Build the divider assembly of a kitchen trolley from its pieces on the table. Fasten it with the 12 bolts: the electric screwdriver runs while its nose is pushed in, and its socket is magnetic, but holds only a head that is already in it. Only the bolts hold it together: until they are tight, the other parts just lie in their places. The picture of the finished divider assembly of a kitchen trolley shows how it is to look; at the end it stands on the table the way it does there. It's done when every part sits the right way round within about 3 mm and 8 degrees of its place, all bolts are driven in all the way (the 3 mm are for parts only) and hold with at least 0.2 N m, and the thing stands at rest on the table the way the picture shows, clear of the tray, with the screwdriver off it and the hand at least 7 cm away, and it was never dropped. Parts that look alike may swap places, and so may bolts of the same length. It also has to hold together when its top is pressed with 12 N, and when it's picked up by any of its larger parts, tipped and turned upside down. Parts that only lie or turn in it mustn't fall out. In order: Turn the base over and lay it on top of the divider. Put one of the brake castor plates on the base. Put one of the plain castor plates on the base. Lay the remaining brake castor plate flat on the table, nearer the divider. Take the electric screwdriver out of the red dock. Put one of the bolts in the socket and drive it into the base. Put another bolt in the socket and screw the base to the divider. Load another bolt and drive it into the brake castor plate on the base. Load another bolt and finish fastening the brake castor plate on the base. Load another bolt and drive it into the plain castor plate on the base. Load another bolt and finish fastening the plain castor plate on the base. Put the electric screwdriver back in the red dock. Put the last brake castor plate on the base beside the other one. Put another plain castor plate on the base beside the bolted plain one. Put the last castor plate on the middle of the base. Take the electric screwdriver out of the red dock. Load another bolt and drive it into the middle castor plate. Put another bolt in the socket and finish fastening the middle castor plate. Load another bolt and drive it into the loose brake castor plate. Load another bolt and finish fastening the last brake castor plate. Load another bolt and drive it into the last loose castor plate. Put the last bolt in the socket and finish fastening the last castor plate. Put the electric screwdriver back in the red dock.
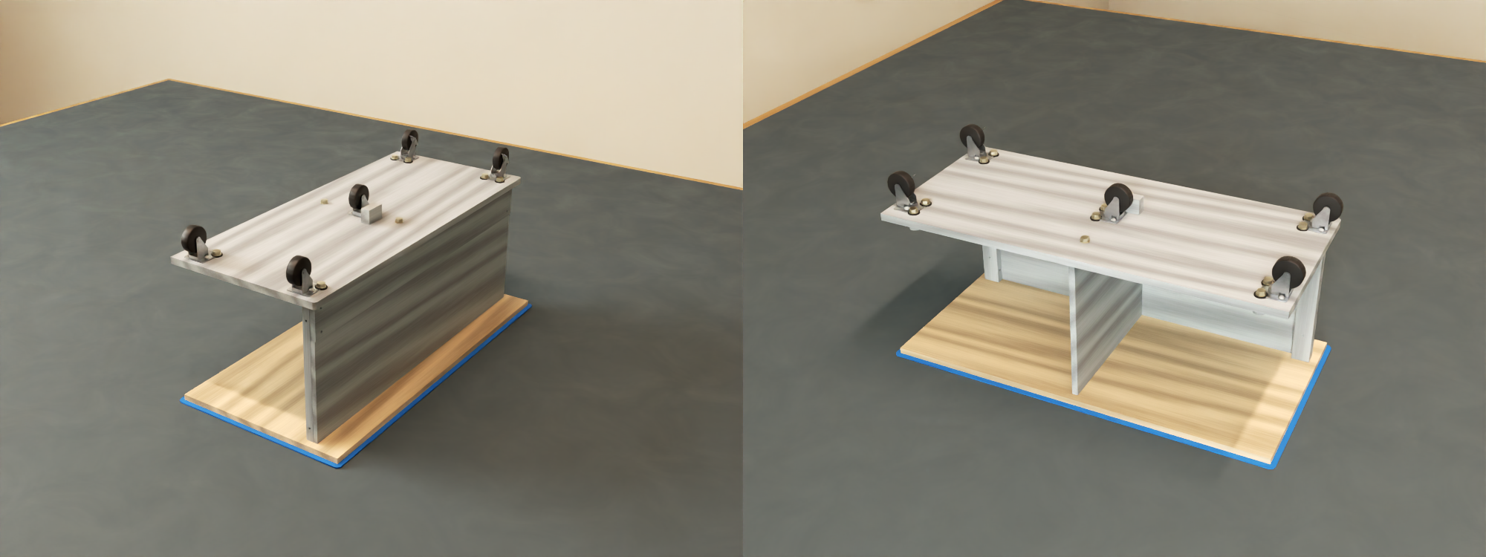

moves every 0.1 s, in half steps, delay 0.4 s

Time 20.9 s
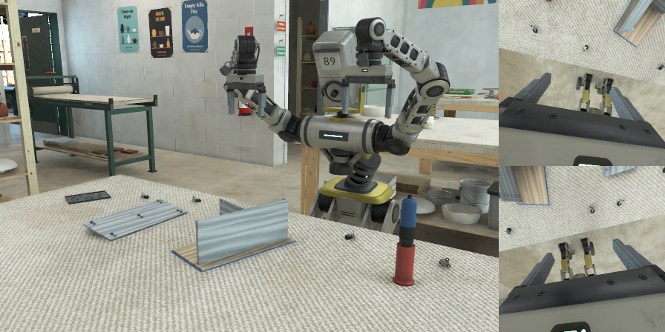C513 R495544614500600500420500560110e487522677 L576538550500600500420500560110e632516582

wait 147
R500498500 L500498500
R500490500e500490500 L500490500e500490500
R500478500e500476500 L500478500e500476500
R500466500e498466501 L500466500e502466499
R500458500e498458501 L500458500e502458499
R500450500e498448501 L500450500e502448499
R500442500e500440500 L500442500e502440499
R500436500e496434501 L500436500e503434497
R500432500e492428501 L500432500e506426494
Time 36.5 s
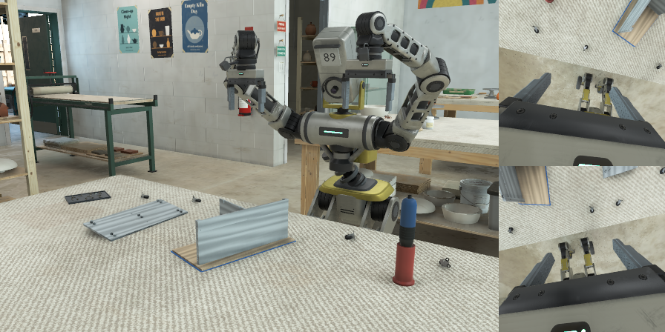C513 R495539614500600500420500560110e487518677 L576533550500600500420500560110e632511582

R500430500e485422501 L500430500e511418490
R500430500e482418502 L498430501e513414483
R501432497e473416501 L497430499e519412474
R499436498e464418500 L497434499e522412467
R499442498e458420500 L497440499e527414461
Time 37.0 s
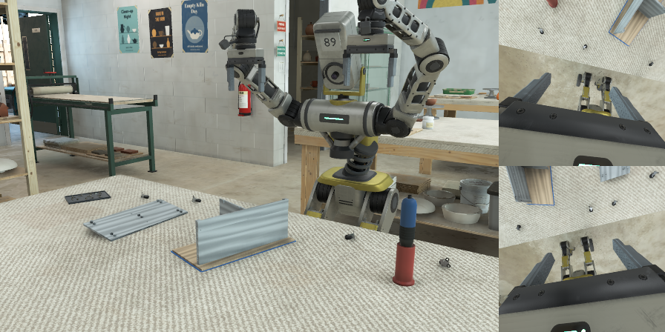C513 R495523614500600500420500560110e489503677 L576516551499600500420499560110e630497584

R501448497e453426499 L497446497e529418456
R501456497e449432499 L497454497e530424452
R499466498e449442499 L497464497e532434451
R499478498e451456498 L497476497e530448453
Re455470499 Le528462459
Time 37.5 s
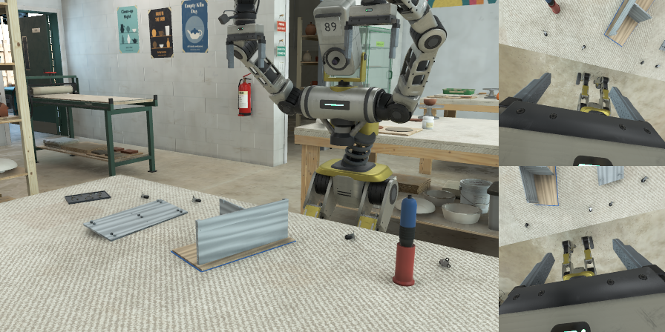C513 R495505614500600498420501560110e493486677 L576499551497600499420499560110e628481588

R499498498e464480500 Le522474467
Re477486502 Le516482480
hold
hold
hold
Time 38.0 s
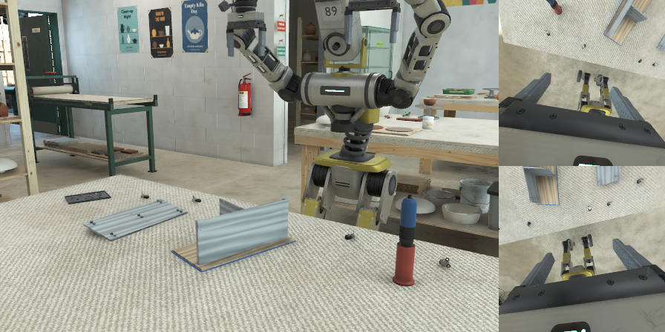C513 R495497614500600499420500560110e490477677 L576491551499600500420499560110e630471585

B504500500
B515500500
B529500500
B542500500
B551500500
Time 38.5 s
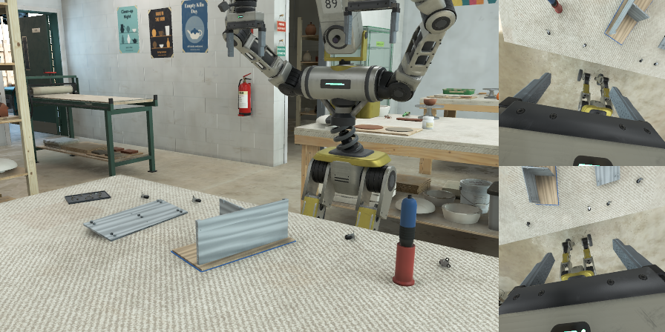C513 R495498614500600500420500560110e487475677 L576491550500600500420500560110e632469582

L499500498 B557500500
B559500499
B558500499
B552500500
B543500500
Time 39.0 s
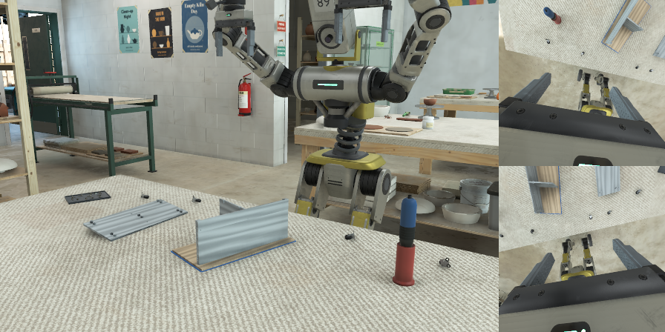C513 R485497600500600500420500560110e476475664 L566491537500600500420500560110e621469568

B530500500
B517500500
hold
hold
hold
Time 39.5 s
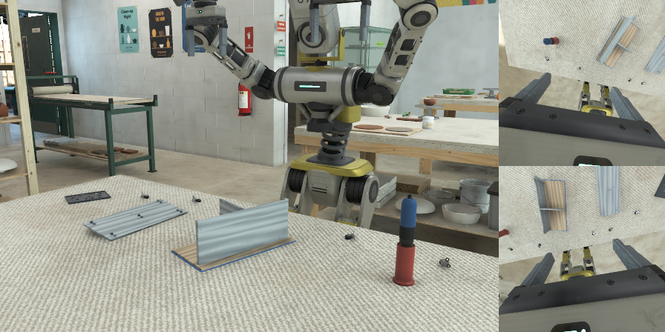C513 R466498576500600500420500560110e458475640 L547491512500600500420500560110e603469545

hold
hold
hold
hold
hold
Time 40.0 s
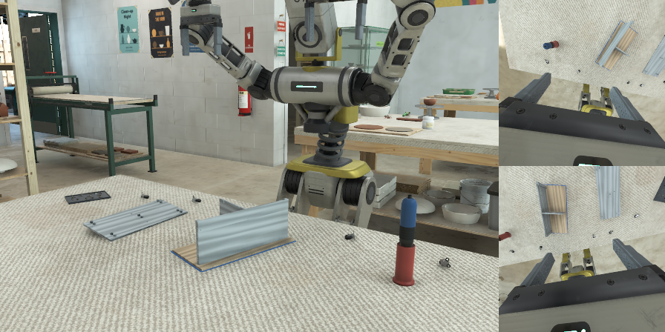C513 R464497573500600500420500560110e456475637 L545491510500600500420500560110e601469541

hold
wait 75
L500500500500500500496
R490518501500508500500e497498510 L505514502500492500500
R478542503501520502500e493496523 L512532504500480500495
R466564505501532504500 L517546505500472500500
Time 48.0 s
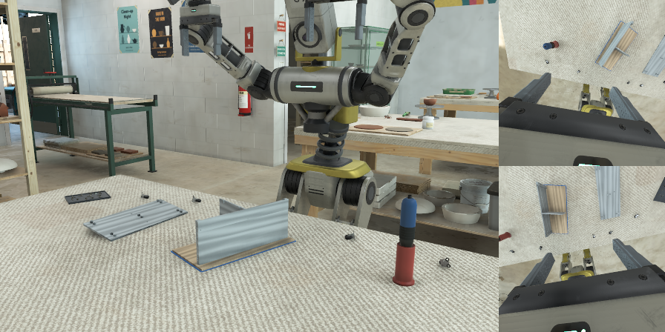C513 R464497573500600500420500560110e456475637 L545491509500600500420500560110e601469541

R456580509501540504500e473520526 L520554508500468500494
R450588509501544504500 L522562509500462500500
R450588509501544504500 L524566509500460500494
R452588508501544504500 L524566509501460502500
R452588508501544504500e478526516 L524568509501458502494
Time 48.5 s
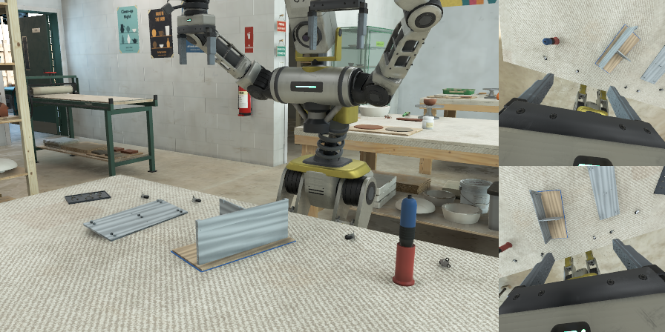C513 R460506573498600501430498571110e454476640 L547497510500600500413500550101e606471540

R453586510499544504500 L524568509500458500500
R455586509500544506500 L525568510502458499493e538540487
R453588510500544506500 L525568510502458499500
R452588508500544506500 L526568508500458500494
R453588510498544507500 L525566510500460500500e533542493
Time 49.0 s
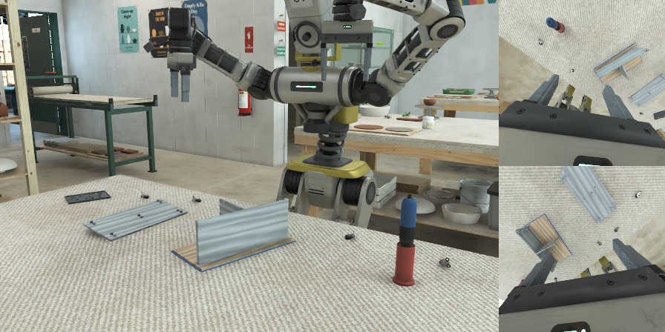C513 R446530576496600504465495594110e446484646 L554515513499600500401499514083e619477538

R453588510498542507500 L525566510500460500494e532554489
R450588509498542507500 L524568509500458500500
R450588509498544507500 L524568509500458500494
R452588508498544507500e487546492 L525566510500458500500e528550496
R454588508498542507500 L525566510500458500495
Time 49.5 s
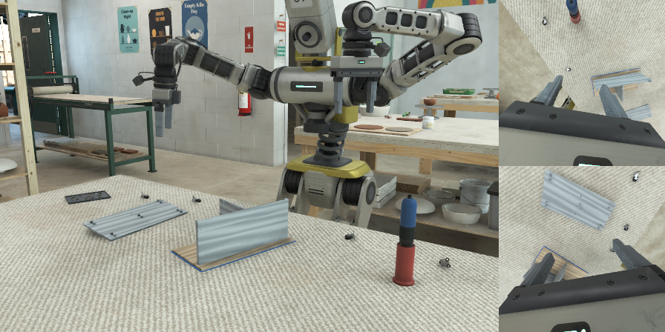C513 R433555578492599506508495600110e442493647 L560534516500600500403500474070e629488536

R460580507498536505500 L524566509502462499500
R470566506498526505500 L520558508500466500497e522544503
R482550502498516505500 L515548507500470500500
R492538501499508503500 L515540506500476500500
R498522501 L510524505500484500500
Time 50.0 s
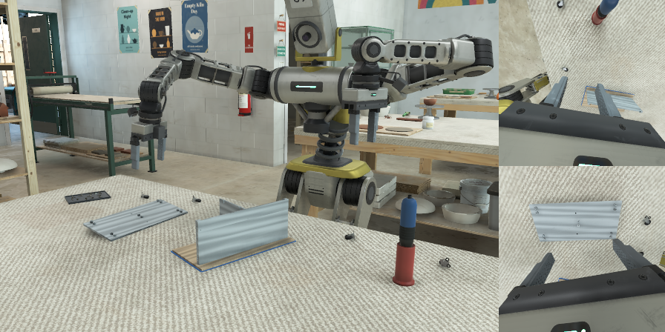C513 R420579581489599509548498588110e438505644 L567553518500600500421500438053e638501535

R498508501
hold
hold
hold
hold
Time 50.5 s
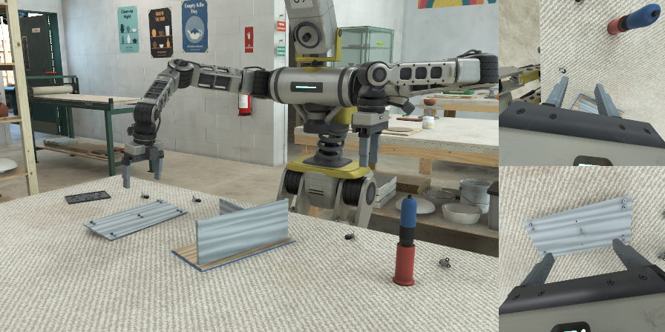C513 R415592582488599509560500580110e438511642 L572565520500600500440500420050e642509536

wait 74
R500508500500500500475
R497530503
R494554506500500500460
R492568507500500500469
R490570508500500500474
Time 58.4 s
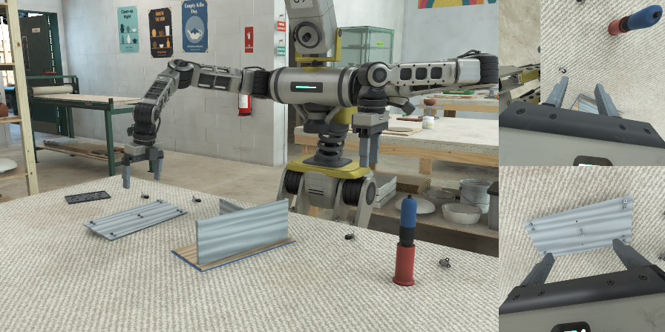C513 R415593582487599509560500580109e438511642 L572565520500600500440500420050e642509536

R491566505
R491558505
R493544505
R497530503
R498524501
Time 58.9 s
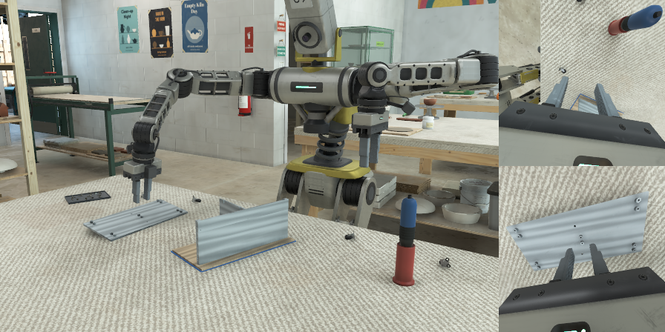C513 R413609583488599509560500580030e438519640 L572565520500600500440500420050e642509536

R499522503500502500500
R498512501
hold
R500500500
R500500500500500500470
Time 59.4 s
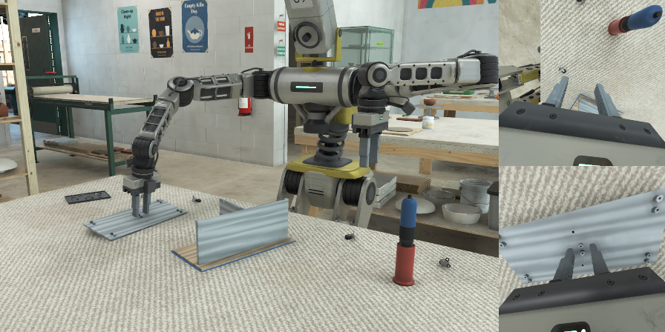C513 R412619584488599509560500580030e438526637 L572565520500600500440500420050e642509536

hold
hold
hold
R500500500
hold
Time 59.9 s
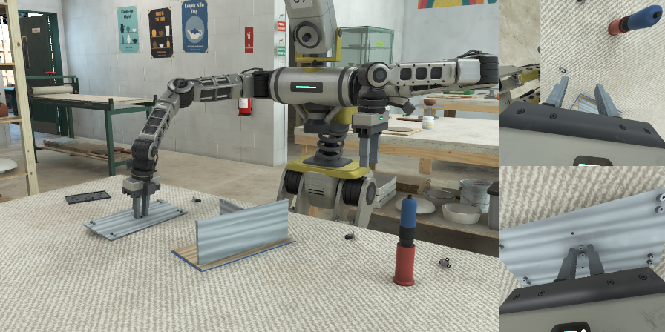C513 R412620584488599510561500580009e439527637 L572565520500600500440500420050e642509536

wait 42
L500500500500500500503
R500486500 L490500501504494505500
R500464500 L477496506511484513505
R500446500 L465492510517476518500
R504440499497500499500 L456492513522470522506
R513442495494500494500 L450490515527466522500
R526444491488500485500 L446488516529464524505
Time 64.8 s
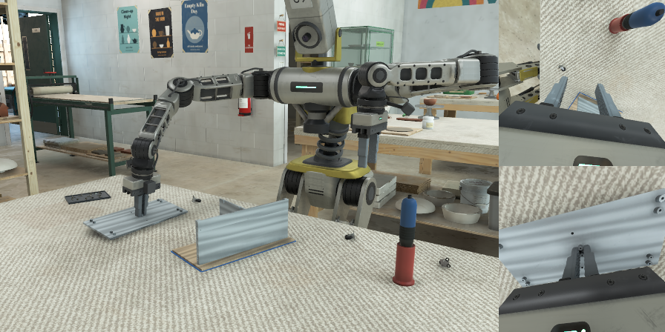C513 R412618584488599510560500580010e439527637 L570565520497600502443500418058e642509536

R545444484483500476500 L445486517531464523500
R565444475476500466500 L446486516533466522506
R577442471472500461500 L446486515534468520500
R579442471471500459500e495496540 L446484515538468519506
R577442471469500460500 L446482516540468518500
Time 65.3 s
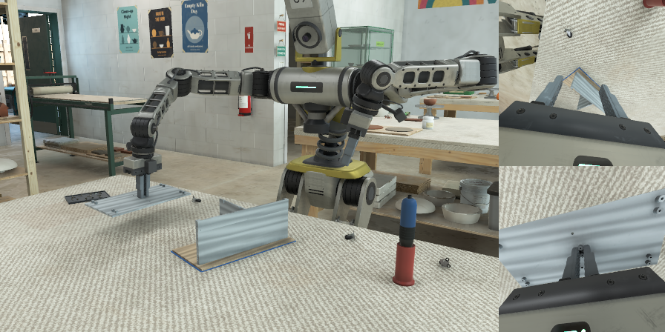C513 R416602583495600503561501580010e436518644 L557562524473594521469513406069e641510535

R577442471469500460500 L446484516541470515505
R577440473469500460500 L446484516543474515500
R577438473469500460500 L446482515545476514506
R576434474469500460500 L448482514544476512500
R574434476471498459500 L448482514546478511505
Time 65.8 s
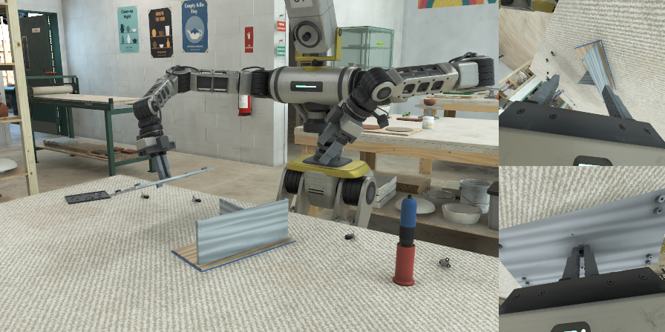C513 R437586575531592476561500580010e435517655 L542558529448576540494543410086e638511533

R574434476471500459500 L448482514548480511500e476510485
R576434474469500460500 L450480513550482510506
R574434474469500460500 L451480513550486510500
R572436477469500460500 L451482511549490508504
R571434478469500460500 L453482510549492506500
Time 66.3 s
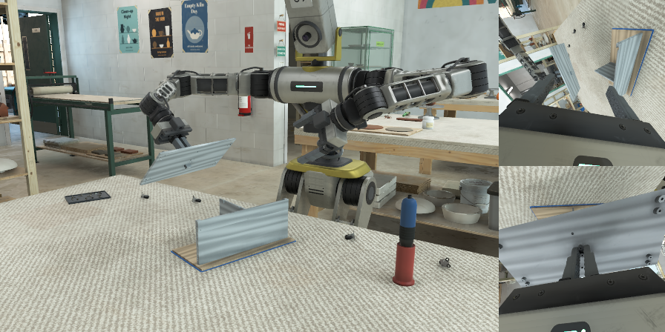C513 R458569568561564454560500580009e434521664 L527553533431548554505578437097e632513529

R569432478470500462500 L457482511547492507503
R561440481473500465500e503530490 L465484508538494506500
R549452487479500471500 L471486508529498505500
R527470493488500483500 L480490505520500504500e481508494
R509486497495500493500
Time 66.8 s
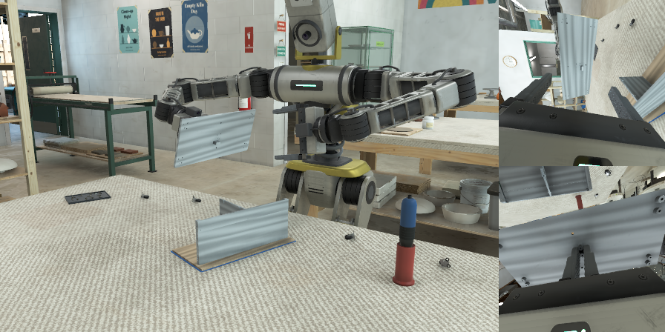C513 R478550562578522441560500580009e435529666 L513548536422515561503598480110e623519524

hold
R503500501
hold
hold
hold
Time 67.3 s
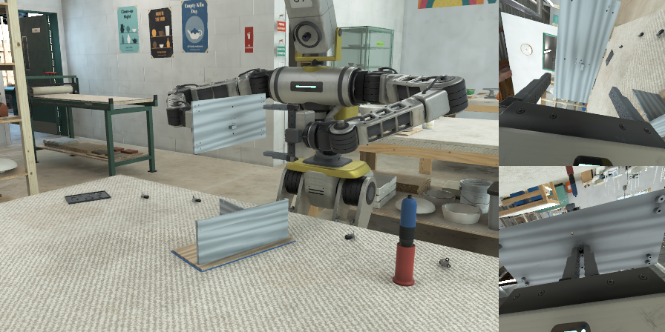C513 R486541559580500439561500580009e435535664 L508545537421500561500600500110e618523523

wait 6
L494500506500500500475
L476500521
L457500534502500499460
L446500544502502499469
L444500547502502499460
L447500542
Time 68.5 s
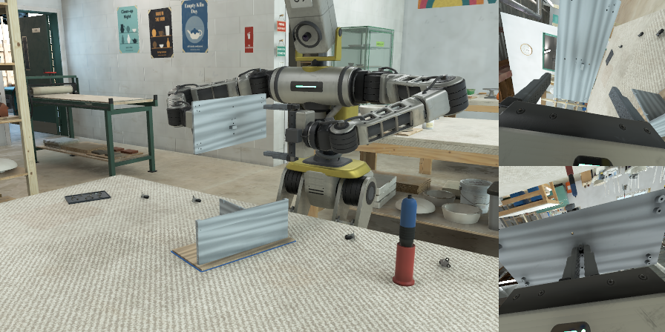C513 R487542559580500440560500580009e435535664 L508545537421500561500600500110e617523522

L455500535500502500500e456502496
L467500526
R500500500 L477500521
L481502517
L484500514
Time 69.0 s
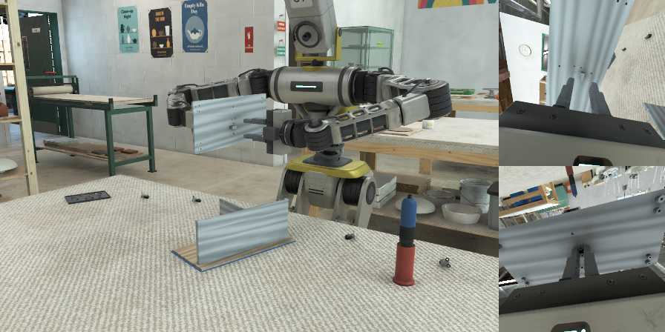C513 R487542559580500440560500580009e435535664 L494545548421500562501600501030e606525520

L490500508
hold
hold
L502500499500500500470
hold
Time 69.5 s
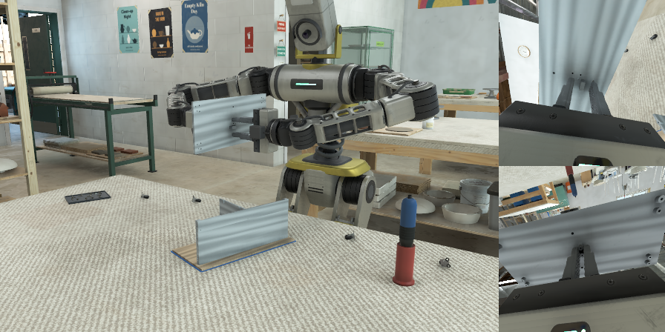C513 R487542559580500440560500580009e436534664 L487545554422500563501600501030e599526520

hold
hold
hold
hold
hold
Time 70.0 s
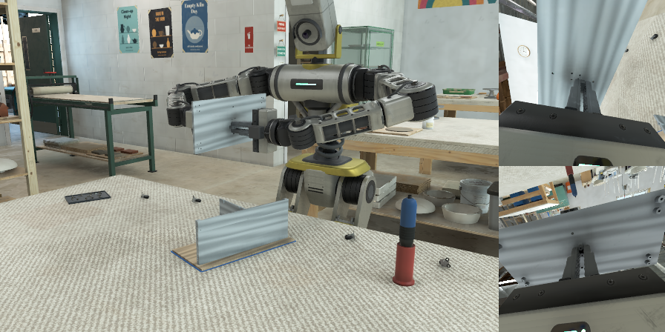C513 R487542559580501440560500580009e436534664 L486545554422500562501600501007e599526520

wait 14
R500500500500500500516
hold
hold
hold
hold
hold
R497500503 L502498499
R485500512 L510500492499500498500
R473500520 L518504483497500497500
R469500526 L512512485489500491500
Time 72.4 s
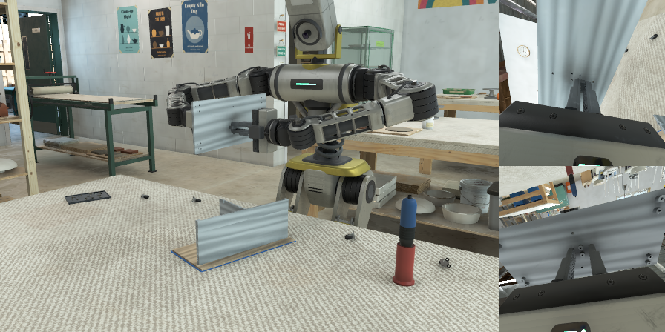C513 R487542559580500440560500580025e436534664 L486545554422500562501600501007e599526520

R467502526499500504504 L500518494482500485500
R469504528501500508500 L489524504475500477500
R471508531504498518500 L481532511469502473500
R470520542506496536500 L473536514466502469500
R467532552510496554504 L467540514463502466500
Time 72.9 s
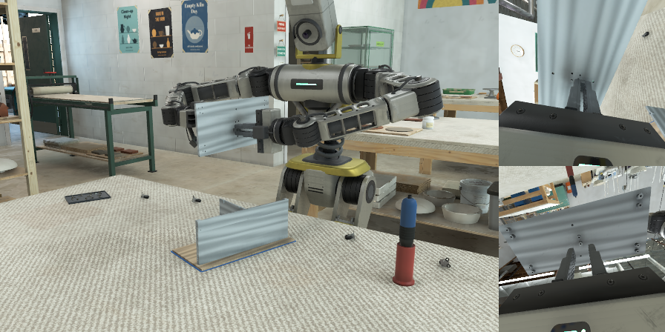C513 R481542564580501440560500580025e436533668 L489547551422508562506600495007e601524520

R465536559513492563500 L465538516462504463500
R464536561514488565504 L466536518462504463500
R464536561516484564500 L467536516462504464500
R462536562518482564504 L469536515462506464500e394422584
R460534562520480563500 L471536514462506464500
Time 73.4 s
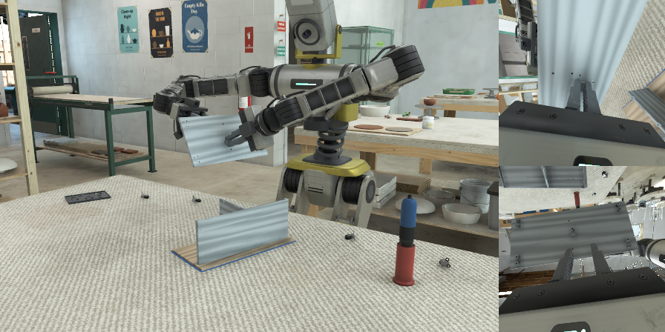C513 R472547575576530442556515582033e436526677 L482557555431547555533588465007e589505522

R461532564522476562503 L471534514462506463500e404468590
R459530565524474562500 L470532512463508462500e412498581
R459530565527472558504 L472532510466508463500e416520576
R460528567530470555500 L472530512469508464500e424538569
R460524562530472551500e498488494 L474528511469506466500e434552559
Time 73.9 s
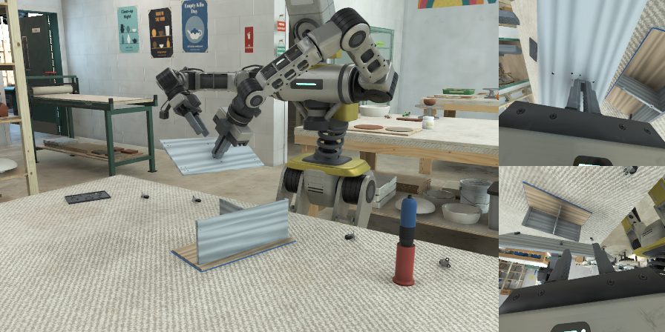C513 R462557592550578462527527592044e438519685 L473567559458584534556553437007e560483541

R468518549526476540500 L479522512473506471500e447558544
R478512535520482527500 L484516510480504479500e464560519
R489506518511490513500 L491508503490502489500
R498502505503498503505
R500500500500500500500
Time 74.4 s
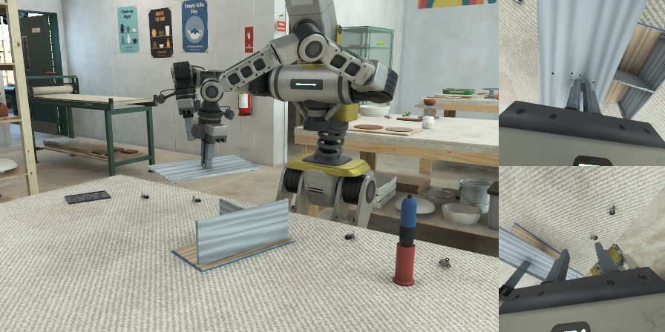C513 R450564610508599493493508599048e438516685 L466576562492599506562510422007e538490561

R502500499500500500497
hold
hold
hold
hold
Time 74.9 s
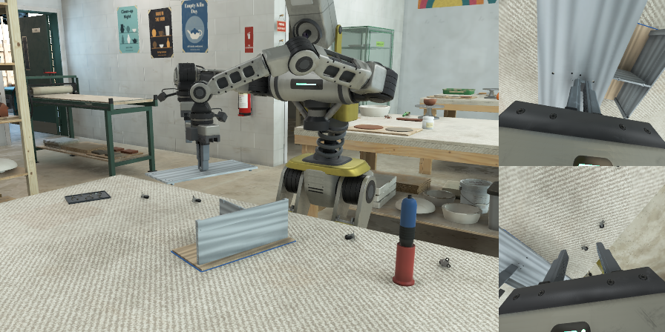C513 R448565613500600500486500599053e438516685 L464577563500600500561500421007e533498564

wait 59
L502498499
L513504483e512500475
L527510461e525504449
L539516442e536510433
L547518433e545516427
L550518430e548518430
L548518430
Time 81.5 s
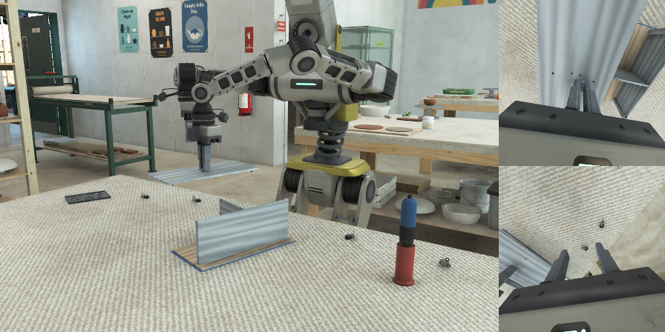C513 R448565613500600500486500599050e438516684 L466578560500600500561500421007e534498562

L543518436
L540520446
L530520458
L521518469
L517518475
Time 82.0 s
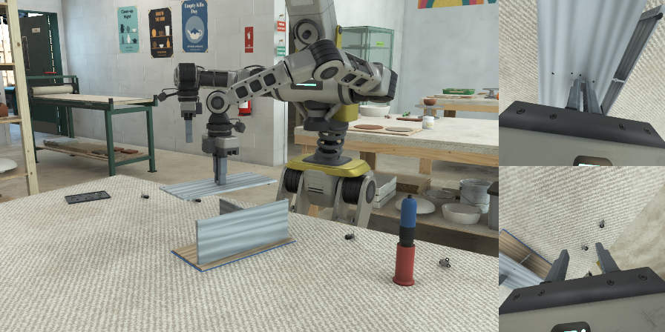C513 R448565613500600500486500599050e438516684 L479583542499600500561500421007e545501544

L514518480e515522482
L510514486502500499500
L506508492
L501502497
L503502501
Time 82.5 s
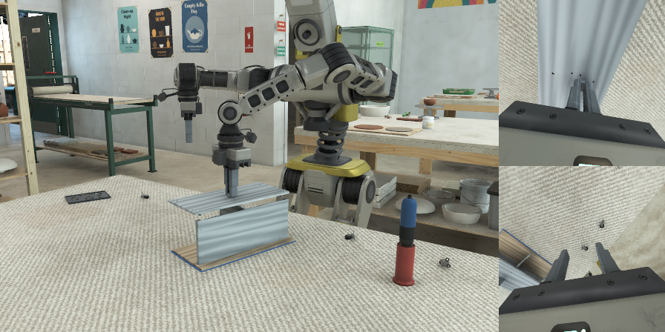C513 R448565613500600500486500599050e438516684 L486588532500600500561500421007e551503538

L501502504
L501500504
L499500504500502500500
L499500504500504500500
L499500503500502500500
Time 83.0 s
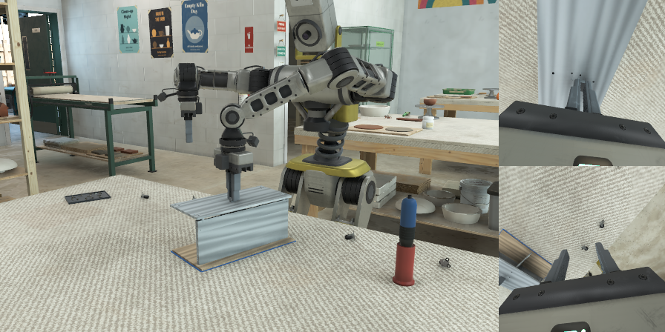C513 R448565613500600500486500599050e438516684 L487590531500600500561500421007e553506536

L498500501502498499500
L497500497502496499500
L499500496500494500500
L501500497500498500500
L501500497500502500500
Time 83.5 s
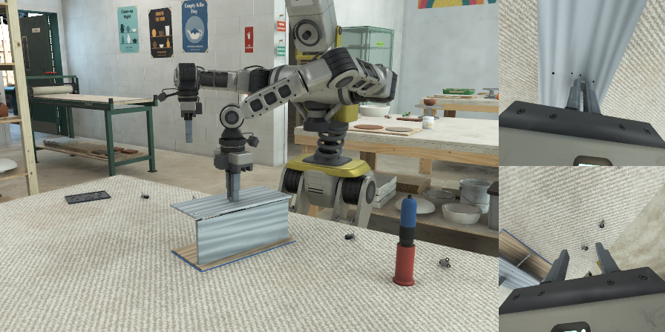C513 R448565613500600500486500599050e438516684 L487590531500600500560500420007e553506536

L503500497500504500500
L503500497500506500500
L504500499
L504500501500500500500
L503500503500494500500
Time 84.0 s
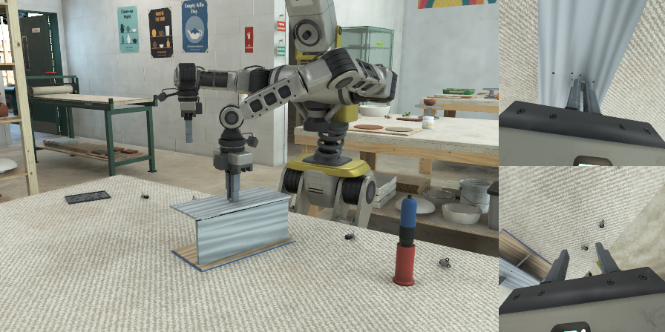C513 R448565613500600500486500599050e438516684 L487590531500600500561500421007e553507536

R500500500 L502500506500492500500
L500500506501498497500
L496502508501504497500
L496500506502506499500
L496500501503506501500
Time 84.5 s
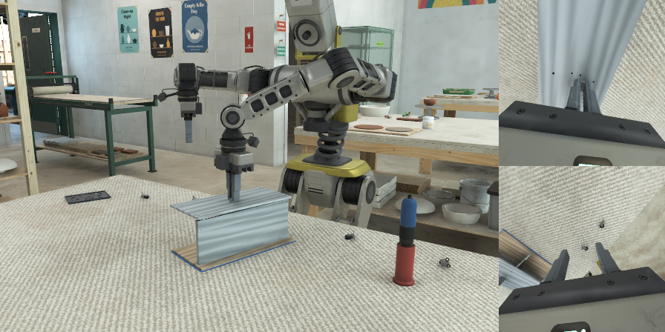C513 R448565613500600500486500599050e438516684 L487590531499600500562500421007e553506536

L496500499
L497500497500498500500
L499502496500494500500
L501502497500492500500
L502504499501496502500
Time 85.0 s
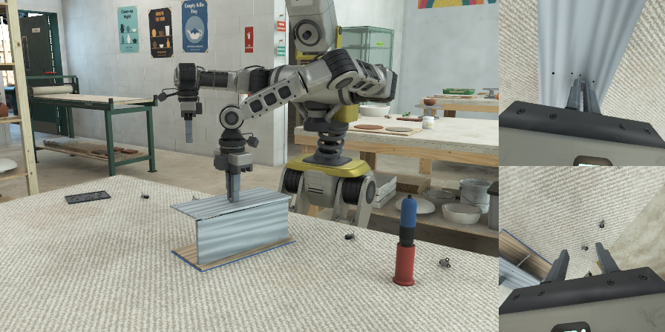C513 R448565613500600500486500599050e438516684 L487591531500600500560500420007e553507536

L502506499500502500500
hold
L501502502498502501500
hold
hold
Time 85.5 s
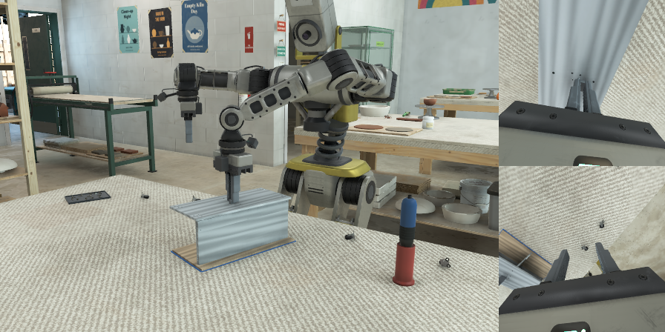C513 R448565613500600500486500599050e438516684 L487591531500600501562501421007e553507536

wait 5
L500502500500500500519
hold
hold
hold
hold
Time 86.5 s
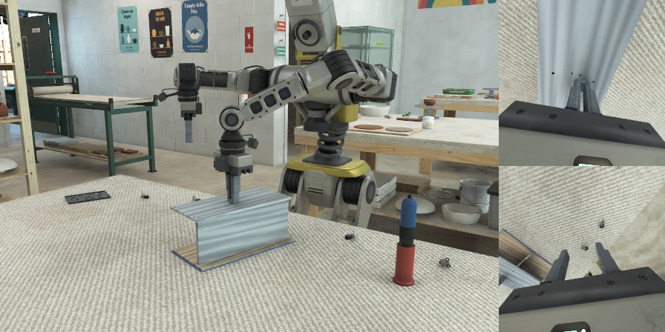C513 R448565613500600500486500599050e438516684 L487592531500600500561500421007e553508536

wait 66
R498502501500500500503 L500496500
R489508506 L500480500
R481516513500500500495 L502466499
R478518516 L506464500
R476520517500500500494 L516470497
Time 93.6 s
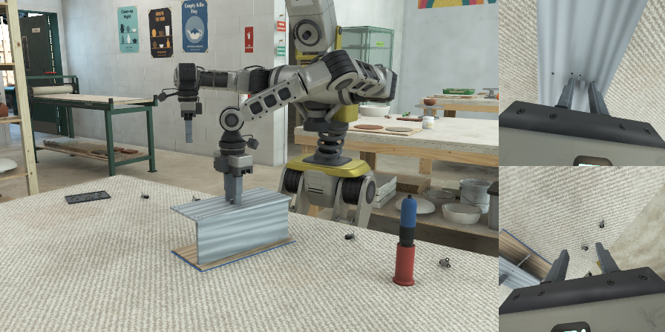C513 R448565613500600500486500599052e438516684 L487592531500600500561500421026e553508536

R469522519 L536482494
R465526523 L560494490500500500504
R464528523 L581506484
R465528523 L595514482e585494458
R465528521 L598518483
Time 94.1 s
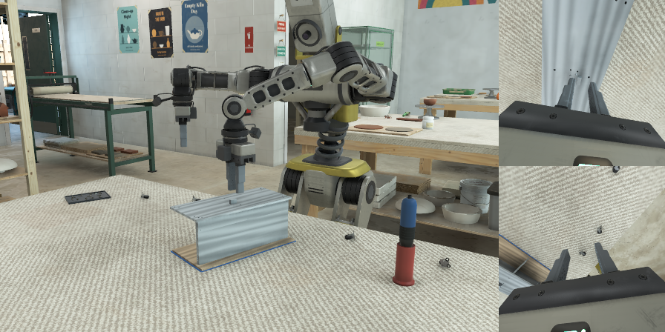C513 R442570617500600500486500599047e439518688 L489584530500600500561500421026e555503535

R465526521500500500496 L598520483e594516465
R464528523 L598518485
R463528521 L600518484502500499503e603524479
R464528523 L600518482e605530487
R463526521 L602518482500500500497e608534494
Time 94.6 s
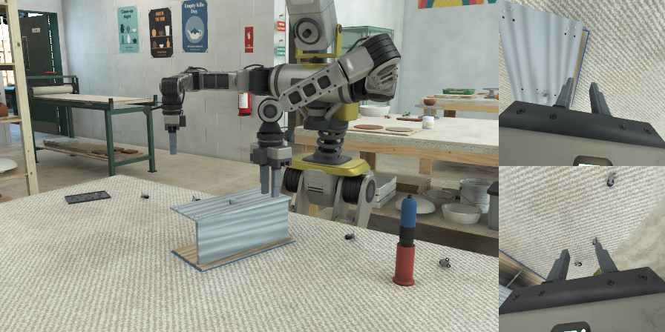C513 R432577623500600500486500599046e442519694 L513587526500600500561500421030e575499526

R464528523 L600518482
R465528523501500502497 L600518482e605536515
R464528523501500502507 L600518482
R464526523500500500507 L599516480
R464528523 L599516480e594530539
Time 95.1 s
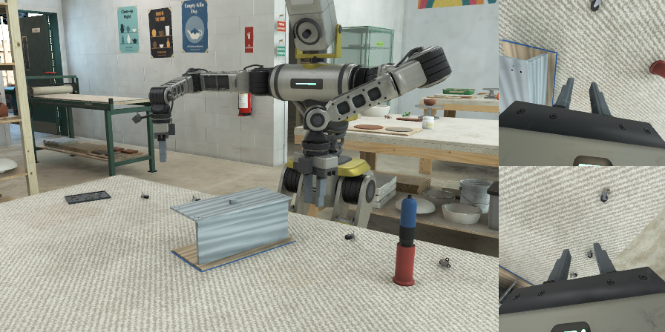C513 R422585629500600500486500599043e443520697 L541591522499600500561501421030e604506521

R464528523500500500508 L599520480499500498505
R465528523 L601520480
R465526523 L600518482500500500497
R465526523 L600518482
R465528523499500503497 L600518482
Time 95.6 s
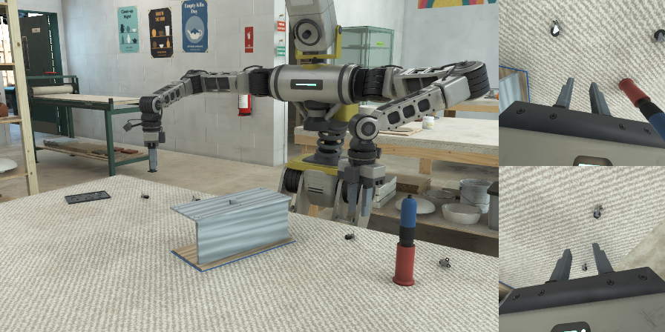C513 R412593636500600500486500599038e444521698 L569596517499600500561501420030e633515529

R464528523 L598518483
R465526523 L598516483
R472520518 L598518483
R479516514 L594518484501500497505
R481514511 L578514486
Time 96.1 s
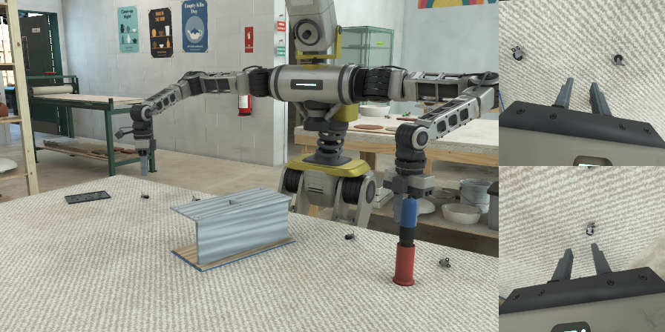C513 R403601642500600500486500599035e443522697 L596601512499600500561501420032e654522545

R482514510500500500503 L554510490500500500497
R489508506 L526504495
hold
R499500498500500500496
L500500500
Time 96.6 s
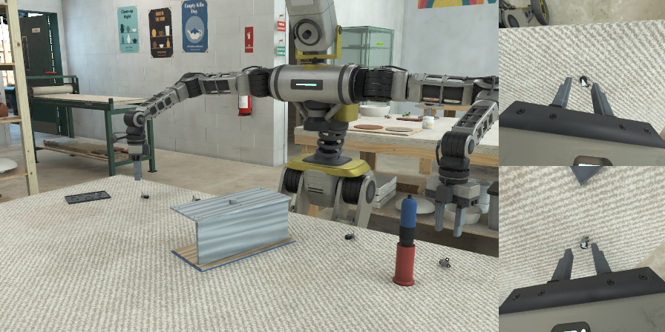C513 R396606646500600500486500599035e442524695 L620606508500600500561501420036e663525559

hold
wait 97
L499502498495498504500
L497506499483494512500
L496512499470490523500
L493514498461488535500e528524588
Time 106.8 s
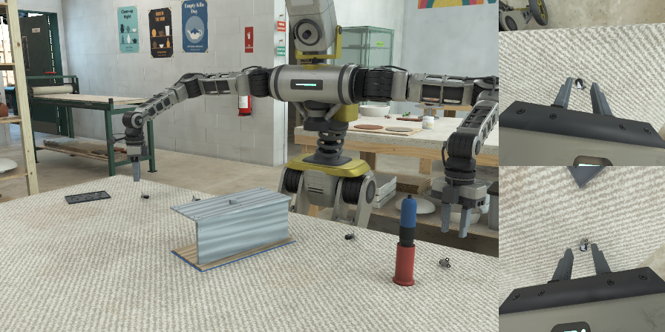C513 R395606647500600500486500599034e442524694 L622606507499600500561501420034e664525560

L491516499455486541500
L489514500454486545500
L492512501458488544500e507542593
L494508500463490538500
R500498500 L497506499468492535500e492542562
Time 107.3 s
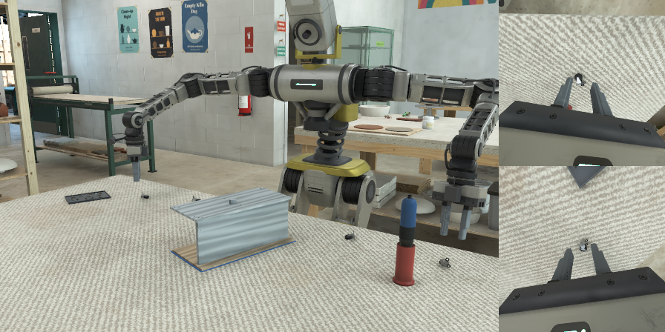C513 R395606647500600500486500599034e442523694 L622608507484597480566495425034e668528573

L499506498473492531500
L499512496476492527500
L492516494480496522500
L487518492488500513500
R500500500 L491516493e487528500
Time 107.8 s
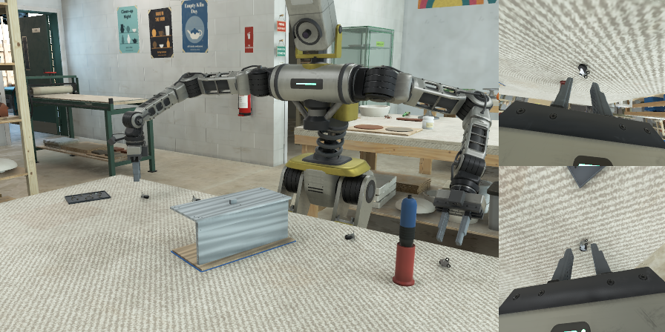C513 R395606647500600500486500599034e442523694 L619611507455570444576497435034e670538595

L497510497
hold
hold
hold
hold
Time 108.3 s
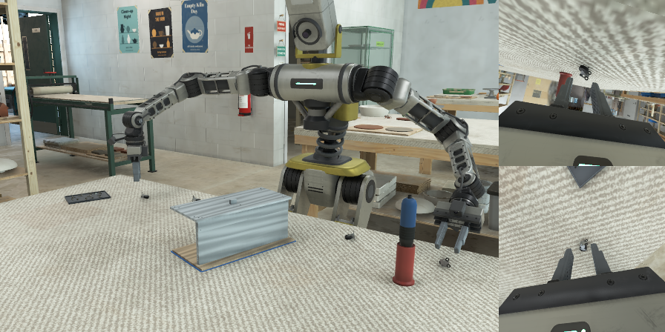C513 R395606647500600500486500599034e442523694 L618615505448553433579500438034e660558606

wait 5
L497502499
L494512494
L492518490
L495512491
L499506496
hold
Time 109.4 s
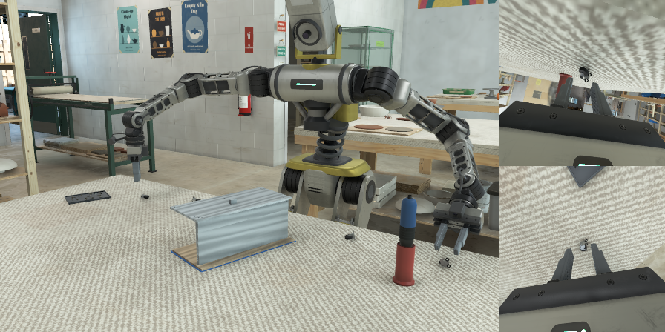C513 R395606647500600500486500599034e442524694 L617616505448553433579500438034e661558606

hold
hold
hold
hold
L501498502501498502500
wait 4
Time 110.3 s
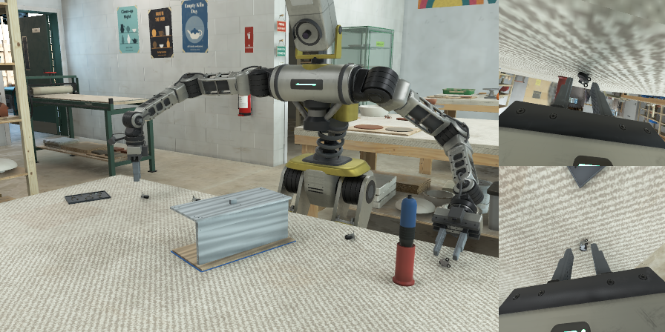C513 R395606647500600500486500599034e442524694 L617619503448553433579500438034e660560604

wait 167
L497502499505500496500e502498495
L496504499511502490500e509488482
L495506498515502488500e509488478
L496512495513500489500e500502483
L495512493508500493500e489518493
L495514493e481528500
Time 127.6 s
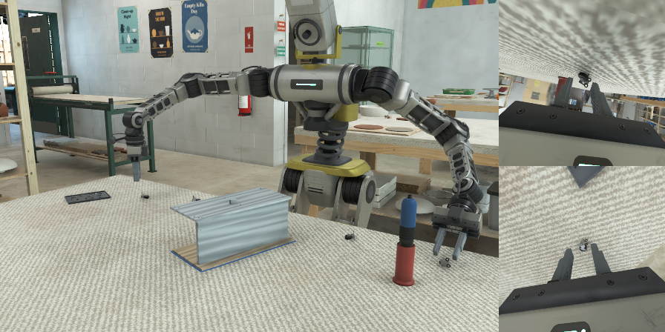C513 R395606647500600500486500599034e442524694 L616619503449556435579501439034e660559604

L497512497e482526504
L497506499
hold
hold
hold
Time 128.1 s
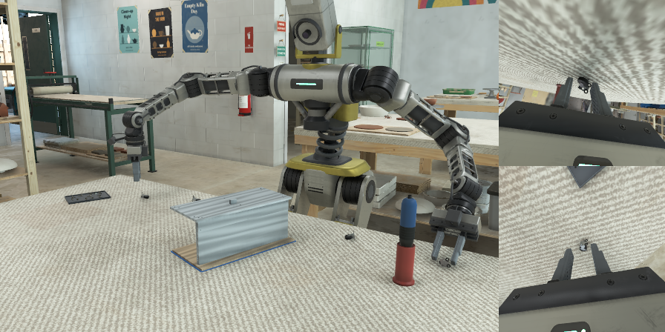C513 R395606647500600500486500599034e442523694 L615622502452564440579500438034e659562601

L500500500500500500496
hold
L500500500500500500496
hold
L500500500500500500496
hold
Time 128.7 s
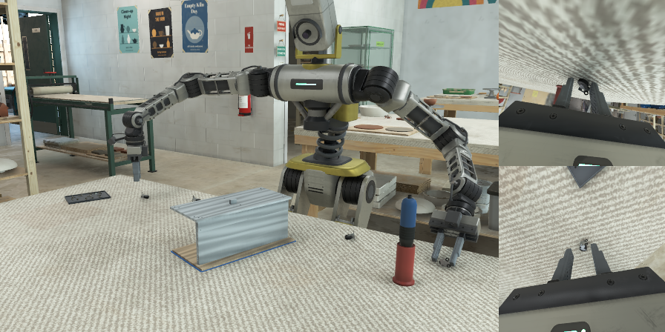C513 R395606647500600500486500599034e442524694 L615622502452564440579500438030e658563601

L500500500500500500496
hold
L500500500500500500496
hold
L500500500500500500496
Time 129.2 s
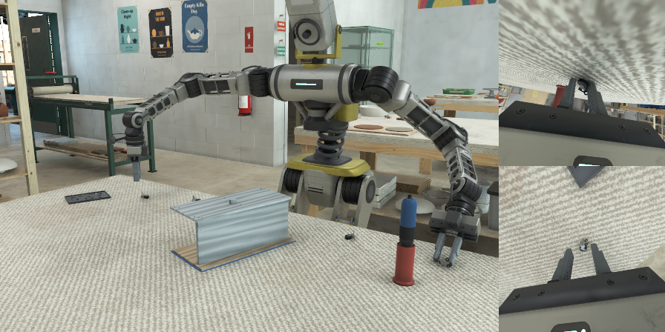C513 R395606647500600500486500599034e442524694 L615622502452564440579500438020e658563601

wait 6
L502492499
L502478499503498503500e520472491
L500474500513490512500e533452478
L498482501524478526500e534446469
L500492500535466539500e522460471
L502498499544458546500
L502502499551456548500
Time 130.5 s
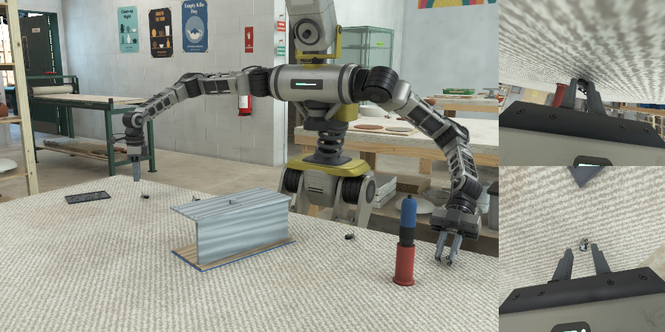C513 R395606647500600500486500599034e442524694 L615620502452564440579502439019e659560600

L501502497553454549500e500498483
L501500497552454547500
L502500499554454545500
L500502500556452544500
L500502500557452542500e504492480
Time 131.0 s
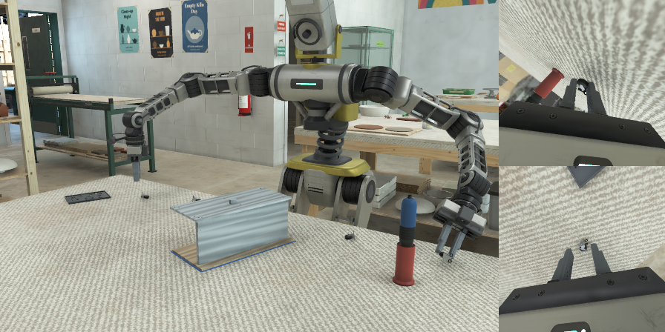C513 R395606647500600500486500599034e442523694 L615618502447566447584548475020e665552593

L502500499559454541500e499502485
L501498497559454541500e495506487
L502500499559452537500e494508489
L502502499561452536500e492512490
L502502499563452535500e492516490
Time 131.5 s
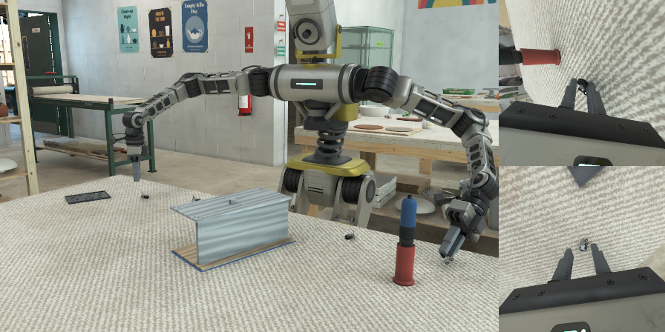C513 R395606647500600500486500599034e442524694 L615618501440566456552575542020e666549588

L502500499562454533500e492516488
L502500499559456528500e489518491
L502504499553462524500e487520492
L502508499538472517500e486524496
L502512499520486508500e485526501
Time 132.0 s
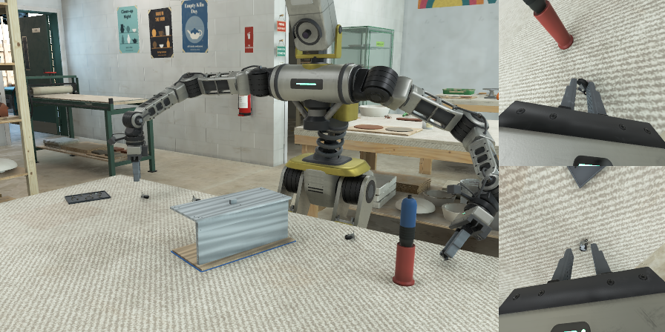C513 R395606647500600500486500599034e442524694 L616618501433566465497544590020e664552585

L500514500508494504500e484528501
L497516499e484528503
L499512498502500499500
L500506500502500499500
hold
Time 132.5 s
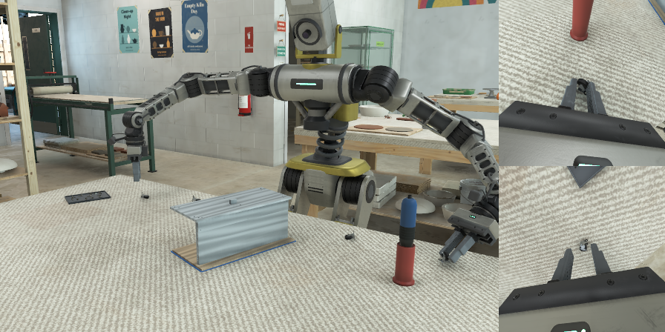C513 R395606647500600500486500599034e442523694 L616619501430565472464502593019e660558584

hold
hold
L500502500500500500516
hold
hold
L500500500
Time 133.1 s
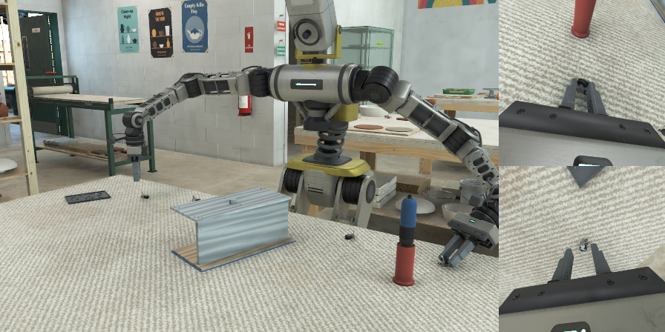C513 R395606647500600500486500599034e442524694 L616622501429565472463500593020e658562584

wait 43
L503494501
L508478504
L513468506497502499500e508488512
L513468506497504497500
L510474503492510494500
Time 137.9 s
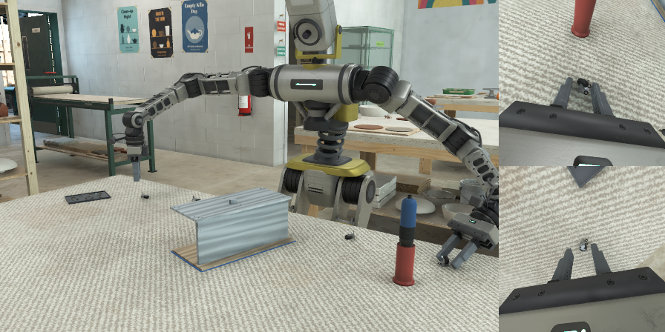C513 R395606647500600500486500599034e442524694 L616622501429565472463500593036e658562584

L507480502480522486500
L503488501467534480500
L500496500459546472500e501500497
L499500498455554469503
L497502497453558468500
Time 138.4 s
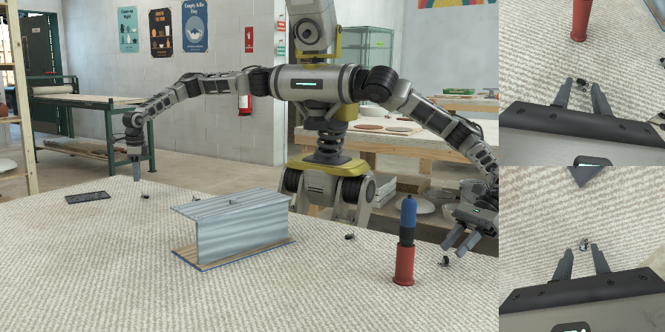C513 R395606647500600500486500599034e442523694 L619615502430566473467504594036e661558586

L497502499455560467497e501494491
L497502499457562468500
L497502499458562470500
L497502499458564470500e503492490
L497500499460566470500
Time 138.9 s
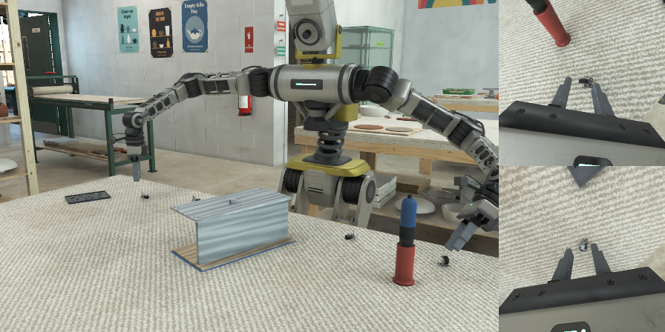C513 R395606647500600500486500599034e442524694 L619614502437574475516543589039e662556585

L497502499462566471500
L499502498465568472503e503488484
L499502498465568472500
L497500499467570473496e502486482
L498502501470570474500
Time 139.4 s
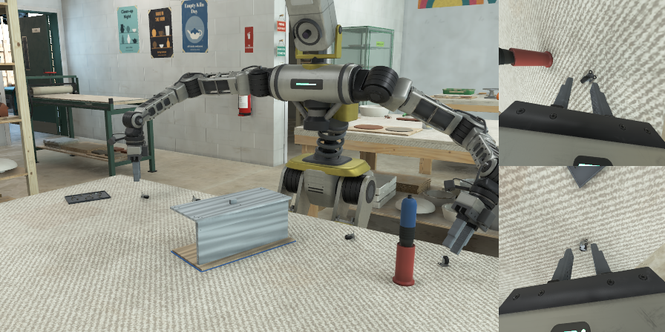C513 R395606647500600500486500599034e442524694 L618614501447582479572557539034e662554582

L497502499470572474495e502482480
L497502499472574474500
L497500497474574475500e502482476
L499500498477574476500
L500500500479574477500e500480477
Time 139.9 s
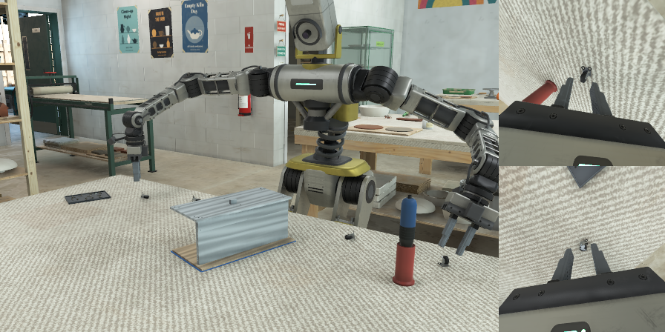C513 R395606647500600500486500599034e442524694 L618614501457589483587536468033e663550577

L499500498479576477500
L499500496482578479503
L499500498485578480500e498454463
L500500500486578479495e496438457
L497500499487578481500e490434453
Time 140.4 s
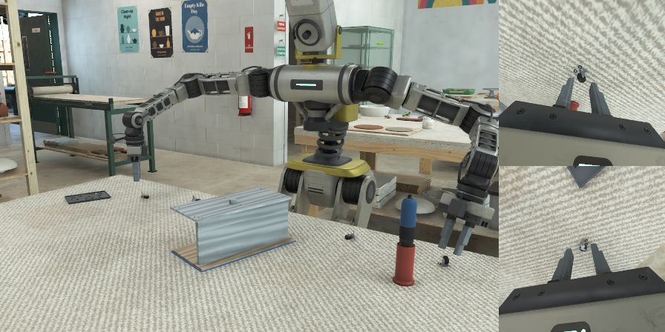C513 R395606647500600500486500599034e442524694 L617615501469594488547504412030e664544570

L497500499490578482500e484444455
L499500498492578482500e482458462
L497498499494580483500
L497498499495580485500e483478470
L499500498497580484503
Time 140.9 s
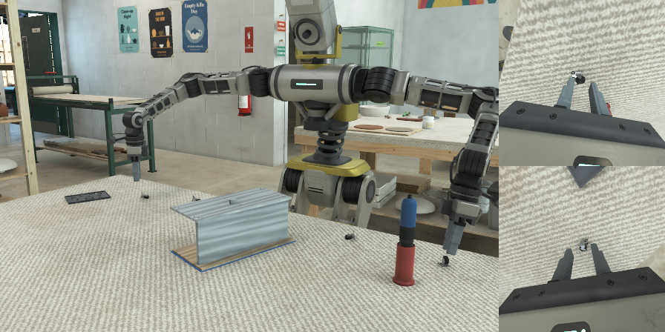C513 R395606647500600500486500599034e442524694 L617615500481598492473487404028e663530560

L499502498499580485500
L497500499502574487495e488502483
L497498499503558490500
L499498498502540493500
hold
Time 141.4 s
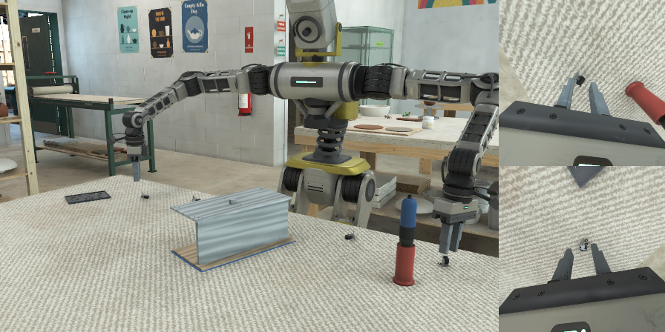C513 R395606647500600500486500599034e442522693 L617615500493600497413492451031e658522551

L500500500500504500500
hold
hold
hold
hold
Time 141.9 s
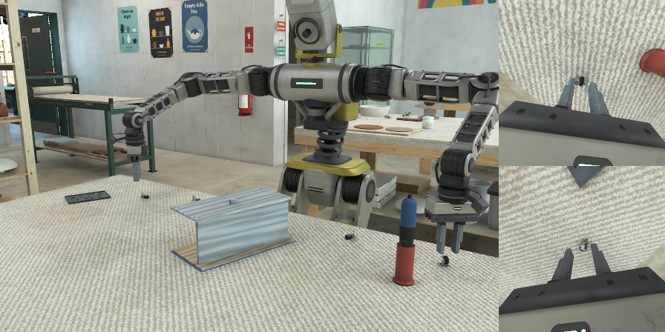C513 R395606647500600500486500599034e442523694 L616615499500600500400500495026e655522547

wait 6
L501508497
L501520497
L499526498
L499526498
L499518498
L500508500
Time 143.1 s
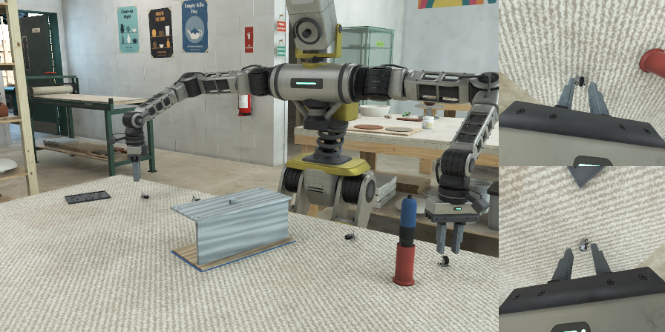C513 R395606647500600500486500599034e442523694 L616615499499600500400499495026e655522547

hold
hold
hold
L500500500500500500496
hold
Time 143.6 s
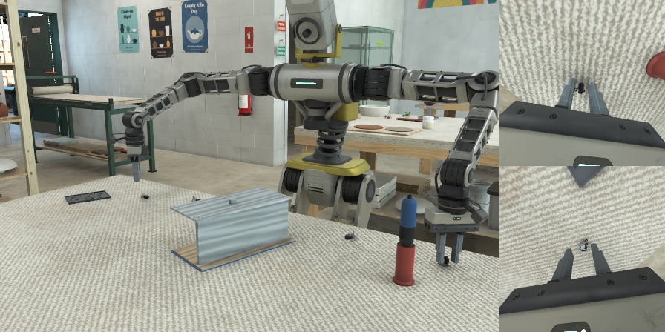C513 R395606647500600500486500599034e442523694 L616621499499600500400499495026e652521544

L500500500500500500496
hold
L500500500500500500496
hold
L500500500500500500496
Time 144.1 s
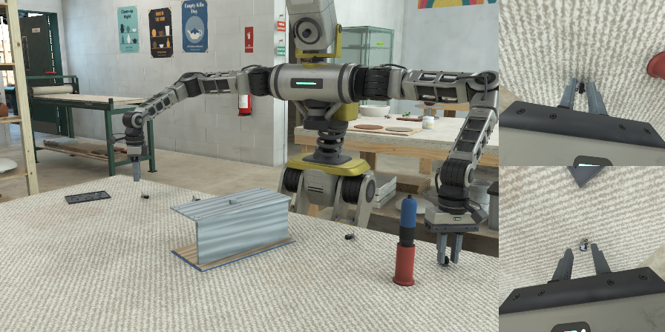C513 R395606647500600500486500599034e442523694 L616621499499600500400499495018e652521544

hold
L500500500499500498497
hold
L500500500500500500500
hold
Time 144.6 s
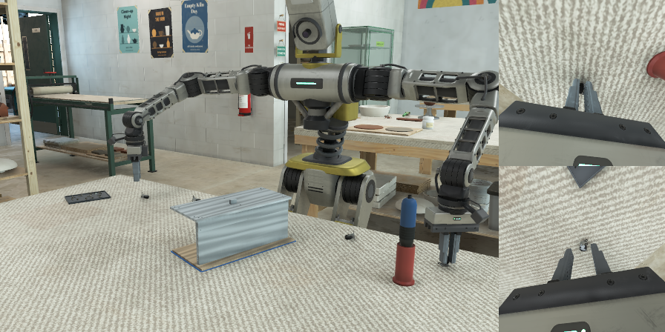C513 R395606647500600500486500599034e442523694 L616621499499600500400499495011e652521544

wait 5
L500492500500500500495
L498478501500498500500
L492466503500494500500
L484462508500490500500
L468464517500480500500
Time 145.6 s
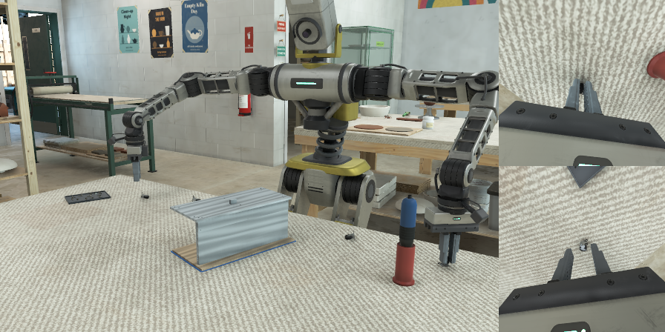C513 R395606647500600500486500599034e442523694 L616621499500600500400500495010e652521544

L440466529500462500500
L423466540500448500500
L416466546500444500500
L416466546501442502500
L416466546503442501500e473498471
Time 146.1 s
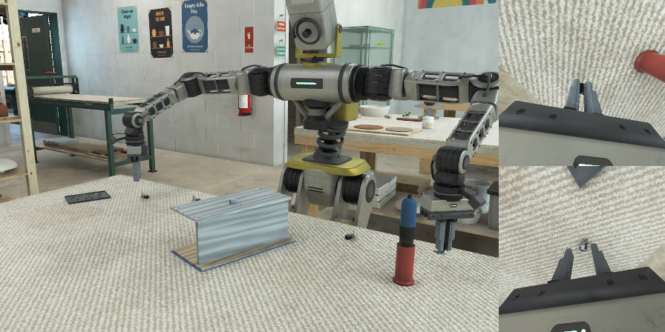C513 R395606647500600500486500599034e442523694 L612612501500600499401500486009e655522547

Re500500500 L415466547503442501500
L415464547500440500500e460496463
Re499496498 L415466547500440500500
L417468548500442500500e446496460
Re499492496 L415466548501442502500
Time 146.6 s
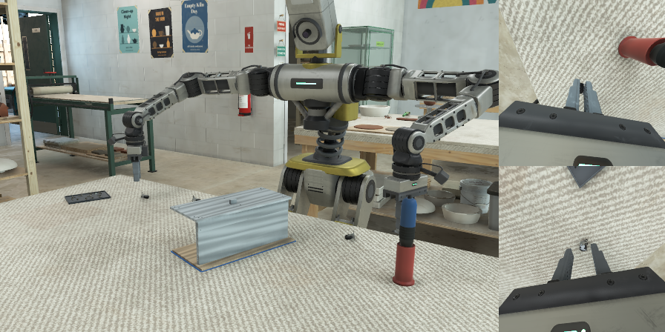C513 R395606647500600500486500599034e442524694 L590603513500600500421500439009e650520542

L417468548503440501500e431498460
L414464545501440502500
L416470546500442500500
L414464545500442500500
L415466547500442500500
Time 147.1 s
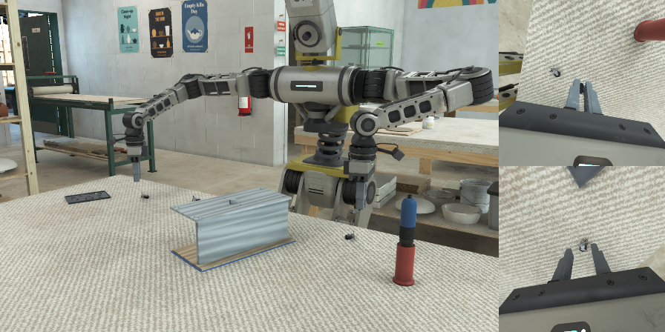C513 R395606647500600500486500599034e442524694 L567593526501600500465500406009e635517530

L416466546500442500500
L416466546500440500500
L424472543501446502500e413480499
L442486533501460502500
L463502521500472500500
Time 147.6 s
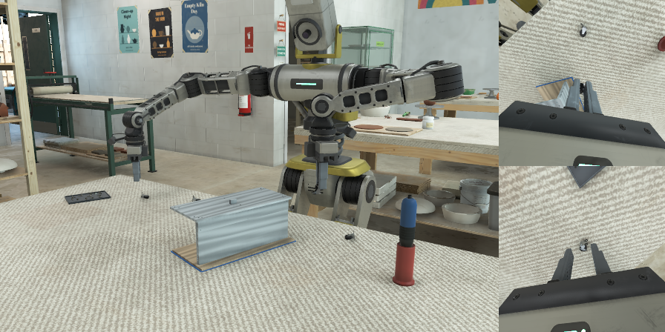C513 R395606647500600500486500599034e442523694 L543584539501600500520500402009e611514521

L481518511500486500500
L492522503501496502500
L498512501501498502500
hold
L500500500
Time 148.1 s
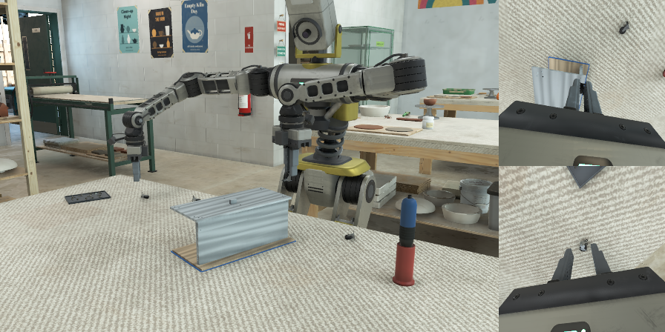C513 R395606647500600500486500599034e442523694 L525578549501600501559500419009e591511520

hold
hold
hold
hold
hold
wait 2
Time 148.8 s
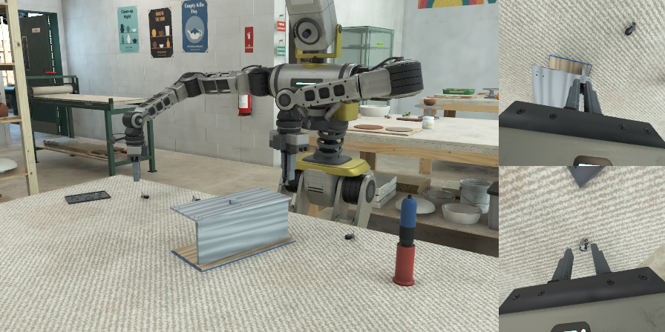C513 R395606647500600500486500599034e442523694 L524581549500600501561501421009e589513520

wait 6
L500504500
L499514498
L499524496500502500500
L497526497
L497524499
L499518498
L500514500
hold
hold
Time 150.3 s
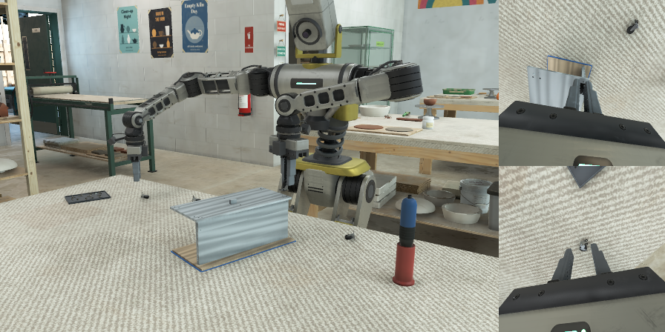C513 R395606647500600500486500599034e442523694 L524586549500600501560501420009e589515520

hold
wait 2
L500502500
L500504500499500498500
L497504499
L497502499
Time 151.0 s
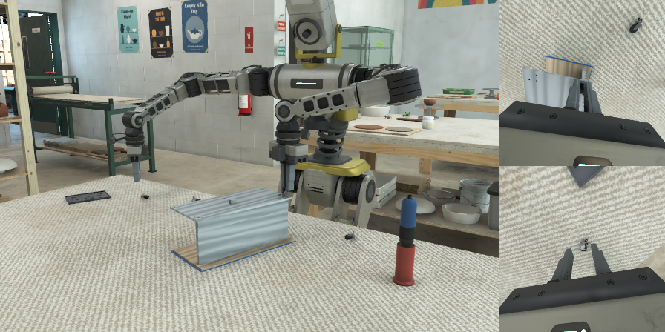C513 R395606647500600500486500599034e442523694 L524589548500600501560501420009e588517520

L501502502
L501502504
L504500499
L503500497
L498500501
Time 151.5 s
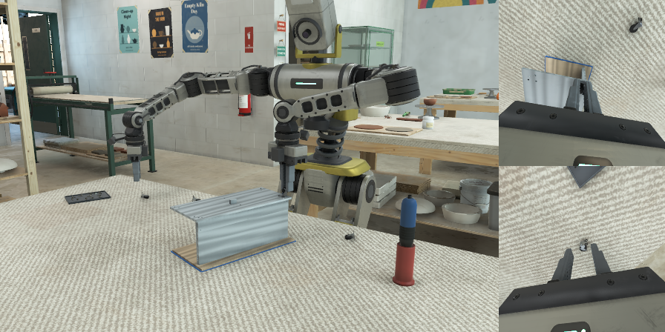C513 R395606647500600500486500599034e442523694 L524589548501600500560500420009e587517520

L497502503
L501502502
L504500501
L502500499
L497502499
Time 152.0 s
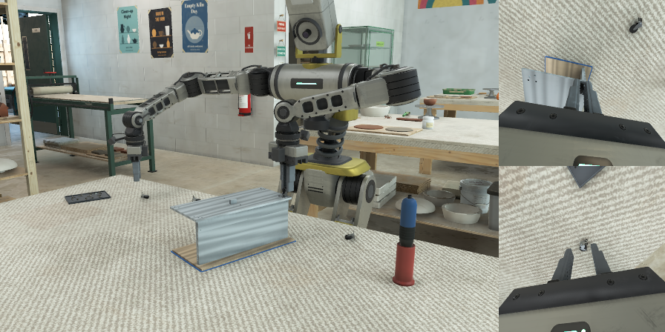C513 R395606647500600500486500599034e442523694 L524589548501600500560500420009e588517520

L499502503
L501500504
L501500502
L500500500
L500502500
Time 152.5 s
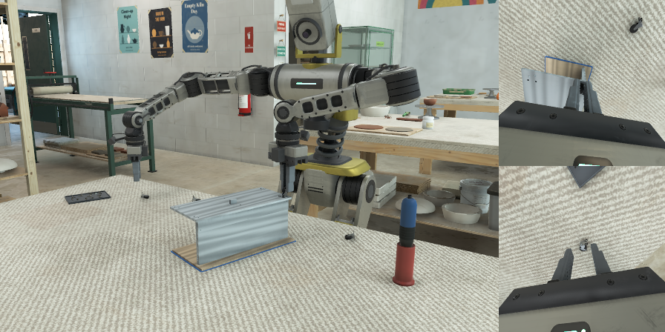C513 R395606647500600500486500599034e442523694 L524589548501600501560500420010e588517520

hold
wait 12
L500502500500500500514
L500502500500500500511
hold
hold
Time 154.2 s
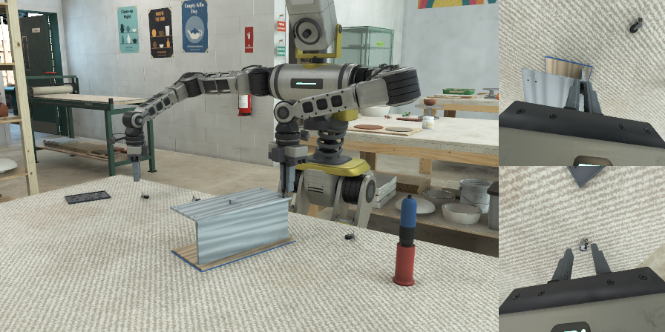C513 R395606647500600500486500599034e442523694 L524589548501600500560500420009e588517520

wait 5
L500496500500500500503
L500484500
L500474500500500500503
L501470497
L502476499
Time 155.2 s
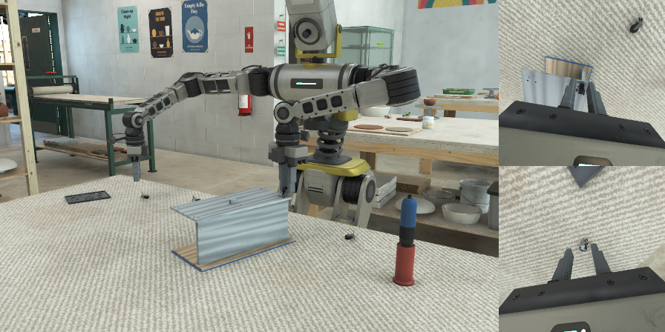C513 R395606647500600500486500599034e442523694 L524590548501600500560500420020e588517520

L500488500
hold
hold
L500500500
hold
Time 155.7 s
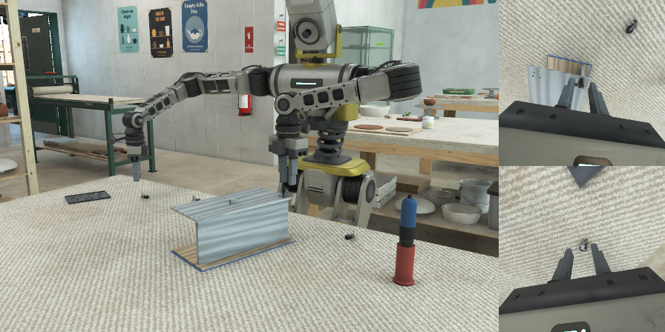C513 R395606647500600500486500599034e442523694 L524584548501600500560500420026e589514520

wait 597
L502496499500502500500
L506488500500504500500
L521492499499512496505
L547518496499528492500e525498498
L569544493500542487500
L580558493500548487500
L585560496501548485500
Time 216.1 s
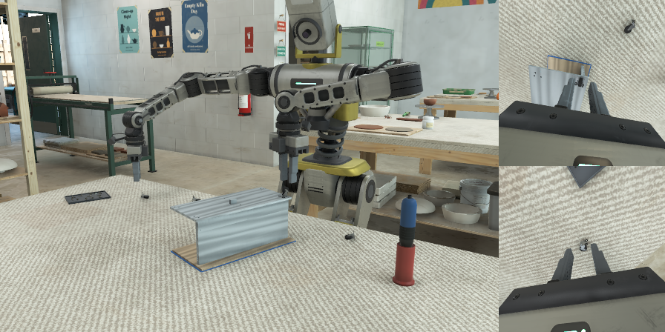C513 R395606647500600500486500599034e442523694 L524582548501600500559500419026e589514520

L587560495503550484500
L586560491503550484505
L584560492505550483500
L575556495505546483500
L558550497504534488500
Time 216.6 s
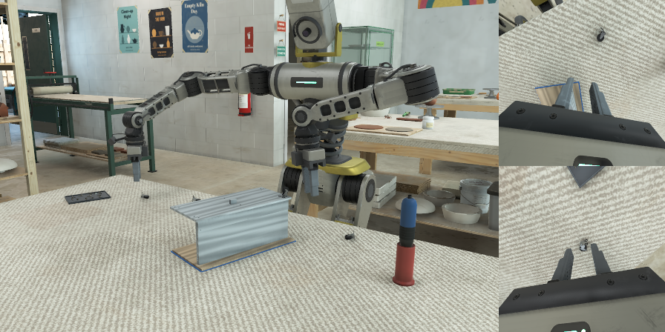C513 R395606647500600500486500599034e442522693 L543593547511599498525495403031e599517520

L542542498504522492500e509510501
Re501506502 L525536498502510495500
L510526499501504497503
L502514499
hold
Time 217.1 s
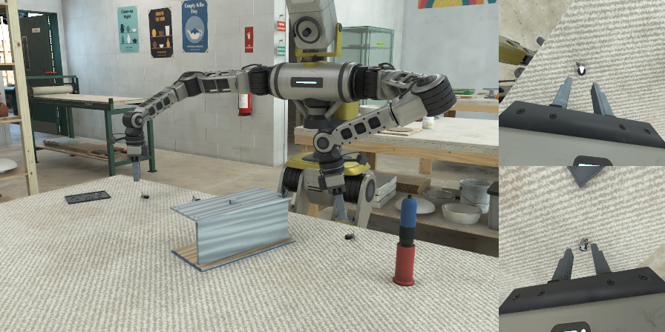C513 R395606647500600500486500599034e442522693 L564609545523597495482499402036e609523521

hold
L500498500500500500503
L500500500500500500495
L500500500
hold
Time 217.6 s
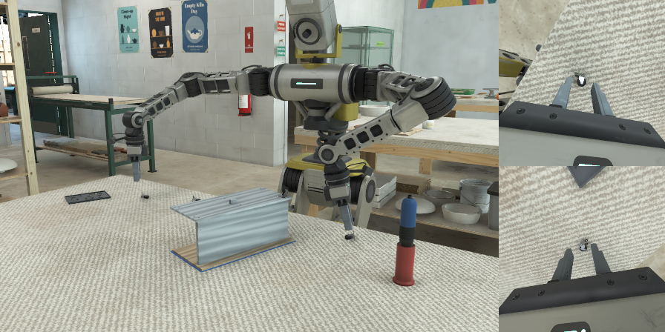C513 R395606647500600500486500599034e442523694 L567615545525597494476501403036e608524521

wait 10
L500506500
L501518497500498500500
L503526497e503522501
Re500500500 L504528499500498500500
L504524499e506522504
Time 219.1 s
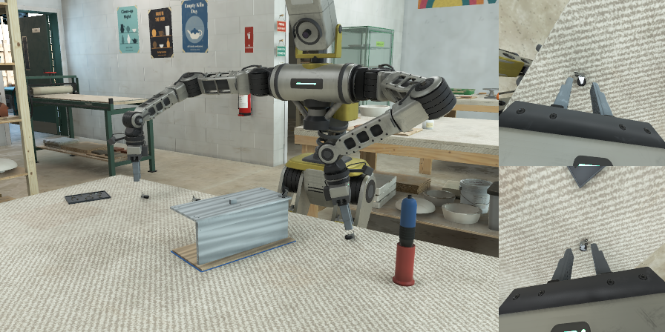C513 R395606647500600500486500599034e442523694 L567615545525597494476501403034e608524521

L504520499
L504518499e508520504
L500508500
hold
hold
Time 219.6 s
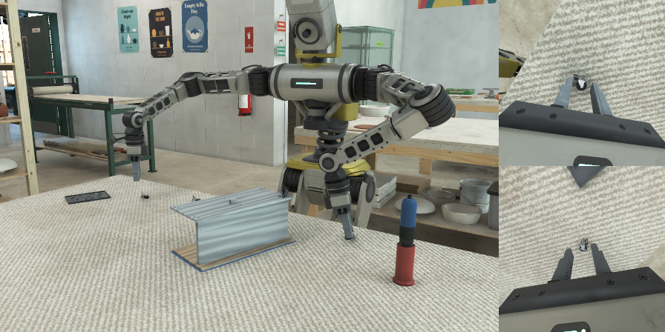C513 R395606647500600500486500599034e442523694 L568622545526597495478501402034e608529521

hold
L500500500500500500496
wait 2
L500500500500500500496
hold
L500500500500500500496
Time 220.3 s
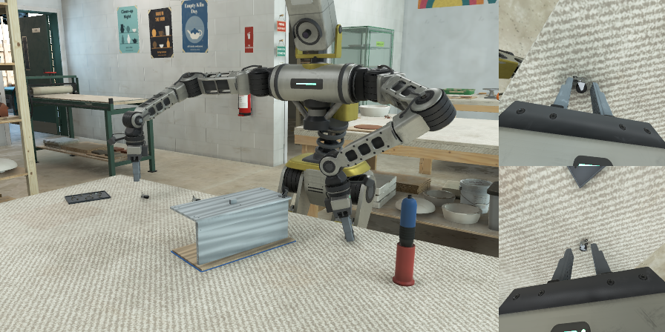C513 R395606647500600500486500599034e442523694 L568623545525597495478501402034e609531522

hold
L500500500500500500496
hold
L500500500500500500496
hold
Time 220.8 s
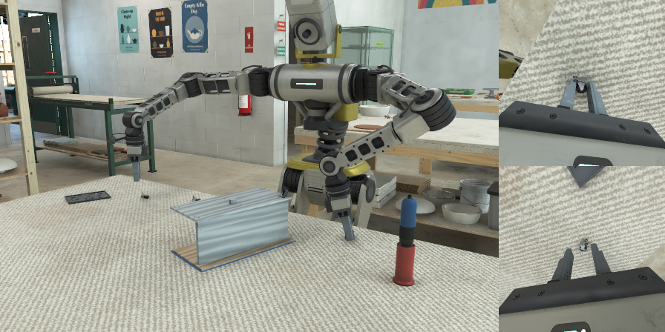C513 R395606647500600500486500599034e442523694 L568623545525597495478501402022e609531522

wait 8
L500500500500500500508
L501488497499500503500
L501470496500500506500
L499456485504500518500
L500450475509500533500
L503454461515500550500
L506460451517500560500
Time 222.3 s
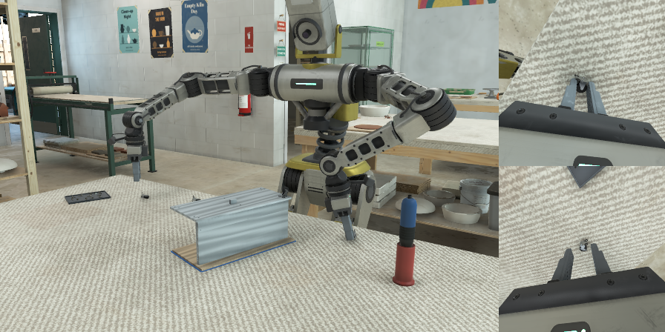C513 R395606647500600500486500599034e442523694 L568622544525597494478500402020e610531522

L508472442515500562500
L510484437514500559500
L509494440510500554500
L506502451508500546500
L507506459507502540500
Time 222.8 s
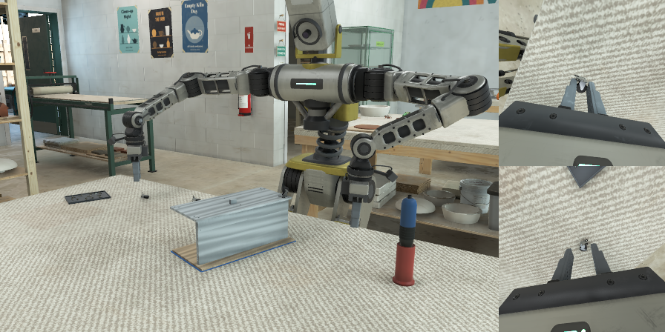C513 R395606647500600500486500599034e442523694 L569610536489599504478502403020e639523533

L507510464509502537500
L504516469509502537500
L503522473509500537500
L504526475509500537500e476530479
Re500500500 L502526476505500534500
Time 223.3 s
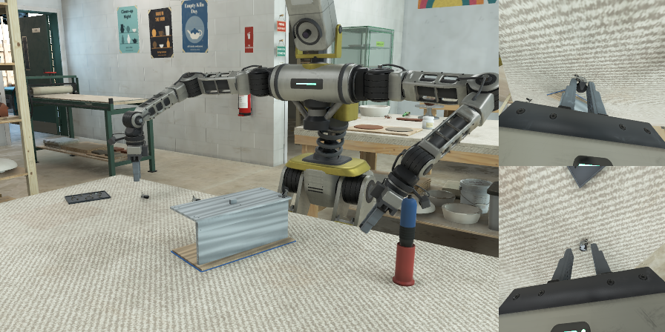C513 R395606647500600500486500599034e442523694 L571609521445582514477501403020e653523544

L499524479504500530500e471544485
L499522485503500522500
L502528495503498514500
L501520497
L502512499
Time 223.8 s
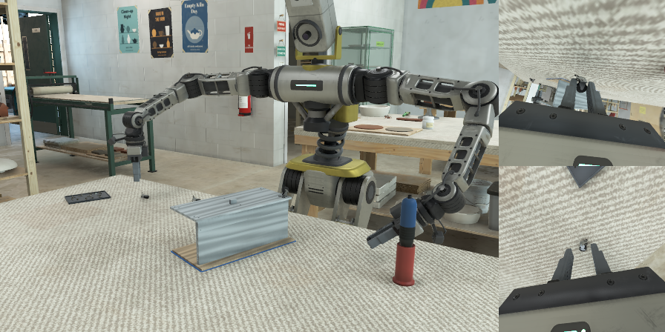C513 R395606647500600500486500599034e442524694 L573615514421558519477501403020e647528539

L504510501
L504508501
L506508500
L506508500
L507508502
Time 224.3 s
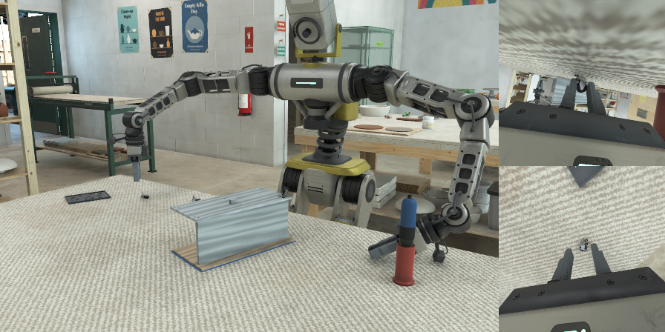C513 R395606647500600500486500599034e442522693 L573620511415548520477499403020e643536537

L507508502
L507508502
hold
hold
hold
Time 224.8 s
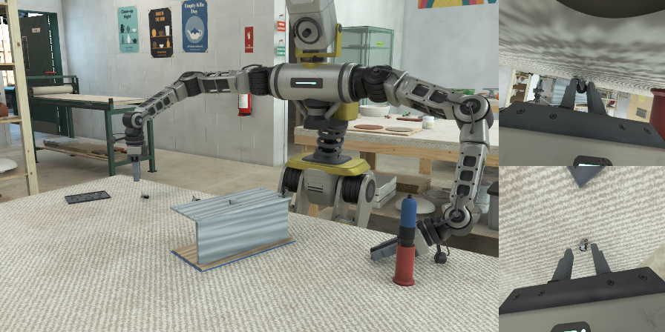C513 R395606647500600500486500599034e442522693 L574621511414548519478499402020e642537537

hold
L501504504501502497516
hold
hold
hold
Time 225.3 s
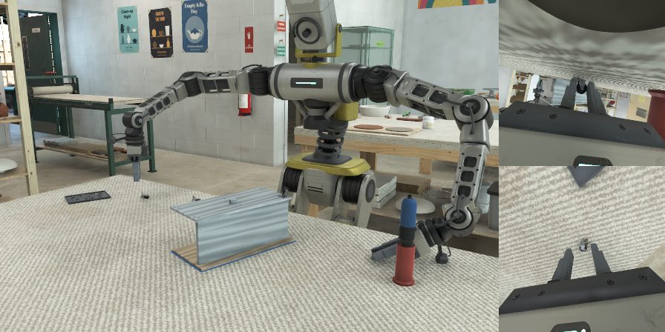C513 R395606647500600500486500599034e442522693 L575621511414548519478499402020e642537537

hold
hold
hold
hold
hold
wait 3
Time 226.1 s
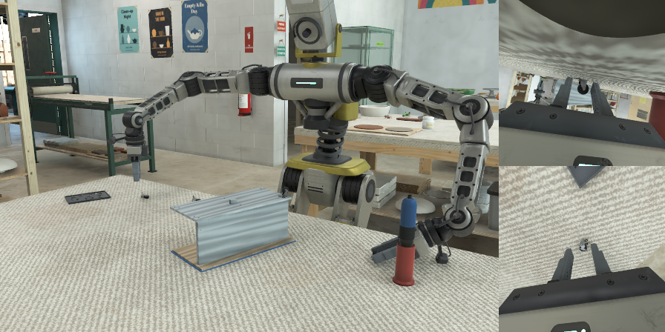C513 R395606647500600500486500599034e442522693 L575622511415549520477500403036e642537537

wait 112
L506492498
L514478497
L516470497496500499500
L513472495491502499500
L509478497480508496503
L505486496463514492500
L499492496447520487497
L495498498435526482500
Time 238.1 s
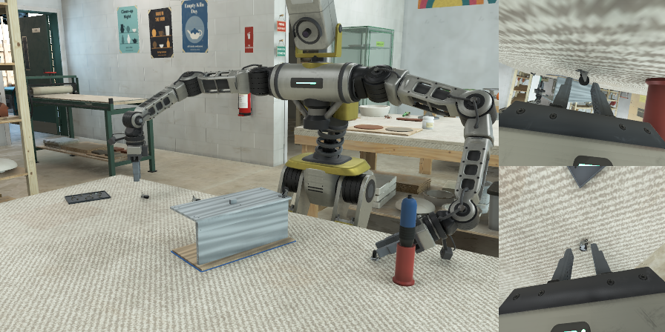C513 R395606647500600500486500599034e442522693 L577617510415549519477498403036e645534539

L495502498431532477500
L495502498434536474500
L495500498442536474497
L496502499451534475496
L497502497458532476500
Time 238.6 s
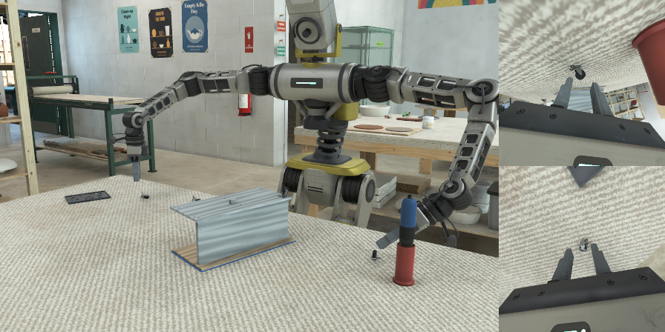C513 R395606647500600500486500599034e442522693 L578615510425566507457460419034e651527543

L497502497461532478500
L497500499462532475500
L497500499463534473500
L497500497461540467500
L497500497456548460497
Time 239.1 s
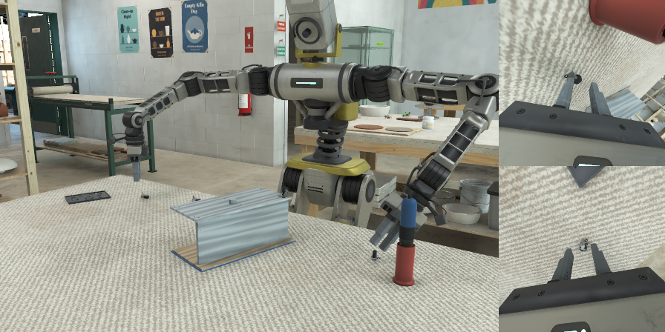C513 R395606647500600500486500599034e442522693 L576615509442581492426444463030e653523545

L498498494457550456508
L496496495461550454500
L496498495469544460500
L499498496480534467500
L499498498489520481500
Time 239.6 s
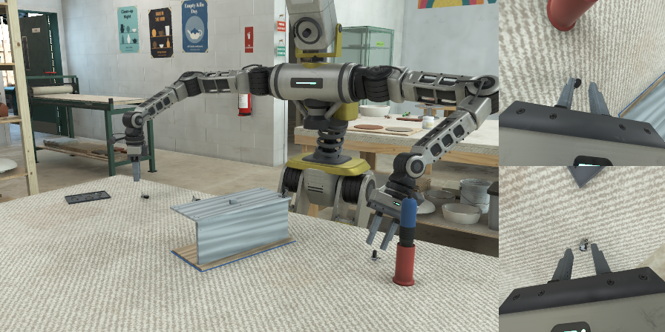C513 R395606647500600500486500599034e442522693 L575615509464591478407466515028e651524543

hold
L501502502499500498503
hold
L500500500500500500497
hold
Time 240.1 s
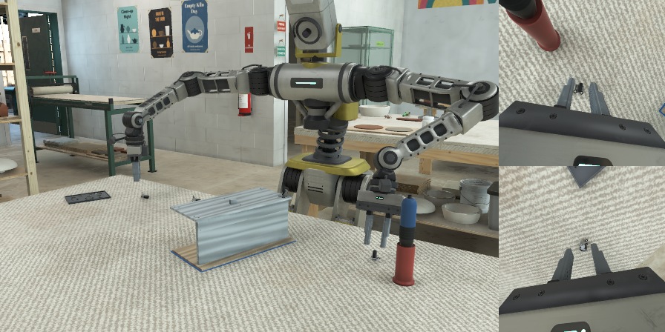C513 R395606647500600500486500599034e442522693 L575614508482593467412500547028e646528539

hold
hold
hold
hold
hold
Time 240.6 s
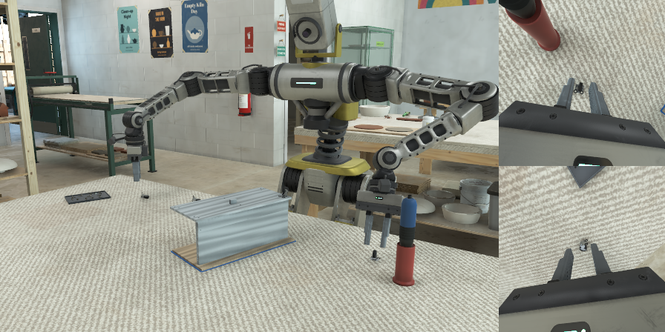C513 R395606647500600500486500599034e442522693 L575614508482593467412500547028e646528539

L500500500500500500503
L500508500
L500520500500500500497e490502491
L498528501
L497526499
L501520502
hold
L500502500
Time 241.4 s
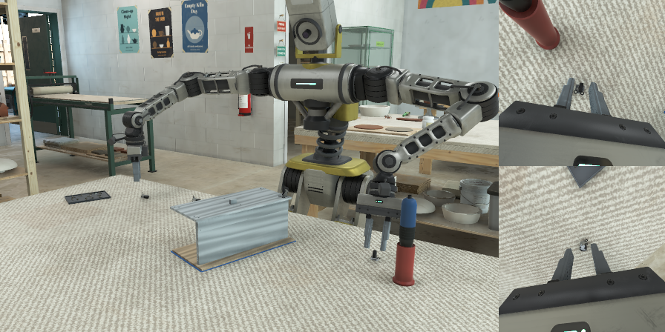C513 R395606647500600500486500599034e442523694 L575617508482593467412500547028e645528538

L500500500500500500503
hold
L500500500
L500500500500500500497
hold
hold
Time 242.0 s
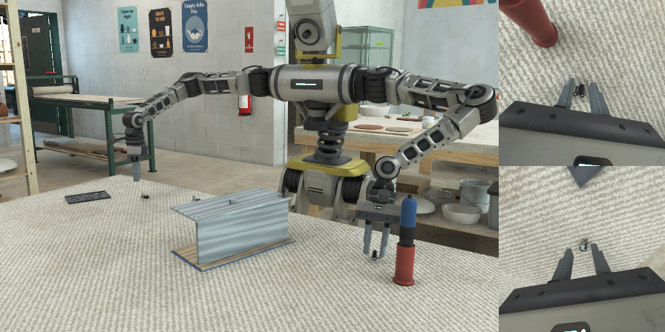C513 R395606647500600500486500599034e442523694 L574620508482593467412500547028e644529537

hold
hold
L500500500500500500496
hold
L500500500500500500496
hold
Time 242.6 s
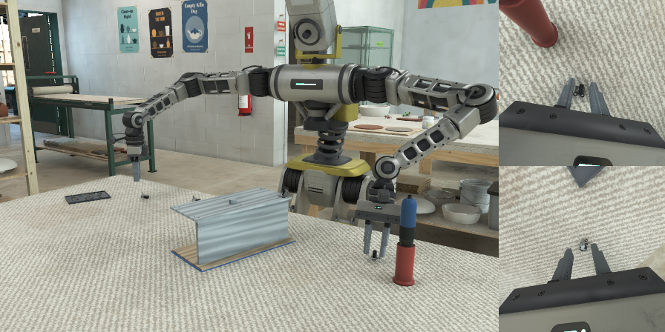C513 R395606647500600500486500599034e442523694 L574620508482593467412500547028e644529537

L500500500500500500496
hold
L500500500500500500496
hold
L500500500500500500497
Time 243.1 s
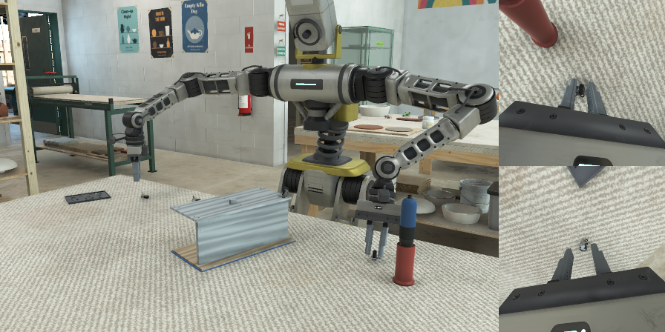C513 R395606647500600500486500599034e442523694 L574620508482593467412500547016e644529537

hold
L500500500500500500497
hold
hold
hold
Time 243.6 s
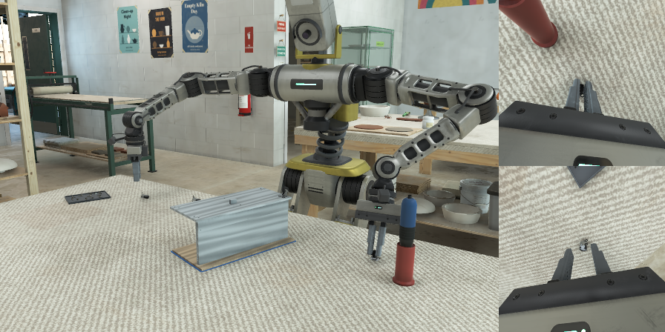C513 R395606647500600500486500599034e442523694 L574620508482593467412500547009e644529537

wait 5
L500496500
L498480501
L496464499
L493456498500502500500
L485450499
L468436499502504499500
L454424497502508499500
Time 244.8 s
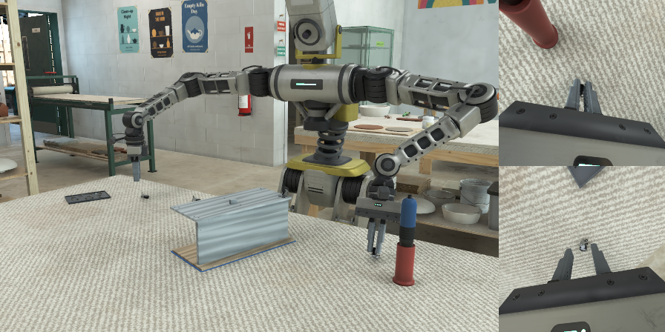C513 R395606647500600500486500599034e442523694 L574617508482593467412500547009e644529537

L448418497500510500500
L444418496500510500500
L439424496500510500500
L433432496500510500500
L429440497500508500500
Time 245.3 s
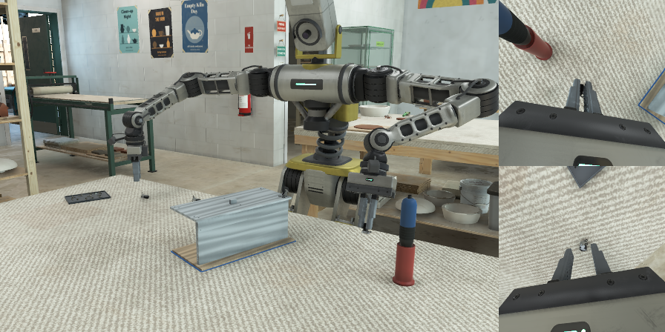C513 R395606647500600500486500599034e442523694 L566600508481593468414500551009e645526537

L425450497500508500500
L420464496500510500500
L414476496500510500500
L407486494500508500500
L401494496500508500500e407494477
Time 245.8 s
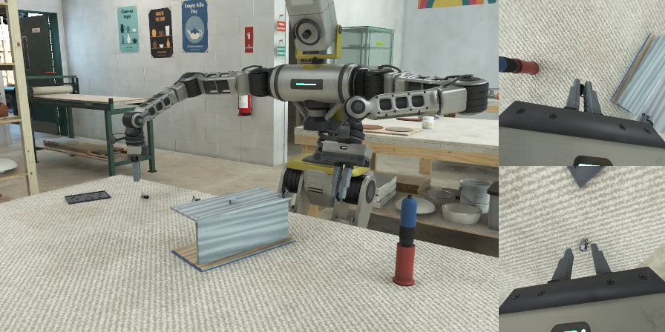C513 R395606647500600500486500599034e442523694 L548581507478593470419500559009e634524529

Re500500500 L399498495501510502500
L401502494499510503500e408502490
L401504496498510501500
L401496494498510501500
L401500494500510500500
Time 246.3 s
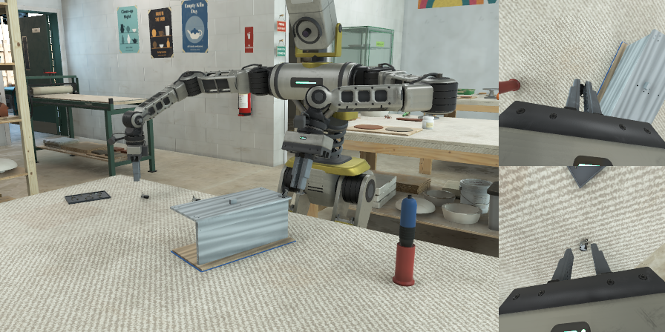C513 R395606646500600500486500599034e442522693 L523575505476593473425500566009e611523521

L401502494499510503500
L399500495499508503500
L399498495498508501500
L399500495498510501500
L405504495499510503500
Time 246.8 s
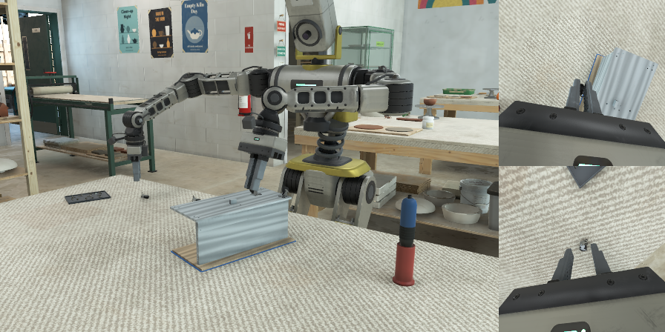C513 R395606647500600500486500599034e442524694 L495576504473593475431500573009e585523521

L426510494499506503500
L449516494498504501500
L473524497
L489526498
L497516497
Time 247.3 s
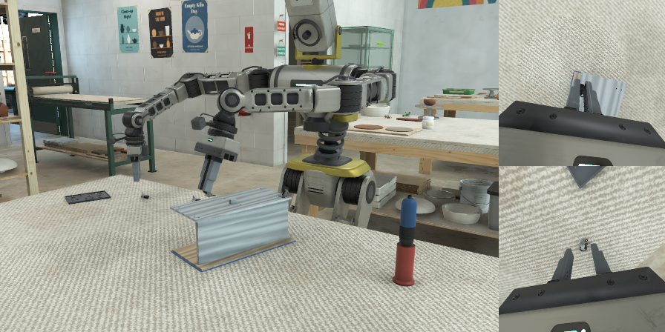C513 R395606647500600500486500599034e442524694 L468576503470593477438499578009e557524532

hold
hold
hold
hold
hold
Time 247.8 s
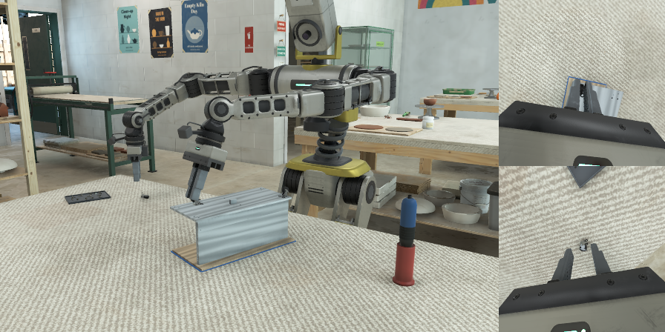C513 R395606647500600500486500599034e442524694 L463581502470593477439500579009e547526539

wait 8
L500508500501502502500
L500518500
L502526499501502504500
L500526500501502504500
L500522500501502502500
L499516503
L500508500
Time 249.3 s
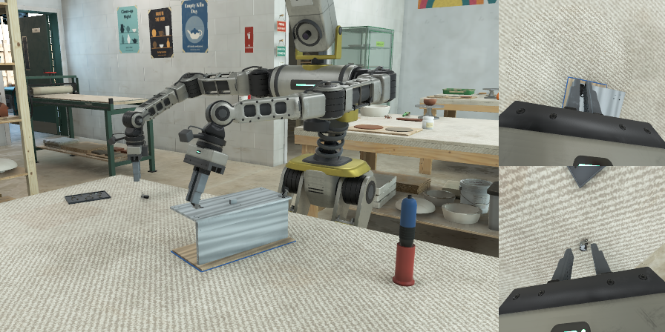C513 R395606647500600500486500599034e442524694 L463584502469592477440499580009e548527539

hold
L500500500
hold
hold
L500502500
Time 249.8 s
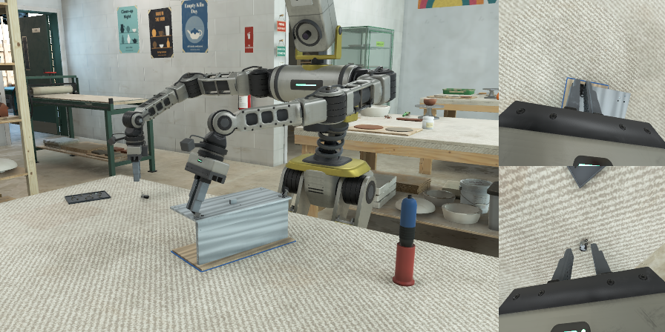C513 R395606647500600500486500599034e442524694 L463588502467592478440498580009e549530539

L498504501
hold
L501504502
L502504499
L501502496
L497502499
L497500503
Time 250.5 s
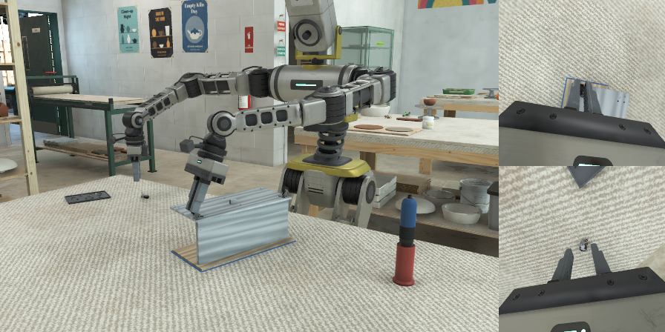C513 R395606647500600500486500599034e442524694 L463589502467592478441498580009e548531539

L499500503
L504500499
L501500497
L497500499
L497500503
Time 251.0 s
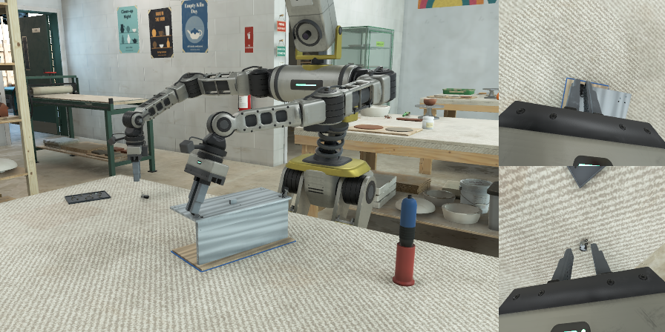C513 R395606647500600500486500599034e442524694 L463589502467592478440498580009e548531539

L503500503
hold
L501500496
hold
L500500500
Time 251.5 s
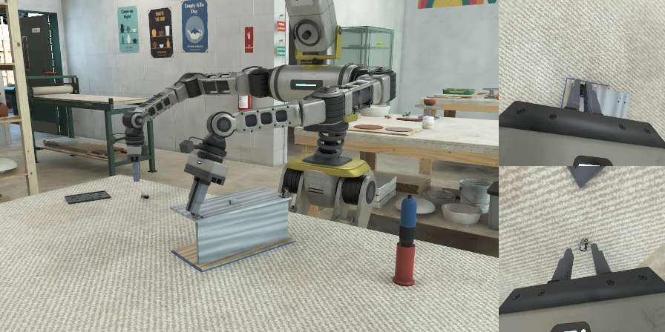C513 R395606647500600500486500599034e442524694 L463589502467592478440498580009e548531539

L499502503
hold
hold
L500502500
hold
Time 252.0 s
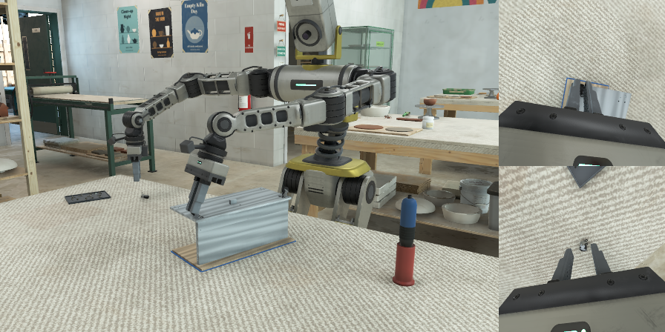C513 R395606647500600500486500599034e442524694 L463589502467592478440498580009e548531539

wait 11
L500502500503500501511
hold
L500502500500500500500
hold
L500498500
hold
hold
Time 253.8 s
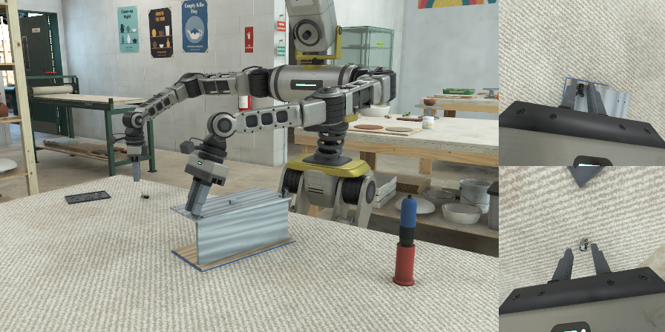C513 R395606647500600500486500599034e442524694 L463589502467592479440497580020e548531539

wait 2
L500500500500500500503
L500490500
L500476500500500500503
L500470500
L500472500
L500482500
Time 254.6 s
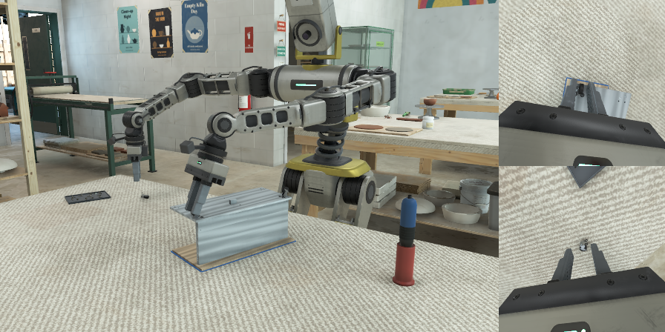C513 R395606647500600500486500599034e442524694 L463589502467592479441497580023e548531539

hold
hold
hold
hold
hold
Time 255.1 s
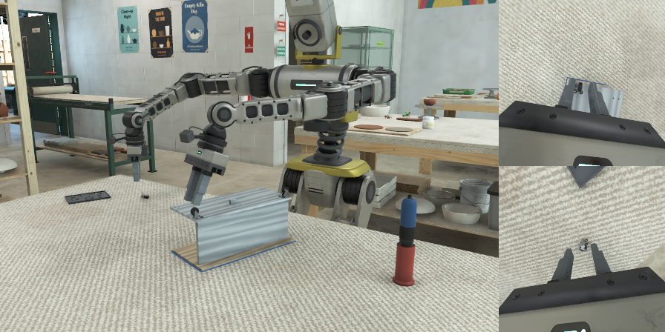C513 R395606647500600500486500599034e442524694 L463583502467592479441497580026e549528538

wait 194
R500500500501500502500 L502496499
R504504501498498507500 L507484502
R509504501496496512500 L520474504502498499503
R509504501496496514500 L550476510505496496500
R509504501497496516500 L577484515506494494500
R511506502496496518500 L593488517508494493500
R513506502495496521500 L600488520510494492505
R513506502493494523500 L600488520509492490500
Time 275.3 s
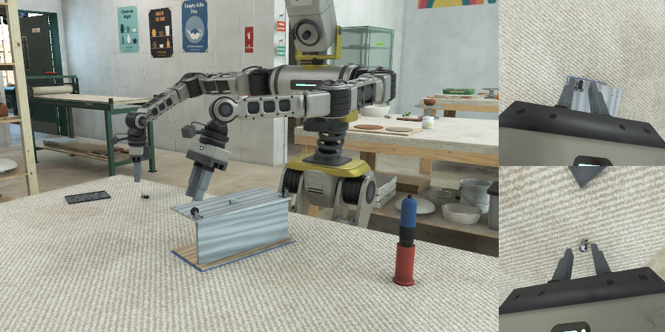C513 R396607647495600498484501599034e443523697 L465580503467592479440497580029e552526535

R513506502494494525500 L600488518509492490500
R514508504496494525500 L602488520509494490500
R515506501495494523500 L604488519509492490505
R515504501495494523500 L602488520509492490500
R513506502495496523500 L598488521507492491500
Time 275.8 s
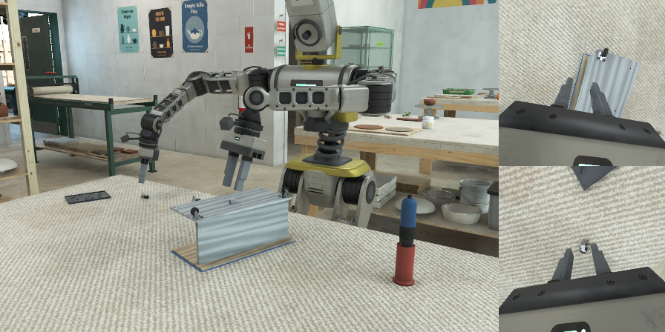C513 R399608647477597493480502598034e448522704 L489575507474595483435496576034e575523523

R511506500496496520500 L598488521509492490500
R509506501497496516500 L600488518509492490505
R504506501498496511500 L601488518509494490500
R502508499497498510500 L600488520507494489500
R502510499498498507500 L600486520507492489500
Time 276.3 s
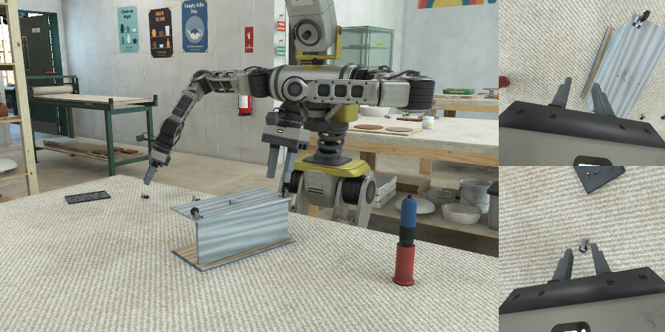C513 R403610647456589487474501597034e452521709 L517572513483598489429496571039e599521520

R502510499499498504500 L600486520509492490505
R499510498499500504500 L600486520509492490500
R497512499 L595488518507492489500
R496512499 L575490514506494492500
R496510499 L553492511504496494500
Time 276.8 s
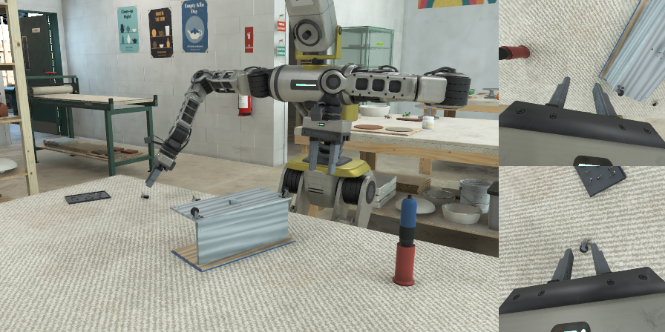C513 R404612647447583484471500596034e452521710 L545568518492600495424497565044e621520524

L525496506
L506500500501500497504
hold
L500500500500500500497
hold
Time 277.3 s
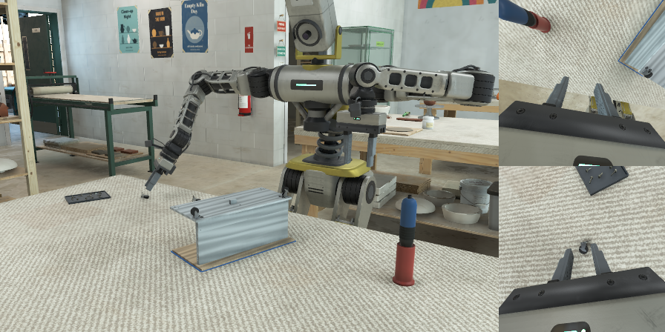C513 R403615647445582483471500596034e450522708 L567565523499600500420499560049e638519532

L500500500
L500500500500500500507
L500500500500500500515
hold
L500500500500500500485
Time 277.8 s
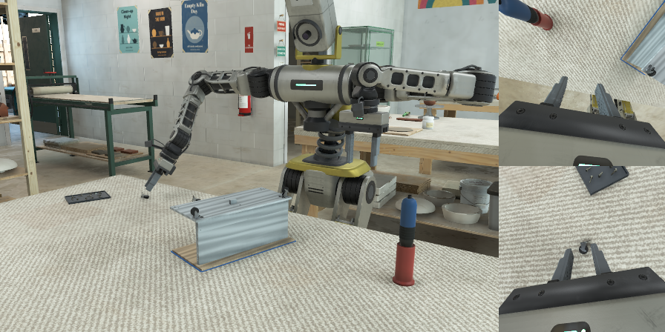C513 R403615647445582484471500596034e450522708 L568565523500600500420500560053e639519532

hold
hold
hold
hold
hold
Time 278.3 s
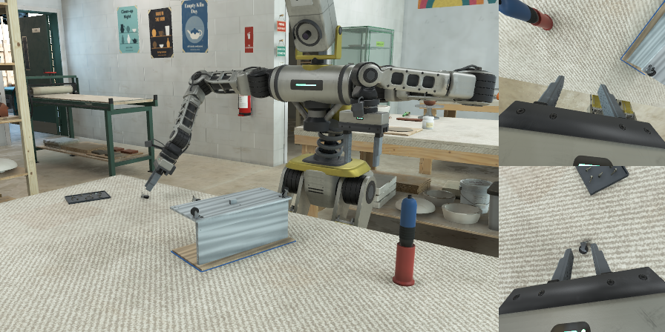C513 R403615647445582484471500596034e450522708 L568565523500600500420500560051e639519532

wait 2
R497510499500498500500
R492522496
R490528497500498500500
R491526499
R491520499
R493518498
R497512499
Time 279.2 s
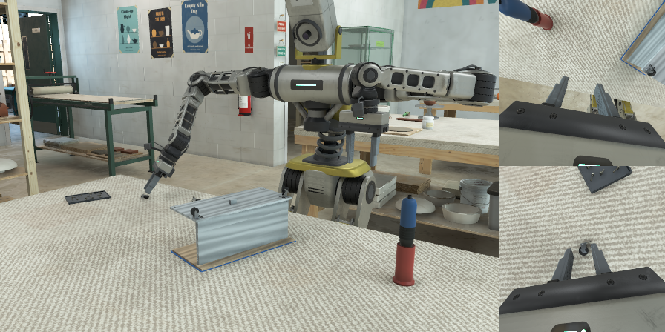C513 R402618646445582483470500596034e449523706 L568565523500600500420500560050e639519532

R498504501
hold
hold
R498502501500500500496
hold
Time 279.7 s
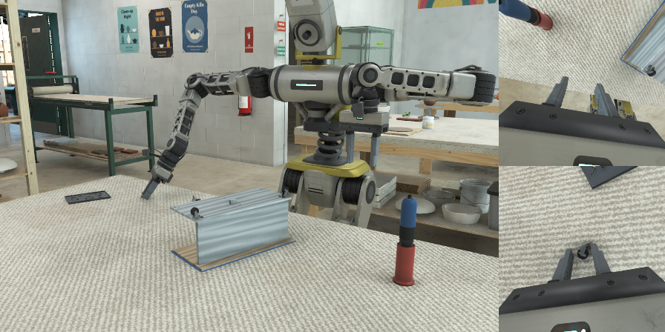C513 R401623646445582483470500595034e447525702 L568565523500600500420500560050e639519532

R499502498500498500496
hold
R499502498500500500496
hold
R500502500500500500496
hold
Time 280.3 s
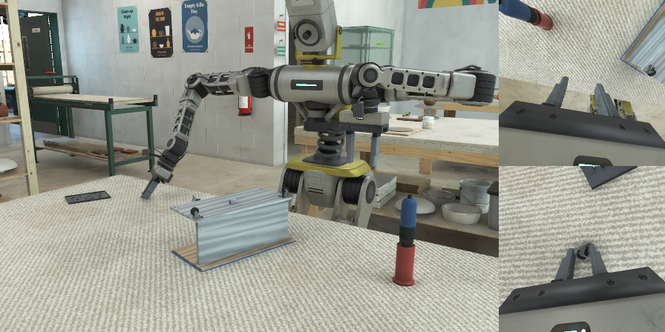C513 R401623646445582483470500595027e447525702 L568565523500600500420500560050e639519532

R498502501500500500496
hold
R498502501500500500496
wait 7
R500498500500500500508
R501484497499502498500
R504468492494504494500
R515462482485508482500
R525460468475510471500
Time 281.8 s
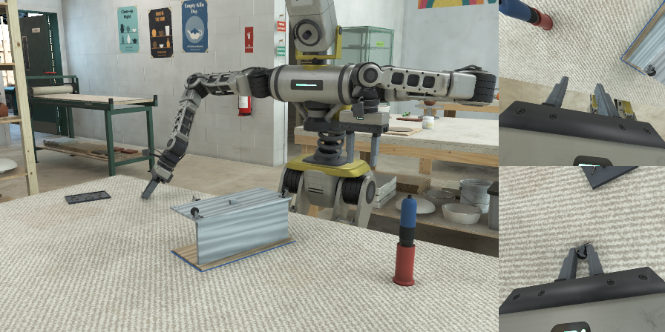C513 R401623646445582482469500595019e447525702 L568565523500600500420500560050e639519532

R533462455469516460500
R539464446466520450500
R543472436466522444500
R548482430467522442500
R554492428470524438500
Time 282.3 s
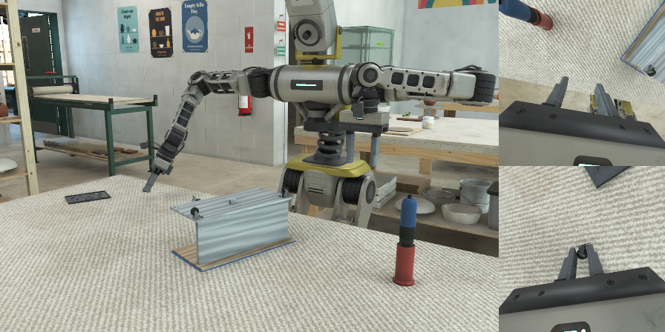C513 R404615642455586476476514596020e450522707 L568565523500600500420500560050e639519532

R556496430475524435500
R554498430481522433500
R554498430486520431500
R553506433490518429500e466520433
R550514438495516430500
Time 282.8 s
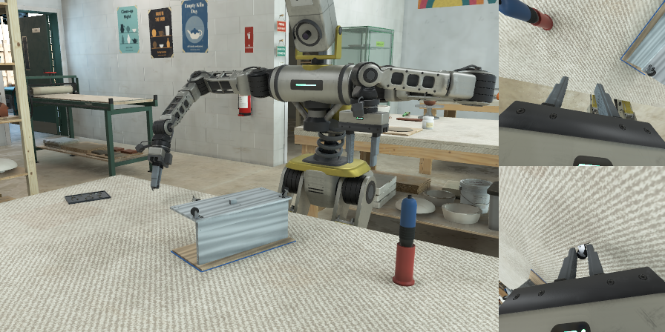C513 R416609625495589454512546588020e448522705 L568565523500600500420500560050e639519532

R544526443498514429500
R541536448501512430500
R532534459502508444500
R521528474503504461500
R510522486503504478500 L500500500
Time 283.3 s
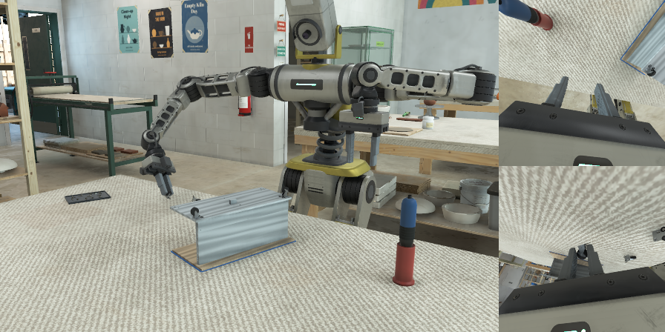C513 R431610607539572442555532577020e440528688 L568565523500600500420500560050e639519532

R504520494
R502518499
R501516502500500500500
R499512503
R497506503
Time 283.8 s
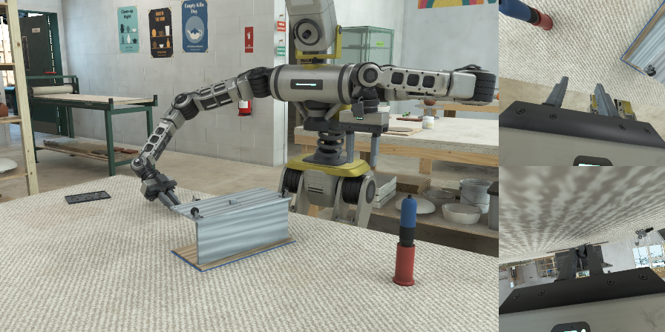C513 R438618597563549440568501573020e438542670 L568565523500600500420500560050e639519532

hold
R498504501
hold
hold
R501504502503500501516
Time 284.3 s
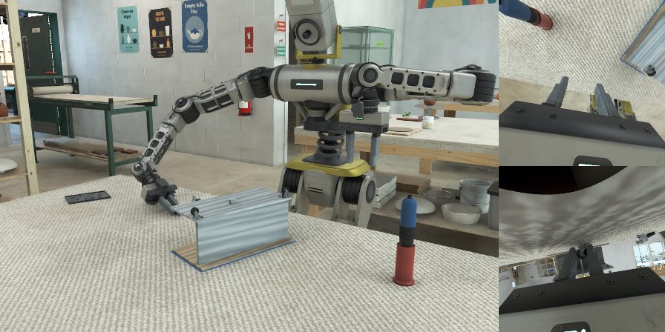C513 R438621598564548440569500573020e439545668 L568565523500600500420500560050e639519532

hold
hold
hold
hold
hold
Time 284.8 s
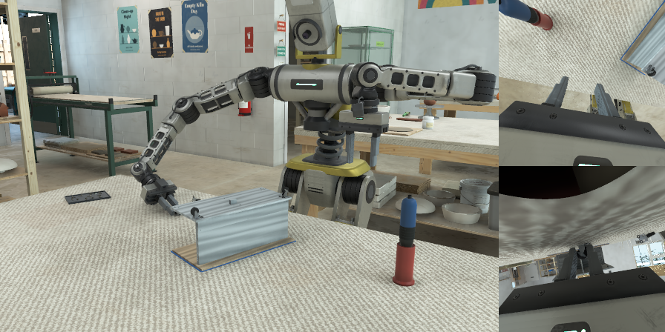C513 R438622598564548440569500573025e439545668 L568565523500600500420500560050e639519532

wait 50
R498498501
R493486505e494486502
R489472510
R491466511499498504500
R494462513501496508505
R501454515503492520500
R508444516505486534500
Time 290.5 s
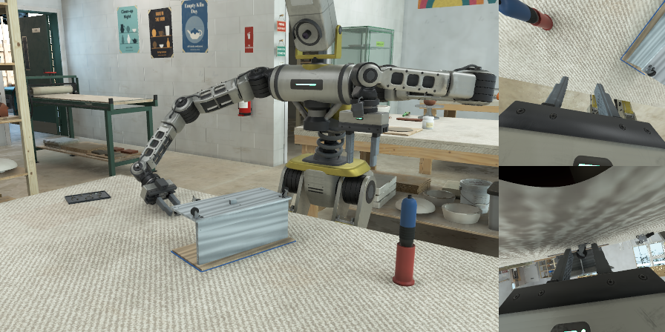C513 R438621598564549440569500573036e438544669 L568565523500600500420500560050e639519532

R517430519509478545500
R522422520513472555503
R524420519513466557500
R524420519515462556500
R522420520521460554500
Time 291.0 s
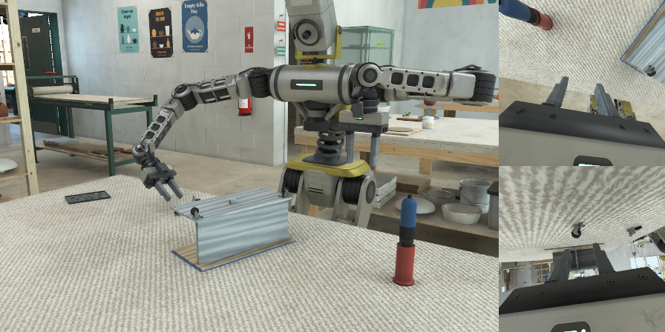C513 R437609602559560445563509577041e437532679 L568565523500600500420500560050e639519532

R521418523524460551505
R521418523527458548500
R521418523530458543500
R515432520526464533500e488466464
R512450515521474524500
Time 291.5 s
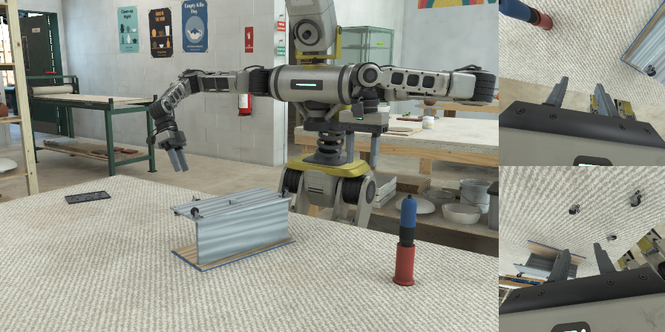C513 R443586607531590470526522594044e441520692 L568565523500600500420500560050e639519532

R508474510515484512500
R503492503508494504504
R500500500
hold
hold
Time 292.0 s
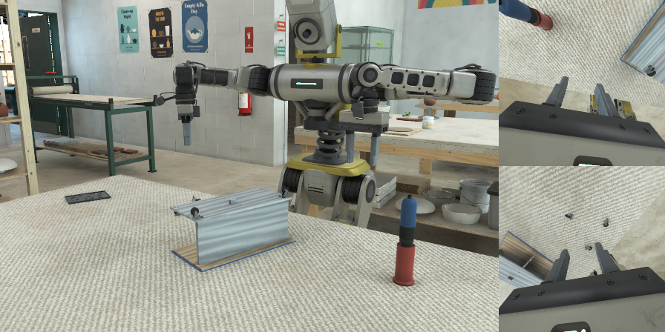C513 R447567613501600497489503599049e439513686 L568565523500600500420500560050e639518532

R500500500499500498504
R500500500499500498497
hold
hold
hold
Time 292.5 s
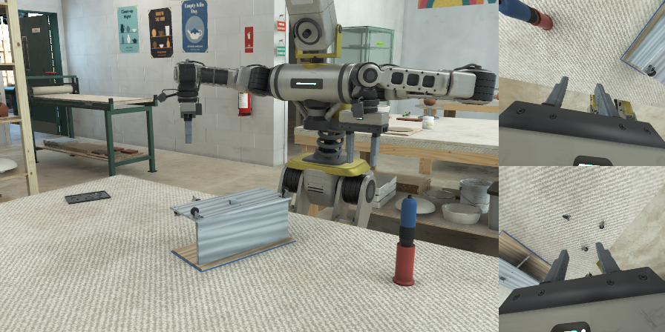C513 R448566613499600500486499599053e438512684 L568565523500600500420500560050e639518532

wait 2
R501500497 L502500499 B498500504
R503500490500498500500 L509500501500498500500 B493500513
R506500481501494502500 L522500503500496500500 B488500523
R510498473499492503500 L531500504500494500500 B483500532
R510498469498492501500 L533500503500492500500 B478499540
R511500471500492500500 L532500506500492500500 B474499548
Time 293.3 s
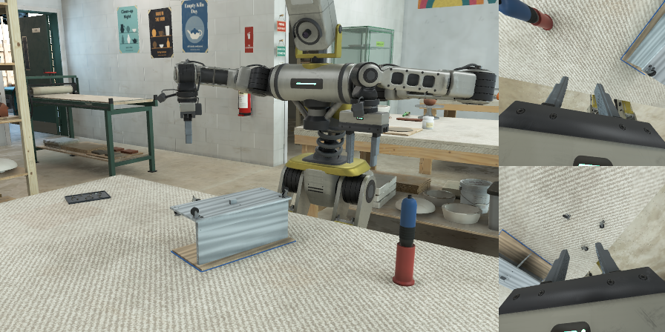C513 R448566613500600500486500599050e438512684 L568565523500600500420500560050e640518533

R512500475500492500500 L530500508500492500500 B471498556
R514500474500492500500 L528500507500492500500 B467498563
R513500476500494500500 L526498508500494500500 B464498569
R515498482500496500500 L524498509500494500500 B462498573
R512498485500496500500 L518500509 B460497576
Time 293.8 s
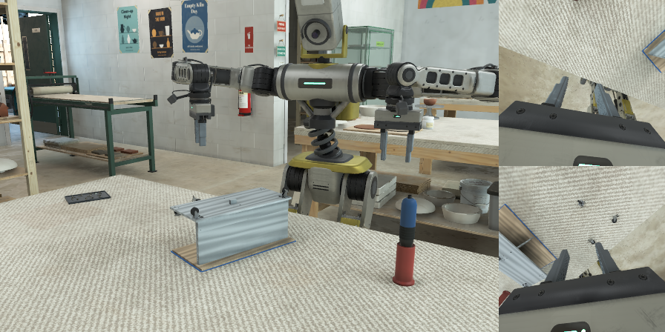C513 R461566600499600500467500594050e438510668 L596565535500600500410500543050e664518559

R509500489500496500500 L511500509500496500500 B459497578
R506502494 L509498507 B459497579
R505500496497498499500 B459497579
B459497577
R496500501500500500500 L497500499 B460497575
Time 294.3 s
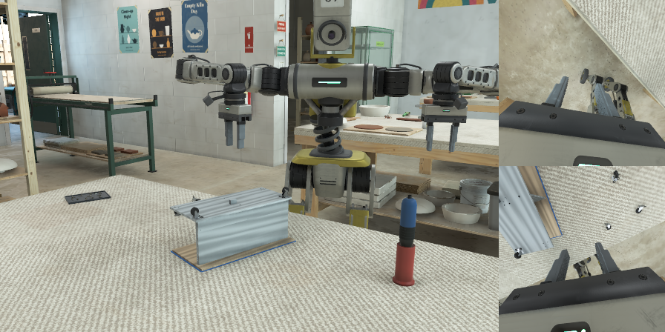C513 R490565587499600500438499579050e446509644 L638565569499600500401499512050e695518614

R493500505 L495500498 B463497571
R489502504500502500500 L493500492500502500500 B466498566
R485502505500504500500 L489500487500504500500 B469498560
R484500508500506500500 L488500483500504500500 B472498554
R479500507500506500500 L487500481500506500500 B476499546
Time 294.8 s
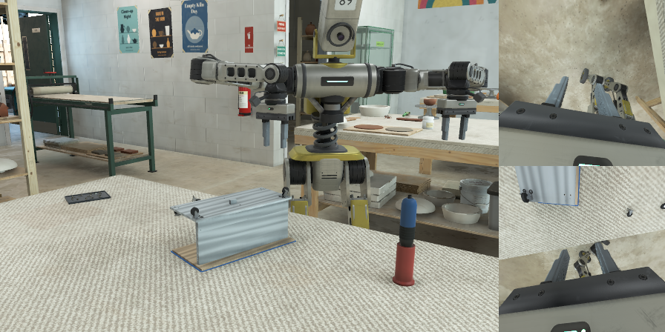C513 R520565587500600500417500556050e461509629 L667565617499600500402499481050e707518676

R475500507500506500500 L488500477500508500500 B480500538
R473500507500506500500 L486500473502508499500 B485500529
R471500508500508500500 L484500472502506499500 B490500519
R467502509500508500500 L483500470500508500500 B495500509
R465502510500508500500 L483502468500508500500 B499500501
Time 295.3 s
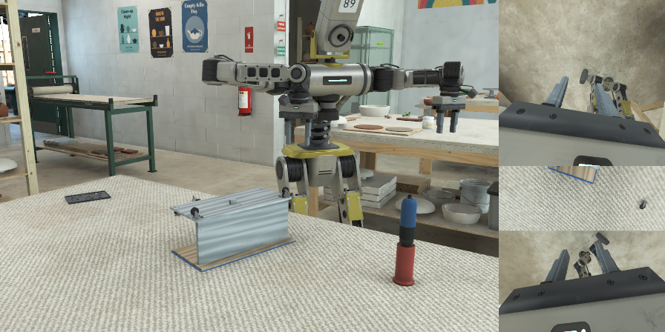C513 R536566595499600500408500540050e470510625 L675565651499600499407499463050e704519717

R469500509500508500500 L485502469500508500500 B500500495
R475500509500508500500 L487500475500508500500 B500500489
R478500510500506500500 L487500481500506500500 B500500483
R480500509500504500500 L488500483500504500500 B500500478
R481500507500504500500 L488500483500504500500 B500500473
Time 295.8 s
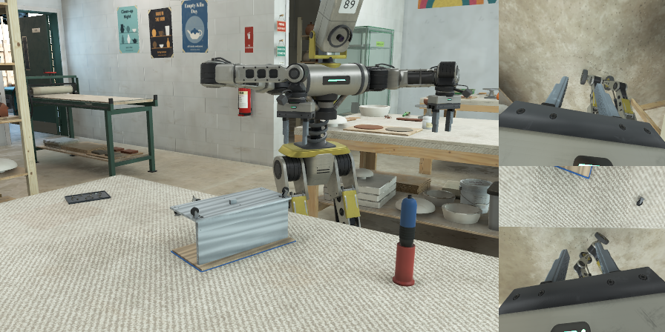C513 R533566600500600499409500540050e467512630 L673565654499600500407499464050e703519719

R482500508500506500500 L490500484500506500500 B500500468
R482500510500506500500 L488500485500506500500 B500500462
R484500510502504499500 L488500485500504500500 B499500458
R484500510502504499500 L487500488500504500500 B499500453
R484500510500504500500 L488500489498504501500 B500500448
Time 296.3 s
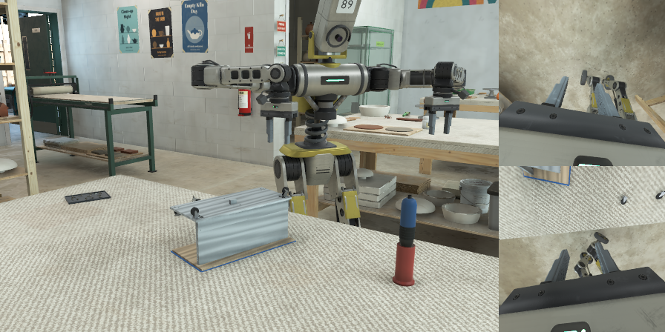C513 R519566606500600499414500552050e458514643 L665565641499600500403499476050e703519703

R486500509500504500500 L487500488498504501500 B501500444
R489500510500504500500 L489500487500504500500e494492483 B500500441
R489500510500504500500 L489500491500504500500 B500500437
R489500512500504500500 L487498494499504498500 B500500433
R491502511501504502500 L487500494499504498500 B500500429
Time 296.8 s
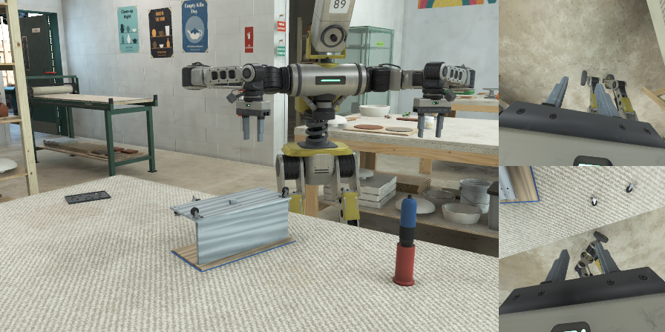C513 R499566619500600500427500569050e446516669 L648565624499600500400499497050e698519676

R493500509 L489500491 B500500426
R493500509500502500500 L490500495500502500500 B500500424
R494500508500502500500 L490500497 B500500422
R496500508500502500500 L493500498501502502500 B500500420
R498500507500502500500 L493500498 B500500419
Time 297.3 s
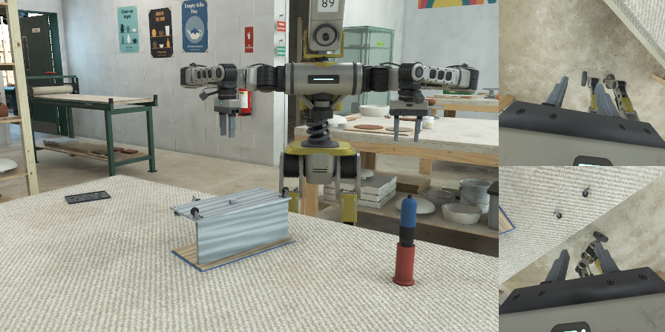C513 R476566643500600500450500587050e440516706 L621565605500600500403500526050e683518642

R498500507500502500500 L493500498498502501500 B500500417
R498500505 B500500416
R499500504 L496500501500502500500 B500500416
B500500416
R501500502500502500500 L498500501 B500500416
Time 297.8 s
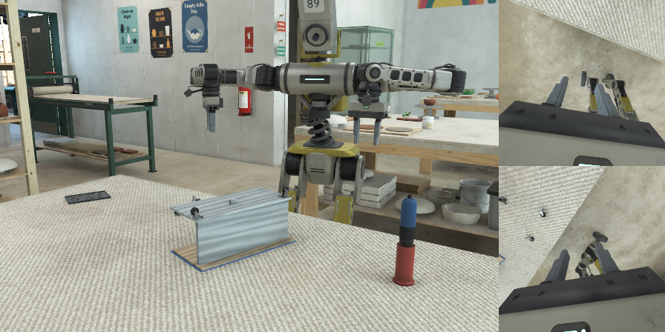C513 R460566678499600500480500598050e446517748 L585565595500600501416499555050e655518610

B500500416
B500500417
R499500498 L502498499 B500500418
R499500496502498499500 L504498499 B500500420
R498500494 L505500496 B500500422
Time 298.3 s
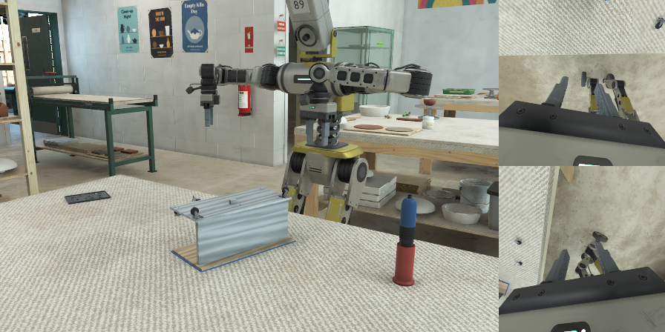C513 R456566716499600500514500599050e466517787 L547565597500600501440499580050e618518588

R498500494500498500500 L507500495500498500500 B500500424
R497500492 L508500497 B500500427
R497500492500498500500 L507500495500498500500 B500500430
R497500491 L508500493500496500500 B500500433
R494498489500496500500 L508500493 B500500436
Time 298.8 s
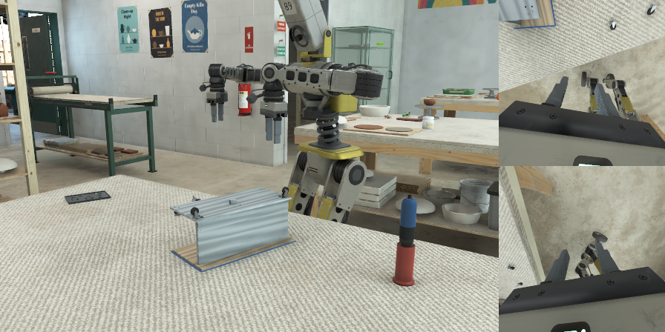C513 R464566750500600501543500590050e495517815 L514565609500600501467499594050e580518579

R492498490 L508500493500498500500 B500500440
R492500490500496500500 L510500492500496500500 B500500445
R492500488 L511500490 B500500449
R492500488500496500500 L511500488501496502500 B500500453
R490500489500496500500 L509500489500496500500 B500500458
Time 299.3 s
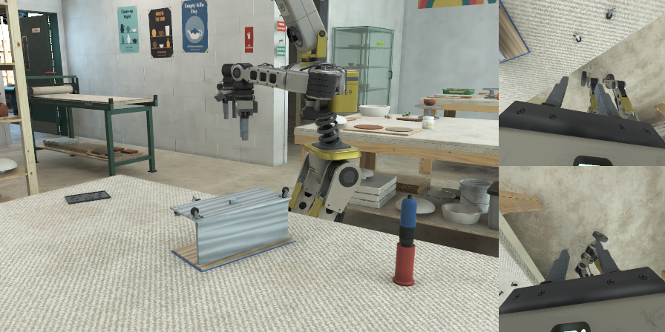C513 R477566775500600500564500577050e523516831 L492565626500600501491499600050e547518581

R490500489500496500500 L510500486500496500500 B500500463
R489500487500496500500 L510500486500496500500 B500500468
R487500488500496500500 L510500486500496500500 B500500473
R487500488500496500500 L510500486500496500500 B500500478
R487500486500496500500 L512500485500496500500 B500500483
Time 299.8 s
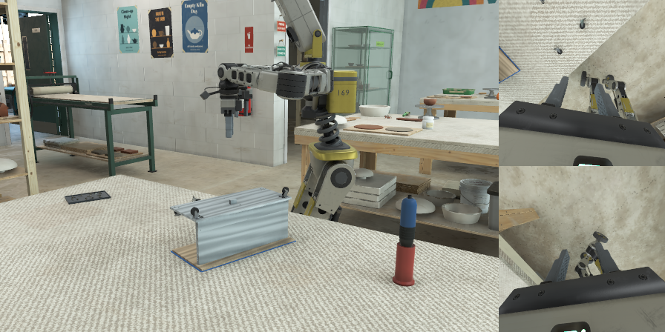C513 R489566789500600500575500566050e543515837 L480565640500600501506499600050e527518586

R485500486500496500500 L511500483500494500500 B500500489
R485500486500494500500 L511500483500494500500 B500500495
R487500486500494500500 L511502483500496500500
R490500489500496500500 L510500486500496500500
R492500494 L506500492
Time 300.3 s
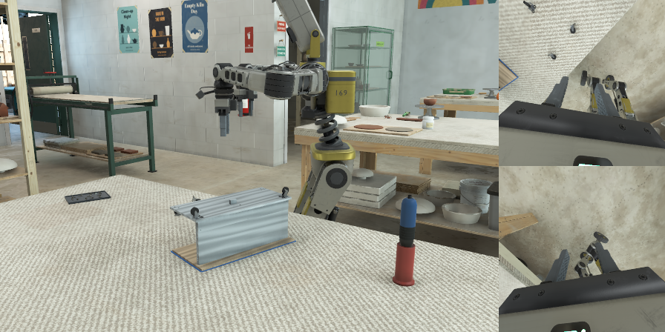C513 R494566794500600500579500561050e550514838 L476565645500600501512499599050e520518588

R495500498 L503500497
R497500499500498500500 L501500497
hold
hold
hold
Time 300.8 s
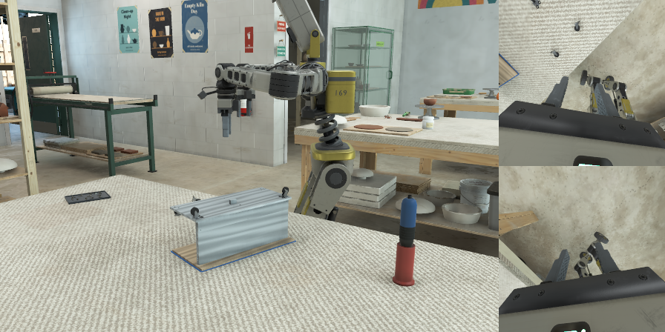C513 R491566791500600500577500564050e546513837 L478565642500600501509499600050e524518586

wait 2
B501500502
R497500497500498500500 L503500497 B504500508
R490500489500496500500 L509500489500496500500 B509500517
R481500483500494500500 L512502481500494500500 B514500526
R478500478500494500500 L516502478500492500500 B518501535
R479500476500492500500 L519500476500492500500 B522501544
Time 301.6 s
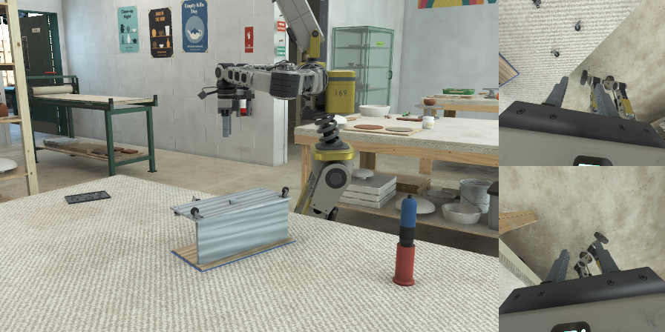C513 R490566791500600500576500565050e546513837 L478565642500600501509499600050e524518586

R481500475500492500500 L521500476500492500500 B527501552
R481500477500492500500 L521500480500492500500 B530501559
R484500478500494500500 L520500485499494498500 B533502564
R488500479500494500500 L519500487501494497500 B536503569
R492500482500494500500 L517502488 B538503574
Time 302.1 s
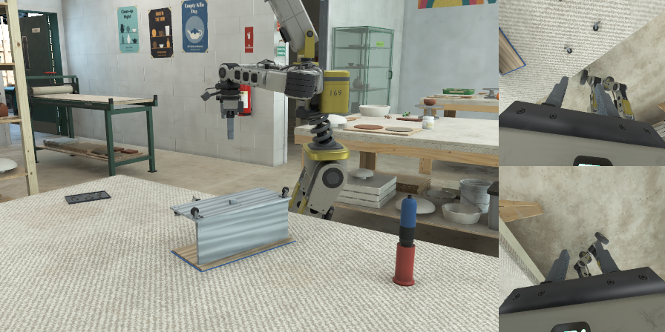C513 R470566777500600500564500577050e517512831 L482565627500600500492500600050e537518580

R492502484 L514502491500496500500 B539503577
R496500489500498500500 L513500495 B540503579
R497500492501498502500 L509500497500498500500 B541503579
R498500494501498502500 L506500498500498500500 B541503579
B540503578
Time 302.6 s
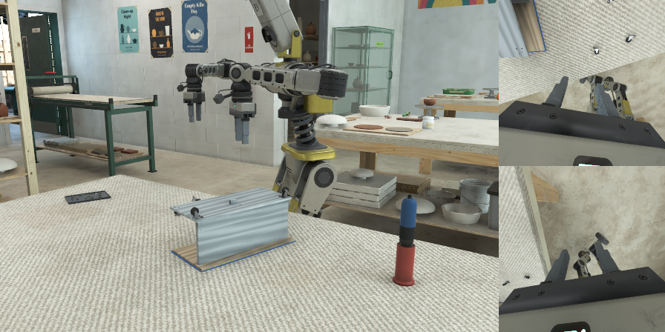C513 R434566742500600500537500593050e464511808 L493565604500600501462499592050e559518576

R501498502 L498500501 B538503575
R502498506500502500500 L494500500500502500500 B536502571
R500500511 L489500500 B534502566
R499500515500504500500 L487500500500504500500 B531502561
R500500517500504500500 L485500499500504500500 B527501554
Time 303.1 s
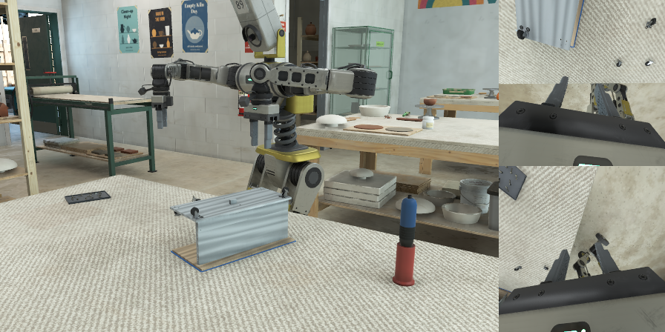C513 R408566695500600501506500600050e416510767 L508565584500600501434499575050e580518578

R499500522500504500500 L480500498500506500500 B523501547
R496500525500506500500 L477500500500506500500 B520501538
R494500525500508500500 L474500498500506500500 B516500530
R493500528498508501500 L471500495500508500500 B511500521
R492498532498508501500 L470498498500508500500 B505500511
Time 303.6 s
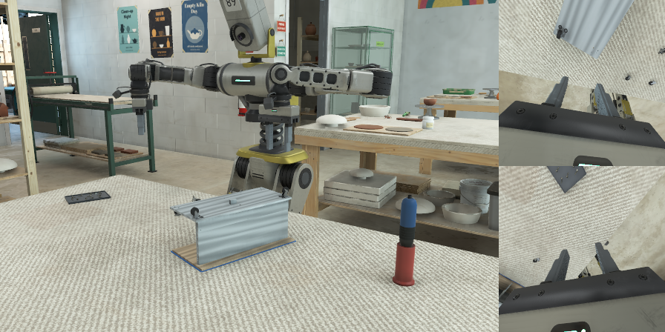C513 R398566658500600501484499599050e389511730 L520565571499600501419499559050e591518581

R494498532500508500500 L470498498500508500500
R495500529500508500500 L472500497498508501500
R495500521 L480500498
R497500510500502500500 L491500499500502500500
hold
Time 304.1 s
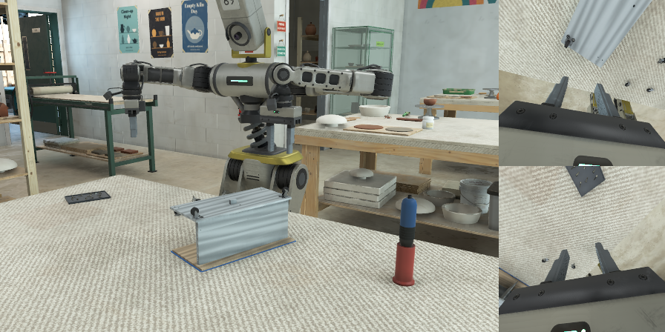C513 R394566648499600500480500598050e381512719 L519565565500600501417499556050e590518578

L498500501
R501500502 L498500501
hold
hold
hold
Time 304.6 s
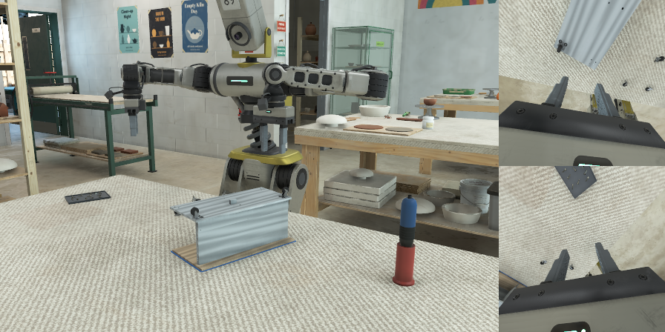C513 R393566653499600500484500599050e383513724 L515565565500600500420499559050e586519575

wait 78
R497502499 L505500496500498500504
R487510498 L520504478496494499500
R474518498500500500503 L538506457491488499500
R465522497 L554508441487482498500
R461524497500500500497 L563508432485480499500
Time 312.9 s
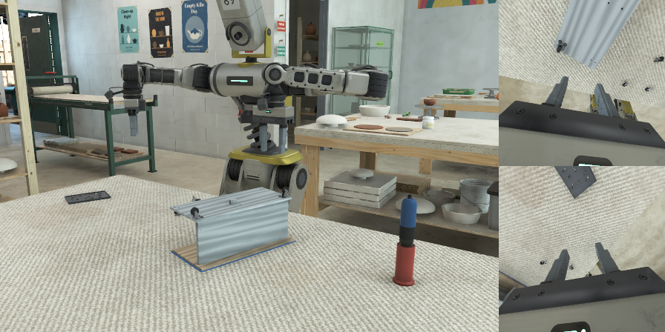C513 R393566653499600500484500599050e383513724 L514565565500600500419499559050e586519575

R456528496 L568510428483478500500
R452532496 L567510426484478501504
R449532494500500500497 L567510426484478501500
R449532494 L569510425484478501503
R451534494499500503497 L567510426482478502500
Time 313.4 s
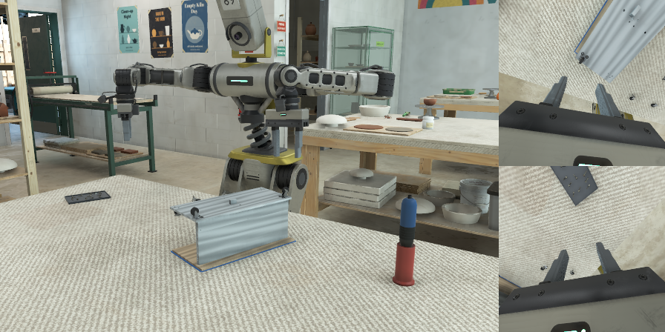C513 R386570652500600500484500599053e383515724 L526567552501600492413505548054e593519581

R453534493 L567510426482478502500
R452534496500500500497 L567510426482480502500
R450532496 L568510428482480504504
R450532496 L568508428483480506500
R450532496500500500497 L567508426483480506500
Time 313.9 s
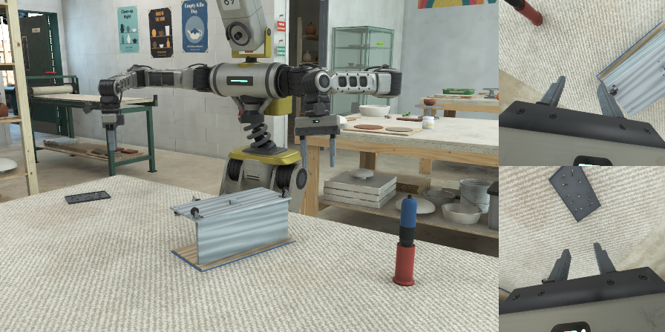C513 R372579651500600500484500599044e382517722 L545570532503597476404509528060e600518588

R451532494 L567508426483480506500
R451530494 L565508425481480507504
R451530494499500503500 L565508425481480507500
R454530495499500503497 L562508430484480508500
R458528495500500500508 L548512443487486506500
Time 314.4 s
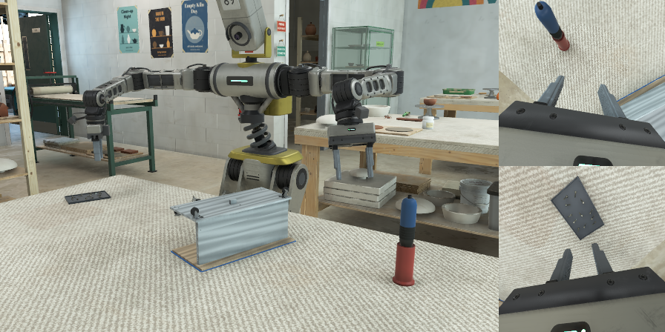C513 R359589650500600500484500599038e381519717 L564572511505592462401508507064e603517591

R465524497500500500500 L534516457489490504500
R469520496 L517522469
R476516498 L506520481498498501504
R487508498 L499512492
L499504498
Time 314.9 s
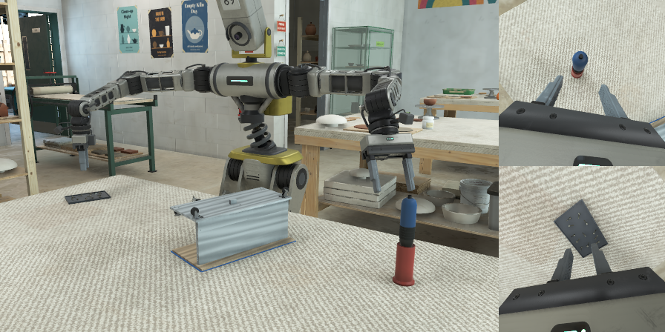C513 R346597648500600500484500599036e380522709 L581575492507586450401501489068e600519588

R500498500500500500503
hold
R500500500500500500497
L500500500500500500503
hold
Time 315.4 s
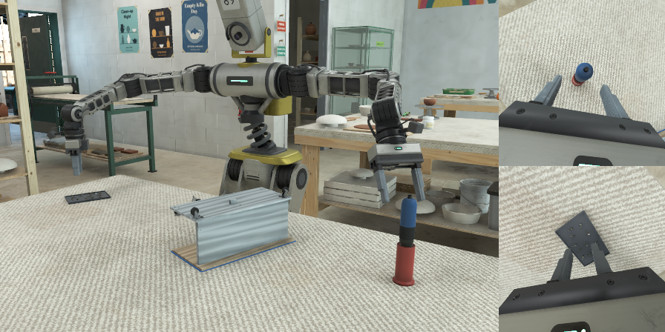C513 R341600648500600500484500599036e379524705 L583579488508585448401500486072e598520585

R500500500
L500500500500500500494
hold
R500500500500500500503
hold
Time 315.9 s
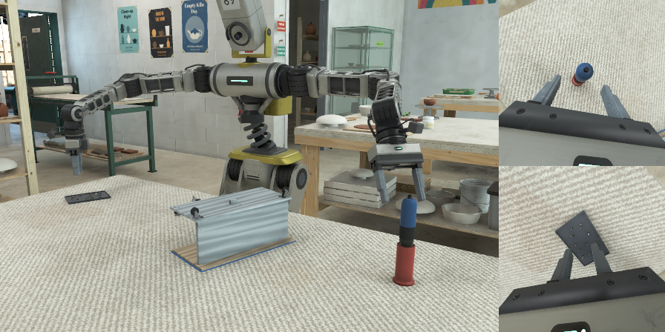C513 R341600648500600500484500599036e379524705 L583579488508585448401500486075e598520585

R500500500500500500497
hold
L501508496500500500497
L502524487500500500507
L502538480501500502492
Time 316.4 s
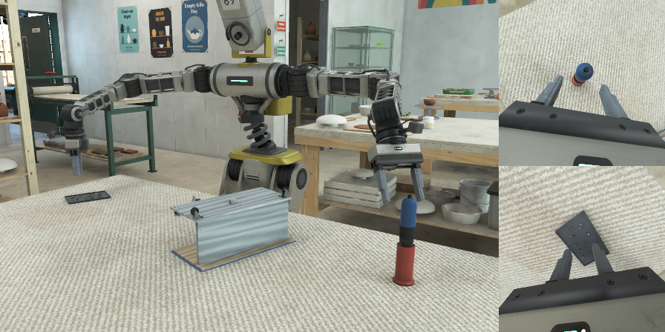C513 R341600648500600500484500599039e379524705 L583579488508585448401500486069e598520585

L503542478
R500500500500500500503 L503540478500500500494
L503536478
R500500500500500500497 L504530480
L503524484
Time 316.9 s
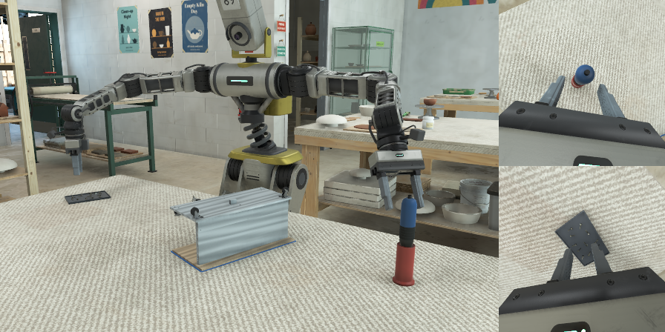C513 R341600648500600500484500599036e379524705 L584584485507585448401500486058e595522583

L500514489
L501506496
hold
hold
L500500500500500500460
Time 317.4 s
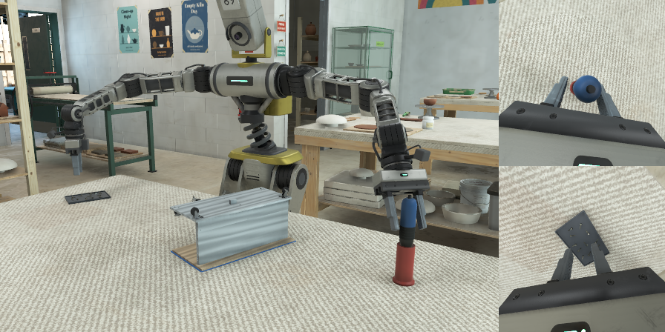C513 R341600648500600500484500599035e379524705 L585593479507585448401499486052e588527577

R500500500500500500503 L500500500500500500460
L500500500500500500462
R500500500500500500497
hold
hold
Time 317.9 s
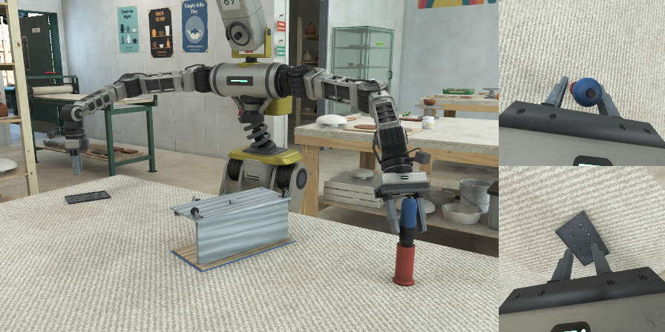C513 R341600648500600500484500599035e379524705 L585594479507585448401500486038e587527577

hold
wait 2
R500500500500500500503
hold
R500500500500500500497
hold
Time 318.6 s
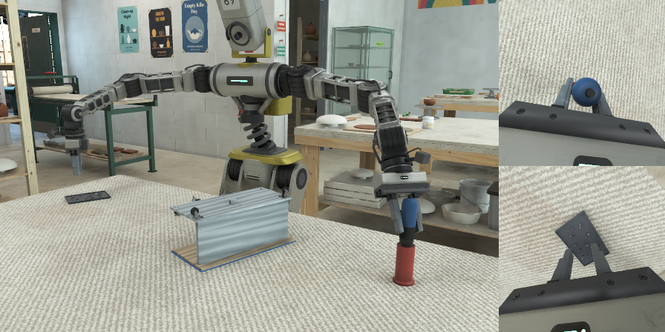C513 R341600648500600500484500599035e379524705 L585594479507585448401499486033e587527577

hold
hold
L500488500
L500474500
R500500500500500500503 L500460500
L498452501
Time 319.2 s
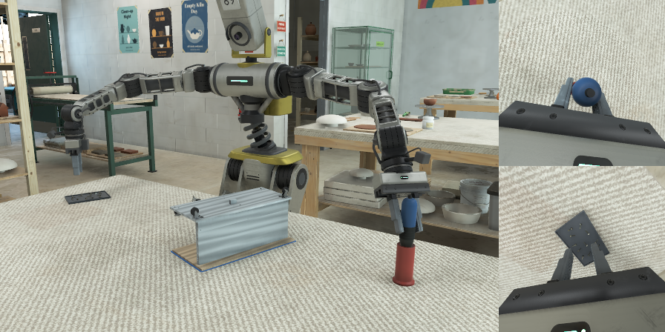C513 R341600648500600500484500599035e379524705 L585594479507585448401499486033e587527577

R500500500500500500497 L499444503
L500434500
L500430500
L500432500
L499440498
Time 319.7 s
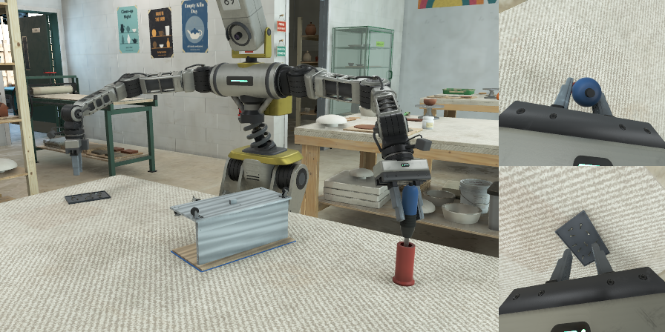C513 R341600648500600500484500599038e379524705 L585585479507585448401500486033e589525578

L499452498
R500500500498500501503 L498472501
hold
R500500500500500500497 L500498500
hold
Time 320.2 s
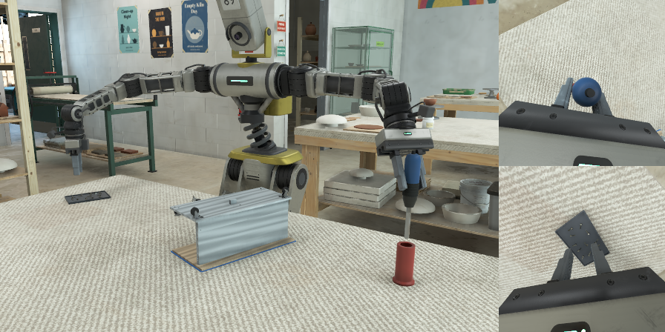C513 R341600648500600500484500599035e379524705 L585568479507585448401500486033e591521579

hold
hold
hold
hold
hold
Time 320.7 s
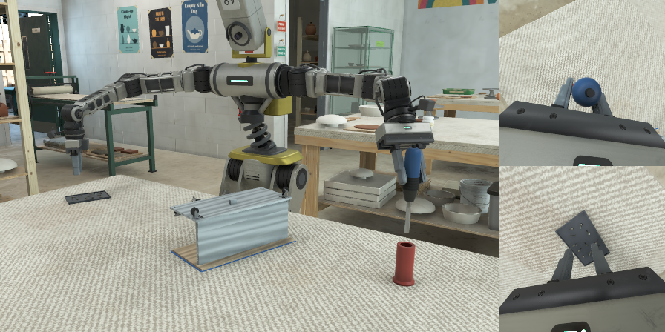C513 R341600647500600500484500599034e379524705 L584566479507585448401500486033e591521579

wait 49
R500502500500502500503 L497496503499498503500
R500502500500510500500 L477492521502484512500
R500504500500520500497 L455490541508468523500
R500506500500524500500 L436486558512454534500
R499506498500526500497 L426486568516444539500
R499506498500530500500 L421484572518438538500
R501506497500534500497 L417484573519436536500
R501506497500536500500 L416484574521436535500
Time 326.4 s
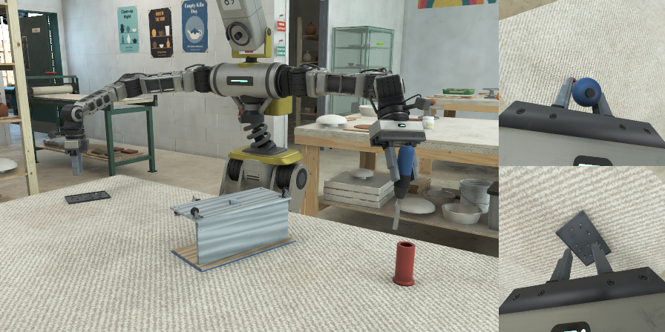C513 R341601647500600500492500600035e379524705 L580565483506587451404491474033e593520581

R501508497500538500497 L418484575522434533500
R499508498500538500500 L418482575523434530500
R499508498500538500497 L417482573524434528500
R499508496500538500500 L417482573526432525500
R501508496500538500500 L417482573527432522500e484494484
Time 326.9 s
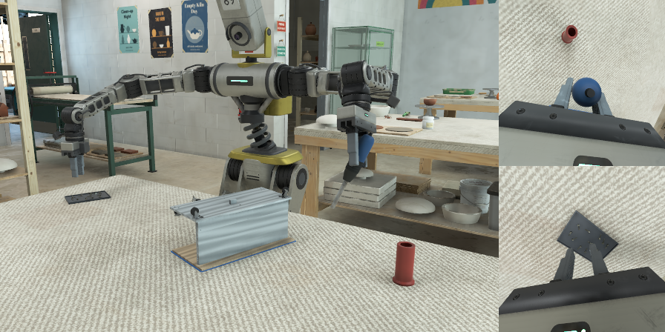C513 R341602647500600500522500598029e380525704 L558561502498594466441471424033e595519583

R501508497500538500500 L417482573526432521500
R499508498500538500497 L419484572527432518500
R499508498500538500508 L419484572530432513500
R499508496500538500497 L417482573531432510500
R499508498500538500500 L418480575531432510500e467494478
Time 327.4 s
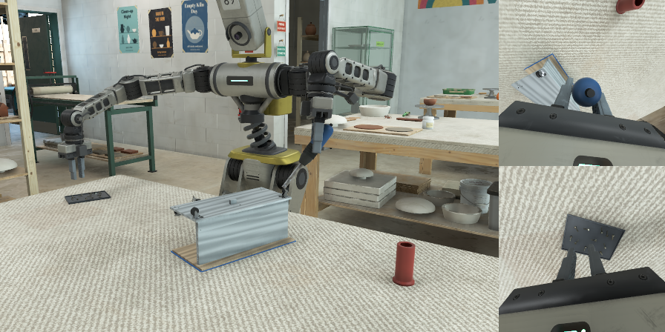C513 R341605646500600500556500583023e380526702 L536557522490598484505485401033e592518580

R501508497500536500497e499502496 L420480574532432508500
R501508497501536502500 L422484574533432503500e462496475
R499508498500538500497 L421484572536432500500
R499506498498538501500 L419478572535432498500
R502510499500538500500 L422484574537434496500e452496478
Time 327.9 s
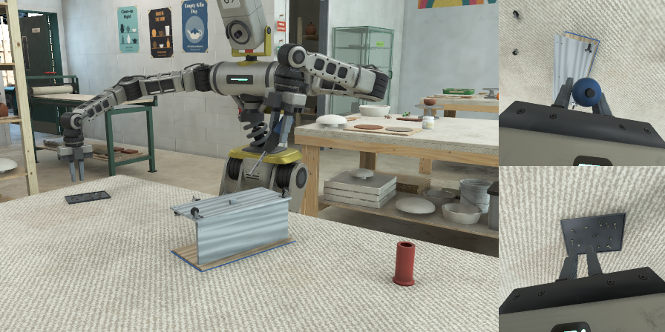C513 R341607645500600500582500557017e380526700 L514552542482598502565513425033e584518574

R501508496500536500500e499510496 L419480572536436494500
R499508496500534500497 L419482572537436491500e447492480
R500510500500530500500e500510500 L421480570540436488500
R499506496498528501500 L422476569540438486500e444484486
R502512499500518500500e499512498 L427484565537442485500
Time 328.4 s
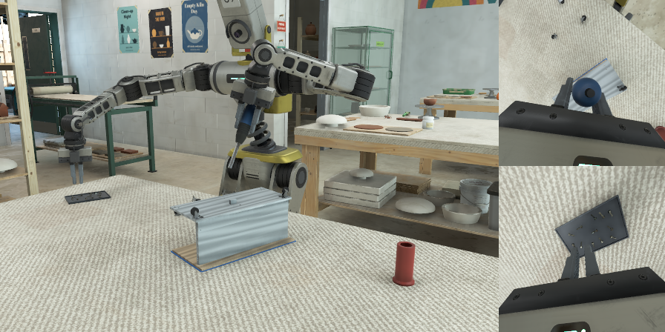C513 R341609645500600500597500524012e380526699 L492548563475595521595528486033e572518567

R501512497500510500500 L437484556531450487500e453488493
R501518502502506499500e499512498 L460504537522468490500
R500510500500504500500 L482512515509486497500e491500499
R503508501 L497514503504496499500
R499500498 L500500500
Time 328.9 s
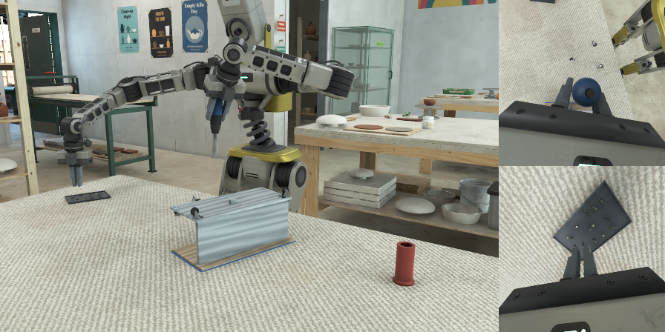C513 R341611643500600500600500498008e380528697 L470543582469587538587510548033e556516563

hold
hold
hold
hold
hold
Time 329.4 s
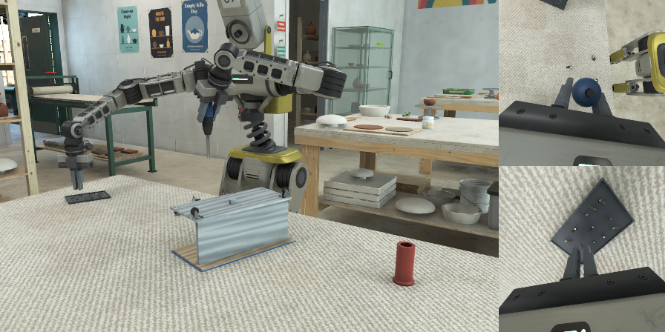C513 R341614644500600500600500494008e381530696 L465545587467585542579500561033e552517562

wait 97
R500512500500494500500
R499528498500488500500
R499534498500490500500
R499528498500494500500
R499522498498496501500
R499518498
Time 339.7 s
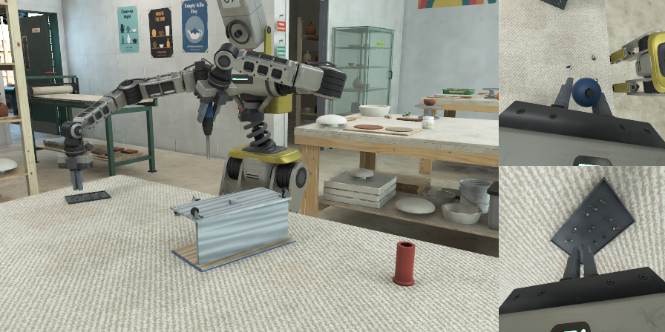C513 R341615644500600500600500496008e381530696 L465545587467585542579500561033e552517562

R500512500
R500504500
hold
hold
R500502500500500500497
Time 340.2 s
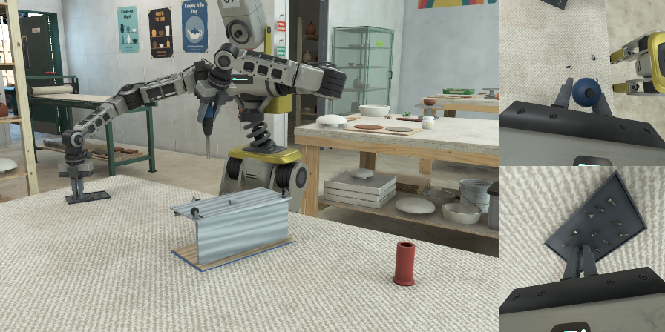C513 R341623643500600500600500502008e382535693 L465545587467585542579500561033e552517562

hold
R500502500500500500497
hold
hold
hold
hold
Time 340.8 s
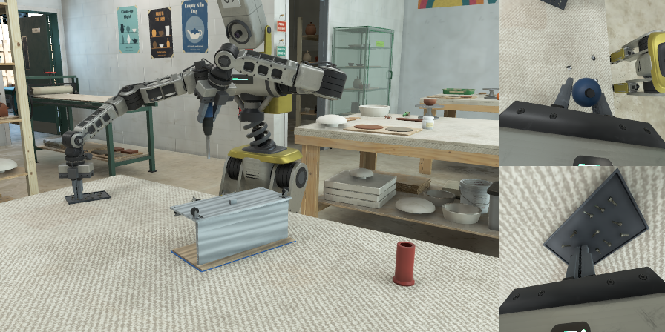C513 R341623643500600500600500502002e382535692 L465545587467585542579500561033e552517562

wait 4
R500494500
R502476499 L499498498
R505460496499498498500 L499496498
R518458492500492494500
R536462483500488487500 L500496500
R565468469497478478500 L500496500
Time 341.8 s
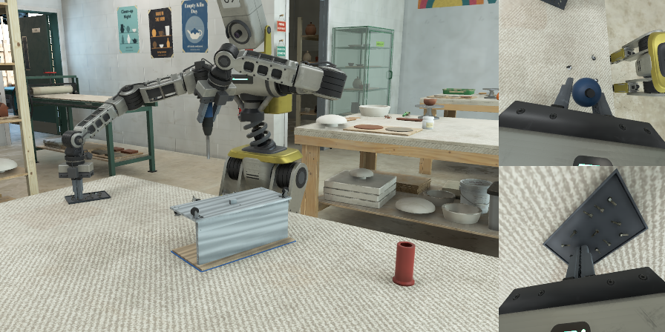C513 R341622643500600500600500502002e382535693 L465545587467585542579500561033e552517562

R587474457492470471500
R594478455491468469500 L500496500
R594478455490470470500 L500496500
R594476455487470469500 L500496500
R592474455485470469500 L502496499
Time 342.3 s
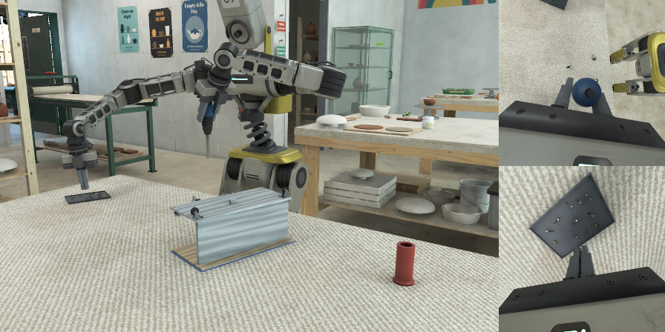C513 R352612638512599499598488516002e381530695 L464544587467585542579500561033e552516562

R592474455483470470500 L502496499
R592476455481470469500e505508477 L500496500
R592476455479472469500 L500496500
R590472454478474472500 L500496500
R591472456477476470500
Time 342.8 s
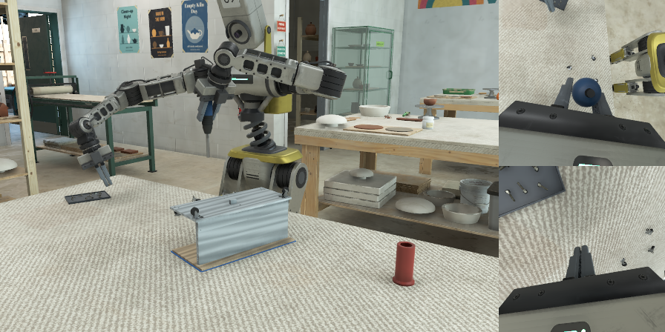C513 R378605625541591495582466546002e381532692 L465544587467585542579500561033e552516562

R592472455475476471500
R592474453473476471500
R590474454473478471500 L500500500
R590472454471482472500
R591470456469482473500 L500502500
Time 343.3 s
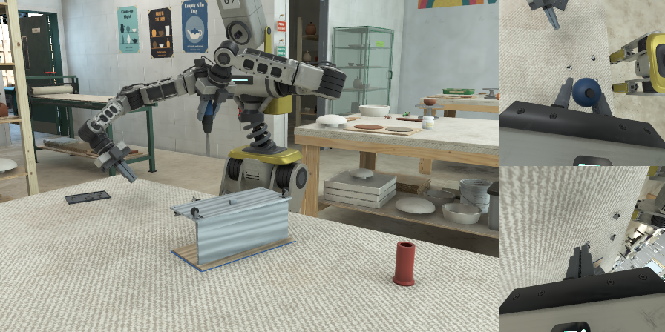C513 R403598613566574492556459572002e383535685 L465543587467585542579500561033e552516562

R591470456469484473500
R588470455467486471500 L502502499
R587470453467488471500
R588470455467488473500e541528458 L500500500
R587474457468490475500 L500500500
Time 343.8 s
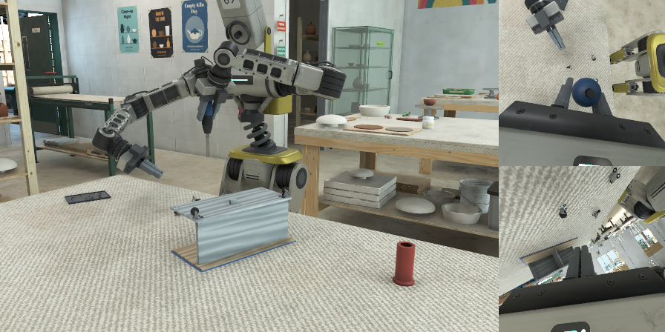C513 R429590600585551490529470591002e389544677 L464544587467585542579500561033e552516562

R581480464471494478500 L501502502
R567490474482498485500
R554498485491500493500 L500500500
R548502492 L500500500
R539506495 L500502500
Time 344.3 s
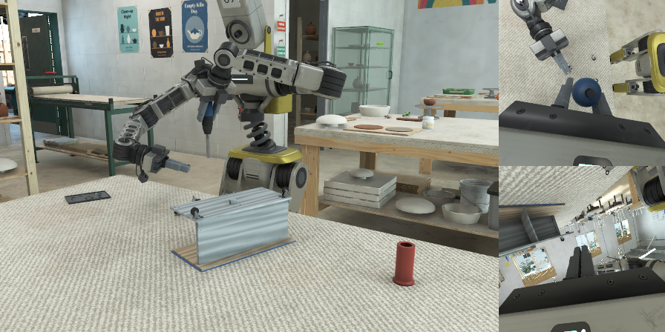C513 R453583588596524488513494599002e399552666 L465544587467585542579500561033e552516562

R520504497 L500500500
hold
hold
hold
hold
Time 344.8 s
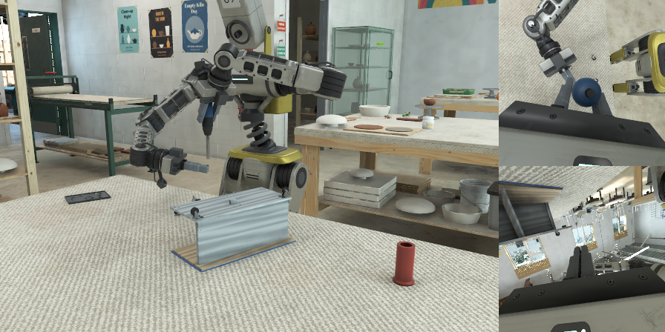C513 R466583585598518488513500599002e406557662 L465545587467585542579500561033e552517562

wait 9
L500506500
L500516500
L501520497
L501516497
L500512500
L500508500
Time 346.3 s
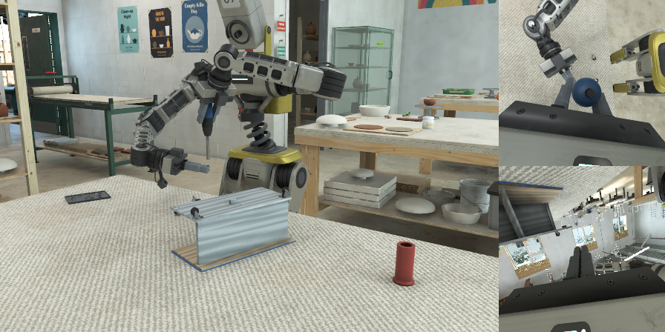C513 R466583585597518487513500599002e406557662 L464546587467585542579500561033e552517562

L500504500
L499506498
R500498500499498496500 L499508498
R503496501498498488500 L500510500
R504494501499500484500 L502512499
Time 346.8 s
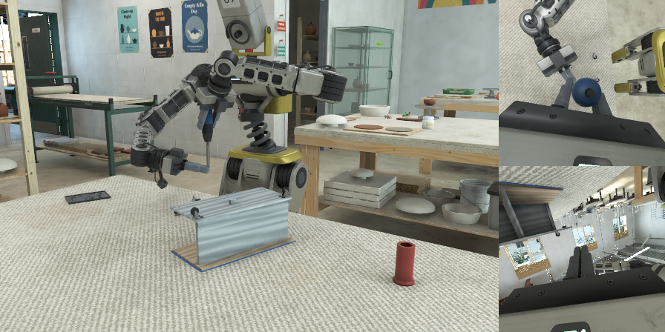C513 R466583585597519487513500599002e406557662 L464550587467585542579500561033e553519562

R504494501498500482500 L500512500
R502492499495500480500 L500512500
R502492499496500482500
R503494501497500486500
hold
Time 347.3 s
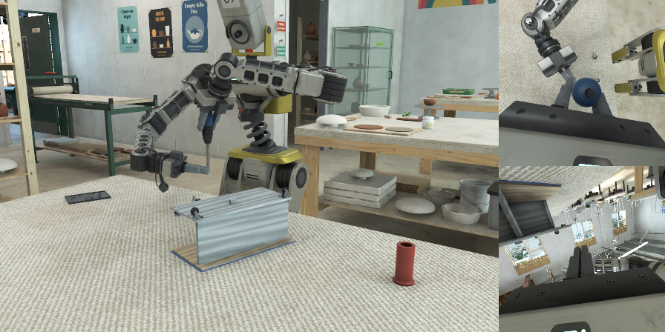C513 R466583585599511487513499599001e408559662 L464551587467584543579500561033e553520562

L502502499
L502496499
L500494500
L500498500
hold
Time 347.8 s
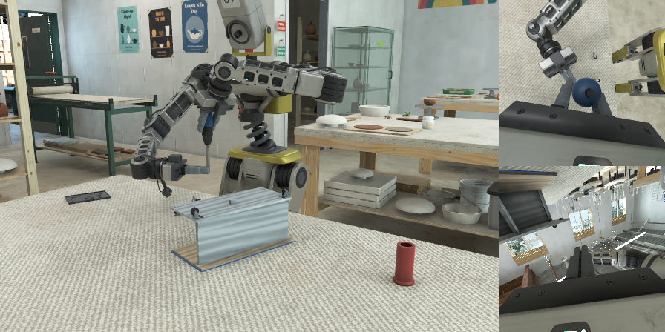C513 R467583585599501487513500599002e411562661 L464552587467584543579500561033e553520562

hold
hold
hold
hold
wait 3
R500500500500498500514
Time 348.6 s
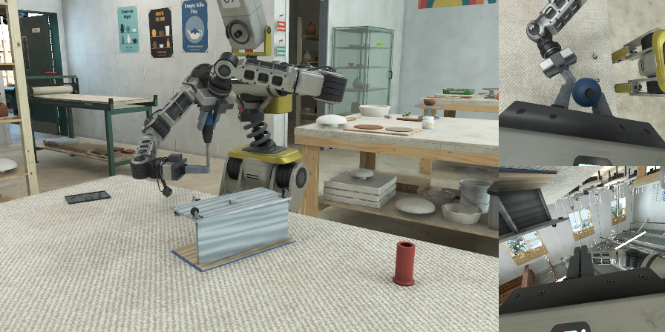C513 R467583585599500487513500599001e411562661 L464551587467584542579500561033e553519562

R500500500500498500513
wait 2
L501496502
L500492500
R492500501 L502492493
R476500504 L508496480
R461502505 L515498469
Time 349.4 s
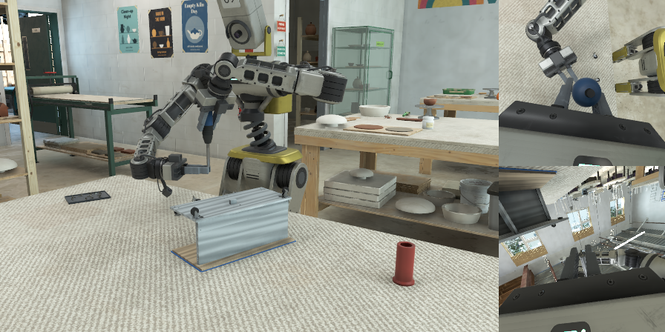C513 R467583585599500488512500599014e412562661 L464551587467585542579500561033e553519562

R458502508501500502500 L517498464
R455504511502500506500 L518498460
R450508520503500509500 L520498455
R443514530506500517500 L523498450
R431522545510500528500 L523500450
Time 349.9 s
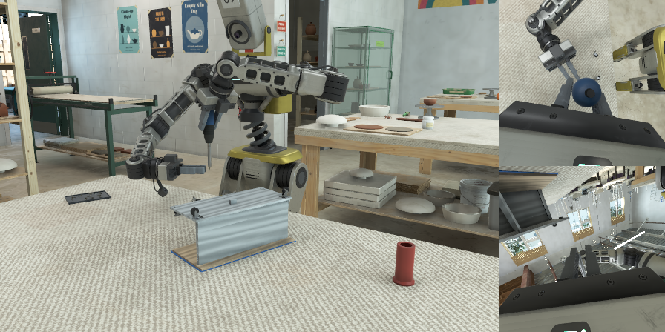C513 R462583585599500488512500599014e411561661 L466550583467585542579500561033e555519563

R422526555512502536500e438462553 L523500450
R417526559513502538500 L524498447
R415528559513502538503 L524498447
R414528557515502537500 L524498447
R414526557513504538495 L522498448
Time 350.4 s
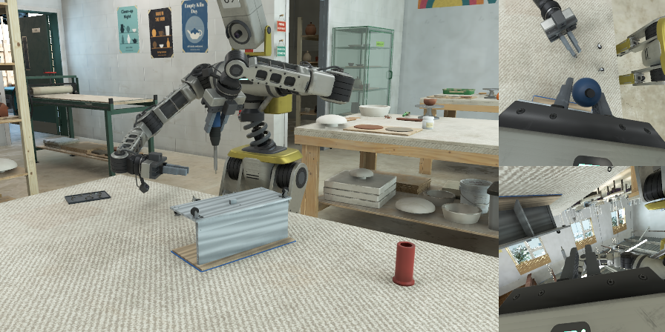C513 R447586592598515488513497599014e402557668 L472550570467585542579500561033e559519563

R417526559513504538500 L522498448
R417526559512504536500 L523500450
R414526557511504537500 L523500450
R412526558511504538500 L523500450
R412526558511506538500 L522500452
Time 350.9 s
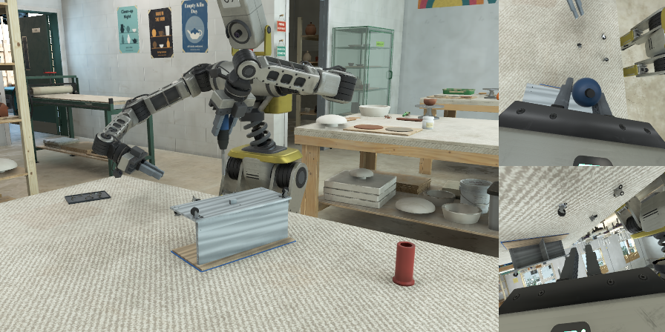C513 R423594608586551489518490598011e388547683 L478550555467585542579500561033e560519563

R412524558511506538503e487468543 L520500455
R410524559509506539500 L518500455
R410522559509508537497 L518502460
R411522561509508537500 L515506469
R410522559509508539500 L511508477
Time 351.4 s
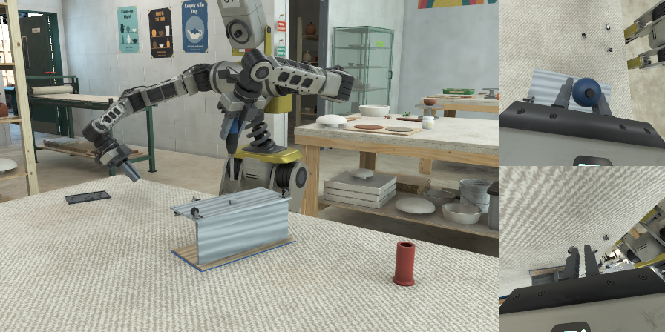C513 R399601624562578492527488595011e383538696 L485551542467585542579500561033e558518563

R408520559507508540500 L507508485
R410520557507508538500 L503510490
R413522555506508536500 L502514495
R431524545504506530500 L501516497
R460526526502504518500 L501514497
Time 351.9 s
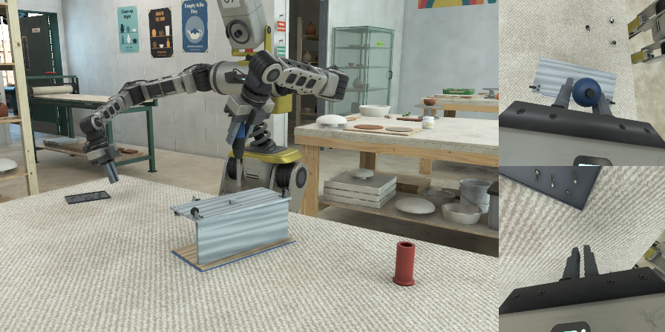C513 R374607641529596497538492592009e381532707 L489552532467585542579501561033e554518562

R483524512 L501510497
R495514504501500502500
hold
hold
hold
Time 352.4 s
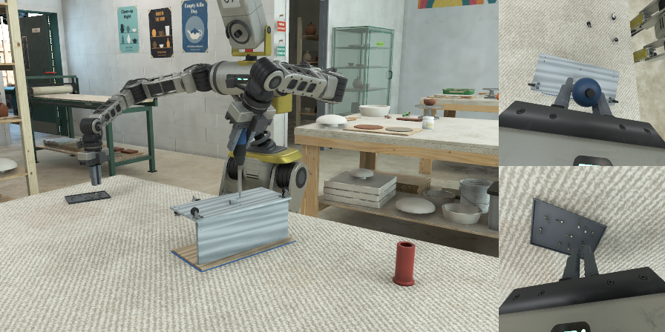C513 R355613653501600500545500589009e382531714 L490556530467585542579500561033e553519562

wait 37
L500500500
L500506500
L503514501
L503514501
L500508500
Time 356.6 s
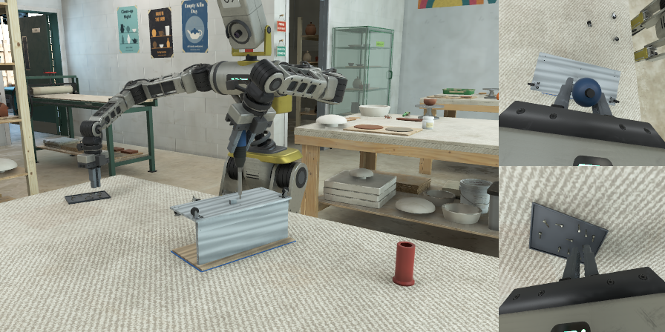C513 R354615654500600500545500589009e382531714 L490557530467585542579500561033e553520562

L500502500
hold
hold
hold
hold
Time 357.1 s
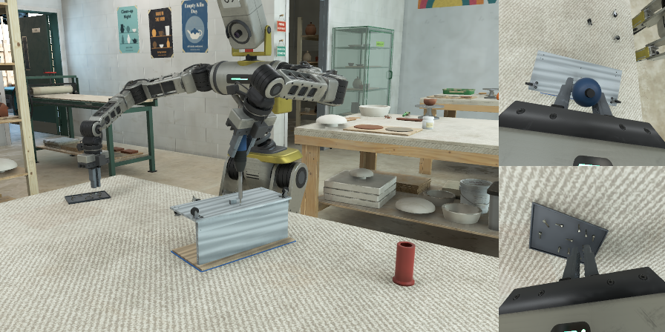C513 R354615654500600500545500589009e382531714 L490560530467585542579500561033e554521562

L498498501
L498500501
L499506503
L501510502
hold
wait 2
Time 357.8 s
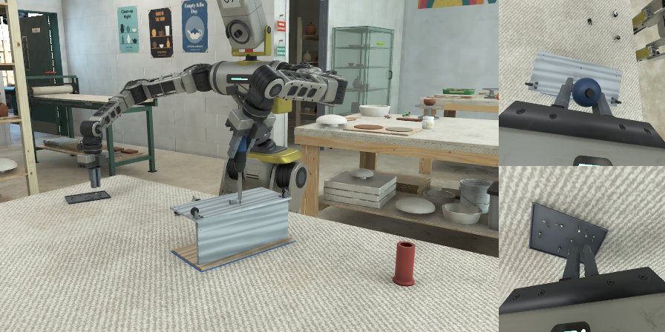C513 R354615654500600500545500589009e382531714 L490560530467585542579500561033e554521562

L500498500
hold
L500502500
L500508500
L501508497
L504504494
L504504499
L501504508
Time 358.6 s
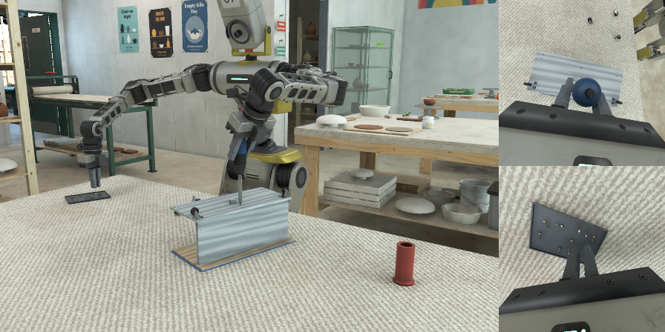C513 R354615654500600500545500589009e382531714 L490562530467585542579500561033e554522563

L498504505499498498500
L494504496
L498504494
L508502504
L507502508
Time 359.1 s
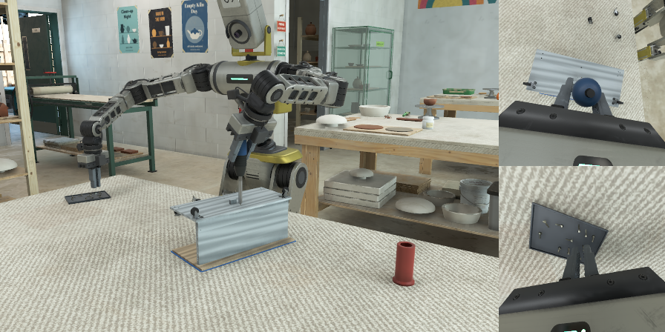C513 R354615654500600500545500589009e382531714 L490563530467585541579501561033e555522563

L498504507
L492504501
L492504496
L496502495
L500502494
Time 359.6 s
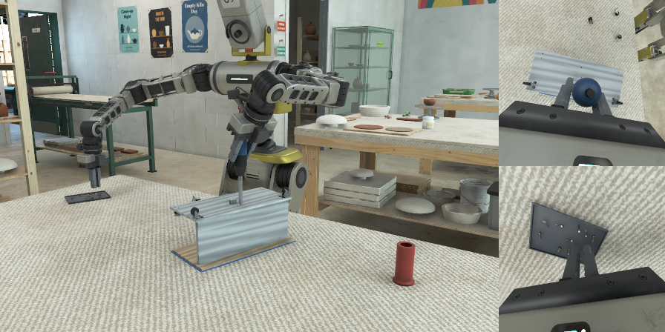C513 R354615654500600500545500589009e382531714 L490563531466585541579502562033e555522563

L502502495
L505502496
L506504500
L508504504
L504504505
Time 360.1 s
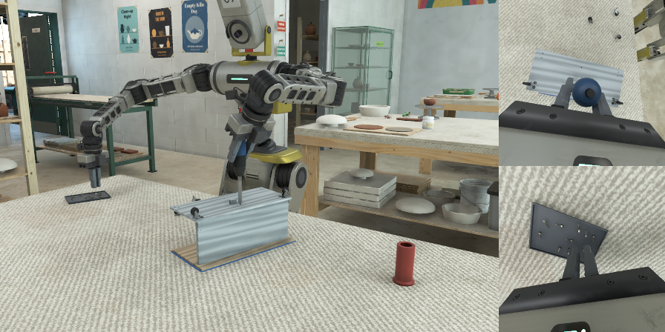C513 R354615654500600500545500589009e382531714 L490563530467584542579499562033e553522562

L500504506
hold
L497502499
hold
hold
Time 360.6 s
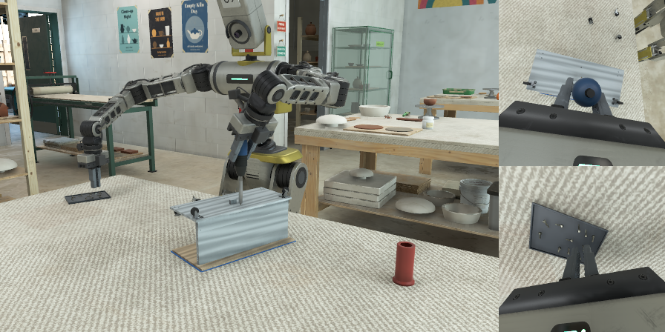C513 R354615654500600500545500589009e382531714 L490563530466584542579502562033e555522563

L500504500
hold
hold
hold
L500506500
hold
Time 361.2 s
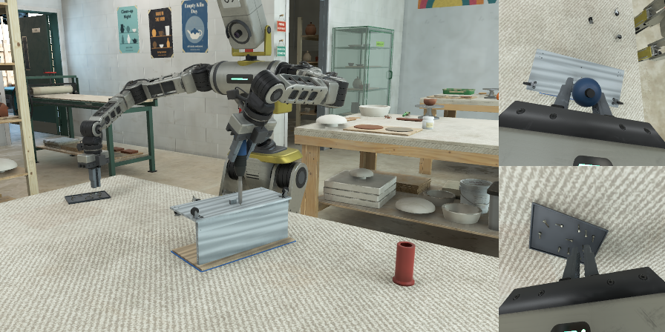C513 R354615654500600500545500589009e382531714 L490563530467584542579501562033e554522563

L500506500
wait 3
R502502499 L500506500
R504514499 L500508500
R506528498
R504530499e500506489
R503526501 L500508500
R502520499
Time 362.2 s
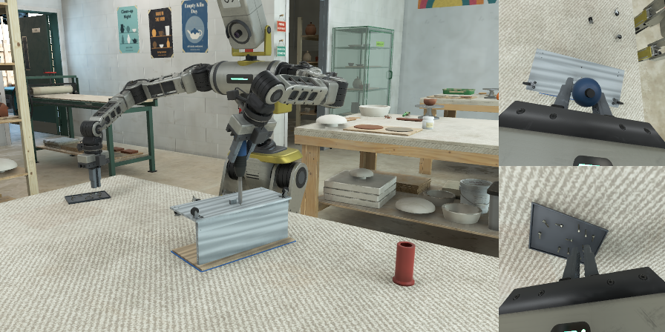C513 R354615654500600500545500589009e382531714 L490563530467584542579501562033e554522563

R500518500
R497510499 L500508500
R500504500
hold
L500508500
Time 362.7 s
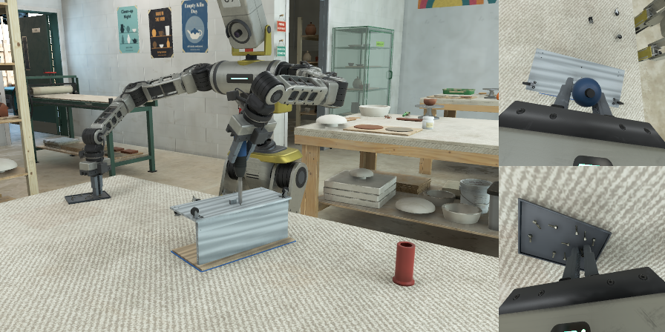C513 R355623654500600500545500589009e382534712 L490563530467584542579501562033e554522563

R500500500500502500497
L500508500
R499500498500500500497
R499500498500500500497 L500510500
hold
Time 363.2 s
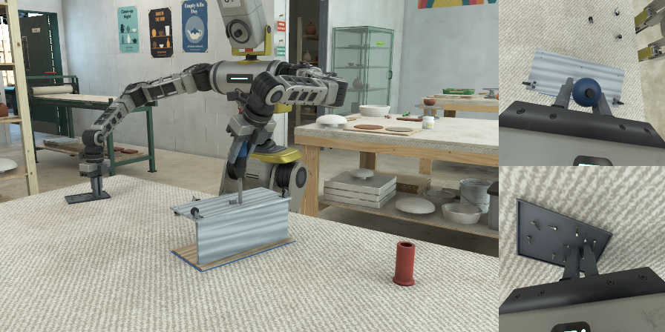C513 R355623654500600500545500589009e382534711 L490563530467584542579501562033e554522563

hold
hold
hold
L500510500
hold
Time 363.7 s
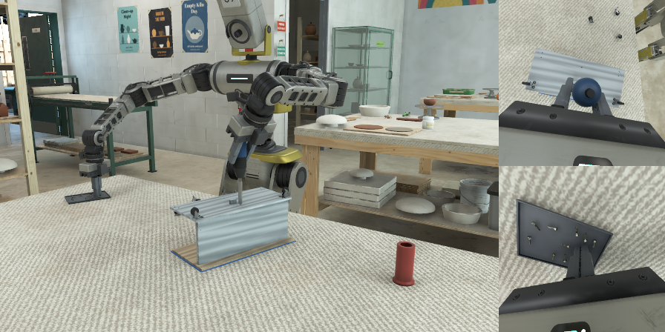C513 R355623654500600500546500589001e382534711 L490564530467584542579501562033e554522563

hold
hold
hold
hold
hold
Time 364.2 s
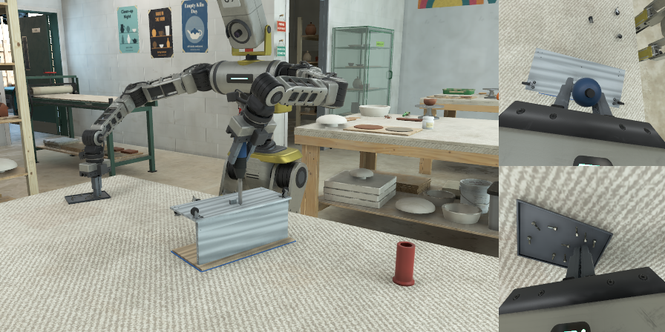C513 R355623654500600500546500589002e382534711 L490564530467584542579501562033e554523563

L500510500
hold
hold
hold
hold
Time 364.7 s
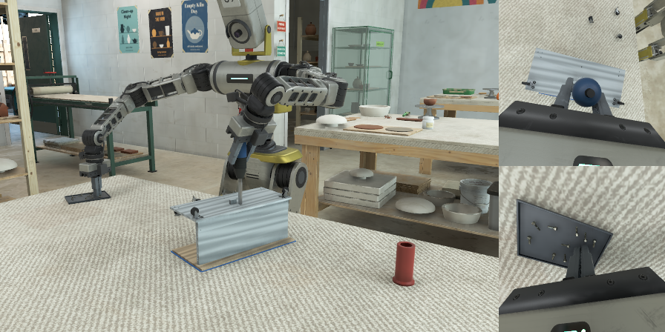C513 R355623653500600500546500589002e382534711 L490564530467584542579500562033e554523563

L500510500
hold
hold
hold
hold
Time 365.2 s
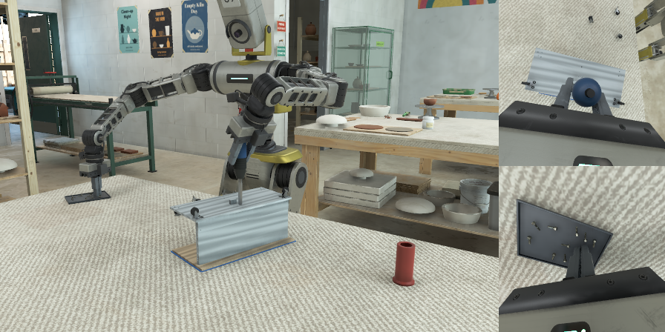C513 R355623653500600500546500589002e382534711 L490564530467584542579500562033e554523563

L500510500
hold
hold
hold
hold
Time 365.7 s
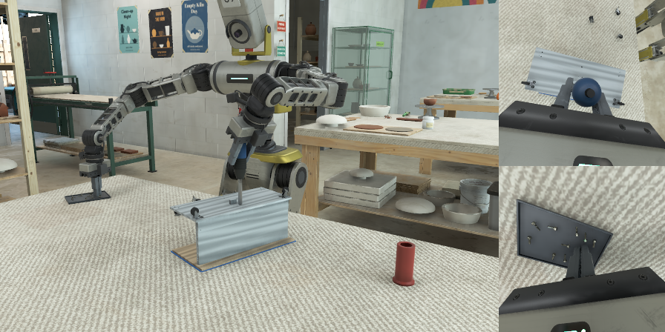C513 R355623654500600500546500589002e382534711 L490564530466584542578500563033e554523563

hold
hold
hold
hold
hold
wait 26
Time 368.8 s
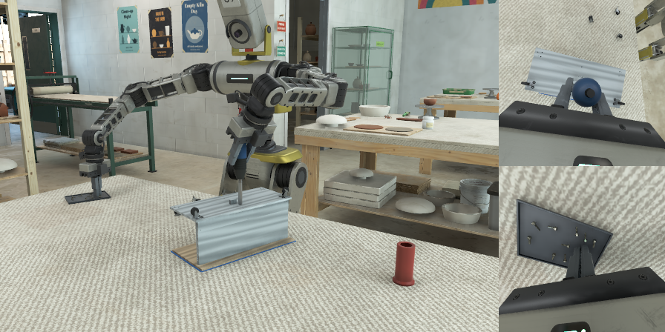C513 R355623654500600500546500589002e382534711 L490565530467584542579501562033e554523563

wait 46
R502486499 L500504500
R503466497 L500494500
R512454492501498496500 L500490500
R528456482498496488500 L500488500
R550464468497494480500 L500480500
R572470452496494472500 L501472502
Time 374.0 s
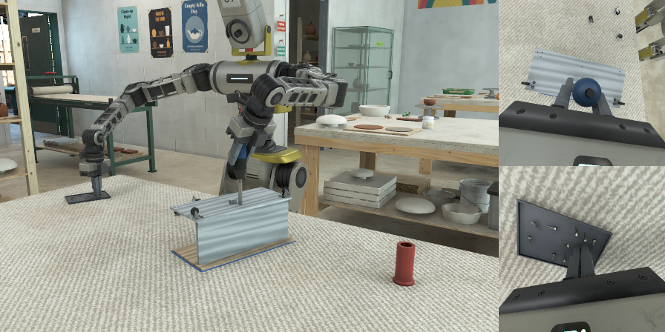C513 R355622653500600500546500589002e382534712 L490564530467584542579500562033e554523563

R588476442495492468500 L499472503
R592476441495492466500 L499468503
R590476443492492465500 L496466508
R588476444492492465500e500508462 L494466515
R588474442492492465500 L489472529
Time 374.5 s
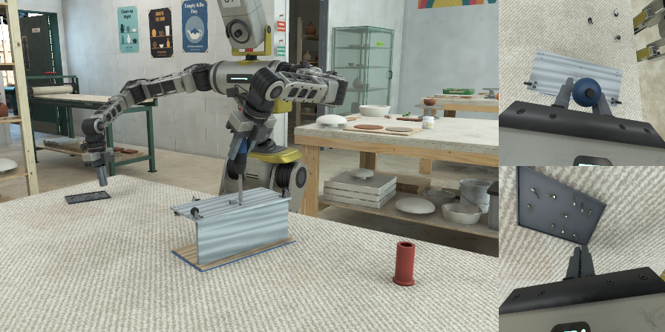C513 R366611646514599498542496591002e381531711 L490560530467585542579500562033e554521563

R587472440493492467500 L480478545
R588472442491492467500 L474480558
R588472444490494465500 L471484563
R588472444490494465500 L472484565
R586470443489494468500 L470484566
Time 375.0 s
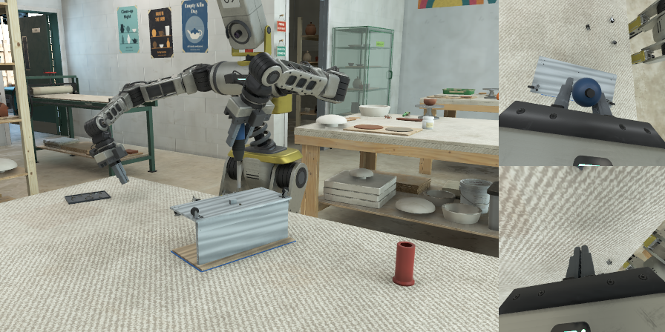C513 R391604630545589494532489594002e381534701 L488552534467585542579500562033e555519563

R585468441489494468500 L470486566
R585470441488496466500 L470486566
R585470441488496466500 L470484567e497490499
R583468441488496466500 L470482567
R586466443487496469500e535526448 L470484567
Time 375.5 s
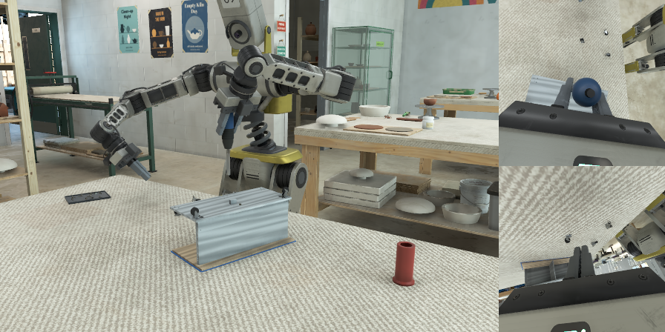C513 R415596614571570491522489597002e385541689 L480548551467585542579500562033e559519563

R586468443487496469500 L470486566
R585470445489498468500 L471486563
R582474448490500470500 L474490558
R572482458490500478500 L479494550
R562492472494500487500 L483498542
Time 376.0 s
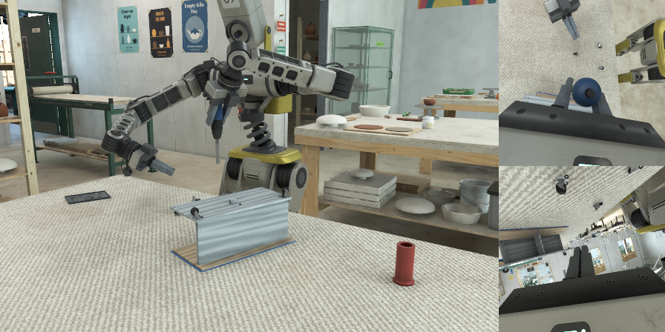C513 R439588598590542489515494599002e393549675 L472544570467585542579500562033e558517563

R554500485498500494500 L489504529
R546506492499500498500 L494512515
R530506496 L498512505
hold
hold
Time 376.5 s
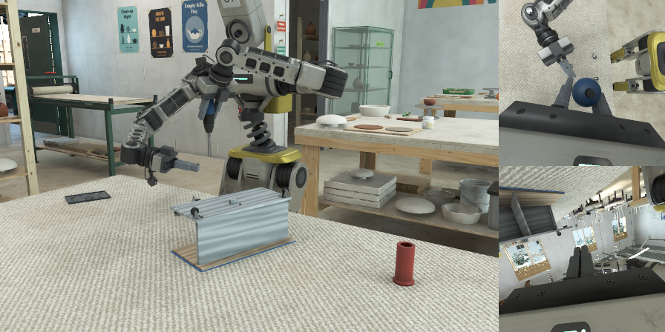C513 R460582586597519488512500599002e405556663 L465542585467585542579500562033e553516562

hold
hold
hold
hold
hold
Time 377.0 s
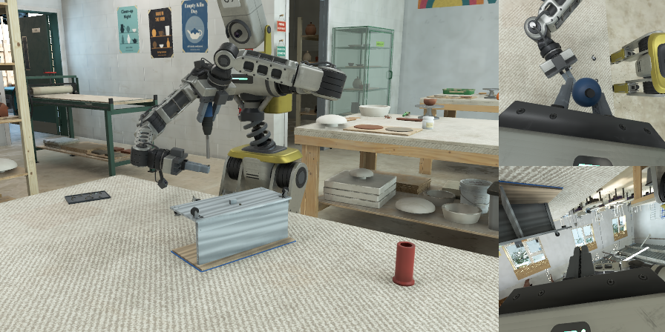C513 R467583585598519488512500599002e407558662 L464545587467585542579500562033e552517562

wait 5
L502506499
L502518499
L502522499
L502518499
L502512499
L500508500
L500504500
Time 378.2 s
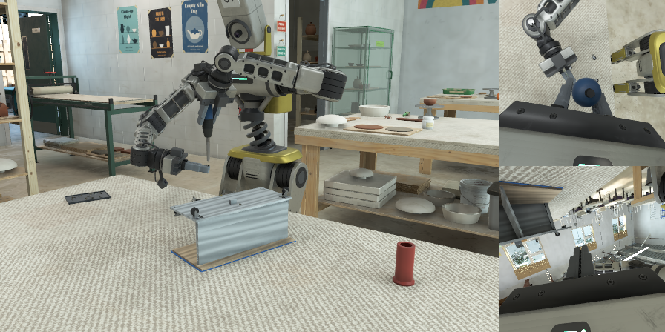C513 R467583585598519488512500599002e407558662 L465547587467585542579500562033e553518562

L498506501
R502496499498500494500 L501508502
R502496499498500488500 L501510502
R502494499499500484500 L500512500
R502494499498500482500 L500514500
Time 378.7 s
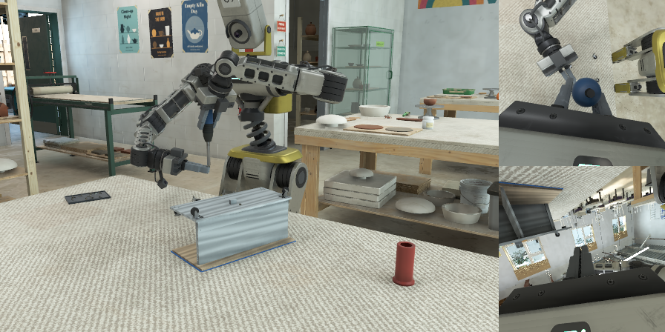C513 R467583585597519488512500599002e407558662 L465550586467585542579500562033e553519562

R504494499497500480500 L501514502
R504492499496500482500
R502492499498500488500
hold
L500502500
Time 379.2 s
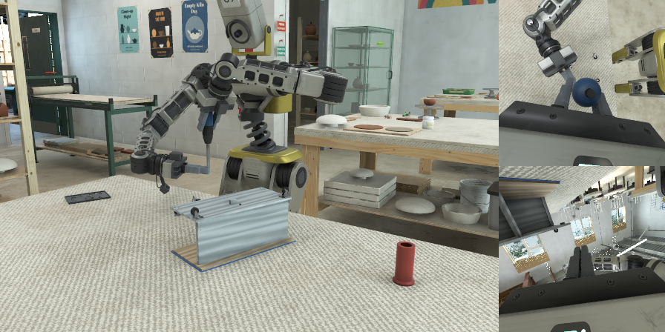C513 R467583585599508488512500599001e410561661 L465552587467584542579500562033e554520562

L500496500
R501496502499500498500 L501494502
hold
hold
hold
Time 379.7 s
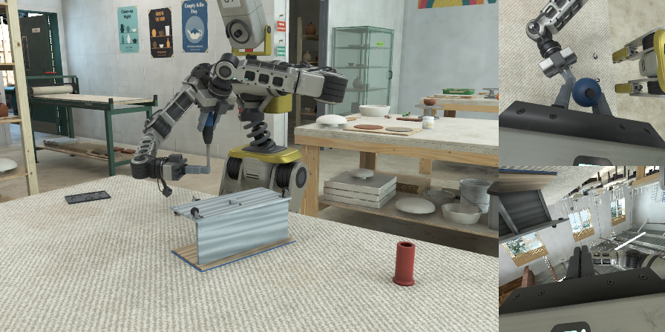C513 R467583584599501488512500599002e412562661 L465551586467584542579500562033e554520562

hold
R500500500
hold
hold
hold
R500500500500500500515
R500500500500500500512
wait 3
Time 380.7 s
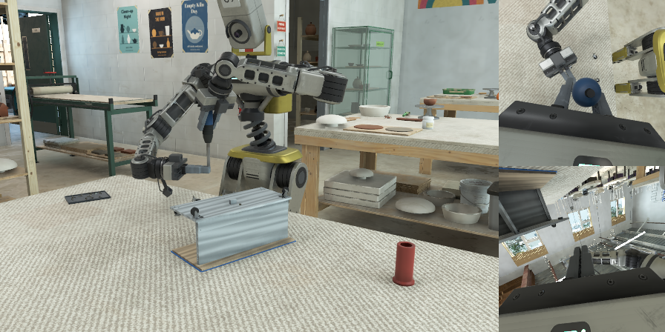C513 R467582585599501488512500599002e412563661 L465551587467585542579500562033e553519562

L500494500
R498502501 L499492498
R486500503 L503492490
R468498505 L506496481
R458500506 L509498476
R456504509499500503500 L510500473
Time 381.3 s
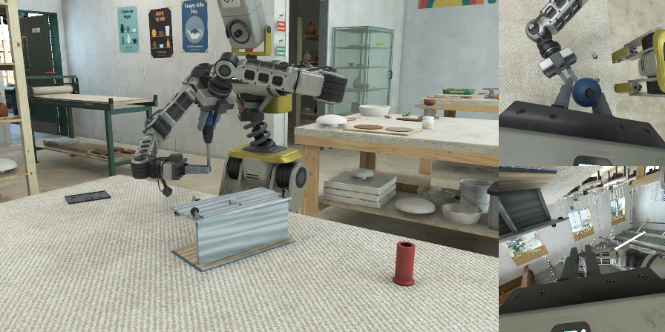C513 R467582584599500488512500599014e412563661 L465551587467585542579500562033e553519562

R450508515496500508500 L512500468
R443510524494498515500 L512500462
R430516535490498525500e452474532 L513498457
R418524545487498534503 L513498457
R412528552487496541500 L513498459
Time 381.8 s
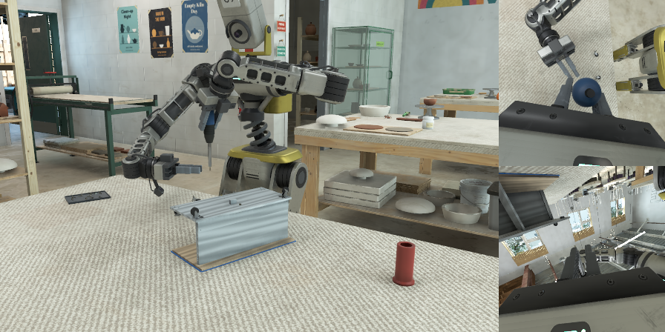C513 R459583586599501487513501599014e410561662 L466550582467585542579500562033e555519563

R411528554485494541495 L513498459
R410526552485492541500 L515500457
R410526552487490541500 L515500457
R410526552488490540500 L515498457
R409526555488488540500 L515498457
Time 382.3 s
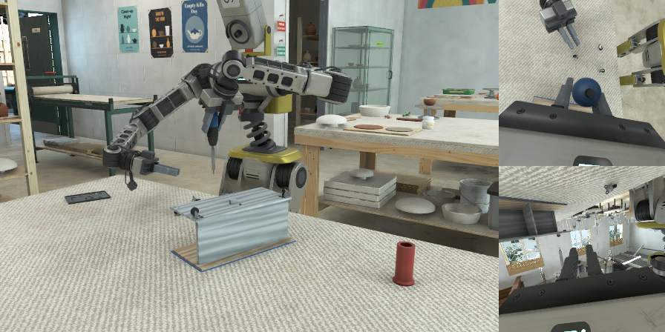C513 R439588596596526488509513599017e398555671 L470550571467585542579500562033e557520563

R407526556488486540500 L515498459
R407526556491486541503 L513498459
R406524554491486541500 L512500462
R404522552491484541500 L510504467
R405524554493482541500 L509506471
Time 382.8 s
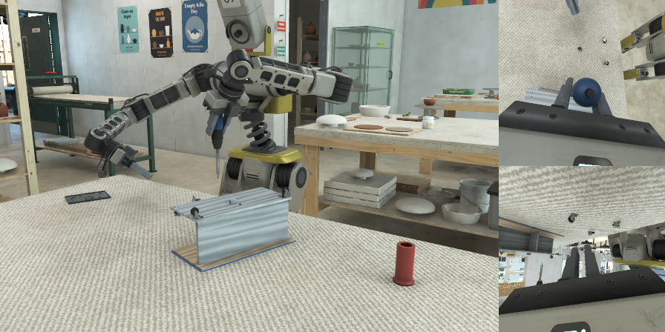C513 R413595611580559490492527596012e388546684 L474550559467584542579500562033e557519563

R405524554495482540503 L510504473
R405522554497482539494e490474533 L508506480
R405520554497482539500 L502508489
R402520553499482539500 L502508495
R404520552500480538500 L502508495
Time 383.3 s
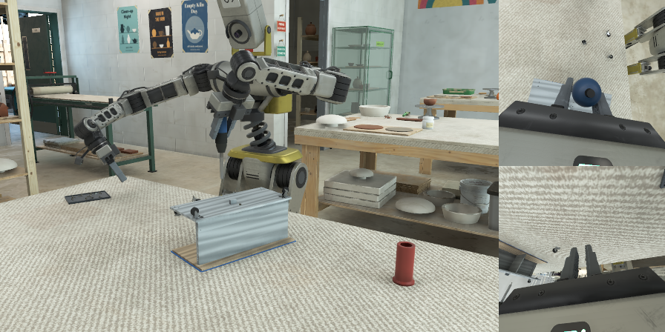C513 R387602626553585494467527590015e383540695 L477551549467585542579500562033e556519563

R408518551500480538500 L501510496
R413518549502482535500 L499510498
R438526536503486527500 L502510499
R468532517501492515500 L502512499
R489522506 L502508499
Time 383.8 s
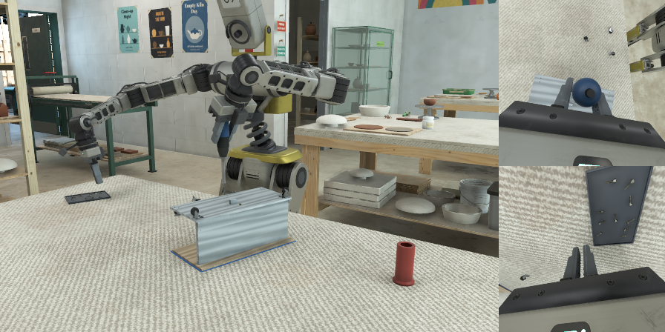C513 R360608640520598498444513582007e381535703 L478554545467585542579500562033e555520563

hold
R500500500
hold
hold
hold
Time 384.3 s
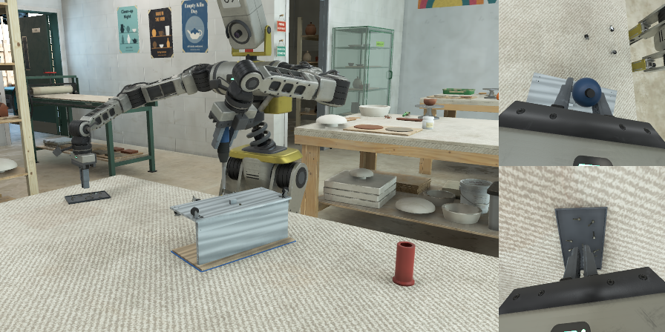C513 R346614648500600500434500575007e382535707 L479557545467585542579500562033e555521563

R502500499
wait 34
L500502500
L500510500
L500514500
L500512500
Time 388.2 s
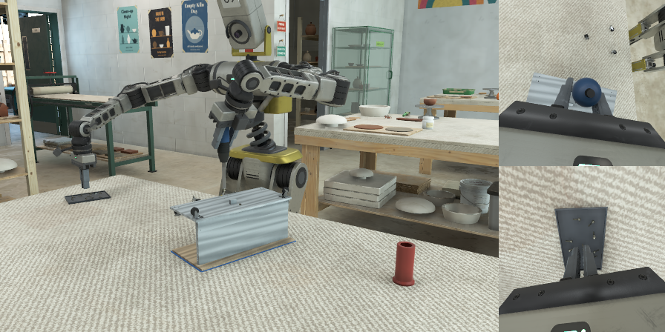C513 R346614648500600500434500575007e382535707 L479557545467585542579500562033e555521563

L500506500
L500502500
hold
hold
hold
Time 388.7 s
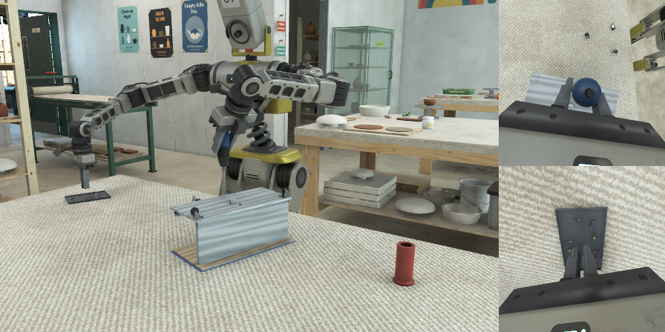C513 R346614648500600500434500575007e382535707 L478560545467585542579500562033e555522563

hold
hold
L500502500
L500506500
L500506500
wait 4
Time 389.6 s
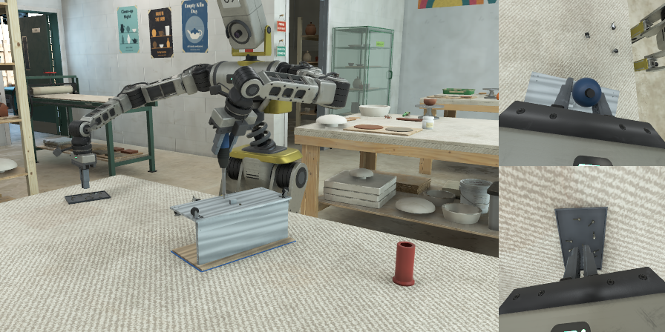C513 R346614648500600500434500575007e382535707 L478561545467585542579500562033e555523563

L500500500
L500504500
L500510500
L503508497
L506502494
L503502501
L500504511
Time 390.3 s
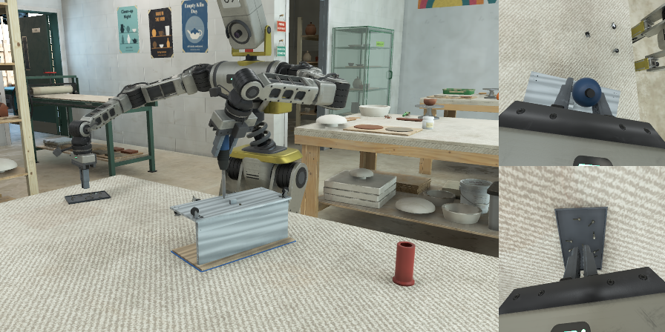C513 R346614648500600500434500575007e382535707 L478562545467585542579500562033e555523563

L495502504
L495502493
L501502496
L508502506
R500500500 L503502508
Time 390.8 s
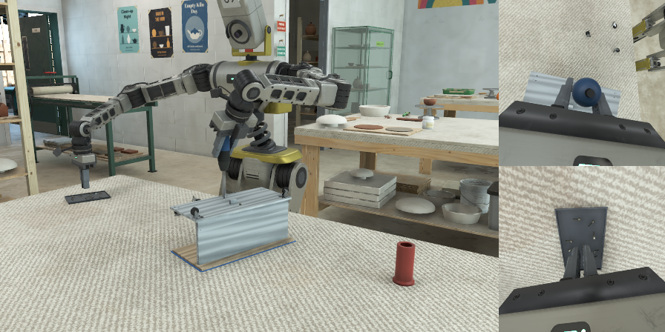C513 R346614648500600500434500575007e382535707 L479563545466585541579501562033e556524563

L493502505
L490502501
L492502496
L498502494
L502502493
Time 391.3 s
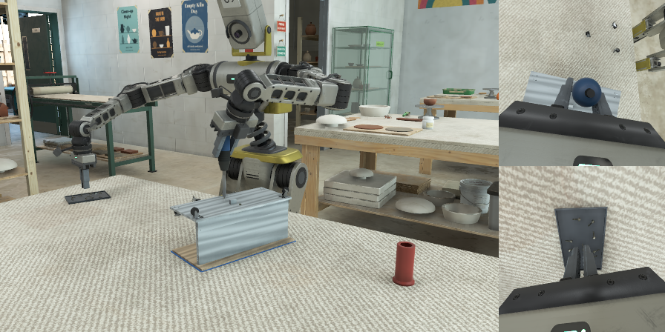C513 R346614648500600500434500575007e382535706 L479563545466585541579501562033e557524563

L504502494
L508502497
L507502502
L506502504
L502502506
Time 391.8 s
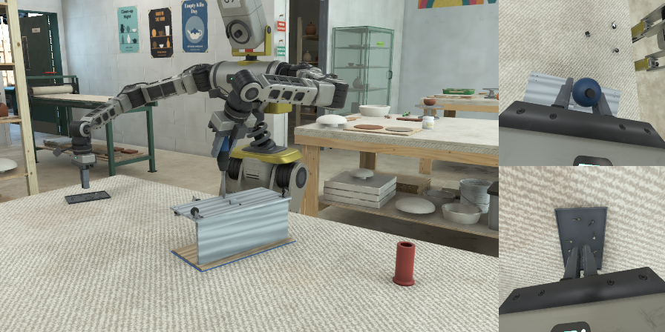C513 R346614648500600500434500575007e382535706 L478563544467584543579499562033e554524563

L500502506
L499502503
L497502499
hold
hold
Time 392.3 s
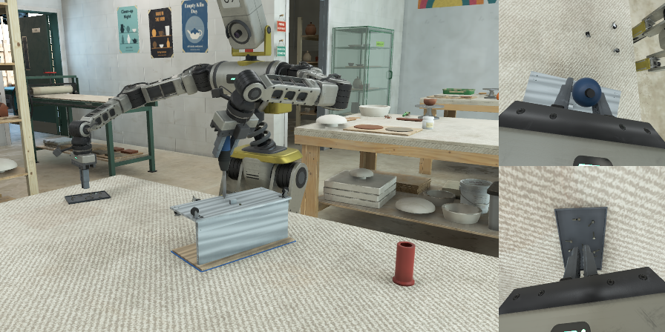C513 R346614648500600500434500575007e382535706 L479563545466584541579502562033e557524563

L500502500
hold
hold
L500506500
hold
L500506500
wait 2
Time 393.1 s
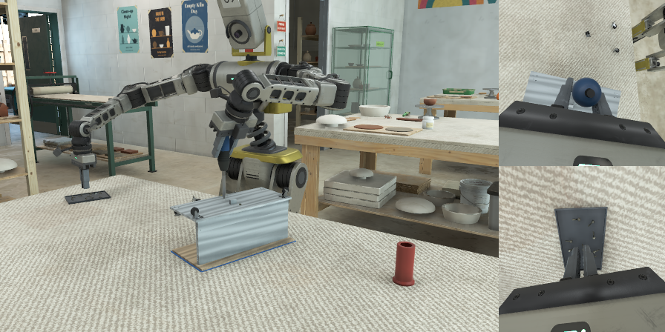C513 R346614648500600500434500575007e382535706 L479563545467585542579501562033e556524563

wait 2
R500502500 L500506500
R501516502 L500508500
R503530501
R503532501 L500508500
R502528499501498502500 L500510500
R500524500
R500518500
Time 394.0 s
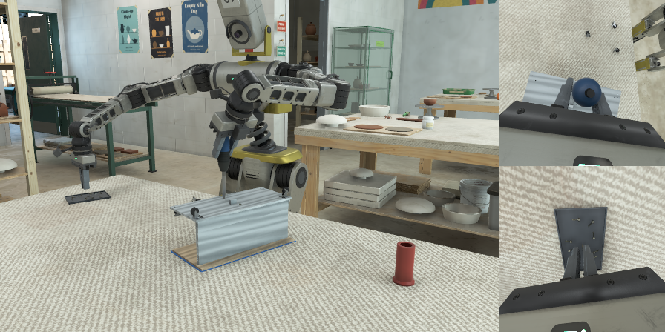C513 R346616649500600500434500575007e382536706 L479563545467585542579501562033e556524563

R500510500
L500508500
L500510500
R500500500500500500497
hold
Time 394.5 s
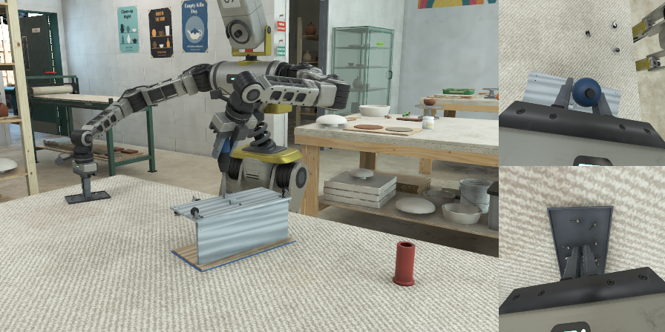C513 R347623649499600500433500575007e383539704 L479563545467585542579500562033e556524563

R499500498500500500497
hold
hold
R500500500
hold
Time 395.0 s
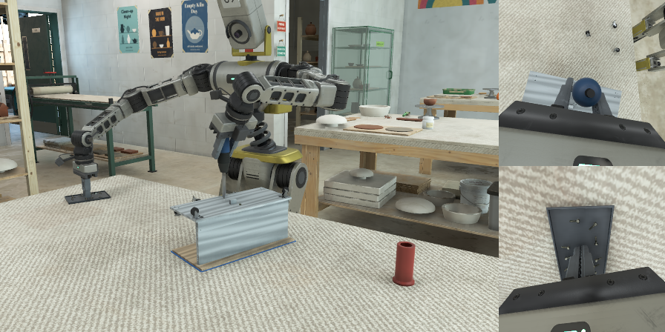C513 R347623649499600500433500575002e383539704 L479564545467585542579501562033e556524563

hold
hold
L500508500
hold
hold
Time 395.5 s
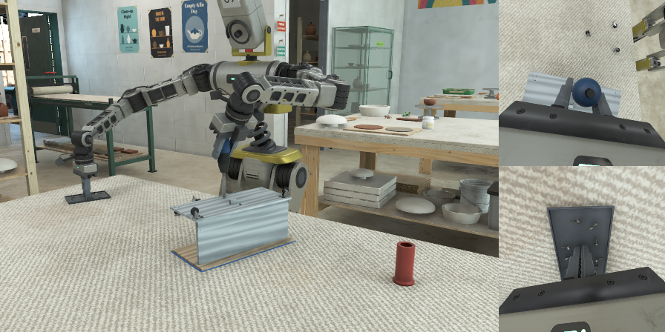C513 R347623649499600500433500575002e383539704 L479564545467585542579500562033e556524563

L500508500
hold
L500508500
hold
hold
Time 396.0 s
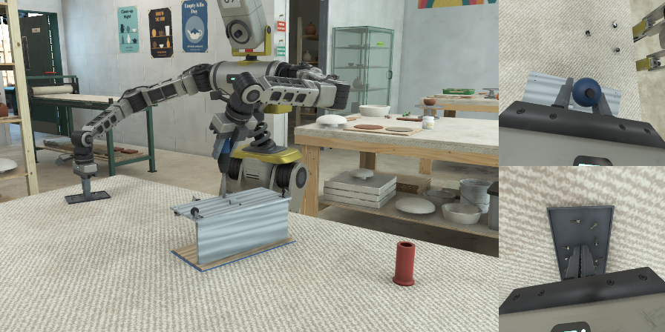C513 R347623649499600500433500575002e383539704 L479564545467585542579500562033e556524563

L500508500
hold
hold
hold
hold
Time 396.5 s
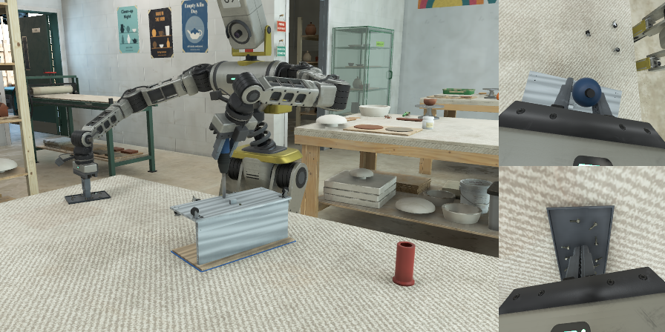C513 R347623649499600500433500575002e383539704 L479564545467585542579500562033e556524563

hold
L500508500
hold
hold
hold
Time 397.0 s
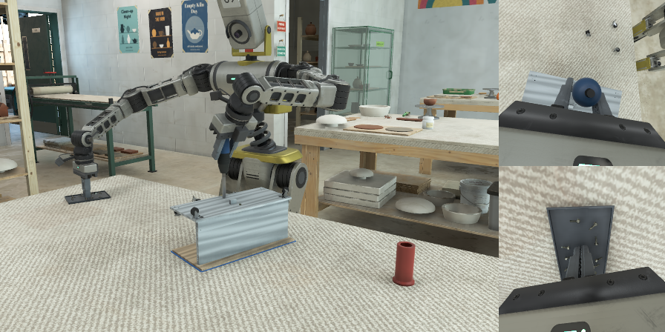C513 R347623649499600500433500575002e383539704 L479564545467585542579500562033e556524563

L500508500
hold
hold
L500508500
hold
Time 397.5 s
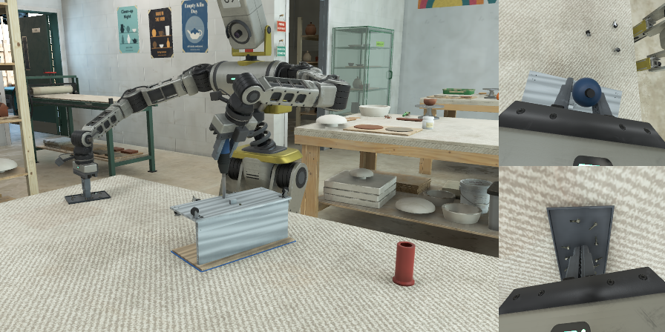C513 R347623649499600500433500575002e383539704 L479564545467585542579501562033e556524563

hold
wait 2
R500496500
R502480499 L500502500
R505462496501502497500 L500494500
R513458489500504494500 L500492500
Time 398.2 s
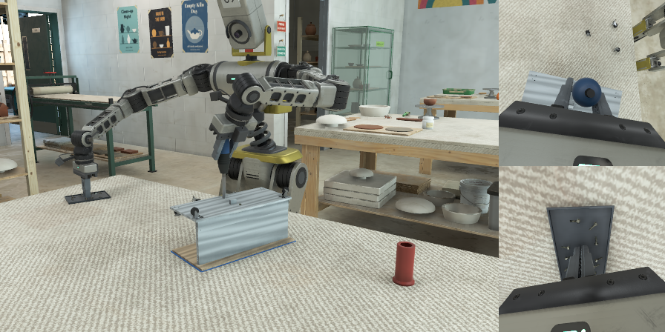C513 R347623649499600500433500575002e383539704 L479564545467585542579500562033e556524563

R530462483500506487500 L500490500
R558468467499512479500 L500486500
R580474455498518471500 L500482500
R587478451500518468500 L500482500
R587476451500518468500 L498478501
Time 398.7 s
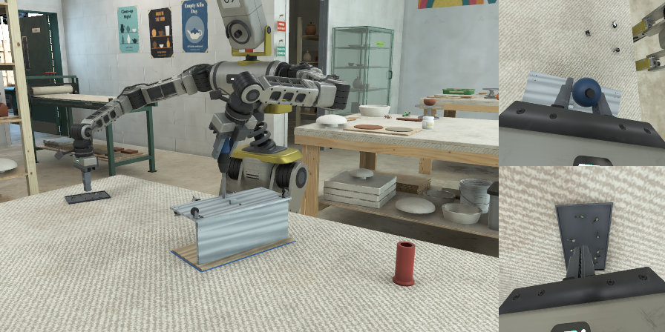C513 R349616647503600500435502576002e382536706 L478564545467585542579500562033e556524563

R590474450501518468500 L498472501
R591474451501520466500 L499470503
R590476450503518467500e503506472 L498472507
R589476450505518466500 L495474517
R588474448505516466500 L493476522
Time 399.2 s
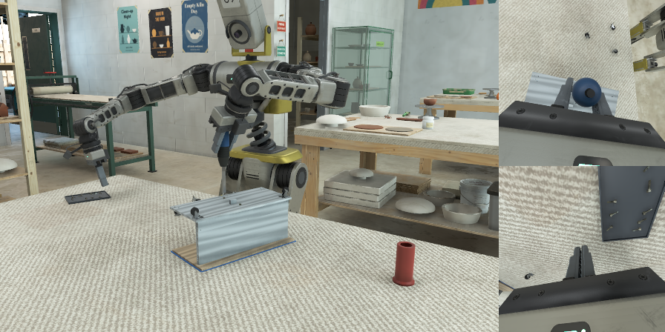C513 R371608635529596497451518585002e382537702 L478559545467585542579500562033e555523563

R589474450505516466500 L491476529
R589476450507516466500 L488478540
R586474449508516468500 L485482550
R586472449510514467500 L482484553
R587470451510512467500 L481482555
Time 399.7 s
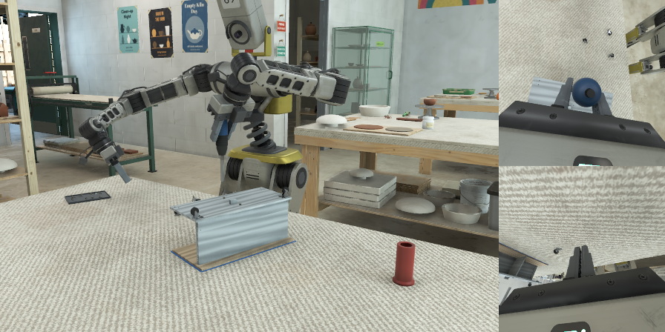C513 R396601621556582493473526593002e383540693 L477552549467585542579500562033e555520563

R585472452510512467500 L481482555
R584472450510512467500 L482484557e498488501
R584472450512512466500e528520459 L481484555
R587472451513510466500 L482486553e493492498
R585472452513508466500 L482486553
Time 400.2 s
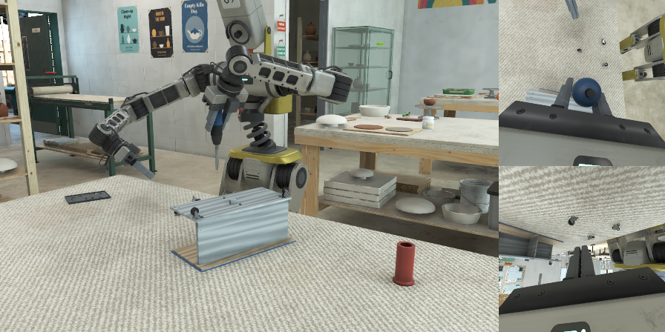C513 R420594607578562491494522597002e388546683 L473547563467585542579500562033e557519563

R582468450512508466500 L484482550
R582472457512506468500 L485488548
R577476460512504473500 L487492541
R566488471507504483500 L489498529
R555500483504502492500 L494504519
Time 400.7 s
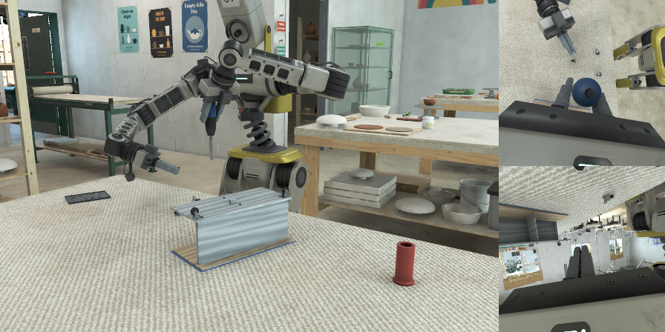C513 R444586593593535489508510599002e396552671 L467543578467585542579500562033e555517562

R547504490 L496510512
R539506495 L498512507
R521504499
R506502500
hold
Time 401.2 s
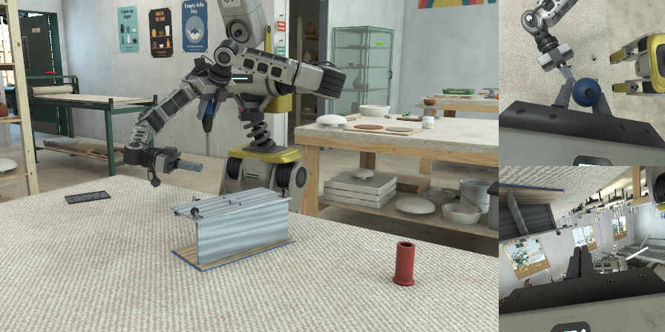C513 R462582585598519488512500599002e406557663 L464543587467585542579500562033e552516562

hold
hold
hold
L500500500
hold
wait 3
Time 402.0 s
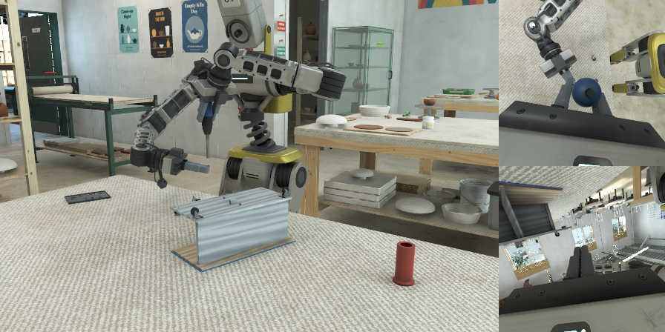C513 R466583585598519488512500599002e407558662 L464545587467585542579500562033e552517562

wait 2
L500508500
L501520497
L501524497
L499518498
L500512500
L500508500
L500506500
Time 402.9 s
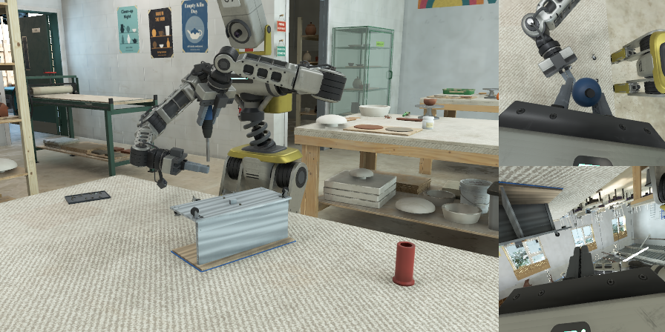C513 R466583585598519488512500599002e407558662 L464548587467585542579500562033e552518562

R500498500499500498500 L500506500
R502496499500500494500 L500508500
R502494499498500488500 L503512501
R502494499496500482500 L501514502
R504492499497500480500 L500514500
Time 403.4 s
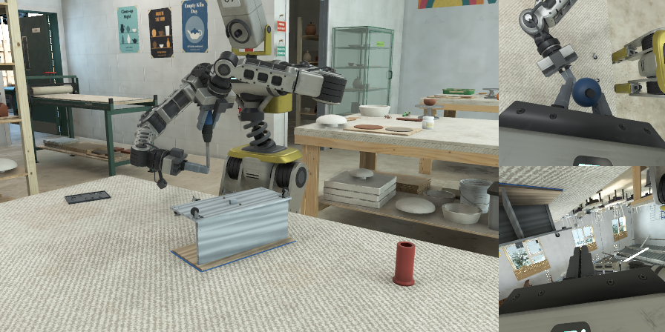C513 R466583585597519488512500599002e407558662 L464551587467584542579500562033e553520562

R504492499497500480500 L502512499
R504492501498500482500
R503494501498500488500
hold
L500502500
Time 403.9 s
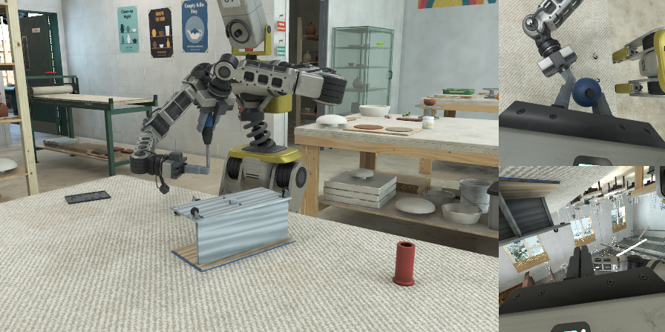C513 R467583585599507488512500599002e410561661 L464552587467584542579500562033e553520562

L500496500
L500496500
hold
L500502500
hold
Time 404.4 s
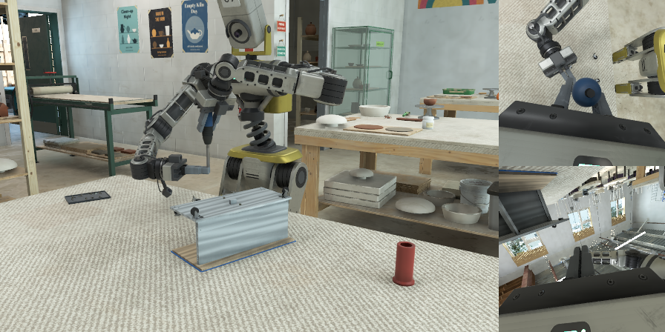C513 R467583585599501487513500599002e413563661 L464552587467584542579500562033e553521562

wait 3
L500498500
L500488500
L500478500
L500472500
L500474500
hold
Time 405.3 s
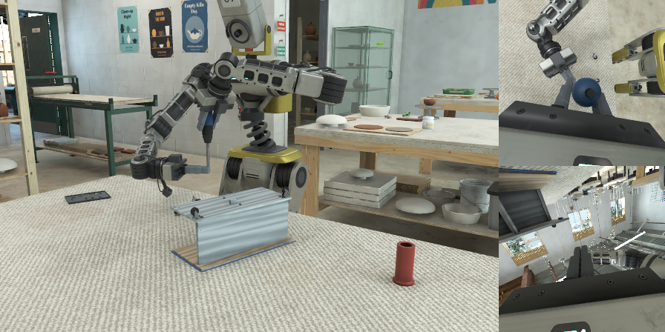C513 R467583585599500488512500599001e413563661 L464551587467584542579500562033e553520562

hold
R500502500
hold
hold
hold
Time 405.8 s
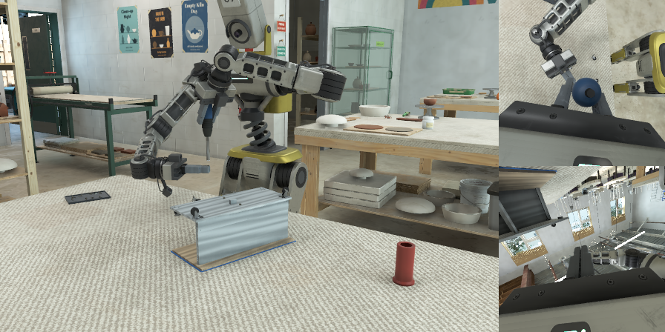C513 R467582585599500488512500599001e413563661 L464546587467585542579500562033e552518562

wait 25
L500500500
L500508500
L500514500
L500514500
L502510499
L503506501
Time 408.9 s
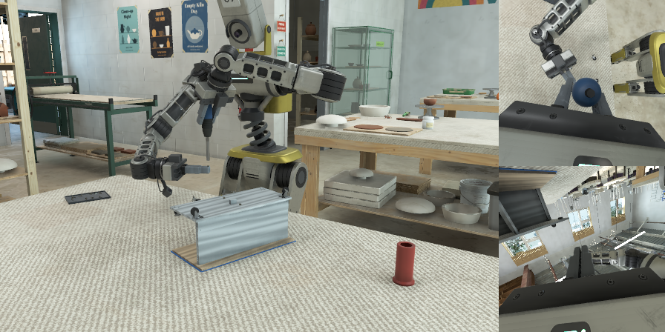C513 R467583585599500488512500599002e413563661 L464546587467585542579500562033e552518562

hold
hold
hold
hold
L499498498
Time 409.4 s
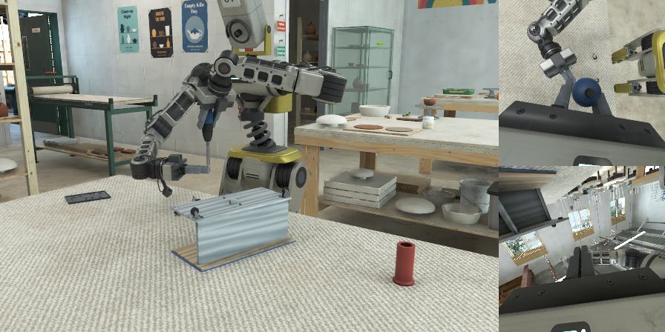C513 R467583585599500488512500599002e413563661 L464550587467585542579500562033e553520562

L499500498
L500502500
L500504500
L500504500
L500506500
L500508500
L500510500
L500512500
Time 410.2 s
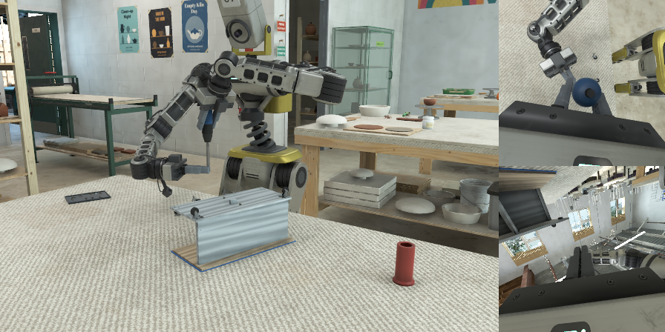C513 R467583585599500488512500599002e413563661 L464550587467585542579500562033e553520562

L500512500
L500510500
hold
hold
hold
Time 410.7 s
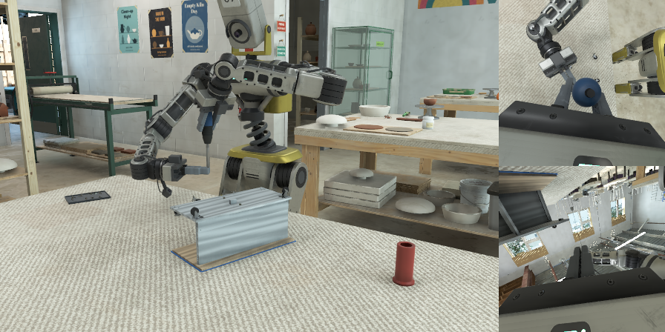C513 R467583585599501487513500599002e413563661 L464552587467584542579500562033e553521562

L500500500
L500492500
L500494500
hold
hold
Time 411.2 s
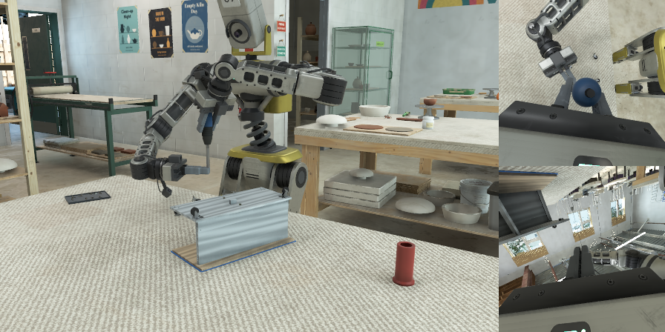C513 R467583585599501487513500599002e413563661 L464552587467584542579500562033e553521562

hold
hold
hold
hold
hold
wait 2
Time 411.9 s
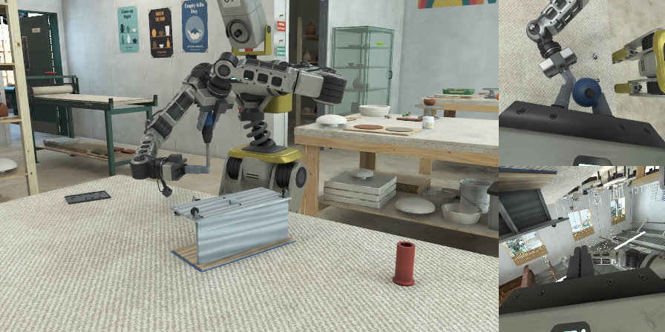C513 R467583585599500488512500599001e413563661 L464551587467584542579500562033e553520562

R501500502500500500514
R501500502500500500513
R500500500
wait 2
L500494500
R494500500 L505492496
R477500502 L517494488
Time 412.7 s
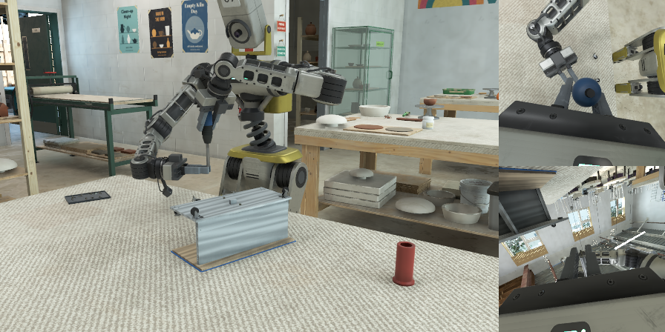C513 R467583585599500488512500599014e413563661 L464551587467585542579500562033e553520562

R461500505 L529498479
R458500508501500502500 L536498475
R457502511503500503500 L539498472
R453506516505500509500 L544500468
R443514526510500516503 L549500464
R429522539516500526500 L549500464
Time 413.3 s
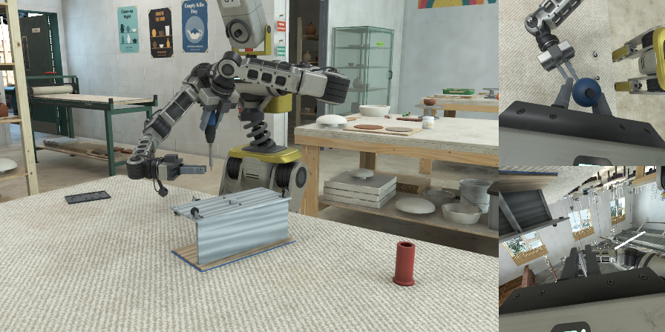C513 R462583585599500488512500599014e412562661 L468551584467585542579500562033e556520563

R417526548520502533495e438466547 L548498462
R415528553523504536500 L546498463
R415528553523506536500 L547498465
R413526554521506537500 L549498464
R411526554521506537500 L549498464
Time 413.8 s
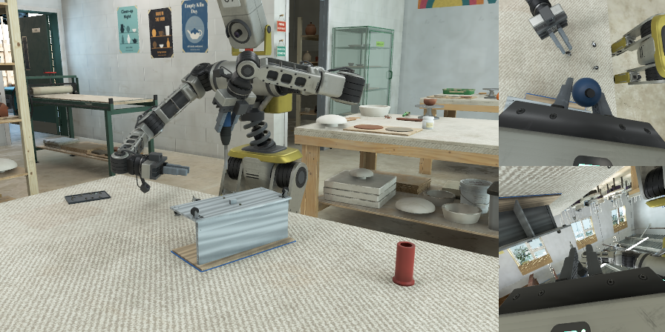C513 R447586591598514488513494599017e403558667 L480551575467585542579500562033e567520566

R410526552521508535500 L549500464
R410528552519510536503 L549500464
R410526552519510538500 L549498464
R410524552518512538495 L547496465e521490512
R408524553517512536500 L546498463
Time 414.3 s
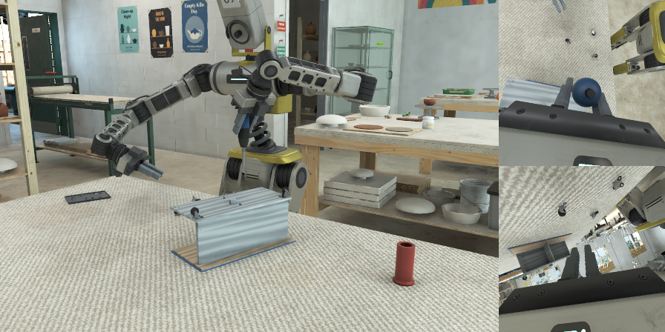C513 R423593606586549489524480595012e390548680 L493550565467585542579500562033e576520569

R406526554517514536500 L547500465
R408526553515514537500 L546502467
R408524553513514538500 L541502471
R408522551513516538500 L536504475
R408522551511518538500 L529506479
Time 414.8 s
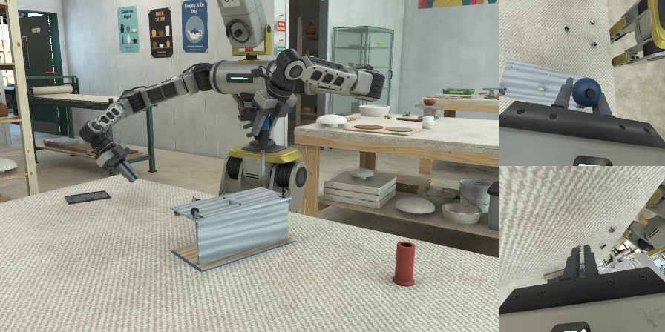C513 R398600620563578492542475587010e384539692 L507550555467584542579500562033e582519573

R408520553509516539503 L518510485
R408520553509516539503 L510512492
R412518552509516537496 L505512496
R427520545506514530500 L506512498
R456526526502508518500 L504514499
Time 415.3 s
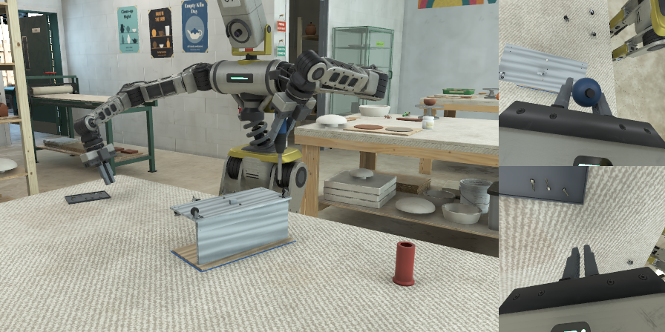C513 R372607635530595496562484576010e381533701 L517552547467585542579500562033e585519575

R482526510501504508500 L502514499
R497514503
R500504500
hold
hold
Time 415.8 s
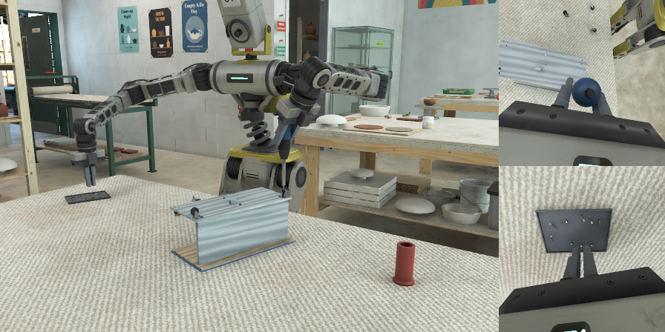C513 R352613647501600500574499567007e381532707 L519556546467585542579500562033e586519575

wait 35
L500500500
L500506500
L499514498
L499514498
L500510500
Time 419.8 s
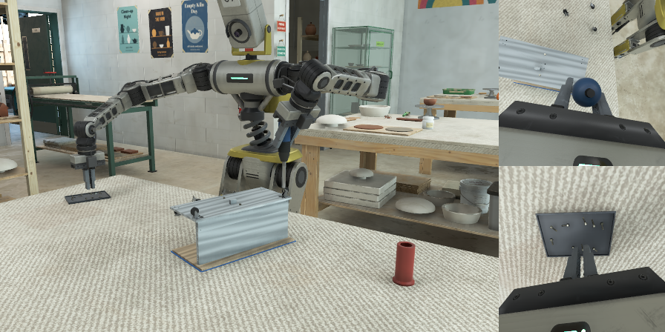C513 R351615647500600500575500567007e381533707 L519557546467585542579500562033e586519575

hold
hold
hold
hold
hold
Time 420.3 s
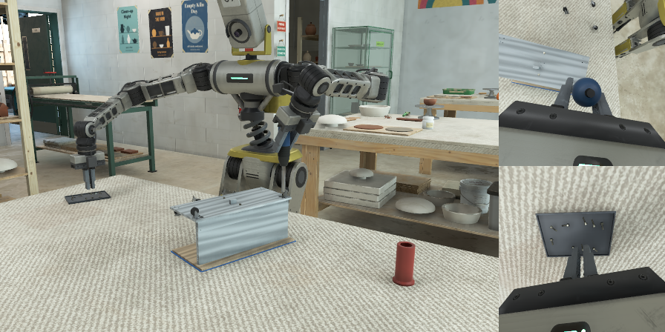C513 R351615647500600500575500567007e381533707 L519560546467585542579500562033e586520575

L500500500
L500502500
L500506500
L500506500
L500504500
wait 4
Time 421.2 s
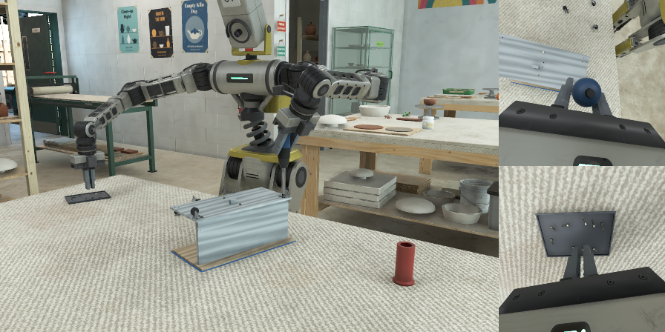C513 R351615647500600500575500567007e381533707 L519561546467585542579500562033e586520575

L500502500
L500506500
L501506497
L504502494
L504502499
L499502509
L496502508
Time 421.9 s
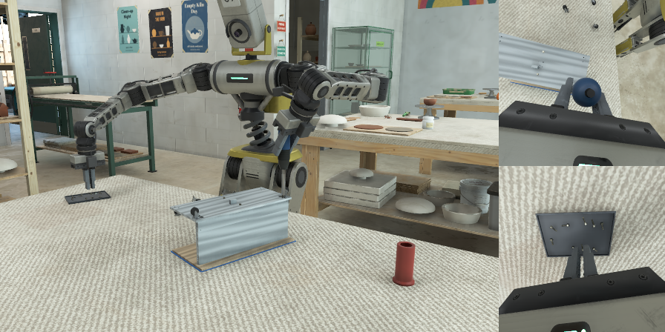C513 R351615647500600500575500567007e381533707 L519562546467585542579500562033e586521575

L494502496
L498502494
L507502502
hold
L501502502
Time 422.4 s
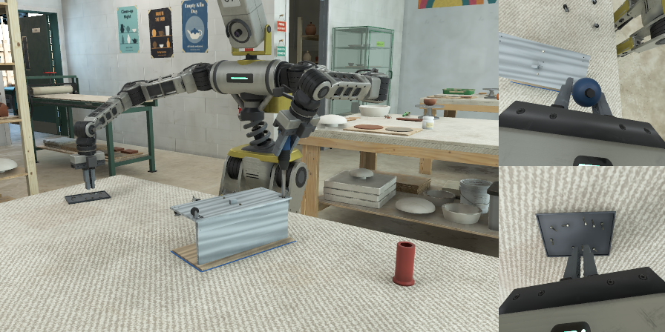C513 R351615647500600500575500567007e381533707 L519562546467585541579501562033e587520576

L496502499
hold
hold
hold
hold
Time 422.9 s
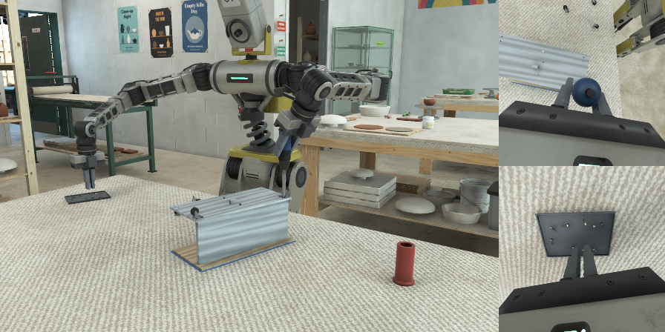C513 R351615647500600500575500567007e381533707 L519562546466585541579501562033e587521576

hold
L500504500
hold
L500504500
hold
L500504500
hold
R500502500e497492499
R500514500501498502500 L500506500
R501526497501494502500 L500506500
R501532497500492500500 L500506500
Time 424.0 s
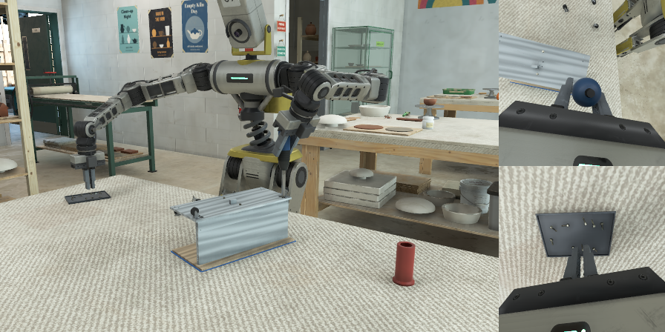C513 R351615647500600500575500567007e381533707 L519563546467585542579500562033e586521575

R501530497
R501524496500498500500 L500508500
R499520498
R500512500
hold
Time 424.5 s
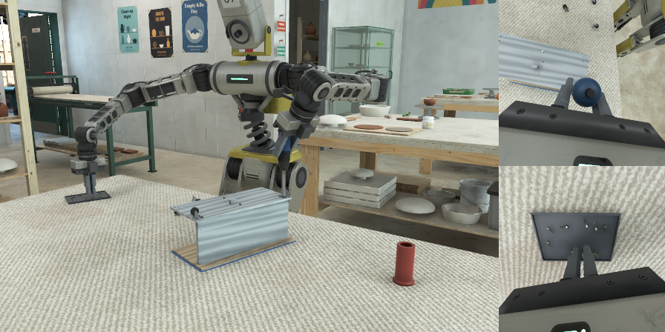C513 R351620647500600500572500569007e381534705 L519563546467585542579500562033e586521576

hold
R500502500500500500497 L500508500
hold
R500502500500500500497
hold
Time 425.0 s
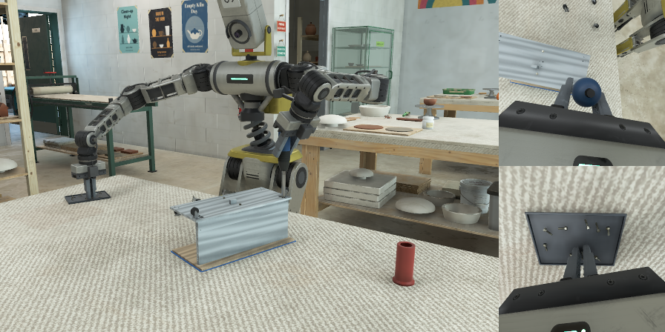C513 R351623647500600500572500570007e382536703 L519563546467585542579501562033e586521576

hold
L500508500
hold
hold
hold
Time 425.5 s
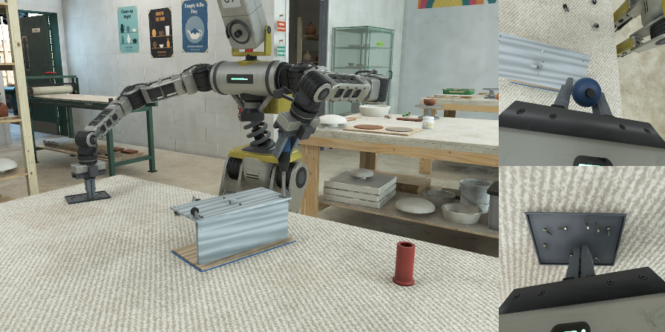C513 R351623647500600500572500570002e382536703 L519563546467585542579501562033e586521576

hold
hold
hold
hold
hold
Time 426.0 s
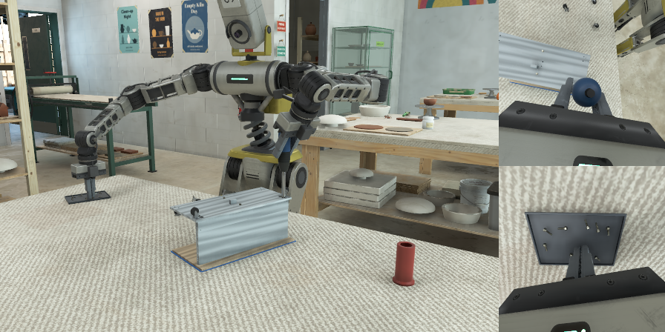C513 R351623647500600500572500570002e382536703 L519564546467585542579501562033e586521576

hold
hold
L498508501
hold
hold
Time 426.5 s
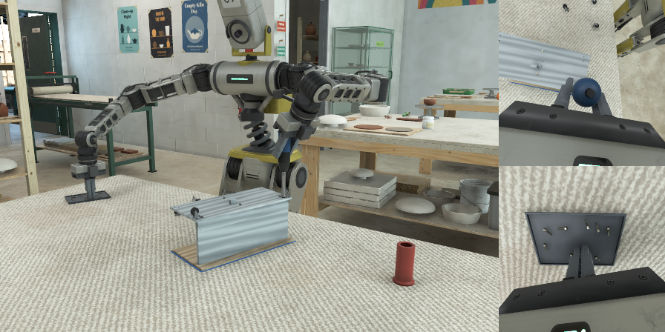C513 R351623647500600500572500570002e382536703 L519564546467585542579501562033e586521576

hold
hold
L500506500
hold
hold
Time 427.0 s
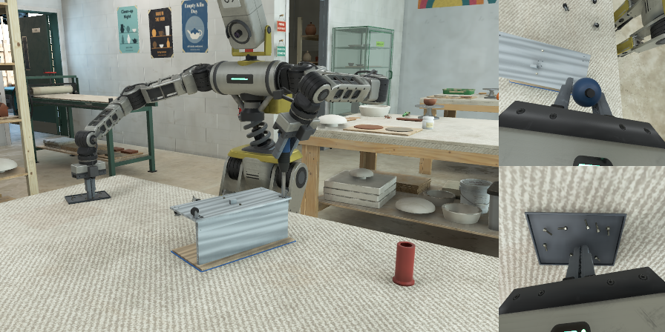C513 R351623647500600500572500570002e382536703 L519564546467585542579500562033e586522576

hold
L500508500
hold
hold
hold
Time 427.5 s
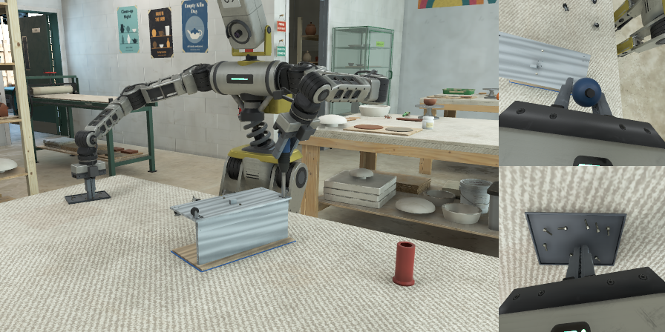C513 R351623647500600500572500570002e382536703 L519564546467585542579501562033e586522576

L500506500500502500500
hold
hold
hold
L500508500
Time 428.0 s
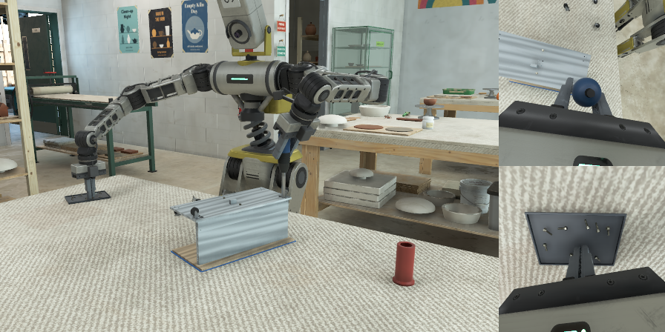C513 R351623647500600500572500570002e382536703 L519564546466585541578501562033e586522576

hold
R501494497 L500504500
R503474497500498500500 L500494500
R508456493499498496500 L500488500
R521454488499496492500 L500488500
R543462477499492484500 L500480500
R569468461495488474500 L500472500
R587474451493484468500 L498472501
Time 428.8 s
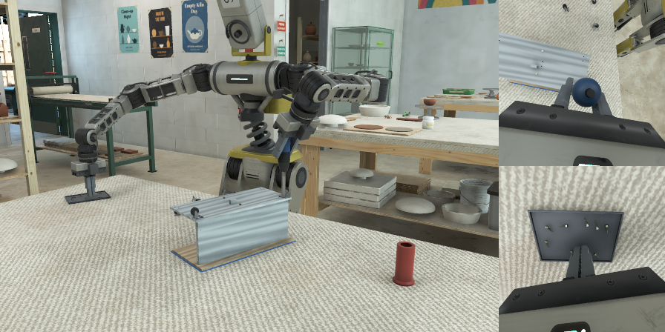C513 R352620646500600500571500570002e381535704 L519564546467585542579500562033e586521576

R592476447493484467500 L497468503
R594474446492484465500 L494464506
R592474449490484465500 L487466511
R592472449490484465500 L472470518
R592472449488486466500 L456476532
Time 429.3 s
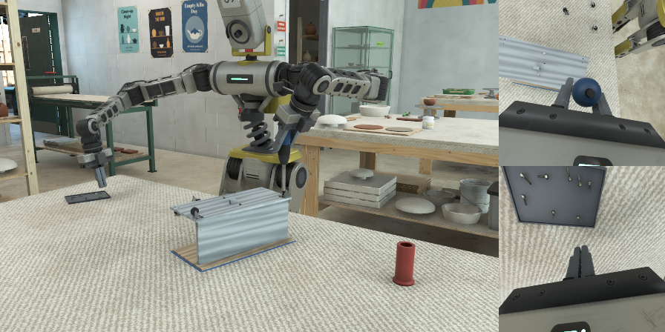C513 R368610637521598497562489578002e381533703 L519558546467585542579500562033e586521575

R590472448486486467500 L444482541
R590474448486486467500e510516463 L439484544
R590472448486488467500 L438486547e478494486
R589470446484488467500 L439486549
R590470448483488468500 L439486549
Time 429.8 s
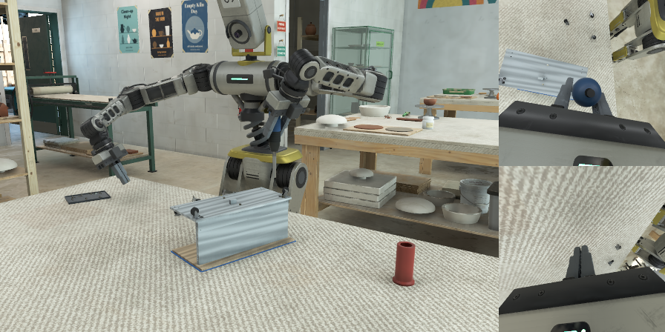C513 R394602622552585493545480587002e382537695 L511550552467585542579500561033e584520574

R590470448483490468500 L438486547
R590470448482492466500 L437486545
R590470450482492466500 L438486547
R589470450483492468500 L438486547
R588468448481494469500 L438486547
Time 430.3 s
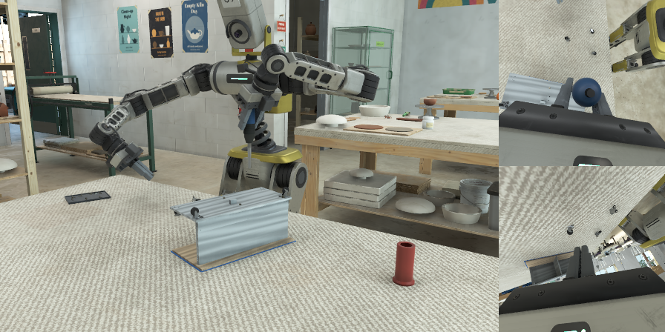C513 R419594608576564491527482595002e386542684 L494547565467585542579500561033e577519570

R587470451481494469500 L442488546
R583472452481496471500 L444488545
R577478459485498476500 L449492541e454490490
R567490473490498484500 L457496534
R555498483493500492500 L468502524501500502500
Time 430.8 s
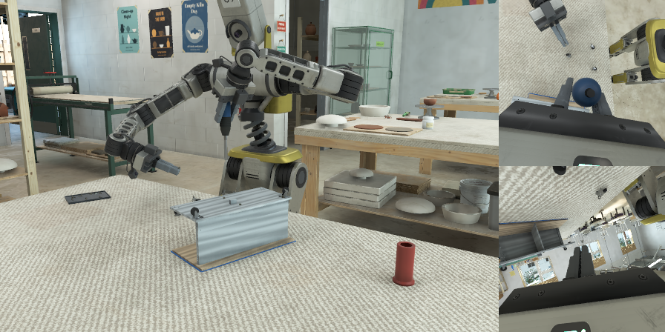C513 R444586593593535489515492599002e395551672 L477543578467585542579500561033e564519565

R550506491 L481510513
R537506496500500500500e502508495 L493512505
R518504498
L500500500
hold
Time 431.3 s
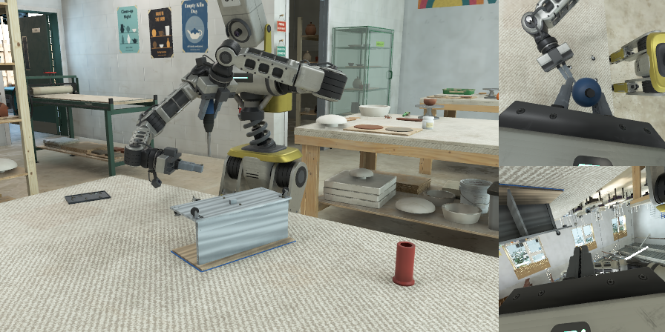C513 R463582585598518488512500599002e407558663 L465543587467584542579500561033e553517562

hold
hold
hold
hold
hold
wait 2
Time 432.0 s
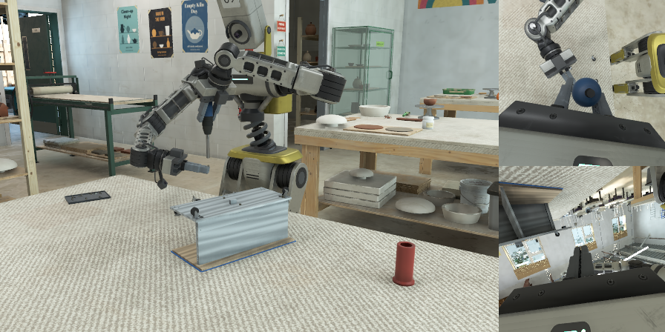C513 R466583585598518488512500599002e407559662 L465544587467584542579500561033e552519562

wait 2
L500506500
L500520500e504500501
L500524500
L500518500
R500498500 L500514500
L502510499
L502508499
L500508500
R500496500498500494500 L500508500
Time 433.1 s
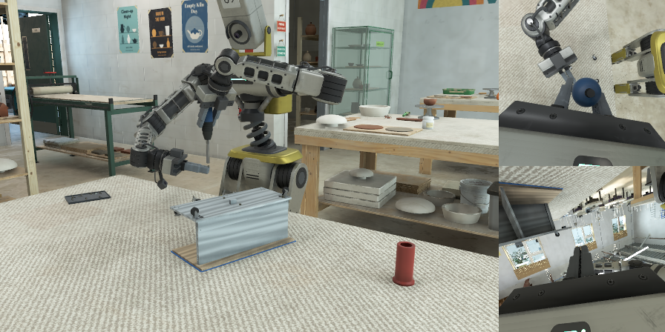C513 R466583585598518488512500599002e407559662 L464549587467584542579501561033e553520562

R500494500498500488500 L500510500
R502494499499500484500 L500514500
R504494499498500482500 L500516500
R504492499497500480500 L500514500
R504492499496500482500
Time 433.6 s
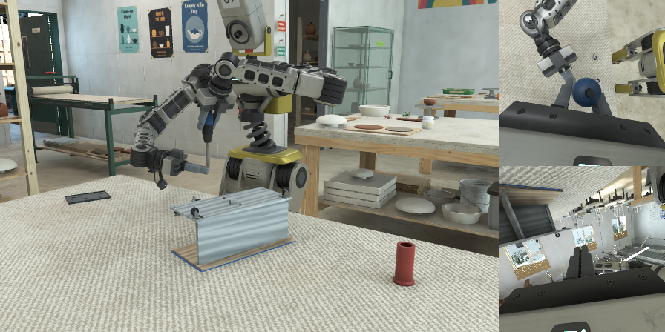C513 R466584585598518488512500599002e407559662 L464551587466584542579501561033e553521562

R503496501497500486500
L501508502
L501502502
L502494499
R500496500 L502494499
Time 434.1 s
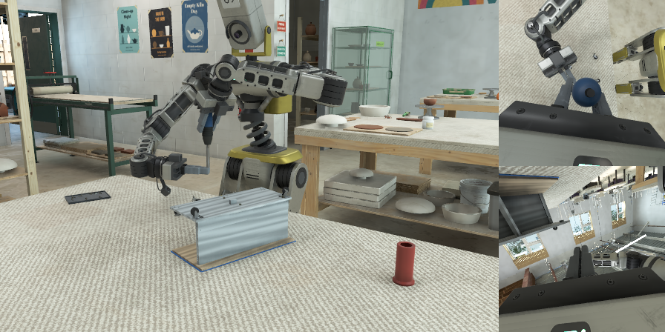C513 R467583585599503487513500599002e412563661 L464552587466584542579501561033e553521562

hold
hold
hold
hold
hold
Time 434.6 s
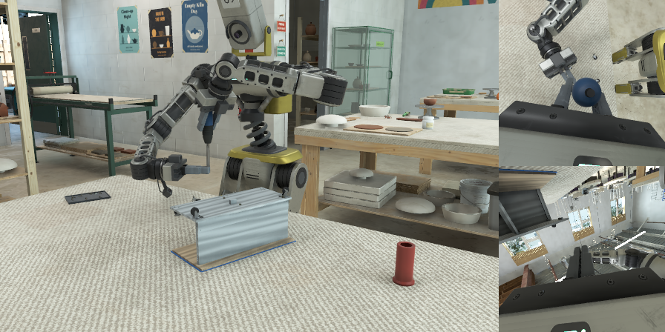C513 R467583585599500488512500599002e412563661 L464551587466584542579501561033e553521562

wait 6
R500500500500500500514
R500500500500500500512
hold
hold
L498496501
L498494501
R498500501 L502492499
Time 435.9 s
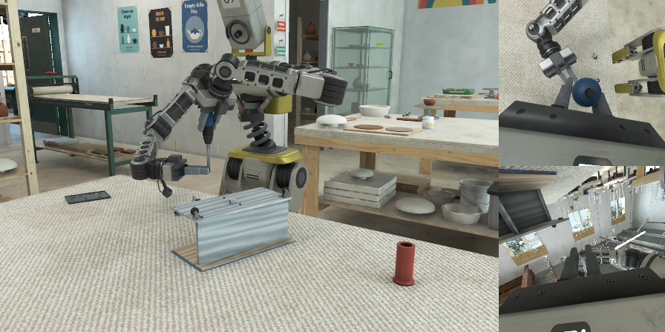C513 R467583585599500487513500599014e412563661 L465552587467584542579500561033e553521562

R484500503 L510494492
R466500505 L520498485
R458500506503500501500 L526498483
R458500506507500502500 L528498482
R455504511517500505500 L529498479
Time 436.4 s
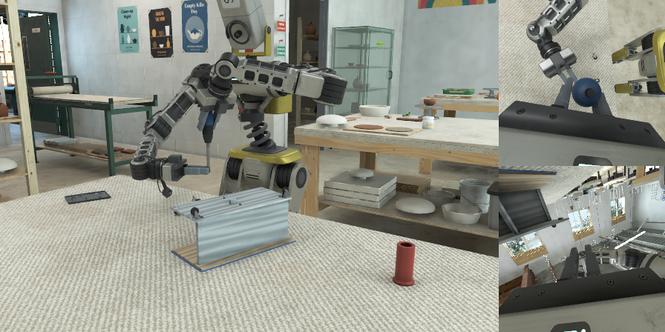C513 R466583585599500488512500599014e412563661 L465551587467584542579500561033e553521562

R448508516530500507500 L534498476
R438514524551504512500 L537498472
R431520532570508518503 L539498472
R427520534577512520500 L540498474
R425520534579516519500 L541498473
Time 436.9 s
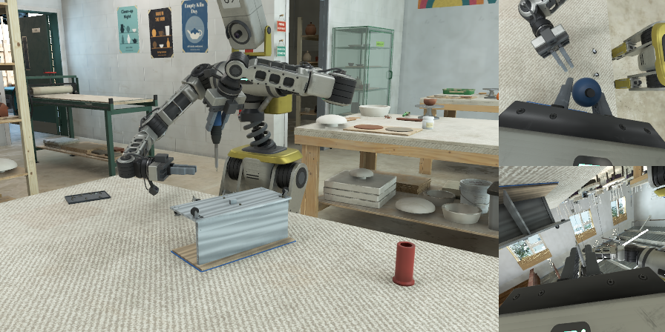C513 R454584587599504488513491599014e409561662 L472551581466584542579501561033e560521564

R425520534579520519495 L541498471
R425520534577524520500 L538500470
R423520535575528521500 L537500472
R423522533573532521500 L539500472
R423522533570538520500 L539498472
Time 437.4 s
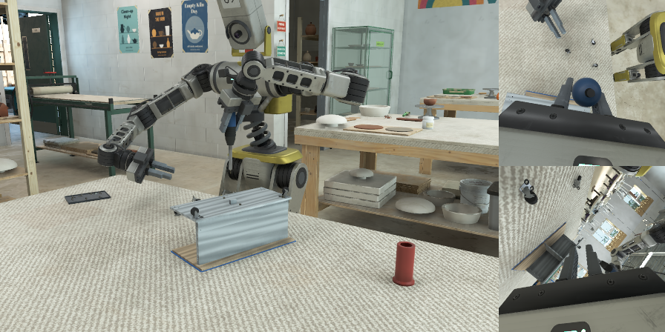C513 R435589596595529488529435570013e397552669 L483550574466584542579501561033e569521566

R423520535569542521500e477458519 L537498472
R421518536567544521503 L538498474
R419518536563548523500 L539498472
R421520536561552523495 L541498471499500498500
R421520534557554525500 L539498472
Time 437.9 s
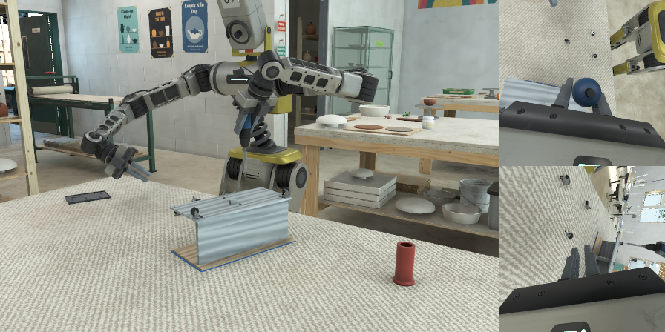C513 R413595605583555489555417501012e389542676 L494551566466584542579501561033e576520570

R421520534555558523500 L539498472
R421518534550560523500 L537500472
R421518534546562524500 L536500475
R419518535545566525500 L534500476
R419518535540570524503 L530502477
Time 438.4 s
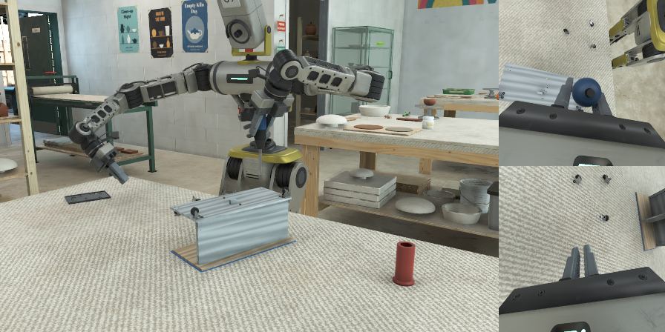C513 R391600615563577492553449432009e384533681 L504551558467585542579500561033e582519572

R419518535536570525503 L527504480
R419516536531570527496 L518506485
R421514536526572527500 L511506490
R421516536522576528500 L507508495
R421516534521576529500 L507510495
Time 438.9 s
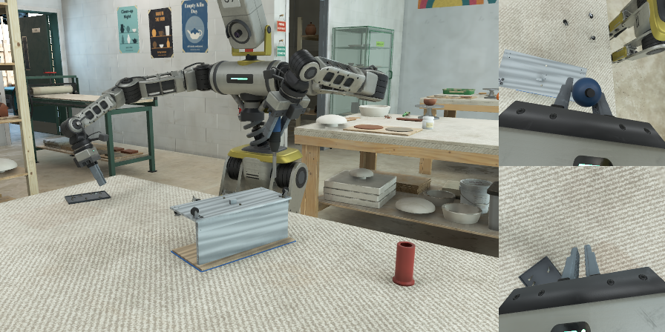C513 R369605624540592495503493400012e382528684 L514551551467585542579500561033e585519574

R423514533516574526500 L505510496
R428516529509568526500e501496496 L502510499
R450524521505548520500 L500512500
R476528510501524510500 L502512499
R491522505 L502508499
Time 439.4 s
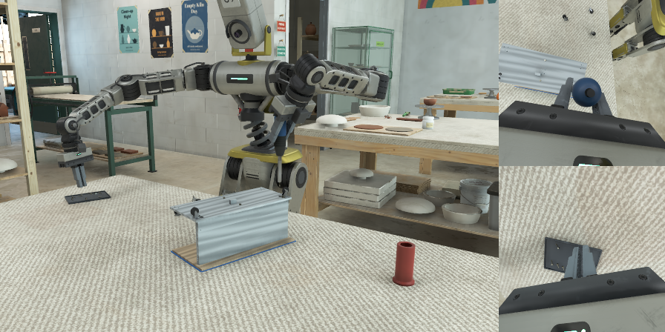C513 R347609634512599499437507423005e381525686 L517554549467585542579500561033e586519575

hold
R500500500500500500500 L500498500
hold
hold
hold
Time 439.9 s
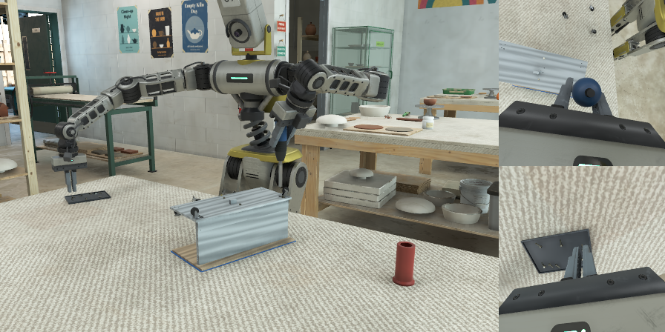C513 R338615638500600500416500445005e382527685 L517557549467585542579500562033e586520576

hold
hold
hold
hold
hold
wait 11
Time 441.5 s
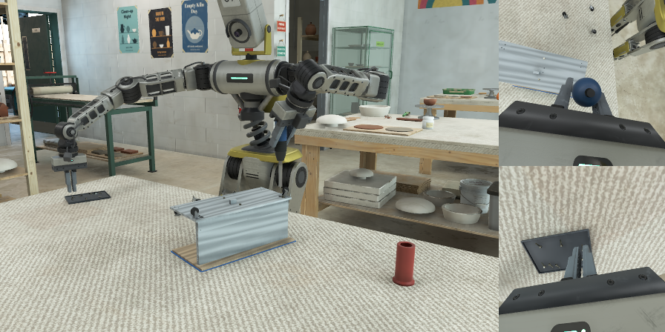C513 R338615638500600500416500445005e382527684 L517557549467585542579500561033e586520576

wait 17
L500502500
L498508501
L498514501
L500512500
L500506500
L500502500
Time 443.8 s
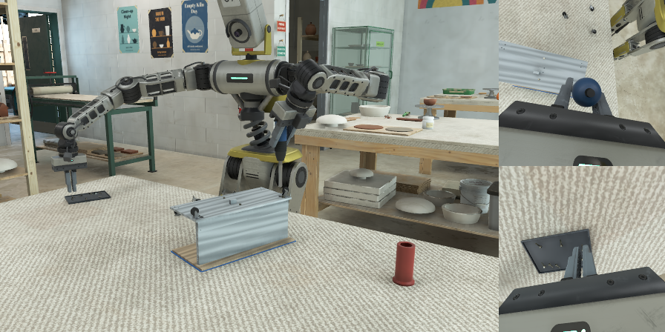C513 R338615638500600500416500445005e382527684 L517557549467585542579500561033e586520576

hold
hold
hold
hold
hold
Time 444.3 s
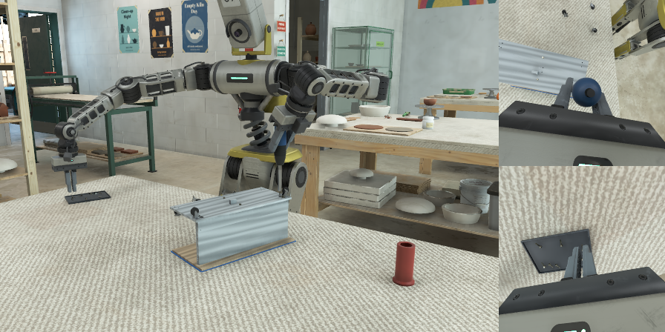C513 R338615638500600500416500445005e382527684 L517560549467585542579500561033e586520576

L502500499
L502504499
L502506499
L500504500
hold
hold
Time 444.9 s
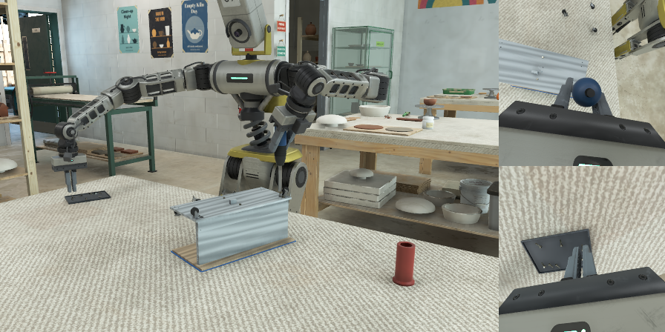C513 R338615638500600500416500445005e382527684 L517560549467585542579500561033e586520576

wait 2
L500504500
L500508500
L503506497
L504502494
L501502504
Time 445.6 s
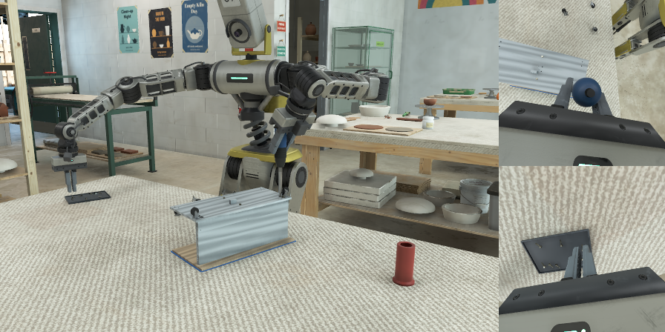C513 R338615638500600500416500445005e382527684 L517561549467585542579500561033e587520576

L498502511
L494502502
L495502491
L502502495
L510500503
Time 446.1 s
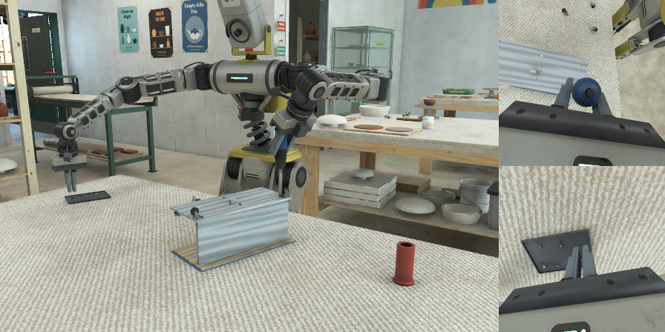C513 R338615638500600500416500445005e382527685 L517562549467585542579501561033e587521576

L506500504
L497500499
hold
hold
hold
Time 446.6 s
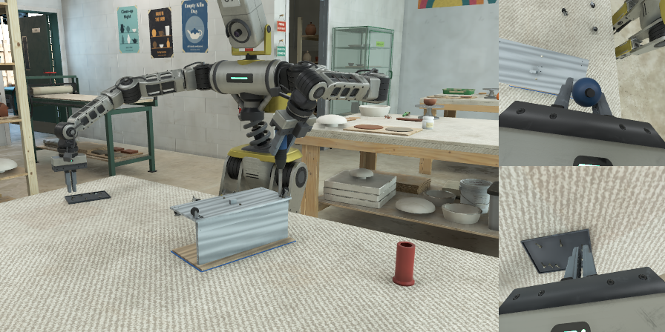C513 R338615638500600500416500445005e382527684 L517562549466584542579501561033e587521576

hold
L500502500
L500504500
L500506500
hold
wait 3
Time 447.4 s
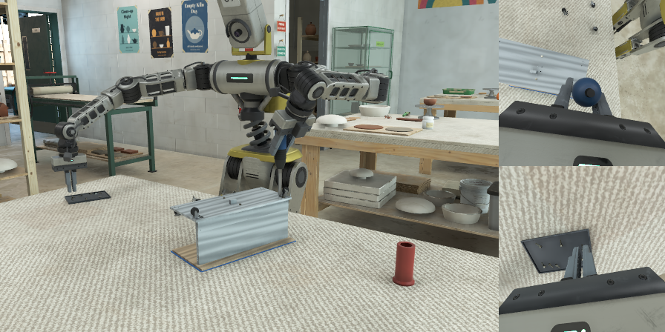C513 R338615638500600500416500445005e382527684 L517562549467585542579500561033e587521576

L500506500
R500504500500502500500
R498518501500506500500 L500508500
R498530501500510500500
R499530503500508500500 L500508500
R501526502500506500500
R500522500 L500508500
R499518498
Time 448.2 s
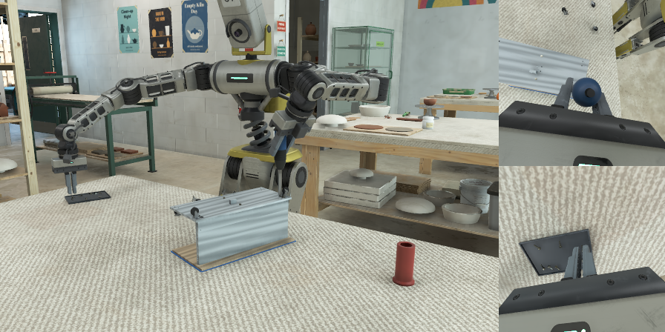C513 R337617638500600500415500448005e383528684 L517563549467585542579500561033e587521576

L500510500
hold
R500502500500500500497
hold
hold
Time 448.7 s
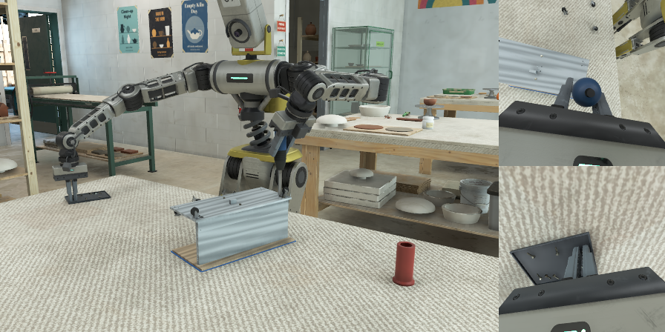C513 R338623639500600500413500451005e385534681 L517563549467585542579500561033e587521576

L500510500
hold
R500502500500500500497
hold
hold
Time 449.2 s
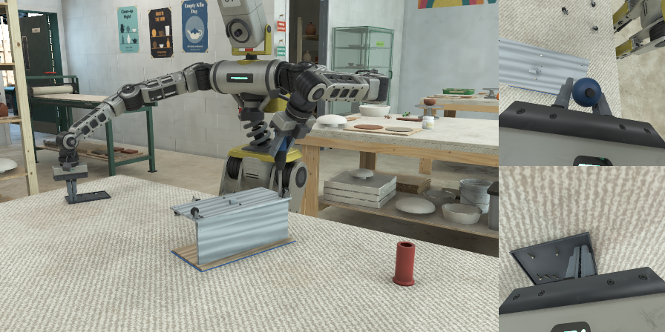C513 R337623639500600500413500451002e385534681 L517563549467585542579500561033e587521576

hold
L500510500
hold
hold
hold
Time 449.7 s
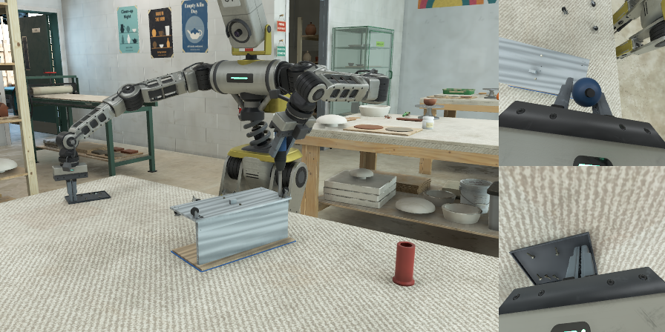C513 R337623639500600500413500451002e385534681 L517564549467585542579500561033e587521576

hold
hold
hold
hold
hold
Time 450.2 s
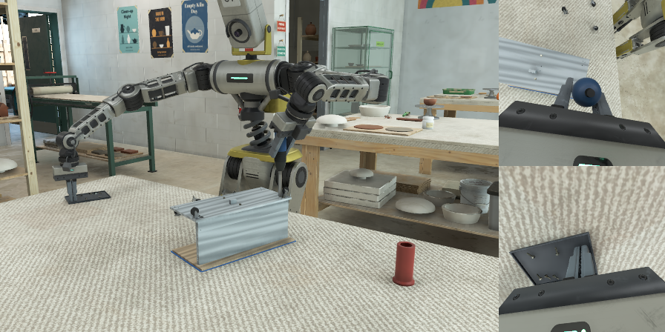C513 R337623639500600500413500451002e385534681 L517564549467584542579500562033e587521576

L500510500
hold
hold
hold
hold
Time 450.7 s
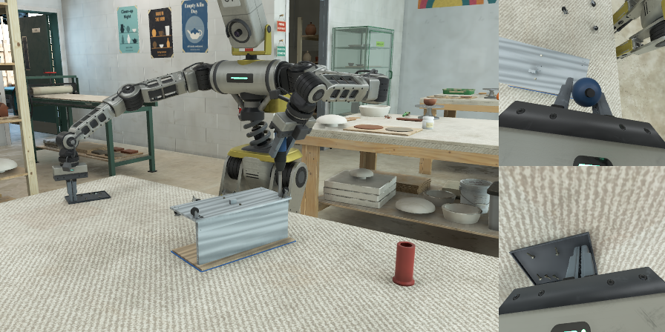C513 R337623639500600500413500451002e385534681 L517564549467584542579500562033e587521576

hold
hold
L500510500
hold
hold
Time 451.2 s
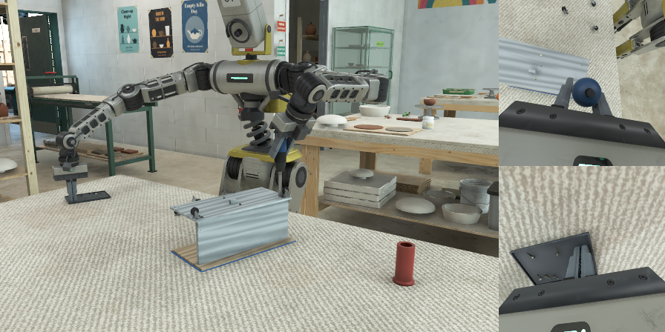C513 R337623639500600500413500451002e385534681 L517564549467584542579500562033e587521576

hold
hold
hold
hold
hold
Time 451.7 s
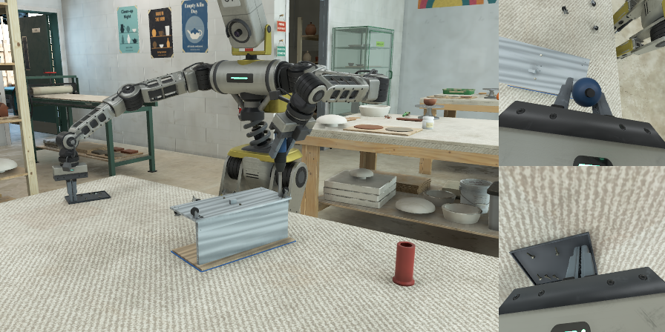C513 R337623639500600500413500451002e385534681 L517564549466584542578500562033e587521576

hold
hold
hold
hold
hold
hold
hold
L500510500
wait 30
R500496500 L500506500
R502478499500498500500 L500500500
R505460496499494498500 L500496500
R516456492500484494500 L500492500
R533462484499470490500 L500490500
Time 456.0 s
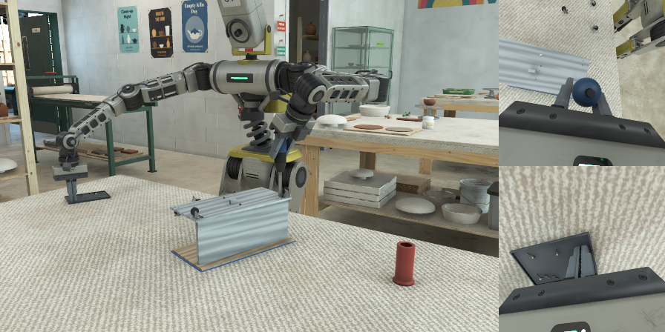C513 R338623639500600500413500451002e385534681 L517565549467584542579500562033e587521576

R555472477494448483500 L500486500
R574478470490430476500 L500482500
R581480465485424476500 L500480500
R582480461483424474500 L498474501
R581480464479424476500 L497470503
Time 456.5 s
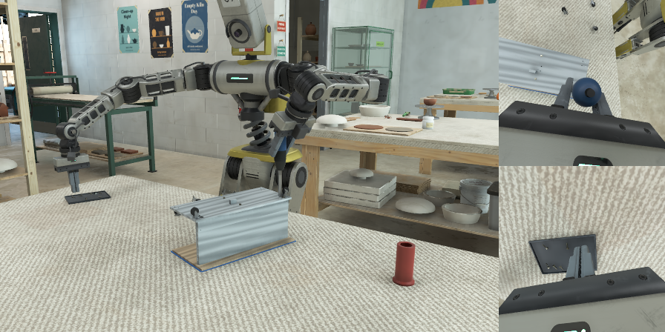C513 R343614636505600499423504436002e382527685 L517563549467585542579500562033e587521576

R581482465474424475500 L495470504
R581482465469426477500 L490472508
R581480464465428478500 L483474512
R581478464462430477500 L473480520
R582480463461430478500 L462484526
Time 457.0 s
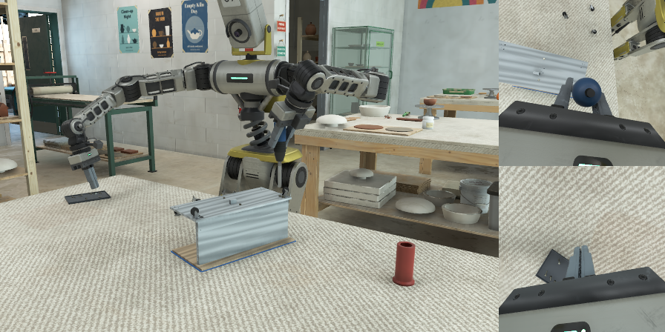C513 R365608626530595496486501401002e382526685 L516556549467585542579500562033e586520575

R581480464457432479500e506512485 L456486532
R579478466452436478500 L452486533501500502500e483502489
R579476466449438480500 L451486536
R577476467447440480500 L451486536
R579476464442444480500 L449490537
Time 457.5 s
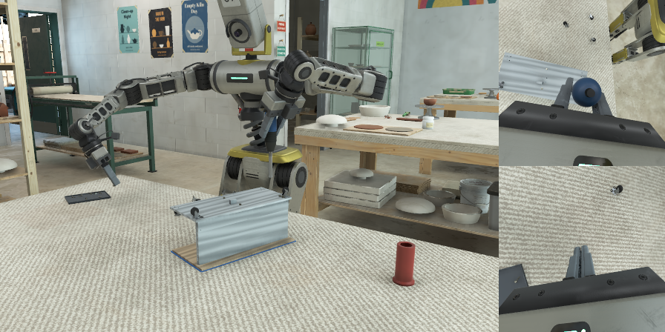C513 R388602616553584494547464420002e383530683 L509551554467585542579500561033e584519574

R579476464440446480500 L449488535
R577478467438448481500 L449486537
R577478465434452481500 L450486539
R577476465432456481500 L449488537
R577474465430460482500 L451488536
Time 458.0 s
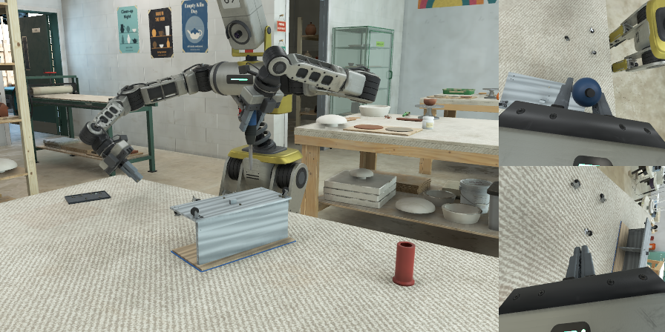C513 R409596607573568491566427483002e385535679 L495548564467584542579500561033e578520570

R577476465428462483500 L451488536
R579476464426466483500 L451488536
R577476465425470484500 L451488536
R575476467425474484500 L453488535
R575478467426478483500 L456492532
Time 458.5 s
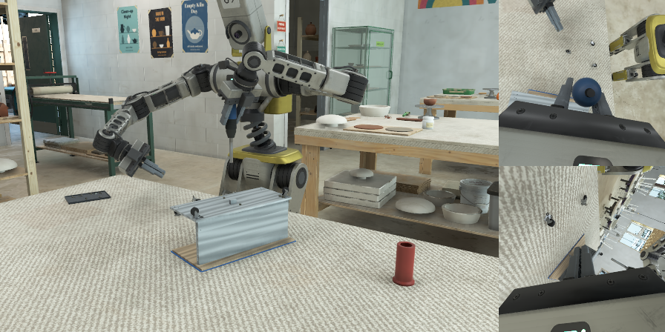C513 R431589597587547489544431557002e391544673 L481545574467584542579500561033e568520566

R574480468433482485500e541526471 L461494528
R566488477454490490500 L472498522
R557498487475496496500 L480504515
R550506491489498498500 L488510508
R542506492 L495512504
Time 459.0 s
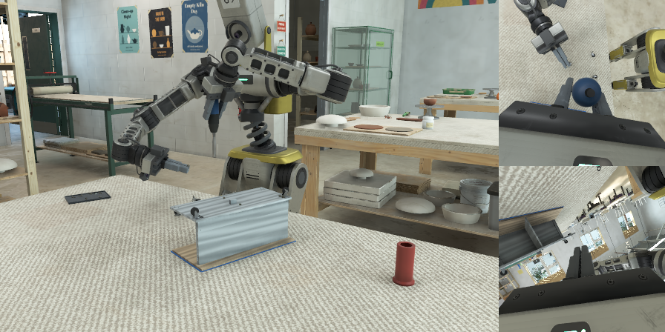C513 R452583588596524488516483597002e400555666 L468542584467584542579500561033e556519563

R522504497
L500500500
hold
R500500500
hold
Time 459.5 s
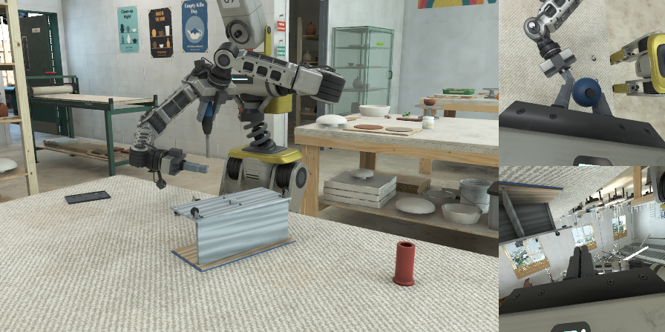C513 R466583584598518488512500599002e407559662 L464544587467584542579500561033e552519562

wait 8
L500500500
L500510500
L500522500
L500524500
L500518500
L502512499
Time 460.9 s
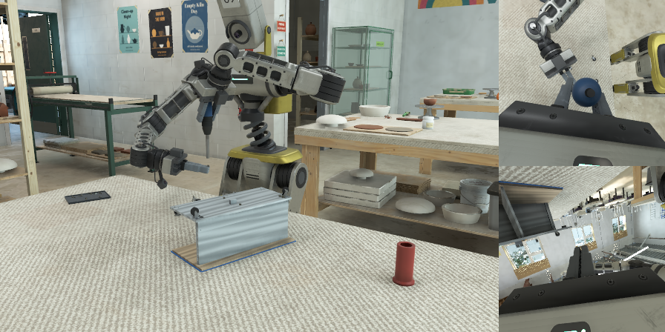C513 R466583585598518488512500599002e407559662 L464545587467584542579500561033e552519562

L502508499
L500504500
L500506500
R500496500500500494500 L500508500
R502496499497500486500 L500512500
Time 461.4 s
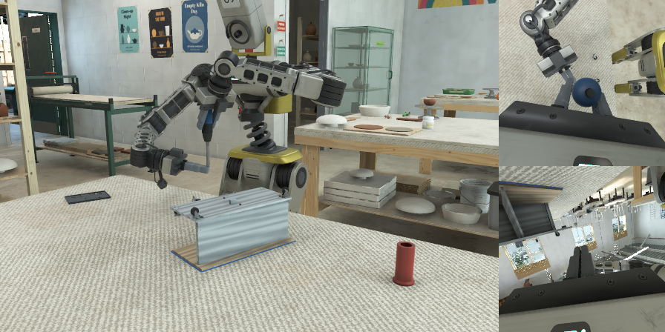C513 R466583585598518488512500599002e407559662 L464550587467584542579500561033e552522562

R502494499496500482500 L501514502
R503492501497500480500 L501514502
R504492501498500482500
R504492501499500484500 L502510499
R502496499498500488500 L500508500
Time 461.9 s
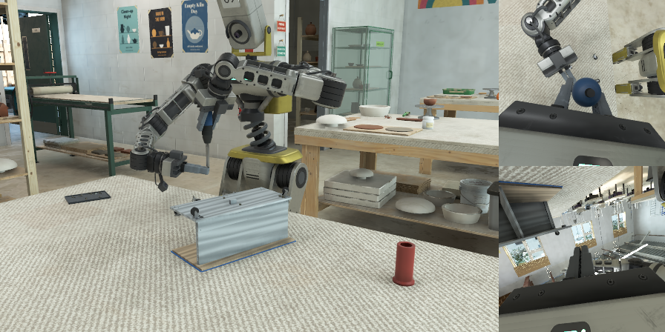C513 R466584585598513488512500599001e409560662 L464551587467584542579500561033e553522562

hold
L500500500
L501494502
R501496502 L501494502
hold
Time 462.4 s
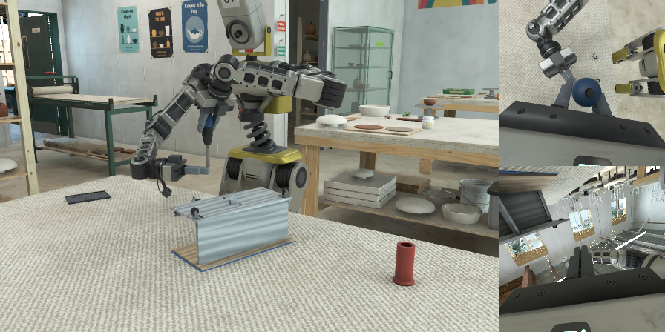C513 R467583584599500487513500599002e413563661 L464552587467584543579500562033e553523562

hold
hold
hold
hold
hold
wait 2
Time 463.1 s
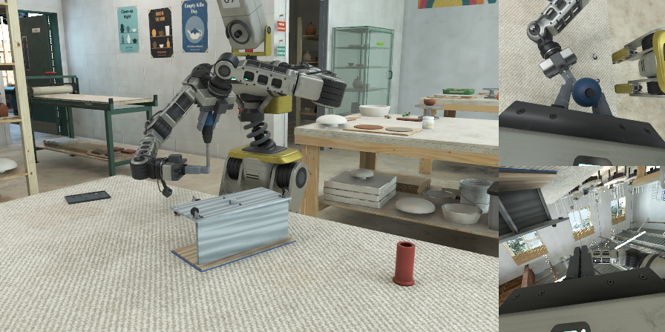C513 R467583585599500487513500599002e413564661 L464551587467584542579500561033e553522562

R500498500500498500514
R500500500500498500512
R500500500500500500500
L500496500
L500492500
R490500501 L500492487500496500500
R472500504 L500496470499490498500
R460500506 L502498457499484496500
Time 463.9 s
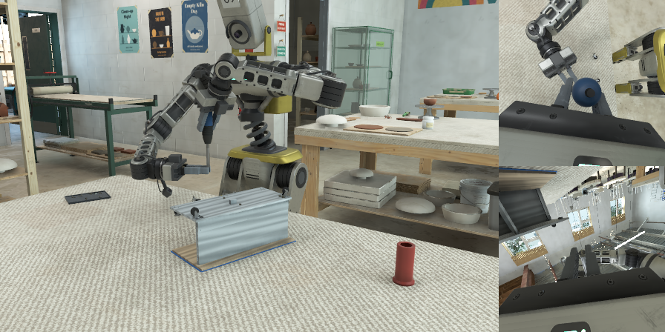C513 R467583585599500488512500599014e413563661 L464552587467584542579500561033e553522562

R456502507499500503500 L501498449497482497500
R453504512498500507500 L501498442497480499500
R448508520498500511500 L502498438497478497500
R436514531494498519500 L501498436497476497500
R421520542489498529503 L501500436497476499500
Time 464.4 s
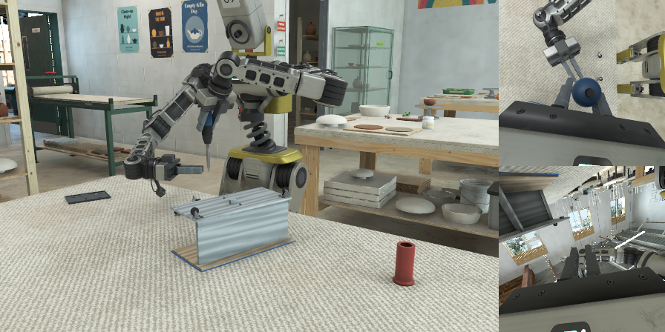C513 R460583585599500487513500599014e411562661 L464551580465585539573499568033e553522562

R413524549487498536500 L502500434497476499500
R412524552488496538500 L502498434499476498500
R411524550490494537495 L502498434497476499500
R410524550490492537494 L502498434497476499500
R410524550490492537500e464464538 L500498434498476501500
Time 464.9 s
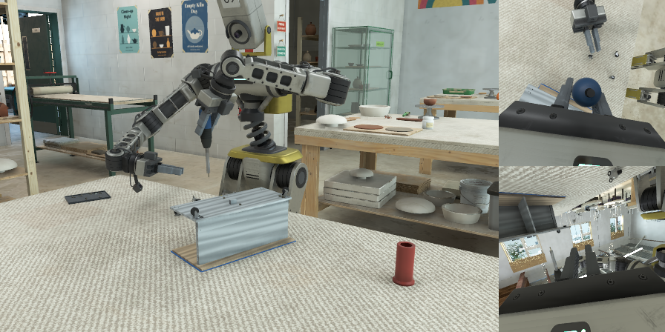C513 R442587593598518487511509599017e403558668 L465551562459587529557500582033e555520563

R410524550490492537500 L499498437498476501500
R410524550490490537500 L501498436500474500500
R410524550492488537500 L502498434501474502500
R410522550492488537500 L502498434499476503500
R408524551493488536503 L502498434499476503500
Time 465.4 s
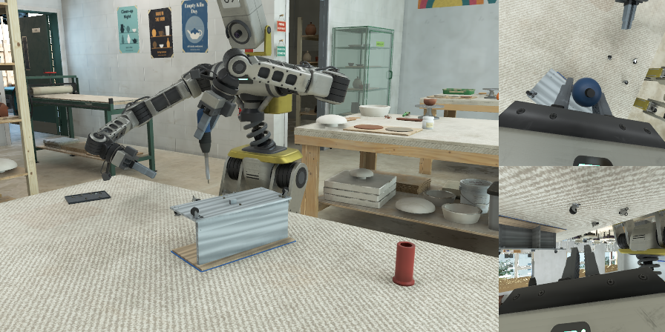C513 R417593607586551489500521598011e391550680 L465551544455587518537500593033e555519563

R408524551493488536500 L500496434499476503500
R408524551493486536495 L500496434499476503500
R406522552496486537500 L501498436499476503500
R405520550496486537500 L502500440499478504500
R405520550498484537500 L502502446499480504500
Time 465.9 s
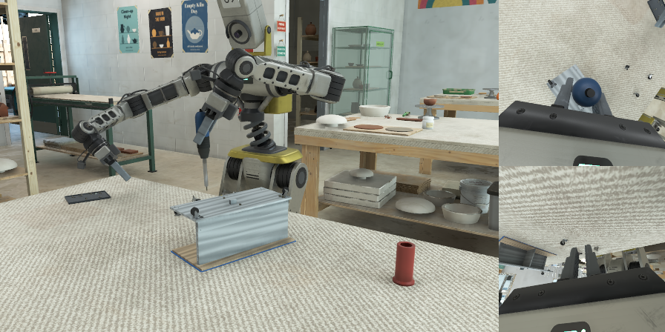C513 R392600621564576492481526595014e385543689 L466551526451587506514500599033e552519562

R407520549498484537500 L502502451501482504500
R407518549500484536500 L501506461501486504500
R405518550500484536504 L500510477499492503500
R407518549502484535504 L502512489498496501500
R409520549503484533497 L500512494500496500500
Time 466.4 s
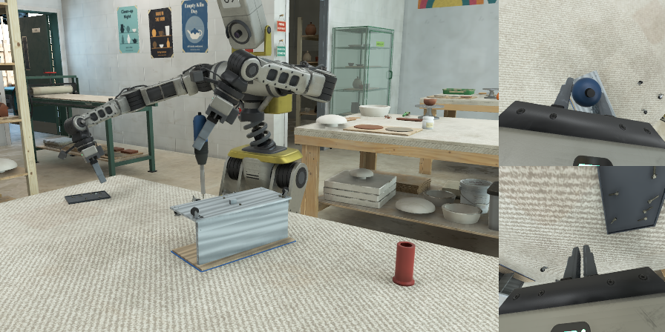C513 R366606635535594496459519589007e383538697 L466551509448585496493500600033e546518562

R432522536502488525500 L501514496
R465528521501494515500 L499518498
R487524506500498506500 L500512500
R496512501
hold
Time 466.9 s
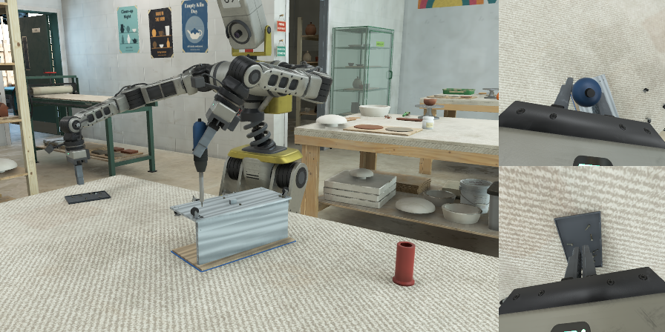C513 R340611649505600500442503582004e382536702 L466554504447584492486500599033e543519562

hold
hold
hold
hold
hold
hold
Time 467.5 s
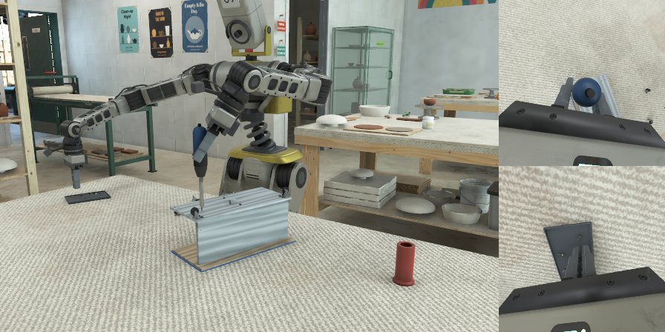C513 R337615650500600500441500581004e382538702 L466557504447584493486500599033e542520562

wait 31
L500500500
L501508502
L499514503
L498512501
L498508501
L500504500
hold
hold
hold
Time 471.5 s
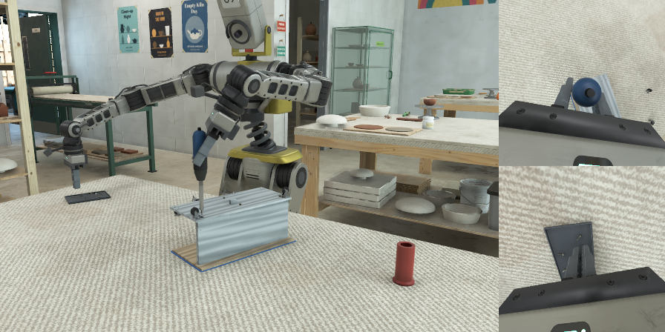C513 R337615650500600500441500581004e382538702 L466559504447584493486500599033e543521562

hold
hold
L499498503
L499502503
L500506500
L502504499
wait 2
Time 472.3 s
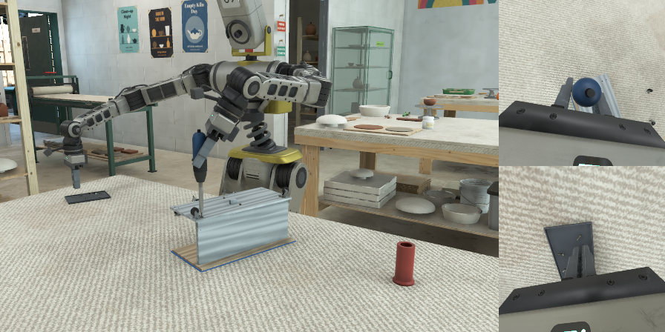C513 R337615650500600500441500581004e382538702 L466560504447584493486500599033e542522562

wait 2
L500502500
L500508500
L501508497
L504504494
L504502499
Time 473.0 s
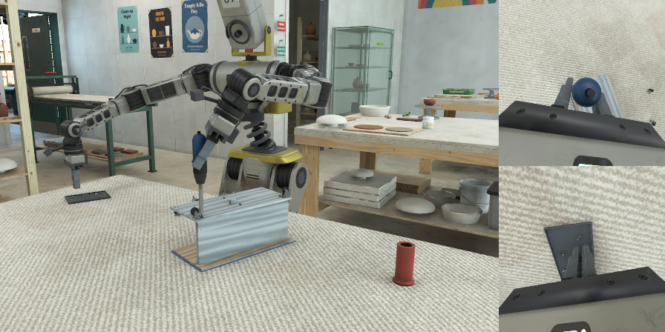C513 R337615650500600500441500581004e382538702 L466561504447584493486500599033e543522562

L501502508
L498502505
L494502496
R500500500 L500502494
L506500500
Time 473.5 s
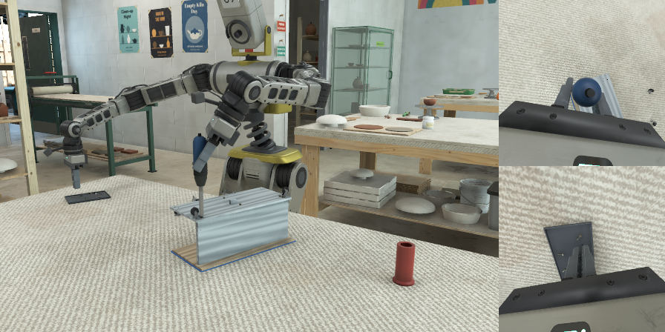C513 R337615650500600500441500581004e382538702 L466562503446584493486500599033e542523562

L508500504
L503502501
L497502499
hold
hold
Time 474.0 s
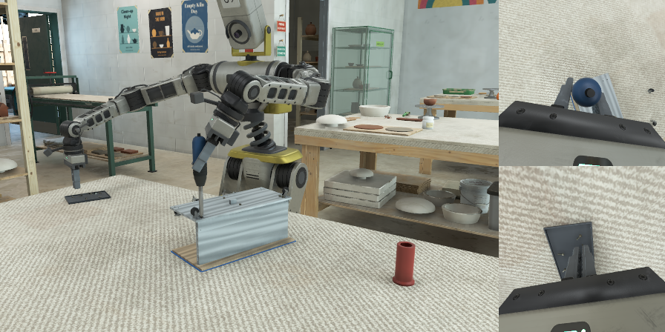C513 R337615650500600500441500581004e382538702 L466562504447584493486500599033e543523562

hold
hold
L500504500
L500508500
L500510500
hold
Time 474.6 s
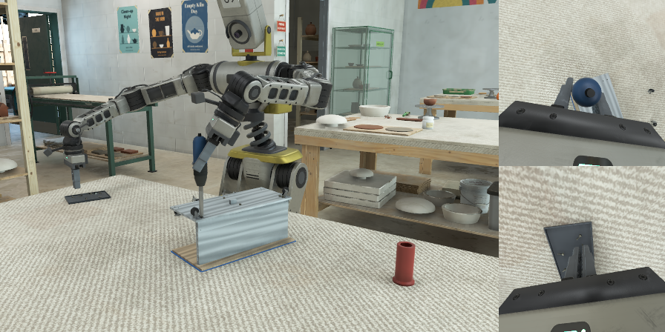C513 R337615650500600500441500581004e382538702 L466562504446584493486500599033e543523562

hold
hold
hold
R500500500500500500505 L500508500
R503510501500498500500 L500510500
R506524504500494500500 L500512500
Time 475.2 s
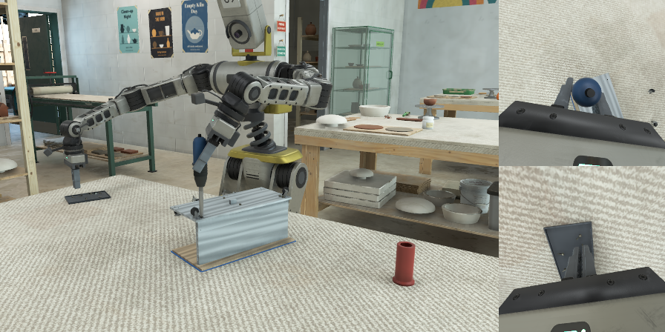C513 R337615650500600500441500581004e382537702 L466563504446584492486500599033e543523562

R508530504500492500500 L499512498
R505528502500494500500 L499512498
R503524501
R503522501 L500512500
R500516500
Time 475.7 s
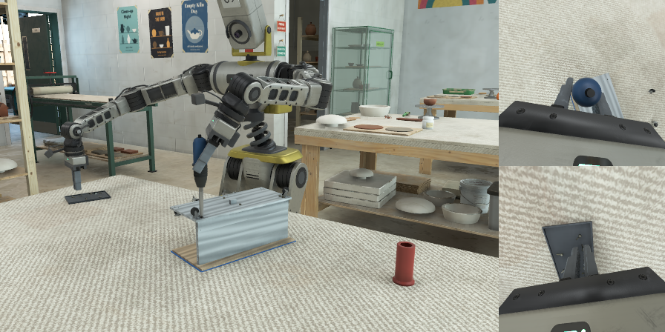C513 R338617651500600500439500579009e382538702 L466563504446584492486500599033e543523562

L500512500
hold
R499502498501500502497 L499514498
hold
hold
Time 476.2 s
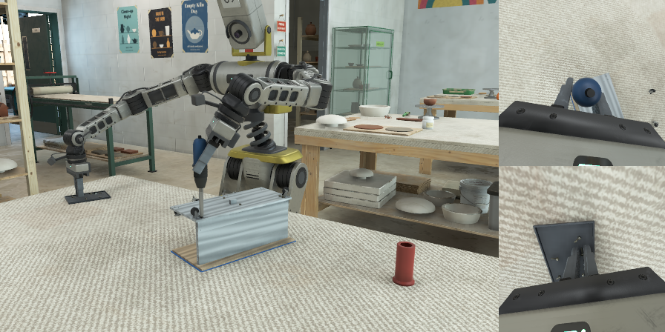C513 R339623651500600500437500578009e383541701 L466564504446584492486500599033e543523562

hold
L500514500
hold
hold
hold
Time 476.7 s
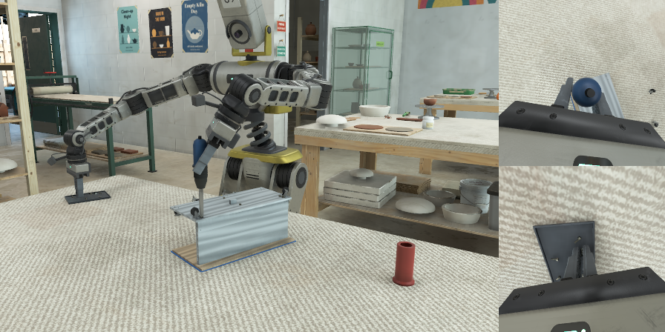C513 R339623651499600500437500578006e383541701 L466564504446584493486500599033e543524562

L499514498
hold
hold
R500500500500500500497
R501500504
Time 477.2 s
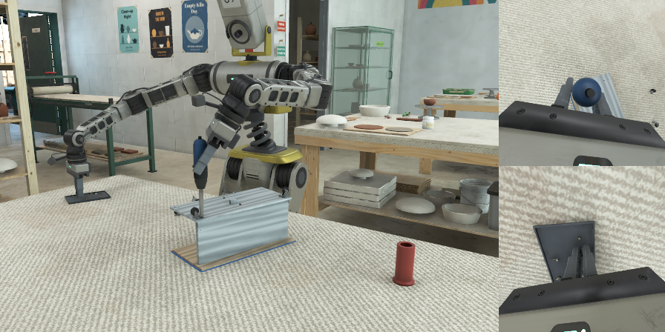C513 R339623651499600500437500578006e383541701 L466564504446584492486500599033e543524562

R504498505 L500514500
hold
hold
L499514498
R500500500500500500504
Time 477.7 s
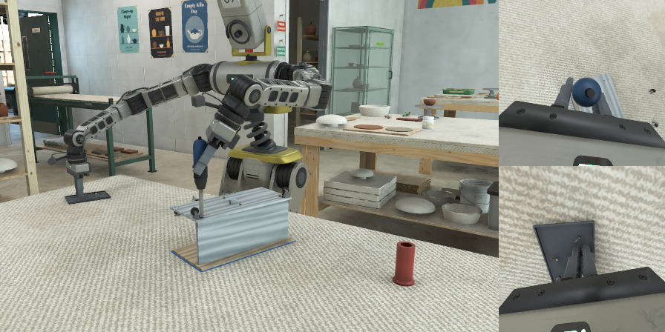C513 R339623652499600500437500578006e383541702 L466564504446584493486500599033e543524562

hold
R499502498 L500514500
R496502495
R493504492
R494502494 L500516500
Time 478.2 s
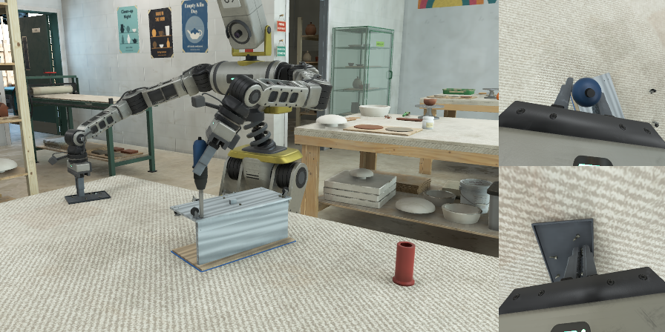C513 R340623652499600500437500578008e383541703 L466565504446584492486500599033e543524562

hold
hold
R499502498502500499496
hold
R500502500500500500497
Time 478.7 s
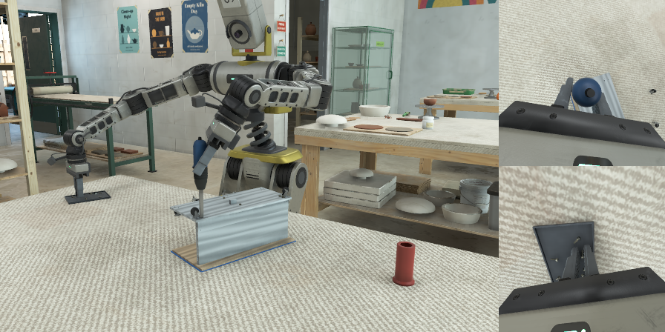C513 R339623651499600500437500578010e383541701 L466565504446584492486500599033e543524562

hold
hold
hold
hold
hold
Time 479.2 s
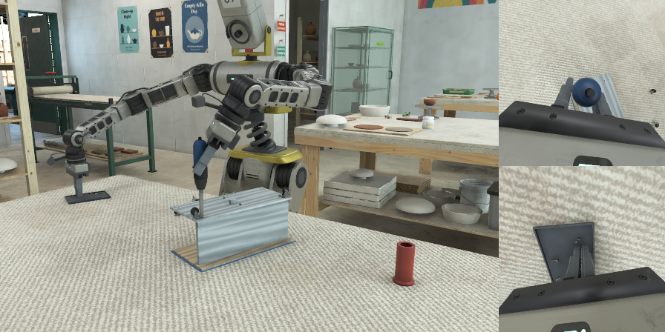C513 R339623651500600500437500578001e383541701 L466565504446584492486500599033e543524562

hold
hold
hold
hold
hold
hold
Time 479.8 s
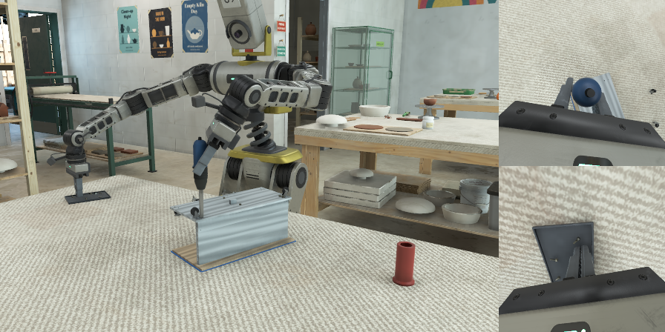C513 R339623652500600500437500578002e383541701 L466565504446584492486500599033e543524562

hold
R501492497 L500512500
R501472497 L500504500
R508456493499502496500 L500496500
R523456486499504492500 L500492500
R544464474499508485500e494482500 L500488500
R571472461498514475500 L500480500
R589474452498516469500 L501466502
R595476450500516468500 L498462505500502500500
R594478448501518468500 L498464511500504500500
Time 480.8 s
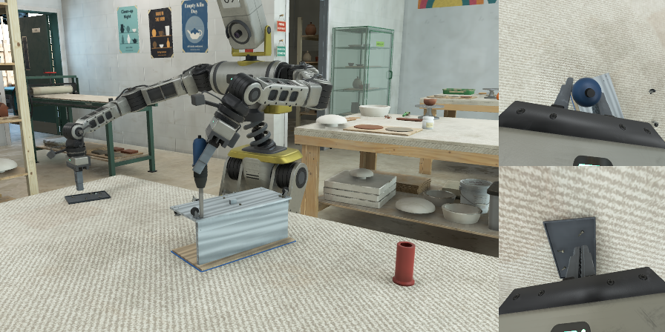C513 R341616650502600499438502579002e382538704 L466564504446584492486500599033e543523562

R594478448501518466500 L500464519499506498500
R595476450501516468500 L501470534499512498500
R595476450503516467500 L499478558499522496500
R594476448505516466500 L499486577499528496500e532492501
R594474448505516466500e507512470 L499488583501530496500
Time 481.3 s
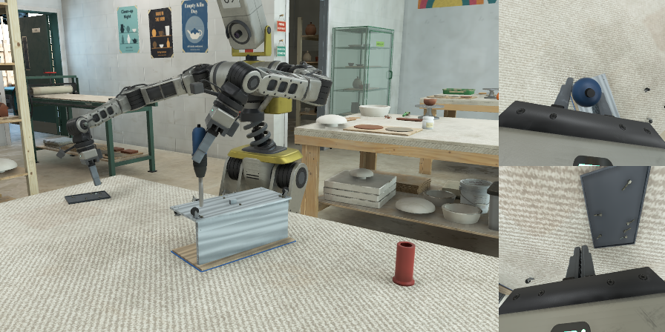C513 R364608637528596497454517587002e382537700 L466556505447584494488500599033e543520562

R594474448506516468500 L500488585501530496500e526496502
R595476450506514468500 L500490585501530496500
R592470449506514468500 L500484585501532497500
R592474449508512468500 L500488585502532499500
R590474448509512465500 L499488583502530499500
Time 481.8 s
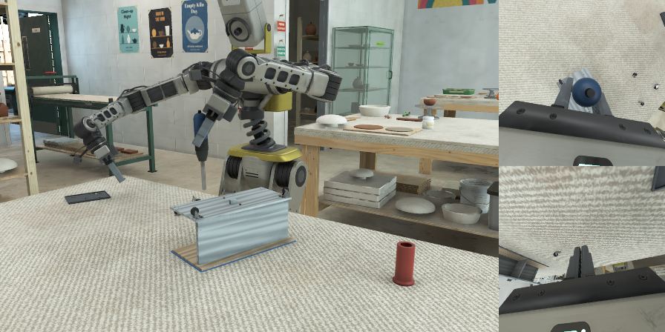C513 R390601623556583493475525594002e384540693 L466551521449586503508501600033e550518562

R590472448510512467500 L500488585502532499500
R589472450510510467500 L498486585503532501500
R589472452512510466500 L498488585503530501500
R589472452512510466500 L498488585503530501500
R590470450512508466500 L500486585503532503500
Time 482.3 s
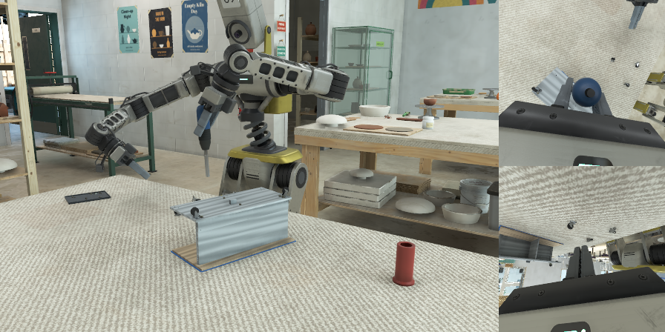C513 R416594609578562491494522597002e388546683 L465548544455587517536500593033e555518562

R588470448512506468500 L499486583503530503500
R587474451513506470500 L499490577503528503500
R579480460510504473500 L498492568503526503500
R567490473505502483500 L499494559503522503500
R556500485502502493500 L501500544503516503500
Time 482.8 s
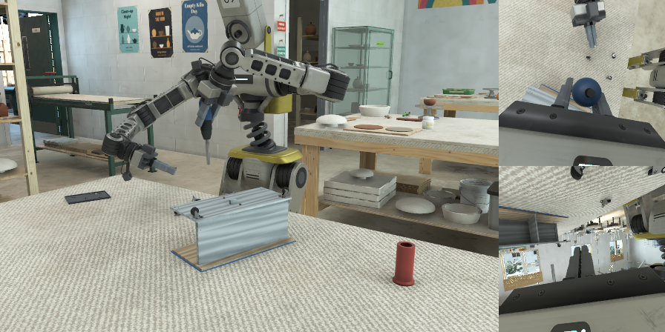C513 R441586595593536489508510599002e396554672 L465545568461586531562500578033e555518562

R550504491 L498510526501508504500
R536506494e506502494 L500514511501504502500
R518504498 L501508502
hold
hold
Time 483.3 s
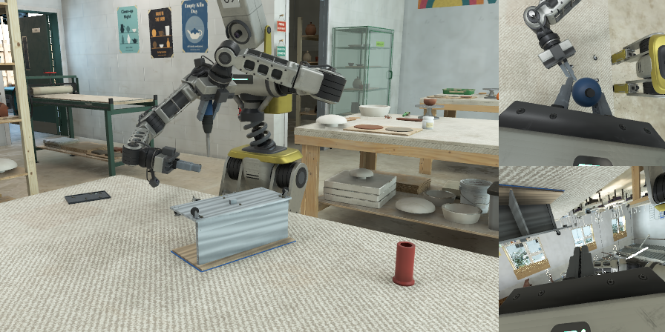C513 R461582586598518488512500599002e406559663 L465543586467585542578500563033e552519562

hold
hold
hold
hold
hold
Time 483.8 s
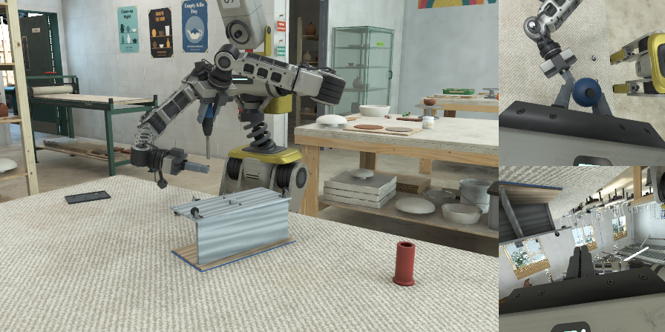C513 R466583585598518488512500599002e407559662 L464545587467584543579500561033e552520562

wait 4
L500504500
L500514500
L500520500
L500516500
R500498500 L500512500
L500510500
L500508500
L502506499
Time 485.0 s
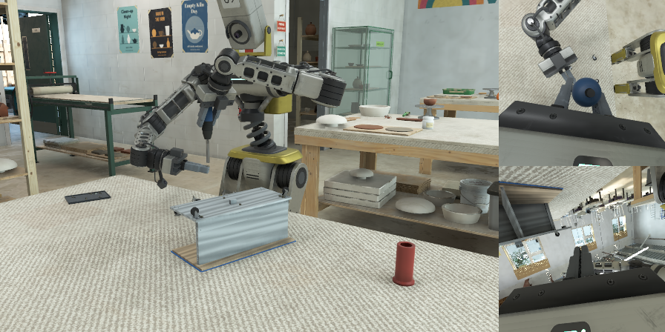C513 R466583585598518488512500599002e407559662 L464549587467584543579500561033e552522562

R500498500501500496500 L502508499
R502496499499500490500 L500510500
R503496501497500484500 L500510500
R503494501497500480500 L500512500
R503494501497500480500
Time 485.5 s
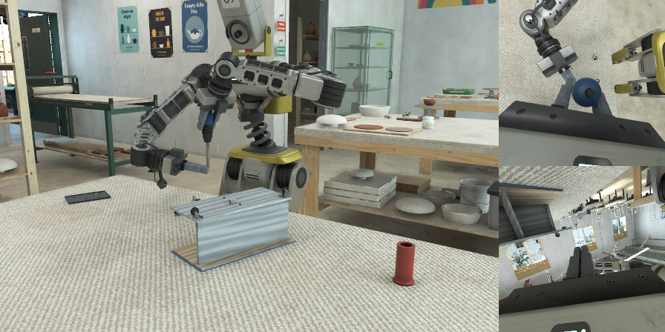C513 R466583585597519488512500599002e407559662 L464551587466584543579500561033e553523562

R504494499496500482500 L502508499
R504494499498500488500
hold
R501494502499498496500 L500502500
R501496502 L500496500
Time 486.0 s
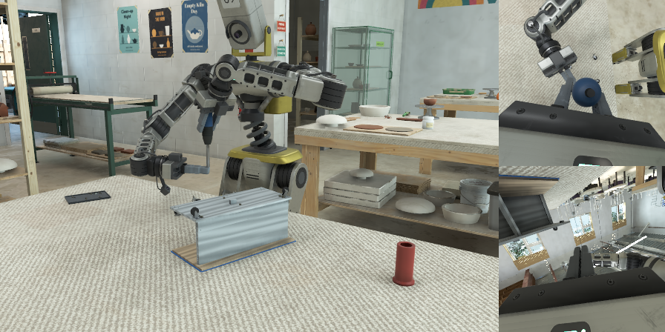C513 R467583585599504487513500599002e411563662 L464552587466584543579500561033e553523563

L500494500
hold
hold
hold
hold
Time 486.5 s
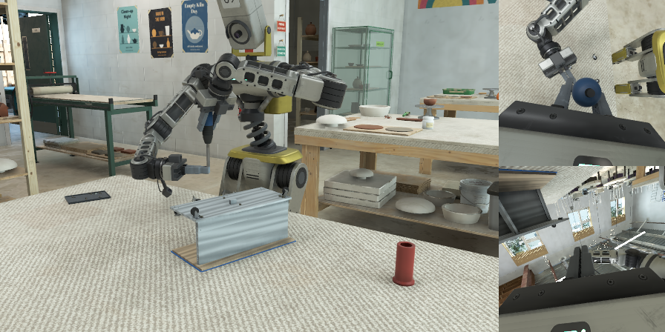C513 R467583585599500488512500599002e413564661 L464551587467584543579500561033e553523562

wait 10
R500498500500500500515
R500498500500500500512
hold
hold
hold
L500494500
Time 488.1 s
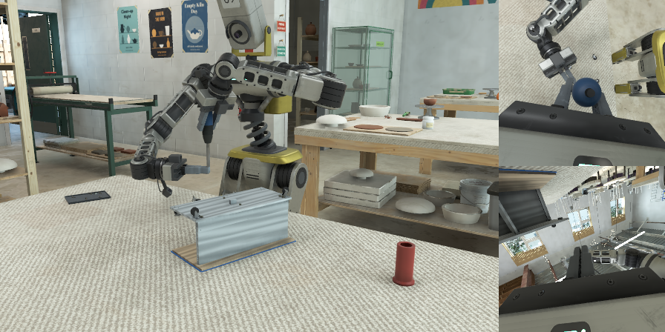C513 R467583585599500488512500599002e413564661 L464551587467584543579500561033e553523562

R496502501 L501492496500498500500
R482502502 L500494475499490498500
R466500505 L499498449497482497500
R458500508501500502500 L499500430497474497500
R458498513502500506506 L500498422497470497500
R456496520506500513500 L501498417497468497500
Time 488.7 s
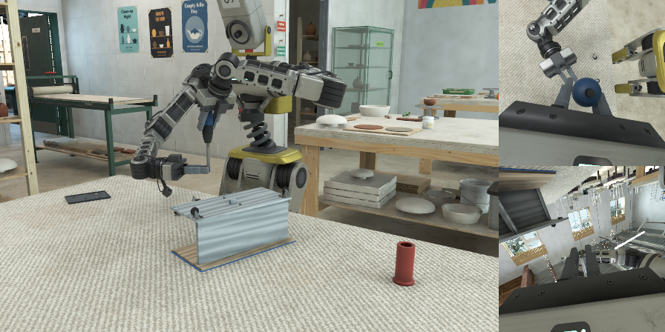C513 R467583585599500488512500599014e413564661 L464551586466584542579500562033e553523562

R452494533511500519500 L498500414497468497500
R443492556516502533500 L497500412497468497500
R436486573520504544506 L497498412497466497500
R435484580523504547500 L498496414497466499500
R436484577523504547504 L499496411498466501500e493488498
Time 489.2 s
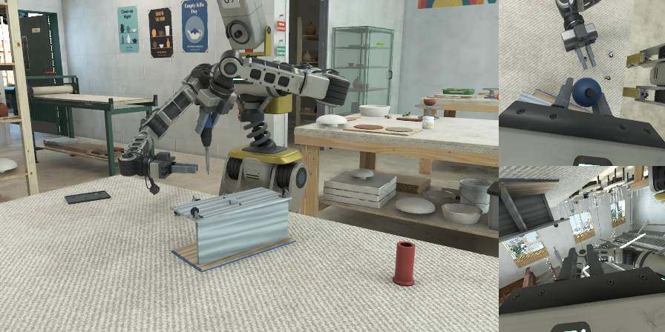C513 R456582588599505488512498599020e407561664 L464551568460586531561500579033e555521563

R433484576521506550500 L501498411499466503500
R429482577521508550505e458424569 L501498413499466503500
R428482580521510548500 L500498413499466503500
R428482580519512548504 L498498414499468504500
R428480578517512549500 L498500416499468504500
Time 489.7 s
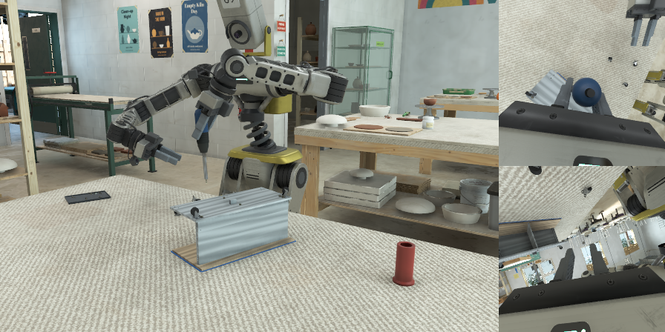C513 R439579606589545489519486597030e388547685 L464551543454587516534500594033e553519562

R427478576517512549505 L498500422499470504500
R425478577517514549500 L499504435499476504500
R423476577515516550504 L499506449499482504500
R425476577513516550500 L499510466499488503500
R430476573510514547500 L500514483499492503500
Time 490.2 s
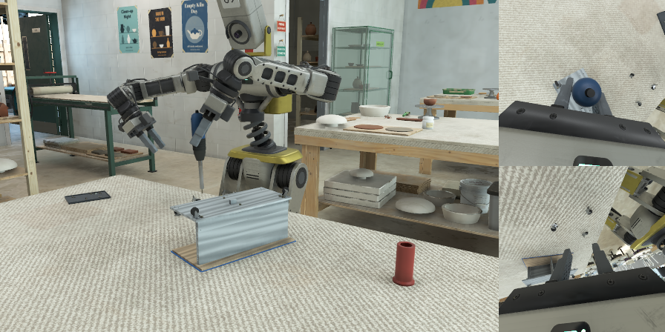C513 R419574628557582492538483591039e380529704 L464551519449586501503500600033e548518562

R443478560507512538500 L500520494
R459484542505508528500 L501520497
R479492520503504516500 L500512500
R494498506501500504505
hold
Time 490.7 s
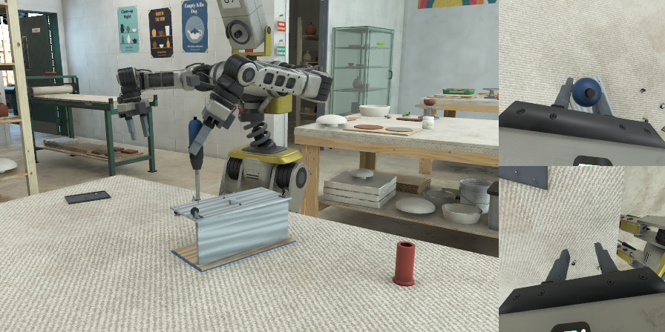C513 R399567649513599498557495582048e382520721 L464554507447584493487500599033e543519562

R500500500502500499500
R500500500500500500497
R500500500500500500500
hold
hold
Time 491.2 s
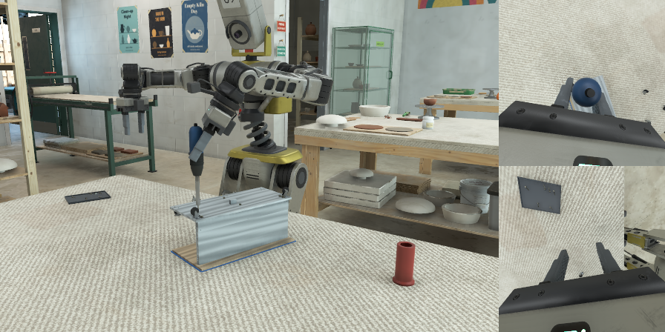C513 R393565655500600499560501580053e383519726 L464557507447584492487500599033e543520562

hold
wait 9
L500502500
L500510500
L500514500
L500512500
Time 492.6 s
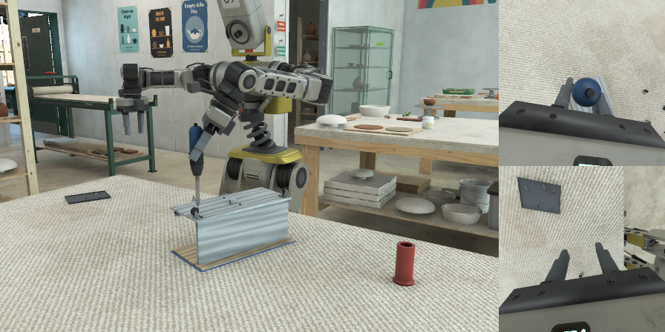C513 R393565655500600500560500580050e383519726 L464557507447584492487500599033e543520562

L500506500
L501502502
hold
hold
hold
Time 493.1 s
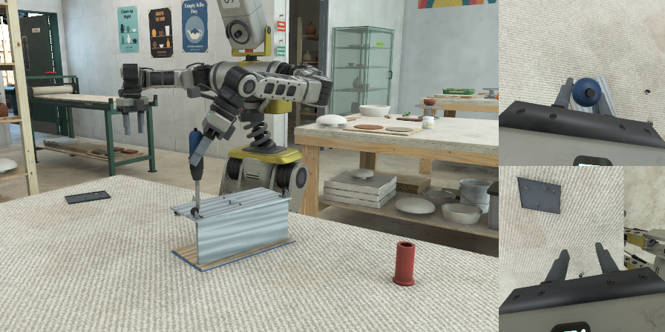C513 R393565655500600500560500580050e383519726 L464560506447584492487500599033e543521562

hold
L500498500
L500500500
L501506502
L501506502
hold
L500500500
hold
L500498500
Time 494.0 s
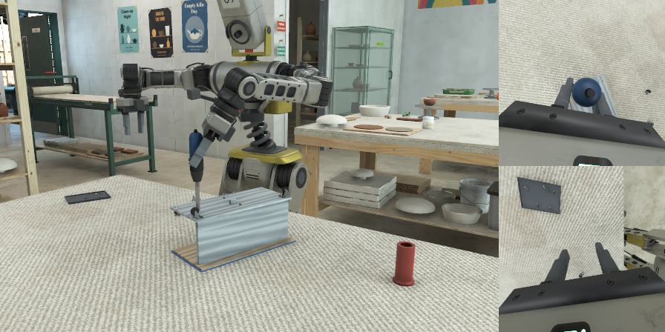C513 R393565655500600500560500580050e383519726 L464561507447584492487500599033e544522562

hold
L500502500
L500508500
L503508497
L506504494
L503504501
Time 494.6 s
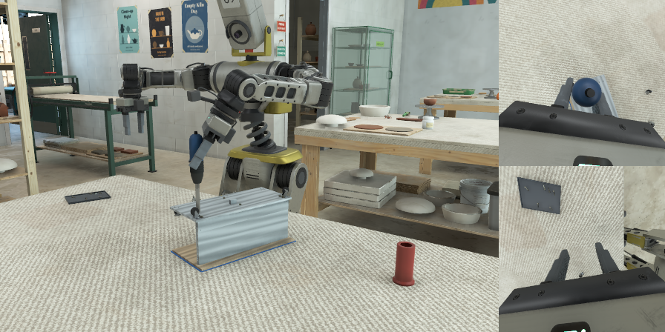C513 R393565655500600500560500580050e383519726 L464562507447584492487500599033e544522562

L498504511
L495504504
L495502491502500499500
L501502496
L510502503
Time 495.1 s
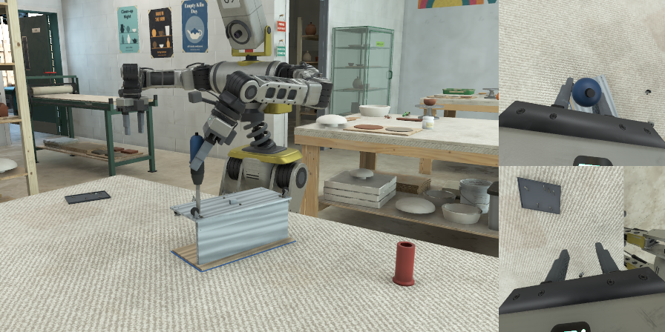C513 R393565655500600500560500580050e383519726 L464562506446584493487500599033e544523562

L506502504
L500502500
L496504499
hold
hold
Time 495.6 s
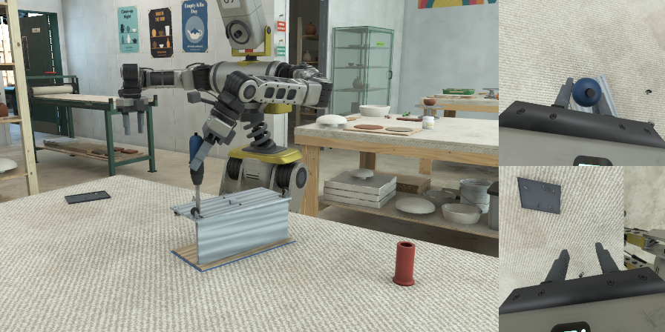C513 R393565655500600500560500580050e383519726 L464562507446584492486500599033e544523562

hold
hold
L500506500
L500508500
L500508500
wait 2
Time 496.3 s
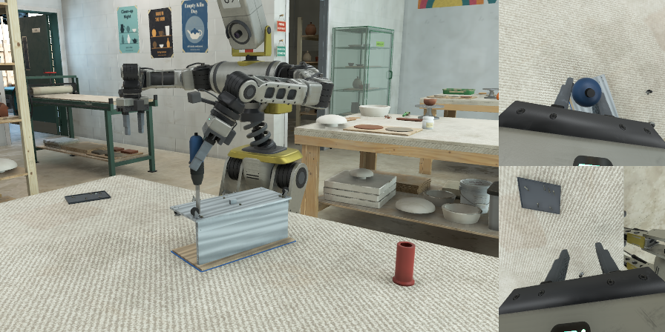C513 R393565655500600500560500580050e383519726 L464563507446584492486500599033e544523562

hold
hold
L500510500
hold
L500510500
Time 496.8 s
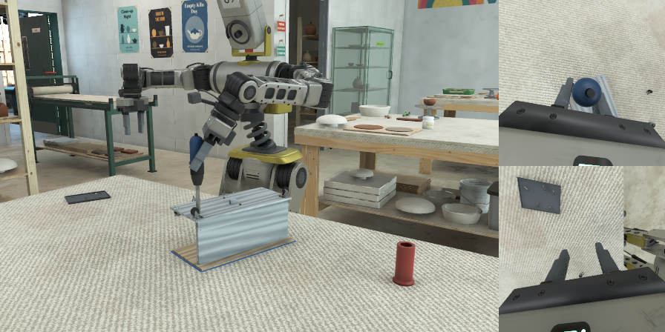C513 R393565655500600500560500580050e383519726 L464563507446584492486500599033e544523562

L499512498
hold
L500512500
L500512500
hold
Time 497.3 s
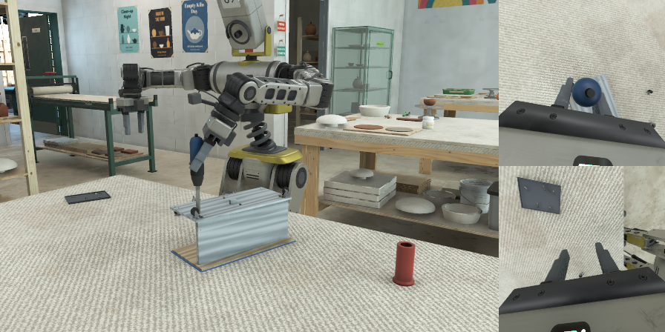C513 R393565655500600500560500580050e383519726 L464563507446584492486500599033e544523562

L499512498
L500514500
hold
hold
L499514498
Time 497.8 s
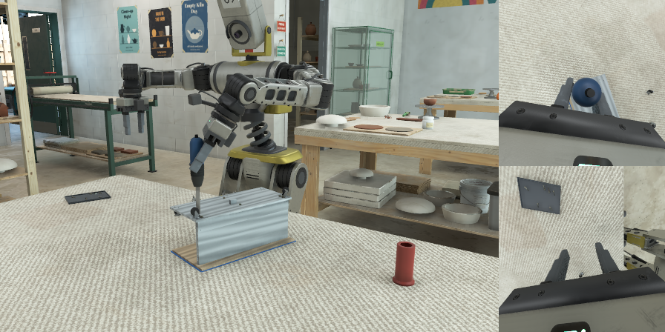C513 R393565655500600500560500580050e383519726 L464564507446584492486500599033e544523562

hold
hold
L500514500
hold
hold
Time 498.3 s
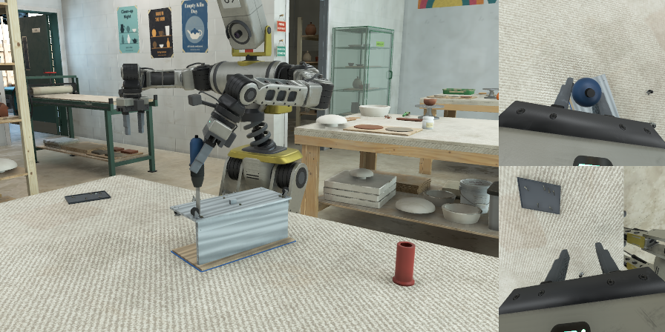C513 R393565655500600500560500580050e383519726 L464564507446584492486500599033e544524562

L499514498
hold
hold
L500514500
hold
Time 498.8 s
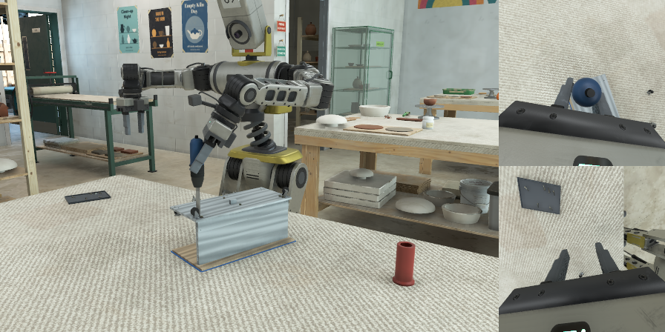C513 R393565655500600500560500580050e383519726 L464564507446584492486500599033e544524562

L500514500
hold
L499516498
hold
hold
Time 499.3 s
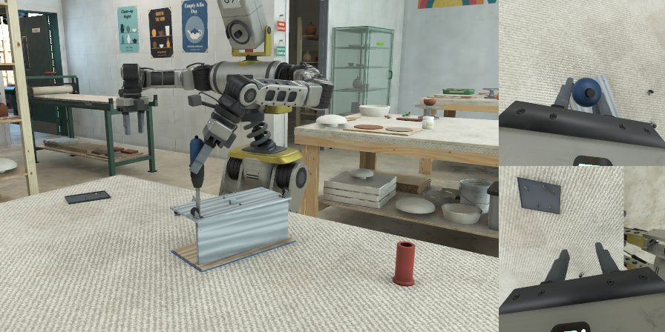C513 R393565655500600500560500580050e383519726 L464564507446584492486500599033e544524562

hold
hold
hold
hold
L500516500
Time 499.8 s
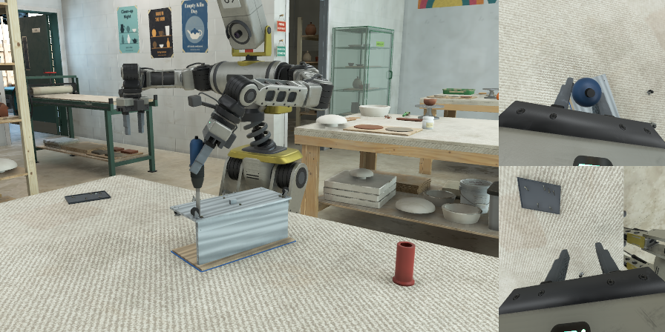C513 R393565655500600500560500580050e383519726 L464564507446584492486500599033e544524562

hold
hold
hold
hold
hold
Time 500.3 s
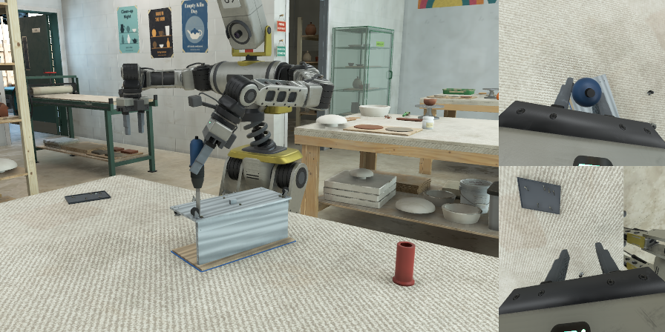C513 R393565655500600500560500580050e383519726 L464565507446584492486500599033e544524562

hold
hold
hold
hold
hold
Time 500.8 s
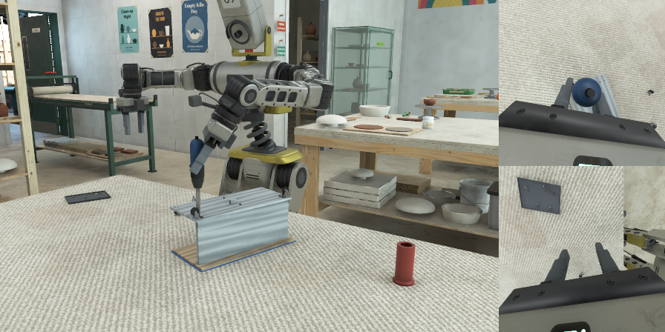C513 R393565655500600500560500580050e383519726 L464565507446584492486500599033e544524562

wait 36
L497514499
L499506498
L499496498
L500490500
L500488500
L500472500
L502452499497502499500
L510450499493508498500
L520464495488516496500
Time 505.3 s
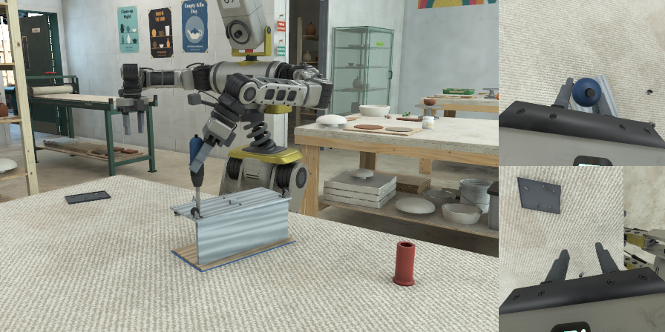C513 R393565655500600500560500580050e383519726 L464564507446584493486500599033e544523562

L539482491473536490500
L557494487459554487500
L568504483456562483500
L571506484455566480500
L571506484454566478500
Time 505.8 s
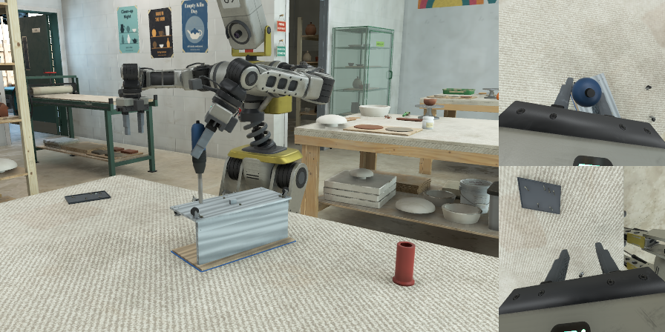C513 R393565655500600500560500580050e383519726 L466555506448585492493505600033e545519562

L571506484456566477500
L571506484460568476500
L569506485461570473500
L569506485461570473500
L569506485463568473500
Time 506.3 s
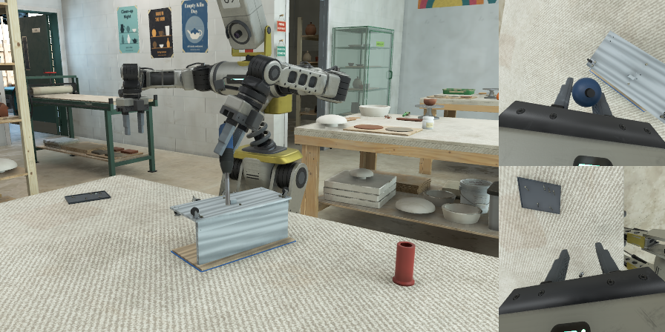C513 R393565655500600500560500580050e383519726 L484555502456588484550540577033e557519563

L571506484464568470500
L573506483464570470500
L571504484468570469500
L571504484469570466500
L569504485470570464500
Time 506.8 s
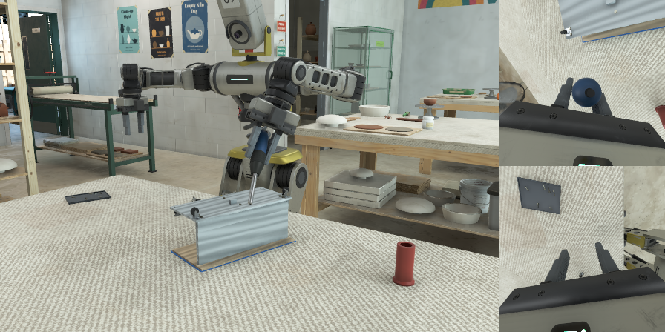C513 R393565655500600500560500580050e383519726 L503557497465590476591539512033e568519566

L571506484470570464500
L571506484472570463500
L571504484476570462500
L569504485478570461500
L571504484477570459500
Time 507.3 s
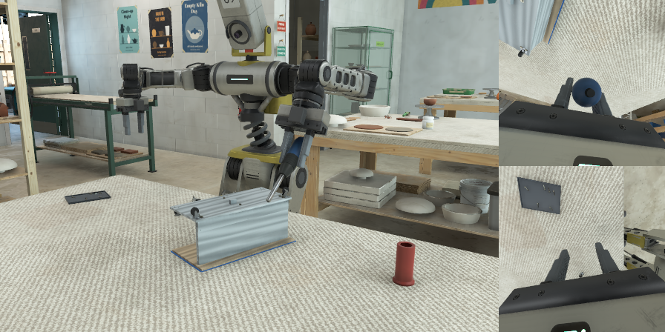C513 R393565655500600500560500580050e383519726 L523559493475591468583503444033e577519570

L573504483479570459500
L571504484483568457500
L571504484484568455500
L571504486486568454500
L569504486488568453500
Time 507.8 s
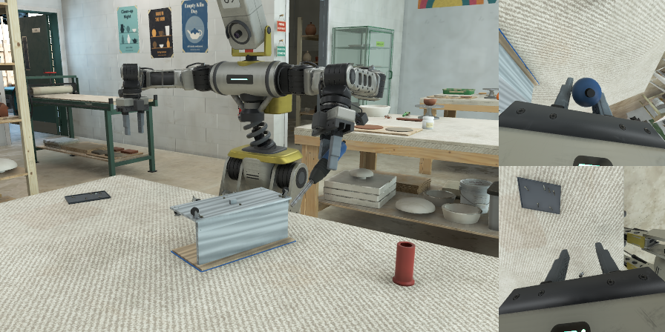C513 R393565655500600500560500580050e383519726 L542561488485591460525465410033e584519574

L571504484488568453500
L571504484490568453500
L571502486493568449500
L569502486495566449500e508492506
L565506486496562451500
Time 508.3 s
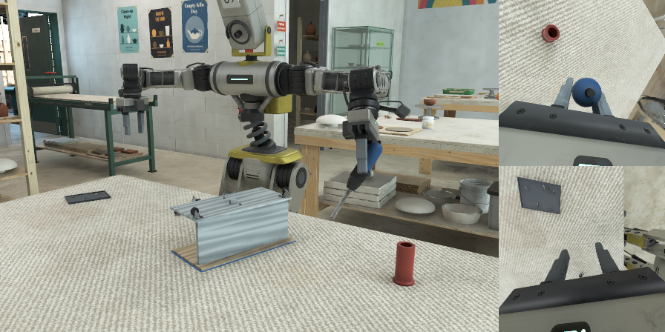C513 R393565655500600500560500580050e383519726 L562563484496589454450458424033e589518577

L547516490496544465500
L526530495500524481500
L510540499499510492500
R500500500 L502550499
L500556500
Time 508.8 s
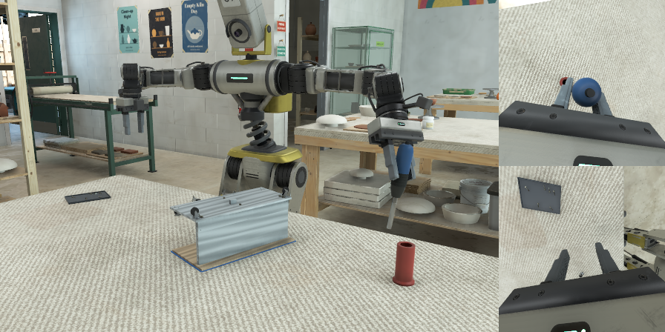C513 R393565655500600500560500580050e383518726 L581564480506585448404491475033e591518579

L500558500
L500558500
L498558501
L501546502
L501532502
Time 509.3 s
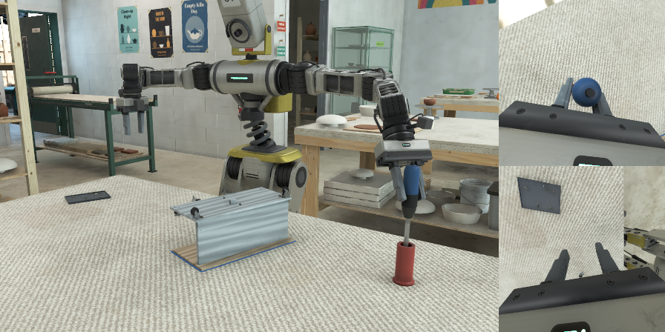C513 R393565655500600500560500580050e383518726 L585577479507584447401499485033e591520579

L501522502
L498518501
L500510500
hold
hold
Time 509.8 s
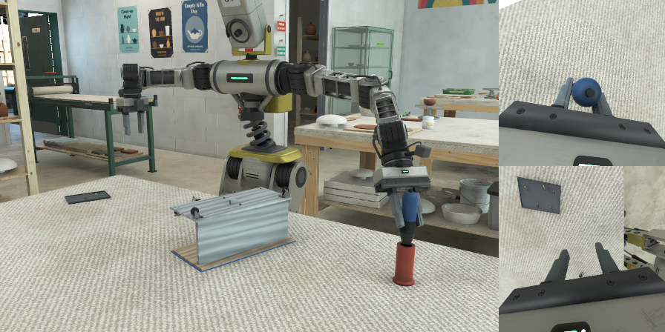C513 R393565654500600500560500580050e383518726 L585591479507584447401499485033e588524577

hold
L500500500501502497529
hold
L500500500500500500500
hold
L501498502
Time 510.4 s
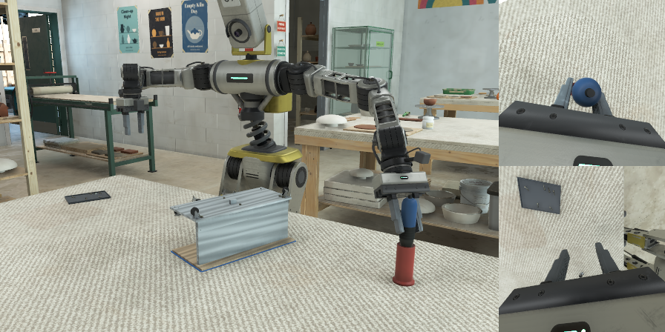C513 R393565655500600500560500580050e383518726 L585594479507584447401499485033e587526577

L498484511
L497466522500500500503
L496452531
L495446534
L496450531
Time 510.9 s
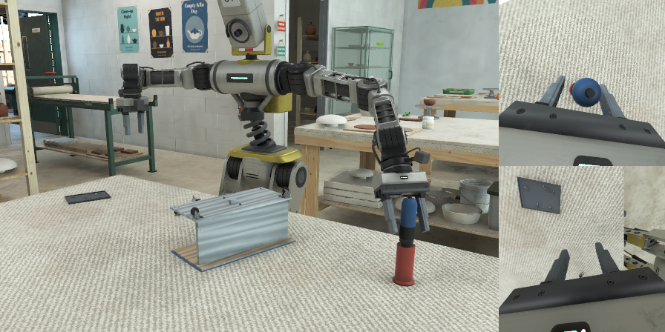C513 R393565655500600500560500580050e383518726 L585593479507584447401500486062e587525577

L497458527
L497474516
L498492505500500500504
L500500500
hold
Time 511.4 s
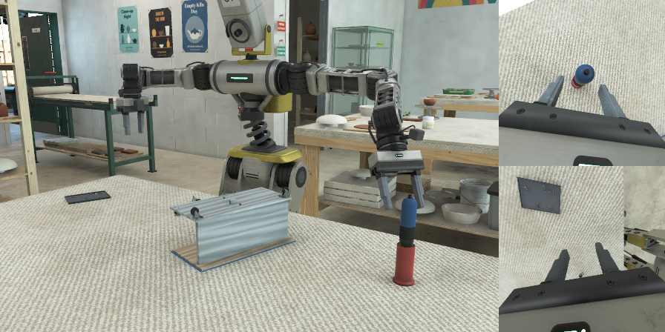C513 R393565655500600500560500580050e383518726 L584581487508584447401500486065e596519584

L500500500500500500497
hold
hold
hold
hold
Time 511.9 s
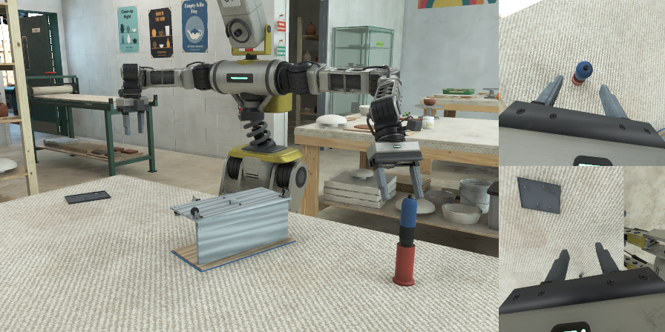C513 R393565655500600500560500580050e383518726 L583578489508584447401500486069e598518586

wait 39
L500494500
L498480501
L490470508502502499503
L476474517504502499500
L459482529506504498494
L438492547508506497500
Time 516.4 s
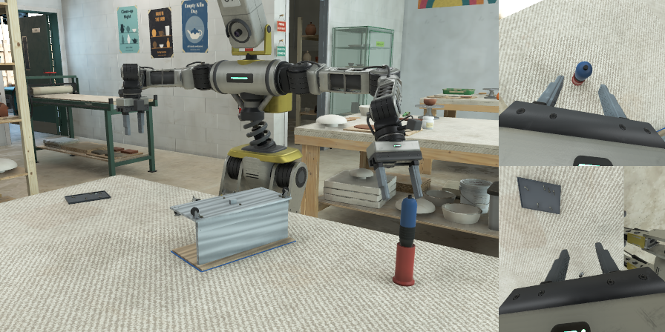C513 R393565655500600500560500580050e383518726 L583577489508584447401500486066e598518586

L423498559508508497500
L416502563509510497500
L416502563509510497495
L415502561509508497500
L415502561511508496500
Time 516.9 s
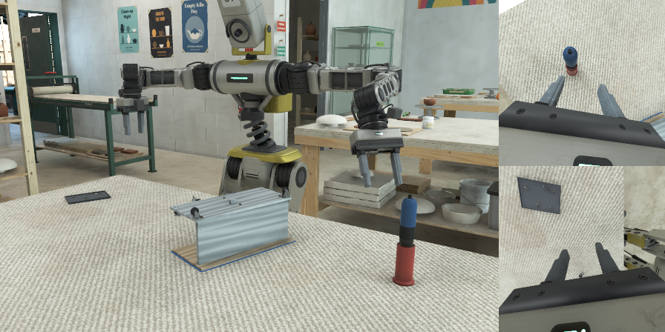C513 R393565655500600500560500580050e383518726 L572572497507586450401502490062e600516588

L415502561512510498500
L415502561510510499496
L417502560509508497500
L417504560509508497500
L415504561510510499500e461508467
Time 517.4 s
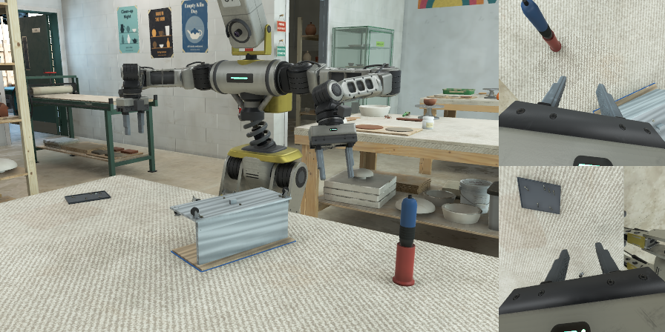C513 R393565655500600500560500580050e383518726 L548572514506590458400506499057e599517587

L417502560510510499495
L417502560510510499500
L417502560510510499500
L415498561510510499500e436510463
L415498561510510499495
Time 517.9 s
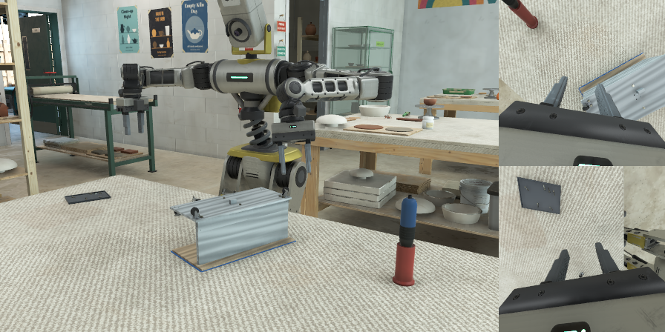C513 R393565655500600500560500580050e383518726 L525572531505594465401508509048e591520579

L415500561508510499500
L415502561508510499500
L415502561510510499500
L417502560510510499496
L420506562508510499500
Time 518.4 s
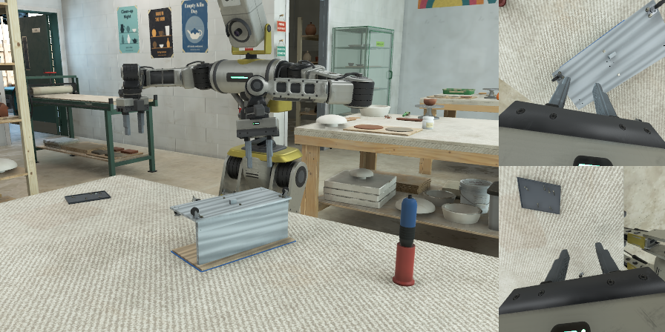C513 R393565655500600500560500580050e383518726 L502572548504596473402509519043e574523569

L421512559508510499497
L425520558508510499500
L426530555509510501500
L430542554509510501500
L433550551509510501496
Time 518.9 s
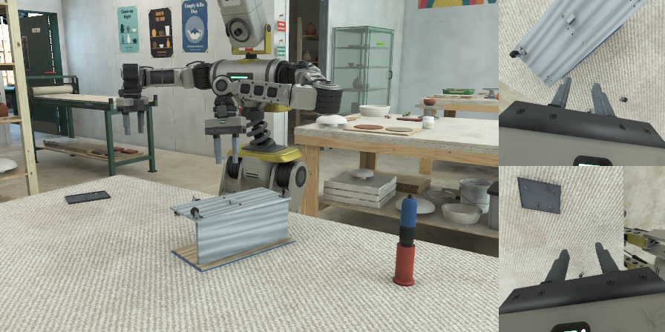C513 R393565655500600500560500580050e383518726 L479574565503598481404508528036e551527563

L434558548509510501500
L436566548509510501497
L437568545509510501500
L439568544509510501500
L439570544509510501500
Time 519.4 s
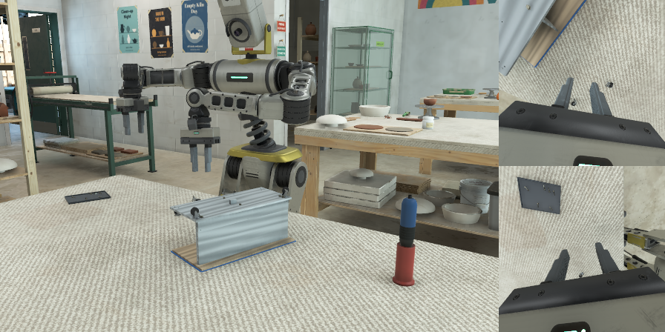C513 R393565655500600500560500580050e383518726 L460584580502599489408506538032e530533565

L444566541508510504497
L455558530505508502500
L471550521504504501500
L485540512503502501500
L496530506
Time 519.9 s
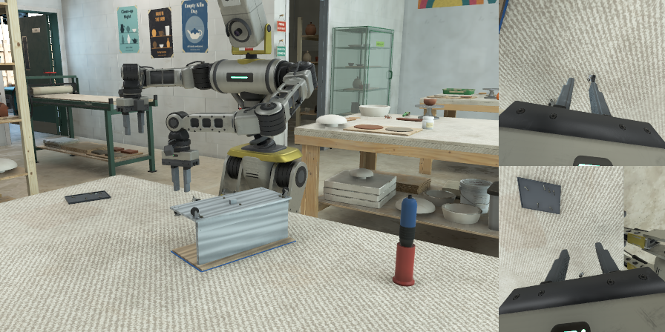C513 R393565655500600500560500580050e383518726 L442603592501600498412502547026e513543574

hold
hold
L499500498
hold
hold
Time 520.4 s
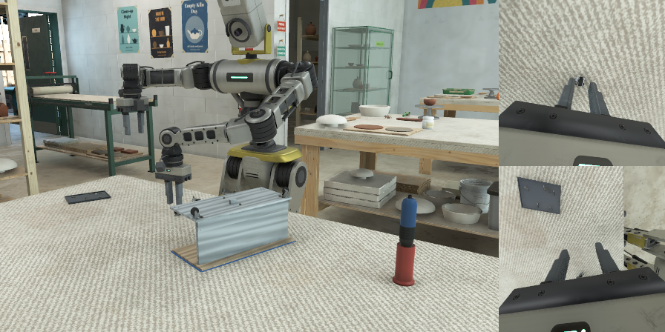C513 R393565655500600500560500580050e383518726 L437614597500600500413500549026e506548580

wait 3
L502508499
L502520499
L501528497500498500500
L501526497
L502518499
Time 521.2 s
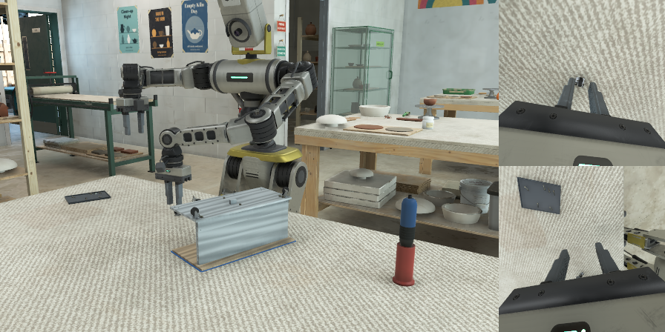C513 R393565655500600500560500580050e383518726 L437615596500600500413500549026e506548580

hold
hold
hold
L500500500500500500496
hold
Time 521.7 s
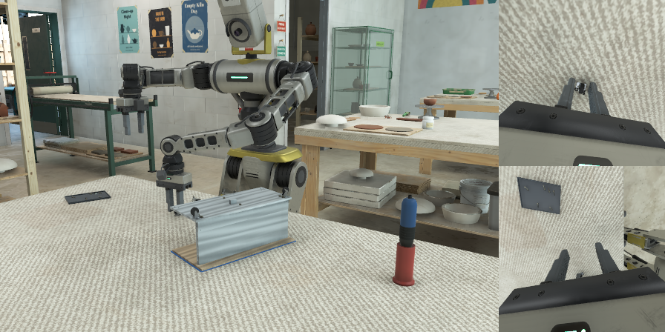C513 R393565655500600500560500580050e383518726 L437621596500600500413500549026e506551582

L500500500500500500496
L500500500500500500496
L500500500500500500496
L500500500500500500496
L500500500500500500496
L500500500500500500496
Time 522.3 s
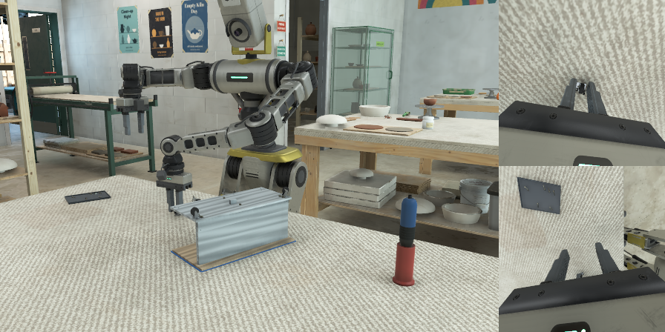C513 R393565655500600500560500580050e383518726 L437621596500600500413500549018e506551582

L500500500500500500497
L500500500500500500497
hold
hold
hold
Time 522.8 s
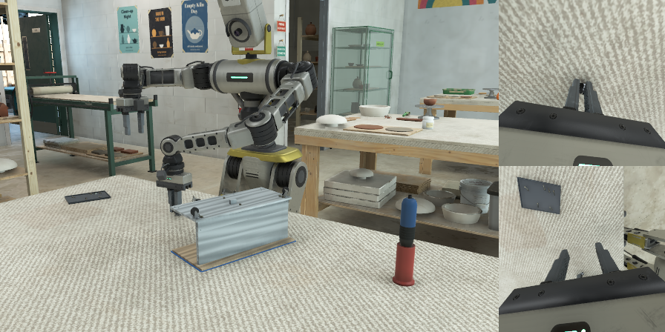C513 R393565655500600500560500580050e383518726 L437621596500600500413500549011e506551582

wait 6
L500500500500500500495
L500488500
L502472499500498500500
L508464497500492500500
L515464495500484500500
L531464487500464500500
L553462477500440500500
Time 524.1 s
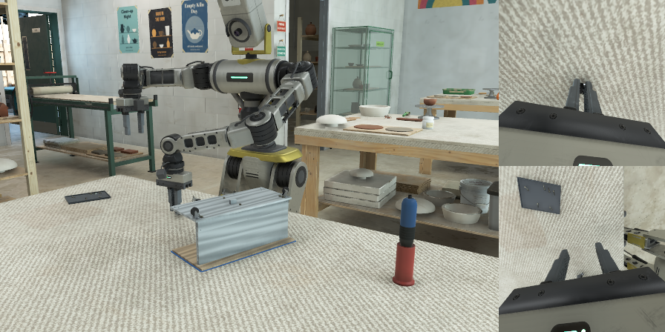C513 R393565655500600500560500580050e383518726 L437619596500600500413500549010e507550581

L569462472502426499500
L575462472502420499500
L575462472501418497500
L575464472499418498500
L576464469500418500500
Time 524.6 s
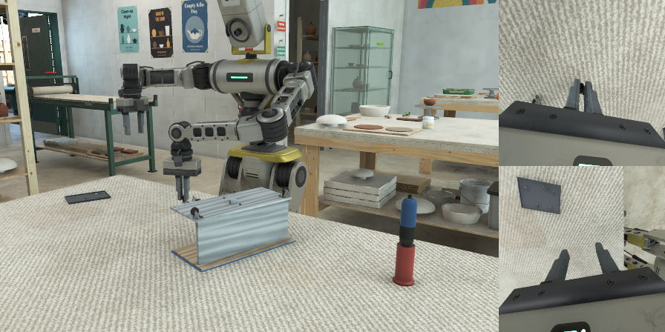C513 R393565655500600500560500580050e383518726 L446608592499600500401499515009e515547575

L576464469502418499500e579500490
L577464471501418497500
L575464472499418498500
L575462472500418500500
L574462470500418500500
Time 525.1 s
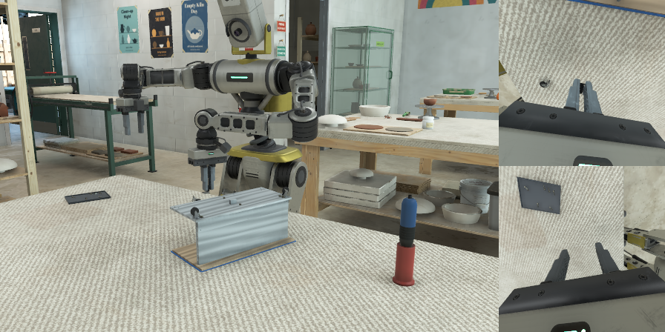C513 R393565655500600500560500580050e383518726 L467598584499600500419499441009e536546569

L575462472502418499500
L575462472501418497500
L574462470501418497500
L572464471500418500500
L562474476500432500500
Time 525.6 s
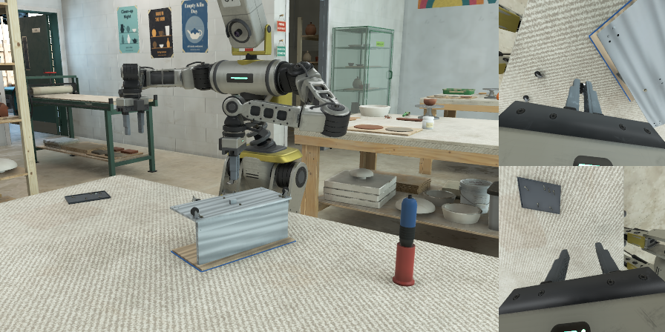C513 R393565655500600500560500580050e383518726 L488587576499600500485500401009e558543568

L545490482499452498500
L526508489499472498500
L511520494500486500500
L503518497
hold
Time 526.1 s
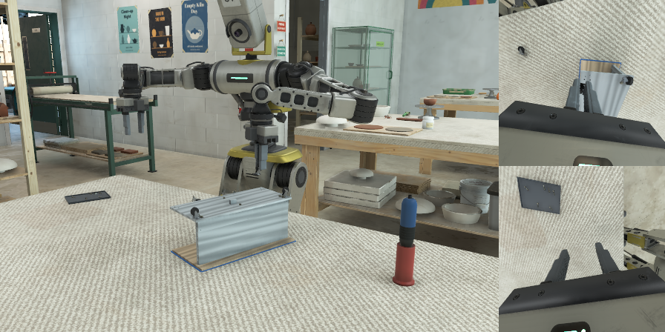C513 R393565655500600500560500580050e383518726 L507578569499600500553500415009e578534573

hold
hold
hold
hold
hold
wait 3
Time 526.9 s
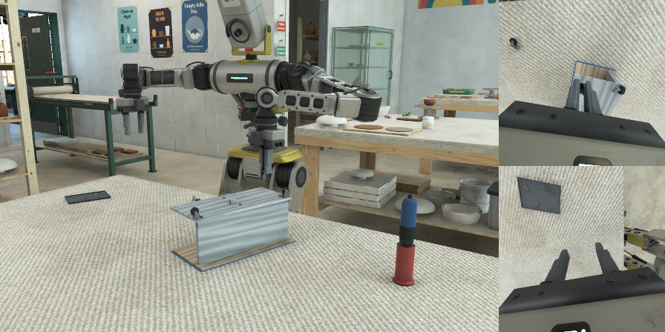C513 R393565655500600500560500580050e383518726 L509581568500600500561500421009e581533575

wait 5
L500502500
L500514500
L499524498497502499500
L499526498
L499524498498502501500
L499518498498502501500
L502512499
L500506500
L500502500
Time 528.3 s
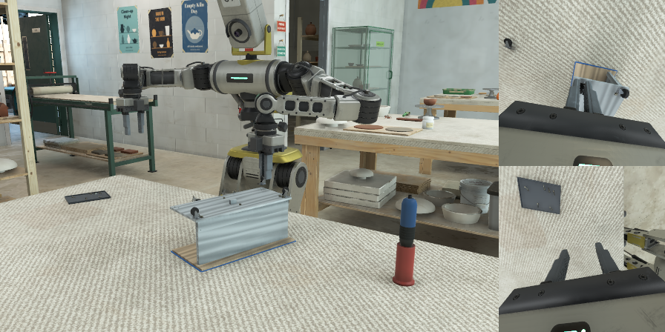C513 R393565655500600500560500580050e383518726 L509586568500600499560499420009e581535575

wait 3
L500502500
L499504498
L499504498
L497504499
L499504503
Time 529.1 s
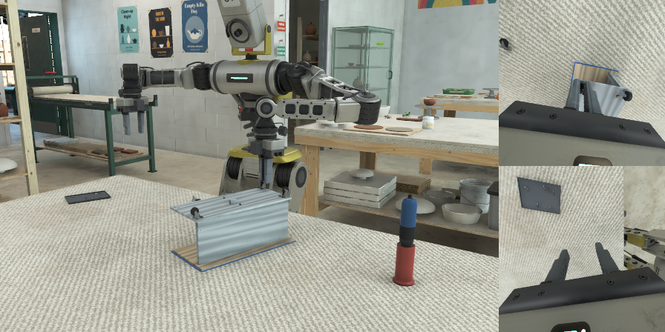C513 R393565655500600500560500580050e383518726 L509589568500600498559499419009e581536575

L501502504
L503502501
L503502497
L499502498
L499502503
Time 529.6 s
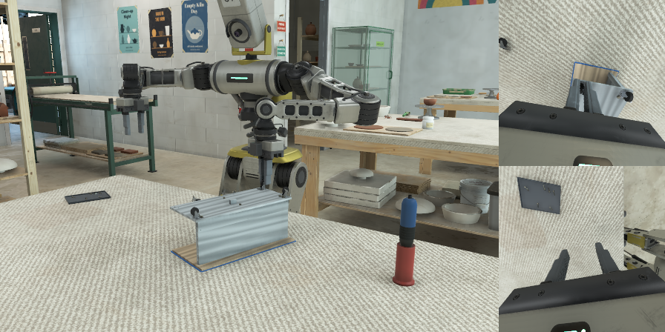C513 R393565655500600500560500580050e383518726 L509589567500600498559498420009e581536575

L501502502
L504502501
L502502499
L499502498
L498502501
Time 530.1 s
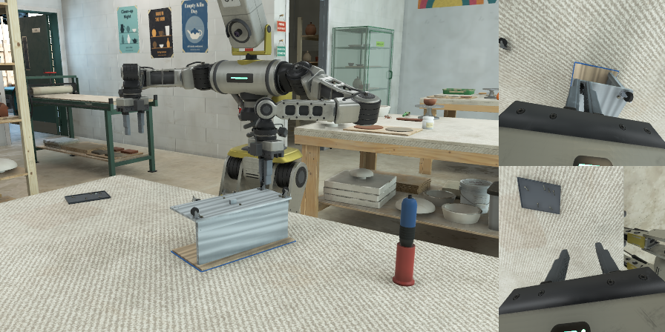C513 R393565655500600500560500580050e383518726 L509589567500600498559498420009e581536575

L501502504
hold
L500502500
L500504500
hold
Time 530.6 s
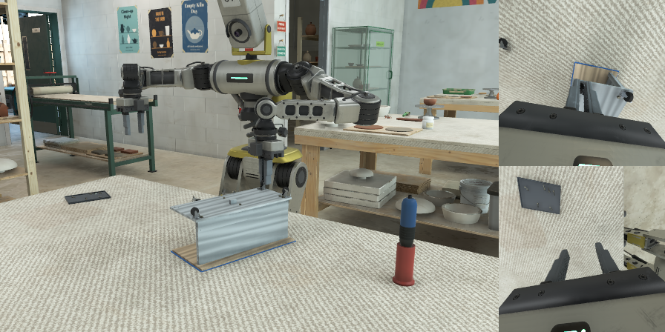C513 R393565655500600500560500580050e383518726 L509589567500600498559499419009e581536575

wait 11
L500504500500500500514
L500504500500500500511
hold
hold
hold
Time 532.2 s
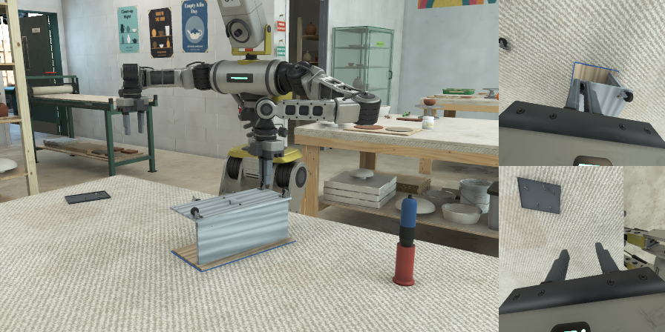C513 R393565655500600500560500580050e383518726 L509589567500600498559498420009e581536575

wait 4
L500496500500500500503
L500482500
L502472499500500500503
L500470500
L500476500
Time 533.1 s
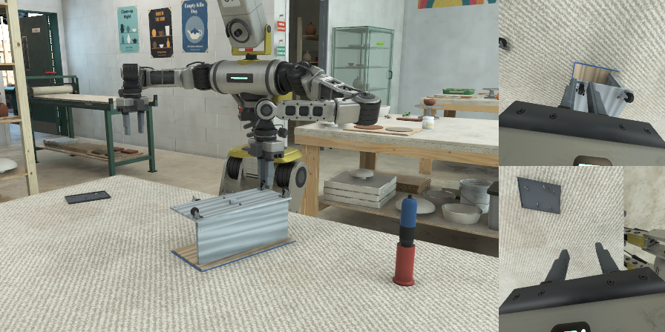C513 R393565655500600500560500580050e383518726 L509590567500600498559498420020e581536575

hold
hold
hold
L500500500
hold
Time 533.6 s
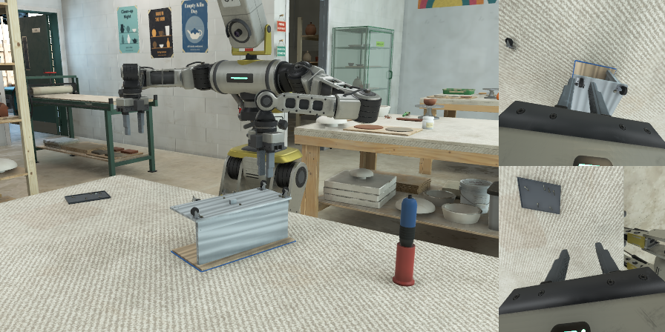C513 R393565655500600500560500580050e383518726 L509583567500600498559499419026e581534575

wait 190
L500492500
L498478501500502500500
L495470504500506500500
L493474509500512500500
L482488521499530503500
L469508538496554506500
L460522550494570506504
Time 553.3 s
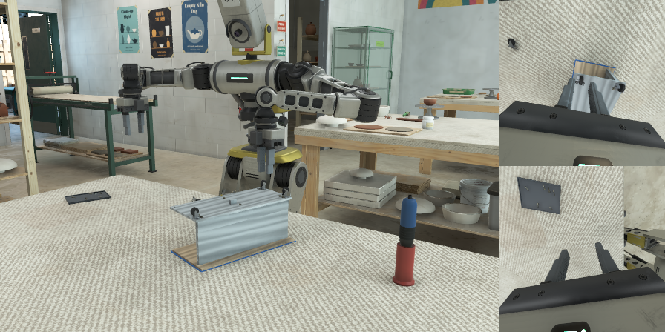C513 R393565655500600500560500580050e383518726 L509580568500600498558499419026e581534574

L454528556493576505500
L453528559491578503500
L453528559489580504500
L453528559489580504500e452524491
L453530559489578504500
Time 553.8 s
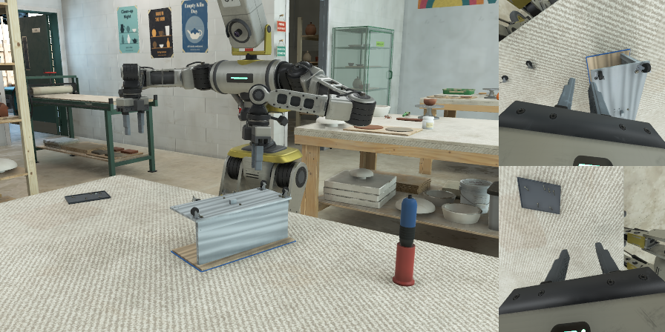C513 R393565655500600500560500580050e383518726 L502581577495600495517496402030e577536573

L452530557486578503500
L452530557484578501500
L452528557484578501500
L453528559482578502500
L453528559481578500504
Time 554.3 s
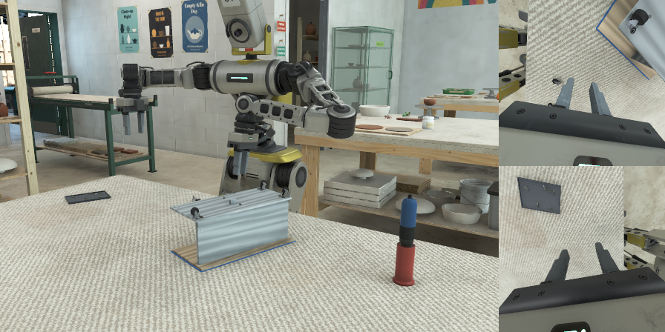C513 R393565655500600500560500580050e383518726 L488589593487599491445485418030e563544570

L452528557478578499500
L452528557478578497500
L452528557476576498500
L453528559476576498500
L453528559473576497500
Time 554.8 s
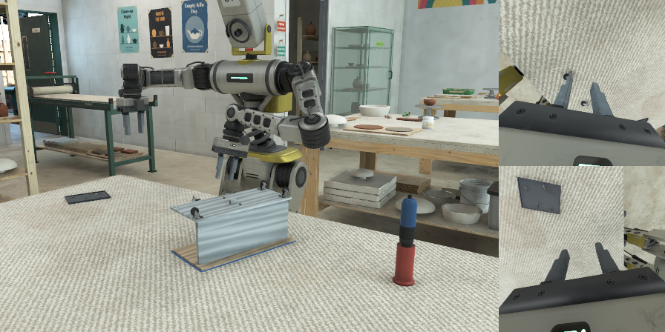C513 R393565655500600500560500580050e383518726 L475597609478597487405476481034e545551571

L453526559473574497500
L453526559473574495500
L458528550473564495500
L468528535480548496500
L479528520489528498500
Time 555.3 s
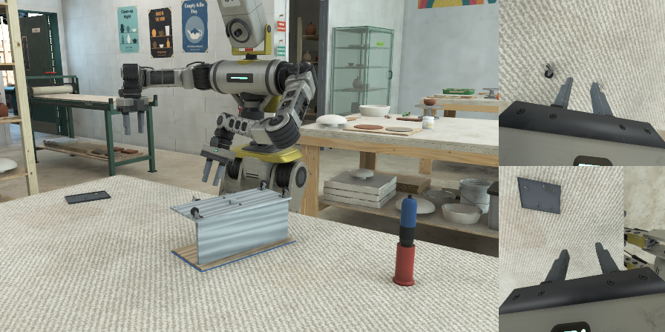C513 R393565655500600500560500580050e383518726 L462605625470594483418484555034e522552574

L487528506496514499500
L494522500
L497510499
hold
hold
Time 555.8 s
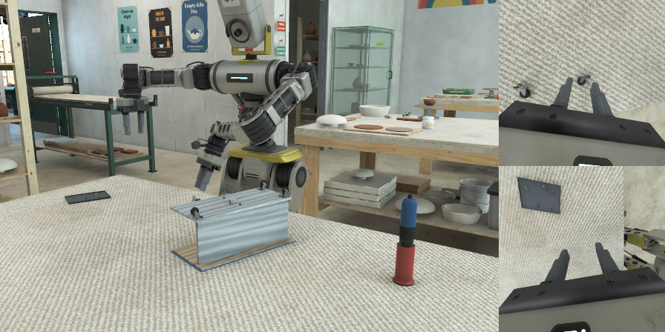C513 R393565655500600500560500580050e383518726 L452613635465591480451500587034e504550582

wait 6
L497510499
L495524498
L495528498
L495524498500498500500
L495520498
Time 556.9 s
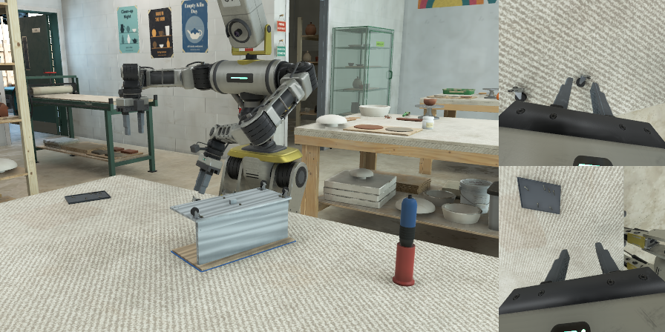C513 R393565655500600500560500580050e383518726 L452615635464591481452500588034e505550583

L495518498
L497512499
hold
hold
hold
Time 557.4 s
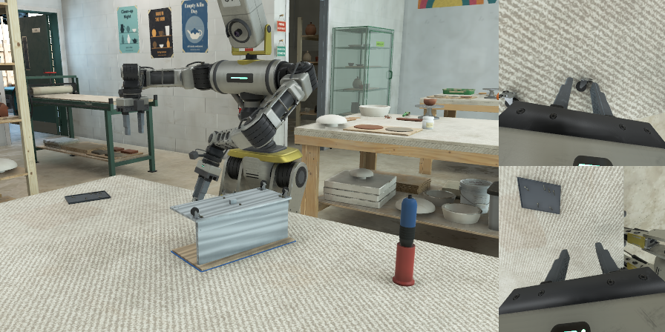C513 R393565655500600500560500580050e383518726 L450621634465591480451500587034e505553584

L500500500500500500496
hold
L500500500500500500496
hold
L500500500500500500496
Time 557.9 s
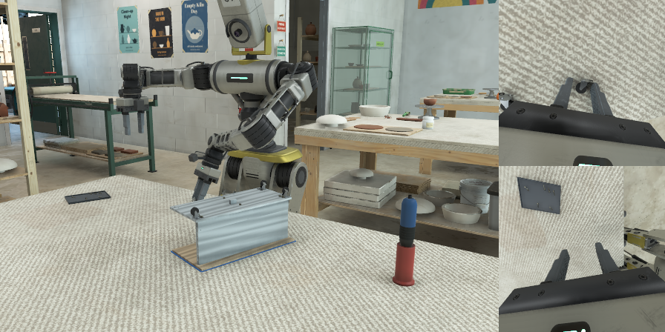C513 R393565655500600500560500580050e383518726 L450623634465591480451500587033e505553585

hold
L500500500500500500496
hold
L500500500500500500496
hold
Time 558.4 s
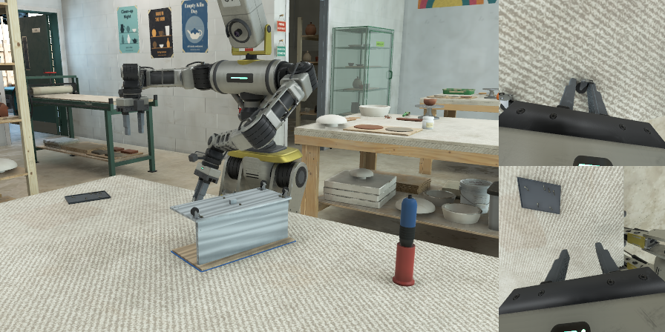C513 R393565655500600500560500580050e383518726 L450623634465591480451500587022e505553585

L500500500500500500496
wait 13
L500496500500500500508
L499484498501498502500
L499468496503494503500
L498452494510480511500
L497440491519464519500
L497434484528450526500e548514479
L495428480536440530500
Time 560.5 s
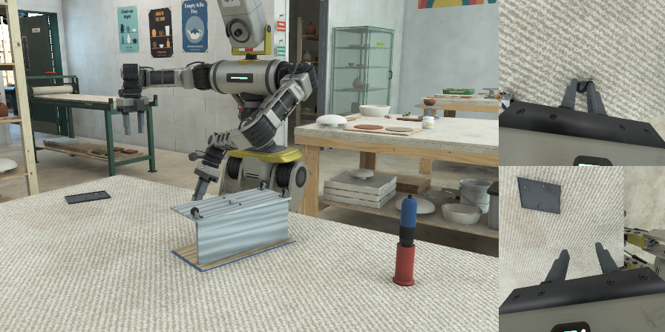C513 R393565655500600500560500580050e383518726 L450621634464591480451499587019e505553584

L495426479540438530500
L492428477543440532500
L493440468547440530500
L494454458548442530500
L496472444550444527500
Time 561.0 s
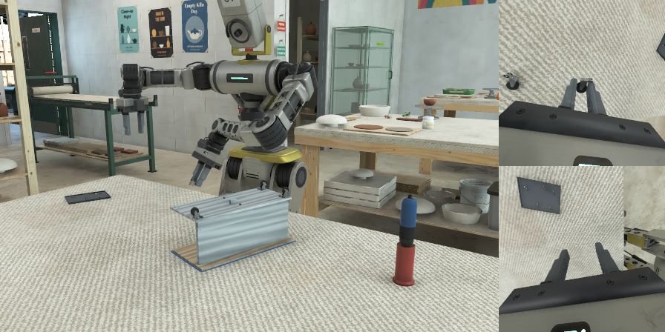C513 R393565655500600500560500580050e383518726 L449605630454587484425471560019e514554579

L495488436552446527500
L495506436554448528500
L495520443558448526500
L495538455559450524500
L495552468559452524500
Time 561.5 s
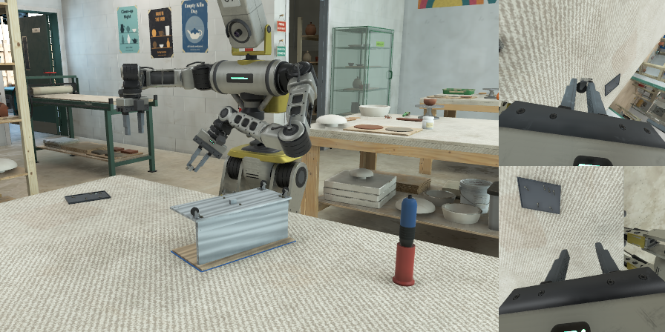C513 R393565655500600500560500580050e383518726 L448590620438578491423437493019e534559576

L496564476561456523500
L495570480565458522500e548546566
L497570484566462519500e538554584
L497566486563466518500e526552588
L498554488550472515500
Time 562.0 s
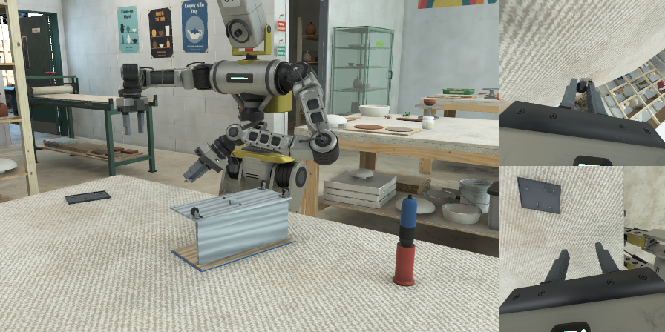C513 R393565655500600500560500580050e383518726 L446597606424564496458445428019e556567583

L499540490530482508500
L499528496516492503500
L500520500
L503514501
L503512501
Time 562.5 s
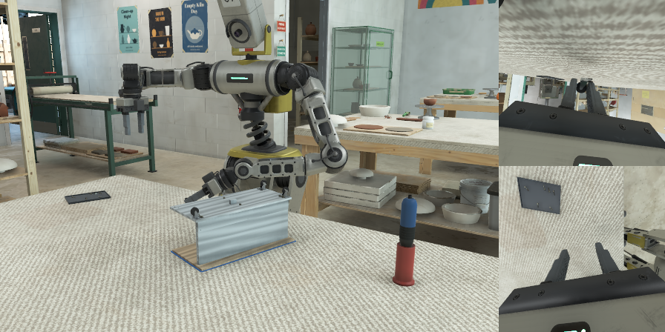C513 R393565655500600500560500580050e383518726 L446615601414550502494493400019e565578602

L504510501500500500500
L504508501
L506510500
L506510500
hold
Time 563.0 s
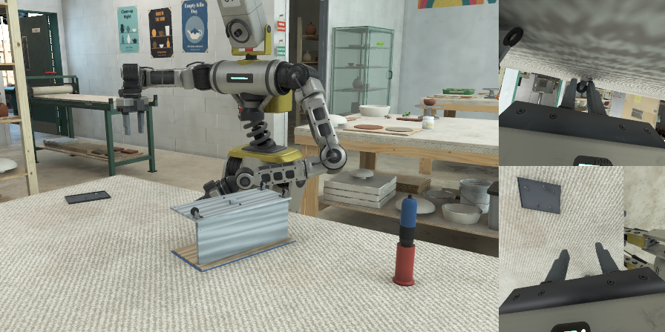C513 R393565655500600500560500580050e383518726 L446620601413549502498500400020e564579603

L504508499
hold
hold
L501506497499500498516
hold
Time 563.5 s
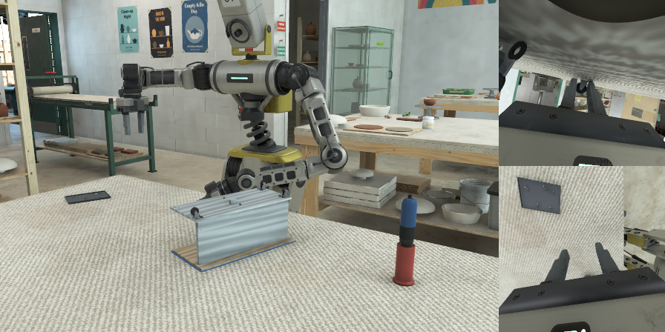C513 R393565655500600500560500580050e383518726 L446621601412548502498500400020e565579603

hold
hold
hold
hold
hold
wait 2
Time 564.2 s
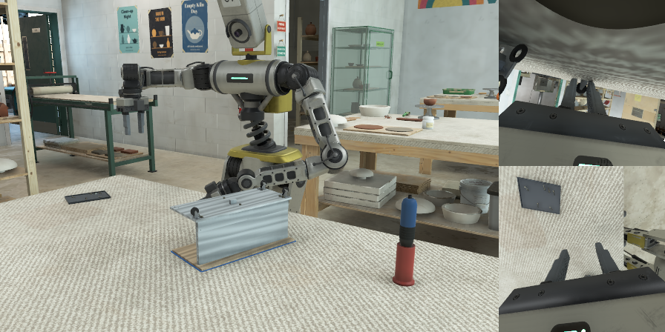C513 R393565655500600500560500580050e383518726 L447621601412547502497500400020e565579603

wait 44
L507488502
L515474501
L517468500499502498500
L513470500496506495503
L506480500487518486500
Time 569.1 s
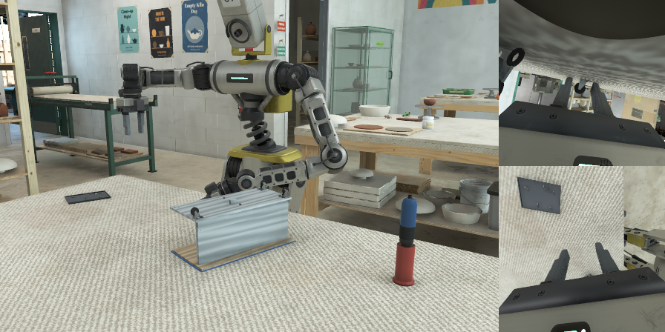C513 R393565655500600500560500580050e383518726 L447622601413548502498500400036e565579603

L501488504477530476497
L498496505472542467500
L494502506470552464497
L493504505470560464500
L493502505473564465497
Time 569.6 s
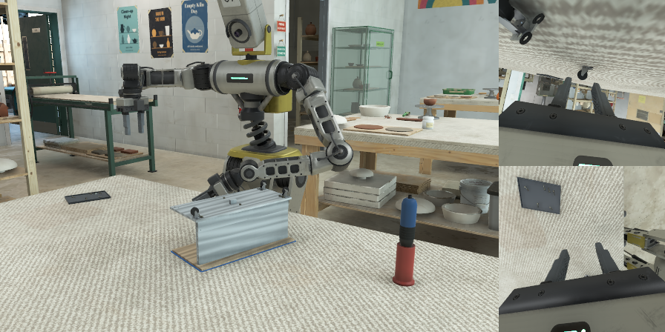C513 R393565655500600500560500580050e383518726 L450615601416553505491495401039e568575598

L495500504478566467500
L495498504483568468500
L495498504488570470500
L495496504493570473497
L497496503498560477508
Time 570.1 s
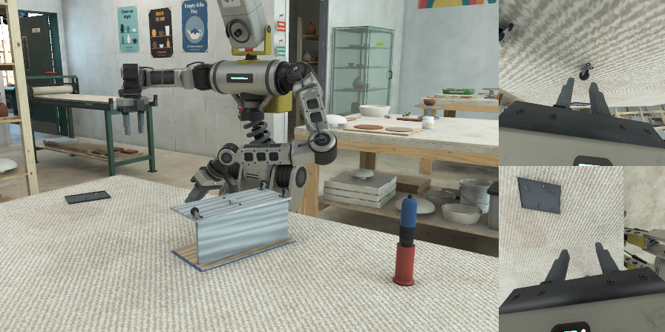C513 R393565655500600500560500580050e383518726 L449615602445580522441481422029e550564580

L497496503501546485500
L499498503501528491500
hold
hold
L500500500500500500503
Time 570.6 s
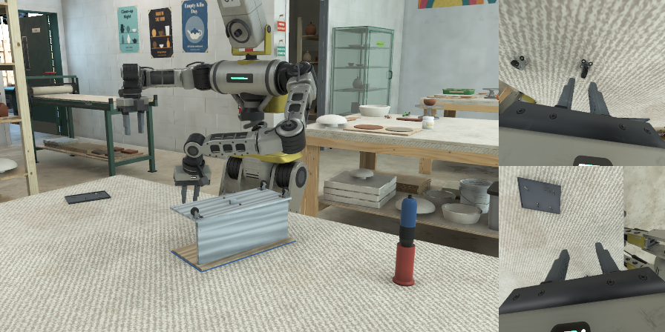C513 R393565655500600500560500580050e383518726 L448614603487592536403496475027e526555575

hold
L500500500500500500497
hold
hold
hold
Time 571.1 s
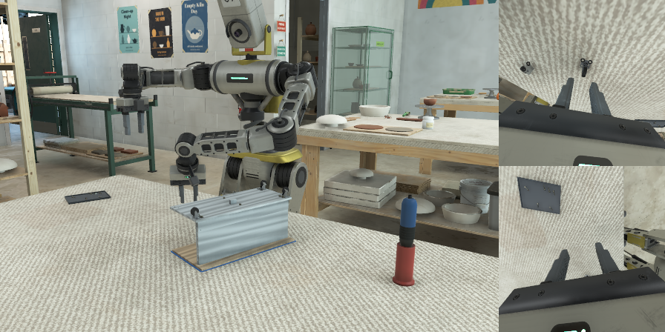C513 R393565655500600500560500580050e383518726 L447614604495592538401500487030e521554576

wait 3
L500500500500500500503
L500504500
L499516498500498500497
L499526498
L499528498
L500522500
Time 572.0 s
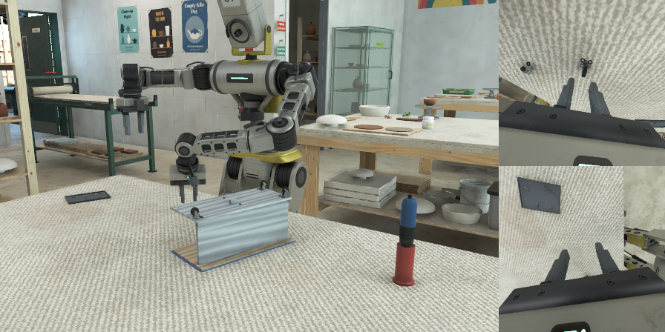C513 R393565655500600500560500580050e383518726 L447614604495592538401500487030e521554576

L500512500
hold
L500500500498500501503
hold
hold
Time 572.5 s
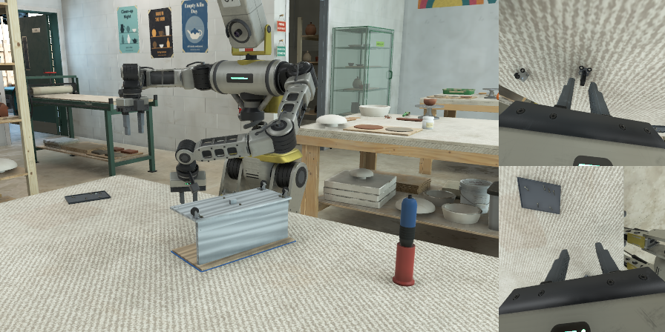C513 R393565655500600500560500580050e383518726 L447620603495592538401500486027e521556577

hold
L500500500500498500503
L500500500500498500497
hold
hold
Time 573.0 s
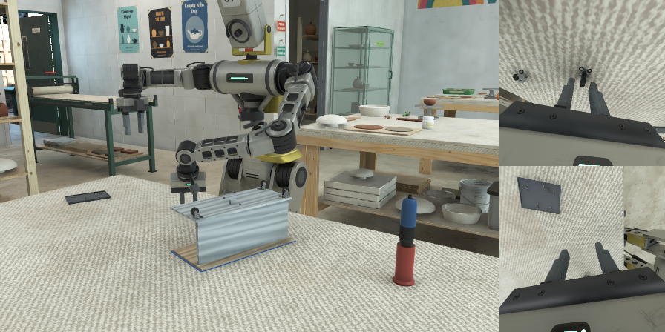C513 R393565655500600500560500580050e383518726 L447620603495593537401500486027e521556577

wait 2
L500500500500500500496
hold
L500500500500500500496
hold
L500500500500500500496
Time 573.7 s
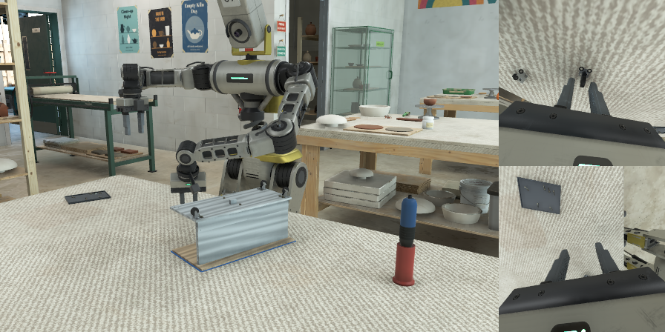C513 R393565655500600500560500580050e383518726 L447620603494593537401500485027e521556577

hold
L500500500500500500496
hold
L500500500500500500497
hold
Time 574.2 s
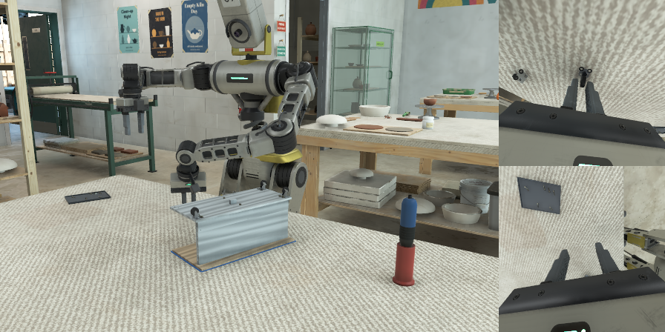C513 R393565655500600500560500580050e383518726 L447620603494593537401500485015e521556577

L500500500500502500497
hold
hold
hold
hold
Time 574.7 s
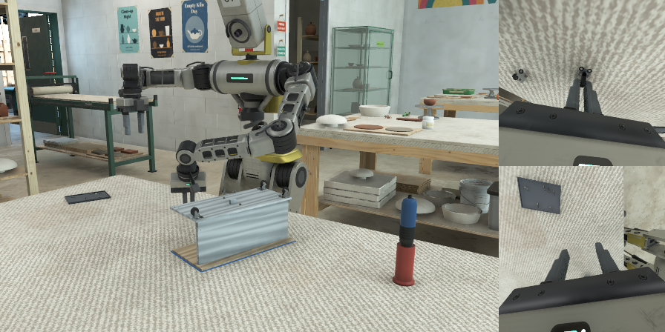C513 R393565655500600500560500580050e383518726 L447620603494593537401500485009e521556577

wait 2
L500496500
L499482498500498500500
L500468494499496498500
L502464489499490498500
L503464478497482497500
L507460453493464492500
L512458430488446489500
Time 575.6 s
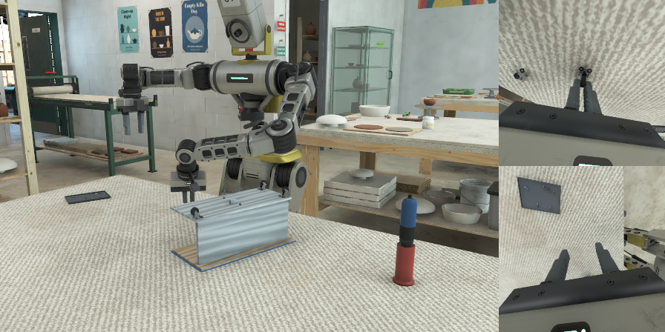C513 R393565655500600500560500580050e383518726 L447618603494593537401500486009e521555577

L513460415488436489500
L512460411488430489500
L509456410489428493500
L509456410490428495500
L511458409491428499500
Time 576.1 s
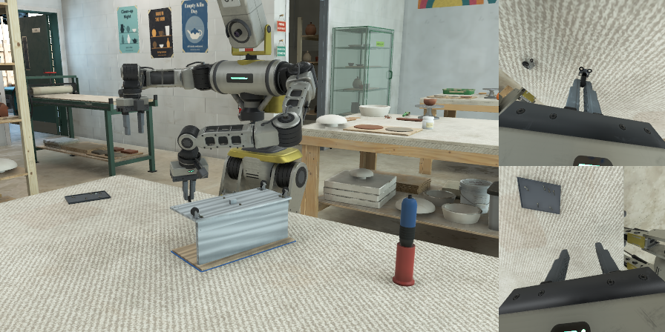C513 R393565655500600500560500580050e383518726 L449608593490595529409503459009e526550572

L511458409492428501500
L511456409493428505500
L511456409494428506500
L511456409495430510500e518490496
L511456409494430513500
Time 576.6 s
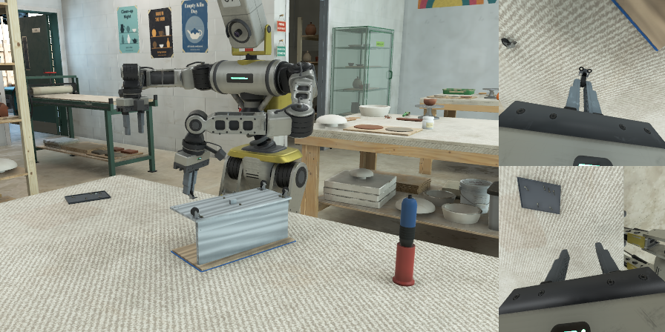C513 R393565655500600500560500580050e383518726 L452596568482598511455502411009e534542567

L511458409496430514500
L508460415498434518500
L507474434499448515500
L506494458499466509500
L501512478498484505500
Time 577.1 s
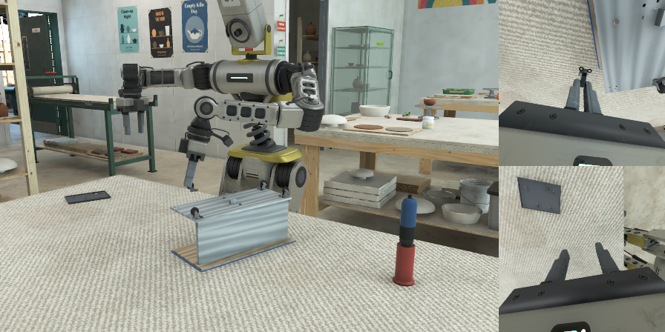C513 R393565655500600500560500580050e383518726 L455584543475596490522496403009e539538565

L499520492499494503500
L499514498
L500504500
L501500502500500500500
hold
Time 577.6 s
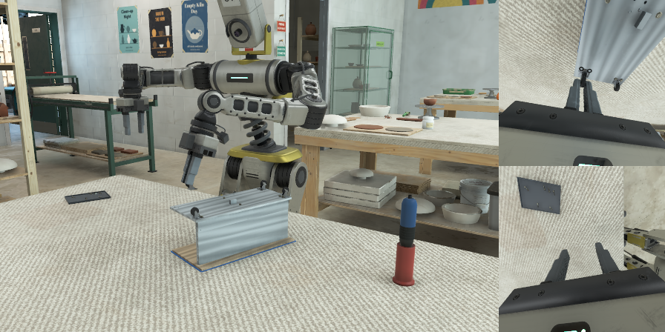C513 R393565655500600500560500580050e383518726 L457579527471593478560500420009e540537565

L500500500
hold
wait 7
L497502499
L489508491
L480514484500498500500
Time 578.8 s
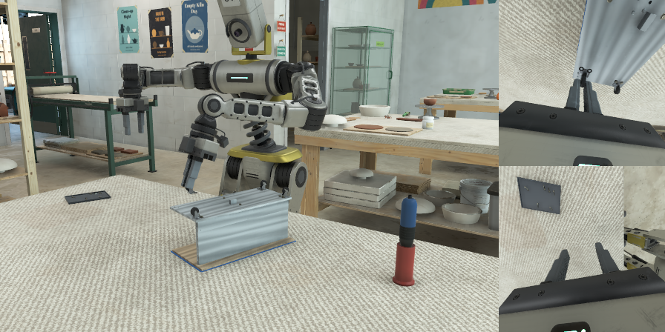C513 R393565655500600500560500580050e383518726 L457581527470593477561500421009e540538565

L477516483
L475516483500498500500
L475518483
L478518484498498501500
L486516490
L494514496
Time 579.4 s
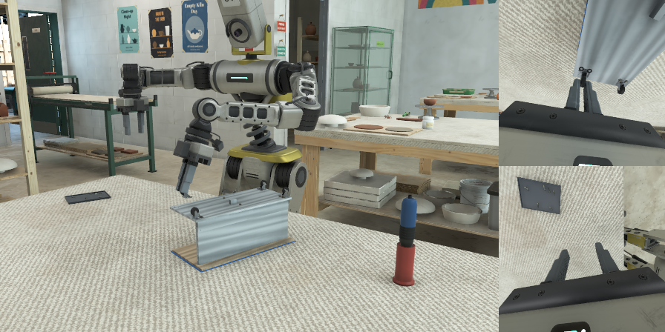C513 R393565655500600500560500580050e383518726 L453583524471593477561500421009e535538566

hold
hold
hold
hold
hold
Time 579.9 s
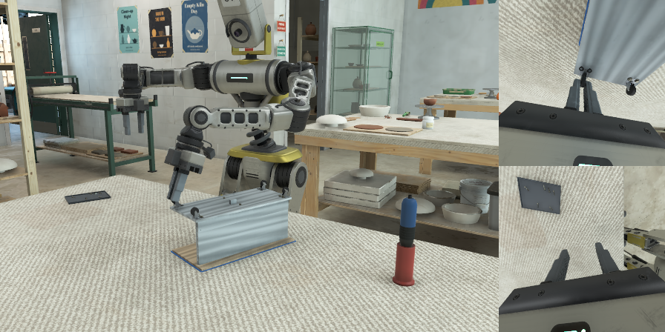C513 R393565655500600500560500580050e383518726 L448588521471593477562500422009e529539567

L500502500
hold
L501504502
hold
L502502499
L499502498
L498502501
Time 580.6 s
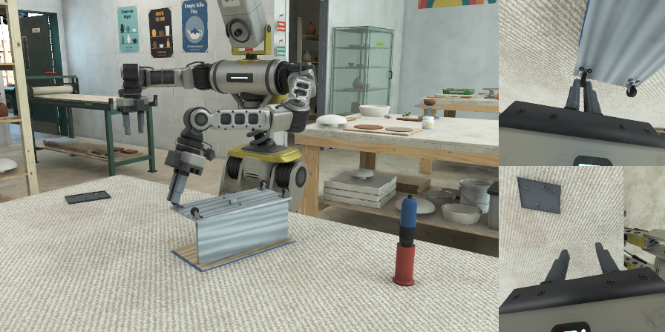C513 R393565655500600500560500580050e383518726 L448589521471593476562500422009e529539567

L499500503
L501500502
L503500497
L499500498
L496502501
L499502503
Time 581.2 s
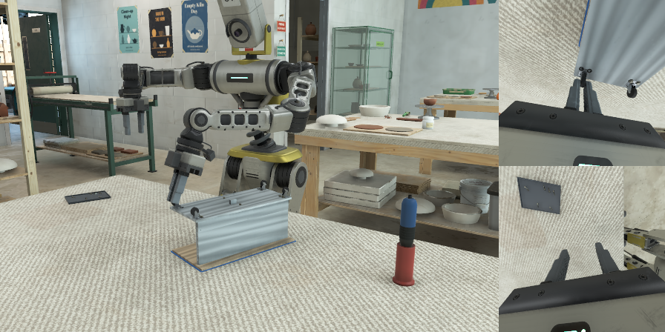C513 R393565655500600500560500580050e383518726 L448589521471593476562500422009e529539567

L503502501
L502502499
L501502496501500497500
hold
L500500500
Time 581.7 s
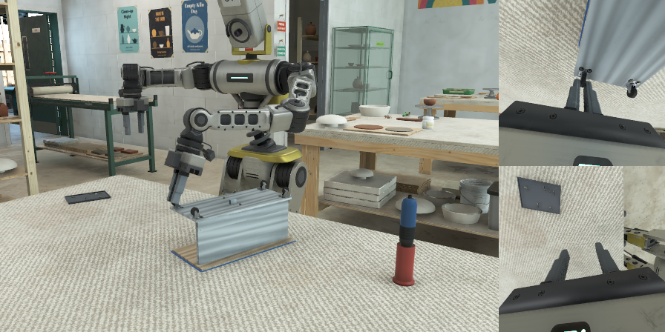C513 R393565655500600500560500580050e383518726 L448589521471593476563500422009e529539567

L500502500
hold
hold
hold
hold
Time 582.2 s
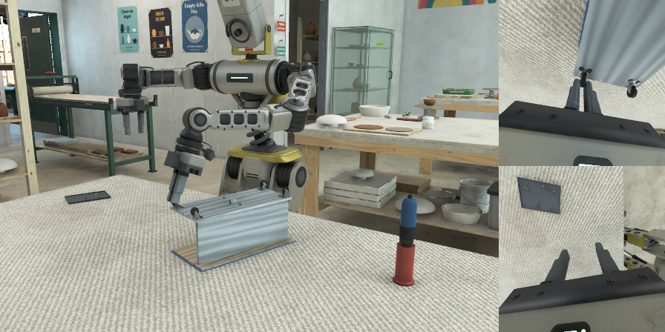C513 R393565655500600500560500580050e383518726 L448589521472593477562500422009e528539567

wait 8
L500502500500500500511
hold
L500502500
hold
hold
hold
hold
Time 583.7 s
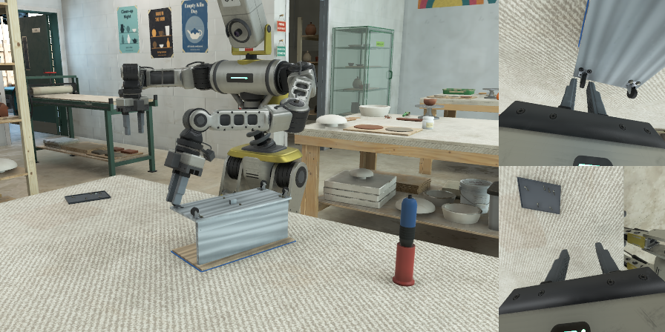C513 R393565655500600500560500580050e383518726 L448589521472593477562499422020e528539567

L500498500500500500512
L500490500
L500478500500500500510
L500472500
L500472500
L500480500
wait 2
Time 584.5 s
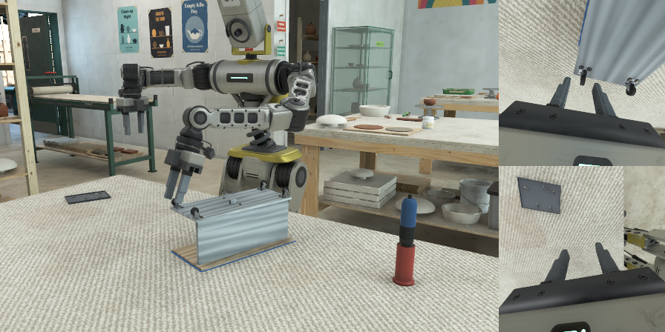C513 R393565655500600500560500580050e383518726 L449587521472593477562499422042e528538567

hold
hold
hold
hold
hold
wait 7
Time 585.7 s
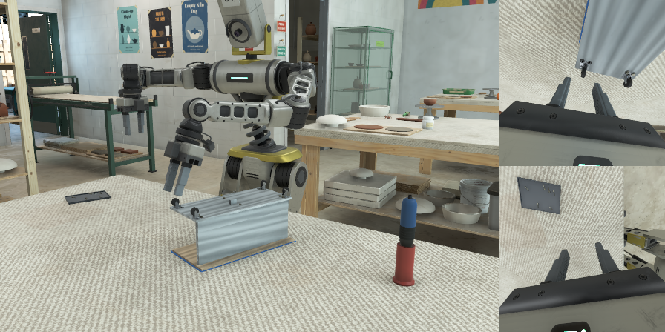C513 R393565655500600500560500580050e383518726 L448583521472593477562499422042e529536566

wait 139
L500498500
L501486502
L501472504498504501500
L504472511497512497500
L508480523494520496500
L514500546486542490500
L522518571480564484503
L527528584479576482500
L528534586477580483495
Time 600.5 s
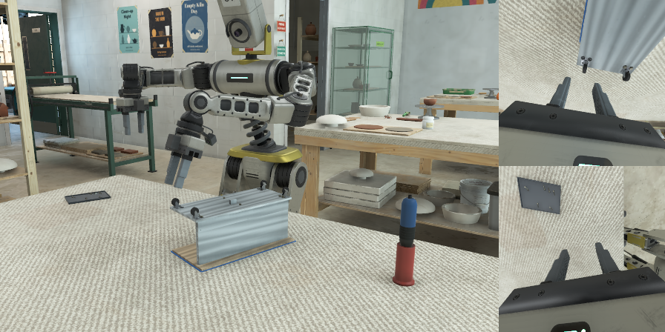C513 R393565655500600500560500580050e383518726 L449578523471593477557497418042e530535565

L528534588474582481500
L529532589474582481500
L529530589476580481504
L528532588476580481490
L528534588474580481500
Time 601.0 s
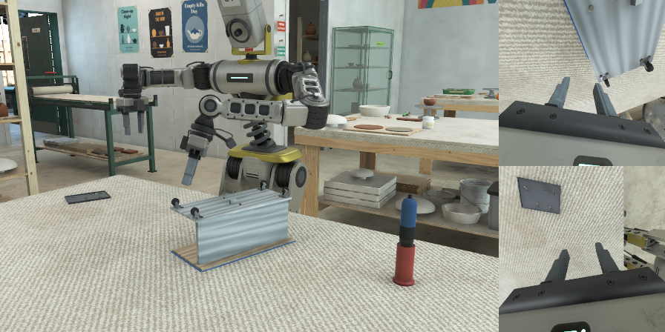C513 R393565655500600500560500580050e383518726 L456584543470592476495474404045e542537565

L528534588474580481500
L528532588475578483500
L528532588475578483500
L528532588473580482500
L528532586473580482500
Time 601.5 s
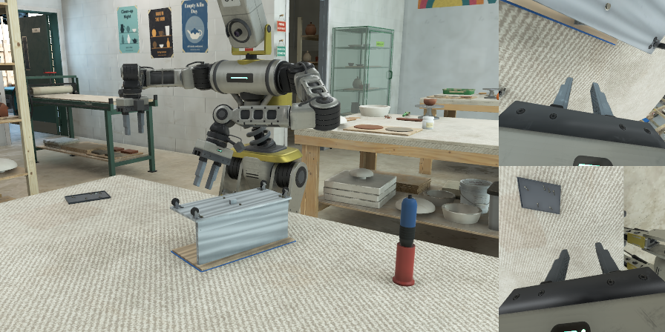C513 R393565655500600500560500580050e383518726 L463592568468592477426461445035e551538565

L528532586473578482500
L528530588473578482500e464508500
L526530588473580482500
L527532584473578484500
L522532569478564486500
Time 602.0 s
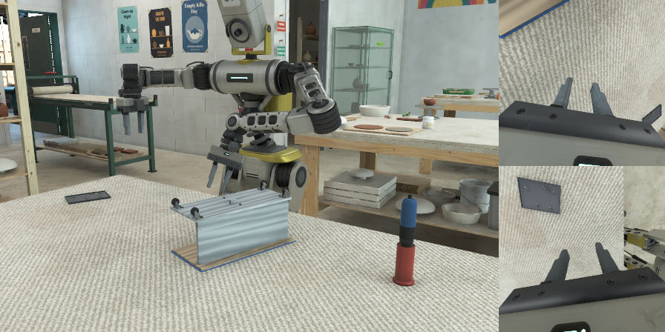C513 R393565655500600500560500580050e383518726 L471601592467592478407471521035e551540566

L515532550483546489500
L505532528489528493500
L500530511495512498500
L497518503
L498506501
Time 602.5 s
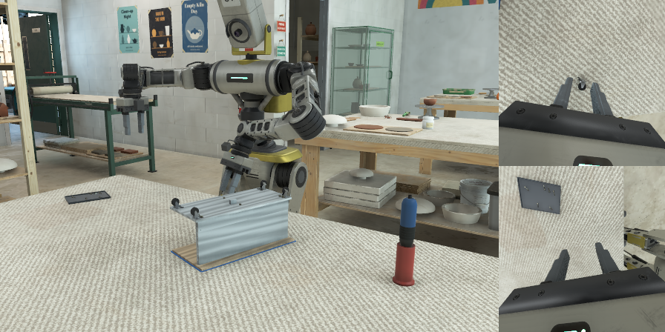C513 R393565655500600500560500580050e383518726 L478610614465591479441496580035e539544567

hold
hold
hold
hold
hold
hold
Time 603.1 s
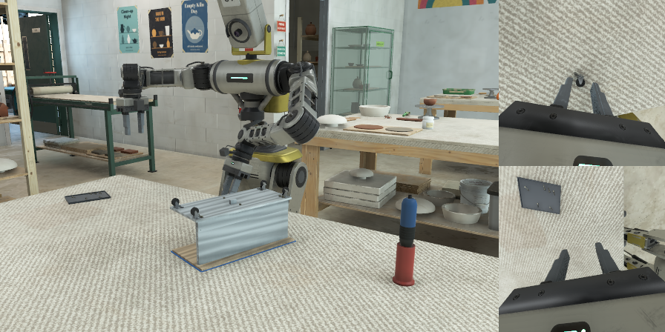C513 R393565655500600500560500580050e383518726 L478615616465591479448500585035e535547569

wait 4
L497510499500504500500
L494522496500508500500
L494528496500508500500
L495526498500506500500
L496522499
L497520499
L497512499
hold
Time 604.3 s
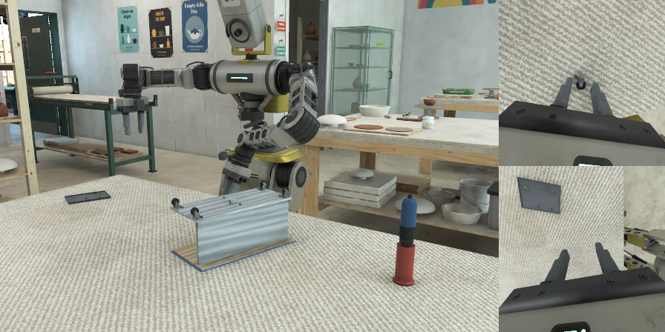C513 R393565655500600500560500580050e383518726 L477619615464591480452500588035e535547569

hold
L500500500
L500500500500502500496
hold
L500500500500500500496
hold
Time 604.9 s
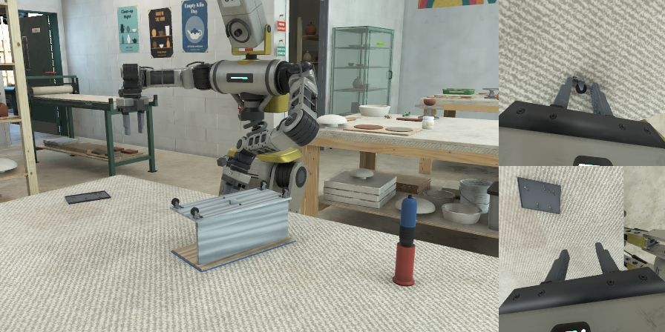C513 R393565655500600500560500580050e383518726 L476623615464591481453500588035e535549570

L500500500500500500496
hold
L500500500500500500496
hold
L500500500500500500496
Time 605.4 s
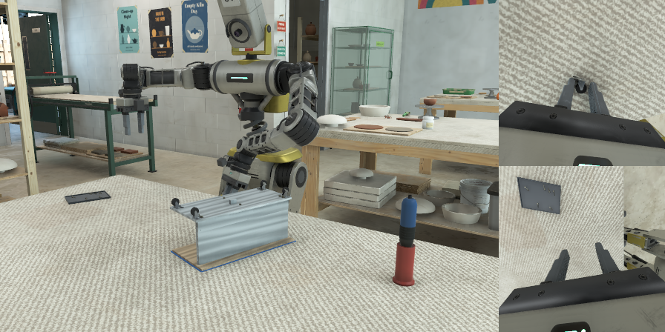C513 R393565655500600500560500580050e383518726 L476623615464591481453500588027e535549570

hold
L500500500500500500496
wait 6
L500498500502500499508
L500486500
L500476500506498498500
L503480501519494489500
L501490502532490483500
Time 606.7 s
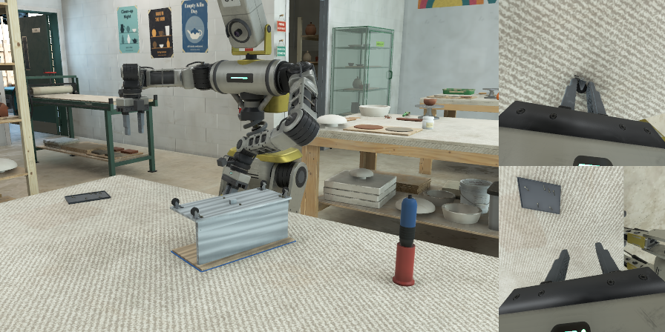C513 R393565655500600500560500580050e383518726 L476623615464591481453500588019e535549570

L501498502544486474500
L503504503551482465500
L502502506554480460500
L502500506553480458500
L502500506551482457500
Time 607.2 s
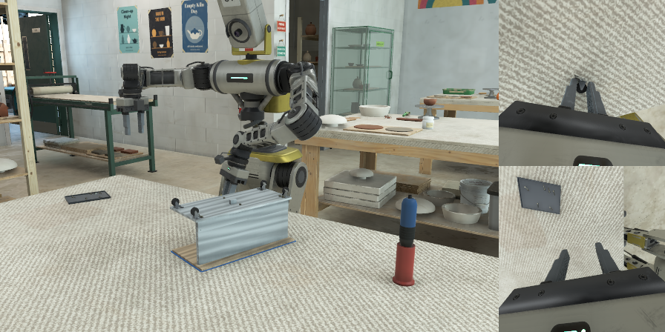C513 R393565655500600500560500580050e383518726 L476619615472596493449491586019e537543567

L502498506547482454500
L504496505546484450500
L503494503543486447500
L501492504540490446500
L501492502537492449500
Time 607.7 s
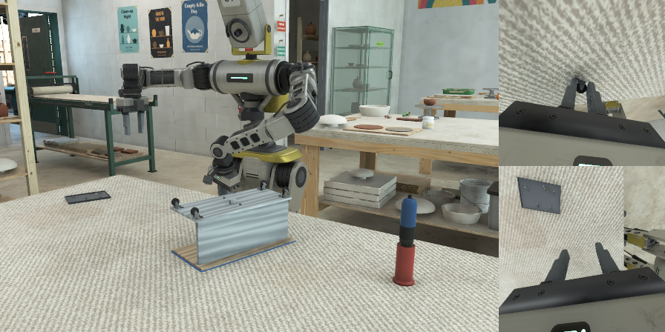C513 R393565655500600500560500580050e383518726 L477620616504593538429476566019e534539566

L500496500527494461500
L500502500516496473500
L500510500507498485500
L502516499
L501514497
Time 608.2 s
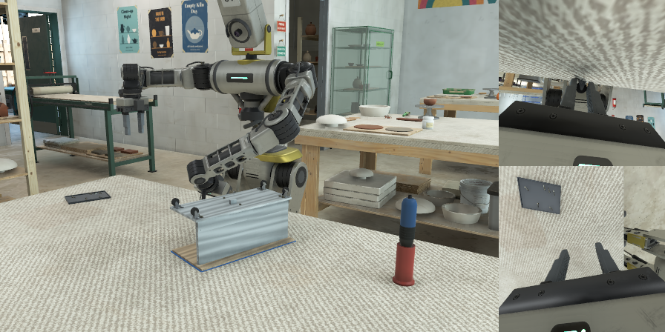C513 R393565655500600500560500580050e383518726 L477618617536559572413492550019e520549574

L499512496
L497510497
L499508496
L498508494
hold
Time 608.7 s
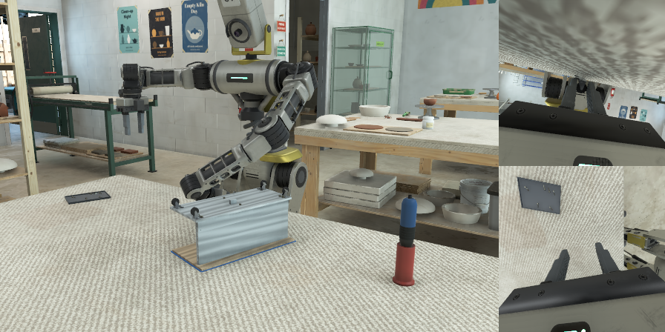C513 R393565655500600500560500580050e383518726 L477620617542548577412500548019e514554579

L501506497
hold
hold
L502504499
L502504499500500500516
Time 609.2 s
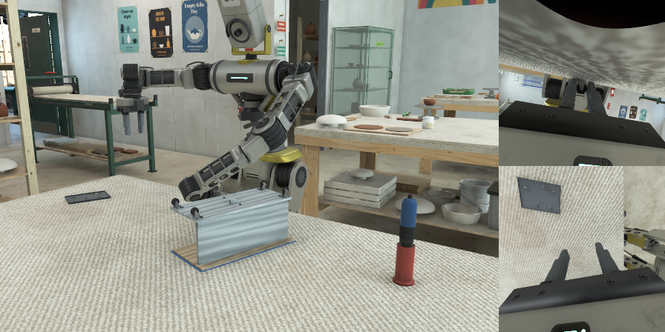C513 R393565655500600500560500580050e383518726 L476621616542548577412500548020e513554580

hold
hold
hold
hold
hold
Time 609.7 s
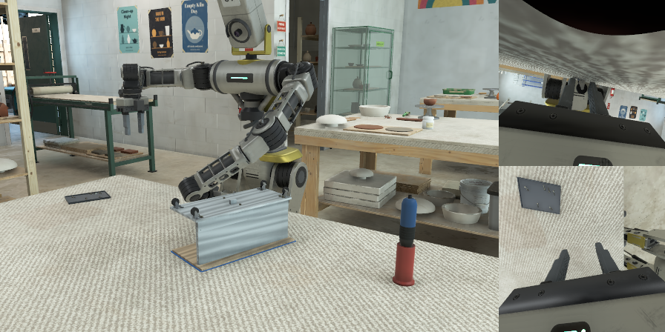C513 R393565655500600500560500580050e383518726 L476622615542548577412500547035e513555580

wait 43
L499494496
L494480489
L491470486497500499500
L494472487493498498500
L495478491485492494500
L496484495471484489500
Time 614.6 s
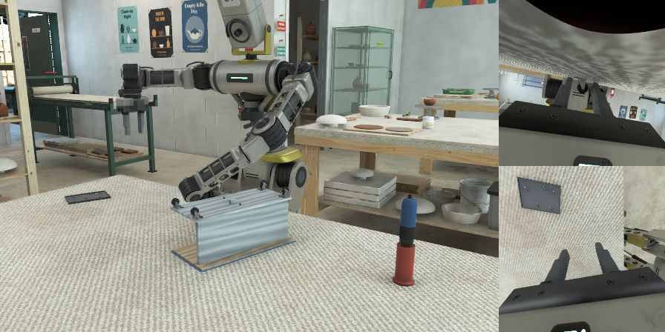C513 R393565655500600500560500580050e383518726 L476621615541548577412500547035e513554580

L498492501457476485503
L499500504447468482500
L500502506443460482497e519446470
L500502506442454486500
L502502506445450489497
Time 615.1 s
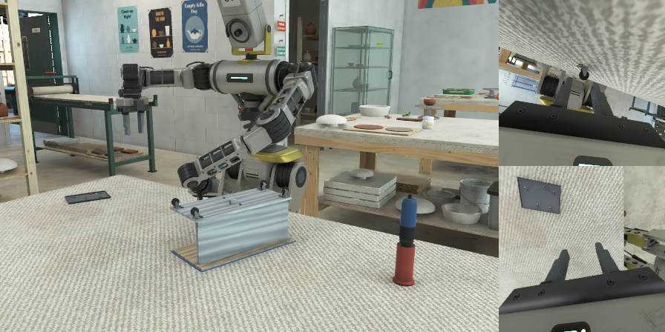C513 R393565655500600500560500580050e383518726 L474615612538559571409513539035e516548575

L500500506447448493500
L499500504447446495497
L499500504451444500500
L499498504454442503497
L499498504456440509500
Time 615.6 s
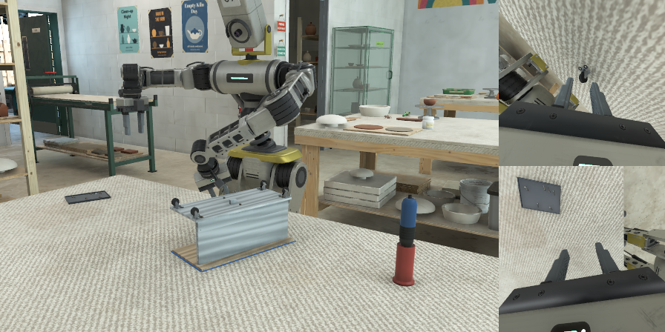C513 R393565655500600500560500580050e383518726 L475615614524586545407533486033e521534567

L499498504462444511500
L499496503472456510500
L499498503482472508500
L498500501491486505500
L500500500
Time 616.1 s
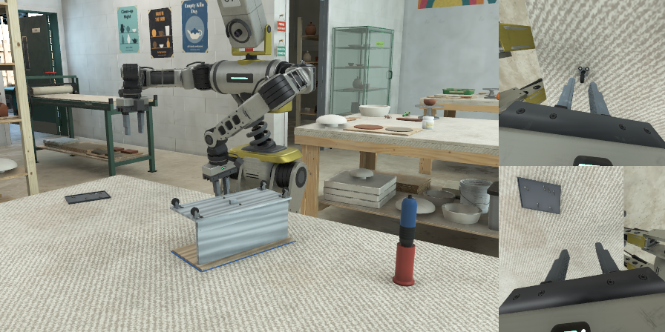C513 R393565655500600500560500580050e383518726 L475615616505599511430512430027e517523567

hold
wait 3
L500502500
L500514500
L502526499
L503528501
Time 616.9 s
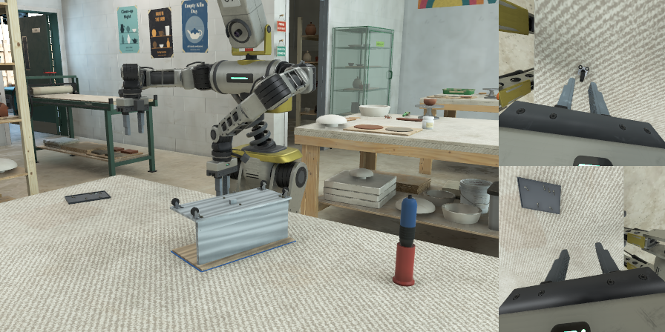C513 R393565655500600500560500580050e383518726 L475615616499600500443500418027e514523568

L501522502
L500512500499498498500
L500504500
L500500500500500500500
L500500500
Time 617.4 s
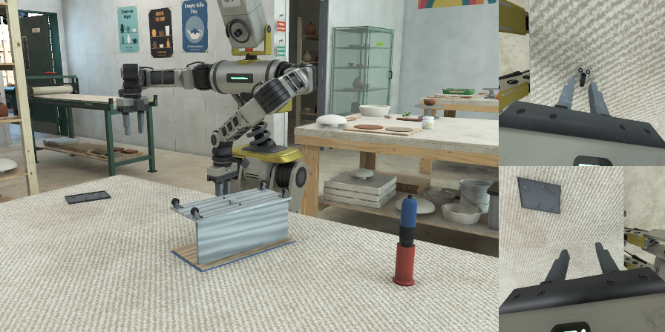C513 R393565655500600500560500580050e383518726 L475620616500600500443500418027e514526568

L500500500500500500496
hold
L500500500500500500496
hold
L500500500500500500496
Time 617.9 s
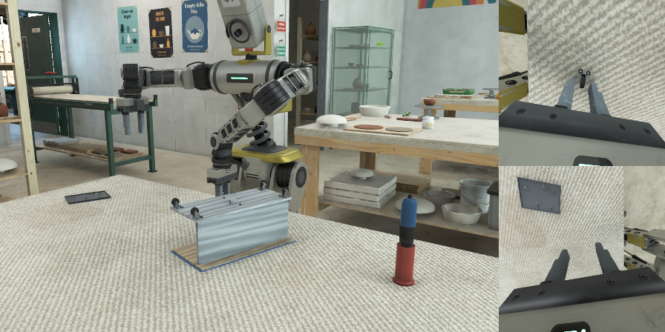C513 R393565655500600500560500580050e383518726 L475621616500600500444500417025e513527569

hold
L500500500500500500496
hold
L500500500500500500497
hold
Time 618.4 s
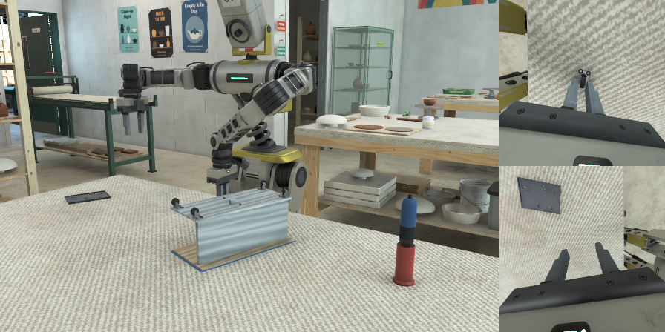C513 R393565655500600500560500580050e383518726 L475621616500600500444500417015e513527569

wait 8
L502494499500500500495
L501478497500500500495
L499464496500498500500
L500458494500494500500
L502450489500490500500
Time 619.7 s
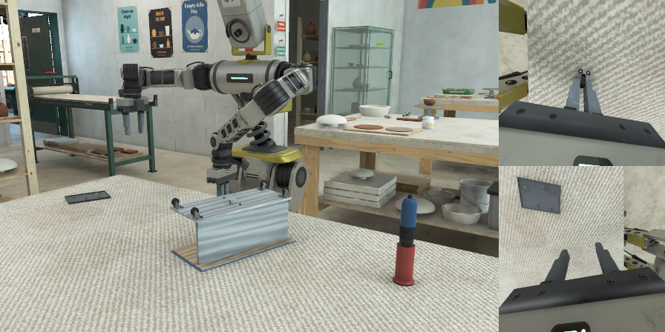C513 R393565655500600500560500580050e383518726 L475621616500600500444500417009e513527569

L504434475500480500500e529450486
L505420466500472500500
L508416461500468500500
L508418457500466500500
L509424452499466498500
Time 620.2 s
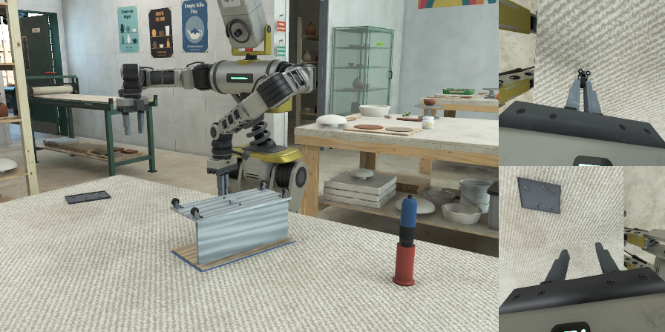C513 R393565655500600500560500580050e383518726 L475611614500600500447500415009e516521567

L509432446501466497500e556456496
L511444439500466500500
L512458432500466500500
L514468425500468500500
L514478419500468500500
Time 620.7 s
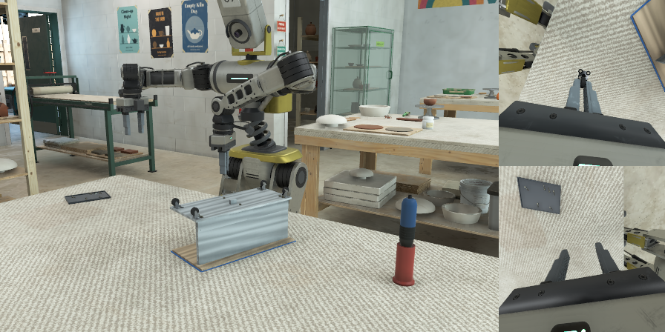C513 R393565655500600500560500580050e383518726 L477589603500600500475500403009e531506563

L514488413499466498500
L517496407499466498500
L516498406498466501500
L518500405498466501500
L518500405499466498500
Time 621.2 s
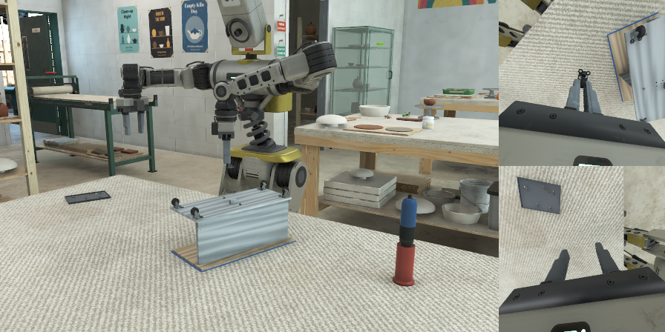C513 R393565655500600500560500580050e383518726 L481577584499600501507501400009e547501563

L518500405499468498500e507500502
L518500405498468501500
L515502414498470501500
L512510437500476500500
L505518460498486501500
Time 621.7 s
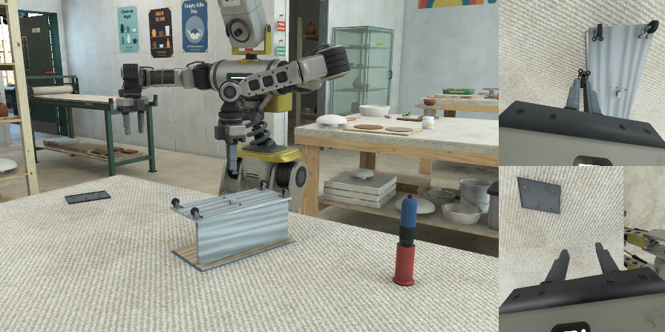C513 R393565655500600500560500580050e383518726 L485577558500600501539501408009e555503563

L502524482498494501500
L502522493
L501512497500498500500
hold
hold
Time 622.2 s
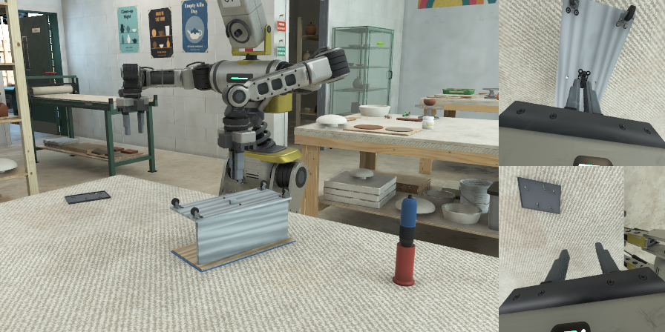C513 R393565655500600500560500580050e383518726 L489579538500600501560501420009e554505563

hold
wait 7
L497502499
L491508493
L483512487499498498500
L478514484
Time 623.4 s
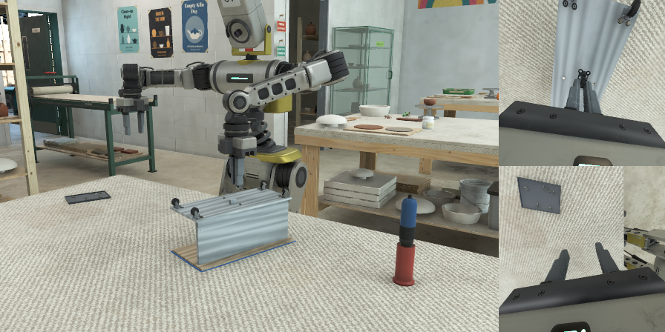C513 R393565655500600500560500580050e383518726 L489582537500600500561500421009e554506563

L478516486498498501500
L484516491
L491516493
L496516495
L501514497
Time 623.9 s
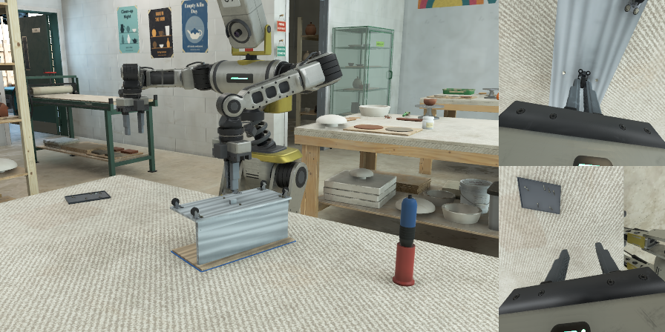C513 R393565655500600500560500580050e383518726 L485584535501600500562500421009e549508562

L502508499
hold
hold
hold
hold
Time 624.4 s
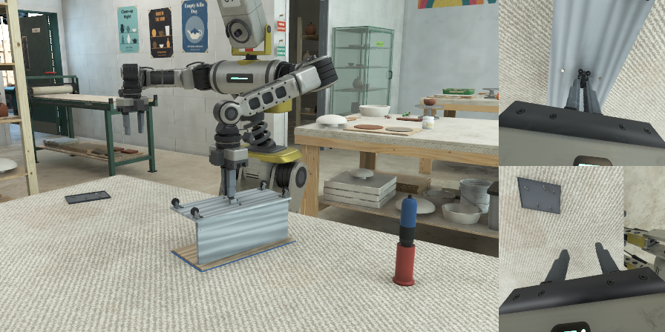C513 R393565655500600500560500580050e383518726 L484588533500600500562500422009e546510562

L500502500
hold
L501504502
L503504501
L501502497
L501502496
L498502501
L498502505
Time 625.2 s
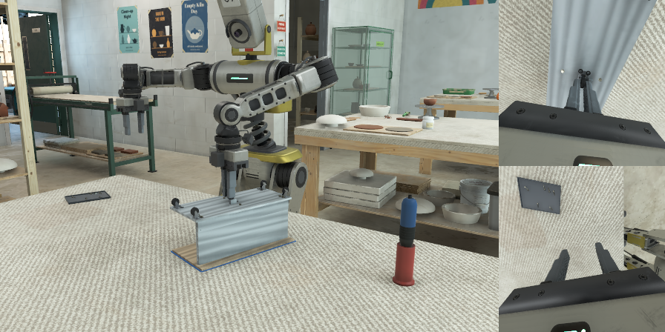C513 R393565655500600500560500580050e383518726 L484589533500600499562500422009e546511562

L501502502
L504500499
L501500497502498499500
L496500501
L499500503
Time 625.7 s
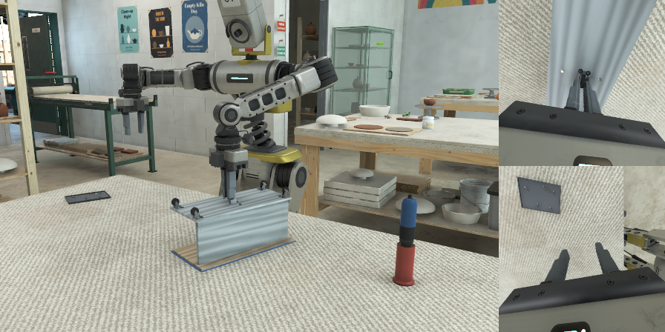C513 R393565655500600500560500580050e383518726 L484589533500600499562499422009e546511562

L503500503
L502500499
L501500496
hold
L500500500
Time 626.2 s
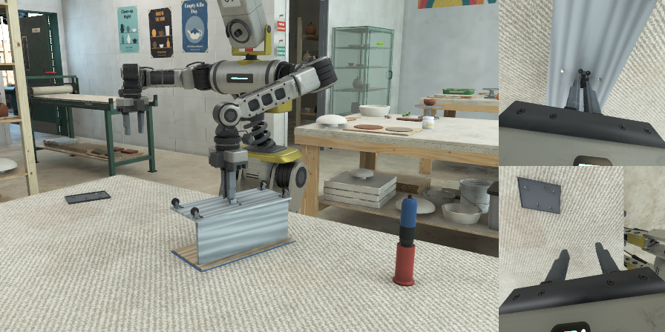C513 R393565655500600500560500580050e383518726 L484589533500600499563499422009e545511562

hold
L500502500
hold
hold
hold
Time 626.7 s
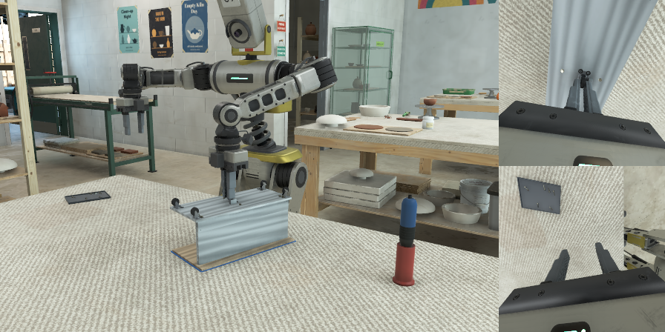C513 R393565655500600500560500580050e383518726 L484589533500600500563500422009e545511562

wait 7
L500502500500500500515
L500502500500500500511
hold
hold
hold
hold
hold
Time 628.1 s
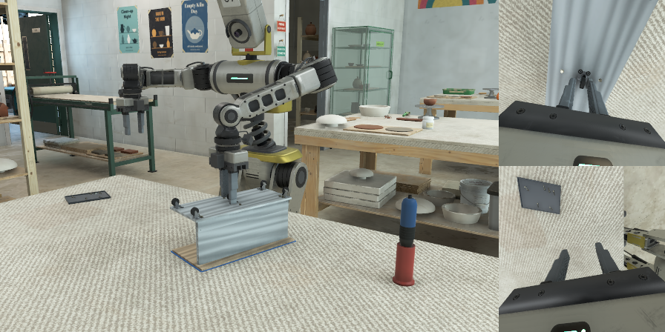C513 R393565655500600500560500580050e383518726 L484590533501600500563500422020e545511562

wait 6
L500492500500500500512
L500480500
L500472500500500500514
L500472500
L500478500
hold
hold
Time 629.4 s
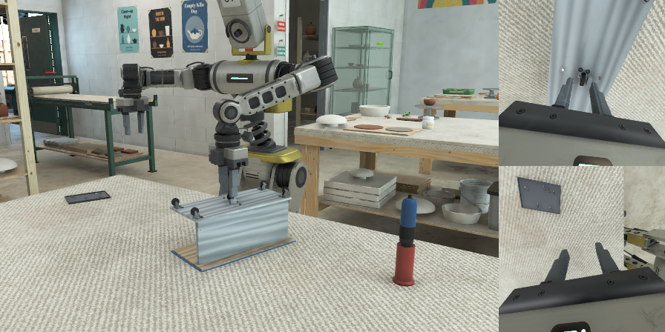C513 R393565655500600500560500580050e383518726 L484587533500600500563500422042e546510562

hold
hold
hold
hold
hold
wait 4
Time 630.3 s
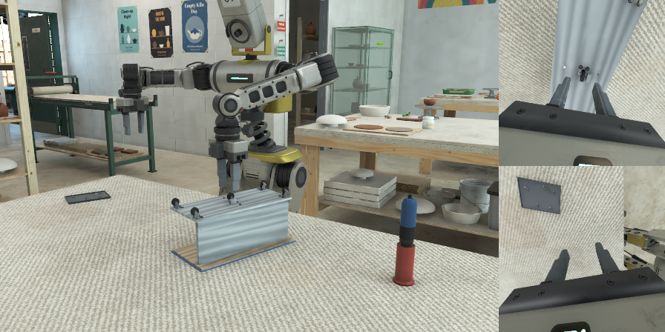C513 R393565655500600500560500580050e383518726 L484583533500600500563500422042e547508562

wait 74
R497502499 L500496500
R487510500 L502480499500502500500e503484501
R479516501500500500503 L506468498498504501500
R473518501 L513470495497508499500
R470520500500500500495 L528478488496516499503
R466524499 L553484475491532499500
R461526499 L577492465488546496503
R461526499 L589498463487554494500
R460528499500500500497 L591500462487556492503
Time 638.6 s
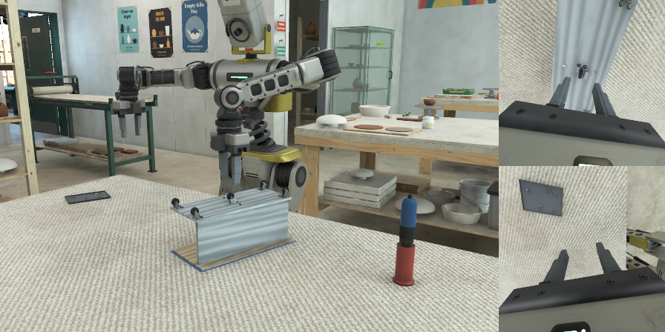C513 R389568655500600500560500580053e383518726 L485578533501600499560499420042e548505562

R460528499501500502507 L593500462488556489500
R460528499 L592500460487556488503
R459528497 L592500460487556488500
R459528497498500501497 L594500461487556486503
R461528499 L594498459488556483500
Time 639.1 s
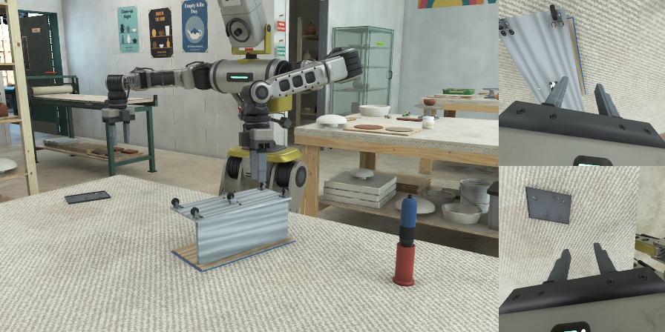C513 R379575654500600500561500580044e383520726 L506576524502599487521487403051e566505566

R461528499 L592498460488554483503
R459528497 L590498460487554481500
R458528500500500500497 L590498460488554479503
R458528500500500500507 L592496460488554479500
R460528499 L592498460488552477503
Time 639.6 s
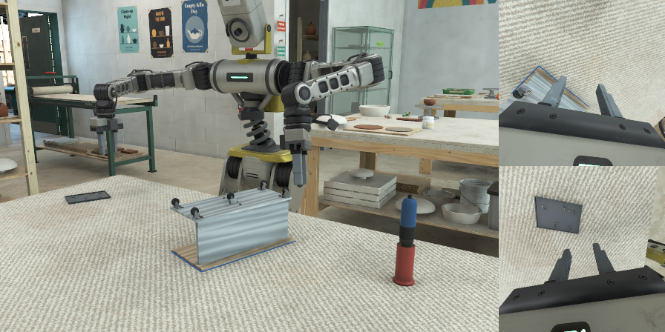C513 R367583654500600500561500580041e383522724 L531576513504596474467476409057e583509573

R461526499 L592500460489552474500
R461526499501500502497 L590498460489552474503
R460528499 L590498460488550472500
R464526500 L584500462488546472500
R470522500 L567506468492536477500
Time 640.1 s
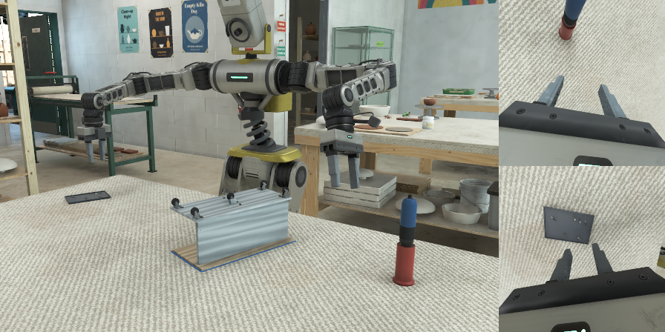C513 R356591654500600500560500580038e382524720 L557575502505592460423478440066e595513582

R477518500 L546512473495524485500
R478514499 L524520479497512492500
R480510498500500500503 L509520484499504496504
L504510492
R498502501498500501497 L501502497500500500497
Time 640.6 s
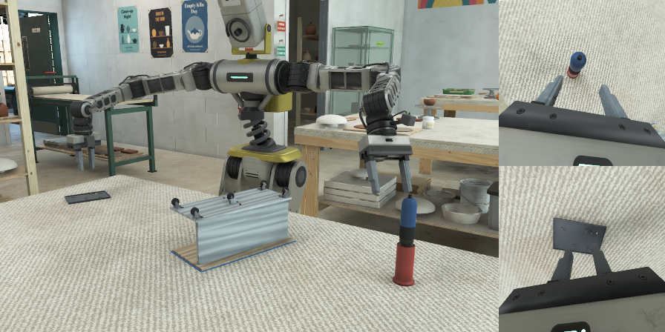C513 R346598653500600501560500580035e381527714 L580575491507586449402496480069e599516587

hold
R500500500500500500500 L498500501
hold
hold
hold
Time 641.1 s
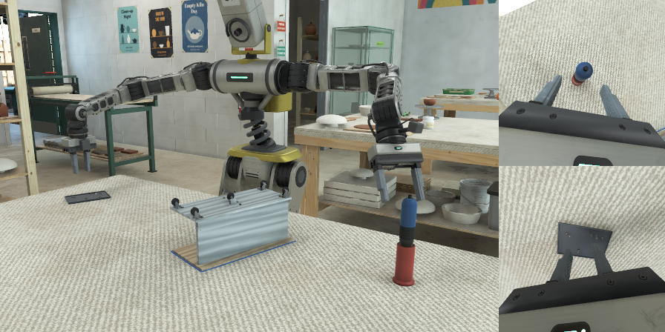C513 R342600653500600500560500580034e381529712 L583579488507585448401500486070e597515585

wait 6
L501506497500500500497
L502520489
L504534480500500500492
L504538475
L504538475499500498493
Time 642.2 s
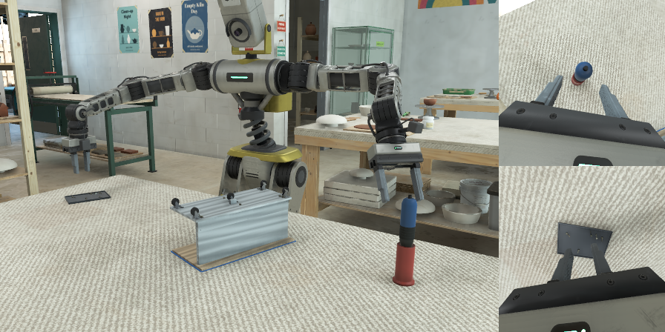C513 R342600653500600500560500580034e381529712 L583579488507585448401499486070e597515585

L505538477
L504536480498500501500
L502528482
L502520489
hold
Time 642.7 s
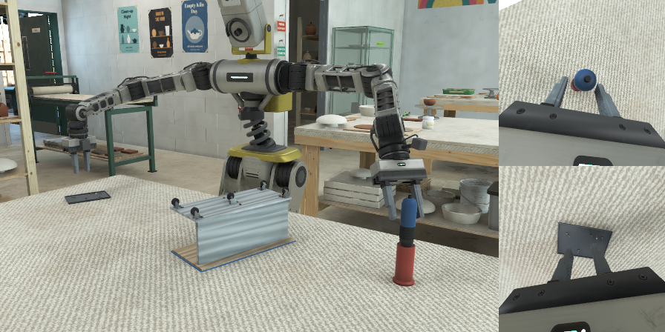C513 R342600653500600500560500580034e381529712 L584588482507585448401500486052e591516579

hold
L497498499500500500460
L500500500500500500460
L500500500500500500460
hold
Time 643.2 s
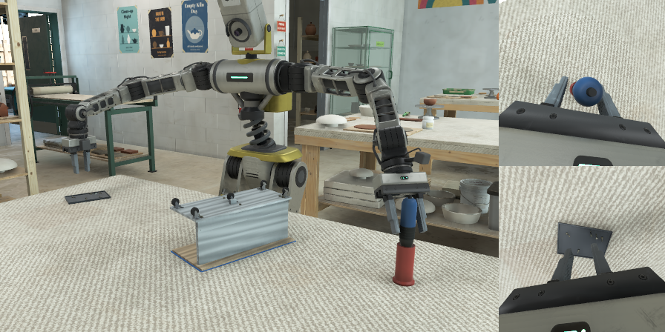C513 R342600653500600500560500580034e381529712 L585594479507584447401500486052e585519574

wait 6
L500494500
L500482500
L500466500
L500456500
L500448500
L500438500
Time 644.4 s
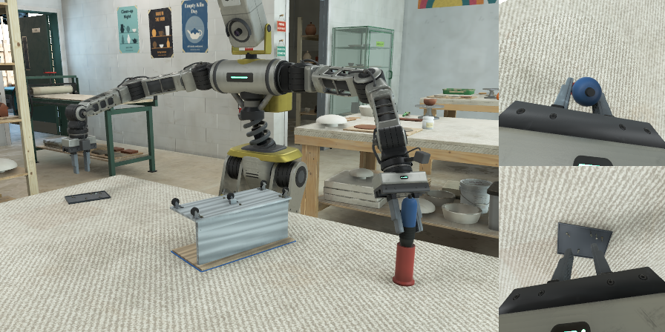C513 R342600653500600500560500580034e381529712 L585593479507585447401500486033e585519574

L500432500
L500430500
L498436501
L498446501
L500462500
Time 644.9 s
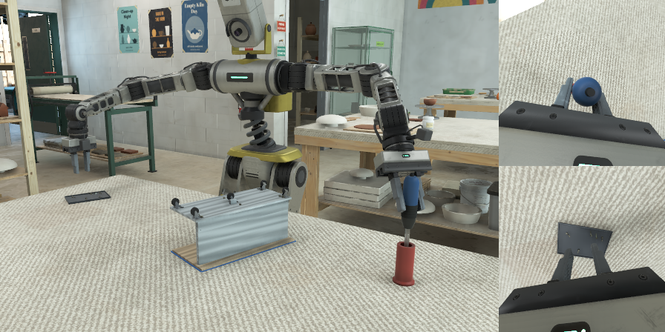C513 R342600653500600500560500580034e381529712 L585579479507585447401500486033e589515577

hold
L500496500
hold
hold
hold
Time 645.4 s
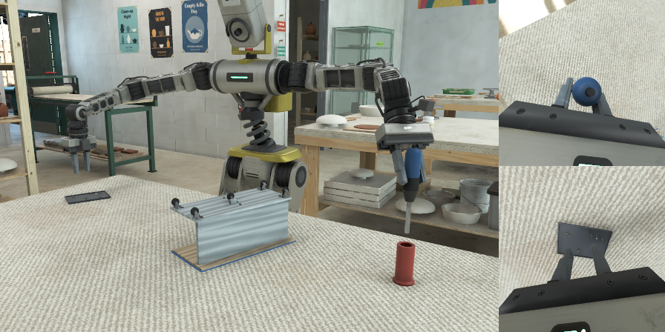C513 R342600653500600500560500580034e381529712 L585566479507585447401500486033e591513579

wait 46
R500500500500502500503
R499500498500512500500 L479494514502486512500
R497502499500526500497 L454490531505466528500
R497506497500536500500 L432486547509450539500
R497506497500544500492 L418486556511440545500
R497506497500550500500 L413486560513432549500
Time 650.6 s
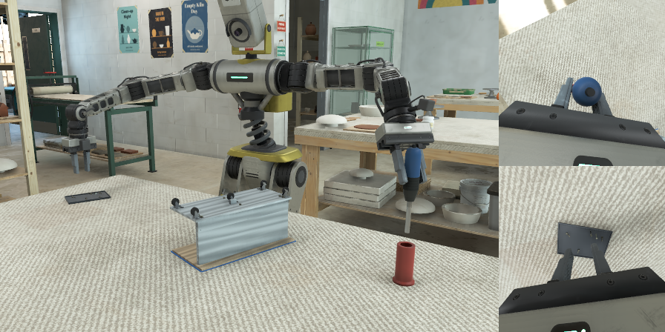C513 R342600653500600500561500579034e381529712 L585566479507585447401500486033e591513579

R497508497500552500500 L412482562515430548500
R497508497500554500500 L410482563518430545500
R497508497500556500496 L409484561520428544500e497490497
R497508497500554500500 L411486561521428543500
R496508495500554500500 L411486561525428540500
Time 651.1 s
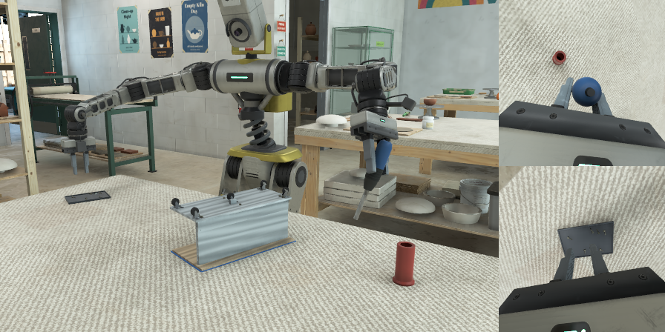C513 R342602652500600500585500553029e381530710 L566563491499590456425470441033e595513582

R494508496500556500500 L409486561528426537500
R496506495500556500496 L409482561527426535500
R497506497501554502500 L412482562528426533500e483484487
R497506497501554502500 L413484562532426531500
R496508495500556500500 L413484562533426529500
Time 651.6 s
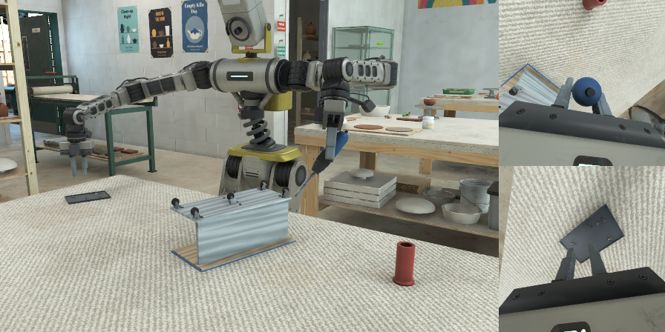C513 R341604651500600500600500503025e381530708 L542559508487594468494467406033e594511582

R496508495500556500496 L412484562534426524500e471482483
R496508495500554500500 L411480561536424524500
R497506497500554500500 L410476559537424521500
R498504494498556501500 L411480561540426518500
R496508495500556500496e501498491 L412484562542426517500
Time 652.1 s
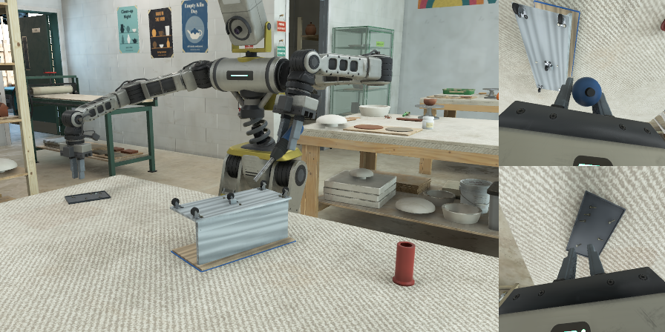C513 R340606650500600501588500452021e381532705 L517555525476595483563502423033e589508577

R494508496500556500500 L411482561543426515500
R496508495500554500500 L411480561544428512500
R499508496500554500500 L411480561546428510500
R499506496500556500496 L413480560547428507500e446474485
R497508497500554500500 L415480559548430504500
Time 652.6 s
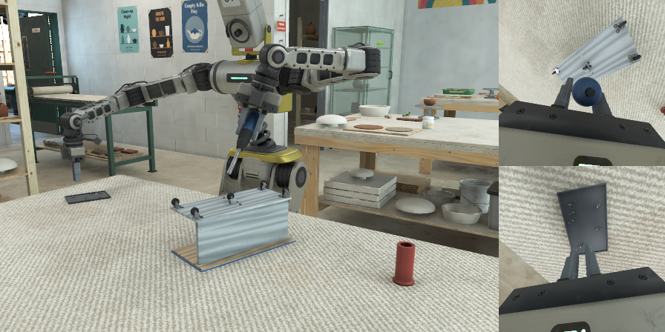C513 R339608649500600500551500414013e381534704 L492550542466594497593534489033e578503571

R496510495500550500500 L415480559549432502500
R497512497500542500500 L420484555549436500500
R497512497500532500500 L427486551544442499500
R497514499500522500500 L450498534532460500500
R500518500500512500500 L477514514515482499500
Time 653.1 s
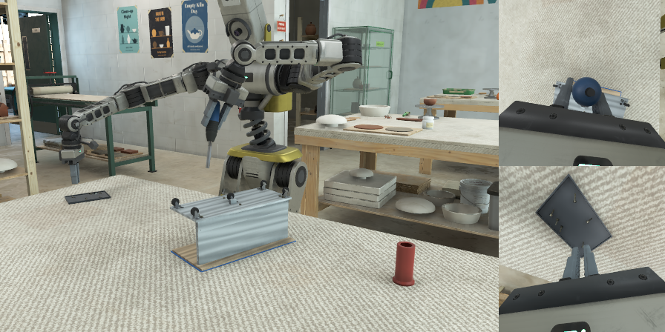C513 R338610647500600500501500400009e382535701 L468545559456589511573528563033e563496567

R500514500 L495514504504494501500
hold
L502498499500500500500
hold
hold
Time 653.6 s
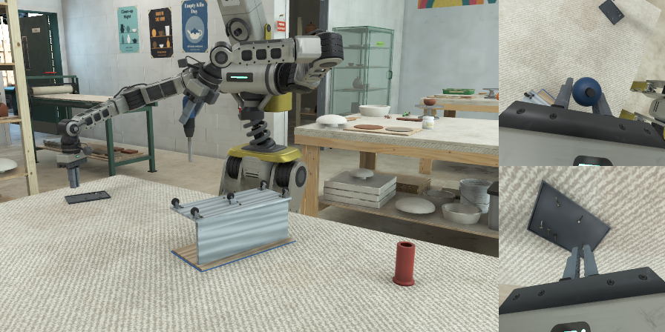C513 R337614647500600500474500403009e383537698 L452544570451585520538500592033e551494565

hold
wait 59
R500512500
R498528501500496500500
R498532501
R498528501501496502500
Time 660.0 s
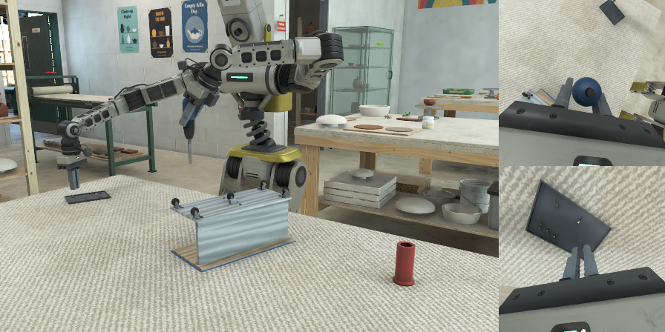C513 R337614647500600500474500403009e383537698 L452545570450584520538500593033e551495565

R500524500
R501520502
R500512500
hold
R500502500
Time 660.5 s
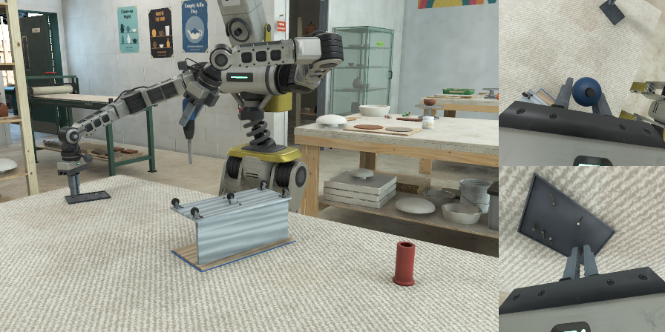C513 R337621647500600500476500403009e384540695 L452545570450584520538500593033e551495565

R500502500500500500497
hold
R501502502500500500497
hold
hold
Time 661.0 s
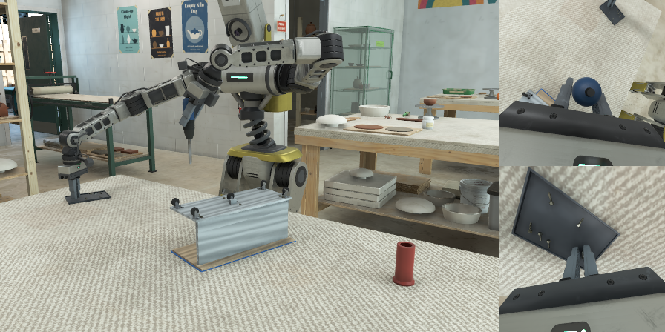C513 R337623647500600500477500403009e384541694 L452545570450584520538500593033e551495565

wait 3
R500502500
hold
hold
R500496500
R502476499
R507458495497496499500
R517454488494488496500 L500496500
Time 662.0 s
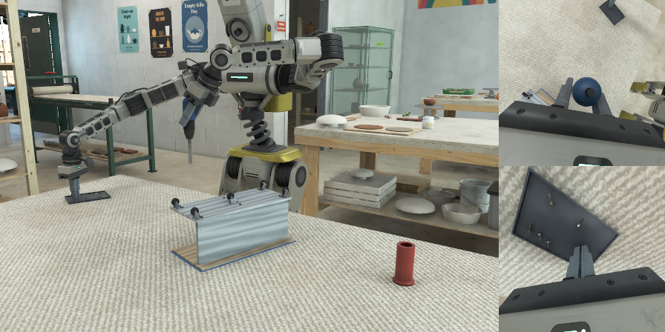C513 R337623647500600500477500403002e384541694 L452545570450584520538500593033e551495565

R536462475490476491500
R562470459483460487500 L500496500
R582474448476448485500 L501496502
R588476444469444485500 L501494502
R588476442468444486500
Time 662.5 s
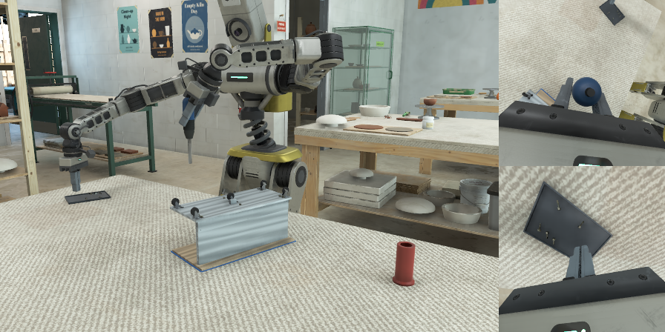C513 R340615645502600497483498401002e383538698 L452545570450584520538500593033e551495565

R588476442464444489500
R590476441463446492500 L500496500
R588474442460448495500
R588474442459448497500
R588474444458450500500 L500496500
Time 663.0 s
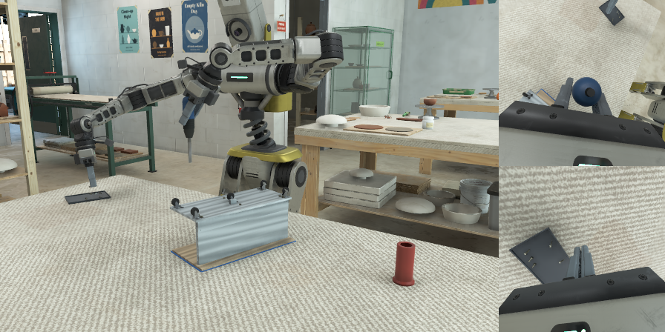C513 R362608630520595478530472409002e383537705 L452544570450584520538500593033e551494565

R588474444454452503500
R585474445453454504500
R585472445451456506500
R586472443450460509500 L500500500
R587472445448462509500
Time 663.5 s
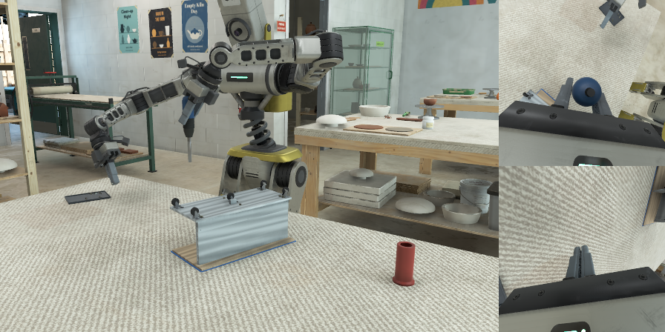C513 R387601614539582458566443451002e384541706 L452544570450584520538500593033e551494565

R587472445446464510500 L500502500
R587472445443466513500
R585472447442470516500
R585470447442472516500 L501500502
R585470447442476516500
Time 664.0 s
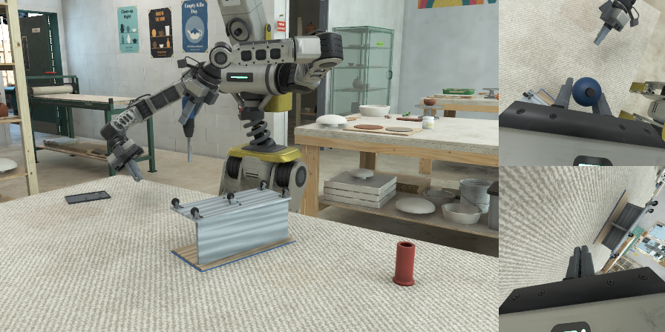C513 R411593599554561442579440510002e387549703 L452544570450584520538500593033e551494565

R585472447441480518500 L502500499
R583474446443484520500 L502500499
R575478448451488517500 L500502500
R559490456467492509500 L500502500
R544500463483496506500
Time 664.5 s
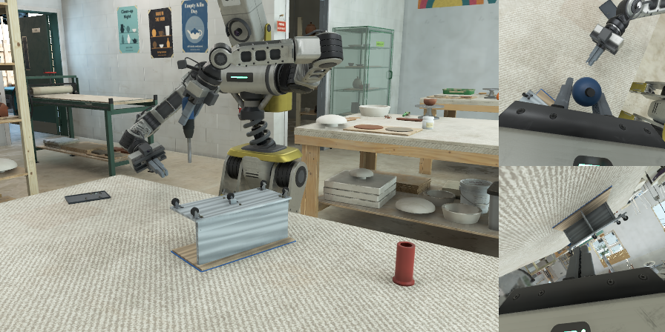C513 R435586584564534431577471557002e396562695 L452544570450584520538500593033e551494565

R536504464 L500500500
R528506471498500501500
R514504485 L500500500
hold
hold
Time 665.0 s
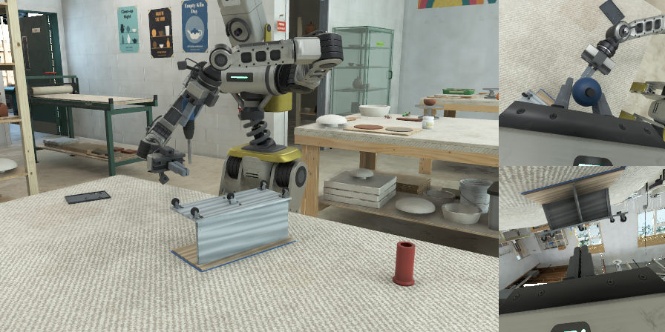C513 R452582571567518428573500568002e409571684 L452545570450584520538500593033e551495565

hold
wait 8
L502504499
L502514499
L499518498
L499516498
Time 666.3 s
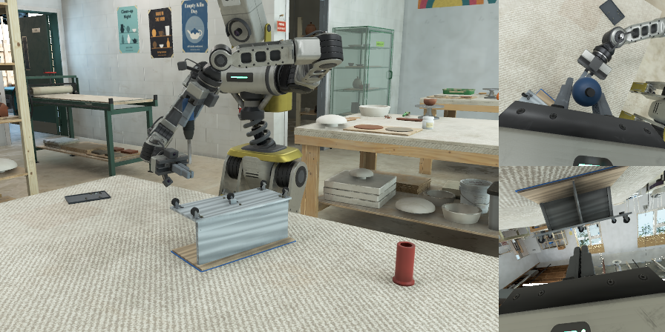C513 R454583568567518428573500568002e411572680 L452545570450584520538500593033e551495565

L500512500
L500508500
L502506499
L502506499
R502498499497500499500 L500508500
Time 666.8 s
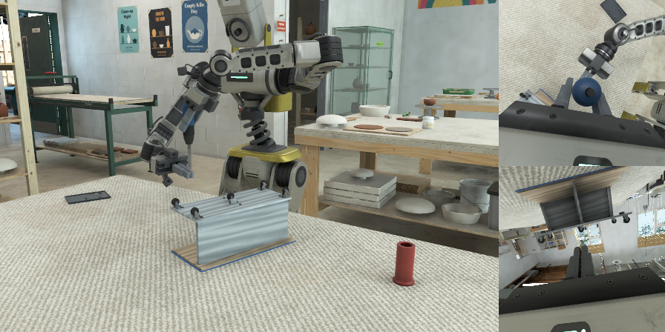C513 R454583568567518428573500568002e411572680 L452549569450584520538500593033e551496564

R502496499492500494500 L500510500
R502494499488500489500 L500512500e498496501
R502492499487500488500 L500514500
R501490497485500486500 L501514502
R501492497485500488500
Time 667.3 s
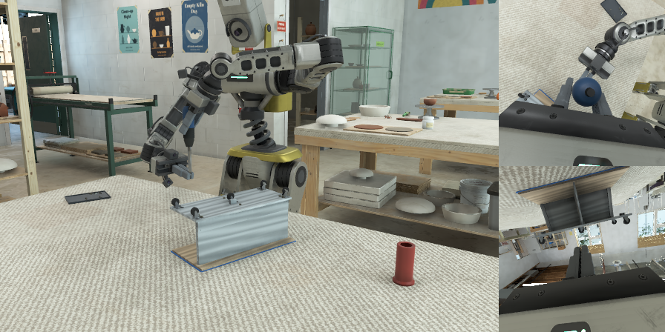C513 R454584568567517428573500568002e411572680 L452551569450584521538500593033e551497564

R502492499488500489500 L502512499
hold
L503506501
L503498501
L503496501
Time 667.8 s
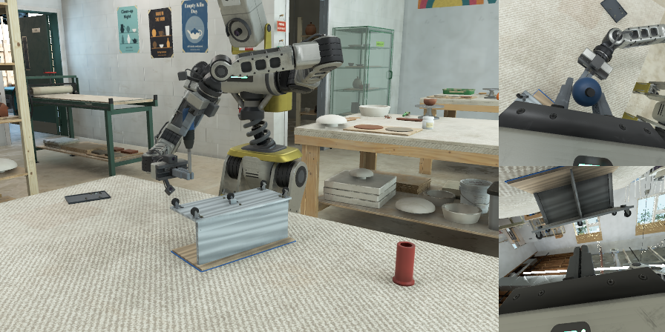C513 R455584568568502427573500568002e419577680 L451552570450584521538500593033e550497564

hold
hold
hold
hold
hold
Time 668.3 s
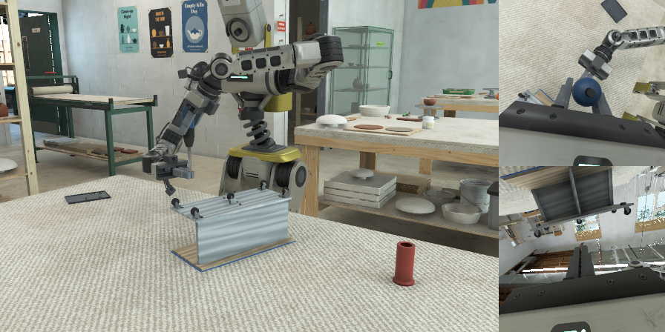C513 R455583568568500427573500568002e420578680 L452551569450584520538500593033e551496564

hold
L501502502
L503492501
L503480501
L501474502
L498474501
L498484501
R500504500
hold
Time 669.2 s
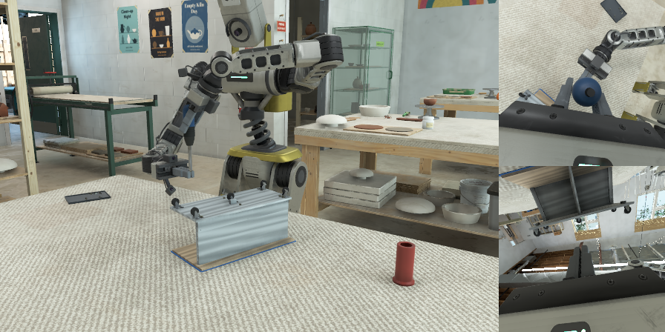C513 R455582568568500427573501568002e420578680 L452549570450584520538500593033e551496565

hold
hold
hold
hold
hold
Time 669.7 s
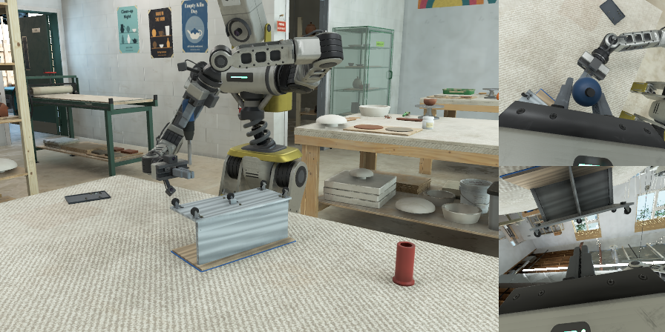C513 R455583568568500427573500568002e421578680 L452546570450584520538500593033e551494565

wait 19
R501500502503500503500
R501500502509500507500
R498500501513500512500
R498500501515500514500
R499500503515500512500
R499500503512500511500
R500500500507500508500
hold
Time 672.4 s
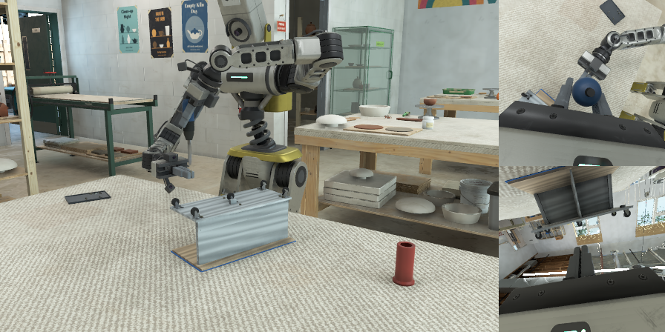C513 R455583568568508427573500568002e416576681 L452546570450584520538500593033e551494565

hold
hold
hold
hold
hold
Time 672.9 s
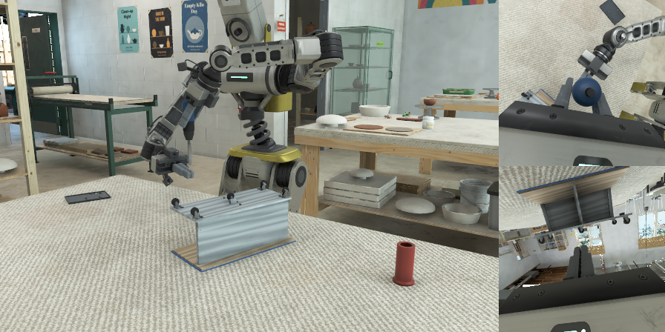C513 R455583568567520428573500568002e410571680 L452546570450584520538500593033e551494565

hold
hold
hold
L504506499
L505516496
L503518497
L500514500
L500508500
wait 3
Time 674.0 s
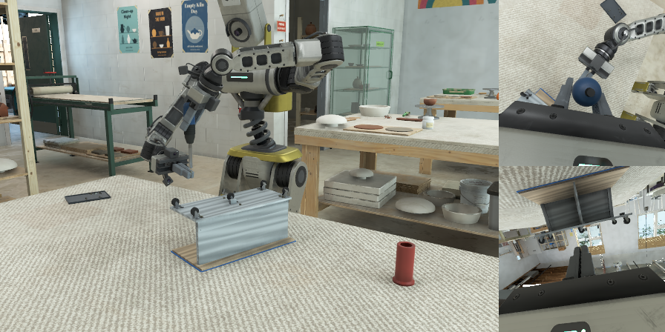C513 R455583568567520428573500568002e410571680 L452549569450584520538500593033e551496565

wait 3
L501500502
L501504502
L500506500
L500506500
L500506500
L500508500
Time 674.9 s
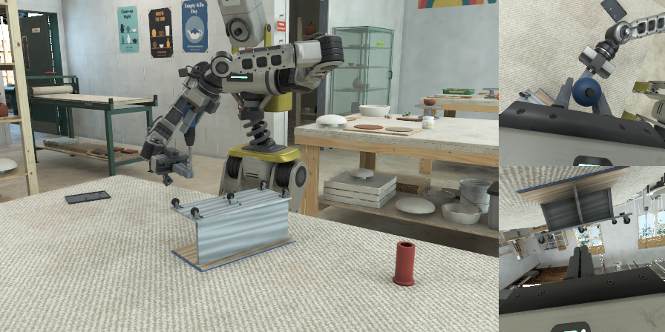C513 R455583568567520428573500568002e410571680 L452550569450584520538500593033e551496564

R500496500497500497500 L500510500
R502494499491500493500 L500514500
R502492499487500488500
R504492499484500484500
R503492497482498485500 L503508501
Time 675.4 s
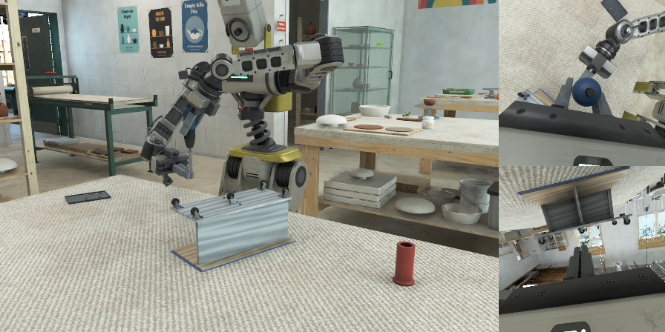C513 R454584568566520428574500568002e410571680 L452552569450584520538500593033e551497564

R504494499485498488500
R502492499490500491500 L500502500
L500494500
L501496502
hold
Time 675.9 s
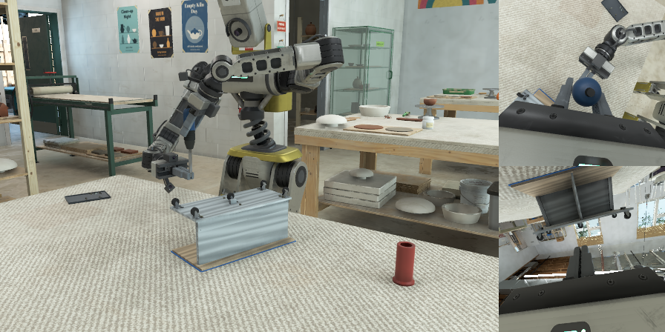C513 R455584568568506427573500568002e418576681 L452552569450584520538500593033e551497564

hold
hold
hold
hold
hold
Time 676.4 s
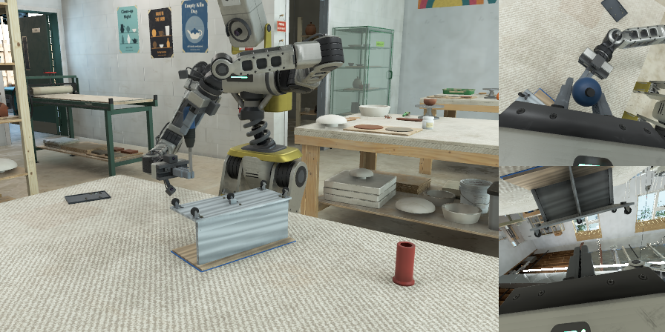C513 R455583568568500427573500568002e420578680 L452551569450584520538500593033e551497564

hold
hold
hold
hold
L500502500
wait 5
R500500500500500500514
R500500500500500500512
hold
hold
hold
L500494500
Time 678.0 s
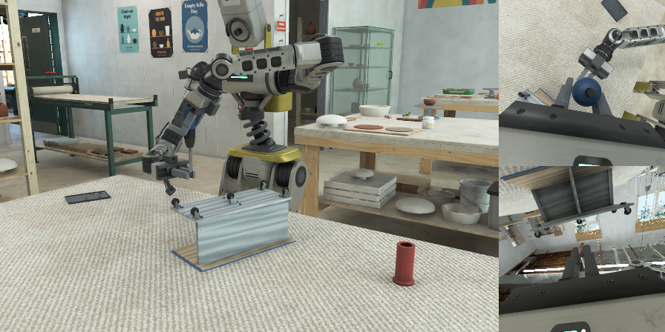C513 R455583568568500427573500568015e420578680 L452552569451584520538500593033e551497564

R499500503 L502492499
R490500514 L508494493
R477500525 L516496486
R473502531502500499500 L519496483
R471502531505500496500 L519498481
R466504531513500494500 L522498478
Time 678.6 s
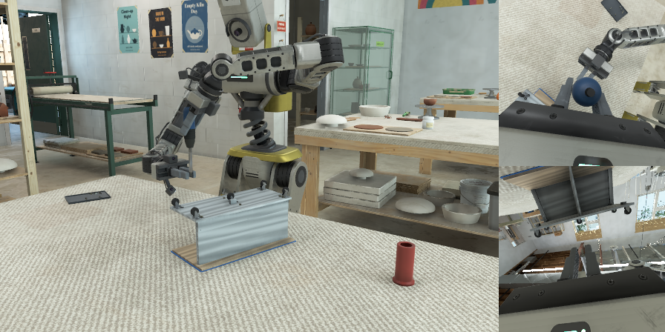C513 R455583568568500427573500568014e420578681 L452551569450584520538500593033e551497564

R460508531524500490500 L525498474
R449514537544502480500 L527498474
R438520541563506474500 L529498473
R432522543570512471500 L530498471
R432524543572516471503 L530498471
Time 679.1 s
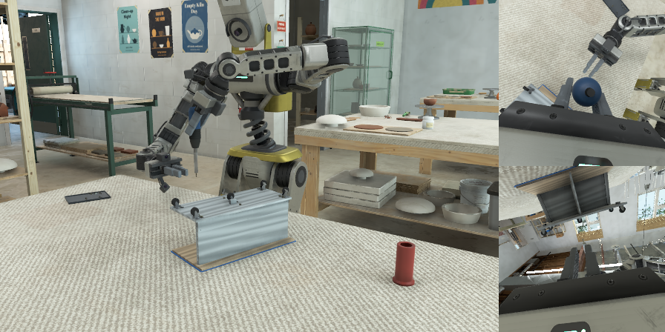C513 R447583576568503426574495567014e415577688 L457551564450584520538500593033e556498565

R430526543570522471500 L529498473
R428524544570526471500 L530498471
R429524546569528472496 L530498471
R432522547567532474495 L530500471
R431522545566538477500 L530500471
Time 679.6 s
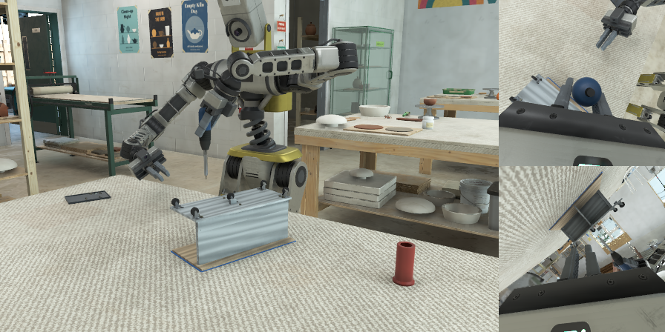C513 R430589587565528430571445544015e398565697 L465551556450584520538500593033e562500565

R431522545565542480500 L530498471
R429522546563544480500 L530496471
R427520546561548481500 L528498471
R429520546559552486500 L527500474
R429520546556554489500 L526500476
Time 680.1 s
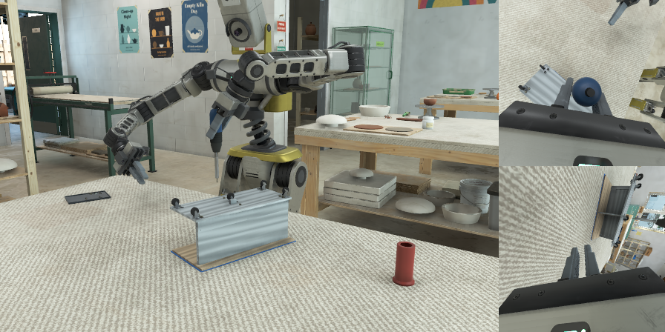C513 R411595599556556439556420478012e388550703 L473551548450584520538500593033e567502567

R430520548554558490500e487466500 L524500479e510498503
R426520549552560492503 L523502479
R428518548547562496500 L517504481
R428520548546564499495 L514506485
R428518548543566502500 L509506490
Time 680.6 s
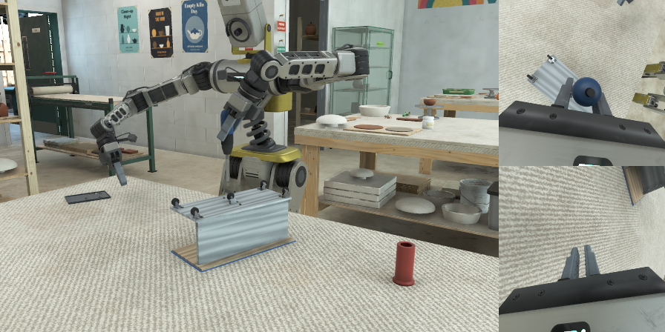C513 R391601612541579455519444419012e384540705 L481551541450584520538500593033e570504567

R429516546540568505500 L507508495
R428516548537570508500 L505508496
R428518548534570512500 L503508497
R431518545530568513500 L501508497
R439518543524562515500 L502510499
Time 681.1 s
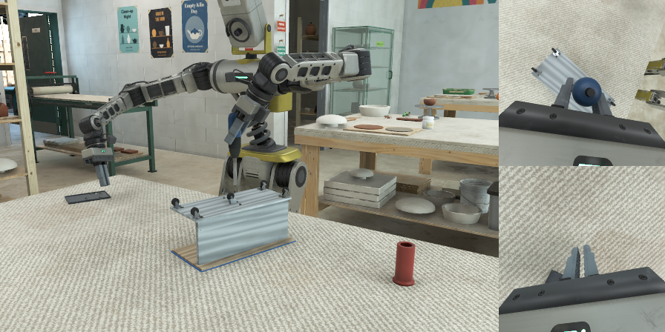C513 R371606625522594476463485408009e382534704 L486553536450584520538500593033e571505568

R459522527515540512500 L502510499
R483526512508518506500 L502510499
R495518504503506503500
R498506501501502502500
hold
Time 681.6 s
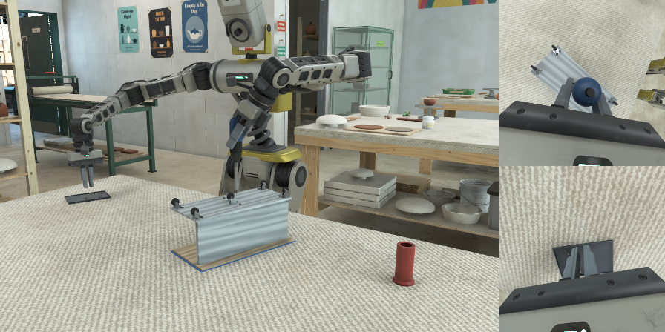C513 R352611638503600497415501448009e381533701 L486555535450584520538500593033e571506568

hold
hold
hold
hold
hold
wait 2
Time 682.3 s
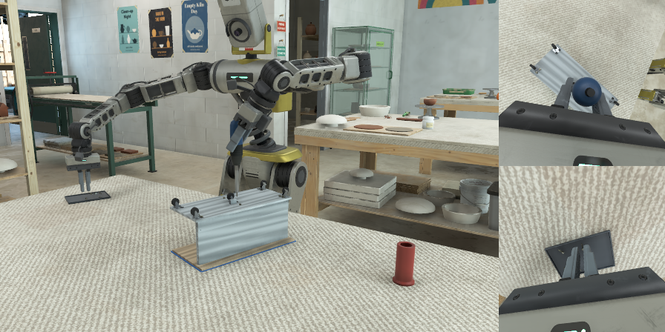C513 R349615640500600500411500455009e382534699 L487557535450584520538500593033e572506568

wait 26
L501500502
L501506502
L500514500
L498514501
L498510501
hold
hold
hold
hold
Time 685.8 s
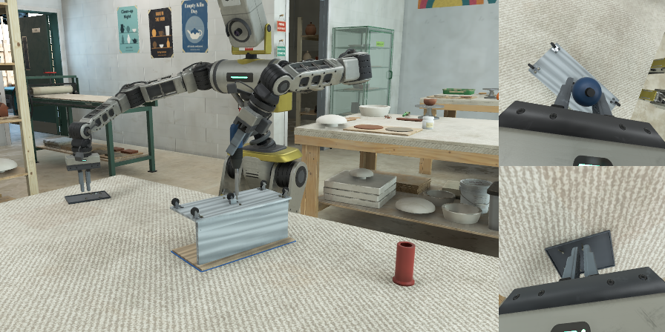C513 R349615640500600500410500455009e382534699 L486559536450584520538500593033e571507568

hold
hold
L499500498
L499504498
L500508500
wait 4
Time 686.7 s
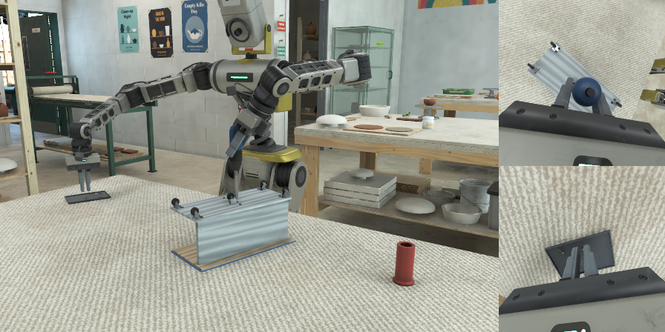C513 R349615640500600500410500455009e382534699 L486561535450584520538500593033e571507567

hold
L504504499
L505502496
L504502501
L499500509
L496500506
L494500494
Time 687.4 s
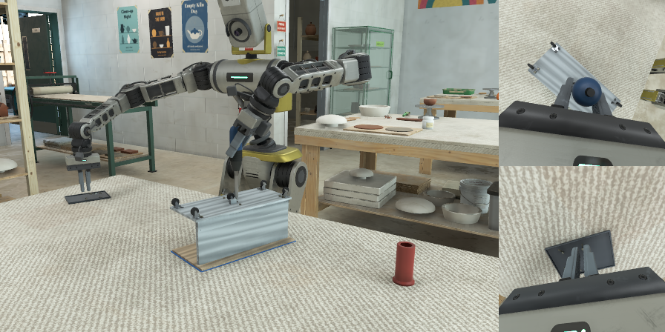C513 R349615640500600500410500455009e382534699 L486561535450584520538500593033e571507567

L500498494
L510498503
L506498506
L498500501
R500500500
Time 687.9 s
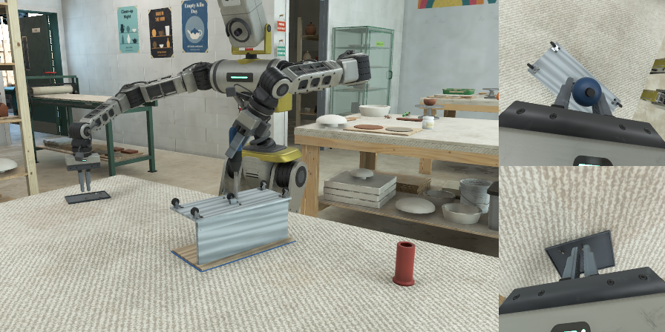C513 R349615640500600500411500455009e382534699 L486561535450584520538500593033e571507567

L497500499
hold
hold
hold
L500500500
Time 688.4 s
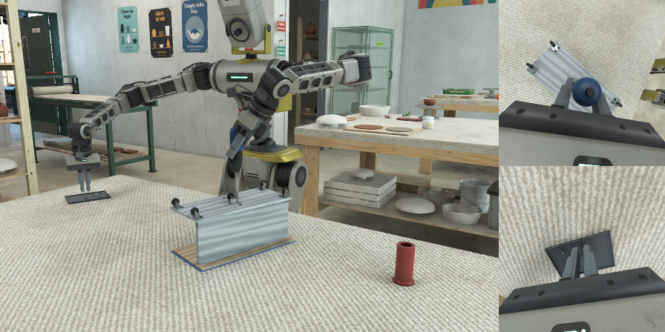C513 R349615640500600500410500455009e382534699 L486561535450584520538500593033e571508568

L500506500
L502508499
L504504494
L503502497
L501504508
L497504510
L492502496
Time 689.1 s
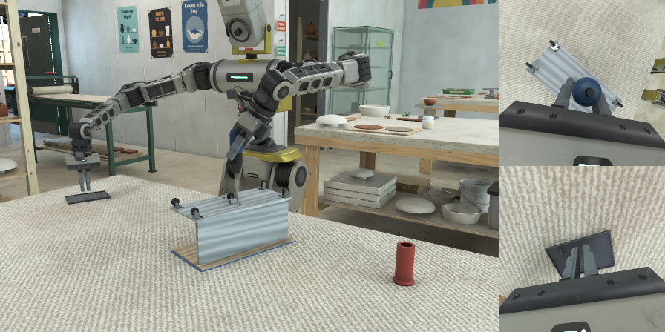C513 R349615640500600500410500455009e382534699 L486562535450584520538500593033e571508567

L495502493
L504502501
L508502506
L503502501
L497502499
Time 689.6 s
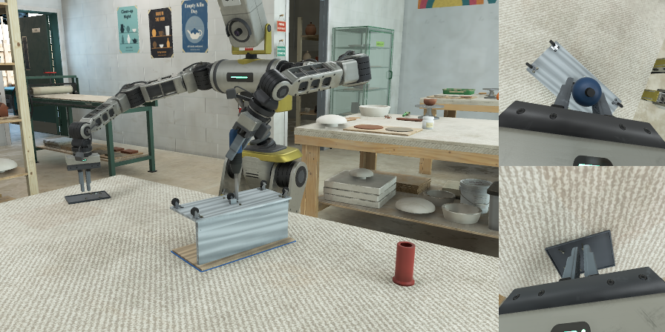C513 R349615640500600500410500455009e382534699 L486562535451585520538500593033e571508567

L496502499
hold
hold
hold
L500504500
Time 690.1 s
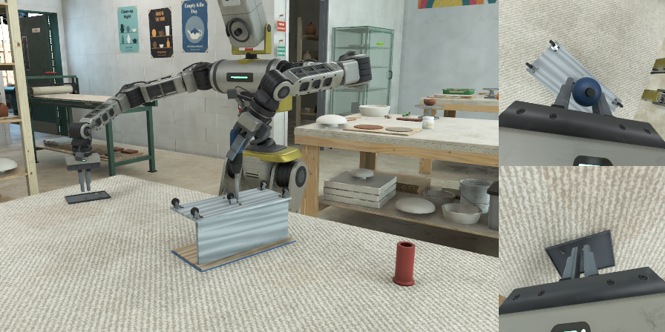C513 R349615640500600500411500455009e382534699 L486562536450584520538500593033e571508567

L500506500
L500508500
hold
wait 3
L500508500
R499510503500502500500
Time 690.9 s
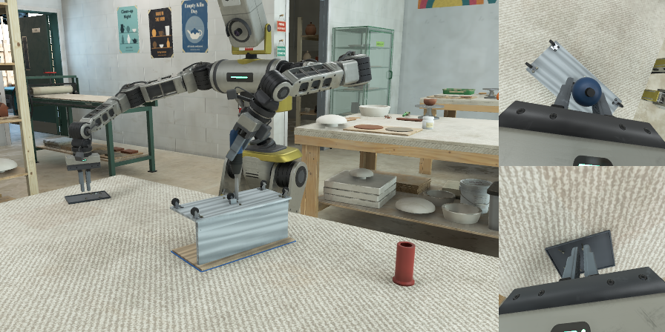C513 R349615640500600500410500455009e382534699 L486563536450584520538500593033e571508567

R496524508 L498510501
R497532510500502500500
R498528505500502500500
R499524503500502500500 L500510500
R500522500
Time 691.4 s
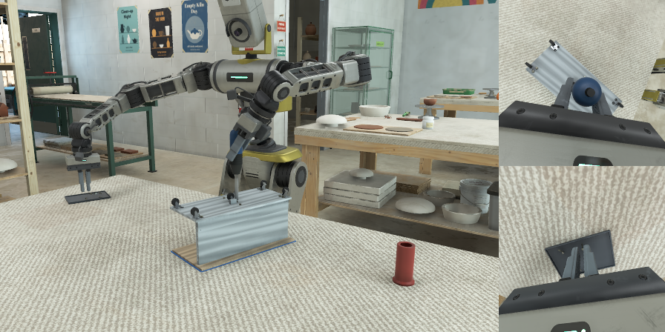C513 R349615640500600500410500456009e382534699 L486563536450584520538500593033e571508567

R500516500
hold
R500500500500500500497
L498510501
hold
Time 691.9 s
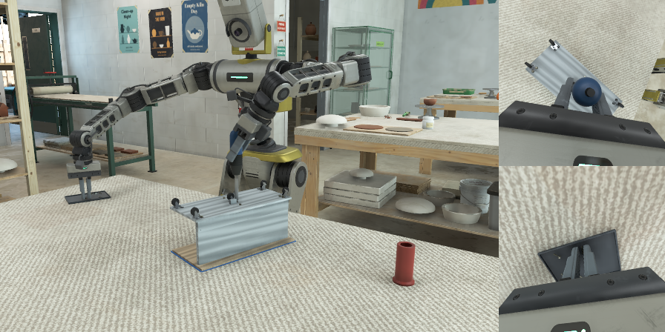C513 R349623641500600500409500457009e383538697 L486563536450584520538500593033e571509567

hold
L500510500
hold
hold
hold
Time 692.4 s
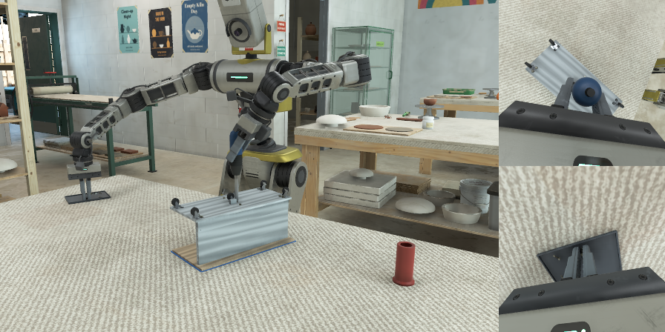C513 R349623642500600500410500457006e383538697 L486564536450584520538500593033e571509567

R498500501500500500497
R498500505 L498510501
R499498509
hold
L500510500
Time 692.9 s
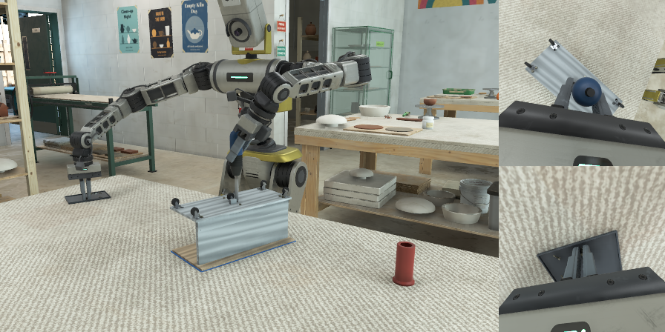C513 R349623642500600500410500457006e383538697 L486564536450584520538500593033e571509567

hold
R499500498500500500504
hold
R501502497 L498510501
R504504492
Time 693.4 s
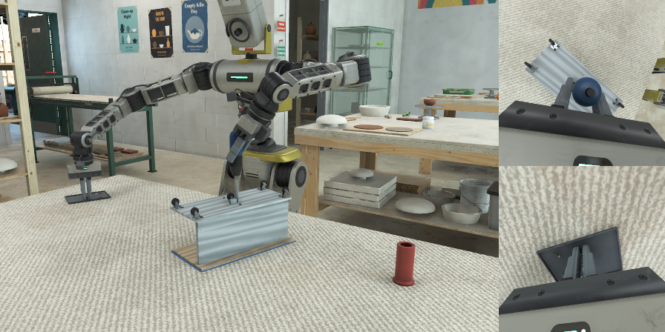C513 R349623643500600500410500457006e383538699 L486564536450584520538500593033e571509567

R503504490
R502502493 L500510500
hold
hold
R499502498500500500496
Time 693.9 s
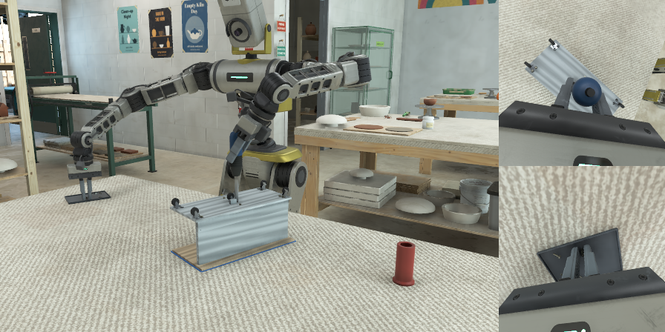C513 R349623642500600500410500457010e383538698 L486564536450584520538500593033e571509567

L498512501
R499502498500500500497
R500502500
L500510500
hold
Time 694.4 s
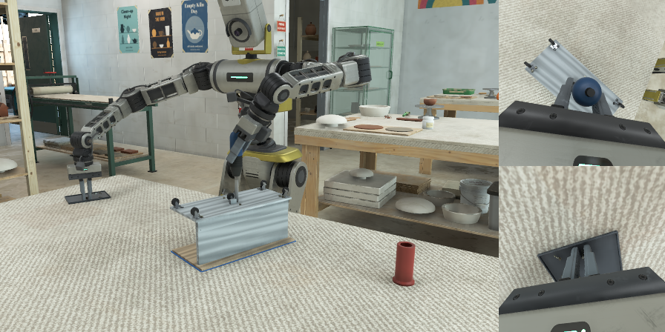C513 R349623641500600500410500457005e383538697 L486564536450584520538500593033e571509567

hold
L498512501
hold
hold
hold
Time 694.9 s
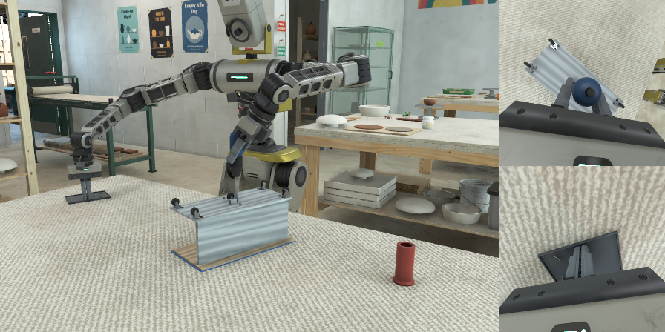C513 R349623641500600500410500457002e383538697 L486565536450584520538500593033e571509567

hold
hold
hold
hold
hold
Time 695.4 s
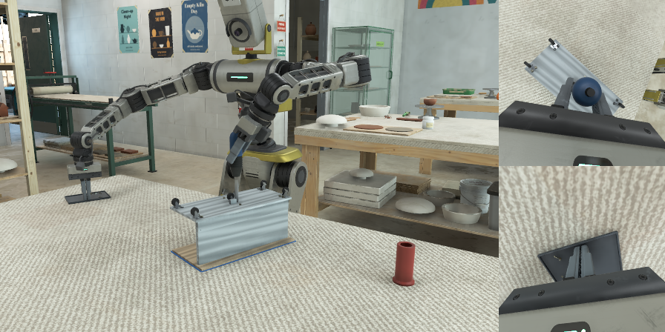C513 R349623641500600500410500457002e383538697 L486565536450584520538500593033e571509567

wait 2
R500498500
R499480498 L500506500
R502462495497496499500 L500498500
R513456489497486497500 L500494500
R528462482492474494500 L500494500
R548470468483454489500 L500492500
R563474457478438486500 L500486500
R572476452473430488500 L500478500
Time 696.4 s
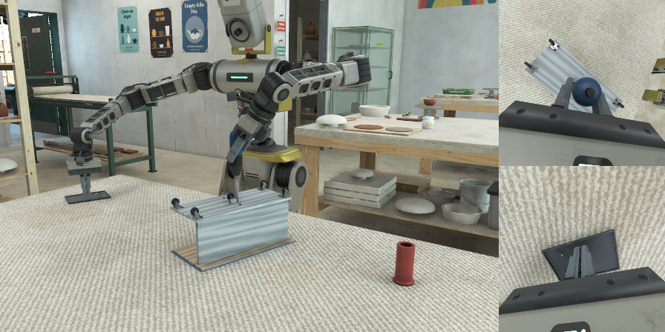C513 R350618641500600499411500455002e382536699 L486564536450584520538500593033e571509567

R574478451469430490500 L500470500
R571478450466430493500 L499472503
R573478449463430496500e501502502 L497472503
R573478449460432499500 L494472506
R574478451458434502500 L491474510
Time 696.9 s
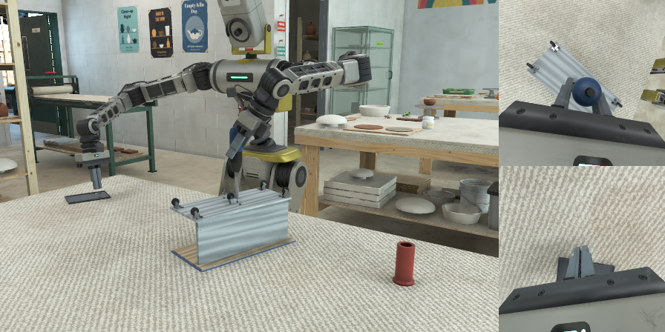C513 R365610630514598484445494417002e382534703 L486561535450584520538500593033e571508567

R575478453455436505500 L484478516
R572476452452438508500 L476480523
R572476452451440511500 L470480529
R572474452450442513500 L466482535
R570474452446444515500 L464484536
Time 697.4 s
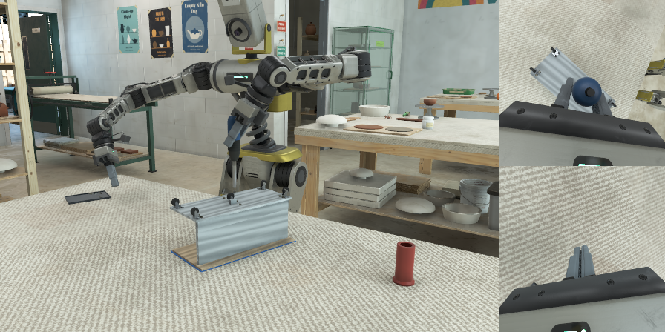C513 R386604617533588465505461408002e382536704 L485554537450584520538500593033e571506568

R570474452445448517500 L462486537
R570476452443452520500 L460486537
R570476452441454520500 L461486539
R570474452438456524500 L459486542e478482497
R570472452437460526500 L459486542
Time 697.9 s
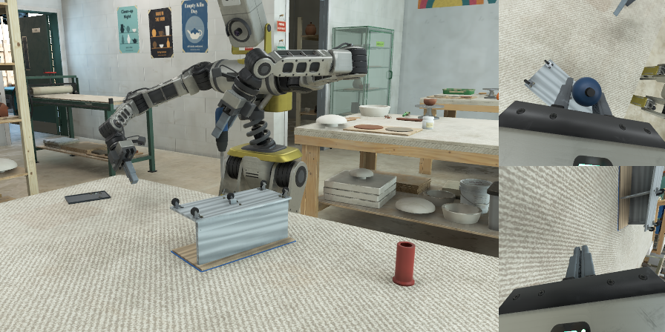C513 R406597603548571448553430453002e384542702 L476549546450584520538500593033e568503567

R571474454435462527500 L461486539
R573474454433466527500 L463486538
R571474454434472529500 L463486538
R569474455434476529500 L464488538
R565476456436480529500 L469490532
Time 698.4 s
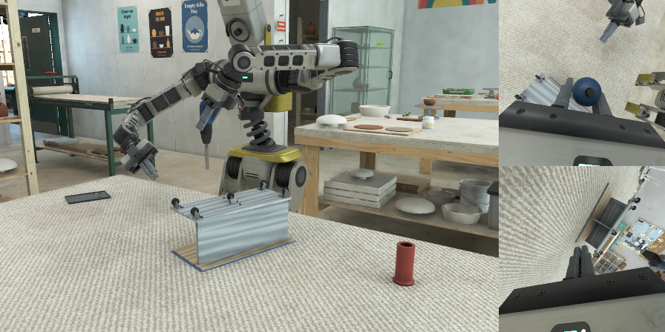C513 R425590590559549436575437521002e389552697 L464546557450584520538500593033e562499566

R561480457443484526500 L473494526
R554490460462490519500 L481498519
R543500464481496511500 L488504515
R533504467 L493510509
R526506472498500501500 L495512504
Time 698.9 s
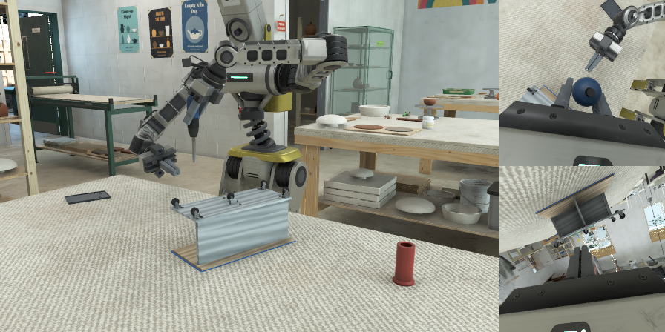C513 R444583577566523429575486565002e401566690 L455543567450584520538500593033e554496565

R516504484 L498506501
hold
hold
hold
hold
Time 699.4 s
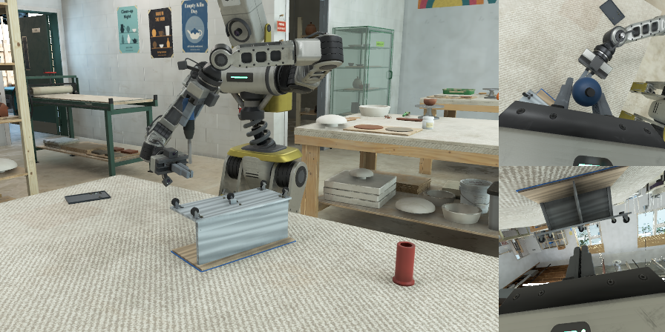C513 R454583568567518428573500568002e409571680 L452545569450584520538500593033e551496565

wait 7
L501500502
L502510499
L502518499
L502518499
L500514500
L500510500
L501508502
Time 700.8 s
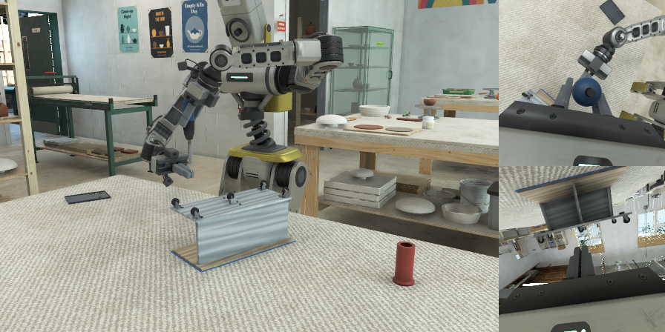C513 R455583568567518428573500568002e410571680 L452546569450584520538500593033e551496564

L501506502
R500498500 L500504500
R500496500494500496500 L500506500
R501496497490500491500 L500510500
R501494497487500488500 L502512499
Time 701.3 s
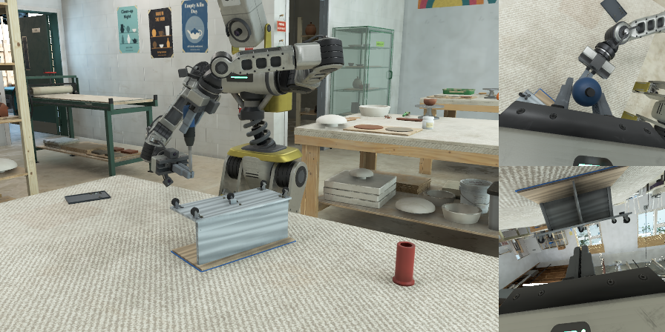C513 R455583568567518428573500568002e410571680 L452550570450584520538500593033e551498564

R502492499485500486500 L502514499
R502492499485500488500
R502494499488500489500
R502494499491500493500
R502494499
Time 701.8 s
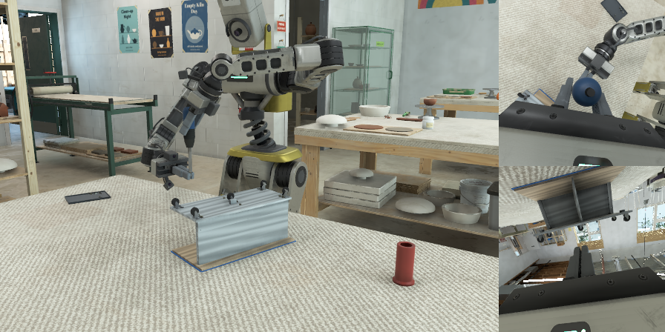C513 R455584568568511427573500568002e414574680 L452551569450584520538500593033e551498564

L501500502
L500494500
L501496502500500500500
hold
hold
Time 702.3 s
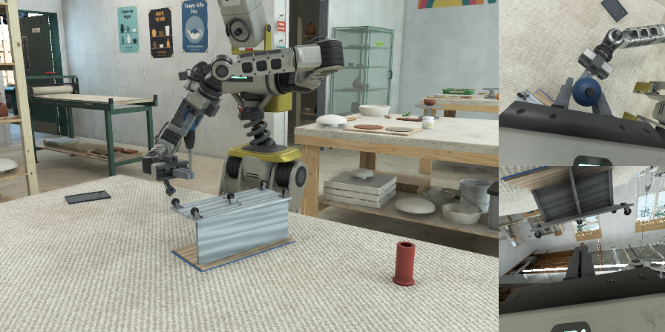C513 R455583568568501427573500568002e419577680 L452552569450584520538500593033e551499564

hold
hold
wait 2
L500500500
hold
hold
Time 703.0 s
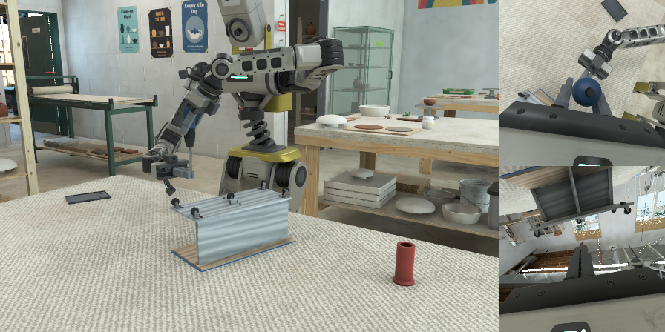C513 R455583568568500427573500568001e419577680 L452551569450584520538500593033e551498564

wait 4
R500500500500500500514
R500500500500500500513
hold
hold
hold
L500494500
R496500506 L503492497
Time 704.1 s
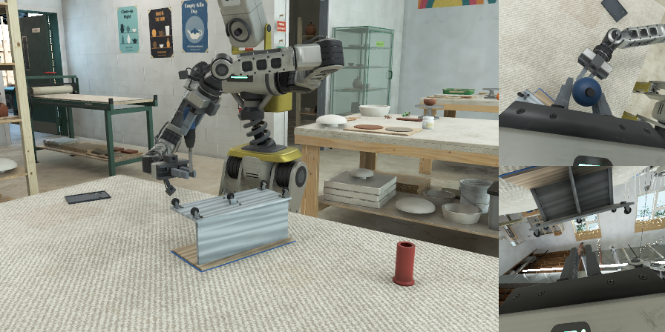C513 R455582568568500427573500568014e419577680 L452551569450584520538500593033e551498564

R485500518 L511494490
R476500527 L518496483
R473502531502500499500 L519498481
R471504531508500497500 L523498479e518498502
R465506533515500495500 L527498474
R458510538529502492503 L532498470
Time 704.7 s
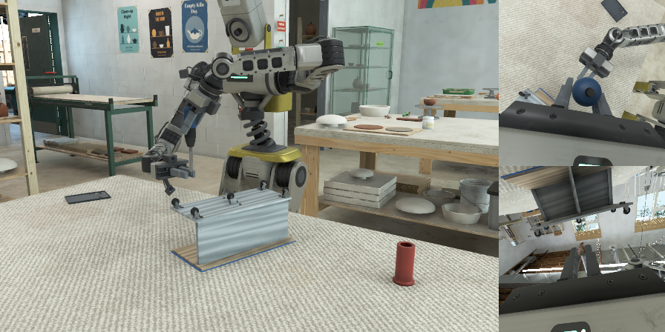C513 R453583569568500427573500568014e418577682 L453551568450584520538500593033e552498564

R446520546549504487500 L534500469
R434526555564508482500 L533500467
R429526558569514480496 L531498468
R429526558570518482495 L531498468
R429528558570522482500 L532498470
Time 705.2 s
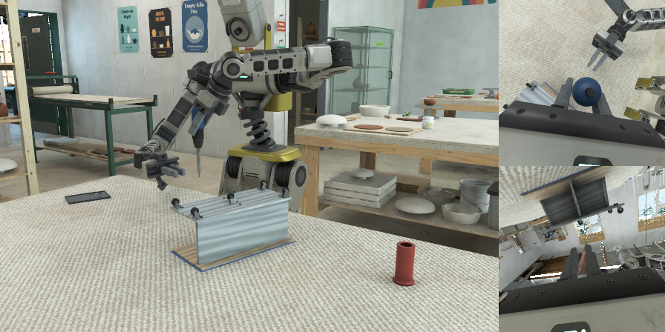C513 R444584579568507427574489567014e411574691 L460551562450584520538500593033e558499565

R427528559570528482500 L534500469
R428526561567532485500 L534500469
R428526561565536486500 L534498469
R426526562564540488500 L534498469
R426524562563542491503 L532498470
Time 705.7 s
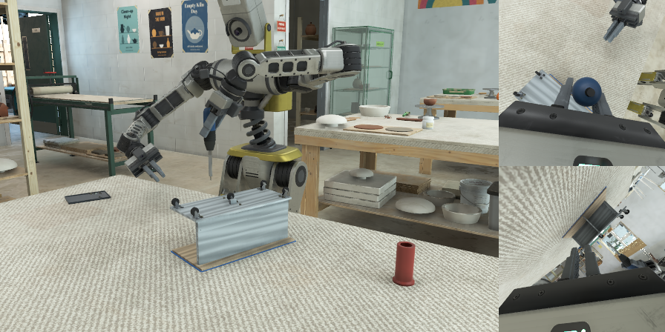C513 R425592594561542433575442533012e392557703 L469551553450584520538500593033e564502566

R426524562559546494500 L525500474
R424526562556550497496 L522504478
R424526562553554501500 L523504479
R424524562550556504495 L519504483
R425522564549558506505 L511506490
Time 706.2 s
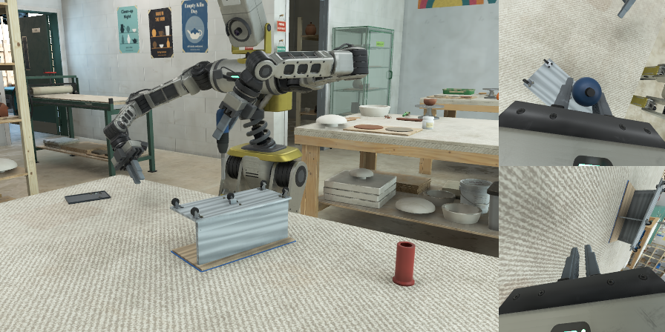C513 R405599611547572449566433466015e385542709 L478551545450584520538500593033e569504567

R425520564546560510500 L506508494
R424520562541562513500 L504508494
R426522562537562515500 L503508497
R427522559534560518500 L502510499
R441522550527550516500 L502512499
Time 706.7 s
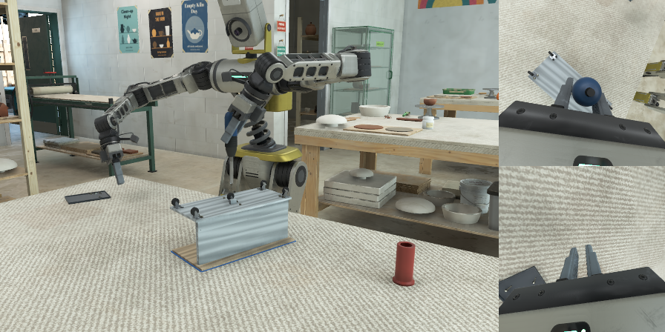C513 R384605629525593473534465413015e383535712 L483552540450584520538500593033e571505568

R466526529515530512500 L502512499
R488526513506512506500 L502508499
R497516503
L500500500
hold
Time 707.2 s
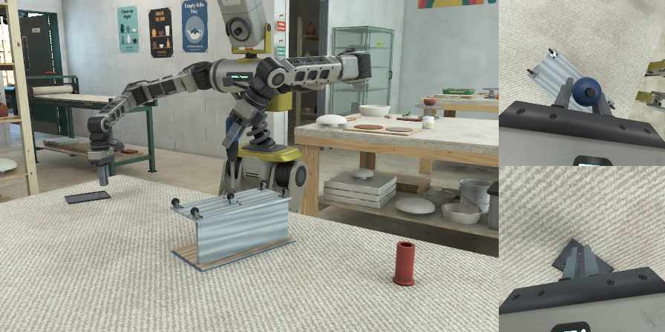C513 R364611645502600497482498402010e382534712 L484555539450584520538500593033e571506568

hold
hold
hold
hold
hold
hold
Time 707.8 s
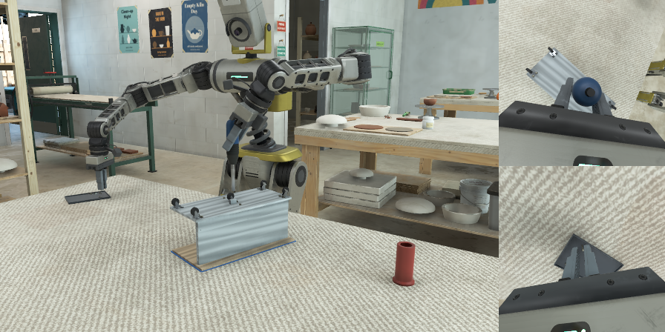C513 R362615646500600500477500403010e383535711 L484557539450584520538500593033e571507568

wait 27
L501500502
L501506502
L502514499
L502514499
L500510500
hold
L500500500
hold
hold
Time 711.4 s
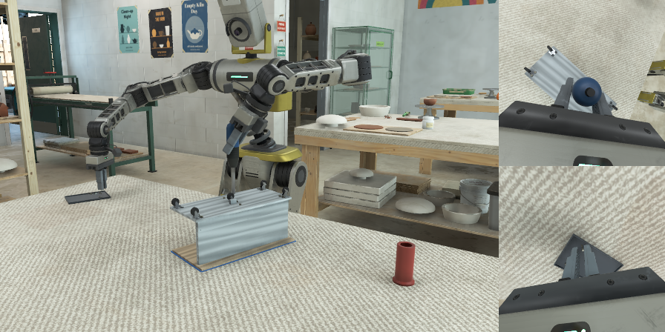C513 R362615646500600500477500403010e383535711 L484559539450584520537500593033e572508568

hold
L500498500
L500500500
L500504500
L500506500
L500504500
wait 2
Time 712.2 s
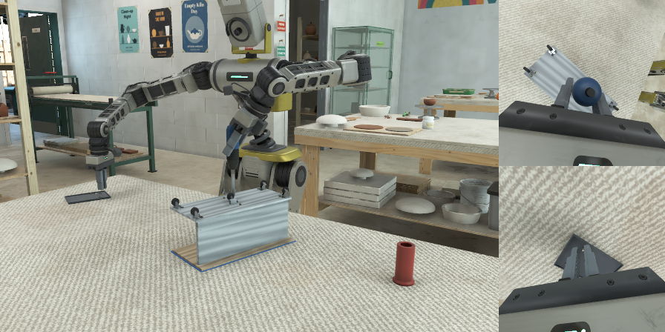C513 R362615646500600500477500403010e383535711 L484561539450584520538500593033e571508567

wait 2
L500500500
L500506500
L502508499
L506504494
L506504498
L499504509
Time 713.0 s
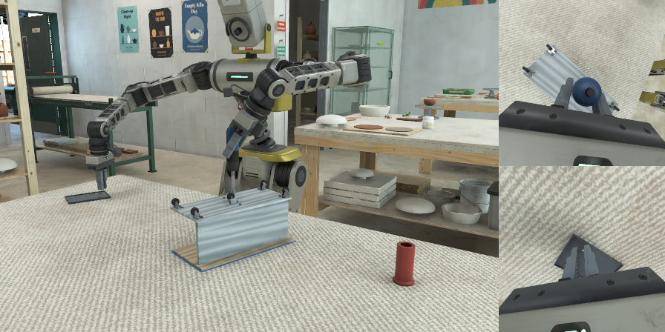C513 R362615646500600500477500403010e383535711 L484562538450584520538500593033e571508567

L494504508
L494502496
L497502492
L506502500
L508502506
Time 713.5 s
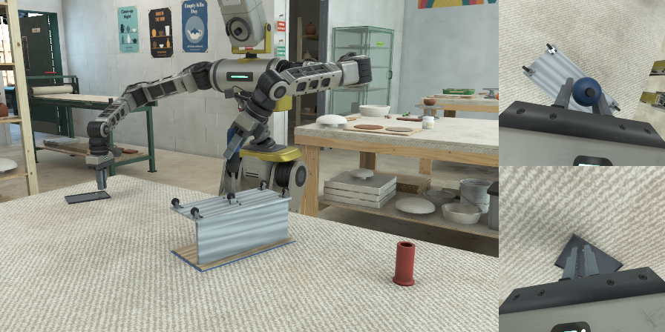C513 R362615646500600500477500403010e383535711 L484562539450584520537501593033e572509568

L501502502
L496502499
hold
hold
hold
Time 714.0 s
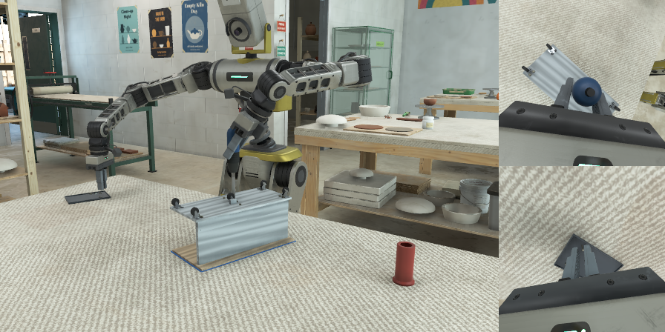C513 R362615646500600500477500403010e383535711 L484562539449584520537501593033e572509568

hold
L500504500
L500506500
L500508500
hold
R500500500
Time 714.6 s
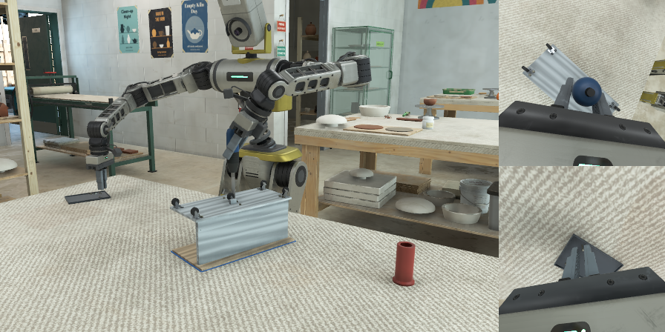C513 R362615646500600500477500403010e383535711 L484562539450584520537500593033e571509567

hold
hold
L500508500
R494504502
R484514503500502500500 L498508501
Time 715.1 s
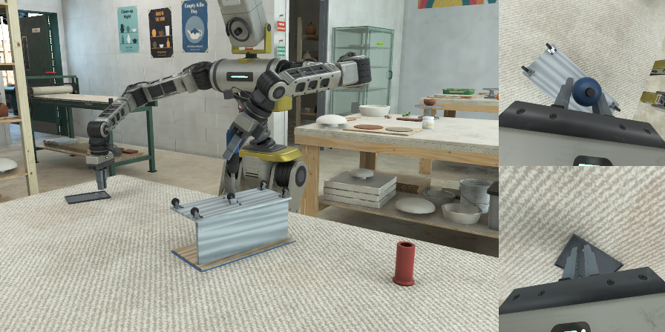C513 R362615646500600500477500403010e383535711 L484563539450584520537500593033e571509567

R480522505 L498510501
R479524507500502500500
R481524507500502500500
R488520502e499502490 L500510500
R494516500
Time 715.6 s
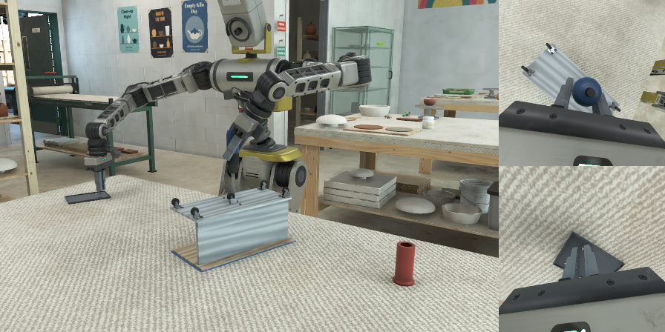C513 R360617647500600500476500403010e383535711 L484563539450584520537500593033e571509567

R497516499
R500514500
L500510500
R500502500 L500512500
R500502500500500500497
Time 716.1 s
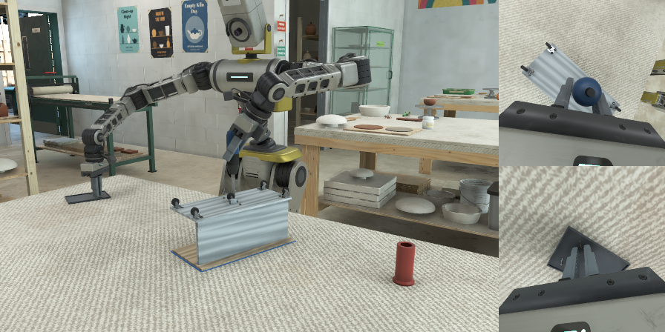C513 R357622648500600500476500403010e383537708 L484564538450584520537500593033e571509567

hold
hold
L498512501
hold
hold
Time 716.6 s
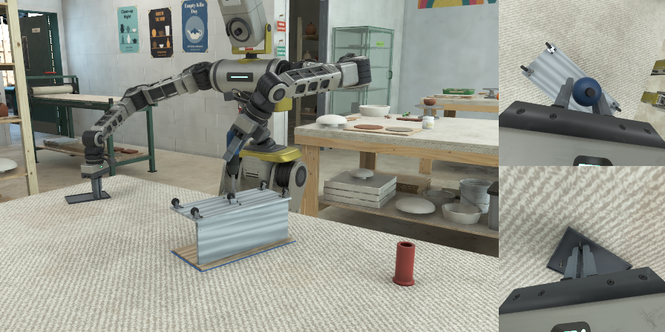C513 R357623648500600500476500403006e383538708 L484564539450584520537500593033e571510567

hold
L500512500
hold
R500500500500500500497
R497500503
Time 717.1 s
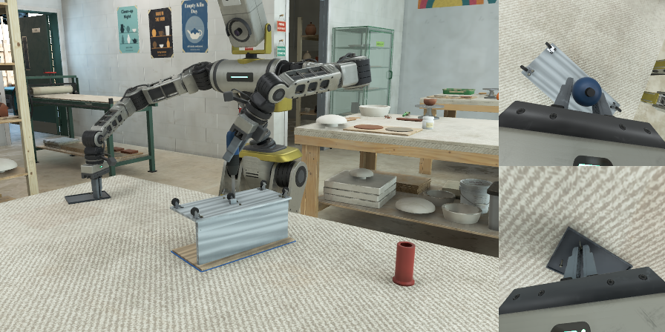C513 R357623648500600500476500403006e383538708 L484564539450584520537500593033e571510567

R494498508
R491498511 L498512501
R491500511
R494500506
L500512500
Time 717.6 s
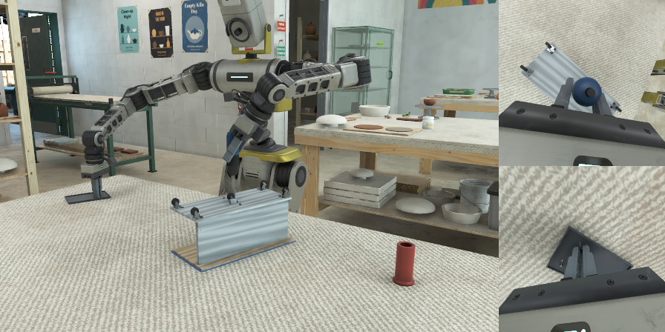C513 R356623649500600500476500403006e383538708 L484564538450584520537500593033e571510567

hold
R499500498502500499514
R499500498502500499504
hold
R508502497
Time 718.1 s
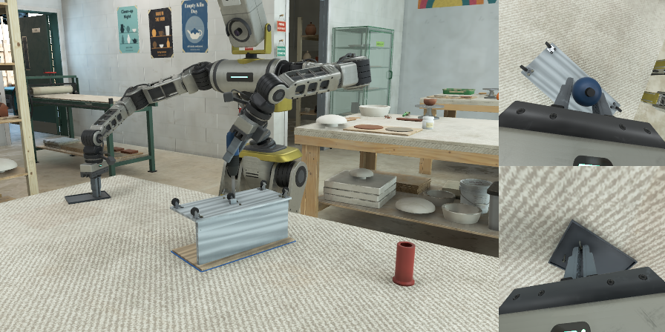C513 R355623651500600500475500403006e383537710 L484565539450584520537500593033e571510567

R518504496
R521504495
R521502493
R513502495
R506502498
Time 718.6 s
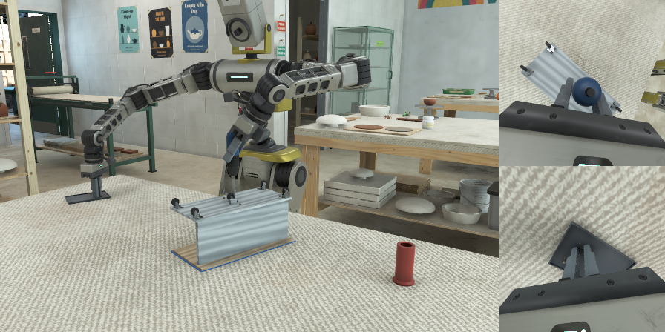C513 R356623650500600500476500403010e383537709 L484565538450584520537500593033e571510567

hold
hold
R502502499500500500496
hold
R500502500
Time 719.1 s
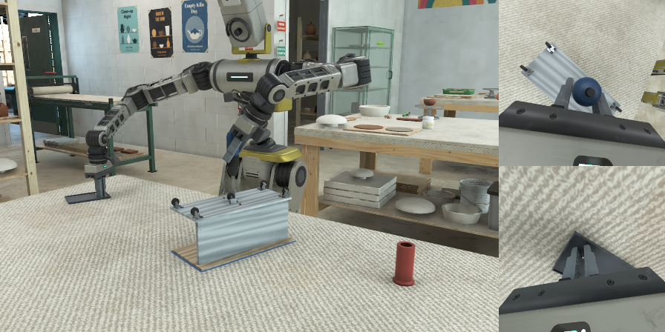C513 R360623649500600500475500403010e383537710 L484565538450584520537500593033e571510567

R500502500500500500497
hold
L500512500
hold
hold
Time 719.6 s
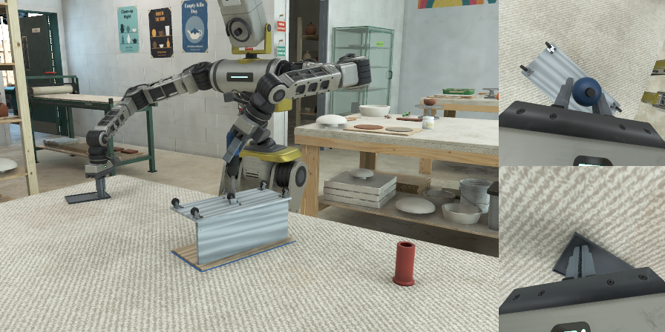C513 R360623649500600500475500403002e383537710 L484565538450584520537500593033e571510567

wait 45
R499500498
R499482498 L498506501
R503462497499498498500 L498500501
R512456492500488494500 L500494500
R526462483499474490500 L500492500
R548466467493456481500 L498492501
R565472456491438474500 L498486501
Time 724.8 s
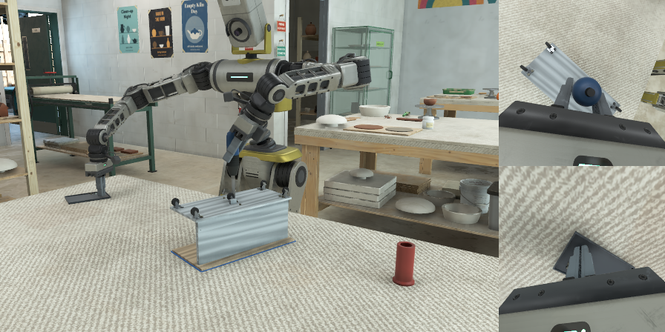C513 R360621649499600500476500403002e383537711 L484564538450584520537500593033e571510567

R576476450486428471500 L498476501
R578476450481428471500 L500468500
R580476449475428471500 L499468503
R578476450471430472500 L498470507500502500500
R578476452467432473500 L495472510500504500500
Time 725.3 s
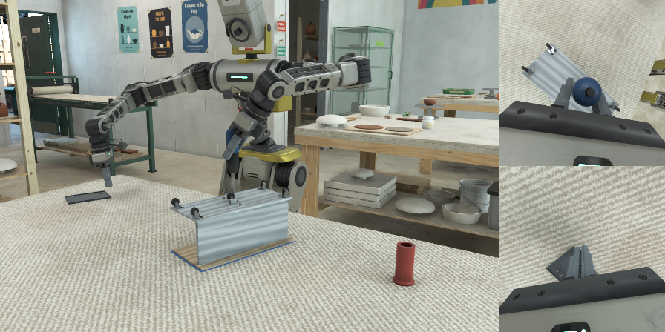C513 R372611641517599498515495401002e382535709 L484562539450584520538500593033e571509567

R578476450463434473500 L494474515500506500500
R578476450459436474500 L490476531500510500500
R576476450457438475500 L482480546499514498500
R576474450453440474500 L479482554499516498500e491484499
R576472450449442475500 L477484557500516500500
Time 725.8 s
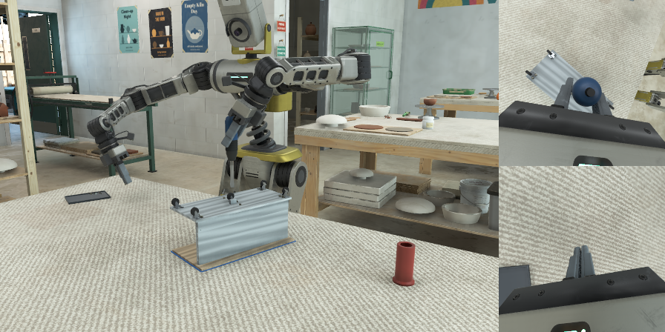C513 R394604627545589494567462436002e383538701 L483554540451584521539500592033e571507568

R576474450445446477500 L477484557500518500500
R576474450441450476500 L477486557500518500500
R576472450438452475500 L475486557500518500500
R576472450436456475500 L476484559500518500500
R576472450433460477500 L478484558500518500500
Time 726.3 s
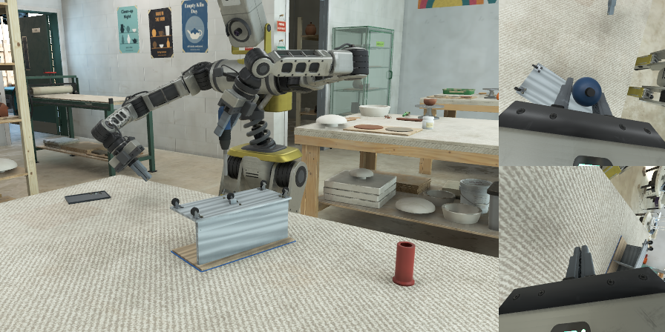C513 R415597614569572492572431504002e387545690 L478549554455585527552500586033e570504567

R574470451431464477500 L478486558501518502500
R572470452431470477500 L476486559501518502500
R572470452429474478500 L478486558502518499500
R572474452430478480500 L480488553502518499500
R572478456435482482500 L482492545501514502500e476488498
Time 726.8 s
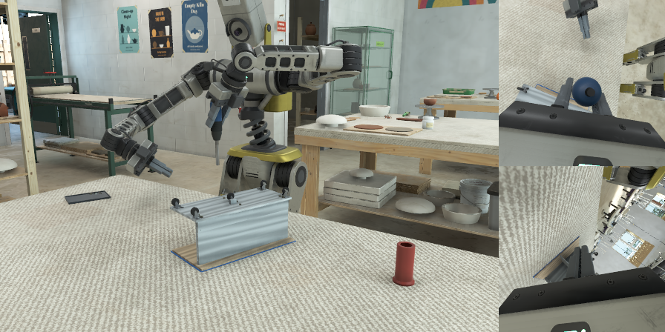C513 R436589600588547489540442571002e395554678 L471546570460585534566500575033e565502566

R564488469453488487500 L487498534501510502500
R555496481472494493500 L490500527501508502500
R549502487 L493506517501506502500
R544506493497500499500 L496512508
R527504497
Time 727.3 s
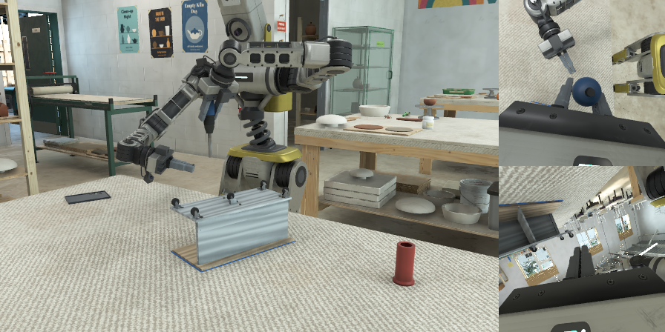C513 R456582587597522488514492599002e408561666 L466543584465585541577500564033e557499565

R508502499 L500502500
hold
hold
hold
R500500500
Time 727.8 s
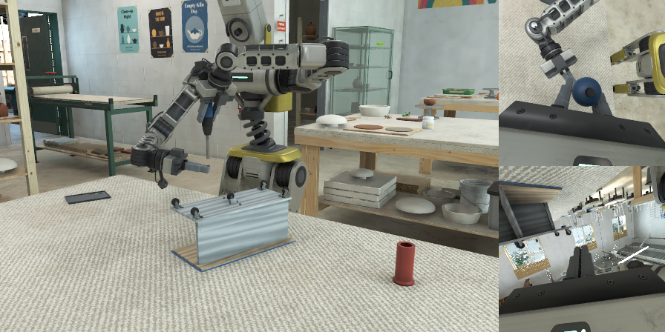C513 R467583585598518488512500599002e414565663 L464545587466584542579501562033e555499564

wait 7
L503508501
L503518501
L503520501
L500516500
L500512500
L502508499
L502506499
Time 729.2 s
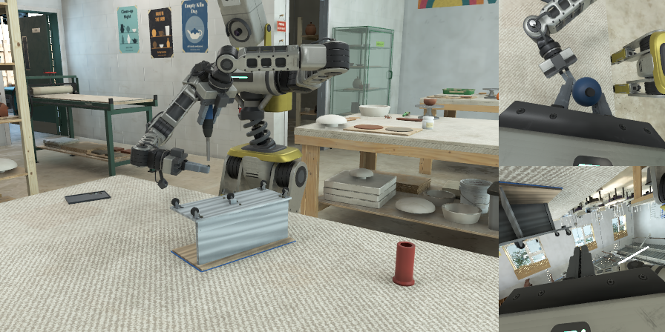C513 R467583585598518488512500599002e414565663 L465547587466584542579501562033e555500564

L500506500
R500496500498500494500 L500508500
R502494499498500488500 L500512500
R502494499496500482500 L502514499
R504492499495500480500 L502514499499500498500
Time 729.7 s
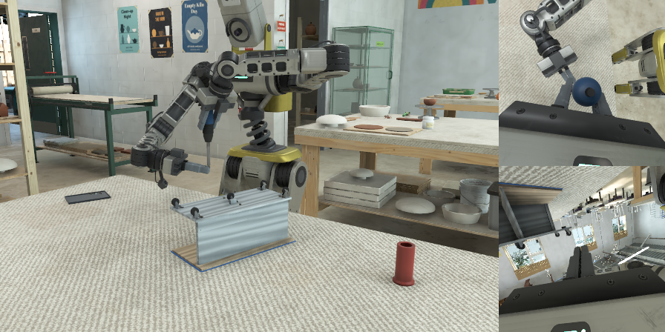C513 R467583585598519488512500599002e414565663 L465550587466584542579501562033e556502564

R504492501497500480500
R502492499498500482500
hold
hold
L501502502
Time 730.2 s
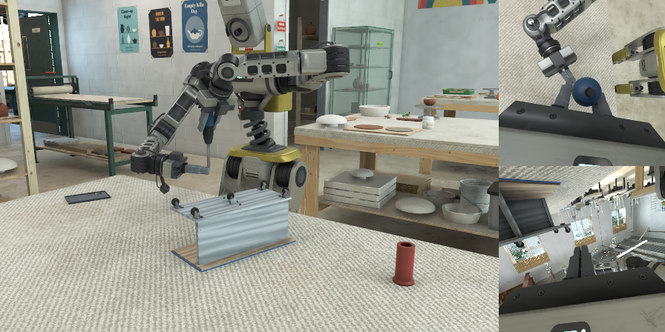C513 R467583585599509488513500599002e417566663 L465552587466584542579500562033e556502564

L501494502
hold
R500498500499500498500 L500500500
hold
hold
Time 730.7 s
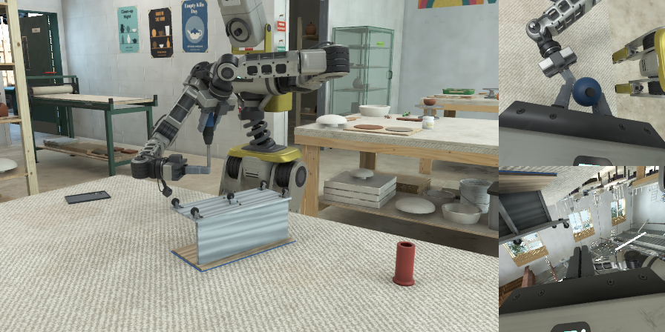C513 R467583585599501487513500599002e419567662 L465552587466584542579500562033e556502564

hold
hold
hold
hold
hold
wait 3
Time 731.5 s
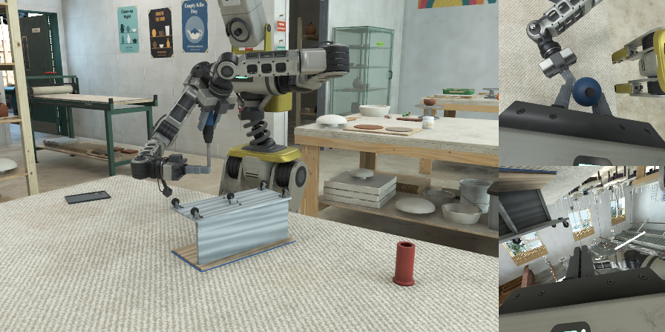C513 R467583585599501487513500599002e419567662 L465551587467584542579500562033e555502564

R500498500500500500514
R500498500500500500512
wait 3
R501502502 L500494500
R498502501 L502492499
R482502502 L511494494500496500500
R466500505 L519496489500492500500
R456500509503500501500 L523498486500490500500
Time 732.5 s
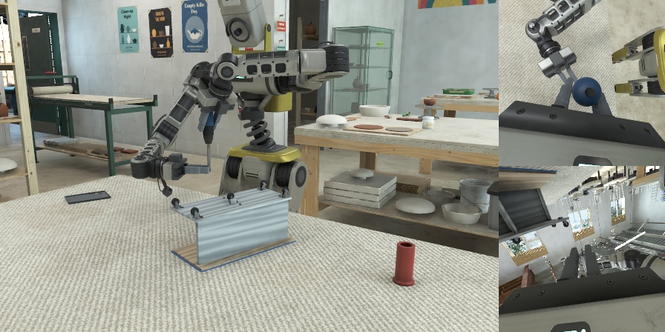C513 R467582585599500487513500599014e419567662 L465551587467584542579500562033e555502564

R455502511507500502500 L524498485500490500500
R452506519517500507500 L530498483499490498500
R444512528532502512500 L537498479499488498500
R435520544551504518500 L541498477500484500500
R425524558566508526500 L541500477500484500500
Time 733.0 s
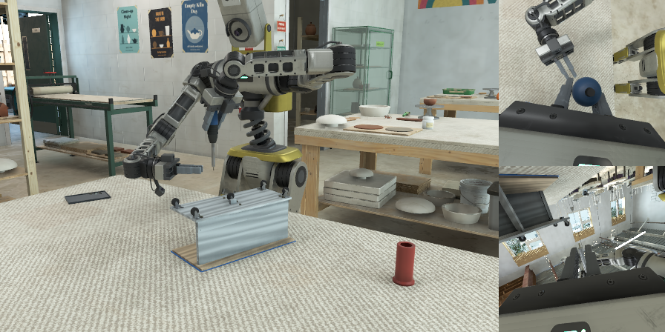C513 R460583586599501487513499599014e417566662 L469551584464584540575500566033e560502565

R420526564572514530500 L538500476499486498500
R420526562574520529504 L538500476499486498500
R420528562571526528500 L539500478500484500500
R420526562569530529497e450454558 L541498477500484500500
R419526564567534530500 L539498478500486500500
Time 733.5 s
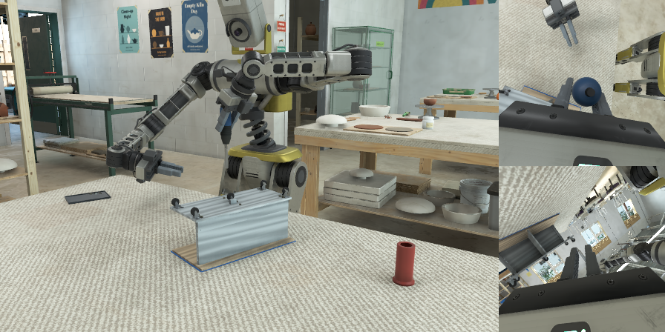C513 R442587597596524488522459589014e404562672 L479551579460585535565500576033e572504568

R417526565564538531500 L538498476500486500500
R419526564561544530500 L538498474501484502500
R419526564557548531500 L538498476501484502500
R414526564554550532500 L533500480500488500500
R414524564551554531500 L528502484500490500500
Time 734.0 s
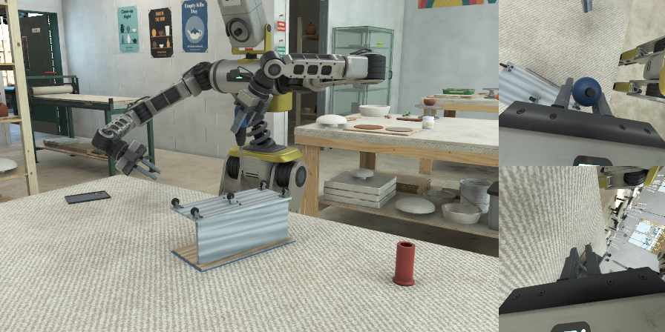C513 R419595615581558490557427537014e390551688 L490551572456585528554500584033e583507574

R414522564547558530500 L526504484500490500500
R414522564542562534500 L526504484500490500500
R413522562537564534500 L519506489500492500500
R413522562533566533500 L511508494
R412520564527568535500 L505510496
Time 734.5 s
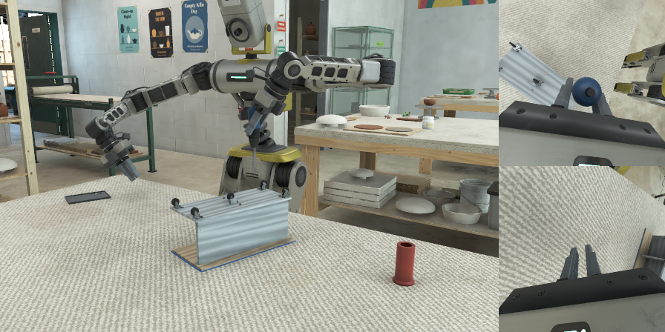C513 R396602632555583493577446467014e384540703 L499551566452584523543500590033e592511580

R413518566523568536504 L503510497500498500500
R418520562516568535500 L504510499
R426522555511562532500 L502510499
R450526539508542523497 L500510500
R475530519504520511500 L500510500
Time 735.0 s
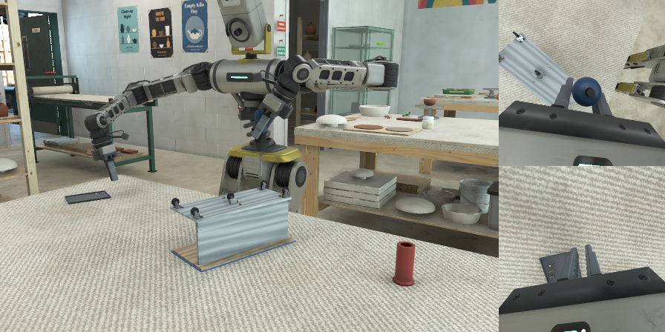C513 R371608650521598497549486414014e383533716 L503554564451584520538500592033e596512583

R492520507 L502506499
hold
R500500500500500500500 L500498500
hold
hold
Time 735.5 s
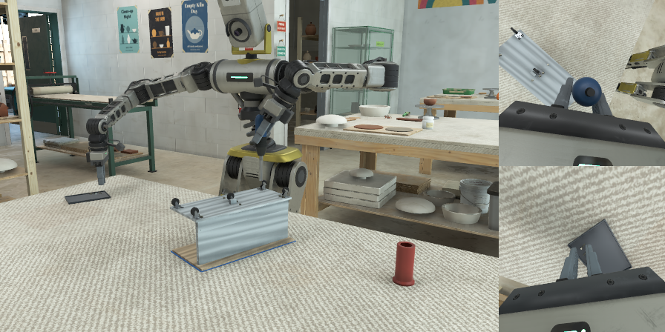C513 R357614660500600500512500401015e384532722 L503557564450585520538500593033e596513584

L500498500501500502500
hold
hold
hold
hold
hold
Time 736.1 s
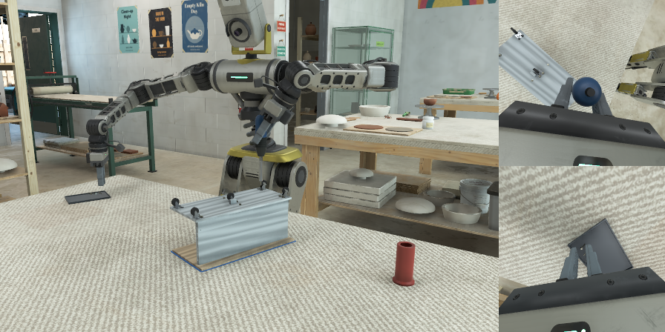C513 R357615660500600500512500401015e384532722 L503557564450584520538500593033e596513584

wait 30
L500500500
L502508499
L502514499
L502514499
L500510500
hold
hold
hold
hold
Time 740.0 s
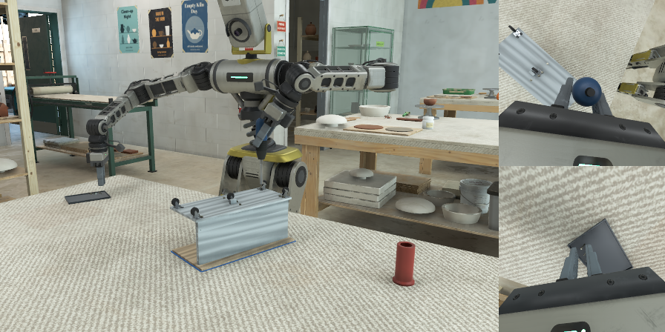C513 R357615660500600500512500401015e384532722 L504560564450584520538500593033e596513584

hold
hold
L501500502
L501504502
L502506499
L502504499
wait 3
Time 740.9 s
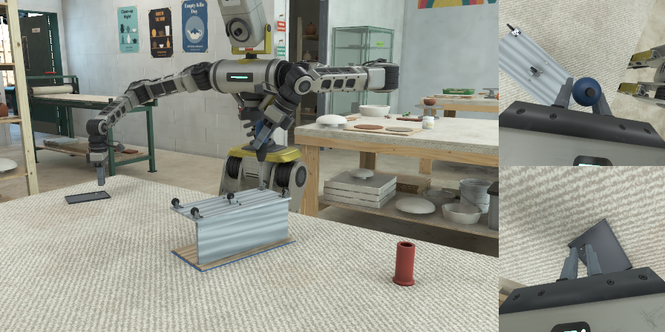C513 R357615660500600500512500401015e384532722 L504561564450584520538500593033e596514584

hold
L500502500
L500508500
L501508497
L504504494
L504504499
L499504509
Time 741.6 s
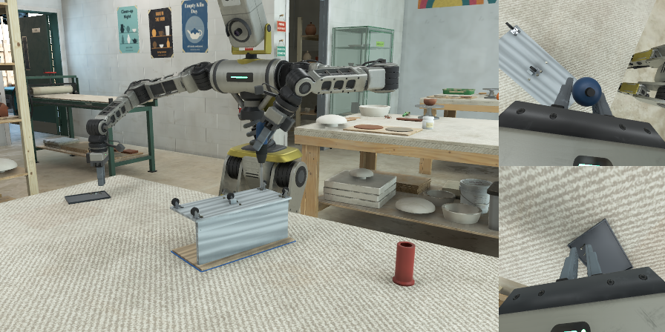C513 R357615660500600500512500401015e384532722 L504562564450584520538500593033e596514584

L496502506
L494502494
L500502494
L509502501
L508502504
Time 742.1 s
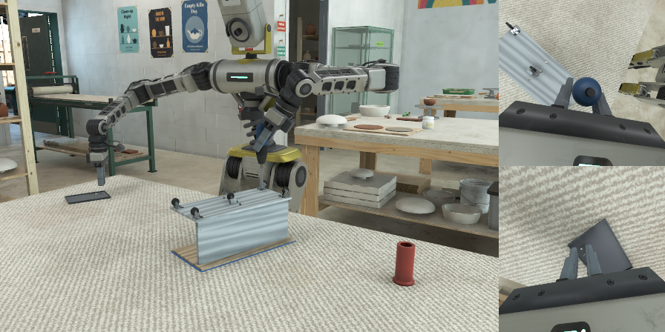C513 R357615660500600500512500401015e384532722 L504562564449584519538501593033e597514584

L501502502
L496502499
R500500500
hold
hold
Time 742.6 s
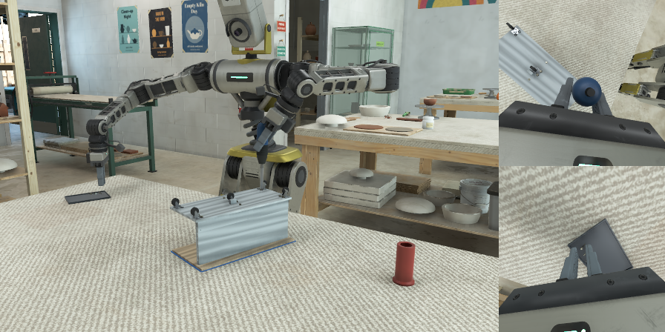C513 R357615660500600500512500401015e384532722 L504562564449583520538501593033e597514585

L500502500
L500504500
L500508500
hold
hold
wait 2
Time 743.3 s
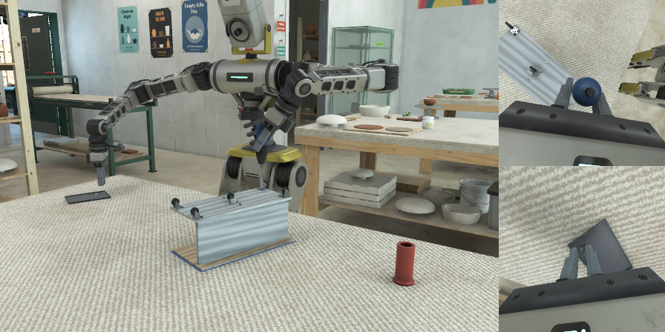C513 R357615660500600500512500401015e384532722 L504563564450584520538500593033e596514584

hold
L500508500
R497510499500502500500
R493522498500504500500 L500508500
R493526498500504500500 L500510500
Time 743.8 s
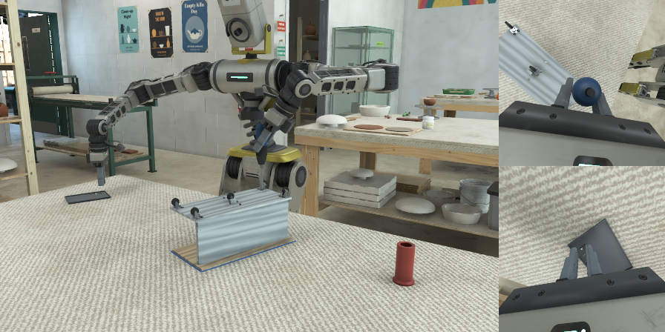C513 R357615660500600500512500401015e384532722 L504563564450584520538500593033e596514584

R493524498
R496518499 L500508500
R497514499 L500508500
L500510500
hold
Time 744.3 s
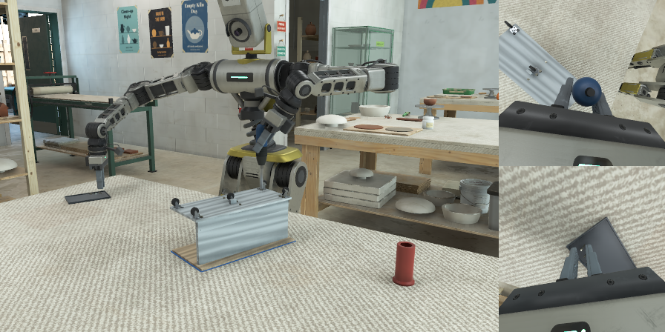C513 R356618660500600500510500401015e384534720 L504564564450584520538500593033e596514584

hold
R500500500
hold
R502504499 L500510500
R502508499
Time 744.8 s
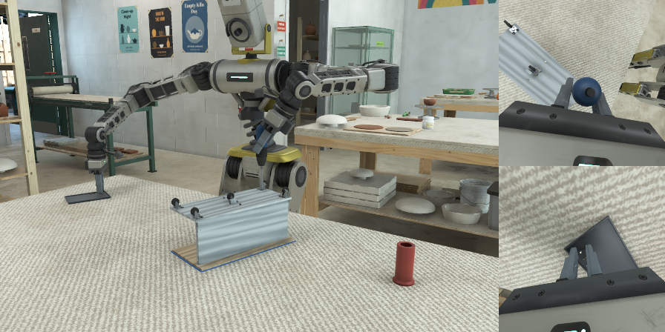C513 R356621660500600500510500401015e384535719 L504564564450584520538500593033e596514584

R500510500
R500510500
hold
hold
R500502500500502500497 L500510500
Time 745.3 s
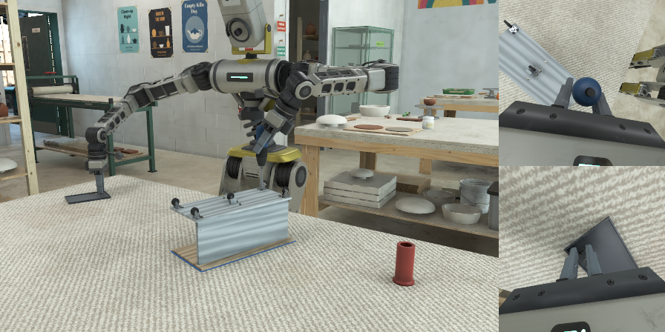C513 R356622660500600500510500401015e384536719 L504564564449584520538500593033e596514584

hold
R500502500500500500497
hold
R499502498500500500497
hold
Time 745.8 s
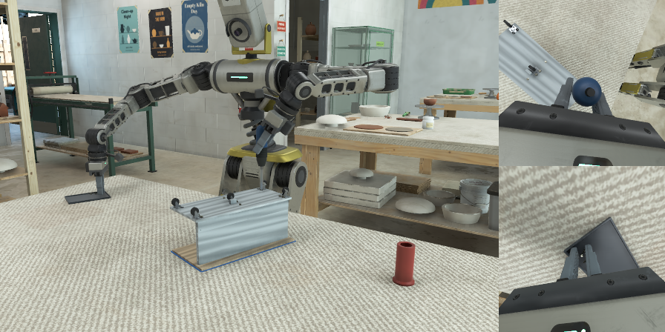C513 R356623660500600500509500400012e384536718 L504564564449584520538500593033e596514584

R499502498500500500497 L500510500
hold
hold
hold
hold
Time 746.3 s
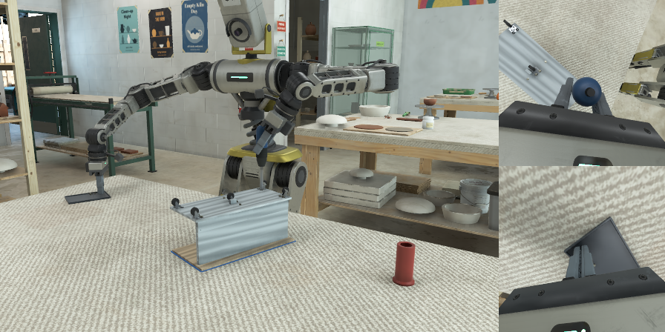C513 R356623660500600500509500400002e384536718 L504564564449584520538500593033e596514584

hold
L500510500
R500502500500500500516 L500510500
hold
R500502500
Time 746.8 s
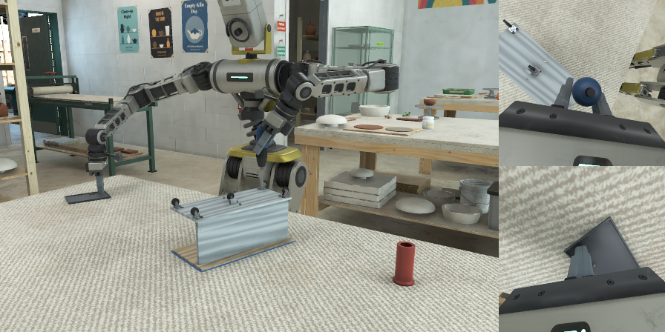C513 R356623660500600500509500400000e384536718 L504565564449584520538500593033e596514584

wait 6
R500496500
R500478500
R499462498
R499460498
R499470498
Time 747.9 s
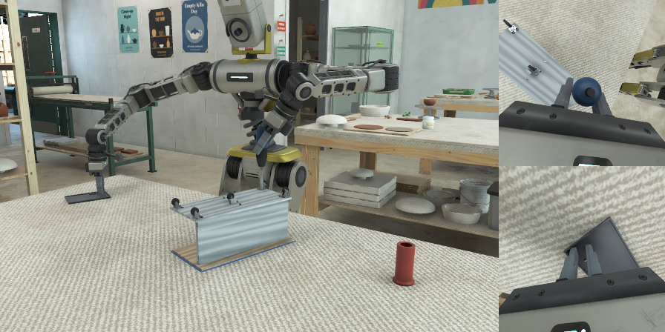C513 R356623660500600500509500400016e384536718 L504565564449584520538500593033e596514584

R499484498
hold
R500500500
hold
hold
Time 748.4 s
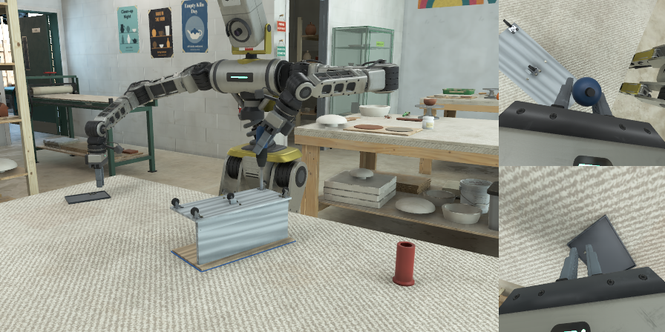C513 R356615660500600500509500400016e384533721 L504565564449584520538500593033e596514584

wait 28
R499500498500488500500
R497498497500468500500
R495498498500448500503
R495498498501430502500
R495496498501420502497e496492495
R494496496500418500500
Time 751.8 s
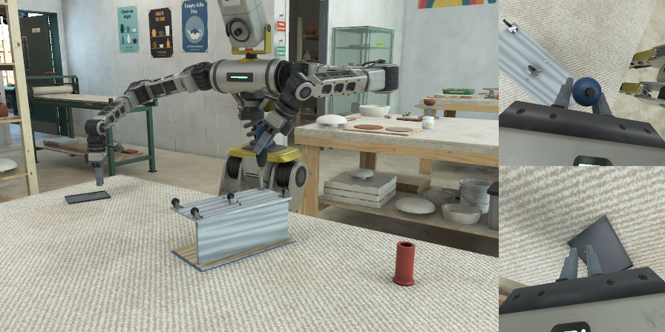C513 R356615660500600500516500401016e384533721 L504565564449584520538500593033e596514584

R492496496500418500500
R493498498500416500500
R493496498500416500500
R495496498500418500500
R495496498500418500497
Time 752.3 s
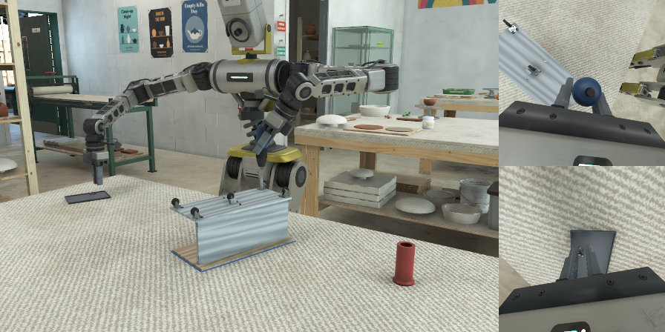C513 R354614660499600500576500435016e383532720 L504565564449584520538500593033e596514584

R493498498500416500500
R492498496500416500500
R494496496500418500500
R495496498500418500500
R493496498501416502500
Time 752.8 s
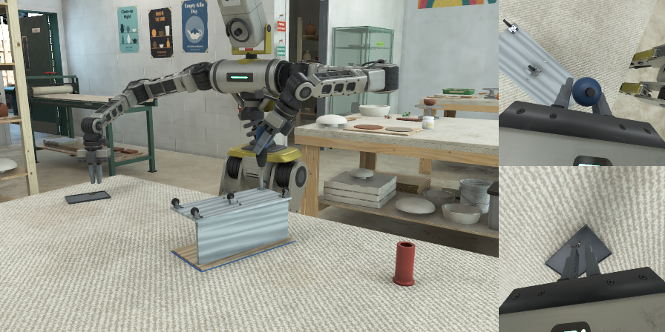C513 R352613659500600500600500508013e383531720 L504565564449584520538500593033e596514584

R493498498501416502503
R493498498502418499500
R495498498502418499497e497492492
R495496498500416500500
R495496498500418500500
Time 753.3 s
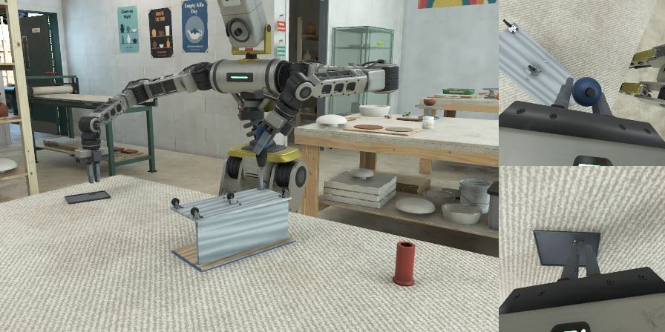C513 R351612659499600500564501577013e383531719 L504565564449584520538500593033e596514584

R495500498500424500500
R495508498500438500500
R497518499500464500500
R499522498500484500500
hold
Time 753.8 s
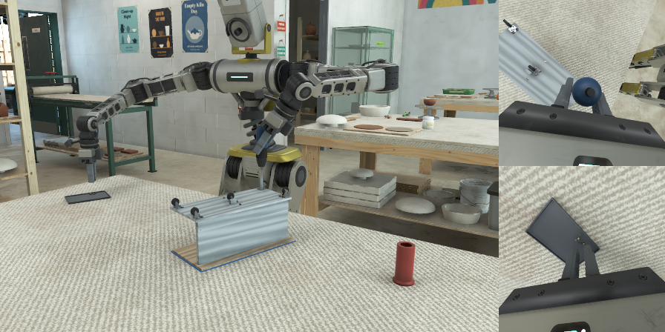C513 R349611659500600500492500600011e382530717 L504565564449584520538500593033e596514584

hold
R500500500
hold
hold
hold
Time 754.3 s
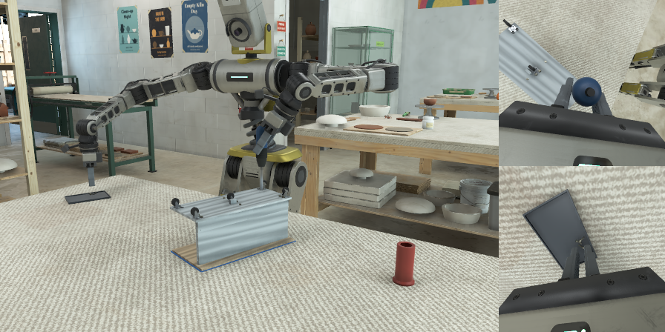C513 R349614658500600500467500595011e382532716 L504565564449584520538500593033e596514584

hold
hold
hold
hold
hold
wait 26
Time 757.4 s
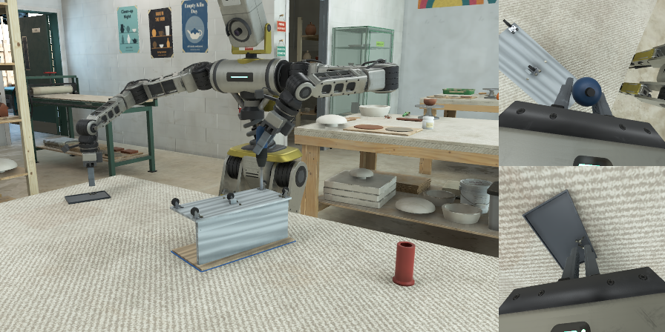C513 R349614658500600500468500595011e383532716 L504565564449584520538500593033e596514584

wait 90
R497500499
R483498493
R470494487
R468492486
R469494490
R483498493
R495500498
hold
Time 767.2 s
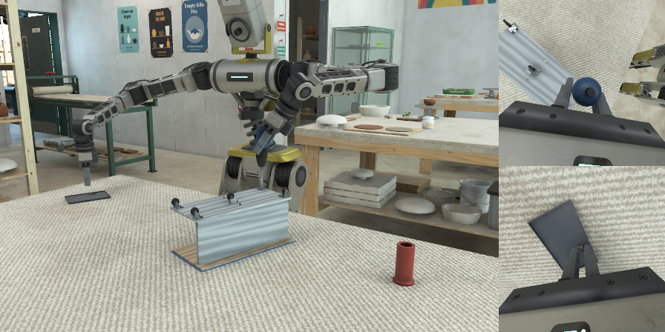C513 R344614657500600500468500595011e382533713 L504565564449584520538500593033e596514584

hold
R499500498
hold
hold
R500500500
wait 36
R502500499500508500500
R504500501500528500500
R504502501500548500500
R507502502500566500500
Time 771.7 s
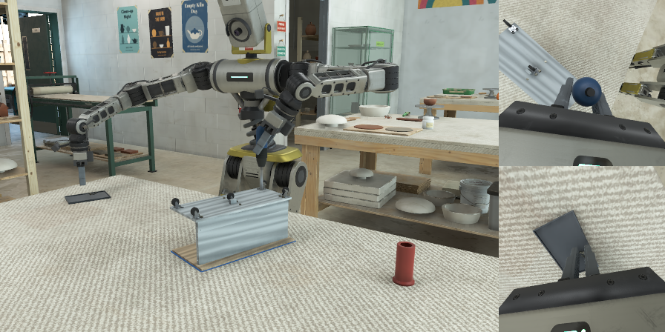C513 R341613656500600500468500595011e382533710 L504565564449584520538500593033e596514584

R510502503502576499500
R510502503502578499500
R509502501500578500500
R510502503500578500500
R510502503500578500500
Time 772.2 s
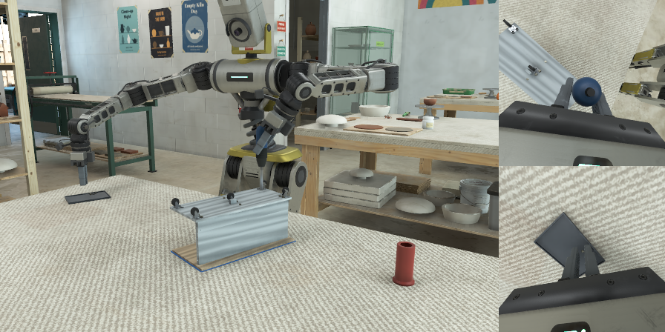C513 R342613656500600500501500600011e382533711 L504565564449584520538500593033e596514584

R510502503500578500500
R510502503500578500500
R510502503500578500500
R507502502500578500500
R507502502500578500500e498492507
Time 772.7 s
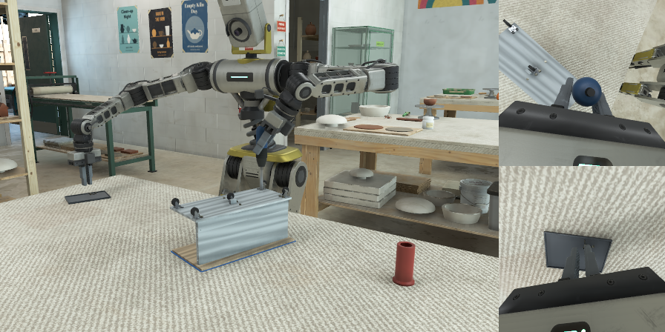C513 R345614657500600500569500573011e382533713 L504565564449584520538500593033e596514584

R510502503500578500500
R509500501500576500500
R509500501500568500500
R507502502500554500500
R504502501500536500500
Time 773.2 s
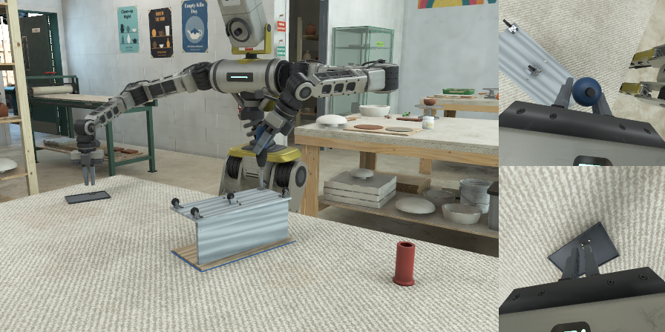C513 R347614658500600500600500507011e382533715 L504565564449584520538500593033e596514584

hold
hold
hold
hold
hold
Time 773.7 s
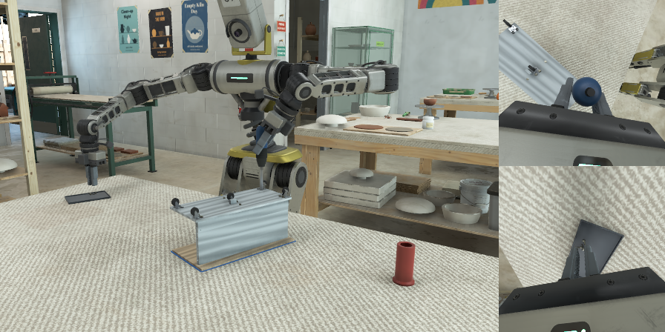C513 R349614659500600500588500453011e383533717 L504565564449584520538500593033e596515584

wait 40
R499502496
R494510487
R488518479
R487520475500498500500
R488520477
R490518482
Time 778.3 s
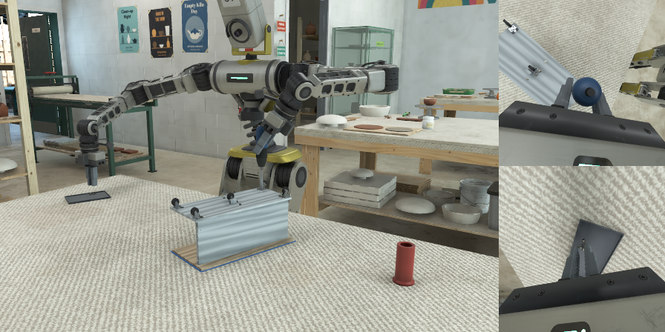C513 R349615658500600500588500452011e383533717 L504565564449584520538500593033e596515584

R494518489
R498518494
R500516500
R503510503
R505504507
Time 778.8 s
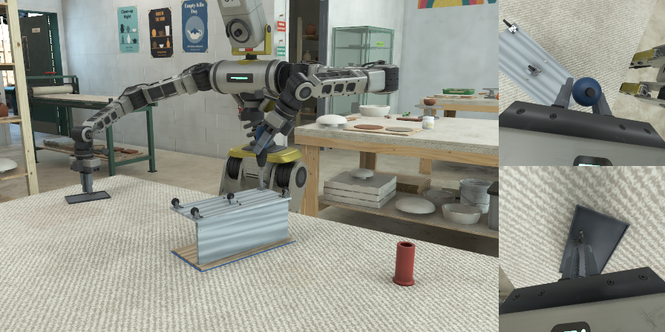C513 R346620653500600500588500453011e383537709 L504565564449584520538500593033e596515584

R503500509
R505500507
R503500503
hold
hold
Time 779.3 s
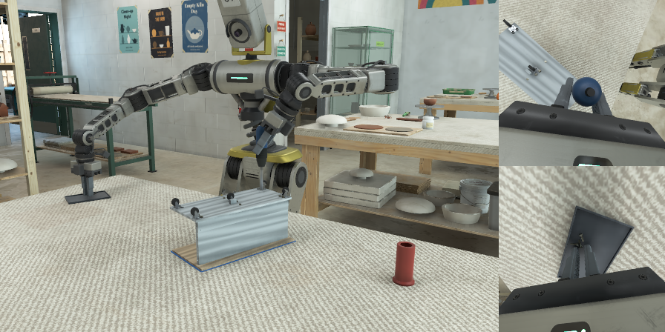C513 R346623654500600500588500453011e383538708 L504565564449584520538500593033e596515584

R500500500500500500497
hold
R500502500500500500497
hold
hold
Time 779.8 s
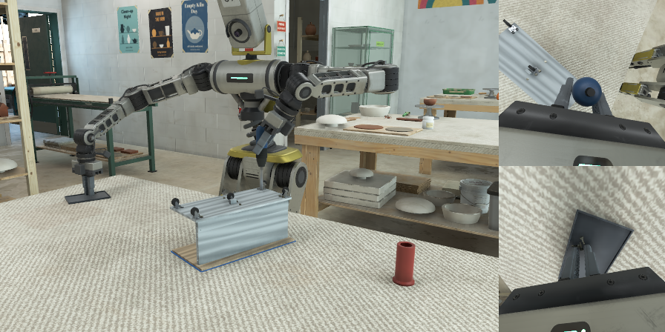C513 R347623655500600500588500453011e383538709 L504565564449584520538500593033e596515584

hold
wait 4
R498502494502500499497
R498502488
R498502482
R497502480
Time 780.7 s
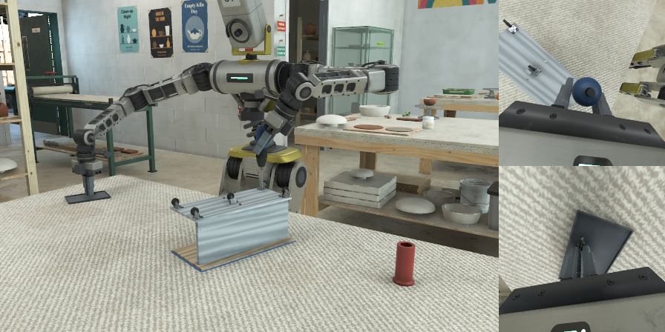C513 R347623655500600500588500453006e383538710 L504565564449584520538500593033e596515584

R497502480
R496502482
R495502480
R495502480
R495502487
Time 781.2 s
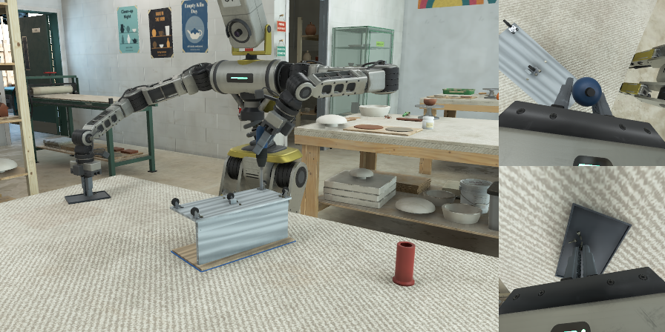C513 R347623651500600500588500453006e383539706 L504565564449584520538500593033e596515584

R498502494
hold
hold
R500502500500500500515
R500502500500500500504
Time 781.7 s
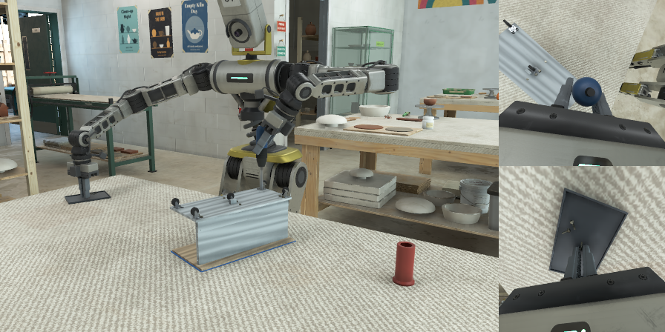C513 R346623647500600500588500453006e383540701 L504565564449584520538500593033e596515584

hold
R499500498500500500492
hold
hold
R500500500500500500497
hold
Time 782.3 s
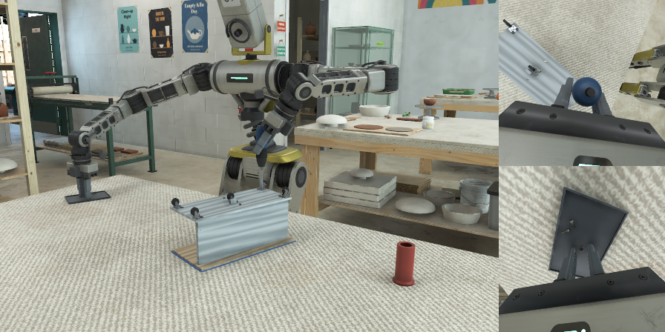C513 R346623647500600500588500453021e383540701 L504565564449584520538500593033e596515584

R501502504
R506502511
R510502516
R510502516
R506502513
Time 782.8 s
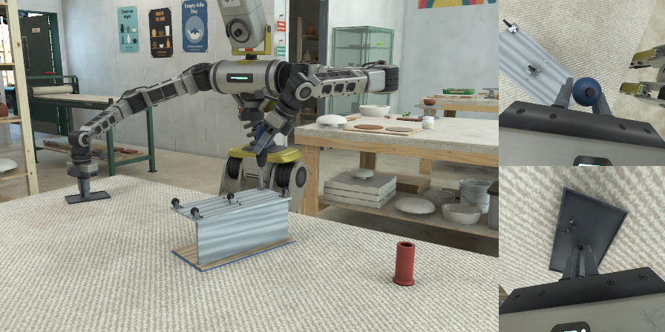C513 R346623647500600500588500453010e383540701 L504565564449584520538500593033e596515584

hold
hold
hold
R500502500500500500496
hold
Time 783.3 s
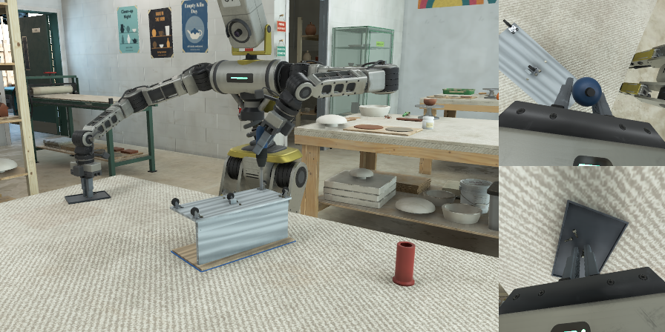C513 R347623650500600500588500453010e383539706 L504565564449584520538500593033e596515584

hold
R500502500500500500497
hold
R500502500
hold
hold
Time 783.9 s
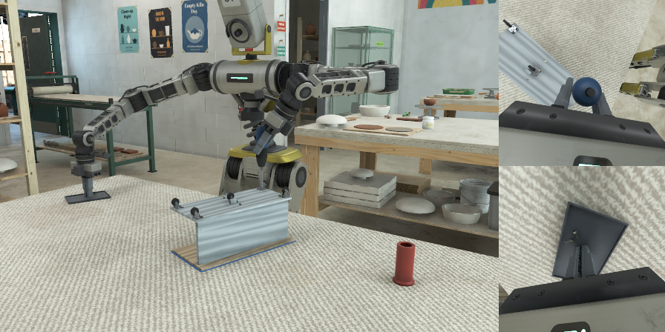C513 R347623651500600500588500453003e383539706 L504565564449584520538500593033e596515584

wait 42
R500498500
R501482497500498500500 L500504500
R502462495499498498500 L500498500
R513456489500492494500 L500492500
R529460481499484490500 L500492500
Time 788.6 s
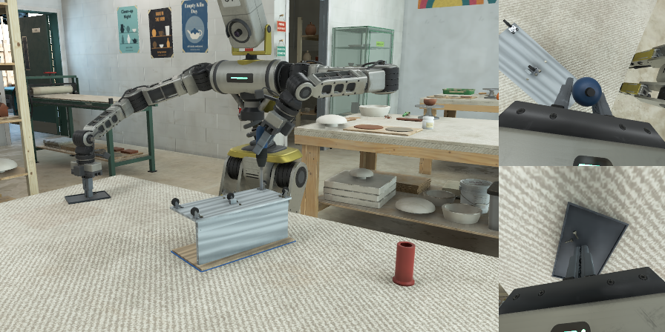C513 R348623651500600500588500453002e383539706 L504565564449584520538500593033e596515584

R556466466496474482500 L500490500
R577472454493464473500 L500486500
R589478450490458470500 L500482500
R590478450487456469500 L498478501
R590478450485456469500 L499474503
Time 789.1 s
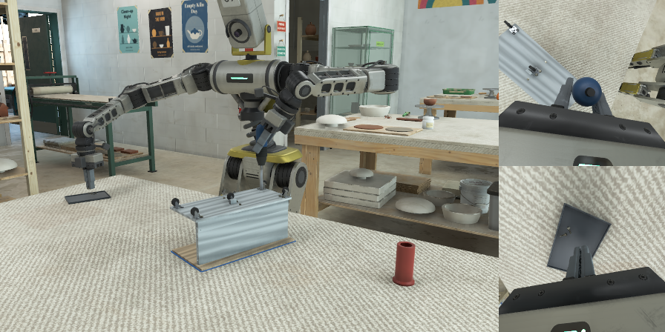C513 R352614648505600499592495461002e382536708 L504564564450584520538500593033e596515584

R588476448481458471500 L499470503
R588476448479460469500 L493470505500502500500
R588476448477462470500 L486474507500506500500
R585474447473462471500 L479476512499508498500e481482483
R588472448471462472500 L474476516499510498500
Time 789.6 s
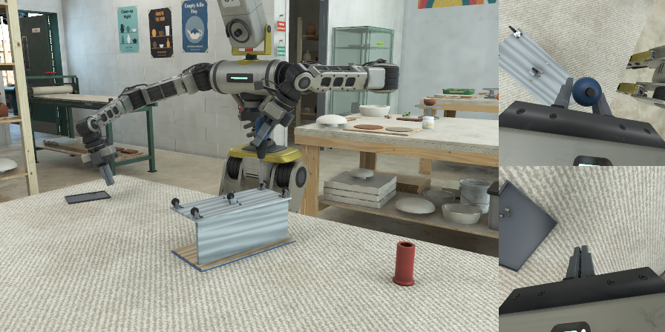C513 R377607634534594496594466502002e382537702 L504558564450584520538500593033e596514584

R588474448471466470500 L465480523500514500500
R586476449469468471500 L456484526500518500500
R585472447465468472500 L450484528500518500500
R585472447463470473500 L449486530500518500500e452476470
R585474447463474473500 L451484530500520500500
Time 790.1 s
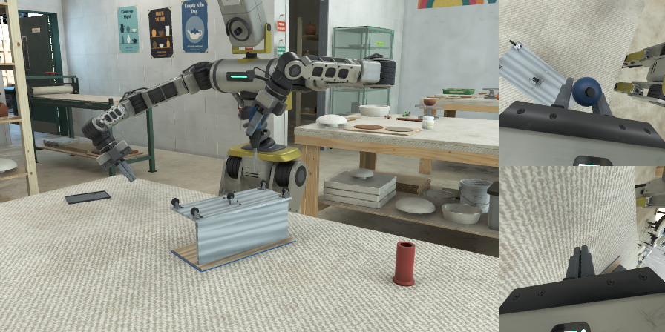C513 R401600620561579493573448545002e385541693 L498551567452585523544500590033e592511580

R584472450461476473500 L450482528498520501500
R584470450459476474500 L449482530500518500500
R584470450457478475500 L449484530501518502500
R584472450457482473500 L452486527501520502500
R582470448455486473500 L454486527501518502500
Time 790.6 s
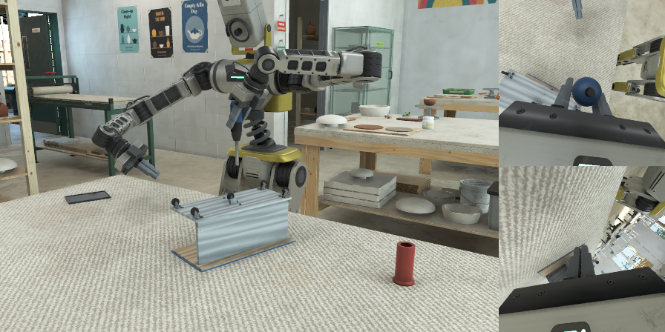C513 R425593605582557490541454579002e391549682 L485547575458585532560500580033e580506572

R581474453458488476500 L457488528501516502500
R579478458463490479500 L460490525501514502500
R567486468474494486500 L470496517500512500500
R557496480485498493500 L481502511500508500500
R547504490 L490508508501504502500
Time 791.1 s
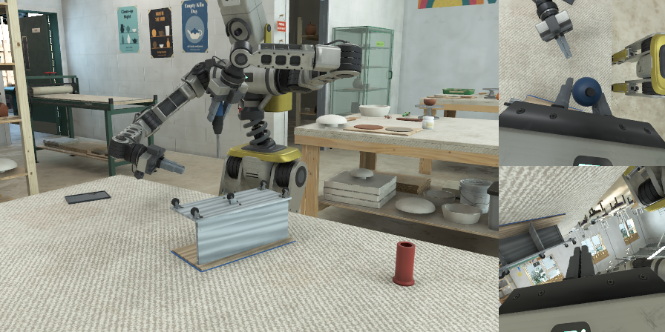C513 R448584591595530488517484597002e402558670 L471543583464585539573500568033e565502566

R540508494 L495510504
R525504498500500500500 L499508503
hold
hold
R498502501
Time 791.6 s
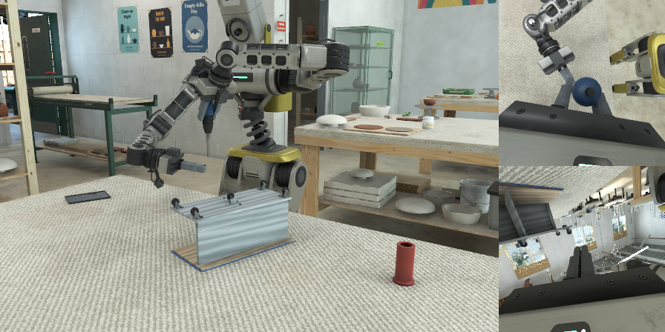C513 R465582585598518488512500599002e412562663 L465544587466584542579501562033e556501564

hold
R500500500
hold
hold
hold
hold
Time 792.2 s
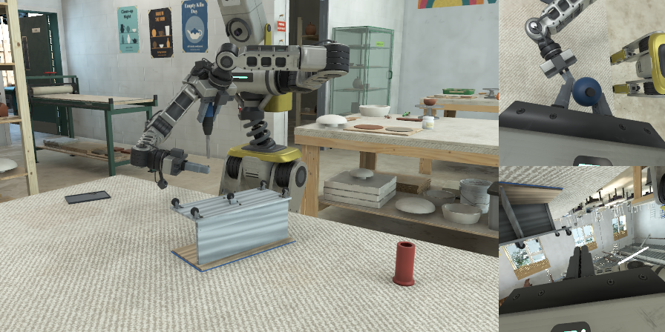C513 R467583585598518488512500599002e413563663 L465545587466584542578501562033e555501564

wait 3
L500502500
L500512500
L502522499
L502522499
L499516498
L499508498
L500506500
L502506499
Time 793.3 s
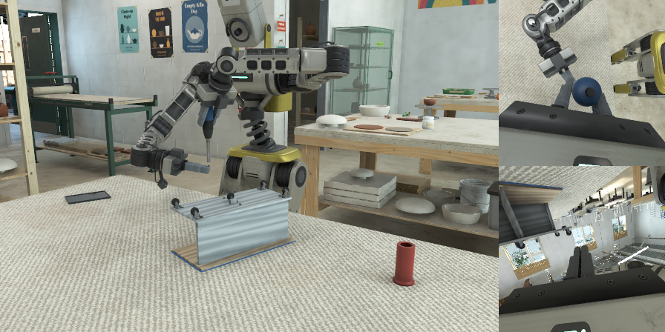C513 R467583584598518488512500599002e413563663 L465548587466584542578500562033e556502564

R500498500499500498500 L502506499
R500496500499500492500 L500508500
R502494499497500486500 L501512502
R502494499498500482500 L503514501
R502492499497500480500 L503514501
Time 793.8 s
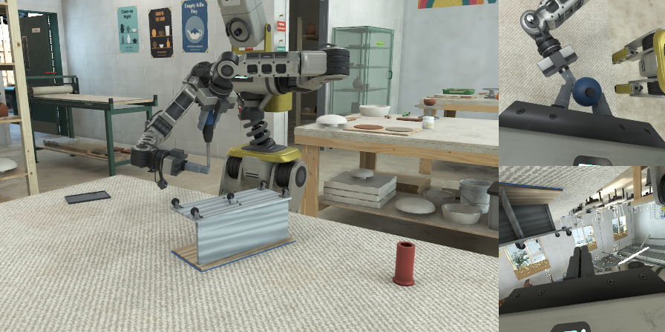C513 R467583585598519488512500599002e413563663 L465551587466584542578501562033e556504563

R502492499495500480500 L502512499499502498500
R502492499497500484500
R502494499
L501504502
L501498502
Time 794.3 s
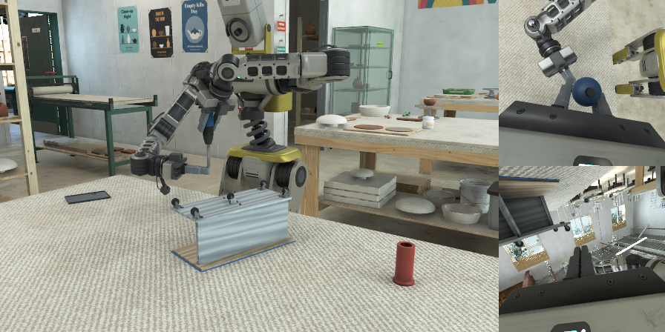C513 R467583585599505488512500599002e416565662 L465552587466584542578501562033e556504563

L501494502
L500496500
hold
L500502500
hold
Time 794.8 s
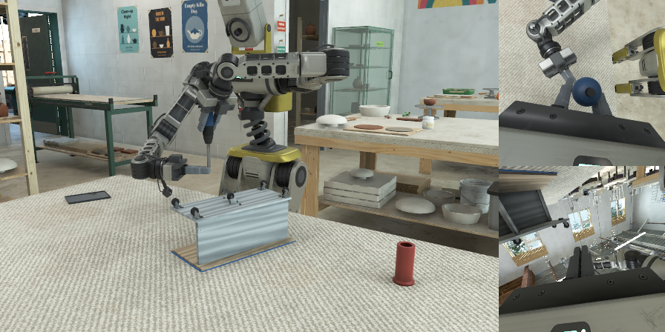C513 R467583584599501487513500599001e418566662 L465551587466584542579500562033e556504563

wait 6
R500500500499500498514
R500500500499500498512
hold
hold
hold
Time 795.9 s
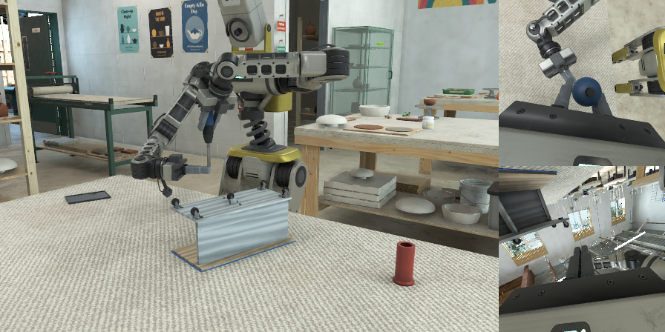C513 R467583584599501488512500599002e418566661 L465551587467584542579500561033e556504563

L500494500
R496500501 L502492499
R480500505 L511492494
R464500506 L518496492e518494504
R460500507503500501500 L522498490
R458502508508500504500 L523498488
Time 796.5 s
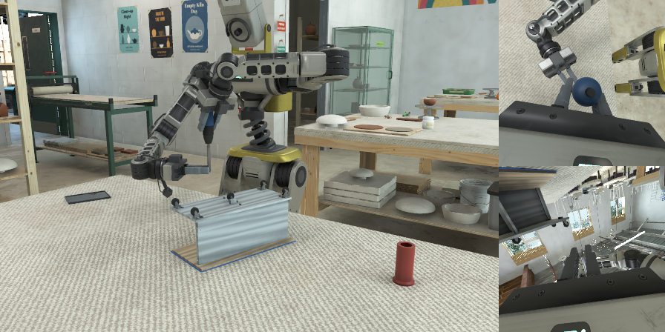C513 R467583584599500488512500599014e418566661 L465551587467584542579500561033e555504563

R454506514517500505500 L525498487
R450508521529502509504 L525498487
R442516535550504515500 L529500486
R435522546566506519497 L533500484
R431522551574512523500 L534498482
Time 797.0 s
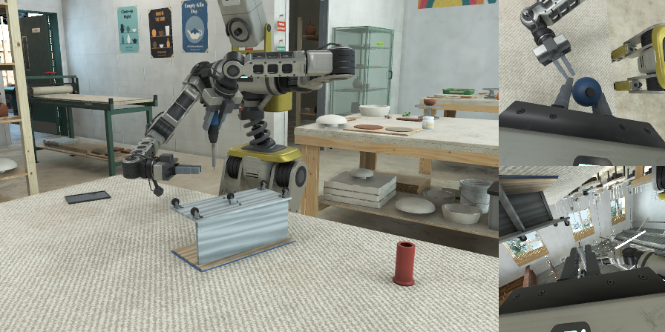C513 R458583586599501487513498599014e415564662 L470551584467584542579500562033e560504564

R429522552574516523500 L534498482
R429524552572520524500e447462548 L535498484
R429524552570526524500 L535498484
R427524551569530523500 L534498482
R427524551567534523505 L532498483
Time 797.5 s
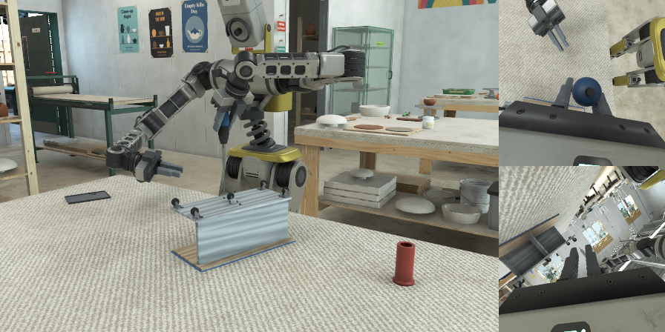C513 R442587596597523487522453586015e402559672 L478551580467584542579501561033e568505566

R427522551565538524500 L534498482
R427522553564540525497 L534498482
R427522553560544526500 L531500485
R427520553557548525500 L529502486
R425520553553552526500 L529502486
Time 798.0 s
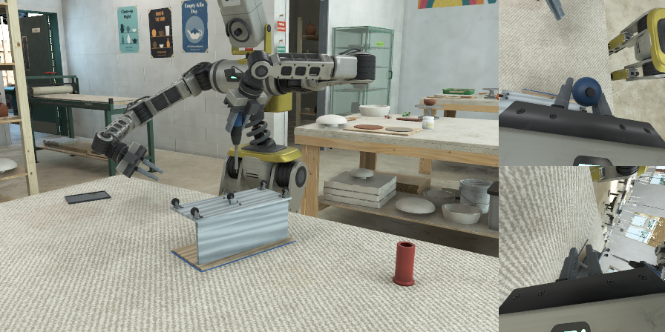C513 R422594610585552489553421531020e390549685 L487550575466584542579501561033e576507570

R425520552552554527500 L528502484
R425520552547558526500 L525502487
R425520552543560527505 L519502489
R423518552540562529500 L514504493
R425518552535564528500 L509506495
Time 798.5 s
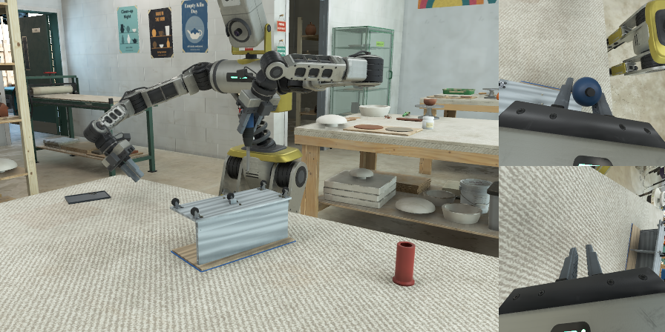C513 R401600625565576491568438461017e384540697 L496551571466584542579501562033e582509573

R425518552531568527497 L507506495
R423516552527568529500 L506506498
R423516552523570530500 L506508498
R425516552519570531500 L504508499
R429518550514568529500e500484525 L502508499
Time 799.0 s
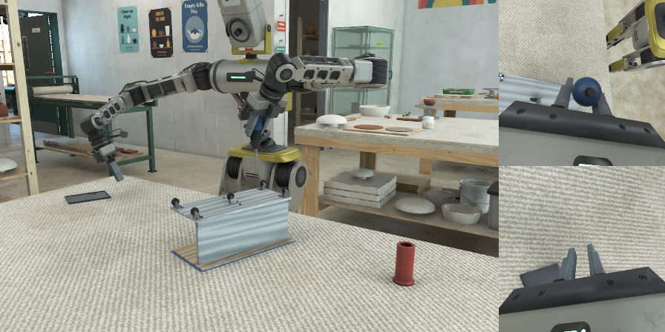C513 R380605639538592495539479410022e382533707 L501552568466584542579501561033e585510575

R437522543509560526500 L502510499e500496500
R457524528504538518500e503502509 L502510499
R481528513501518508504 L502508499
R495518504501506504500
hold
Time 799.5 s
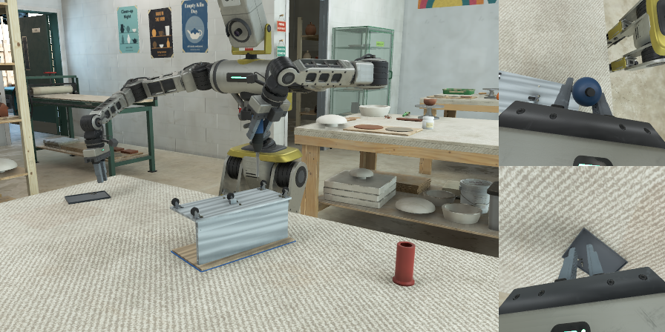C513 R359610653509600499477501403019e382529715 L502555568467584542579501561033e586511575

R500500500500500500497 L500498500
hold
hold
hold
hold
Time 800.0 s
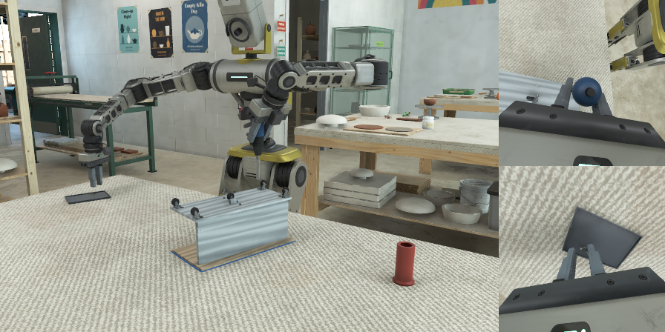C513 R353615657500600500459500409023e382530716 L502557568467584542579501561033e586511575

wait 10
L500502500
L501510502
L501514502
L500512500
L500508500
L500504500
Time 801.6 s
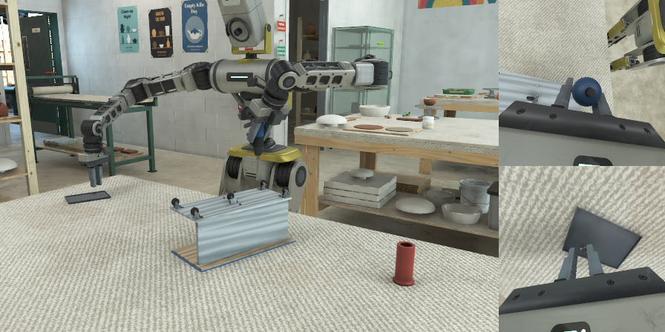C513 R353615657500600500459500409020e382530716 L502557568467584542579501561033e586511575

hold
hold
hold
hold
hold
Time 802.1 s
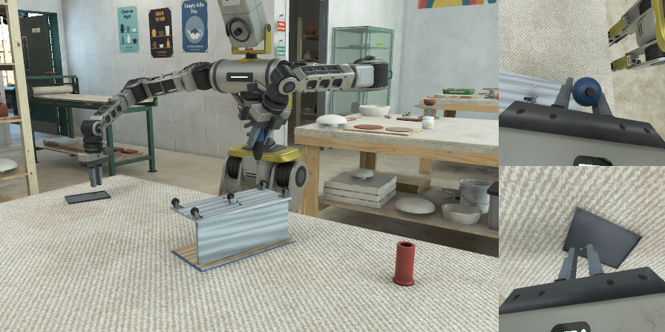C513 R353615657500600500459500409020e382530716 L502560568467584542579501562033e586512575

L501502502
L503506501
L502508499
L500504500
hold
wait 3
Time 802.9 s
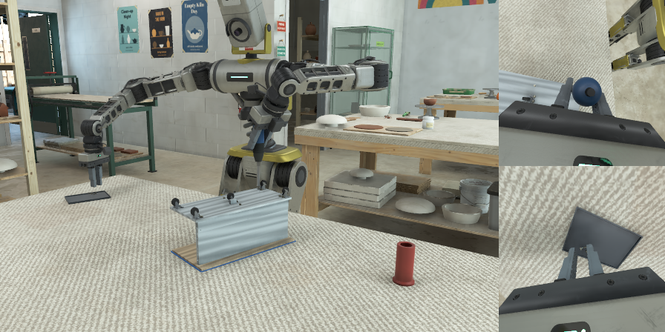C513 R353615657500600500459500409020e382530716 L502562568467584542579500561033e586512575

L500502500
L500508500
L503506497
L504502494502500499500
L503504501
L500504511
L496502506
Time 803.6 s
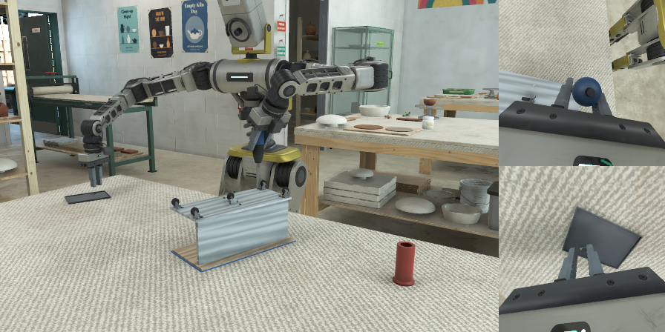C513 R353615657500600500459500409020e382530716 L502563568466584542579501561033e586512575

L495502493
L501502496
L510502503
L506502506
L499502503
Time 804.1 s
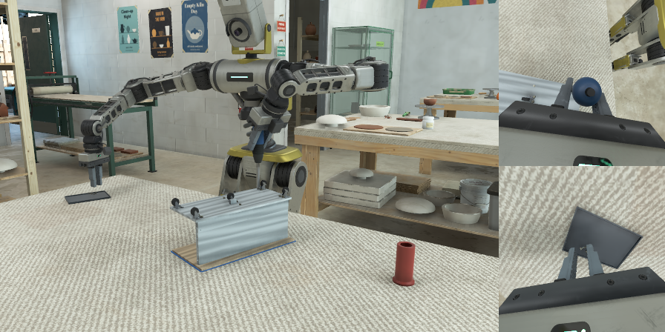C513 R353615657500600500459500409020e382530716 L502562568467584542579500562033e586512575

L496502499
R500500500
hold
hold
hold
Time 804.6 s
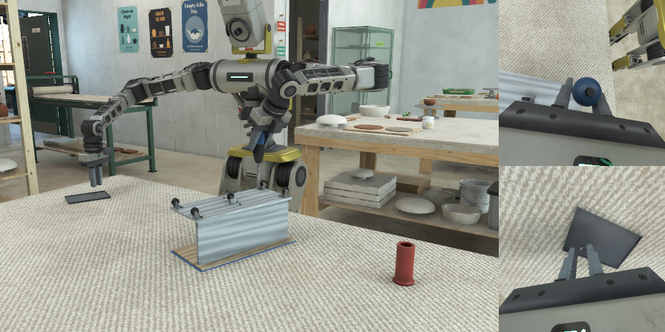C513 R353615657500600500459500409020e382530716 L502562568466584542579501562033e586513575

L500504500
L500506500
L501506502
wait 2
L500504500
hold
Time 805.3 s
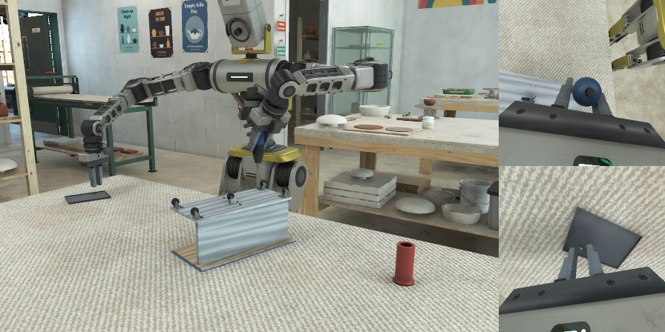C513 R353615657500600500459500409020e382530716 L502563568467584542579500561033e586512575

L500506500
L501508502
hold
hold
L500508500
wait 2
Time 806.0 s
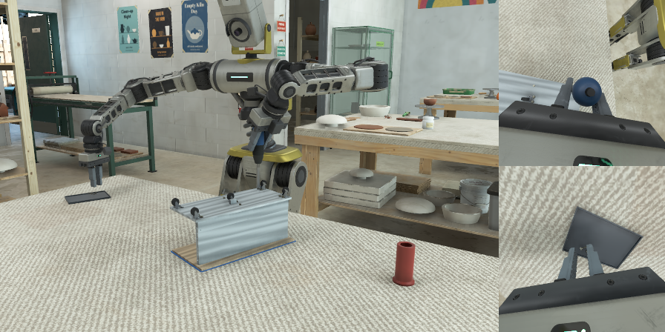C513 R353615657500600500459500409020e382530716 L502563568467584542579500561033e586513575

hold
hold
L501508502
hold
hold
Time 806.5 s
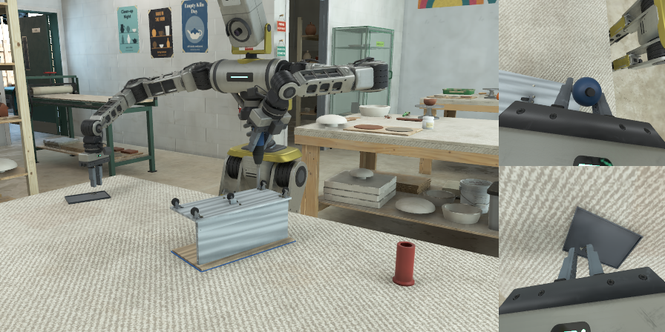C513 R353615657500600500459500409020e382530716 L502563568467584542579500561033e586513575

L500508500
hold
hold
hold
hold
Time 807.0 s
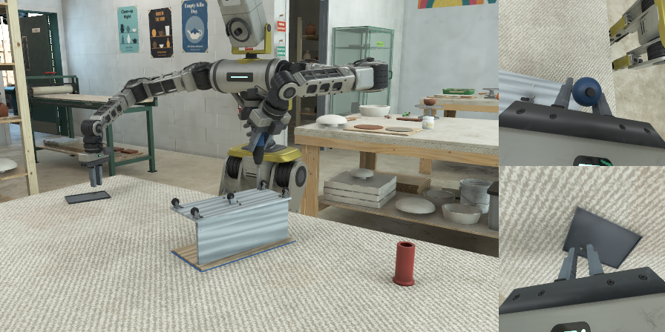C513 R353615657500600500459500409020e382530716 L502564568466584542579501562033e586513575

hold
L501508502
hold
hold
L500508500
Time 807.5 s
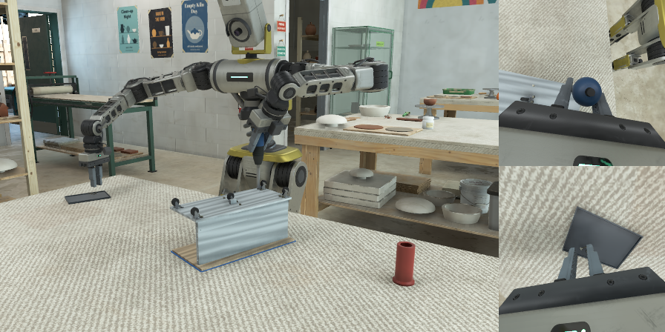C513 R353615657500600500459500409020e382530716 L502564568467584542579500562033e586513575

hold
hold
hold
hold
L501508502
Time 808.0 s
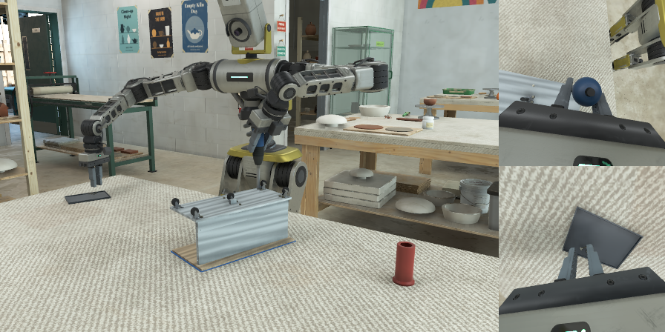C513 R353615657500600500459500409020e382530716 L502564568467584542579500562033e586513575

hold
hold
L500508500
hold
hold
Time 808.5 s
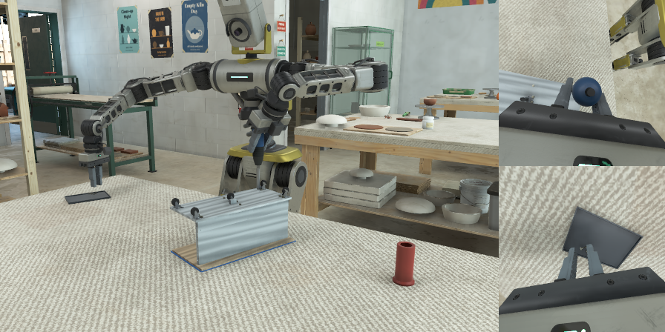C513 R353615657500600500459500409020e382530716 L502564568467584542579500562033e586513575

L501508502
hold
hold
hold
L501508502
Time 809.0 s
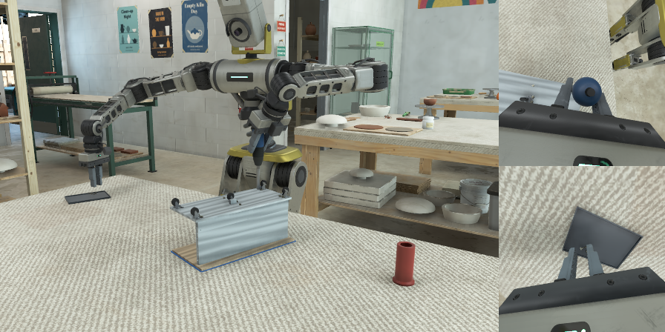C513 R353615657500600500459500409020e382530716 L502564568467584543579500562033e586513575

hold
hold
hold
hold
hold
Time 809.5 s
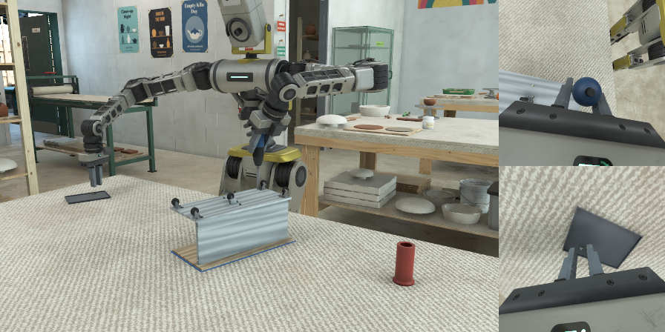C513 R353615657500600500459500409020e382530716 L502565568466584542579500562033e586513575

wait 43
R498510501500498500500
R494524502500494500500
R492532503500494500500 L500508500
R494528502500496500500
R497524499
R499520498
R500514500
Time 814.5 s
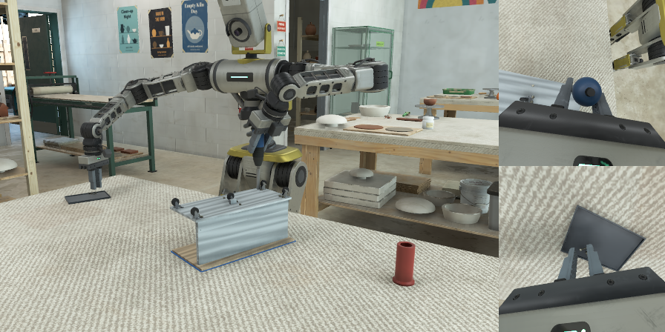C513 R353618657500600500461500408020e382531715 L502565568467584542579500562033e586513575

hold
hold
R500500500500500500497
hold
R499500498500500500497
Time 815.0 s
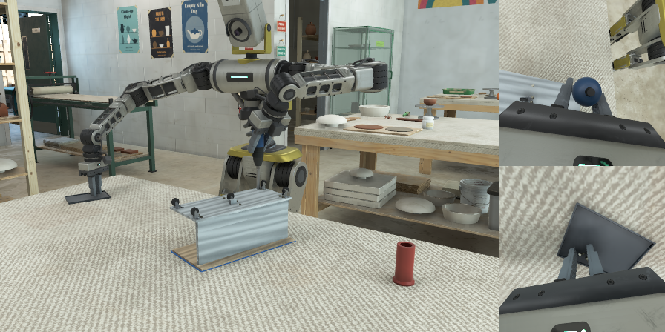C513 R352623658500600500462500407020e382534713 L502565568467584542579500562033e586513575

R499500498500500500497
hold
R500500500500500500497
hold
hold
hold
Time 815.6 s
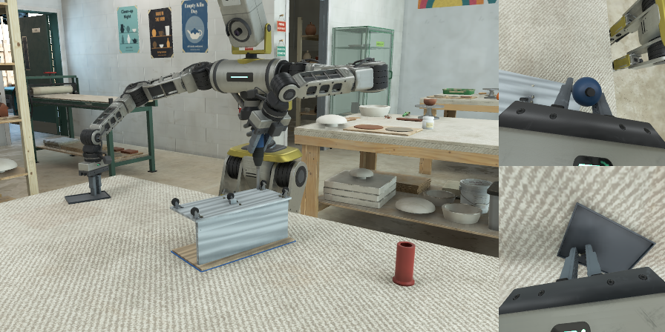C513 R352623658500600500463500407015e382534713 L502565568467584542579500562033e586513575

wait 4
R499500498
R504500494500494500500
R507498489500484500500
R504498488500474500500
R502498487500468500500
R499500485500466500500
R499500485500464500500
R499500485500464500500
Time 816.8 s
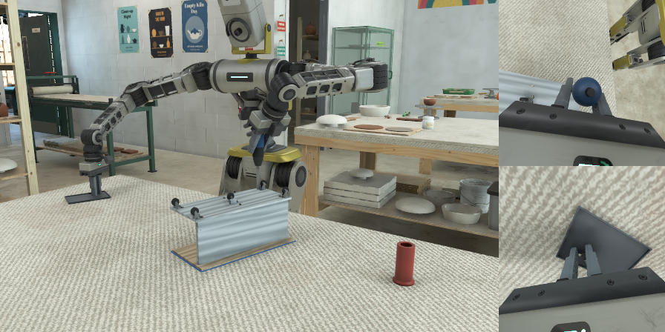C513 R353623656500600500470500405015e382534713 L502565568467584542579500562033e586513575

R499502485500464500500
R500502487500464500500
R500500487501468502500
R499500492501480502500
hold
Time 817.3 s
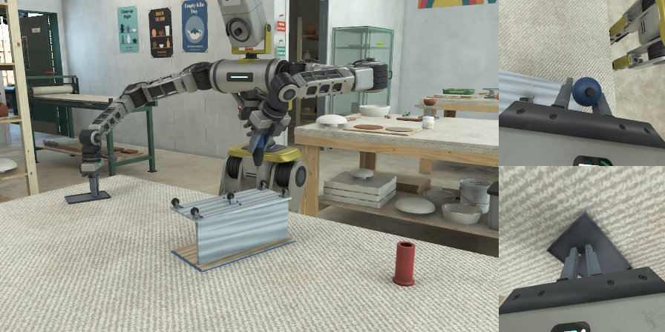C513 R353623652500600500504500400015e382535710 L502565568467584542579500562033e586513575

hold
R500500500500502500506
hold
hold
hold
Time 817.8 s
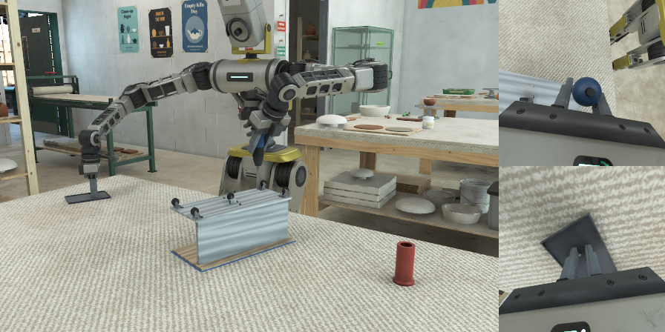C513 R353623650499600500523500403015e382535708 L502565568467584543579500562033e586513575

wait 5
R500490500
R500476500500504500503
R499470498500512500500
R501472496499522498497
R499480496499542498500
R499486496500564500497
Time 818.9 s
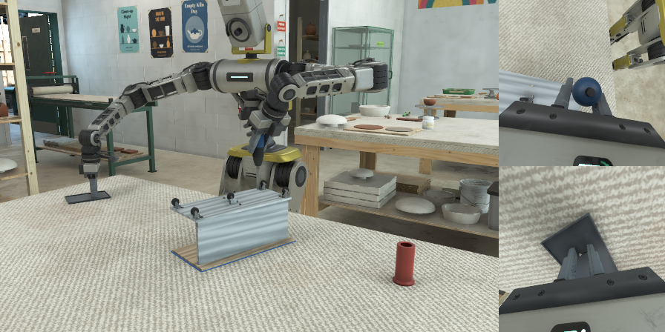C513 R353622651499600500522500402021e382535708 L502565568467584543579500562033e586513575

R498488494502574499500e497492497
R498490494500576500497
R500490494500576500500
R501490496500578500497 L501508502
R500490494502578499500
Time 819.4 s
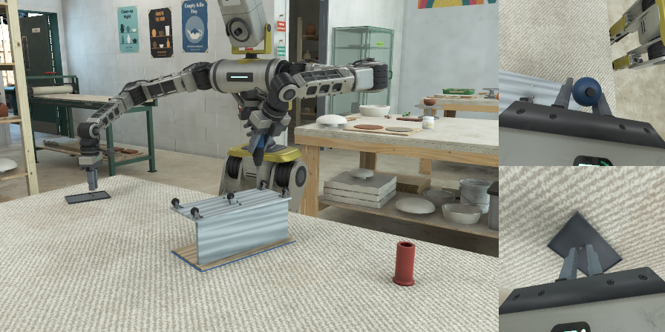C513 R353616650500600500489500401018e382532710 L502565568467584542579500562033e586513575

R499490496502576499497
R498492494500572500500
R499496496500566500500 L500510500
R499508496500546500500
R499520498500522500500
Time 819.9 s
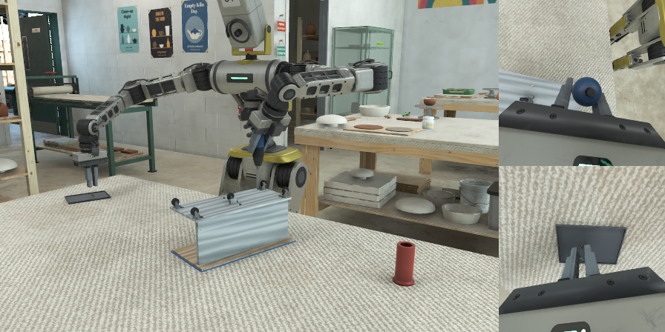C513 R353613649500600500425500433012e381531709 L502565568467584542579500562033e586514575

R500518500
R500508500500502500500
L501508502
hold
hold
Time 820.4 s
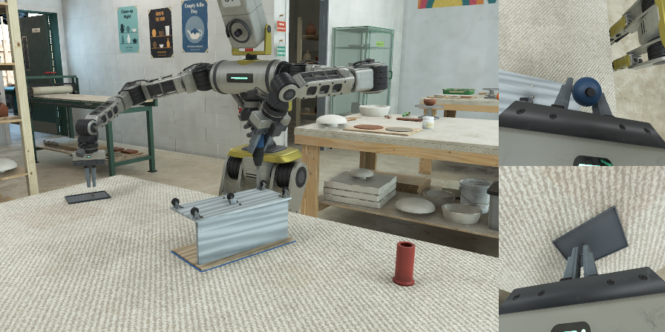C513 R352614648500600500403500477007e381533708 L502565568467584543579500561033e586514575

hold
hold
hold
hold
hold
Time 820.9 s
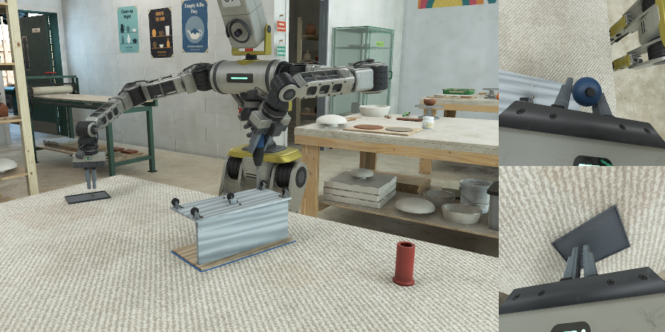C513 R352615648500600500402500478007e381533708 L502565568467584542579500562033e586514575

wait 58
R500508500
R500522500500498500500
R500532500
R498530501500498500500
R498524501
R501520502
R500514500
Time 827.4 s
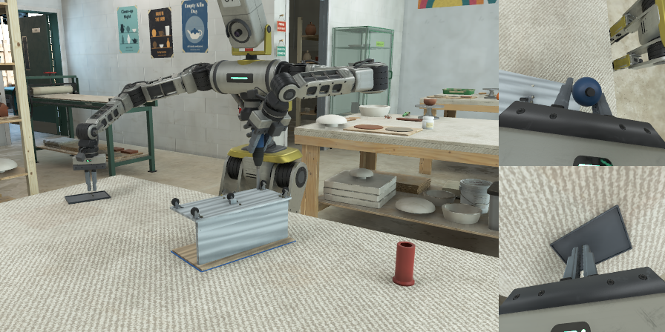C513 R352618648500600500403500477007e382534708 L502565568467584542579500562033e586514575

R499508498
hold
R500500500
R500500500500500500497
hold
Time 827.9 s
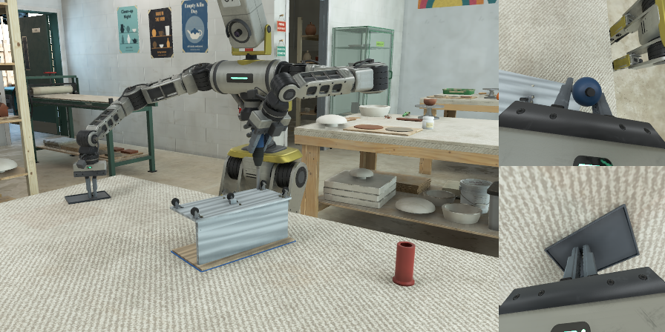C513 R352623648500600500403500476007e382537706 L502565568467584542579500562033e586514575

hold
R500500500500500500497
hold
hold
hold
hold
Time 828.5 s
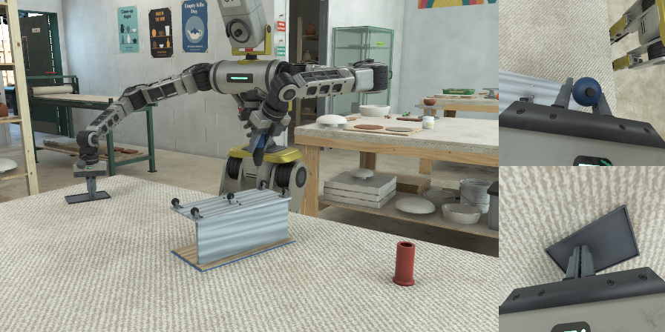C513 R352623648500600500403500476002e382537706 L502565568467584542579500562033e586514575

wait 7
R500492500 L500506500
R502472499500498500500e496480506 L500500500
R507458495499492498500 L500496500
R515458488500482494500 L501494502
R529466481498464488500 L501492502
R549474470493442481500 L500490500
R562480464490428478500 L500488500
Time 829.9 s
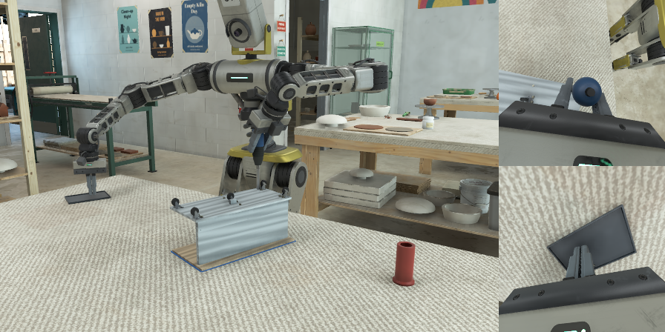C513 R352619648500600500403500475002e382535707 L502564568467584543579500561033e586513575

R567482460486424477500 L500490500
R568482459481422477500 L500490500
R568482459478424478500 L500482500
R567482462476426479500 L500476500
R567482462471426478500 L500474500
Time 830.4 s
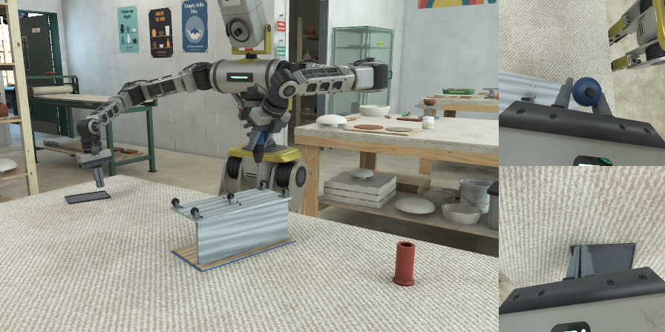C513 R364611641516599498427510432002e381533706 L502562568467584543579500561033e586513575

R567482462467426478500 L496476501
R565480463465428478500 L493478505
R565480463461432480500 L489478506
R567480460457434481500 L487478506
R567480462454434482500 L482478508
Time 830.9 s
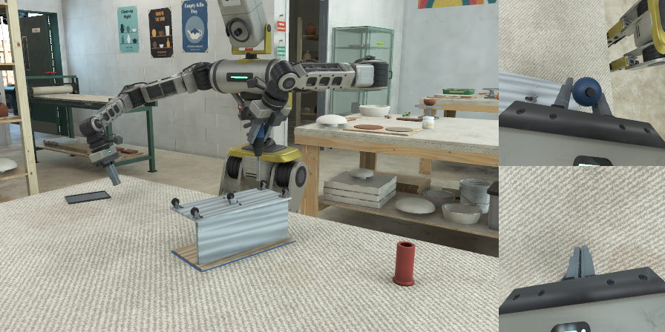C513 R383606630538592495492498400002e382535700 L502557568467584543579500562033e586512575

R565478463451436481500 L473482514
R565478461449438482500 L464484517
R565480461445442483500 L462484518
R565480461443444482500 L462486519
R565480461441446482500 L459486521e470484487
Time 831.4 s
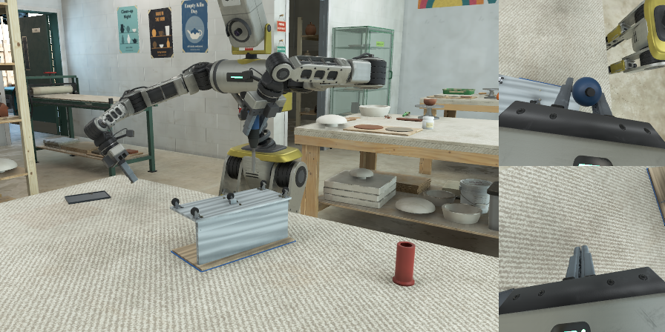C513 R402600619559580493549457424002e384540693 L498551570467584543579500561033e584510574

R565480461437450484500e519522470 L457486521
R563478463435454482500 L459484521
R563476461433456483500 L459486523
R563478461431458484500 L459488521
R562476459429462484500 L458486519
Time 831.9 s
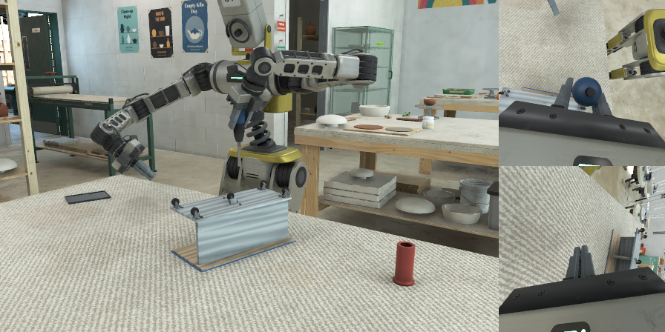C513 R420595608576564491563423490002e388547685 L487548575467584543579500561033e576507570

R563478461427466485500 L459486521
R565476461425468486500 L462488519
R563478461425472486500 L465490516
R561478462425476486500 L467492516
R562480466427480485500 L468492517
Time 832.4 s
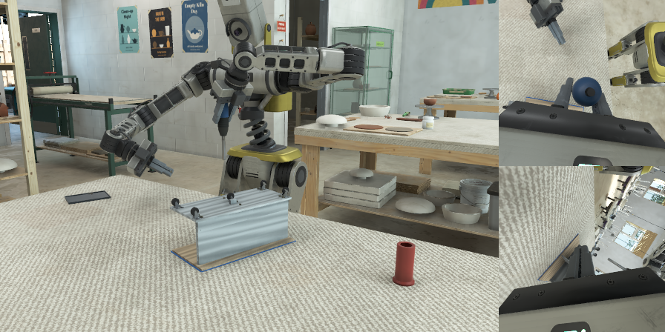C513 R437588598589544489541433562002e396554676 L476544581467584543579500561033e566503566

R562484470439486489500 L475496513
R556492478461492492500 L486502507
R550500487480496496500 L495508504
R546506492 L499512503
R535506496 L498508501
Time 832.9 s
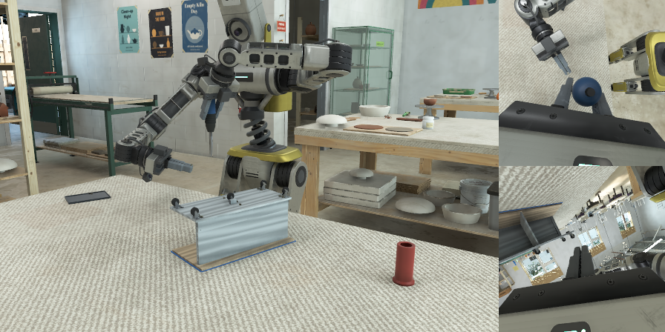C513 R455582587597522488515487598002e407561666 L466542586467584543579500561033e557501564

R516502499 L498502501
hold
hold
R500500500
hold
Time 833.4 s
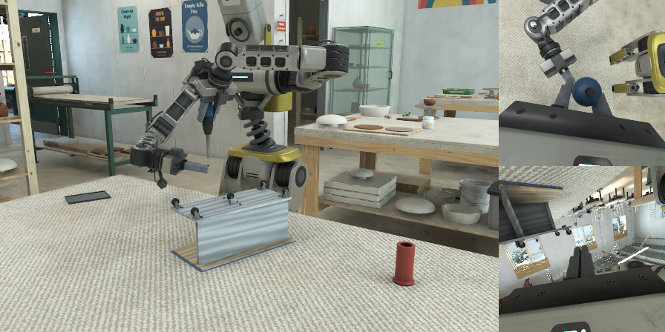C513 R467583585598518488512500599002e414564663 L465545587467584543579500561033e555502564

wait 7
L500506500
L501518497
L501522497
L500518500
L500512500
L500508500
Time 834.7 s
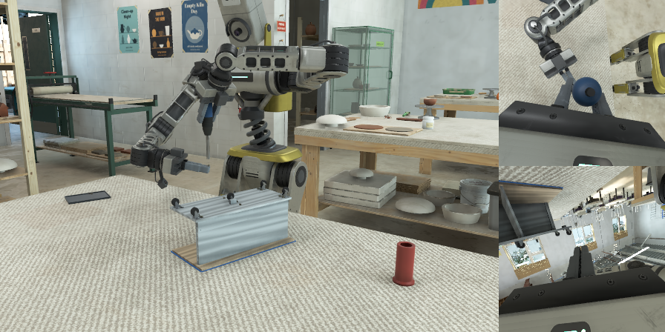C513 R467583585598518488512500599002e414564663 L464546587467584543579500561033e555502564

L500506500
L501506502
R500496500499500496500 L501508502
R502496499498500488500 L500510500
R502494499499500484500 L502512499
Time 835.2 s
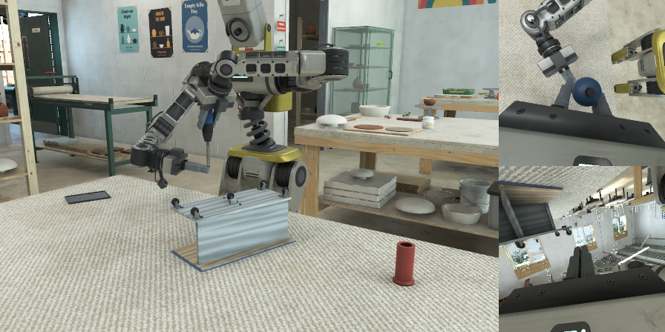C513 R467583585598518488513500599002e414564663 L464550586467584543579500561033e555504563

R504494499497500480500 L503514501
R504492499495500480500 L503514501
R502492499496500482500
R503492501498498488500
hold
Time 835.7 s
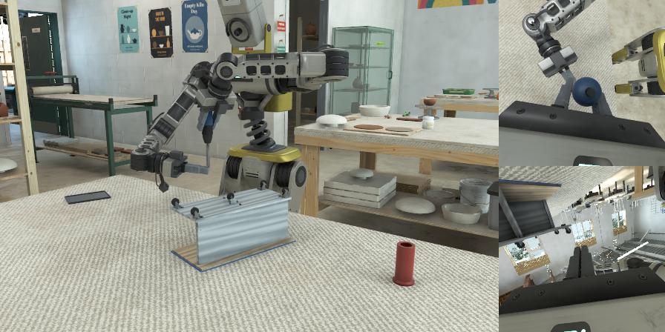C513 R467583585599511487513500599001e416565663 L464551586466584543579500562033e555504563

R500494500499500496500 L500502500
L500494500
L500494500
hold
hold
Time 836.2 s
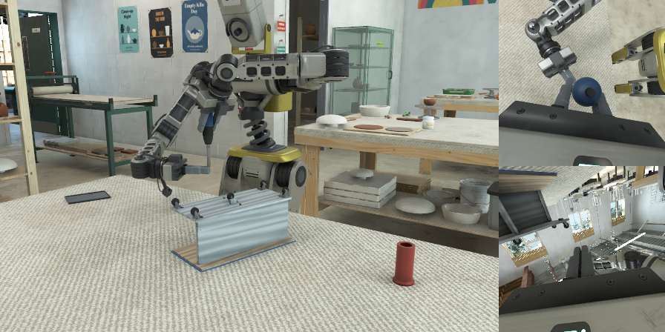C513 R467583585599501488512500599002e419567662 L465552587467584543579500562033e555505563

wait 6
R501500502499500498514
R501500502499500498512
R500500500
hold
hold
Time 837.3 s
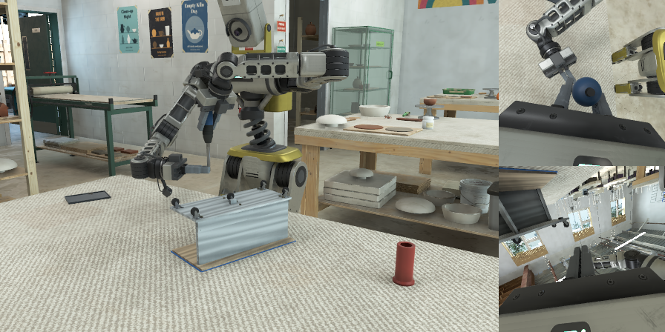C513 R467583584599501487513500599002e419567662 L465551587467584543579500561033e555504563

L500492500
R496500499 L499492496500498500500
R480500503 L496494482500496500500
R463502504 L494498470500494500500
R456502507501500502500 L493498467500492500500
R455502511501500504500 L491498463497490499500
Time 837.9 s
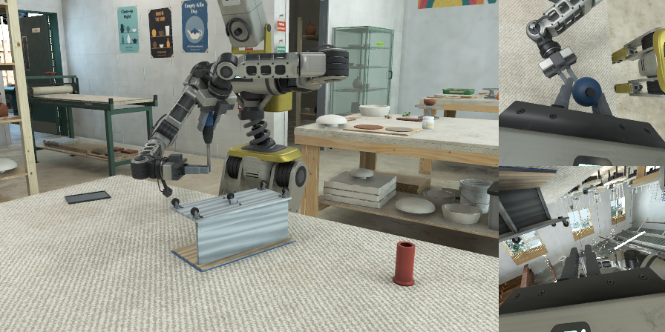C513 R467582585599500487513501599014e419567662 L465551587467584543579500561033e555504563

R453506518503500508500 L491500455497488499500
R444512528505500515500 L489500449500488500500
R432518541507500525500 L490500446500486500500
R421524553507500532500 L490498446498486501500
R417524559507500533500 L491498448498488501500
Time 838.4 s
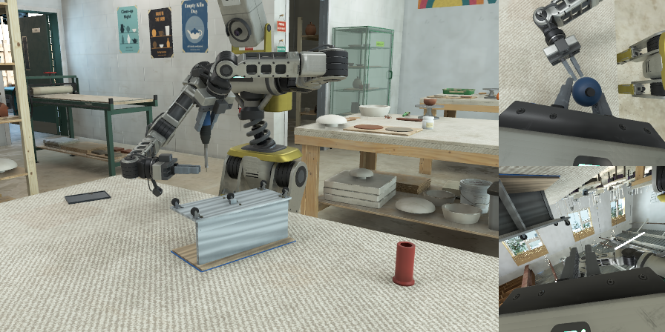C513 R458583586599501487513500599014e416565662 L463550579465585540575500566033e554504563

R416524557510500535503 L489498449500488500500
R416524557510500535500 L488498447500486500500
R417524559510500535496 L490498446500486500500
R415524559508502535500 L490498446500488500500
R415524559508502535495 L489500449500488500500
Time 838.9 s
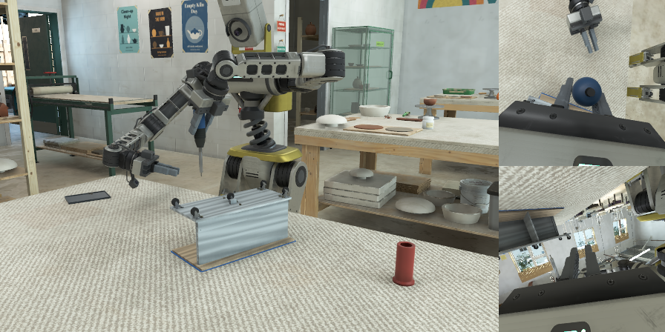C513 R438588598596526487514497599014e403561674 L460551565460585535566500575033e552505563

R414524557507502533500 L488500447498486501500
R414522557507502533500 L490498446498486501500
R412522558508502535500 L492498446500486500500
R412522558508502535500 L491498448500488500500
R412522558508504535500 L489500451501488502500
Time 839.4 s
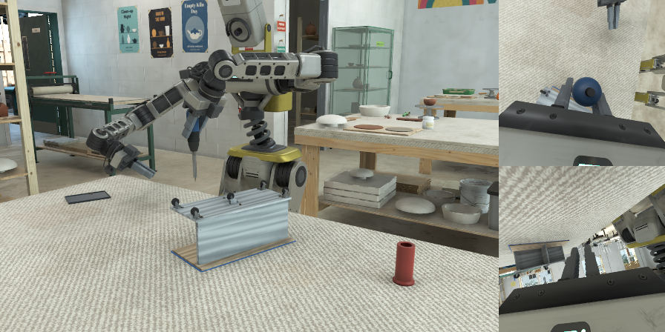C513 R415595614582557490517494598012e392553688 L457551550456585530557500582033e547506562

R412522558508504535503 L491500455501488502500
R412522558508502535500 L491502456500488500500
R412522558505504534495 L493502460498490501500
R410522559505504534500 L494506470499494503500
R411520561506504536500 L495506480501496502500
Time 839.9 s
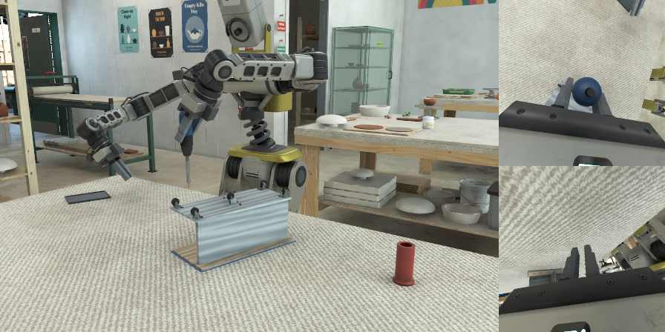C513 R390601630558581493522493597012e386546700 L454551535453584525546500589033e540507562

R410518559506504536500 L497508486500496500500
R410518557506504536500 L497510492
R413518554505504534500 L499512496500498500500
R425520547504504528500 L499512496
R455526528502502518500 L501512496
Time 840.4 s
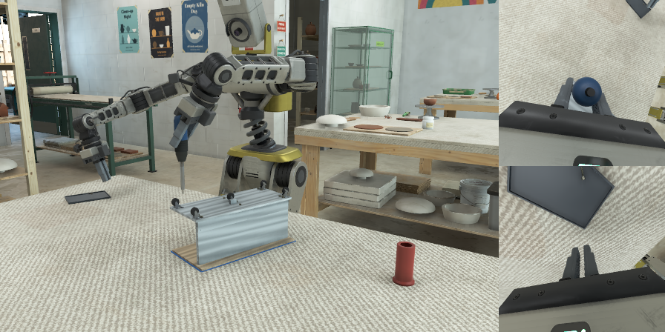C513 R366607646528596496527496596009e384540710 L452552526450584521539500592033e533508563

R481526513501500510500 L501512497
R494516502
hold
hold
hold
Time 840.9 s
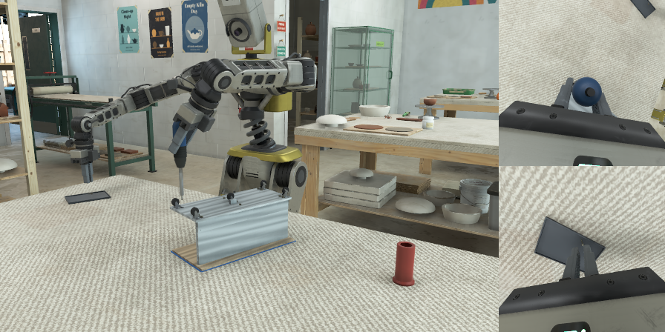C513 R345612659501600500531500595009e384538716 L452556524450584520538500593033e532510563

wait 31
L500500500
L498506501
L499512503
L499514503
L500510500
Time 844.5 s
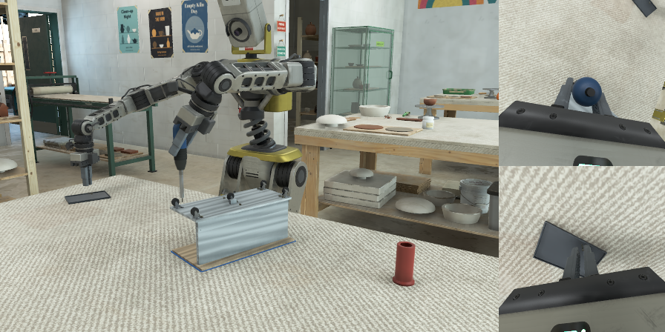C513 R344615659500600500531500595009e384539715 L452557524450584520538500593033e532511563

hold
hold
hold
hold
L500498500
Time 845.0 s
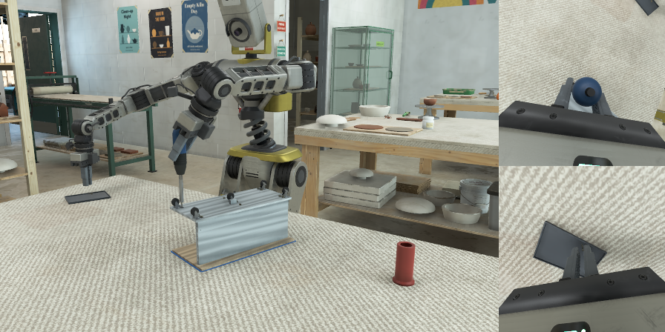C513 R344615659500600500531500595009e384539715 L452560524450584520538500593033e532512562

hold
L500500500
L500504500
L500506500
L500504500
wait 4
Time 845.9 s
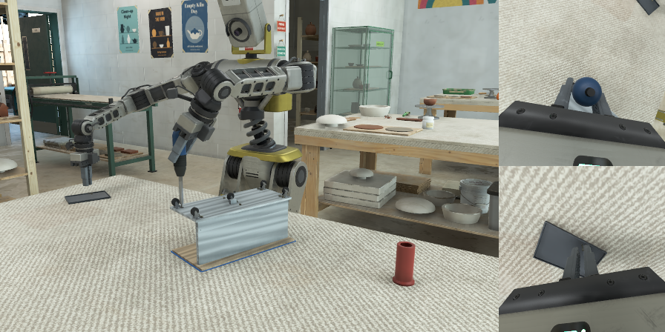C513 R344615659500600500531500595009e384539715 L451561524450584520538500593033e531513563

L501502502
L501508502
L503508497
L506504494
L504502499
L500502506
L496502506
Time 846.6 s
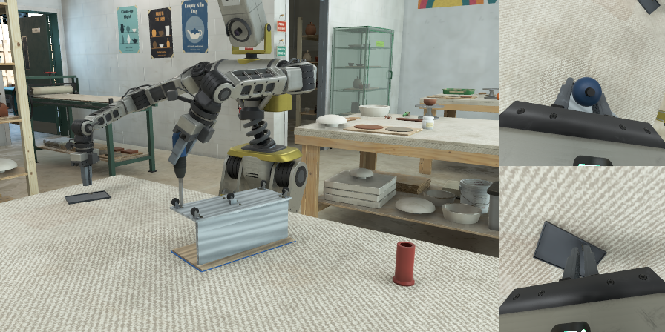C513 R344614659500600500531500595009e384539715 L451562524450584520538500593033e532513562

L494502496
R500500500 L497502492
L506502500
L508502504
L501502502
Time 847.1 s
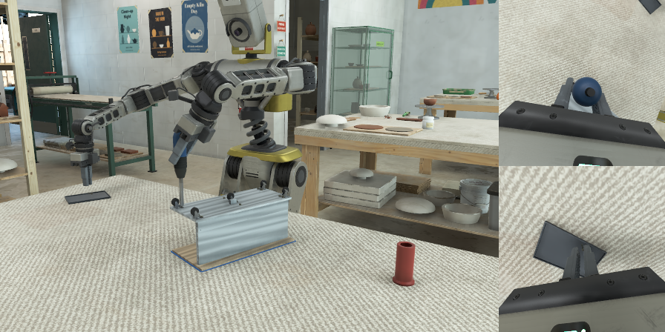C513 R344614659500600500531500595009e384539715 L451562524450584520538500593033e532513562

L496502499
hold
hold
hold
hold
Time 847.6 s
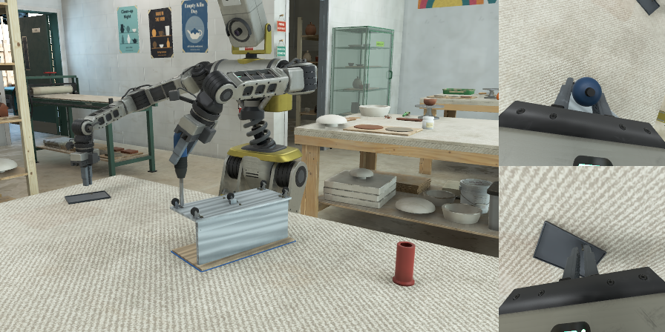C513 R344614659500600500531500595009e384539716 L452562524449584520538500593033e533513562

L500504500
L500508500
hold
hold
hold
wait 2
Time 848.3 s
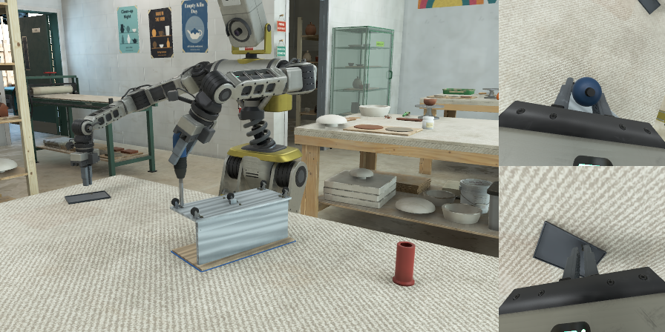C513 R344614659500600500531500595009e384539716 L452563524450584520538500593033e532513562

L500508500
R506506498 L500510500
R513516494
R518524492 L500510500
R520528491500498500500
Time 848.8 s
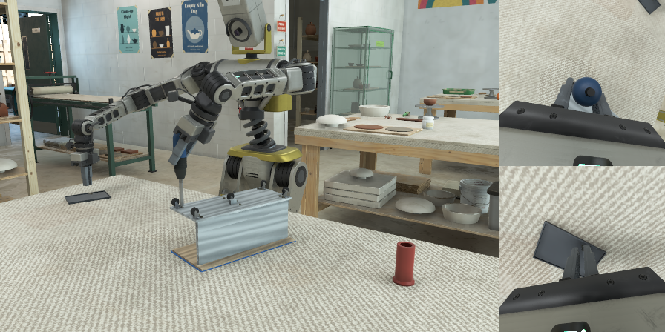C513 R344614659500600500531500595009e384539716 L452563524450584520538500593033e532514562

R514526493 L500510500
R508520497 L498512501
R502516499
R500516500
R500512500 L500510500
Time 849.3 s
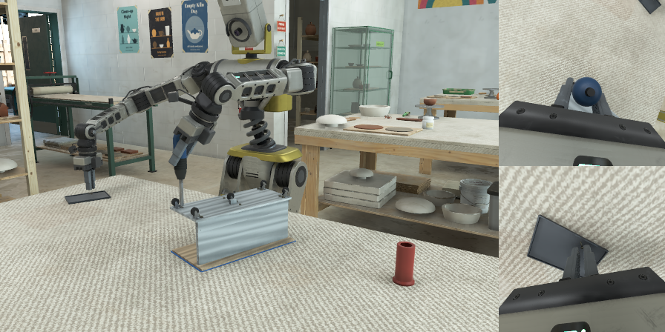C513 R348619658499600500530500595009e385541715 L452563524449584520538500593033e532514562

L500512500
R499502498500500500497
hold
hold
L498512501
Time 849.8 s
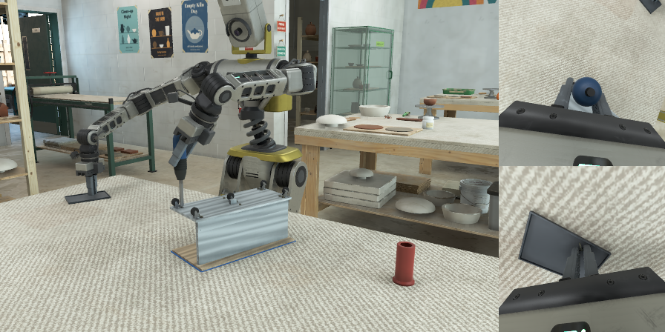C513 R349623658499600500530500595009e386542714 L452564524450584520537500593033e532514562

hold
L498514501
hold
hold
hold
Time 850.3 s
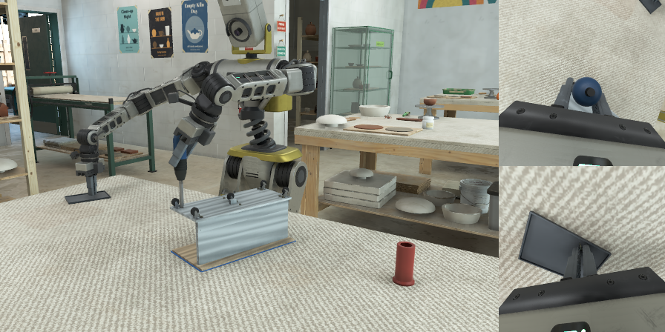C513 R349623657499600500530500595006e386543714 L452564524449584520537500593033e532514562

hold
R501502497500500500497
R504500492
R504500488
R504500486
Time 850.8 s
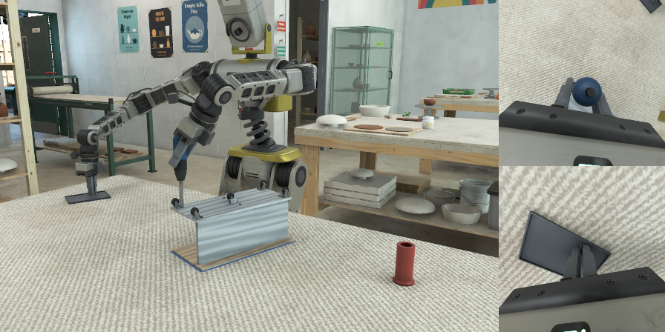C513 R349623657499600500530500595006e386543714 L452564524450584520537500593033e532514562

R502500489 L500512500
hold
R499500498
hold
R499500498500500500504
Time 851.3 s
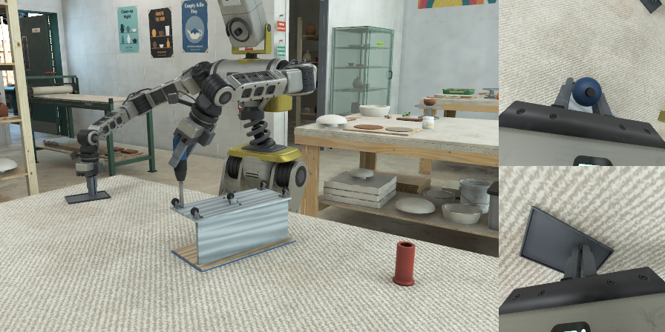C513 R350623655499600500530500595006e386543713 L452564524450584520537500593033e532514562

L500512500
R496500501
R489502504
R482502504 L498512501
R482502504
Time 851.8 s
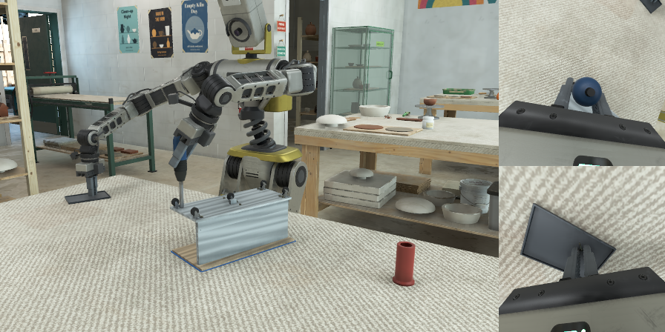C513 R350623655499600500530500595010e386543712 L452564524449584520537500593033e532514562

R484502503
L500512500
hold
hold
R500502500500500500496
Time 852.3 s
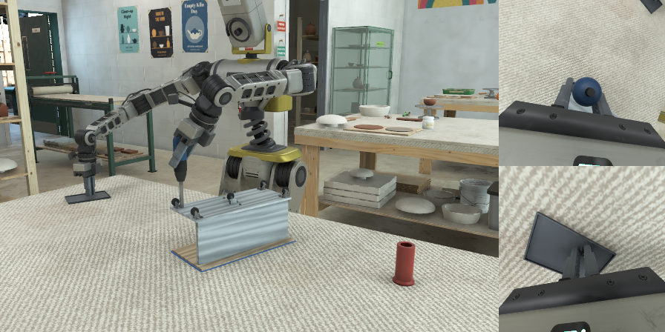C513 R347623656500600500530500595010e385543711 L452565524449584520537500593033e532514562

L498514501
R499502498500500500497
hold
R499502498
hold
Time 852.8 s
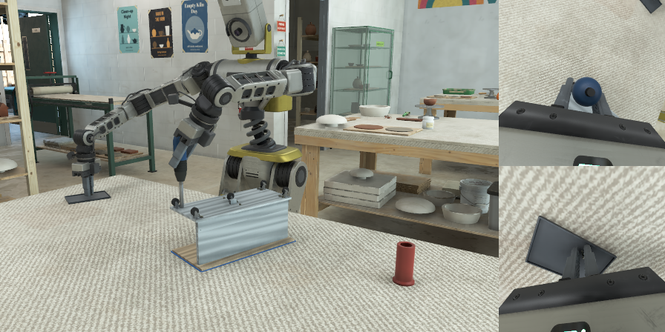C513 R346623656499600500530500595003e385543711 L452565524449584520537500593033e531515562

hold
hold
hold
hold
hold
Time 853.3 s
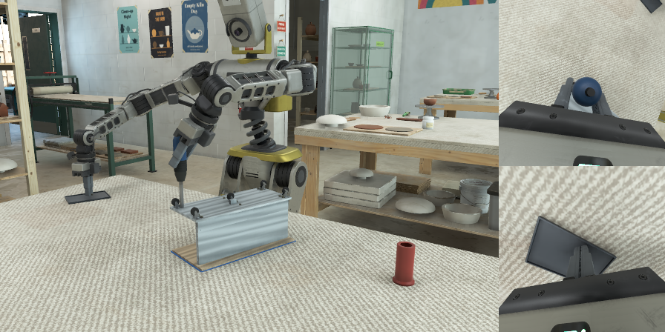C513 R346623656499600500530500595001e385543711 L452565524450584520537500593033e531514562

hold
hold
hold
hold
hold
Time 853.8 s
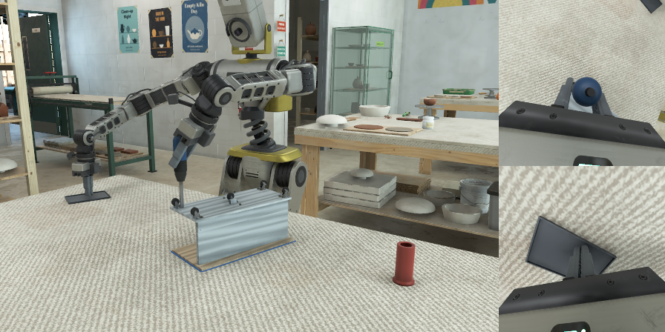C513 R346623656499600500530500595002e385543711 L452565524450584520537500593033e531514562

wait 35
R500488500 L500508500
R501468497501500497500 L500500500
R511456490500500494500 L500494500
R526458483499498492500 L500492500
R548466468499498484500 L500490500
R571472454497498473500 L500482500
R587476446496496470500 L500470500
R591476445493496468500 L498460501
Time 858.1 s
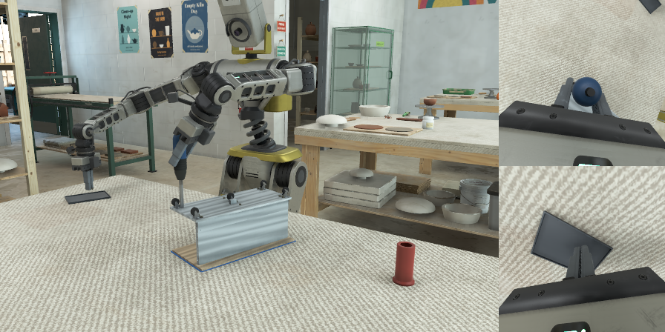C513 R348616655502600500530499595002e385541712 L452564524450584520538500593033e532514562

R590478443493496468500 L500466506
R588478444495496468500 L502470512500502500500
R589476446495496468500 L506474523500506500500
R589474446493496468500 L509476537500510500500
R588474444493496468500 L511478549499512498500
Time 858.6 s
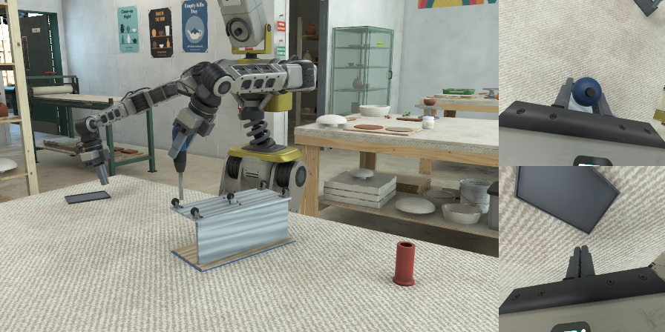C513 R369609642527596496526496596002e384542708 L451558524450584520538500593033e532512563

R587474445493496468500 L514482559499514498500
R585472445493498468500 L514484565500516500500
R587472446493498468500 L515484567500516500500
R587474446493496468500 L515484569500516500500e530484502
R587474446493496468500 L515486569502518499500
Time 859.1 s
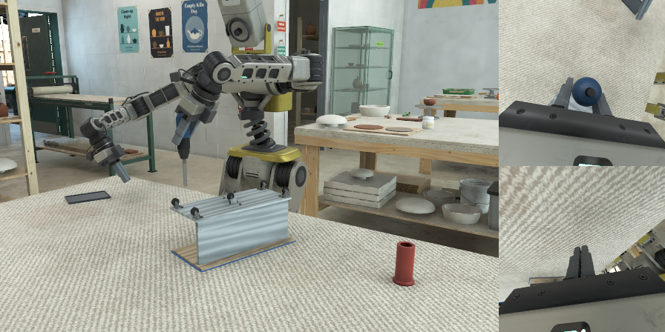C513 R394602626554584493521494598002e386546699 L453551534452585524545500589033e538508562

R587472445493498468500 L515488569502518499500
R586470443491500469500 L516486571500518500500
R585470445492498471500 L516486571500518500500
R585472447492498471500 L514486569502516499500
R585474445491500469500 L513488568502516499500
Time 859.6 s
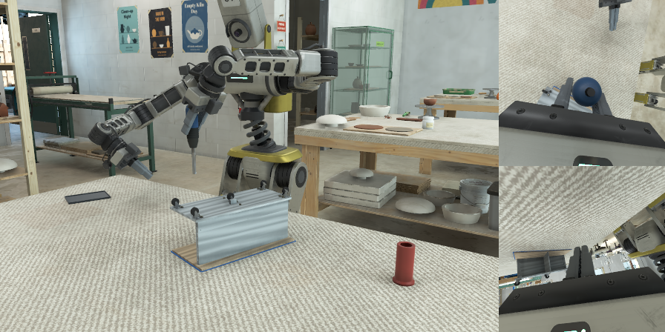C513 R418594611577563491516495599002e391553687 L457548553457585531558500581033e547504563

R584472443491500469500 L515486567503516501500
R583470446492498471500 L514486565501516502500
R582472450493498473500 L514490559501516502500
R574484462495500479500 L511496549502512499500
R562496476498502488500 L509500539502510499500
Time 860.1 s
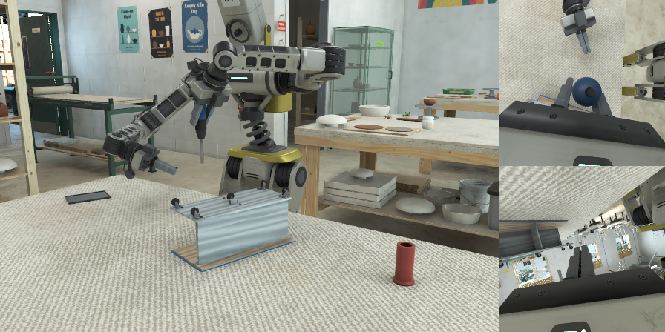C513 R441587596592537488513498599002e400560675 L461545572462585537570500571033e553503563

R551502489498502494500 L505506526
R544506493 L502512512501504502500
R528506496 L502510506
R511504500 L501504502500500500500
hold
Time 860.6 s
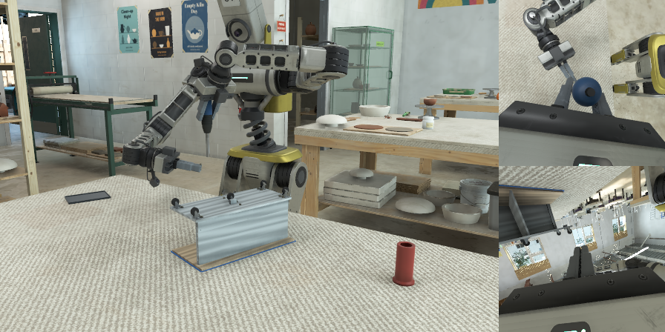C513 R461582585598518488513500599002e412564664 L464543586467584542578500562033e555502564

hold
hold
hold
hold
hold
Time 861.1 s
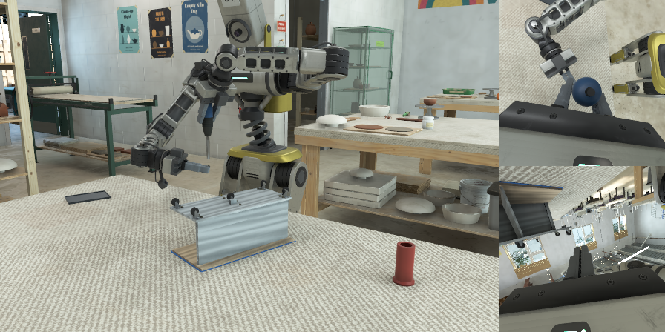C513 R467583585598518487513500599002e415566664 L465545587467584543579500562033e555503564

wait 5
L500508500
L500520500
L500520500
R500498500 L501514502
L501510502
L500506500
L501506497
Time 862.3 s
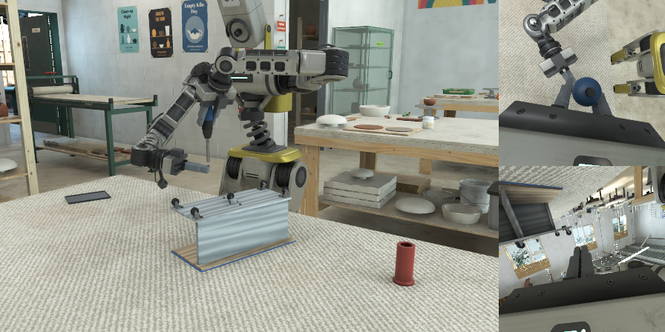C513 R466583585598518487513500599002e415566664 L464548587467584543579500562033e555504563

L502508499
R502496499499498492500 L500510500
R502494499497498486500 L500512500
R504494499496500482500 L500514500
R504494499497500480500 L501514502
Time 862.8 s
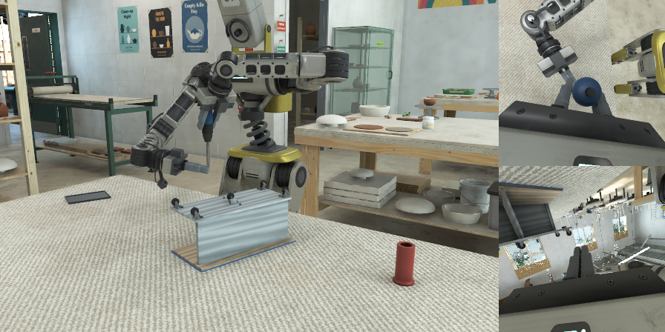C513 R466583585597519487513500599002e414566664 L464550587466584543579500562033e555505563

R502494499498500482500 L501512502
R503492501497500484500
R503494501499500490500
L500506500
L500498500
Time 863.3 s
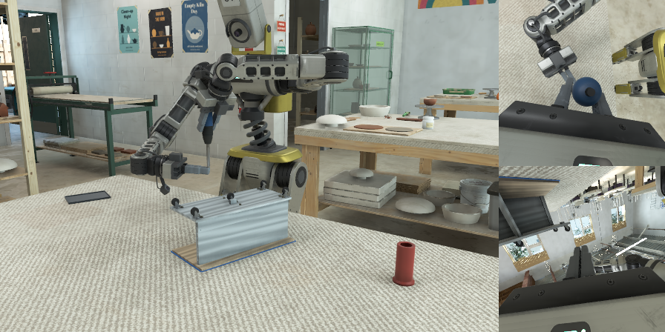C513 R467583585599506488512500599002e418567663 L464552587466584543579500562033e555506563

L500492500
R500496500499500498500
R500500500 L500500500
hold
hold
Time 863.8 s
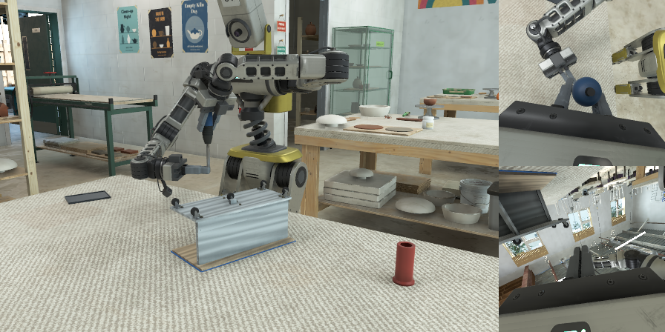C513 R467583585599501488512500599002e419568662 L464551587466584543579500562033e555506563

hold
hold
hold
hold
hold
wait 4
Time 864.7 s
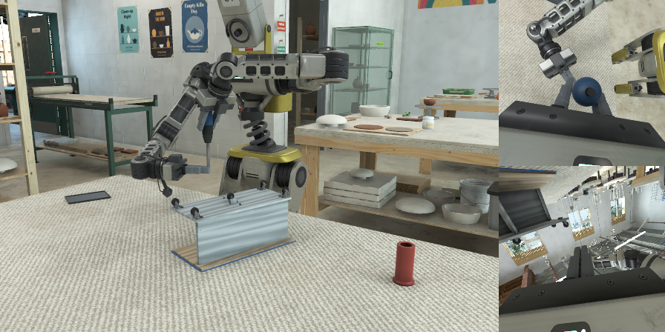C513 R467583585599500487513500599001e419568662 L464551587467584543579500562033e555506563

R500500500500500500514
R500500500500500500513
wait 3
L500494500
R498500501 L499492498
R482500504 L496494482500496500500
R464500506 L491498463500490500500
R458500506501500502500 L486500448499486498500e494494500
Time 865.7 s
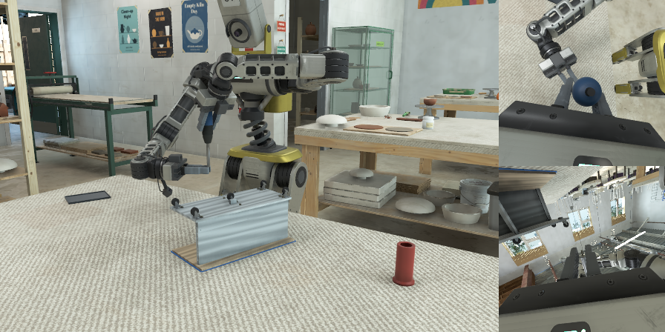C513 R467583585599500488512500599014e420568662 L464551587467584543579500562033e555506563

R457500511501500504505 L484500442497486499500
R456496520506500511500 L482498436498484501500
R452494533509500520500 L485498431500482500500
R444492553516500533500 L484498429499482498500
R438488570521502541506 L482498430497482499500
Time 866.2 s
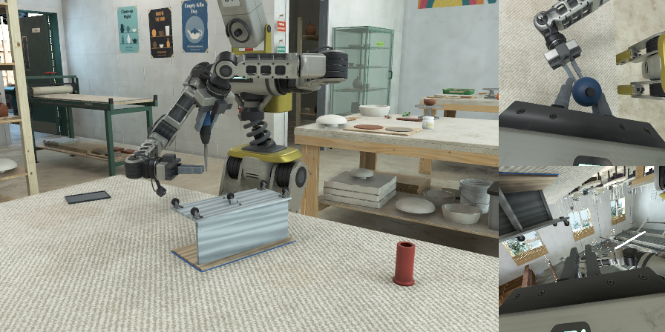C513 R461583586599501487513500599014e417567662 L463551580465584541575499567033e554505563

R436484577523504547500e422452580 L480500431498482501500
R436484577523506547505 L482500430498482501500
R431484577521508548500 L484498429500482500500
R429484577521508550504 L483498432501482502500
R429480577519508548500 L481498433499482503500
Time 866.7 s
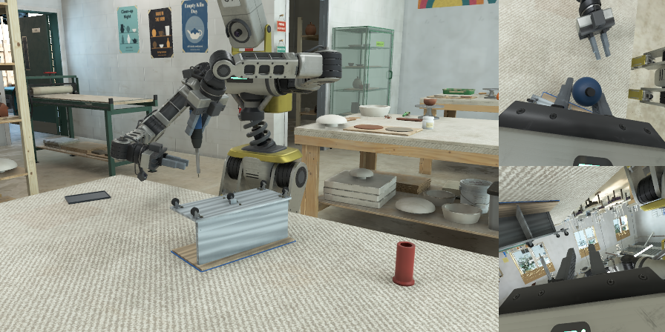C513 R446581597596526488515492599025e402563676 L458550561459585534563500578033e550505563

R429480577519510548505 L481498433498482501500
R428482578519512548500 L483500438501484502500
R426482579517514549504 L487504445501486502500
R426480579515514550500 L492508458500490500500
R426476579515514548505 L493510475498492501500
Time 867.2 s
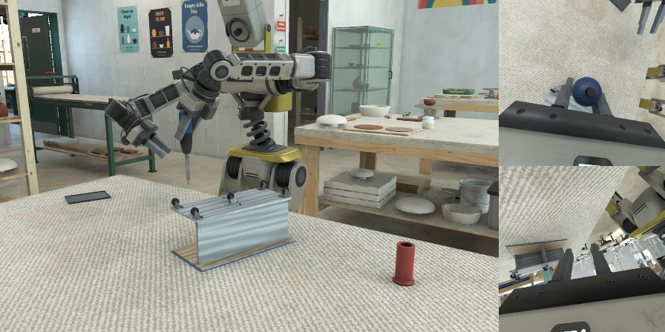C513 R427576619572568490529482594034e387547696 L453551542453585526549500587033e542506562

R428476578513516549500 L495512485
R431476575511514549500 L497514491501498502500
R443480560507512540500 L499516496
R458484542505510528500 L501516497500498500500
R478490522503504516500 L501508497
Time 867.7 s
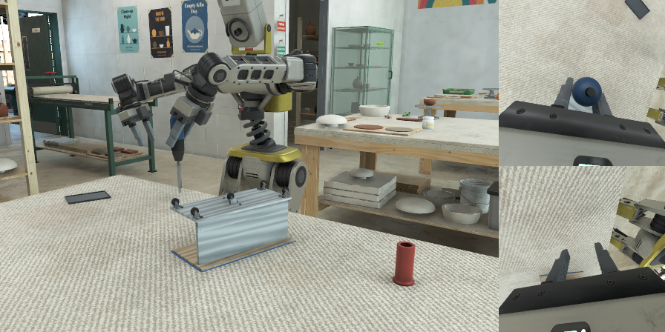C513 R407570640532595496550487586048e382532713 L450553529450584521539500592033e533508563

R493496509502500506505
hold
R502502499500500500497
hold
hold
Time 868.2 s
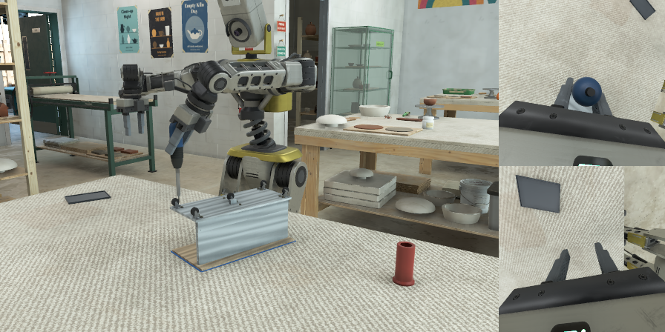C513 R393565654500600500560500580048e383524725 L449557527450584520537500593033e532510563

R500500500
hold
hold
hold
hold
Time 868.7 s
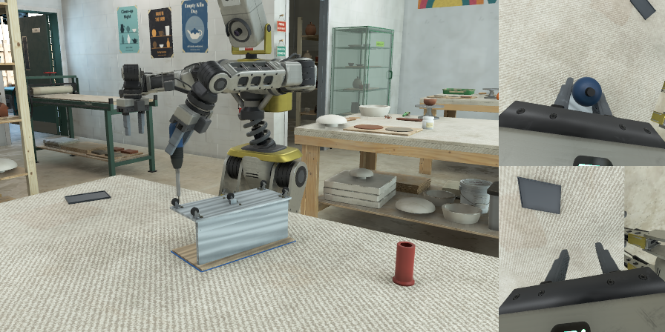C513 R393565654499600500560501580050e383524725 L449557527450584520537500593033e532510563

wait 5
L501500502
L501506502
L501514502
L500514500
L500512500
hold
hold
hold
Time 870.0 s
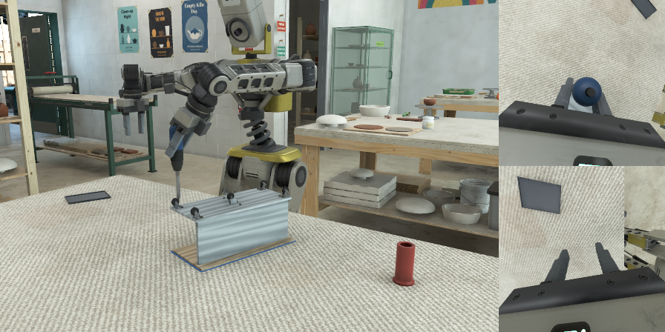C513 R393565654499600500560501580050e383524725 L449559527450584520537500593033e532511562

hold
L500498500
hold
L500500500
L500504500
L500508500
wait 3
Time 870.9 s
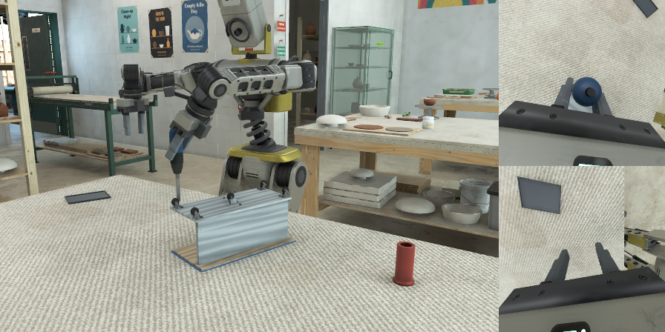C513 R393565654499600500560501580050e383524725 L449560527450584520537500593033e532512562

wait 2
L500502500
L500506500
L502508499
L505504496
L504504499
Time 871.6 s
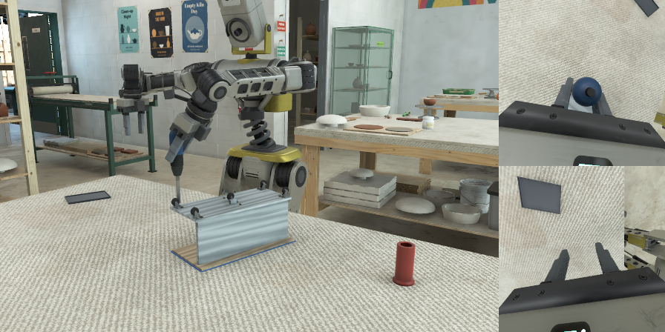C513 R393565654499600500560501580050e383524725 L449562527450584520537500593033e532513562

L501504508
L496504508
L494502496
L497504492
L504502501
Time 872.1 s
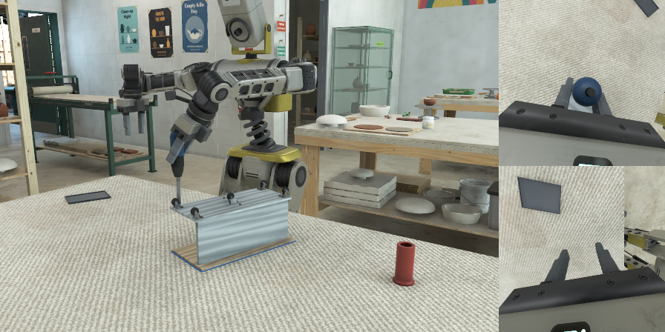C513 R393565654499600500560501580050e383524725 L449562527449584520537500593033e532513562

L508502504
L501504502
L496504499
hold
hold
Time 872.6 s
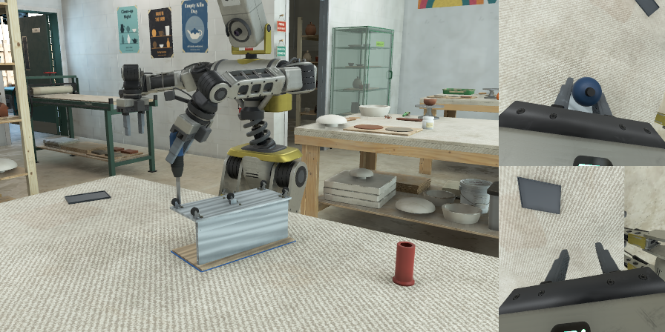C513 R393566654499600500560501580050e383524725 L449562527449584520537501593033e532513562

hold
hold
L500504500
L500508500
L500510500
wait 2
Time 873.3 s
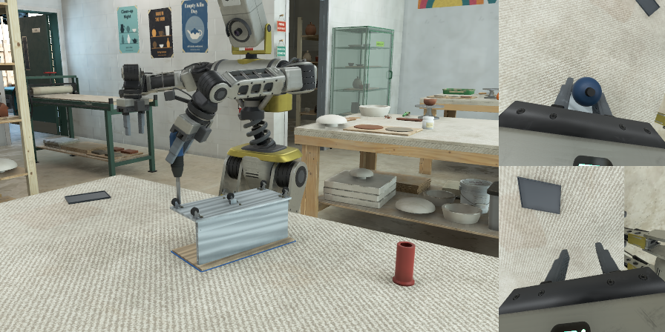C513 R393565655499600500560501580050e383524725 L449563527450584520537500593033e532513562

hold
hold
L498508501
L498510501
L498512501
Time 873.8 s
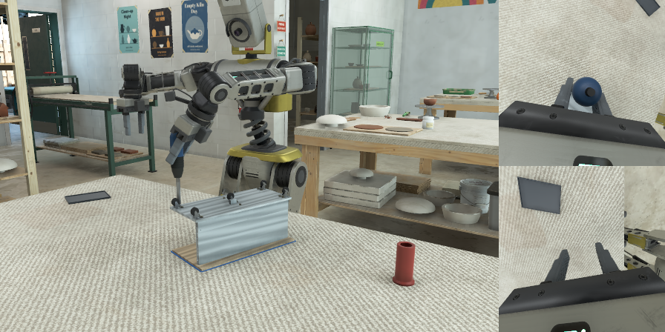C513 R393565655499600500560501580050e383524725 L449563527449584520537500593033e532513562

hold
L500510500
L500512500
hold
hold
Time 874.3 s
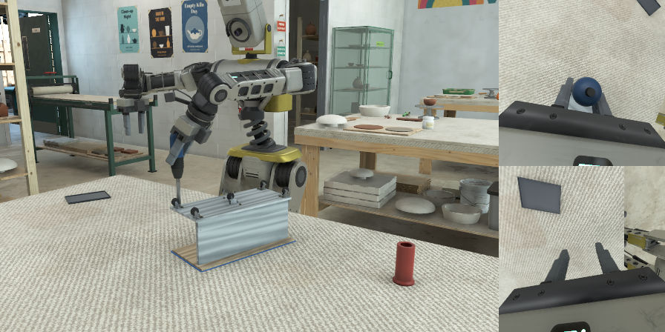C513 R393565655499600500560501580050e383524725 L449564527450584520537500593033e532513562

L498512501
hold
hold
hold
L500512500
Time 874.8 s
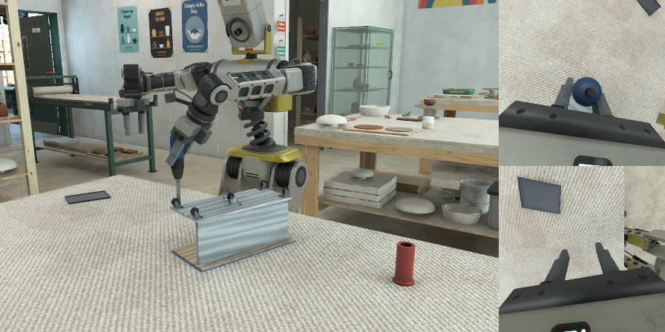C513 R393565655499600500560501580050e383524725 L449564527449584520537500593033e532514562

hold
hold
L498512501
hold
hold
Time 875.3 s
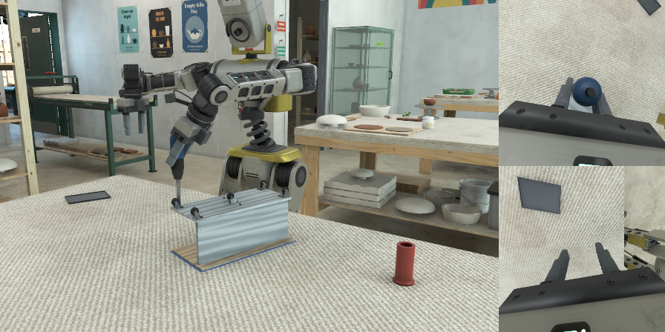C513 R393565655499600500560501580050e383524725 L449564527449584520537500593033e532514562

hold
L498512501
hold
hold
hold
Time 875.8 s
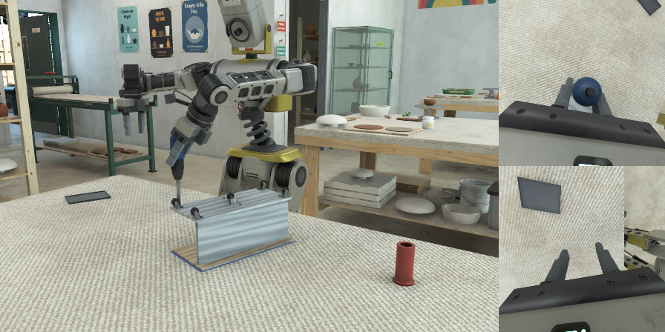C513 R393565655499600500560501580050e383524725 L449564527449584520537500593033e532514562

L500512500
hold
hold
L498512501
hold
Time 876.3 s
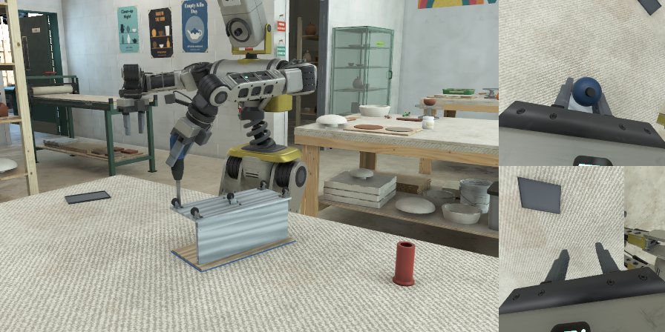C513 R393565655499600500560501580050e383524725 L449564527449584520537500593033e532514562

hold
hold
L498512501
L500512500500504500500
hold
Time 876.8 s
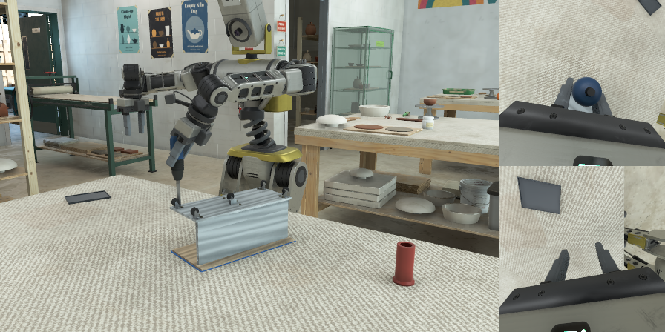C513 R393565655499600500560501580050e383524725 L449565527449584520537500593033e532514562

hold
hold
hold
hold
hold
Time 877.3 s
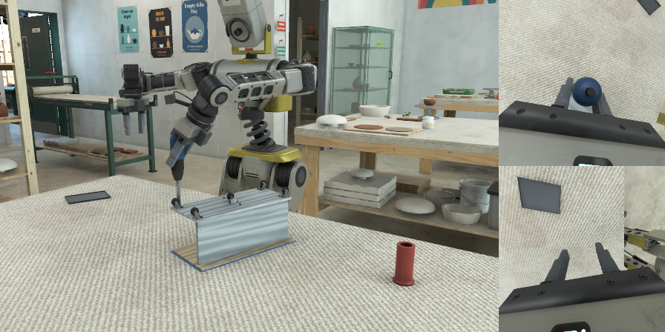C513 R393565655499600500560501580050e383524725 L449565527449584520537500593033e532514562

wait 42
L498510501
L498502501
L498492501
L500488500
L500484500
L502464499
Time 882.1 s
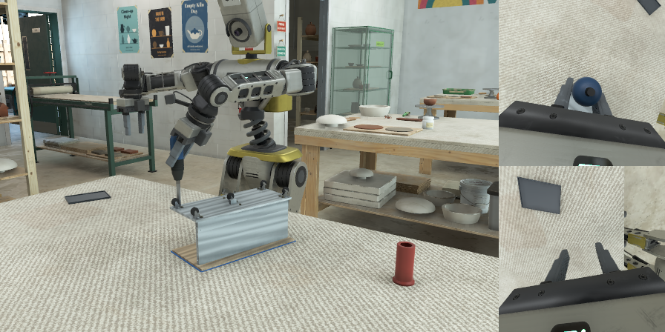C513 R393565655499600500560501580050e383524725 L449565527449584520537500593033e532514562

L506446498498502501500
L515454495490510501500
L530468488482522502500
R500500500 L556486478466542501500
L577500473454558501500
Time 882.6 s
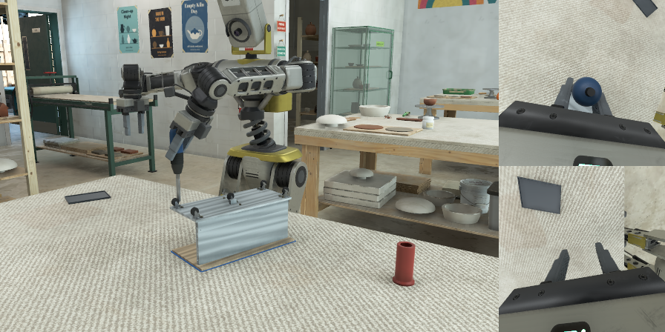C513 R393565654499600500560501580050e383524725 L449559527450584520538500593033e532512562

L587506470451566500500
L588506467451568498500
L588506467452570496500
L591508469453570493500
L589508469454570490500
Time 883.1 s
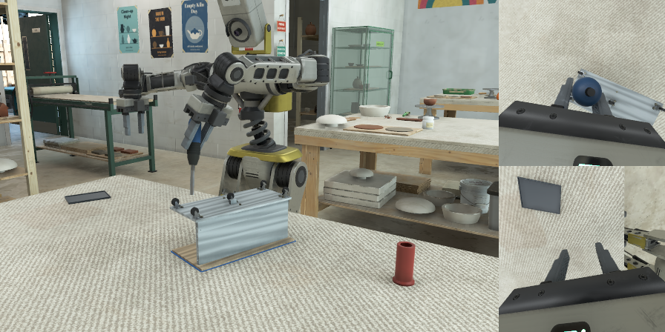C513 R393565654499600500560501580050e383524725 L463554522455588512568526569033e542508562

L589508469456572488500
L589506469457572485500
L589506469459572485500e550498516
Re500498500 L589506469462574481500
L591504469462574477500e546502516
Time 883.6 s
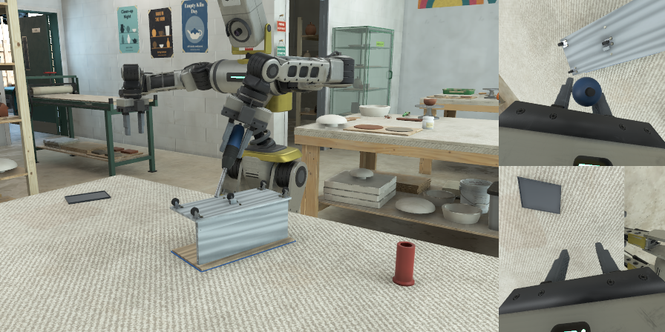C513 R393565654499600500560501580050e383524725 L488557513464593498593536497033e559509564

L590504467464574476500
L593508468466574474500
L590504467467574471500
L590504467468572469500
L591506469472572467500
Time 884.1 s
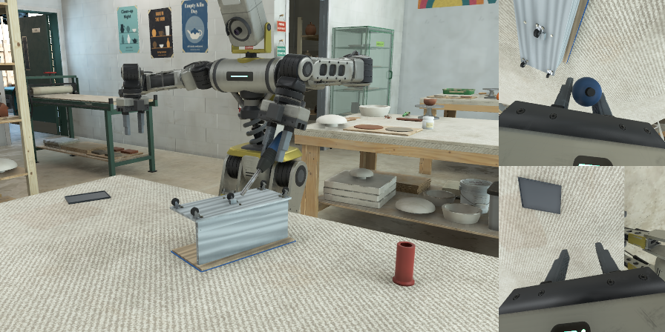C513 R393565654499600500560501580050e383523725 L513558504474595483570506428033e573509568

L589506469475574464500
L586506468474574462500
L586506468476572462500
L589506469479570459500
L589504469480570456500
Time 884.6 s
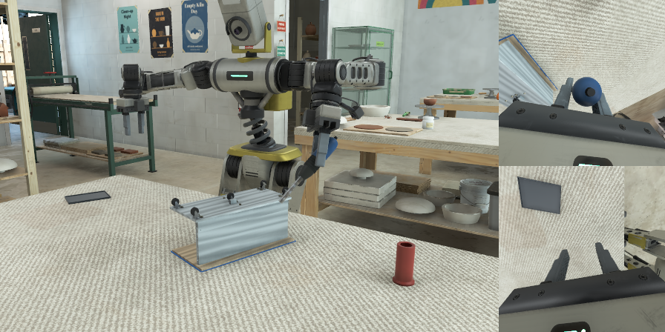C513 R393565654499600500560501580050e383523725 L538561495486594470504470405033e583511573

L589502469484570453500
L588502467485568452500
L588504467487568450500
L585506470489564451500
L563514480493546462500
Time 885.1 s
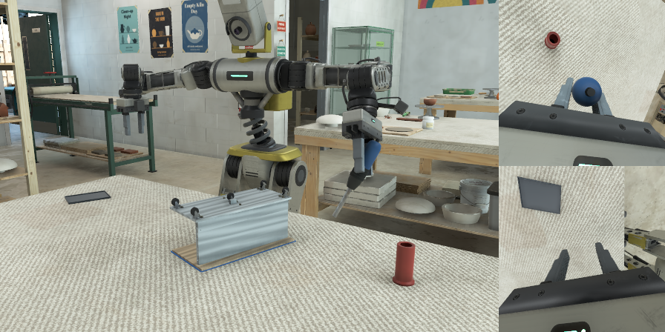C513 R393565654499600500560501580050e383523725 L563563486497590457432466435033e589513578

L537528489497528478500
L516544497499512490500
L504554501
L498558501
L498560501
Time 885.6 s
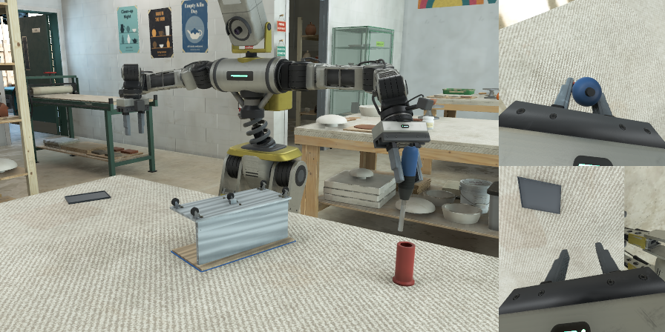C513 R393565654499600500560501580050e383523725 L583566479507585447402497483033e591514579

L500562500
L501558502
L499544503
L500532500
L500522500
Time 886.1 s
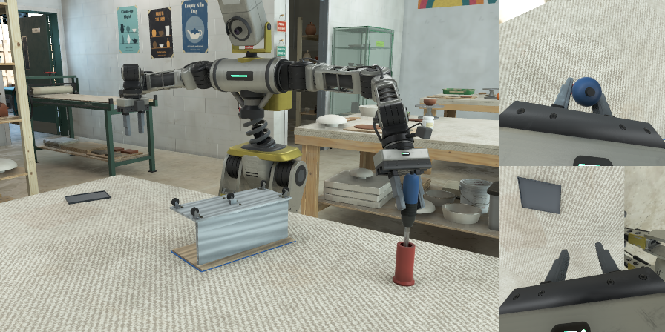C513 R393565654499600500560501580050e383523725 L585582479507584447401500486033e589517578

L500516500
L501508502
hold
hold
hold
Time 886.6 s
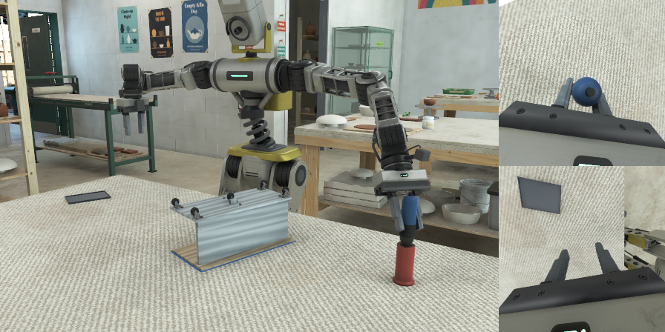C513 R393565654499600500560501580050e383523725 L585593479508584447401500485033e586521576

L500500500500502500529
hold
hold
hold
L499496503
L496480514
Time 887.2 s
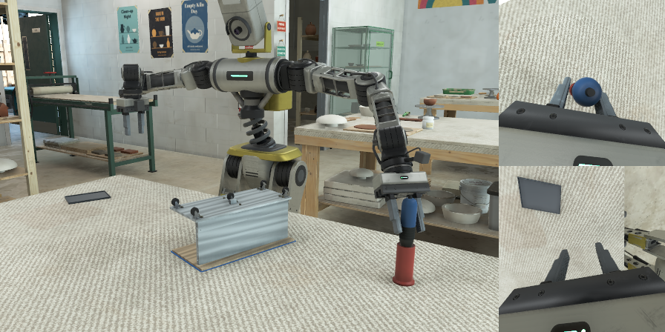C513 R393565654499600500560501580050e383523725 L585593479507584446401500486057e586522575

L496462525499500498503
L497450533
L495448535
L496452531
L496460525501500502500
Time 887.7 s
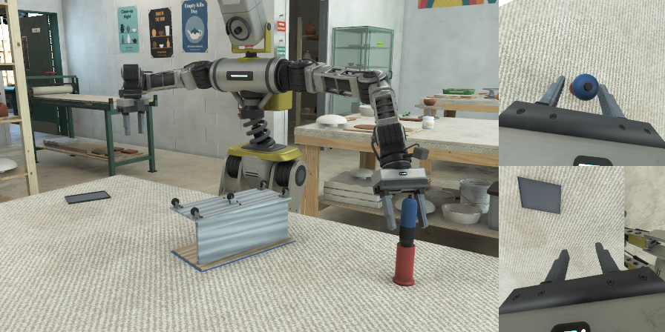C513 R393565654499600500560501580050e383523725 L584590481507584447401500486062e588520577

L498478513
L499492504500500500504
L500500500
hold
L500502500500500500497
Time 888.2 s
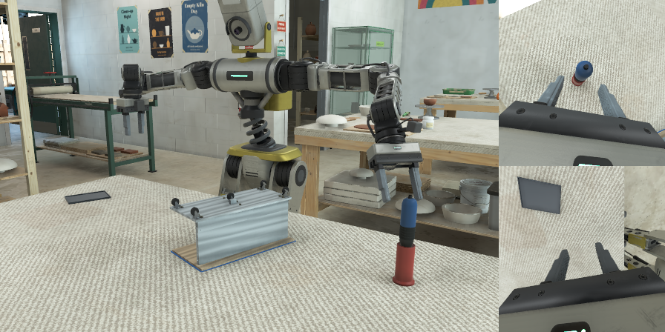C513 R393565655499600500560501580050e383523725 L583578489507584446401500486065e598515586

hold
L500500500
L500500500500500500507
hold
hold
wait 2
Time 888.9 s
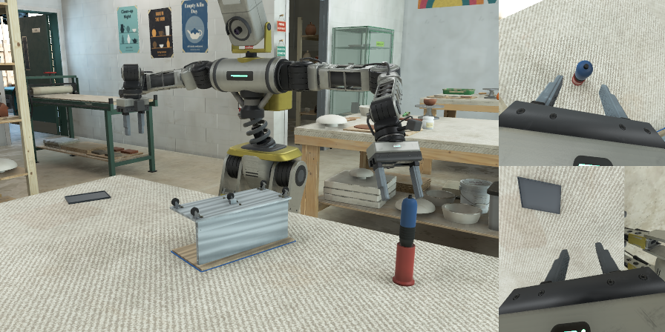C513 R393565654499600500560501580050e383523725 L583578489508584446401500486069e598515586

hold
hold
hold
hold
hold
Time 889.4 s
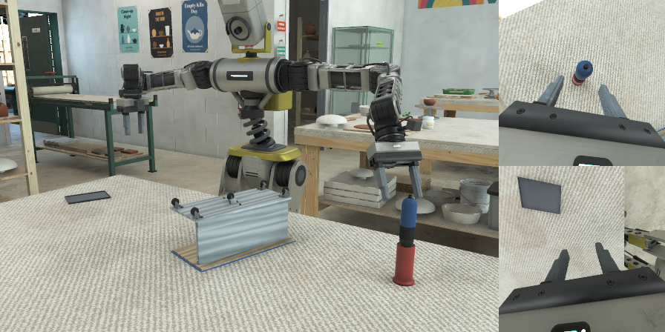C513 R393565654499600500560501580050e383523725 L583578489508584446401500486066e598515586

hold
hold
hold
hold
hold
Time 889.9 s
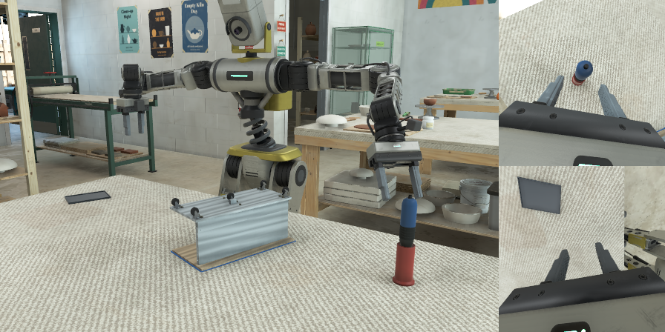C513 R393565654499600500560501580050e383523725 L583578489508584446401500486066e598515586

done
